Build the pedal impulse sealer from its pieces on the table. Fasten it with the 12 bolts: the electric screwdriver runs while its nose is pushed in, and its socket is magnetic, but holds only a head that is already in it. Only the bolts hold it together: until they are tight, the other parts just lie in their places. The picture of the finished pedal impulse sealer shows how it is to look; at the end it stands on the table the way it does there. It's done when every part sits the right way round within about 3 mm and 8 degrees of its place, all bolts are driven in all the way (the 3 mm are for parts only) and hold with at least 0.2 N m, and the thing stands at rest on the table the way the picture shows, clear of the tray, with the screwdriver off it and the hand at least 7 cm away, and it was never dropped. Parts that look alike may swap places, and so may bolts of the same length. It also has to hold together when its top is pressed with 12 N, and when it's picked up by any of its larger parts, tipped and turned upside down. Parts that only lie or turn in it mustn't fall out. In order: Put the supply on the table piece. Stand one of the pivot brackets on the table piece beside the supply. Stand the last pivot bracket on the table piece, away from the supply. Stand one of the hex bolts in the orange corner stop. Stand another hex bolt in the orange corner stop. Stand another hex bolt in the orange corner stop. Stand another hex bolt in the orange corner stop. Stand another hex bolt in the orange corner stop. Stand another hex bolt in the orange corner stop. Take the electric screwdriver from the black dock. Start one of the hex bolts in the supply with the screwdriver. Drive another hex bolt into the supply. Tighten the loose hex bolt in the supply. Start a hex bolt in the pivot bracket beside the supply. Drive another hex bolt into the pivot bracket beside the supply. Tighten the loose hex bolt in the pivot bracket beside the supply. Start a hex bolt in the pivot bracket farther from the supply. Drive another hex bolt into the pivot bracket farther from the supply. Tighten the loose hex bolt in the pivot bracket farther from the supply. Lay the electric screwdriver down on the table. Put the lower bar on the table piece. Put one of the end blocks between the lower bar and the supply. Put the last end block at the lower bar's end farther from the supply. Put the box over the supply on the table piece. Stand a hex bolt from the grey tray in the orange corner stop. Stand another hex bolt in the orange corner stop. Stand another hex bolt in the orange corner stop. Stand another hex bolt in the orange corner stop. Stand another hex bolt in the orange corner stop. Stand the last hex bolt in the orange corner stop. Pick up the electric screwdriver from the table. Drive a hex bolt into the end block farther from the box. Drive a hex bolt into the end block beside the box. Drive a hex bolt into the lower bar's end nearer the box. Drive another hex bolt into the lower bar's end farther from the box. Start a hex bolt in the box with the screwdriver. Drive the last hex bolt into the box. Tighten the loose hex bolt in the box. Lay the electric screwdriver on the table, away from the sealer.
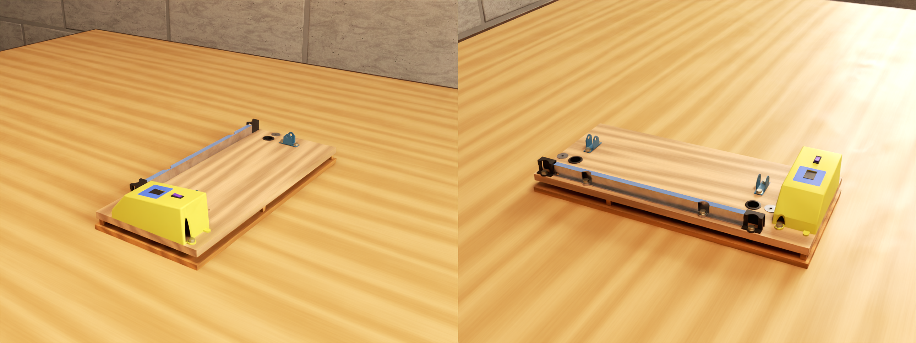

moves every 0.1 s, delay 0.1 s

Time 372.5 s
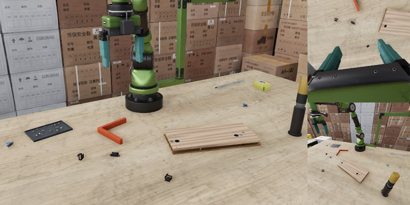C522 R481556462501600500585499552094e488506539

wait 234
R499502500500499500493
R497508501502495500500
R495518502504490500476
R492532503507483501500
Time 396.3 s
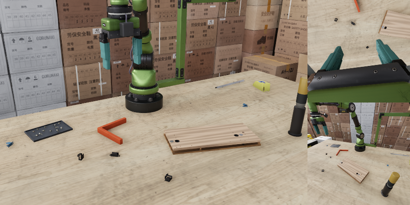C522 R480558462501600502582498557080e488506538

R490543504508478501479
R490550502506479501500
R492552499503482501480
R494553497500486501500
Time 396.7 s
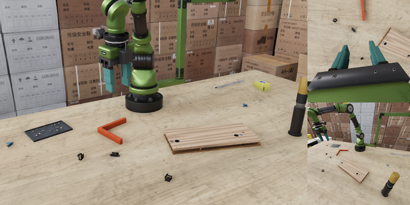C522 R476577463497599511563493578045e487508534

R495553495498488500490
R496554495497486499500
R497554496496483498500
R500553498495480497500
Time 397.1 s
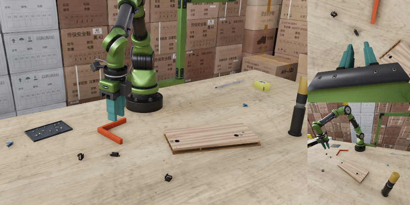C522 R474601461496600508545495589028e485511528

R501548499495480496500
R501536500496484497500
R500522500497489498503
R500510500498494499500
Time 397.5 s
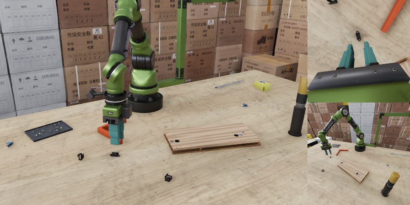C522 R474619461499600501520499598028e481515523

hold
hold
R500499500500500500503
R500500500500500500495
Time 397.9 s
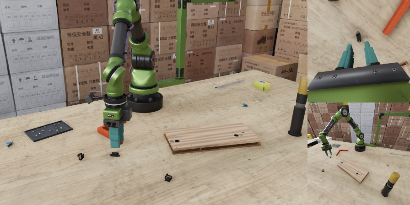C522 R474620461500600500517500599031e480516522

hold
hold
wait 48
R498506501
R495513501500501500500
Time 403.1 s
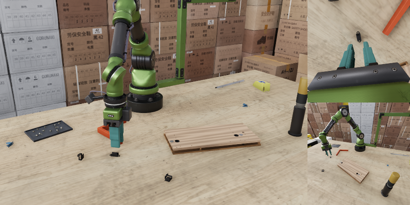C522 R474621461500600500517500599026e480516522

R493518502
R494520502
R496518501
R498514500
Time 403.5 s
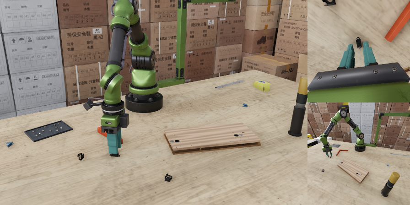C522 R472628461500600500518500598026e479518519

R500508500
hold
hold
R500500499
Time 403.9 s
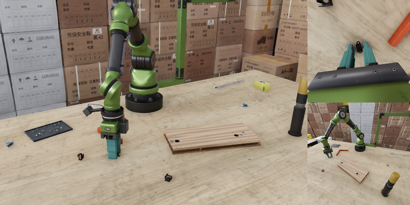C522 R471631461500600500518500598026e478520517

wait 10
R500500501
hold
R500499502
hold
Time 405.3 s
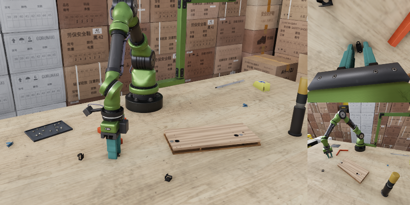C522 R471631461500600500517500598026e478520517

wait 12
R500500500500500500497
hold
hold
R500500500500500500497
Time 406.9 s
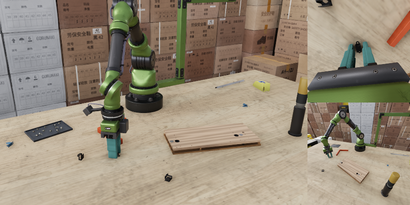C522 R471631462500600500517500598023e478520518

hold
R500500500500500500497
hold
R500500500500500500497
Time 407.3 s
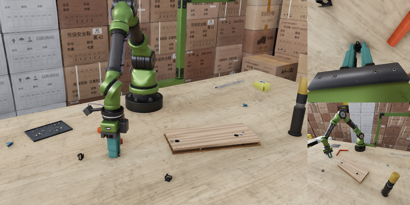C522 R471631462500600500517500598017e478520518

hold
R500500500500500500497
hold
R500500500500500500497
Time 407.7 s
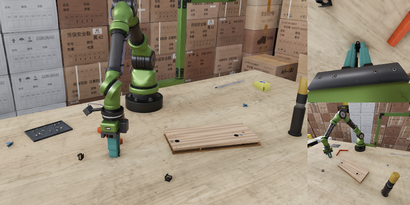C522 R471631462500600500517500598012e478520518

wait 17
R500495500
R500487500
R507480500499498499500
R519477500497496499500
R534480502494493498500
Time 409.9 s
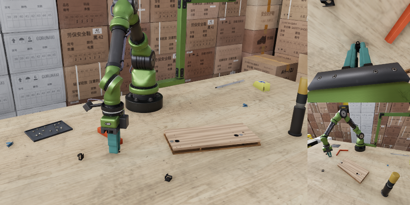C522 R473626462500600499516501599012e479517520

R547486502492490497500
R553490503491489497500
R554492504491490497500
R554493506492490498500
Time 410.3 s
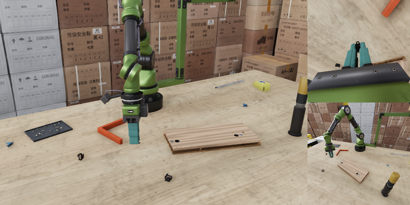C522 R491620463505599489504511599012e484511528

R554493508494491499500
R553494510496492499500
R552496512498492500500
R552497513499493501500
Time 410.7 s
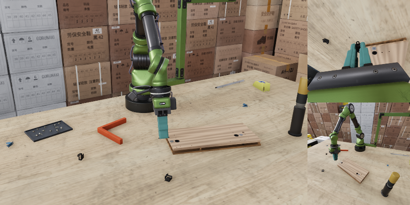C522 R514617467509598480491521597012e491508533

R553497514499493501500
R553497514500494501500
R552498514501495501500
R551498515502496501500
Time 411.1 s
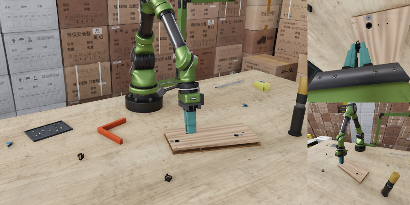C522 R536615473509598480480521596012e500508534

R551498516503497501500
R551498517505498502500
R551499518506500503500
R551499518507502503500
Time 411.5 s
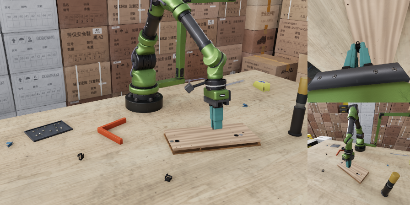C522 R558615480507599485475516596012e510511533

R550499518508502503500
R546502517508502503500
R540507514506502502500
R528512510504502501500
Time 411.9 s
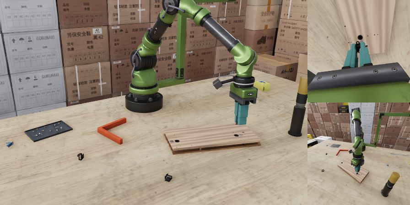C522 R579614488501600496477504597012e523519529

R513516505
R503513501
hold
hold
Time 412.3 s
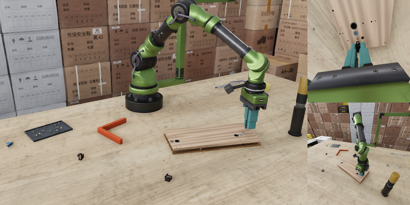C522 R587620491500600500479500598012e529524527

hold
hold
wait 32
R500505500
R500512500
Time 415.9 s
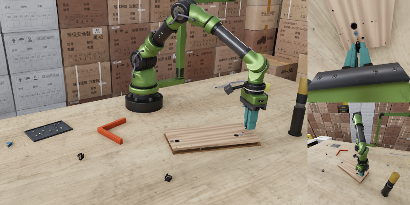C522 R587620491500600499479501598012e529524527

R500515500501500500500
R500512500
R500506499500500500500
hold
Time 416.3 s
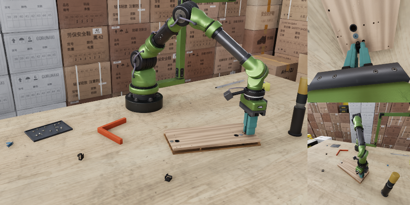C522 R587626491500600500479500598012e530527525

R500501500
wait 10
R500501500500500500506
hold
hold
hold
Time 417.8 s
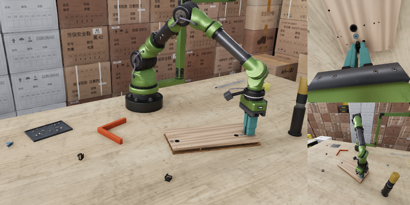C522 R587626491500600500479500598013e531527525

hold
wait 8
R500499500
R500495500
R500489500500500500504
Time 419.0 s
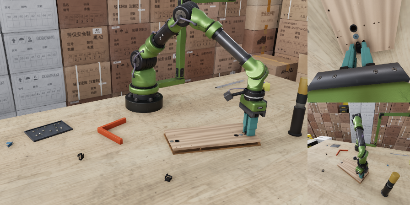C522 R587626491500600500479500598018e530527525

R503482501
R506477501500500500508
R507479501
R506485501
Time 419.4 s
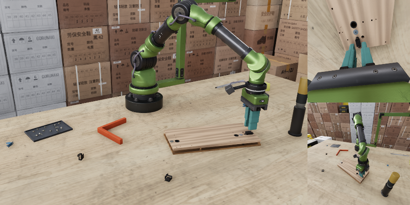C522 R588619491500600500479500598020e529524527

R504492501
hold
hold
R500500500
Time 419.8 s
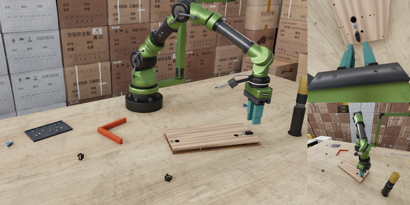C522 R590615492500600500479500598026e529524528

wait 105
R501500505499499500500
R503500513497497499500
R507500525494493497500
R511501538491490495500
R513501548490489495500
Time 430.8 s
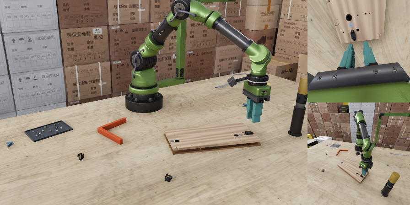C522 R591615497502600495474505596026e529521532

R512501552491489496500
R511502553493490497500
R511503554496491498500
R511504554498492499500
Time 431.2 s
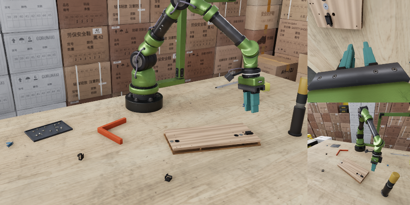C522 R596615519510598483460520590026e528514544

R511505555500493499500
R511505555503495500500
R511505555507497501500
R512505555510500502500
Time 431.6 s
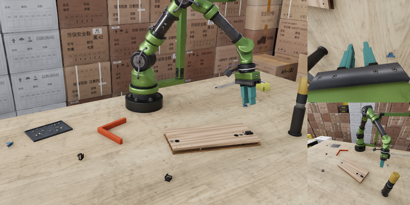C522 R600617542513598484451521585026e531513553

R512505554512502503500
R511503545511504503500
R508502532509504503500
R504501518506502502500
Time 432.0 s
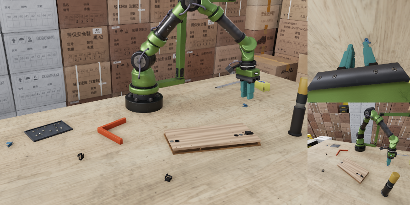C522 R605619565509600499453506588026e537517555

R502501507
hold
hold
hold
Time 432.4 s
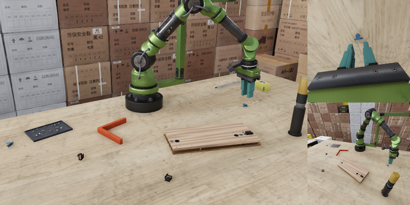C522 R606620569507600504455500589026e539518555

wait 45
R497504499
R493511497
R490517495
R489521495
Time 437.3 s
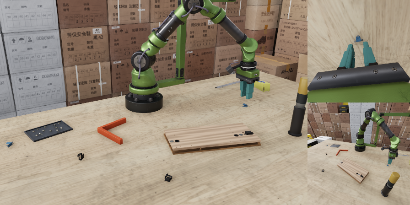C522 R605622569507600504454500589026e539518554

R492520497501501500500
R497517499
R500511500
R500505500
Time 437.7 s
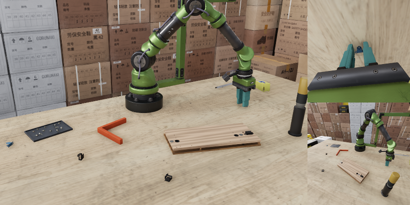C522 R601630567507600504455499589026e541521553

R500501500
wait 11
R500500500500500500497
hold
hold
hold
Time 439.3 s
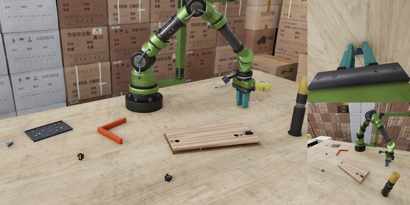C522 R601631567507600504455499589026e542521553

hold
R500500500500500500497
hold
R500500500500500500497
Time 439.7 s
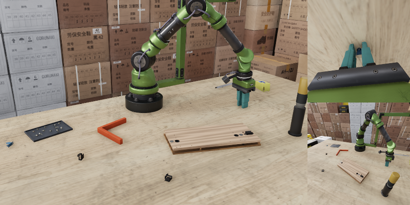C522 R601631567507600504455499589020e542521553

hold
R500500500500500500497
hold
R500500500500500500497
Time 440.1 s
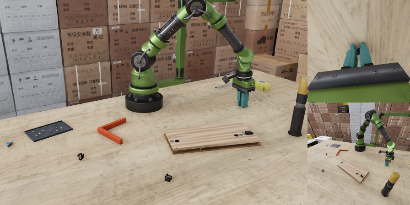C522 R601631567507600504455499589014e542521553

hold
R500500500500500500497
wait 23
R500496500
R500488500
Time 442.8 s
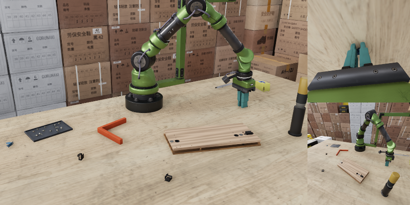C522 R601631567507600504455499589012e542521553

R495481495497500503500
R485477485493499510500
R474479474489498518500
R466485466486498525500
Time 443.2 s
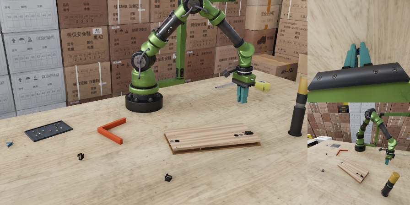C522 R599624564501600499455501589012e538518554

R461490461483498530500
R458494457482498532500
R456498456481498534500
R455503456481498535500
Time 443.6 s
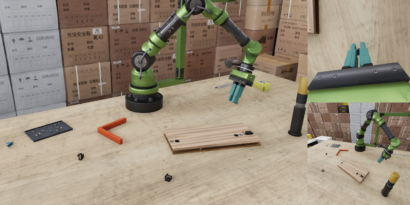C522 R583619548463590477451502587012e542521557

R457506460483498533500
R462509466485498529500
R472511476488498522500
R485511486493499512500
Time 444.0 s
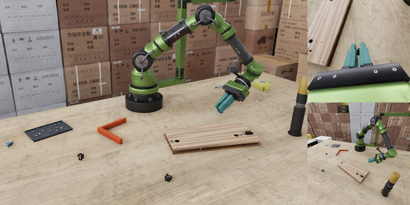C522 R565621531429555457448500586012e553532560

R495511494497500505500
R499512498
R499510500
hold
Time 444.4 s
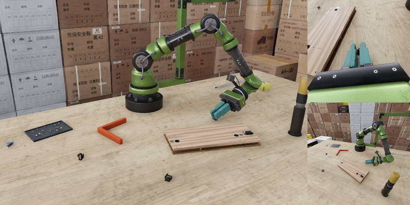C522 R562626527423544453448500585012e558540560

R500502500
hold
R500501500
hold
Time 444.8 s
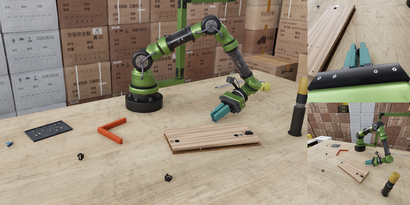C522 R562627528423544453448501585012e558540560

hold
hold
R500501500501500500512
hold
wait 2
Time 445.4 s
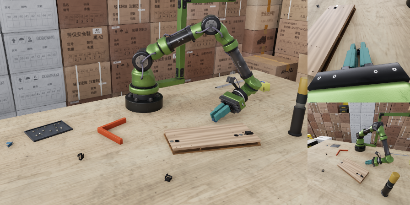C522 R562627528423544453448500585020e558541560

hold
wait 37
R500499501
R505495503
R511490506
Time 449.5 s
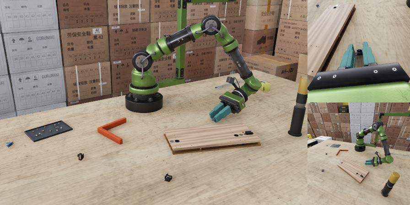C522 R562627528423544453448500585024e558540560

R514479508499500498500
R513471508498502496500
R507478504495507487500e485478496
R501492500492511478500
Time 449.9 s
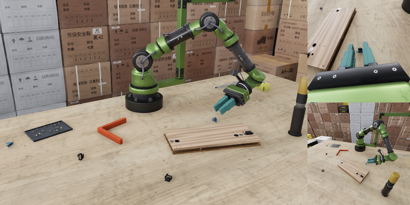C522 R567619531424546453449502586024e556537563

R498499497491515473500
R498501497491517472500
R498502497492519472500
R498502497494521472500
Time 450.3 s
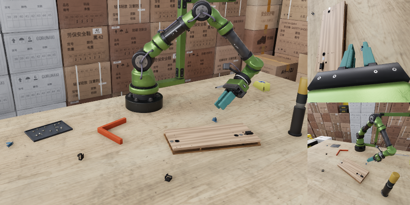C522 R567617530436566461473528592024e547525558

R498502497496523473500
R498502497497524474500
R499503496498526475500
R499503496500527476500
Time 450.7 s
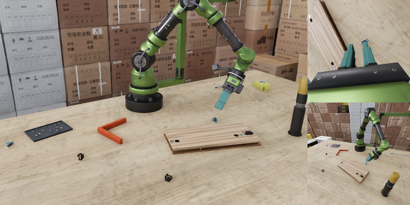C522 R566618529456586473517537591024e535515555

R499502497502527477500
R499502498503527478500
R499502497505527480500
R499501497506526482500
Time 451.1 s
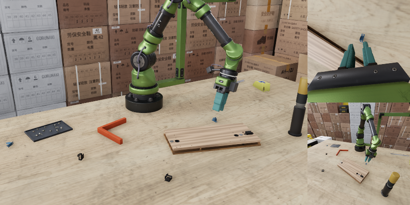C522 R565619527481597488563521575024e524509553

R499501498505520487500
R500501499504512492500
R500500499502505496500
hold
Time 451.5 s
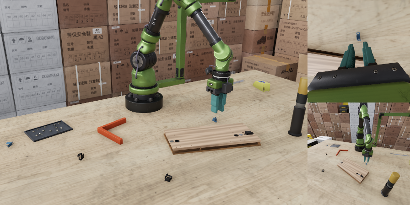C522 R565620526499600499584501553024e517507551

R500500500500500500500
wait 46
R499501501
R498507503500501500500
R497514505
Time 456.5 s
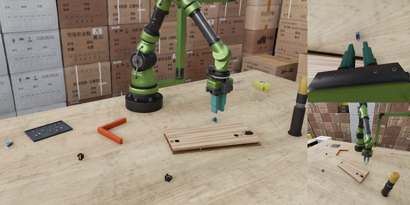C522 R565620526500600500585500552024e517506551

R497519506501502500500
R497520506
R498518504500501500500
R500514501
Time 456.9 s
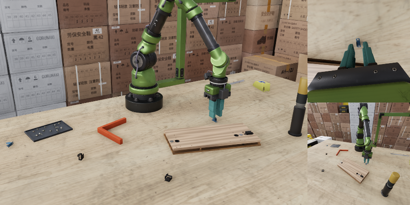C522 R564627529500600501586500550024e521508549

R500508500
hold
hold
hold
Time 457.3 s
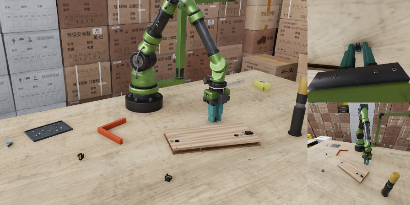C522 R563631529500600500587500550024e523510548

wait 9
R500500500500500500497
hold
hold
hold
hold
R500500500500500500497
hold
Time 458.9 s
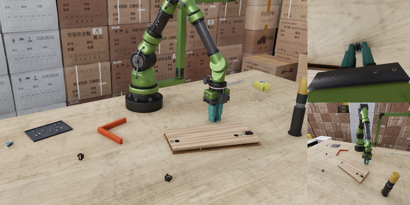C522 R563631529500600500586500550021e523510548

R500500500500500500497
hold
R500500500500500500497
hold
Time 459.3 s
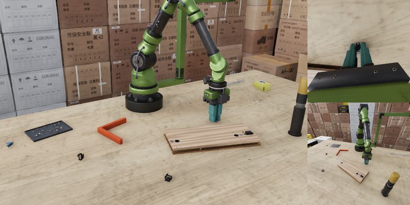C522 R563631529500600500586500550015e523510548

R500500500500500500497
hold
hold
hold
R500500500500500500497
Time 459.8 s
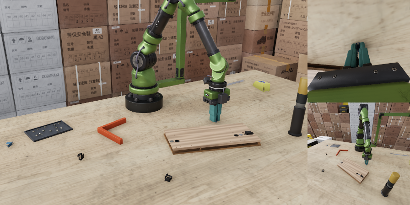C522 R563631529500600500586500550010e523510548

hold
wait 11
R500498500
R500491500
R501482497500501500500
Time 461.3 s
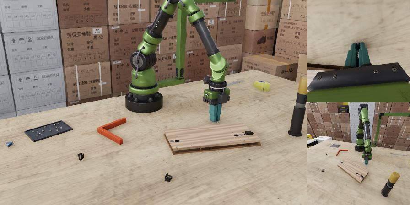C522 R563631529500600500587500550009e523510548

R503473489500503500500
R506470478500506500500
R509473466500509500500
R512479457500512500500
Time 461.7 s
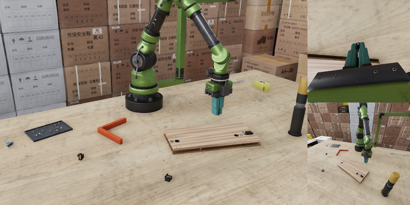C522 R565621524500600500589500546009e517507550

R513486453500513500500
R513493452500513500500
R511503458500512500500
R508511468500509500500
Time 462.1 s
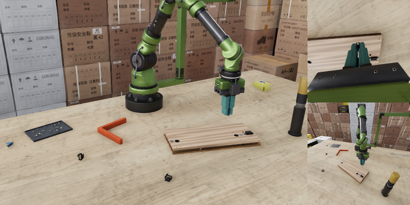C522 R571614505500600501596500529009e521511543

R504516482
R502515494499501500500
R501509500
hold
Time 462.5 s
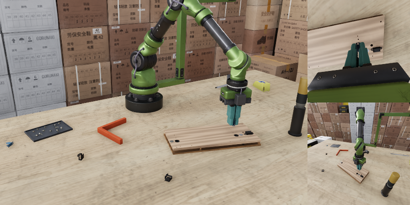C522 R573619496500600501598500521009e526516537

hold
R500499500
hold
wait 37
R500502500
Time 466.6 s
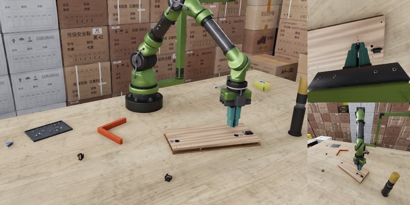C522 R573620496500600500598500521009e526516537

R500509500
R500514500
R500513500
R500509500
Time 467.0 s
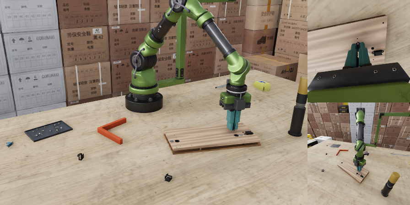C522 R573624496500600500598500521009e528517536

R500504500
hold
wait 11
R500500500500500500506
hold
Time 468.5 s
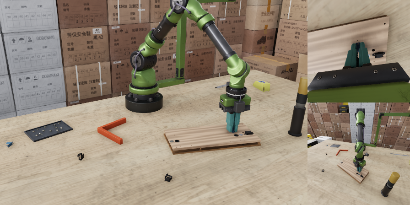C522 R573626496500600500598500521009e528518536

hold
hold
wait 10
R500496500
R500490500500500500505
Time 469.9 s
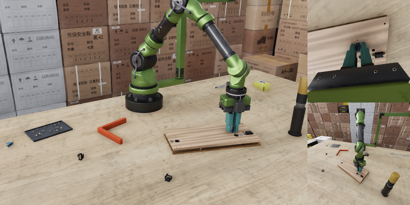C522 R573626496500600500598500521015e528518536

R501482497
R501477494500500500508
R501479493
R501485493
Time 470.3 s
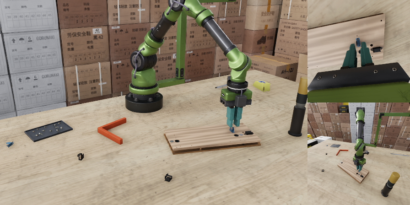C522 R573619495500600500598500521022e526516537

R501492495
R500497498
hold
hold
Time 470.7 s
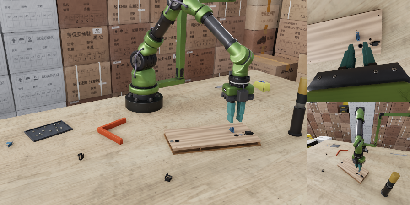C522 R574614493500600500598500521023e525515537

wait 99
R500500499
R496499493496498500500
R490498484490495500500
R482497470482490502500
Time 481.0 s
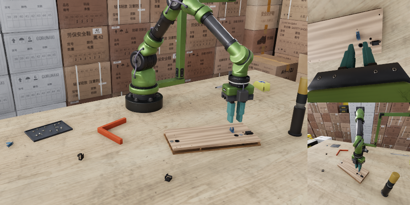C522 R573614492500600498598500522023e525515538

R474496458476486503500
R469494455474484505500
R467492456474485506500
R464493459476485507500
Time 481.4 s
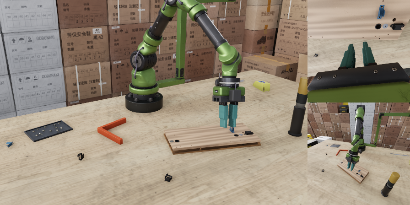C522 R563613476499594467592514537023e522512542

R461494463478486508504
R462495469482488508500
R466496474485490508500
R468497479488492507500
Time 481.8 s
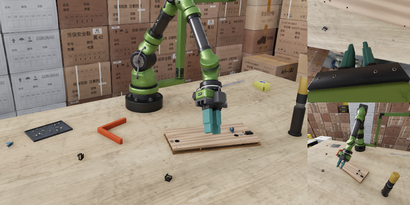C522 R547610459500579438580537547023e525511547

R470497483490493506500
R468496484491494506500
R465495483491494507500
R459495483492494508500
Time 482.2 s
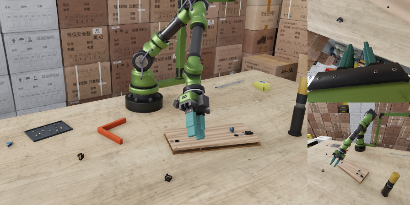C522 R533609451501568427571551549027e544523554

R454495483494493508503
R450495486496493508500e503517471
R448496489498493507500
R447497492500494507500
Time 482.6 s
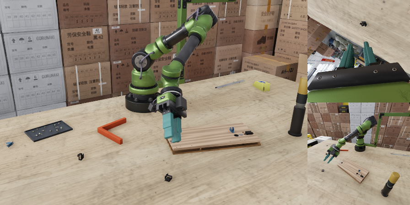C522 R514607444501561421559564550027e551533546

R446497493501494507503e480501463
R446497495502494506497
R445498496503495506500e471500463
R446500498504495505500
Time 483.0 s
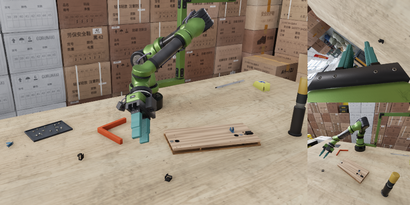C522 R491605440502562421547569555031e542534530

R447502500505495505500e467502467
R448502503505495505500
R449502505506496504500
R449503507508496504500e465505476
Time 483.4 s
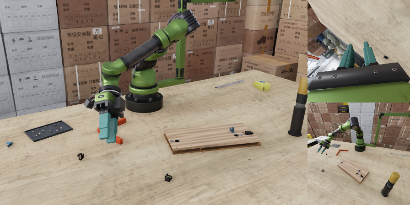C522 R468606440503567426537568563027e528534516

R449504509509496504500
R449505511509497503500
R449505513510497503500
R450507515511497503500e462512483
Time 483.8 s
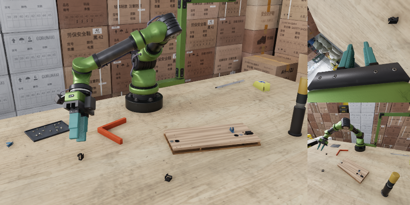C522 R446607443503576435529561573027e512536506

R451509517512498502500
R452510519513498502500
R452509521514498502500
R452509524515499501500
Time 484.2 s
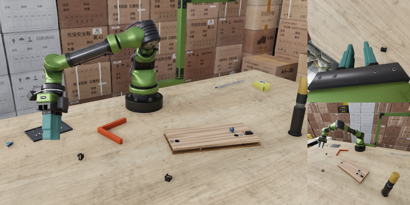C522 R424611450503587450524548584027e495541499

R453509527516500501500e459518495
R453510529517500501500
R452510529517500501500
R453510529517500501500
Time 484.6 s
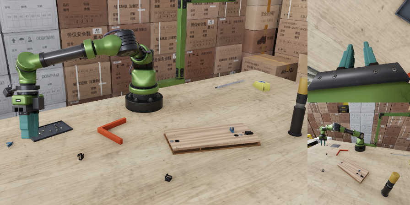C522 R403615461502596472522527594027e477548497

R456511528517500502500
R464509522513500502500
R475505516509500501500
R487502509
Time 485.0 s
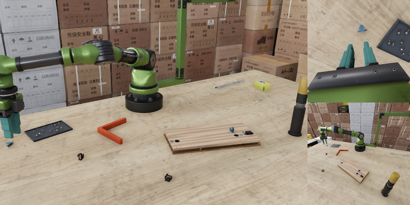C522 R385620472500600496521504598027e458557500

R496501503502500500500
R499500500
hold
hold
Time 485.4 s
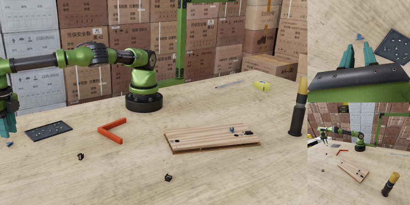C522 R381620474500600500522500598027e454559502

hold
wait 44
R497503501
R492510502500499500500
R488517503
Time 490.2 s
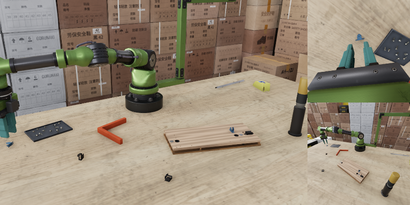C522 R381621474500600500522500598027e454559502

R487520504500499500500
R490519503
R495517502500499500500
R499511501
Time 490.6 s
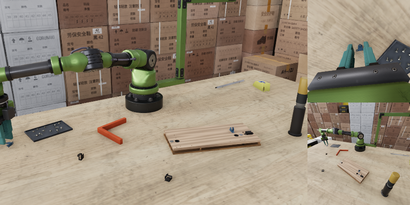C522 R376628476500600500520500598027e448564504

R500505500
hold
hold
hold
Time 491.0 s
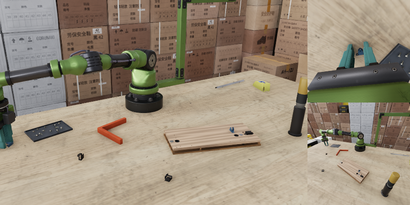C522 R376631476500600500519500598027e448566504

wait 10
R500500502
R501500503
hold
hold
hold
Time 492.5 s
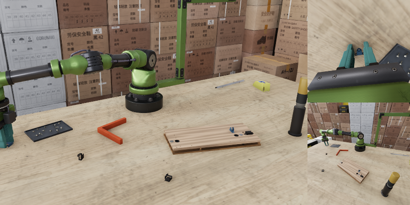C522 R376631476500600500519500598027e449566504

hold
Re500496501
hold
hold
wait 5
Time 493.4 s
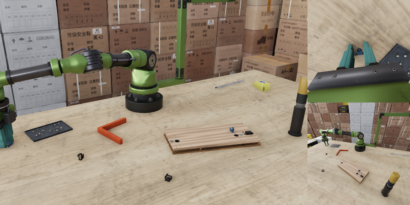C522 R376631476500600500519500598027e448565504

hold
R500500500500500500497
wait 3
R500500500500500500497
hold
R500500500500500500497
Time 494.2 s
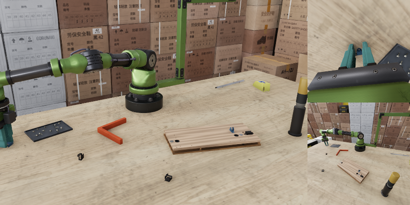C522 R376631476500600500519500598022e448565504

hold
R500500500500500500497
hold
R500500500500500500497
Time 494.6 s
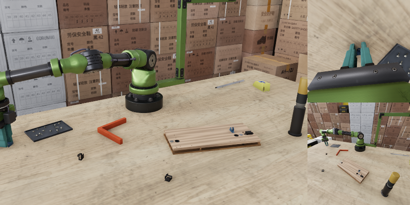C522 R376631476500600500519500598016e448565504

hold
R500500500500500500497
hold
R500500500500500500497
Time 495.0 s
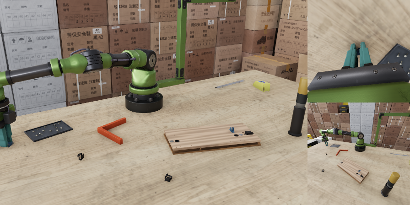C522 R376631476500600500519500598012e448565504

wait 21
R500497500
R500490500
R503483501500498500500
R512476502501491498500
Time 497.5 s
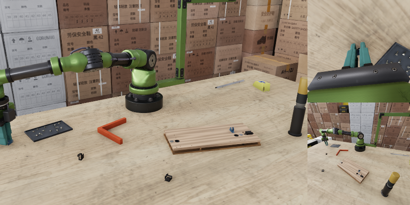C522 R376629477500600500519500598012e448564504

R525474503502482496500
R538479505502473493500
R546484507502467491500
R550485508502465490500
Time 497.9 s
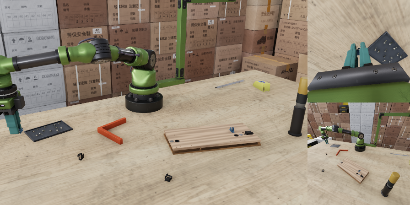C522 R389619478506600504488497599012e457555502

R551485507501465490500
R550487507499466489500
R548489506498466487500e530485499
R547492505496466486500
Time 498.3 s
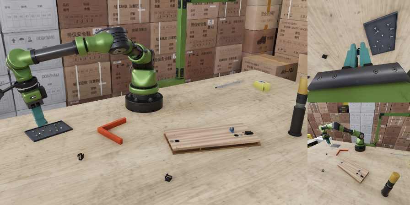C522 R410613482517598510441502581012e472546499

R545494505494466486500
R542495505491467485500
R540495505489468484500
R540497505487469484500
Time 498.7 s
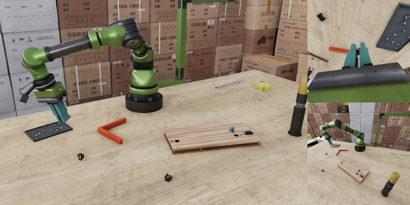C522 R429611484531594512412524542012e482540501

R539498505486470484500
R538498504484470484500
R537499503482471484500e509491506
R538501502481472484500
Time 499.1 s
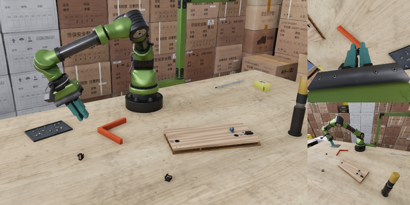C522 R445610486547588509413548492012e487533504

R538502500480473484500
R538503496479474484500
R538506492478475485500
R539508488476476484500
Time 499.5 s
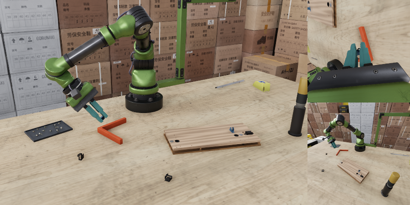C522 R462611486563577507438556445012e490531506

R539510484475477484500
R538512480474479484500
R538513477473480484500e499515489
R538514475472482484500
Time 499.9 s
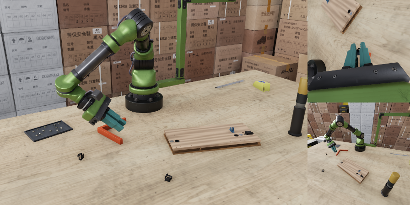C522 R479616479578562505474539411012e490533505

R536514476473484485500
R529513481477488488500
R521512486482492491500
R512512492490496495500
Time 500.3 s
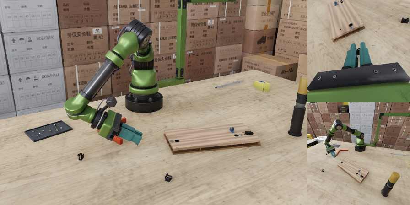C522 R493622470588547503500506400012e490540500

R504511496496498498500
R500511498
R499510500
R499506500500501500500
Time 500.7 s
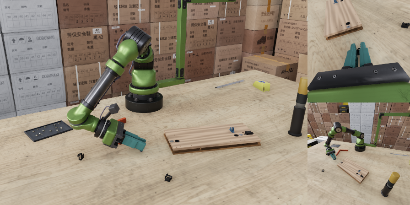C522 R495626468590544503504500400012e489545497

hold
hold
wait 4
R500500500500500500512
hold
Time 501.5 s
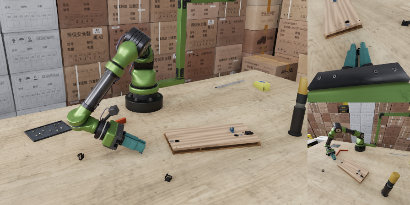C522 R495627468590544502503500400012e489546497

hold
hold
hold
hold
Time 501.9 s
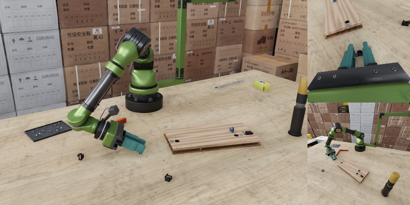C522 R495627468590544502503500400024e489546497

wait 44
R495497500
R488492500
R482482500
R480472500501500501500
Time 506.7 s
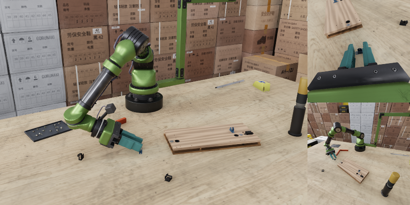C522 R492625468590544503503500400024e487546497

R487476500508504507500
R497487501517510514500
R503496502522514519500e537484509
R504500502522517521500
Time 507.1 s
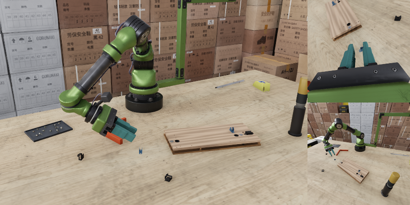C522 R487617468583556502492516402024e488537502

R505501501521519521500
R504502502520520521500
R503502502519522521500
R503503502517524521500
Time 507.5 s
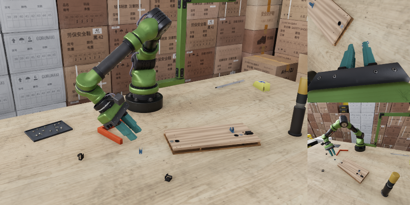C522 R489617469562578502456536418024e505532507

R504503502514525521500e542500517
R504502502513525521500
R503502502511526521500
R502503502509527521500
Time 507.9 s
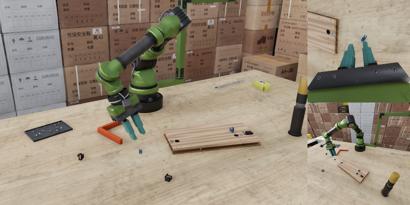C522 R491618470536593501420531449024e522531514

R502504502506528521500
R502504502504527520500
R502502501502521515500e528516514
R501501501501514510500
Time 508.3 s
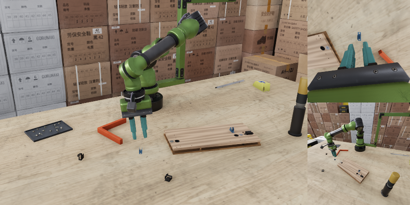C522 R492620471507600500401507487024e538536523

R500501500501507506500
R500501500500503502500
hold
hold
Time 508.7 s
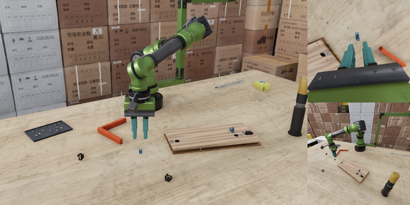C522 R492620471500600500400500498024e543539525

hold
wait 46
R500505498
R501512494
R501518493501499500500
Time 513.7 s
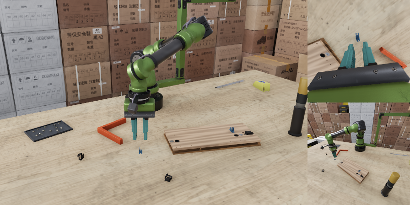C522 R492621470501600500400501497024e543540525

R500521493
R500519495
R500515498
R500509500
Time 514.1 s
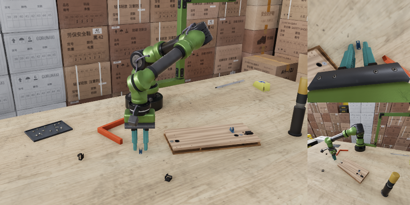C522 R492630468501600501400501496024e542544521

hold
hold
hold
Re493487502
hold
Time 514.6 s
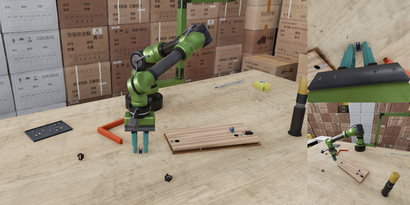C522 R492631468500600500400501496024e542545520

hold
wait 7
R500500500500500500497
hold
hold
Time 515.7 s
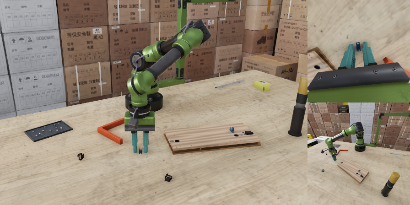C522 R492631468500600500400500496024e540542520

R500500500500500500497
R500500500500500500497
hold
R500500500500500500497
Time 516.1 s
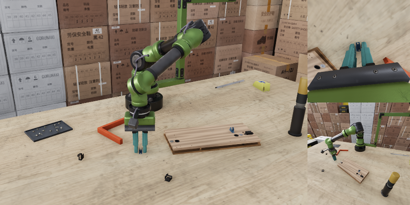C522 R492631468500600500400500496018e540542520

hold
R500500500500500500497
hold
R500500500500500500497
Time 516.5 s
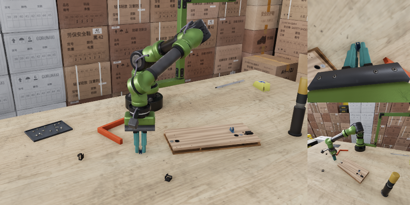C522 R492631468500600500400500496012e540542520

hold
hold
hold
R500500500500500500497
R500500500500500500506
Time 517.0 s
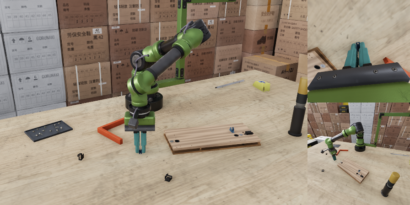C522 R492631468500600500400500496010e540542520

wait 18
R500495500
R501487500
R506477503500499500500
R514470507500498501500
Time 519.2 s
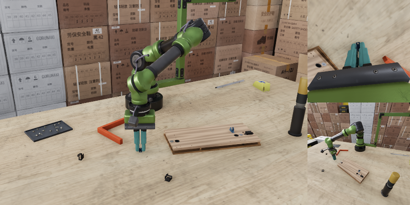C522 R492628468500600500400500496009e540541521

R525471513500496501500
R535476519500494500500
R541482523500493500500
R543488524501492500500
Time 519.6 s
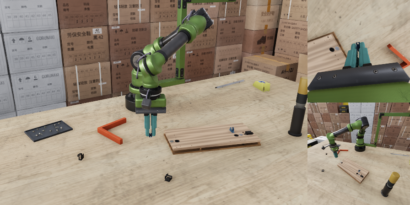C522 R502617473500600500400500491009e544533534

R539497523501493500500
R533507520500494500500
R522514513
R510517506
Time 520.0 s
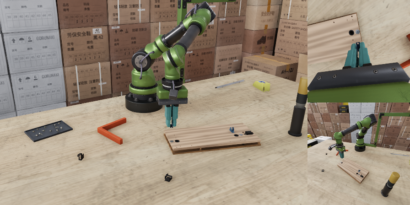C522 R519615483499600500402499481009e549530550

R502512501
R500505500
R500501500500499500500
hold
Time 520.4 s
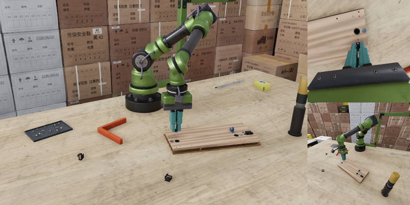C522 R521620485500600500402500480009e551531551

Re483481496
hold
hold
R500500500500500500500
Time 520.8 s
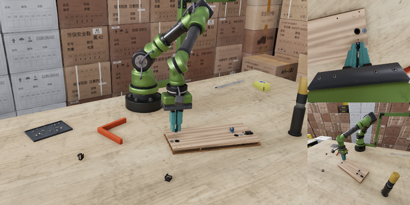C522 R521620485500600500402500479009e546527550

hold
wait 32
R500501500
R500508500
R500513500
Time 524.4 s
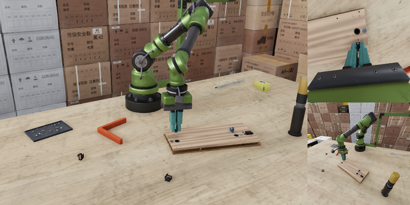C522 R521620485500600500402500479009e546527550

R500513500
R500510500
hold
hold
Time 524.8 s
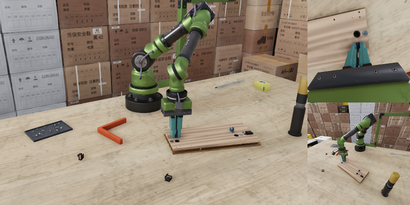C522 R521625485500600500402500479009e548529548

R500500500
hold
Re495495498
hold
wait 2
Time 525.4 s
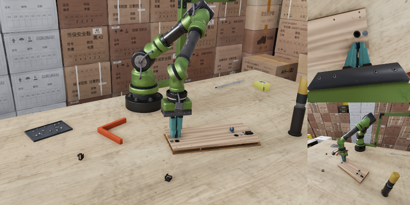C522 R522625485500600500402500479009e546528547

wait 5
R500500500500500500514
R500500500500500500506
hold
hold
hold
hold
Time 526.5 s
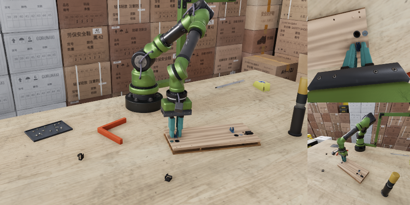C522 R521625485500600500402500479015e546528547

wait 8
R500495500
R500489500500500500504
R499483502
R499478505500500500508
R499479507
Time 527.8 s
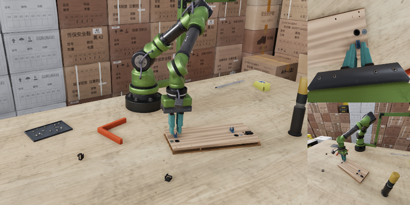C522 R521621485500600500402500479019e545526549

R499484506
R499492504
hold
hold
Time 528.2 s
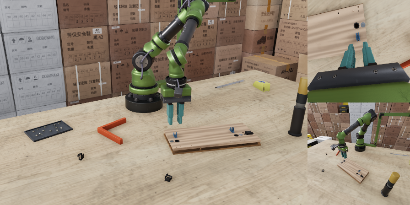C522 R521614488500600500402500479023e543522554

R500500500
Re492494499
hold
hold
hold
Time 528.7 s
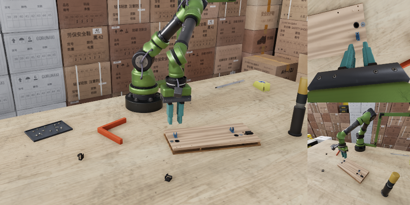C522 R521614488500600500402500479023e541520554

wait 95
R499500500
R493501501502499498500
R485502503504497495503
R471503505506494490500
R459503506508491486497
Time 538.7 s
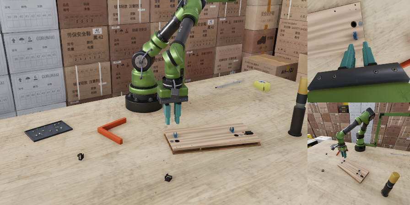C522 R518615488503600503403504477023e538519551

R452503507509490485500
R450503508508490485497
R448503509506492487497
R446503511505494491497
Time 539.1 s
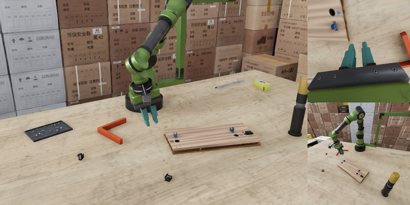C522 R498616491522596517410527466020e524517533

R446502512503497496497e474511470
R446501513
R446500515500501503500
R445499517499502506500
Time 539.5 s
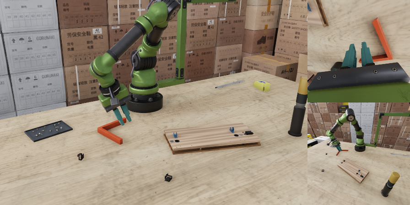C522 R475617495529593523415536462017e512521519

R445498515497502507497
R444498514495501506500
R445498513493498505500e473505490
R446498513491496504500
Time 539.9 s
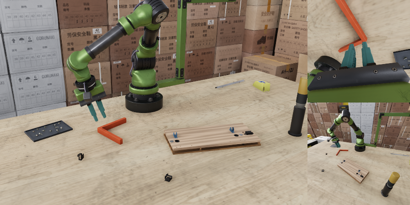C522 R450617502522596518411527463020e502523514

R446498512489494502500
R446497510488492501497
R446497509487491501500
R445497508486490501500
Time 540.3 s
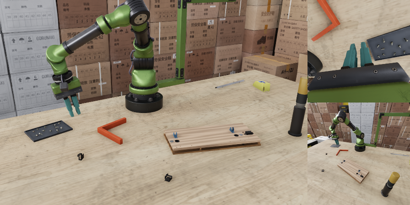C522 R427615507518598505414518452014e485524512

R447496507486490502500
R451496506487491502500
R462497505489493502500
R474498504492495502500e479509503
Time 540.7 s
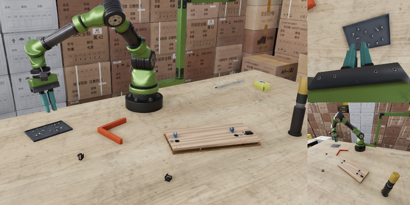C522 R404614510517598488422506438014e465526516

R487500501
hold
R500500500500500500500
hold
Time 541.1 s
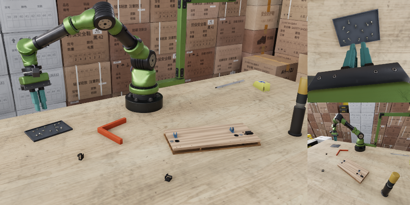C522 R397613511516597482425500434014e459528517

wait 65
R502500500502502501500
R507501500505507501500
R514504500510515502500
R521507500516523504500
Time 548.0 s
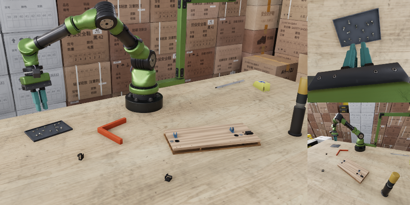C522 R398613511515598485422502437014e462528516

R527511500519528507500
R529515500519530509500
R525515500516526509500
R517512500511519507500
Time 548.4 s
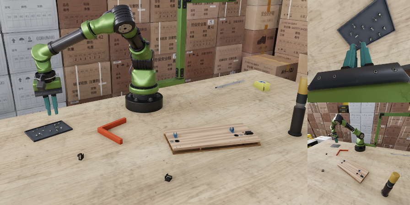C522 R409618511504600506404505473014e479531507

R510508501506511504500
hold
hold
R500500499500500500500
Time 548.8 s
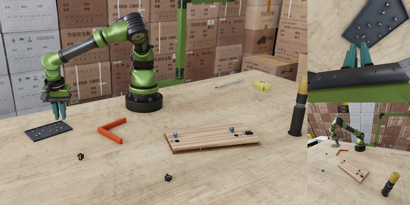C522 R414622511499599516400500492014e487535503

hold
hold
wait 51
R500501500504500500500e503508495
R500502499509500501500
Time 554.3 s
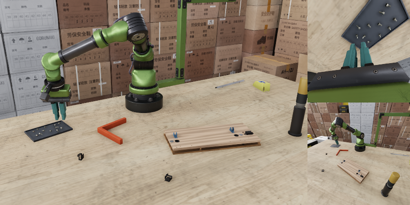C522 R414622511499599516400500492014e487535503

R501505498517500501500
R501507497524500502500
R501507496526500502500
R501505496524499502500
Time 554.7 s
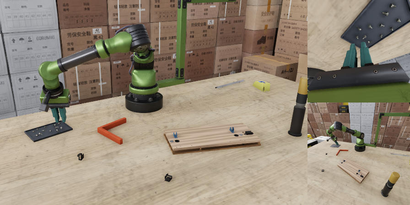C522 R414624510497592538400500492014e489546497

R500506497516499501500
R500507499507500500500
R500507502
R500506502500500500500
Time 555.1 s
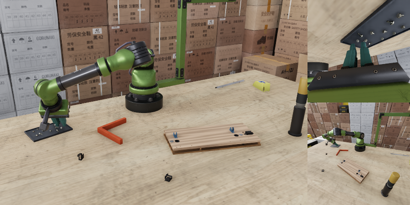C522 R415627509495580560400500491014e489556493

R500505502
R500502501
hold
hold
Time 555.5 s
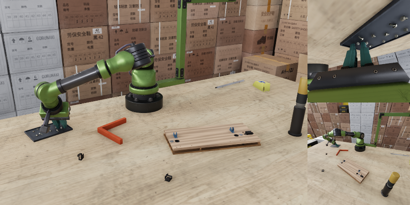C522 R415629510495580560400500491014e489557493

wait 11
R499501500
hold
hold
hold
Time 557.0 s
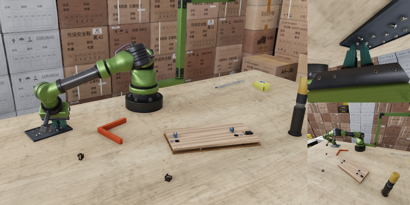C522 R414629510495580560400500491014e489558493

hold
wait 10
R500500500500500500497
R500500500500500500508
hold
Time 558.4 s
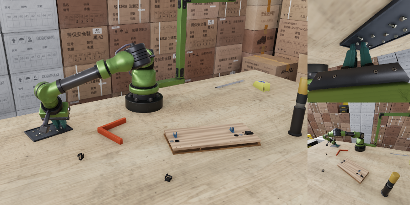C522 R414629510495580560400500491014e489558493

hold
R500500500500500500497
R500500500500500500497
hold
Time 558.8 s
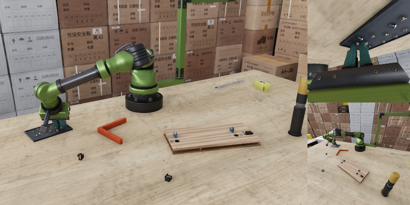C522 R414629510495580560400500491012e489558493

hold
R500500500500500500497
hold
R500500500500500500497
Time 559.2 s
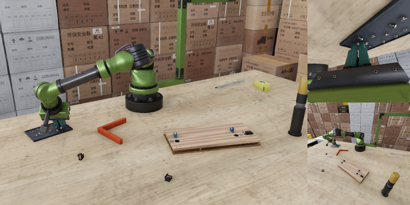C522 R414629510495580560400500491008e489558493

hold
hold
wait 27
R500494500
R502486499500499499500
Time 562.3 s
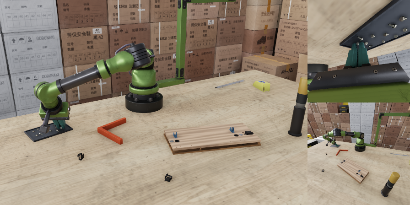C522 R414629510495580560400500491006e489558493

R509482494499492492500
R518483489499484482500
R524486484498478476500
R527489481497475473500
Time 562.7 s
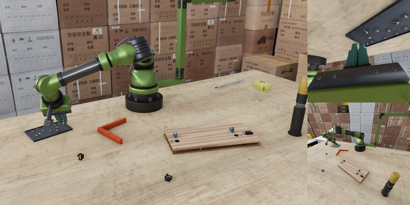C522 R418622507498581559403513479006e490551495

R529491481496474471500
R530492482495474471500
R531495483494474472500
R531498483493474472500
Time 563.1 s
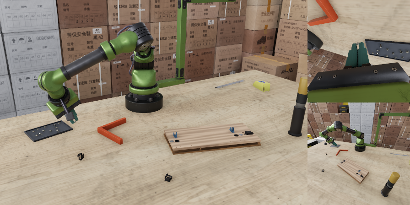C522 R431618500509582556431546444006e491542499

R530499484492474473500
R530500484491474473500
R531501484490474473500
R531502485489474473500
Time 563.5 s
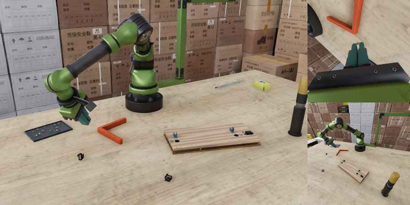C522 R444617493521582553480557420006e490536503

R530503484488474474500
R531504484487474474500
R531506485486474474500
R531509485485475474500e499502499
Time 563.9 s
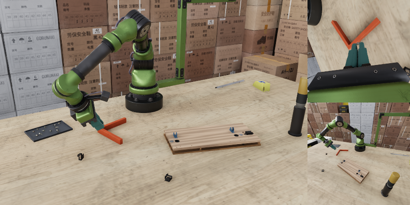C522 R458618486532580550534540415006e488533504

R528509487486478478500
R524508490488482482500
R515509495492488488500
R506510498496495495500
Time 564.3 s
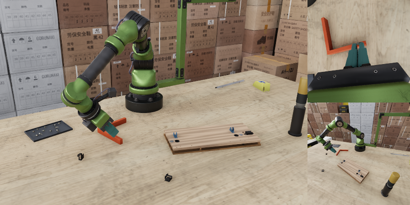C522 R470622481542578547569506428006e488534504

R501510500499499498500
R500510500
R500507500
R500503500
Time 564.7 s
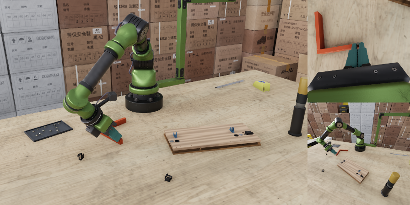C522 R472626480544577546572500431006e487536502

hold
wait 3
R500501500499500501500
hold
hold
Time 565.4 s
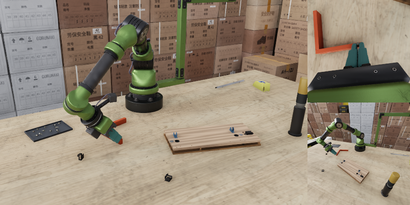C522 R472627480544577546572500431006e487537502

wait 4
R500501500500500500507
hold
hold
hold
R500500500
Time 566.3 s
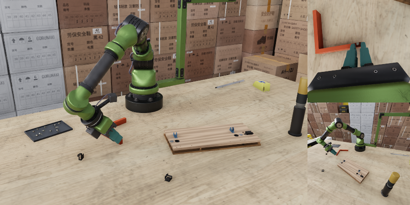C522 R472627480544577546572500431013e487537502

hold
hold
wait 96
R499496499
R498489498
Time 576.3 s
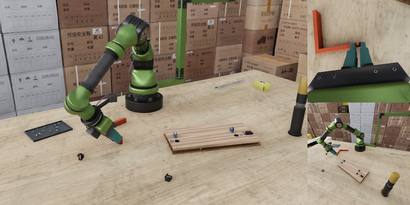C522 R472627480544577546572500431013e487536502

R493481498500502502500
R484473499501505506500
R473472502502509511500
R460480508502516518500
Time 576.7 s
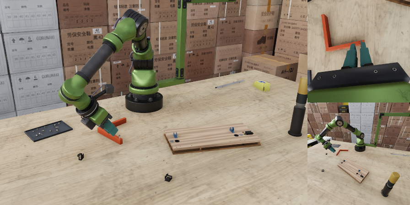C522 R467618479541580544569505427013e486533505

R452489513502521522500
R449493514501523523500
R449496514500523523500
R449500515499524522500
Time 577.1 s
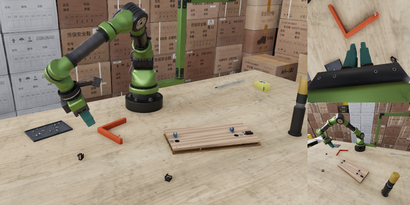C522 R446613484527590535538523411013e486528508

R448503516498524521500
R447505518496525521500
R448507519495525520500
R449509520494525519500
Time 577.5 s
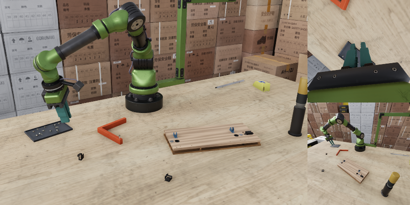C522 R423614491509597523495524403013e484528509

R450512521493524518500e490510494
R453514521492523516500
R461514518492520513500
R472511513494515510500
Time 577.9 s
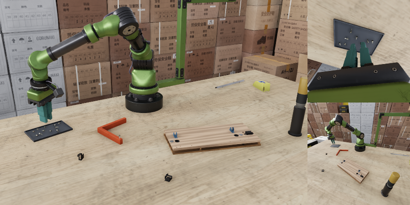C522 R402619500492599513457508410013e479532507

R484507507496508506500
R493503503498503502500
R499501500
hold
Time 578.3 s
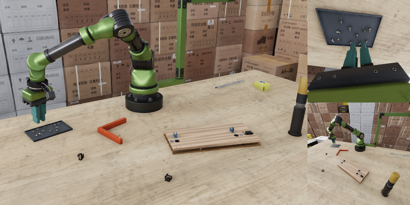C522 R396621503486599509447500415013e475533506

hold
hold
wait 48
R500501500500500501500
R500502500502500504500
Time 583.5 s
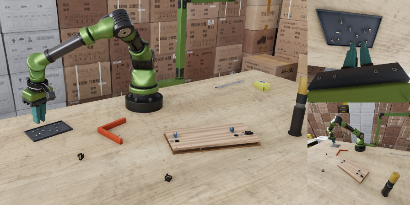C522 R396621503486599509447500415013e475533506

R501503500505500508500
R503506500510500514500
R504507499514500521500
R504507498514500522500
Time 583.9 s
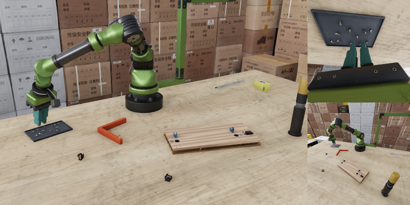C522 R397623503471594519447500415013e483537502

R503507498512500520500
R501507500508500513500
R500506501504500506500
R499506501
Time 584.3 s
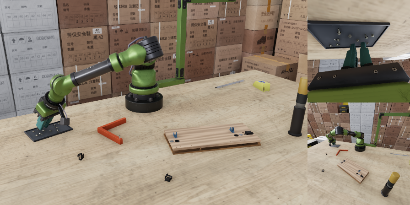C522 R398626502449580531447500415013e499552495

R498507501
R498505501500500500500
hold
hold
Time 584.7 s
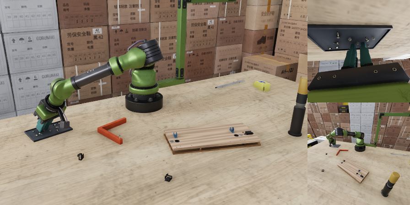C522 R398628503449580532447500415013e499555494

hold
hold
hold
hold
hold
hold
hold
hold
hold
hold
hold
hold
R501501500
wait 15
R500500499
hold
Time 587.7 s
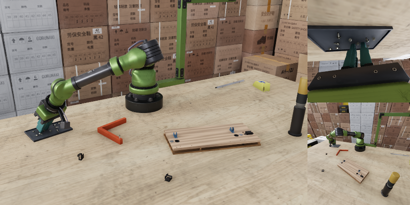C522 R398629502449580532447500415013e499555494

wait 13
R500500500500500500497
R500500500500500500496
R500500500500500500508
R500500500500500500497
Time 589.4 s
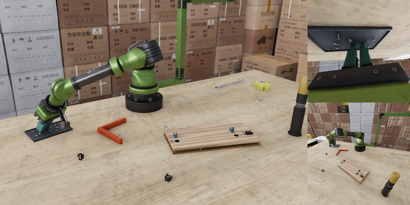C522 R398629502449580532447500415008e499555494

hold
hold
hold
hold
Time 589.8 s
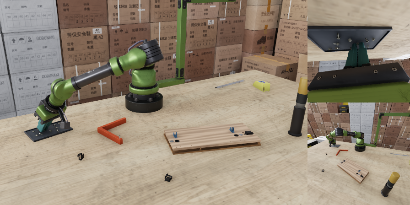C522 R398629502449580532447500415006e499555494

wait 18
R500498500
R500492500
R499486502497500502500
R496486510489500507500
R493489519482501511500
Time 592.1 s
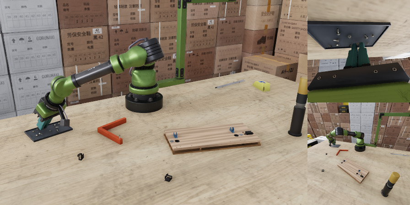C522 R398626503448580531447498415006e500553495

R493493521480501512500
R495497519482501511500
R497499517485503508500
R499498514486504506500
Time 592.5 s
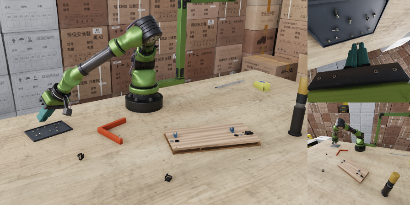C522 R395622511436576510449467421006e496534504

R501497511486506505500e455454551
R502495509485509503500
R507498509483516500500
R511498510481522497500e495488520
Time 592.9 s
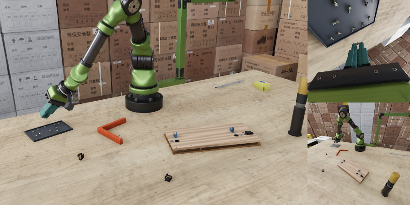C522 R395621516431573501444448435006e479515523

R514499510480526495500
R514499510480528495500
R515499508481528495500
R515499509482529495500
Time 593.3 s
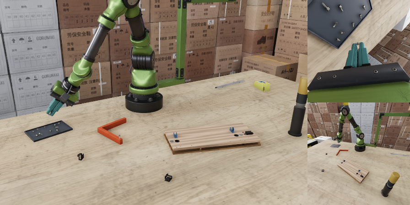C522 R401621521437577504424439477006e479511529

R516500509482530496500
R516500510483530497500
R515500510484530497500
R516500508485531497500
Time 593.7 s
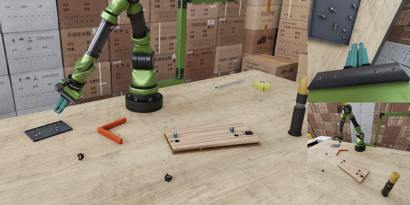C522 R407620525444583508421445527006e480508535

R518499505486531498500
R520499502487531500500
R522500499488532501500
R524501495489532502500
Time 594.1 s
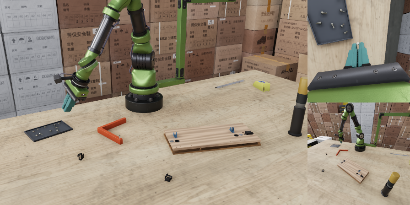C522 R415620527452587514443457571006e481505541

R527501490491531504500
R530501486492531506500
R532501482492532508500
R534501479492532509500
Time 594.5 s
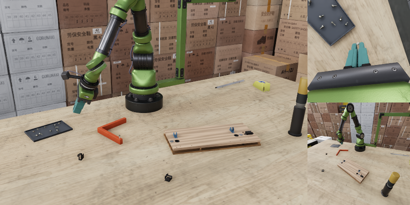C522 R427620524456587523485468594006e486506539

R536501478492531511500
R538501476493530512500
R538502475493530513500
R536503475493529514500
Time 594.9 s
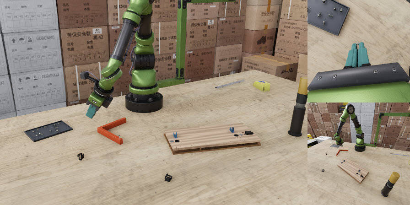C522 R443621514455583534534481592006e495509531

R530503478494524513500
R522503483495518510500
R513506491497511505500
R505509497
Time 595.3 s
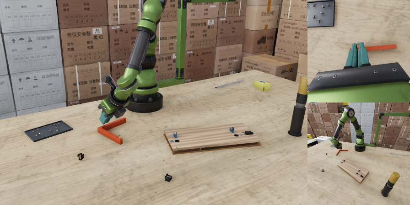C522 R456622505454578543566498575006e505516523

R501511500500501500500
R500510501
hold
hold
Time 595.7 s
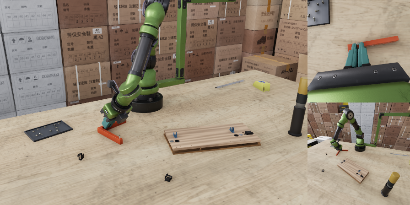C522 R458626505454577544570500572006e506519520

R500500500
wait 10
R500500500500500500507
hold
hold
hold
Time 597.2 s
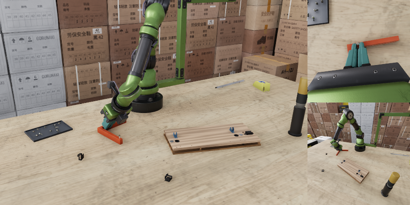C522 R458626505455577544569500572006e506519520

hold
hold
hold
hold
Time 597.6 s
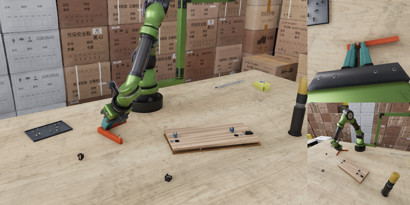C522 R458626505455577544569500572013e506519520

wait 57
R501497499
R503490498
R502482497498501501500
R498475497495505503500
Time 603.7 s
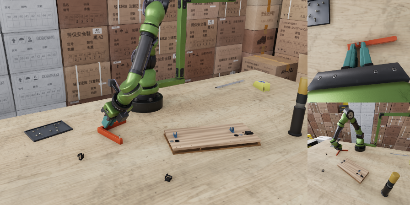C522 R459623504455578544569500572013e506518521

R491475499491512505500
R482482501485520507500
R476490503481526509500
R474495503480529509500
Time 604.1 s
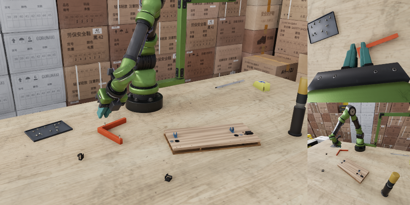C522 R453615504457581540583517553013e503512529

R474497503480530509500
R473498504480530508500
R473499504480530508500
R473500505481530507500
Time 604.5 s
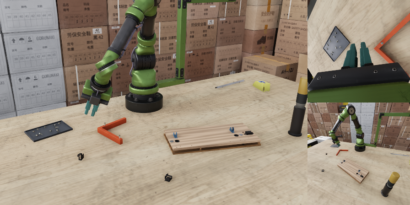C522 R442613505463587532593537504013e499510531

R472501506482531506500
R471501505483532505500
R472502505483532504500
R473503506483532504500
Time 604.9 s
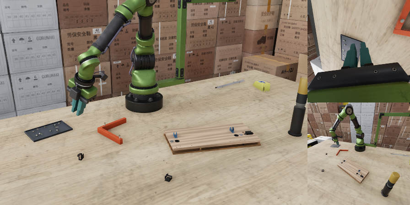C522 R429614507469592524579539452013e495510530

R474505506484532503500
R474507506485532502500
R474508507485533502500
R473508508486534501500
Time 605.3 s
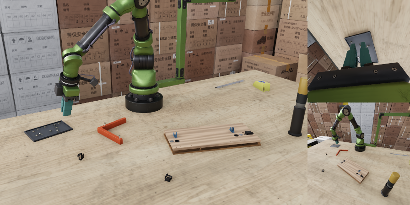C522 R418616510476596515544525414013e488512527

R473509509486533500500
R474510509487532499500
R477509508489528499500
R483506505492521499500
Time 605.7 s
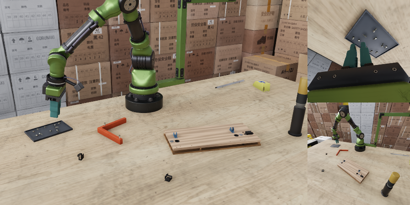C522 R407620513482598507496506400013e477515524

R490504503496513499500
R496502502498506500500
hold
hold
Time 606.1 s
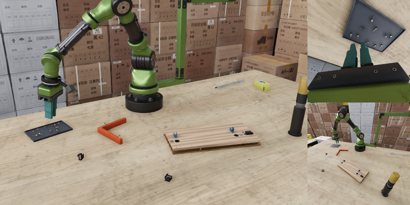C522 R403622514484599503479500402013e472517523

hold
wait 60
R500501499501500503500
R501502499502500508500
R502505499504500516500
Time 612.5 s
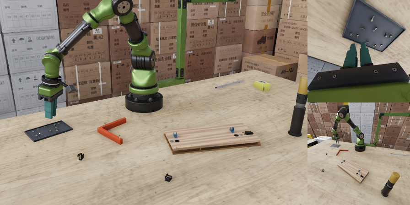C522 R403622514482598504480500402013e473517523

R503507499505500524500
R504507498505500526500
R504505498505500523500
R501505499503500515500
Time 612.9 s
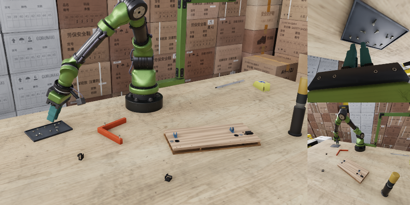C522 R404625514454588510480500402013e487521515

R500506500502499508500
R499507501
R499507500500500500500
R499505500
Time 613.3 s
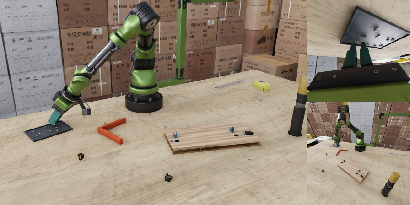C522 R404627514441580512480501402013e495528509

hold
hold
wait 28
R500501500
hold
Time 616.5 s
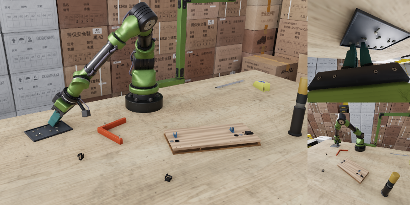C522 R404629514441580512480500402013e494528508

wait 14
R500500500500500500497
R500500500500500500508
hold
hold
R500500500500500500497
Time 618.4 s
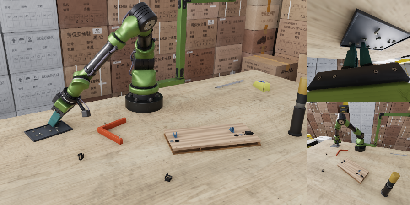C522 R404629514441580512480500402010e493528508

R500500500500500500497
hold
R500500500500500500497
hold
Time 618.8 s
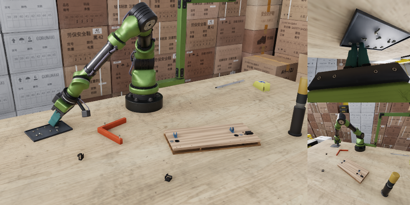C522 R404629514441580512480500402007e493528508

hold
hold
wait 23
R500496500
R500488500
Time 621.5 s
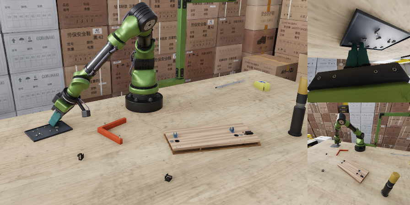C522 R404629514441580512480500402006e493528508

R507484499504496494500
R518485495511490486500
R527489492516485479500
R533493489517482473500
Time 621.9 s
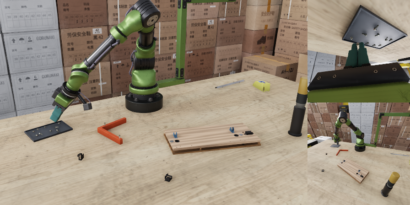C522 R408623513448584514487509401006e497524512

R537495488517481470500e488490510
R540496487515481468500
R543498485513482467500
R545500484511483466500
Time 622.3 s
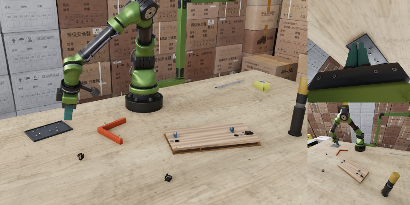C522 R423620508481594527523531408006e493520516

R547502483509483464500
R547503481506484463500
R544504481504486465500
R539505484502489469500
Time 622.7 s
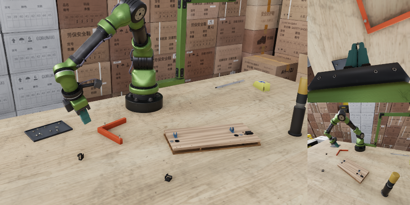C522 R443620501520589540560521422006e483522514

R528507488501493477500
R515509494500497488500
R505510497500499495500
R501511499
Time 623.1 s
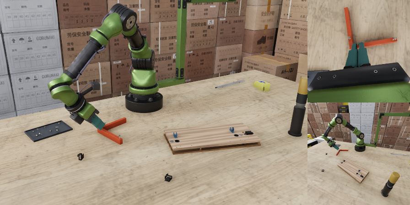C522 R455623496543578546572501431006e476529509

R500509499
R500505500
hold
hold
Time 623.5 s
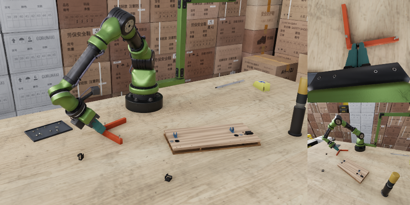C522 R455627496544577546572500431006e475531508

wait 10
R500500500500500500507
hold
hold
hold
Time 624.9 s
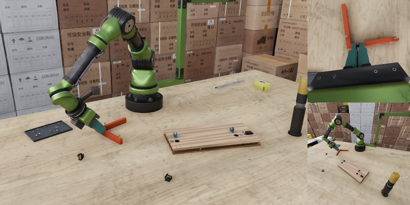C522 R455627496544577546572500431013e475531508

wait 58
R499495498
R497487496
R494479500501502504500
R491472509504505510500
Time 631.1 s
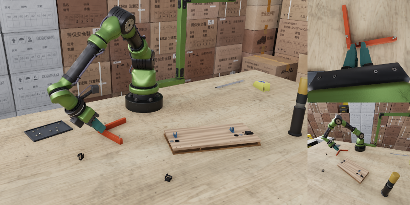C522 R455624495544577546572500431013e475530508

R486471520507510519500
R481476531509517528500
R475484536508521532500e527481516
R469489535505524531500
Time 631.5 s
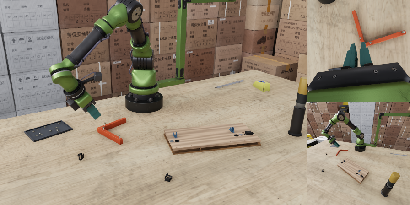C522 R449613503530583547557524422013e483521516

R463494531501526529500
R460498528497528527500
R458502521493529525500
R457505514491530523500
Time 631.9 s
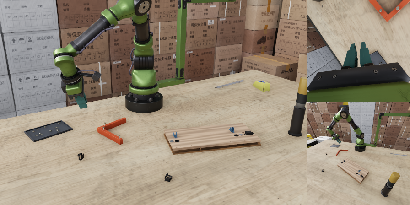C522 R434610516509591541509540409013e488516520

R459508504490530520504
R462512491489531518500
R465516479488530515500
R468519469488529512497
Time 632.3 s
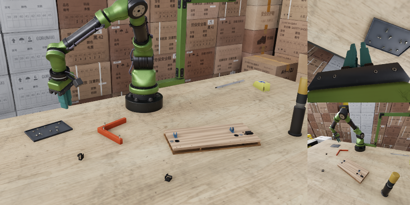C522 R416613518496596526457522413017e485519517

R474518467490525509500
R482514473492518506500
R490509483495510504496
R496504492497503502508
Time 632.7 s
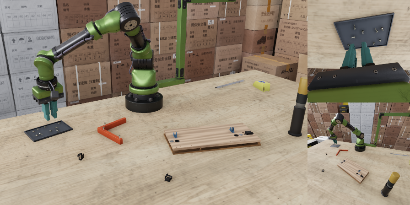C522 R405620506490598514426503433017e479529509

R500501497499500500500
hold
hold
hold
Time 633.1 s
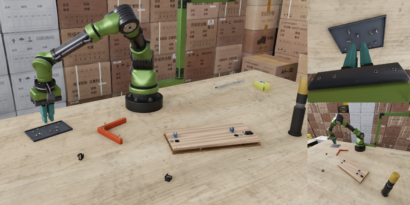C522 R404621504489599513424500435014e479530508

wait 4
R500500500500500500503
hold
hold
R500500500500500500497
hold
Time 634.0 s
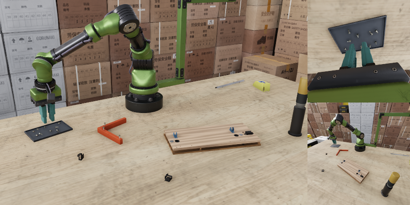C522 R404621504490599513424500435018e479530508

hold
R500500500500500500496
R500500500500500500508
hold
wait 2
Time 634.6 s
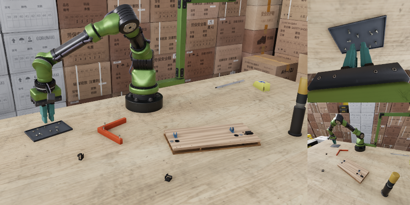C522 R404621504490599513424500435014e479530508

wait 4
R500500500500500500503
hold
hold
hold
R500500500500500500497
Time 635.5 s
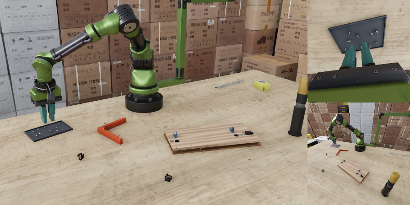C522 R404621504490599513424500435019e479530508

hold
hold
R500500500500500500508
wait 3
R500500500500500500497
hold
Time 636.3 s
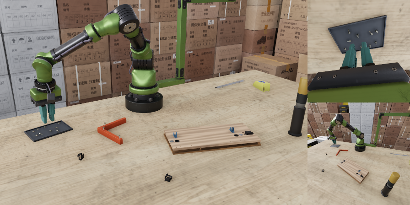C522 R404621504490599513424500435017e479530508

hold
hold
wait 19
R500501500502500501500
R500502499505501504500
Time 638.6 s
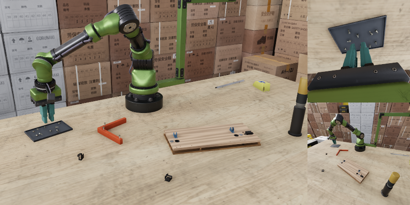C522 R404621504489599513424500435014e479530508

R501505498510501509500
R501507496516501514500
R502508496520502516500
R502507496519502516500
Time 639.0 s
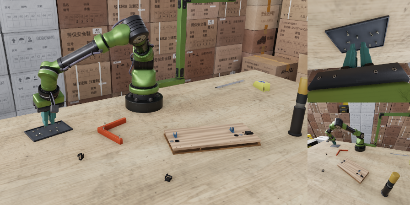C522 R405624503475592531423500436014e487537502

R502506497515501512500
R501507499509501507500
R499508501
R499508501
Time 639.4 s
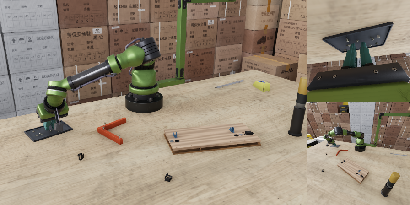C522 R405627502463580547421500438014e497553495

R499506501
hold
hold
hold
hold
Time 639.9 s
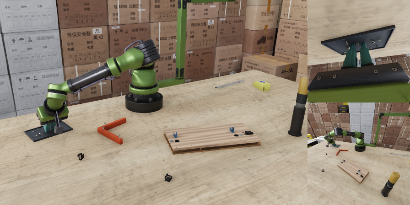C522 R405629502463580547421500438014e497555494

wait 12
R501500500
hold
R500500500
hold
hold
hold
hold
hold
hold
hold
hold
hold
hold
hold
R500500500500500500497
R500500500500500500508
hold
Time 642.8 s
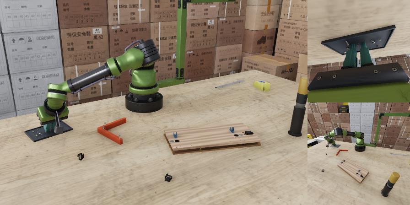C522 R405629502463580547421500438014e497555494

hold
R500500500500500500497
hold
hold
R500500500500500500497
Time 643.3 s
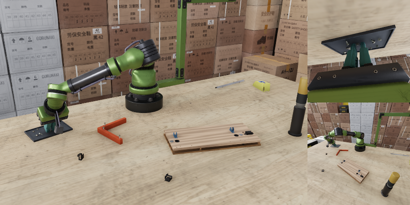C522 R405629502463580547421500438008e497555494

hold
hold
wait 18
R500496500
R501490500
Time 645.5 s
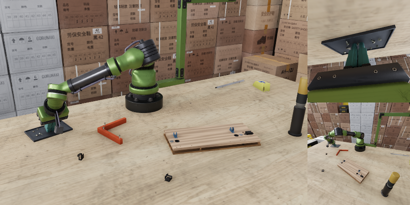C522 R405629502463580547421500438006e497555494

R507485498502496495500
R517484494505490486500
R527486490506484478500
R534488488507480473500
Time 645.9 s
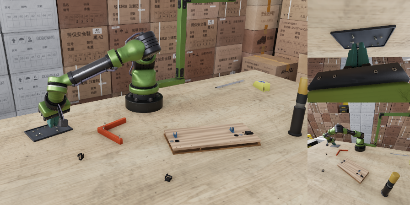C522 R410623501469582547429513431006e497549496

R537490487506478470500
R538492487505478469500
R538495487503477469500
R538498488501477469500
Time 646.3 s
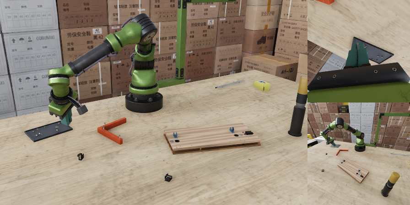C522 R426618496490587548468543416006e494536502

R538499489500477470500
R539499489498477470500
R539500489496477470500
R538502489494478470500
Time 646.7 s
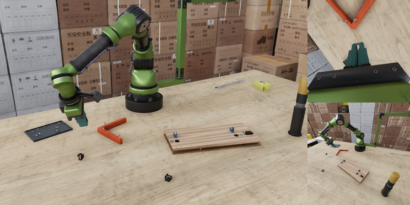C522 R443618491513587547519545413006e488530507

R538505489493478469500
R538508490491478470500
R534509492491481473500
R527508493492485479500
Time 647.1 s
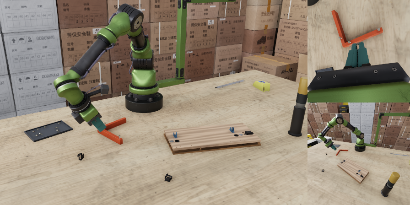C522 R459620487535581546562517423006e482529508

R518508495494490486500
R509509498497496493500
R503510500499499497500
R501510500
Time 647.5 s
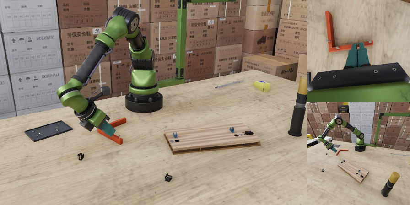C522 R466624485544577546572500431006e479531507

R500508500
hold
hold
hold
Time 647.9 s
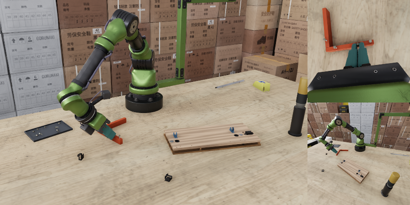C522 R466626485544577545572499431006e478532506

hold
hold
hold
hold
hold
hold
hold
hold
hold
hold
hold
hold
hold
hold
hold
R501500500
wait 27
R500500500500500500507
hold
hold
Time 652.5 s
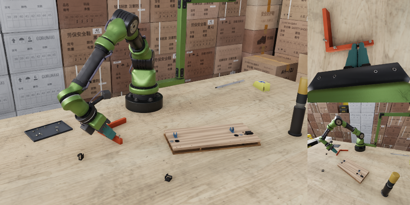C522 R466626485544577545572499431006e478532506

hold
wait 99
R499496499
R497488498
R491478498501503503500
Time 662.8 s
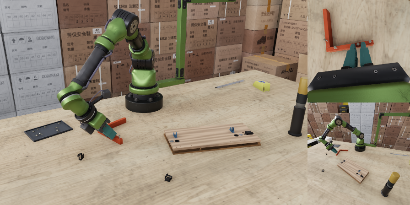C522 R466625485544577546572500431013e478532506

R482471499502507508500
R469474504504513515500
R455483510506520522500
R448491514506524525500
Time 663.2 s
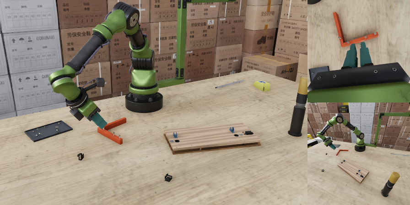C522 R456614486538582543560513421013e479527510

R447495516504526526500
R449498517502528526500
R450501518500529525500
R450504518498529524500
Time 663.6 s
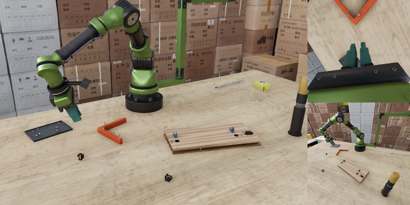C522 R433613492520591535515532407013e479525512

R450506518497530523500
R451508518495531521500
R451510519494531520500
R451512518493531518500e487514492
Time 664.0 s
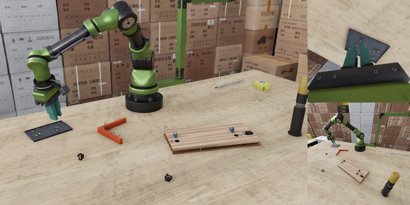C522 R411616500503597524463524410013e477527511

R453513516491531516500
R462511513492526512500
R474508510494518508500
R485505506496510505500
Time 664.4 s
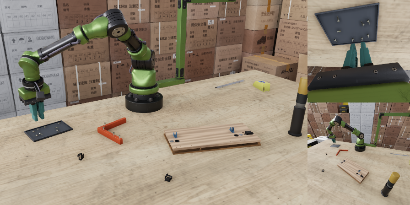C522 R393620506492599515426504433013e470533508

hold
hold
hold
hold
hold
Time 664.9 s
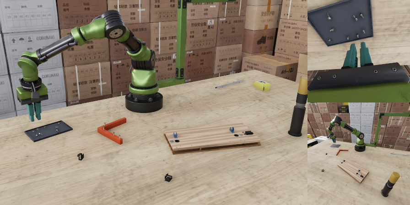C522 R391621507490599513422500437013e468534508

R500500500
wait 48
R500502499504500502500
R500504499508501506500
R501506498515502511500
R502508497520502515500
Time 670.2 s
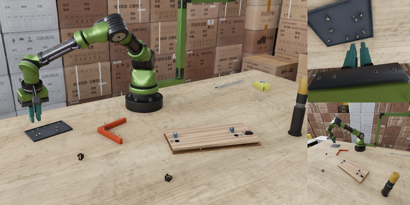C522 R391622507484596521422501438013e471537505

R503507496520502516500
R502506497517502514500
R500506499511501509500
R499507500505501504500
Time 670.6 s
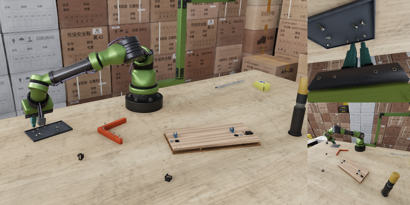C522 R392626506466582546420500440013e483552495

R499507501
R500507502
R500505502
hold
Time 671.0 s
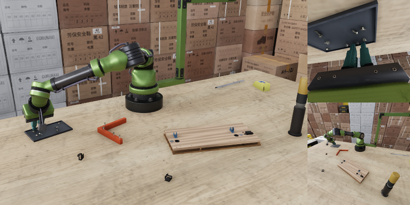C522 R392628506465580548419500441013e484557493

hold
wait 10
R500500500501500500497
R500500500501500500496
R500500500500500500508
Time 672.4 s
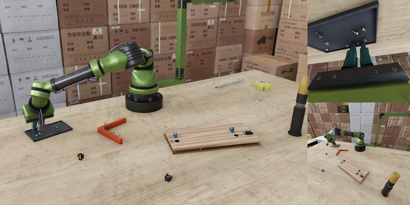C522 R392629506465580549419500441013e484557493

hold
R500500500500500500497
R500500500500500500497
hold
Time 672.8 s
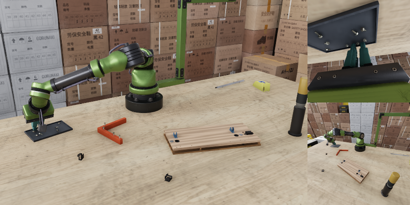C522 R392629506465580549419500441011e484557493

hold
hold
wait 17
R500498500
R499491499
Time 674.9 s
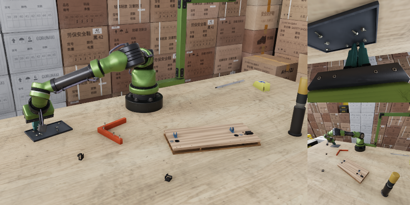C522 R392629506465580549419500441007e484557493

R504485498501497497500
R517483494503491488500
R530484491506485480500
R538486488507481474500
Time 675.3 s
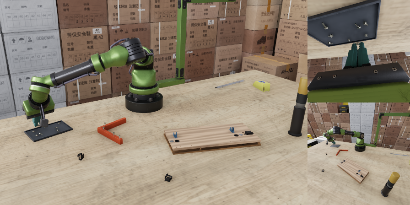C522 R395623505468582548423507436007e485552495

R542489487506479470500e502473512
R543492488504477469500
R543494489503477469500
R544496489502477469500
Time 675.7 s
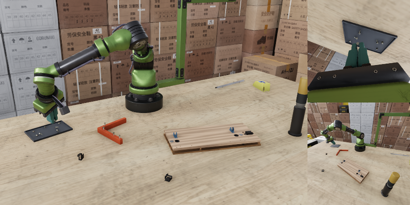C522 R412618500487587548457539419007e487540500

R544498489500476469500
R544500490498476469500
R544501490496477469500
R545503490495477470500
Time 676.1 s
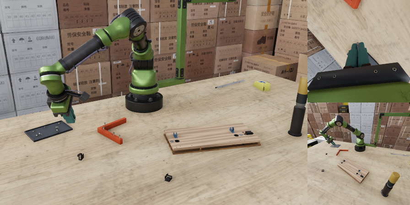C522 R431617496509587548508548412007e484532506

R544506491493478470500
R544508492491478470500
R541509492490479472500
R533509494491483477500
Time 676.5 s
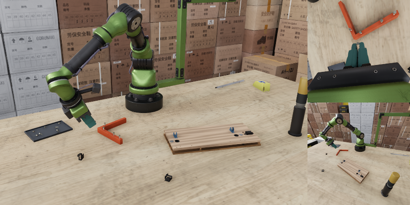C522 R450619492531583547555525420007e480528509

R523510496493489483500
R512510498496494490500
R505510499
R501511499
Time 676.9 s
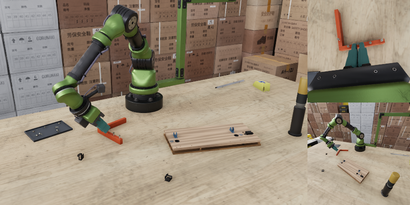C522 R461623491544578546572500431007e477530508

R500510500500500500500
hold
hold
R500500500
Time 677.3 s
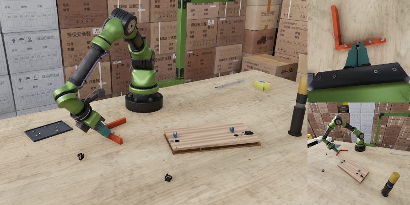C522 R461627490544577546572500431007e477532507

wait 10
R500500500500500500506
hold
hold
hold
hold
hold
hold
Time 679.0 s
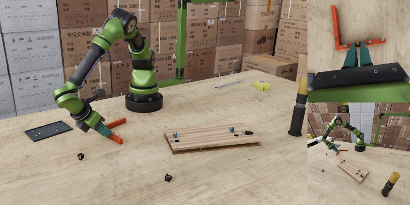C522 R461627490544577546572500431013e477532507

hold
hold
hold
hold
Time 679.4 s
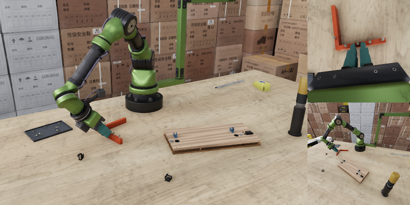C522 R461627490544577546572500431013e477532507

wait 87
R499499500
R498494499
R496486497
R491476497501502503500
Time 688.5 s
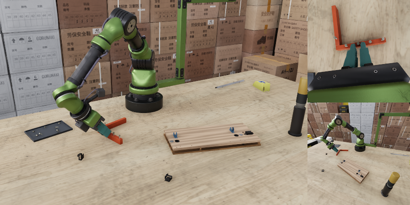C522 R460626490544577546572500431013e477531507

R483471499501506507500
R469477502502514515500
R456486505503521521504
R450491507503524524500
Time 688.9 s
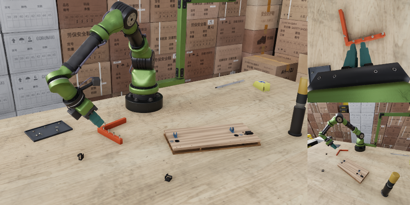C522 R453616490539582542564509424013e477526511

R449494507502525524500
R449498507500526523500
R448501509498527523497e498505496
R448503511497527522500
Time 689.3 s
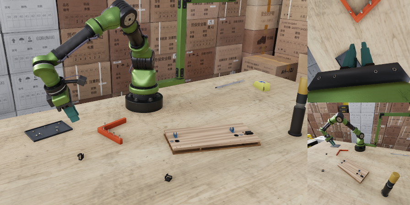C522 R431613492523592533525527407017e476526512

R449505511496527521500
R448509512494527520500
R449511513493527519500
R452514513493526517500
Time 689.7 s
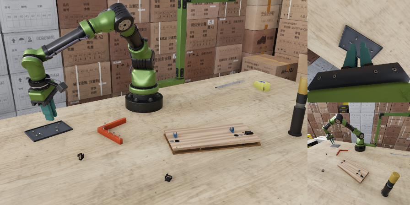C522 R408615497505598521478521405013e473529510

R457514511492523515500
R468511508493517511500
R479507505495511507500
R490504502498505503500
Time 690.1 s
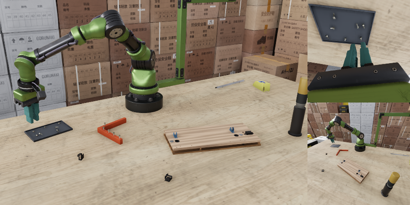C522 R390620501490599511444504417013e467534508

R497502501499502501500
hold
hold
hold
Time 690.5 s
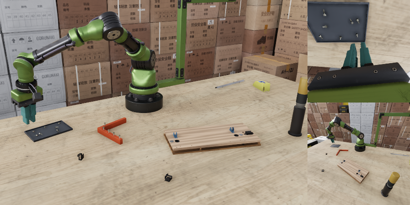C522 R387621502487599510440500420013e466535507

hold
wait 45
R500500500501500502500
R501502499504500505500
R502504499508500510500
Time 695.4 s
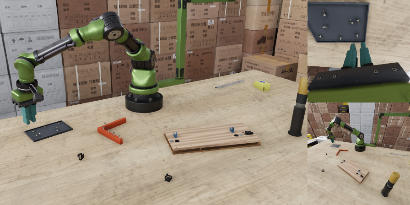C522 R388621502485598511440500420013e467535507

R503507499513500516500
R504508497516499520500
R504507497515499520500
R503506497512500517500
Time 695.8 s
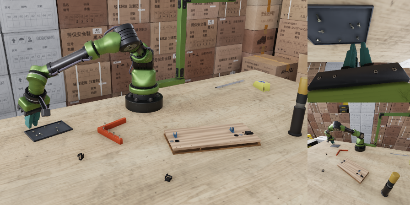C522 R389625501462588529440501420013e480544499

R501506499507500510500
R499507501503500504500
R498508502
R499507501
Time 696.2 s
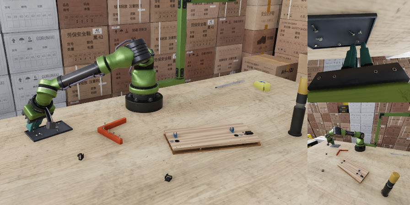C522 R389627501451580536440500420013e489554494

hold
R500501500
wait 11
R500500500500500500497
R500500500500500500508
hold
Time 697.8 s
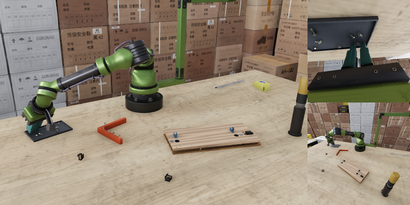C522 R389629501452580536440500420013e489555494

R500500500500500500497
hold
hold
R500500500500500500508
R500500500500500500497
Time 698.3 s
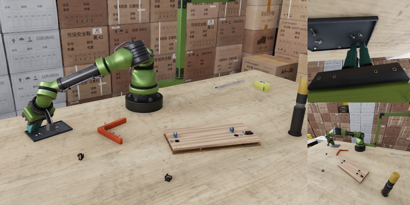C522 R389629501452580536440500420007e489555494

hold
hold
R500500500500500500508
R500500500500500500508
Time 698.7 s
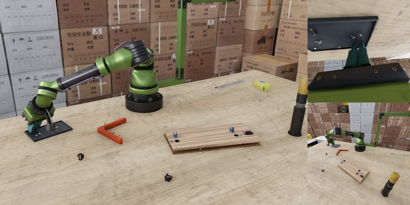C522 R389629501452580536440500420006e489555494

hold
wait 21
R500496500e502501500
R501488500
R506482499504494497500
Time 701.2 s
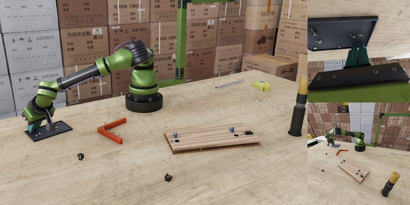C522 R389628501452580536440500420007e489555494

R514480497509485492500
R521481495513479488500
R525482495516475486500
R527483495517473485500
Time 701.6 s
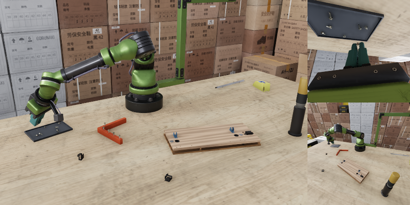C522 R395620500453580536457515411007e493547497

R527485495517472485500
R527488497517472485500
R528490498517473485500
R529492499517473485500
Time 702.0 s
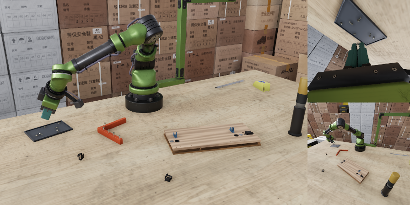C522 R406614498454581537502543410007e499536503

R530493500517472486500
R531496501517472486500
R530498503517473486500
R531500504517473486500
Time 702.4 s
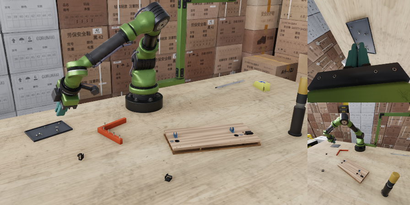C522 R419611498455581539547558433007e504527511

R532502505517472486500
R533503506517473486500
R533505507518473486500
R532507508518473485500
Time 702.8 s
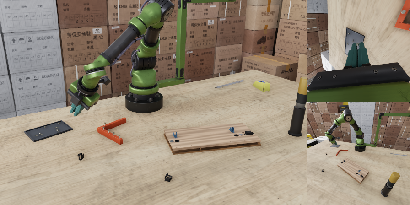C522 R433611501455580541579557475007e508520518

R531508508517473485500
R530510508516473485500e505494510
R531512508517473485500
R531514509517473485500
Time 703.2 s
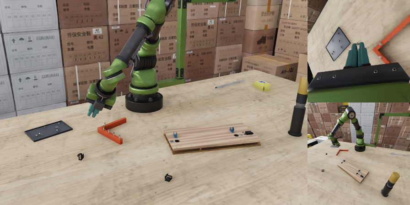C522 R446615504455579542589538524007e510517524

R530514510516473485500
R526513509514476487500
R521511507512481489500
R515510505508488493500
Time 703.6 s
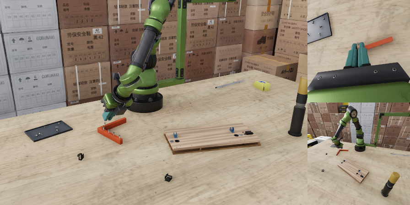C522 R459620509454578543577510563007e511515526

R507510503504494496500
R503510501
R501510500
R500507499
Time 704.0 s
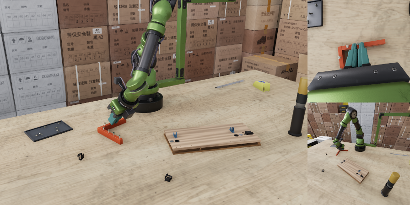C522 R463625510454577544569499573007e512517525

hold
hold
R500500500
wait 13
R499500501
hold
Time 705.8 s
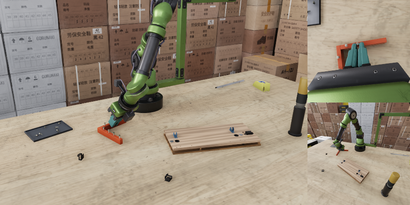C522 R463627510454577544569500572007e512518523

R500500500
hold
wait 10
R500500500500500500514
R500500500500500500506
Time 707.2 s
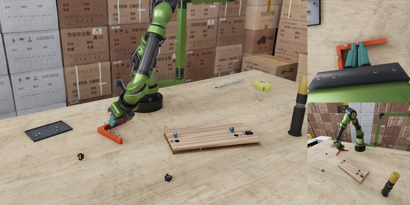C522 R463627510454577544569500572007e512518523

hold
hold
R500500500500500500497
hold
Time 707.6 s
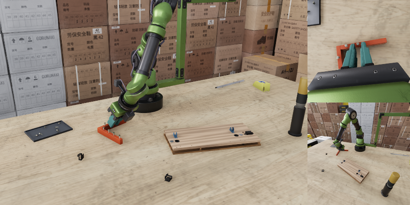C522 R463627510454577544569500572013e512518523

hold
hold
R500500500500500500497
hold
hold
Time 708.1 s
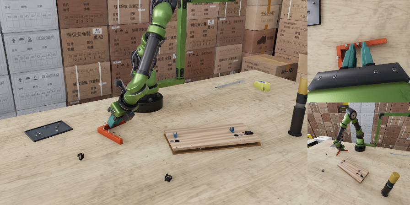C522 R463627510454577544569500572018e512518523

R500500500500500500496
hold
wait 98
R500499500
R501493499
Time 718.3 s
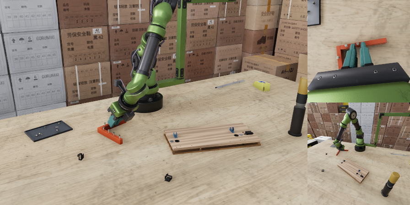C522 R463627510454577544569500572014e512518523

R504485497500500500504
R511476495500499499500
R519471494499499497505
R531474493499498493500
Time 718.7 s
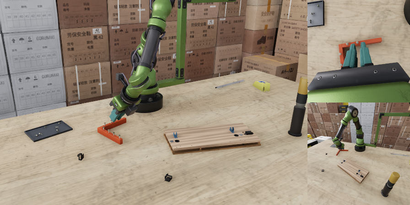C522 R466619509455578543568499573014e511514528

R544481493498496490509
R551484492498495489500
R552485491498496489514
R552484491497496489500
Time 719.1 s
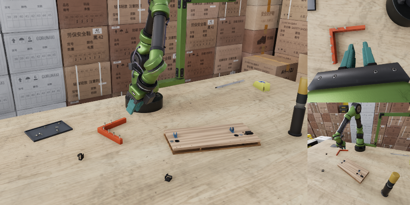C522 R485610506464585538563492577028e509508539

R552482492497495488504
R552482492498494488500
R552484491498494488505
R553486490498494487500
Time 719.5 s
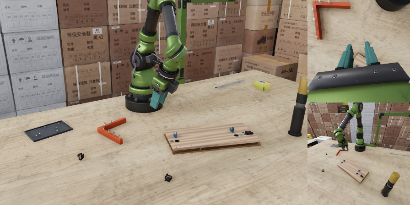C522 R508603502477592533555484582037e507505546

R553487490498493486505
R554488490498492486500
R555488490497491486505
R555487491497490486500
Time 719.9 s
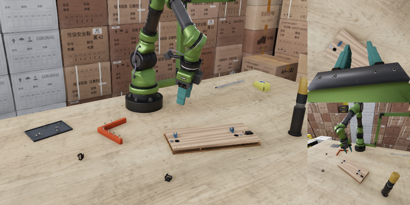C522 R531597498492596528541477588047e509505546

R554486492497490486506
R554486492497490485500
R553486492497489484504
R553486492497488484500
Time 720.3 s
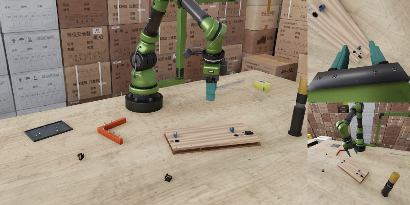C522 R555590495509597524521474594057e512507545

R554487492497489484503
R554489494496489483500
R553491497496489483503
R554492500496490482500e513508494
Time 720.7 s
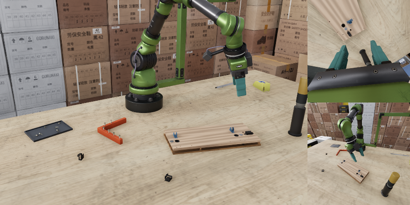C522 R578585493528593523498476597063e517510541

R555493502495490482500
R556495504495490481500
R556497505495490481500
R554498506495491481500
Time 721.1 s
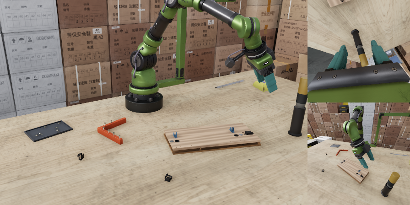C522 R602582495548584524478485596063e522514538

R551498508495492481505
R539499506495495485500
R525500503497497490500
R512500501498498494500
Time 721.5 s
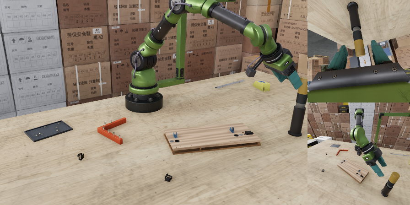C522 R621581499564573525466498594066e527518534

R503501499499500498497
hold
R500500500500500500500
R500500500500500500508
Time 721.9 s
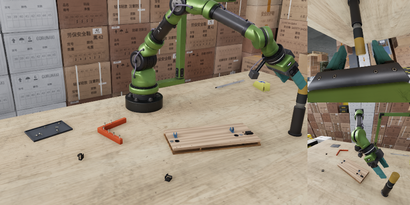C522 R623581499566571525465500594068e528519533

hold
hold
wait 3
R500500500500500500503
hold
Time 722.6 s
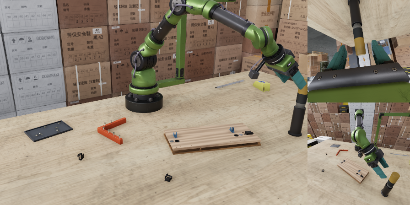C522 R623581499566571525465500594066e528519533

R500500500500500500497
hold
hold
R500500500500500500508
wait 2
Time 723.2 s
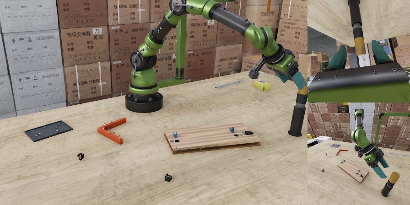C522 R623581499566571525465500594066e528519533

hold
R500500500500500500497
hold
hold
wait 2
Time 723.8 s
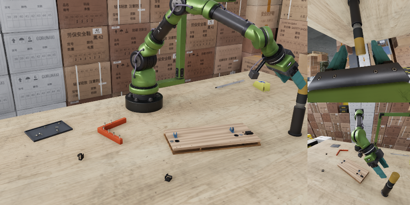C522 R623581499566571525465500594064e528519533

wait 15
R501501500
R505505502
R511511504
R516517506
R518520507
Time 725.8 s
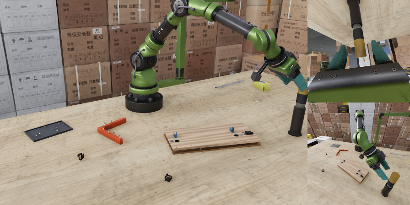C522 R626584500566571525465500594064e529520533

R516517506
R513513504
R510512504
R509510504
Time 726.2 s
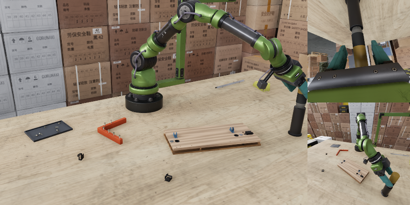C522 R632591502566571525465500594064e534525531

R506505502
hold
hold
hold
Re495501494
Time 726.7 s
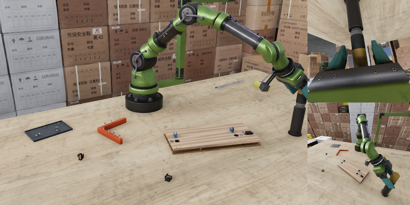C522 R634593503566571525465500594064e536527531

hold
hold
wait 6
R500500500500500500460
R500500500500500500460
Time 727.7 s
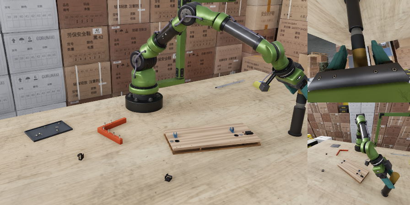C522 R634593503566571525465500594064e535527530

R500500500500500500460
R500500500500500500460
R500500500500500500460
R500501500500499500466
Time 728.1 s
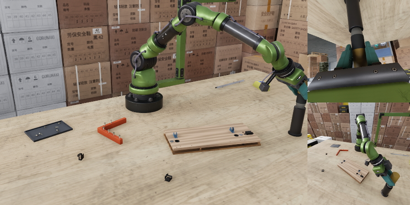C522 R634593503566571525465500594034e535527530

hold
hold
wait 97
R500497500
R500491501
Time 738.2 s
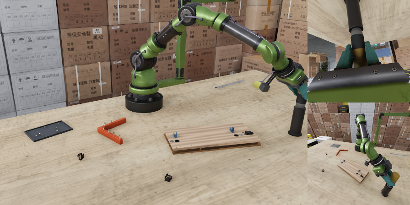C522 R634593503566571525464500593034e535527529

R500483501
R501475500
R500468499500500499500
R500461499
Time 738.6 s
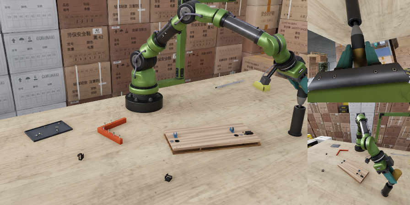C522 R634586503565571525464500593034e535526531

R500457499
R500456500
R497460501
R490466502501501501500
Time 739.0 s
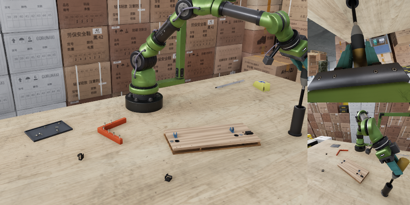C522 R634568503566571525464500593034e533523533

R477479503503500504500
R461496505506500507500
R450508507507499509500
R445512508508499510500
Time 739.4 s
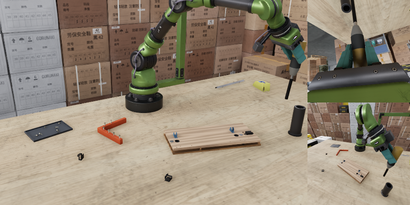C522 R621562505560574529465492593035e527517536

R444513508508499511500
R443512507508499511500
R443511507507500511500
R443510508507500511500
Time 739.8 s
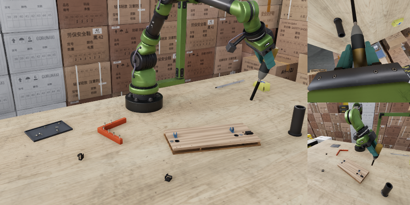C522 R598567508548579538466477591035e516510539

R443510508507500511500
R443511506507500512500
R444512507507501513500
R445511508506502514500
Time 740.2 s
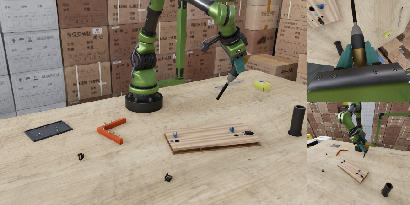C522 R573572510535582545472463589035e508506544

R444510508505503514500
R443511507505503515500
R444513507504503516500
R444514507503504517500
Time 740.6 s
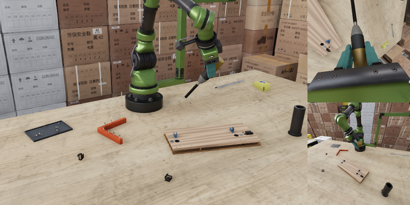C522 R550576513520585549486453587035e502503548

R444513508503505517500
R443512508502506517500
R443511509501506518500
R443512509500506519500
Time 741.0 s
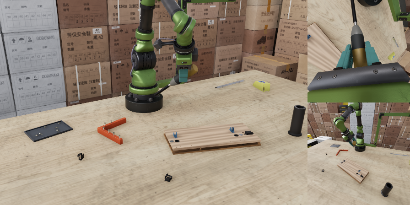C522 R526582516503586550505450586035e498502553

R444512509499506519500
R444513509498506519500
R446514509498507519500
R448516508497509519500
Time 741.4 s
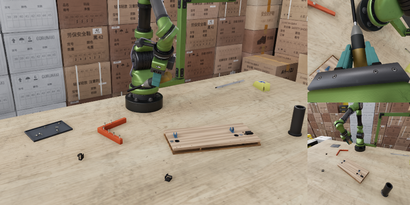C522 R502588520484586549526456586035e494501558

R451521508496513519500
R455527508495517518500
R459532509493521518500
R462534511491526518500
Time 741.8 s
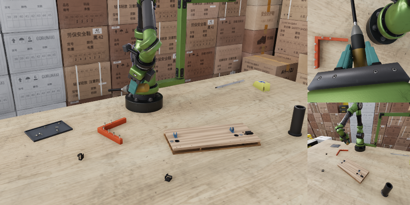C522 R482598523472583548555473579034e493501557

R468534511491525516500
R476530509492521513500
R484524507495514509500
R492517504497508505500e506505485
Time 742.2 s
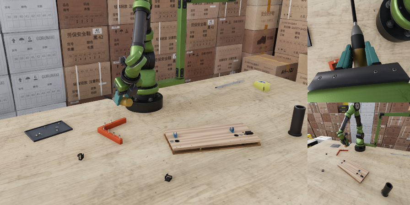C522 R470612527471583547582496558034e493502549

R497513502
R499512501500501501500
R500512500
R500513500500500500500
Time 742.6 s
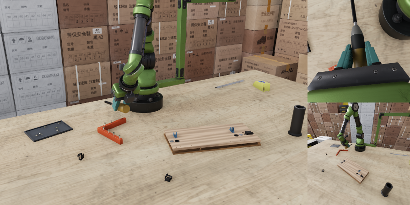C522 R468618528470583548584500553034e495505542

R500513500
R501512500
R501509500
hold
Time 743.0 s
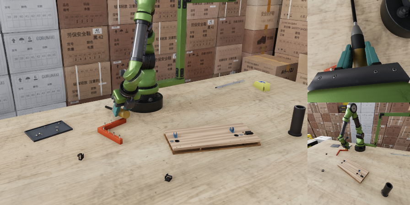C522 R468624528470583547584500554034e497507536

hold
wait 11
R500500500500500500514
R500501500500500500513
hold
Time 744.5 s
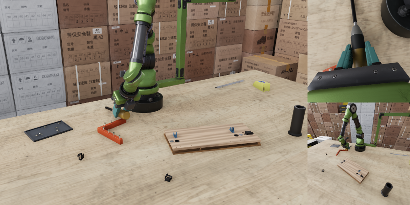C522 R468624528470583547584500554035e497508535

hold
R500500500
hold
hold
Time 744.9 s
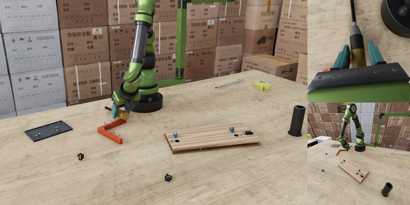C522 R468624528470583548584500554048e497508535

hold
hold
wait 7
R500500500502500502500
R500499499507500505500
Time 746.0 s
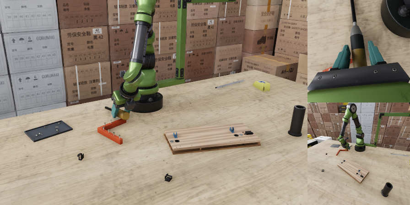C522 R468624528470583548584500554048e497508535

R500497499513500508500
R501497499518500511500
R500497500521500513500
R499498501522500514500
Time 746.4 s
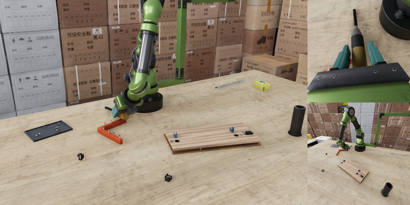C522 R468623527460566563584500554048e502514526

R499500502522500514500
R498501503522500513500
R498502503520500512500
R498502503515500510500
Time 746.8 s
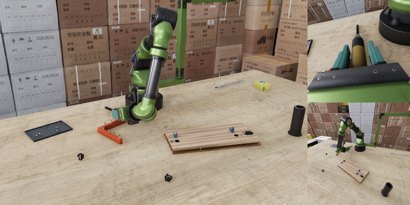C522 R468623528450533580585500553048e511530510

R499501502510500506500
hold
hold
hold
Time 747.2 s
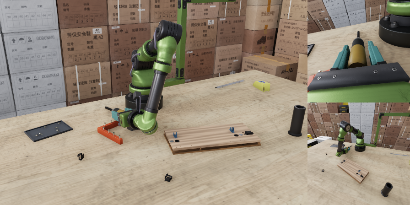C522 R467623529448519583585500553048e515540504

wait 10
R499500500500500500460
R499500500500500500460
R500500500500500500460
hold
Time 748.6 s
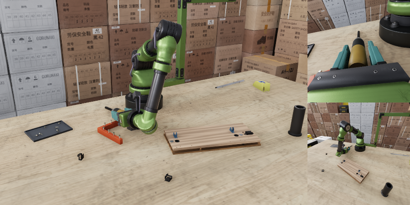C522 R467623529448519583585500553042e515540504

R501500500500500500465
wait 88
R501499500
R500493500
R499484500
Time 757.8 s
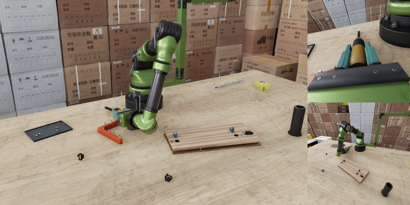C522 R467623529447519583584500554034e515540505

R499472500
R500463497499500498500
R503461489496498489500
R506463480492495479500
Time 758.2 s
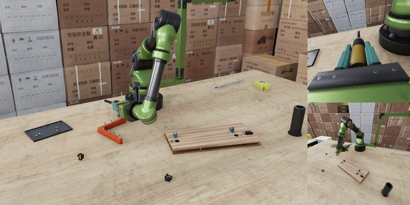C522 R467613528448521583584499553034e513530511

R508467472489493472500
R510470468487490469500
R512473467485488469500
R512475466484486470500
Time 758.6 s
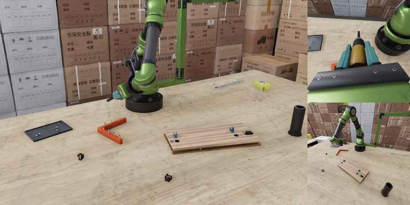C522 R471598517455553571573477564034e504511530

R512478464483483472500
R513480463482482474500
R514481462481481475500
R514482461480479477500
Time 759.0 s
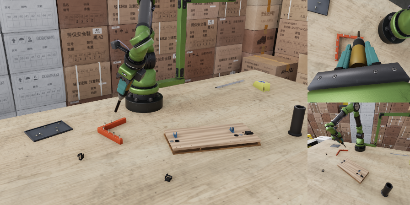C522 R476588502471585544543470585034e496503546

R514485462479478479500
R514488466480480482500
R510491475484485488500
R506494483489490493500
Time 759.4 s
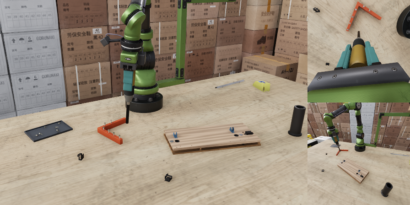C522 R483582487493599510507490599034e492501555

R503498492
R501499498498499499500
hold
hold
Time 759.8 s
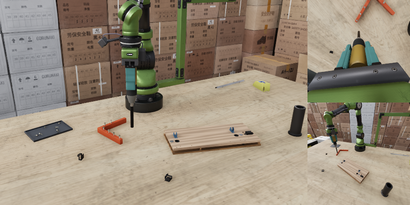C522 R484580482499600500497500600034e491501557

hold
hold
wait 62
R496500500
R491503499
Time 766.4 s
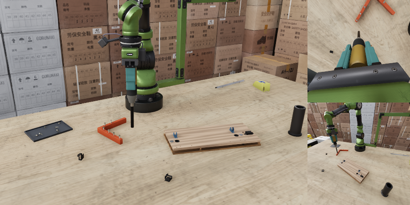C522 R484581482499600500497500600034e491501557

R482506499501500500500
R475509499
R477509500
R485508500
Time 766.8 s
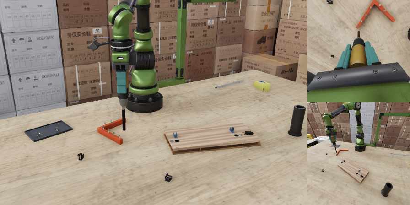C522 R476584482499600500497499600034e491501554

R492506500
R497506500
hold
R500501500
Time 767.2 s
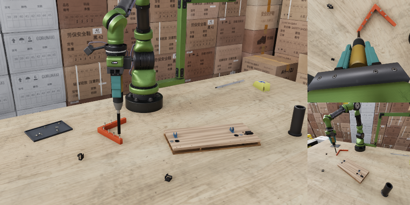C522 R473587482499600500497500600034e490502552

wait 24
R499500501
R499501501499500499500
hold
hold
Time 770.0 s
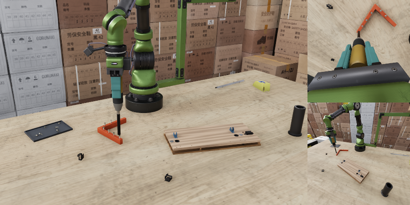C522 R473588482500600500497500600034e490502552

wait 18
R499499500
R499499500500500499500
R499499500
hold
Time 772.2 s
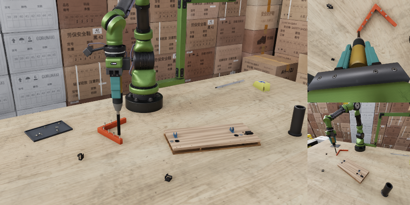C522 R473588482500600499497501600034e490502552

hold
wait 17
R501499500500500501500
R502499500500500502500
R502499500
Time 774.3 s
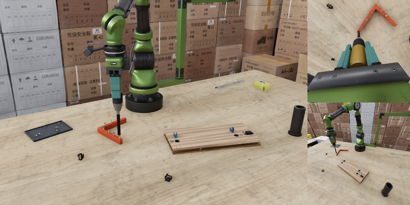C522 R473588482500600499497501600034e490502553

R501499500
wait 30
R500500500
R500501500
R500501500
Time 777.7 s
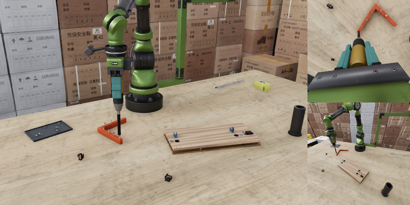C522 R473588482499600499497501600034e490501553

hold
R500500500
hold
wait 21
R500499500500499500500
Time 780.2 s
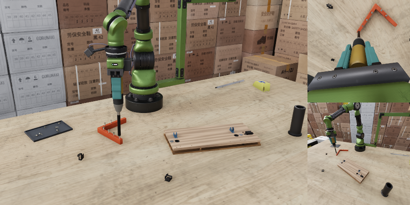C522 R473588482499600499497501600034e490502553

R500499500500492500500
R500500500500485500500
R500500500500482500500
R500499500500483500500
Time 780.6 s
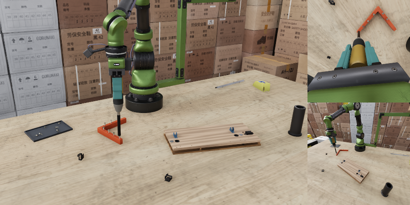C522 R473588482499600499483501599034e490502553

R500499500500493500500
R500499500500504500500
R500499500500512500500
R500499500500517500500
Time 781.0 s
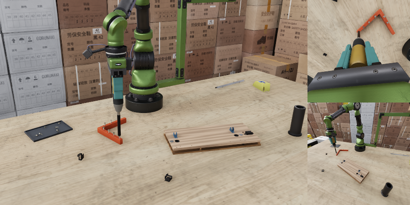C522 R473588482499600499478501597034e490501553

R500499500500519500500
R500499500500519500500
R500499500500518500500
R500499500500518500500
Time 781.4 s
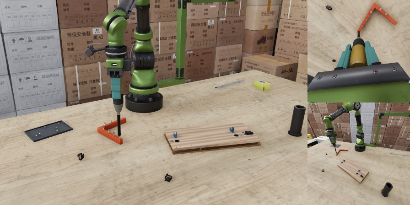C522 R473588482499600500505500600034e490502553

R500499500500517500500
R500500500500514500500
R500500500500508500500
hold
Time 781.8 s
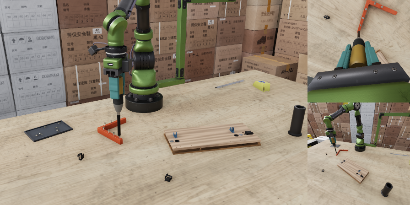C522 R473588482499600500527500596034e491502552

hold
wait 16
R500499500500503500500
R500499500500510500500
R500500500500516500500
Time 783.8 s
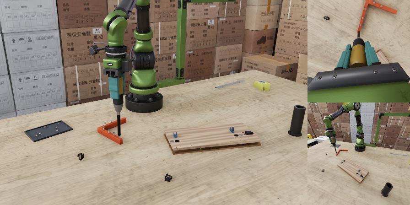C522 R473588482499600500530500596034e491502552

R500500500500519500500
R500499500499514500500
R500499500500501500500
R500500500500490500500
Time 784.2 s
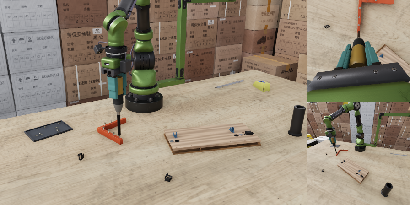C522 R473588482499600500551500586034e491502552

R500500500500484500500
R500499500500482500500
R500499500500481500500
R500499500500481500500
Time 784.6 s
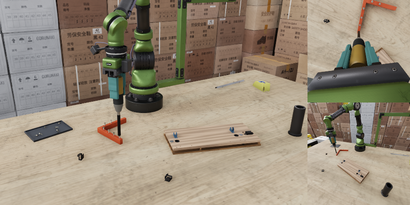C522 R473588482499600500533500595034e491502552

R500499500500481500500
R500499500500481500500
R500499500500482500500
R500499500500482500500
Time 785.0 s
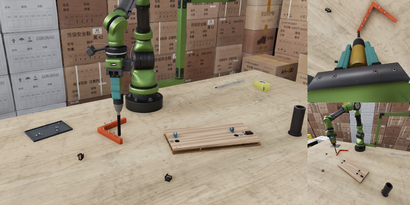C522 R473588482499600500504501600034e490502553

R500499500500482500500
R500499500501481500500
R500499500501481500500
R500500499500485500500
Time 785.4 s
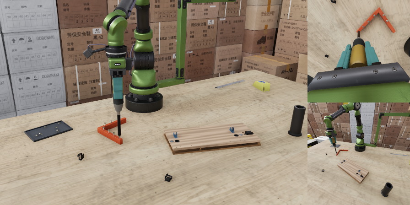C522 R473588482499600500477500597034e490501553

R500500499500492500500
R500499500
hold
hold
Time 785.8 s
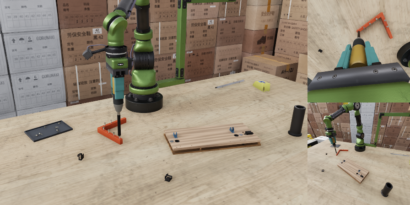C522 R473588482499600500463500593034e490502552

hold
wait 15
R500500501
R501500501
hold
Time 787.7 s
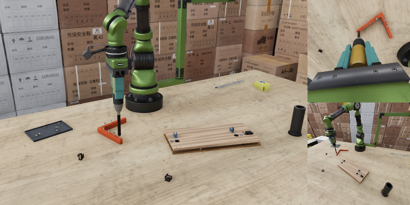C522 R473588482499600500463500593034e490502553

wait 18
R500499500
hold
R500498500
hold
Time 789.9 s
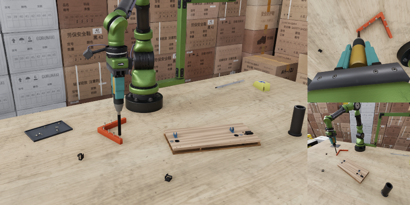C522 R473588482499600500463500593034e490501553

R500497500
R500497500
R500496500
R500495500
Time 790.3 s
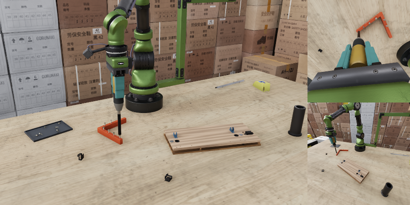C522 R473587482499600500463500593034e490501553

R500496499
hold
R500499500
hold
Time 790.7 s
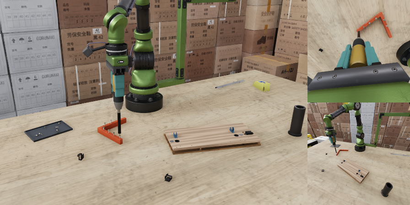C522 R473586482499600500463500593034e490501553

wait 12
R500498500
R500496500
R501493500
R503488501
R508485503
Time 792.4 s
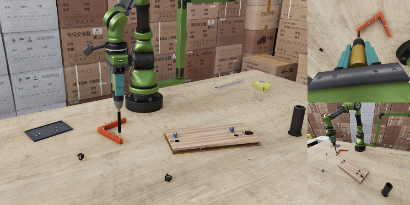C522 R474585482499600500463500593034e490501554

R518488506
R525494508
R521498507
R514500505
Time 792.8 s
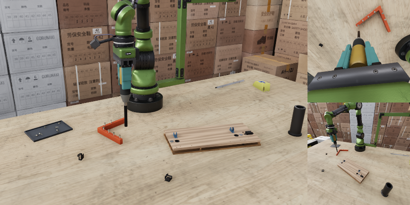C522 R480581485499600500463500593034e490501559

R507500502
R502500501
hold
hold
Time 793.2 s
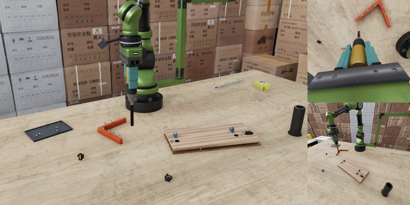C522 R484581486499600500463500593034e490500560

hold
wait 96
R498500499
R493502497
R486504495
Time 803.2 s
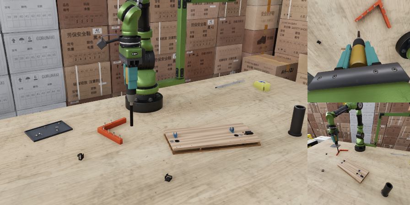C522 R483581486499600500463500593034e490500560

R479507493
R477508492
R483508494
R490506497
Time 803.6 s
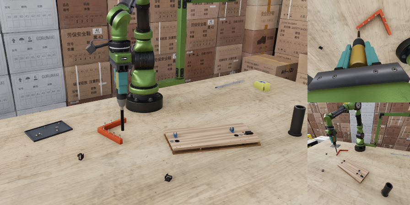C522 R475585483499600500463500593034e490501555

R496506499
R499504500
R500502500
hold
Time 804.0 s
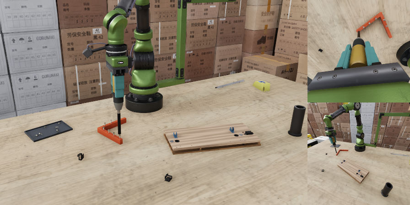C522 R473587482499600500463500593034e490501553

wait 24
R500500500
R500501500
hold
hold
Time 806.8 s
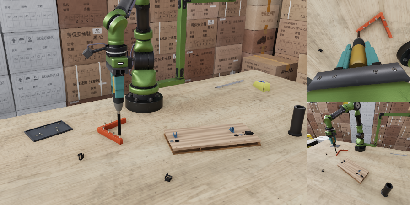C522 R473588482499600500463500593034e490501553

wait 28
R500500500
R500501500
R500501500
hold
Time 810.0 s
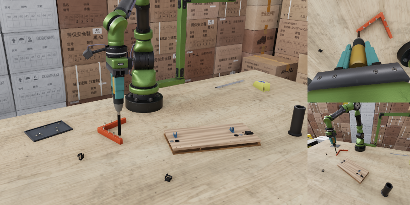C522 R473588482499600500463500593034e490501553

R500500500
hold
hold
hold
hold
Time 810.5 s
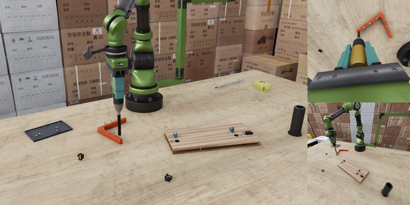C522 R473588482499600500463500593034e490502553

hold
hold
hold
hold
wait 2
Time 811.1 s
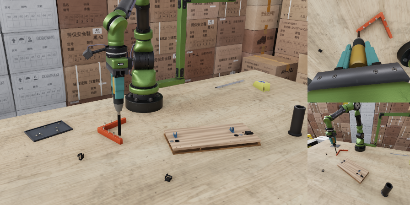C522 R473588482499600500463500593034e490502553

hold
hold
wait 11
R499500499
hold
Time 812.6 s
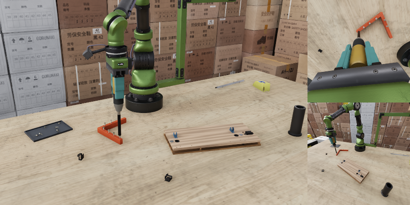C522 R473588482499600500463500593034e490502553

hold
hold
hold
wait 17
R500499500
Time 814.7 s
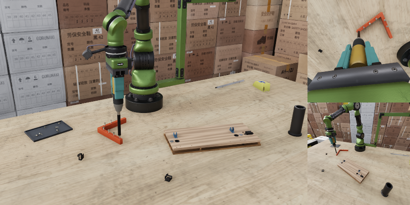C522 R473588482499600500463500593034e490502552

hold
R500498500
hold
R500497500
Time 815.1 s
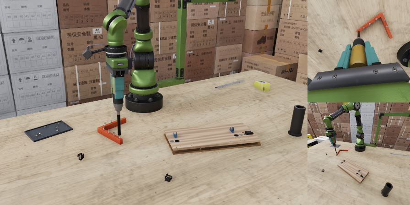C522 R473588482499600500463500593034e490502553

R500496500
R500495499
R500496499
hold
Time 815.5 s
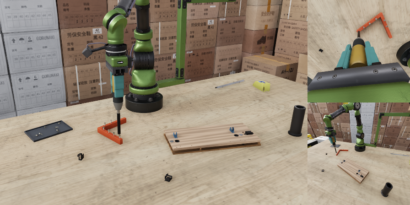C522 R473586482499600500463500593034e490501553

hold
hold
hold
hold
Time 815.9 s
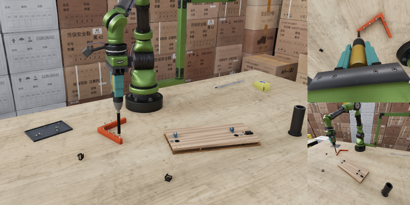C522 R473586482499600500463500593034e490501553

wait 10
R500497501
R500493501
R504488501500503500500
R509485501500507500500
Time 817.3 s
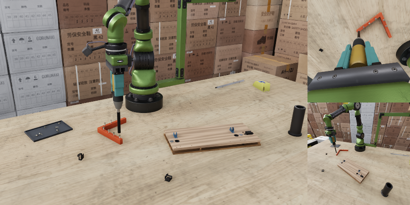C522 R473585482499600500463500593034e490501554

R516486500500513500500
R523491500500520500500
R523497501500520500500
R518501501500515500500
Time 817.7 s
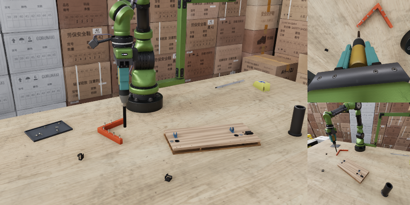C522 R480580482499600500482500598034e491501556

R511501500500509500500
hold
hold
hold
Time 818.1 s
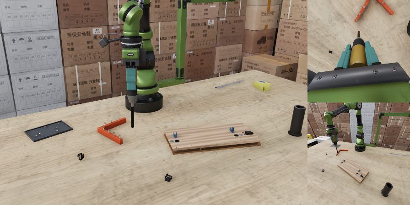C522 R485581483499600500497500600034e491501557

hold
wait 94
R497500500
R492502500
R484505499
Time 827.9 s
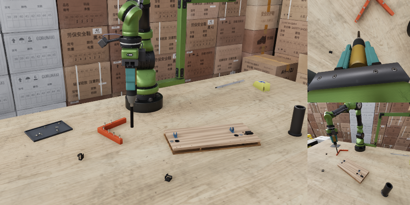C522 R484581483499600500497500600034e491501557

R477508499
R476509499
R482508500
R491507500
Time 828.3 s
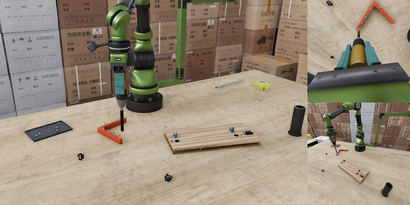C522 R475585482499600500497500600034e490501554

R496506500
R499504500
hold
hold
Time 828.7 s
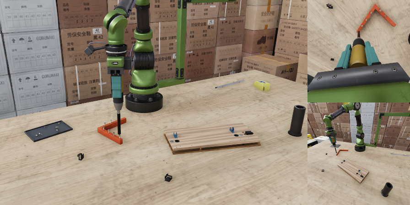C522 R473587482499600500497500600034e490501553

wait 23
R500500499
R501501498501500501500
hold
hold
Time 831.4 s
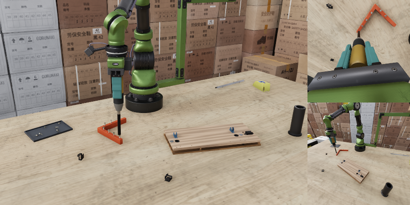C522 R474588482498600501497499600034e490502552

hold
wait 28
R500501500
R500502500
hold
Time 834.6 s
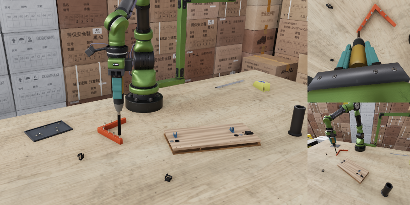C522 R474588482498600501497499600034e491502552

hold
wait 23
R500500500500495500500
R500500500500488500500
R500500500500483500500
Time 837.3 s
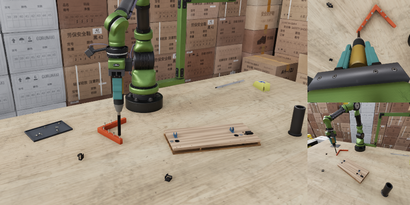C522 R474588482498600501492499600034e491502552

R500500500500481500500
hold
R500498500500500500500
R500498500500509500500
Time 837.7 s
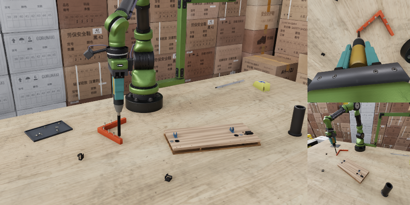C522 R474589482498600501472499596034e490502552

R500499500500515500500
R500500500500518500500
R500499500500519500500
R500499500500519500500
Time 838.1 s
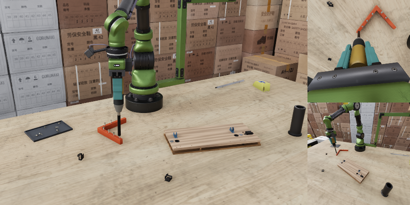C522 R474588482498600501494499600034e491502552

R500499500499519500500
R500499500499517500500
R500499500500515500500
R500499500500511500500
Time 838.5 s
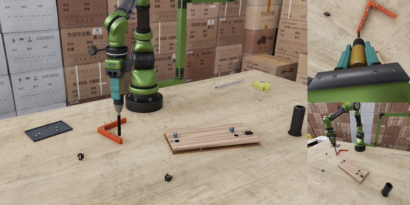C522 R473588482498600501521499598034e491502552

hold
hold
hold
hold
hold
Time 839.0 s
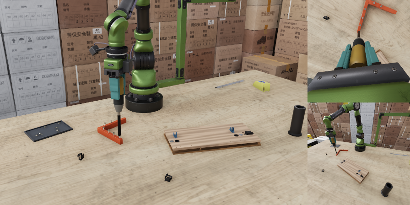C522 R473588482498600501528499596034e491502551

hold
hold
hold
hold
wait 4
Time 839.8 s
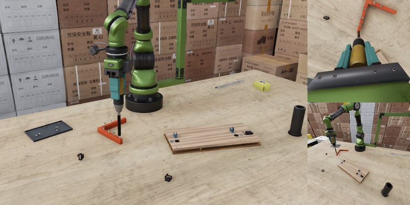C522 R473588482498600501528499596034e491502551

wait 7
R500500500
R500501500
hold
hold
hold
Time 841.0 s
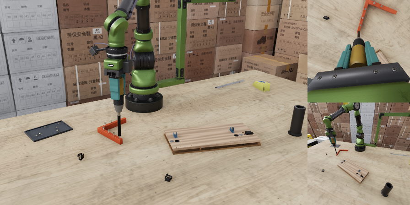C522 R473589482498600501528499596034e491502551

hold
hold
hold
hold
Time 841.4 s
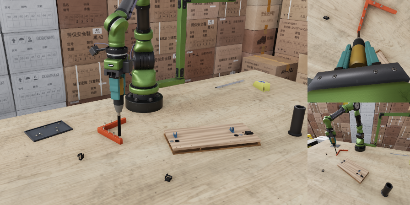C522 R473589482498600501528499596034e491502551

hold
hold
hold
hold
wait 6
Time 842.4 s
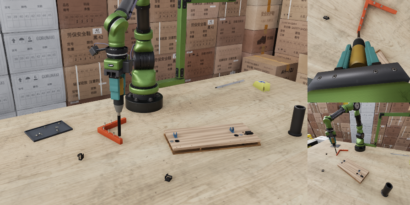C522 R473589482498600501528499596034e491502551

hold
hold
hold
hold
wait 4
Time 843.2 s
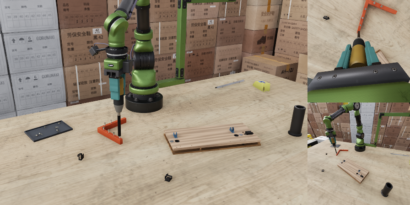C522 R473589482498600501528499596034e491502551

hold
hold
hold
hold
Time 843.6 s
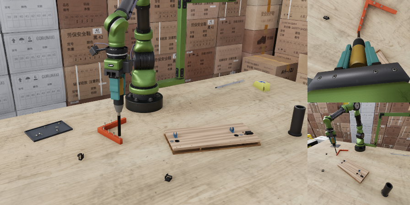C522 R473589482498600501528499596034e491502551

hold
hold
hold
hold
hold
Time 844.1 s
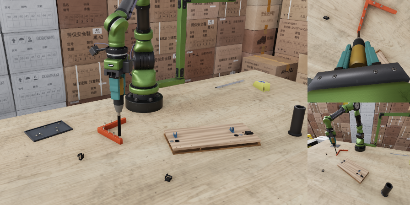C522 R473589482498600501528499596034e491502551

hold
hold
hold
hold
hold
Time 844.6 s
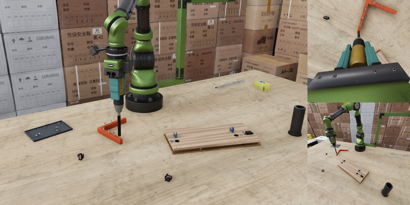C522 R473589482498600501528499596034e491502551

hold
hold
hold
hold
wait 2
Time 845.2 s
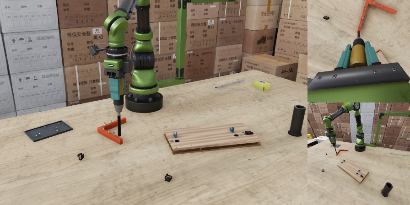C522 R473589482498600501528499596034e491502551

hold
hold
hold
hold
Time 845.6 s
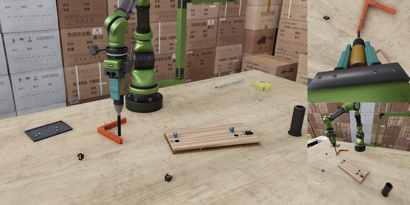C522 R473589482498600501528499596034e491502551

hold
hold
hold
hold
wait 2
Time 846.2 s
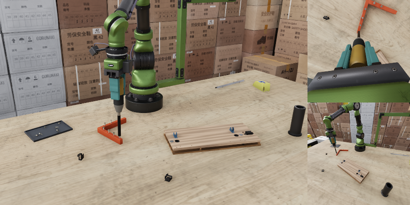C522 R473589482498600501528499596034e491502551

hold
hold
hold
hold
hold
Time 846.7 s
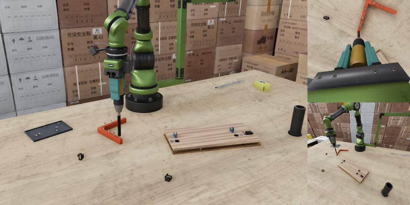C522 R473589482498600501528499596034e491502551

hold
hold
hold
hold
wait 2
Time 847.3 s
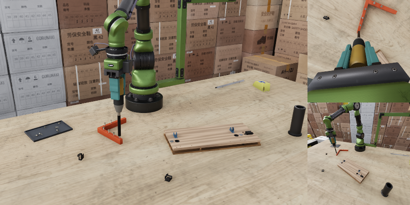C522 R473589482498600501528499596034e491502551

hold
hold
hold
hold
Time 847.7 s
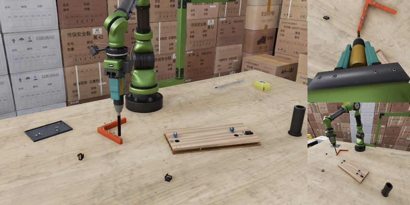C522 R473589482498600501528499596034e491502551

hold
hold
hold
hold
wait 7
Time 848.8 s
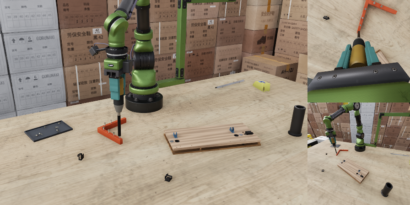C522 R473589482498600501528499596034e491502551

hold
hold
hold
hold
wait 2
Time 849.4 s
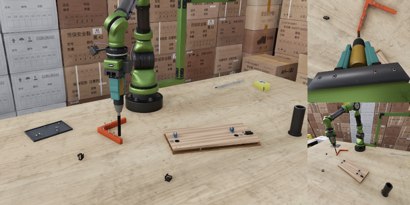C522 R473589482498600501528499596034e491502551

hold
hold
hold
hold
hold
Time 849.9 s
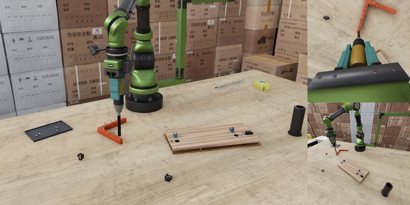C522 R473589482498600501528499596034e491502551

hold
hold
hold
hold
hold
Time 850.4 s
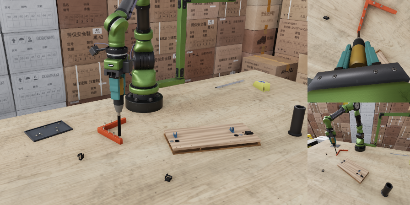C522 R473589482498600501528499596034e491502551

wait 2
R500494500
R501488500
R507485499500499499500
R515485499499498498500
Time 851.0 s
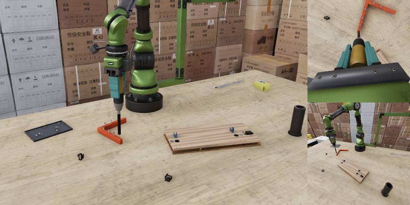C522 R474586482498600501528499596034e491502552

R530487500498495497500
R544490501497493497500
R552491502497493496500
R554490502497493496500
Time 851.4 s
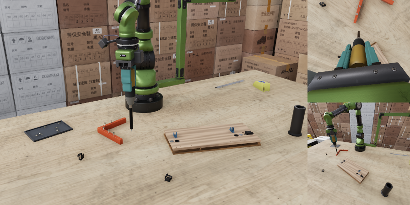C522 R486581482502600499521501598034e491501557

R555491502498495496500
R555492502498497497500
R554493503499499498500
R553494504
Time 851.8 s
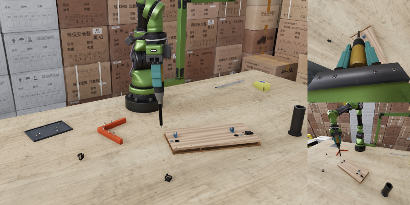C522 R509578483507600496514503599034e492500560

R553496505501502499500
R554496505501504499500
R554497506501504500500
R554497506501504500500
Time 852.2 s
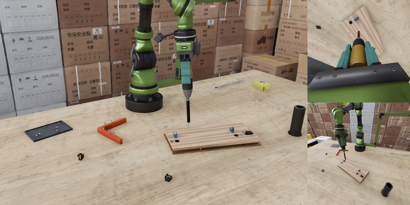C522 R532576486508600496517502599034e496501557

R553498505501502500500
R553500504501499501500
R553502505501496502500
R553504504500494502500
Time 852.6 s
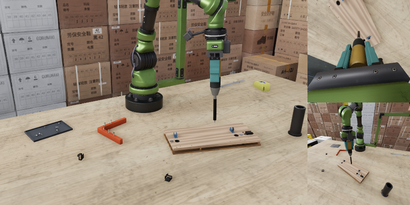C522 R555576488506600498519501598034e505504549

R553505504500491502500
R552506504500489503500
R547507503501490503500
R541509502501491502500
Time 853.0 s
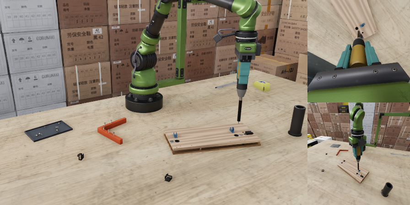C522 R578578491501600499507501600034e518510541

R527511502500494501500
R513512501500497500500
R504512500
R500513500500499500500
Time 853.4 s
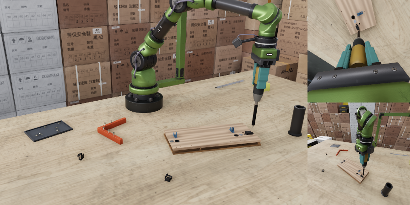C522 R591583492499600500498500600034e528517536

R500508500
hold
R500499500
hold
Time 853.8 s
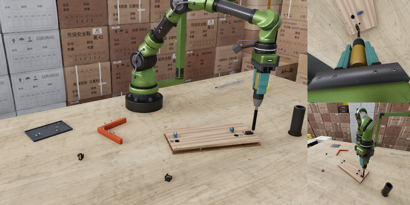C522 R591587492499600500497500600034e528518536

Re497500496
hold
hold
R500499500
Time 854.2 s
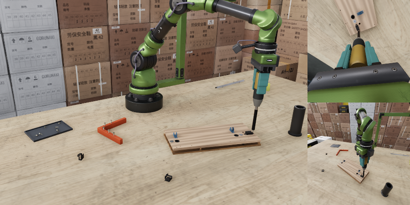C522 R591587492499600500497500600034e528518535

hold
hold
hold
hold
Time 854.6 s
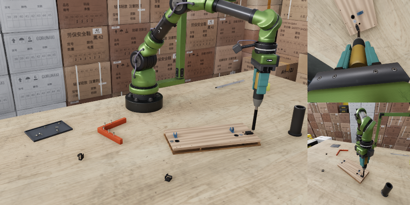C522 R591587492499600500497500600034e528518535

hold
hold
hold
hold
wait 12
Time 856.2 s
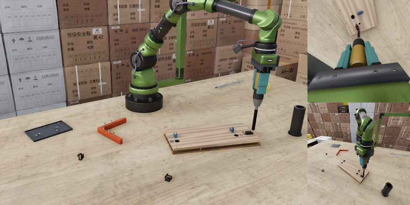C522 R591587492499600500497500600034e528518535

hold
hold
hold
hold
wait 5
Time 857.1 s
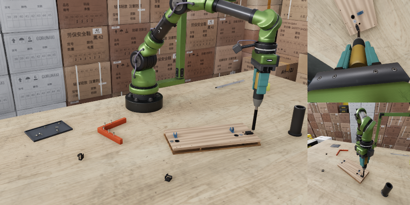C522 R591587492499600500497500600034e528518535

hold
hold
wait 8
R499501500
R498502499
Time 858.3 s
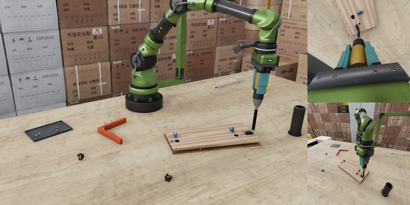C522 R591587492499600500497500600034e528518535

hold
hold
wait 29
R500500500
R500502500
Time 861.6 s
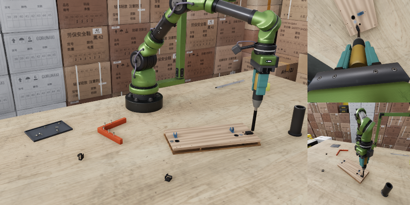C522 R590587491499600500497500600034e527518535

R500504500
hold
hold
hold
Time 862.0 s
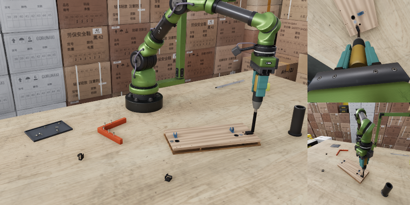C522 R590589491499600500497500600034e528518535

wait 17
R501499501499500501500
R501499502
hold
hold
hold
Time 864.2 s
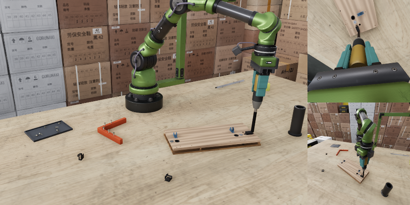C522 R591589492498600499497501600034e528518535

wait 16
R500500500
R500501500
hold
R500500500
R500500500
hold
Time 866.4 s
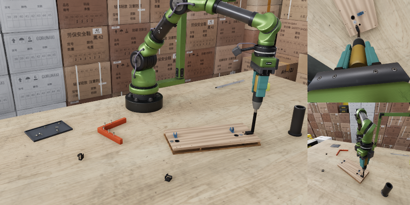C522 R591589492498600499497501600034e528518535

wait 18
R500502500
R500504500
R500505500
hold
R500504500
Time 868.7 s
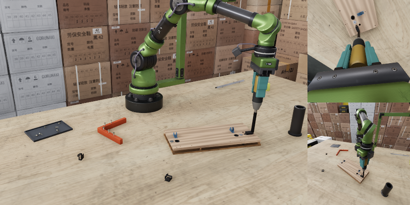C522 R591590492498600499497501600034e528518535

hold
hold
hold
hold
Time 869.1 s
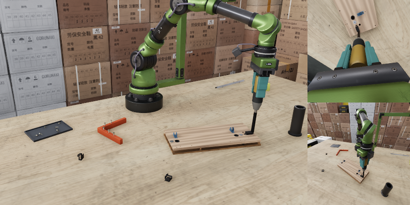C522 R591590492498600499497501600034e528518535

hold
hold
hold
hold
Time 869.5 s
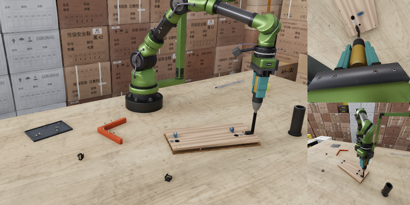C522 R591590492498600499497501600034e528518535

R500502500
R500501500
R500499500
R500499500
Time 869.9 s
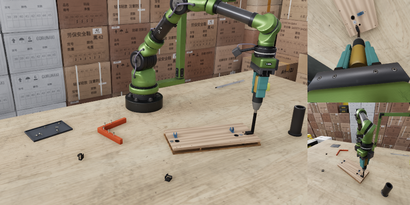C522 R591590492498600499497501600034e528518535

hold
hold
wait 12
R499500500
R498500499501500499500
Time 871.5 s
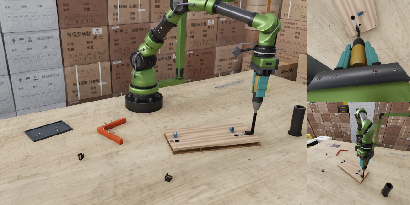C522 R591590492498600499497501600034e528518535

R501501502498500501500
R505501507494500504500
R507501511491500506500
R508502511491500506500
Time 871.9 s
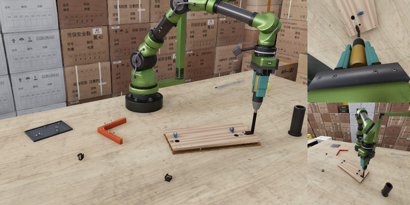C522 R591590493496600495497505600034e529518537

R508502511490500507500
R508503511490500506500
R507503511490500506500
R507504511491500506500
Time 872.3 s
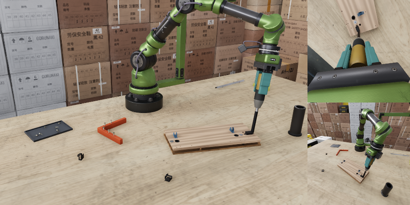C522 R595590499487597481496519598034e534518542

R508505511490500507500
R508505511490500507500
R505504508493500505500
hold
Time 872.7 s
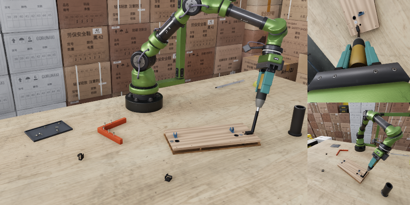C522 R598592504477591467493533594034e540521548

R500499500
R500497500
R500495500
R500493500
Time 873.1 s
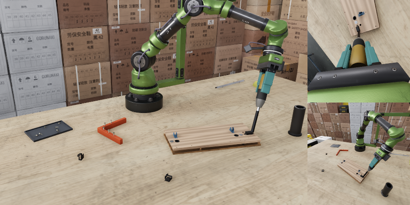C522 R598592504476590465493535594034e541522549

R500492500
R501492501
R501493500
hold
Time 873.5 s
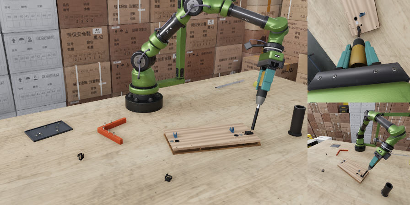C522 R598590504476590465493535594034e540521549

hold
hold
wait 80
R499495500
R497488500
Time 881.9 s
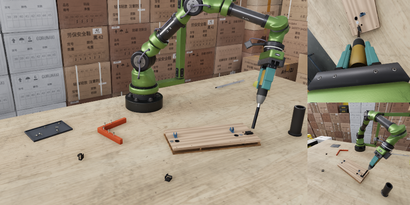C522 R598589504476590465493535594034e540521549

R487484497500498500500
R469486493501494500500
R455488491502491500500
R449488491502490500500
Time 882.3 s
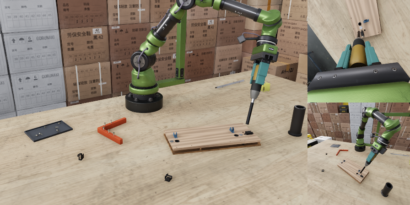C522 R589583502478591464487534593034e534516550

R447489490502491499500
R447490490503493499500
R447492490503495499500
R447494491503498499500
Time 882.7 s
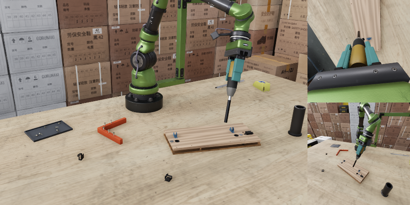C522 R567579497485593465476531592034e513505554

R446496492504501498500
R446498492505503497500
R445500492505505497500
R445501493505507497500
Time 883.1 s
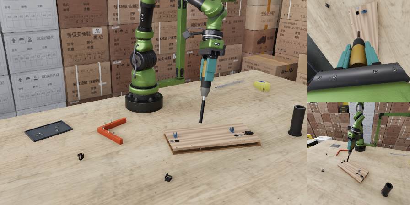C522 R543578493488595471479526594034e498501561

R446501493506508497500
R446501494506508497500
R445501494506507497500
R445501495506506497500
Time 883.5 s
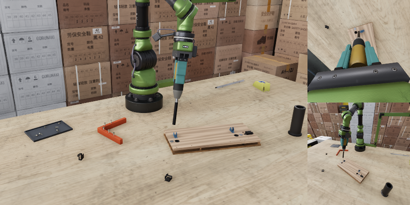C522 R520579490491598481490518598034e491500566

R446502495507505497500
R446502496507503497500
R446501497507502497500
R447501498507501498500
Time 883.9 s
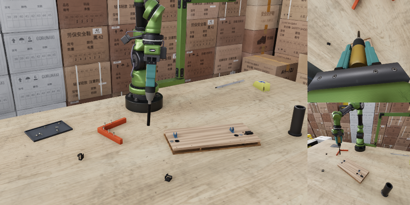C522 R497580488496600492497508600034e488500567

R456501498506500498500
R469501499504499498500
R482500499502499499500
R493499500
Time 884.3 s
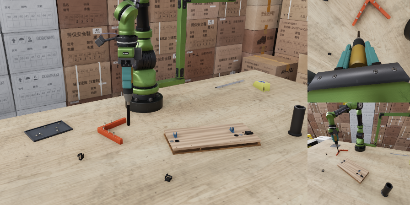C522 R480581487499600499497500600034e490500562

R498499500
hold
hold
hold
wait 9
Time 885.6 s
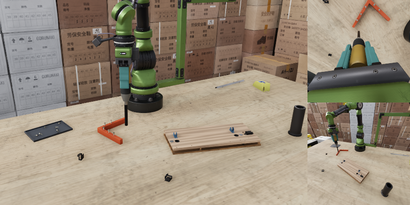C522 R479581487499600500497500600034e490500561

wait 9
R497501500
R491502500
R482505500
R475508500
R477509500
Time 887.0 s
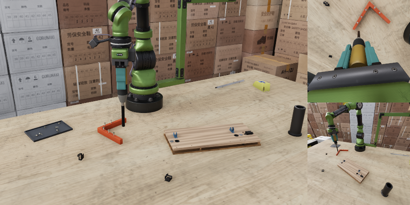C522 R475582487499600500497500600034e490500560

R485507500
R492506500
R496505500
R499503500
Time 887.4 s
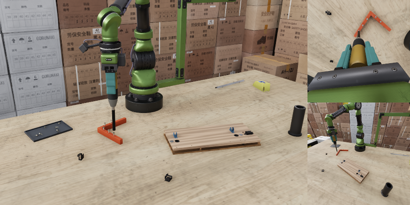C522 R468586487499600500497500600034e490501556

R500501500
hold
hold
hold
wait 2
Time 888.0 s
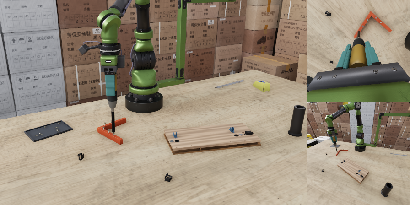C522 R468587487499600499497500600034e490501556

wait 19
R500500501
R500500502499500500500
hold
hold
hold
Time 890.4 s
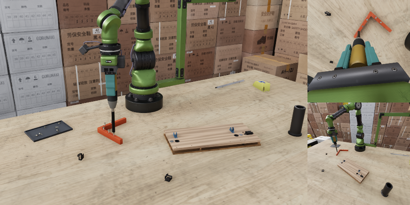C522 R468587487499600499497501600034e490501557

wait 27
R500500500
R500502500
R500503500
hold
hold
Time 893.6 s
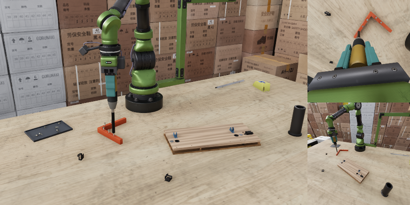C522 R468588487499600499497501600034e490501556

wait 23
R500500500500494500500
R500500500500486500500
R500500500500482500500
R500500500500482500500
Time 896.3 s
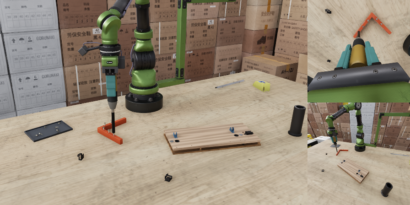C522 R468588487499600498487501599034e490501557

R500500500500491500500
R500500500500502500500
R500500500500511500500
R500500500500516500500
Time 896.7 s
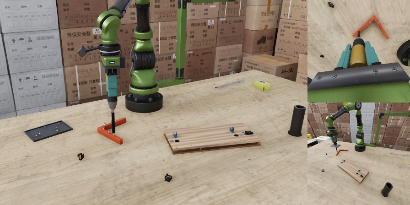C522 R468588487499600498474502597034e490501557

R500500500500519500500
R500500500500519500500
R500500500500519500500
R500500500500518500500
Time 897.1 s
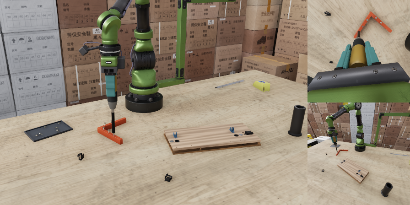C522 R468588487499600499500501600034e490501557

R500499500500517500500
R500499500500515500500
R500499499500509500500
hold
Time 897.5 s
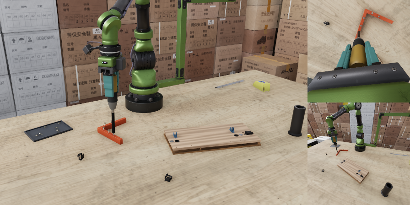C522 R468588487499600499525501597034e490501556

hold
hold
hold
hold
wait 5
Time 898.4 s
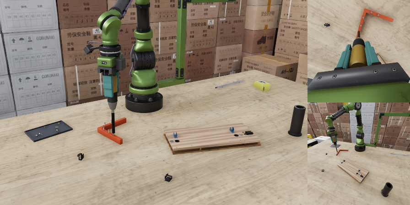C522 R468588487499600499528501596034e490501556

hold
hold
hold
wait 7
R500501500
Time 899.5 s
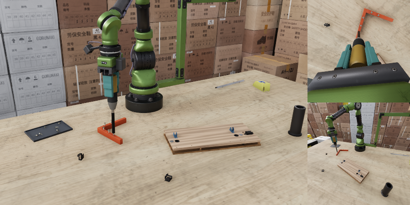C522 R468588487499600499528501596034e490501556

hold
hold
hold
hold
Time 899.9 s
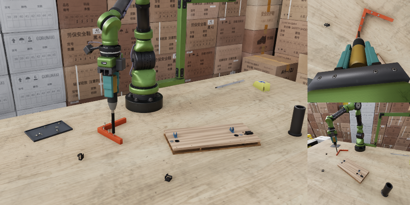C522 R468589487499600499528501596034e490501556

hold
hold
hold
hold
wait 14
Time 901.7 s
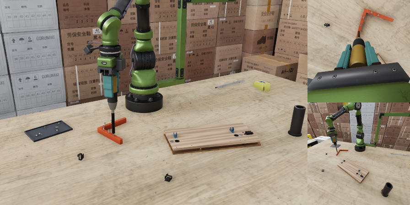C522 R468589487499600499528501596034e490501556

hold
hold
hold
hold
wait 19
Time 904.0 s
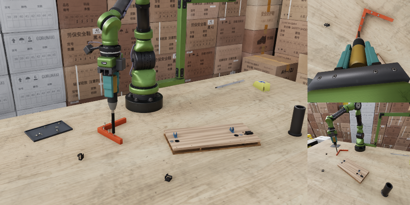C522 R468589487499600499528501596034e490501556

hold
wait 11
R500499500
R500494500
R500488500
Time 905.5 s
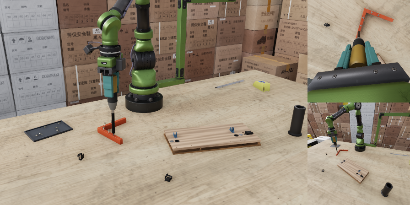C522 R468589487499600499528501596034e490501556

R506485499499501500500
R514486499499502499500
R529487499498503497500
R544489498497504495500
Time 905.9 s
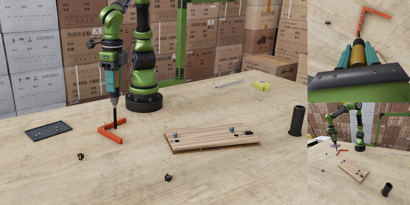C522 R470584487499600499529501596034e490501559

R552490498497506495500
R553491498498507495500
R554491498499508496500
R554492499500510496500
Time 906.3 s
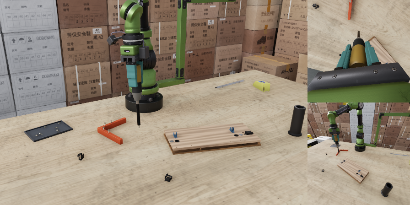C522 R491579487505600495537503593034e489500564

R553493500500513497500
R553494501501515498500
R554495501502516498500
R554496502502517498500
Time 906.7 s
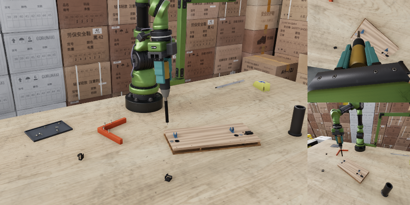C522 R514577487508600494553500585034e491500563

R553497502503518499500
R553498502503517500500
R553499502502515500500
R553500502502513501500
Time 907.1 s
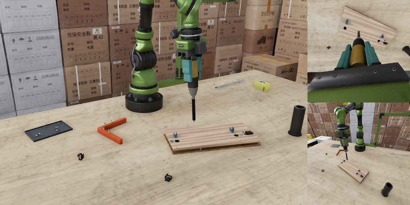C522 R537576488507600497573497568034e498501557

R552502501502510501500
R552504501502507502500
R552505501501505502500
R551506501501503502500
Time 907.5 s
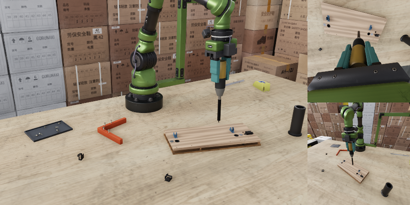C522 R560577489504600499583497556034e509505549

R547508501501502502500
R540509500500501502500
R526510500500501501500
R512511500
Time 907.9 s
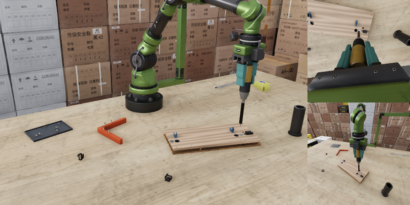C522 R580580490500600501585500553034e523512542

R504513499500500500500
R501513500
R499508500
hold
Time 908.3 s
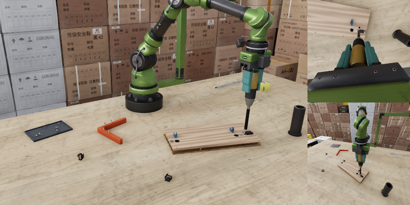C522 R583586490499600501585500552034e526515540

hold
hold
Re494500494
hold
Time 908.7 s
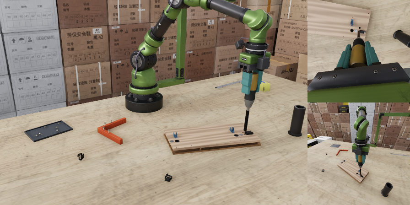C522 R583587490499600501585500552034e526514540

hold
R501499501
hold
hold
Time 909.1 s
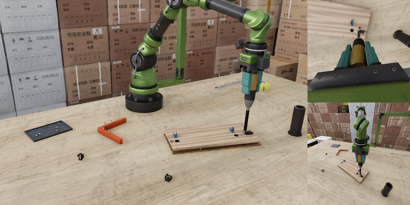C522 R583587490500600501585500552034e525514539

hold
hold
hold
hold
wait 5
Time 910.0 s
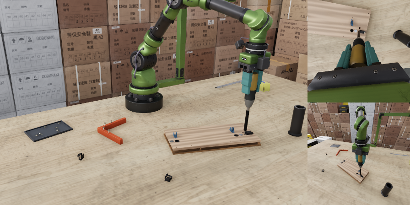C522 R583587490499600501585500552034e525514539

hold
hold
hold
hold
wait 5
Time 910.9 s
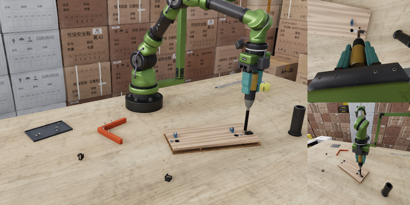C522 R583587490499600501585500552034e525514539

hold
hold
hold
hold
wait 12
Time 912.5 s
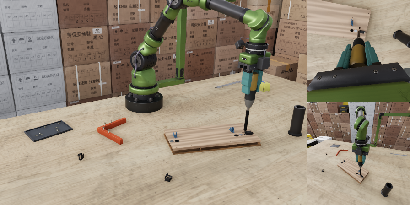C522 R583587490499600501585500552034e525514539

hold
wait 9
R500500500
R501502500
R502502500
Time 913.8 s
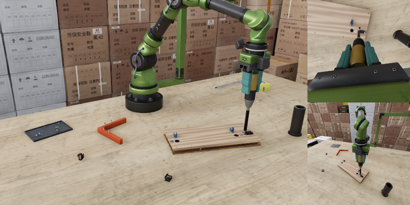C522 R583587490500600501585500552034e525514539

hold
hold
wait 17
R500499501
R500499502499500500500
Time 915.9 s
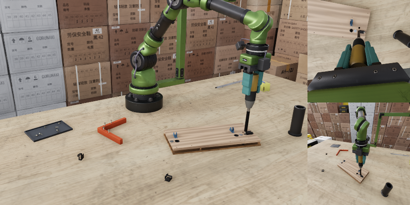C522 R584587490499600501585500552034e525515539

hold
hold
hold
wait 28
R500501500
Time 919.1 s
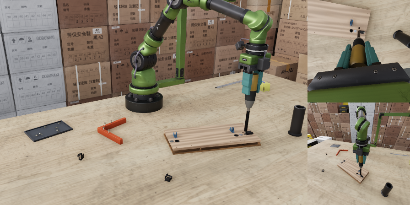C522 R584587491499600500585500552034e525514539

R500503500
R500503500
hold
hold
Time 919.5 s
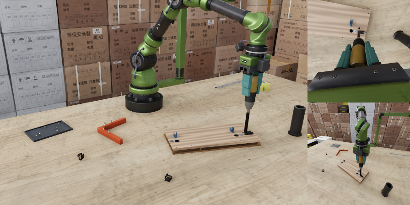C522 R584589491499600500585500552034e525515539

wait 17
R500500500
R500502500
hold
R500501500
hold
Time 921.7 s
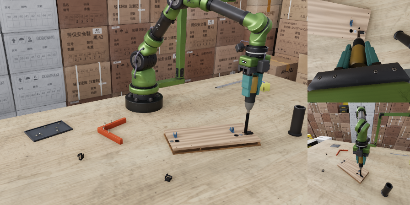C522 R584589491499600500585501552034e525515539

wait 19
R500502500
R500504500
R500505500
R500505500
hold
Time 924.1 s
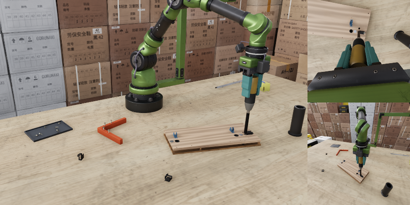C522 R584590491499600500585501552034e526515539

hold
hold
hold
R500504500
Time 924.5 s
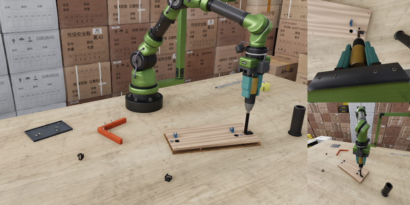C522 R584590491499600500585501552034e526515539

hold
hold
hold
hold
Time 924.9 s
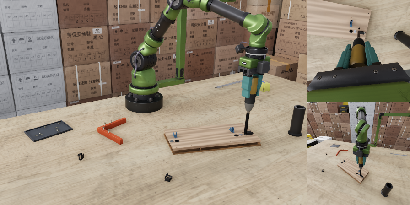C522 R584590491499600500585501552034e526515539

R500504500
hold
hold
hold
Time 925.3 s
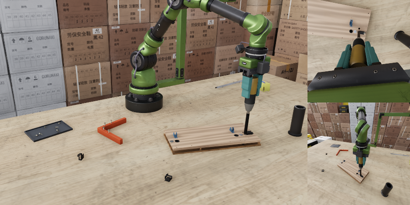C522 R584590491499600500585501552034e526515539

hold
R500504500
hold
hold
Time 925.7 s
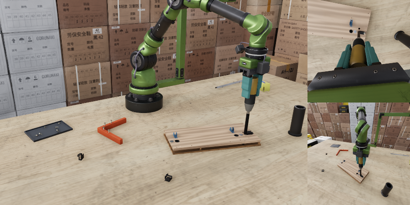C522 R584590491499600500585501552034e526515539

hold
hold
R500504500
hold
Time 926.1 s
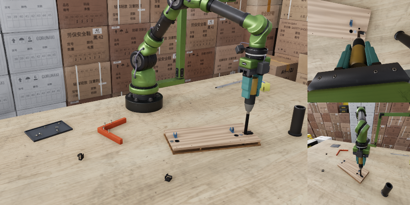C522 R584591491499600500585501552034e526515539

hold
hold
hold
hold
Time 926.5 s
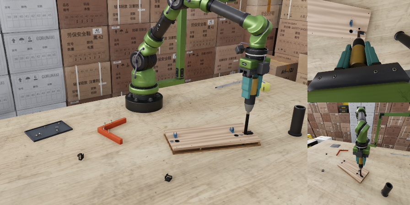C522 R584591491499600500585501553034e526515539

hold
hold
hold
hold
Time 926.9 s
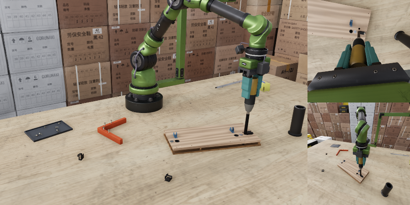C522 R584591491499600500585501552034e526515539

hold
hold
hold
hold
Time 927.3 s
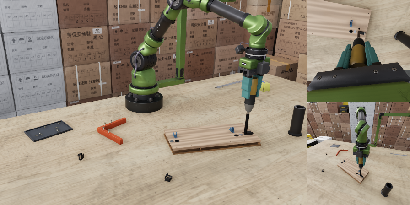C522 R584591491499600500585501552034e526515539

hold
hold
hold
hold
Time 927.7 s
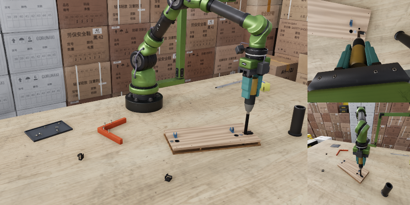C522 R584591491499600500585501552034e526515539

hold
hold
hold
hold
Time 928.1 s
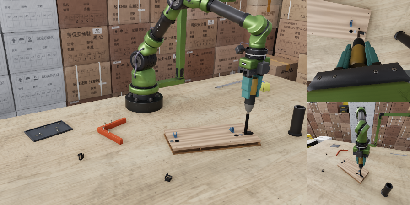C522 R584591491499600500585501552034e526515539

hold
hold
hold
hold
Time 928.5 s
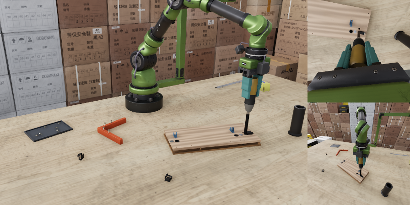C522 R584591491499600500585501552034e526515539

hold
hold
hold
hold
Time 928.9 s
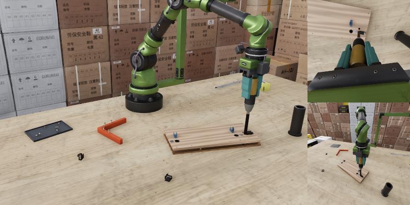C522 R584591491499600500585501552034e526515539

R500502500
R500500500
R498499499501500498500
R492500498502500494500
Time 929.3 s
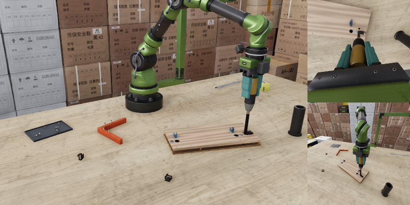C522 R584590490500600500585500552034e526515539

R488501497503500490500
R486501497503500489500
R486502498502500489500
R486503498502500489500
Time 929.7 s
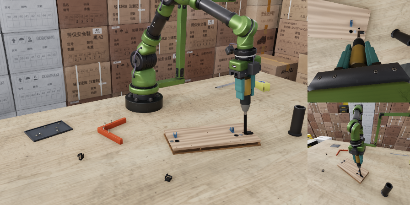C522 R578590489514599504584486552034e518511539

R487503498502500489500
R487504498502500489500
R487505498502500489500
R487505497503500489500
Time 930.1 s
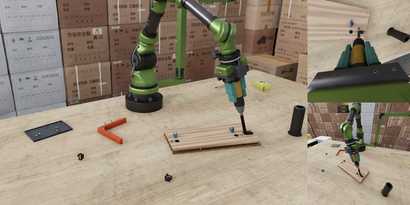C522 R572592488531595507580470551034e510508540

R490504498502500491500
R495503499
R499500500
R500498500
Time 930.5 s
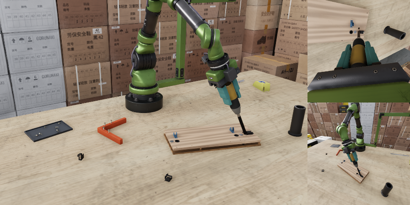C522 R569593487541591509577460550034e506507540

R500496500
R500494500
R500492500
R500491500
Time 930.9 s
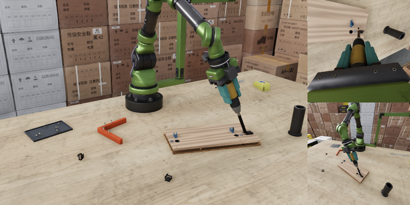C522 R569592487541591509577461551034e506507540

R500493499
R500496499
hold
hold
hold
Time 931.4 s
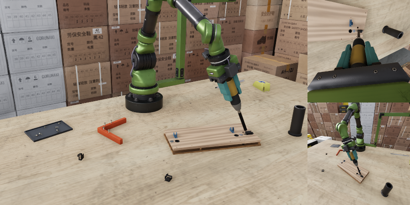C522 R569589487541591509577461551034e505506541

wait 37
R500497500
R501491500500499500500
R505485501498496502500
R517481503494489508500
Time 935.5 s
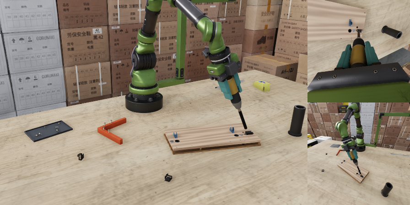C522 R569587487540591509576461552034e505506541

R528481505491482514500
R535486507490477518500
R536492507490476519500
R533498506493478517500
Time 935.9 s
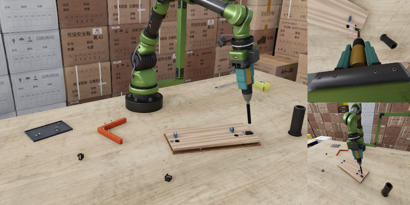C522 R581581490517598505564485575034e513509540

R525504504495483513500
R515509502498490507500
R506512500499496503500
R501513499
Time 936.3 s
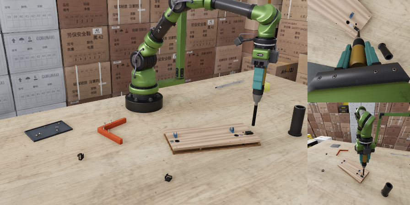C522 R590583492500600501548499588034e527517536

R500511500
hold
hold
R500499500
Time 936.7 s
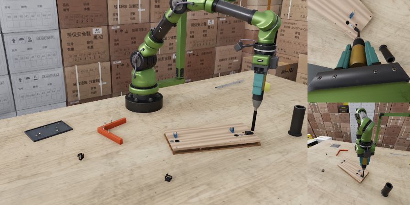C522 R590587492499600500548500588034e528518535

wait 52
R500500501
R500502501
R500502500
hold
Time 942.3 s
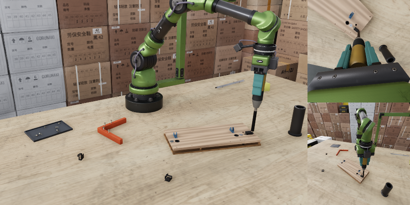C522 R590588492499600500548500588034e528518535

hold
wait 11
R500500500
R500505500
R500508500
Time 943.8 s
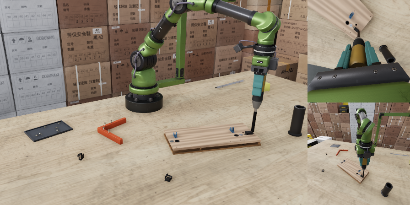C522 R590589492499600500548500588034e528518535

R500506500
R500504500500499500500
hold
hold
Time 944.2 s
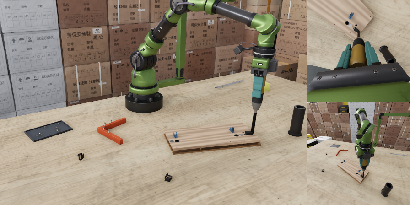C522 R590590492499600500547500588034e528518535

hold
hold
hold
R500504500
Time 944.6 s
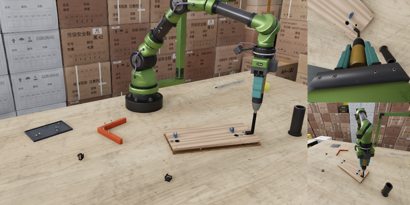C522 R590590492499600500547500588034e528518535

hold
hold
hold
hold
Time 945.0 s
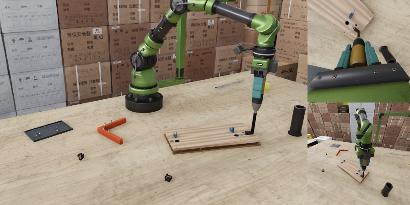C522 R590590492499600500547500588034e528518535

hold
R500504500
hold
hold
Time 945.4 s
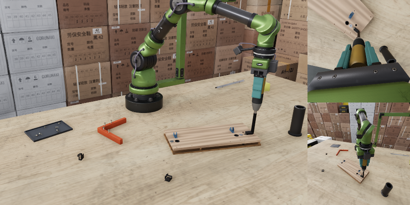C522 R590590492499600500547500588034e528518535

hold
hold
R500504500
hold
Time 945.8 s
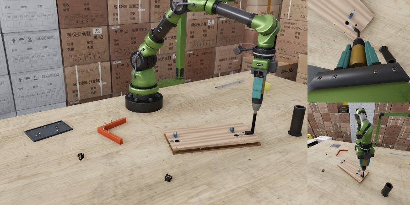C522 R590590492499600500547500588034e528518535

hold
hold
hold
hold
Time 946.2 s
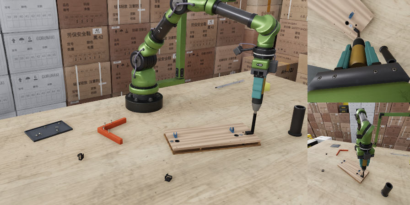C522 R590591492499600500547500588034e528518535

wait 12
R500503500
R500500500
R501499502499500501500
R504500507495500503500
R507501511492500506500
R508502512491500506500
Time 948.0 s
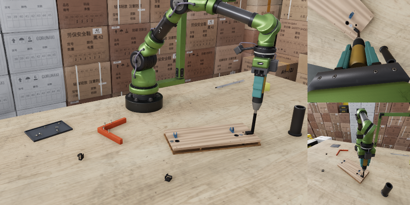C522 R591590493497600497547504588034e529518537

R508502512491500506500
R508503511491500506500
R508503511491500506500
R507504511491500506500
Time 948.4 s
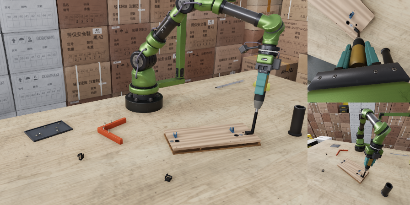C522 R594591498487598482546522586034e534518543

R507505511491499506500
R507505511491500506500
R506505509492500505500
R503503505496500503500
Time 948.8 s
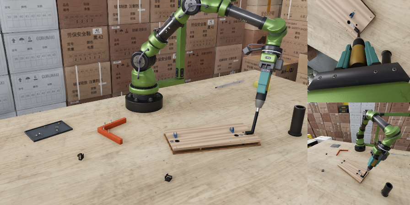C522 R598592503479592468543538582034e539521548

R501500501
R500498500
R500496500
R500494500
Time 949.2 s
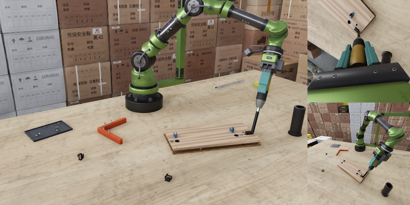C522 R598593504476591465542542580034e541522550

R500491500
R500490500
R501492500
hold
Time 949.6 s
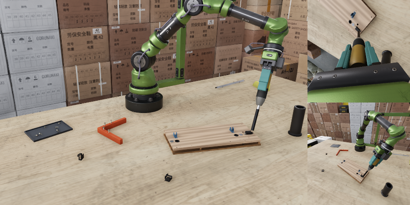C522 R598590504476591465542542580034e541521550

R500498500
hold
hold
Re503500506
hold
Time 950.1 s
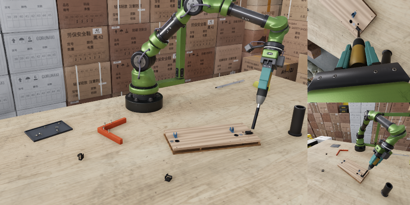C522 R598589504476591465542542581034e540521550

hold
hold
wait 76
R499495500
R498489500
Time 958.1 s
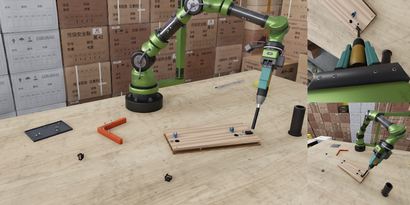C522 R598589504476591465542542581034e541521551

R487485496500497499500
R471487492502494498500
R458489488503491497500
R453490487504490497500
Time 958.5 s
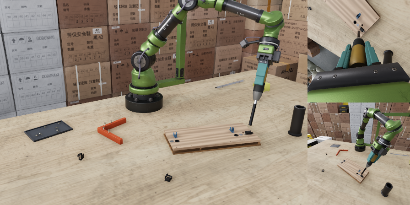C522 R592585502480592465539540583034e534515552

R451491488504491498500
R450492489503492498500
R450492490503493497500
R450492492504495497500
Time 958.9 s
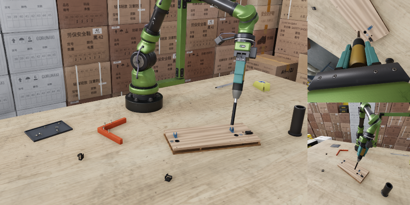C522 R571581497489594468529534590034e514505554

R449493494504497498500
R448494496504498498500
R448495498505500498500
R447496498505501498500
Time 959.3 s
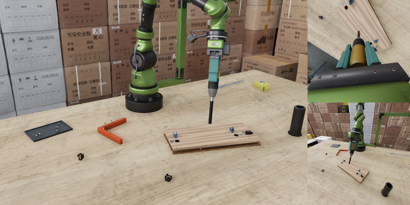C522 R550579494495596473525527593034e499501561

R447497499505501498500
R447497500505501499500
R448498500506499500500
R448499499506497500500
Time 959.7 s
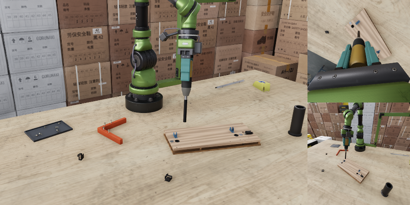C522 R527577493498598481526519595034e489500568

R447501500506496500500
R447501500505494501500
R447502500505492501500
R447503500506490501500
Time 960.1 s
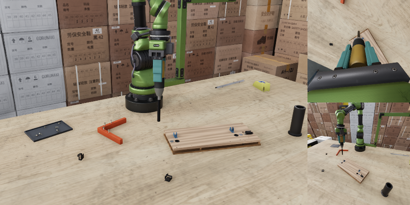C522 R504578492500599489520511597034e485500571

R448504500506489501500
R450505500505488501500
R459505500504489501500
R472503501503492501500
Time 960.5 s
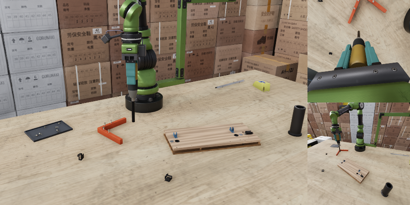C522 R482580492500600497505503600034e486500568

R485501500502495501500
R494500500
hold
hold
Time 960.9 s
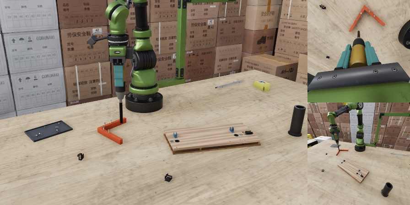C522 R474581492500600500496500600034e487500565

hold
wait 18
R498499500
R494501500
R487504500
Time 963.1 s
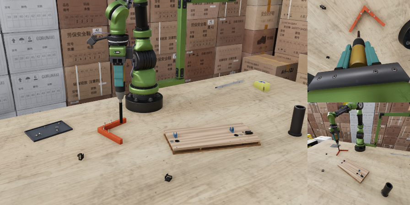C522 R474581492499600500496500600034e487500565

R478507500
R475508500500501500500
R480507499
R489506499
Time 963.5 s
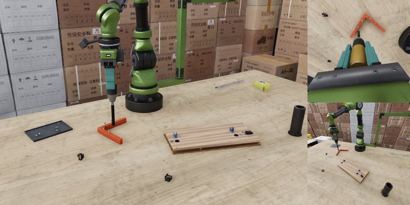C522 R466584492500600500497500600034e488500562

R495506500
R498505501
R499502500
hold
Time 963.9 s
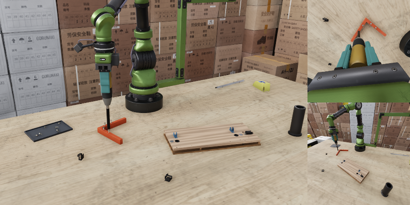C522 R462587492499600500497500600034e489500559

hold
hold
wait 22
R501500500501500501500
R502501499
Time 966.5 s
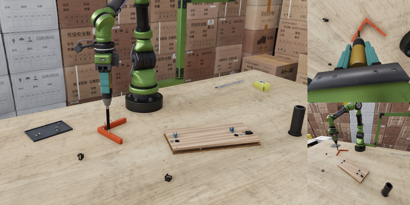C522 R462587492499600500497500600034e489500559

hold
hold
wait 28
R500500500
R500501500
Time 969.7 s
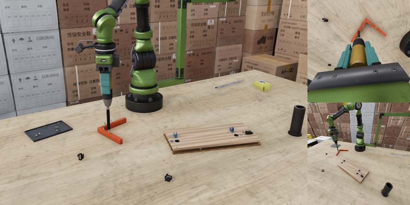C522 R463588491498600501497499600034e489501559

R500502500
hold
hold
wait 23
R500500500500494500500
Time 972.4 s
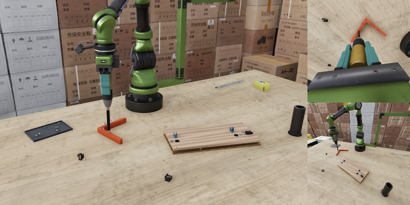C522 R463588491498600501497499600034e490501558

R500500500500486500500
R500500500500482500500
R500500500500482500500
R500500500500491500500
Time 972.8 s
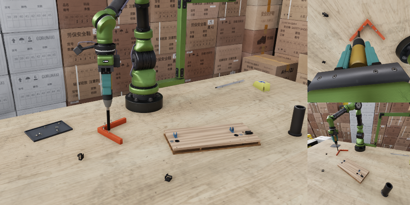C522 R463588491498600500481499598034e489501559

R500500500500502500500
R500500500500511500500
R499500500500516500500
R499500500500519500500
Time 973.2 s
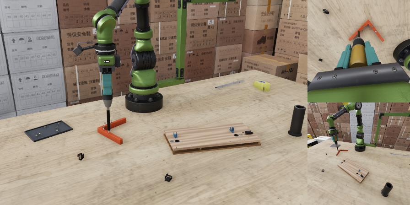C522 R463588491498600500479499598034e489501559

R500500500500519500500
R500500500500519500500
R500500500500518500500
R500500500500517500500
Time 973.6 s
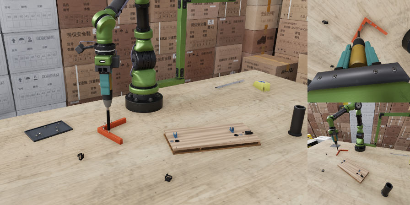C522 R463588491499600501507499600034e490501558

R500500500500515500500
R500500501500509500500
hold
hold
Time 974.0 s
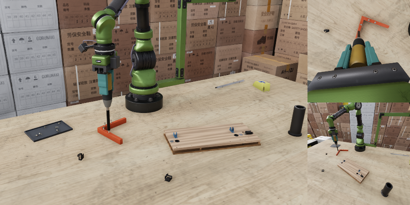C522 R463588491499600501528500596034e490501558

R501500500501500500500
hold
hold
hold
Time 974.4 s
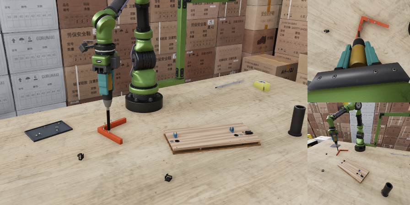C522 R463588491499600501528499596034e490501558

hold
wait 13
R500500500500506500500
R500500500500513500500
R500500500500518500500
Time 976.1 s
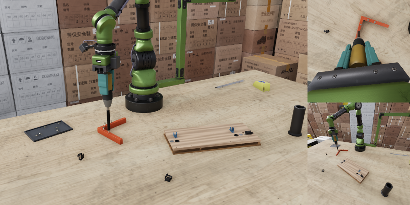C522 R463588491499600501531499595034e490501558

R500500500500518500500
R500500500500509500500
R500500500500496500500
R500500500500487500500
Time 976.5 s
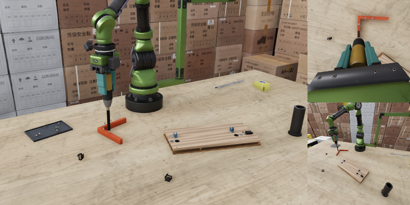C522 R463588491499600501551499586034e490501558

R500500500500483500500
R500500500500481500500
R500500500500481500500
R499499500500481500500
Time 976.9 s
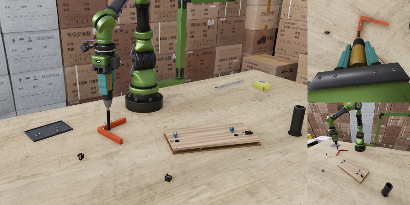C522 R463588492499600501530499596034e490501558

R499498500500481500500
R500498500500482500500
R500499500500482500500
R500499500500481500500
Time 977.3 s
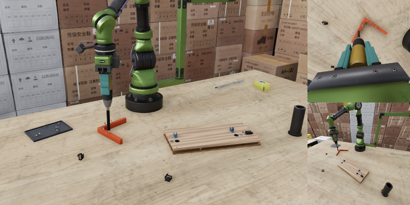C522 R463588492499600501502499600034e489501558

R500499499500481500500
R500499499501482500500
R500499500501482500500
R500499500500487500500
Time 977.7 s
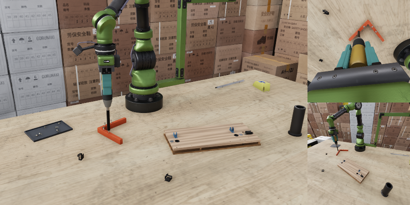C522 R463588491498600501474499597034e489501558

hold
hold
hold
hold
hold
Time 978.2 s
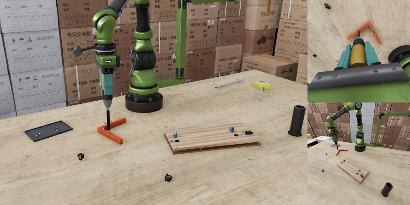C522 R463588491498600500463499593034e489501559

hold
hold
hold
hold
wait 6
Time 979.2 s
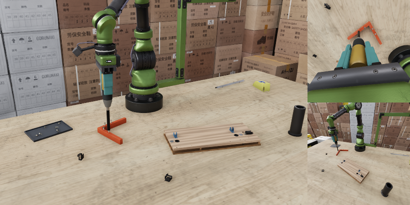C522 R463588491498600500463499593034e489501559

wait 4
R500500500
R500502500
hold
hold
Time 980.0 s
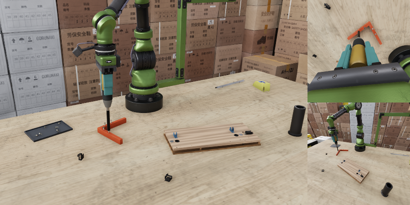C522 R463589491498600500463499593034e489501558

hold
hold
hold
hold
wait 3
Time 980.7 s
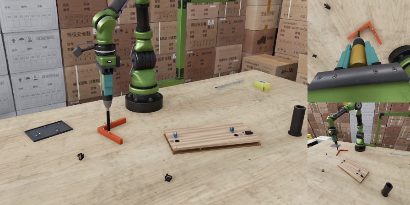C522 R463589491498600500463499593034e489501558

hold
hold
hold
hold
hold
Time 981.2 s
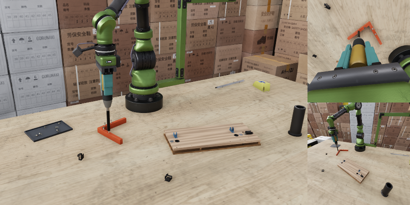C522 R463589491498600500463499593034e489501558

hold
hold
hold
hold
hold
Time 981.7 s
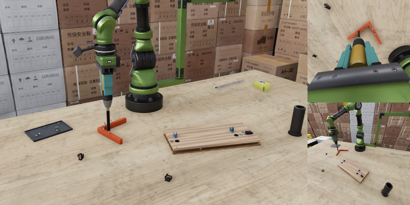C522 R463589491498600500463499593034e489501558

hold
hold
hold
hold
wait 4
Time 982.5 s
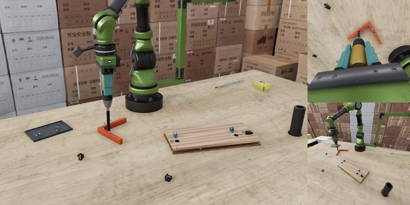C522 R463589491498600500463499593034e489501558

hold
hold
hold
hold
hold
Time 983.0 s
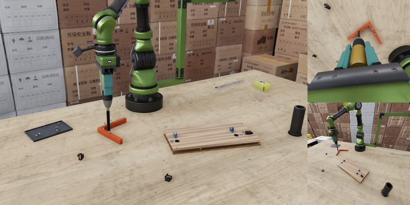C522 R463589491498600500463499593034e489501558

hold
hold
hold
hold
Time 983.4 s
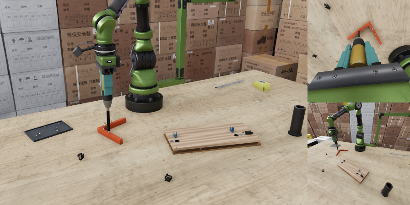C522 R463589491498600500463499593034e489501558

hold
hold
hold
hold
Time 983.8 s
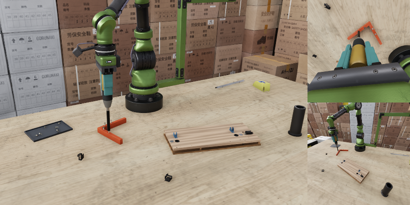C522 R463589491498600500463499593034e489501558

hold
hold
hold
hold
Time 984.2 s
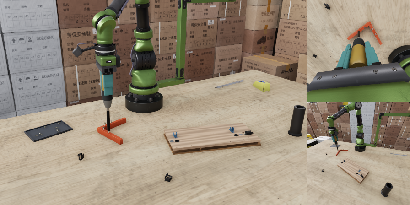C522 R463589491498600500463499593034e489501558

hold
hold
hold
hold
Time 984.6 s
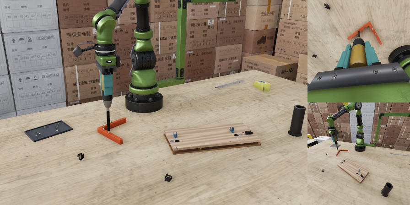C522 R463589491498600500463499593034e489501558

hold
hold
hold
hold
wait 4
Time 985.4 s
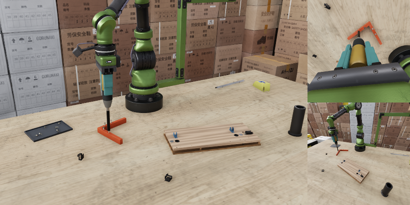C522 R463589491498600500463499593034e489501558

R500499500
R500493500
R502487500
R509484499499500499500
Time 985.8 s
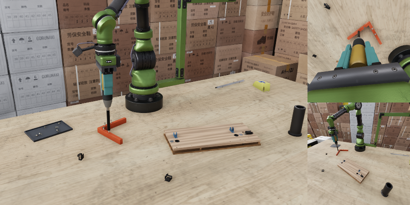C522 R463588492498600500464499593034e489501559

R520486498498500498500
R536488497498500497500
R549489497497500496500
R555489497497501495500
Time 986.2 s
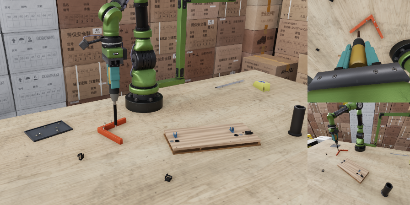C522 R471582491501600498464502593034e488500564

R556490498498503495500
R557491498499505496500
R556492499499508497500
R556494500500510497500
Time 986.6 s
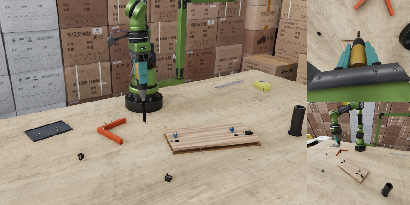C522 R496578490507600495468507594034e486500568

R556495501501512498500
R556496501502514499500
R555496501503514500500
R555498501503512500500
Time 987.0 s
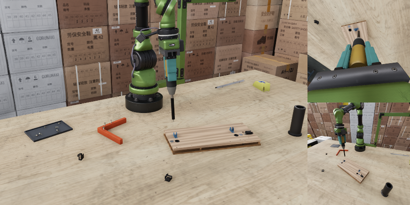C522 R520576491508600495485506599034e490500565

R556499501502510500500
R555501502501507501500
R555503501501504502500
R555506500501501503500
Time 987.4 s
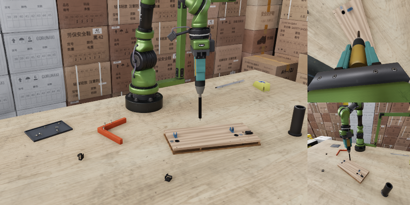C522 R544576492506600498500502600034e499501557

R553507500501498503500
R549508500501497502500
R542509500500497502500
R527511500
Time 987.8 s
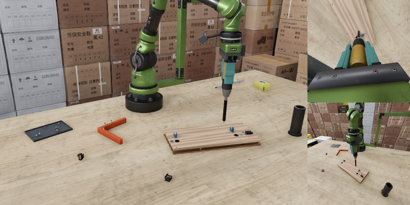C522 R566579493501600500499500600034e513506548

R512512499500499500500
R503513499
R500513500
R499507500
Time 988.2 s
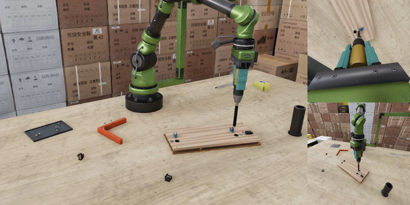C522 R574585493500600500497500600034e519509545

hold
hold
hold
Re493500491
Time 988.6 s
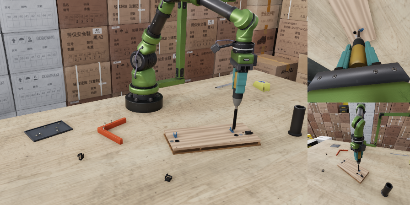C522 R574587493500600500497500600034e519509545

hold
hold
hold
hold
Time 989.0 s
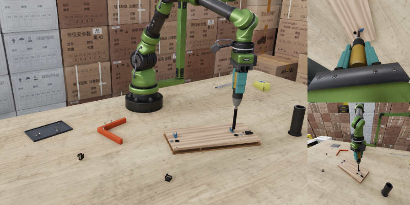C522 R574587493500600500497500600034e517509543

hold
hold
hold
hold
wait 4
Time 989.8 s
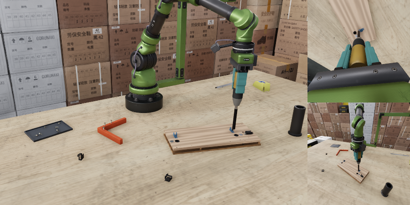C522 R574587493500600500497500600034e517509543

hold
hold
hold
hold
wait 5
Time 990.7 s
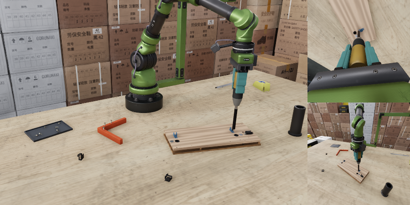C522 R574587493500600500497500600034e517509543

hold
hold
hold
hold
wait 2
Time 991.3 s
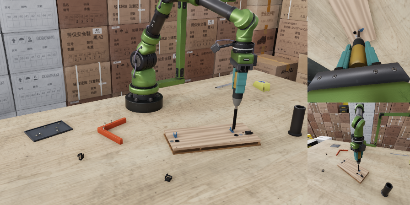C522 R574587493500600500497500600034e517509543

hold
hold
hold
hold
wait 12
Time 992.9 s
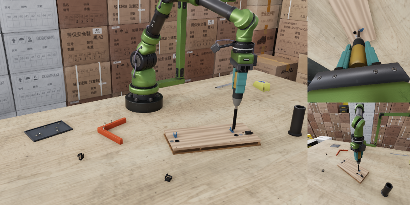C522 R574587493500600500497500600034e517509543

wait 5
R500500500
R500502502
R500502503
R500500502
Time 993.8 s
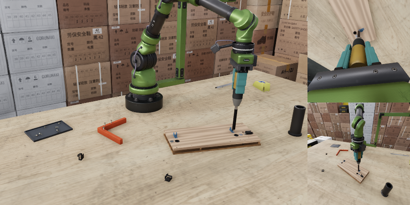C522 R574587493500600500497500600034e517509543

hold
hold
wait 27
R500501500
R500503500
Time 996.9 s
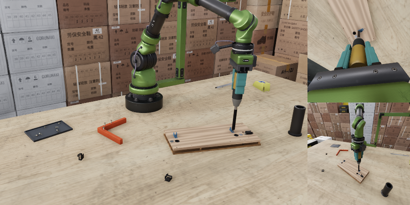C522 R574587494500600500497500600034e517509543

R500503500
R500501500
hold
hold
hold
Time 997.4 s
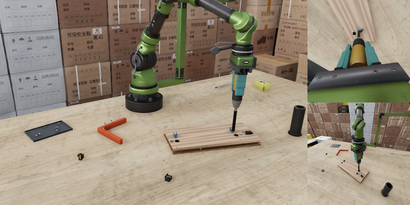C522 R574589494500600500497500600034e518509543

hold
hold
hold
hold
hold
hold
hold
hold
hold
hold
hold
hold
hold
hold
hold
hold
R500500500
R500501500
R500502500
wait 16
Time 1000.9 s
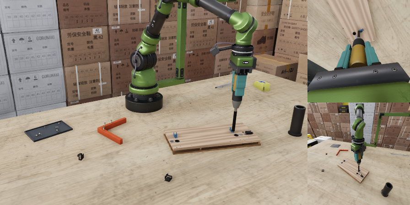C522 R574589494500600500497500600034e518509543

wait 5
R501501500
R502501500
hold
R500501501
hold
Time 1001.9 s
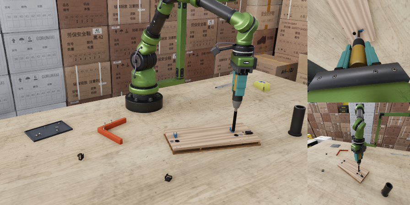C522 R574589494499600500497500600034e518510543

R499501502
R499501501
hold
R499500499
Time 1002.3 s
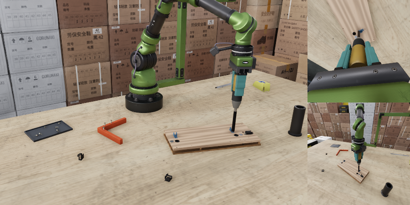C522 R573589494500600499497501600034e517509543

hold
R499500499
R500500499
hold
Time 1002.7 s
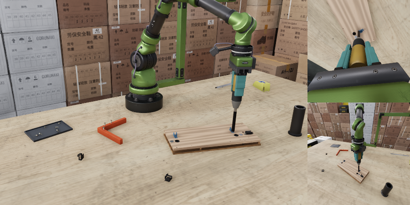C522 R573589494500600500497500600034e517509543

R501500498
R501500499
R501500500
R502500501
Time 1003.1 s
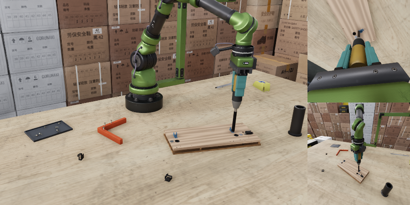C522 R574589493500600501497499600034e518510542

hold
R501500501
hold
R500500501
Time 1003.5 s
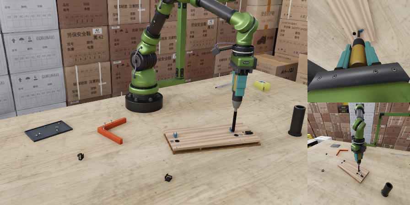C522 R574589494499600500497500600034e518510542

R499500500
hold
hold
hold
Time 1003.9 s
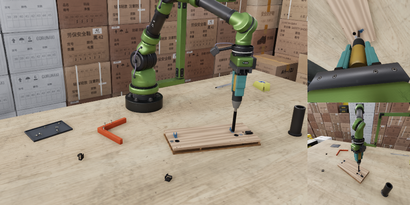C522 R574589494500600500497500600034e518509543

hold
Re497501495
hold
hold
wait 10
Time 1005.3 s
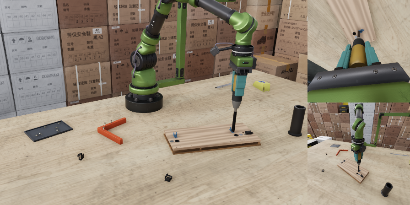C522 R574589494500600500497500600034e517509542

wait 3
R500502500
R500505500
hold
R500504500
hold
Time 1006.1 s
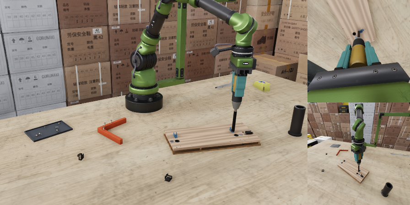C522 R574590494500600500497500600034e517510541

hold
hold
hold
hold
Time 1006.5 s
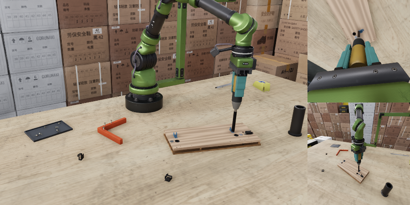C522 R574590494500600500497500600034e517510541

hold
hold
hold
hold
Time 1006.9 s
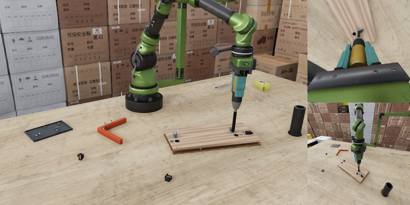C522 R574590494500600500497500600034e517510541

R500502500
R500500500
R500499500
R500499500
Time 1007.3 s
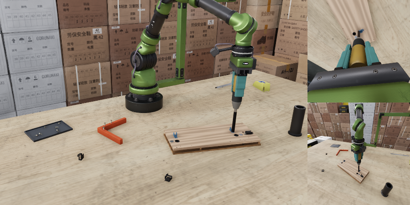C522 R574590494500600500497500600034e517510541

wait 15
R500500500
R501500496504500501500
R502501490508500502500
R503501486511500502500
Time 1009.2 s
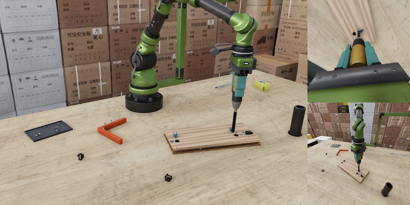C522 R574590493499600502497498600034e518510540

R503502486511500502500
R503502486511500502500
R503503486511500502500
R502503486511501502500
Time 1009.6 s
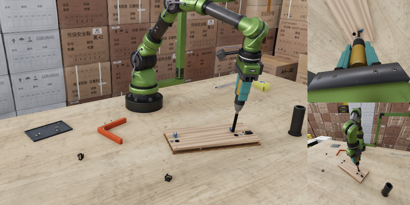C522 R575590487495598519497481598034e523519530

R502504486511501502500
R502504486511500502500
R503505486510500502500
R502504491507500501500
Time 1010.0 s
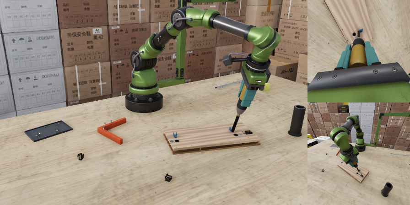C522 R576592481491593536498464593034e529532519

hold
R501498499
R501496499
R501494500
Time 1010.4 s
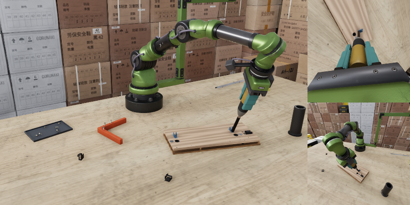C522 R577593479490590542499458591034e532540514

R500494500
R500493500
R500492500
R500493500
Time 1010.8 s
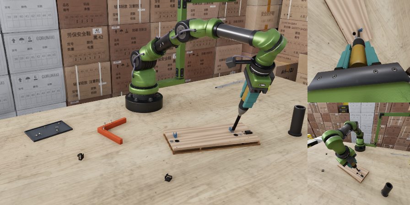C522 R577590479491591541499459591034e532539515

hold
hold
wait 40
R499497501
R498491501501500501500
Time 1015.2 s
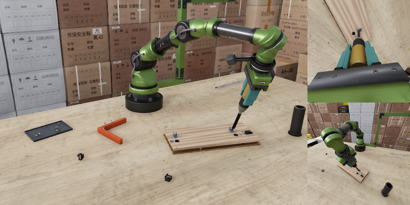C522 R577589479491591541499459591034e532540515

R491485503501500502500
R474483510500499504500
R457483516500498506500
R449485519501497507500
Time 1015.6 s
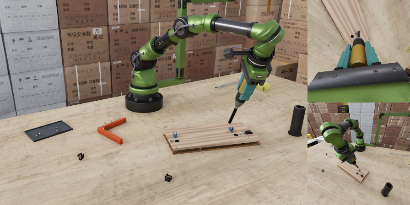C522 R572584481488590541499458591034e530534517

R447487518500497507500
R447490517499498506500
R446495515498499504500
R445500514497500502500
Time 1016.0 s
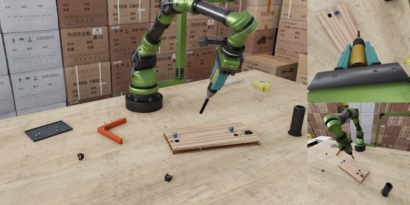C522 R549579488478589540500459591034e517517528

R445503512495500500500
R446506511494500499500
R446507511494500498500
R446506512493501497500
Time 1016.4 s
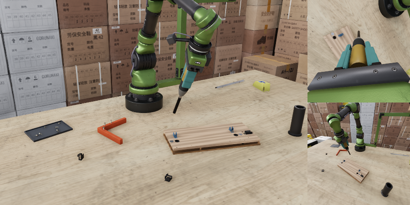C522 R526580493478592533500466594034e504506541

R448504513492501496500
R449502515492500496500
R450500518492500496500
R451498520491500495500
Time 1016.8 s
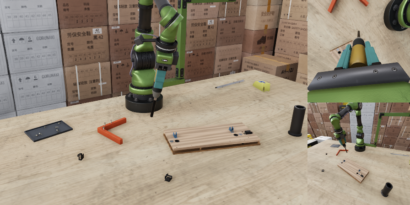C522 R503583498484596523499477597034e494501556

R452497521490500493500
R454495522490500493500
R459495521491500494500
R469495516493499496500
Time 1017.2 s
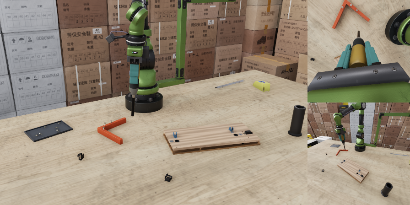C522 R482582507494600508498492600034e487501577

R481496510496499497500
R491498504498500499500
R498499501
hold
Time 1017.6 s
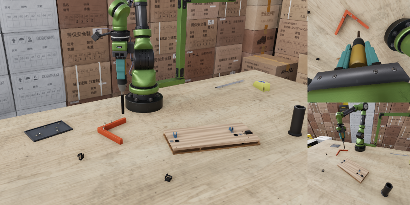C522 R473581512499600500497500600034e486502586

hold
hold
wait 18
R497500500
R492502500
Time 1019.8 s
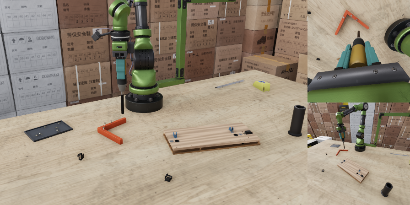C522 R473581512499600500497500600034e486502586

R485504500
R477507500
R476508500500500499500
R482508500
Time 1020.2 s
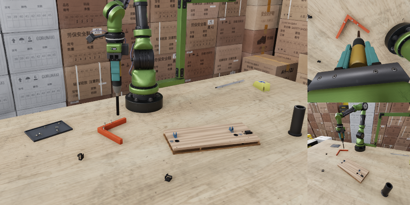C522 R467583512499600500497500600034e486502583

R490506500
R496506500
R499504500
hold
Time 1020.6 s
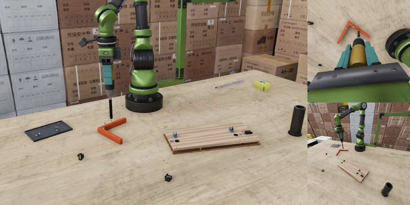C522 R462586511500600500497500600034e486501580

R500500500
hold
R500499500
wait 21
R499500500
hold
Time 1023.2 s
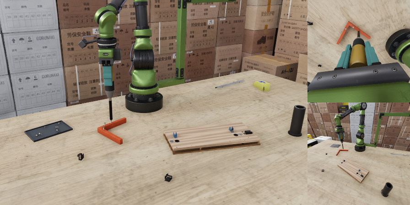C522 R462587511500600500497500600034e486501580

R499501500500500499500
R499500500
hold
hold
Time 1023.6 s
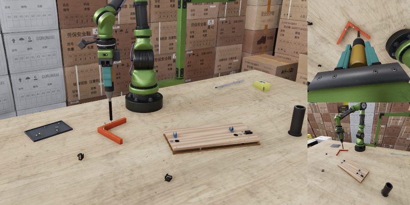C522 R461588511501600500497500600034e486501579

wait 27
R500500500
R500501500
R500502500
hold
hold
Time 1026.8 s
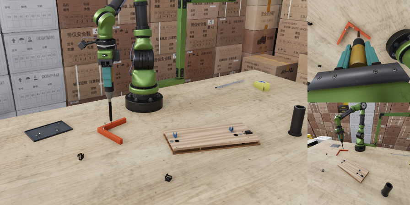C522 R461588511501600500497500600034e486501579

hold
hold
hold
hold
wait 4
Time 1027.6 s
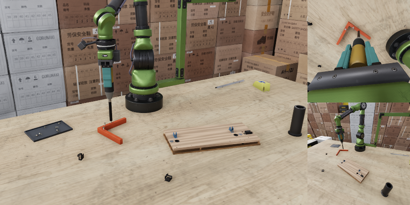C522 R461588511501600500497500600034e486501579

hold
hold
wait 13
R500500500
R500502500
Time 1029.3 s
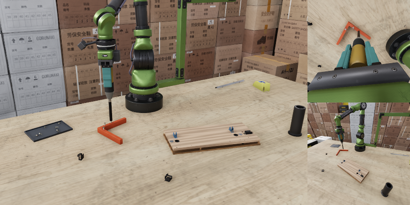C522 R461588511501600500497500600034e486501579

hold
hold
hold
hold
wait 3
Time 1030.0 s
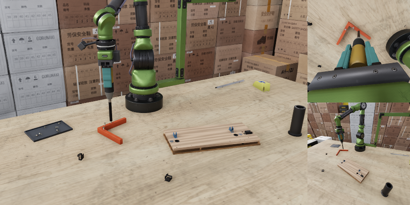C522 R461589511501600500497500600034e486501579

hold
hold
hold
hold
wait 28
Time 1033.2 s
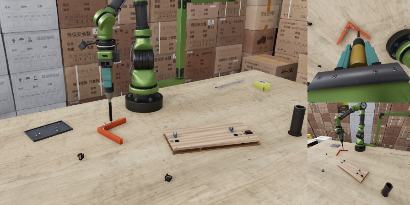C522 R461589511501600500497500600034e486501579

hold
hold
hold
hold
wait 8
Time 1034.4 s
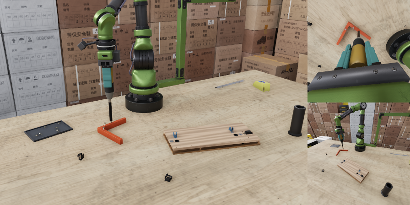C522 R461589511501600500497500600034e486501579

hold
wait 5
R500497500
R500491500
R503486499500499500500
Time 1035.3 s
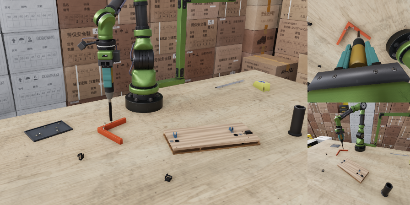C522 R461588512501600500497500600034e486501579

R509485497499498499500
R522486493498495498500
R537488488497491497500
R547489486497489496500
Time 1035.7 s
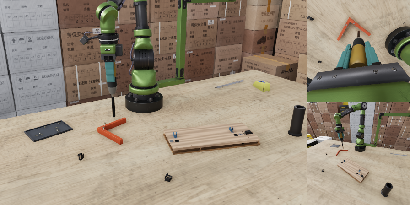C522 R466583510502600499493501600034e486501582

R550490486497489495500
R551490487497490496500
R552492489497493497500
R552493490498496498500
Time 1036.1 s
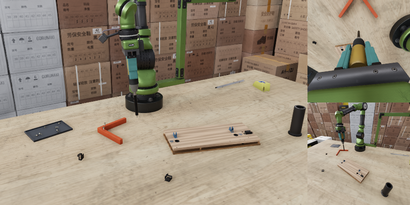C522 R487579505508600496478506597034e484502583

R551494492500499499500
R552496493
R552497493501502500500
R552497494
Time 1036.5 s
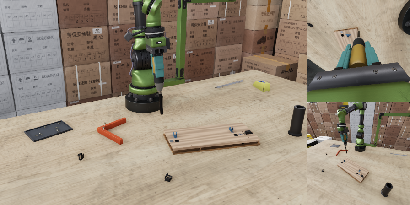C522 R509576502509599495475507596034e486501578

R552497495501500501500
R552499495501498501500
R552501495501496502500
R551502496501494502500
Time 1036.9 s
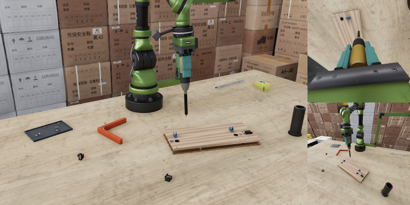C522 R532576500508600497475505597034e491500568

R551503498501492502500
R551505498500489502500
R551506498500487503500
R547507499500488503500
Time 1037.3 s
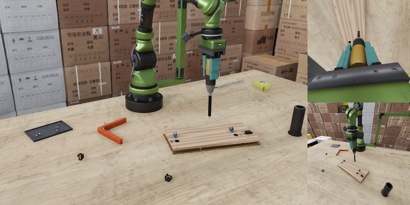C522 R554577499504600499463502593034e500502555

R541508499501489502500
R529510499501492501500
R515511499500496501500
R505512500
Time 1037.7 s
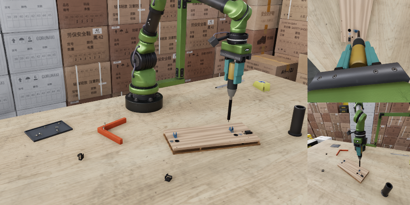C522 R571581499500600501449499586034e511506545

R501513499
R500510500
hold
hold
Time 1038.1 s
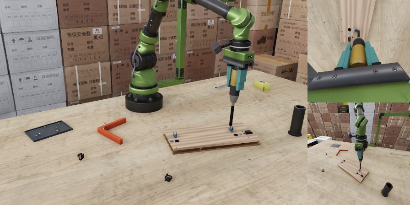C522 R572587499499600500448500585034e513507544

hold
hold
Re503499505
hold
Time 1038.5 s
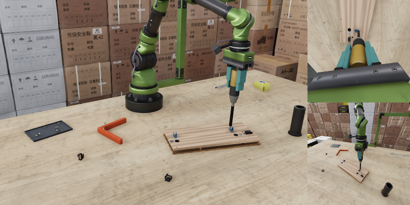C522 R572587499499600500448500585034e513507544

R500499500500499500500
hold
hold
hold
hold
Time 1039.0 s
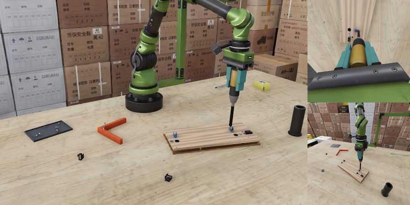C522 R572587499499600500447500585034e514507545

hold
hold
hold
hold
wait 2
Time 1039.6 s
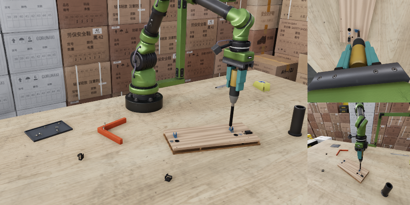C522 R572587499499600500447500585034e514507545

hold
hold
hold
hold
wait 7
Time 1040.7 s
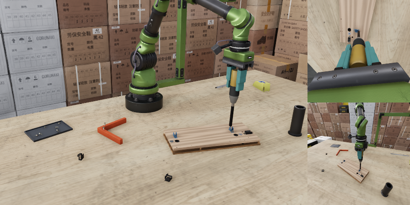C522 R572587499499600500447500585034e514507545

hold
hold
hold
hold
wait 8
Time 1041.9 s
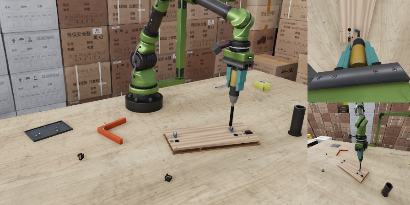C522 R572587499499600500447500585034e514507545

hold
hold
hold
hold
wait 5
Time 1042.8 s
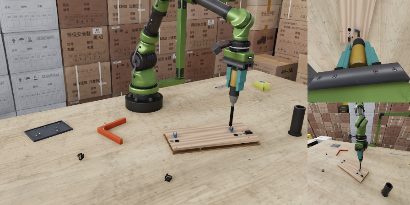C522 R572587499499600500447500585034e514507545

hold
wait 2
R500500500
R500501500
R500502500
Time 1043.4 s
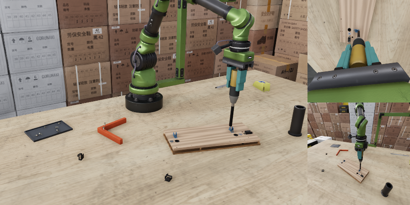C522 R572587499499600500447500585034e514507545

hold
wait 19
R499499500
R498499501499500499500
hold
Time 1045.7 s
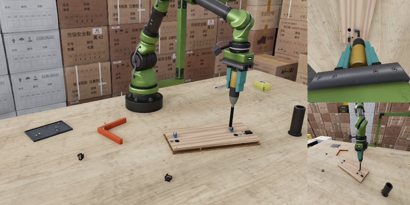C522 R572588499499600500447500585034e514507545

hold
hold
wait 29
R500502500
R500503500
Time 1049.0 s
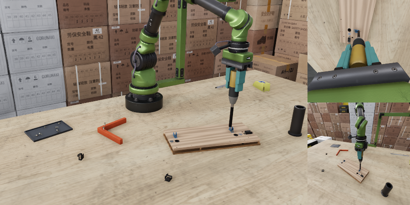C522 R572587499500600499447501585034e513507545

R500502500
hold
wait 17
R500500500
R500501500
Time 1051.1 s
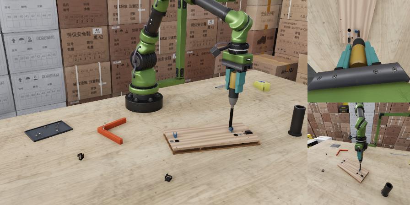C522 R572589499500600499447501585034e513507545

R500502500
hold
hold
R500501500
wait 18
R500502500
R500504500
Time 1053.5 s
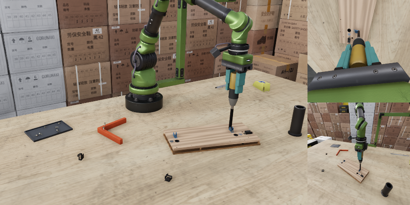C522 R572589499500600499447501585034e514507545

R500505500
hold
R500504500
hold
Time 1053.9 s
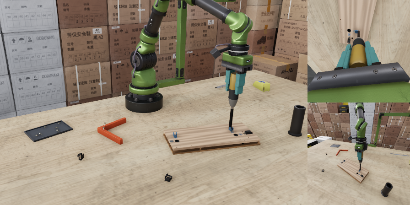C522 R572590499500600499447501585034e514507545

hold
hold
hold
hold
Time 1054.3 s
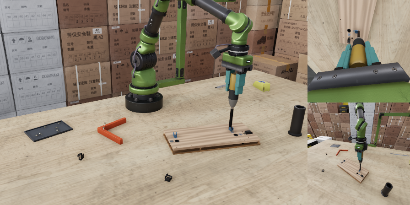C522 R572590499500600499447501585034e514507545

R500504500
hold
hold
hold
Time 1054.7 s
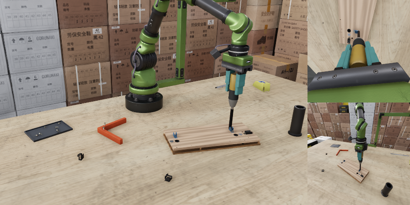C522 R572590499500600499447501585034e514507545

hold
hold
R499504500
hold
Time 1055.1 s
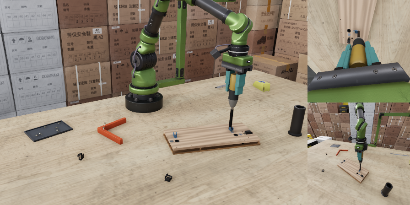C522 R572590499500600499447501585034e514507545

hold
hold
hold
R500504500
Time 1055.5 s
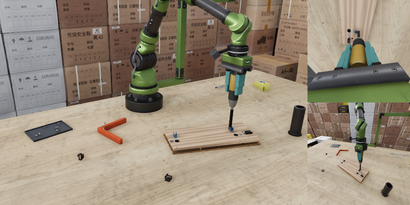C522 R572591499501600499447501585034e514507545

hold
hold
hold
hold
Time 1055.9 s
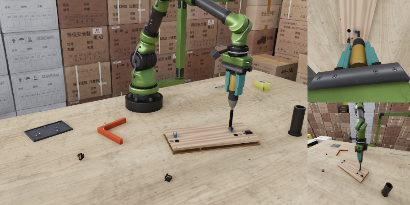C522 R572591499500600499447501585034e514507545

hold
hold
Re497501495
hold
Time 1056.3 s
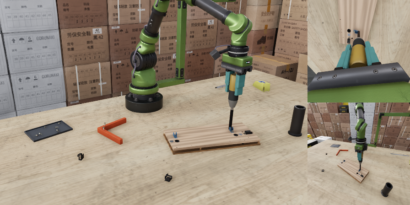C522 R572591499500600499446501584034e514507545

hold
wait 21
R500502500
R500500499
R500498501499500500500
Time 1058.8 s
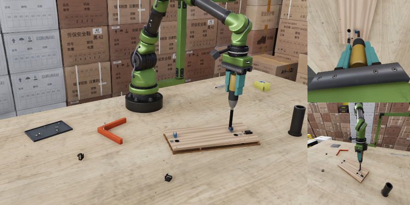C522 R572591499500600499447501585034e513507544

R499499507494500499500
R498501513490500498500
R498501514489500498500
R497502514489500498500
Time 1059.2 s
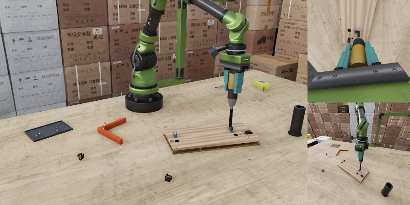C522 R571590502502600491447508585034e510505548

R497502514489500498500
R497503514489500498500
R498504513489500498500
R497504513489500498500
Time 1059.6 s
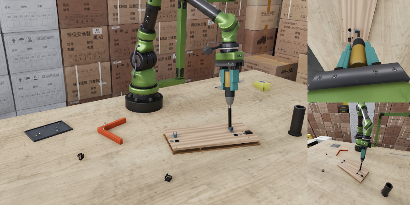C522 R570591508506597475448525582034e505502557

R497505513489500498500
R498504511491500498500
R499502505
R500500501
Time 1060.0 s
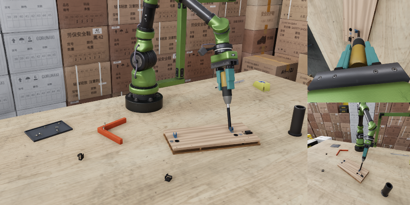C522 R569593514509591459450540577034e501501562

R500498500
R500496500
R500494500
R500492500
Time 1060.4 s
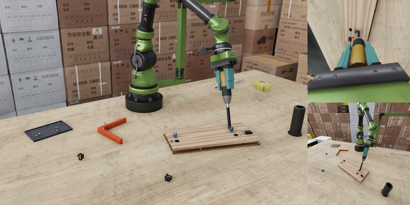C522 R569593514509591459450540577034e501501562

R500491500499500500500
R500492500
hold
hold
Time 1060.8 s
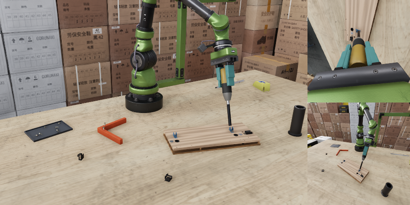C522 R569590514509591459449540576034e500501563

hold
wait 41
R500494500
R501487498501501500500
R502482489507507498500
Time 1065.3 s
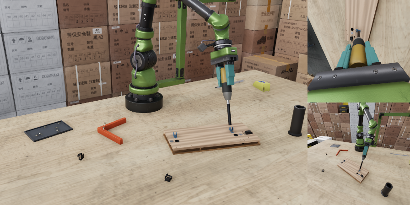C522 R569589514509591459449540576034e500501563

R504481477514516497500
R505484469519522497500
R506489466521524498500
R505496469519523500500
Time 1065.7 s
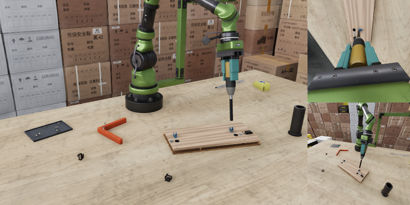C522 R571581506505597475467525591034e504502558

R505502474515520501500
R504507482510513501500
R502510491505507500500
R501512497
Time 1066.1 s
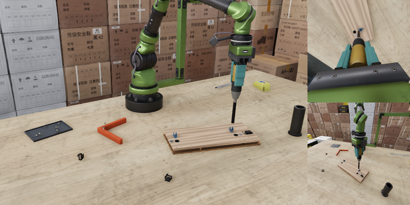C522 R573582495500600498495502600034e514508544

R500512499
R500508500500500500500
hold
hold
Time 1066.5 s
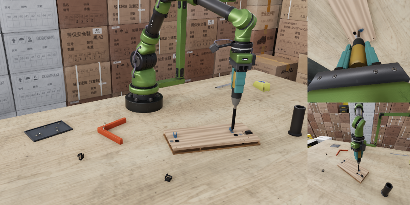C522 R573587494500600500497500600034e515509542

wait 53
R500500500
R500502500
R500504500
hold
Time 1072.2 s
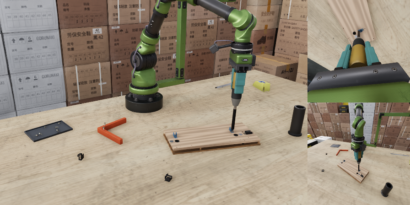C522 R573587494500600500497500600034e516509542

hold
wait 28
R501499500
hold
hold
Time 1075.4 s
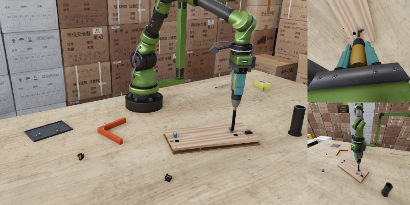C522 R573588494500600500497500600034e516509542

hold
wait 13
R501499500501500501500
hold
R501499500
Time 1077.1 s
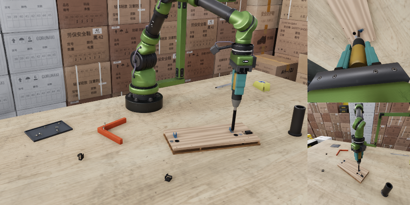C522 R574588494499600500497500600034e516509542

hold
hold
hold
hold
hold
hold
hold
R500499500
hold
hold
hold
hold
hold
hold
R501499500
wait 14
R501499500501500500500
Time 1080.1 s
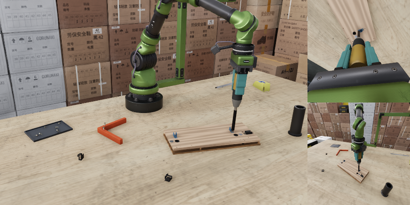C522 R574588494499600500497500600034e517509541

R501499500501500501500
R501499500
R500500500501500500500
hold
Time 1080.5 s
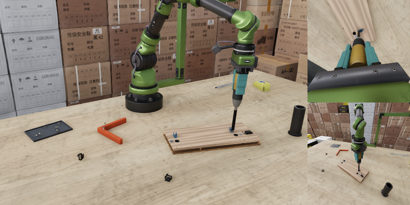C522 R574588494498600501497499600034e517510541

hold
R500499500
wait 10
R501503500
R501508500
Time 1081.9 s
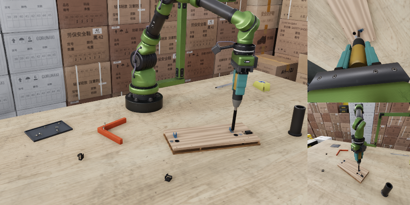C522 R574588494498600501497499600034e517510541

R500508501
hold
hold
R500503500
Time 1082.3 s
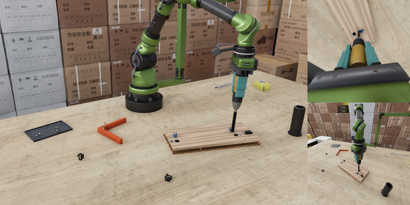C522 R574590494498600501497499600034e518510540

hold
hold
hold
hold
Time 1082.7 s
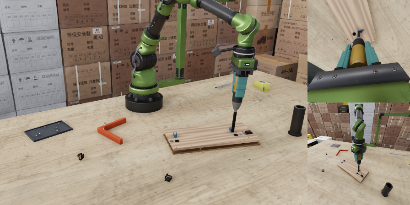C522 R574590494498600501497499600034e518510540

hold
R500503501
hold
R500503500
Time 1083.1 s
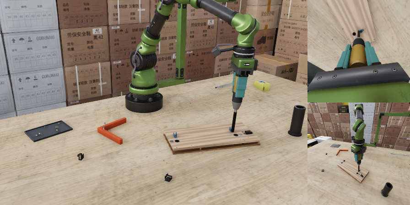C522 R574590494498600501497499600034e518510540

hold
hold
R500504501
hold
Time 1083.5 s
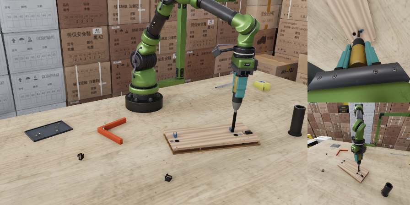C522 R574590494498600501497499600034e518511540

hold
hold
hold
hold
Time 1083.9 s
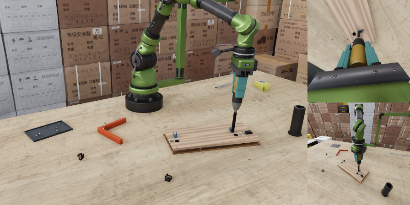C522 R574591494498600501497499600034e518510540

hold
R500503500
hold
hold
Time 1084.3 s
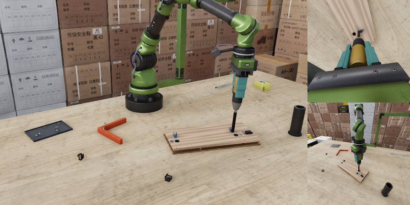C522 R574591494498600501497499600034e518510540

hold
hold
Re498501496
hold
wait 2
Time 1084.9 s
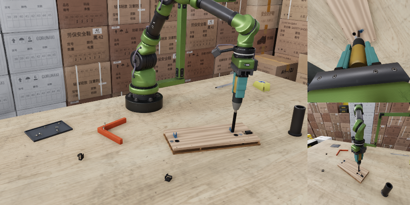C522 R574591494498600501497499600034e517511539

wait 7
R498500501500500499500
R498499500501500498500
R499500494506500500500
R502501488510500502500
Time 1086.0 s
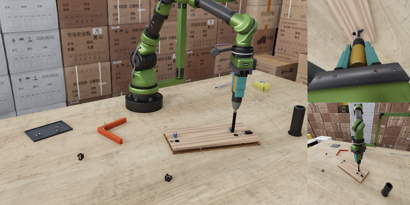C522 R574590493499600502497498600034e516510540

R502502486512501502500
R502502486511501502500
R502503486511500502500
R503503486511500502500
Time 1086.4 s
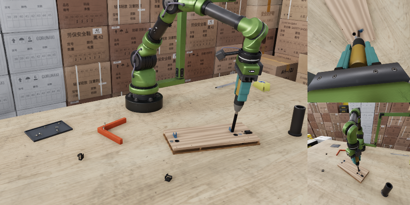C522 R575591488495598519498481598034e521517530

R503504486511500502500
R503504486511500502500
R502505486511500502500
R502504488508501501500
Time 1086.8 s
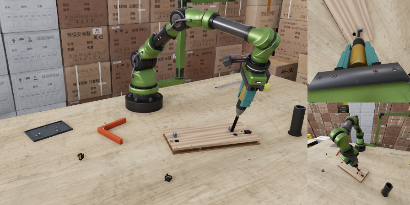C522 R576592482491593537498463593034e528530519

R502502493504501500500
R501499497
R501497499
R501495499
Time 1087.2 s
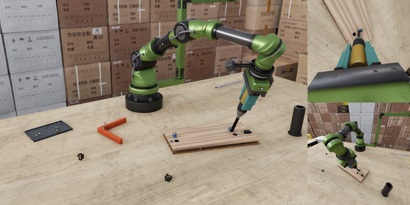C522 R576593479490590542499457590034e531540514

R500494500
R500493500
R500492500
R500493500
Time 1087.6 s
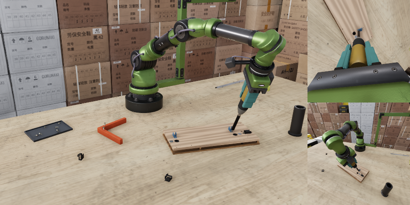C522 R577591479491590542499458591034e531539514

R500495500
hold
hold
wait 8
R500500500500500501500
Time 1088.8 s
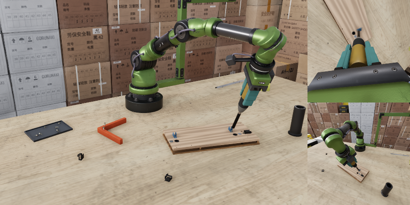C522 R577589479491590542499458591034e531539514

hold
hold
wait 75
R499495500
R498488500
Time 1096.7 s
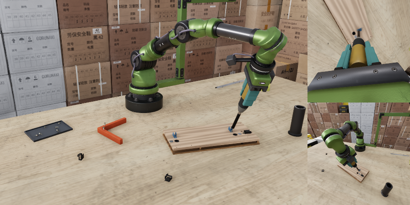C522 R577589479490590542499458591034e532539514

R487484500499500499500
R470484498497500499500
R456485497496500499500
R451485498495500499500
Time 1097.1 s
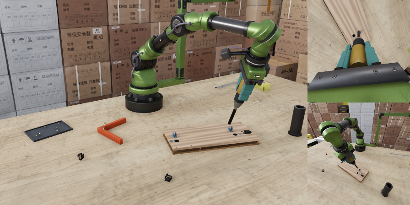C522 R571584479491591539499460592034e527532516

R450486499495500499500
R450487499495500500500
R449488501495500500500
R449490503495499499500
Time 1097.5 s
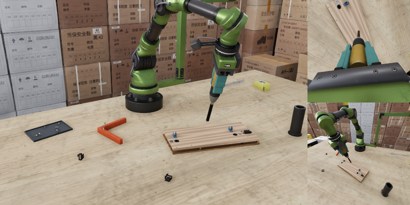C522 R549579478493594532499468595034e512517525

R449492505495500499500
R449493506495500500500
R449495508495500500500
R449496510495500499500
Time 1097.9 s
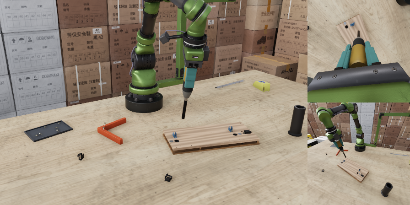C522 R527575479494597524498475597034e501507536

R450497511495500499500
R451499512495499499500
R451501514495499499500
R452503516495500499500
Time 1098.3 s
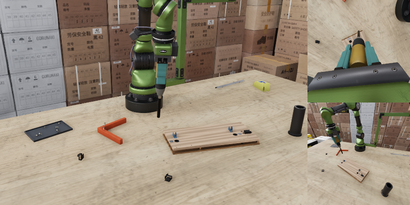C522 R506575484497599516497484599034e494502549

R453504517495500499500
R453506518494500500500
R455508519494500500500
R457509519495500499500
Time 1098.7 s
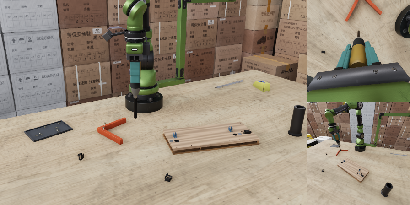C522 R485577490498600508497492600034e490500561

R465507516496500499500
R476504511497500500500
R487502506
hold
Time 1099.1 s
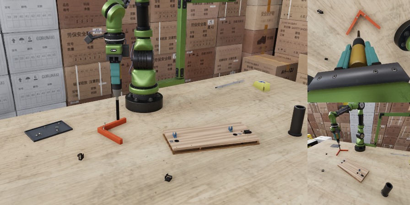C522 R470581497500600501497499600034e489500568

hold
hold
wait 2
R500499500
hold
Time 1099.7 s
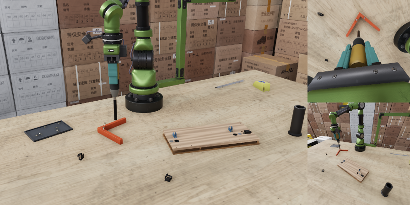C522 R468581498499600501497499600034e489500569

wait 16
R498500500
R493502500499500499500
R486504500
R478507500
R475508500
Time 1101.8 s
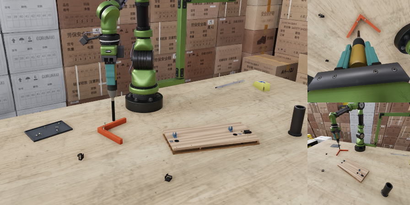C522 R465582497500600500497500600034e489500568

R481507500
R489506500500500500500
R495506500
R498505501
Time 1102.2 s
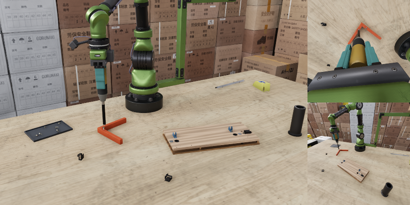C522 R457585497500600500497500600034e488500563

R500502500
hold
hold
R500499500
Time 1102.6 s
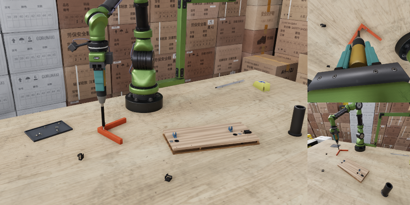C522 R457587497500600500497500600034e488500563

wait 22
R500500500501500500500
R501501499
R501500498501500501500
hold
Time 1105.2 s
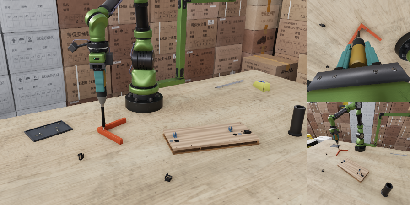C522 R457587497500600501497499600034e488500562

hold
R500500500
hold
hold
hold
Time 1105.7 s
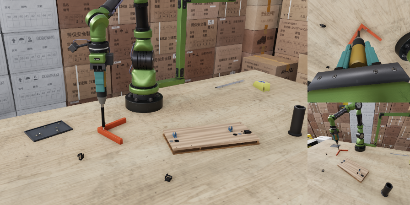C522 R457588497500600501497499600034e488500562

hold
hold
hold
hold
hold
hold
hold
hold
hold
hold
hold
hold
hold
hold
R500499499501500500500
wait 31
R500500500
R500501500
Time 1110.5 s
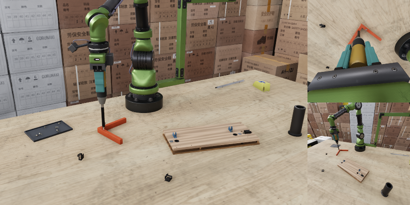C522 R457588496500600502497498600034e488500561

R500501500
hold
hold
hold
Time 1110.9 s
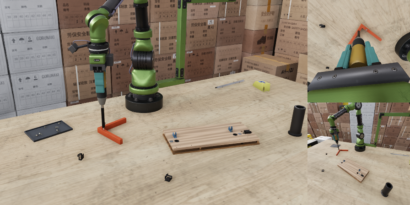C522 R457588496499600502497498600034e487500561

hold
hold
hold
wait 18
R500500500
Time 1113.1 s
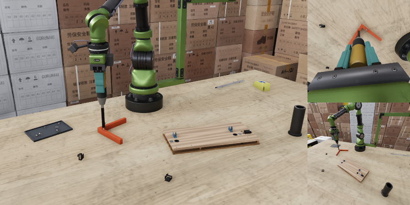C522 R457588496500600502497498600034e487500561

R500501500
hold
R501500500
hold
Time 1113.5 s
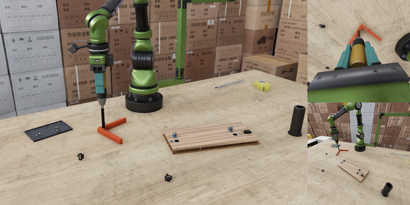C522 R457589496499600502497498600034e487500560

hold
hold
hold
hold
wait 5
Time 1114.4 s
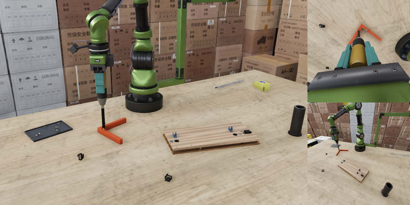C522 R457589496499600502497498600034e488500561

hold
hold
hold
hold
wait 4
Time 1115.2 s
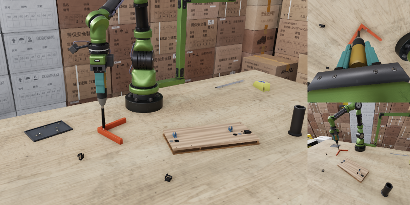C522 R457589496499600502497498600034e487500561

hold
hold
hold
hold
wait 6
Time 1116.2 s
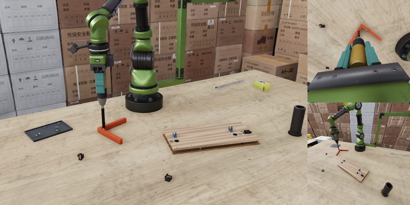C522 R457589496499600502497498600034e488500560

hold
hold
hold
hold
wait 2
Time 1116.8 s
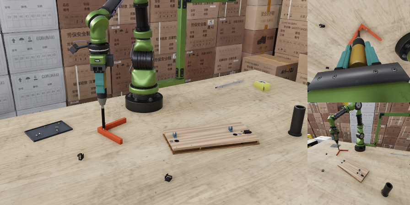C522 R457589496499600502497498600034e488500560

hold
hold
hold
hold
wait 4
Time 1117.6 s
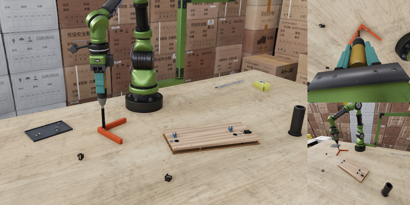C522 R457589496499600502497498600034e488500560

hold
hold
hold
hold
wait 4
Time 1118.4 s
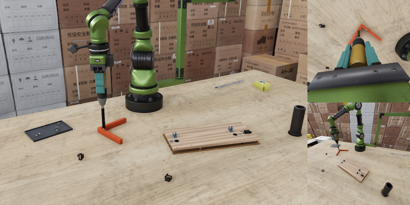C522 R457589496499600502497498600034e488500560

hold
hold
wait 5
R500497500
R500491500
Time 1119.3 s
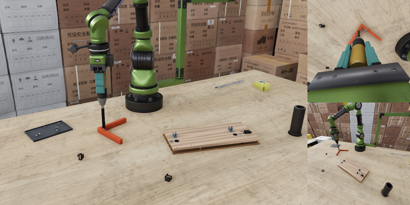C522 R457589496499600502497498600034e488500560

R503485499500502500500
R508483496500505500500
R519482492499510500500
R534482487499517500500
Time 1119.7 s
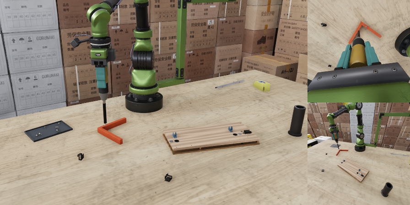C522 R460583495500600502502498600034e488500562

R544483485499521500500
R548486486499523500500
R549490486499523500500
R550495485499523500500
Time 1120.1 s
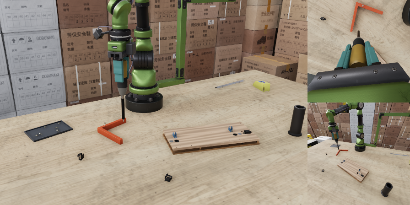C522 R479576490500600501533499594034e489500564

R549498486499523500500
R548500488499522499500
R547502490499522499500
R547504491499522499500
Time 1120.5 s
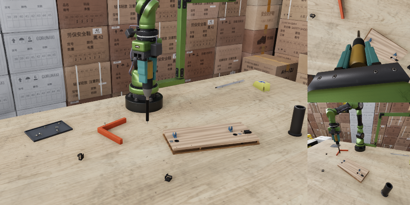C522 R500576485500600500562500578034e491500560

R546507492499521500500
R543510494499519500500
R533512496499514499500
R518513499500508499500
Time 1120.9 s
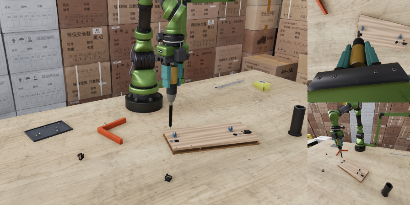C522 R519580482500600499582501557034e494501554

R507514500500504500500
R502513500
R500510500
hold
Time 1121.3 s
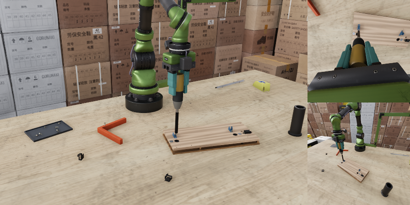C522 R522586482500600499585500552034e496502551

hold
R499499500
hold
hold
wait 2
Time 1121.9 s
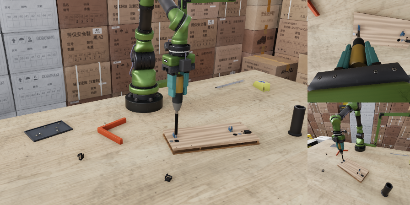C522 R522587482500600499585500552034e496502551

hold
hold
hold
hold
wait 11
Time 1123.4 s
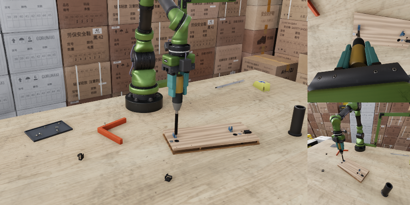C522 R522587482500600499585500552034e496502551

hold
hold
hold
hold
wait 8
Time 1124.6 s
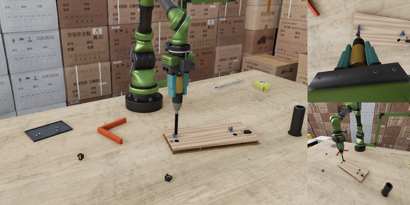C522 R522587482500600499585500552034e496502551

hold
hold
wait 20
R500500501
R499501502
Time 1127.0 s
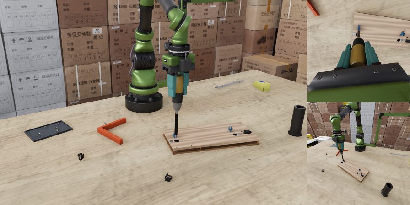C522 R522587482500600499585500552034e496502551

R499502502
hold
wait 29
R500500500
R500502500
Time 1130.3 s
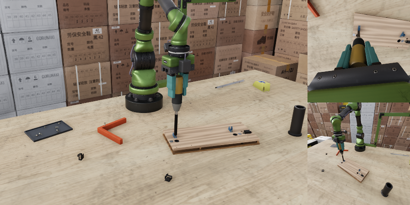C522 R522587483500600499585500552034e496502551

R500503500
hold
hold
hold
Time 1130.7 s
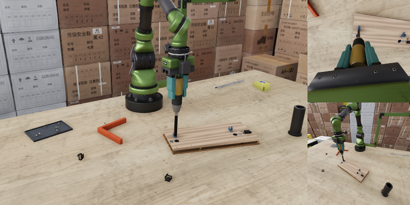C522 R522589483500600499585500552034e496502551

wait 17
R501499500
R501499499501500501500
hold
hold
hold
hold
hold
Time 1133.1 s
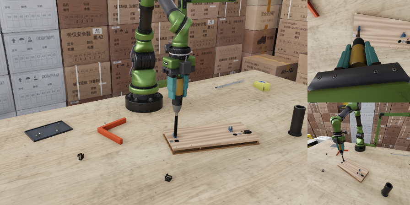C522 R522588482499600500585501552034e497502550

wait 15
R500501500
R500502500
hold
R500500500
hold
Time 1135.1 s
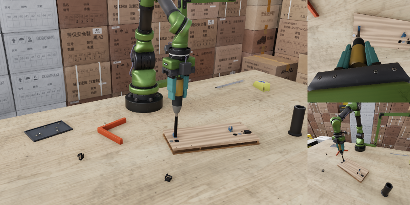C522 R522589482499600500585501552034e497502550

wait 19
R500502500
R500504500
R500505500
hold
hold
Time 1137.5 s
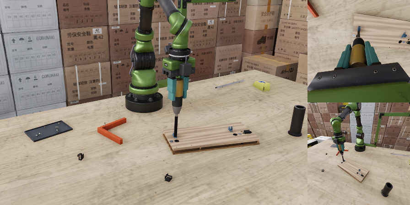C522 R522590482499600500585501552034e497503549

R500503501
hold
hold
hold
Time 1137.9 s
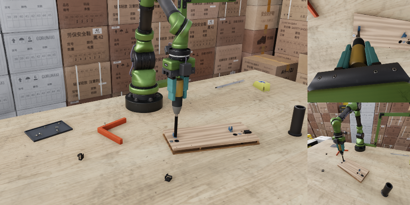C522 R522590482499600500585501552034e497502549

hold
hold
R500503500
hold
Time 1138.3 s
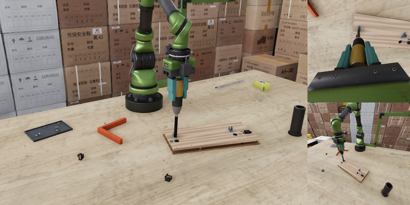C522 R522590482499600500585501552034e497502549

R500502500
R500501501
R500499501
R500499500
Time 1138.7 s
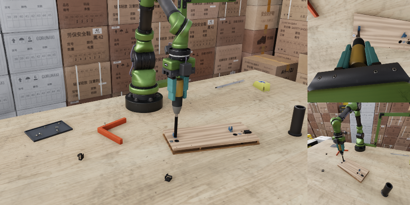C522 R522590482499600500585501552034e497503549

hold
hold
hold
hold
Re504500502
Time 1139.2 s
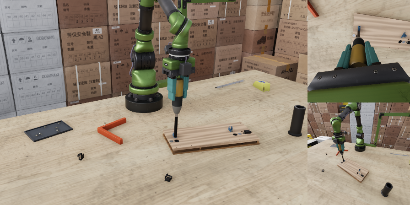C522 R522590482499600500585501552034e497502549

hold
hold
hold
hold
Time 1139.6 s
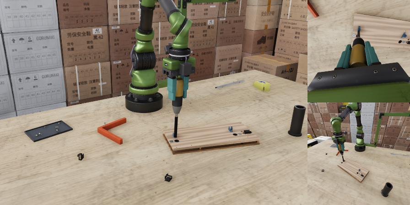C522 R522590482499600500585501552034e498502550

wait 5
R500500501500500499500
R499500501
R499501498502500499500
R501501492507500500500
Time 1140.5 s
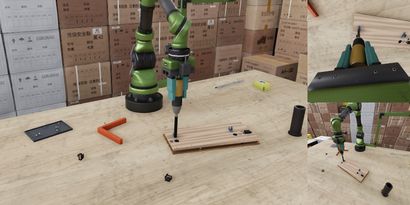C522 R522590482499600500585500553034e497502550

R503501487511500502500
R503502486512500502500
R503502487511500502500
R503503487511500502500
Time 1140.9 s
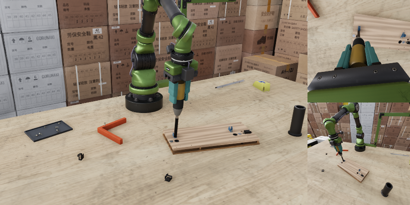C522 R523590477497599515585495552034e501506540

R503504486511500502500
R503504486511501502500
R503505486511501502500
R503505486511500502500
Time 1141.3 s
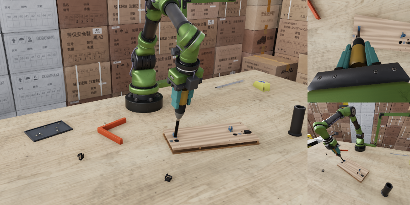C522 R524591471492594532586490551034e506514526

R502504490508500501500
R501502495
R500499498
R500497499
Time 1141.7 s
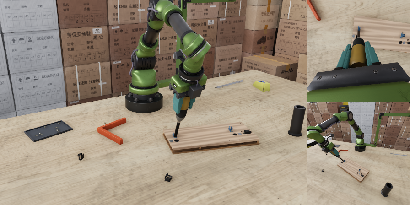C522 R525593468490590542586486550034e508522516

R501495500
R501494500
R500493500
R500492500
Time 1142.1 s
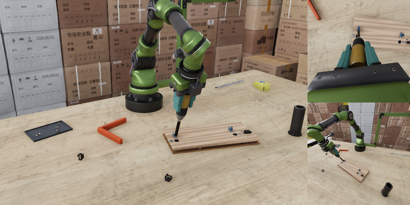C522 R525591468491591541586486550034e508522517

R500493500
R500496500
hold
hold
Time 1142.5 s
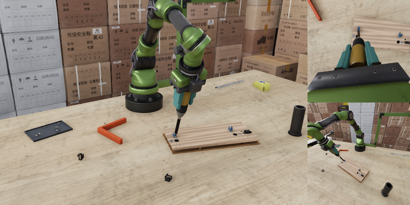C522 R525589468491591541586486550034e508521517

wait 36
R499497500
R498490500
R493484503499497499500
R479481511497490495500
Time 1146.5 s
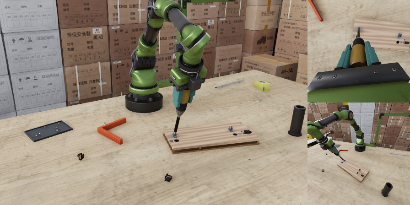C522 R524586468491591541585486550034e508521518

R465481519495484492500
R458483524494482491500
R457486526494480492500
R458489527494479493500
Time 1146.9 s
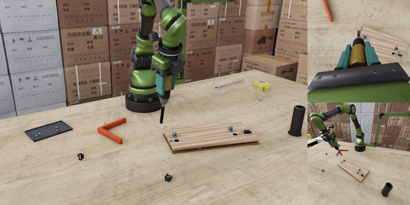C522 R509579476493595531570482569034e499510531

R458491528493479493500
R457494530493478493500
R457497532493477493500
R459500532493477495500
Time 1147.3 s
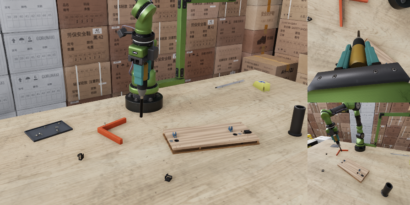C522 R491577488496598518542485590034e492502551

R460503531492478496500
R462506531492478496500
R466507529493480497500
R475506522495485498500
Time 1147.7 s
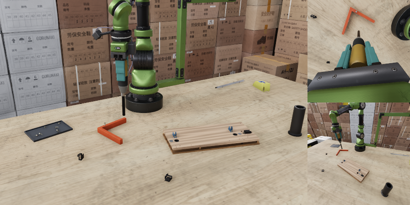C522 R474579501500600505510495599034e490500570

R485505514497490499500
R493502506
hold
hold
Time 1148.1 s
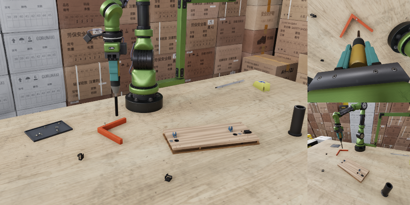C522 R468581506501600500497500600034e490501578

hold
hold
R500499500
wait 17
R499500500
R494501500
R488503500
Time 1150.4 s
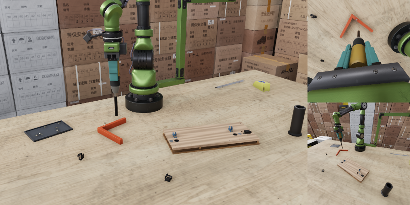C522 R467581506501600501497499600034e490501577

R479506500499499500500
R475508500
R480508500
R487507500
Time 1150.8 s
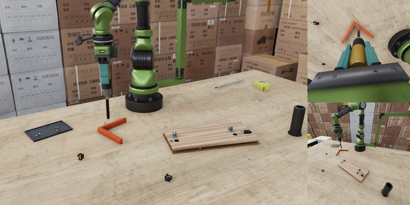C522 R459584506501600500497500600034e489500574

R494506500
R498505501
hold
R500500500
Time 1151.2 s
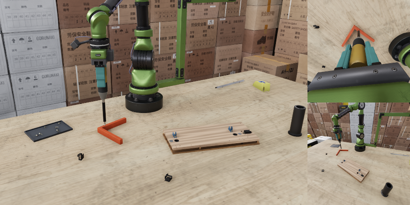C522 R456587506500600500496500600034e488500571

hold
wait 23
R501500499501500501500
R502501498502500502500
hold
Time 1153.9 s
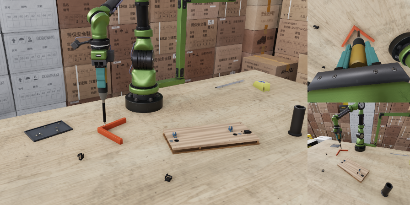C522 R457587506500600501497499600034e488500571

hold
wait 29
R500500500
R500502500
R500502500
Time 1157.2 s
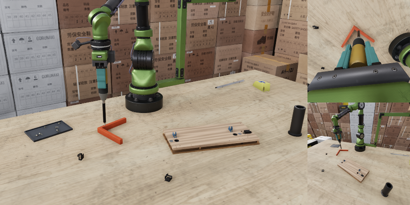C522 R457588506499600502497498600034e488500570

R500501500
hold
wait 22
R500500500500499500500
R500500500500493500500
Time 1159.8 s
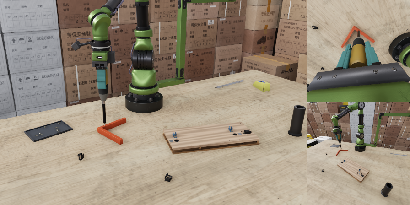C522 R457588506499600502497498600034e488500570

R500500500500486500500
R500500500500482500500
R500500500500482500500
R500499500500492500500
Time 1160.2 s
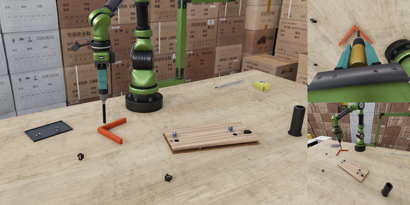C522 R457588506498600501479498598034e488500570

R500499500500503500500
R500499500500512500500
R500499500500517500500
R500499500500519500500
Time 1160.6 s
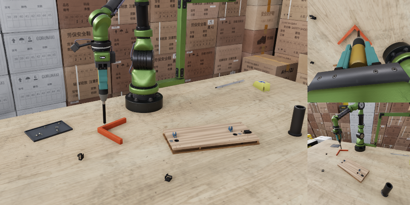C522 R457588506498600501479498598034e488500570

R500499500499519500500
R500499499499518500500
R500499500500518500500
R500499500500517500500
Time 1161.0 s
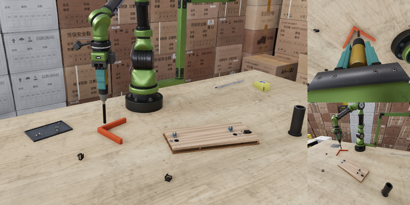C522 R457588506499600501507499600034e488500570

R500499500500514500500
R500499500500509500500
hold
hold
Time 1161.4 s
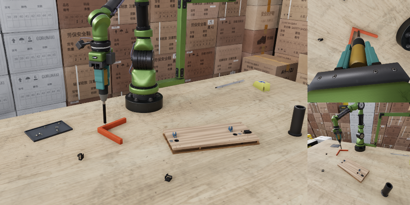C522 R457588506499600502527498596034e488500569

hold
hold
hold
hold
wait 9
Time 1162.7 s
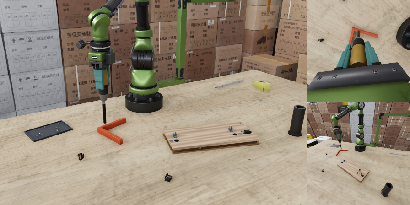C522 R457588506499600502528499596034e488500569

hold
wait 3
R500500500
R500501500
hold
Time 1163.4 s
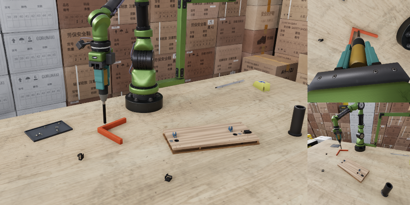C522 R457589506499600502528499596034e488500569

hold
hold
hold
hold
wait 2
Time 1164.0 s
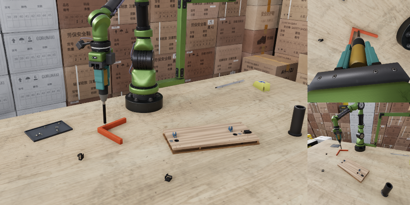C522 R457589506499600502528499596034e488500569

hold
hold
hold
hold
hold
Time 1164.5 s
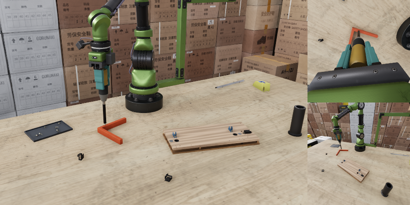C522 R457589506499600502528499596034e488500569

hold
hold
hold
hold
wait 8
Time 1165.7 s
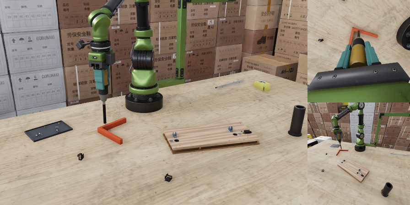C522 R457589506499600502528499596034e488500569

hold
hold
hold
hold
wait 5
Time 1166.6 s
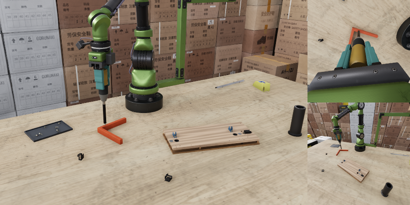C522 R457589506499600502528499596034e488500569

hold
hold
hold
hold
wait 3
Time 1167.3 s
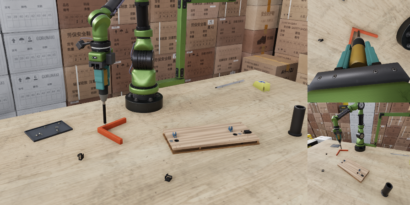C522 R457589506499600502528499596034e488500569

hold
hold
hold
hold
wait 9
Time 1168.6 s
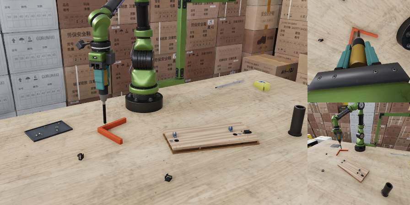C522 R457589506499600502528499596034e488500569

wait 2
R500499500
R499494500
R500488499500499500500
R505484497500497500500
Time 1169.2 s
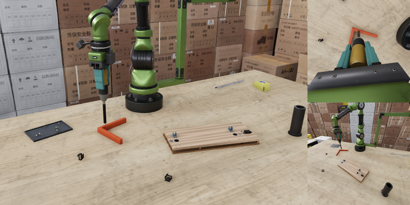C522 R457588506499600502528498596034e488500570

R512484494500492500500
R525483487500483500500
R537482482500476499500
R544484480500472499500
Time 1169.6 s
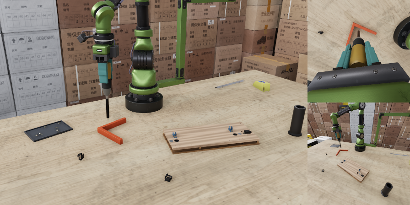C522 R463581503499600502515498599034e489500572

R546488480500470499500
R548493481500469499500
R549496483499469499500
R549498486499470499500
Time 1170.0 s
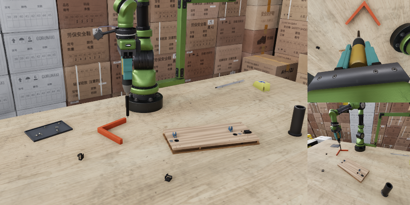C522 R482576495499600502471498596034e489500570

R549499488500470499500
R550503490500470499500
R549507491500471499500
R544510493500475499500
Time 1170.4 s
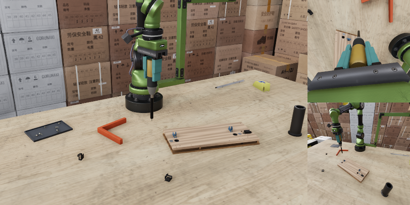C522 R504576490500600501432499573034e491500564

R536511495499479499500
R523512497499487500500
R511513499500494500500
R503513499
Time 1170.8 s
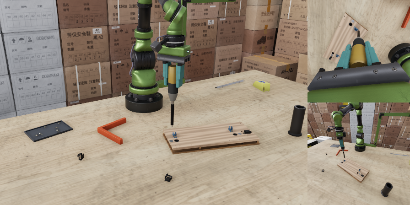C522 R519581488500600500413500549034e494501558

R500512499
R499507499
hold
hold
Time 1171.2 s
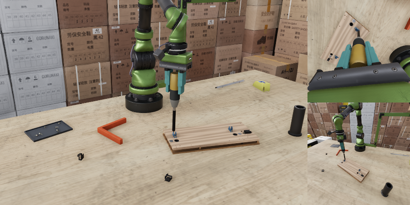C522 R520586488500600501412500547034e495501556

R500499501
hold
hold
hold
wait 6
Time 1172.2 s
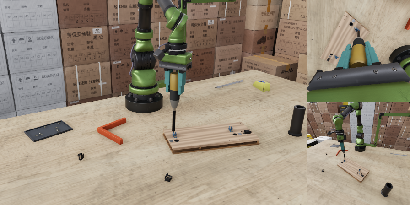C522 R520586488500600501412500547034e495501556

hold
hold
hold
hold
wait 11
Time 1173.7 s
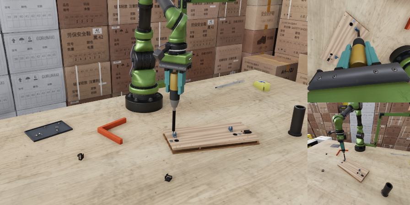C522 R520586488500600501412500547034e495501556

hold
hold
hold
hold
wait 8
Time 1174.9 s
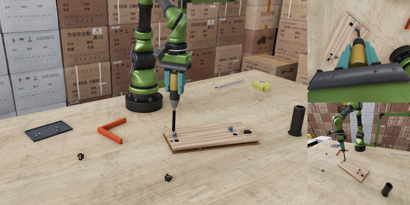C522 R520586488500600501412500547034e495501556

hold
hold
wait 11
R500500500
R501501500
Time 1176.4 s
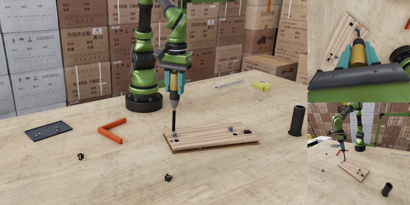C522 R520586488500600501412500547034e495501556

R501502500
hold
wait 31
R500500500
R500502500
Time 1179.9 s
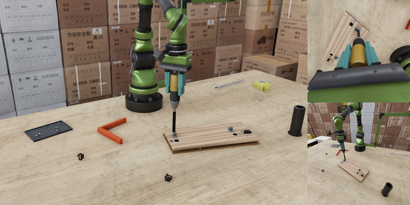C522 R520587488500600501412500547034e495501555

R500503500
R500502500
hold
hold
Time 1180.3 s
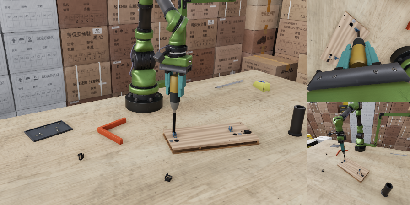C522 R520589488500600501412500547034e495501555

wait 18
R500499501499500500500
hold
R500499501
hold
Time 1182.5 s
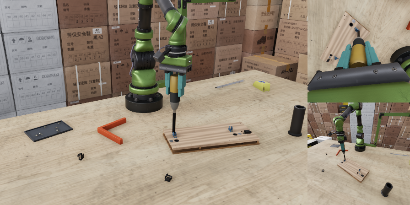C522 R520589488500600500412500548034e495501556

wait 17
R500499499
R499499498501500499500
R499499498502500499500
hold
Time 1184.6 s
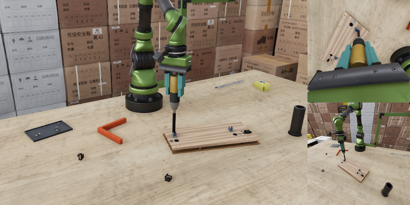C522 R520589488501600501412500547034e495501555

hold
hold
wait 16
R500499501499500500500
R501499502498500501500
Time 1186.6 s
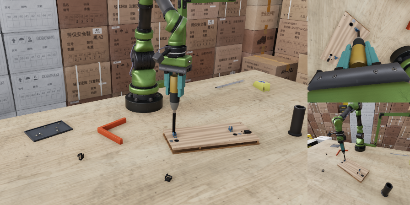C522 R520589488501600501412500547034e495501555

R501499502
hold
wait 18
R500500500
R500501500
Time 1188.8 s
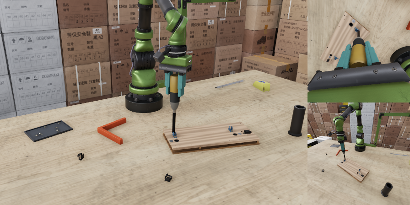C522 R520589488500600500412500547034e495501556

R500502500
hold
hold
hold
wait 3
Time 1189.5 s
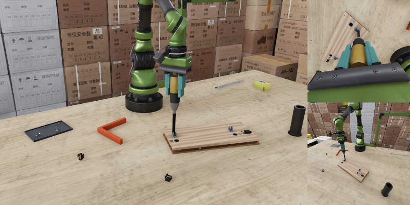C522 R520589488500600500412500547034e495501555

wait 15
R500502500
R500504500
R500505500
R500504500
R500504500
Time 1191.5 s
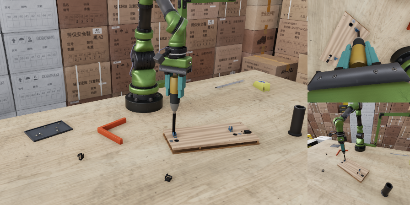C522 R520590488500600500412500547034e495501555

hold
hold
hold
hold
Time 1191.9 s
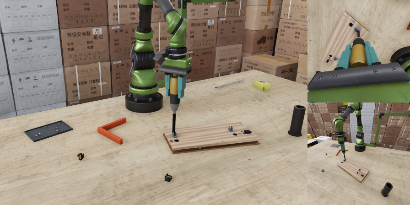C522 R520590488500600500412500547034e495501555

hold
R500504500
hold
hold
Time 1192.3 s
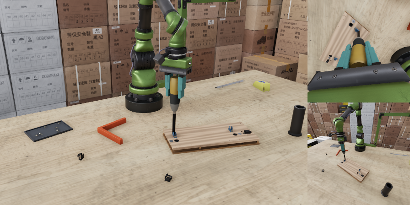C522 R520590488500600500412500547034e495501555

hold
hold
hold
hold
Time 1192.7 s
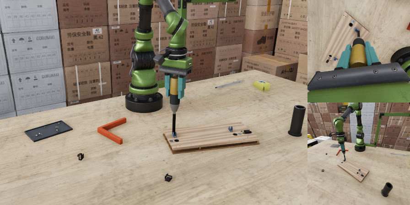C522 R520590488500600500412500547034e495501555

R500504500
hold
hold
hold
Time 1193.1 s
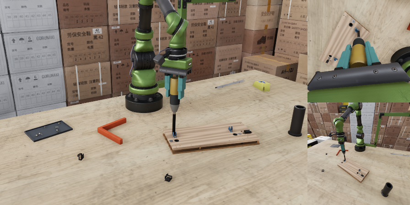C522 R520591488500600500412500547034e495501555

hold
hold
hold
hold
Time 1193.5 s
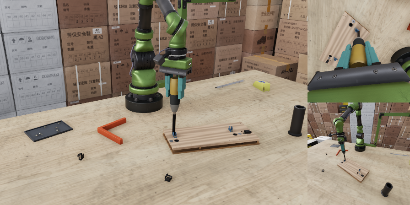C522 R520591488500600500412500547034e495501555

hold
R500503500
hold
hold
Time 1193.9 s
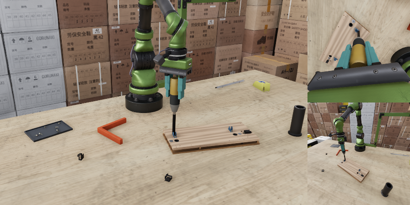C522 R520591488500600500412500547034e495501555

hold
R500503500
hold
hold
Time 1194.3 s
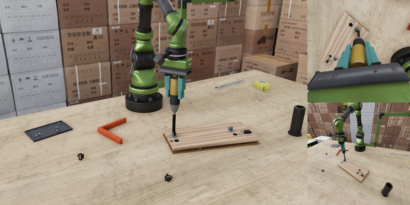C522 R520591488500600500412500547034e495501555

hold
hold
hold
hold
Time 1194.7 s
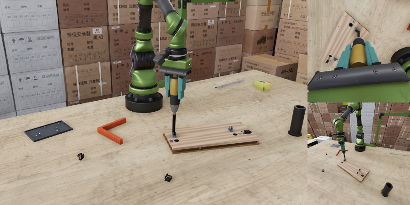C522 R520591488500600500412500547034e495501555

hold
hold
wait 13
R500501500
R500499500
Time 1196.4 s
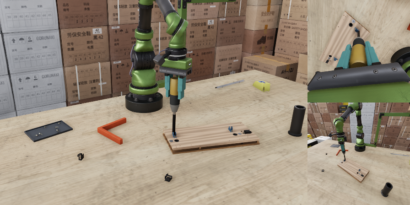C522 R520591488500600500412500547034e495501555

R502498502498500501500
R505500507494500504500
R507501511491500506500
R508501512490500506500
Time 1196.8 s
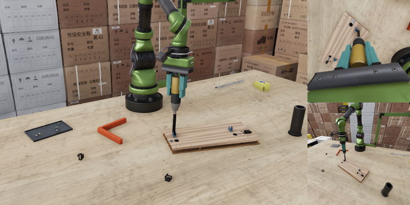C522 R522590490496600494412499547034e495501557

R508502512490500506500
R508503511490499506500
R507503511491499506500
R508503511491500506500
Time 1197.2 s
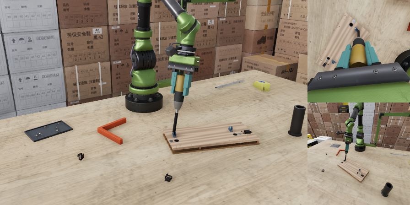C522 R525591496487597480412498547034e493500564

R508504511490500506500
R507505511490500506500
R505504508493500504500
R502502504
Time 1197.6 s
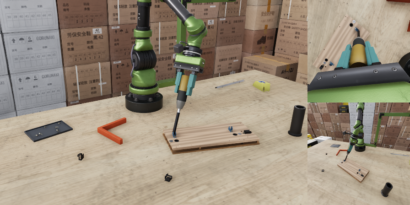C522 R528593501478591466412497548034e493500567

R501500501499500500500
R500497500
R500495500
R500494500
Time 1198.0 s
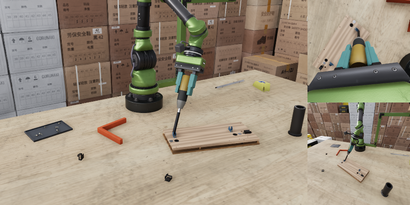C522 R528593501478591464412497548034e493500568

R500493500
R500491500
R500493500
R500496500
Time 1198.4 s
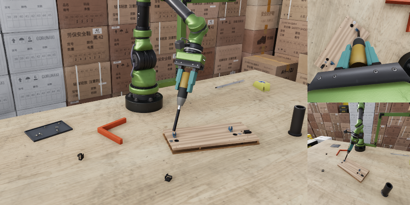C522 R528590501478591464412498548034e492500569

hold
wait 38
R500498499
R500492499
R499486497501502499500
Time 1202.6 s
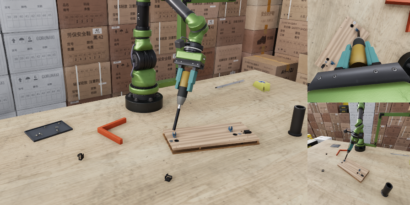C522 R528589501478591464412498548034e492500569

R495483489505510493500
R491483479509518486500
R488486473513523484500
R487491471514524485500
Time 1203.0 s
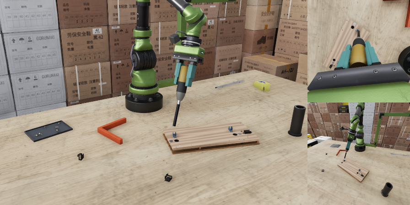C522 R526583496484595474420502560034e492500569

R488497473513522487500
R491502477511518490500
R495508486507511495500
R498511494503505498500
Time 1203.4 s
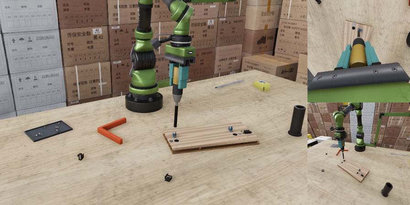C522 R522581485498600497443501582034e495501556

R499512498500502499500
R499512500
R500507500
hold
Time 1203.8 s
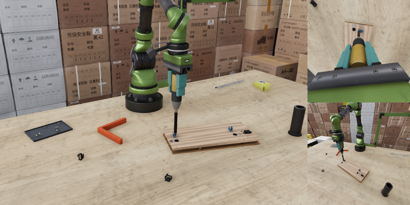C522 R521586483500600500447500585034e496502552

hold
hold
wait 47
R500501501
R500503501
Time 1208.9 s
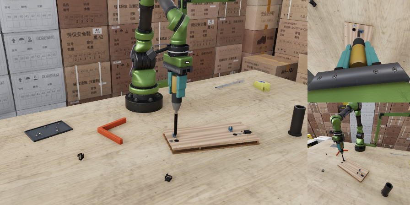C522 R521587483500600500447500585034e496502552

R500503500
R500501500
hold
hold
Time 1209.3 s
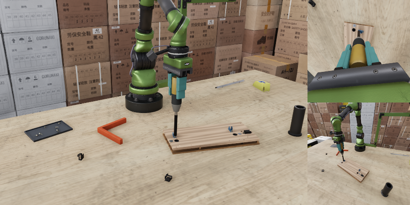C522 R521588483500600500447501585034e496502551

hold
R500499500501500500500
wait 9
R501499500
hold
hold
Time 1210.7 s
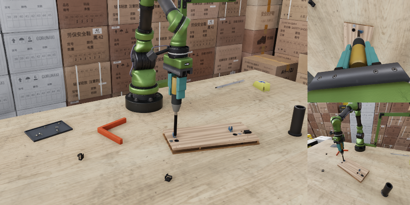C522 R521588483500600500447500585034e497502551

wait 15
R501499500
hold
hold
hold
hold
hold
hold
hold
hold
hold
hold
hold
hold
hold
R500501501
R500506501
R500508500
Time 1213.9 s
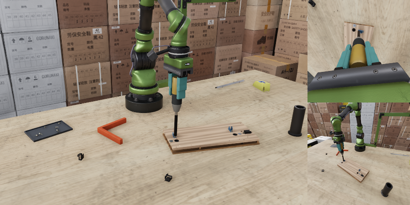C522 R522588483500600500447500585034e497502551

hold
hold
R500503501
hold
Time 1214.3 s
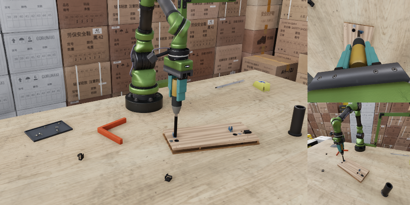C522 R522590483500600500447500585034e497502550

hold
hold
R501503500
hold
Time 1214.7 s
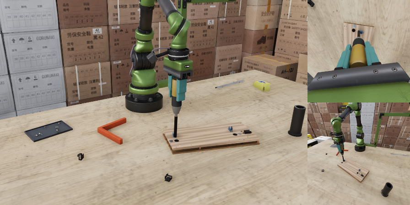C522 R522590483500600500447500585034e497502551

R500503501
R500503501
hold
hold
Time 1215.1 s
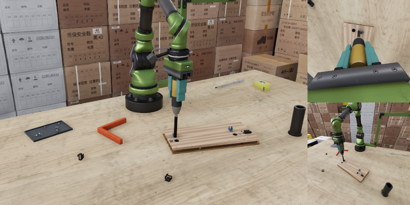C522 R522590483500600500447500585034e497502550

hold
R500503500
hold
hold
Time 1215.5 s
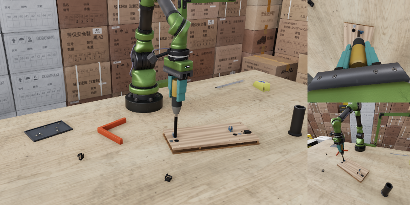C522 R522590483500600500447500585034e497502550

R500503501
R501503501
hold
hold
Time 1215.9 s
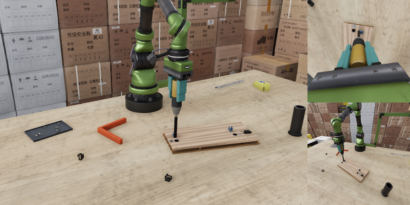C522 R522591483500600500447500585034e497502550

hold
R500504501
hold
hold
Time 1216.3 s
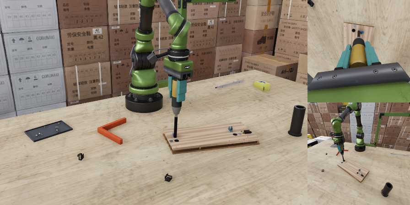C522 R522591483500600500447500585034e497502550

hold
hold
hold
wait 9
R500500500
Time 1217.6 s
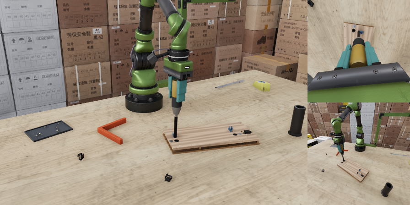C522 R522591483500600500447500585034e497502550

R500498500501500499500
R500499495505500500500
R502501489509500501500
R503501486512501502500
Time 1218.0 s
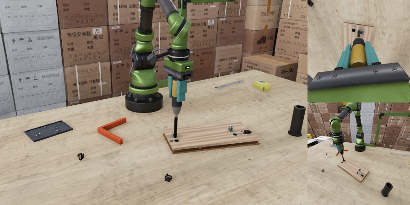C522 R522590481499600505447495585034e497503548

R503502486511501502500
R503502486511500502500
R503503486511500502500
R503503486510500502500
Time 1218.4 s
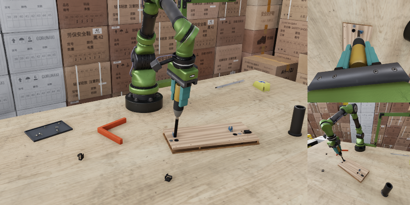C522 R523591476495597523448478582034e502509534

R503504486510500502500
R503504486510500502500
R502504486510500501500
R501503491506500500500
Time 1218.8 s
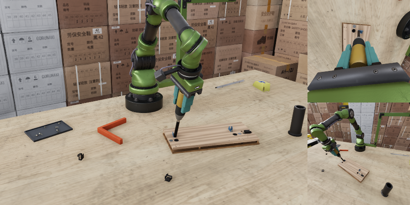C522 R525593470491592539449462577034e506518521

hold
R501498500
R501496500
R500494500
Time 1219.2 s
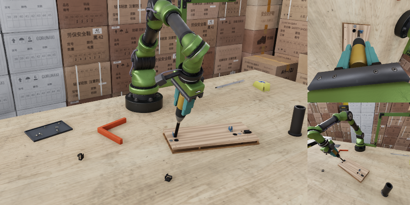C522 R525593468491590542449460576034e507522516

R500493500
R500493500
R500492499
hold
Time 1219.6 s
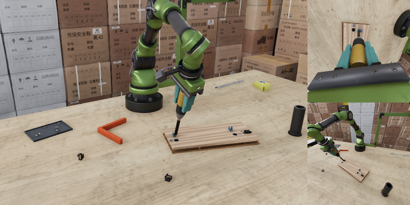C522 R525590468491590542449460576034e507521517

R500497500
hold
hold
Re495500499
R500500500500500501500
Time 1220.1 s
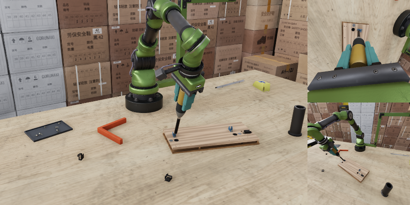C522 R525589468491590542449460576034e507521517

hold
hold
hold
hold
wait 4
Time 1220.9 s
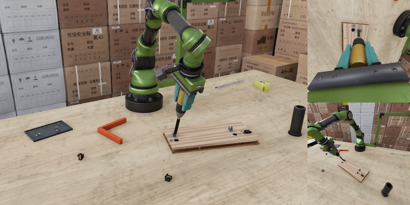C522 R525589468491590542449460576034e506521517

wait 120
R500497500
R501492502500501500500
R504489508502504501500
R512496524506511502500
R520506540510518504500
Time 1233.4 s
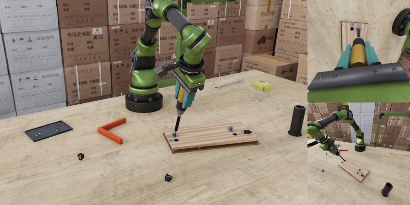C522 R526587470491590543451459577034e506521518

R525511549513522507500
R527511550513522510500
R527512550513521513500
R528514549512520516500
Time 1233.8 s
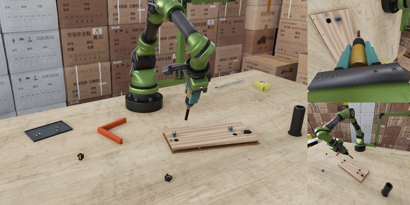C522 R535591489498581558480442579034e508517523

R529515548510519521500
R530514547509518524500
R530514546508516527500
R530514545507515529500
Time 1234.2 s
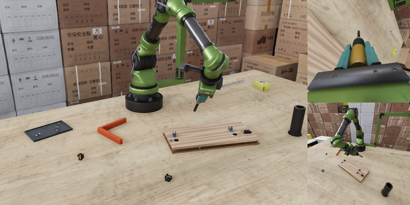C522 R547597510494570571521431570034e516517527

R530514545505514530500
R530515546504514530500
R529514546504513530500
R527513546504511530500e536519514
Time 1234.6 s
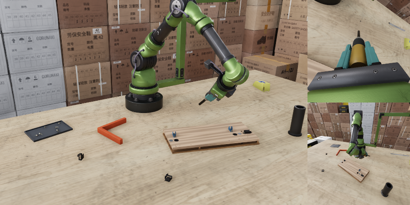C522 R560604530481559579562445556034e530522530

R522513546504506531500
R517514547505502531500
R510513549507497529500
R504511546508494526500
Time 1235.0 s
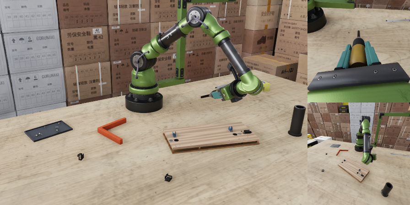C522 R569610550465541584586478547034e545532536

R501511534506495518500
R500511520504497511500
R500511509502499505500
R500512503501499502500
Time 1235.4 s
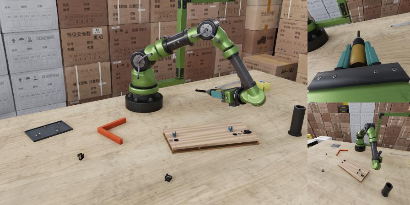C522 R570615565449522584585499552034e554543540

R500512500
R501512499
R501512499
R500511499
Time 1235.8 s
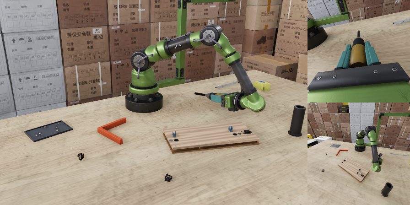C522 R570620566448520583585500553034e556548539

hold
hold
hold
hold
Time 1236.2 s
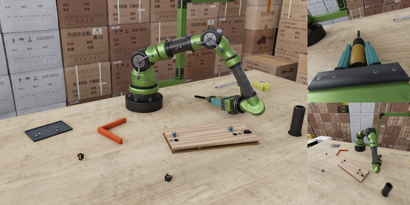C522 R570623566448520583585500553034e557550539

hold
hold
hold
R500500500
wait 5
R500500500500500500515
R500500500500500500514
hold
hold
hold
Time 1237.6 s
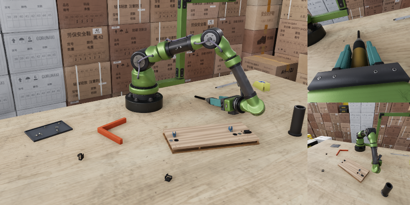C522 R570623566448520583585500553048e557550539

hold
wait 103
R500494500
R500487500
R501477503499500498500
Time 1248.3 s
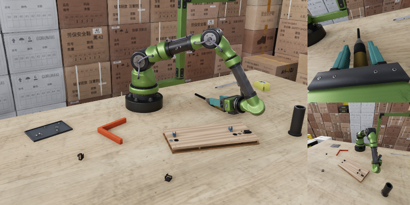C522 R570622566448520583585500553048e557549539

R502469507498498496500e491471513
R505473517494494490500
R508484528489490483503
R511492536487487479500
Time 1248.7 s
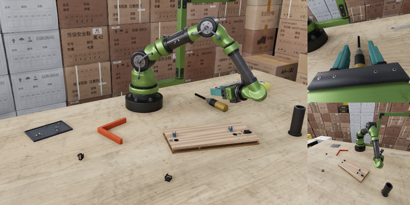C522 R571612569447528580583496556048e553538545

R513496538487485478497
R514499540488483477500e486477535
R514502541490481477493e486481523
R514504542492480477500e488486514
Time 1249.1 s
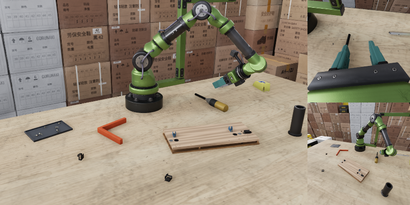C522 R576609586446559560565483574049e548526563

R514504542493479476500e490489510
R513505542494477476500e493493509
R512506541494476477500e497497509
R512508540495475478500e501501509
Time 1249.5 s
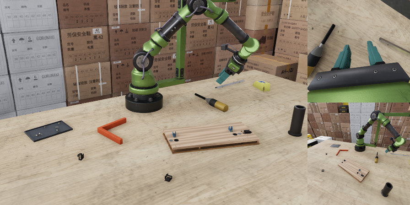C522 R581611604455582536530476592044e544521568

R513508539496474479503e505505509
R513509536495473479500e507507509
R513510533495473480500e508509509
R512510530495473481500e509511510
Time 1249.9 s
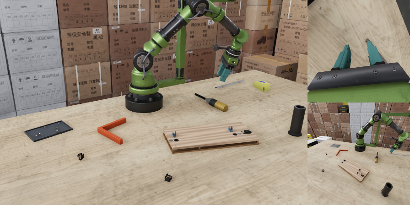C522 R586615621474595515485480597044e546523572

R511511528495473482503e510512510
R509509522495478486495e509511509
R506506515496485491500e507509506
R503502508498492495500
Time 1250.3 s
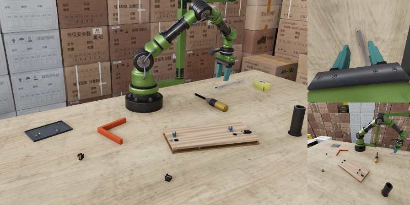C522 R590620632495600502446496584048e550528576

R501501503499497498505
hold
hold
hold
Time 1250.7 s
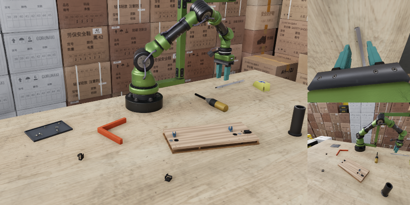C522 R591620634500600500440500580043e551529578

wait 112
R500500500500500500492
R503505503
R508512507501500500486
R510518508
R510520508
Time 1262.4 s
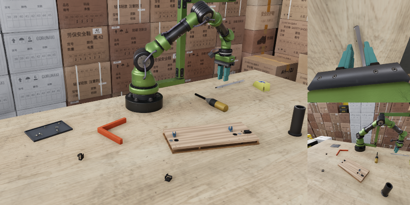C522 R592623636500600500440500580029e552531579

R506519506500501500500
R502516502
R501509500
hold
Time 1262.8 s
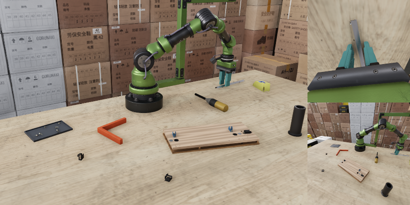C522 R595631638500600500441500581029e556538581

R500500500
hold
Re503504496
hold
hold
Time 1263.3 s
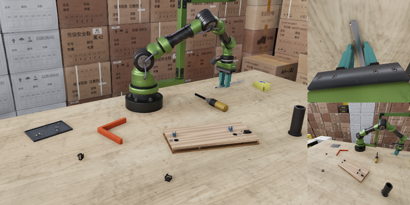C522 R595631638500600500441500581029e557539580

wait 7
R500500500500500500497
hold
hold
R500500500500500500497
R500500500500500500497
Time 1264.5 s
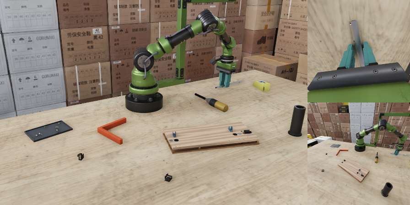C522 R595631638500600500441500581026e557540579

hold
R500500500500500500497
hold
R500500500500500500497
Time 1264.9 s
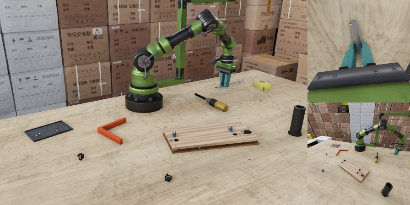C522 R595631638500600500441500581020e557540579

hold
R500500500500500500497
hold
R500500500500500500497
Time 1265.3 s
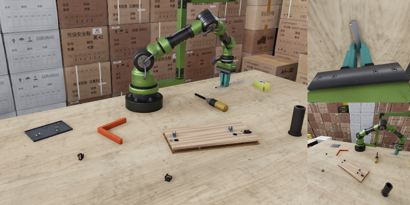C522 R595631638500600500441500581015e557540579

hold
R500500500500500500497
R500500500500500500497
R500500500500500500497
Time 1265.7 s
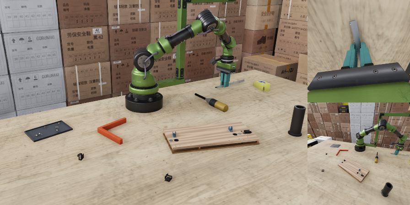C522 R595631638500600500441500581012e557540579

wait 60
R500499500
R500491500e499498496
R500482497500501499500
R502476486501505495500
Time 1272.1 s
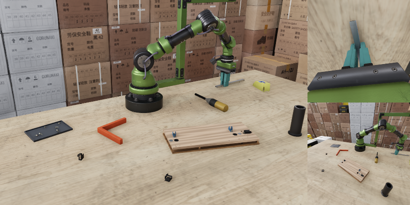C522 R595630638500600500441500581012e557539579

R504475474502509492500
R508480461503514488500
R511487452504517485500e474470467
R511490448506519484500
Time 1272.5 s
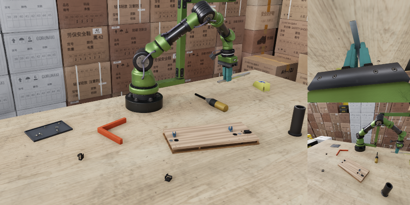C522 R597620628512599502452504588012e550528570

R511489449507519485500
R509489449508518485500
R505490449509518486500
R502491448510519488500
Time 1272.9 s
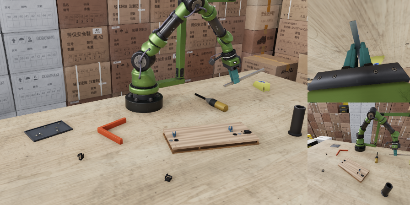C522 R602616605536593506479502598012e537516558

R501491449511518489500
R498492454511517490500
R496493459511515492500
R496495470509511495500e483491514
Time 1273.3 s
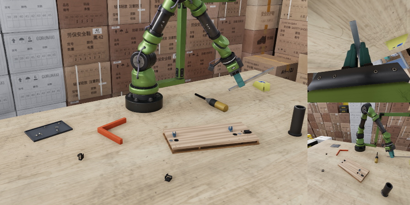C522 R603612583553584508505488599012e523508557

R495497481506507498500e490494519
R496498487505506498500e493496523
R497496487504506498500
R497495483505506497500
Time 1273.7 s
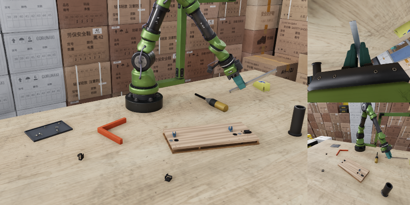C522 R601610573559580510516476596012e517505565

R492495471509510496500
R487494462512514495500
R482494455515516495500
R479494453517516495500
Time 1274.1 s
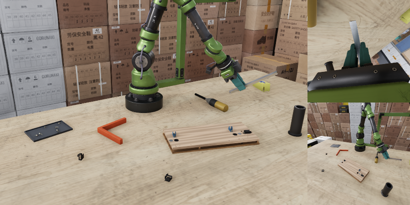C522 R598608562565576511528463589012e513503564

R475497455518515495500
R472499459518514495500
R469502462517513494500
R467504465517512493500
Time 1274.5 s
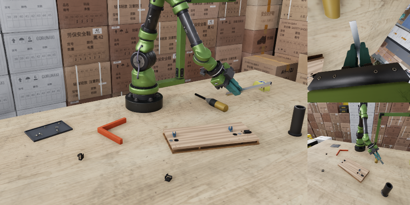C522 R588606543573567514543440568012e509503558

R464507469517510492500
R461510472517509492500
R459512475516508491500
R457514478516507491500
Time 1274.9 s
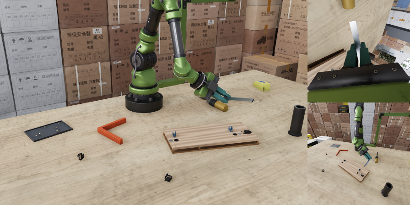C522 R572609528582555517544421542012e511506546

R457515479516506491500e499529445
R459515479515505491500
R464514482513503492500
R472514486511502494500
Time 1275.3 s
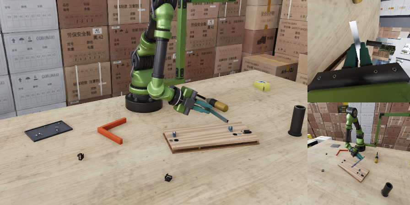C522 R554616518590539520536408518012e511518523

R484513491507501496500
R494512496
R499512499
R500510500
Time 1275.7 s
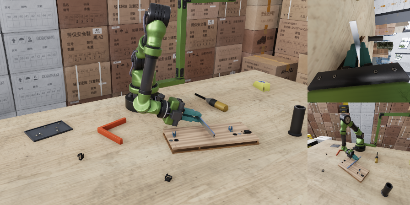C522 R546622514593531522530405507012e506528511

R500506500500501500500
hold
hold
hold
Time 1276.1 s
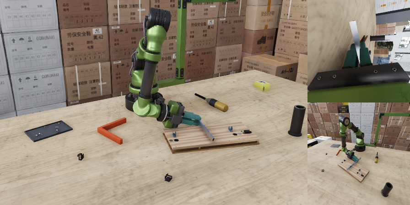C522 R546624514593531521530405507012e506530508

hold
hold
hold
hold
R500500500500500500516
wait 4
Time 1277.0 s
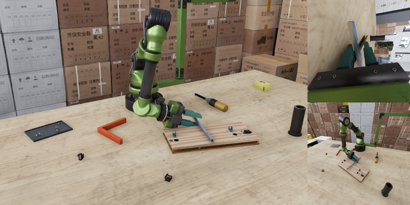C522 R546624514593531521530405507028e506530508

hold
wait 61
R497500499
R490499497
R485492495500500501500
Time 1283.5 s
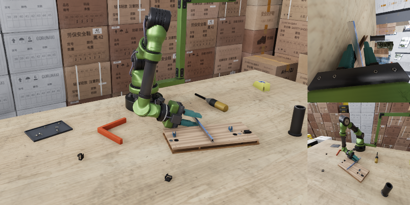C522 R545624514593531521530405507028e506530508

R487476494499500501500e495478518
R496468491493500503503
R512473483482501508500
R527483474473503512506
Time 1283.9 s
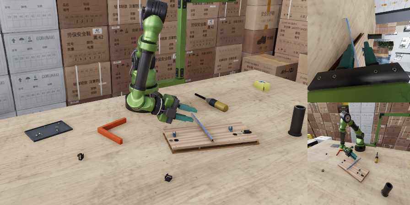C522 R541616511592534520532406511028e504522516

R535491469468503514500
R535495468466502516503
R534496469467501516500
R533496469469501517503
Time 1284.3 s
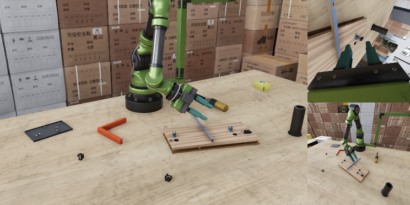C522 R554611499583555497550428548037e510509536

R531496470471501518500
R528495472473501519500
R523495476478503519500
R516496481484506520500
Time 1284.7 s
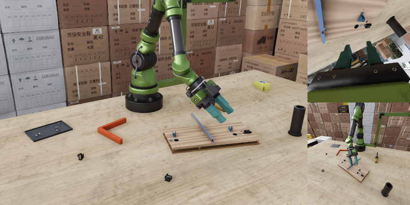C522 R567608487567567469564468570040e514506547

R508497486489509520500
R501498490493512519505
R495500496498514517500
R488501503503515515500
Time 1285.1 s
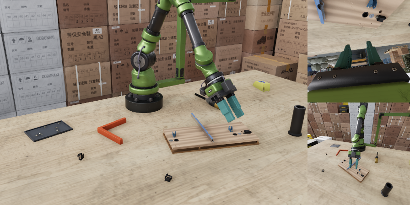C522 R572607481542576450576501565040e518506554

R480503512509515512497
R474507522515515509500
R468511532522516506500
R464512539527516505500
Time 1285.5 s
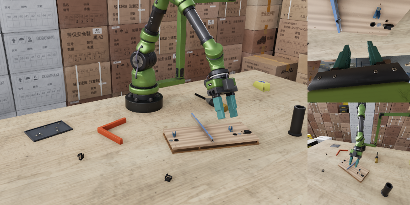C522 R564608486516587454588509547045e513505551

R463512542529516504500
R467511539527514504500
R475508529520511504500
R484505517512507503500
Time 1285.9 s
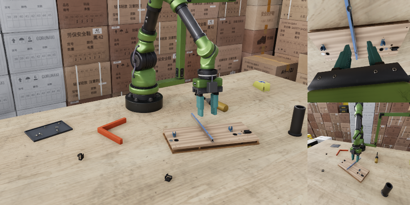C522 R549613502503599489596500529042e507504550

R492503508
hold
hold
hold
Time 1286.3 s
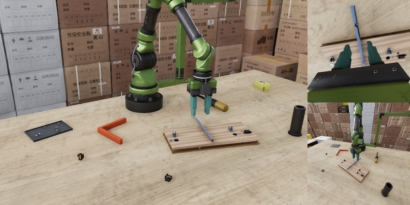C522 R545614507500600500597500523042e506504549

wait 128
R500502499501501500497
R501505496
R502510492
R503514489500500500497
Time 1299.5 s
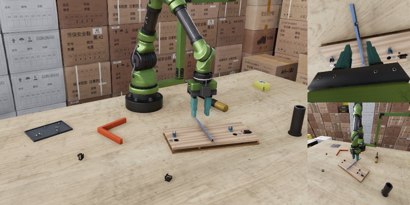C522 R545616506500600501598500522039e507504548

R502516490
R501515493500500500497
R501513496
R501511498499500500497
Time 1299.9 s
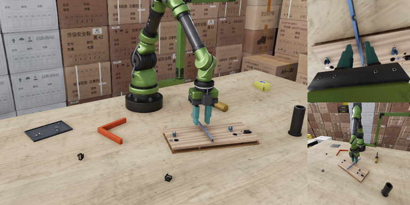C522 R546622502500600501598500522033e511507542

R500509500
R500504500500500500497
R500501500
R500500500500500500497
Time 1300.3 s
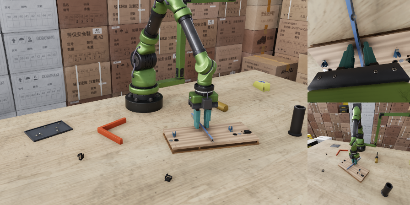C522 R546625502500600500598500522027e513509540

hold
R500500500500500500497
hold
hold
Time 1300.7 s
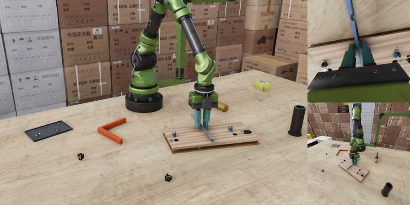C522 R546625502500600500598500522021e513509540

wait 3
R500500500500500500503
hold
hold
R500500500500500500497
R500500500500500500497
hold
R500500500500500500497
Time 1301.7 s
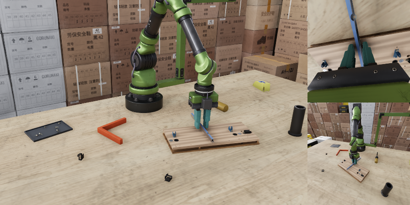C522 R546625502500600500598500522018e513509540

hold
hold
R500500500500500500497
R500500500500500500497
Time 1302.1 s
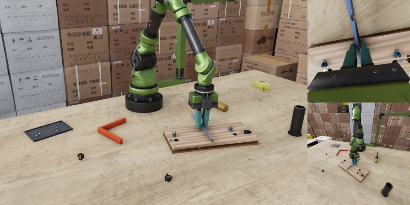C522 R546625502500600500598500522015e513509540

hold
hold
hold
R500500500500500500497
hold
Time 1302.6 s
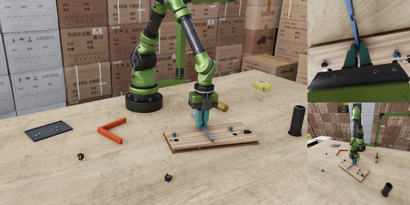C522 R546625502500600500598500522012e513509540

R500500500500500500497
hold
hold
hold
hold
R500500500500500500506
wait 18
R500499500
R500492500
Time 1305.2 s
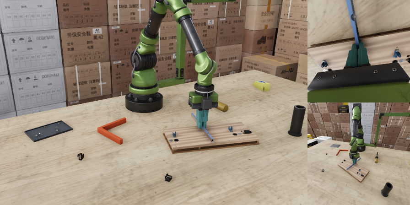C522 R546625502500600500598500522006e513509540

R500484499500501500500
R500479496500506500500
R501477492500514500500
R502482487500523500500
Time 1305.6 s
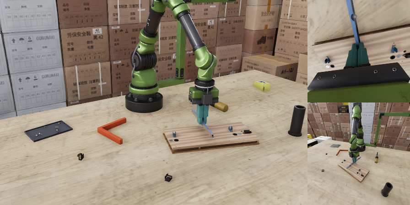C522 R546620501500600500598500518006e510507543

R502489483500530500500
R503494481500534500500
R503495480499535500500
R503496479499534500500
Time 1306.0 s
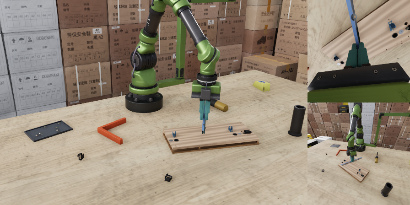C522 R547614495500600501597500477006e511507543

R503497479499534499500
R503498480500534499500
R503500480500534500500
R502501480499534500500
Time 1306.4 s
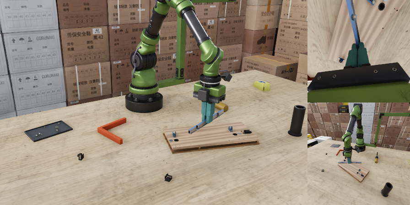C522 R549612486500600500573500432006e515510539

R501503481499533500500
R501508483500529500500
R502513486500523499500
R501516492499513499500
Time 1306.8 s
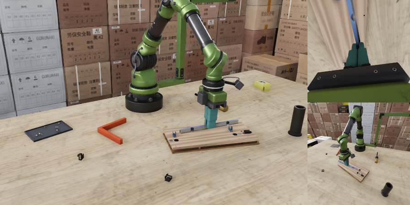C522 R550614478500600500533500406006e520514535

R500515497499505500500
R500509500
hold
hold
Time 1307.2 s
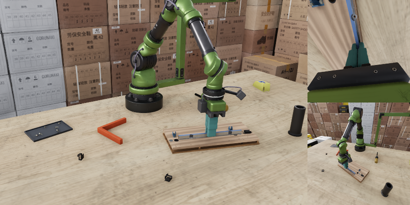C522 R550620476500600500521500402006e523517533

hold
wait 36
R500501500
R500505501
R500510501
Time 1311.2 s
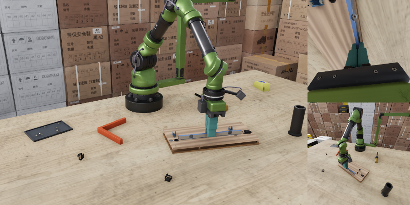C522 R550620476500600500521500402006e523517533

R500511501
R500509501
R500506500
hold
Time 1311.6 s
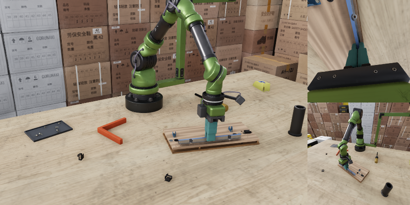C522 R550624476500600500521500402006e524518531

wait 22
R500501500
R500502500
R500502500
R500502500
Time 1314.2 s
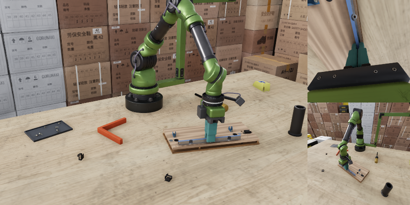C522 R550625476500600500521500402006e525518531

R500502500
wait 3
Re504502501
hold
hold
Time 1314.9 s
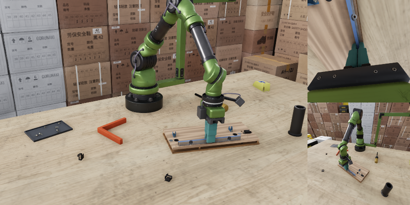C522 R550625476500600500522500402006e525519531

hold
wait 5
R500501500501500500514
R500501500501500500505
hold
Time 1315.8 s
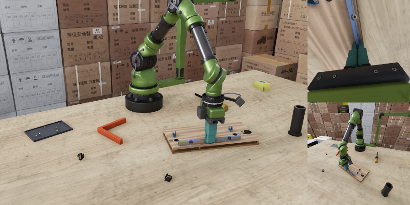C522 R550625476500600500522500402006e525519531

hold
hold
R500500500
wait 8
R500496500
R500489500500500500505
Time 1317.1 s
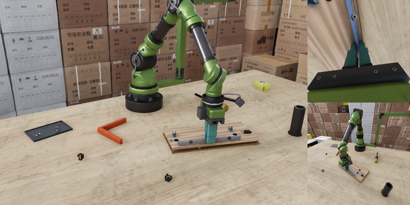C522 R550626476500600501522500402011e525519531

R504482501
R509478502499500500508
R512480502
R510485502
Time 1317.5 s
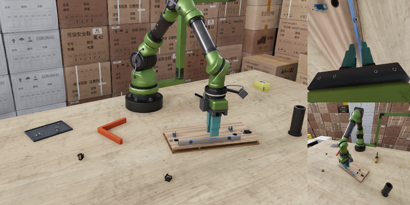C522 R552618477501600500522499402019e524516534

R507491502
hold
hold
hold
R500500500
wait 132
R497499497501501501505
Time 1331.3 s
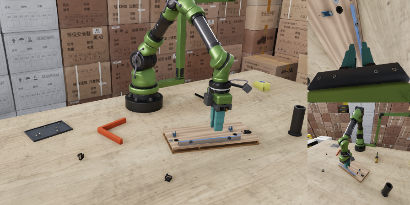C522 R555614477500600500522500402019e524515536

R492498491501504501500
R484495481501508502500
R476493472501512503500
R469493465501515504508
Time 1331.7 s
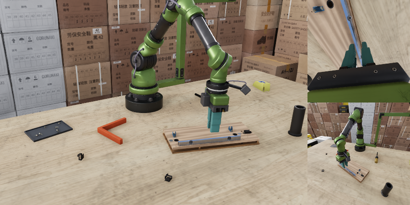C522 R550613471498600501513502401023e524517534

R465495462501517504500
R464498462501517504503
R464502461501517504500
R464505462501517505500
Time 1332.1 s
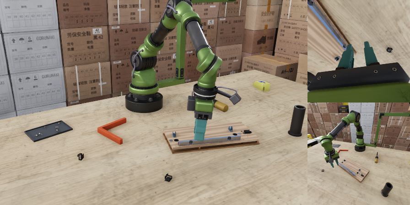C522 R536611455493600504488503401030e524523524

R464509463500517505500
R464512464499516505500
R465514466499516504500
R471513472499513504504
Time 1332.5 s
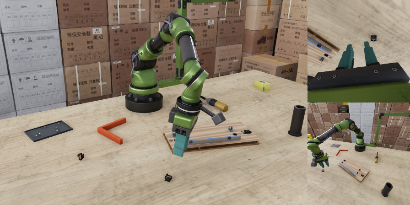C522 R520615439487599507464502407030e521535511

R480510480499509503500
R489506488500505501500
hold
R499501499499500500497
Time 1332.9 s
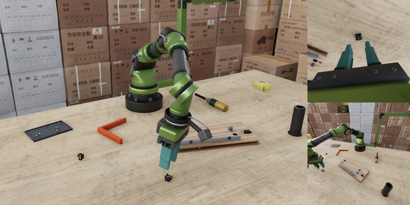C522 R513619431485598509453501412034e517546502

hold
hold
hold
hold
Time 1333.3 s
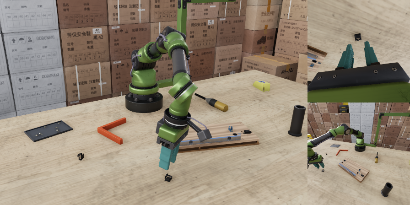C522 R513619431485599508453500412031e517546502

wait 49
R501502500
R504509498
R506516496500501500500
R506521496
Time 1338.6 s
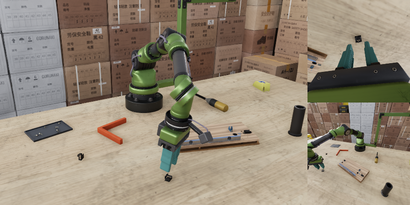C522 R514622431485599508453500412031e518547502

R505521497500501500500
R502519499
R499513501
R499506501
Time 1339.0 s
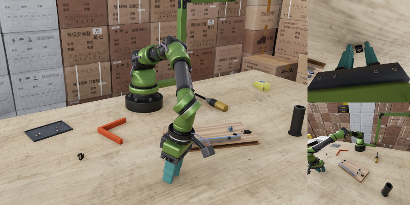C522 R515630430485598509452500412031e518553500

hold
hold
hold
R500500500
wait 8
R500500500500500500497
hold
hold
hold
hold
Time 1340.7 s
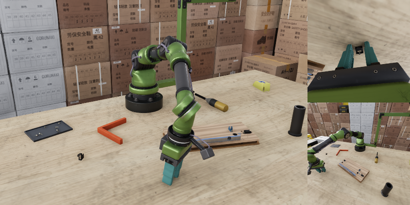C522 R515631430485598509452500412031e518553500

R500500500500500500497
hold
R500500500500500500497
hold
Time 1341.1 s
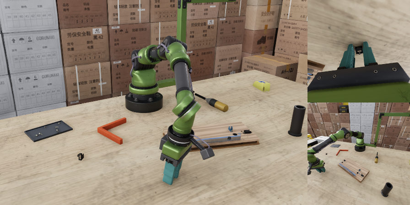C522 R515631430485598509452500412025e518553500

R500500500500500500497
hold
R500500500500500500497
hold
R500500500500500500497
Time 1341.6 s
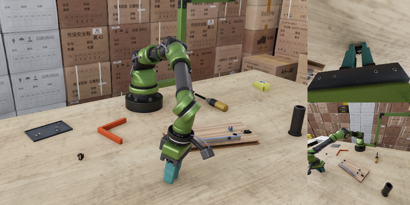C522 R515631430485598509452500412019e518553500

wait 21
R500496500
R500488500
R500481502500498496500
R498478507501495489500
R496483512502491480500e479470507
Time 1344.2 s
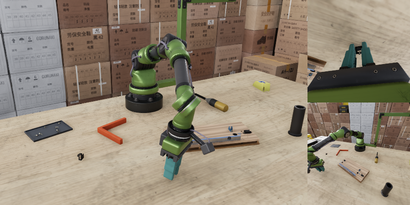C522 R515626430487599508453501412019e518550501

R496491517501487471500
R495498519499486467500
R495500520498486466500
R495500520496486466500
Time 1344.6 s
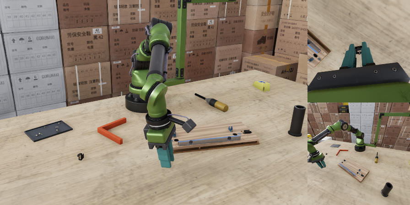C522 R513622437523597510472517405019e505537503

R494500520494487466500
R494501520493488467500
R494503520491489467500
R493503517491492469500
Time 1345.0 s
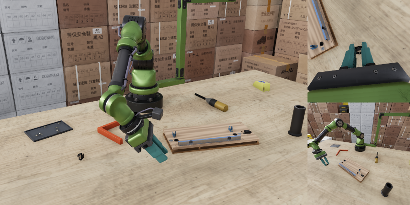C522 R511622445565575512500516401019e484536503

R493504514491494474500
R495507510493496482500
R497510506497497491500
R499511503499499496500
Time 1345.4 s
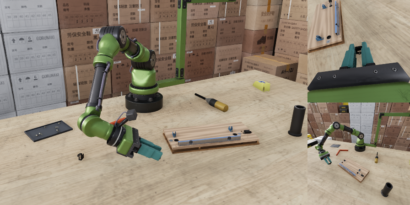C522 R508624451588547511512501401019e468545501

R500512501
R500509500500500500500
R500505500
hold
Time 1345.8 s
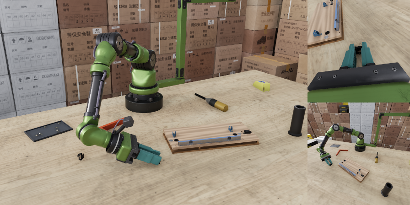C522 R507628452589543512513500401019e466549500

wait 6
R500500500500500500510
hold
hold
hold
hold
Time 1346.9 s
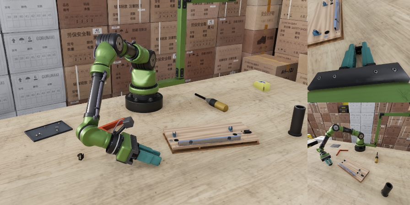C522 R507628452589544512513500401027e466549500

R500500500
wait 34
R496497500
R490493499
R485483498499499501500
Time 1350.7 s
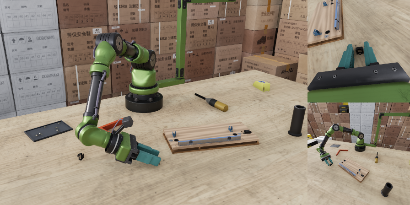C522 R506628452589544512513500401029e466549500

R483471498498499502503
R488473499492496505500
R497485499483490511500
R504495498477485515497
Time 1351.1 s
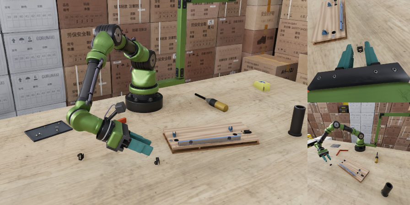C522 R501618451586550512518492402032e465542504

R505500498475483517500
R505502498476481517500
R505501498478479518500
R504501498480478518497
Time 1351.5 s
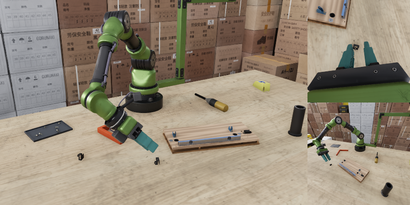C522 R503618450567573510548467419029e472532508

R504501498481477518500
R504502498483475518497
R504501498485474518500
R503501498487474519500
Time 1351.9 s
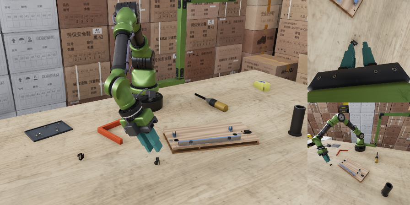C522 R505619450542590506581465452023e481525511

R503501498489473519500
R504502498491473519500
R504502498493474518500
R502501499495478515500
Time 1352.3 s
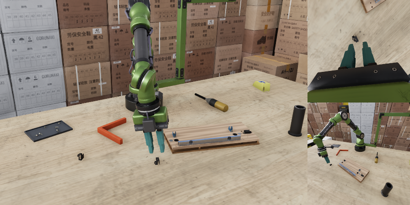C522 R506619449514599502599486493023e490522514

R501500499497485511500
R501500500499492506500
R500500500500497502500
hold
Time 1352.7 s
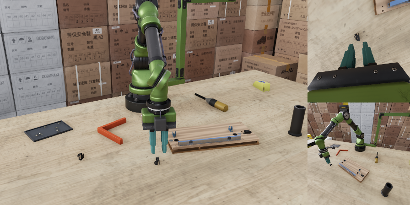C522 R507619449500600500599500514023e496521515

hold
R501501500500500500500
hold
R500500500
hold
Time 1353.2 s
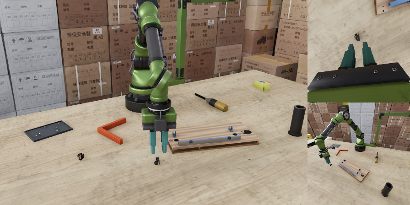C522 R507620449500600500599500514023e496522515

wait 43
R500506501
R499513503
R499519504
R499520503
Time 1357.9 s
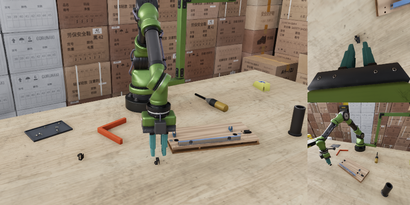C522 R506623449500600500599500514023e496522514

R500518502
R500515501
R500509500
hold
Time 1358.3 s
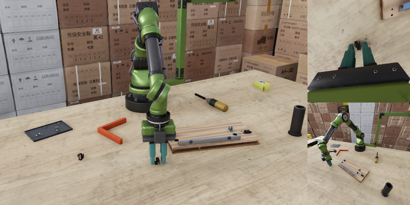C522 R506630450500600500599500514023e497525511

hold
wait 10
R500500500501500500497
hold
hold
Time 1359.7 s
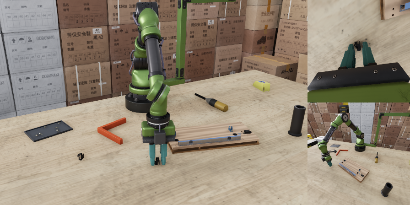C522 R506631450500600500599500514023e497525511

R500500500500500500497
hold
R500500500500500500497
hold
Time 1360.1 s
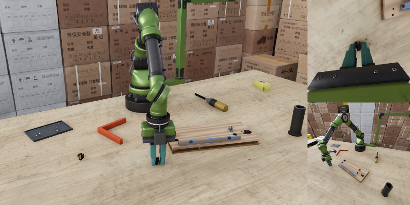C522 R506631450500600500599500514017e497526511

R500500500500500500497
hold
R500500500500500500497
hold
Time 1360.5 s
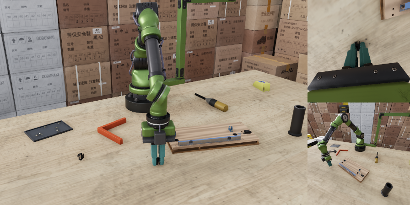C522 R506631450500600500599500514011e497526511

hold
hold
R500500500500500500497
hold
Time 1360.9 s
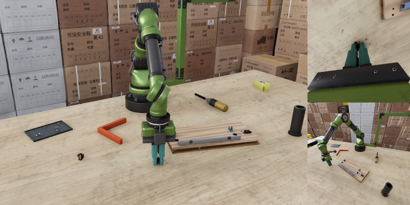C522 R506631450500600500599500514009e497526511

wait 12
R500495500
R500487500
R507479502500496500500
R517472506500490500500
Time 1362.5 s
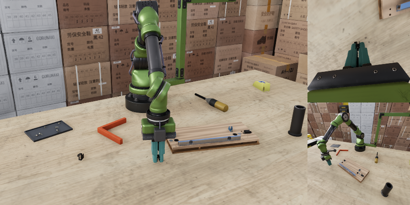C522 R506627450500600500599500514008e496524512

R530472510500482500500
R542476512500475500500
R548480514500471500500
R550482516500470500500
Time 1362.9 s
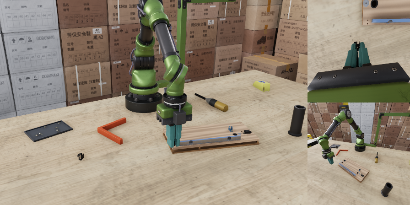C522 R521616455500600500590500543008e499519518

R549486518500470500500
R548489517500470500500
R549492518500470500500
R550495521500469500500
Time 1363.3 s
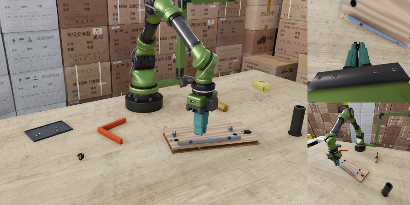C522 R542610462500600500562500578008e505517522

R549498523500469500500
R549501523500470500500
R548503522500470500500
R547505522501470500500
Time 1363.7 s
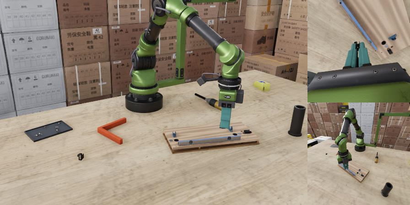C522 R563610473500600500521500598008e512518523

R543510521500472500500
R538516519500475500500
R526519514500483500500
R511518507500493499500
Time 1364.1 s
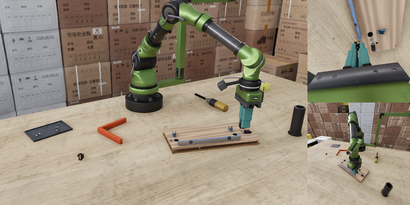C522 R580615481499600500481500598008e521524521

R502513503
R500506501500500500500
hold
hold
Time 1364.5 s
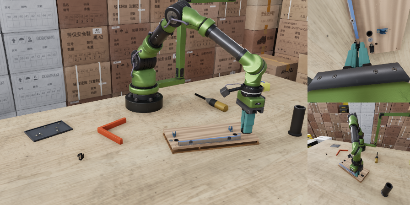C522 R582619483500600500478500598008e523526520

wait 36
R500503500
R500508500
R500512500
R500513499
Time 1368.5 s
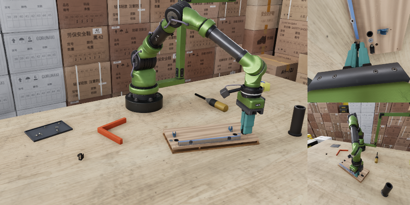C522 R582621483500600500478500598008e524527519

R499510499
R498506500
hold
hold
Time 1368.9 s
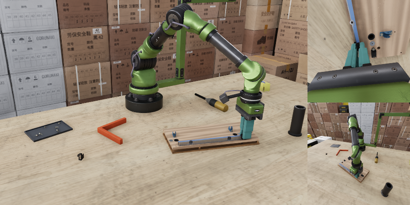C522 R581625482500600500478500598008e524529518

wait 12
R500500500500500500506
hold
hold
hold
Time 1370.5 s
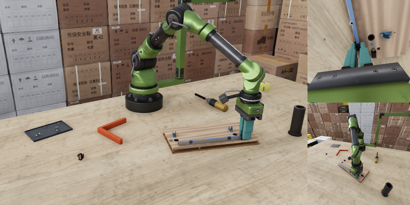C522 R581625482500600500478500598015e524528518

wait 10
R500496500
R500491500500500500504
R501484500
R502478500500500500508
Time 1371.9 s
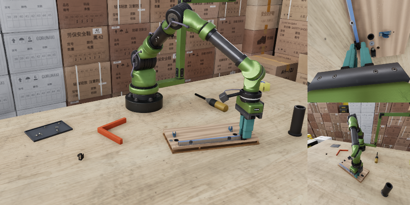C522 R581623482500600500478500598014e524528519

R503478500
R503483500
R502490500
hold
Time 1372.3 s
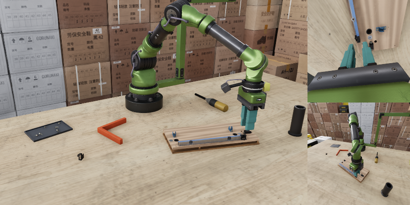C522 R582615482500600500478500598022e523525521

hold
hold
Re503498504
hold
hold
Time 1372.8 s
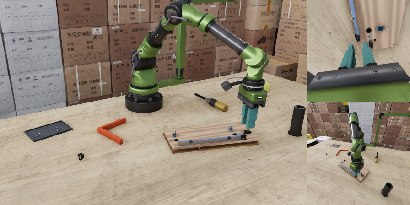C522 R582614482500600500478500598022e523524522

R500500500
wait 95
R498500500
R490499497
R479498494499500502504
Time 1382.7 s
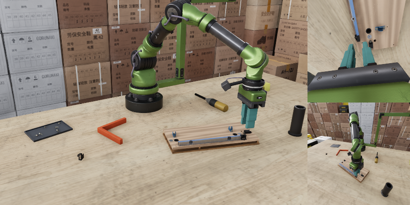C522 R582614482500600500478500598022e524524522

R465498489499500503500
R454498486499500504500
R448498485499501503500
R446498486499501503500
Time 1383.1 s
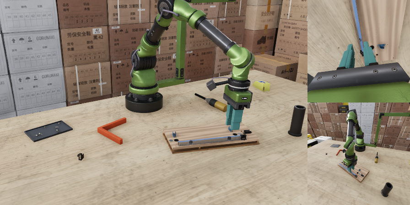C522 R565613477495600498478501598026e517520523

R445498486500502502500
R446498486500503501500
R446499486500503500500
R447499487500503499505
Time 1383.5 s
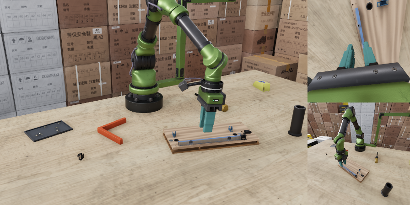C522 R542612471494600498482501598026e507515525

R447499487500504499500
R447500488500505498503
R447500488501506497500
R447500489501506496500
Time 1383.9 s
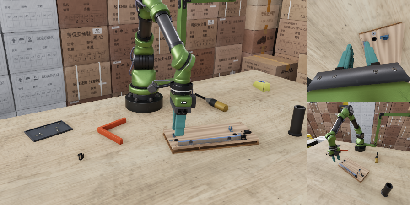C522 R519612465497600498488502599031e497513526

R447501490501506496500
R446503491501507497500
R446504491501508498500
R447505492501508498500
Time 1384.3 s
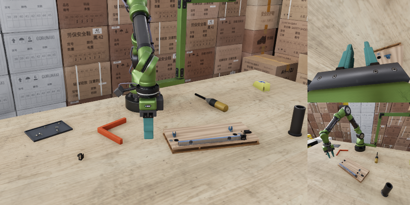C522 R496613460502600500498500600029e487513525

R447505493500508499500
R446507495500508500500
R446508495500509501505
R446509496501509501500
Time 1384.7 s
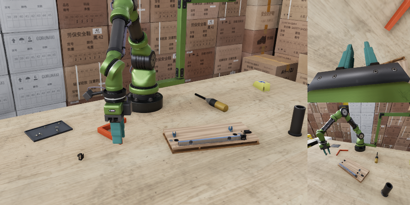C522 R473616457504600500510499599029e478516523

R447509497500509502500
R452509499500509503500
R465507499500507502505
R478505499500504501497
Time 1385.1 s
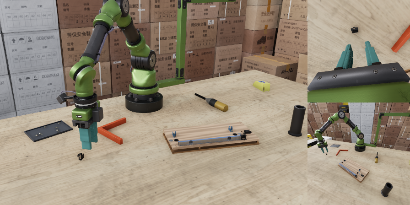C522 R452619456501600500524499597034e470520520

R490502500
hold
R500500500
hold
hold
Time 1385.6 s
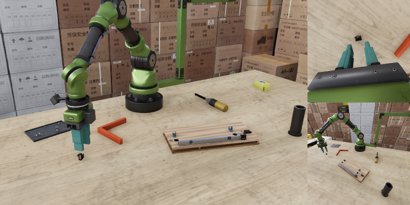C522 R448620455501600500526500597031e468522519

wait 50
R496505501500499501500
R491512503500498501500
R488518504500498500500
R488520504500498500500
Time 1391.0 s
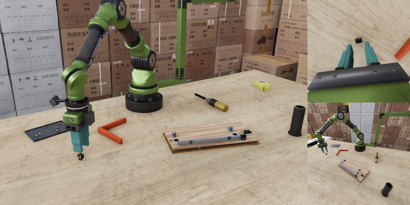C522 R446623456500600500524500597031e467523518

R491519502500498500500
R496516501
R500509500
hold
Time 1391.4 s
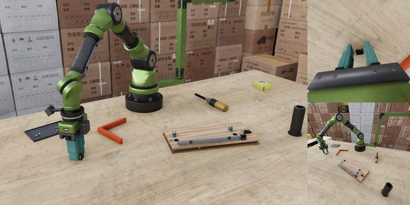C522 R442631457500600500522500598031e464527516

R500501500
hold
hold
hold
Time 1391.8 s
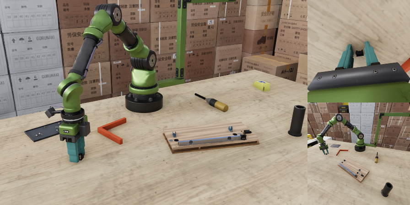C522 R442632457500600500522500598031e463527515

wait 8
R500500500500500500497
hold
hold
hold
R500500500500500500497
hold
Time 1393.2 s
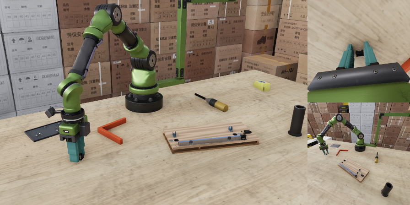C522 R442632457500600500522500598025e463527515

R500500500500500500497
hold
R500500500500500500497
hold
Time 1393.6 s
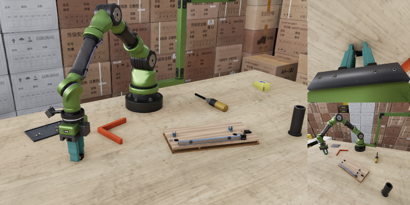C522 R442632457500600500522500598019e463527515

R500500500500500500497
hold
R500500500500500500497
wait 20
R500495500e507497500
R500488499
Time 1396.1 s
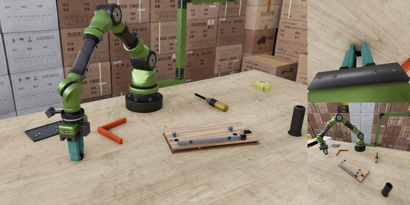C522 R442632457500600500522500598019e463527515

R505480500501501503500e519490502
R513475502504502509500
R525478504508504515500
R535485507511506521500
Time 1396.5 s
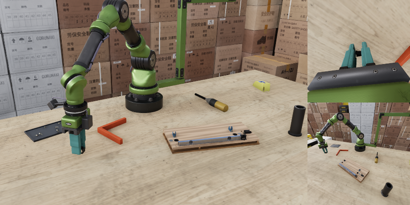C522 R445624457494600503523499597019e472523516

R542490510512507526500
R545494511512507528500
R546497511512506529500
R546500511512506529500
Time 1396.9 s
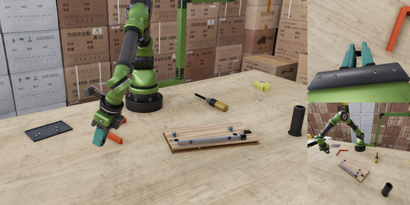C522 R462619461461590520534493594019e495523513

R545503511511506529500
R545506512510505528500
R540509511508504524500
R530510509506503519500
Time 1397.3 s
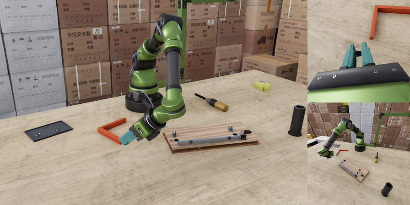C522 R481620467430562537544496590019e518537508

R518511505504502512500
R509511502502501506500
R503511501501500502500
R501511501
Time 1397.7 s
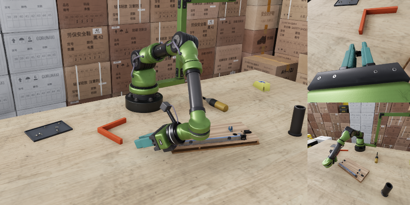C522 R491624469421544542547500588019e528550506

R501508500
hold
hold
hold
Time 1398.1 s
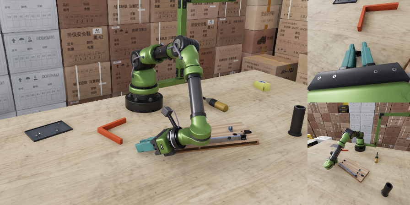C522 R491627469421544542547500588019e529553505

hold
hold
hold
hold
R500500500500500500510
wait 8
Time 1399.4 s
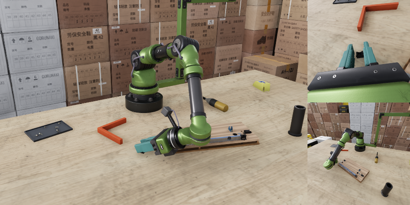C522 R491627469421544542547500588029e529553505

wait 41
R504497497
R510493494
R514483492
R516472490500500499500
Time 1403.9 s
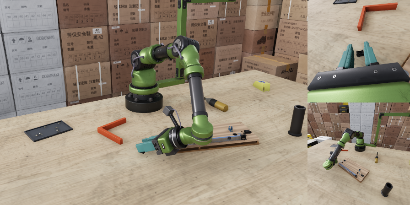C522 R493626468421544542547500588029e529553505

R512473494497500492500
R506482501493500482505
R500490507490501474500
R499495509487501470500
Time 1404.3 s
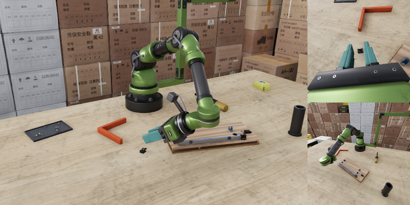C522 R498616466427556540547498588029e527543509

R500499511485502470500
R500500512485504470505
R499502509484505470500
R498504503483503470497
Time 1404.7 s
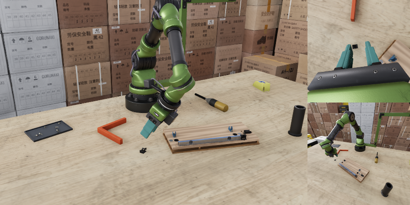C522 R497615471461588527548495588034e510520519

R497506496483501472500
R495508490482499474500
R495507489484499480500
R496504491488499487500
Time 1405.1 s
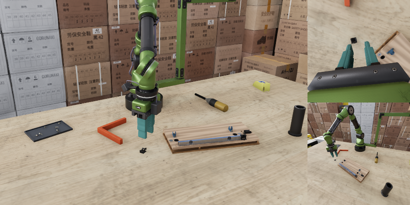C522 R496618470502600503548496588031e495511529

R498502494493499493500
R499501498
hold
hold
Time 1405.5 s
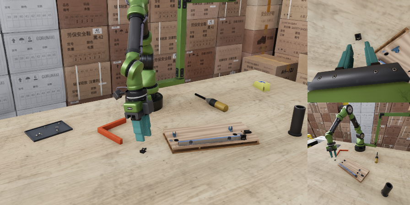C522 R495619467515599492547500588031e489510530

hold
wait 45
R499504501
R496511502
R494518504
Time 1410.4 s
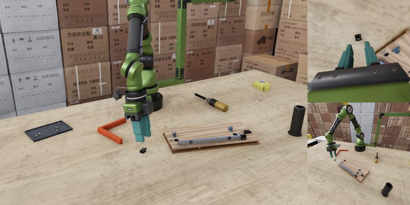C522 R495620467515599492547500588031e489510530

R494522504500501499500
R496522503
R499517500500500500500
R501511500
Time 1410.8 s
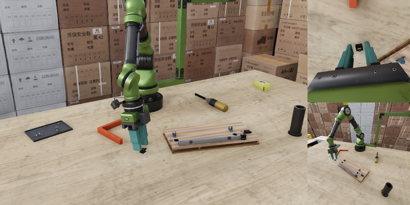C522 R493629469516598492548500588031e487513525

R501505500
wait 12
R500500500500500500497
hold
hold
hold
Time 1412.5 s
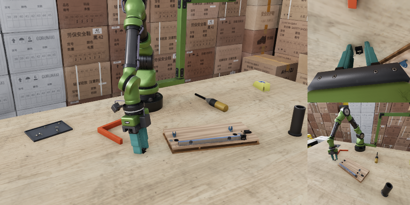C522 R493631469515598492547500588031e487514523

R500500500500500500497
hold
R500500500500500500497
hold
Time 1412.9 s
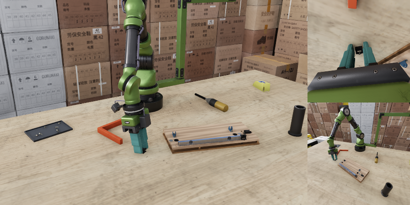C522 R493631469515598492547500588025e487514523

R500500500500500500497
hold
R500500500500500500497
hold
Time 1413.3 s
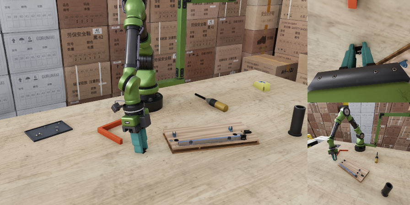C522 R493631469515598492547500588019e487514523

R500500500500500500497
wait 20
R500498500
R500491500
R499484498500499502500
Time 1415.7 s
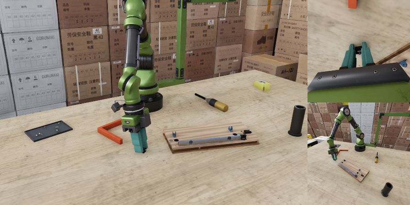C522 R493630469515598492547500588019e487514523

R499480495500497509500
R499481491501494517500
R499489488502491524500
R498497485503489530500
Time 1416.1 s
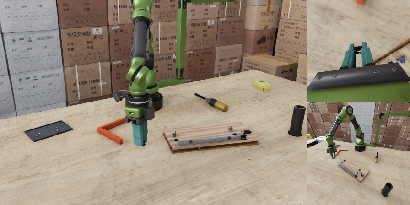C522 R492622466499600493541507591019e493512527

R499500484504488533500
R500500483506488534500
R499500483507489534500
R499500483508489535500
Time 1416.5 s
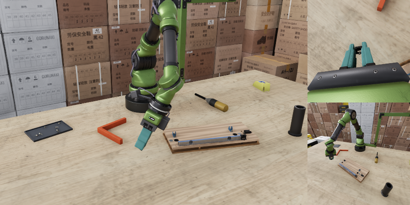C522 R492622459453588495519515597019e512519522

R500500483510490535500
R501501484511492532500
R501504487509495526500
R501506491507496520500
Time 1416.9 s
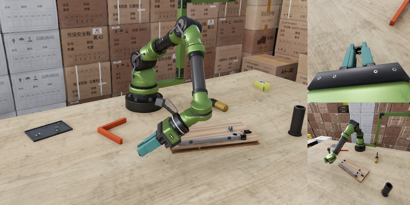C522 R492622452418557497500506600019e531538515

R501508495504498511500
R500510498502499504500
R499511500
R500510500
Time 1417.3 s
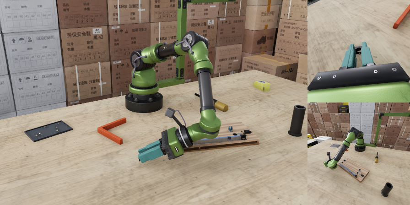C522 R493626450410544497497500600019e537551512

R500506500500500500500
hold
hold
hold
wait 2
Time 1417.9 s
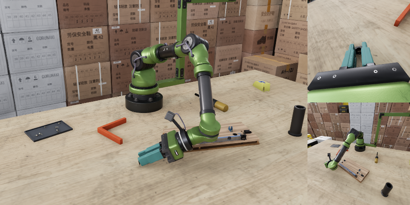C522 R492628450410544497497500600019e538553511

hold
R500500500500500500510
hold
hold
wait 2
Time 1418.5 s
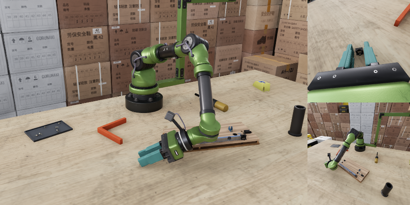C522 R492628450410544497497500600029e538553511

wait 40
R502498500
R507494500
R513487500
R516476499498501499500
R513472499495503496503
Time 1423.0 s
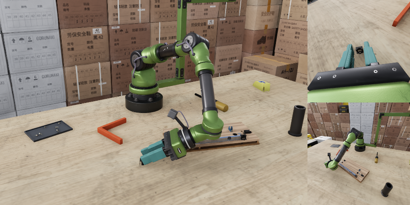C522 R495625450410544497497500600029e538551513

R506481499488508490500
R499493499481512484500
R496500498478516480500
R495501498478518479496
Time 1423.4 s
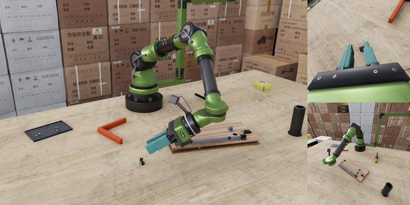C522 R499617450417556498509516598029e535542515

R495501499479520479497
R496502499481521479500
R497502499483523479500
R497502499485524480497
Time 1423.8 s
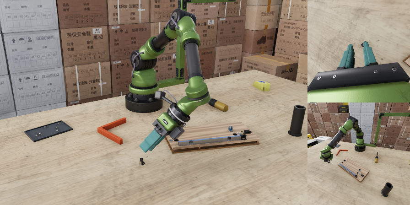C522 R497618449438579498544537582029e525531516

R496502498487525480500
R496502498488526479500
R497501498490527479500
R497501499493527480497
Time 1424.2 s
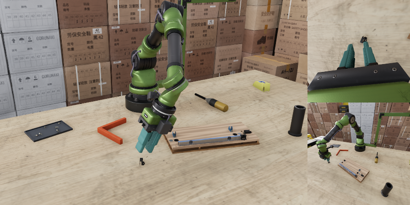C522 R495619448465594499581531551026e515525516

R497502499495527481500
R497501498497524483500
R498501499498517487500
R499500499499511491500
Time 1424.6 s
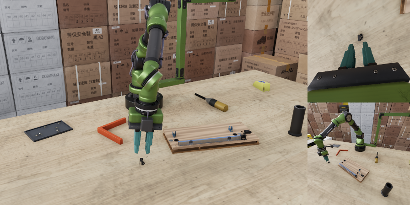C522 R494619448492600500599508513023e505523515

hold
hold
hold
hold
hold
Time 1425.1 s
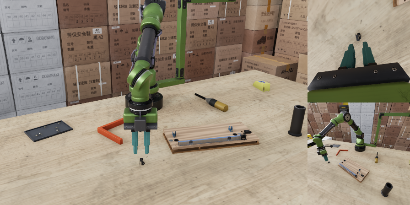C522 R494619447500600500600500503023e502523514

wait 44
R500503501
R500510502
R500516503500499500500
R500520503
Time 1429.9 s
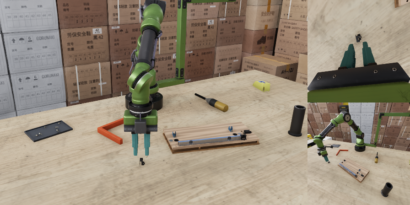C522 R494622448500600500600500503023e502523514

R500521503500499500500
R500517502
R500512501
R500506500
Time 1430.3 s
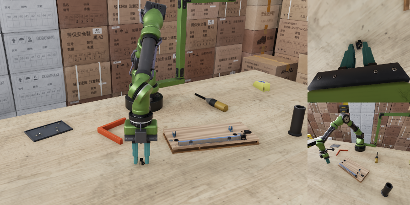C522 R494630449500600500600500505023e503526511

hold
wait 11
R500500500500500500497
hold
hold
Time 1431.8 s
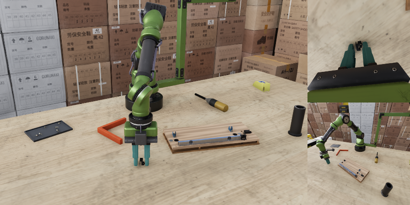C522 R494631449500600500600500505023e503527511

R500500500500500500497
hold
R500500500500500500497
hold
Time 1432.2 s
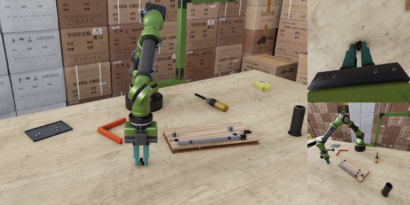C522 R494631449500600500600500505014e503527511

R500500500500500500497
hold
R500500500500500500497
hold
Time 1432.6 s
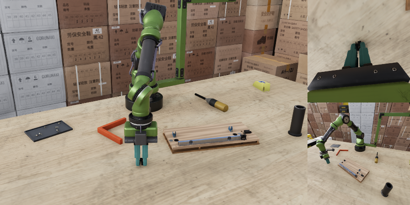C522 R494631449500600500600500505009e503527511

hold
hold
hold
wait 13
R500495500
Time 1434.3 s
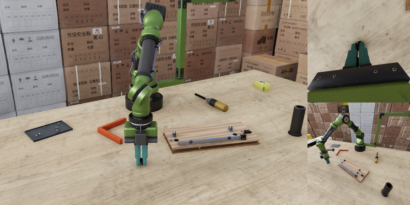C522 R494631449500600500600500505009e503527511

R500487500
R503479502500505500500
R508473506500513500500
R514475511500523500500
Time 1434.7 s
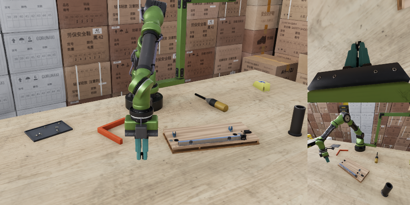C522 R495624450500600500600500499009e503524513

R520480515500531500500
R522485517500535500500
R522488516500536500500
R522491516500536500500
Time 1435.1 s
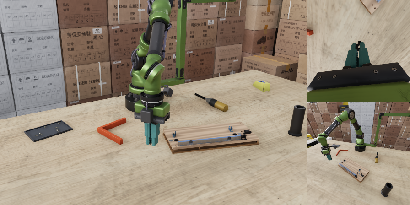C522 R503616456500600500589500455009e509518521

R523493517500536500500
R523495517500536500500
R522497516500535500500
R520502515500532500500
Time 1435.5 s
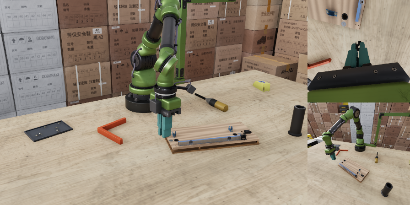C522 R513613463500600500554500416009e516515529

R517508513500528500500
R511514509500518500500
R504517504500508499500
R501513502
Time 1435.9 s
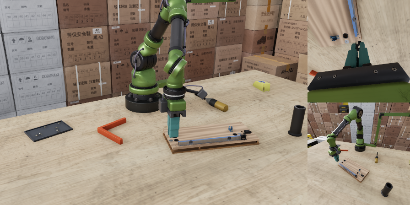C522 R519617468500600500522500403009e521516533

R500505500500500500500
hold
hold
hold
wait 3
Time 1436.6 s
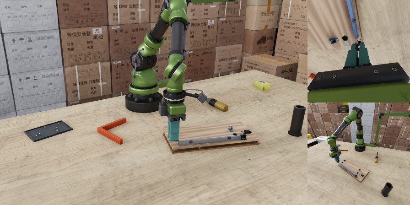C522 R519620468500600500522500402009e522517532

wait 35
R500502500
R500507500
R500511501
R501512501
R501511501
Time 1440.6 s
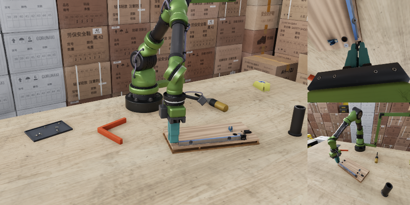C522 R519622468500600500522500402009e523518531

R501507501
R501503500
hold
hold
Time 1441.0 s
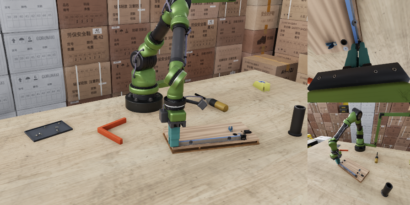C522 R519625469500600500522500402009e523519529

hold
hold
hold
hold
hold
hold
hold
hold
hold
hold
hold
R500500500500500500505
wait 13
R500495500
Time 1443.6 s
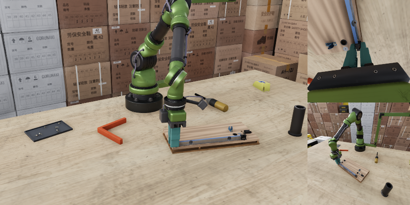C522 R519625469500600500522500402014e523519529

R500489500500500500505
R499482500
R498477499500500500508
R497479499
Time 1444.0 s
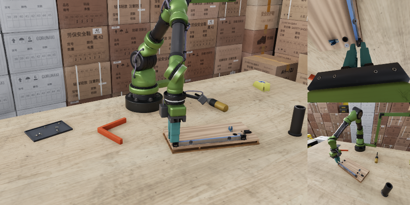C522 R519620469500600500522500402014e522517531

R497485499
R498492500
R499497500
hold
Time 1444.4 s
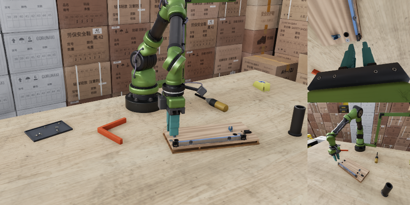C522 R518614468500600500522500402022e520514534

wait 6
Re496498499
hold
hold
hold
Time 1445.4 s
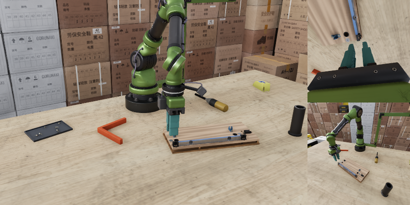C522 R518614468500600500522500402022e519514534

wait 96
R500498500
R500492500
R503487504501498500504
R513488517504491501500
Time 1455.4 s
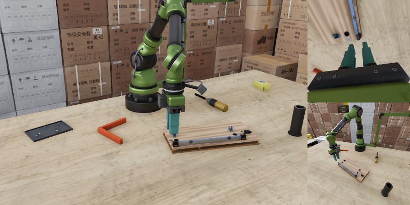C522 R518612469500600500522500402022e519514534

R523493531507484502508
R529498540509480502500
R532501543510479501504
R533502544511479500500
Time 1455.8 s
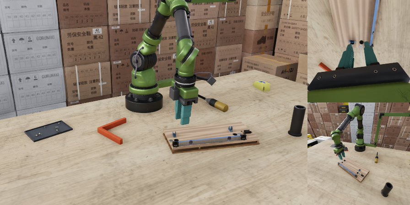C522 R528609483497599510544511411034e518510541

R533502543511479500504
R533502543511480499500
R534502542511481499504
R534502541509482498500
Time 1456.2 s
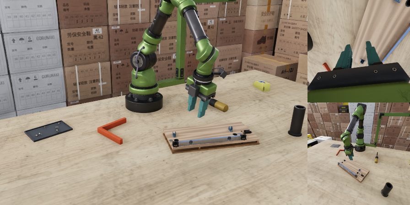C522 R542610502492597524569523431042e520509545

R534501541508484498504
R534501541508486498500
R534502541507487498504
R535501541506488497500
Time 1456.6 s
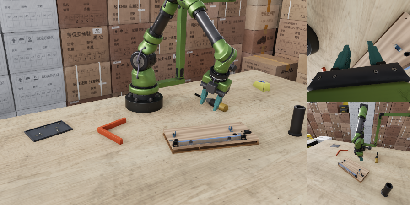C522 R556611520487594533584528453050e524510549

R535500541505490497503
R535501540504491498500
R536501539504491498504
R537500538504491498500
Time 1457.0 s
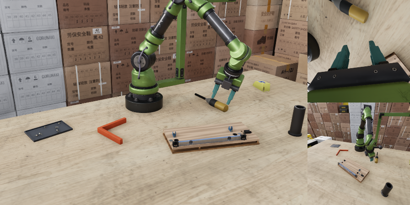C522 R571611537484592537591528469057e529512552

R537500538503491498500
R536501538503491497500
R536501538503492496505
R536501539503492496500
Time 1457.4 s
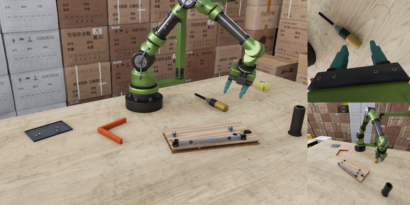C522 R587611554482590539595527483062e536516556

R536501540503492495500
R536502541503493494500
R536503541502493493504
R536502540501493492500
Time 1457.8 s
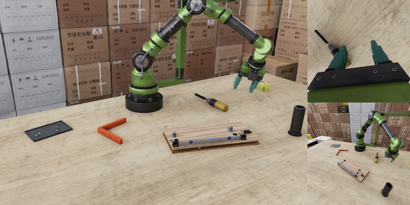C522 R602612572484590541598520495066e544521560

R536501541501493492500e515515508
R535502542501493492500e515517504
R534503542501494491500e515518503
R532502542500494490500e513517504
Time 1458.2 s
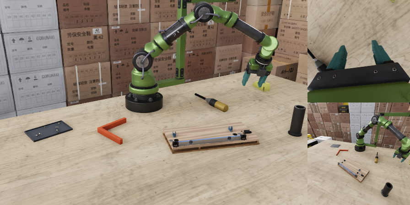C522 R616613590489591541599509506066e551529564

R532501543499494489505e513518504
R532500544499494488500e514521507
R533501545499495487500e515524510
R532502544499495488497e515527514
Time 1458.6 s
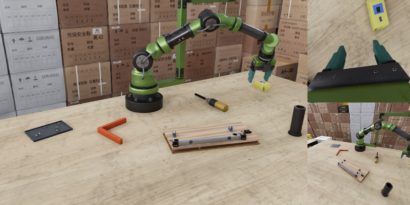C522 R630613609500592539599494515071e557537567

R529503539498495489500e514529517
R523502528498496491500
R515501517499498494500e506517509
R508500507
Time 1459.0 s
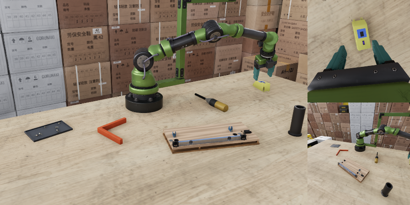C522 R640614624510592538596481522068e563549574

hold
R500500500500500499500
R500500500
hold
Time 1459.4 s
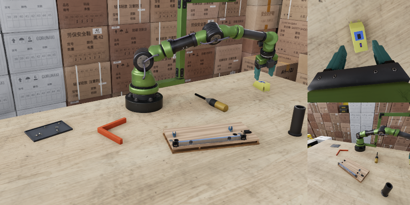C522 R641614625511592537595479522068e563551575

hold
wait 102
R501504502
R501510504500500500497
R502517507500499500507
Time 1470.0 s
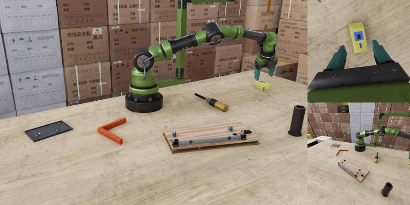C522 R641615626511592538595479522068e564552575

R504523511
R504523510500499499500
R503518508
R502513506
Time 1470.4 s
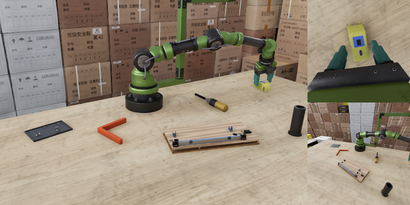C522 R643624630511592538595479523065e565559579

R502510504
R501507503
hold
hold
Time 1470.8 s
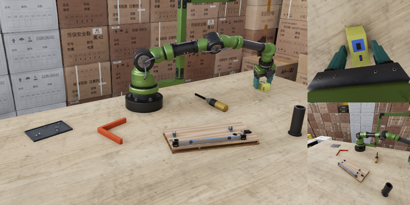C522 R643628632512592538595478523065e566562581

hold
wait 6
Re501502496
hold
hold
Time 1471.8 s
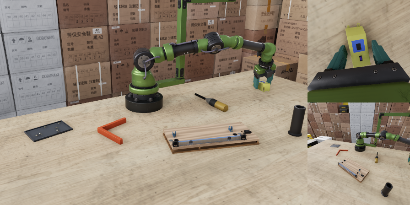C522 R643628632512592538595478523065e566563580

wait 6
R500500500500500500497
hold
hold
R500500500500500500497
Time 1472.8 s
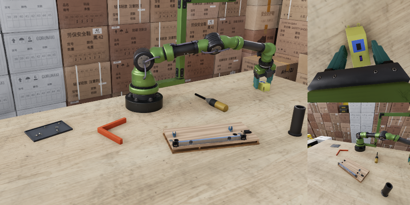C522 R643628632512592538595478523062e566563580

hold
R500500500500500500497
hold
R500500500500500500497
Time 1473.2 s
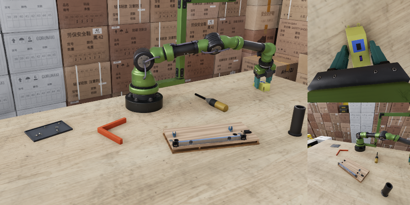C522 R643628632512592538595478523056e566563580

hold
R500500500500500500497
hold
R500500500500500500497
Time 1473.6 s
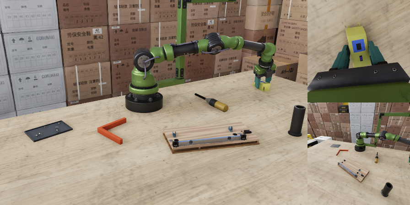C522 R643628632512592538595478523050e566563580

hold
R500500500500500500497
hold
R500500500500500500497
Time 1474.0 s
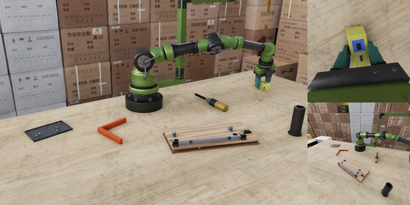C522 R643628632512592538595478523046e566563580

R500501500500500500497
R500501500500500500497
hold
R500501500500500500497
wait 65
R499499499
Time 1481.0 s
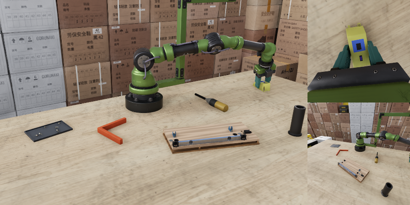C522 R643628632512592538595479523045e566563580

R495492498
R490485495500500500497e497478481
R486478491500498499497
R483476484497492498500
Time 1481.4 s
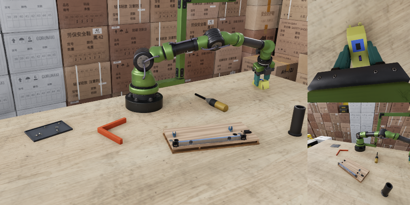C522 R640624630512592538595478524044e565558576

R480477472492482496500
R478481460488474495497
R478484453486469494500
R477486450486466495500
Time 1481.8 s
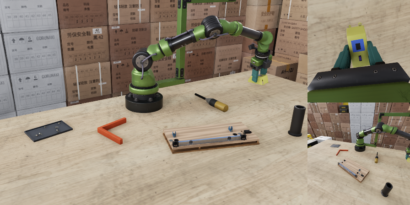C522 R632615616509595529582477552044e561544566

R478486449487465497500
R478487449487465498500
R476487450488465498500
R475488451488465499500
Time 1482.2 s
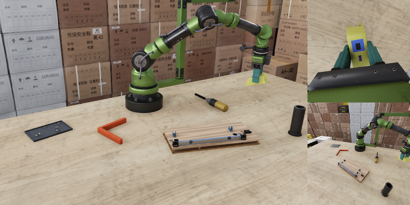C522 R622609594504599513544486589044e553533556

R475491451489465500500
R475494450490465501500
R474495450490464501500
R474495451491464501500
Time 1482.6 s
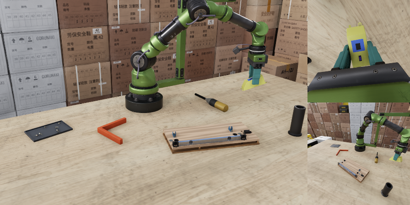C522 R612605573502600500494500600043e543524548

R475495451491464502500
R476496451491465503500e475489484
R476497450491465504500
R476499448492465505500
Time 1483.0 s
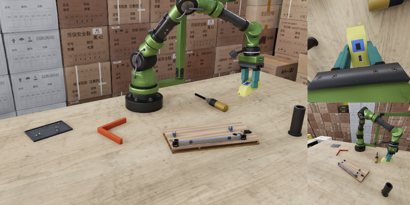C522 R601604552503599488444511582043e531518541

R478502448492466506500
R480505448492466506500
R482506448492466506500
R484505448492466507500
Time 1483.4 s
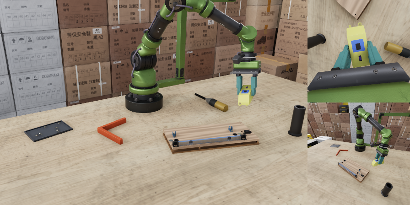C522 R592605529504598479410513542043e522515535

R486506448492466508500
R487509450492467508500
R488513455493471507500e491508482
R491517465495479506500
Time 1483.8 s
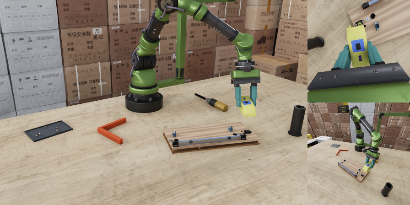C522 R587608507506595470400504493043e516515529

R495518481497489503500
R499516494
R500509500
hold
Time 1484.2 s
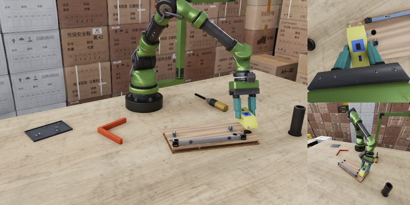C522 R585615500507595468402500478043e515519524

R500499500500500500500
hold
hold
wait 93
R500503500499500502500
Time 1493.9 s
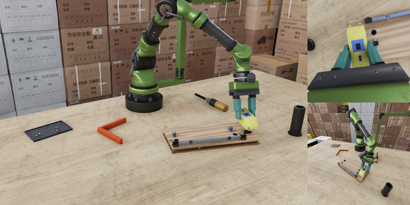C522 R585615500507594468402500478043e516519523

R499507500499499505500
R499509500499498506500
R499509500499499506500
R500509501500499504500
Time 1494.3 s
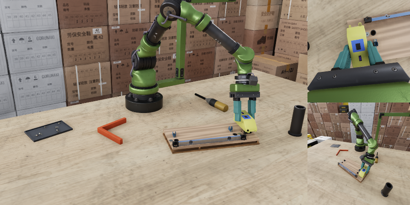C522 R585618500501594467403493477043e519521523

R500507500500500502500
R499505500
hold
hold
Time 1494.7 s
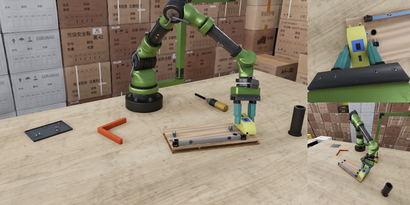C522 R585621500498594467403490477043e521523522

hold
Re504495509
hold
hold
hold
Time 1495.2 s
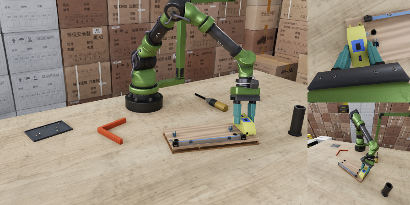C522 R584621500499594467403490477043e522521525

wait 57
R500501500
R500503500
R500504500
R500503500
R500502500
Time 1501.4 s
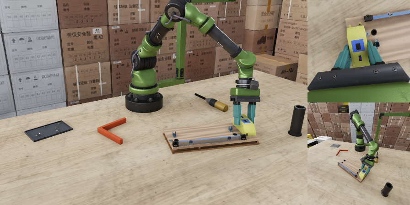C522 R585622500499594467403490477043e523522524

hold
hold
hold
Re503497506
hold
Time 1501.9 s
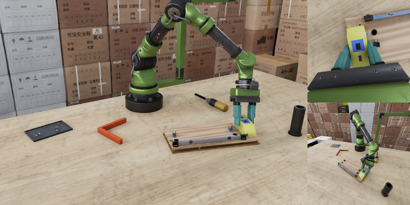C522 R585622500499594466403490477043e523522524

hold
R500500500
R500500500500500500497
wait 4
R500500500500500500510
hold
hold
hold
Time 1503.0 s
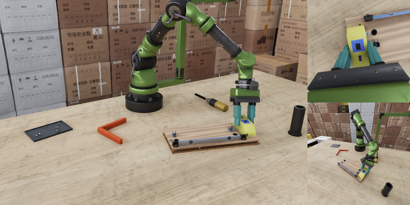C522 R584622500499594466403490477047e524521526

hold
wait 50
R500497500
R500491500500500500504
R500484502
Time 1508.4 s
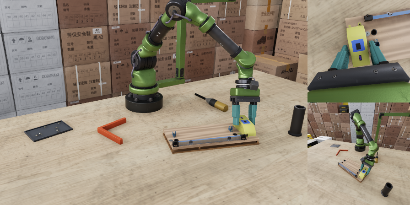C522 R584621500499594467403490477053e523521526

R500479506500500500508
R500480509
R501485508
R500491506
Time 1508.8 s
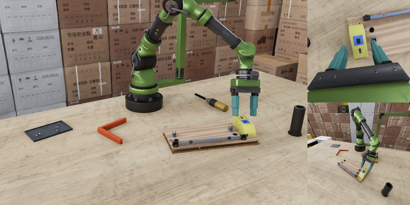C522 R585613503499594466403491477061e521517529

hold
hold
hold
hold
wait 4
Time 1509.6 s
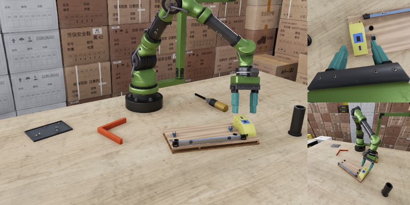C522 R585612504499594467403490477061e520516531

hold
Re503498506
hold
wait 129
R498499498500502499503
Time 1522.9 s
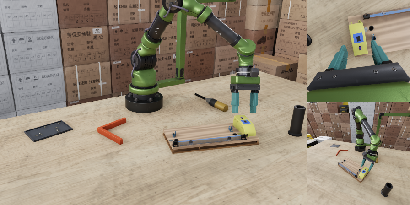C522 R585612504499594467403490477061e521516532

R491499494500507498500
R481499487501515495497
R470498479502525492500
R461496474502532490500
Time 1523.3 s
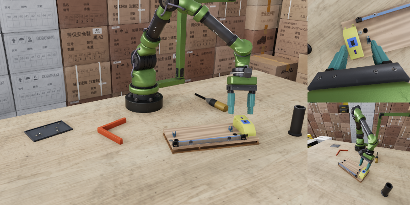C522 R579611500499595468400496493064e518514532

R458494472502534490500
R457494472502535490497
R457495473502536491500
R455496475502536491497
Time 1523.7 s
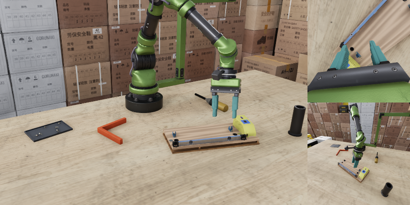C522 R561609487498596472410510543055e508510534

R455497477501536491500
R454498480501536492497
R455499481501536493500
R455500484501536493497
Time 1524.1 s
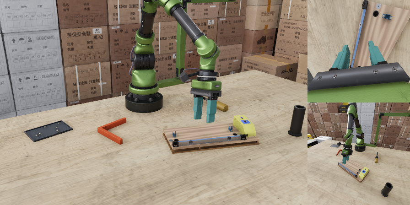C522 R542608478496597476448519583049e500507537

R454499487501536493500
R453499490501536493497
R453500491501536493500
R453501493500536494497
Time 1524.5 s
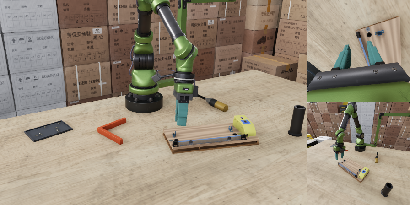C522 R522608472495598480501520598043e495506538

R453501495500536495500
R453501497500536495497
R452502500500536495500
R451502502500537495497
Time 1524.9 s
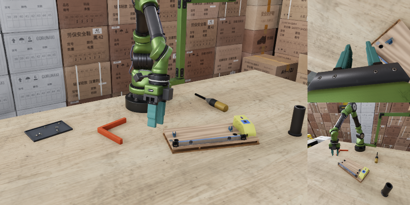C522 R502608470493598484553517583037e491505540

R451501505500537496500
R452501507500537496497
R453503509500536497500
R453504510500536497497
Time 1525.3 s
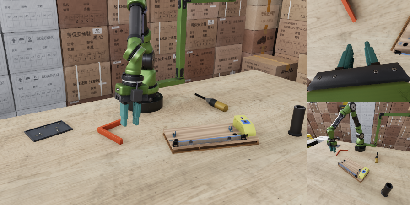C522 R481609472492599488590512542031e487505541

R454504512500537497500
R456504513500537498497
R457504515499537499500e489501499
R457504517499537499497
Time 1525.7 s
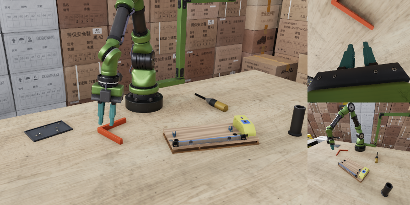C522 R461611477491599493599508488025e484506540

R459505520499536499500
R460506522499536500497
R461506524499537500500
R462507526499537500497
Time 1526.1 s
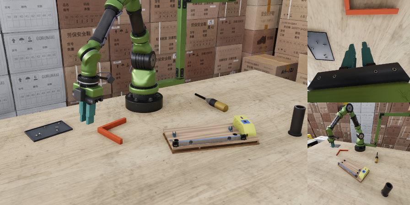C522 R443613485489599497578507438019e480506540

R463508528499537501500
R465508529498537501500e495504493
R466507530498537501500
R467507531498536502500
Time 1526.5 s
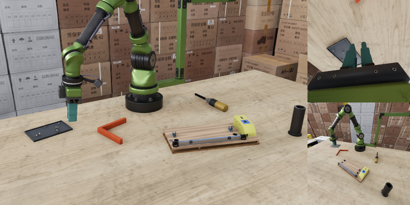C522 R427616497488599501533505406016e477508538

R467508532498536503500e493506490
R468508533499536503503
R469507533499535503500e492509487
R473505530498531503500
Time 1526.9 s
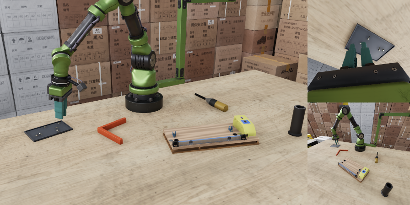C522 R413620511487599506479503402016e473510534

R481504521498522502497e494507491
R488502513499513502500
R495501505500505501500
hold
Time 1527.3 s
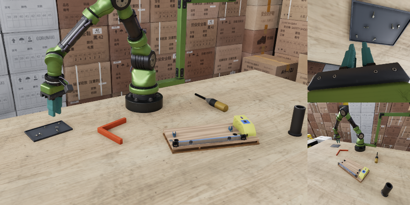C522 R405621519486599507451500413019e470513530

hold
hold
hold
hold
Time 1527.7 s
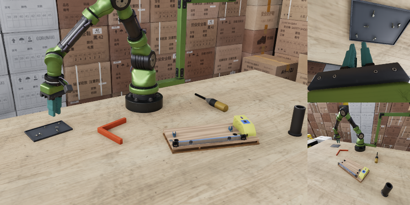C522 R405621519486599508452500413017e470513530

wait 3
R500500500500500500503
hold
hold
R500500500500500500497
hold
hold
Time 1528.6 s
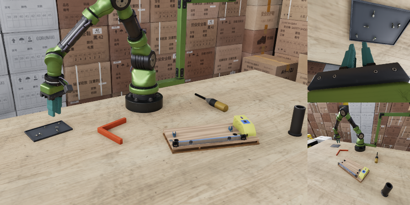C522 R406621519486599508452500412020e470513530

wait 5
R500500500500500500503
hold
hold
hold
R500500500500500500503
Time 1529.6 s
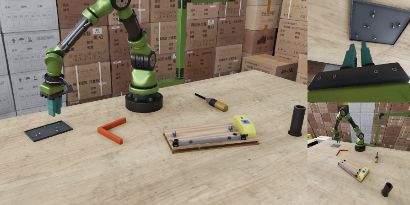C522 R406621519486599508452500412016e470513530

R500500500500500500497
hold
hold
hold
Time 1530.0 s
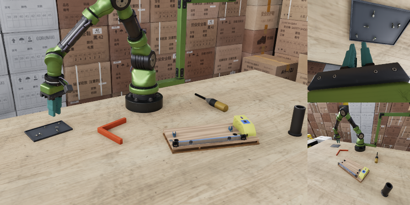C522 R406621519486599508452500412016e470513530

hold
hold
hold
R500500500500500500503
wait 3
R500500500500500500497
hold
hold
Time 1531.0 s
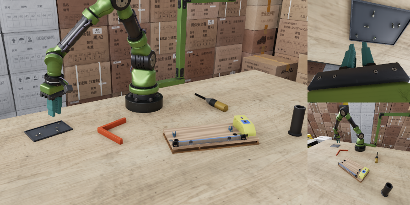C522 R406621519486599508452500412019e470513530

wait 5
R500500500500500500503
hold
hold
hold
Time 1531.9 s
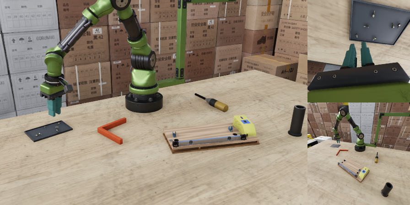C522 R406621519486599508452500412017e470513530

R500500500500500500497
hold
hold
hold
hold
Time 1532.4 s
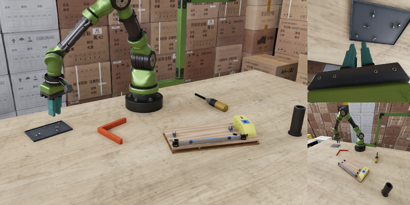C522 R406621519486599508452500412016e470513530

hold
hold
hold
R500500500500500500503
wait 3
R500500500501500501497
R501502500503501504497
R503504500506502509500
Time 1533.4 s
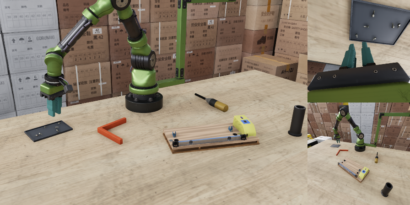C522 R405621519486599508452500412019e471513529

R505508499510503516500
R505510499513504521500
R504508498514504522497
R503506498511503519500
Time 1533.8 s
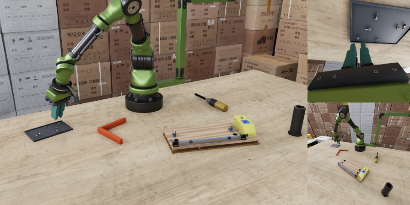C522 R407624519466591522448501415013e483519518

R501505500507502512497
R500506501503501505497
R499507501
R499508502500500500497
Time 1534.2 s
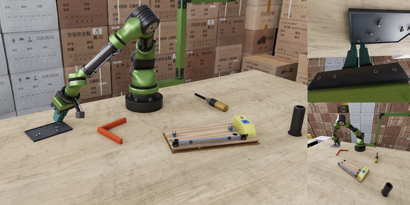C522 R408627519450580533445500417013e496530507

hold
hold
hold
hold
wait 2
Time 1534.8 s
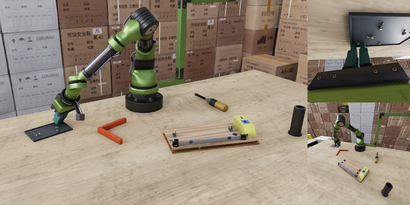C522 R407629519450580533445500417010e495531506

hold
hold
hold
hold
hold
hold
hold
hold
hold
hold
hold
hold
hold
R500501500
R500501499
hold
R500500499
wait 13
R499500499
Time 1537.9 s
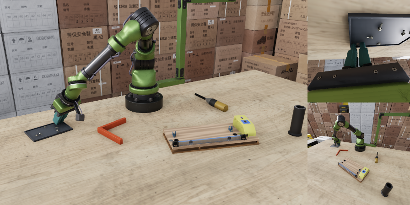C522 R407629519450580533445500417010e495532505

hold
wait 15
R500500501
hold
hold
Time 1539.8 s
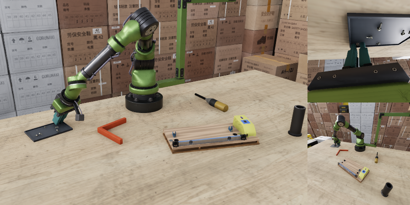C522 R407629519450580533445500417010e494532505

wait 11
R500500500500500500497
hold
R500500500500500500508
R500500500500500500497
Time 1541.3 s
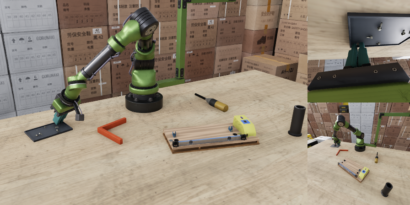C522 R407629519450580533445500417007e494532505

hold
hold
R500500500500500500497
hold
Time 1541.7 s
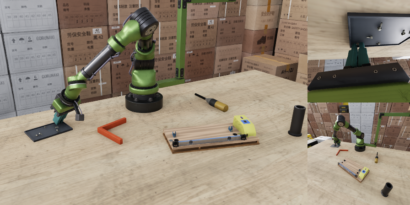C522 R407629519450580533445500417006e494532505

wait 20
R500497500
R501490499
R507484495503497495500e507490508
R519482486507491486500
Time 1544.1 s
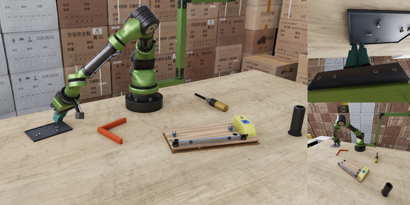C522 R408626518451580533445501417006e495531506

R530483477510486478500
R538486472511482473500
R543489470511480470500
R545493470510479468500
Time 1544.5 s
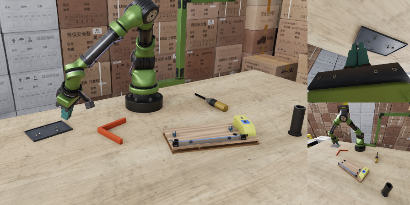C522 R422619508471588537470528409006e495522514

R546497470508478467500
R546500470505478467500
R546501471503478467500
R548503471501478467500
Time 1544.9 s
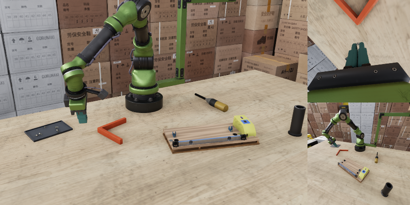C522 R441618496501591542518541411006e488520516

R549506472499479466500
R548509475496480466500
R544510478495482468500
R538510481495485474500
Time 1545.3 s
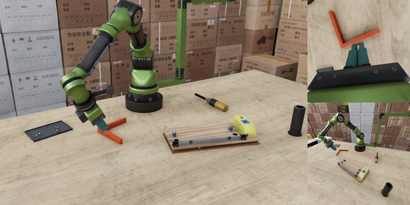C522 R462620485531584545560519423006e481525511

R527510487496490482500
R514510494497495490500
R505510498
R501511500500500499500
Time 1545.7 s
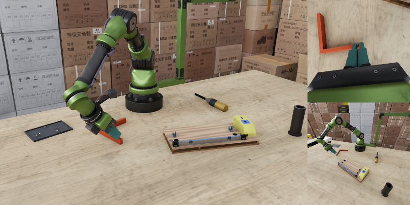C522 R471624480543578546572500431006e477531507

R500509500
hold
R500501500
hold
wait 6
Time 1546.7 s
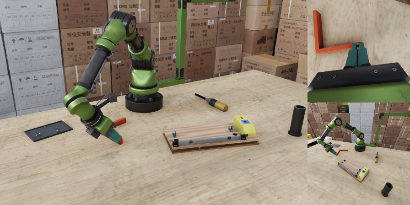C522 R472627480544577546572500431006e477533506

hold
hold
hold
hold
R500501500500500500507
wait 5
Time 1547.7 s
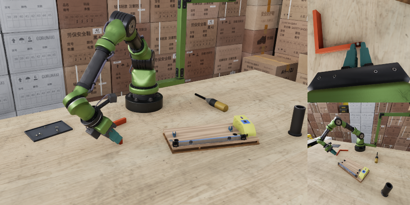C522 R472627480544577546572500431013e476533506

hold
hold
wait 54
R500498500
R499491499
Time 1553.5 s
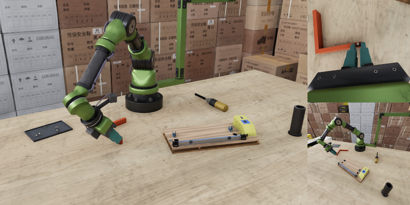C522 R472627480544577546572500431013e477533506

R496483499500501501500
R488476502502504504500
R480472509505509509500
R469477520508516516500
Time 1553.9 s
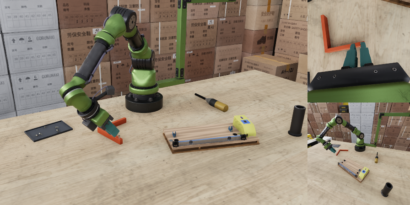C522 R468619481542578546569505428013e477530508

R461486530510522522500
R458490533510526525500
R458490531508527525500
R459492529505528524500
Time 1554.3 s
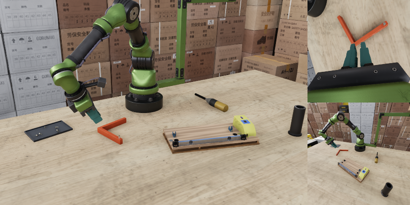C522 R451613493531584544535533412013e479523514

R460495527503529523500
R461499526501529522500
R460501525499530522500
R458504521497531521500
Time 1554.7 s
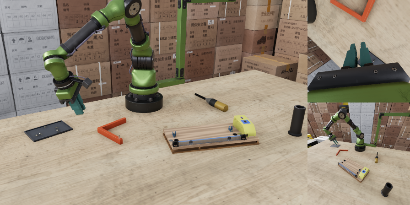C522 R434611504519592535482539409013e480518519

R456506517497531520500
R455510514496532519500
R456514511495532518500
R456517508494532516500
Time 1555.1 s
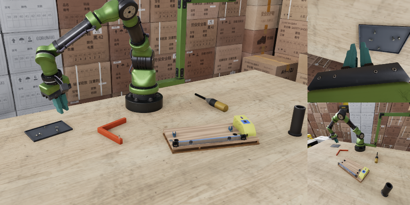C522 R415615511506597524433522429013e477520518

R458517504494530515500
R467514501495523512500
R478510501496515507500
R489505500498507504500
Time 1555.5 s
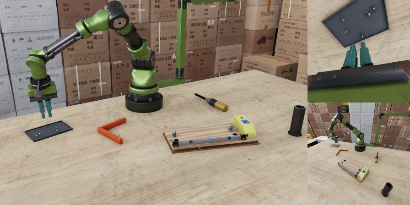C522 R399621512495599516409502459013e471527512

hold
R500501499
hold
hold
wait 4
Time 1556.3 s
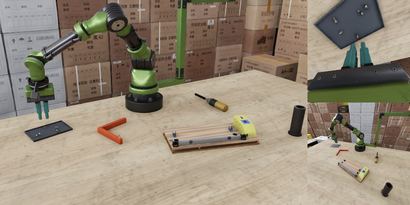C522 R397622512494599515407500463013e469529511

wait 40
R500501499503500501500
R500502498507501502500
R501504497514502505500
R501506496522503508500
R501507495525503509500
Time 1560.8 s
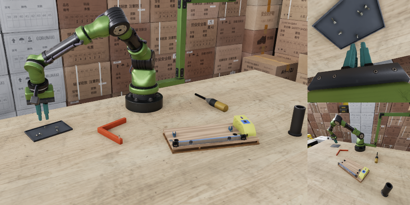C522 R397623512490596526407500464013e472533507

R501507495523503508500
R501507497515502505500
R500507500507501503500
R500507502503500501500
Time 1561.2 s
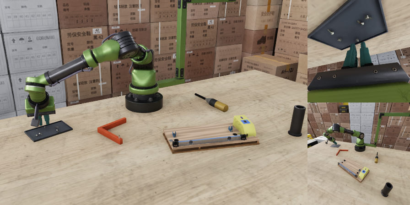C522 R398626510482581555405500468013e478550496

R500507502
R500505501
hold
hold
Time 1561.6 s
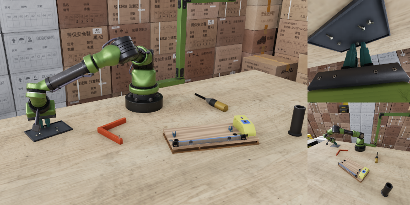C522 R398629511481580557405500468013e479553495

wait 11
R500500500500500500497
R500500500500500500508
hold
hold
hold
hold
R500500500500500500497
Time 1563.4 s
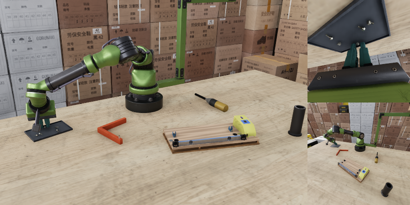C522 R398629511481580557405500468011e478553495

hold
hold
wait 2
R500500500500500500497
hold
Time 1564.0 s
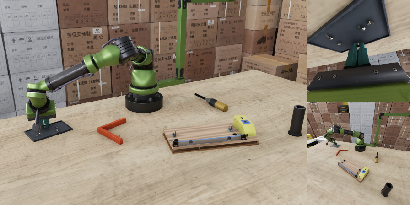C522 R398629511481580557405500468007e478553495

hold
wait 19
R500494500
R501486499500499499500
R511482495501492490500
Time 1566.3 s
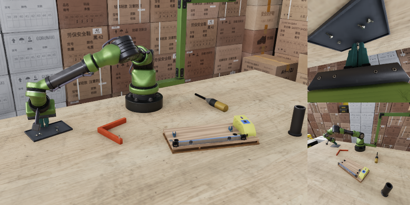C522 R398627511481580557405500468006e479552495

R524483490502484480500
R532485488502478473500
R535488487501475470500
R537491487500474469500
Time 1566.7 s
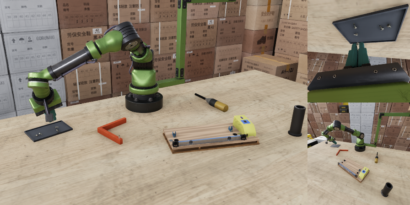C522 R408620507491583555421528446006e480542500

R539493486498474469500
R539496486497474469500
R538498486496474469500
R538499487494474469500
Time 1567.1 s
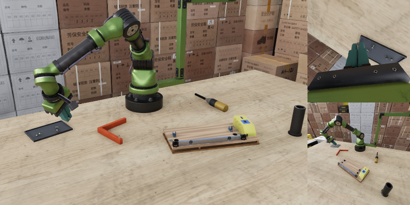C522 R425617501508584553468553421006e479533506

R538499488492473470500
R538501489491473470500
R538504488490474470500
R538506489488475471500
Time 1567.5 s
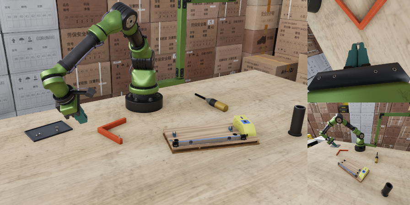C522 R442617496525583550525545414006e477528510

R538506489487475471500
R535507490487477474500
R530509491488481478500
R519510494491488486500
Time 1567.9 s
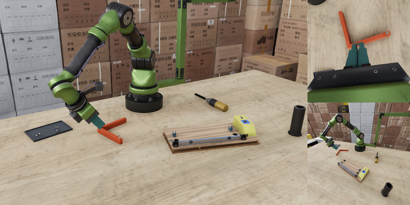C522 R457620492541578547566511425006e473527512

R509511498496494494500
R502511500499498498500
R500511499
R499508499
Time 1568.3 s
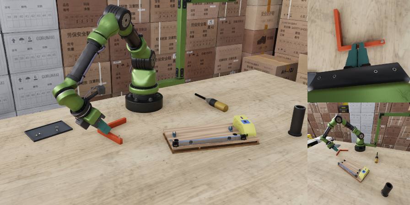C522 R461625491544577546572500431006e472529511

hold
hold
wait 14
R500501500
hold
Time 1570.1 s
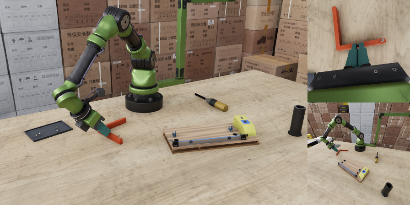C522 R461626490544577546572500431006e471530510

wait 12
R500500500500500500507
hold
hold
hold
hold
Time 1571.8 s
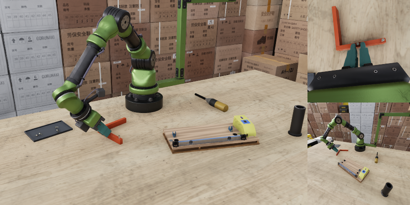C522 R461626490544577546572500431013e471530510

hold
hold
hold
hold
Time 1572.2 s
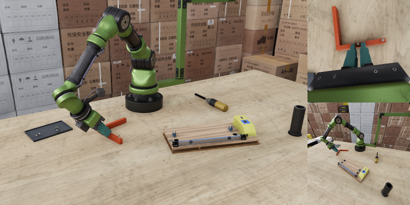C522 R461626490544577546572500431013e471530510

hold
hold
hold
hold
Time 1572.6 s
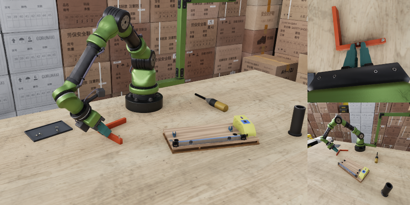C522 R461626490544577546572500431013e471530510

hold
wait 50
R500499500
R498493499
R497485497500501501500
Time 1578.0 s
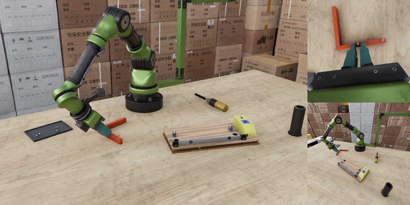C522 R461626490544577546572500431013e471530510

R497476497501504503500
R497471500503508507500
R496476505506516513500
R497484509508523518500
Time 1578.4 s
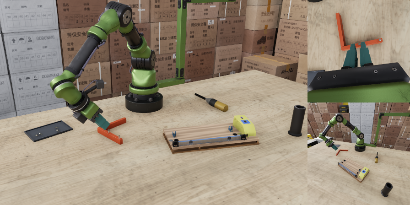C522 R459617490543579545568505427013e473525513

R497488510509527521500
R496489510509528521500
R495489510508529520500
R495490510507529519500
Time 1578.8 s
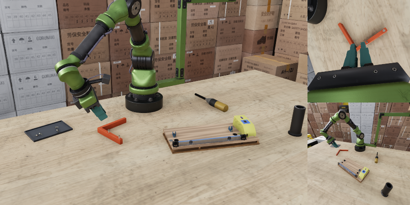C522 R458611494535585540531530410013e481518519

R493491510506529519500
R492492510505530518500
R489492510504531517500
R487493510504531517500
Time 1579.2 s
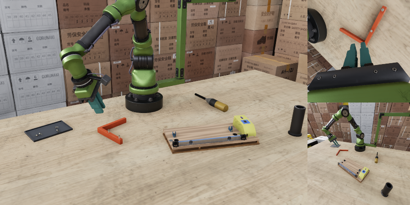C522 R455607498527590534480540410013e487513524

R485494511504532516500
R483496511503532515500
R482498511502532514500
R481499510501532513500
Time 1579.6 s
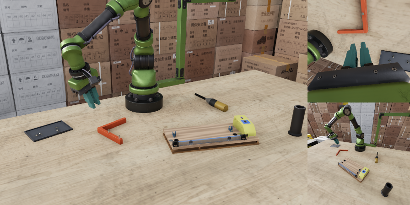C522 R448604503520594528433534434013e490511528

R478502510501533513500
R475505509501533512500e503508487
R472510509501533510500
R469513509501534510504
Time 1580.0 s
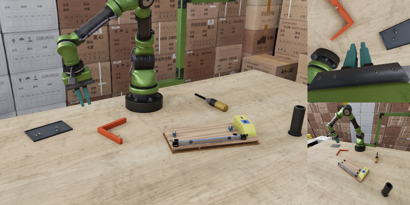C522 R439605507514597521405519475013e492512526

R466517508501534509500
R465521507501534508500
R463524506501533507500
R464524505501530506497
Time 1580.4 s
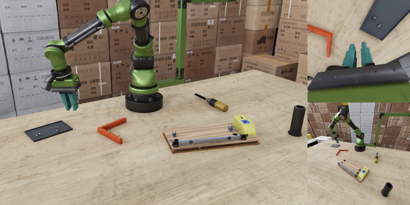C522 R425613510511598516404507525017e486521515

R472519504500523505500
R482513503500515504500
R491506502500507502496
hold
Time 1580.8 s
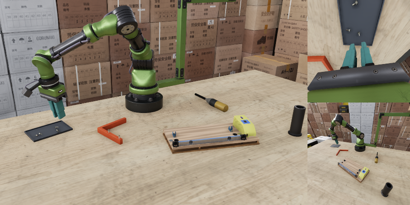C522 R412621511510599513418500558014e478531507

hold
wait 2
R500500500500500500504
hold
hold
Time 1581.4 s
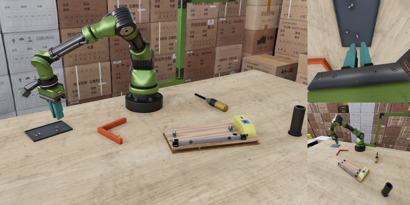C522 R412621512509599513419500559013e477532507

hold
R500500500500500500497
hold
hold
hold
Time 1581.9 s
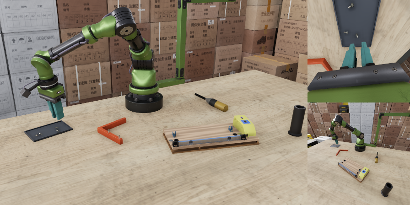C522 R412621512509599513419500559014e477532507

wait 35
R500501499502500498500
R500503498506501495500
R498505497512501491500
R498508496518501486500
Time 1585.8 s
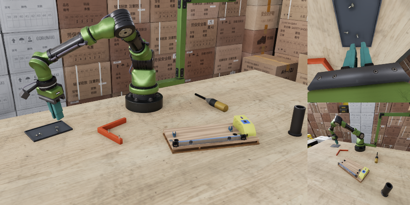C522 R412622511513598517420500559014e475534506

R497509496520502484500
R498508496519502485500
R499507497513502490500
R501507499507501495500
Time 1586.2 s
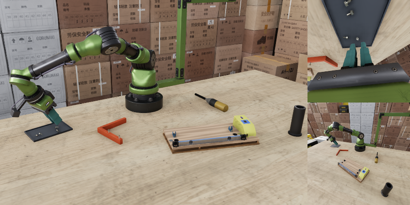C522 R411625509533584542421500561014e463548502

R501507501
R501508502500500499500
R501506501
hold
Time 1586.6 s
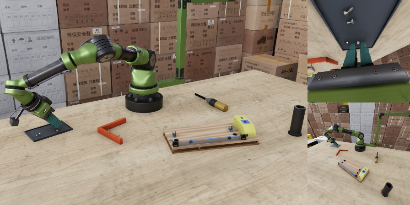C522 R411628509537580547421500562014e459553501

hold
hold
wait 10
R500500501
hold
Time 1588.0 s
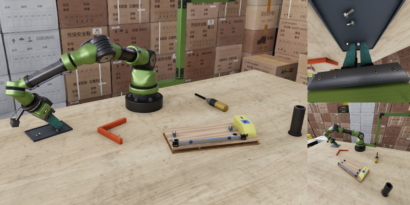C522 R411629509537580547421500562014e459553501

R500500501
R500500501
hold
hold
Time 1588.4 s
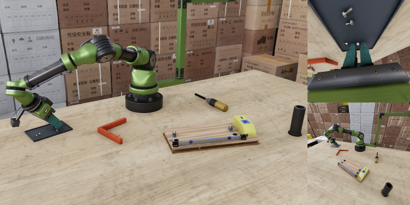C522 R411629510537580547421500562014e460553501

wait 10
R500500500500500500497
R500500500500500500496
R500500500500500500508
hold
hold
R500500500500500500497
R500500500500500500497
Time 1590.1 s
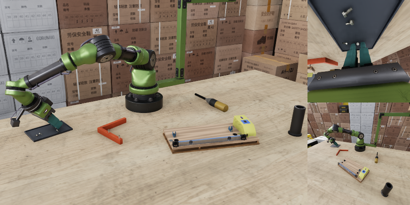C522 R411629510537580547421500562012e460553501

hold
hold
R500500500500500500497
R500500500500500500497
hold
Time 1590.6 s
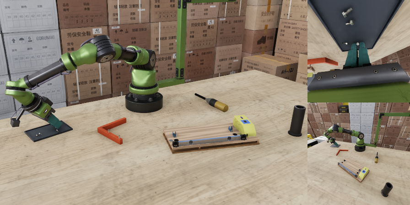C522 R411629510537580547421500562008e460553501

hold
hold
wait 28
R500498500
R500492500
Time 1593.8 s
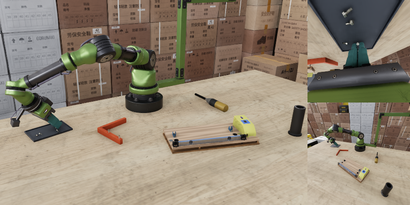C522 R411629510537580547421500562006e460553501

R503486501499497499500
R511482503497489495500
R519482505495480491500
R523484507494474487500
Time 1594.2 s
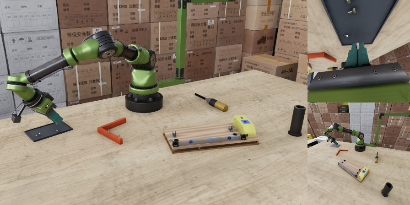C522 R413624511536580548417504556006e462548502

R526486507493472485500
R526487506493471484500
R526489505493471484500
R525491505492471483500
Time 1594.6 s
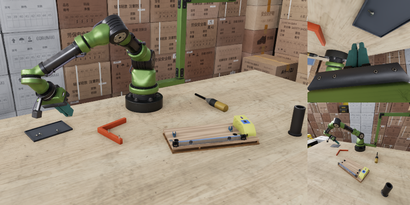C522 R424617514531578554405526517006e471536505

R524492504492472481500
R522492503491473481500
R520494502490473480500
R519496501489473479500
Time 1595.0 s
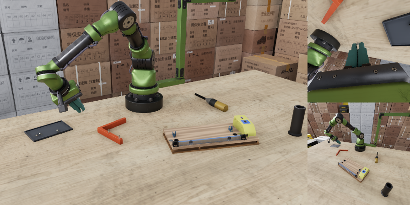C522 R434614516528577557417550474006e476526512

R518498500488473479500
R517499499487473479500
R517499497487473479500
R518500492487474479500
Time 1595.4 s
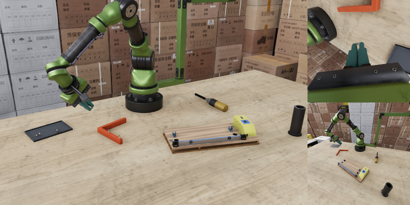C522 R442612516529578555454562436006e477520518

R518502487486474479500
R519505482486474479500
R521507477486473479500
R522509470485474478500
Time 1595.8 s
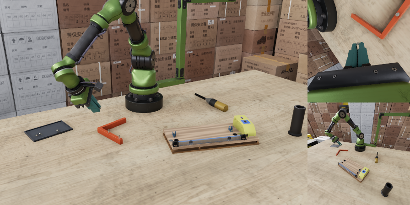C522 R450613511533579551503553415006e475517522

R522511465485474478500
R523512462485474478500
R523513462485475479500
R519513466486480482500
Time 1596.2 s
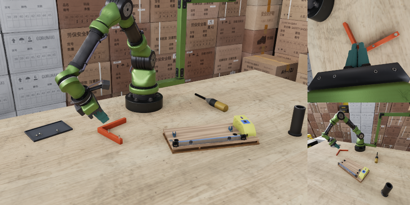C522 R460618497539578548551526418006e472522517

R514513474489485487500
R508512486493491493500
R503511495497496497500
R500511499
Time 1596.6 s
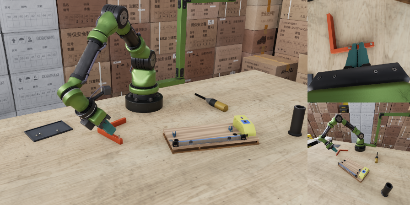C522 R466623486544577546572501430006e469528512

R499510500
R499506500
hold
R500500500
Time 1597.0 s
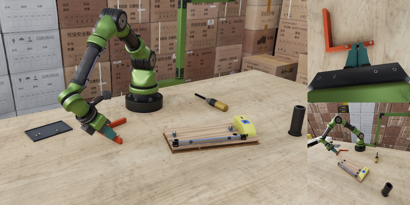C522 R466627486544577546572500431006e468530510

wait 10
R500500500500500500507
hold
hold
hold
hold
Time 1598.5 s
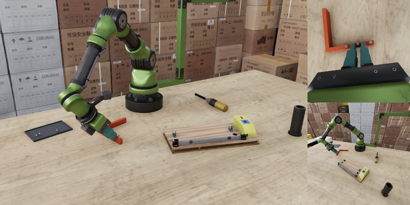C522 R466627486544577546572500431013e469530510

hold
hold
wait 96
R499496499
R498489498
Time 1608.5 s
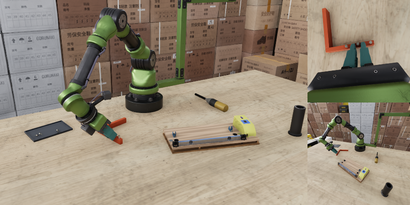C522 R466627486544577546572500431013e469530510

R495479497498498499500
R491470498496495497500
R486470502490488493500e502485514
R480476509483481489500e503485514
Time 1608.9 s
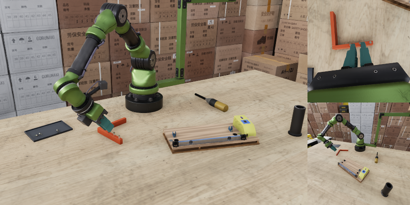C522 R463617485544578545576494435013e468527514

R474483513479476489500e504485514
R470487513478475491500e504487513
R467491512477474495500e502488514
R463496511476474499500e503488514
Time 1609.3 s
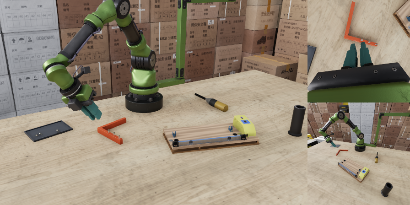C522 R452610489542584534590467471013e470520520

R460501510477474503500e503490512
R459504508477474505500e502492510
R459509508478473507500e499494509
R460515509480473509500e498497506
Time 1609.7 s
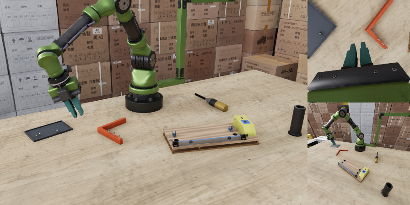C522 R434610493528595515593469519013e471516525

R463519509482473510500e499500501
R467521509484473511500e499502497
R474519508488478510500e498503496
R482514506492485507500e498503496
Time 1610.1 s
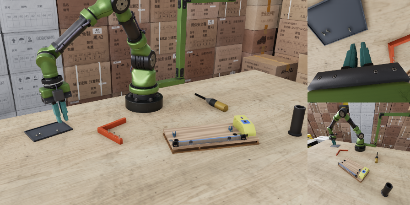C522 R419619497512599498580492559013e470516526

R490508504495491504500
hold
hold
hold
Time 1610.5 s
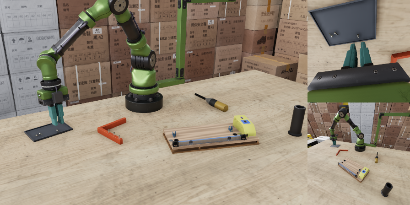C522 R415622498507599492574500568013e468516525

hold
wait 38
R499502501497500498500e498503498
R499505502494500494500
R498509504489500490500e481509499
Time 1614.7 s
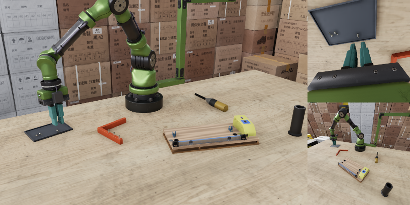C522 R415622498508599491574500568013e468517525

R496512505485501486500e473515497
R497512504487501488500e476516496
R499510502493500494500e486512495
R500509500497500498500
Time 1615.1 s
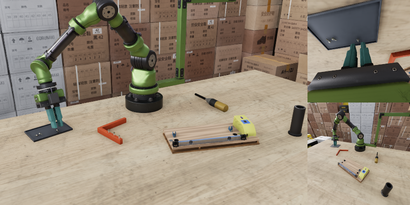C522 R414626500524593474574500567013e459522524

R501509500e498507492
R501506500
hold
hold
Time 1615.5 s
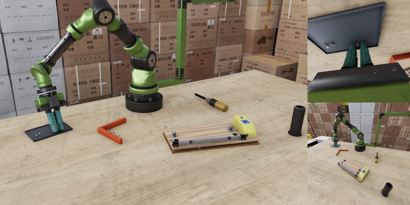C522 R414630500526592471574500567013e457525521

hold
hold
hold
hold
hold
hold
hold
hold
hold
hold
hold
hold
R500501501
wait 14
R500501501500500500497
hold
hold
R500501500500500500496
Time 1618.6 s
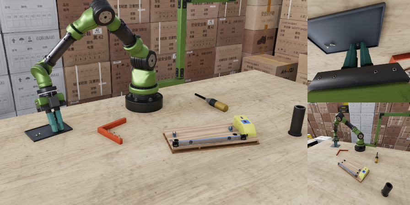C522 R414630500526592471574500567013e457525521

hold
R500501500500500500497
hold
hold
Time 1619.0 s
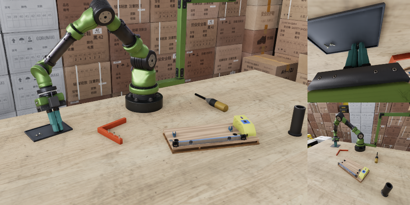C522 R414630500526592471574500567007e457525522

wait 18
R500500500
R500493499
R503486499503499501500e514495496
R515483500511495505500
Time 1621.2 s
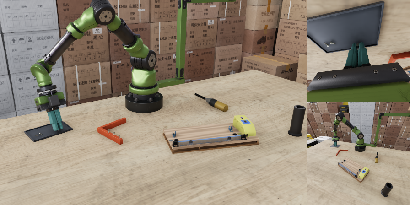C522 R414628500526592471574500567006e458524522

R528483501519492508500
R535485501524491512500
R537488499526491514500
R537491497526492517500
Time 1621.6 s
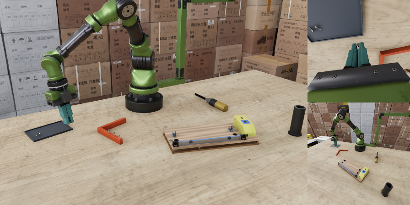C522 R427621500514599501567490573006e476519519

R535493496524494521500
R534496497523495524500
R535499500522496526500e576532489
R535503505520498529500
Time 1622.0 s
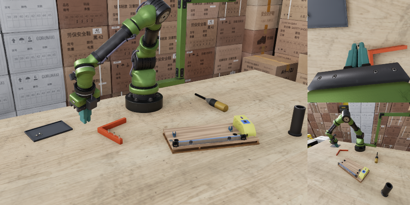C522 R442619500481592535565485574006e505523515

R534506510517500530500
R529507511513500527500
R523508509509500522500
R514509506506500513500
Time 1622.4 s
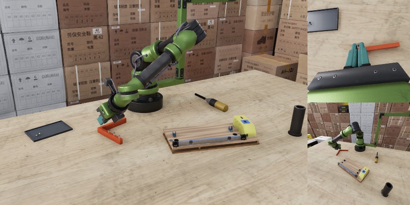C522 R455621504447566553569497573006e536542516

R506510502
R502511501
R501510500500501500500
R500506500e502507498
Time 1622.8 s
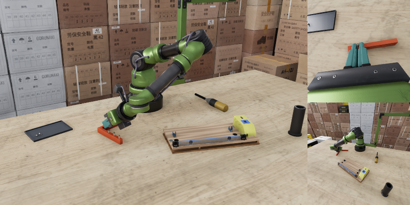C522 R458626505442560556569500572006e542550517

hold
hold
hold
hold
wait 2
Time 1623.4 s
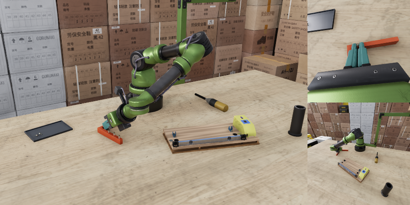C522 R458627505442560556569500572006e543552516

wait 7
R500500500500500500507
hold
hold
hold
hold
hold
hold
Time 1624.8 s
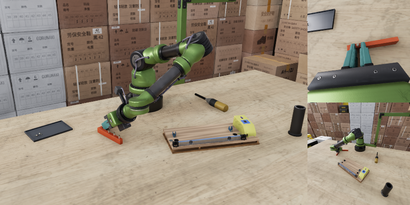C522 R458627505442560556569500572013e542552516

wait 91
R501499499
R502493497
R502486495499500500500
R496479494494502499500
R486476494488505497500
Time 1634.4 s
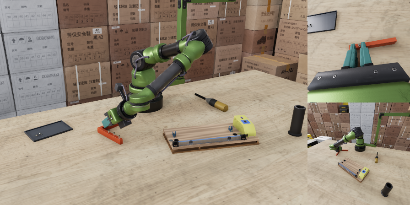C522 R458622503442561555570501572013e542550517

R470483494480509495500e475471496
R456493493474513494500
R449500495472516493500
R448502495473518493500
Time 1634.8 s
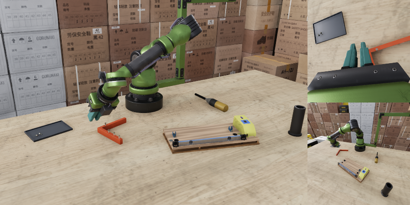C522 R444617500456580541581515557013e532538515

R448503494475520493500e439481487
R449504492477521492500
R450506491479524491500
R450506490481526491500
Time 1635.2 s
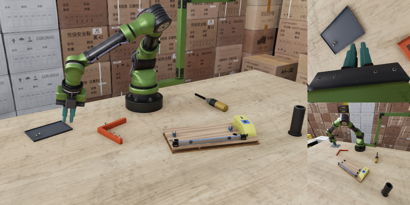C522 R422618497476595520595519523013e505529509

R452507490484527490500e437513491
R457509491486527489500
R468508493490522491500
R480506494494515494500
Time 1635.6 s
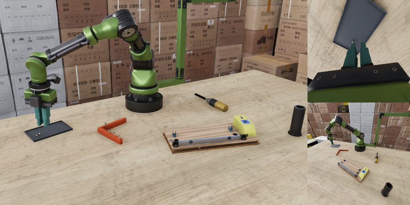C522 R402621493496600504598505481013e478533505

R491504496497507497500
hold
hold
hold
hold
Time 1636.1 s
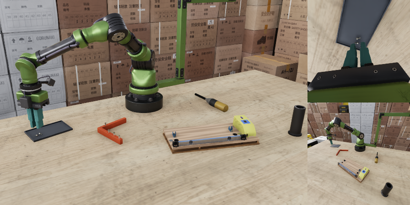C522 R398622492500600500596500472013e470536505

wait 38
R500500500500500500503
R501504502
R502511506500500500506
R503515509
R503516511
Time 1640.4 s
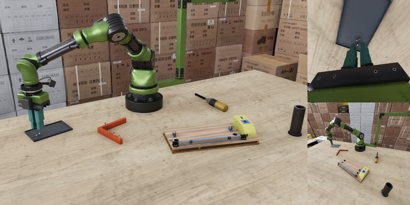C522 R399624493500600500596500472013e470537505

R503512508
hold
hold
hold
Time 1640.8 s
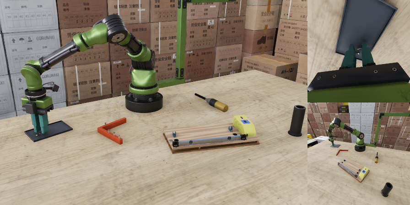C522 R400629496500600500596500472019e470537505

hold
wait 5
Re495493507
hold
hold
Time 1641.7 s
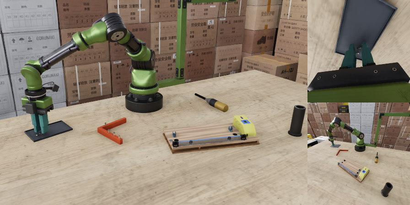C522 R400628496500600500596500472019e469536506

hold
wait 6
R500502500
R500504500
R500505501
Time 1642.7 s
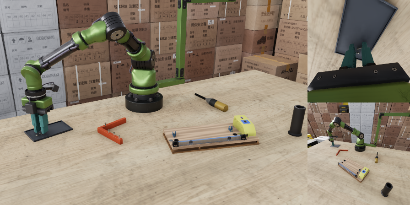C522 R400629496500600500596500472019e468536506

R500505501
hold
R500501500
hold
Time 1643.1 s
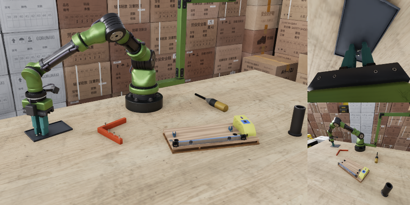C522 R400631497500600500596500472019e468536506

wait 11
R500501500
hold
R500501499
hold
hold
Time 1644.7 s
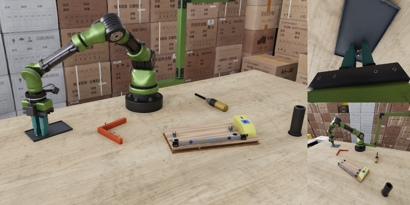C522 R400631496500600500596500472019e468537506

hold
Re498496504
hold
hold
hold
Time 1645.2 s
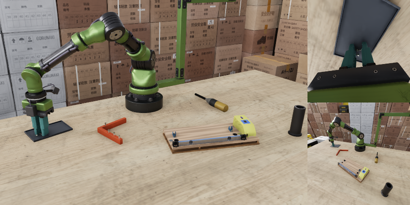C522 R400631496500600500596500472019e467536507

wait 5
R500500500500500500497
R500500500500500500496
R500500500500500500508
hold
R500500500500500500497
hold
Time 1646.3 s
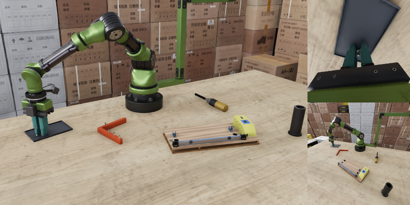C522 R400631496500600500596500472017e467536507

hold
hold
hold
R500500500500500500497
hold
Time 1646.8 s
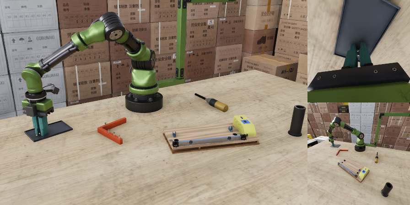C522 R400631496500600500596500472012e467536507

hold
R500500500500500500496
R500500500500500500508
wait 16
R500498500
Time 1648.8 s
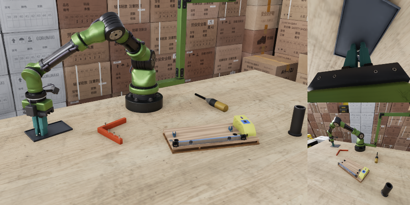C522 R400631496500600500596500472012e467536507

R501492501500501500500
R504488503500504500500
R512487509500513500500
R521490515500523500500
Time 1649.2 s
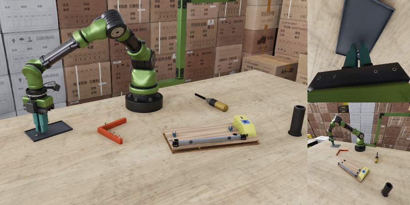C522 R401627497500600500595500467012e469534508

R527495519500529500500
R528501520500530500500e526495497
R525505518500527500500
R519508514500520500500
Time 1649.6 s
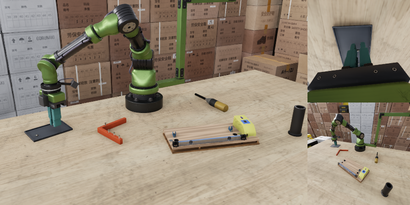C522 R412626505499600500573500432012e479529508

R510508507500511500500
R504508502500505499500
R500508501
R499507500500500500500
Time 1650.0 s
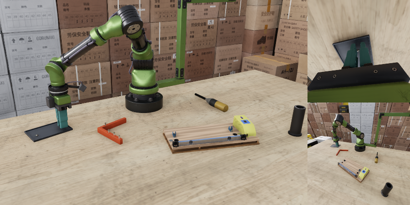C522 R416630508500600500561500421012e482530507

hold
R500501500
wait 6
R500500500500500500514
R500500500500500500508
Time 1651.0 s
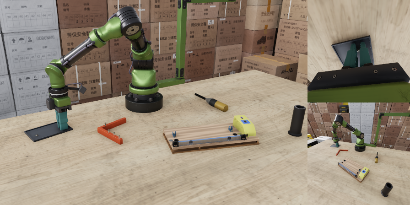C522 R416631508500600500562500421012e481531506

hold
hold
R500500500500500500497
hold
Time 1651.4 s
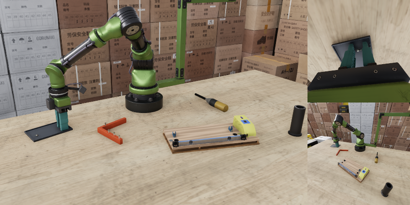C522 R416631508500600500562500421020e481531506

hold
hold
R500500500500500500497
hold
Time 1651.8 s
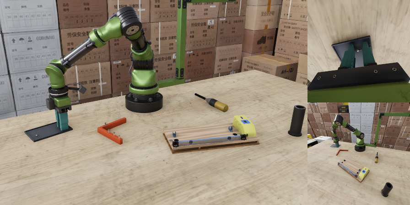C522 R416631508500600500562500421023e481531506

hold
hold
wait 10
R500499500
R500493500
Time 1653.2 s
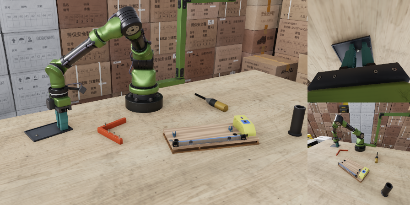C522 R416631508500600500562500421019e481531506

R498486499500502500503
R492482494500510502500
R486481490501518503497
R480486487501526504500e504518486
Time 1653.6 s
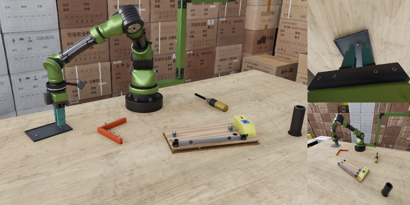C522 R413625507498600500554501416019e483530507

R475491484500531506500
R472495482499533507497
R472497482499534506497
R474500483498532506500
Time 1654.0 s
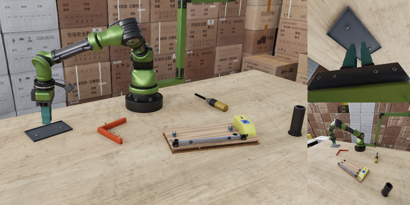C522 R403621500491600503511504401016e483539501

R476502486498529506500e492529488
R482503489498522505497
R488502492498515504500
hold
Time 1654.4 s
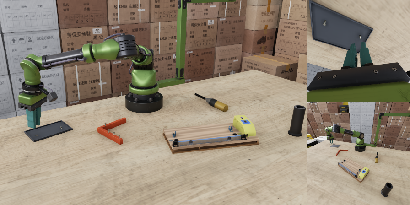C522 R394622494486599505473501404014e479551496

R498500499500502501500
R500500500
hold
hold
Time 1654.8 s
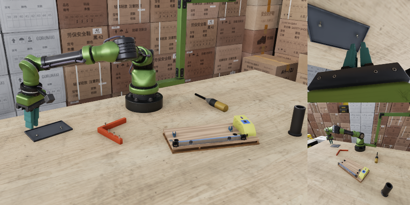C522 R393622493484599505468500405014e479553495

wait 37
R500501500501500502500
R501501500502501506500
R502504500505502512500
R503506499508503520500
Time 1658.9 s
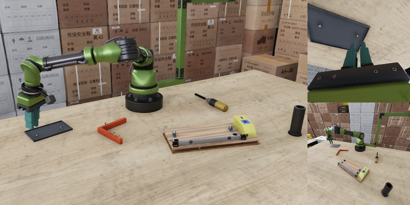C522 R393622493481598507468500405014e481554495

R504507499509503524500
R504506499509503523500
R503505499507502518500e533543499
R501506500503501510500
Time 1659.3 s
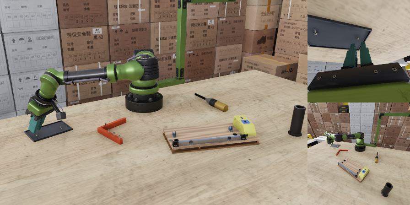C522 R395625493452586519464501407014e500569491

R499507501501500504500
R499507500
R499506500
hold
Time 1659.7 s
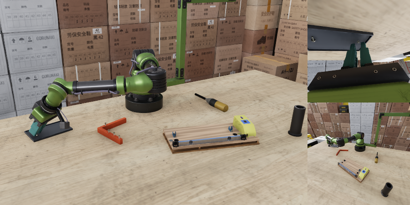C522 R395628493444580522463500407014e504578491

R500501500
hold
hold
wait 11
R499501499
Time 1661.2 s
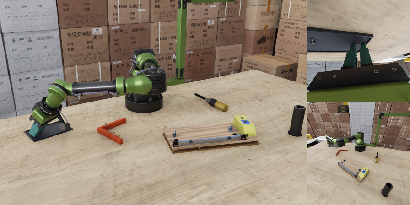C522 R395629493444580522463500407014e504578491

hold
hold
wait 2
Re500494500
hold
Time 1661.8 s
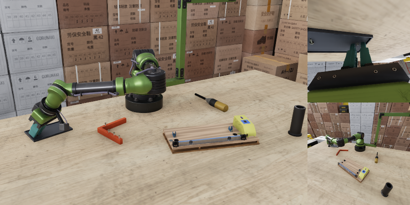C522 R395629493444580522463500407014e504578491

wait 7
R500500500500500500497
R500500500500500500496
R500500500500500500508
hold
hold
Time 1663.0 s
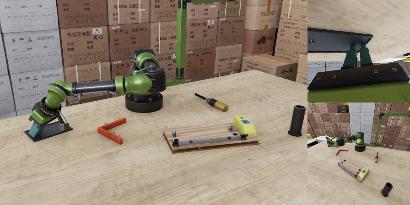C522 R395629493444580522463500407014e503577491

R500500500500500500497
R500500500500500500497
hold
R500500500500500500497
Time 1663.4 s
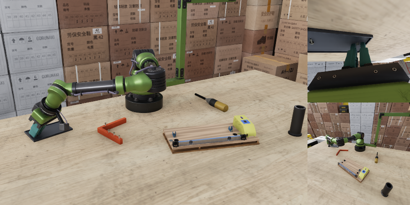C522 R395629493444580522463500407008e503577491

hold
hold
hold
hold
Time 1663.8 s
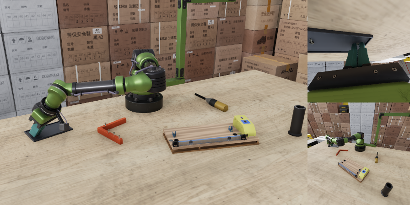C522 R395629493444580522463500407007e503577491

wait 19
R500496500
R500489500
R506485500502498496500
R519484499507493488500
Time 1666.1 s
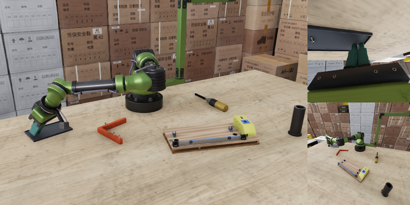C522 R395627493444580522463500407006e504575491

R531485499512488480500
R540488499514485474500
R545492500514483470500
R546495501512481469500e493462510
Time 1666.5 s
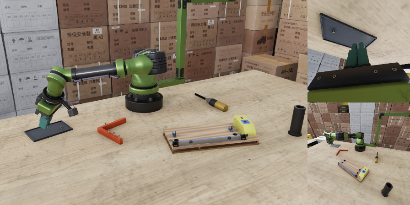C522 R407621493462589527481522404006e504560493

R546497502510481469500
R546499502508481468500
R545500502506481467500
R545501502504481467500
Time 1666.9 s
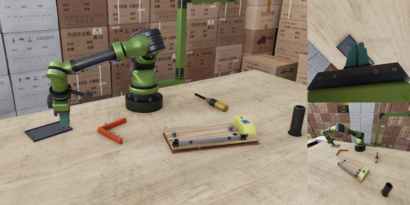C522 R426619494495593536522536409006e500545498

R546503503503482467500e482484508
R546506503501482467500
R541507502499484469500
R532507501498488475500
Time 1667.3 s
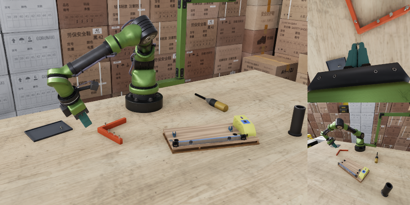C522 R445620495527586543560520422006e493537502

R522508501498493483500
R512509501499497491500
R504510501
R501511501
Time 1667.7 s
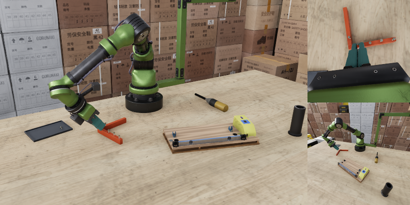C522 R456623496544578546572501430006e488537502

R500509501500500500500
R500504500
hold
hold
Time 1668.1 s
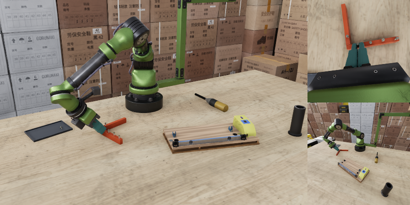C522 R456627496544577546572500431006e487539501

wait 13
R499500499
hold
hold
hold
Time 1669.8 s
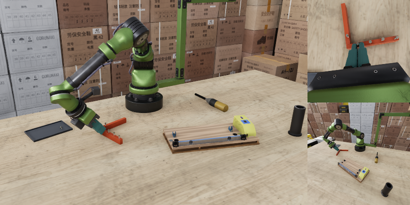C522 R455627496544577546572500431006e487539501

hold
hold
hold
hold
hold
hold
hold
hold
hold
hold
R500500500500500500507
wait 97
R499494499
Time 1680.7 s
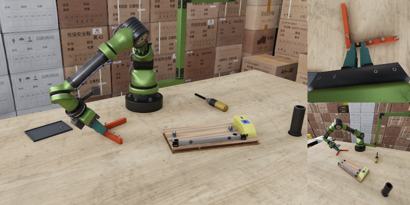C522 R455627496544577546572500431013e487539501

R497486497
R492478497496497499500
R486473499491492499500
R480479503484484498500
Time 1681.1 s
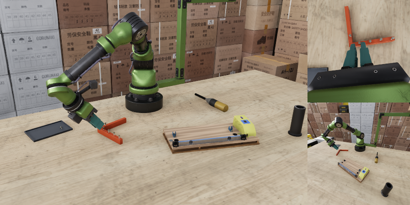C522 R453620495543579544574497433013e486535503

R474490507479477497500
R472498508476473498500
R471501508476472500500
R471503508477471501500
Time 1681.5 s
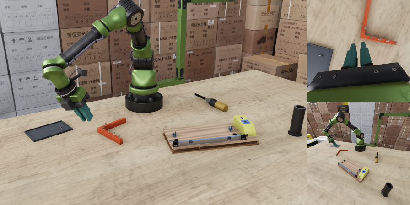C522 R442616497533590530592478466013e482525512

R470504508478470503500
R470505508479469504500
R471506509480469506500
R471508510482469508500
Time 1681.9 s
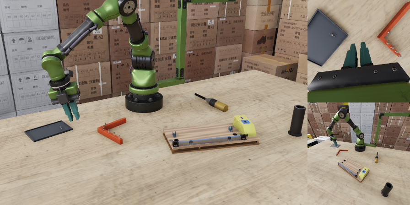C522 R429618501519598511596479517013e476517521

R472510509484470509500
R478509506488476507500e490497510
R485506504492484505500e496500502
R492503503496491504500
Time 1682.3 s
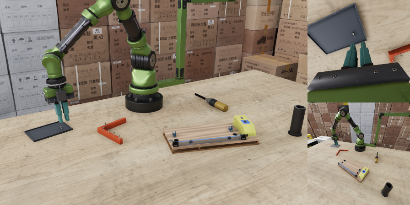C522 R418621504508600494583497555013e470514529

hold
hold
hold
hold
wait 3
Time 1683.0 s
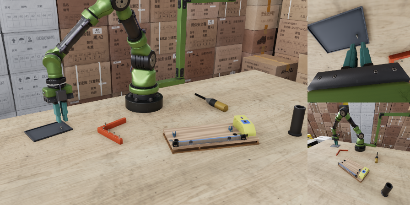C522 R417622504506600492580500560013e470514529

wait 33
R499501501497500498500e497502499
R498504502493499495500
R498508505489499491500e480507500
R497511507484499487500e474515495
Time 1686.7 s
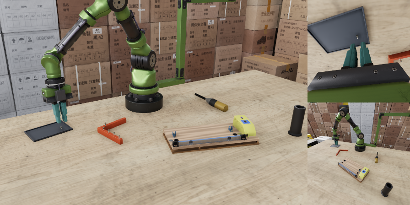C522 R417623505511598485580500560013e468514529

R497511505485499489500e477518490
R497509502491499494500e486515490
R500509499496500497500
R501509499499500499500e498508491
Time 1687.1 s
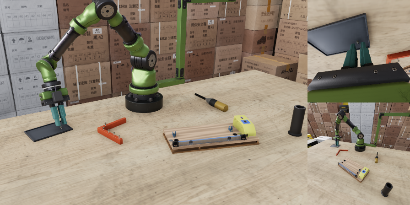C522 R415627506524592469579500561013e459521526

R501506499
hold
hold
hold
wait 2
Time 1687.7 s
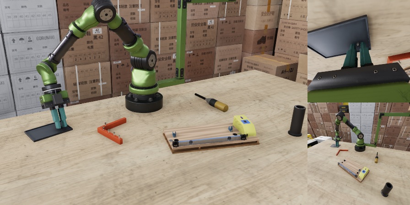C522 R416629506524592469579500561013e458523523

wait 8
R500500500500500500497
R500500500500500500508
hold
hold
R500500500500500500497
hold
hold
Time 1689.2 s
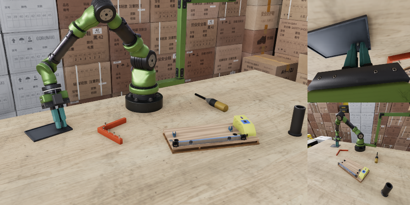C522 R416629506524592469579500561011e458523523

R500500500500500500508
R500500500500500500497
hold
hold
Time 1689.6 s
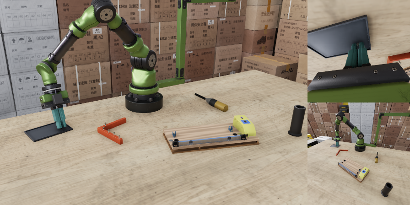C522 R416629506524592469579500561007e458523523

R500500500500500500497
hold
hold
hold
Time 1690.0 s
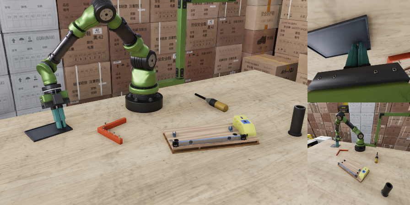C522 R416629506524592469579500561006e458523523

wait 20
R500496500e504499498
R500488501e509498496
R505479508503497502500
R513471518507492506500
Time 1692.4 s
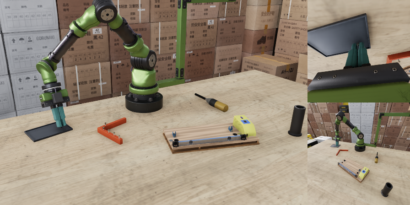C522 R416627506524592469579500561006e460523522

R519466527510488508500
R521464531513485509500e539467535
R523466532515485508500
R524468530515485508500
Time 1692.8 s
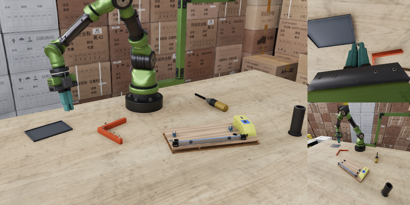C522 R423613516517597485568499573006e475510533

R525475524516487508500
R526482515517489509500
R527490507518491510500
R528495501519492511500
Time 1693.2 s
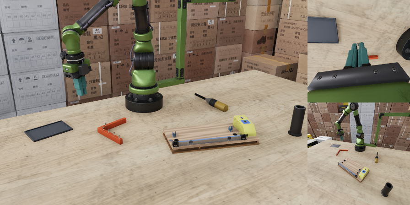C522 R434603527505599510554489583006e487502553

R531501496520494513500
R533508492520497517500
R532516487518500521500
R529523481513503523500e555524440
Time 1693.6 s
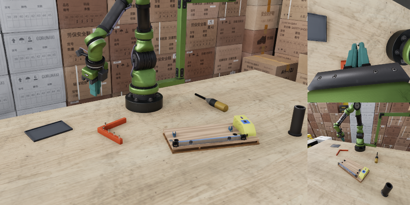C522 R447603526483591538551475582006e492501553

R525528476508506525500
R522531472505506527500
R519531475502505525500
R516528480501504521500
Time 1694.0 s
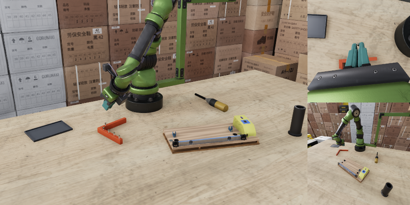C522 R458614516454572553564485575006e517516528

R511521487500503514500
R505515494
R502511499499500501500
R501510500
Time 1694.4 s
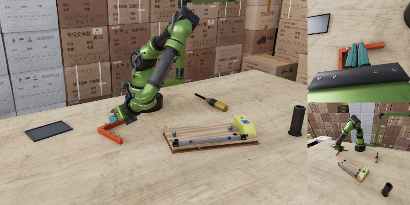C522 R463624511442560555569500572006e530532519

R500508500500500500500
hold
hold
hold
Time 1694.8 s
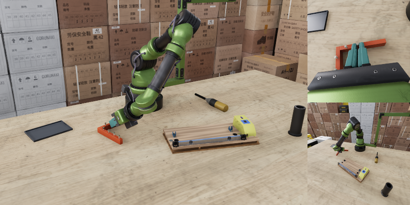C522 R463627511442559555569500572007e530534518

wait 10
R500501500500500499507
hold
hold
hold
hold
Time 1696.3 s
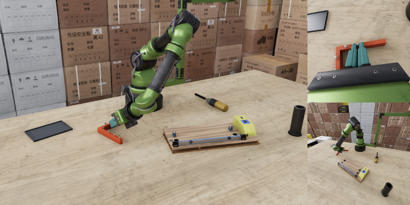C522 R463627511442559556569500572007e530534517

hold
hold
hold
hold
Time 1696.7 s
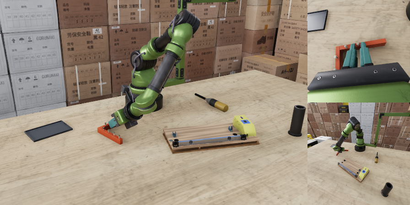C522 R463627511442560556569500572013e530534517

hold
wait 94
R501496499
R503489497
R509481497500499499504
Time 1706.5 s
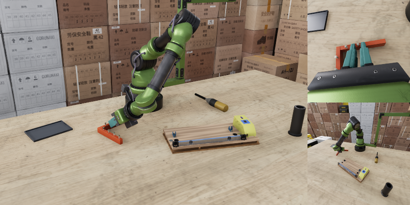C522 R463626510442560556569500572013e530533518

R516475500501497496500
R526476506502494492506
R538485513503490487500
R546492517504487484508e494472537
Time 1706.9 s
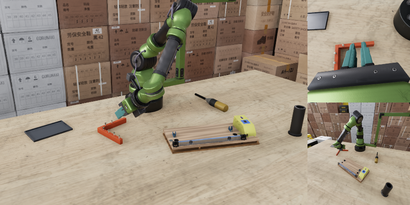C522 R472616512444564553564493577020e529524527

R548494518504487484500
R548495519504487484504
R547494520503487485500
R548494521501489487505
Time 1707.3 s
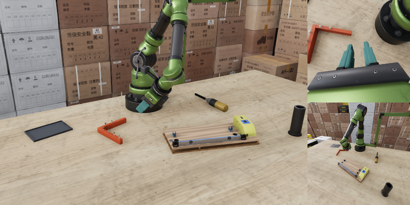C522 R493614520450574546543475587028e524512542

R549496522500493489500
R549497522498497492505
R548496521496501495500
R548495521495506498506
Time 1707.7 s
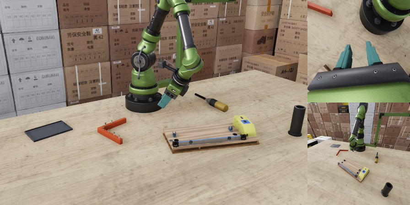C522 R513611530457581540530472591038e518506553

R548496522494511501500
R549497523492516503506e511502514
R549498524491520505500
R549499524490524508506
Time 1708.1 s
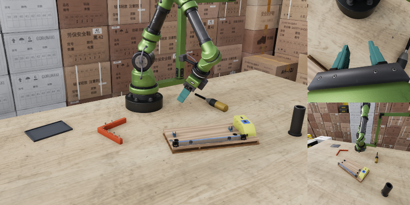C522 R534610540462584538546482587050e519506559

R548499525490527509500e515506503
R547499526492526509505e514507499
R546499526494525509500
R544503527500520509503
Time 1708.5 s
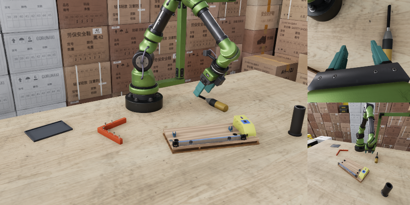C522 R554609551464584541576501565061e526509562

R541507528509513508500
R533509524513507505500
R523508518513502502500
R513505511509500501500
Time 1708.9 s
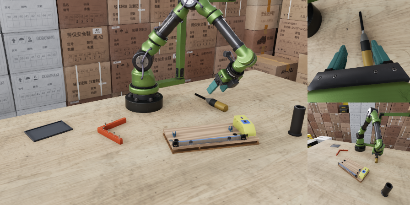C522 R569611562463575555585503553064e538517561

R505502504504500500500
hold
hold
hold
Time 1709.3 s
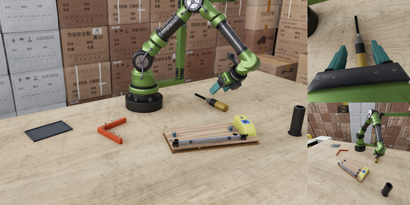C522 R571612564463571559585500553064e542520560

hold
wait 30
R500502500
R500508500
R500515500501500500500
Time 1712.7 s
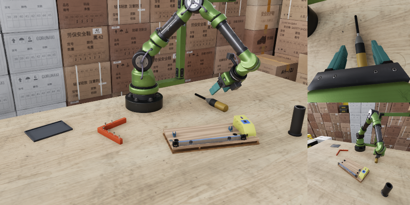C522 R571613564463571559585500553064e542520560

R499522500
R499526500
R499523500
R500518500
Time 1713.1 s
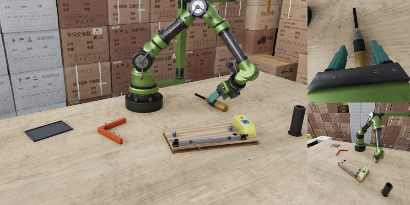C522 R571622564463571560585500553064e546524558

R500515500
R500512500
R500507500
hold
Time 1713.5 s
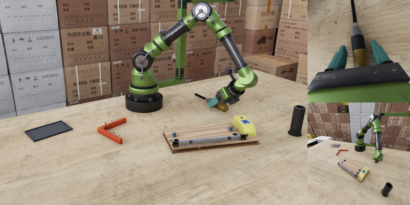C522 R571628564463571560585500553064e550528558

hold
hold
Re495498485
hold
hold
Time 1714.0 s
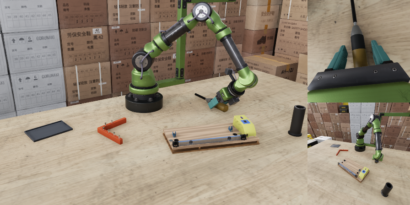C522 R571628564463571560585500553064e549528555

hold
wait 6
R500500500500500500460
R500500500500500500460
R500500500500500500460
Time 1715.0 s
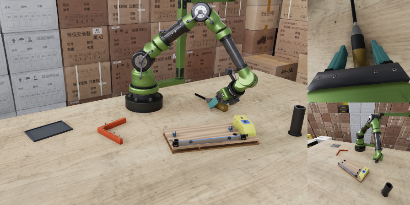C522 R571628564463571560585500553063e549528554

R500500500500500500460
R500500500500500500460
R500500500500500500490
R500500500500500500490
R500500500500500500490
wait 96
R500497500
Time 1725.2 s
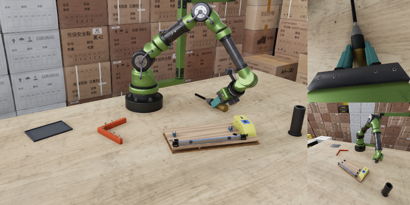C522 R571628564463571560585500553034e549528554

R500490499
R499479498
R496467494
R491462487500500499500
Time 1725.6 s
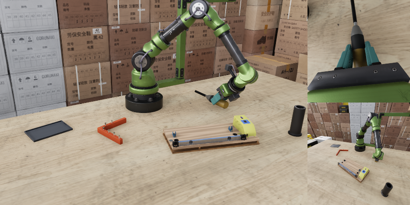C522 R571622564463571560585500553034e546525554

R484466475499500497500
R477472465498499496500
R472476461498499495500
R471477460498499495500
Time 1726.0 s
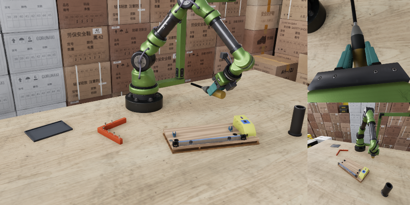C522 R563608552467574558584496553034e535516552

R471478459498499496500
R471480459498499496500
R470482461498499497500
R468484463498499498500
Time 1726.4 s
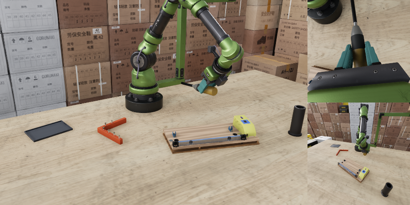C522 R550600534472579555584492554034e524510549

R464488465498500499500
R461491467498501499500
R459492469498501500500
R458494470498501501500e492499495
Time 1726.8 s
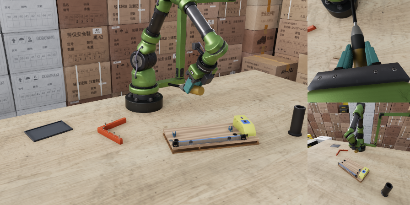C522 R535595519474581552584492554034e517508546

R455498472498501502500
R452501475498502502500
R451503479498502502500
R453505484499502503500
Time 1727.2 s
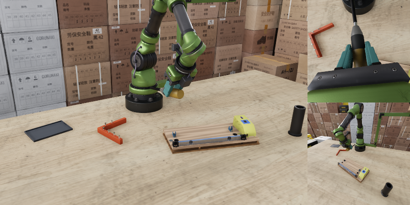C522 R515594507474582550585495552034e513507543

R455508492499502503500
R457511500499503502500
R460512509499503501500
R463514516499502501500
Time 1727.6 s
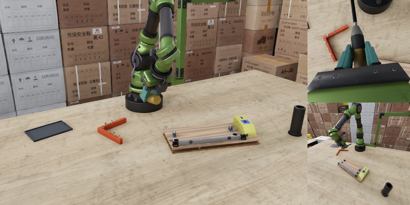C522 R496599505473582550587499549034e509507540

R465515523499502501500
R467516529500503501500
R467518533500503500500
R469518534500502500500
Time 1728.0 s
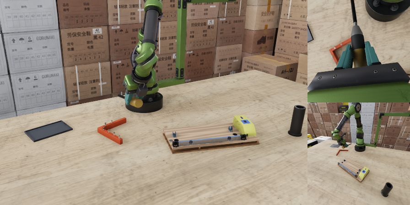C522 R480606515475583550589500545034e503505543

R473517531500502500500
R480514523501502501500
R488512513
R495511506
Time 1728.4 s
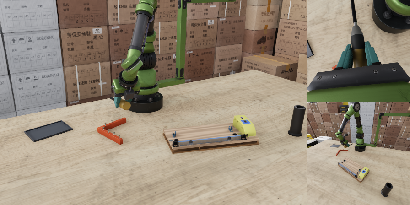C522 R470613527476583551590500543034e500504544

R499511503500500500500
R500512501
R500513500
R500513500
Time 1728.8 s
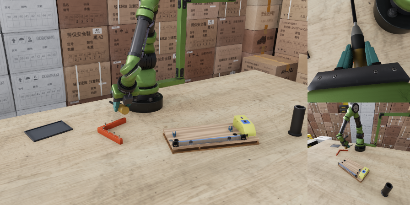C522 R469619528476583551590500543034e501506539

R500511501
R500509501
R500505500
hold
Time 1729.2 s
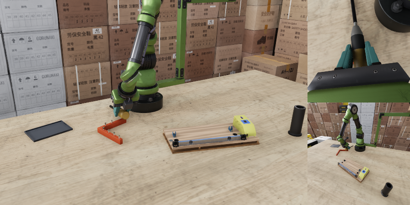C522 R469624528476583551590500543034e503509534

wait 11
R500500500500500500514
R500500500500500500513
hold
hold
hold
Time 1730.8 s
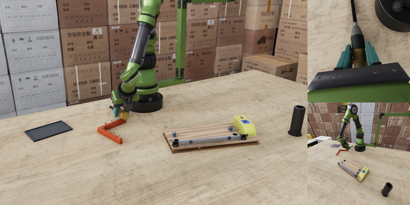C522 R469624528476583550590500543042e503509533

hold
hold
hold
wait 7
R500500500501500500500e505502497
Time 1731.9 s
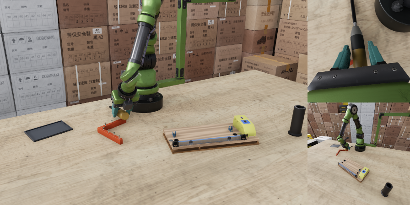C522 R469624528476583550590500543047e503509533

R500500500505500502500
R501499499511500505500
R500498499517500508500
R500497499521500510500
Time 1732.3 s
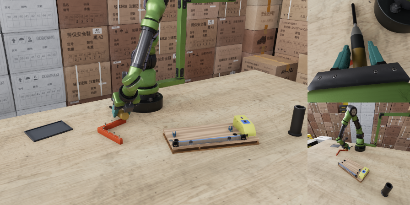C522 R469624528472575559590500543047e507512529

R500498500523500510500
R499499501524500511500
R498501503524500511500
R498501504523500510500
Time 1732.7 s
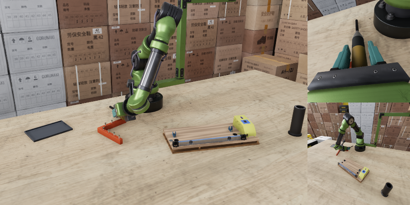C522 R469623528462545580590500543047e515527514

R498501504519500508500
R499501502513500506500
R499501501507500504500
hold
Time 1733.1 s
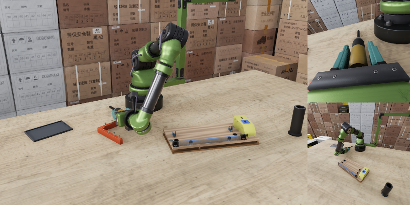C522 R468623529458520589590500543047e520543505

hold
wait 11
R500500500500500500460
R500500500500500500460
R500500500500500500460
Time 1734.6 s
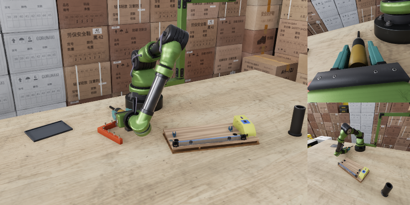C522 R468624529458519589590500543047e520545504

hold
R500500500500500500463
hold
hold
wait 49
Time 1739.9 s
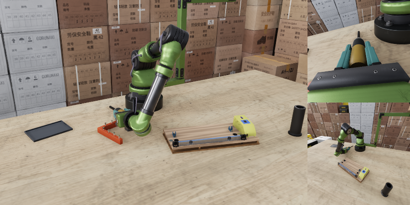C522 R468623529458519589590500543034e520545504

hold
hold
hold
hold
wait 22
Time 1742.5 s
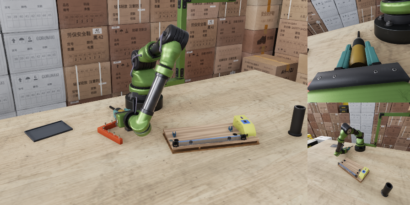C522 R468623529458519589590500543034e520545504

hold
hold
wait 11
R500495500
R500489500
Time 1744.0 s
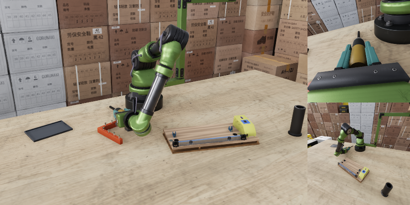C522 R468623529458519589590500543034e520544504

R500479500
R501470499
R503465494498499494500
R504464487494497487500
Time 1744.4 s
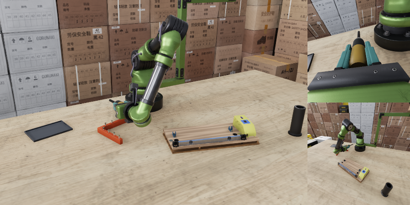C522 R468613529458520589590500543034e520537508

R505467479490495479500
R507470473487493474500
R509473470486490472500
R510476469485488472500
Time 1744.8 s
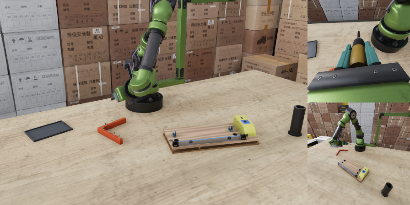C522 R471600519462549579582478553034e511518523

R510478469484486473500
R511480468483484475500
R511482467482482476500
R511483467482482478500
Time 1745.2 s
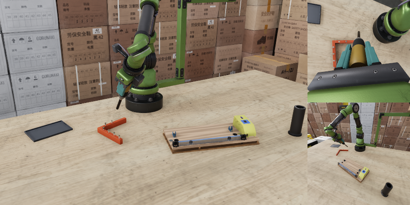C522 R476591506473579556555466576034e502507539

R511485467481481480500
R512486466480479481500
R512487467479479483500
R511487469479480486500
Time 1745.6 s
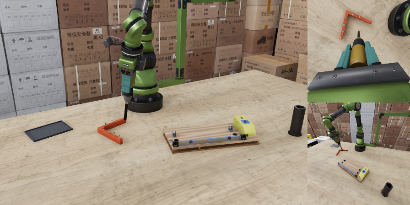C522 R481584491488596524520479596034e495502549

R508490476483484490500
R506494484489489494500
R503497492494494497500
hold
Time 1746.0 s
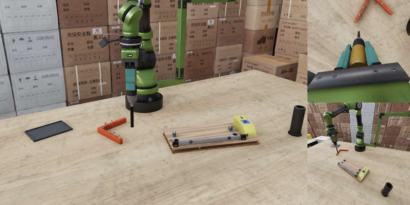C522 R485581482499600501498499600034e492501556

R500499500
hold
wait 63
R499500500
R494502500
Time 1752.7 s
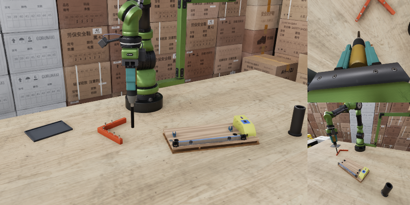C522 R485581482499600500497500600034e492501556

R488504500
R479506499
R475508499
R479509500501500501500
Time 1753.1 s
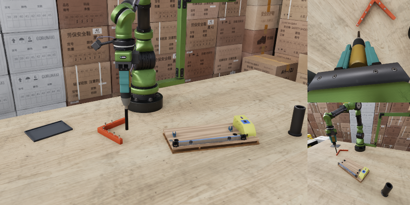C522 R478583482500600500497500600034e492501555

R487508500
R494506500
R498504500
R499502500
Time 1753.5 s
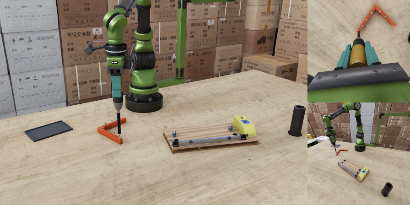C522 R473587481499600501497499600034e492502552

hold
hold
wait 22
R500500500499500500500
R500501500499500499500
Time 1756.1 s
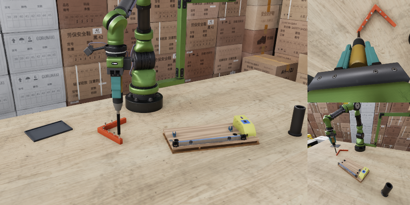C522 R473587481499600500497500600034e492502552

hold
R499500500
hold
hold
hold
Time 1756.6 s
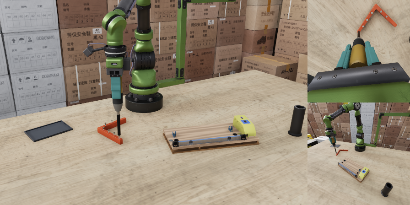C522 R473588481499600500497500600034e492502552

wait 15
R501499500
R501499500500500501500
hold
hold
hold
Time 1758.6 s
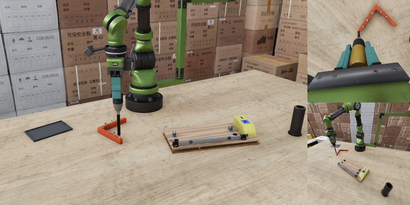C522 R473588481499600500497500600034e492502552

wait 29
R500501500
R500502500
hold
hold
hold
hold
hold
hold
hold
hold
hold
hold
hold
hold
hold
hold
hold
hold
hold
hold
hold
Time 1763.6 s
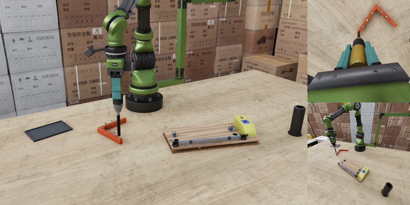C522 R473588481499600500497500600034e492502552

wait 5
R500500500500499500500
R500500500500492500500
R500500500500485500500
R500500500500482500500
R500500500500483500500
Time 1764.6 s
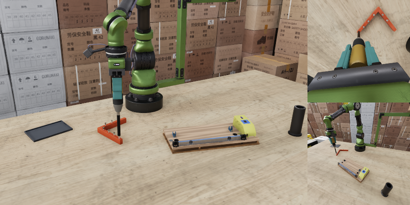C522 R473588481499600499482500598034e492502552

R500500500500493500500
R501500500500504500500
R501500500500513500500
R500500500500517500500
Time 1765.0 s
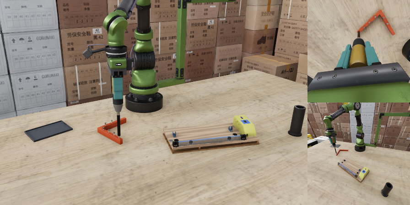C522 R473588481498600499477500597034e492502552

R500500500500518500500
R500500500500519500500
R500500500500519500500
R500499500500518500500
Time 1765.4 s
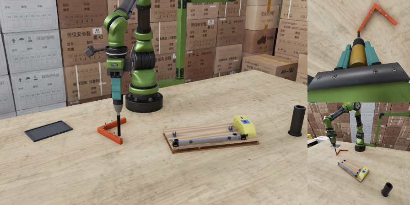C522 R473588482498600500505500600034e492502552

R500499500500516500500
R500499500500514500500
R500499500500508500500
R500499500500503500500
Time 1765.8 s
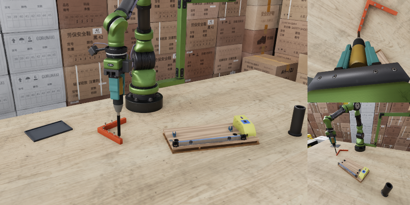C522 R473588482498600500527500596034e492502551

hold
hold
hold
hold
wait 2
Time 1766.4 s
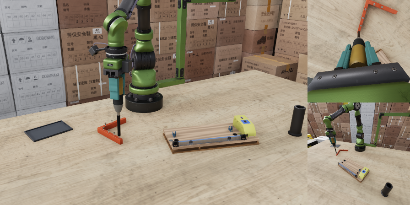C522 R473589482498600501528500596034e492502551

hold
hold
hold
hold
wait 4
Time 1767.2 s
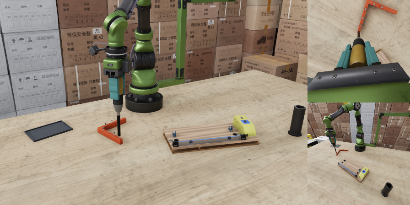C522 R473588482498600501528500596034e492502551

hold
hold
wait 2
R500500499
R500501499
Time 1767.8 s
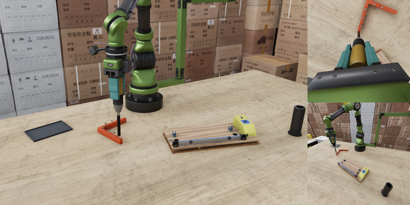C522 R473589482498600501528500596034e492502551

hold
hold
hold
hold
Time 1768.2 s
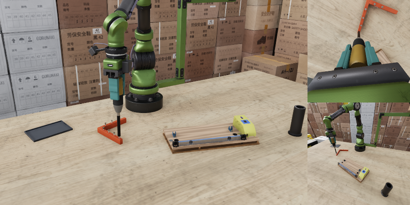C522 R473589481498600501528500596034e492502551

hold
hold
hold
hold
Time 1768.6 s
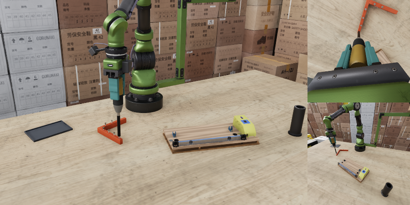C522 R473589481498600501528500596034e492502551

hold
hold
hold
hold
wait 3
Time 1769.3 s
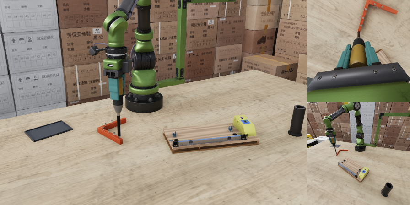C522 R473589481498600501528500596034e492502551

hold
hold
hold
hold
hold
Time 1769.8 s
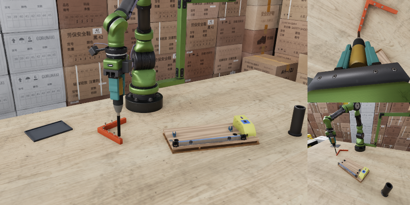C522 R473589481498600501528500596034e492502551

hold
hold
hold
hold
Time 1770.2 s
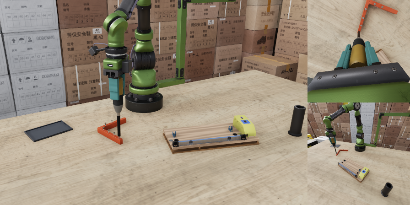C522 R473589481498600501528500596034e492502551

hold
hold
hold
hold
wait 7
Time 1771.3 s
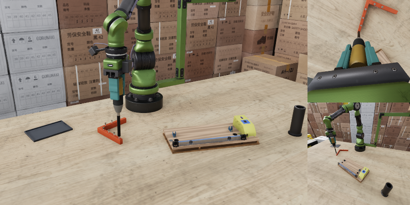C522 R473589481498600501528500596034e492502551

hold
hold
hold
hold
hold
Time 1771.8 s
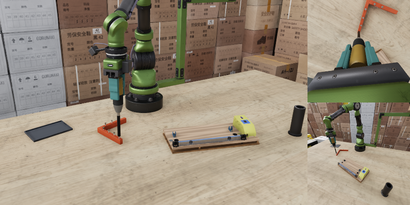C522 R473589481498600501528500596034e492502551

hold
hold
hold
hold
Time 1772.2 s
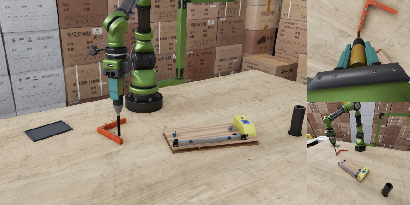C522 R473589481498600501528500596034e492502551

hold
hold
hold
hold
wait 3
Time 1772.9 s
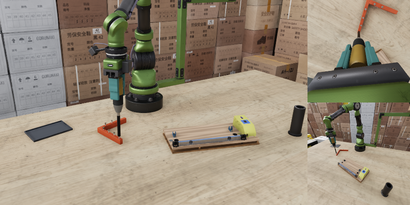C522 R473589481498600501528500596034e492502551

hold
hold
hold
hold
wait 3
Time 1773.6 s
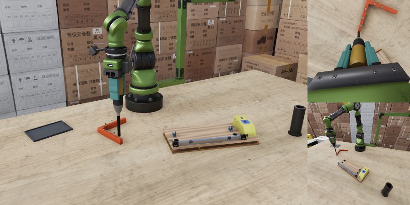C522 R473589481498600501528500596034e492502551

hold
hold
hold
hold
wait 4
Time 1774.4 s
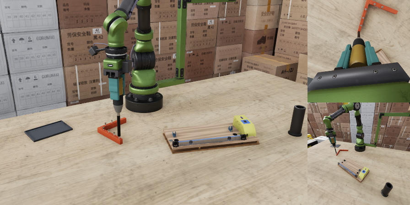C522 R473589481498600501528500596034e492502551

hold
hold
hold
hold
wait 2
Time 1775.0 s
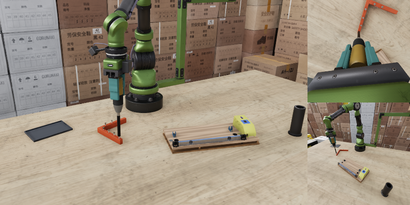C522 R473589481498600501528500596034e492502551

hold
hold
hold
hold
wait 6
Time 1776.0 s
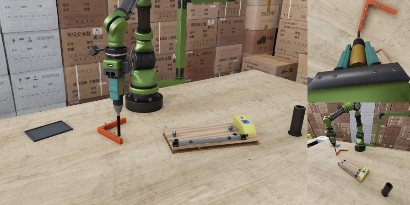C522 R473589481498600501528500596034e492502551

hold
hold
hold
hold
hold
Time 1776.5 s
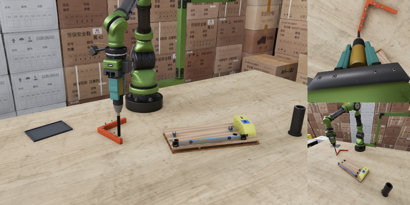C522 R473589481498600501528500596034e492502551

hold
hold
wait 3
R500495501
R500488501
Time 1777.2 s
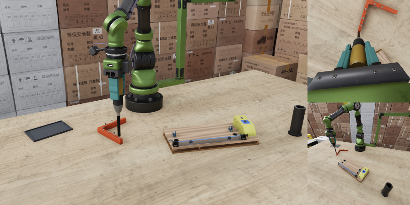C522 R473589481498600501528500596034e492502551

R506483497499503500500
R514482494499506500500
R528482489500512500500
R541484485500518500500
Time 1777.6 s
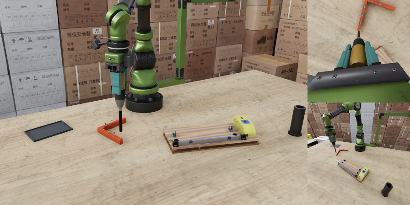C522 R476583481498600500532501595034e492501553

R549488483500522500500
R552491481499523499500e509504487
R553496482499523499500
R552501483499523499500
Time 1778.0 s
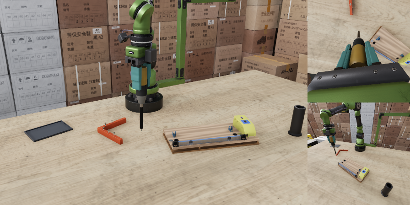C522 R496578474498600501559500581034e496502549

R551506485500522500500
R546508487500520500500
R532510492499513499500
R516512496499507499500
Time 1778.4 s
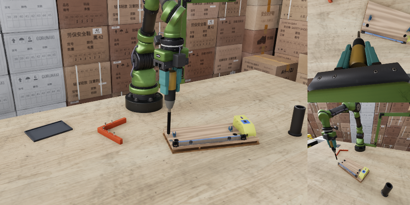C522 R517580468499600502582500558034e503506542

R505514499
R501514500
R500508500
R500502500
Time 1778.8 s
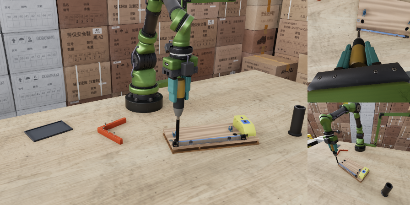C522 R522586467499600501585500553034e506507539

hold
hold
hold
hold
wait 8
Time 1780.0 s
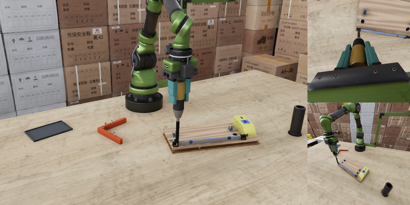C522 R522586467499600501585500553034e506507539

hold
hold
hold
hold
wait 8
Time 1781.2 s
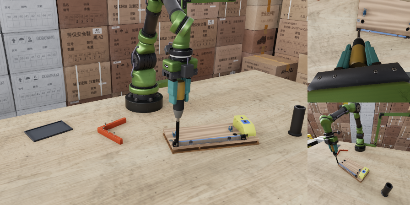C522 R522586467499600501585500553034e506507539

hold
hold
hold
hold
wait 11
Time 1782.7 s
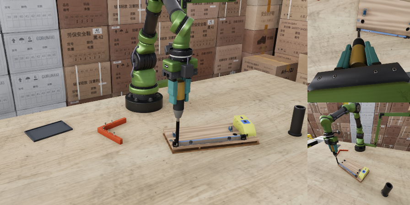C522 R522586467499600501585500553034e506507539

hold
hold
hold
hold
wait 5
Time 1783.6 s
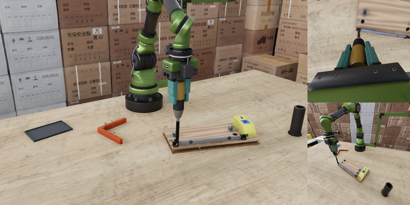C522 R522586467499600501585500553034e506507539

hold
hold
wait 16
R499500500
R498500502
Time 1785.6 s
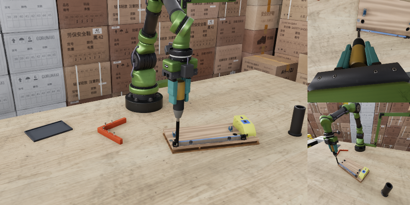C522 R522586467499600501585500553034e506507539

R498499502
R499499501
hold
hold
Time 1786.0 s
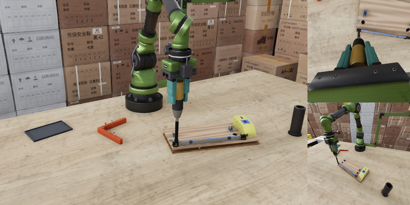C522 R521587467499600501585500553034e505507540

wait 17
R501499499501500501500
hold
hold
hold
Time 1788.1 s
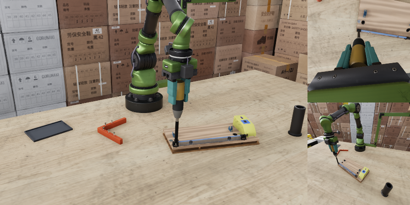C522 R521587467498600502585500553034e506507539

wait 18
R500498500
hold
hold
hold
hold
hold
hold
hold
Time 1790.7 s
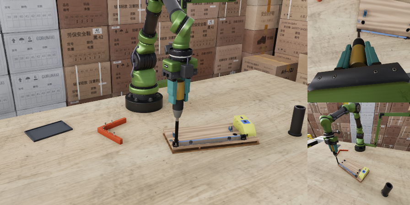C522 R521586467499600502585500553034e506507539

hold
hold
hold
hold
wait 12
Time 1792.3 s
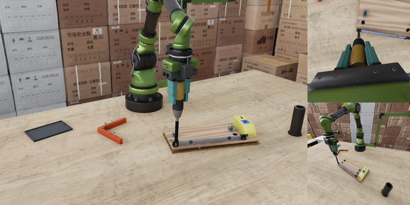C522 R521586467498600502585500553034e506507539

hold
hold
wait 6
R500500500
R500501500
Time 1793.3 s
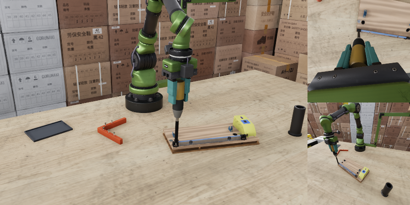C522 R521586467499600502585500553034e506507539

R500503500
R500504500
R500504500
hold
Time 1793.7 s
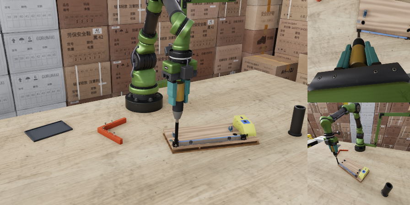C522 R521588467498600502585500553034e506507539

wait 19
R500500500
R500501500
R500501500
R500501500
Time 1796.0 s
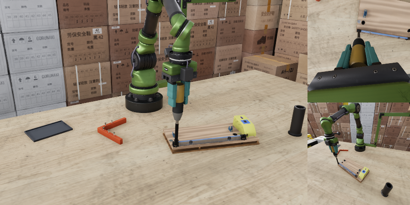C522 R521589467499600502585500553034e506508538

hold
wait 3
Re496500498
hold
hold
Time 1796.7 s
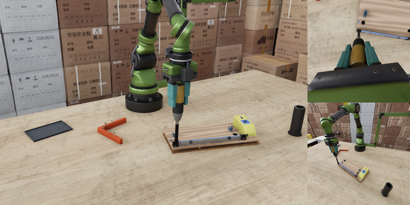C522 R522589467498600502585500553034e506507538

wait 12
R500502500
R500504500
R500505500
hold
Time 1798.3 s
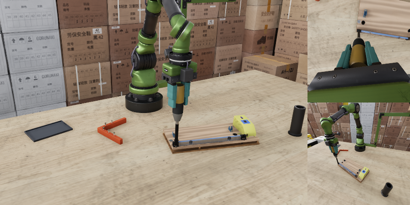C522 R521590467499600502585500553034e505507538

R500504500
hold
hold
hold
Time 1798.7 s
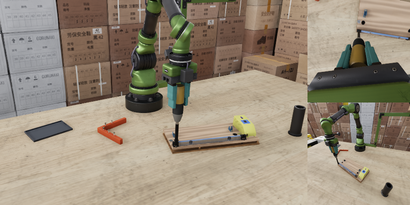C522 R522590467499600502585500553034e505508538

hold
R500504500
hold
hold
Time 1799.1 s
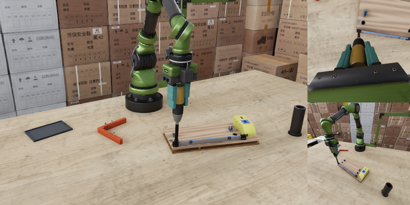C522 R521590467498600502585500553034e505508538

hold
R499504501
hold
hold
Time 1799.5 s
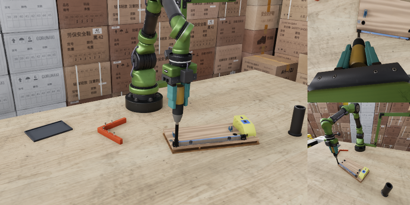C522 R521590467499600502585500553034e505508538

R500504500
hold
hold
hold
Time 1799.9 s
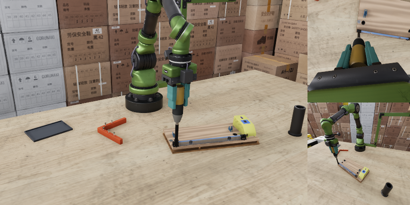C522 R521590467499600502585500553034e505508538

hold
hold
hold
R500504500
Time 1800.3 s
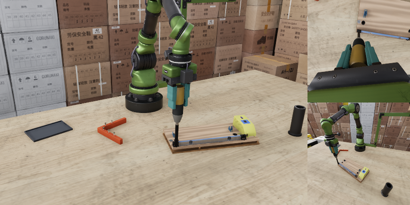C522 R521590467499600502585500553034e505508538

hold
hold
hold
hold
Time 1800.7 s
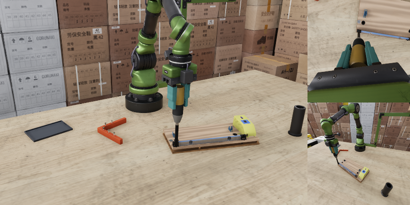C522 R521591467499600502585500553034e505508538

hold
Re496500498
hold
hold
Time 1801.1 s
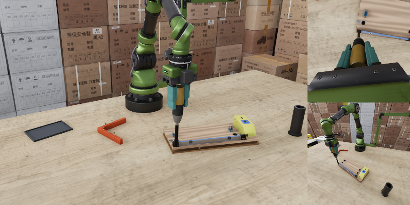C522 R521591467499600502585500553034e505508537

hold
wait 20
R499500501
R499498500
R500499495505501501500
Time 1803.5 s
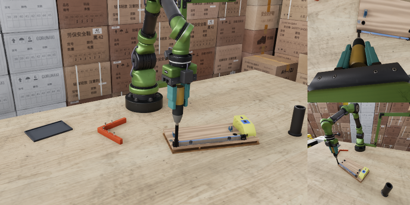C522 R521590467499600502585500553034e504507538

R502501489510501502500
R503502486511500503500
R503502486511500502500
R502503486511500502500
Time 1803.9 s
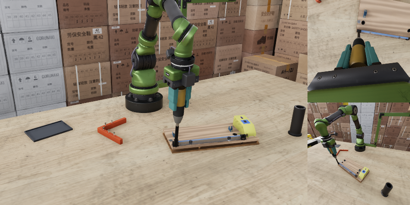C522 R522590463496599513585496552034e507513529

R503503486511500502500
R503503486510500502500
R503504486510500502500
R502504486510500502500
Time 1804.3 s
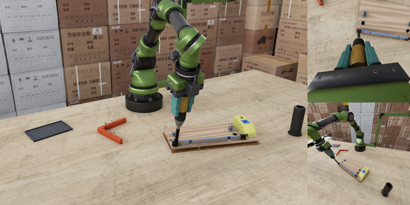C522 R523591458493595530585490551034e511524515

R502504487509500502500
R502503491505500501500
R501500496
R500497498
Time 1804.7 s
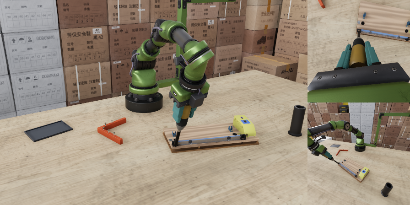C522 R524593453490590543586486549034e512540504

R500495499
R500494500
R500493500
R500492500
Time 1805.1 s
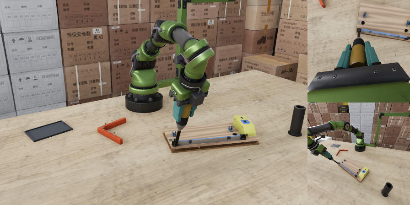C522 R524592452490590542586486550034e512539504

R500493500
R500495501
R500498501
hold
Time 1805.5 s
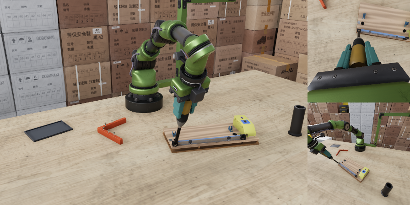C522 R524589452490590542586486550034e512539504

hold
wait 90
R500498500
R499492500
R496486502500498499500
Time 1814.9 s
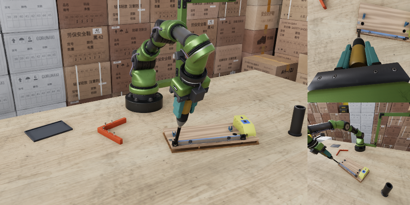C522 R524589453490590542586486550034e512539504

R487483509498493496500
R477485516496487493500
R469485523493481491500
R463485528492477490500
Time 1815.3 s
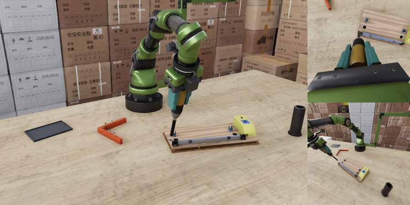C522 R519583456491592538579483559034e509529510

R459487531491475490500
R458491532491473491500
R459496533491472493500
R460500533490472494500
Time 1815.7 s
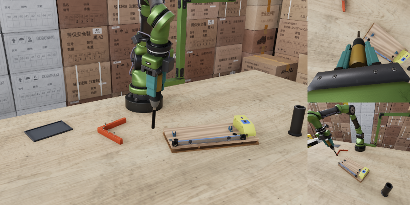C522 R502578468494597522550484585034e498509532

R461504533490472494500
R463506532491474496500
R472505525493479498500
R481503517495486499500
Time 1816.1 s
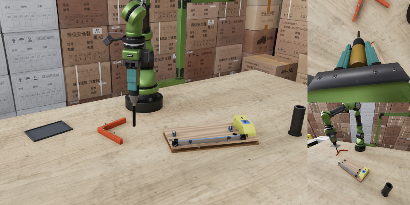C522 R485580482497600505511495599034e491501554

R490501509498493499500
hold
hold
hold
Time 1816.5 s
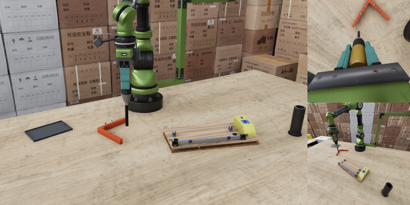C522 R480582487499600500497500600034e490500561

R500499500
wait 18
R497500500
R492501500
R485504500
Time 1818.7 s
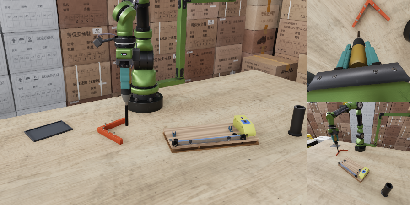C522 R479582487499600500497500600034e490500561

R477506500
R476508500
R481507500
R489506500
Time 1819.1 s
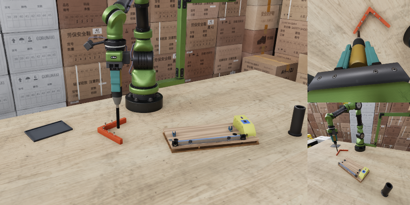C522 R471584487499600500497500600034e489501558

R495505500
R499504500
hold
hold
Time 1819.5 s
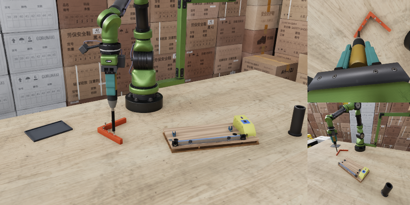C522 R468587487499600500497500600034e488501556

hold
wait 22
R500500501499500499500
R499501501
R498501501500500499500
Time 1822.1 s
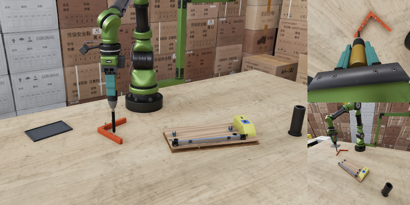C522 R468587487499600499497501600034e488501557

R499500501500500499500
hold
hold
hold
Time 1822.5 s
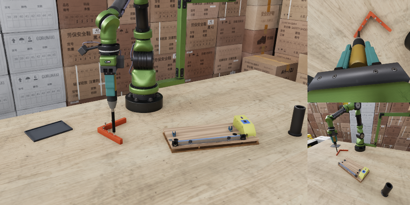C522 R467588487500600499497501600034e488501557

hold
hold
hold
hold
hold
hold
hold
hold
hold
hold
hold
hold
hold
hold
hold
hold
R501499499501500501500
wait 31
R500500500
R500501500
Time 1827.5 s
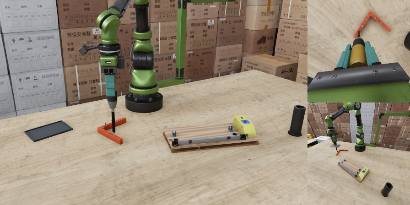C522 R468588487499600500497500600034e488501556

R500502500
hold
hold
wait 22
R500500500500494500500
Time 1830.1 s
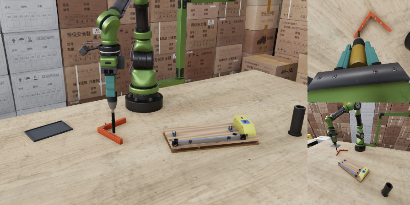C522 R468588487499600500497500600034e488501556

R500500500500487500500
R500500500500483500500
R500500500500482500500
hold
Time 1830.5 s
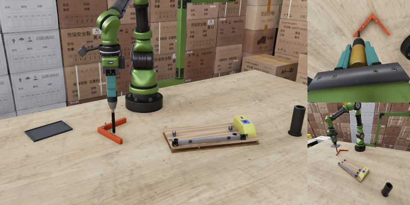C522 R468588487499600500482500598034e488501556

R500500500500501500500
R500500500500510500500
R500500500500516500500
R500500500500518500500
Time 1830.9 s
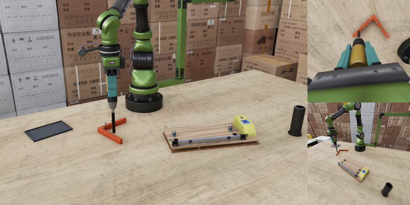C522 R468588487499600500479500598034e488501556

R500500500500519500500
R500500500500519500500
R500500500500518500500
R500500500500517500500
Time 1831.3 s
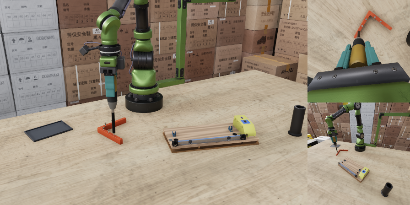C522 R468588487499600500507500600034e488501556

R500500500500515500500
R500500500500510500500
hold
hold
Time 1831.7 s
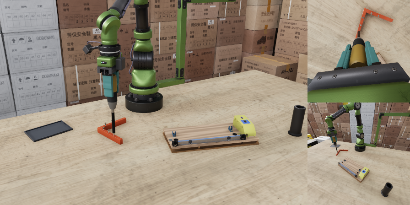C522 R468588487499600500528500596034e488501556

hold
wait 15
R500500500500502500500
R500500500500508500500
R500500500500515500500
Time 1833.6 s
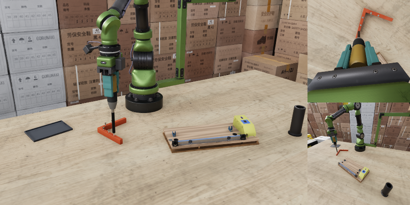C522 R468588487499600500529500596034e488501556

R500500500500518500500
R500500500500516500500
R500500500500505500500
R500500500500493500500
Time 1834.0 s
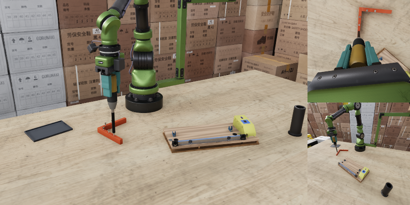C522 R468588487499600500550500586034e488501556

R500500500500485500500
R500500500500482500500
R500499500500481500500
R500499500500481500500
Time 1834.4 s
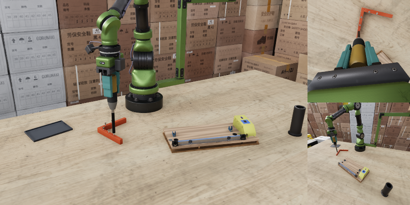C522 R468589487499600500534500594034e488501556

R500499500500481500500
R500499500500482500500
R500498500500482500500
R500499500500481500500
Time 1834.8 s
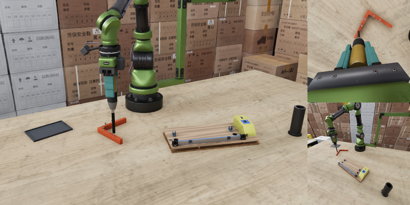C522 R468589487499600500507500600034e488501556

R500499499500481500500
R500499500500482500500
R500499500500482500500
R500499500500483500500
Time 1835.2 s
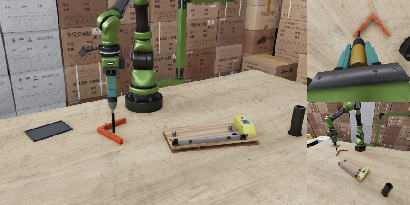C522 R468588487499600500479500598034e488501556

R500499500500489500500
hold
hold
hold
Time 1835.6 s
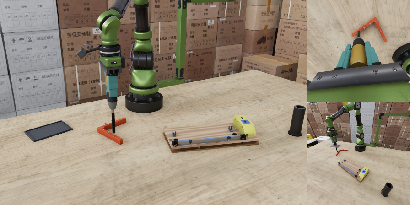C522 R468588487499600500463500593034e488501556

hold
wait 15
R500500500
R500501500
hold
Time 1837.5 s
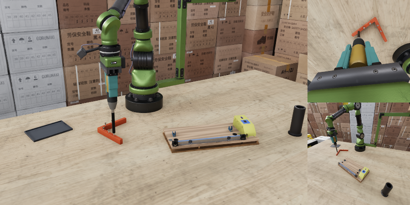C522 R468589487499600499463500593034e488501556

hold
hold
hold
hold
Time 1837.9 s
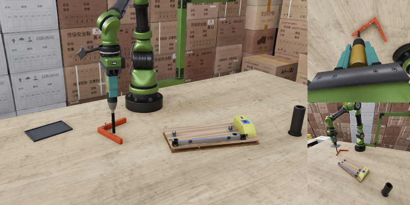C522 R468589487499600499463500593034e488501556

hold
hold
hold
hold
hold
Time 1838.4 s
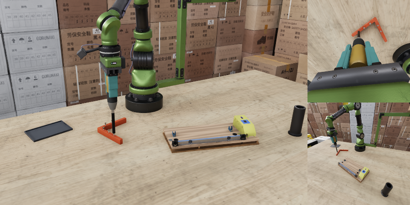C522 R468589487499600499463500593034e488501556

hold
hold
hold
hold
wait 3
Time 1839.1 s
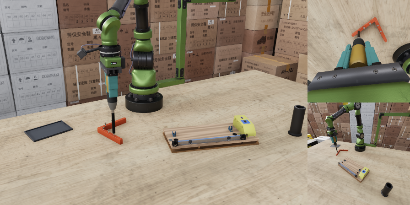C522 R468589487499600499463500593034e488501556

hold
hold
hold
hold
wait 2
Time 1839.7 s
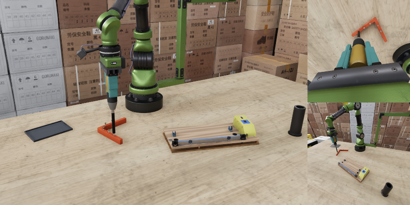C522 R468589487499600499463500593034e488501556

hold
hold
hold
hold
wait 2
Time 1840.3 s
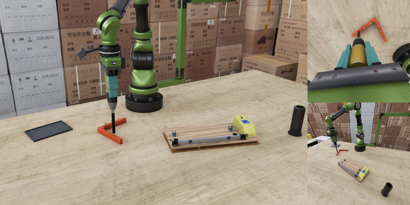C522 R468589487499600499463500593034e488501556

hold
hold
hold
hold
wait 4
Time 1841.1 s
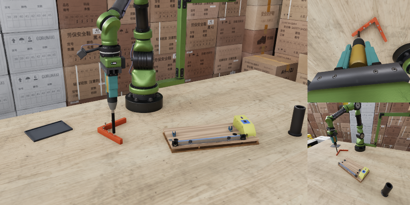C522 R468589487499600499463500593034e488501556

hold
hold
hold
hold
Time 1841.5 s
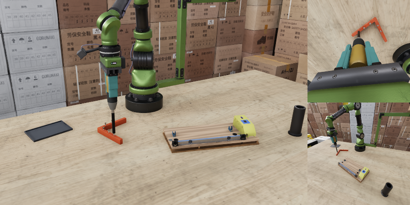C522 R468589487499600499463500593034e488501556

hold
hold
hold
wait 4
R500499500
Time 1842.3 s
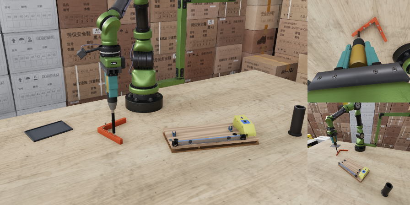C522 R468589487499600499463500593034e488501556

R500494500
R501488499
R506485499500501501500
R514486498
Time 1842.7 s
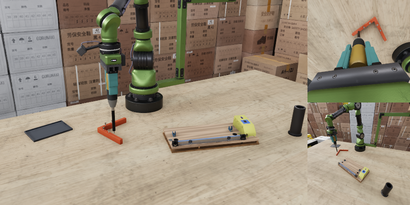C522 R468586487499600500464500593034e488501557

R528488497499503503500
R541490496498504505500
R548491495498505505500
R550492494498507503500
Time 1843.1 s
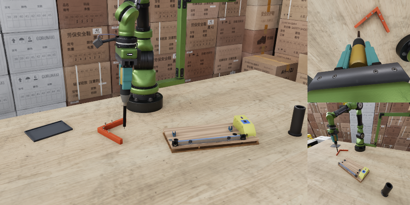C522 R482581486494600498468500595034e490500561

R551492493498508501500
R552493493499509500500
R553493492499511497500
R553494491500513495500
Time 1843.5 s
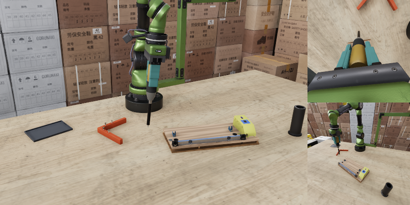C522 R504578483491600497480501598034e492501559

R553495491501514494500
R553496491501514493500
R552497492500515494500
R553498493501515495500
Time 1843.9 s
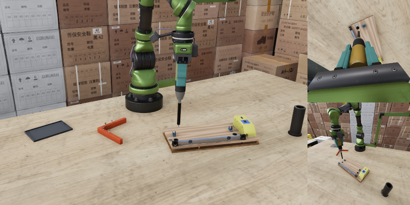C522 R527576480500600500501500600034e496502551

R552499495501514496500
R552501497500513498500
R552502498500513500500
R552504499500514501500
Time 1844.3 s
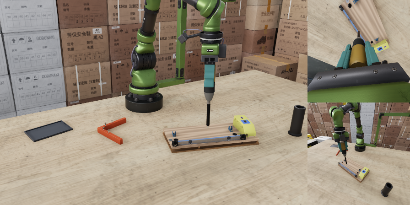C522 R549577478503600501522499598034e503505543

R551505500500513501500
R550506502500513501500
R545506502500511502500
R537507501499509502500
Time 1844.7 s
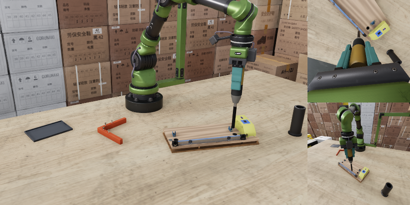C522 R571579479500600501541499591034e516512535

R523509500499506501500
R510512500500503500500
R503513499
R500512500
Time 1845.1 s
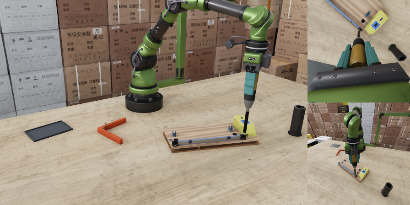C522 R580584480499600501547500588034e524517532

R499506500
hold
hold
R500499500
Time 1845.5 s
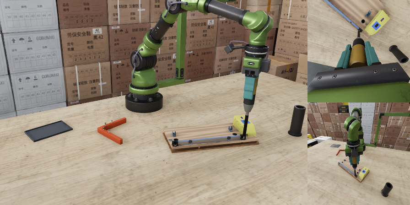C522 R580586480499600501547500588034e524518531

Re504499504
hold
hold
hold
hold
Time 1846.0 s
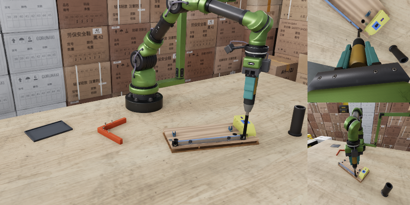C522 R580586480499600501547500588034e525518532

hold
hold
hold
hold
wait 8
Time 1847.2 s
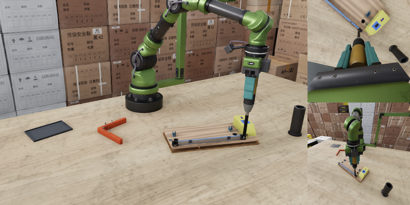C522 R580586480499600501547500588034e525518532

hold
hold
hold
hold
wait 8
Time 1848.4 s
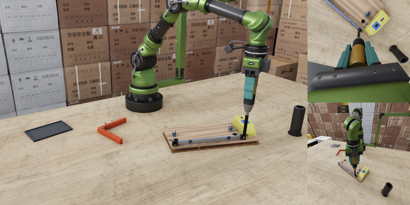C522 R580586480499600501547500588034e525518532

hold
hold
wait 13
R500499501
R500499502
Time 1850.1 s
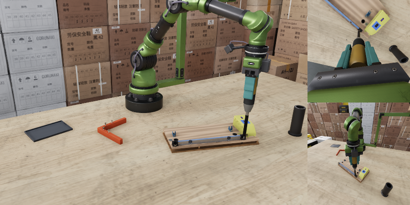C522 R580586480499600501547500588034e525518532

R500499503
hold
hold
hold
hold
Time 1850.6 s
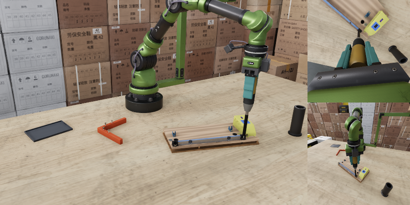C522 R580586480499600501547500588034e524517533

hold
hold
hold
hold
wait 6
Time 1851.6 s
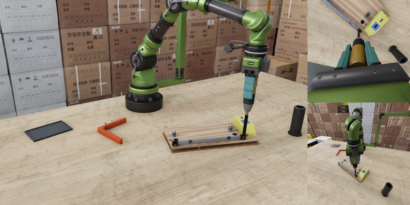C522 R580586480499600501547500588034e524517533

hold
hold
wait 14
R500500500
R500502500
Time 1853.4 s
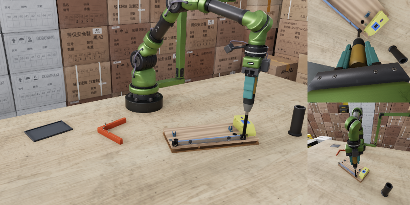C522 R580586480499600501547500588034e524517533

R500503500
R500504500
R500503500
hold
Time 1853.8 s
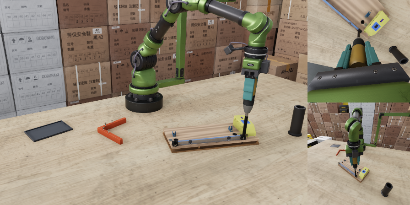C522 R580588480499600501547500588034e525517533

hold
R500499500
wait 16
R500500500
R500501500
R500501500
R500501500
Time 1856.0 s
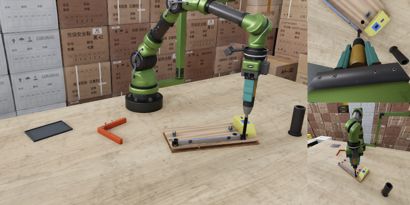C522 R580589480499600501547500588034e525517533

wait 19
R500502500
R500504500
R500505500
R500505500
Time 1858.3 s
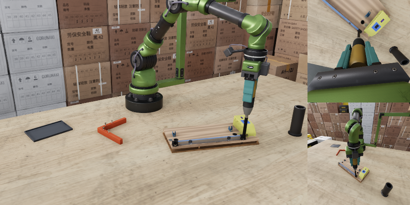C522 R580590480499600501547500588034e525518533

hold
hold
hold
R500504500
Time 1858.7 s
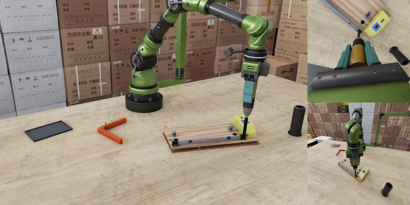C522 R580590480499600501547500588034e525518532

hold
hold
R500504500
hold
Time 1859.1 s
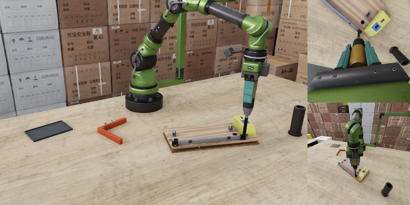C522 R580590480499600501547500588034e525518532

hold
R500504500
hold
hold
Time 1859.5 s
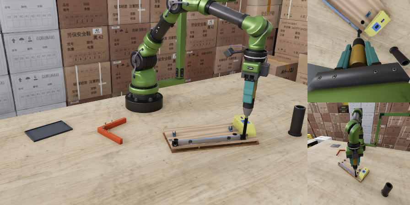C522 R580590480499600501547500588034e525518532

R500504500
hold
hold
R500504500
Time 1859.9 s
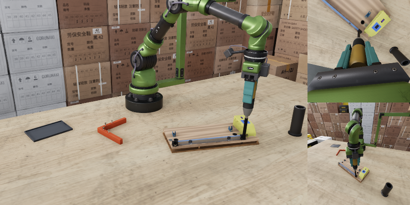C522 R580590480499600501547500588034e525518532

hold
hold
R500504500
hold
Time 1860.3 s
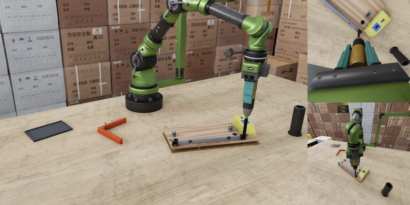C522 R580590480499600501547500588034e525518532

hold
hold
hold
hold
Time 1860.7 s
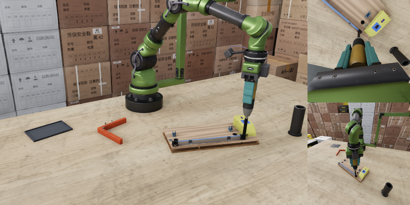C522 R580591480499600501547500588034e525518532

hold
hold
hold
hold
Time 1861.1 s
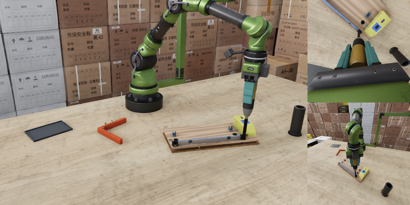C522 R580591480499600501546500589034e525518532

hold
hold
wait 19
R500500500
R499499499501500499500
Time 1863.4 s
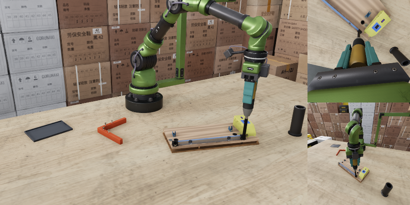C522 R580591480499600501547500588034e525518532

R495500495504500496500
R493501490508500494500
R492502488510500494500
R492502488509500494500
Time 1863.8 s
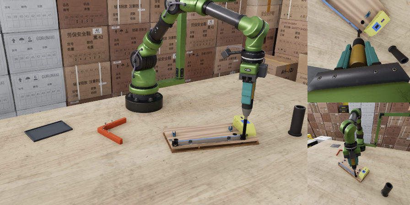C522 R578590478504600507547492588034e523519529

R492503489509500494500
R492504489509501494500
R492504489509501494500
R492505489510500494500
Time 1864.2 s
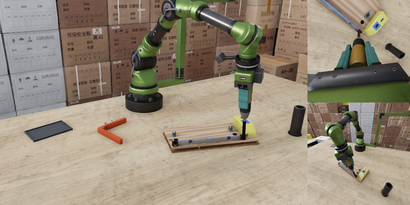C522 R575591473513597521546475585034e520523522

R492506489510500494500
R493505491508500495500
R496503495504500497500
hold
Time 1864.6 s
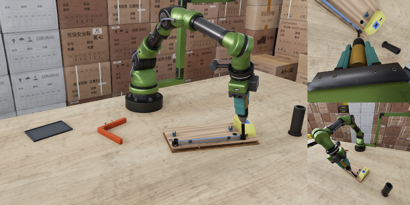C522 R572593468522591535543459581034e518530513

R501498500
R501496500
R500494500
R500493500
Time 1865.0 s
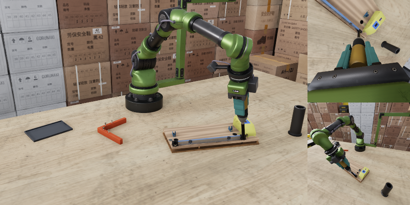C522 R571593468522591535542458580034e518530513

R500492499
R500492500
R500495500
R500497500
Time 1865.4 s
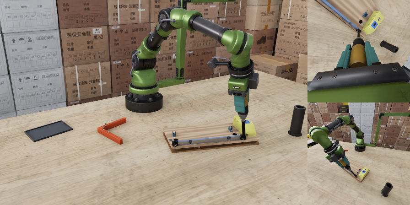C522 R571590468522591535542458580034e518530513

hold
hold
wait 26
R498493500
R494486500
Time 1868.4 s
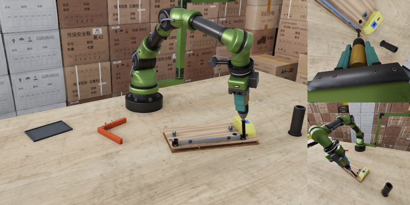C522 R571589468522591535542458580034e517529513

R478485501498500500500
R460489503496500500500
R449490504495500500500
R445491505495500501500
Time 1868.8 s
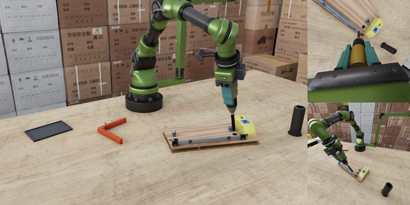C522 R559584469523592531542462582034e512523517

R445493507494498502500
R445495510493496502500
R445496514493494502500
R446497516493492503500
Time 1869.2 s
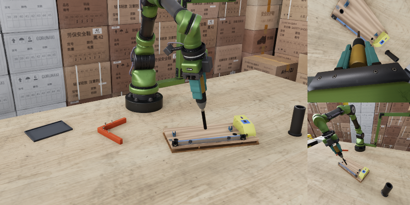C522 R536582472520595523540471587034e500511529

R446497517493491503500
R446498518493490503500
R446498519493489504500
R446499519493488505500
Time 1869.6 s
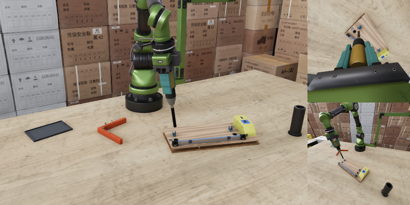C522 R513581479514598514529483594034e493504543

R445499519493487505500
R446499519494487505500
R447499519495487506500
R450499518495487506500
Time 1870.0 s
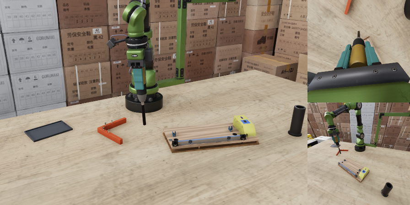C522 R489581487505600505511494599034e490501557

R461499514496489504500
R474499509498492503500
R487499504499496502500
hold
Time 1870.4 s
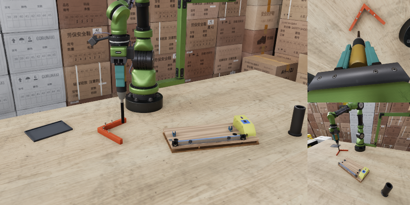C522 R474581492500600500497500600034e490500565

hold
hold
hold
R500499500
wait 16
R498500500
R493501500
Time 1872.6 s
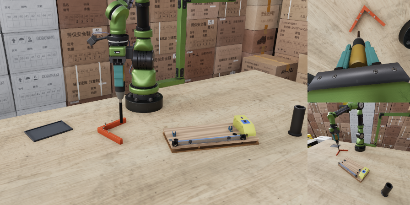C522 R474581492499600500497500600034e490500565

R487503500
R479506500
R475508500
R480508500
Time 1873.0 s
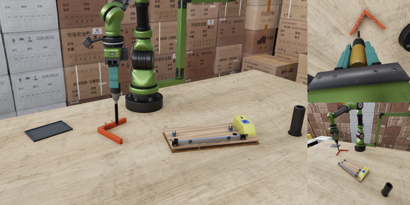C522 R468583492499600500497500600034e489500563

R488507500
R495506500
R498505500
hold
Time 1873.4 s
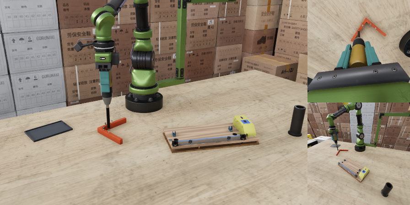C522 R462586492499600500497500600034e488500560

hold
hold
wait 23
R500500499
R500501499501500500500
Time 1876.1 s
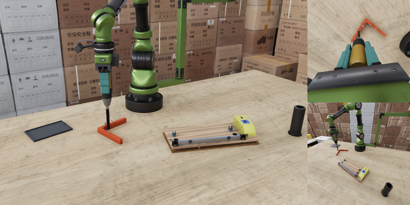C522 R462587492499600500497500600034e488500560

hold
hold
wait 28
R500500500
R500501500
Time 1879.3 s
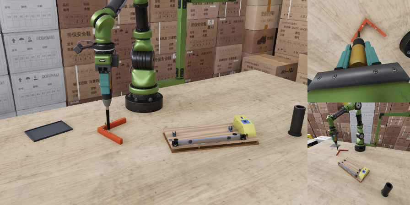C522 R462588491499600501497499600034e488501559

R500502500
hold
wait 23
R500500500500499500500
R500500500500493500500
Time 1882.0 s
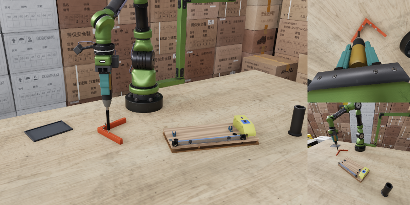C522 R462588491499600501497499600034e488501559

R500500500500486500500
R500500500500482500500
R500500500500483500500
R500500500500492500500
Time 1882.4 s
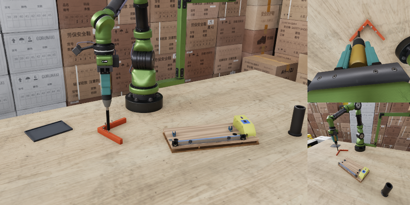C522 R462588491499600500480499598034e488501559

R500499500500503500500
R500499500500512500500
R500499499500516500500
R500499499500518500500
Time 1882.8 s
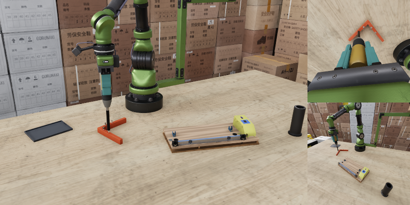C522 R462589492499600501480499598034e488501559

R500499500500519500500
R500499501500519500500
R500499500500518500500
R500499500500517500500
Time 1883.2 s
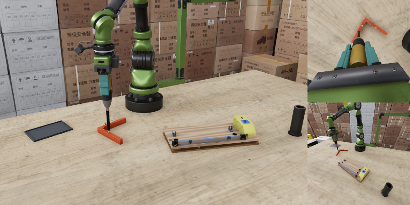C522 R462589492499600501508499600034e488501558

R500499500500514500500
R500499500500509500500
hold
hold
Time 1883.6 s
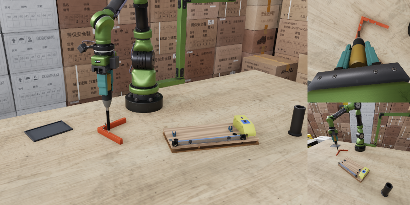C522 R462588491500600501528499596034e488501558

hold
hold
hold
hold
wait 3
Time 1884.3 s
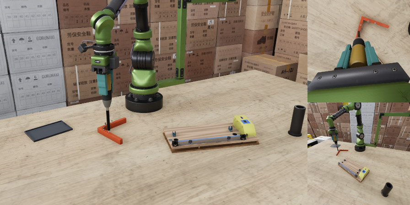C522 R462588491500600501528499596034e488501558

hold
hold
hold
hold
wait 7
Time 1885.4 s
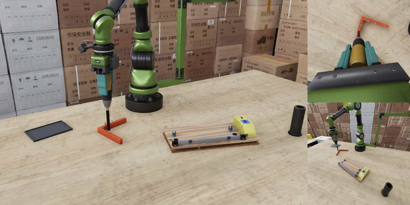C522 R462588491500600501528499596034e488501558

R500501500
R500502500
hold
hold
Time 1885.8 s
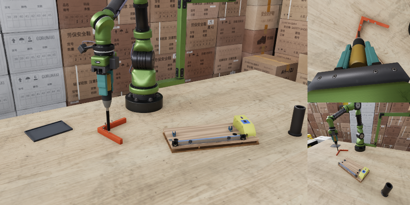C522 R462589491500600501528499596034e488501558

hold
hold
hold
hold
hold
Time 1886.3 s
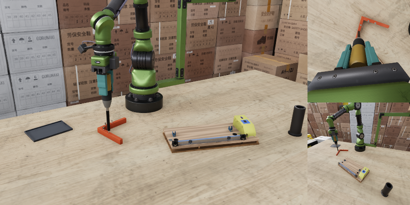C522 R462589491500600501528499596034e487501558

hold
hold
hold
hold
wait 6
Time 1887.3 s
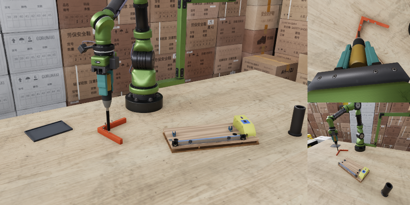C522 R462589491500600501528499596034e488501558

hold
hold
hold
hold
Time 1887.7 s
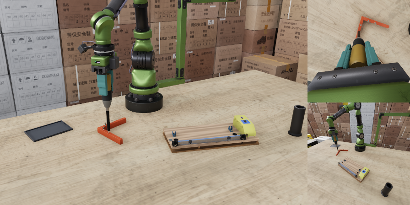C522 R462589491500600501528499596034e488501558

hold
hold
hold
hold
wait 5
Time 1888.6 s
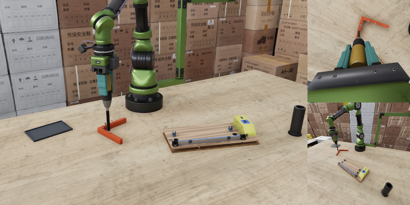C522 R462589491500600501528499596034e488501558

hold
hold
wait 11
R500497500
R500491500
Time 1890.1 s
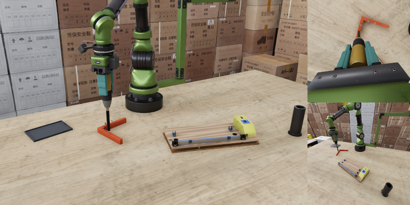C522 R462589491500600501528499596034e488501558

R504486498499501500500
R511485495499504500500
R524487490500508499500
R538490484500513498500
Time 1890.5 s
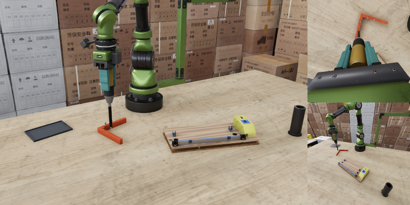C522 R466584490500600501532499595034e488500560

R547493481500516497500
R550493482500517497500
R551494483500517497500
R552495485501515498500
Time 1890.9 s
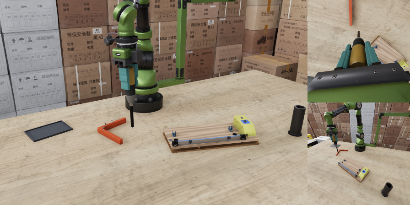C522 R486581483504600501553497585034e490501557

R553496487501513499500
R553497490500512499500
R554498492499511499500
R554498493500510500500
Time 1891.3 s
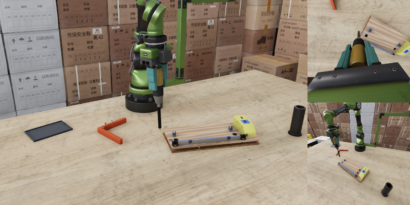C522 R509580478505600501569495573034e492502552

R554498494500509500500
R554499495500508500500
R553500496500508500500
R553500498500508501500
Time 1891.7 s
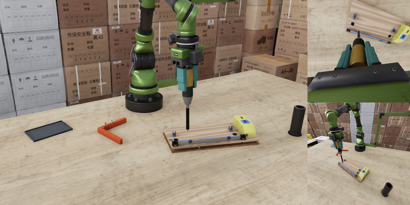C522 R532579476504600501577496563034e498504546

R553499500500507502500
R554500502500505502500
R550501503499504502500
R544502503499504502500
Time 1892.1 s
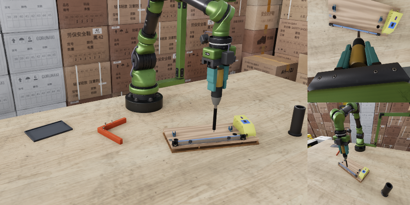C522 R555580477501600501583498556034e507508538

R532505502500503501500
R518509501
R506512501
R501513501
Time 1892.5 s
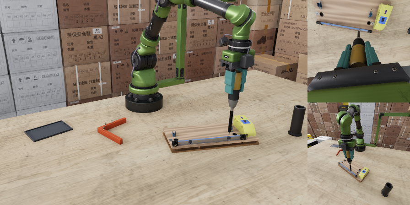C522 R567583478499600501585500553034e515512534

R500510500
hold
hold
hold
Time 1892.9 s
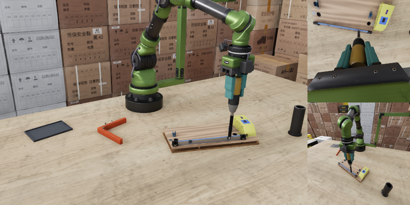C522 R567586478500600501585500553034e515513533

hold
Re509499509
hold
hold
hold
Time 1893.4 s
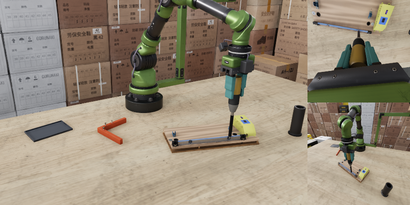C522 R567586478500600501585500553034e518512535

hold
hold
hold
hold
hold
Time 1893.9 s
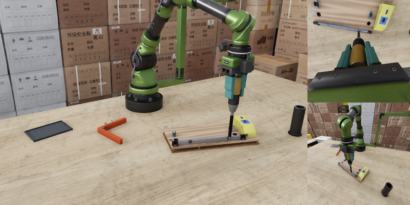C522 R567586478500600501585500553034e517512535

hold
hold
hold
hold
hold
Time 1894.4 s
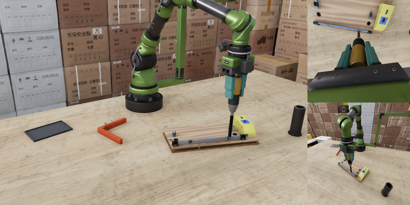C522 R567586478500600501585500553034e517512535

hold
hold
hold
hold
hold
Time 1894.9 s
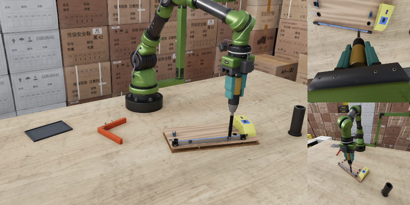C522 R567586478500600501585500553034e517512535

hold
hold
hold
hold
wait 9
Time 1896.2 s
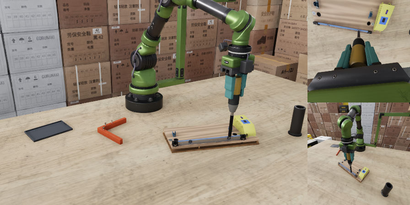C522 R567586478500600501585500553034e517512535

hold
hold
hold
hold
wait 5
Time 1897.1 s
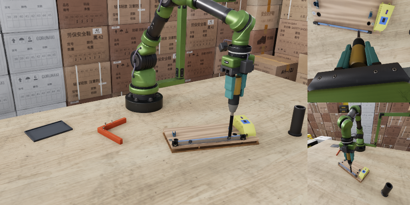C522 R567586478500600501585500553034e517512535

hold
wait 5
R499501501
R499502502
hold
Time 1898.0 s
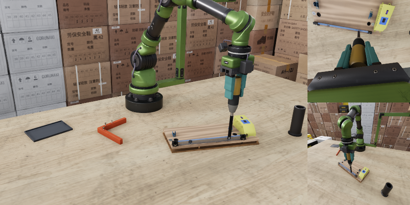C522 R567587478500600501585500553034e517512535

R500500500
hold
R500499500
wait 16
R501499500500500501500
hold
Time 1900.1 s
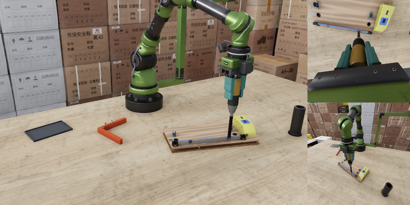C522 R567587479500600501585500553034e517512536

hold
hold
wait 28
R500500500
R500502500
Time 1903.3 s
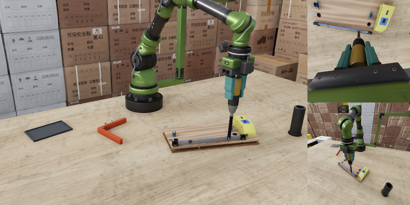C522 R567587479499600501585501553034e518513535

R500504500
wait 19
R500501500
R500502500
hold
R500503500
hold
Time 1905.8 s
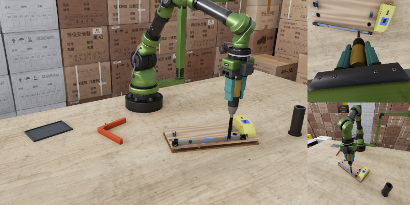C522 R567588479499600501585501553034e518513535

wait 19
R501502500
R502502500
R501502501
hold
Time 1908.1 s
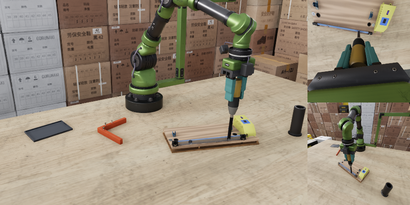C522 R567588479498600501585501553034e518513535

R499500501
R499501501
hold
R499501500
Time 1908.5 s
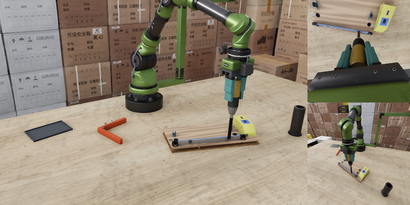C522 R567589479499600500585501553034e518513535

R498501499
hold
R499501499
R500501499
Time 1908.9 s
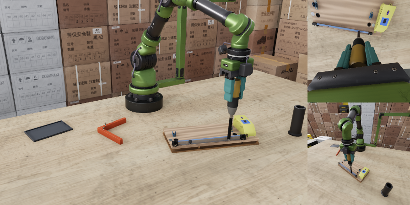C522 R567589479499600501585500553034e518513535

R501501498
hold
R501501499
R501500500
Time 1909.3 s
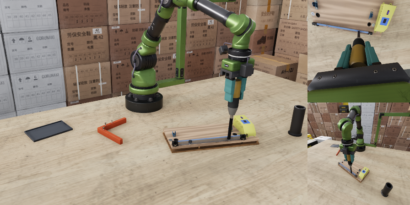C522 R567589478499600501585500553034e518513535

R501500501
hold
hold
R500500501
hold
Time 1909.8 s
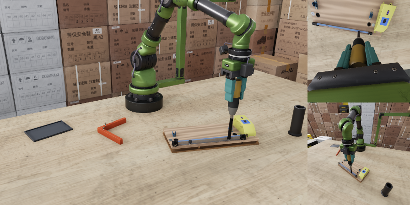C522 R567589479498600501585501553034e518513535

R499500500
hold
hold
hold
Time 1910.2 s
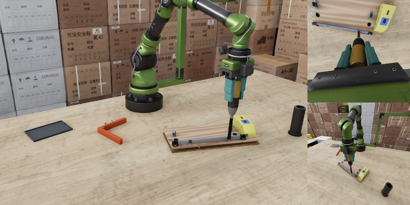C522 R567589479499600501585501553034e518513535

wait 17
R500502500
R500505500
R500506500
hold
hold
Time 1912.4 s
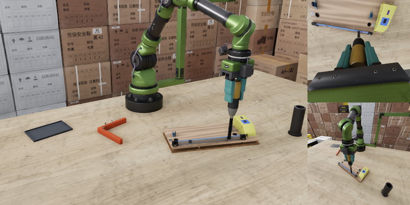C522 R567590479499600501585501553034e518513535

R500504500
hold
hold
hold
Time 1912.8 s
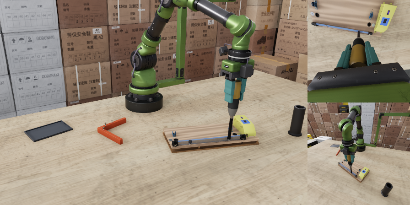C522 R567590479499600501585501553034e518513535

hold
R500504500
hold
hold
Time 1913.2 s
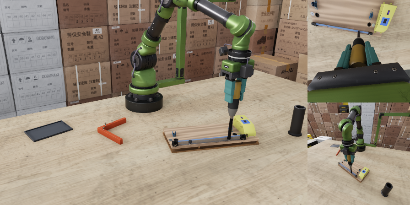C522 R567590479499600501585501553034e518513535

hold
R500504500
hold
hold
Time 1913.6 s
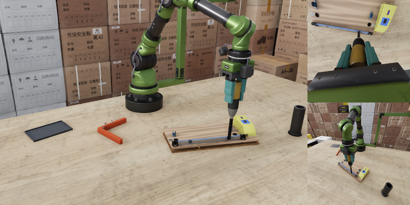C522 R567590479499600501585501553034e518513535

R499504500
hold
hold
R500504500
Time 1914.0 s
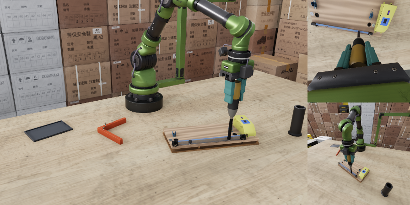C522 R567590479499600501585500553034e518513535

hold
hold
hold
hold
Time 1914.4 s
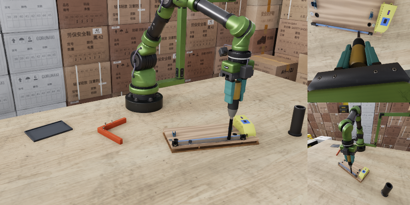C522 R567590479499600501585501553034e518513535

hold
hold
hold
hold
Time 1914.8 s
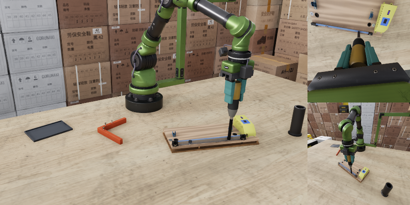C522 R567590479499600501585501553034e518513535

hold
hold
hold
hold
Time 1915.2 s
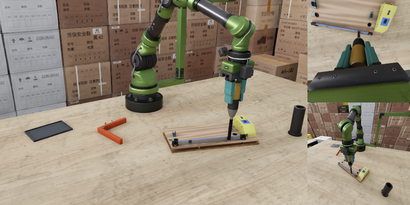C522 R567590479499600501585501553034e518513535

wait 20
R499501500
R498499500500500499500
R496499496503501497500
R493501491507500495500
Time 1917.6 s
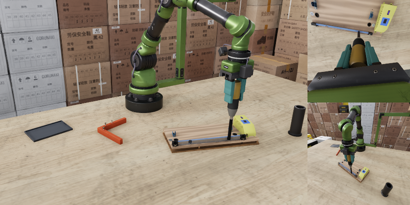C522 R567590479500600501585500553034e518513535

R492502489509500494500
R492502488509500494500
R492503489510500494500
R492504489510500494500
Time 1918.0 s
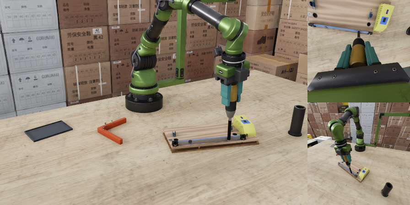C522 R564590474508599513585486552034e516516528

R492504489509500494500
R492505489509500494500
R492505489510500494500
R493506490509500495500
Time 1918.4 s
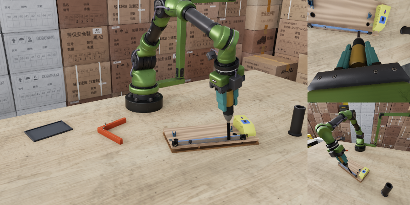C522 R560591469518594528582470548034e513521520

R496504494505500497500
R498502498502500499500
R500499500
R500497500
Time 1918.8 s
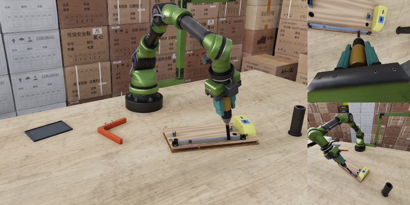C522 R558593466523590536581461545034e512526514

R500494500
R500493500
R500492500
R500491500
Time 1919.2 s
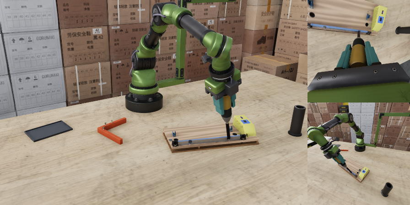C522 R558591466523591536581462545034e512526514

hold
hold
R500499500
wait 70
R500498500
R499493501
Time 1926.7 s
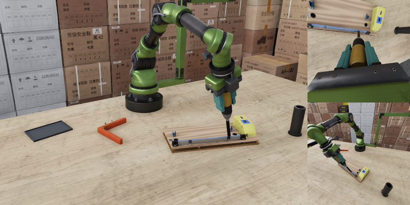C522 R558589466523591536581462545034e512525514

R496487501499499500500
R480486503497497499500
R463489506495495498500
R452492509493493498500
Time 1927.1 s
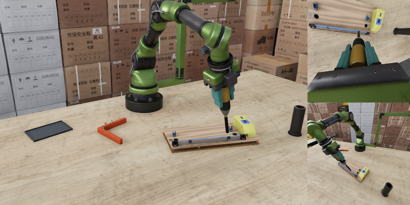C522 R555585467522591535579463548034e510522517

R449493510492491498500
R448494512492490499500
R449495514492488499500
R451496517492485500500
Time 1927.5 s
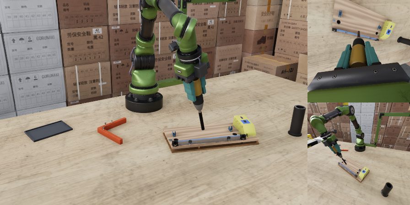C522 R533583471522594526572466561034e499511528

R452497519491483501500
R452498522491482502500
R450498524491481502500
R449498524492481503500
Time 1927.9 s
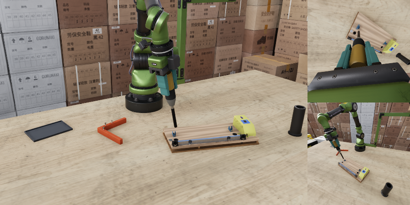C522 R513582478516597517555476580034e492504543

R448498523492480503500
R448499522493479504500
R448499522493479505500
R451499521494479505500
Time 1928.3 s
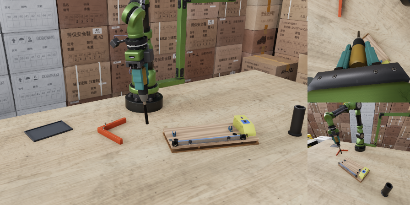C522 R490581488509599508529489595034e490501557

R455499520495480505500
R465499515496484504500
R476499510498489503500
R487499505499494502500
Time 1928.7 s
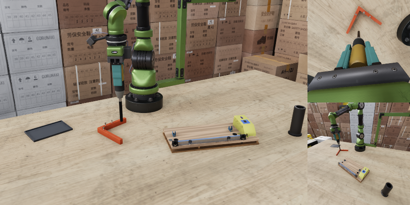C522 R472582496501600501502499600034e490500567

hold
hold
hold
hold
hold
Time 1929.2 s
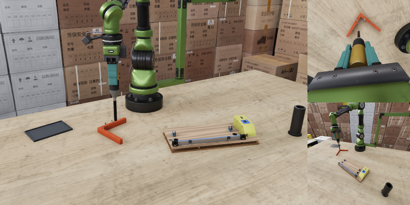C522 R468582497499600500497500600034e490500568

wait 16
R499499500
R495501500
R488503500
R480505500
R475507500
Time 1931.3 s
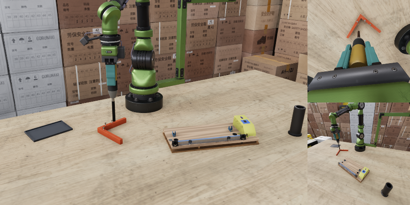C522 R466582497499600500497500600034e490500567

R479507500
R487507500
R494506500
R498505500
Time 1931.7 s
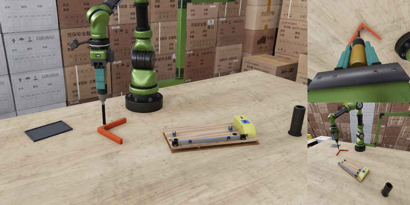C522 R457586497499600500497500600034e488500563

R500503500
hold
R500499500
hold
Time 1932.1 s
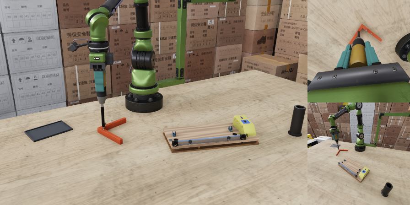C522 R457587497499600500497500600034e488500562

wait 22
R499500499501500499500
R498500499501500498500
hold
hold
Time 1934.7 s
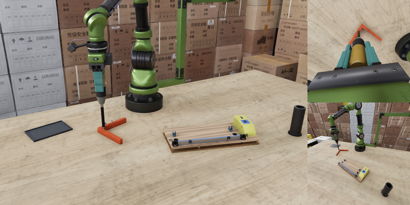C522 R456587497501600501497499600034e487500561

hold
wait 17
R500499499501500500500
hold
hold
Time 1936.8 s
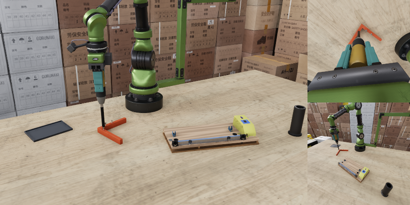C522 R456587496501600501497499600034e487500561

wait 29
R500500500
R500501500
R500503500
hold
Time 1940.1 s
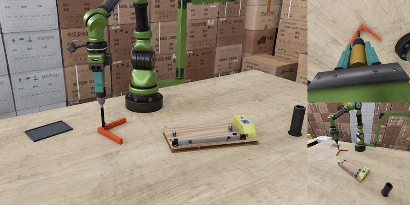C522 R456588496501600501497499600034e487500560

hold
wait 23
R500500500500497500500
R500500500500490500500
R500500500500484500500
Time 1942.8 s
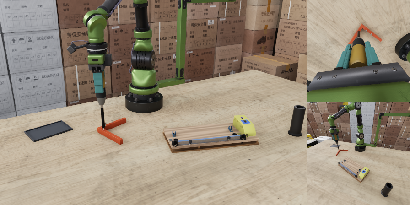C522 R456588496501600501495499600034e487500560

R500500500500481500500
R500500500500486500500
R500500500500497500500
R500500500500508500500
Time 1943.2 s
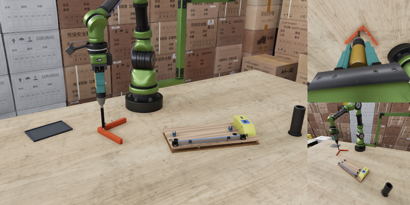C522 R456588496501600501472499596034e487500560

R500500500500515500500
R500500500500518500500
R500499500500519500500
R500499500500519500500
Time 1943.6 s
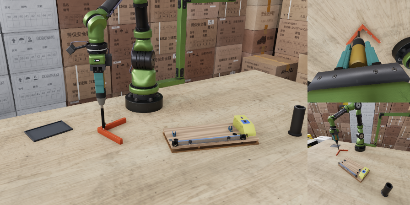C522 R456589496501600501490499600034e487500560

R500499500500518500500
R500499500500517500500
R500499500500516500500
R500499500500512500500
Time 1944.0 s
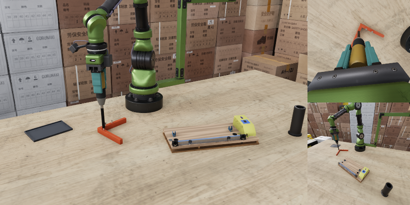C522 R456589496501600501517499598034e487500560

hold
R500499500500501500500
hold
hold
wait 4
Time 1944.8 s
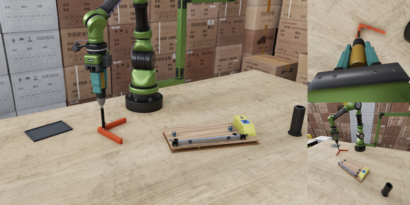C522 R456589496501600501528498596034e487500560

hold
hold
hold
hold
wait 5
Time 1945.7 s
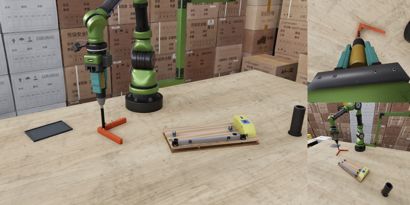C522 R456589496501600501528498596034e487500560

hold
hold
R500500500
R500501500
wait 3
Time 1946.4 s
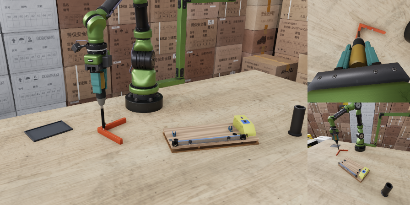C522 R456589496501600501528498596034e487500560

hold
hold
hold
hold
hold
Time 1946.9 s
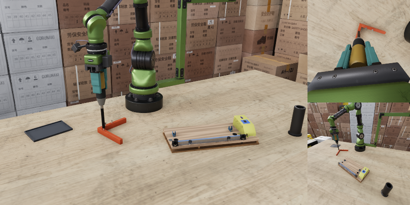C522 R456589496501600501528498596034e487500560

hold
hold
hold
hold
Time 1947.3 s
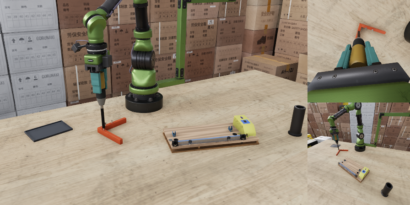C522 R456589496501600501528498596034e487500560

hold
hold
hold
hold
hold
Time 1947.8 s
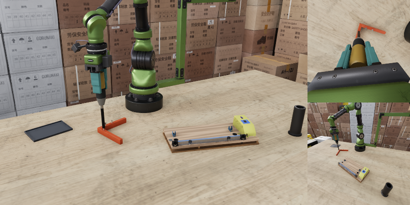C522 R456589496501600501528498596034e487500560

hold
hold
hold
hold
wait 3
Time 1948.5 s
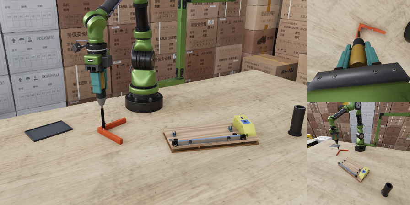C522 R456589496501600501528498596034e487500560

hold
hold
hold
hold
hold
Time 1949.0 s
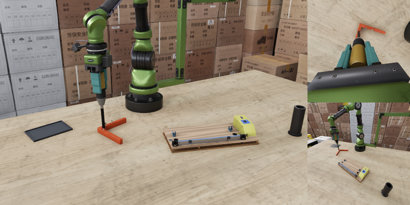C522 R456589496501600501528498596034e487500560

hold
hold
hold
hold
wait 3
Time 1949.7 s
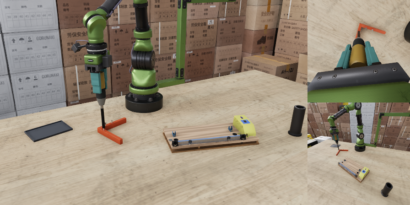C522 R456589496501600501528498596034e487500560

hold
hold
hold
hold
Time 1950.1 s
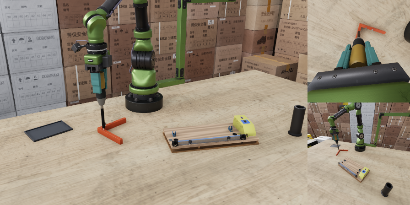C522 R456589496501600501528498596034e487500560

hold
hold
hold
hold
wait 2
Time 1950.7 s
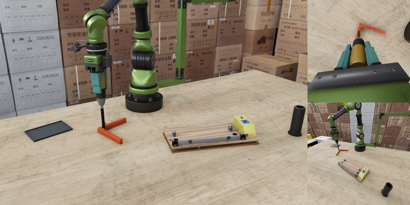C522 R456589496501600501528498596034e487500560

R500497500
R500491500
R503485498500502500500
R509482495500505500500
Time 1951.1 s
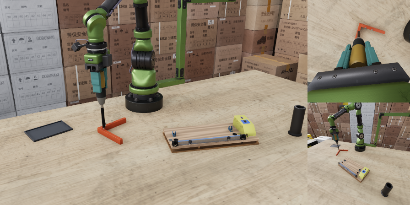C522 R456587497502600501528498596034e487500561

R521482489500511501500
R534481482499518501500
R544481478499522500500
R547484477500523500500
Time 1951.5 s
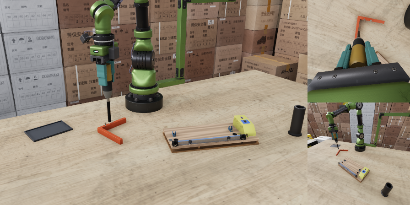C522 R465580492501600501543499590034e489500563

R548489478500524500500
R548493480499524500500
R548495481499523500500
R548497482500523500500
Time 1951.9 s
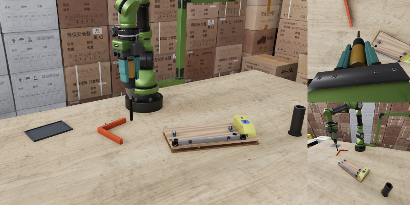C522 R486575483501600501571499570034e490501559

R549499483500523500500
R550502485499523500500
R551505487499523500500
R552509488500524500500
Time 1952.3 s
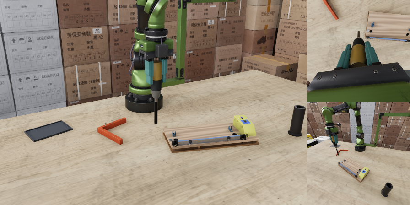C522 R507575476500600501591500542034e493502551

R550511489500522500500
R546511491499520500500
R534511493499515499500
R518513496499509499500
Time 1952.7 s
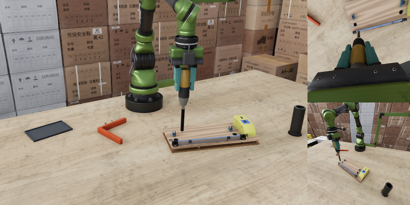C522 R529579472499600501599501511034e499505542

R506513498
R501513499500501500500
R499509500
R499504500
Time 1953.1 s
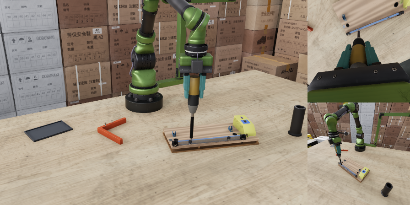C522 R534585471500600500600500503034e501507539

hold
hold
hold
hold
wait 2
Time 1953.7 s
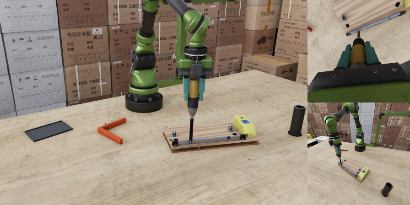C522 R533586471500600500600500503034e501507538

hold
hold
hold
hold
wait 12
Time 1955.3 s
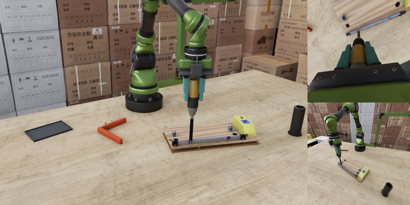C522 R533586471500600500600500503034e501507538

hold
hold
hold
hold
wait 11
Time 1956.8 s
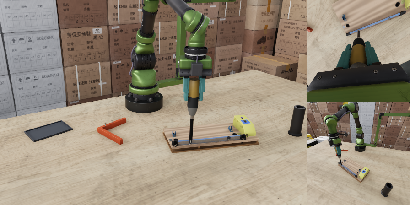C522 R533586471500600500600500503034e501507538

hold
hold
hold
hold
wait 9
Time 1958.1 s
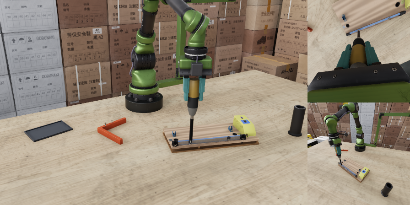C522 R533586471500600500600500503034e501507538

hold
hold
hold
hold
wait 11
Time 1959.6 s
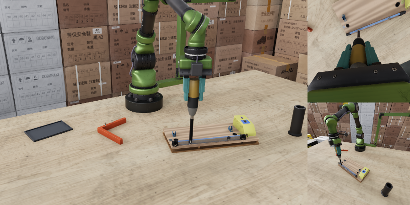C522 R533586471500600500600500503034e501507538

hold
hold
hold
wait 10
R500501501
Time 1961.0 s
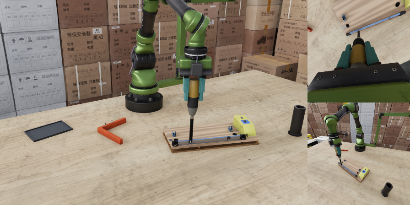C522 R533586471500600500600500503034e501507538

R499502502
R500501502
R500500501
hold
hold
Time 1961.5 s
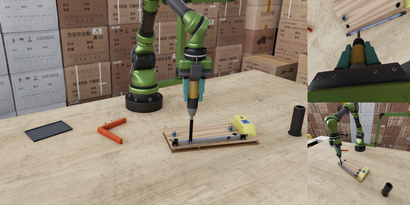C522 R533587472500600500600500503034e501507539

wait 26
R500500500
R500502500
R500503500
hold
R500500500
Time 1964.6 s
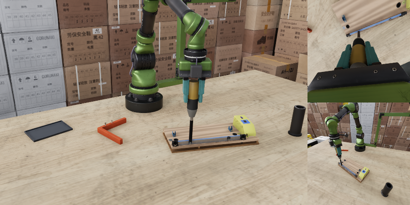C522 R533588472500600500600500503034e501507538

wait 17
R500500500
R500501500
R500501500
R500501500
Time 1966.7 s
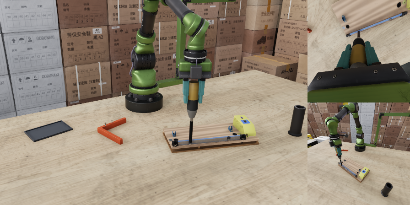C522 R533589472500600500600500503034e501507538

hold
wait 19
R500503500
R500505500
R500505500
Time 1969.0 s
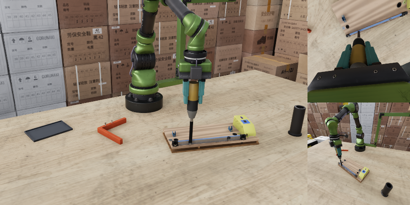C522 R533589472500600500600500503034e501507538

R500504500
hold
hold
R500504500
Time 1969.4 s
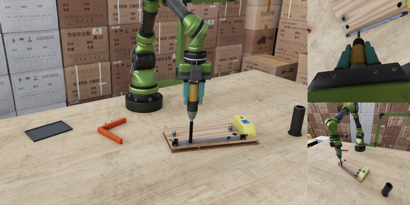C522 R533590472500600500600500503034e502507538

hold
hold
hold
hold
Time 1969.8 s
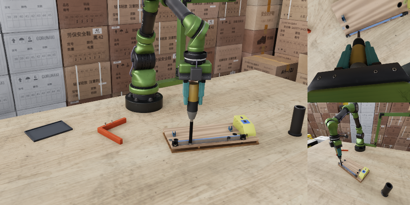C522 R533590472500600501600500503034e502507538

hold
R500504500
hold
hold
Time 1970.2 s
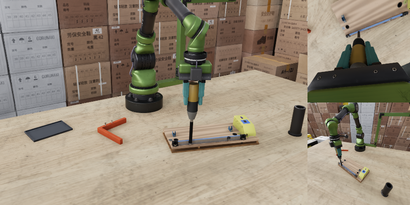C522 R533590472500600501600500503034e502507538

hold
hold
R500504500
hold
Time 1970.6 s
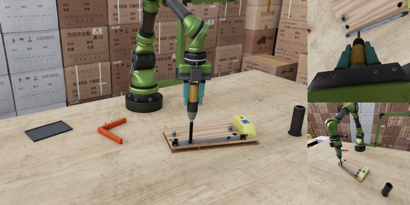C522 R533590472500600501600500503034e502507538

hold
hold
hold
hold
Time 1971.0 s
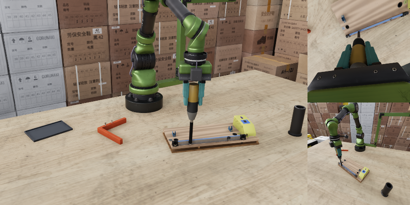C522 R533590472500600501600500503034e502507538

hold
hold
hold
hold
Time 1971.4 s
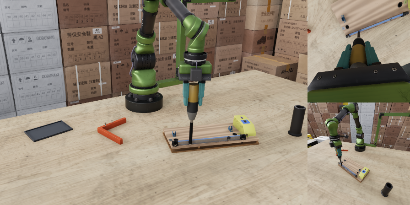C522 R533590472500600501600500503034e502507538

hold
Re508500503
R499503500
R500503501
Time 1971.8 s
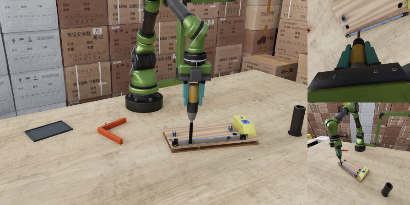C522 R533590472500600501600500504034e503507538

hold
R500503500
hold
hold
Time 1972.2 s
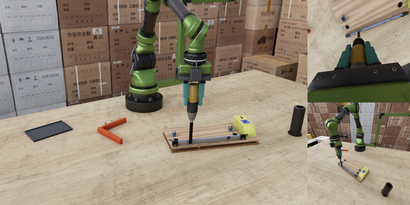C522 R533590472500600501600500503034e504507539

hold
hold
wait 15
R500501500
R500498500
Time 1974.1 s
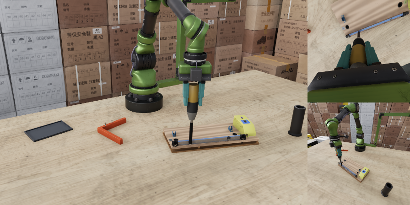C522 R533590472500600501600500503034e504507539

R501499495504500501500
R502501489509500502500
R502501486511500502500
R502502486511500502500
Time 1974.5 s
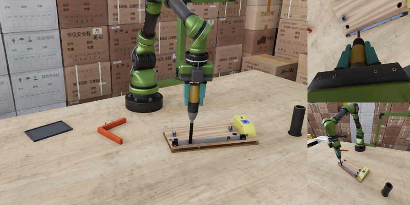C522 R534590470498600507600502503034e505510534

R502503486511500502500
R503503486511500502500
R502504486510500502500
R502504486510501502500
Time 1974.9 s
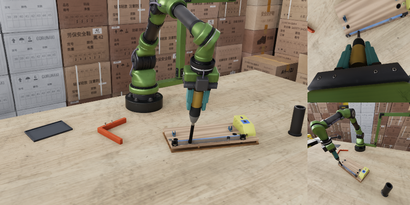C522 R535591464495597524600505504034e510519520

R502505486511501502500
R502505486510500502500
R502503491506500501500
R501501496
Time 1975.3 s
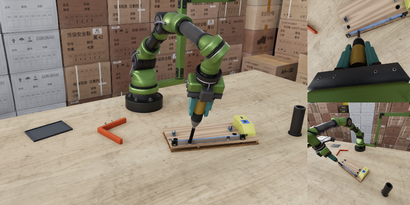C522 R536593458491591541600508505034e514535508

R501499498
R501496499
R500494499
R500493500
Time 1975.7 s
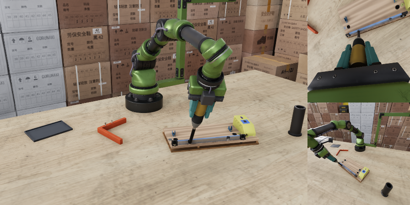C522 R536593457491590542600508505034e515538506

R500493500
R500492500
R500494500
R500497500
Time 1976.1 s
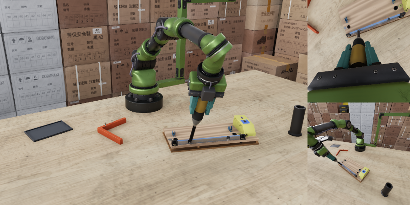C522 R536590457491591541600508504034e515537506

R500499500501500500500
hold
hold
hold
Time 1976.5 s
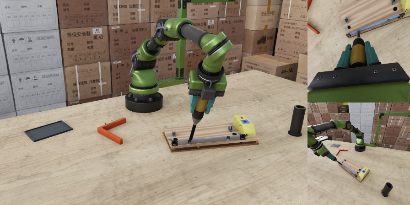C522 R536589457491590542600507505034e515538506

hold
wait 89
R500498500
R499493501
R497487502500499499500
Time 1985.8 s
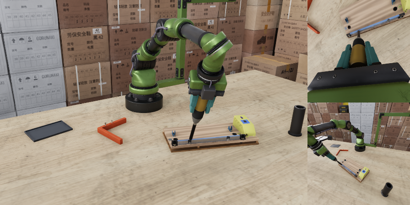C522 R536589457491590542600508505034e515538506

R487484507499493496500
R476485515497486494500
R468484521496481492500
R464484525496479491500
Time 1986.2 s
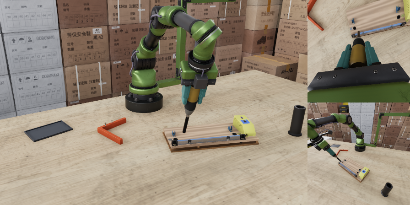C522 R529583461492592538598501519034e511528511

R462485528496477490500
R463488531496476491500
R463490532495476492500
R463492533495475492500
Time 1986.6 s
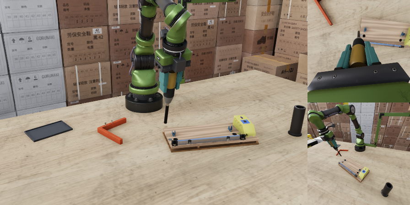C522 R513577473494596528586491551034e499511529

R463494533495474492500
R463497533495474493500
R464499534495474495500
R465501535495473495500
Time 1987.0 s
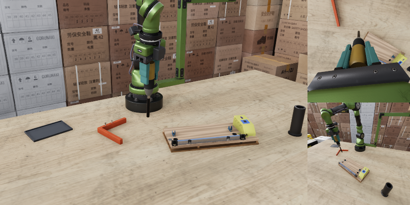C522 R497576487496598518559488580034e492502550

R466503535494473495500
R467506536494473496500
R469508535494474498500
R471509533495475498500
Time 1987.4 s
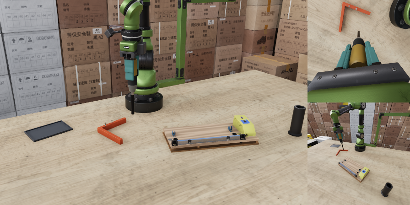C522 R482578503498600506523494597034e490500571

R478507525496481499500
R487504516497488499500
R494501507499494500500
hold
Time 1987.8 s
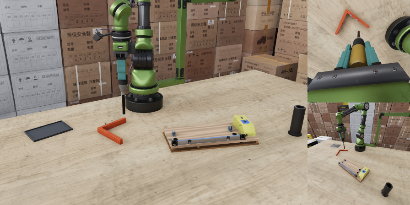C522 R474581512500600500498500600034e490502585

hold
R500499500500500500500
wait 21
R499499500
R494501500
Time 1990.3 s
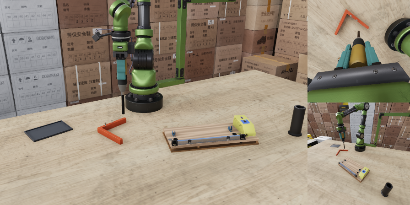C522 R474581512499600500497500600034e490502585

R488503500
R480506500
R475507499
R480507499
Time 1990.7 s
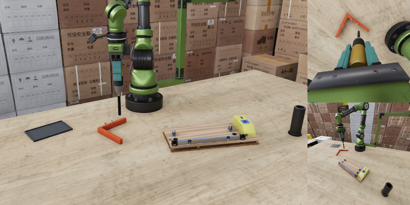C522 R469583512499600500497500600034e490501583

R487507500
R494506500
R498505500
hold
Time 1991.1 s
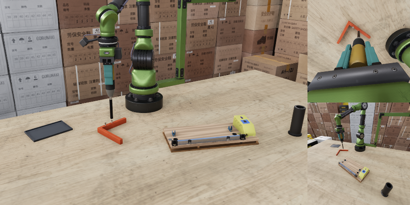C522 R462586511499600500497500600034e490501579

hold
hold
hold
Re494500502
hold
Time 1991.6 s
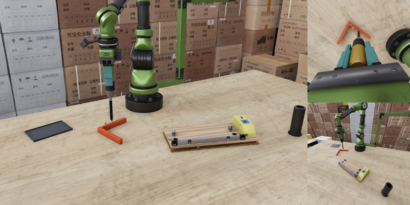C522 R462587511499600500497500600034e490501579

hold
hold
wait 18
R501500500
R501501499501500500500
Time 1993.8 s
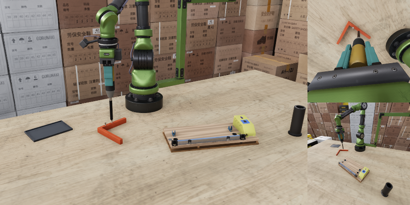C522 R462587511499600500497500600034e488501579

R502501499501500501500
hold
hold
hold
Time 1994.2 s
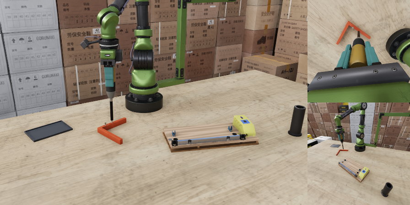C522 R463588511498600501497499600034e488501579

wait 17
R498499501500500499500
R497499501499500498500
hold
hold
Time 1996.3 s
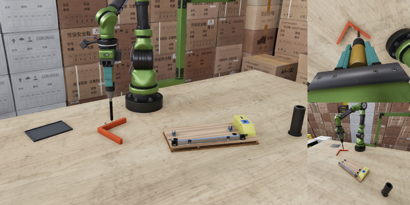C522 R462588511500600500497500600034e488501579

hold
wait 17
R499499500501500499500
R499499499
hold
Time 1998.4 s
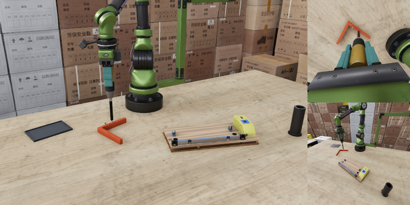C522 R462588511501600501497499600034e488501578

hold
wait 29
R500500500
R500501500
R500502500
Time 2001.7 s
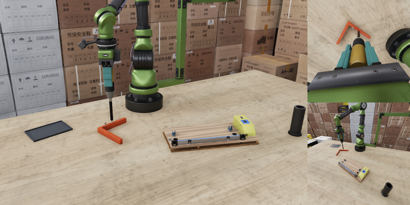C522 R462588511501600501497499600034e488501578

hold
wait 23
R500500500500499500500
R500500500500493500500
R500500500500486500500
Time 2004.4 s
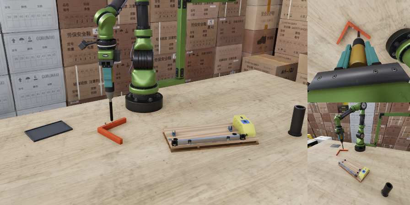C522 R462588511501600501497499600034e488501578

R500500500500483500500
R500500500500483500500
hold
R500500500500502500500
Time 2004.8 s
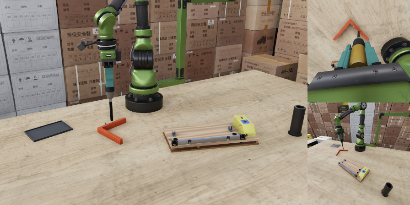C522 R462588511501600501474499597034e488501578

R500500500500511500500
R500500500500516500500
R500500500500518500500
R500500500500519500500
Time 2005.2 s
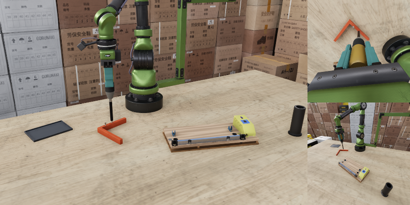C522 R462588511501600501486499599034e488501578

R500500500500519500500
R500500500500519500500
R500500500500517500500
R500500500500515500500
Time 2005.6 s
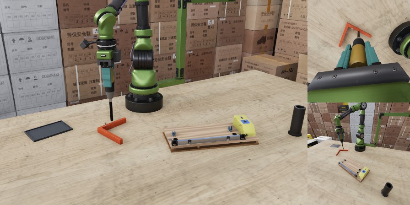C522 R462588511501600501514499599034e488501577

R500500500499509500500
hold
hold
R500500500500500500500
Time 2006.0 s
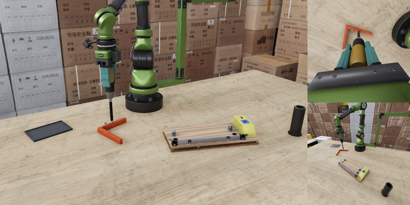C522 R462588511501600501528499596034e488501578

hold
Re493501502
hold
hold
R500500500
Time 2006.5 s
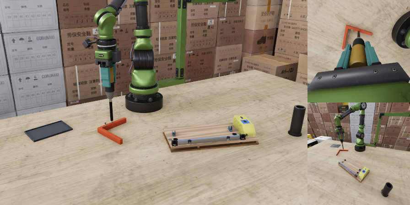C522 R462588511501600501528499596034e487501578

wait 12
R500500500500504500500
R500500500500511500500
R500500500500516500500
R500500500500518500500
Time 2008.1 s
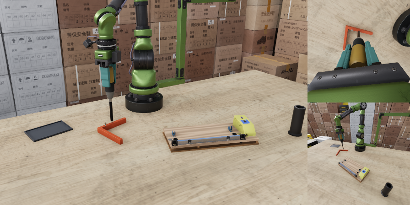C522 R462588511501600501535499594034e487501578

R500500500499513500500
R500500500500500500500
R500500500500489500500
R500500500500483500500
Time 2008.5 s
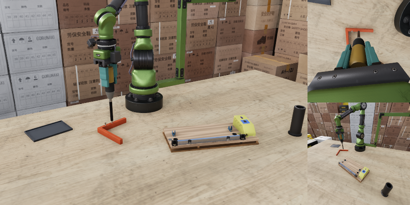C522 R462588511501600500549499587034e487501578

R500500500500482500500
R500500499500481500500
R500499499500481500500
R500499500500482500500
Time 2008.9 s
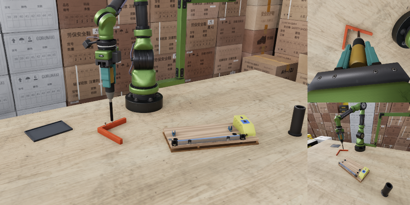C522 R462589511501600501525499597034e487501578

R500499500500482500500
R500499500500481500500
R500498500500481500500
R500499500500482500500
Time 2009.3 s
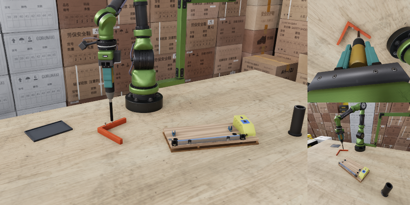C522 R462589511501600501497499600034e486501578

R500499500500482500500
R500499500500482500500
R500499500500485500500
R500499500500492500500
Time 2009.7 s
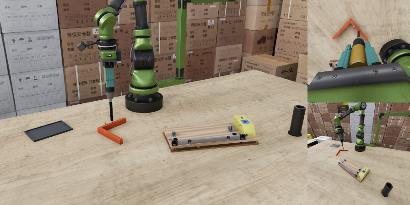C522 R462588511501600501470499595034e485501579

hold
hold
hold
Re496500500
hold
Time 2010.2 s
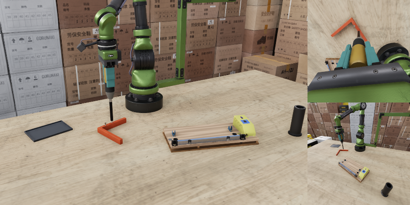C522 R462588511501600501463499593034e485501579

hold
hold
hold
hold
hold
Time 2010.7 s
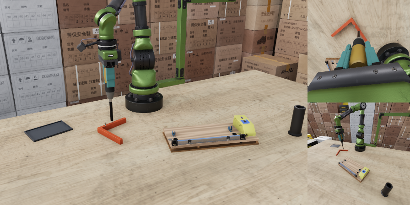C522 R462588511501600501463499593034e485501579

hold
hold
hold
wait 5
R500500500
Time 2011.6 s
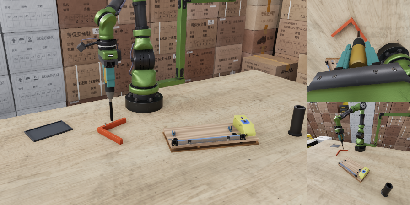C522 R462588511501600501463499593034e485501579

R500501500
R500502500
hold
hold
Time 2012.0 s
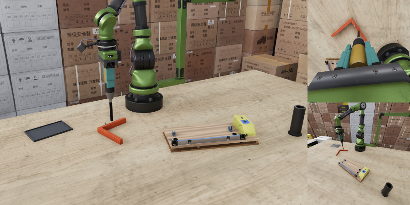C522 R462589511501600501463499593034e485501579

hold
hold
hold
hold
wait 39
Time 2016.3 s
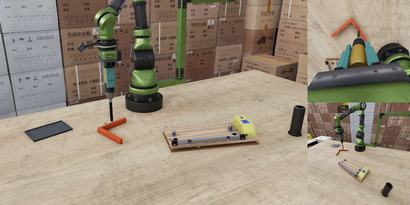C522 R462589511500600501463499593034e485501579

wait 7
R500497500
R501491500
R504486498
R509485496500500499500
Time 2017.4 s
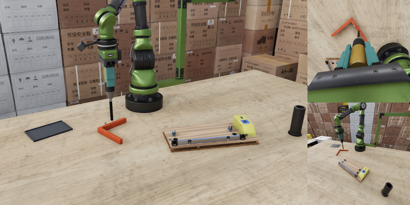C522 R462587511501600501463499593034e484501580

R521485490499500498500
R535486483497500496500
R545487480497501495500
R549487479497502495500
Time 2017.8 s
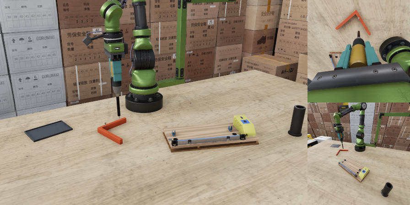C522 R471581507504600499463502593034e484501581

R550488480497503496500
R551489482498504497500
R552491484499506498500
R552493485500509498500
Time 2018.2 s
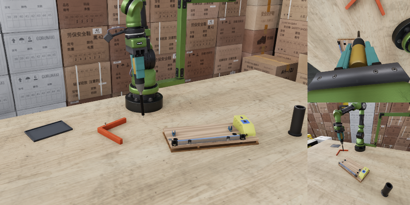C522 R493576499509599496467507594034e485501578

R552495487501511499500
R551495488502512499500
R551495488502512500500
R550496488502511500500
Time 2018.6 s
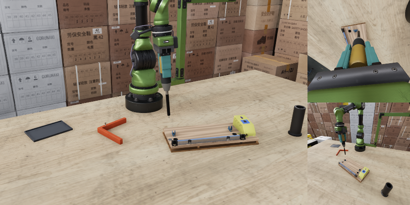C522 R515574494509599496482506598034e489500569

R550497488501510500500
R551497488501508500500
R552497490501506501500
R552498491501504502500
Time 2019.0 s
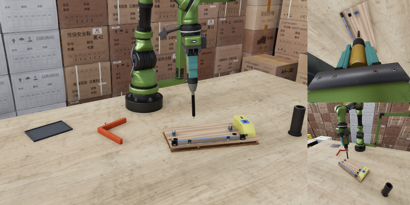C522 R537573489508600498497503600034e496501558

R552500493501502502500
R552502495501501502500
R552503496500499502500
R552503495500498502500
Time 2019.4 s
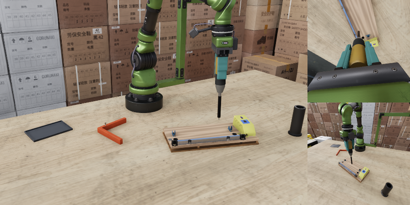C522 R559573487504600499501501600034e508505546

R548505495500498502500
R541506496500498502500
R529508497500498501500
R515511498
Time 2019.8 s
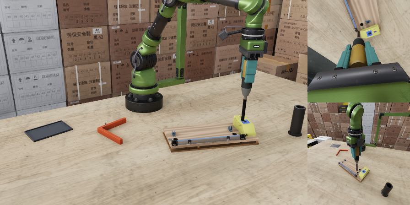C522 R580575485500600500498500600034e522514537

R505515498
R501516499
R499516500
R499515500
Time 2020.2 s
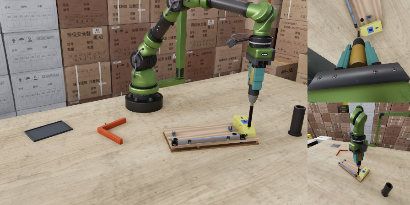C522 R584581485500600500497500600034e525517535

R500511500
R500505500
hold
hold
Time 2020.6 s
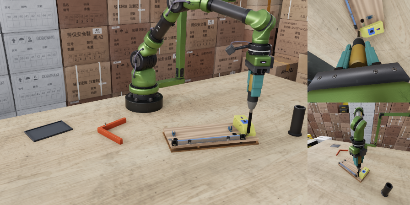C522 R584586485500600500497500600034e525517534

hold
hold
hold
hold
hold
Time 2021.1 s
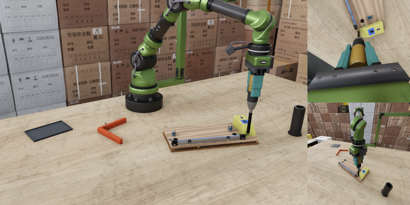C522 R584586485500600500497500600034e525517534

hold
hold
hold
hold
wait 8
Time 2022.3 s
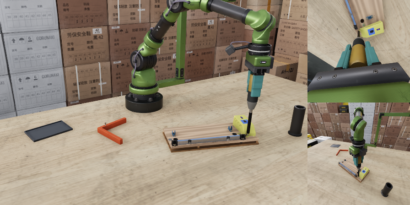C522 R584586485500600500497500600034e525517534

hold
hold
hold
hold
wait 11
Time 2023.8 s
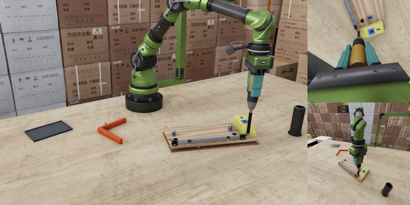C522 R584586485500600500497500600034e525517534

hold
hold
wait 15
R500500501
R499502503
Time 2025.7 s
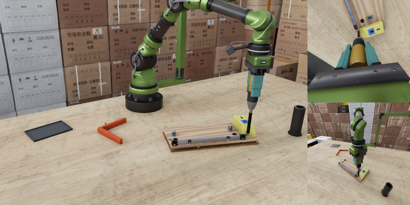C522 R584586485500600500497500600034e525517534

R500502503
hold
R500499500
hold
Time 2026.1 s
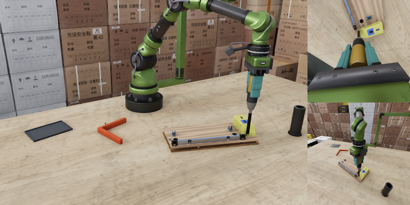C522 R584587486500600500497500600034e525517535

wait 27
R500500500
R500502500
R500503500
R500502500
hold
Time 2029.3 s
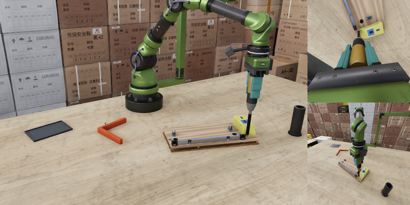C522 R584588486500600500497500600034e525517535

hold
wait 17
R500499501
R500499502499500500500
hold
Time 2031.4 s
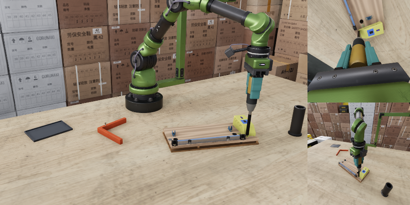C522 R584588486500600500497500600034e525517535

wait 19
R500500500
R500501500
R500502500
hold
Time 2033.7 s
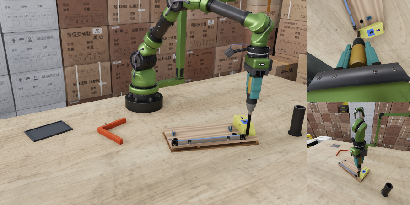C522 R584589486500600499497501600034e525516535

hold
hold
hold
hold
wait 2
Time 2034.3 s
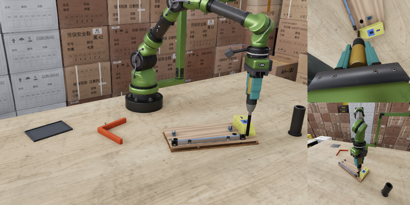C522 R584589486500600499497501600034e525516535

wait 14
R500502500
R500504500
R500505500
hold
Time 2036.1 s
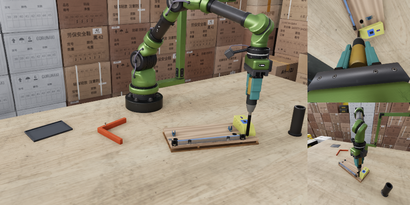C522 R584589486500600499497501600034e525516535

hold
hold
hold
R500504500
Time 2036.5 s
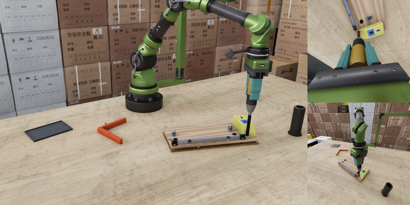C522 R584590486500600499497501600034e525516535

hold
hold
hold
hold
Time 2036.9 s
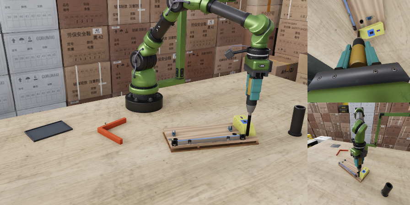C522 R584590486500600499497501600034e525517535

R500502500
hold
R500501500
R500499500
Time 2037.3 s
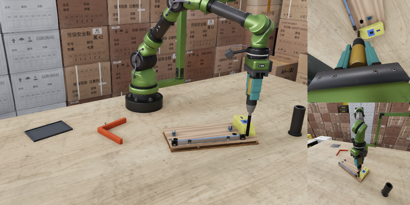C522 R584590486500600499497501600034e525517535

R500499500
hold
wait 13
R500500500501500500500
R499500498502500500500
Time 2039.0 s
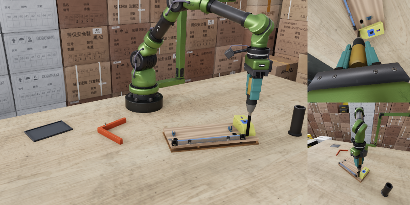C522 R584589486500600499497501600034e525516535

R496501494505500498500
R493501490508500495500
R492502489510500494500
R492502489510500494500
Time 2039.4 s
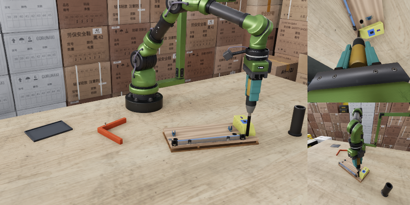C522 R582590483504600506497494600034e524518531

R492503489509500494500
R492503489509500494500
R492504489510500494500
R492505489510500493500
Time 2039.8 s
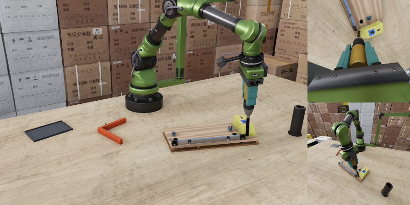C522 R579590478513597520495480598034e521521524

R492505489509500493500
R493505491508500494500
R496503495505500497500
hold
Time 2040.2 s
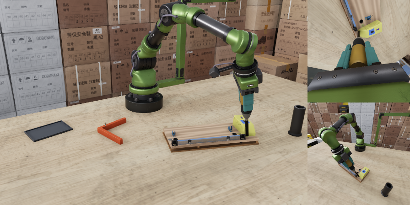C522 R576592474522591534493467594034e518527516

R500498500
R500496500
R500494500
R500493500
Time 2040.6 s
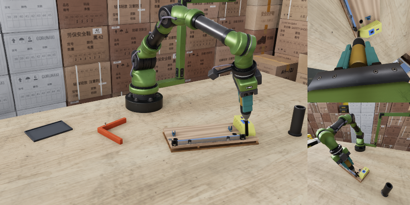C522 R576592473523591535493466594034e518527516

R500492499
R500492500
R500495500
hold
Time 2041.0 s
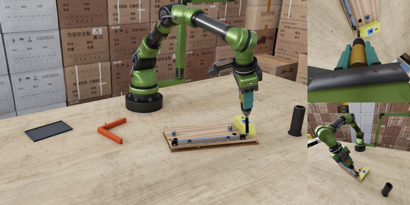C522 R576589473523591535492466594034e518527516

hold
R500499500
Re496501497
hold
hold
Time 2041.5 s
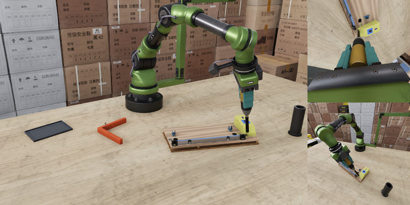C522 R576589473522591535492466594034e517527516

hold
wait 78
R500493500
R499485500
R492478502499500499500
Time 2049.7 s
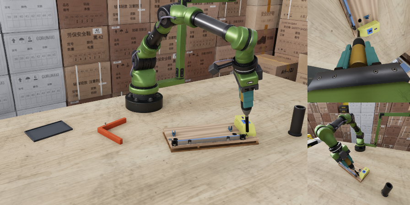C522 R576588473523591535493466594034e517527515

R481475505497499499500
R468479509495498498500
R457487513494497498500
R451492515493498498500
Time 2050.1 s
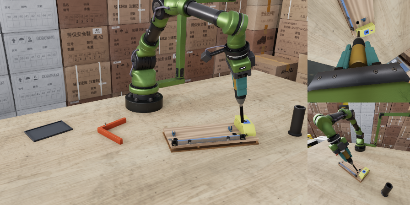C522 R568579475524592531491470595034e511519521

R449493515493498499500
R449493515494499500500
R450494516495501502500
R450496517496503503500
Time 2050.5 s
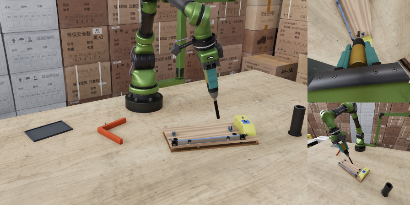C522 R546576481526594522488481597034e498507537

R449497518497505504500
R449497519498507504500
R449497519499508505500
R449499519499507506500
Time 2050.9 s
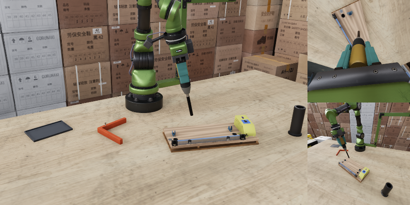C522 R525575489523596514496486599034e493501554

R449500519498506506500
R448502518498504506500
R448503517497502506500
R448505516497499507500
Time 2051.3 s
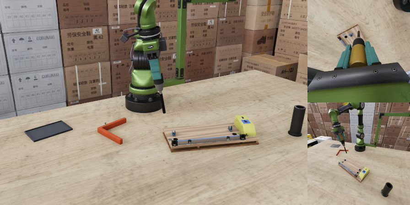C522 R503575496516598509506489599034e491500567

R448506516496497507500
R449507515496495507500
R452508513496494508500
R462507510497495507500
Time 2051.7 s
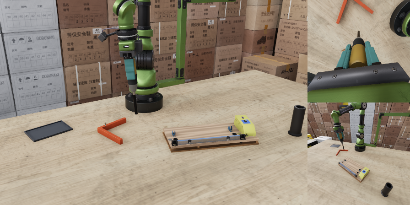C522 R481578503507600503503496600034e491500575

R474504507498496504500
R486501503499497502500
R495500501500499501500
hold
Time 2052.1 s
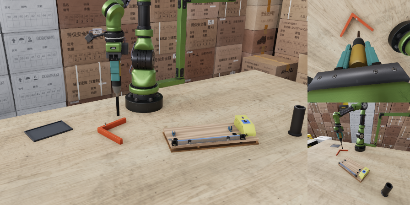C522 R469581506500600500497500600034e491501577

hold
Re495500501
hold
hold
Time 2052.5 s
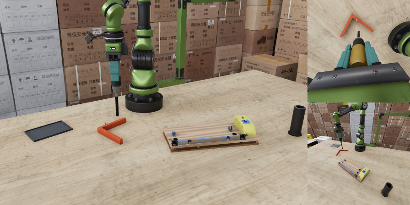C522 R469581506500600500497500600034e490501577

hold
hold
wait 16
R496500500
R490502499
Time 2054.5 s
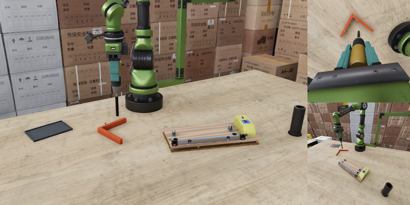C522 R469581506500600500497500600034e490501578

R482505499
R475508500
R477508500
R485507500
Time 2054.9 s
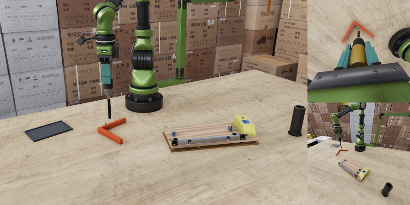C522 R460584506500600500497500600034e489500574

R492506500
R496506500
R499504500
hold
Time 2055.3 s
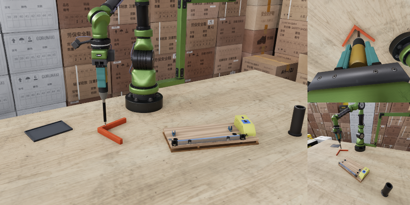C522 R457587506500600500497500600034e489500571

hold
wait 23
R500500500
R499501500500500499500
hold
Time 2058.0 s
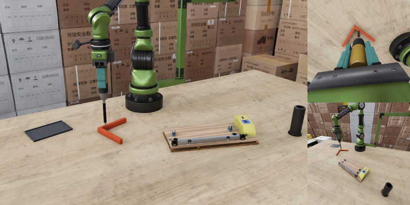C522 R457587506500600500497500600034e489500571

hold
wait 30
R500500500
R500501500
R500501500
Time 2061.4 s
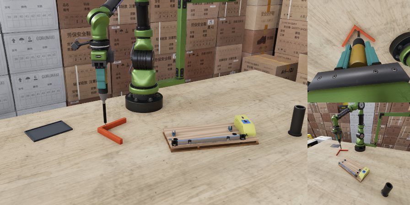C522 R457588506500600500497500600034e488500570

hold
hold
hold
hold
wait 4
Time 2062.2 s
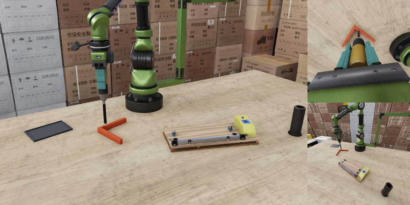C522 R457588506500600500497500600034e488500570

hold
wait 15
R500500500500499500500
R500500500500492500500
R500499500500485500500
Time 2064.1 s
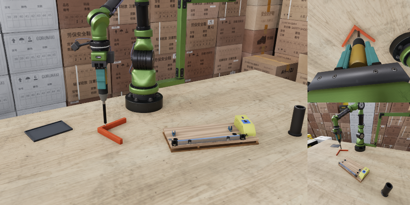C522 R457588506500600500496500600034e488500570

R500499500500482500500
R500499500500483500500
R500500500500493500500
R500500500500504500500
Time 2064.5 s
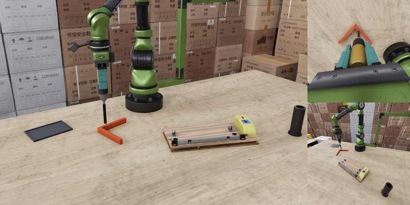C522 R457588506500600500473500596034e488500570

R500499500500513500500
R500499500500517500500
R500499500500518500500
R500499500500519500500
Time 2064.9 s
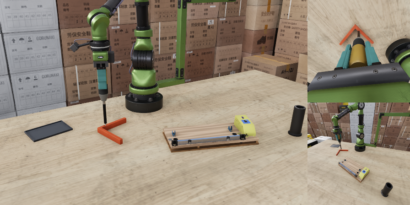C522 R457588506500600500487500599034e488500570

R500499500500519500500
R500499500500518500500
R500499500500516500500
R500499500500514500500
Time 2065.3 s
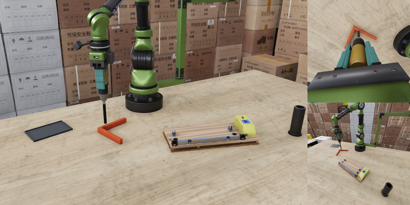C522 R457588506501600500515500599034e488500570

R500499500500508500500
hold
hold
hold
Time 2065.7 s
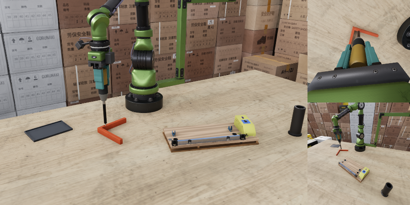C522 R457588506501600500528500596034e488500570

hold
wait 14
R500499500500503500500
R500499500500511500500
R500499500499517500500
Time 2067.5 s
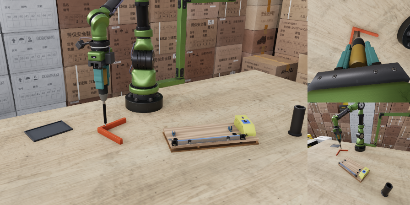C522 R457588506501600500531500595034e488500570

R500499500499518500500
R500500500500513500500
R500500500501501500500
R500499500501490500500
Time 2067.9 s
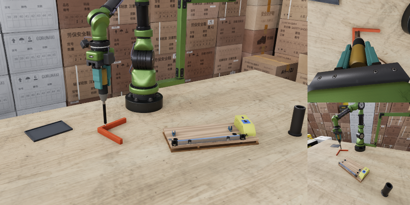C522 R457588506501600500550500586034e489500570

R500499500500484500500
R500500500500482500500
R500500500500481500500
R500499500500481500500
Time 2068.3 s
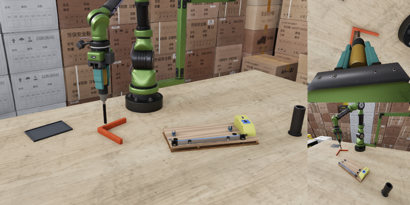C522 R457588506501600500529500596034e488500570

R500499500500481500500
R500499500500482500500
R500499500500482500500
R500499500500482500500
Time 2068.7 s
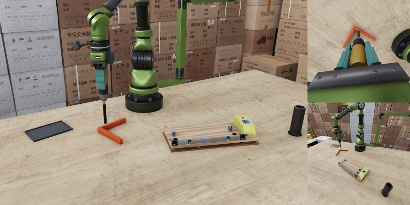C522 R457588506501600500501500600034e488500570

R500499500500481500500
R500499500500481500500
R500499500500482500500
R500499500500485500500
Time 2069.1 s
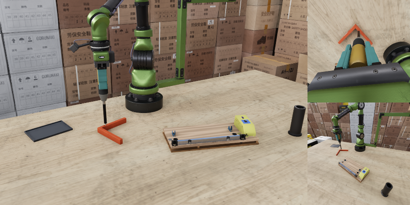C522 R457588506500600500473500596034e488500570

R500499500500492500500
hold
hold
R500499500500500500500
Re495500502
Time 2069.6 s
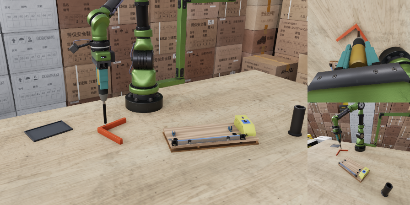C522 R457588506500600500463500593034e488500570

hold
hold
R499499500
hold
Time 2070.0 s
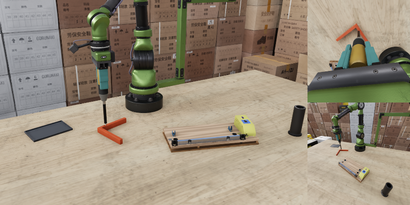C522 R457588506500600500463500593034e487500571

hold
hold
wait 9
R500500500
R500502500
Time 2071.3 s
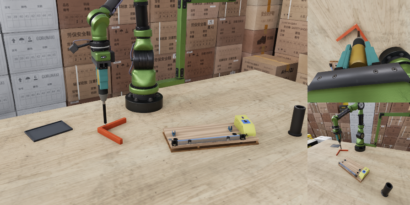C522 R457588506500600500463500593034e487500570

hold
hold
hold
hold
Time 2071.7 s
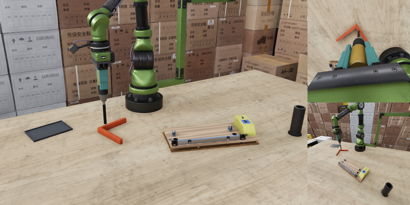C522 R457589506500600500463500593034e487500570

hold
hold
hold
hold
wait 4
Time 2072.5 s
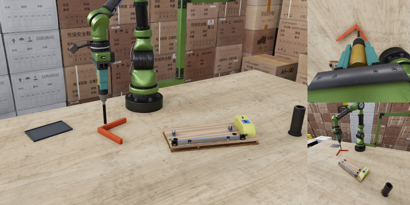C522 R457589506500600500463500593034e487500570

hold
hold
hold
hold
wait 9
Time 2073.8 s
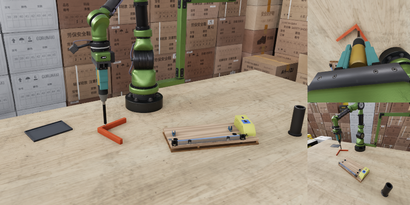C522 R457589506500600500463500593034e487500570

hold
hold
hold
hold
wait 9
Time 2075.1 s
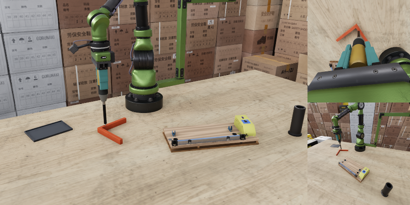C522 R457589506500600500463500593034e487500570

hold
hold
hold
hold
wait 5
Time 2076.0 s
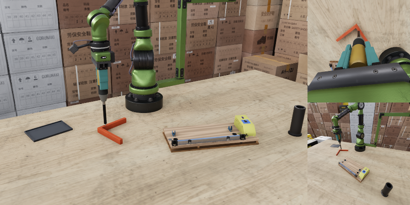C522 R457589506500600500463500593034e487500570

hold
hold
hold
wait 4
R500499500
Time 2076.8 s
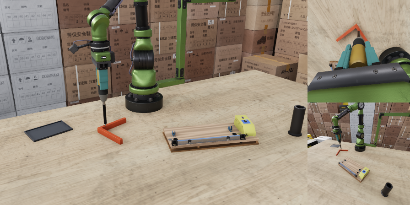C522 R457589506500600500463500593034e487500570

R500493500
R502487500
R508484498499499500500
R518484495499498499500
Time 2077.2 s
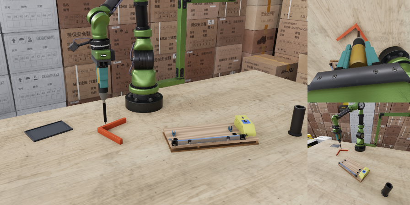C522 R457586506500600500463500593034e487500572

R534486491498496497500
R547487487497494496500
R552489487497494496500
R553490488497495496500
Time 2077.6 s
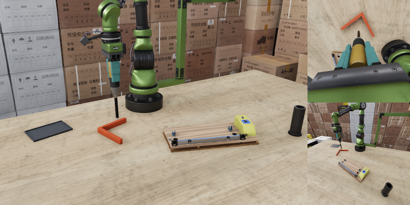C522 R471580502504600498458504590034e487501576

R554491490497497496500
R554491492498499497500
R554491495499500498500
R554492498500502498500
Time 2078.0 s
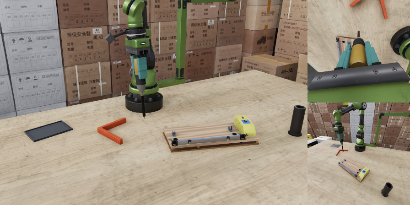C522 R494577499509599494453509588034e486501577

R554493500501504499500
R555494501502505500500
R555496502502506500500
R555496503501506500500
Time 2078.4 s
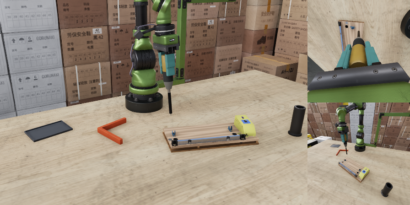C522 R517574499509600496458508590034e488500574

R555497504501504500500
R555497505501502500500
R554497506501500501500
R553498507501498502500
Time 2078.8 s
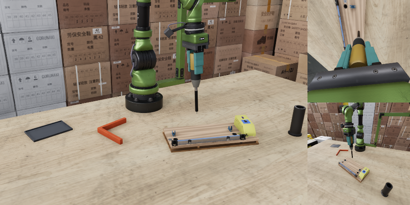C522 R541573501508600497464505593034e493500565

R552500510500496502500
R552503513500494502500
R553505515501492502500
R551506515501492502500
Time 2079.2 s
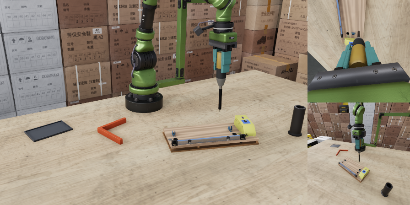C522 R564573506504600498458503591034e502502555

R545507513500493502500
R537508511500494502500
R523510507500496501500
R510512503500498500500
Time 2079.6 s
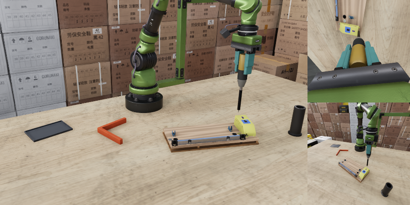C522 R583576512500600499449500586034e515507547

R502515501
R500516501
R500515500
R500512500
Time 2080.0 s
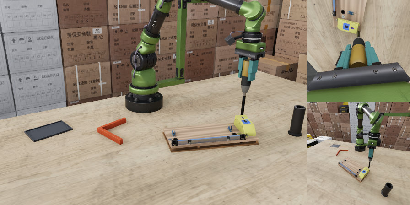C522 R586583513500600499447500585034e517508545

R500507500
hold
hold
hold
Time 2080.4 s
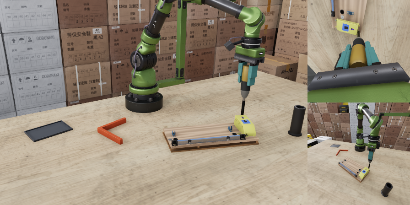C522 R586587513500600499448500585034e518509545

hold
hold
hold
hold
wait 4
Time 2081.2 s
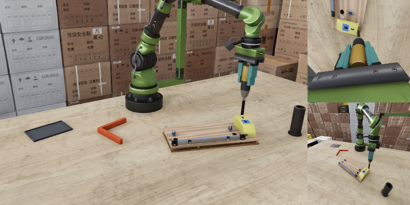C522 R586587513500600499448500585034e518509545

hold
hold
hold
hold
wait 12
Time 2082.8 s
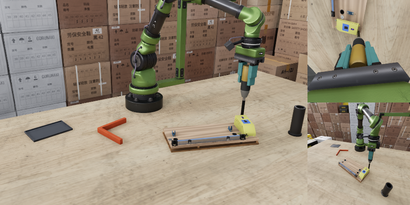C522 R586587513500600499448500585034e518509545

hold
hold
hold
hold
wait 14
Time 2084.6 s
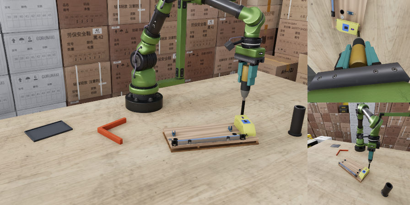C522 R586587513500600499448500585034e518509545

hold
hold
hold
hold
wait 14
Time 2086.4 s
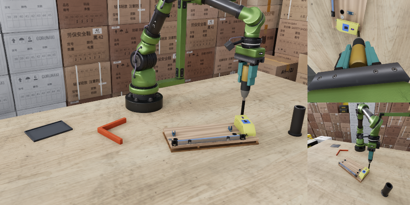C522 R586587513500600499448500585034e518509545

hold
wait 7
R501501499
R502502499
hold
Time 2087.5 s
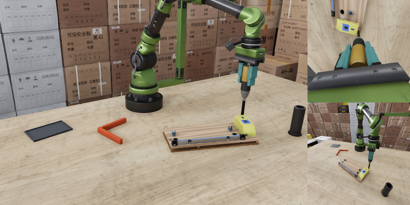C522 R586587513500600499448500585034e518509545

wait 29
R500500500
R500502500
R500503500
R500502500
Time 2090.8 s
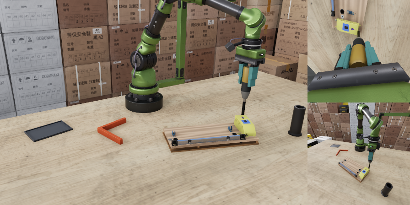C522 R586588513500600499448500585034e518509544

hold
hold
hold
hold
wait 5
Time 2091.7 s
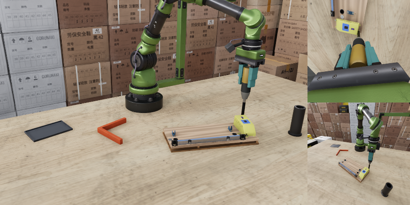C522 R586588513499600499447500585034e519509544

hold
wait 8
R499499500
R497499500
R497499500500500499500
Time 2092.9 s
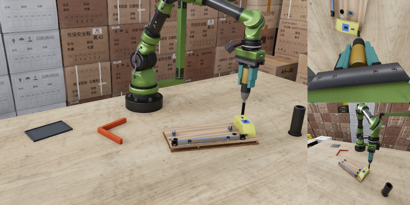C522 R586589513500600499448500585034e518509544

R498499500
hold
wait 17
R500500500
R500501500
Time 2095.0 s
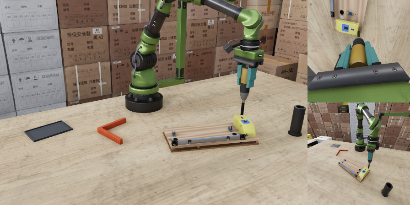C522 R585588513500600499448501585034e517509545

R500502500
hold
hold
hold
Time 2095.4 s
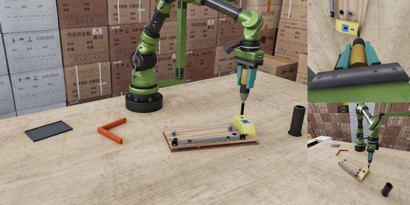C522 R585589513500600499448501585034e518509544

hold
hold
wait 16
R500502500
R500504500
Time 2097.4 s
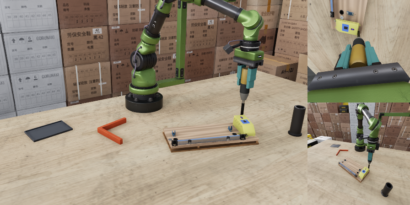C522 R585589513500600499448501585034e518509544

R500505500
hold
R500504500
hold
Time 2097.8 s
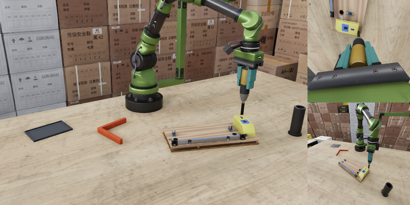C522 R585590513500600499448501585034e518509544

hold
hold
hold
R499504500
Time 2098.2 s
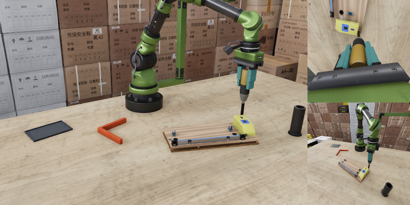C522 R585590513500600499448501585034e518509544

hold
hold
hold
hold
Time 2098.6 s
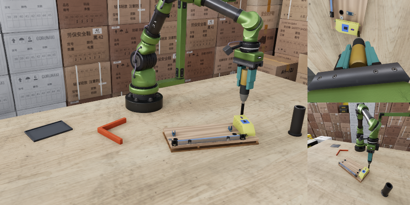C522 R585590513501600499447501585034e518509544

R500504500
hold
hold
hold
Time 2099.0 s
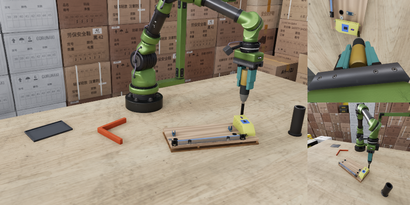C522 R585590513500600499447501585034e518509544

hold
hold
R500504500
hold
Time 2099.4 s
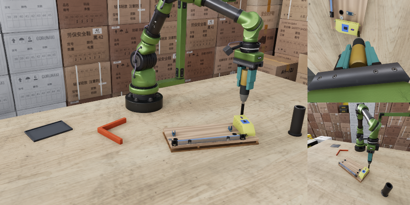C522 R585590513500600499447501585034e518509544

hold
hold
hold
hold
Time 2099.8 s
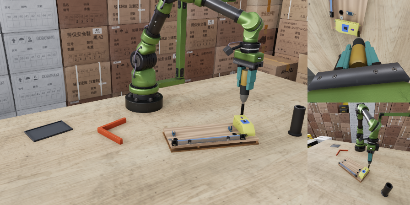C522 R585591513500600499447501585034e518509544

hold
hold
hold
R499503499500500500500
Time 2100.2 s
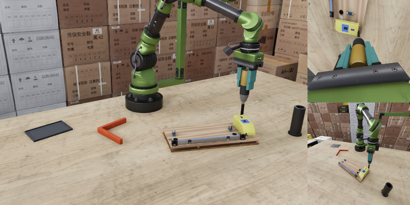C522 R585591513500600499447501585034e518509544

R499503499
hold
hold
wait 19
R500502500
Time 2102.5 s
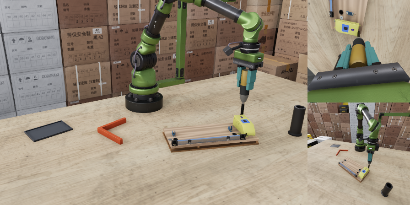C522 R585591513500600500447500585034e518509544

R500500499
R501499501499500501500
R499499506495500500500
R498501512490500498500
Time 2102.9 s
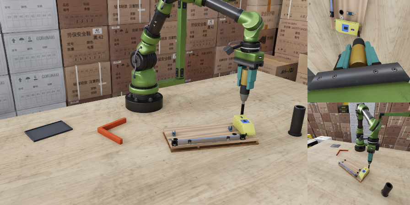C522 R585590513500600498447501585034e518509544

R497501514488500498500
R498501514489500498500
R498502513489500498500
R498503514489500498500
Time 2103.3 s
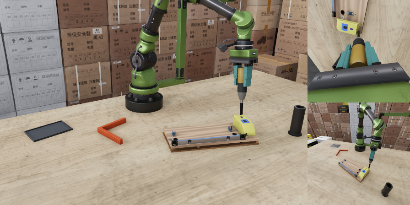C522 R584590519504598482448517583034e514505552

R498504514489500498500
R498504513489500498500
R498505513489500498500
R498505511490499498500
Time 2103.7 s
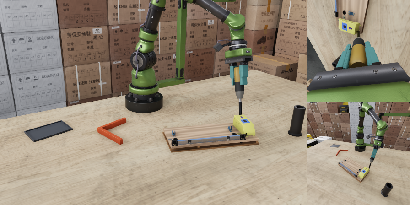C522 R583592525506593465449533579034e511504558

R499503506
R500500501499500500500
R500498499
R500496500
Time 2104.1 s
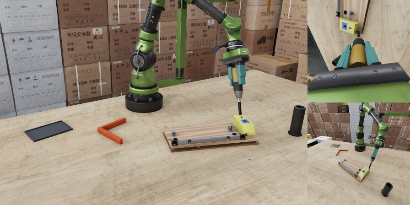C522 R583593527508591459449539576034e511503560

R500494500
R500492500
R500491500
R500492500
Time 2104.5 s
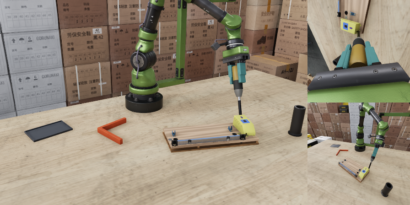C522 R582591527508591459449539576034e510503560

R500495500
hold
hold
hold
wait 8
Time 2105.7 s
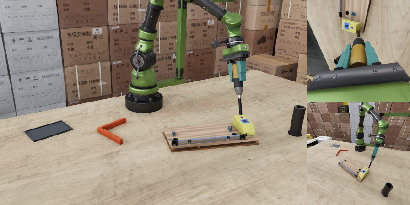C522 R582589527508591459449539576034e509503561

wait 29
R500493500
R501485500
R501476493502503499500
R501471483505506498500
R501474470509510498500
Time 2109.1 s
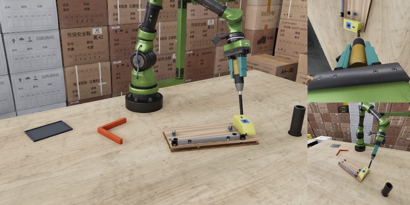C522 R583584526507591460450538578034e507502561

R501481460512513498500
R500487453514516498500
R500492451514517498500
R500497452514517499500
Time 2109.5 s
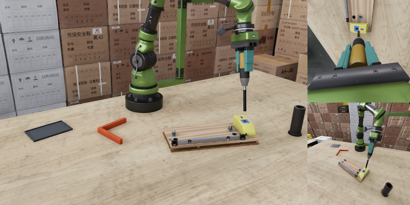C522 R583575511504597475467524591034e511504555

R500502453513517500500
R500506459511515500500
R500509468509512500500
R500511480505507500500
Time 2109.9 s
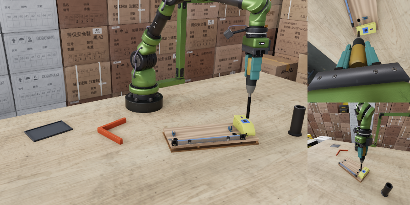C522 R584576491500600495490505599034e521512539

R500512491502503500500
R500513498
R500515499
R501515500
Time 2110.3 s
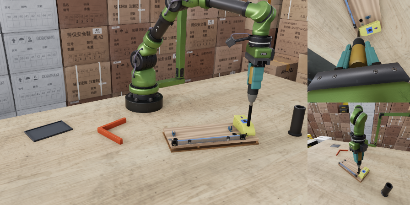C522 R584581486500600500497500600034e524516534

R500514500
R500509500
hold
hold
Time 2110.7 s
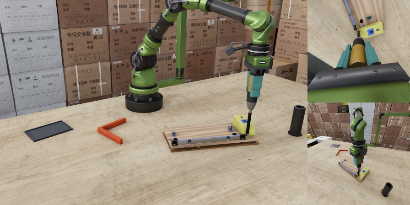C522 R584587485500600500497500600034e524517533

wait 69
R500500500
R500502500
R500503501
hold
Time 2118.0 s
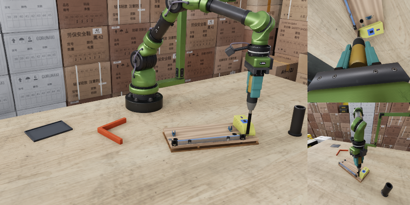C522 R584588485500600500497500600034e524517533

R500500500
hold
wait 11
R500501500
R500506500
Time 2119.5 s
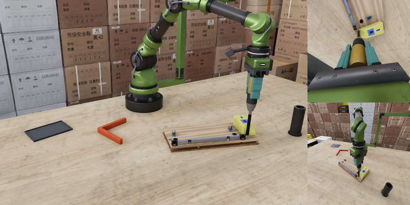C522 R584588486500600500497500600034e524517533

R500507500
R500505500
R500505500
hold
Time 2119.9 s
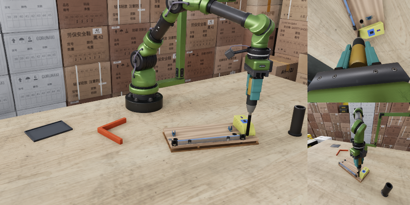C522 R584590486500600500497500600034e524517533

hold
hold
hold
hold
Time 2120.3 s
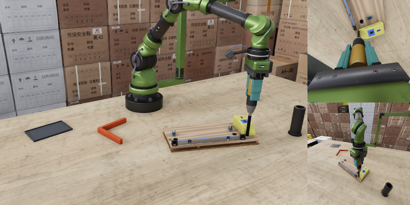C522 R584590486500600500497500600034e524517533

hold
R500504500
hold
hold
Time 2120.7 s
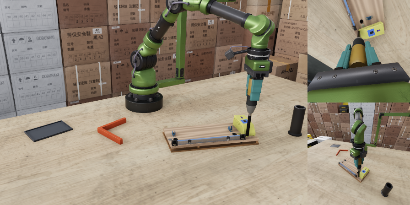C522 R584590486500600500497500600034e524517533

hold
hold
hold
R500504500
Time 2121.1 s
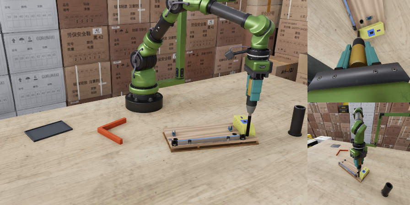C522 R584590486500600500497500600034e525517533

hold
hold
hold
hold
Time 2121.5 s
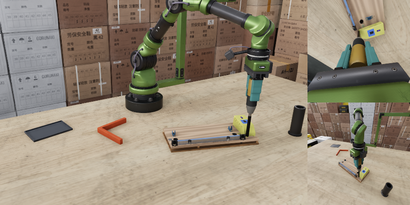C522 R584590486500600500497500600034e525517533

hold
hold
R500504500
hold
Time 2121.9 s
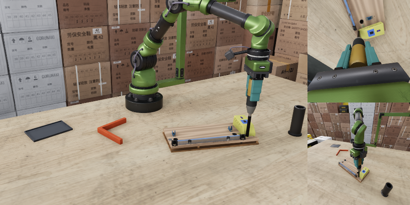C522 R584590486500600500496500600034e525517533

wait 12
R500503500
R500501500
R500499500
R497499496503500498500
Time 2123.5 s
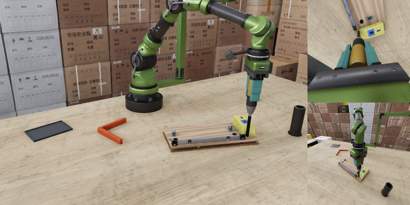C522 R584590486500600500497500600034e525517533

R494501491507500496500
R492501489509500494500
R492502489509500494500
R492502489509500494500
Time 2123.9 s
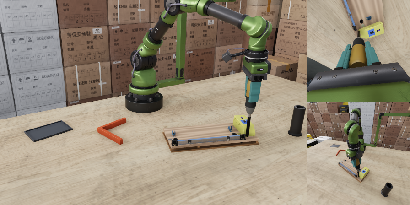C522 R582590482506599509496491600034e522519529

R492503489509500494500
R491504489510500494500
R491504489510500494500
R492505489509501494500
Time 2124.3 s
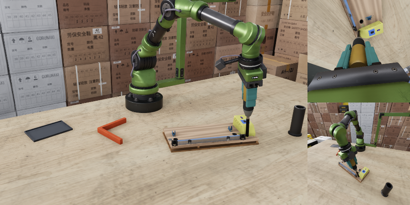C522 R579591477515596523495477597034e519522521

R493505490509500494500
R495504493506500496500
hold
R500499500500500500500
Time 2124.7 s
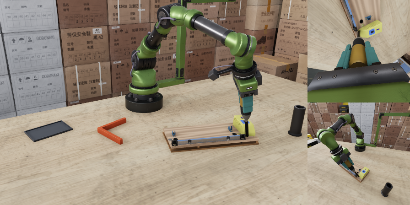C522 R576593473523591535493466594034e517528515

R500497500
R500495500
R500493500
R500492500
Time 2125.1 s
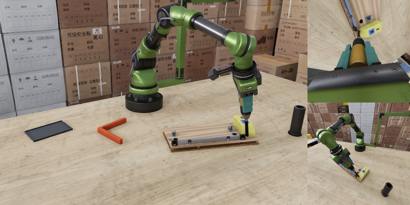C522 R576592473523591535493466594034e517527515

R500491500
R500493500
hold
hold
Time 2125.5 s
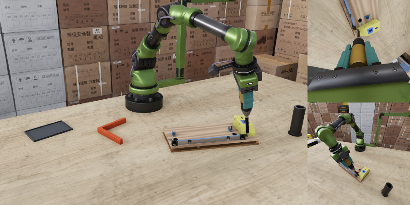C522 R576589473523591535493466594034e516527515

hold
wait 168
R500495499
R499487499
R502481505502502501500
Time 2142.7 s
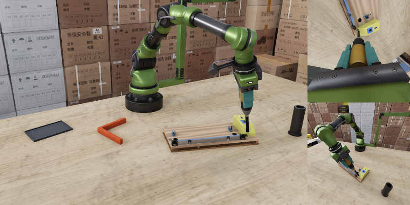C522 R576588473523591535493466594034e516527515

R508480518507506504500
R515484531512510507500
R520492542515514511500
R523500550518516513500
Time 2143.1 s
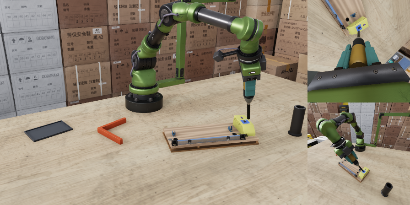C522 R580581482521588543506455589034e519526517

R523504553519517514500
R522505553518516515500
R521507553518515516500
R520511553518514517500
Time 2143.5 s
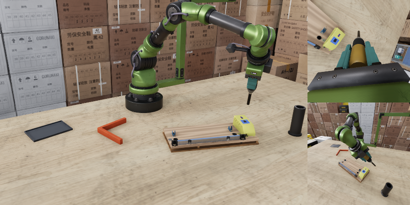C522 R589583505514578561538438569034e525525522

R518513553517514518500
R517514553516513519500
R516515552516512519500
R516517552516511519500
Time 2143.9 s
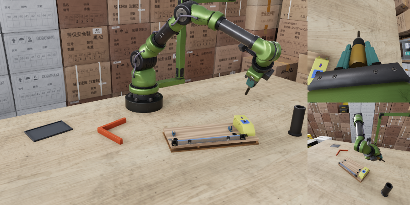C522 R597589529508563577567439543034e531526527

R515518552515510520500
R513519551514509520500
R511520550514508520500
R509521549514507521500
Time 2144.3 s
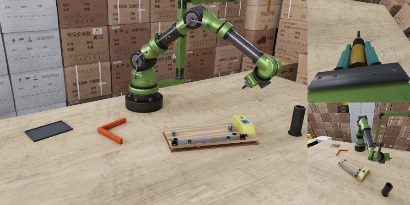C522 R602597551503547588587456520034e540530531

R508523549514506521500
R507525548513506521500
R506526546513505521500
R505523539511503517500
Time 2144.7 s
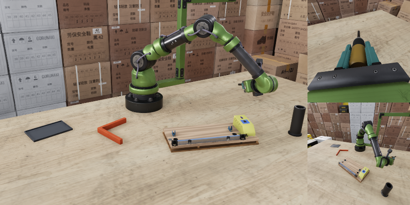C522 R606608572499529596599484506034e549538536

R504518526507502511500
R503514514504501506500
R502514506502500503500
R501513502501500501500
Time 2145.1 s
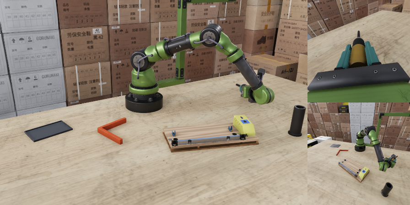C522 R607616582497520598600499503034e556547539

R500513500
R500513500
R500512500
R500508500
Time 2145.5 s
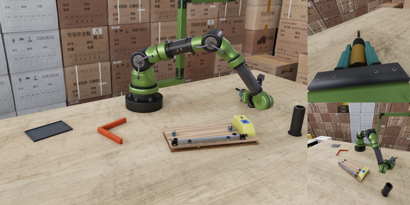C522 R607621582497520598600500503034e558552538

R500503500
hold
R500500500
hold
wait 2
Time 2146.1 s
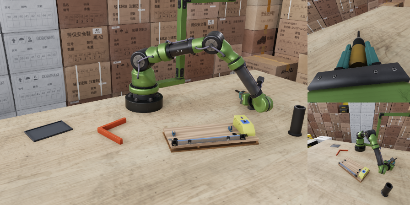C522 R607623582497520598600500503034e558554538

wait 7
R500499500500500500514
hold
R500500500
hold
hold
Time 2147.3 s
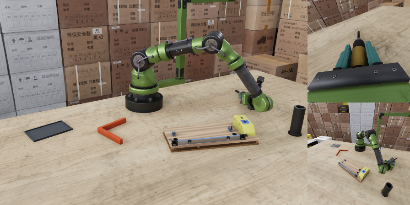C522 R607623583497520598600500503045e558554538

hold
hold
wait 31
R500498500
R500494500
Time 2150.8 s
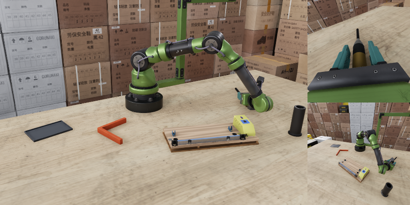C522 R607623582497520598600500503048e558554538

R500487500
R500478500
R500474500
R500477500
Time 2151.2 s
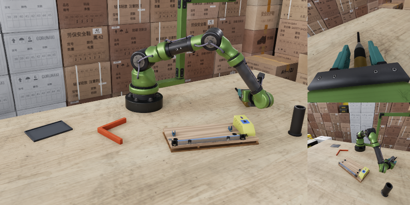C522 R607618583497520598600500503048e557550539

R500485500
R500493500
hold
hold
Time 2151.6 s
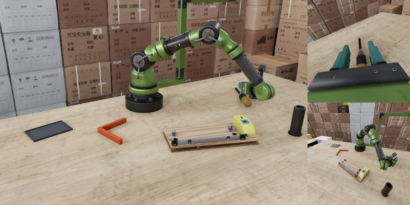C522 R607611583497520598600500503048e555545539

hold
Re498501496
hold
hold
R500500500
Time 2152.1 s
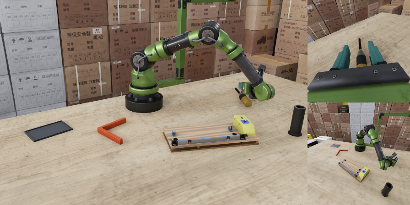C522 R607611582497520598600500503048e554545538

hold
hold
hold
hold
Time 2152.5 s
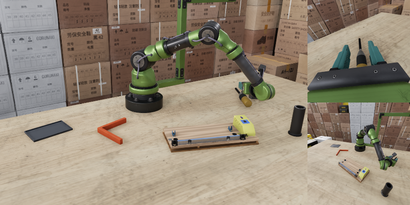C522 R607611582497520598600500503048e554545538

hold
hold
hold
hold
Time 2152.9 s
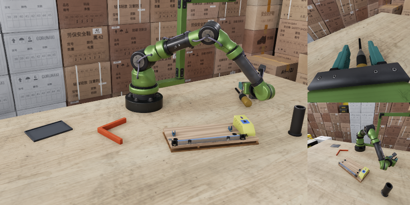C522 R607611582497520598600500503048e554545538

done
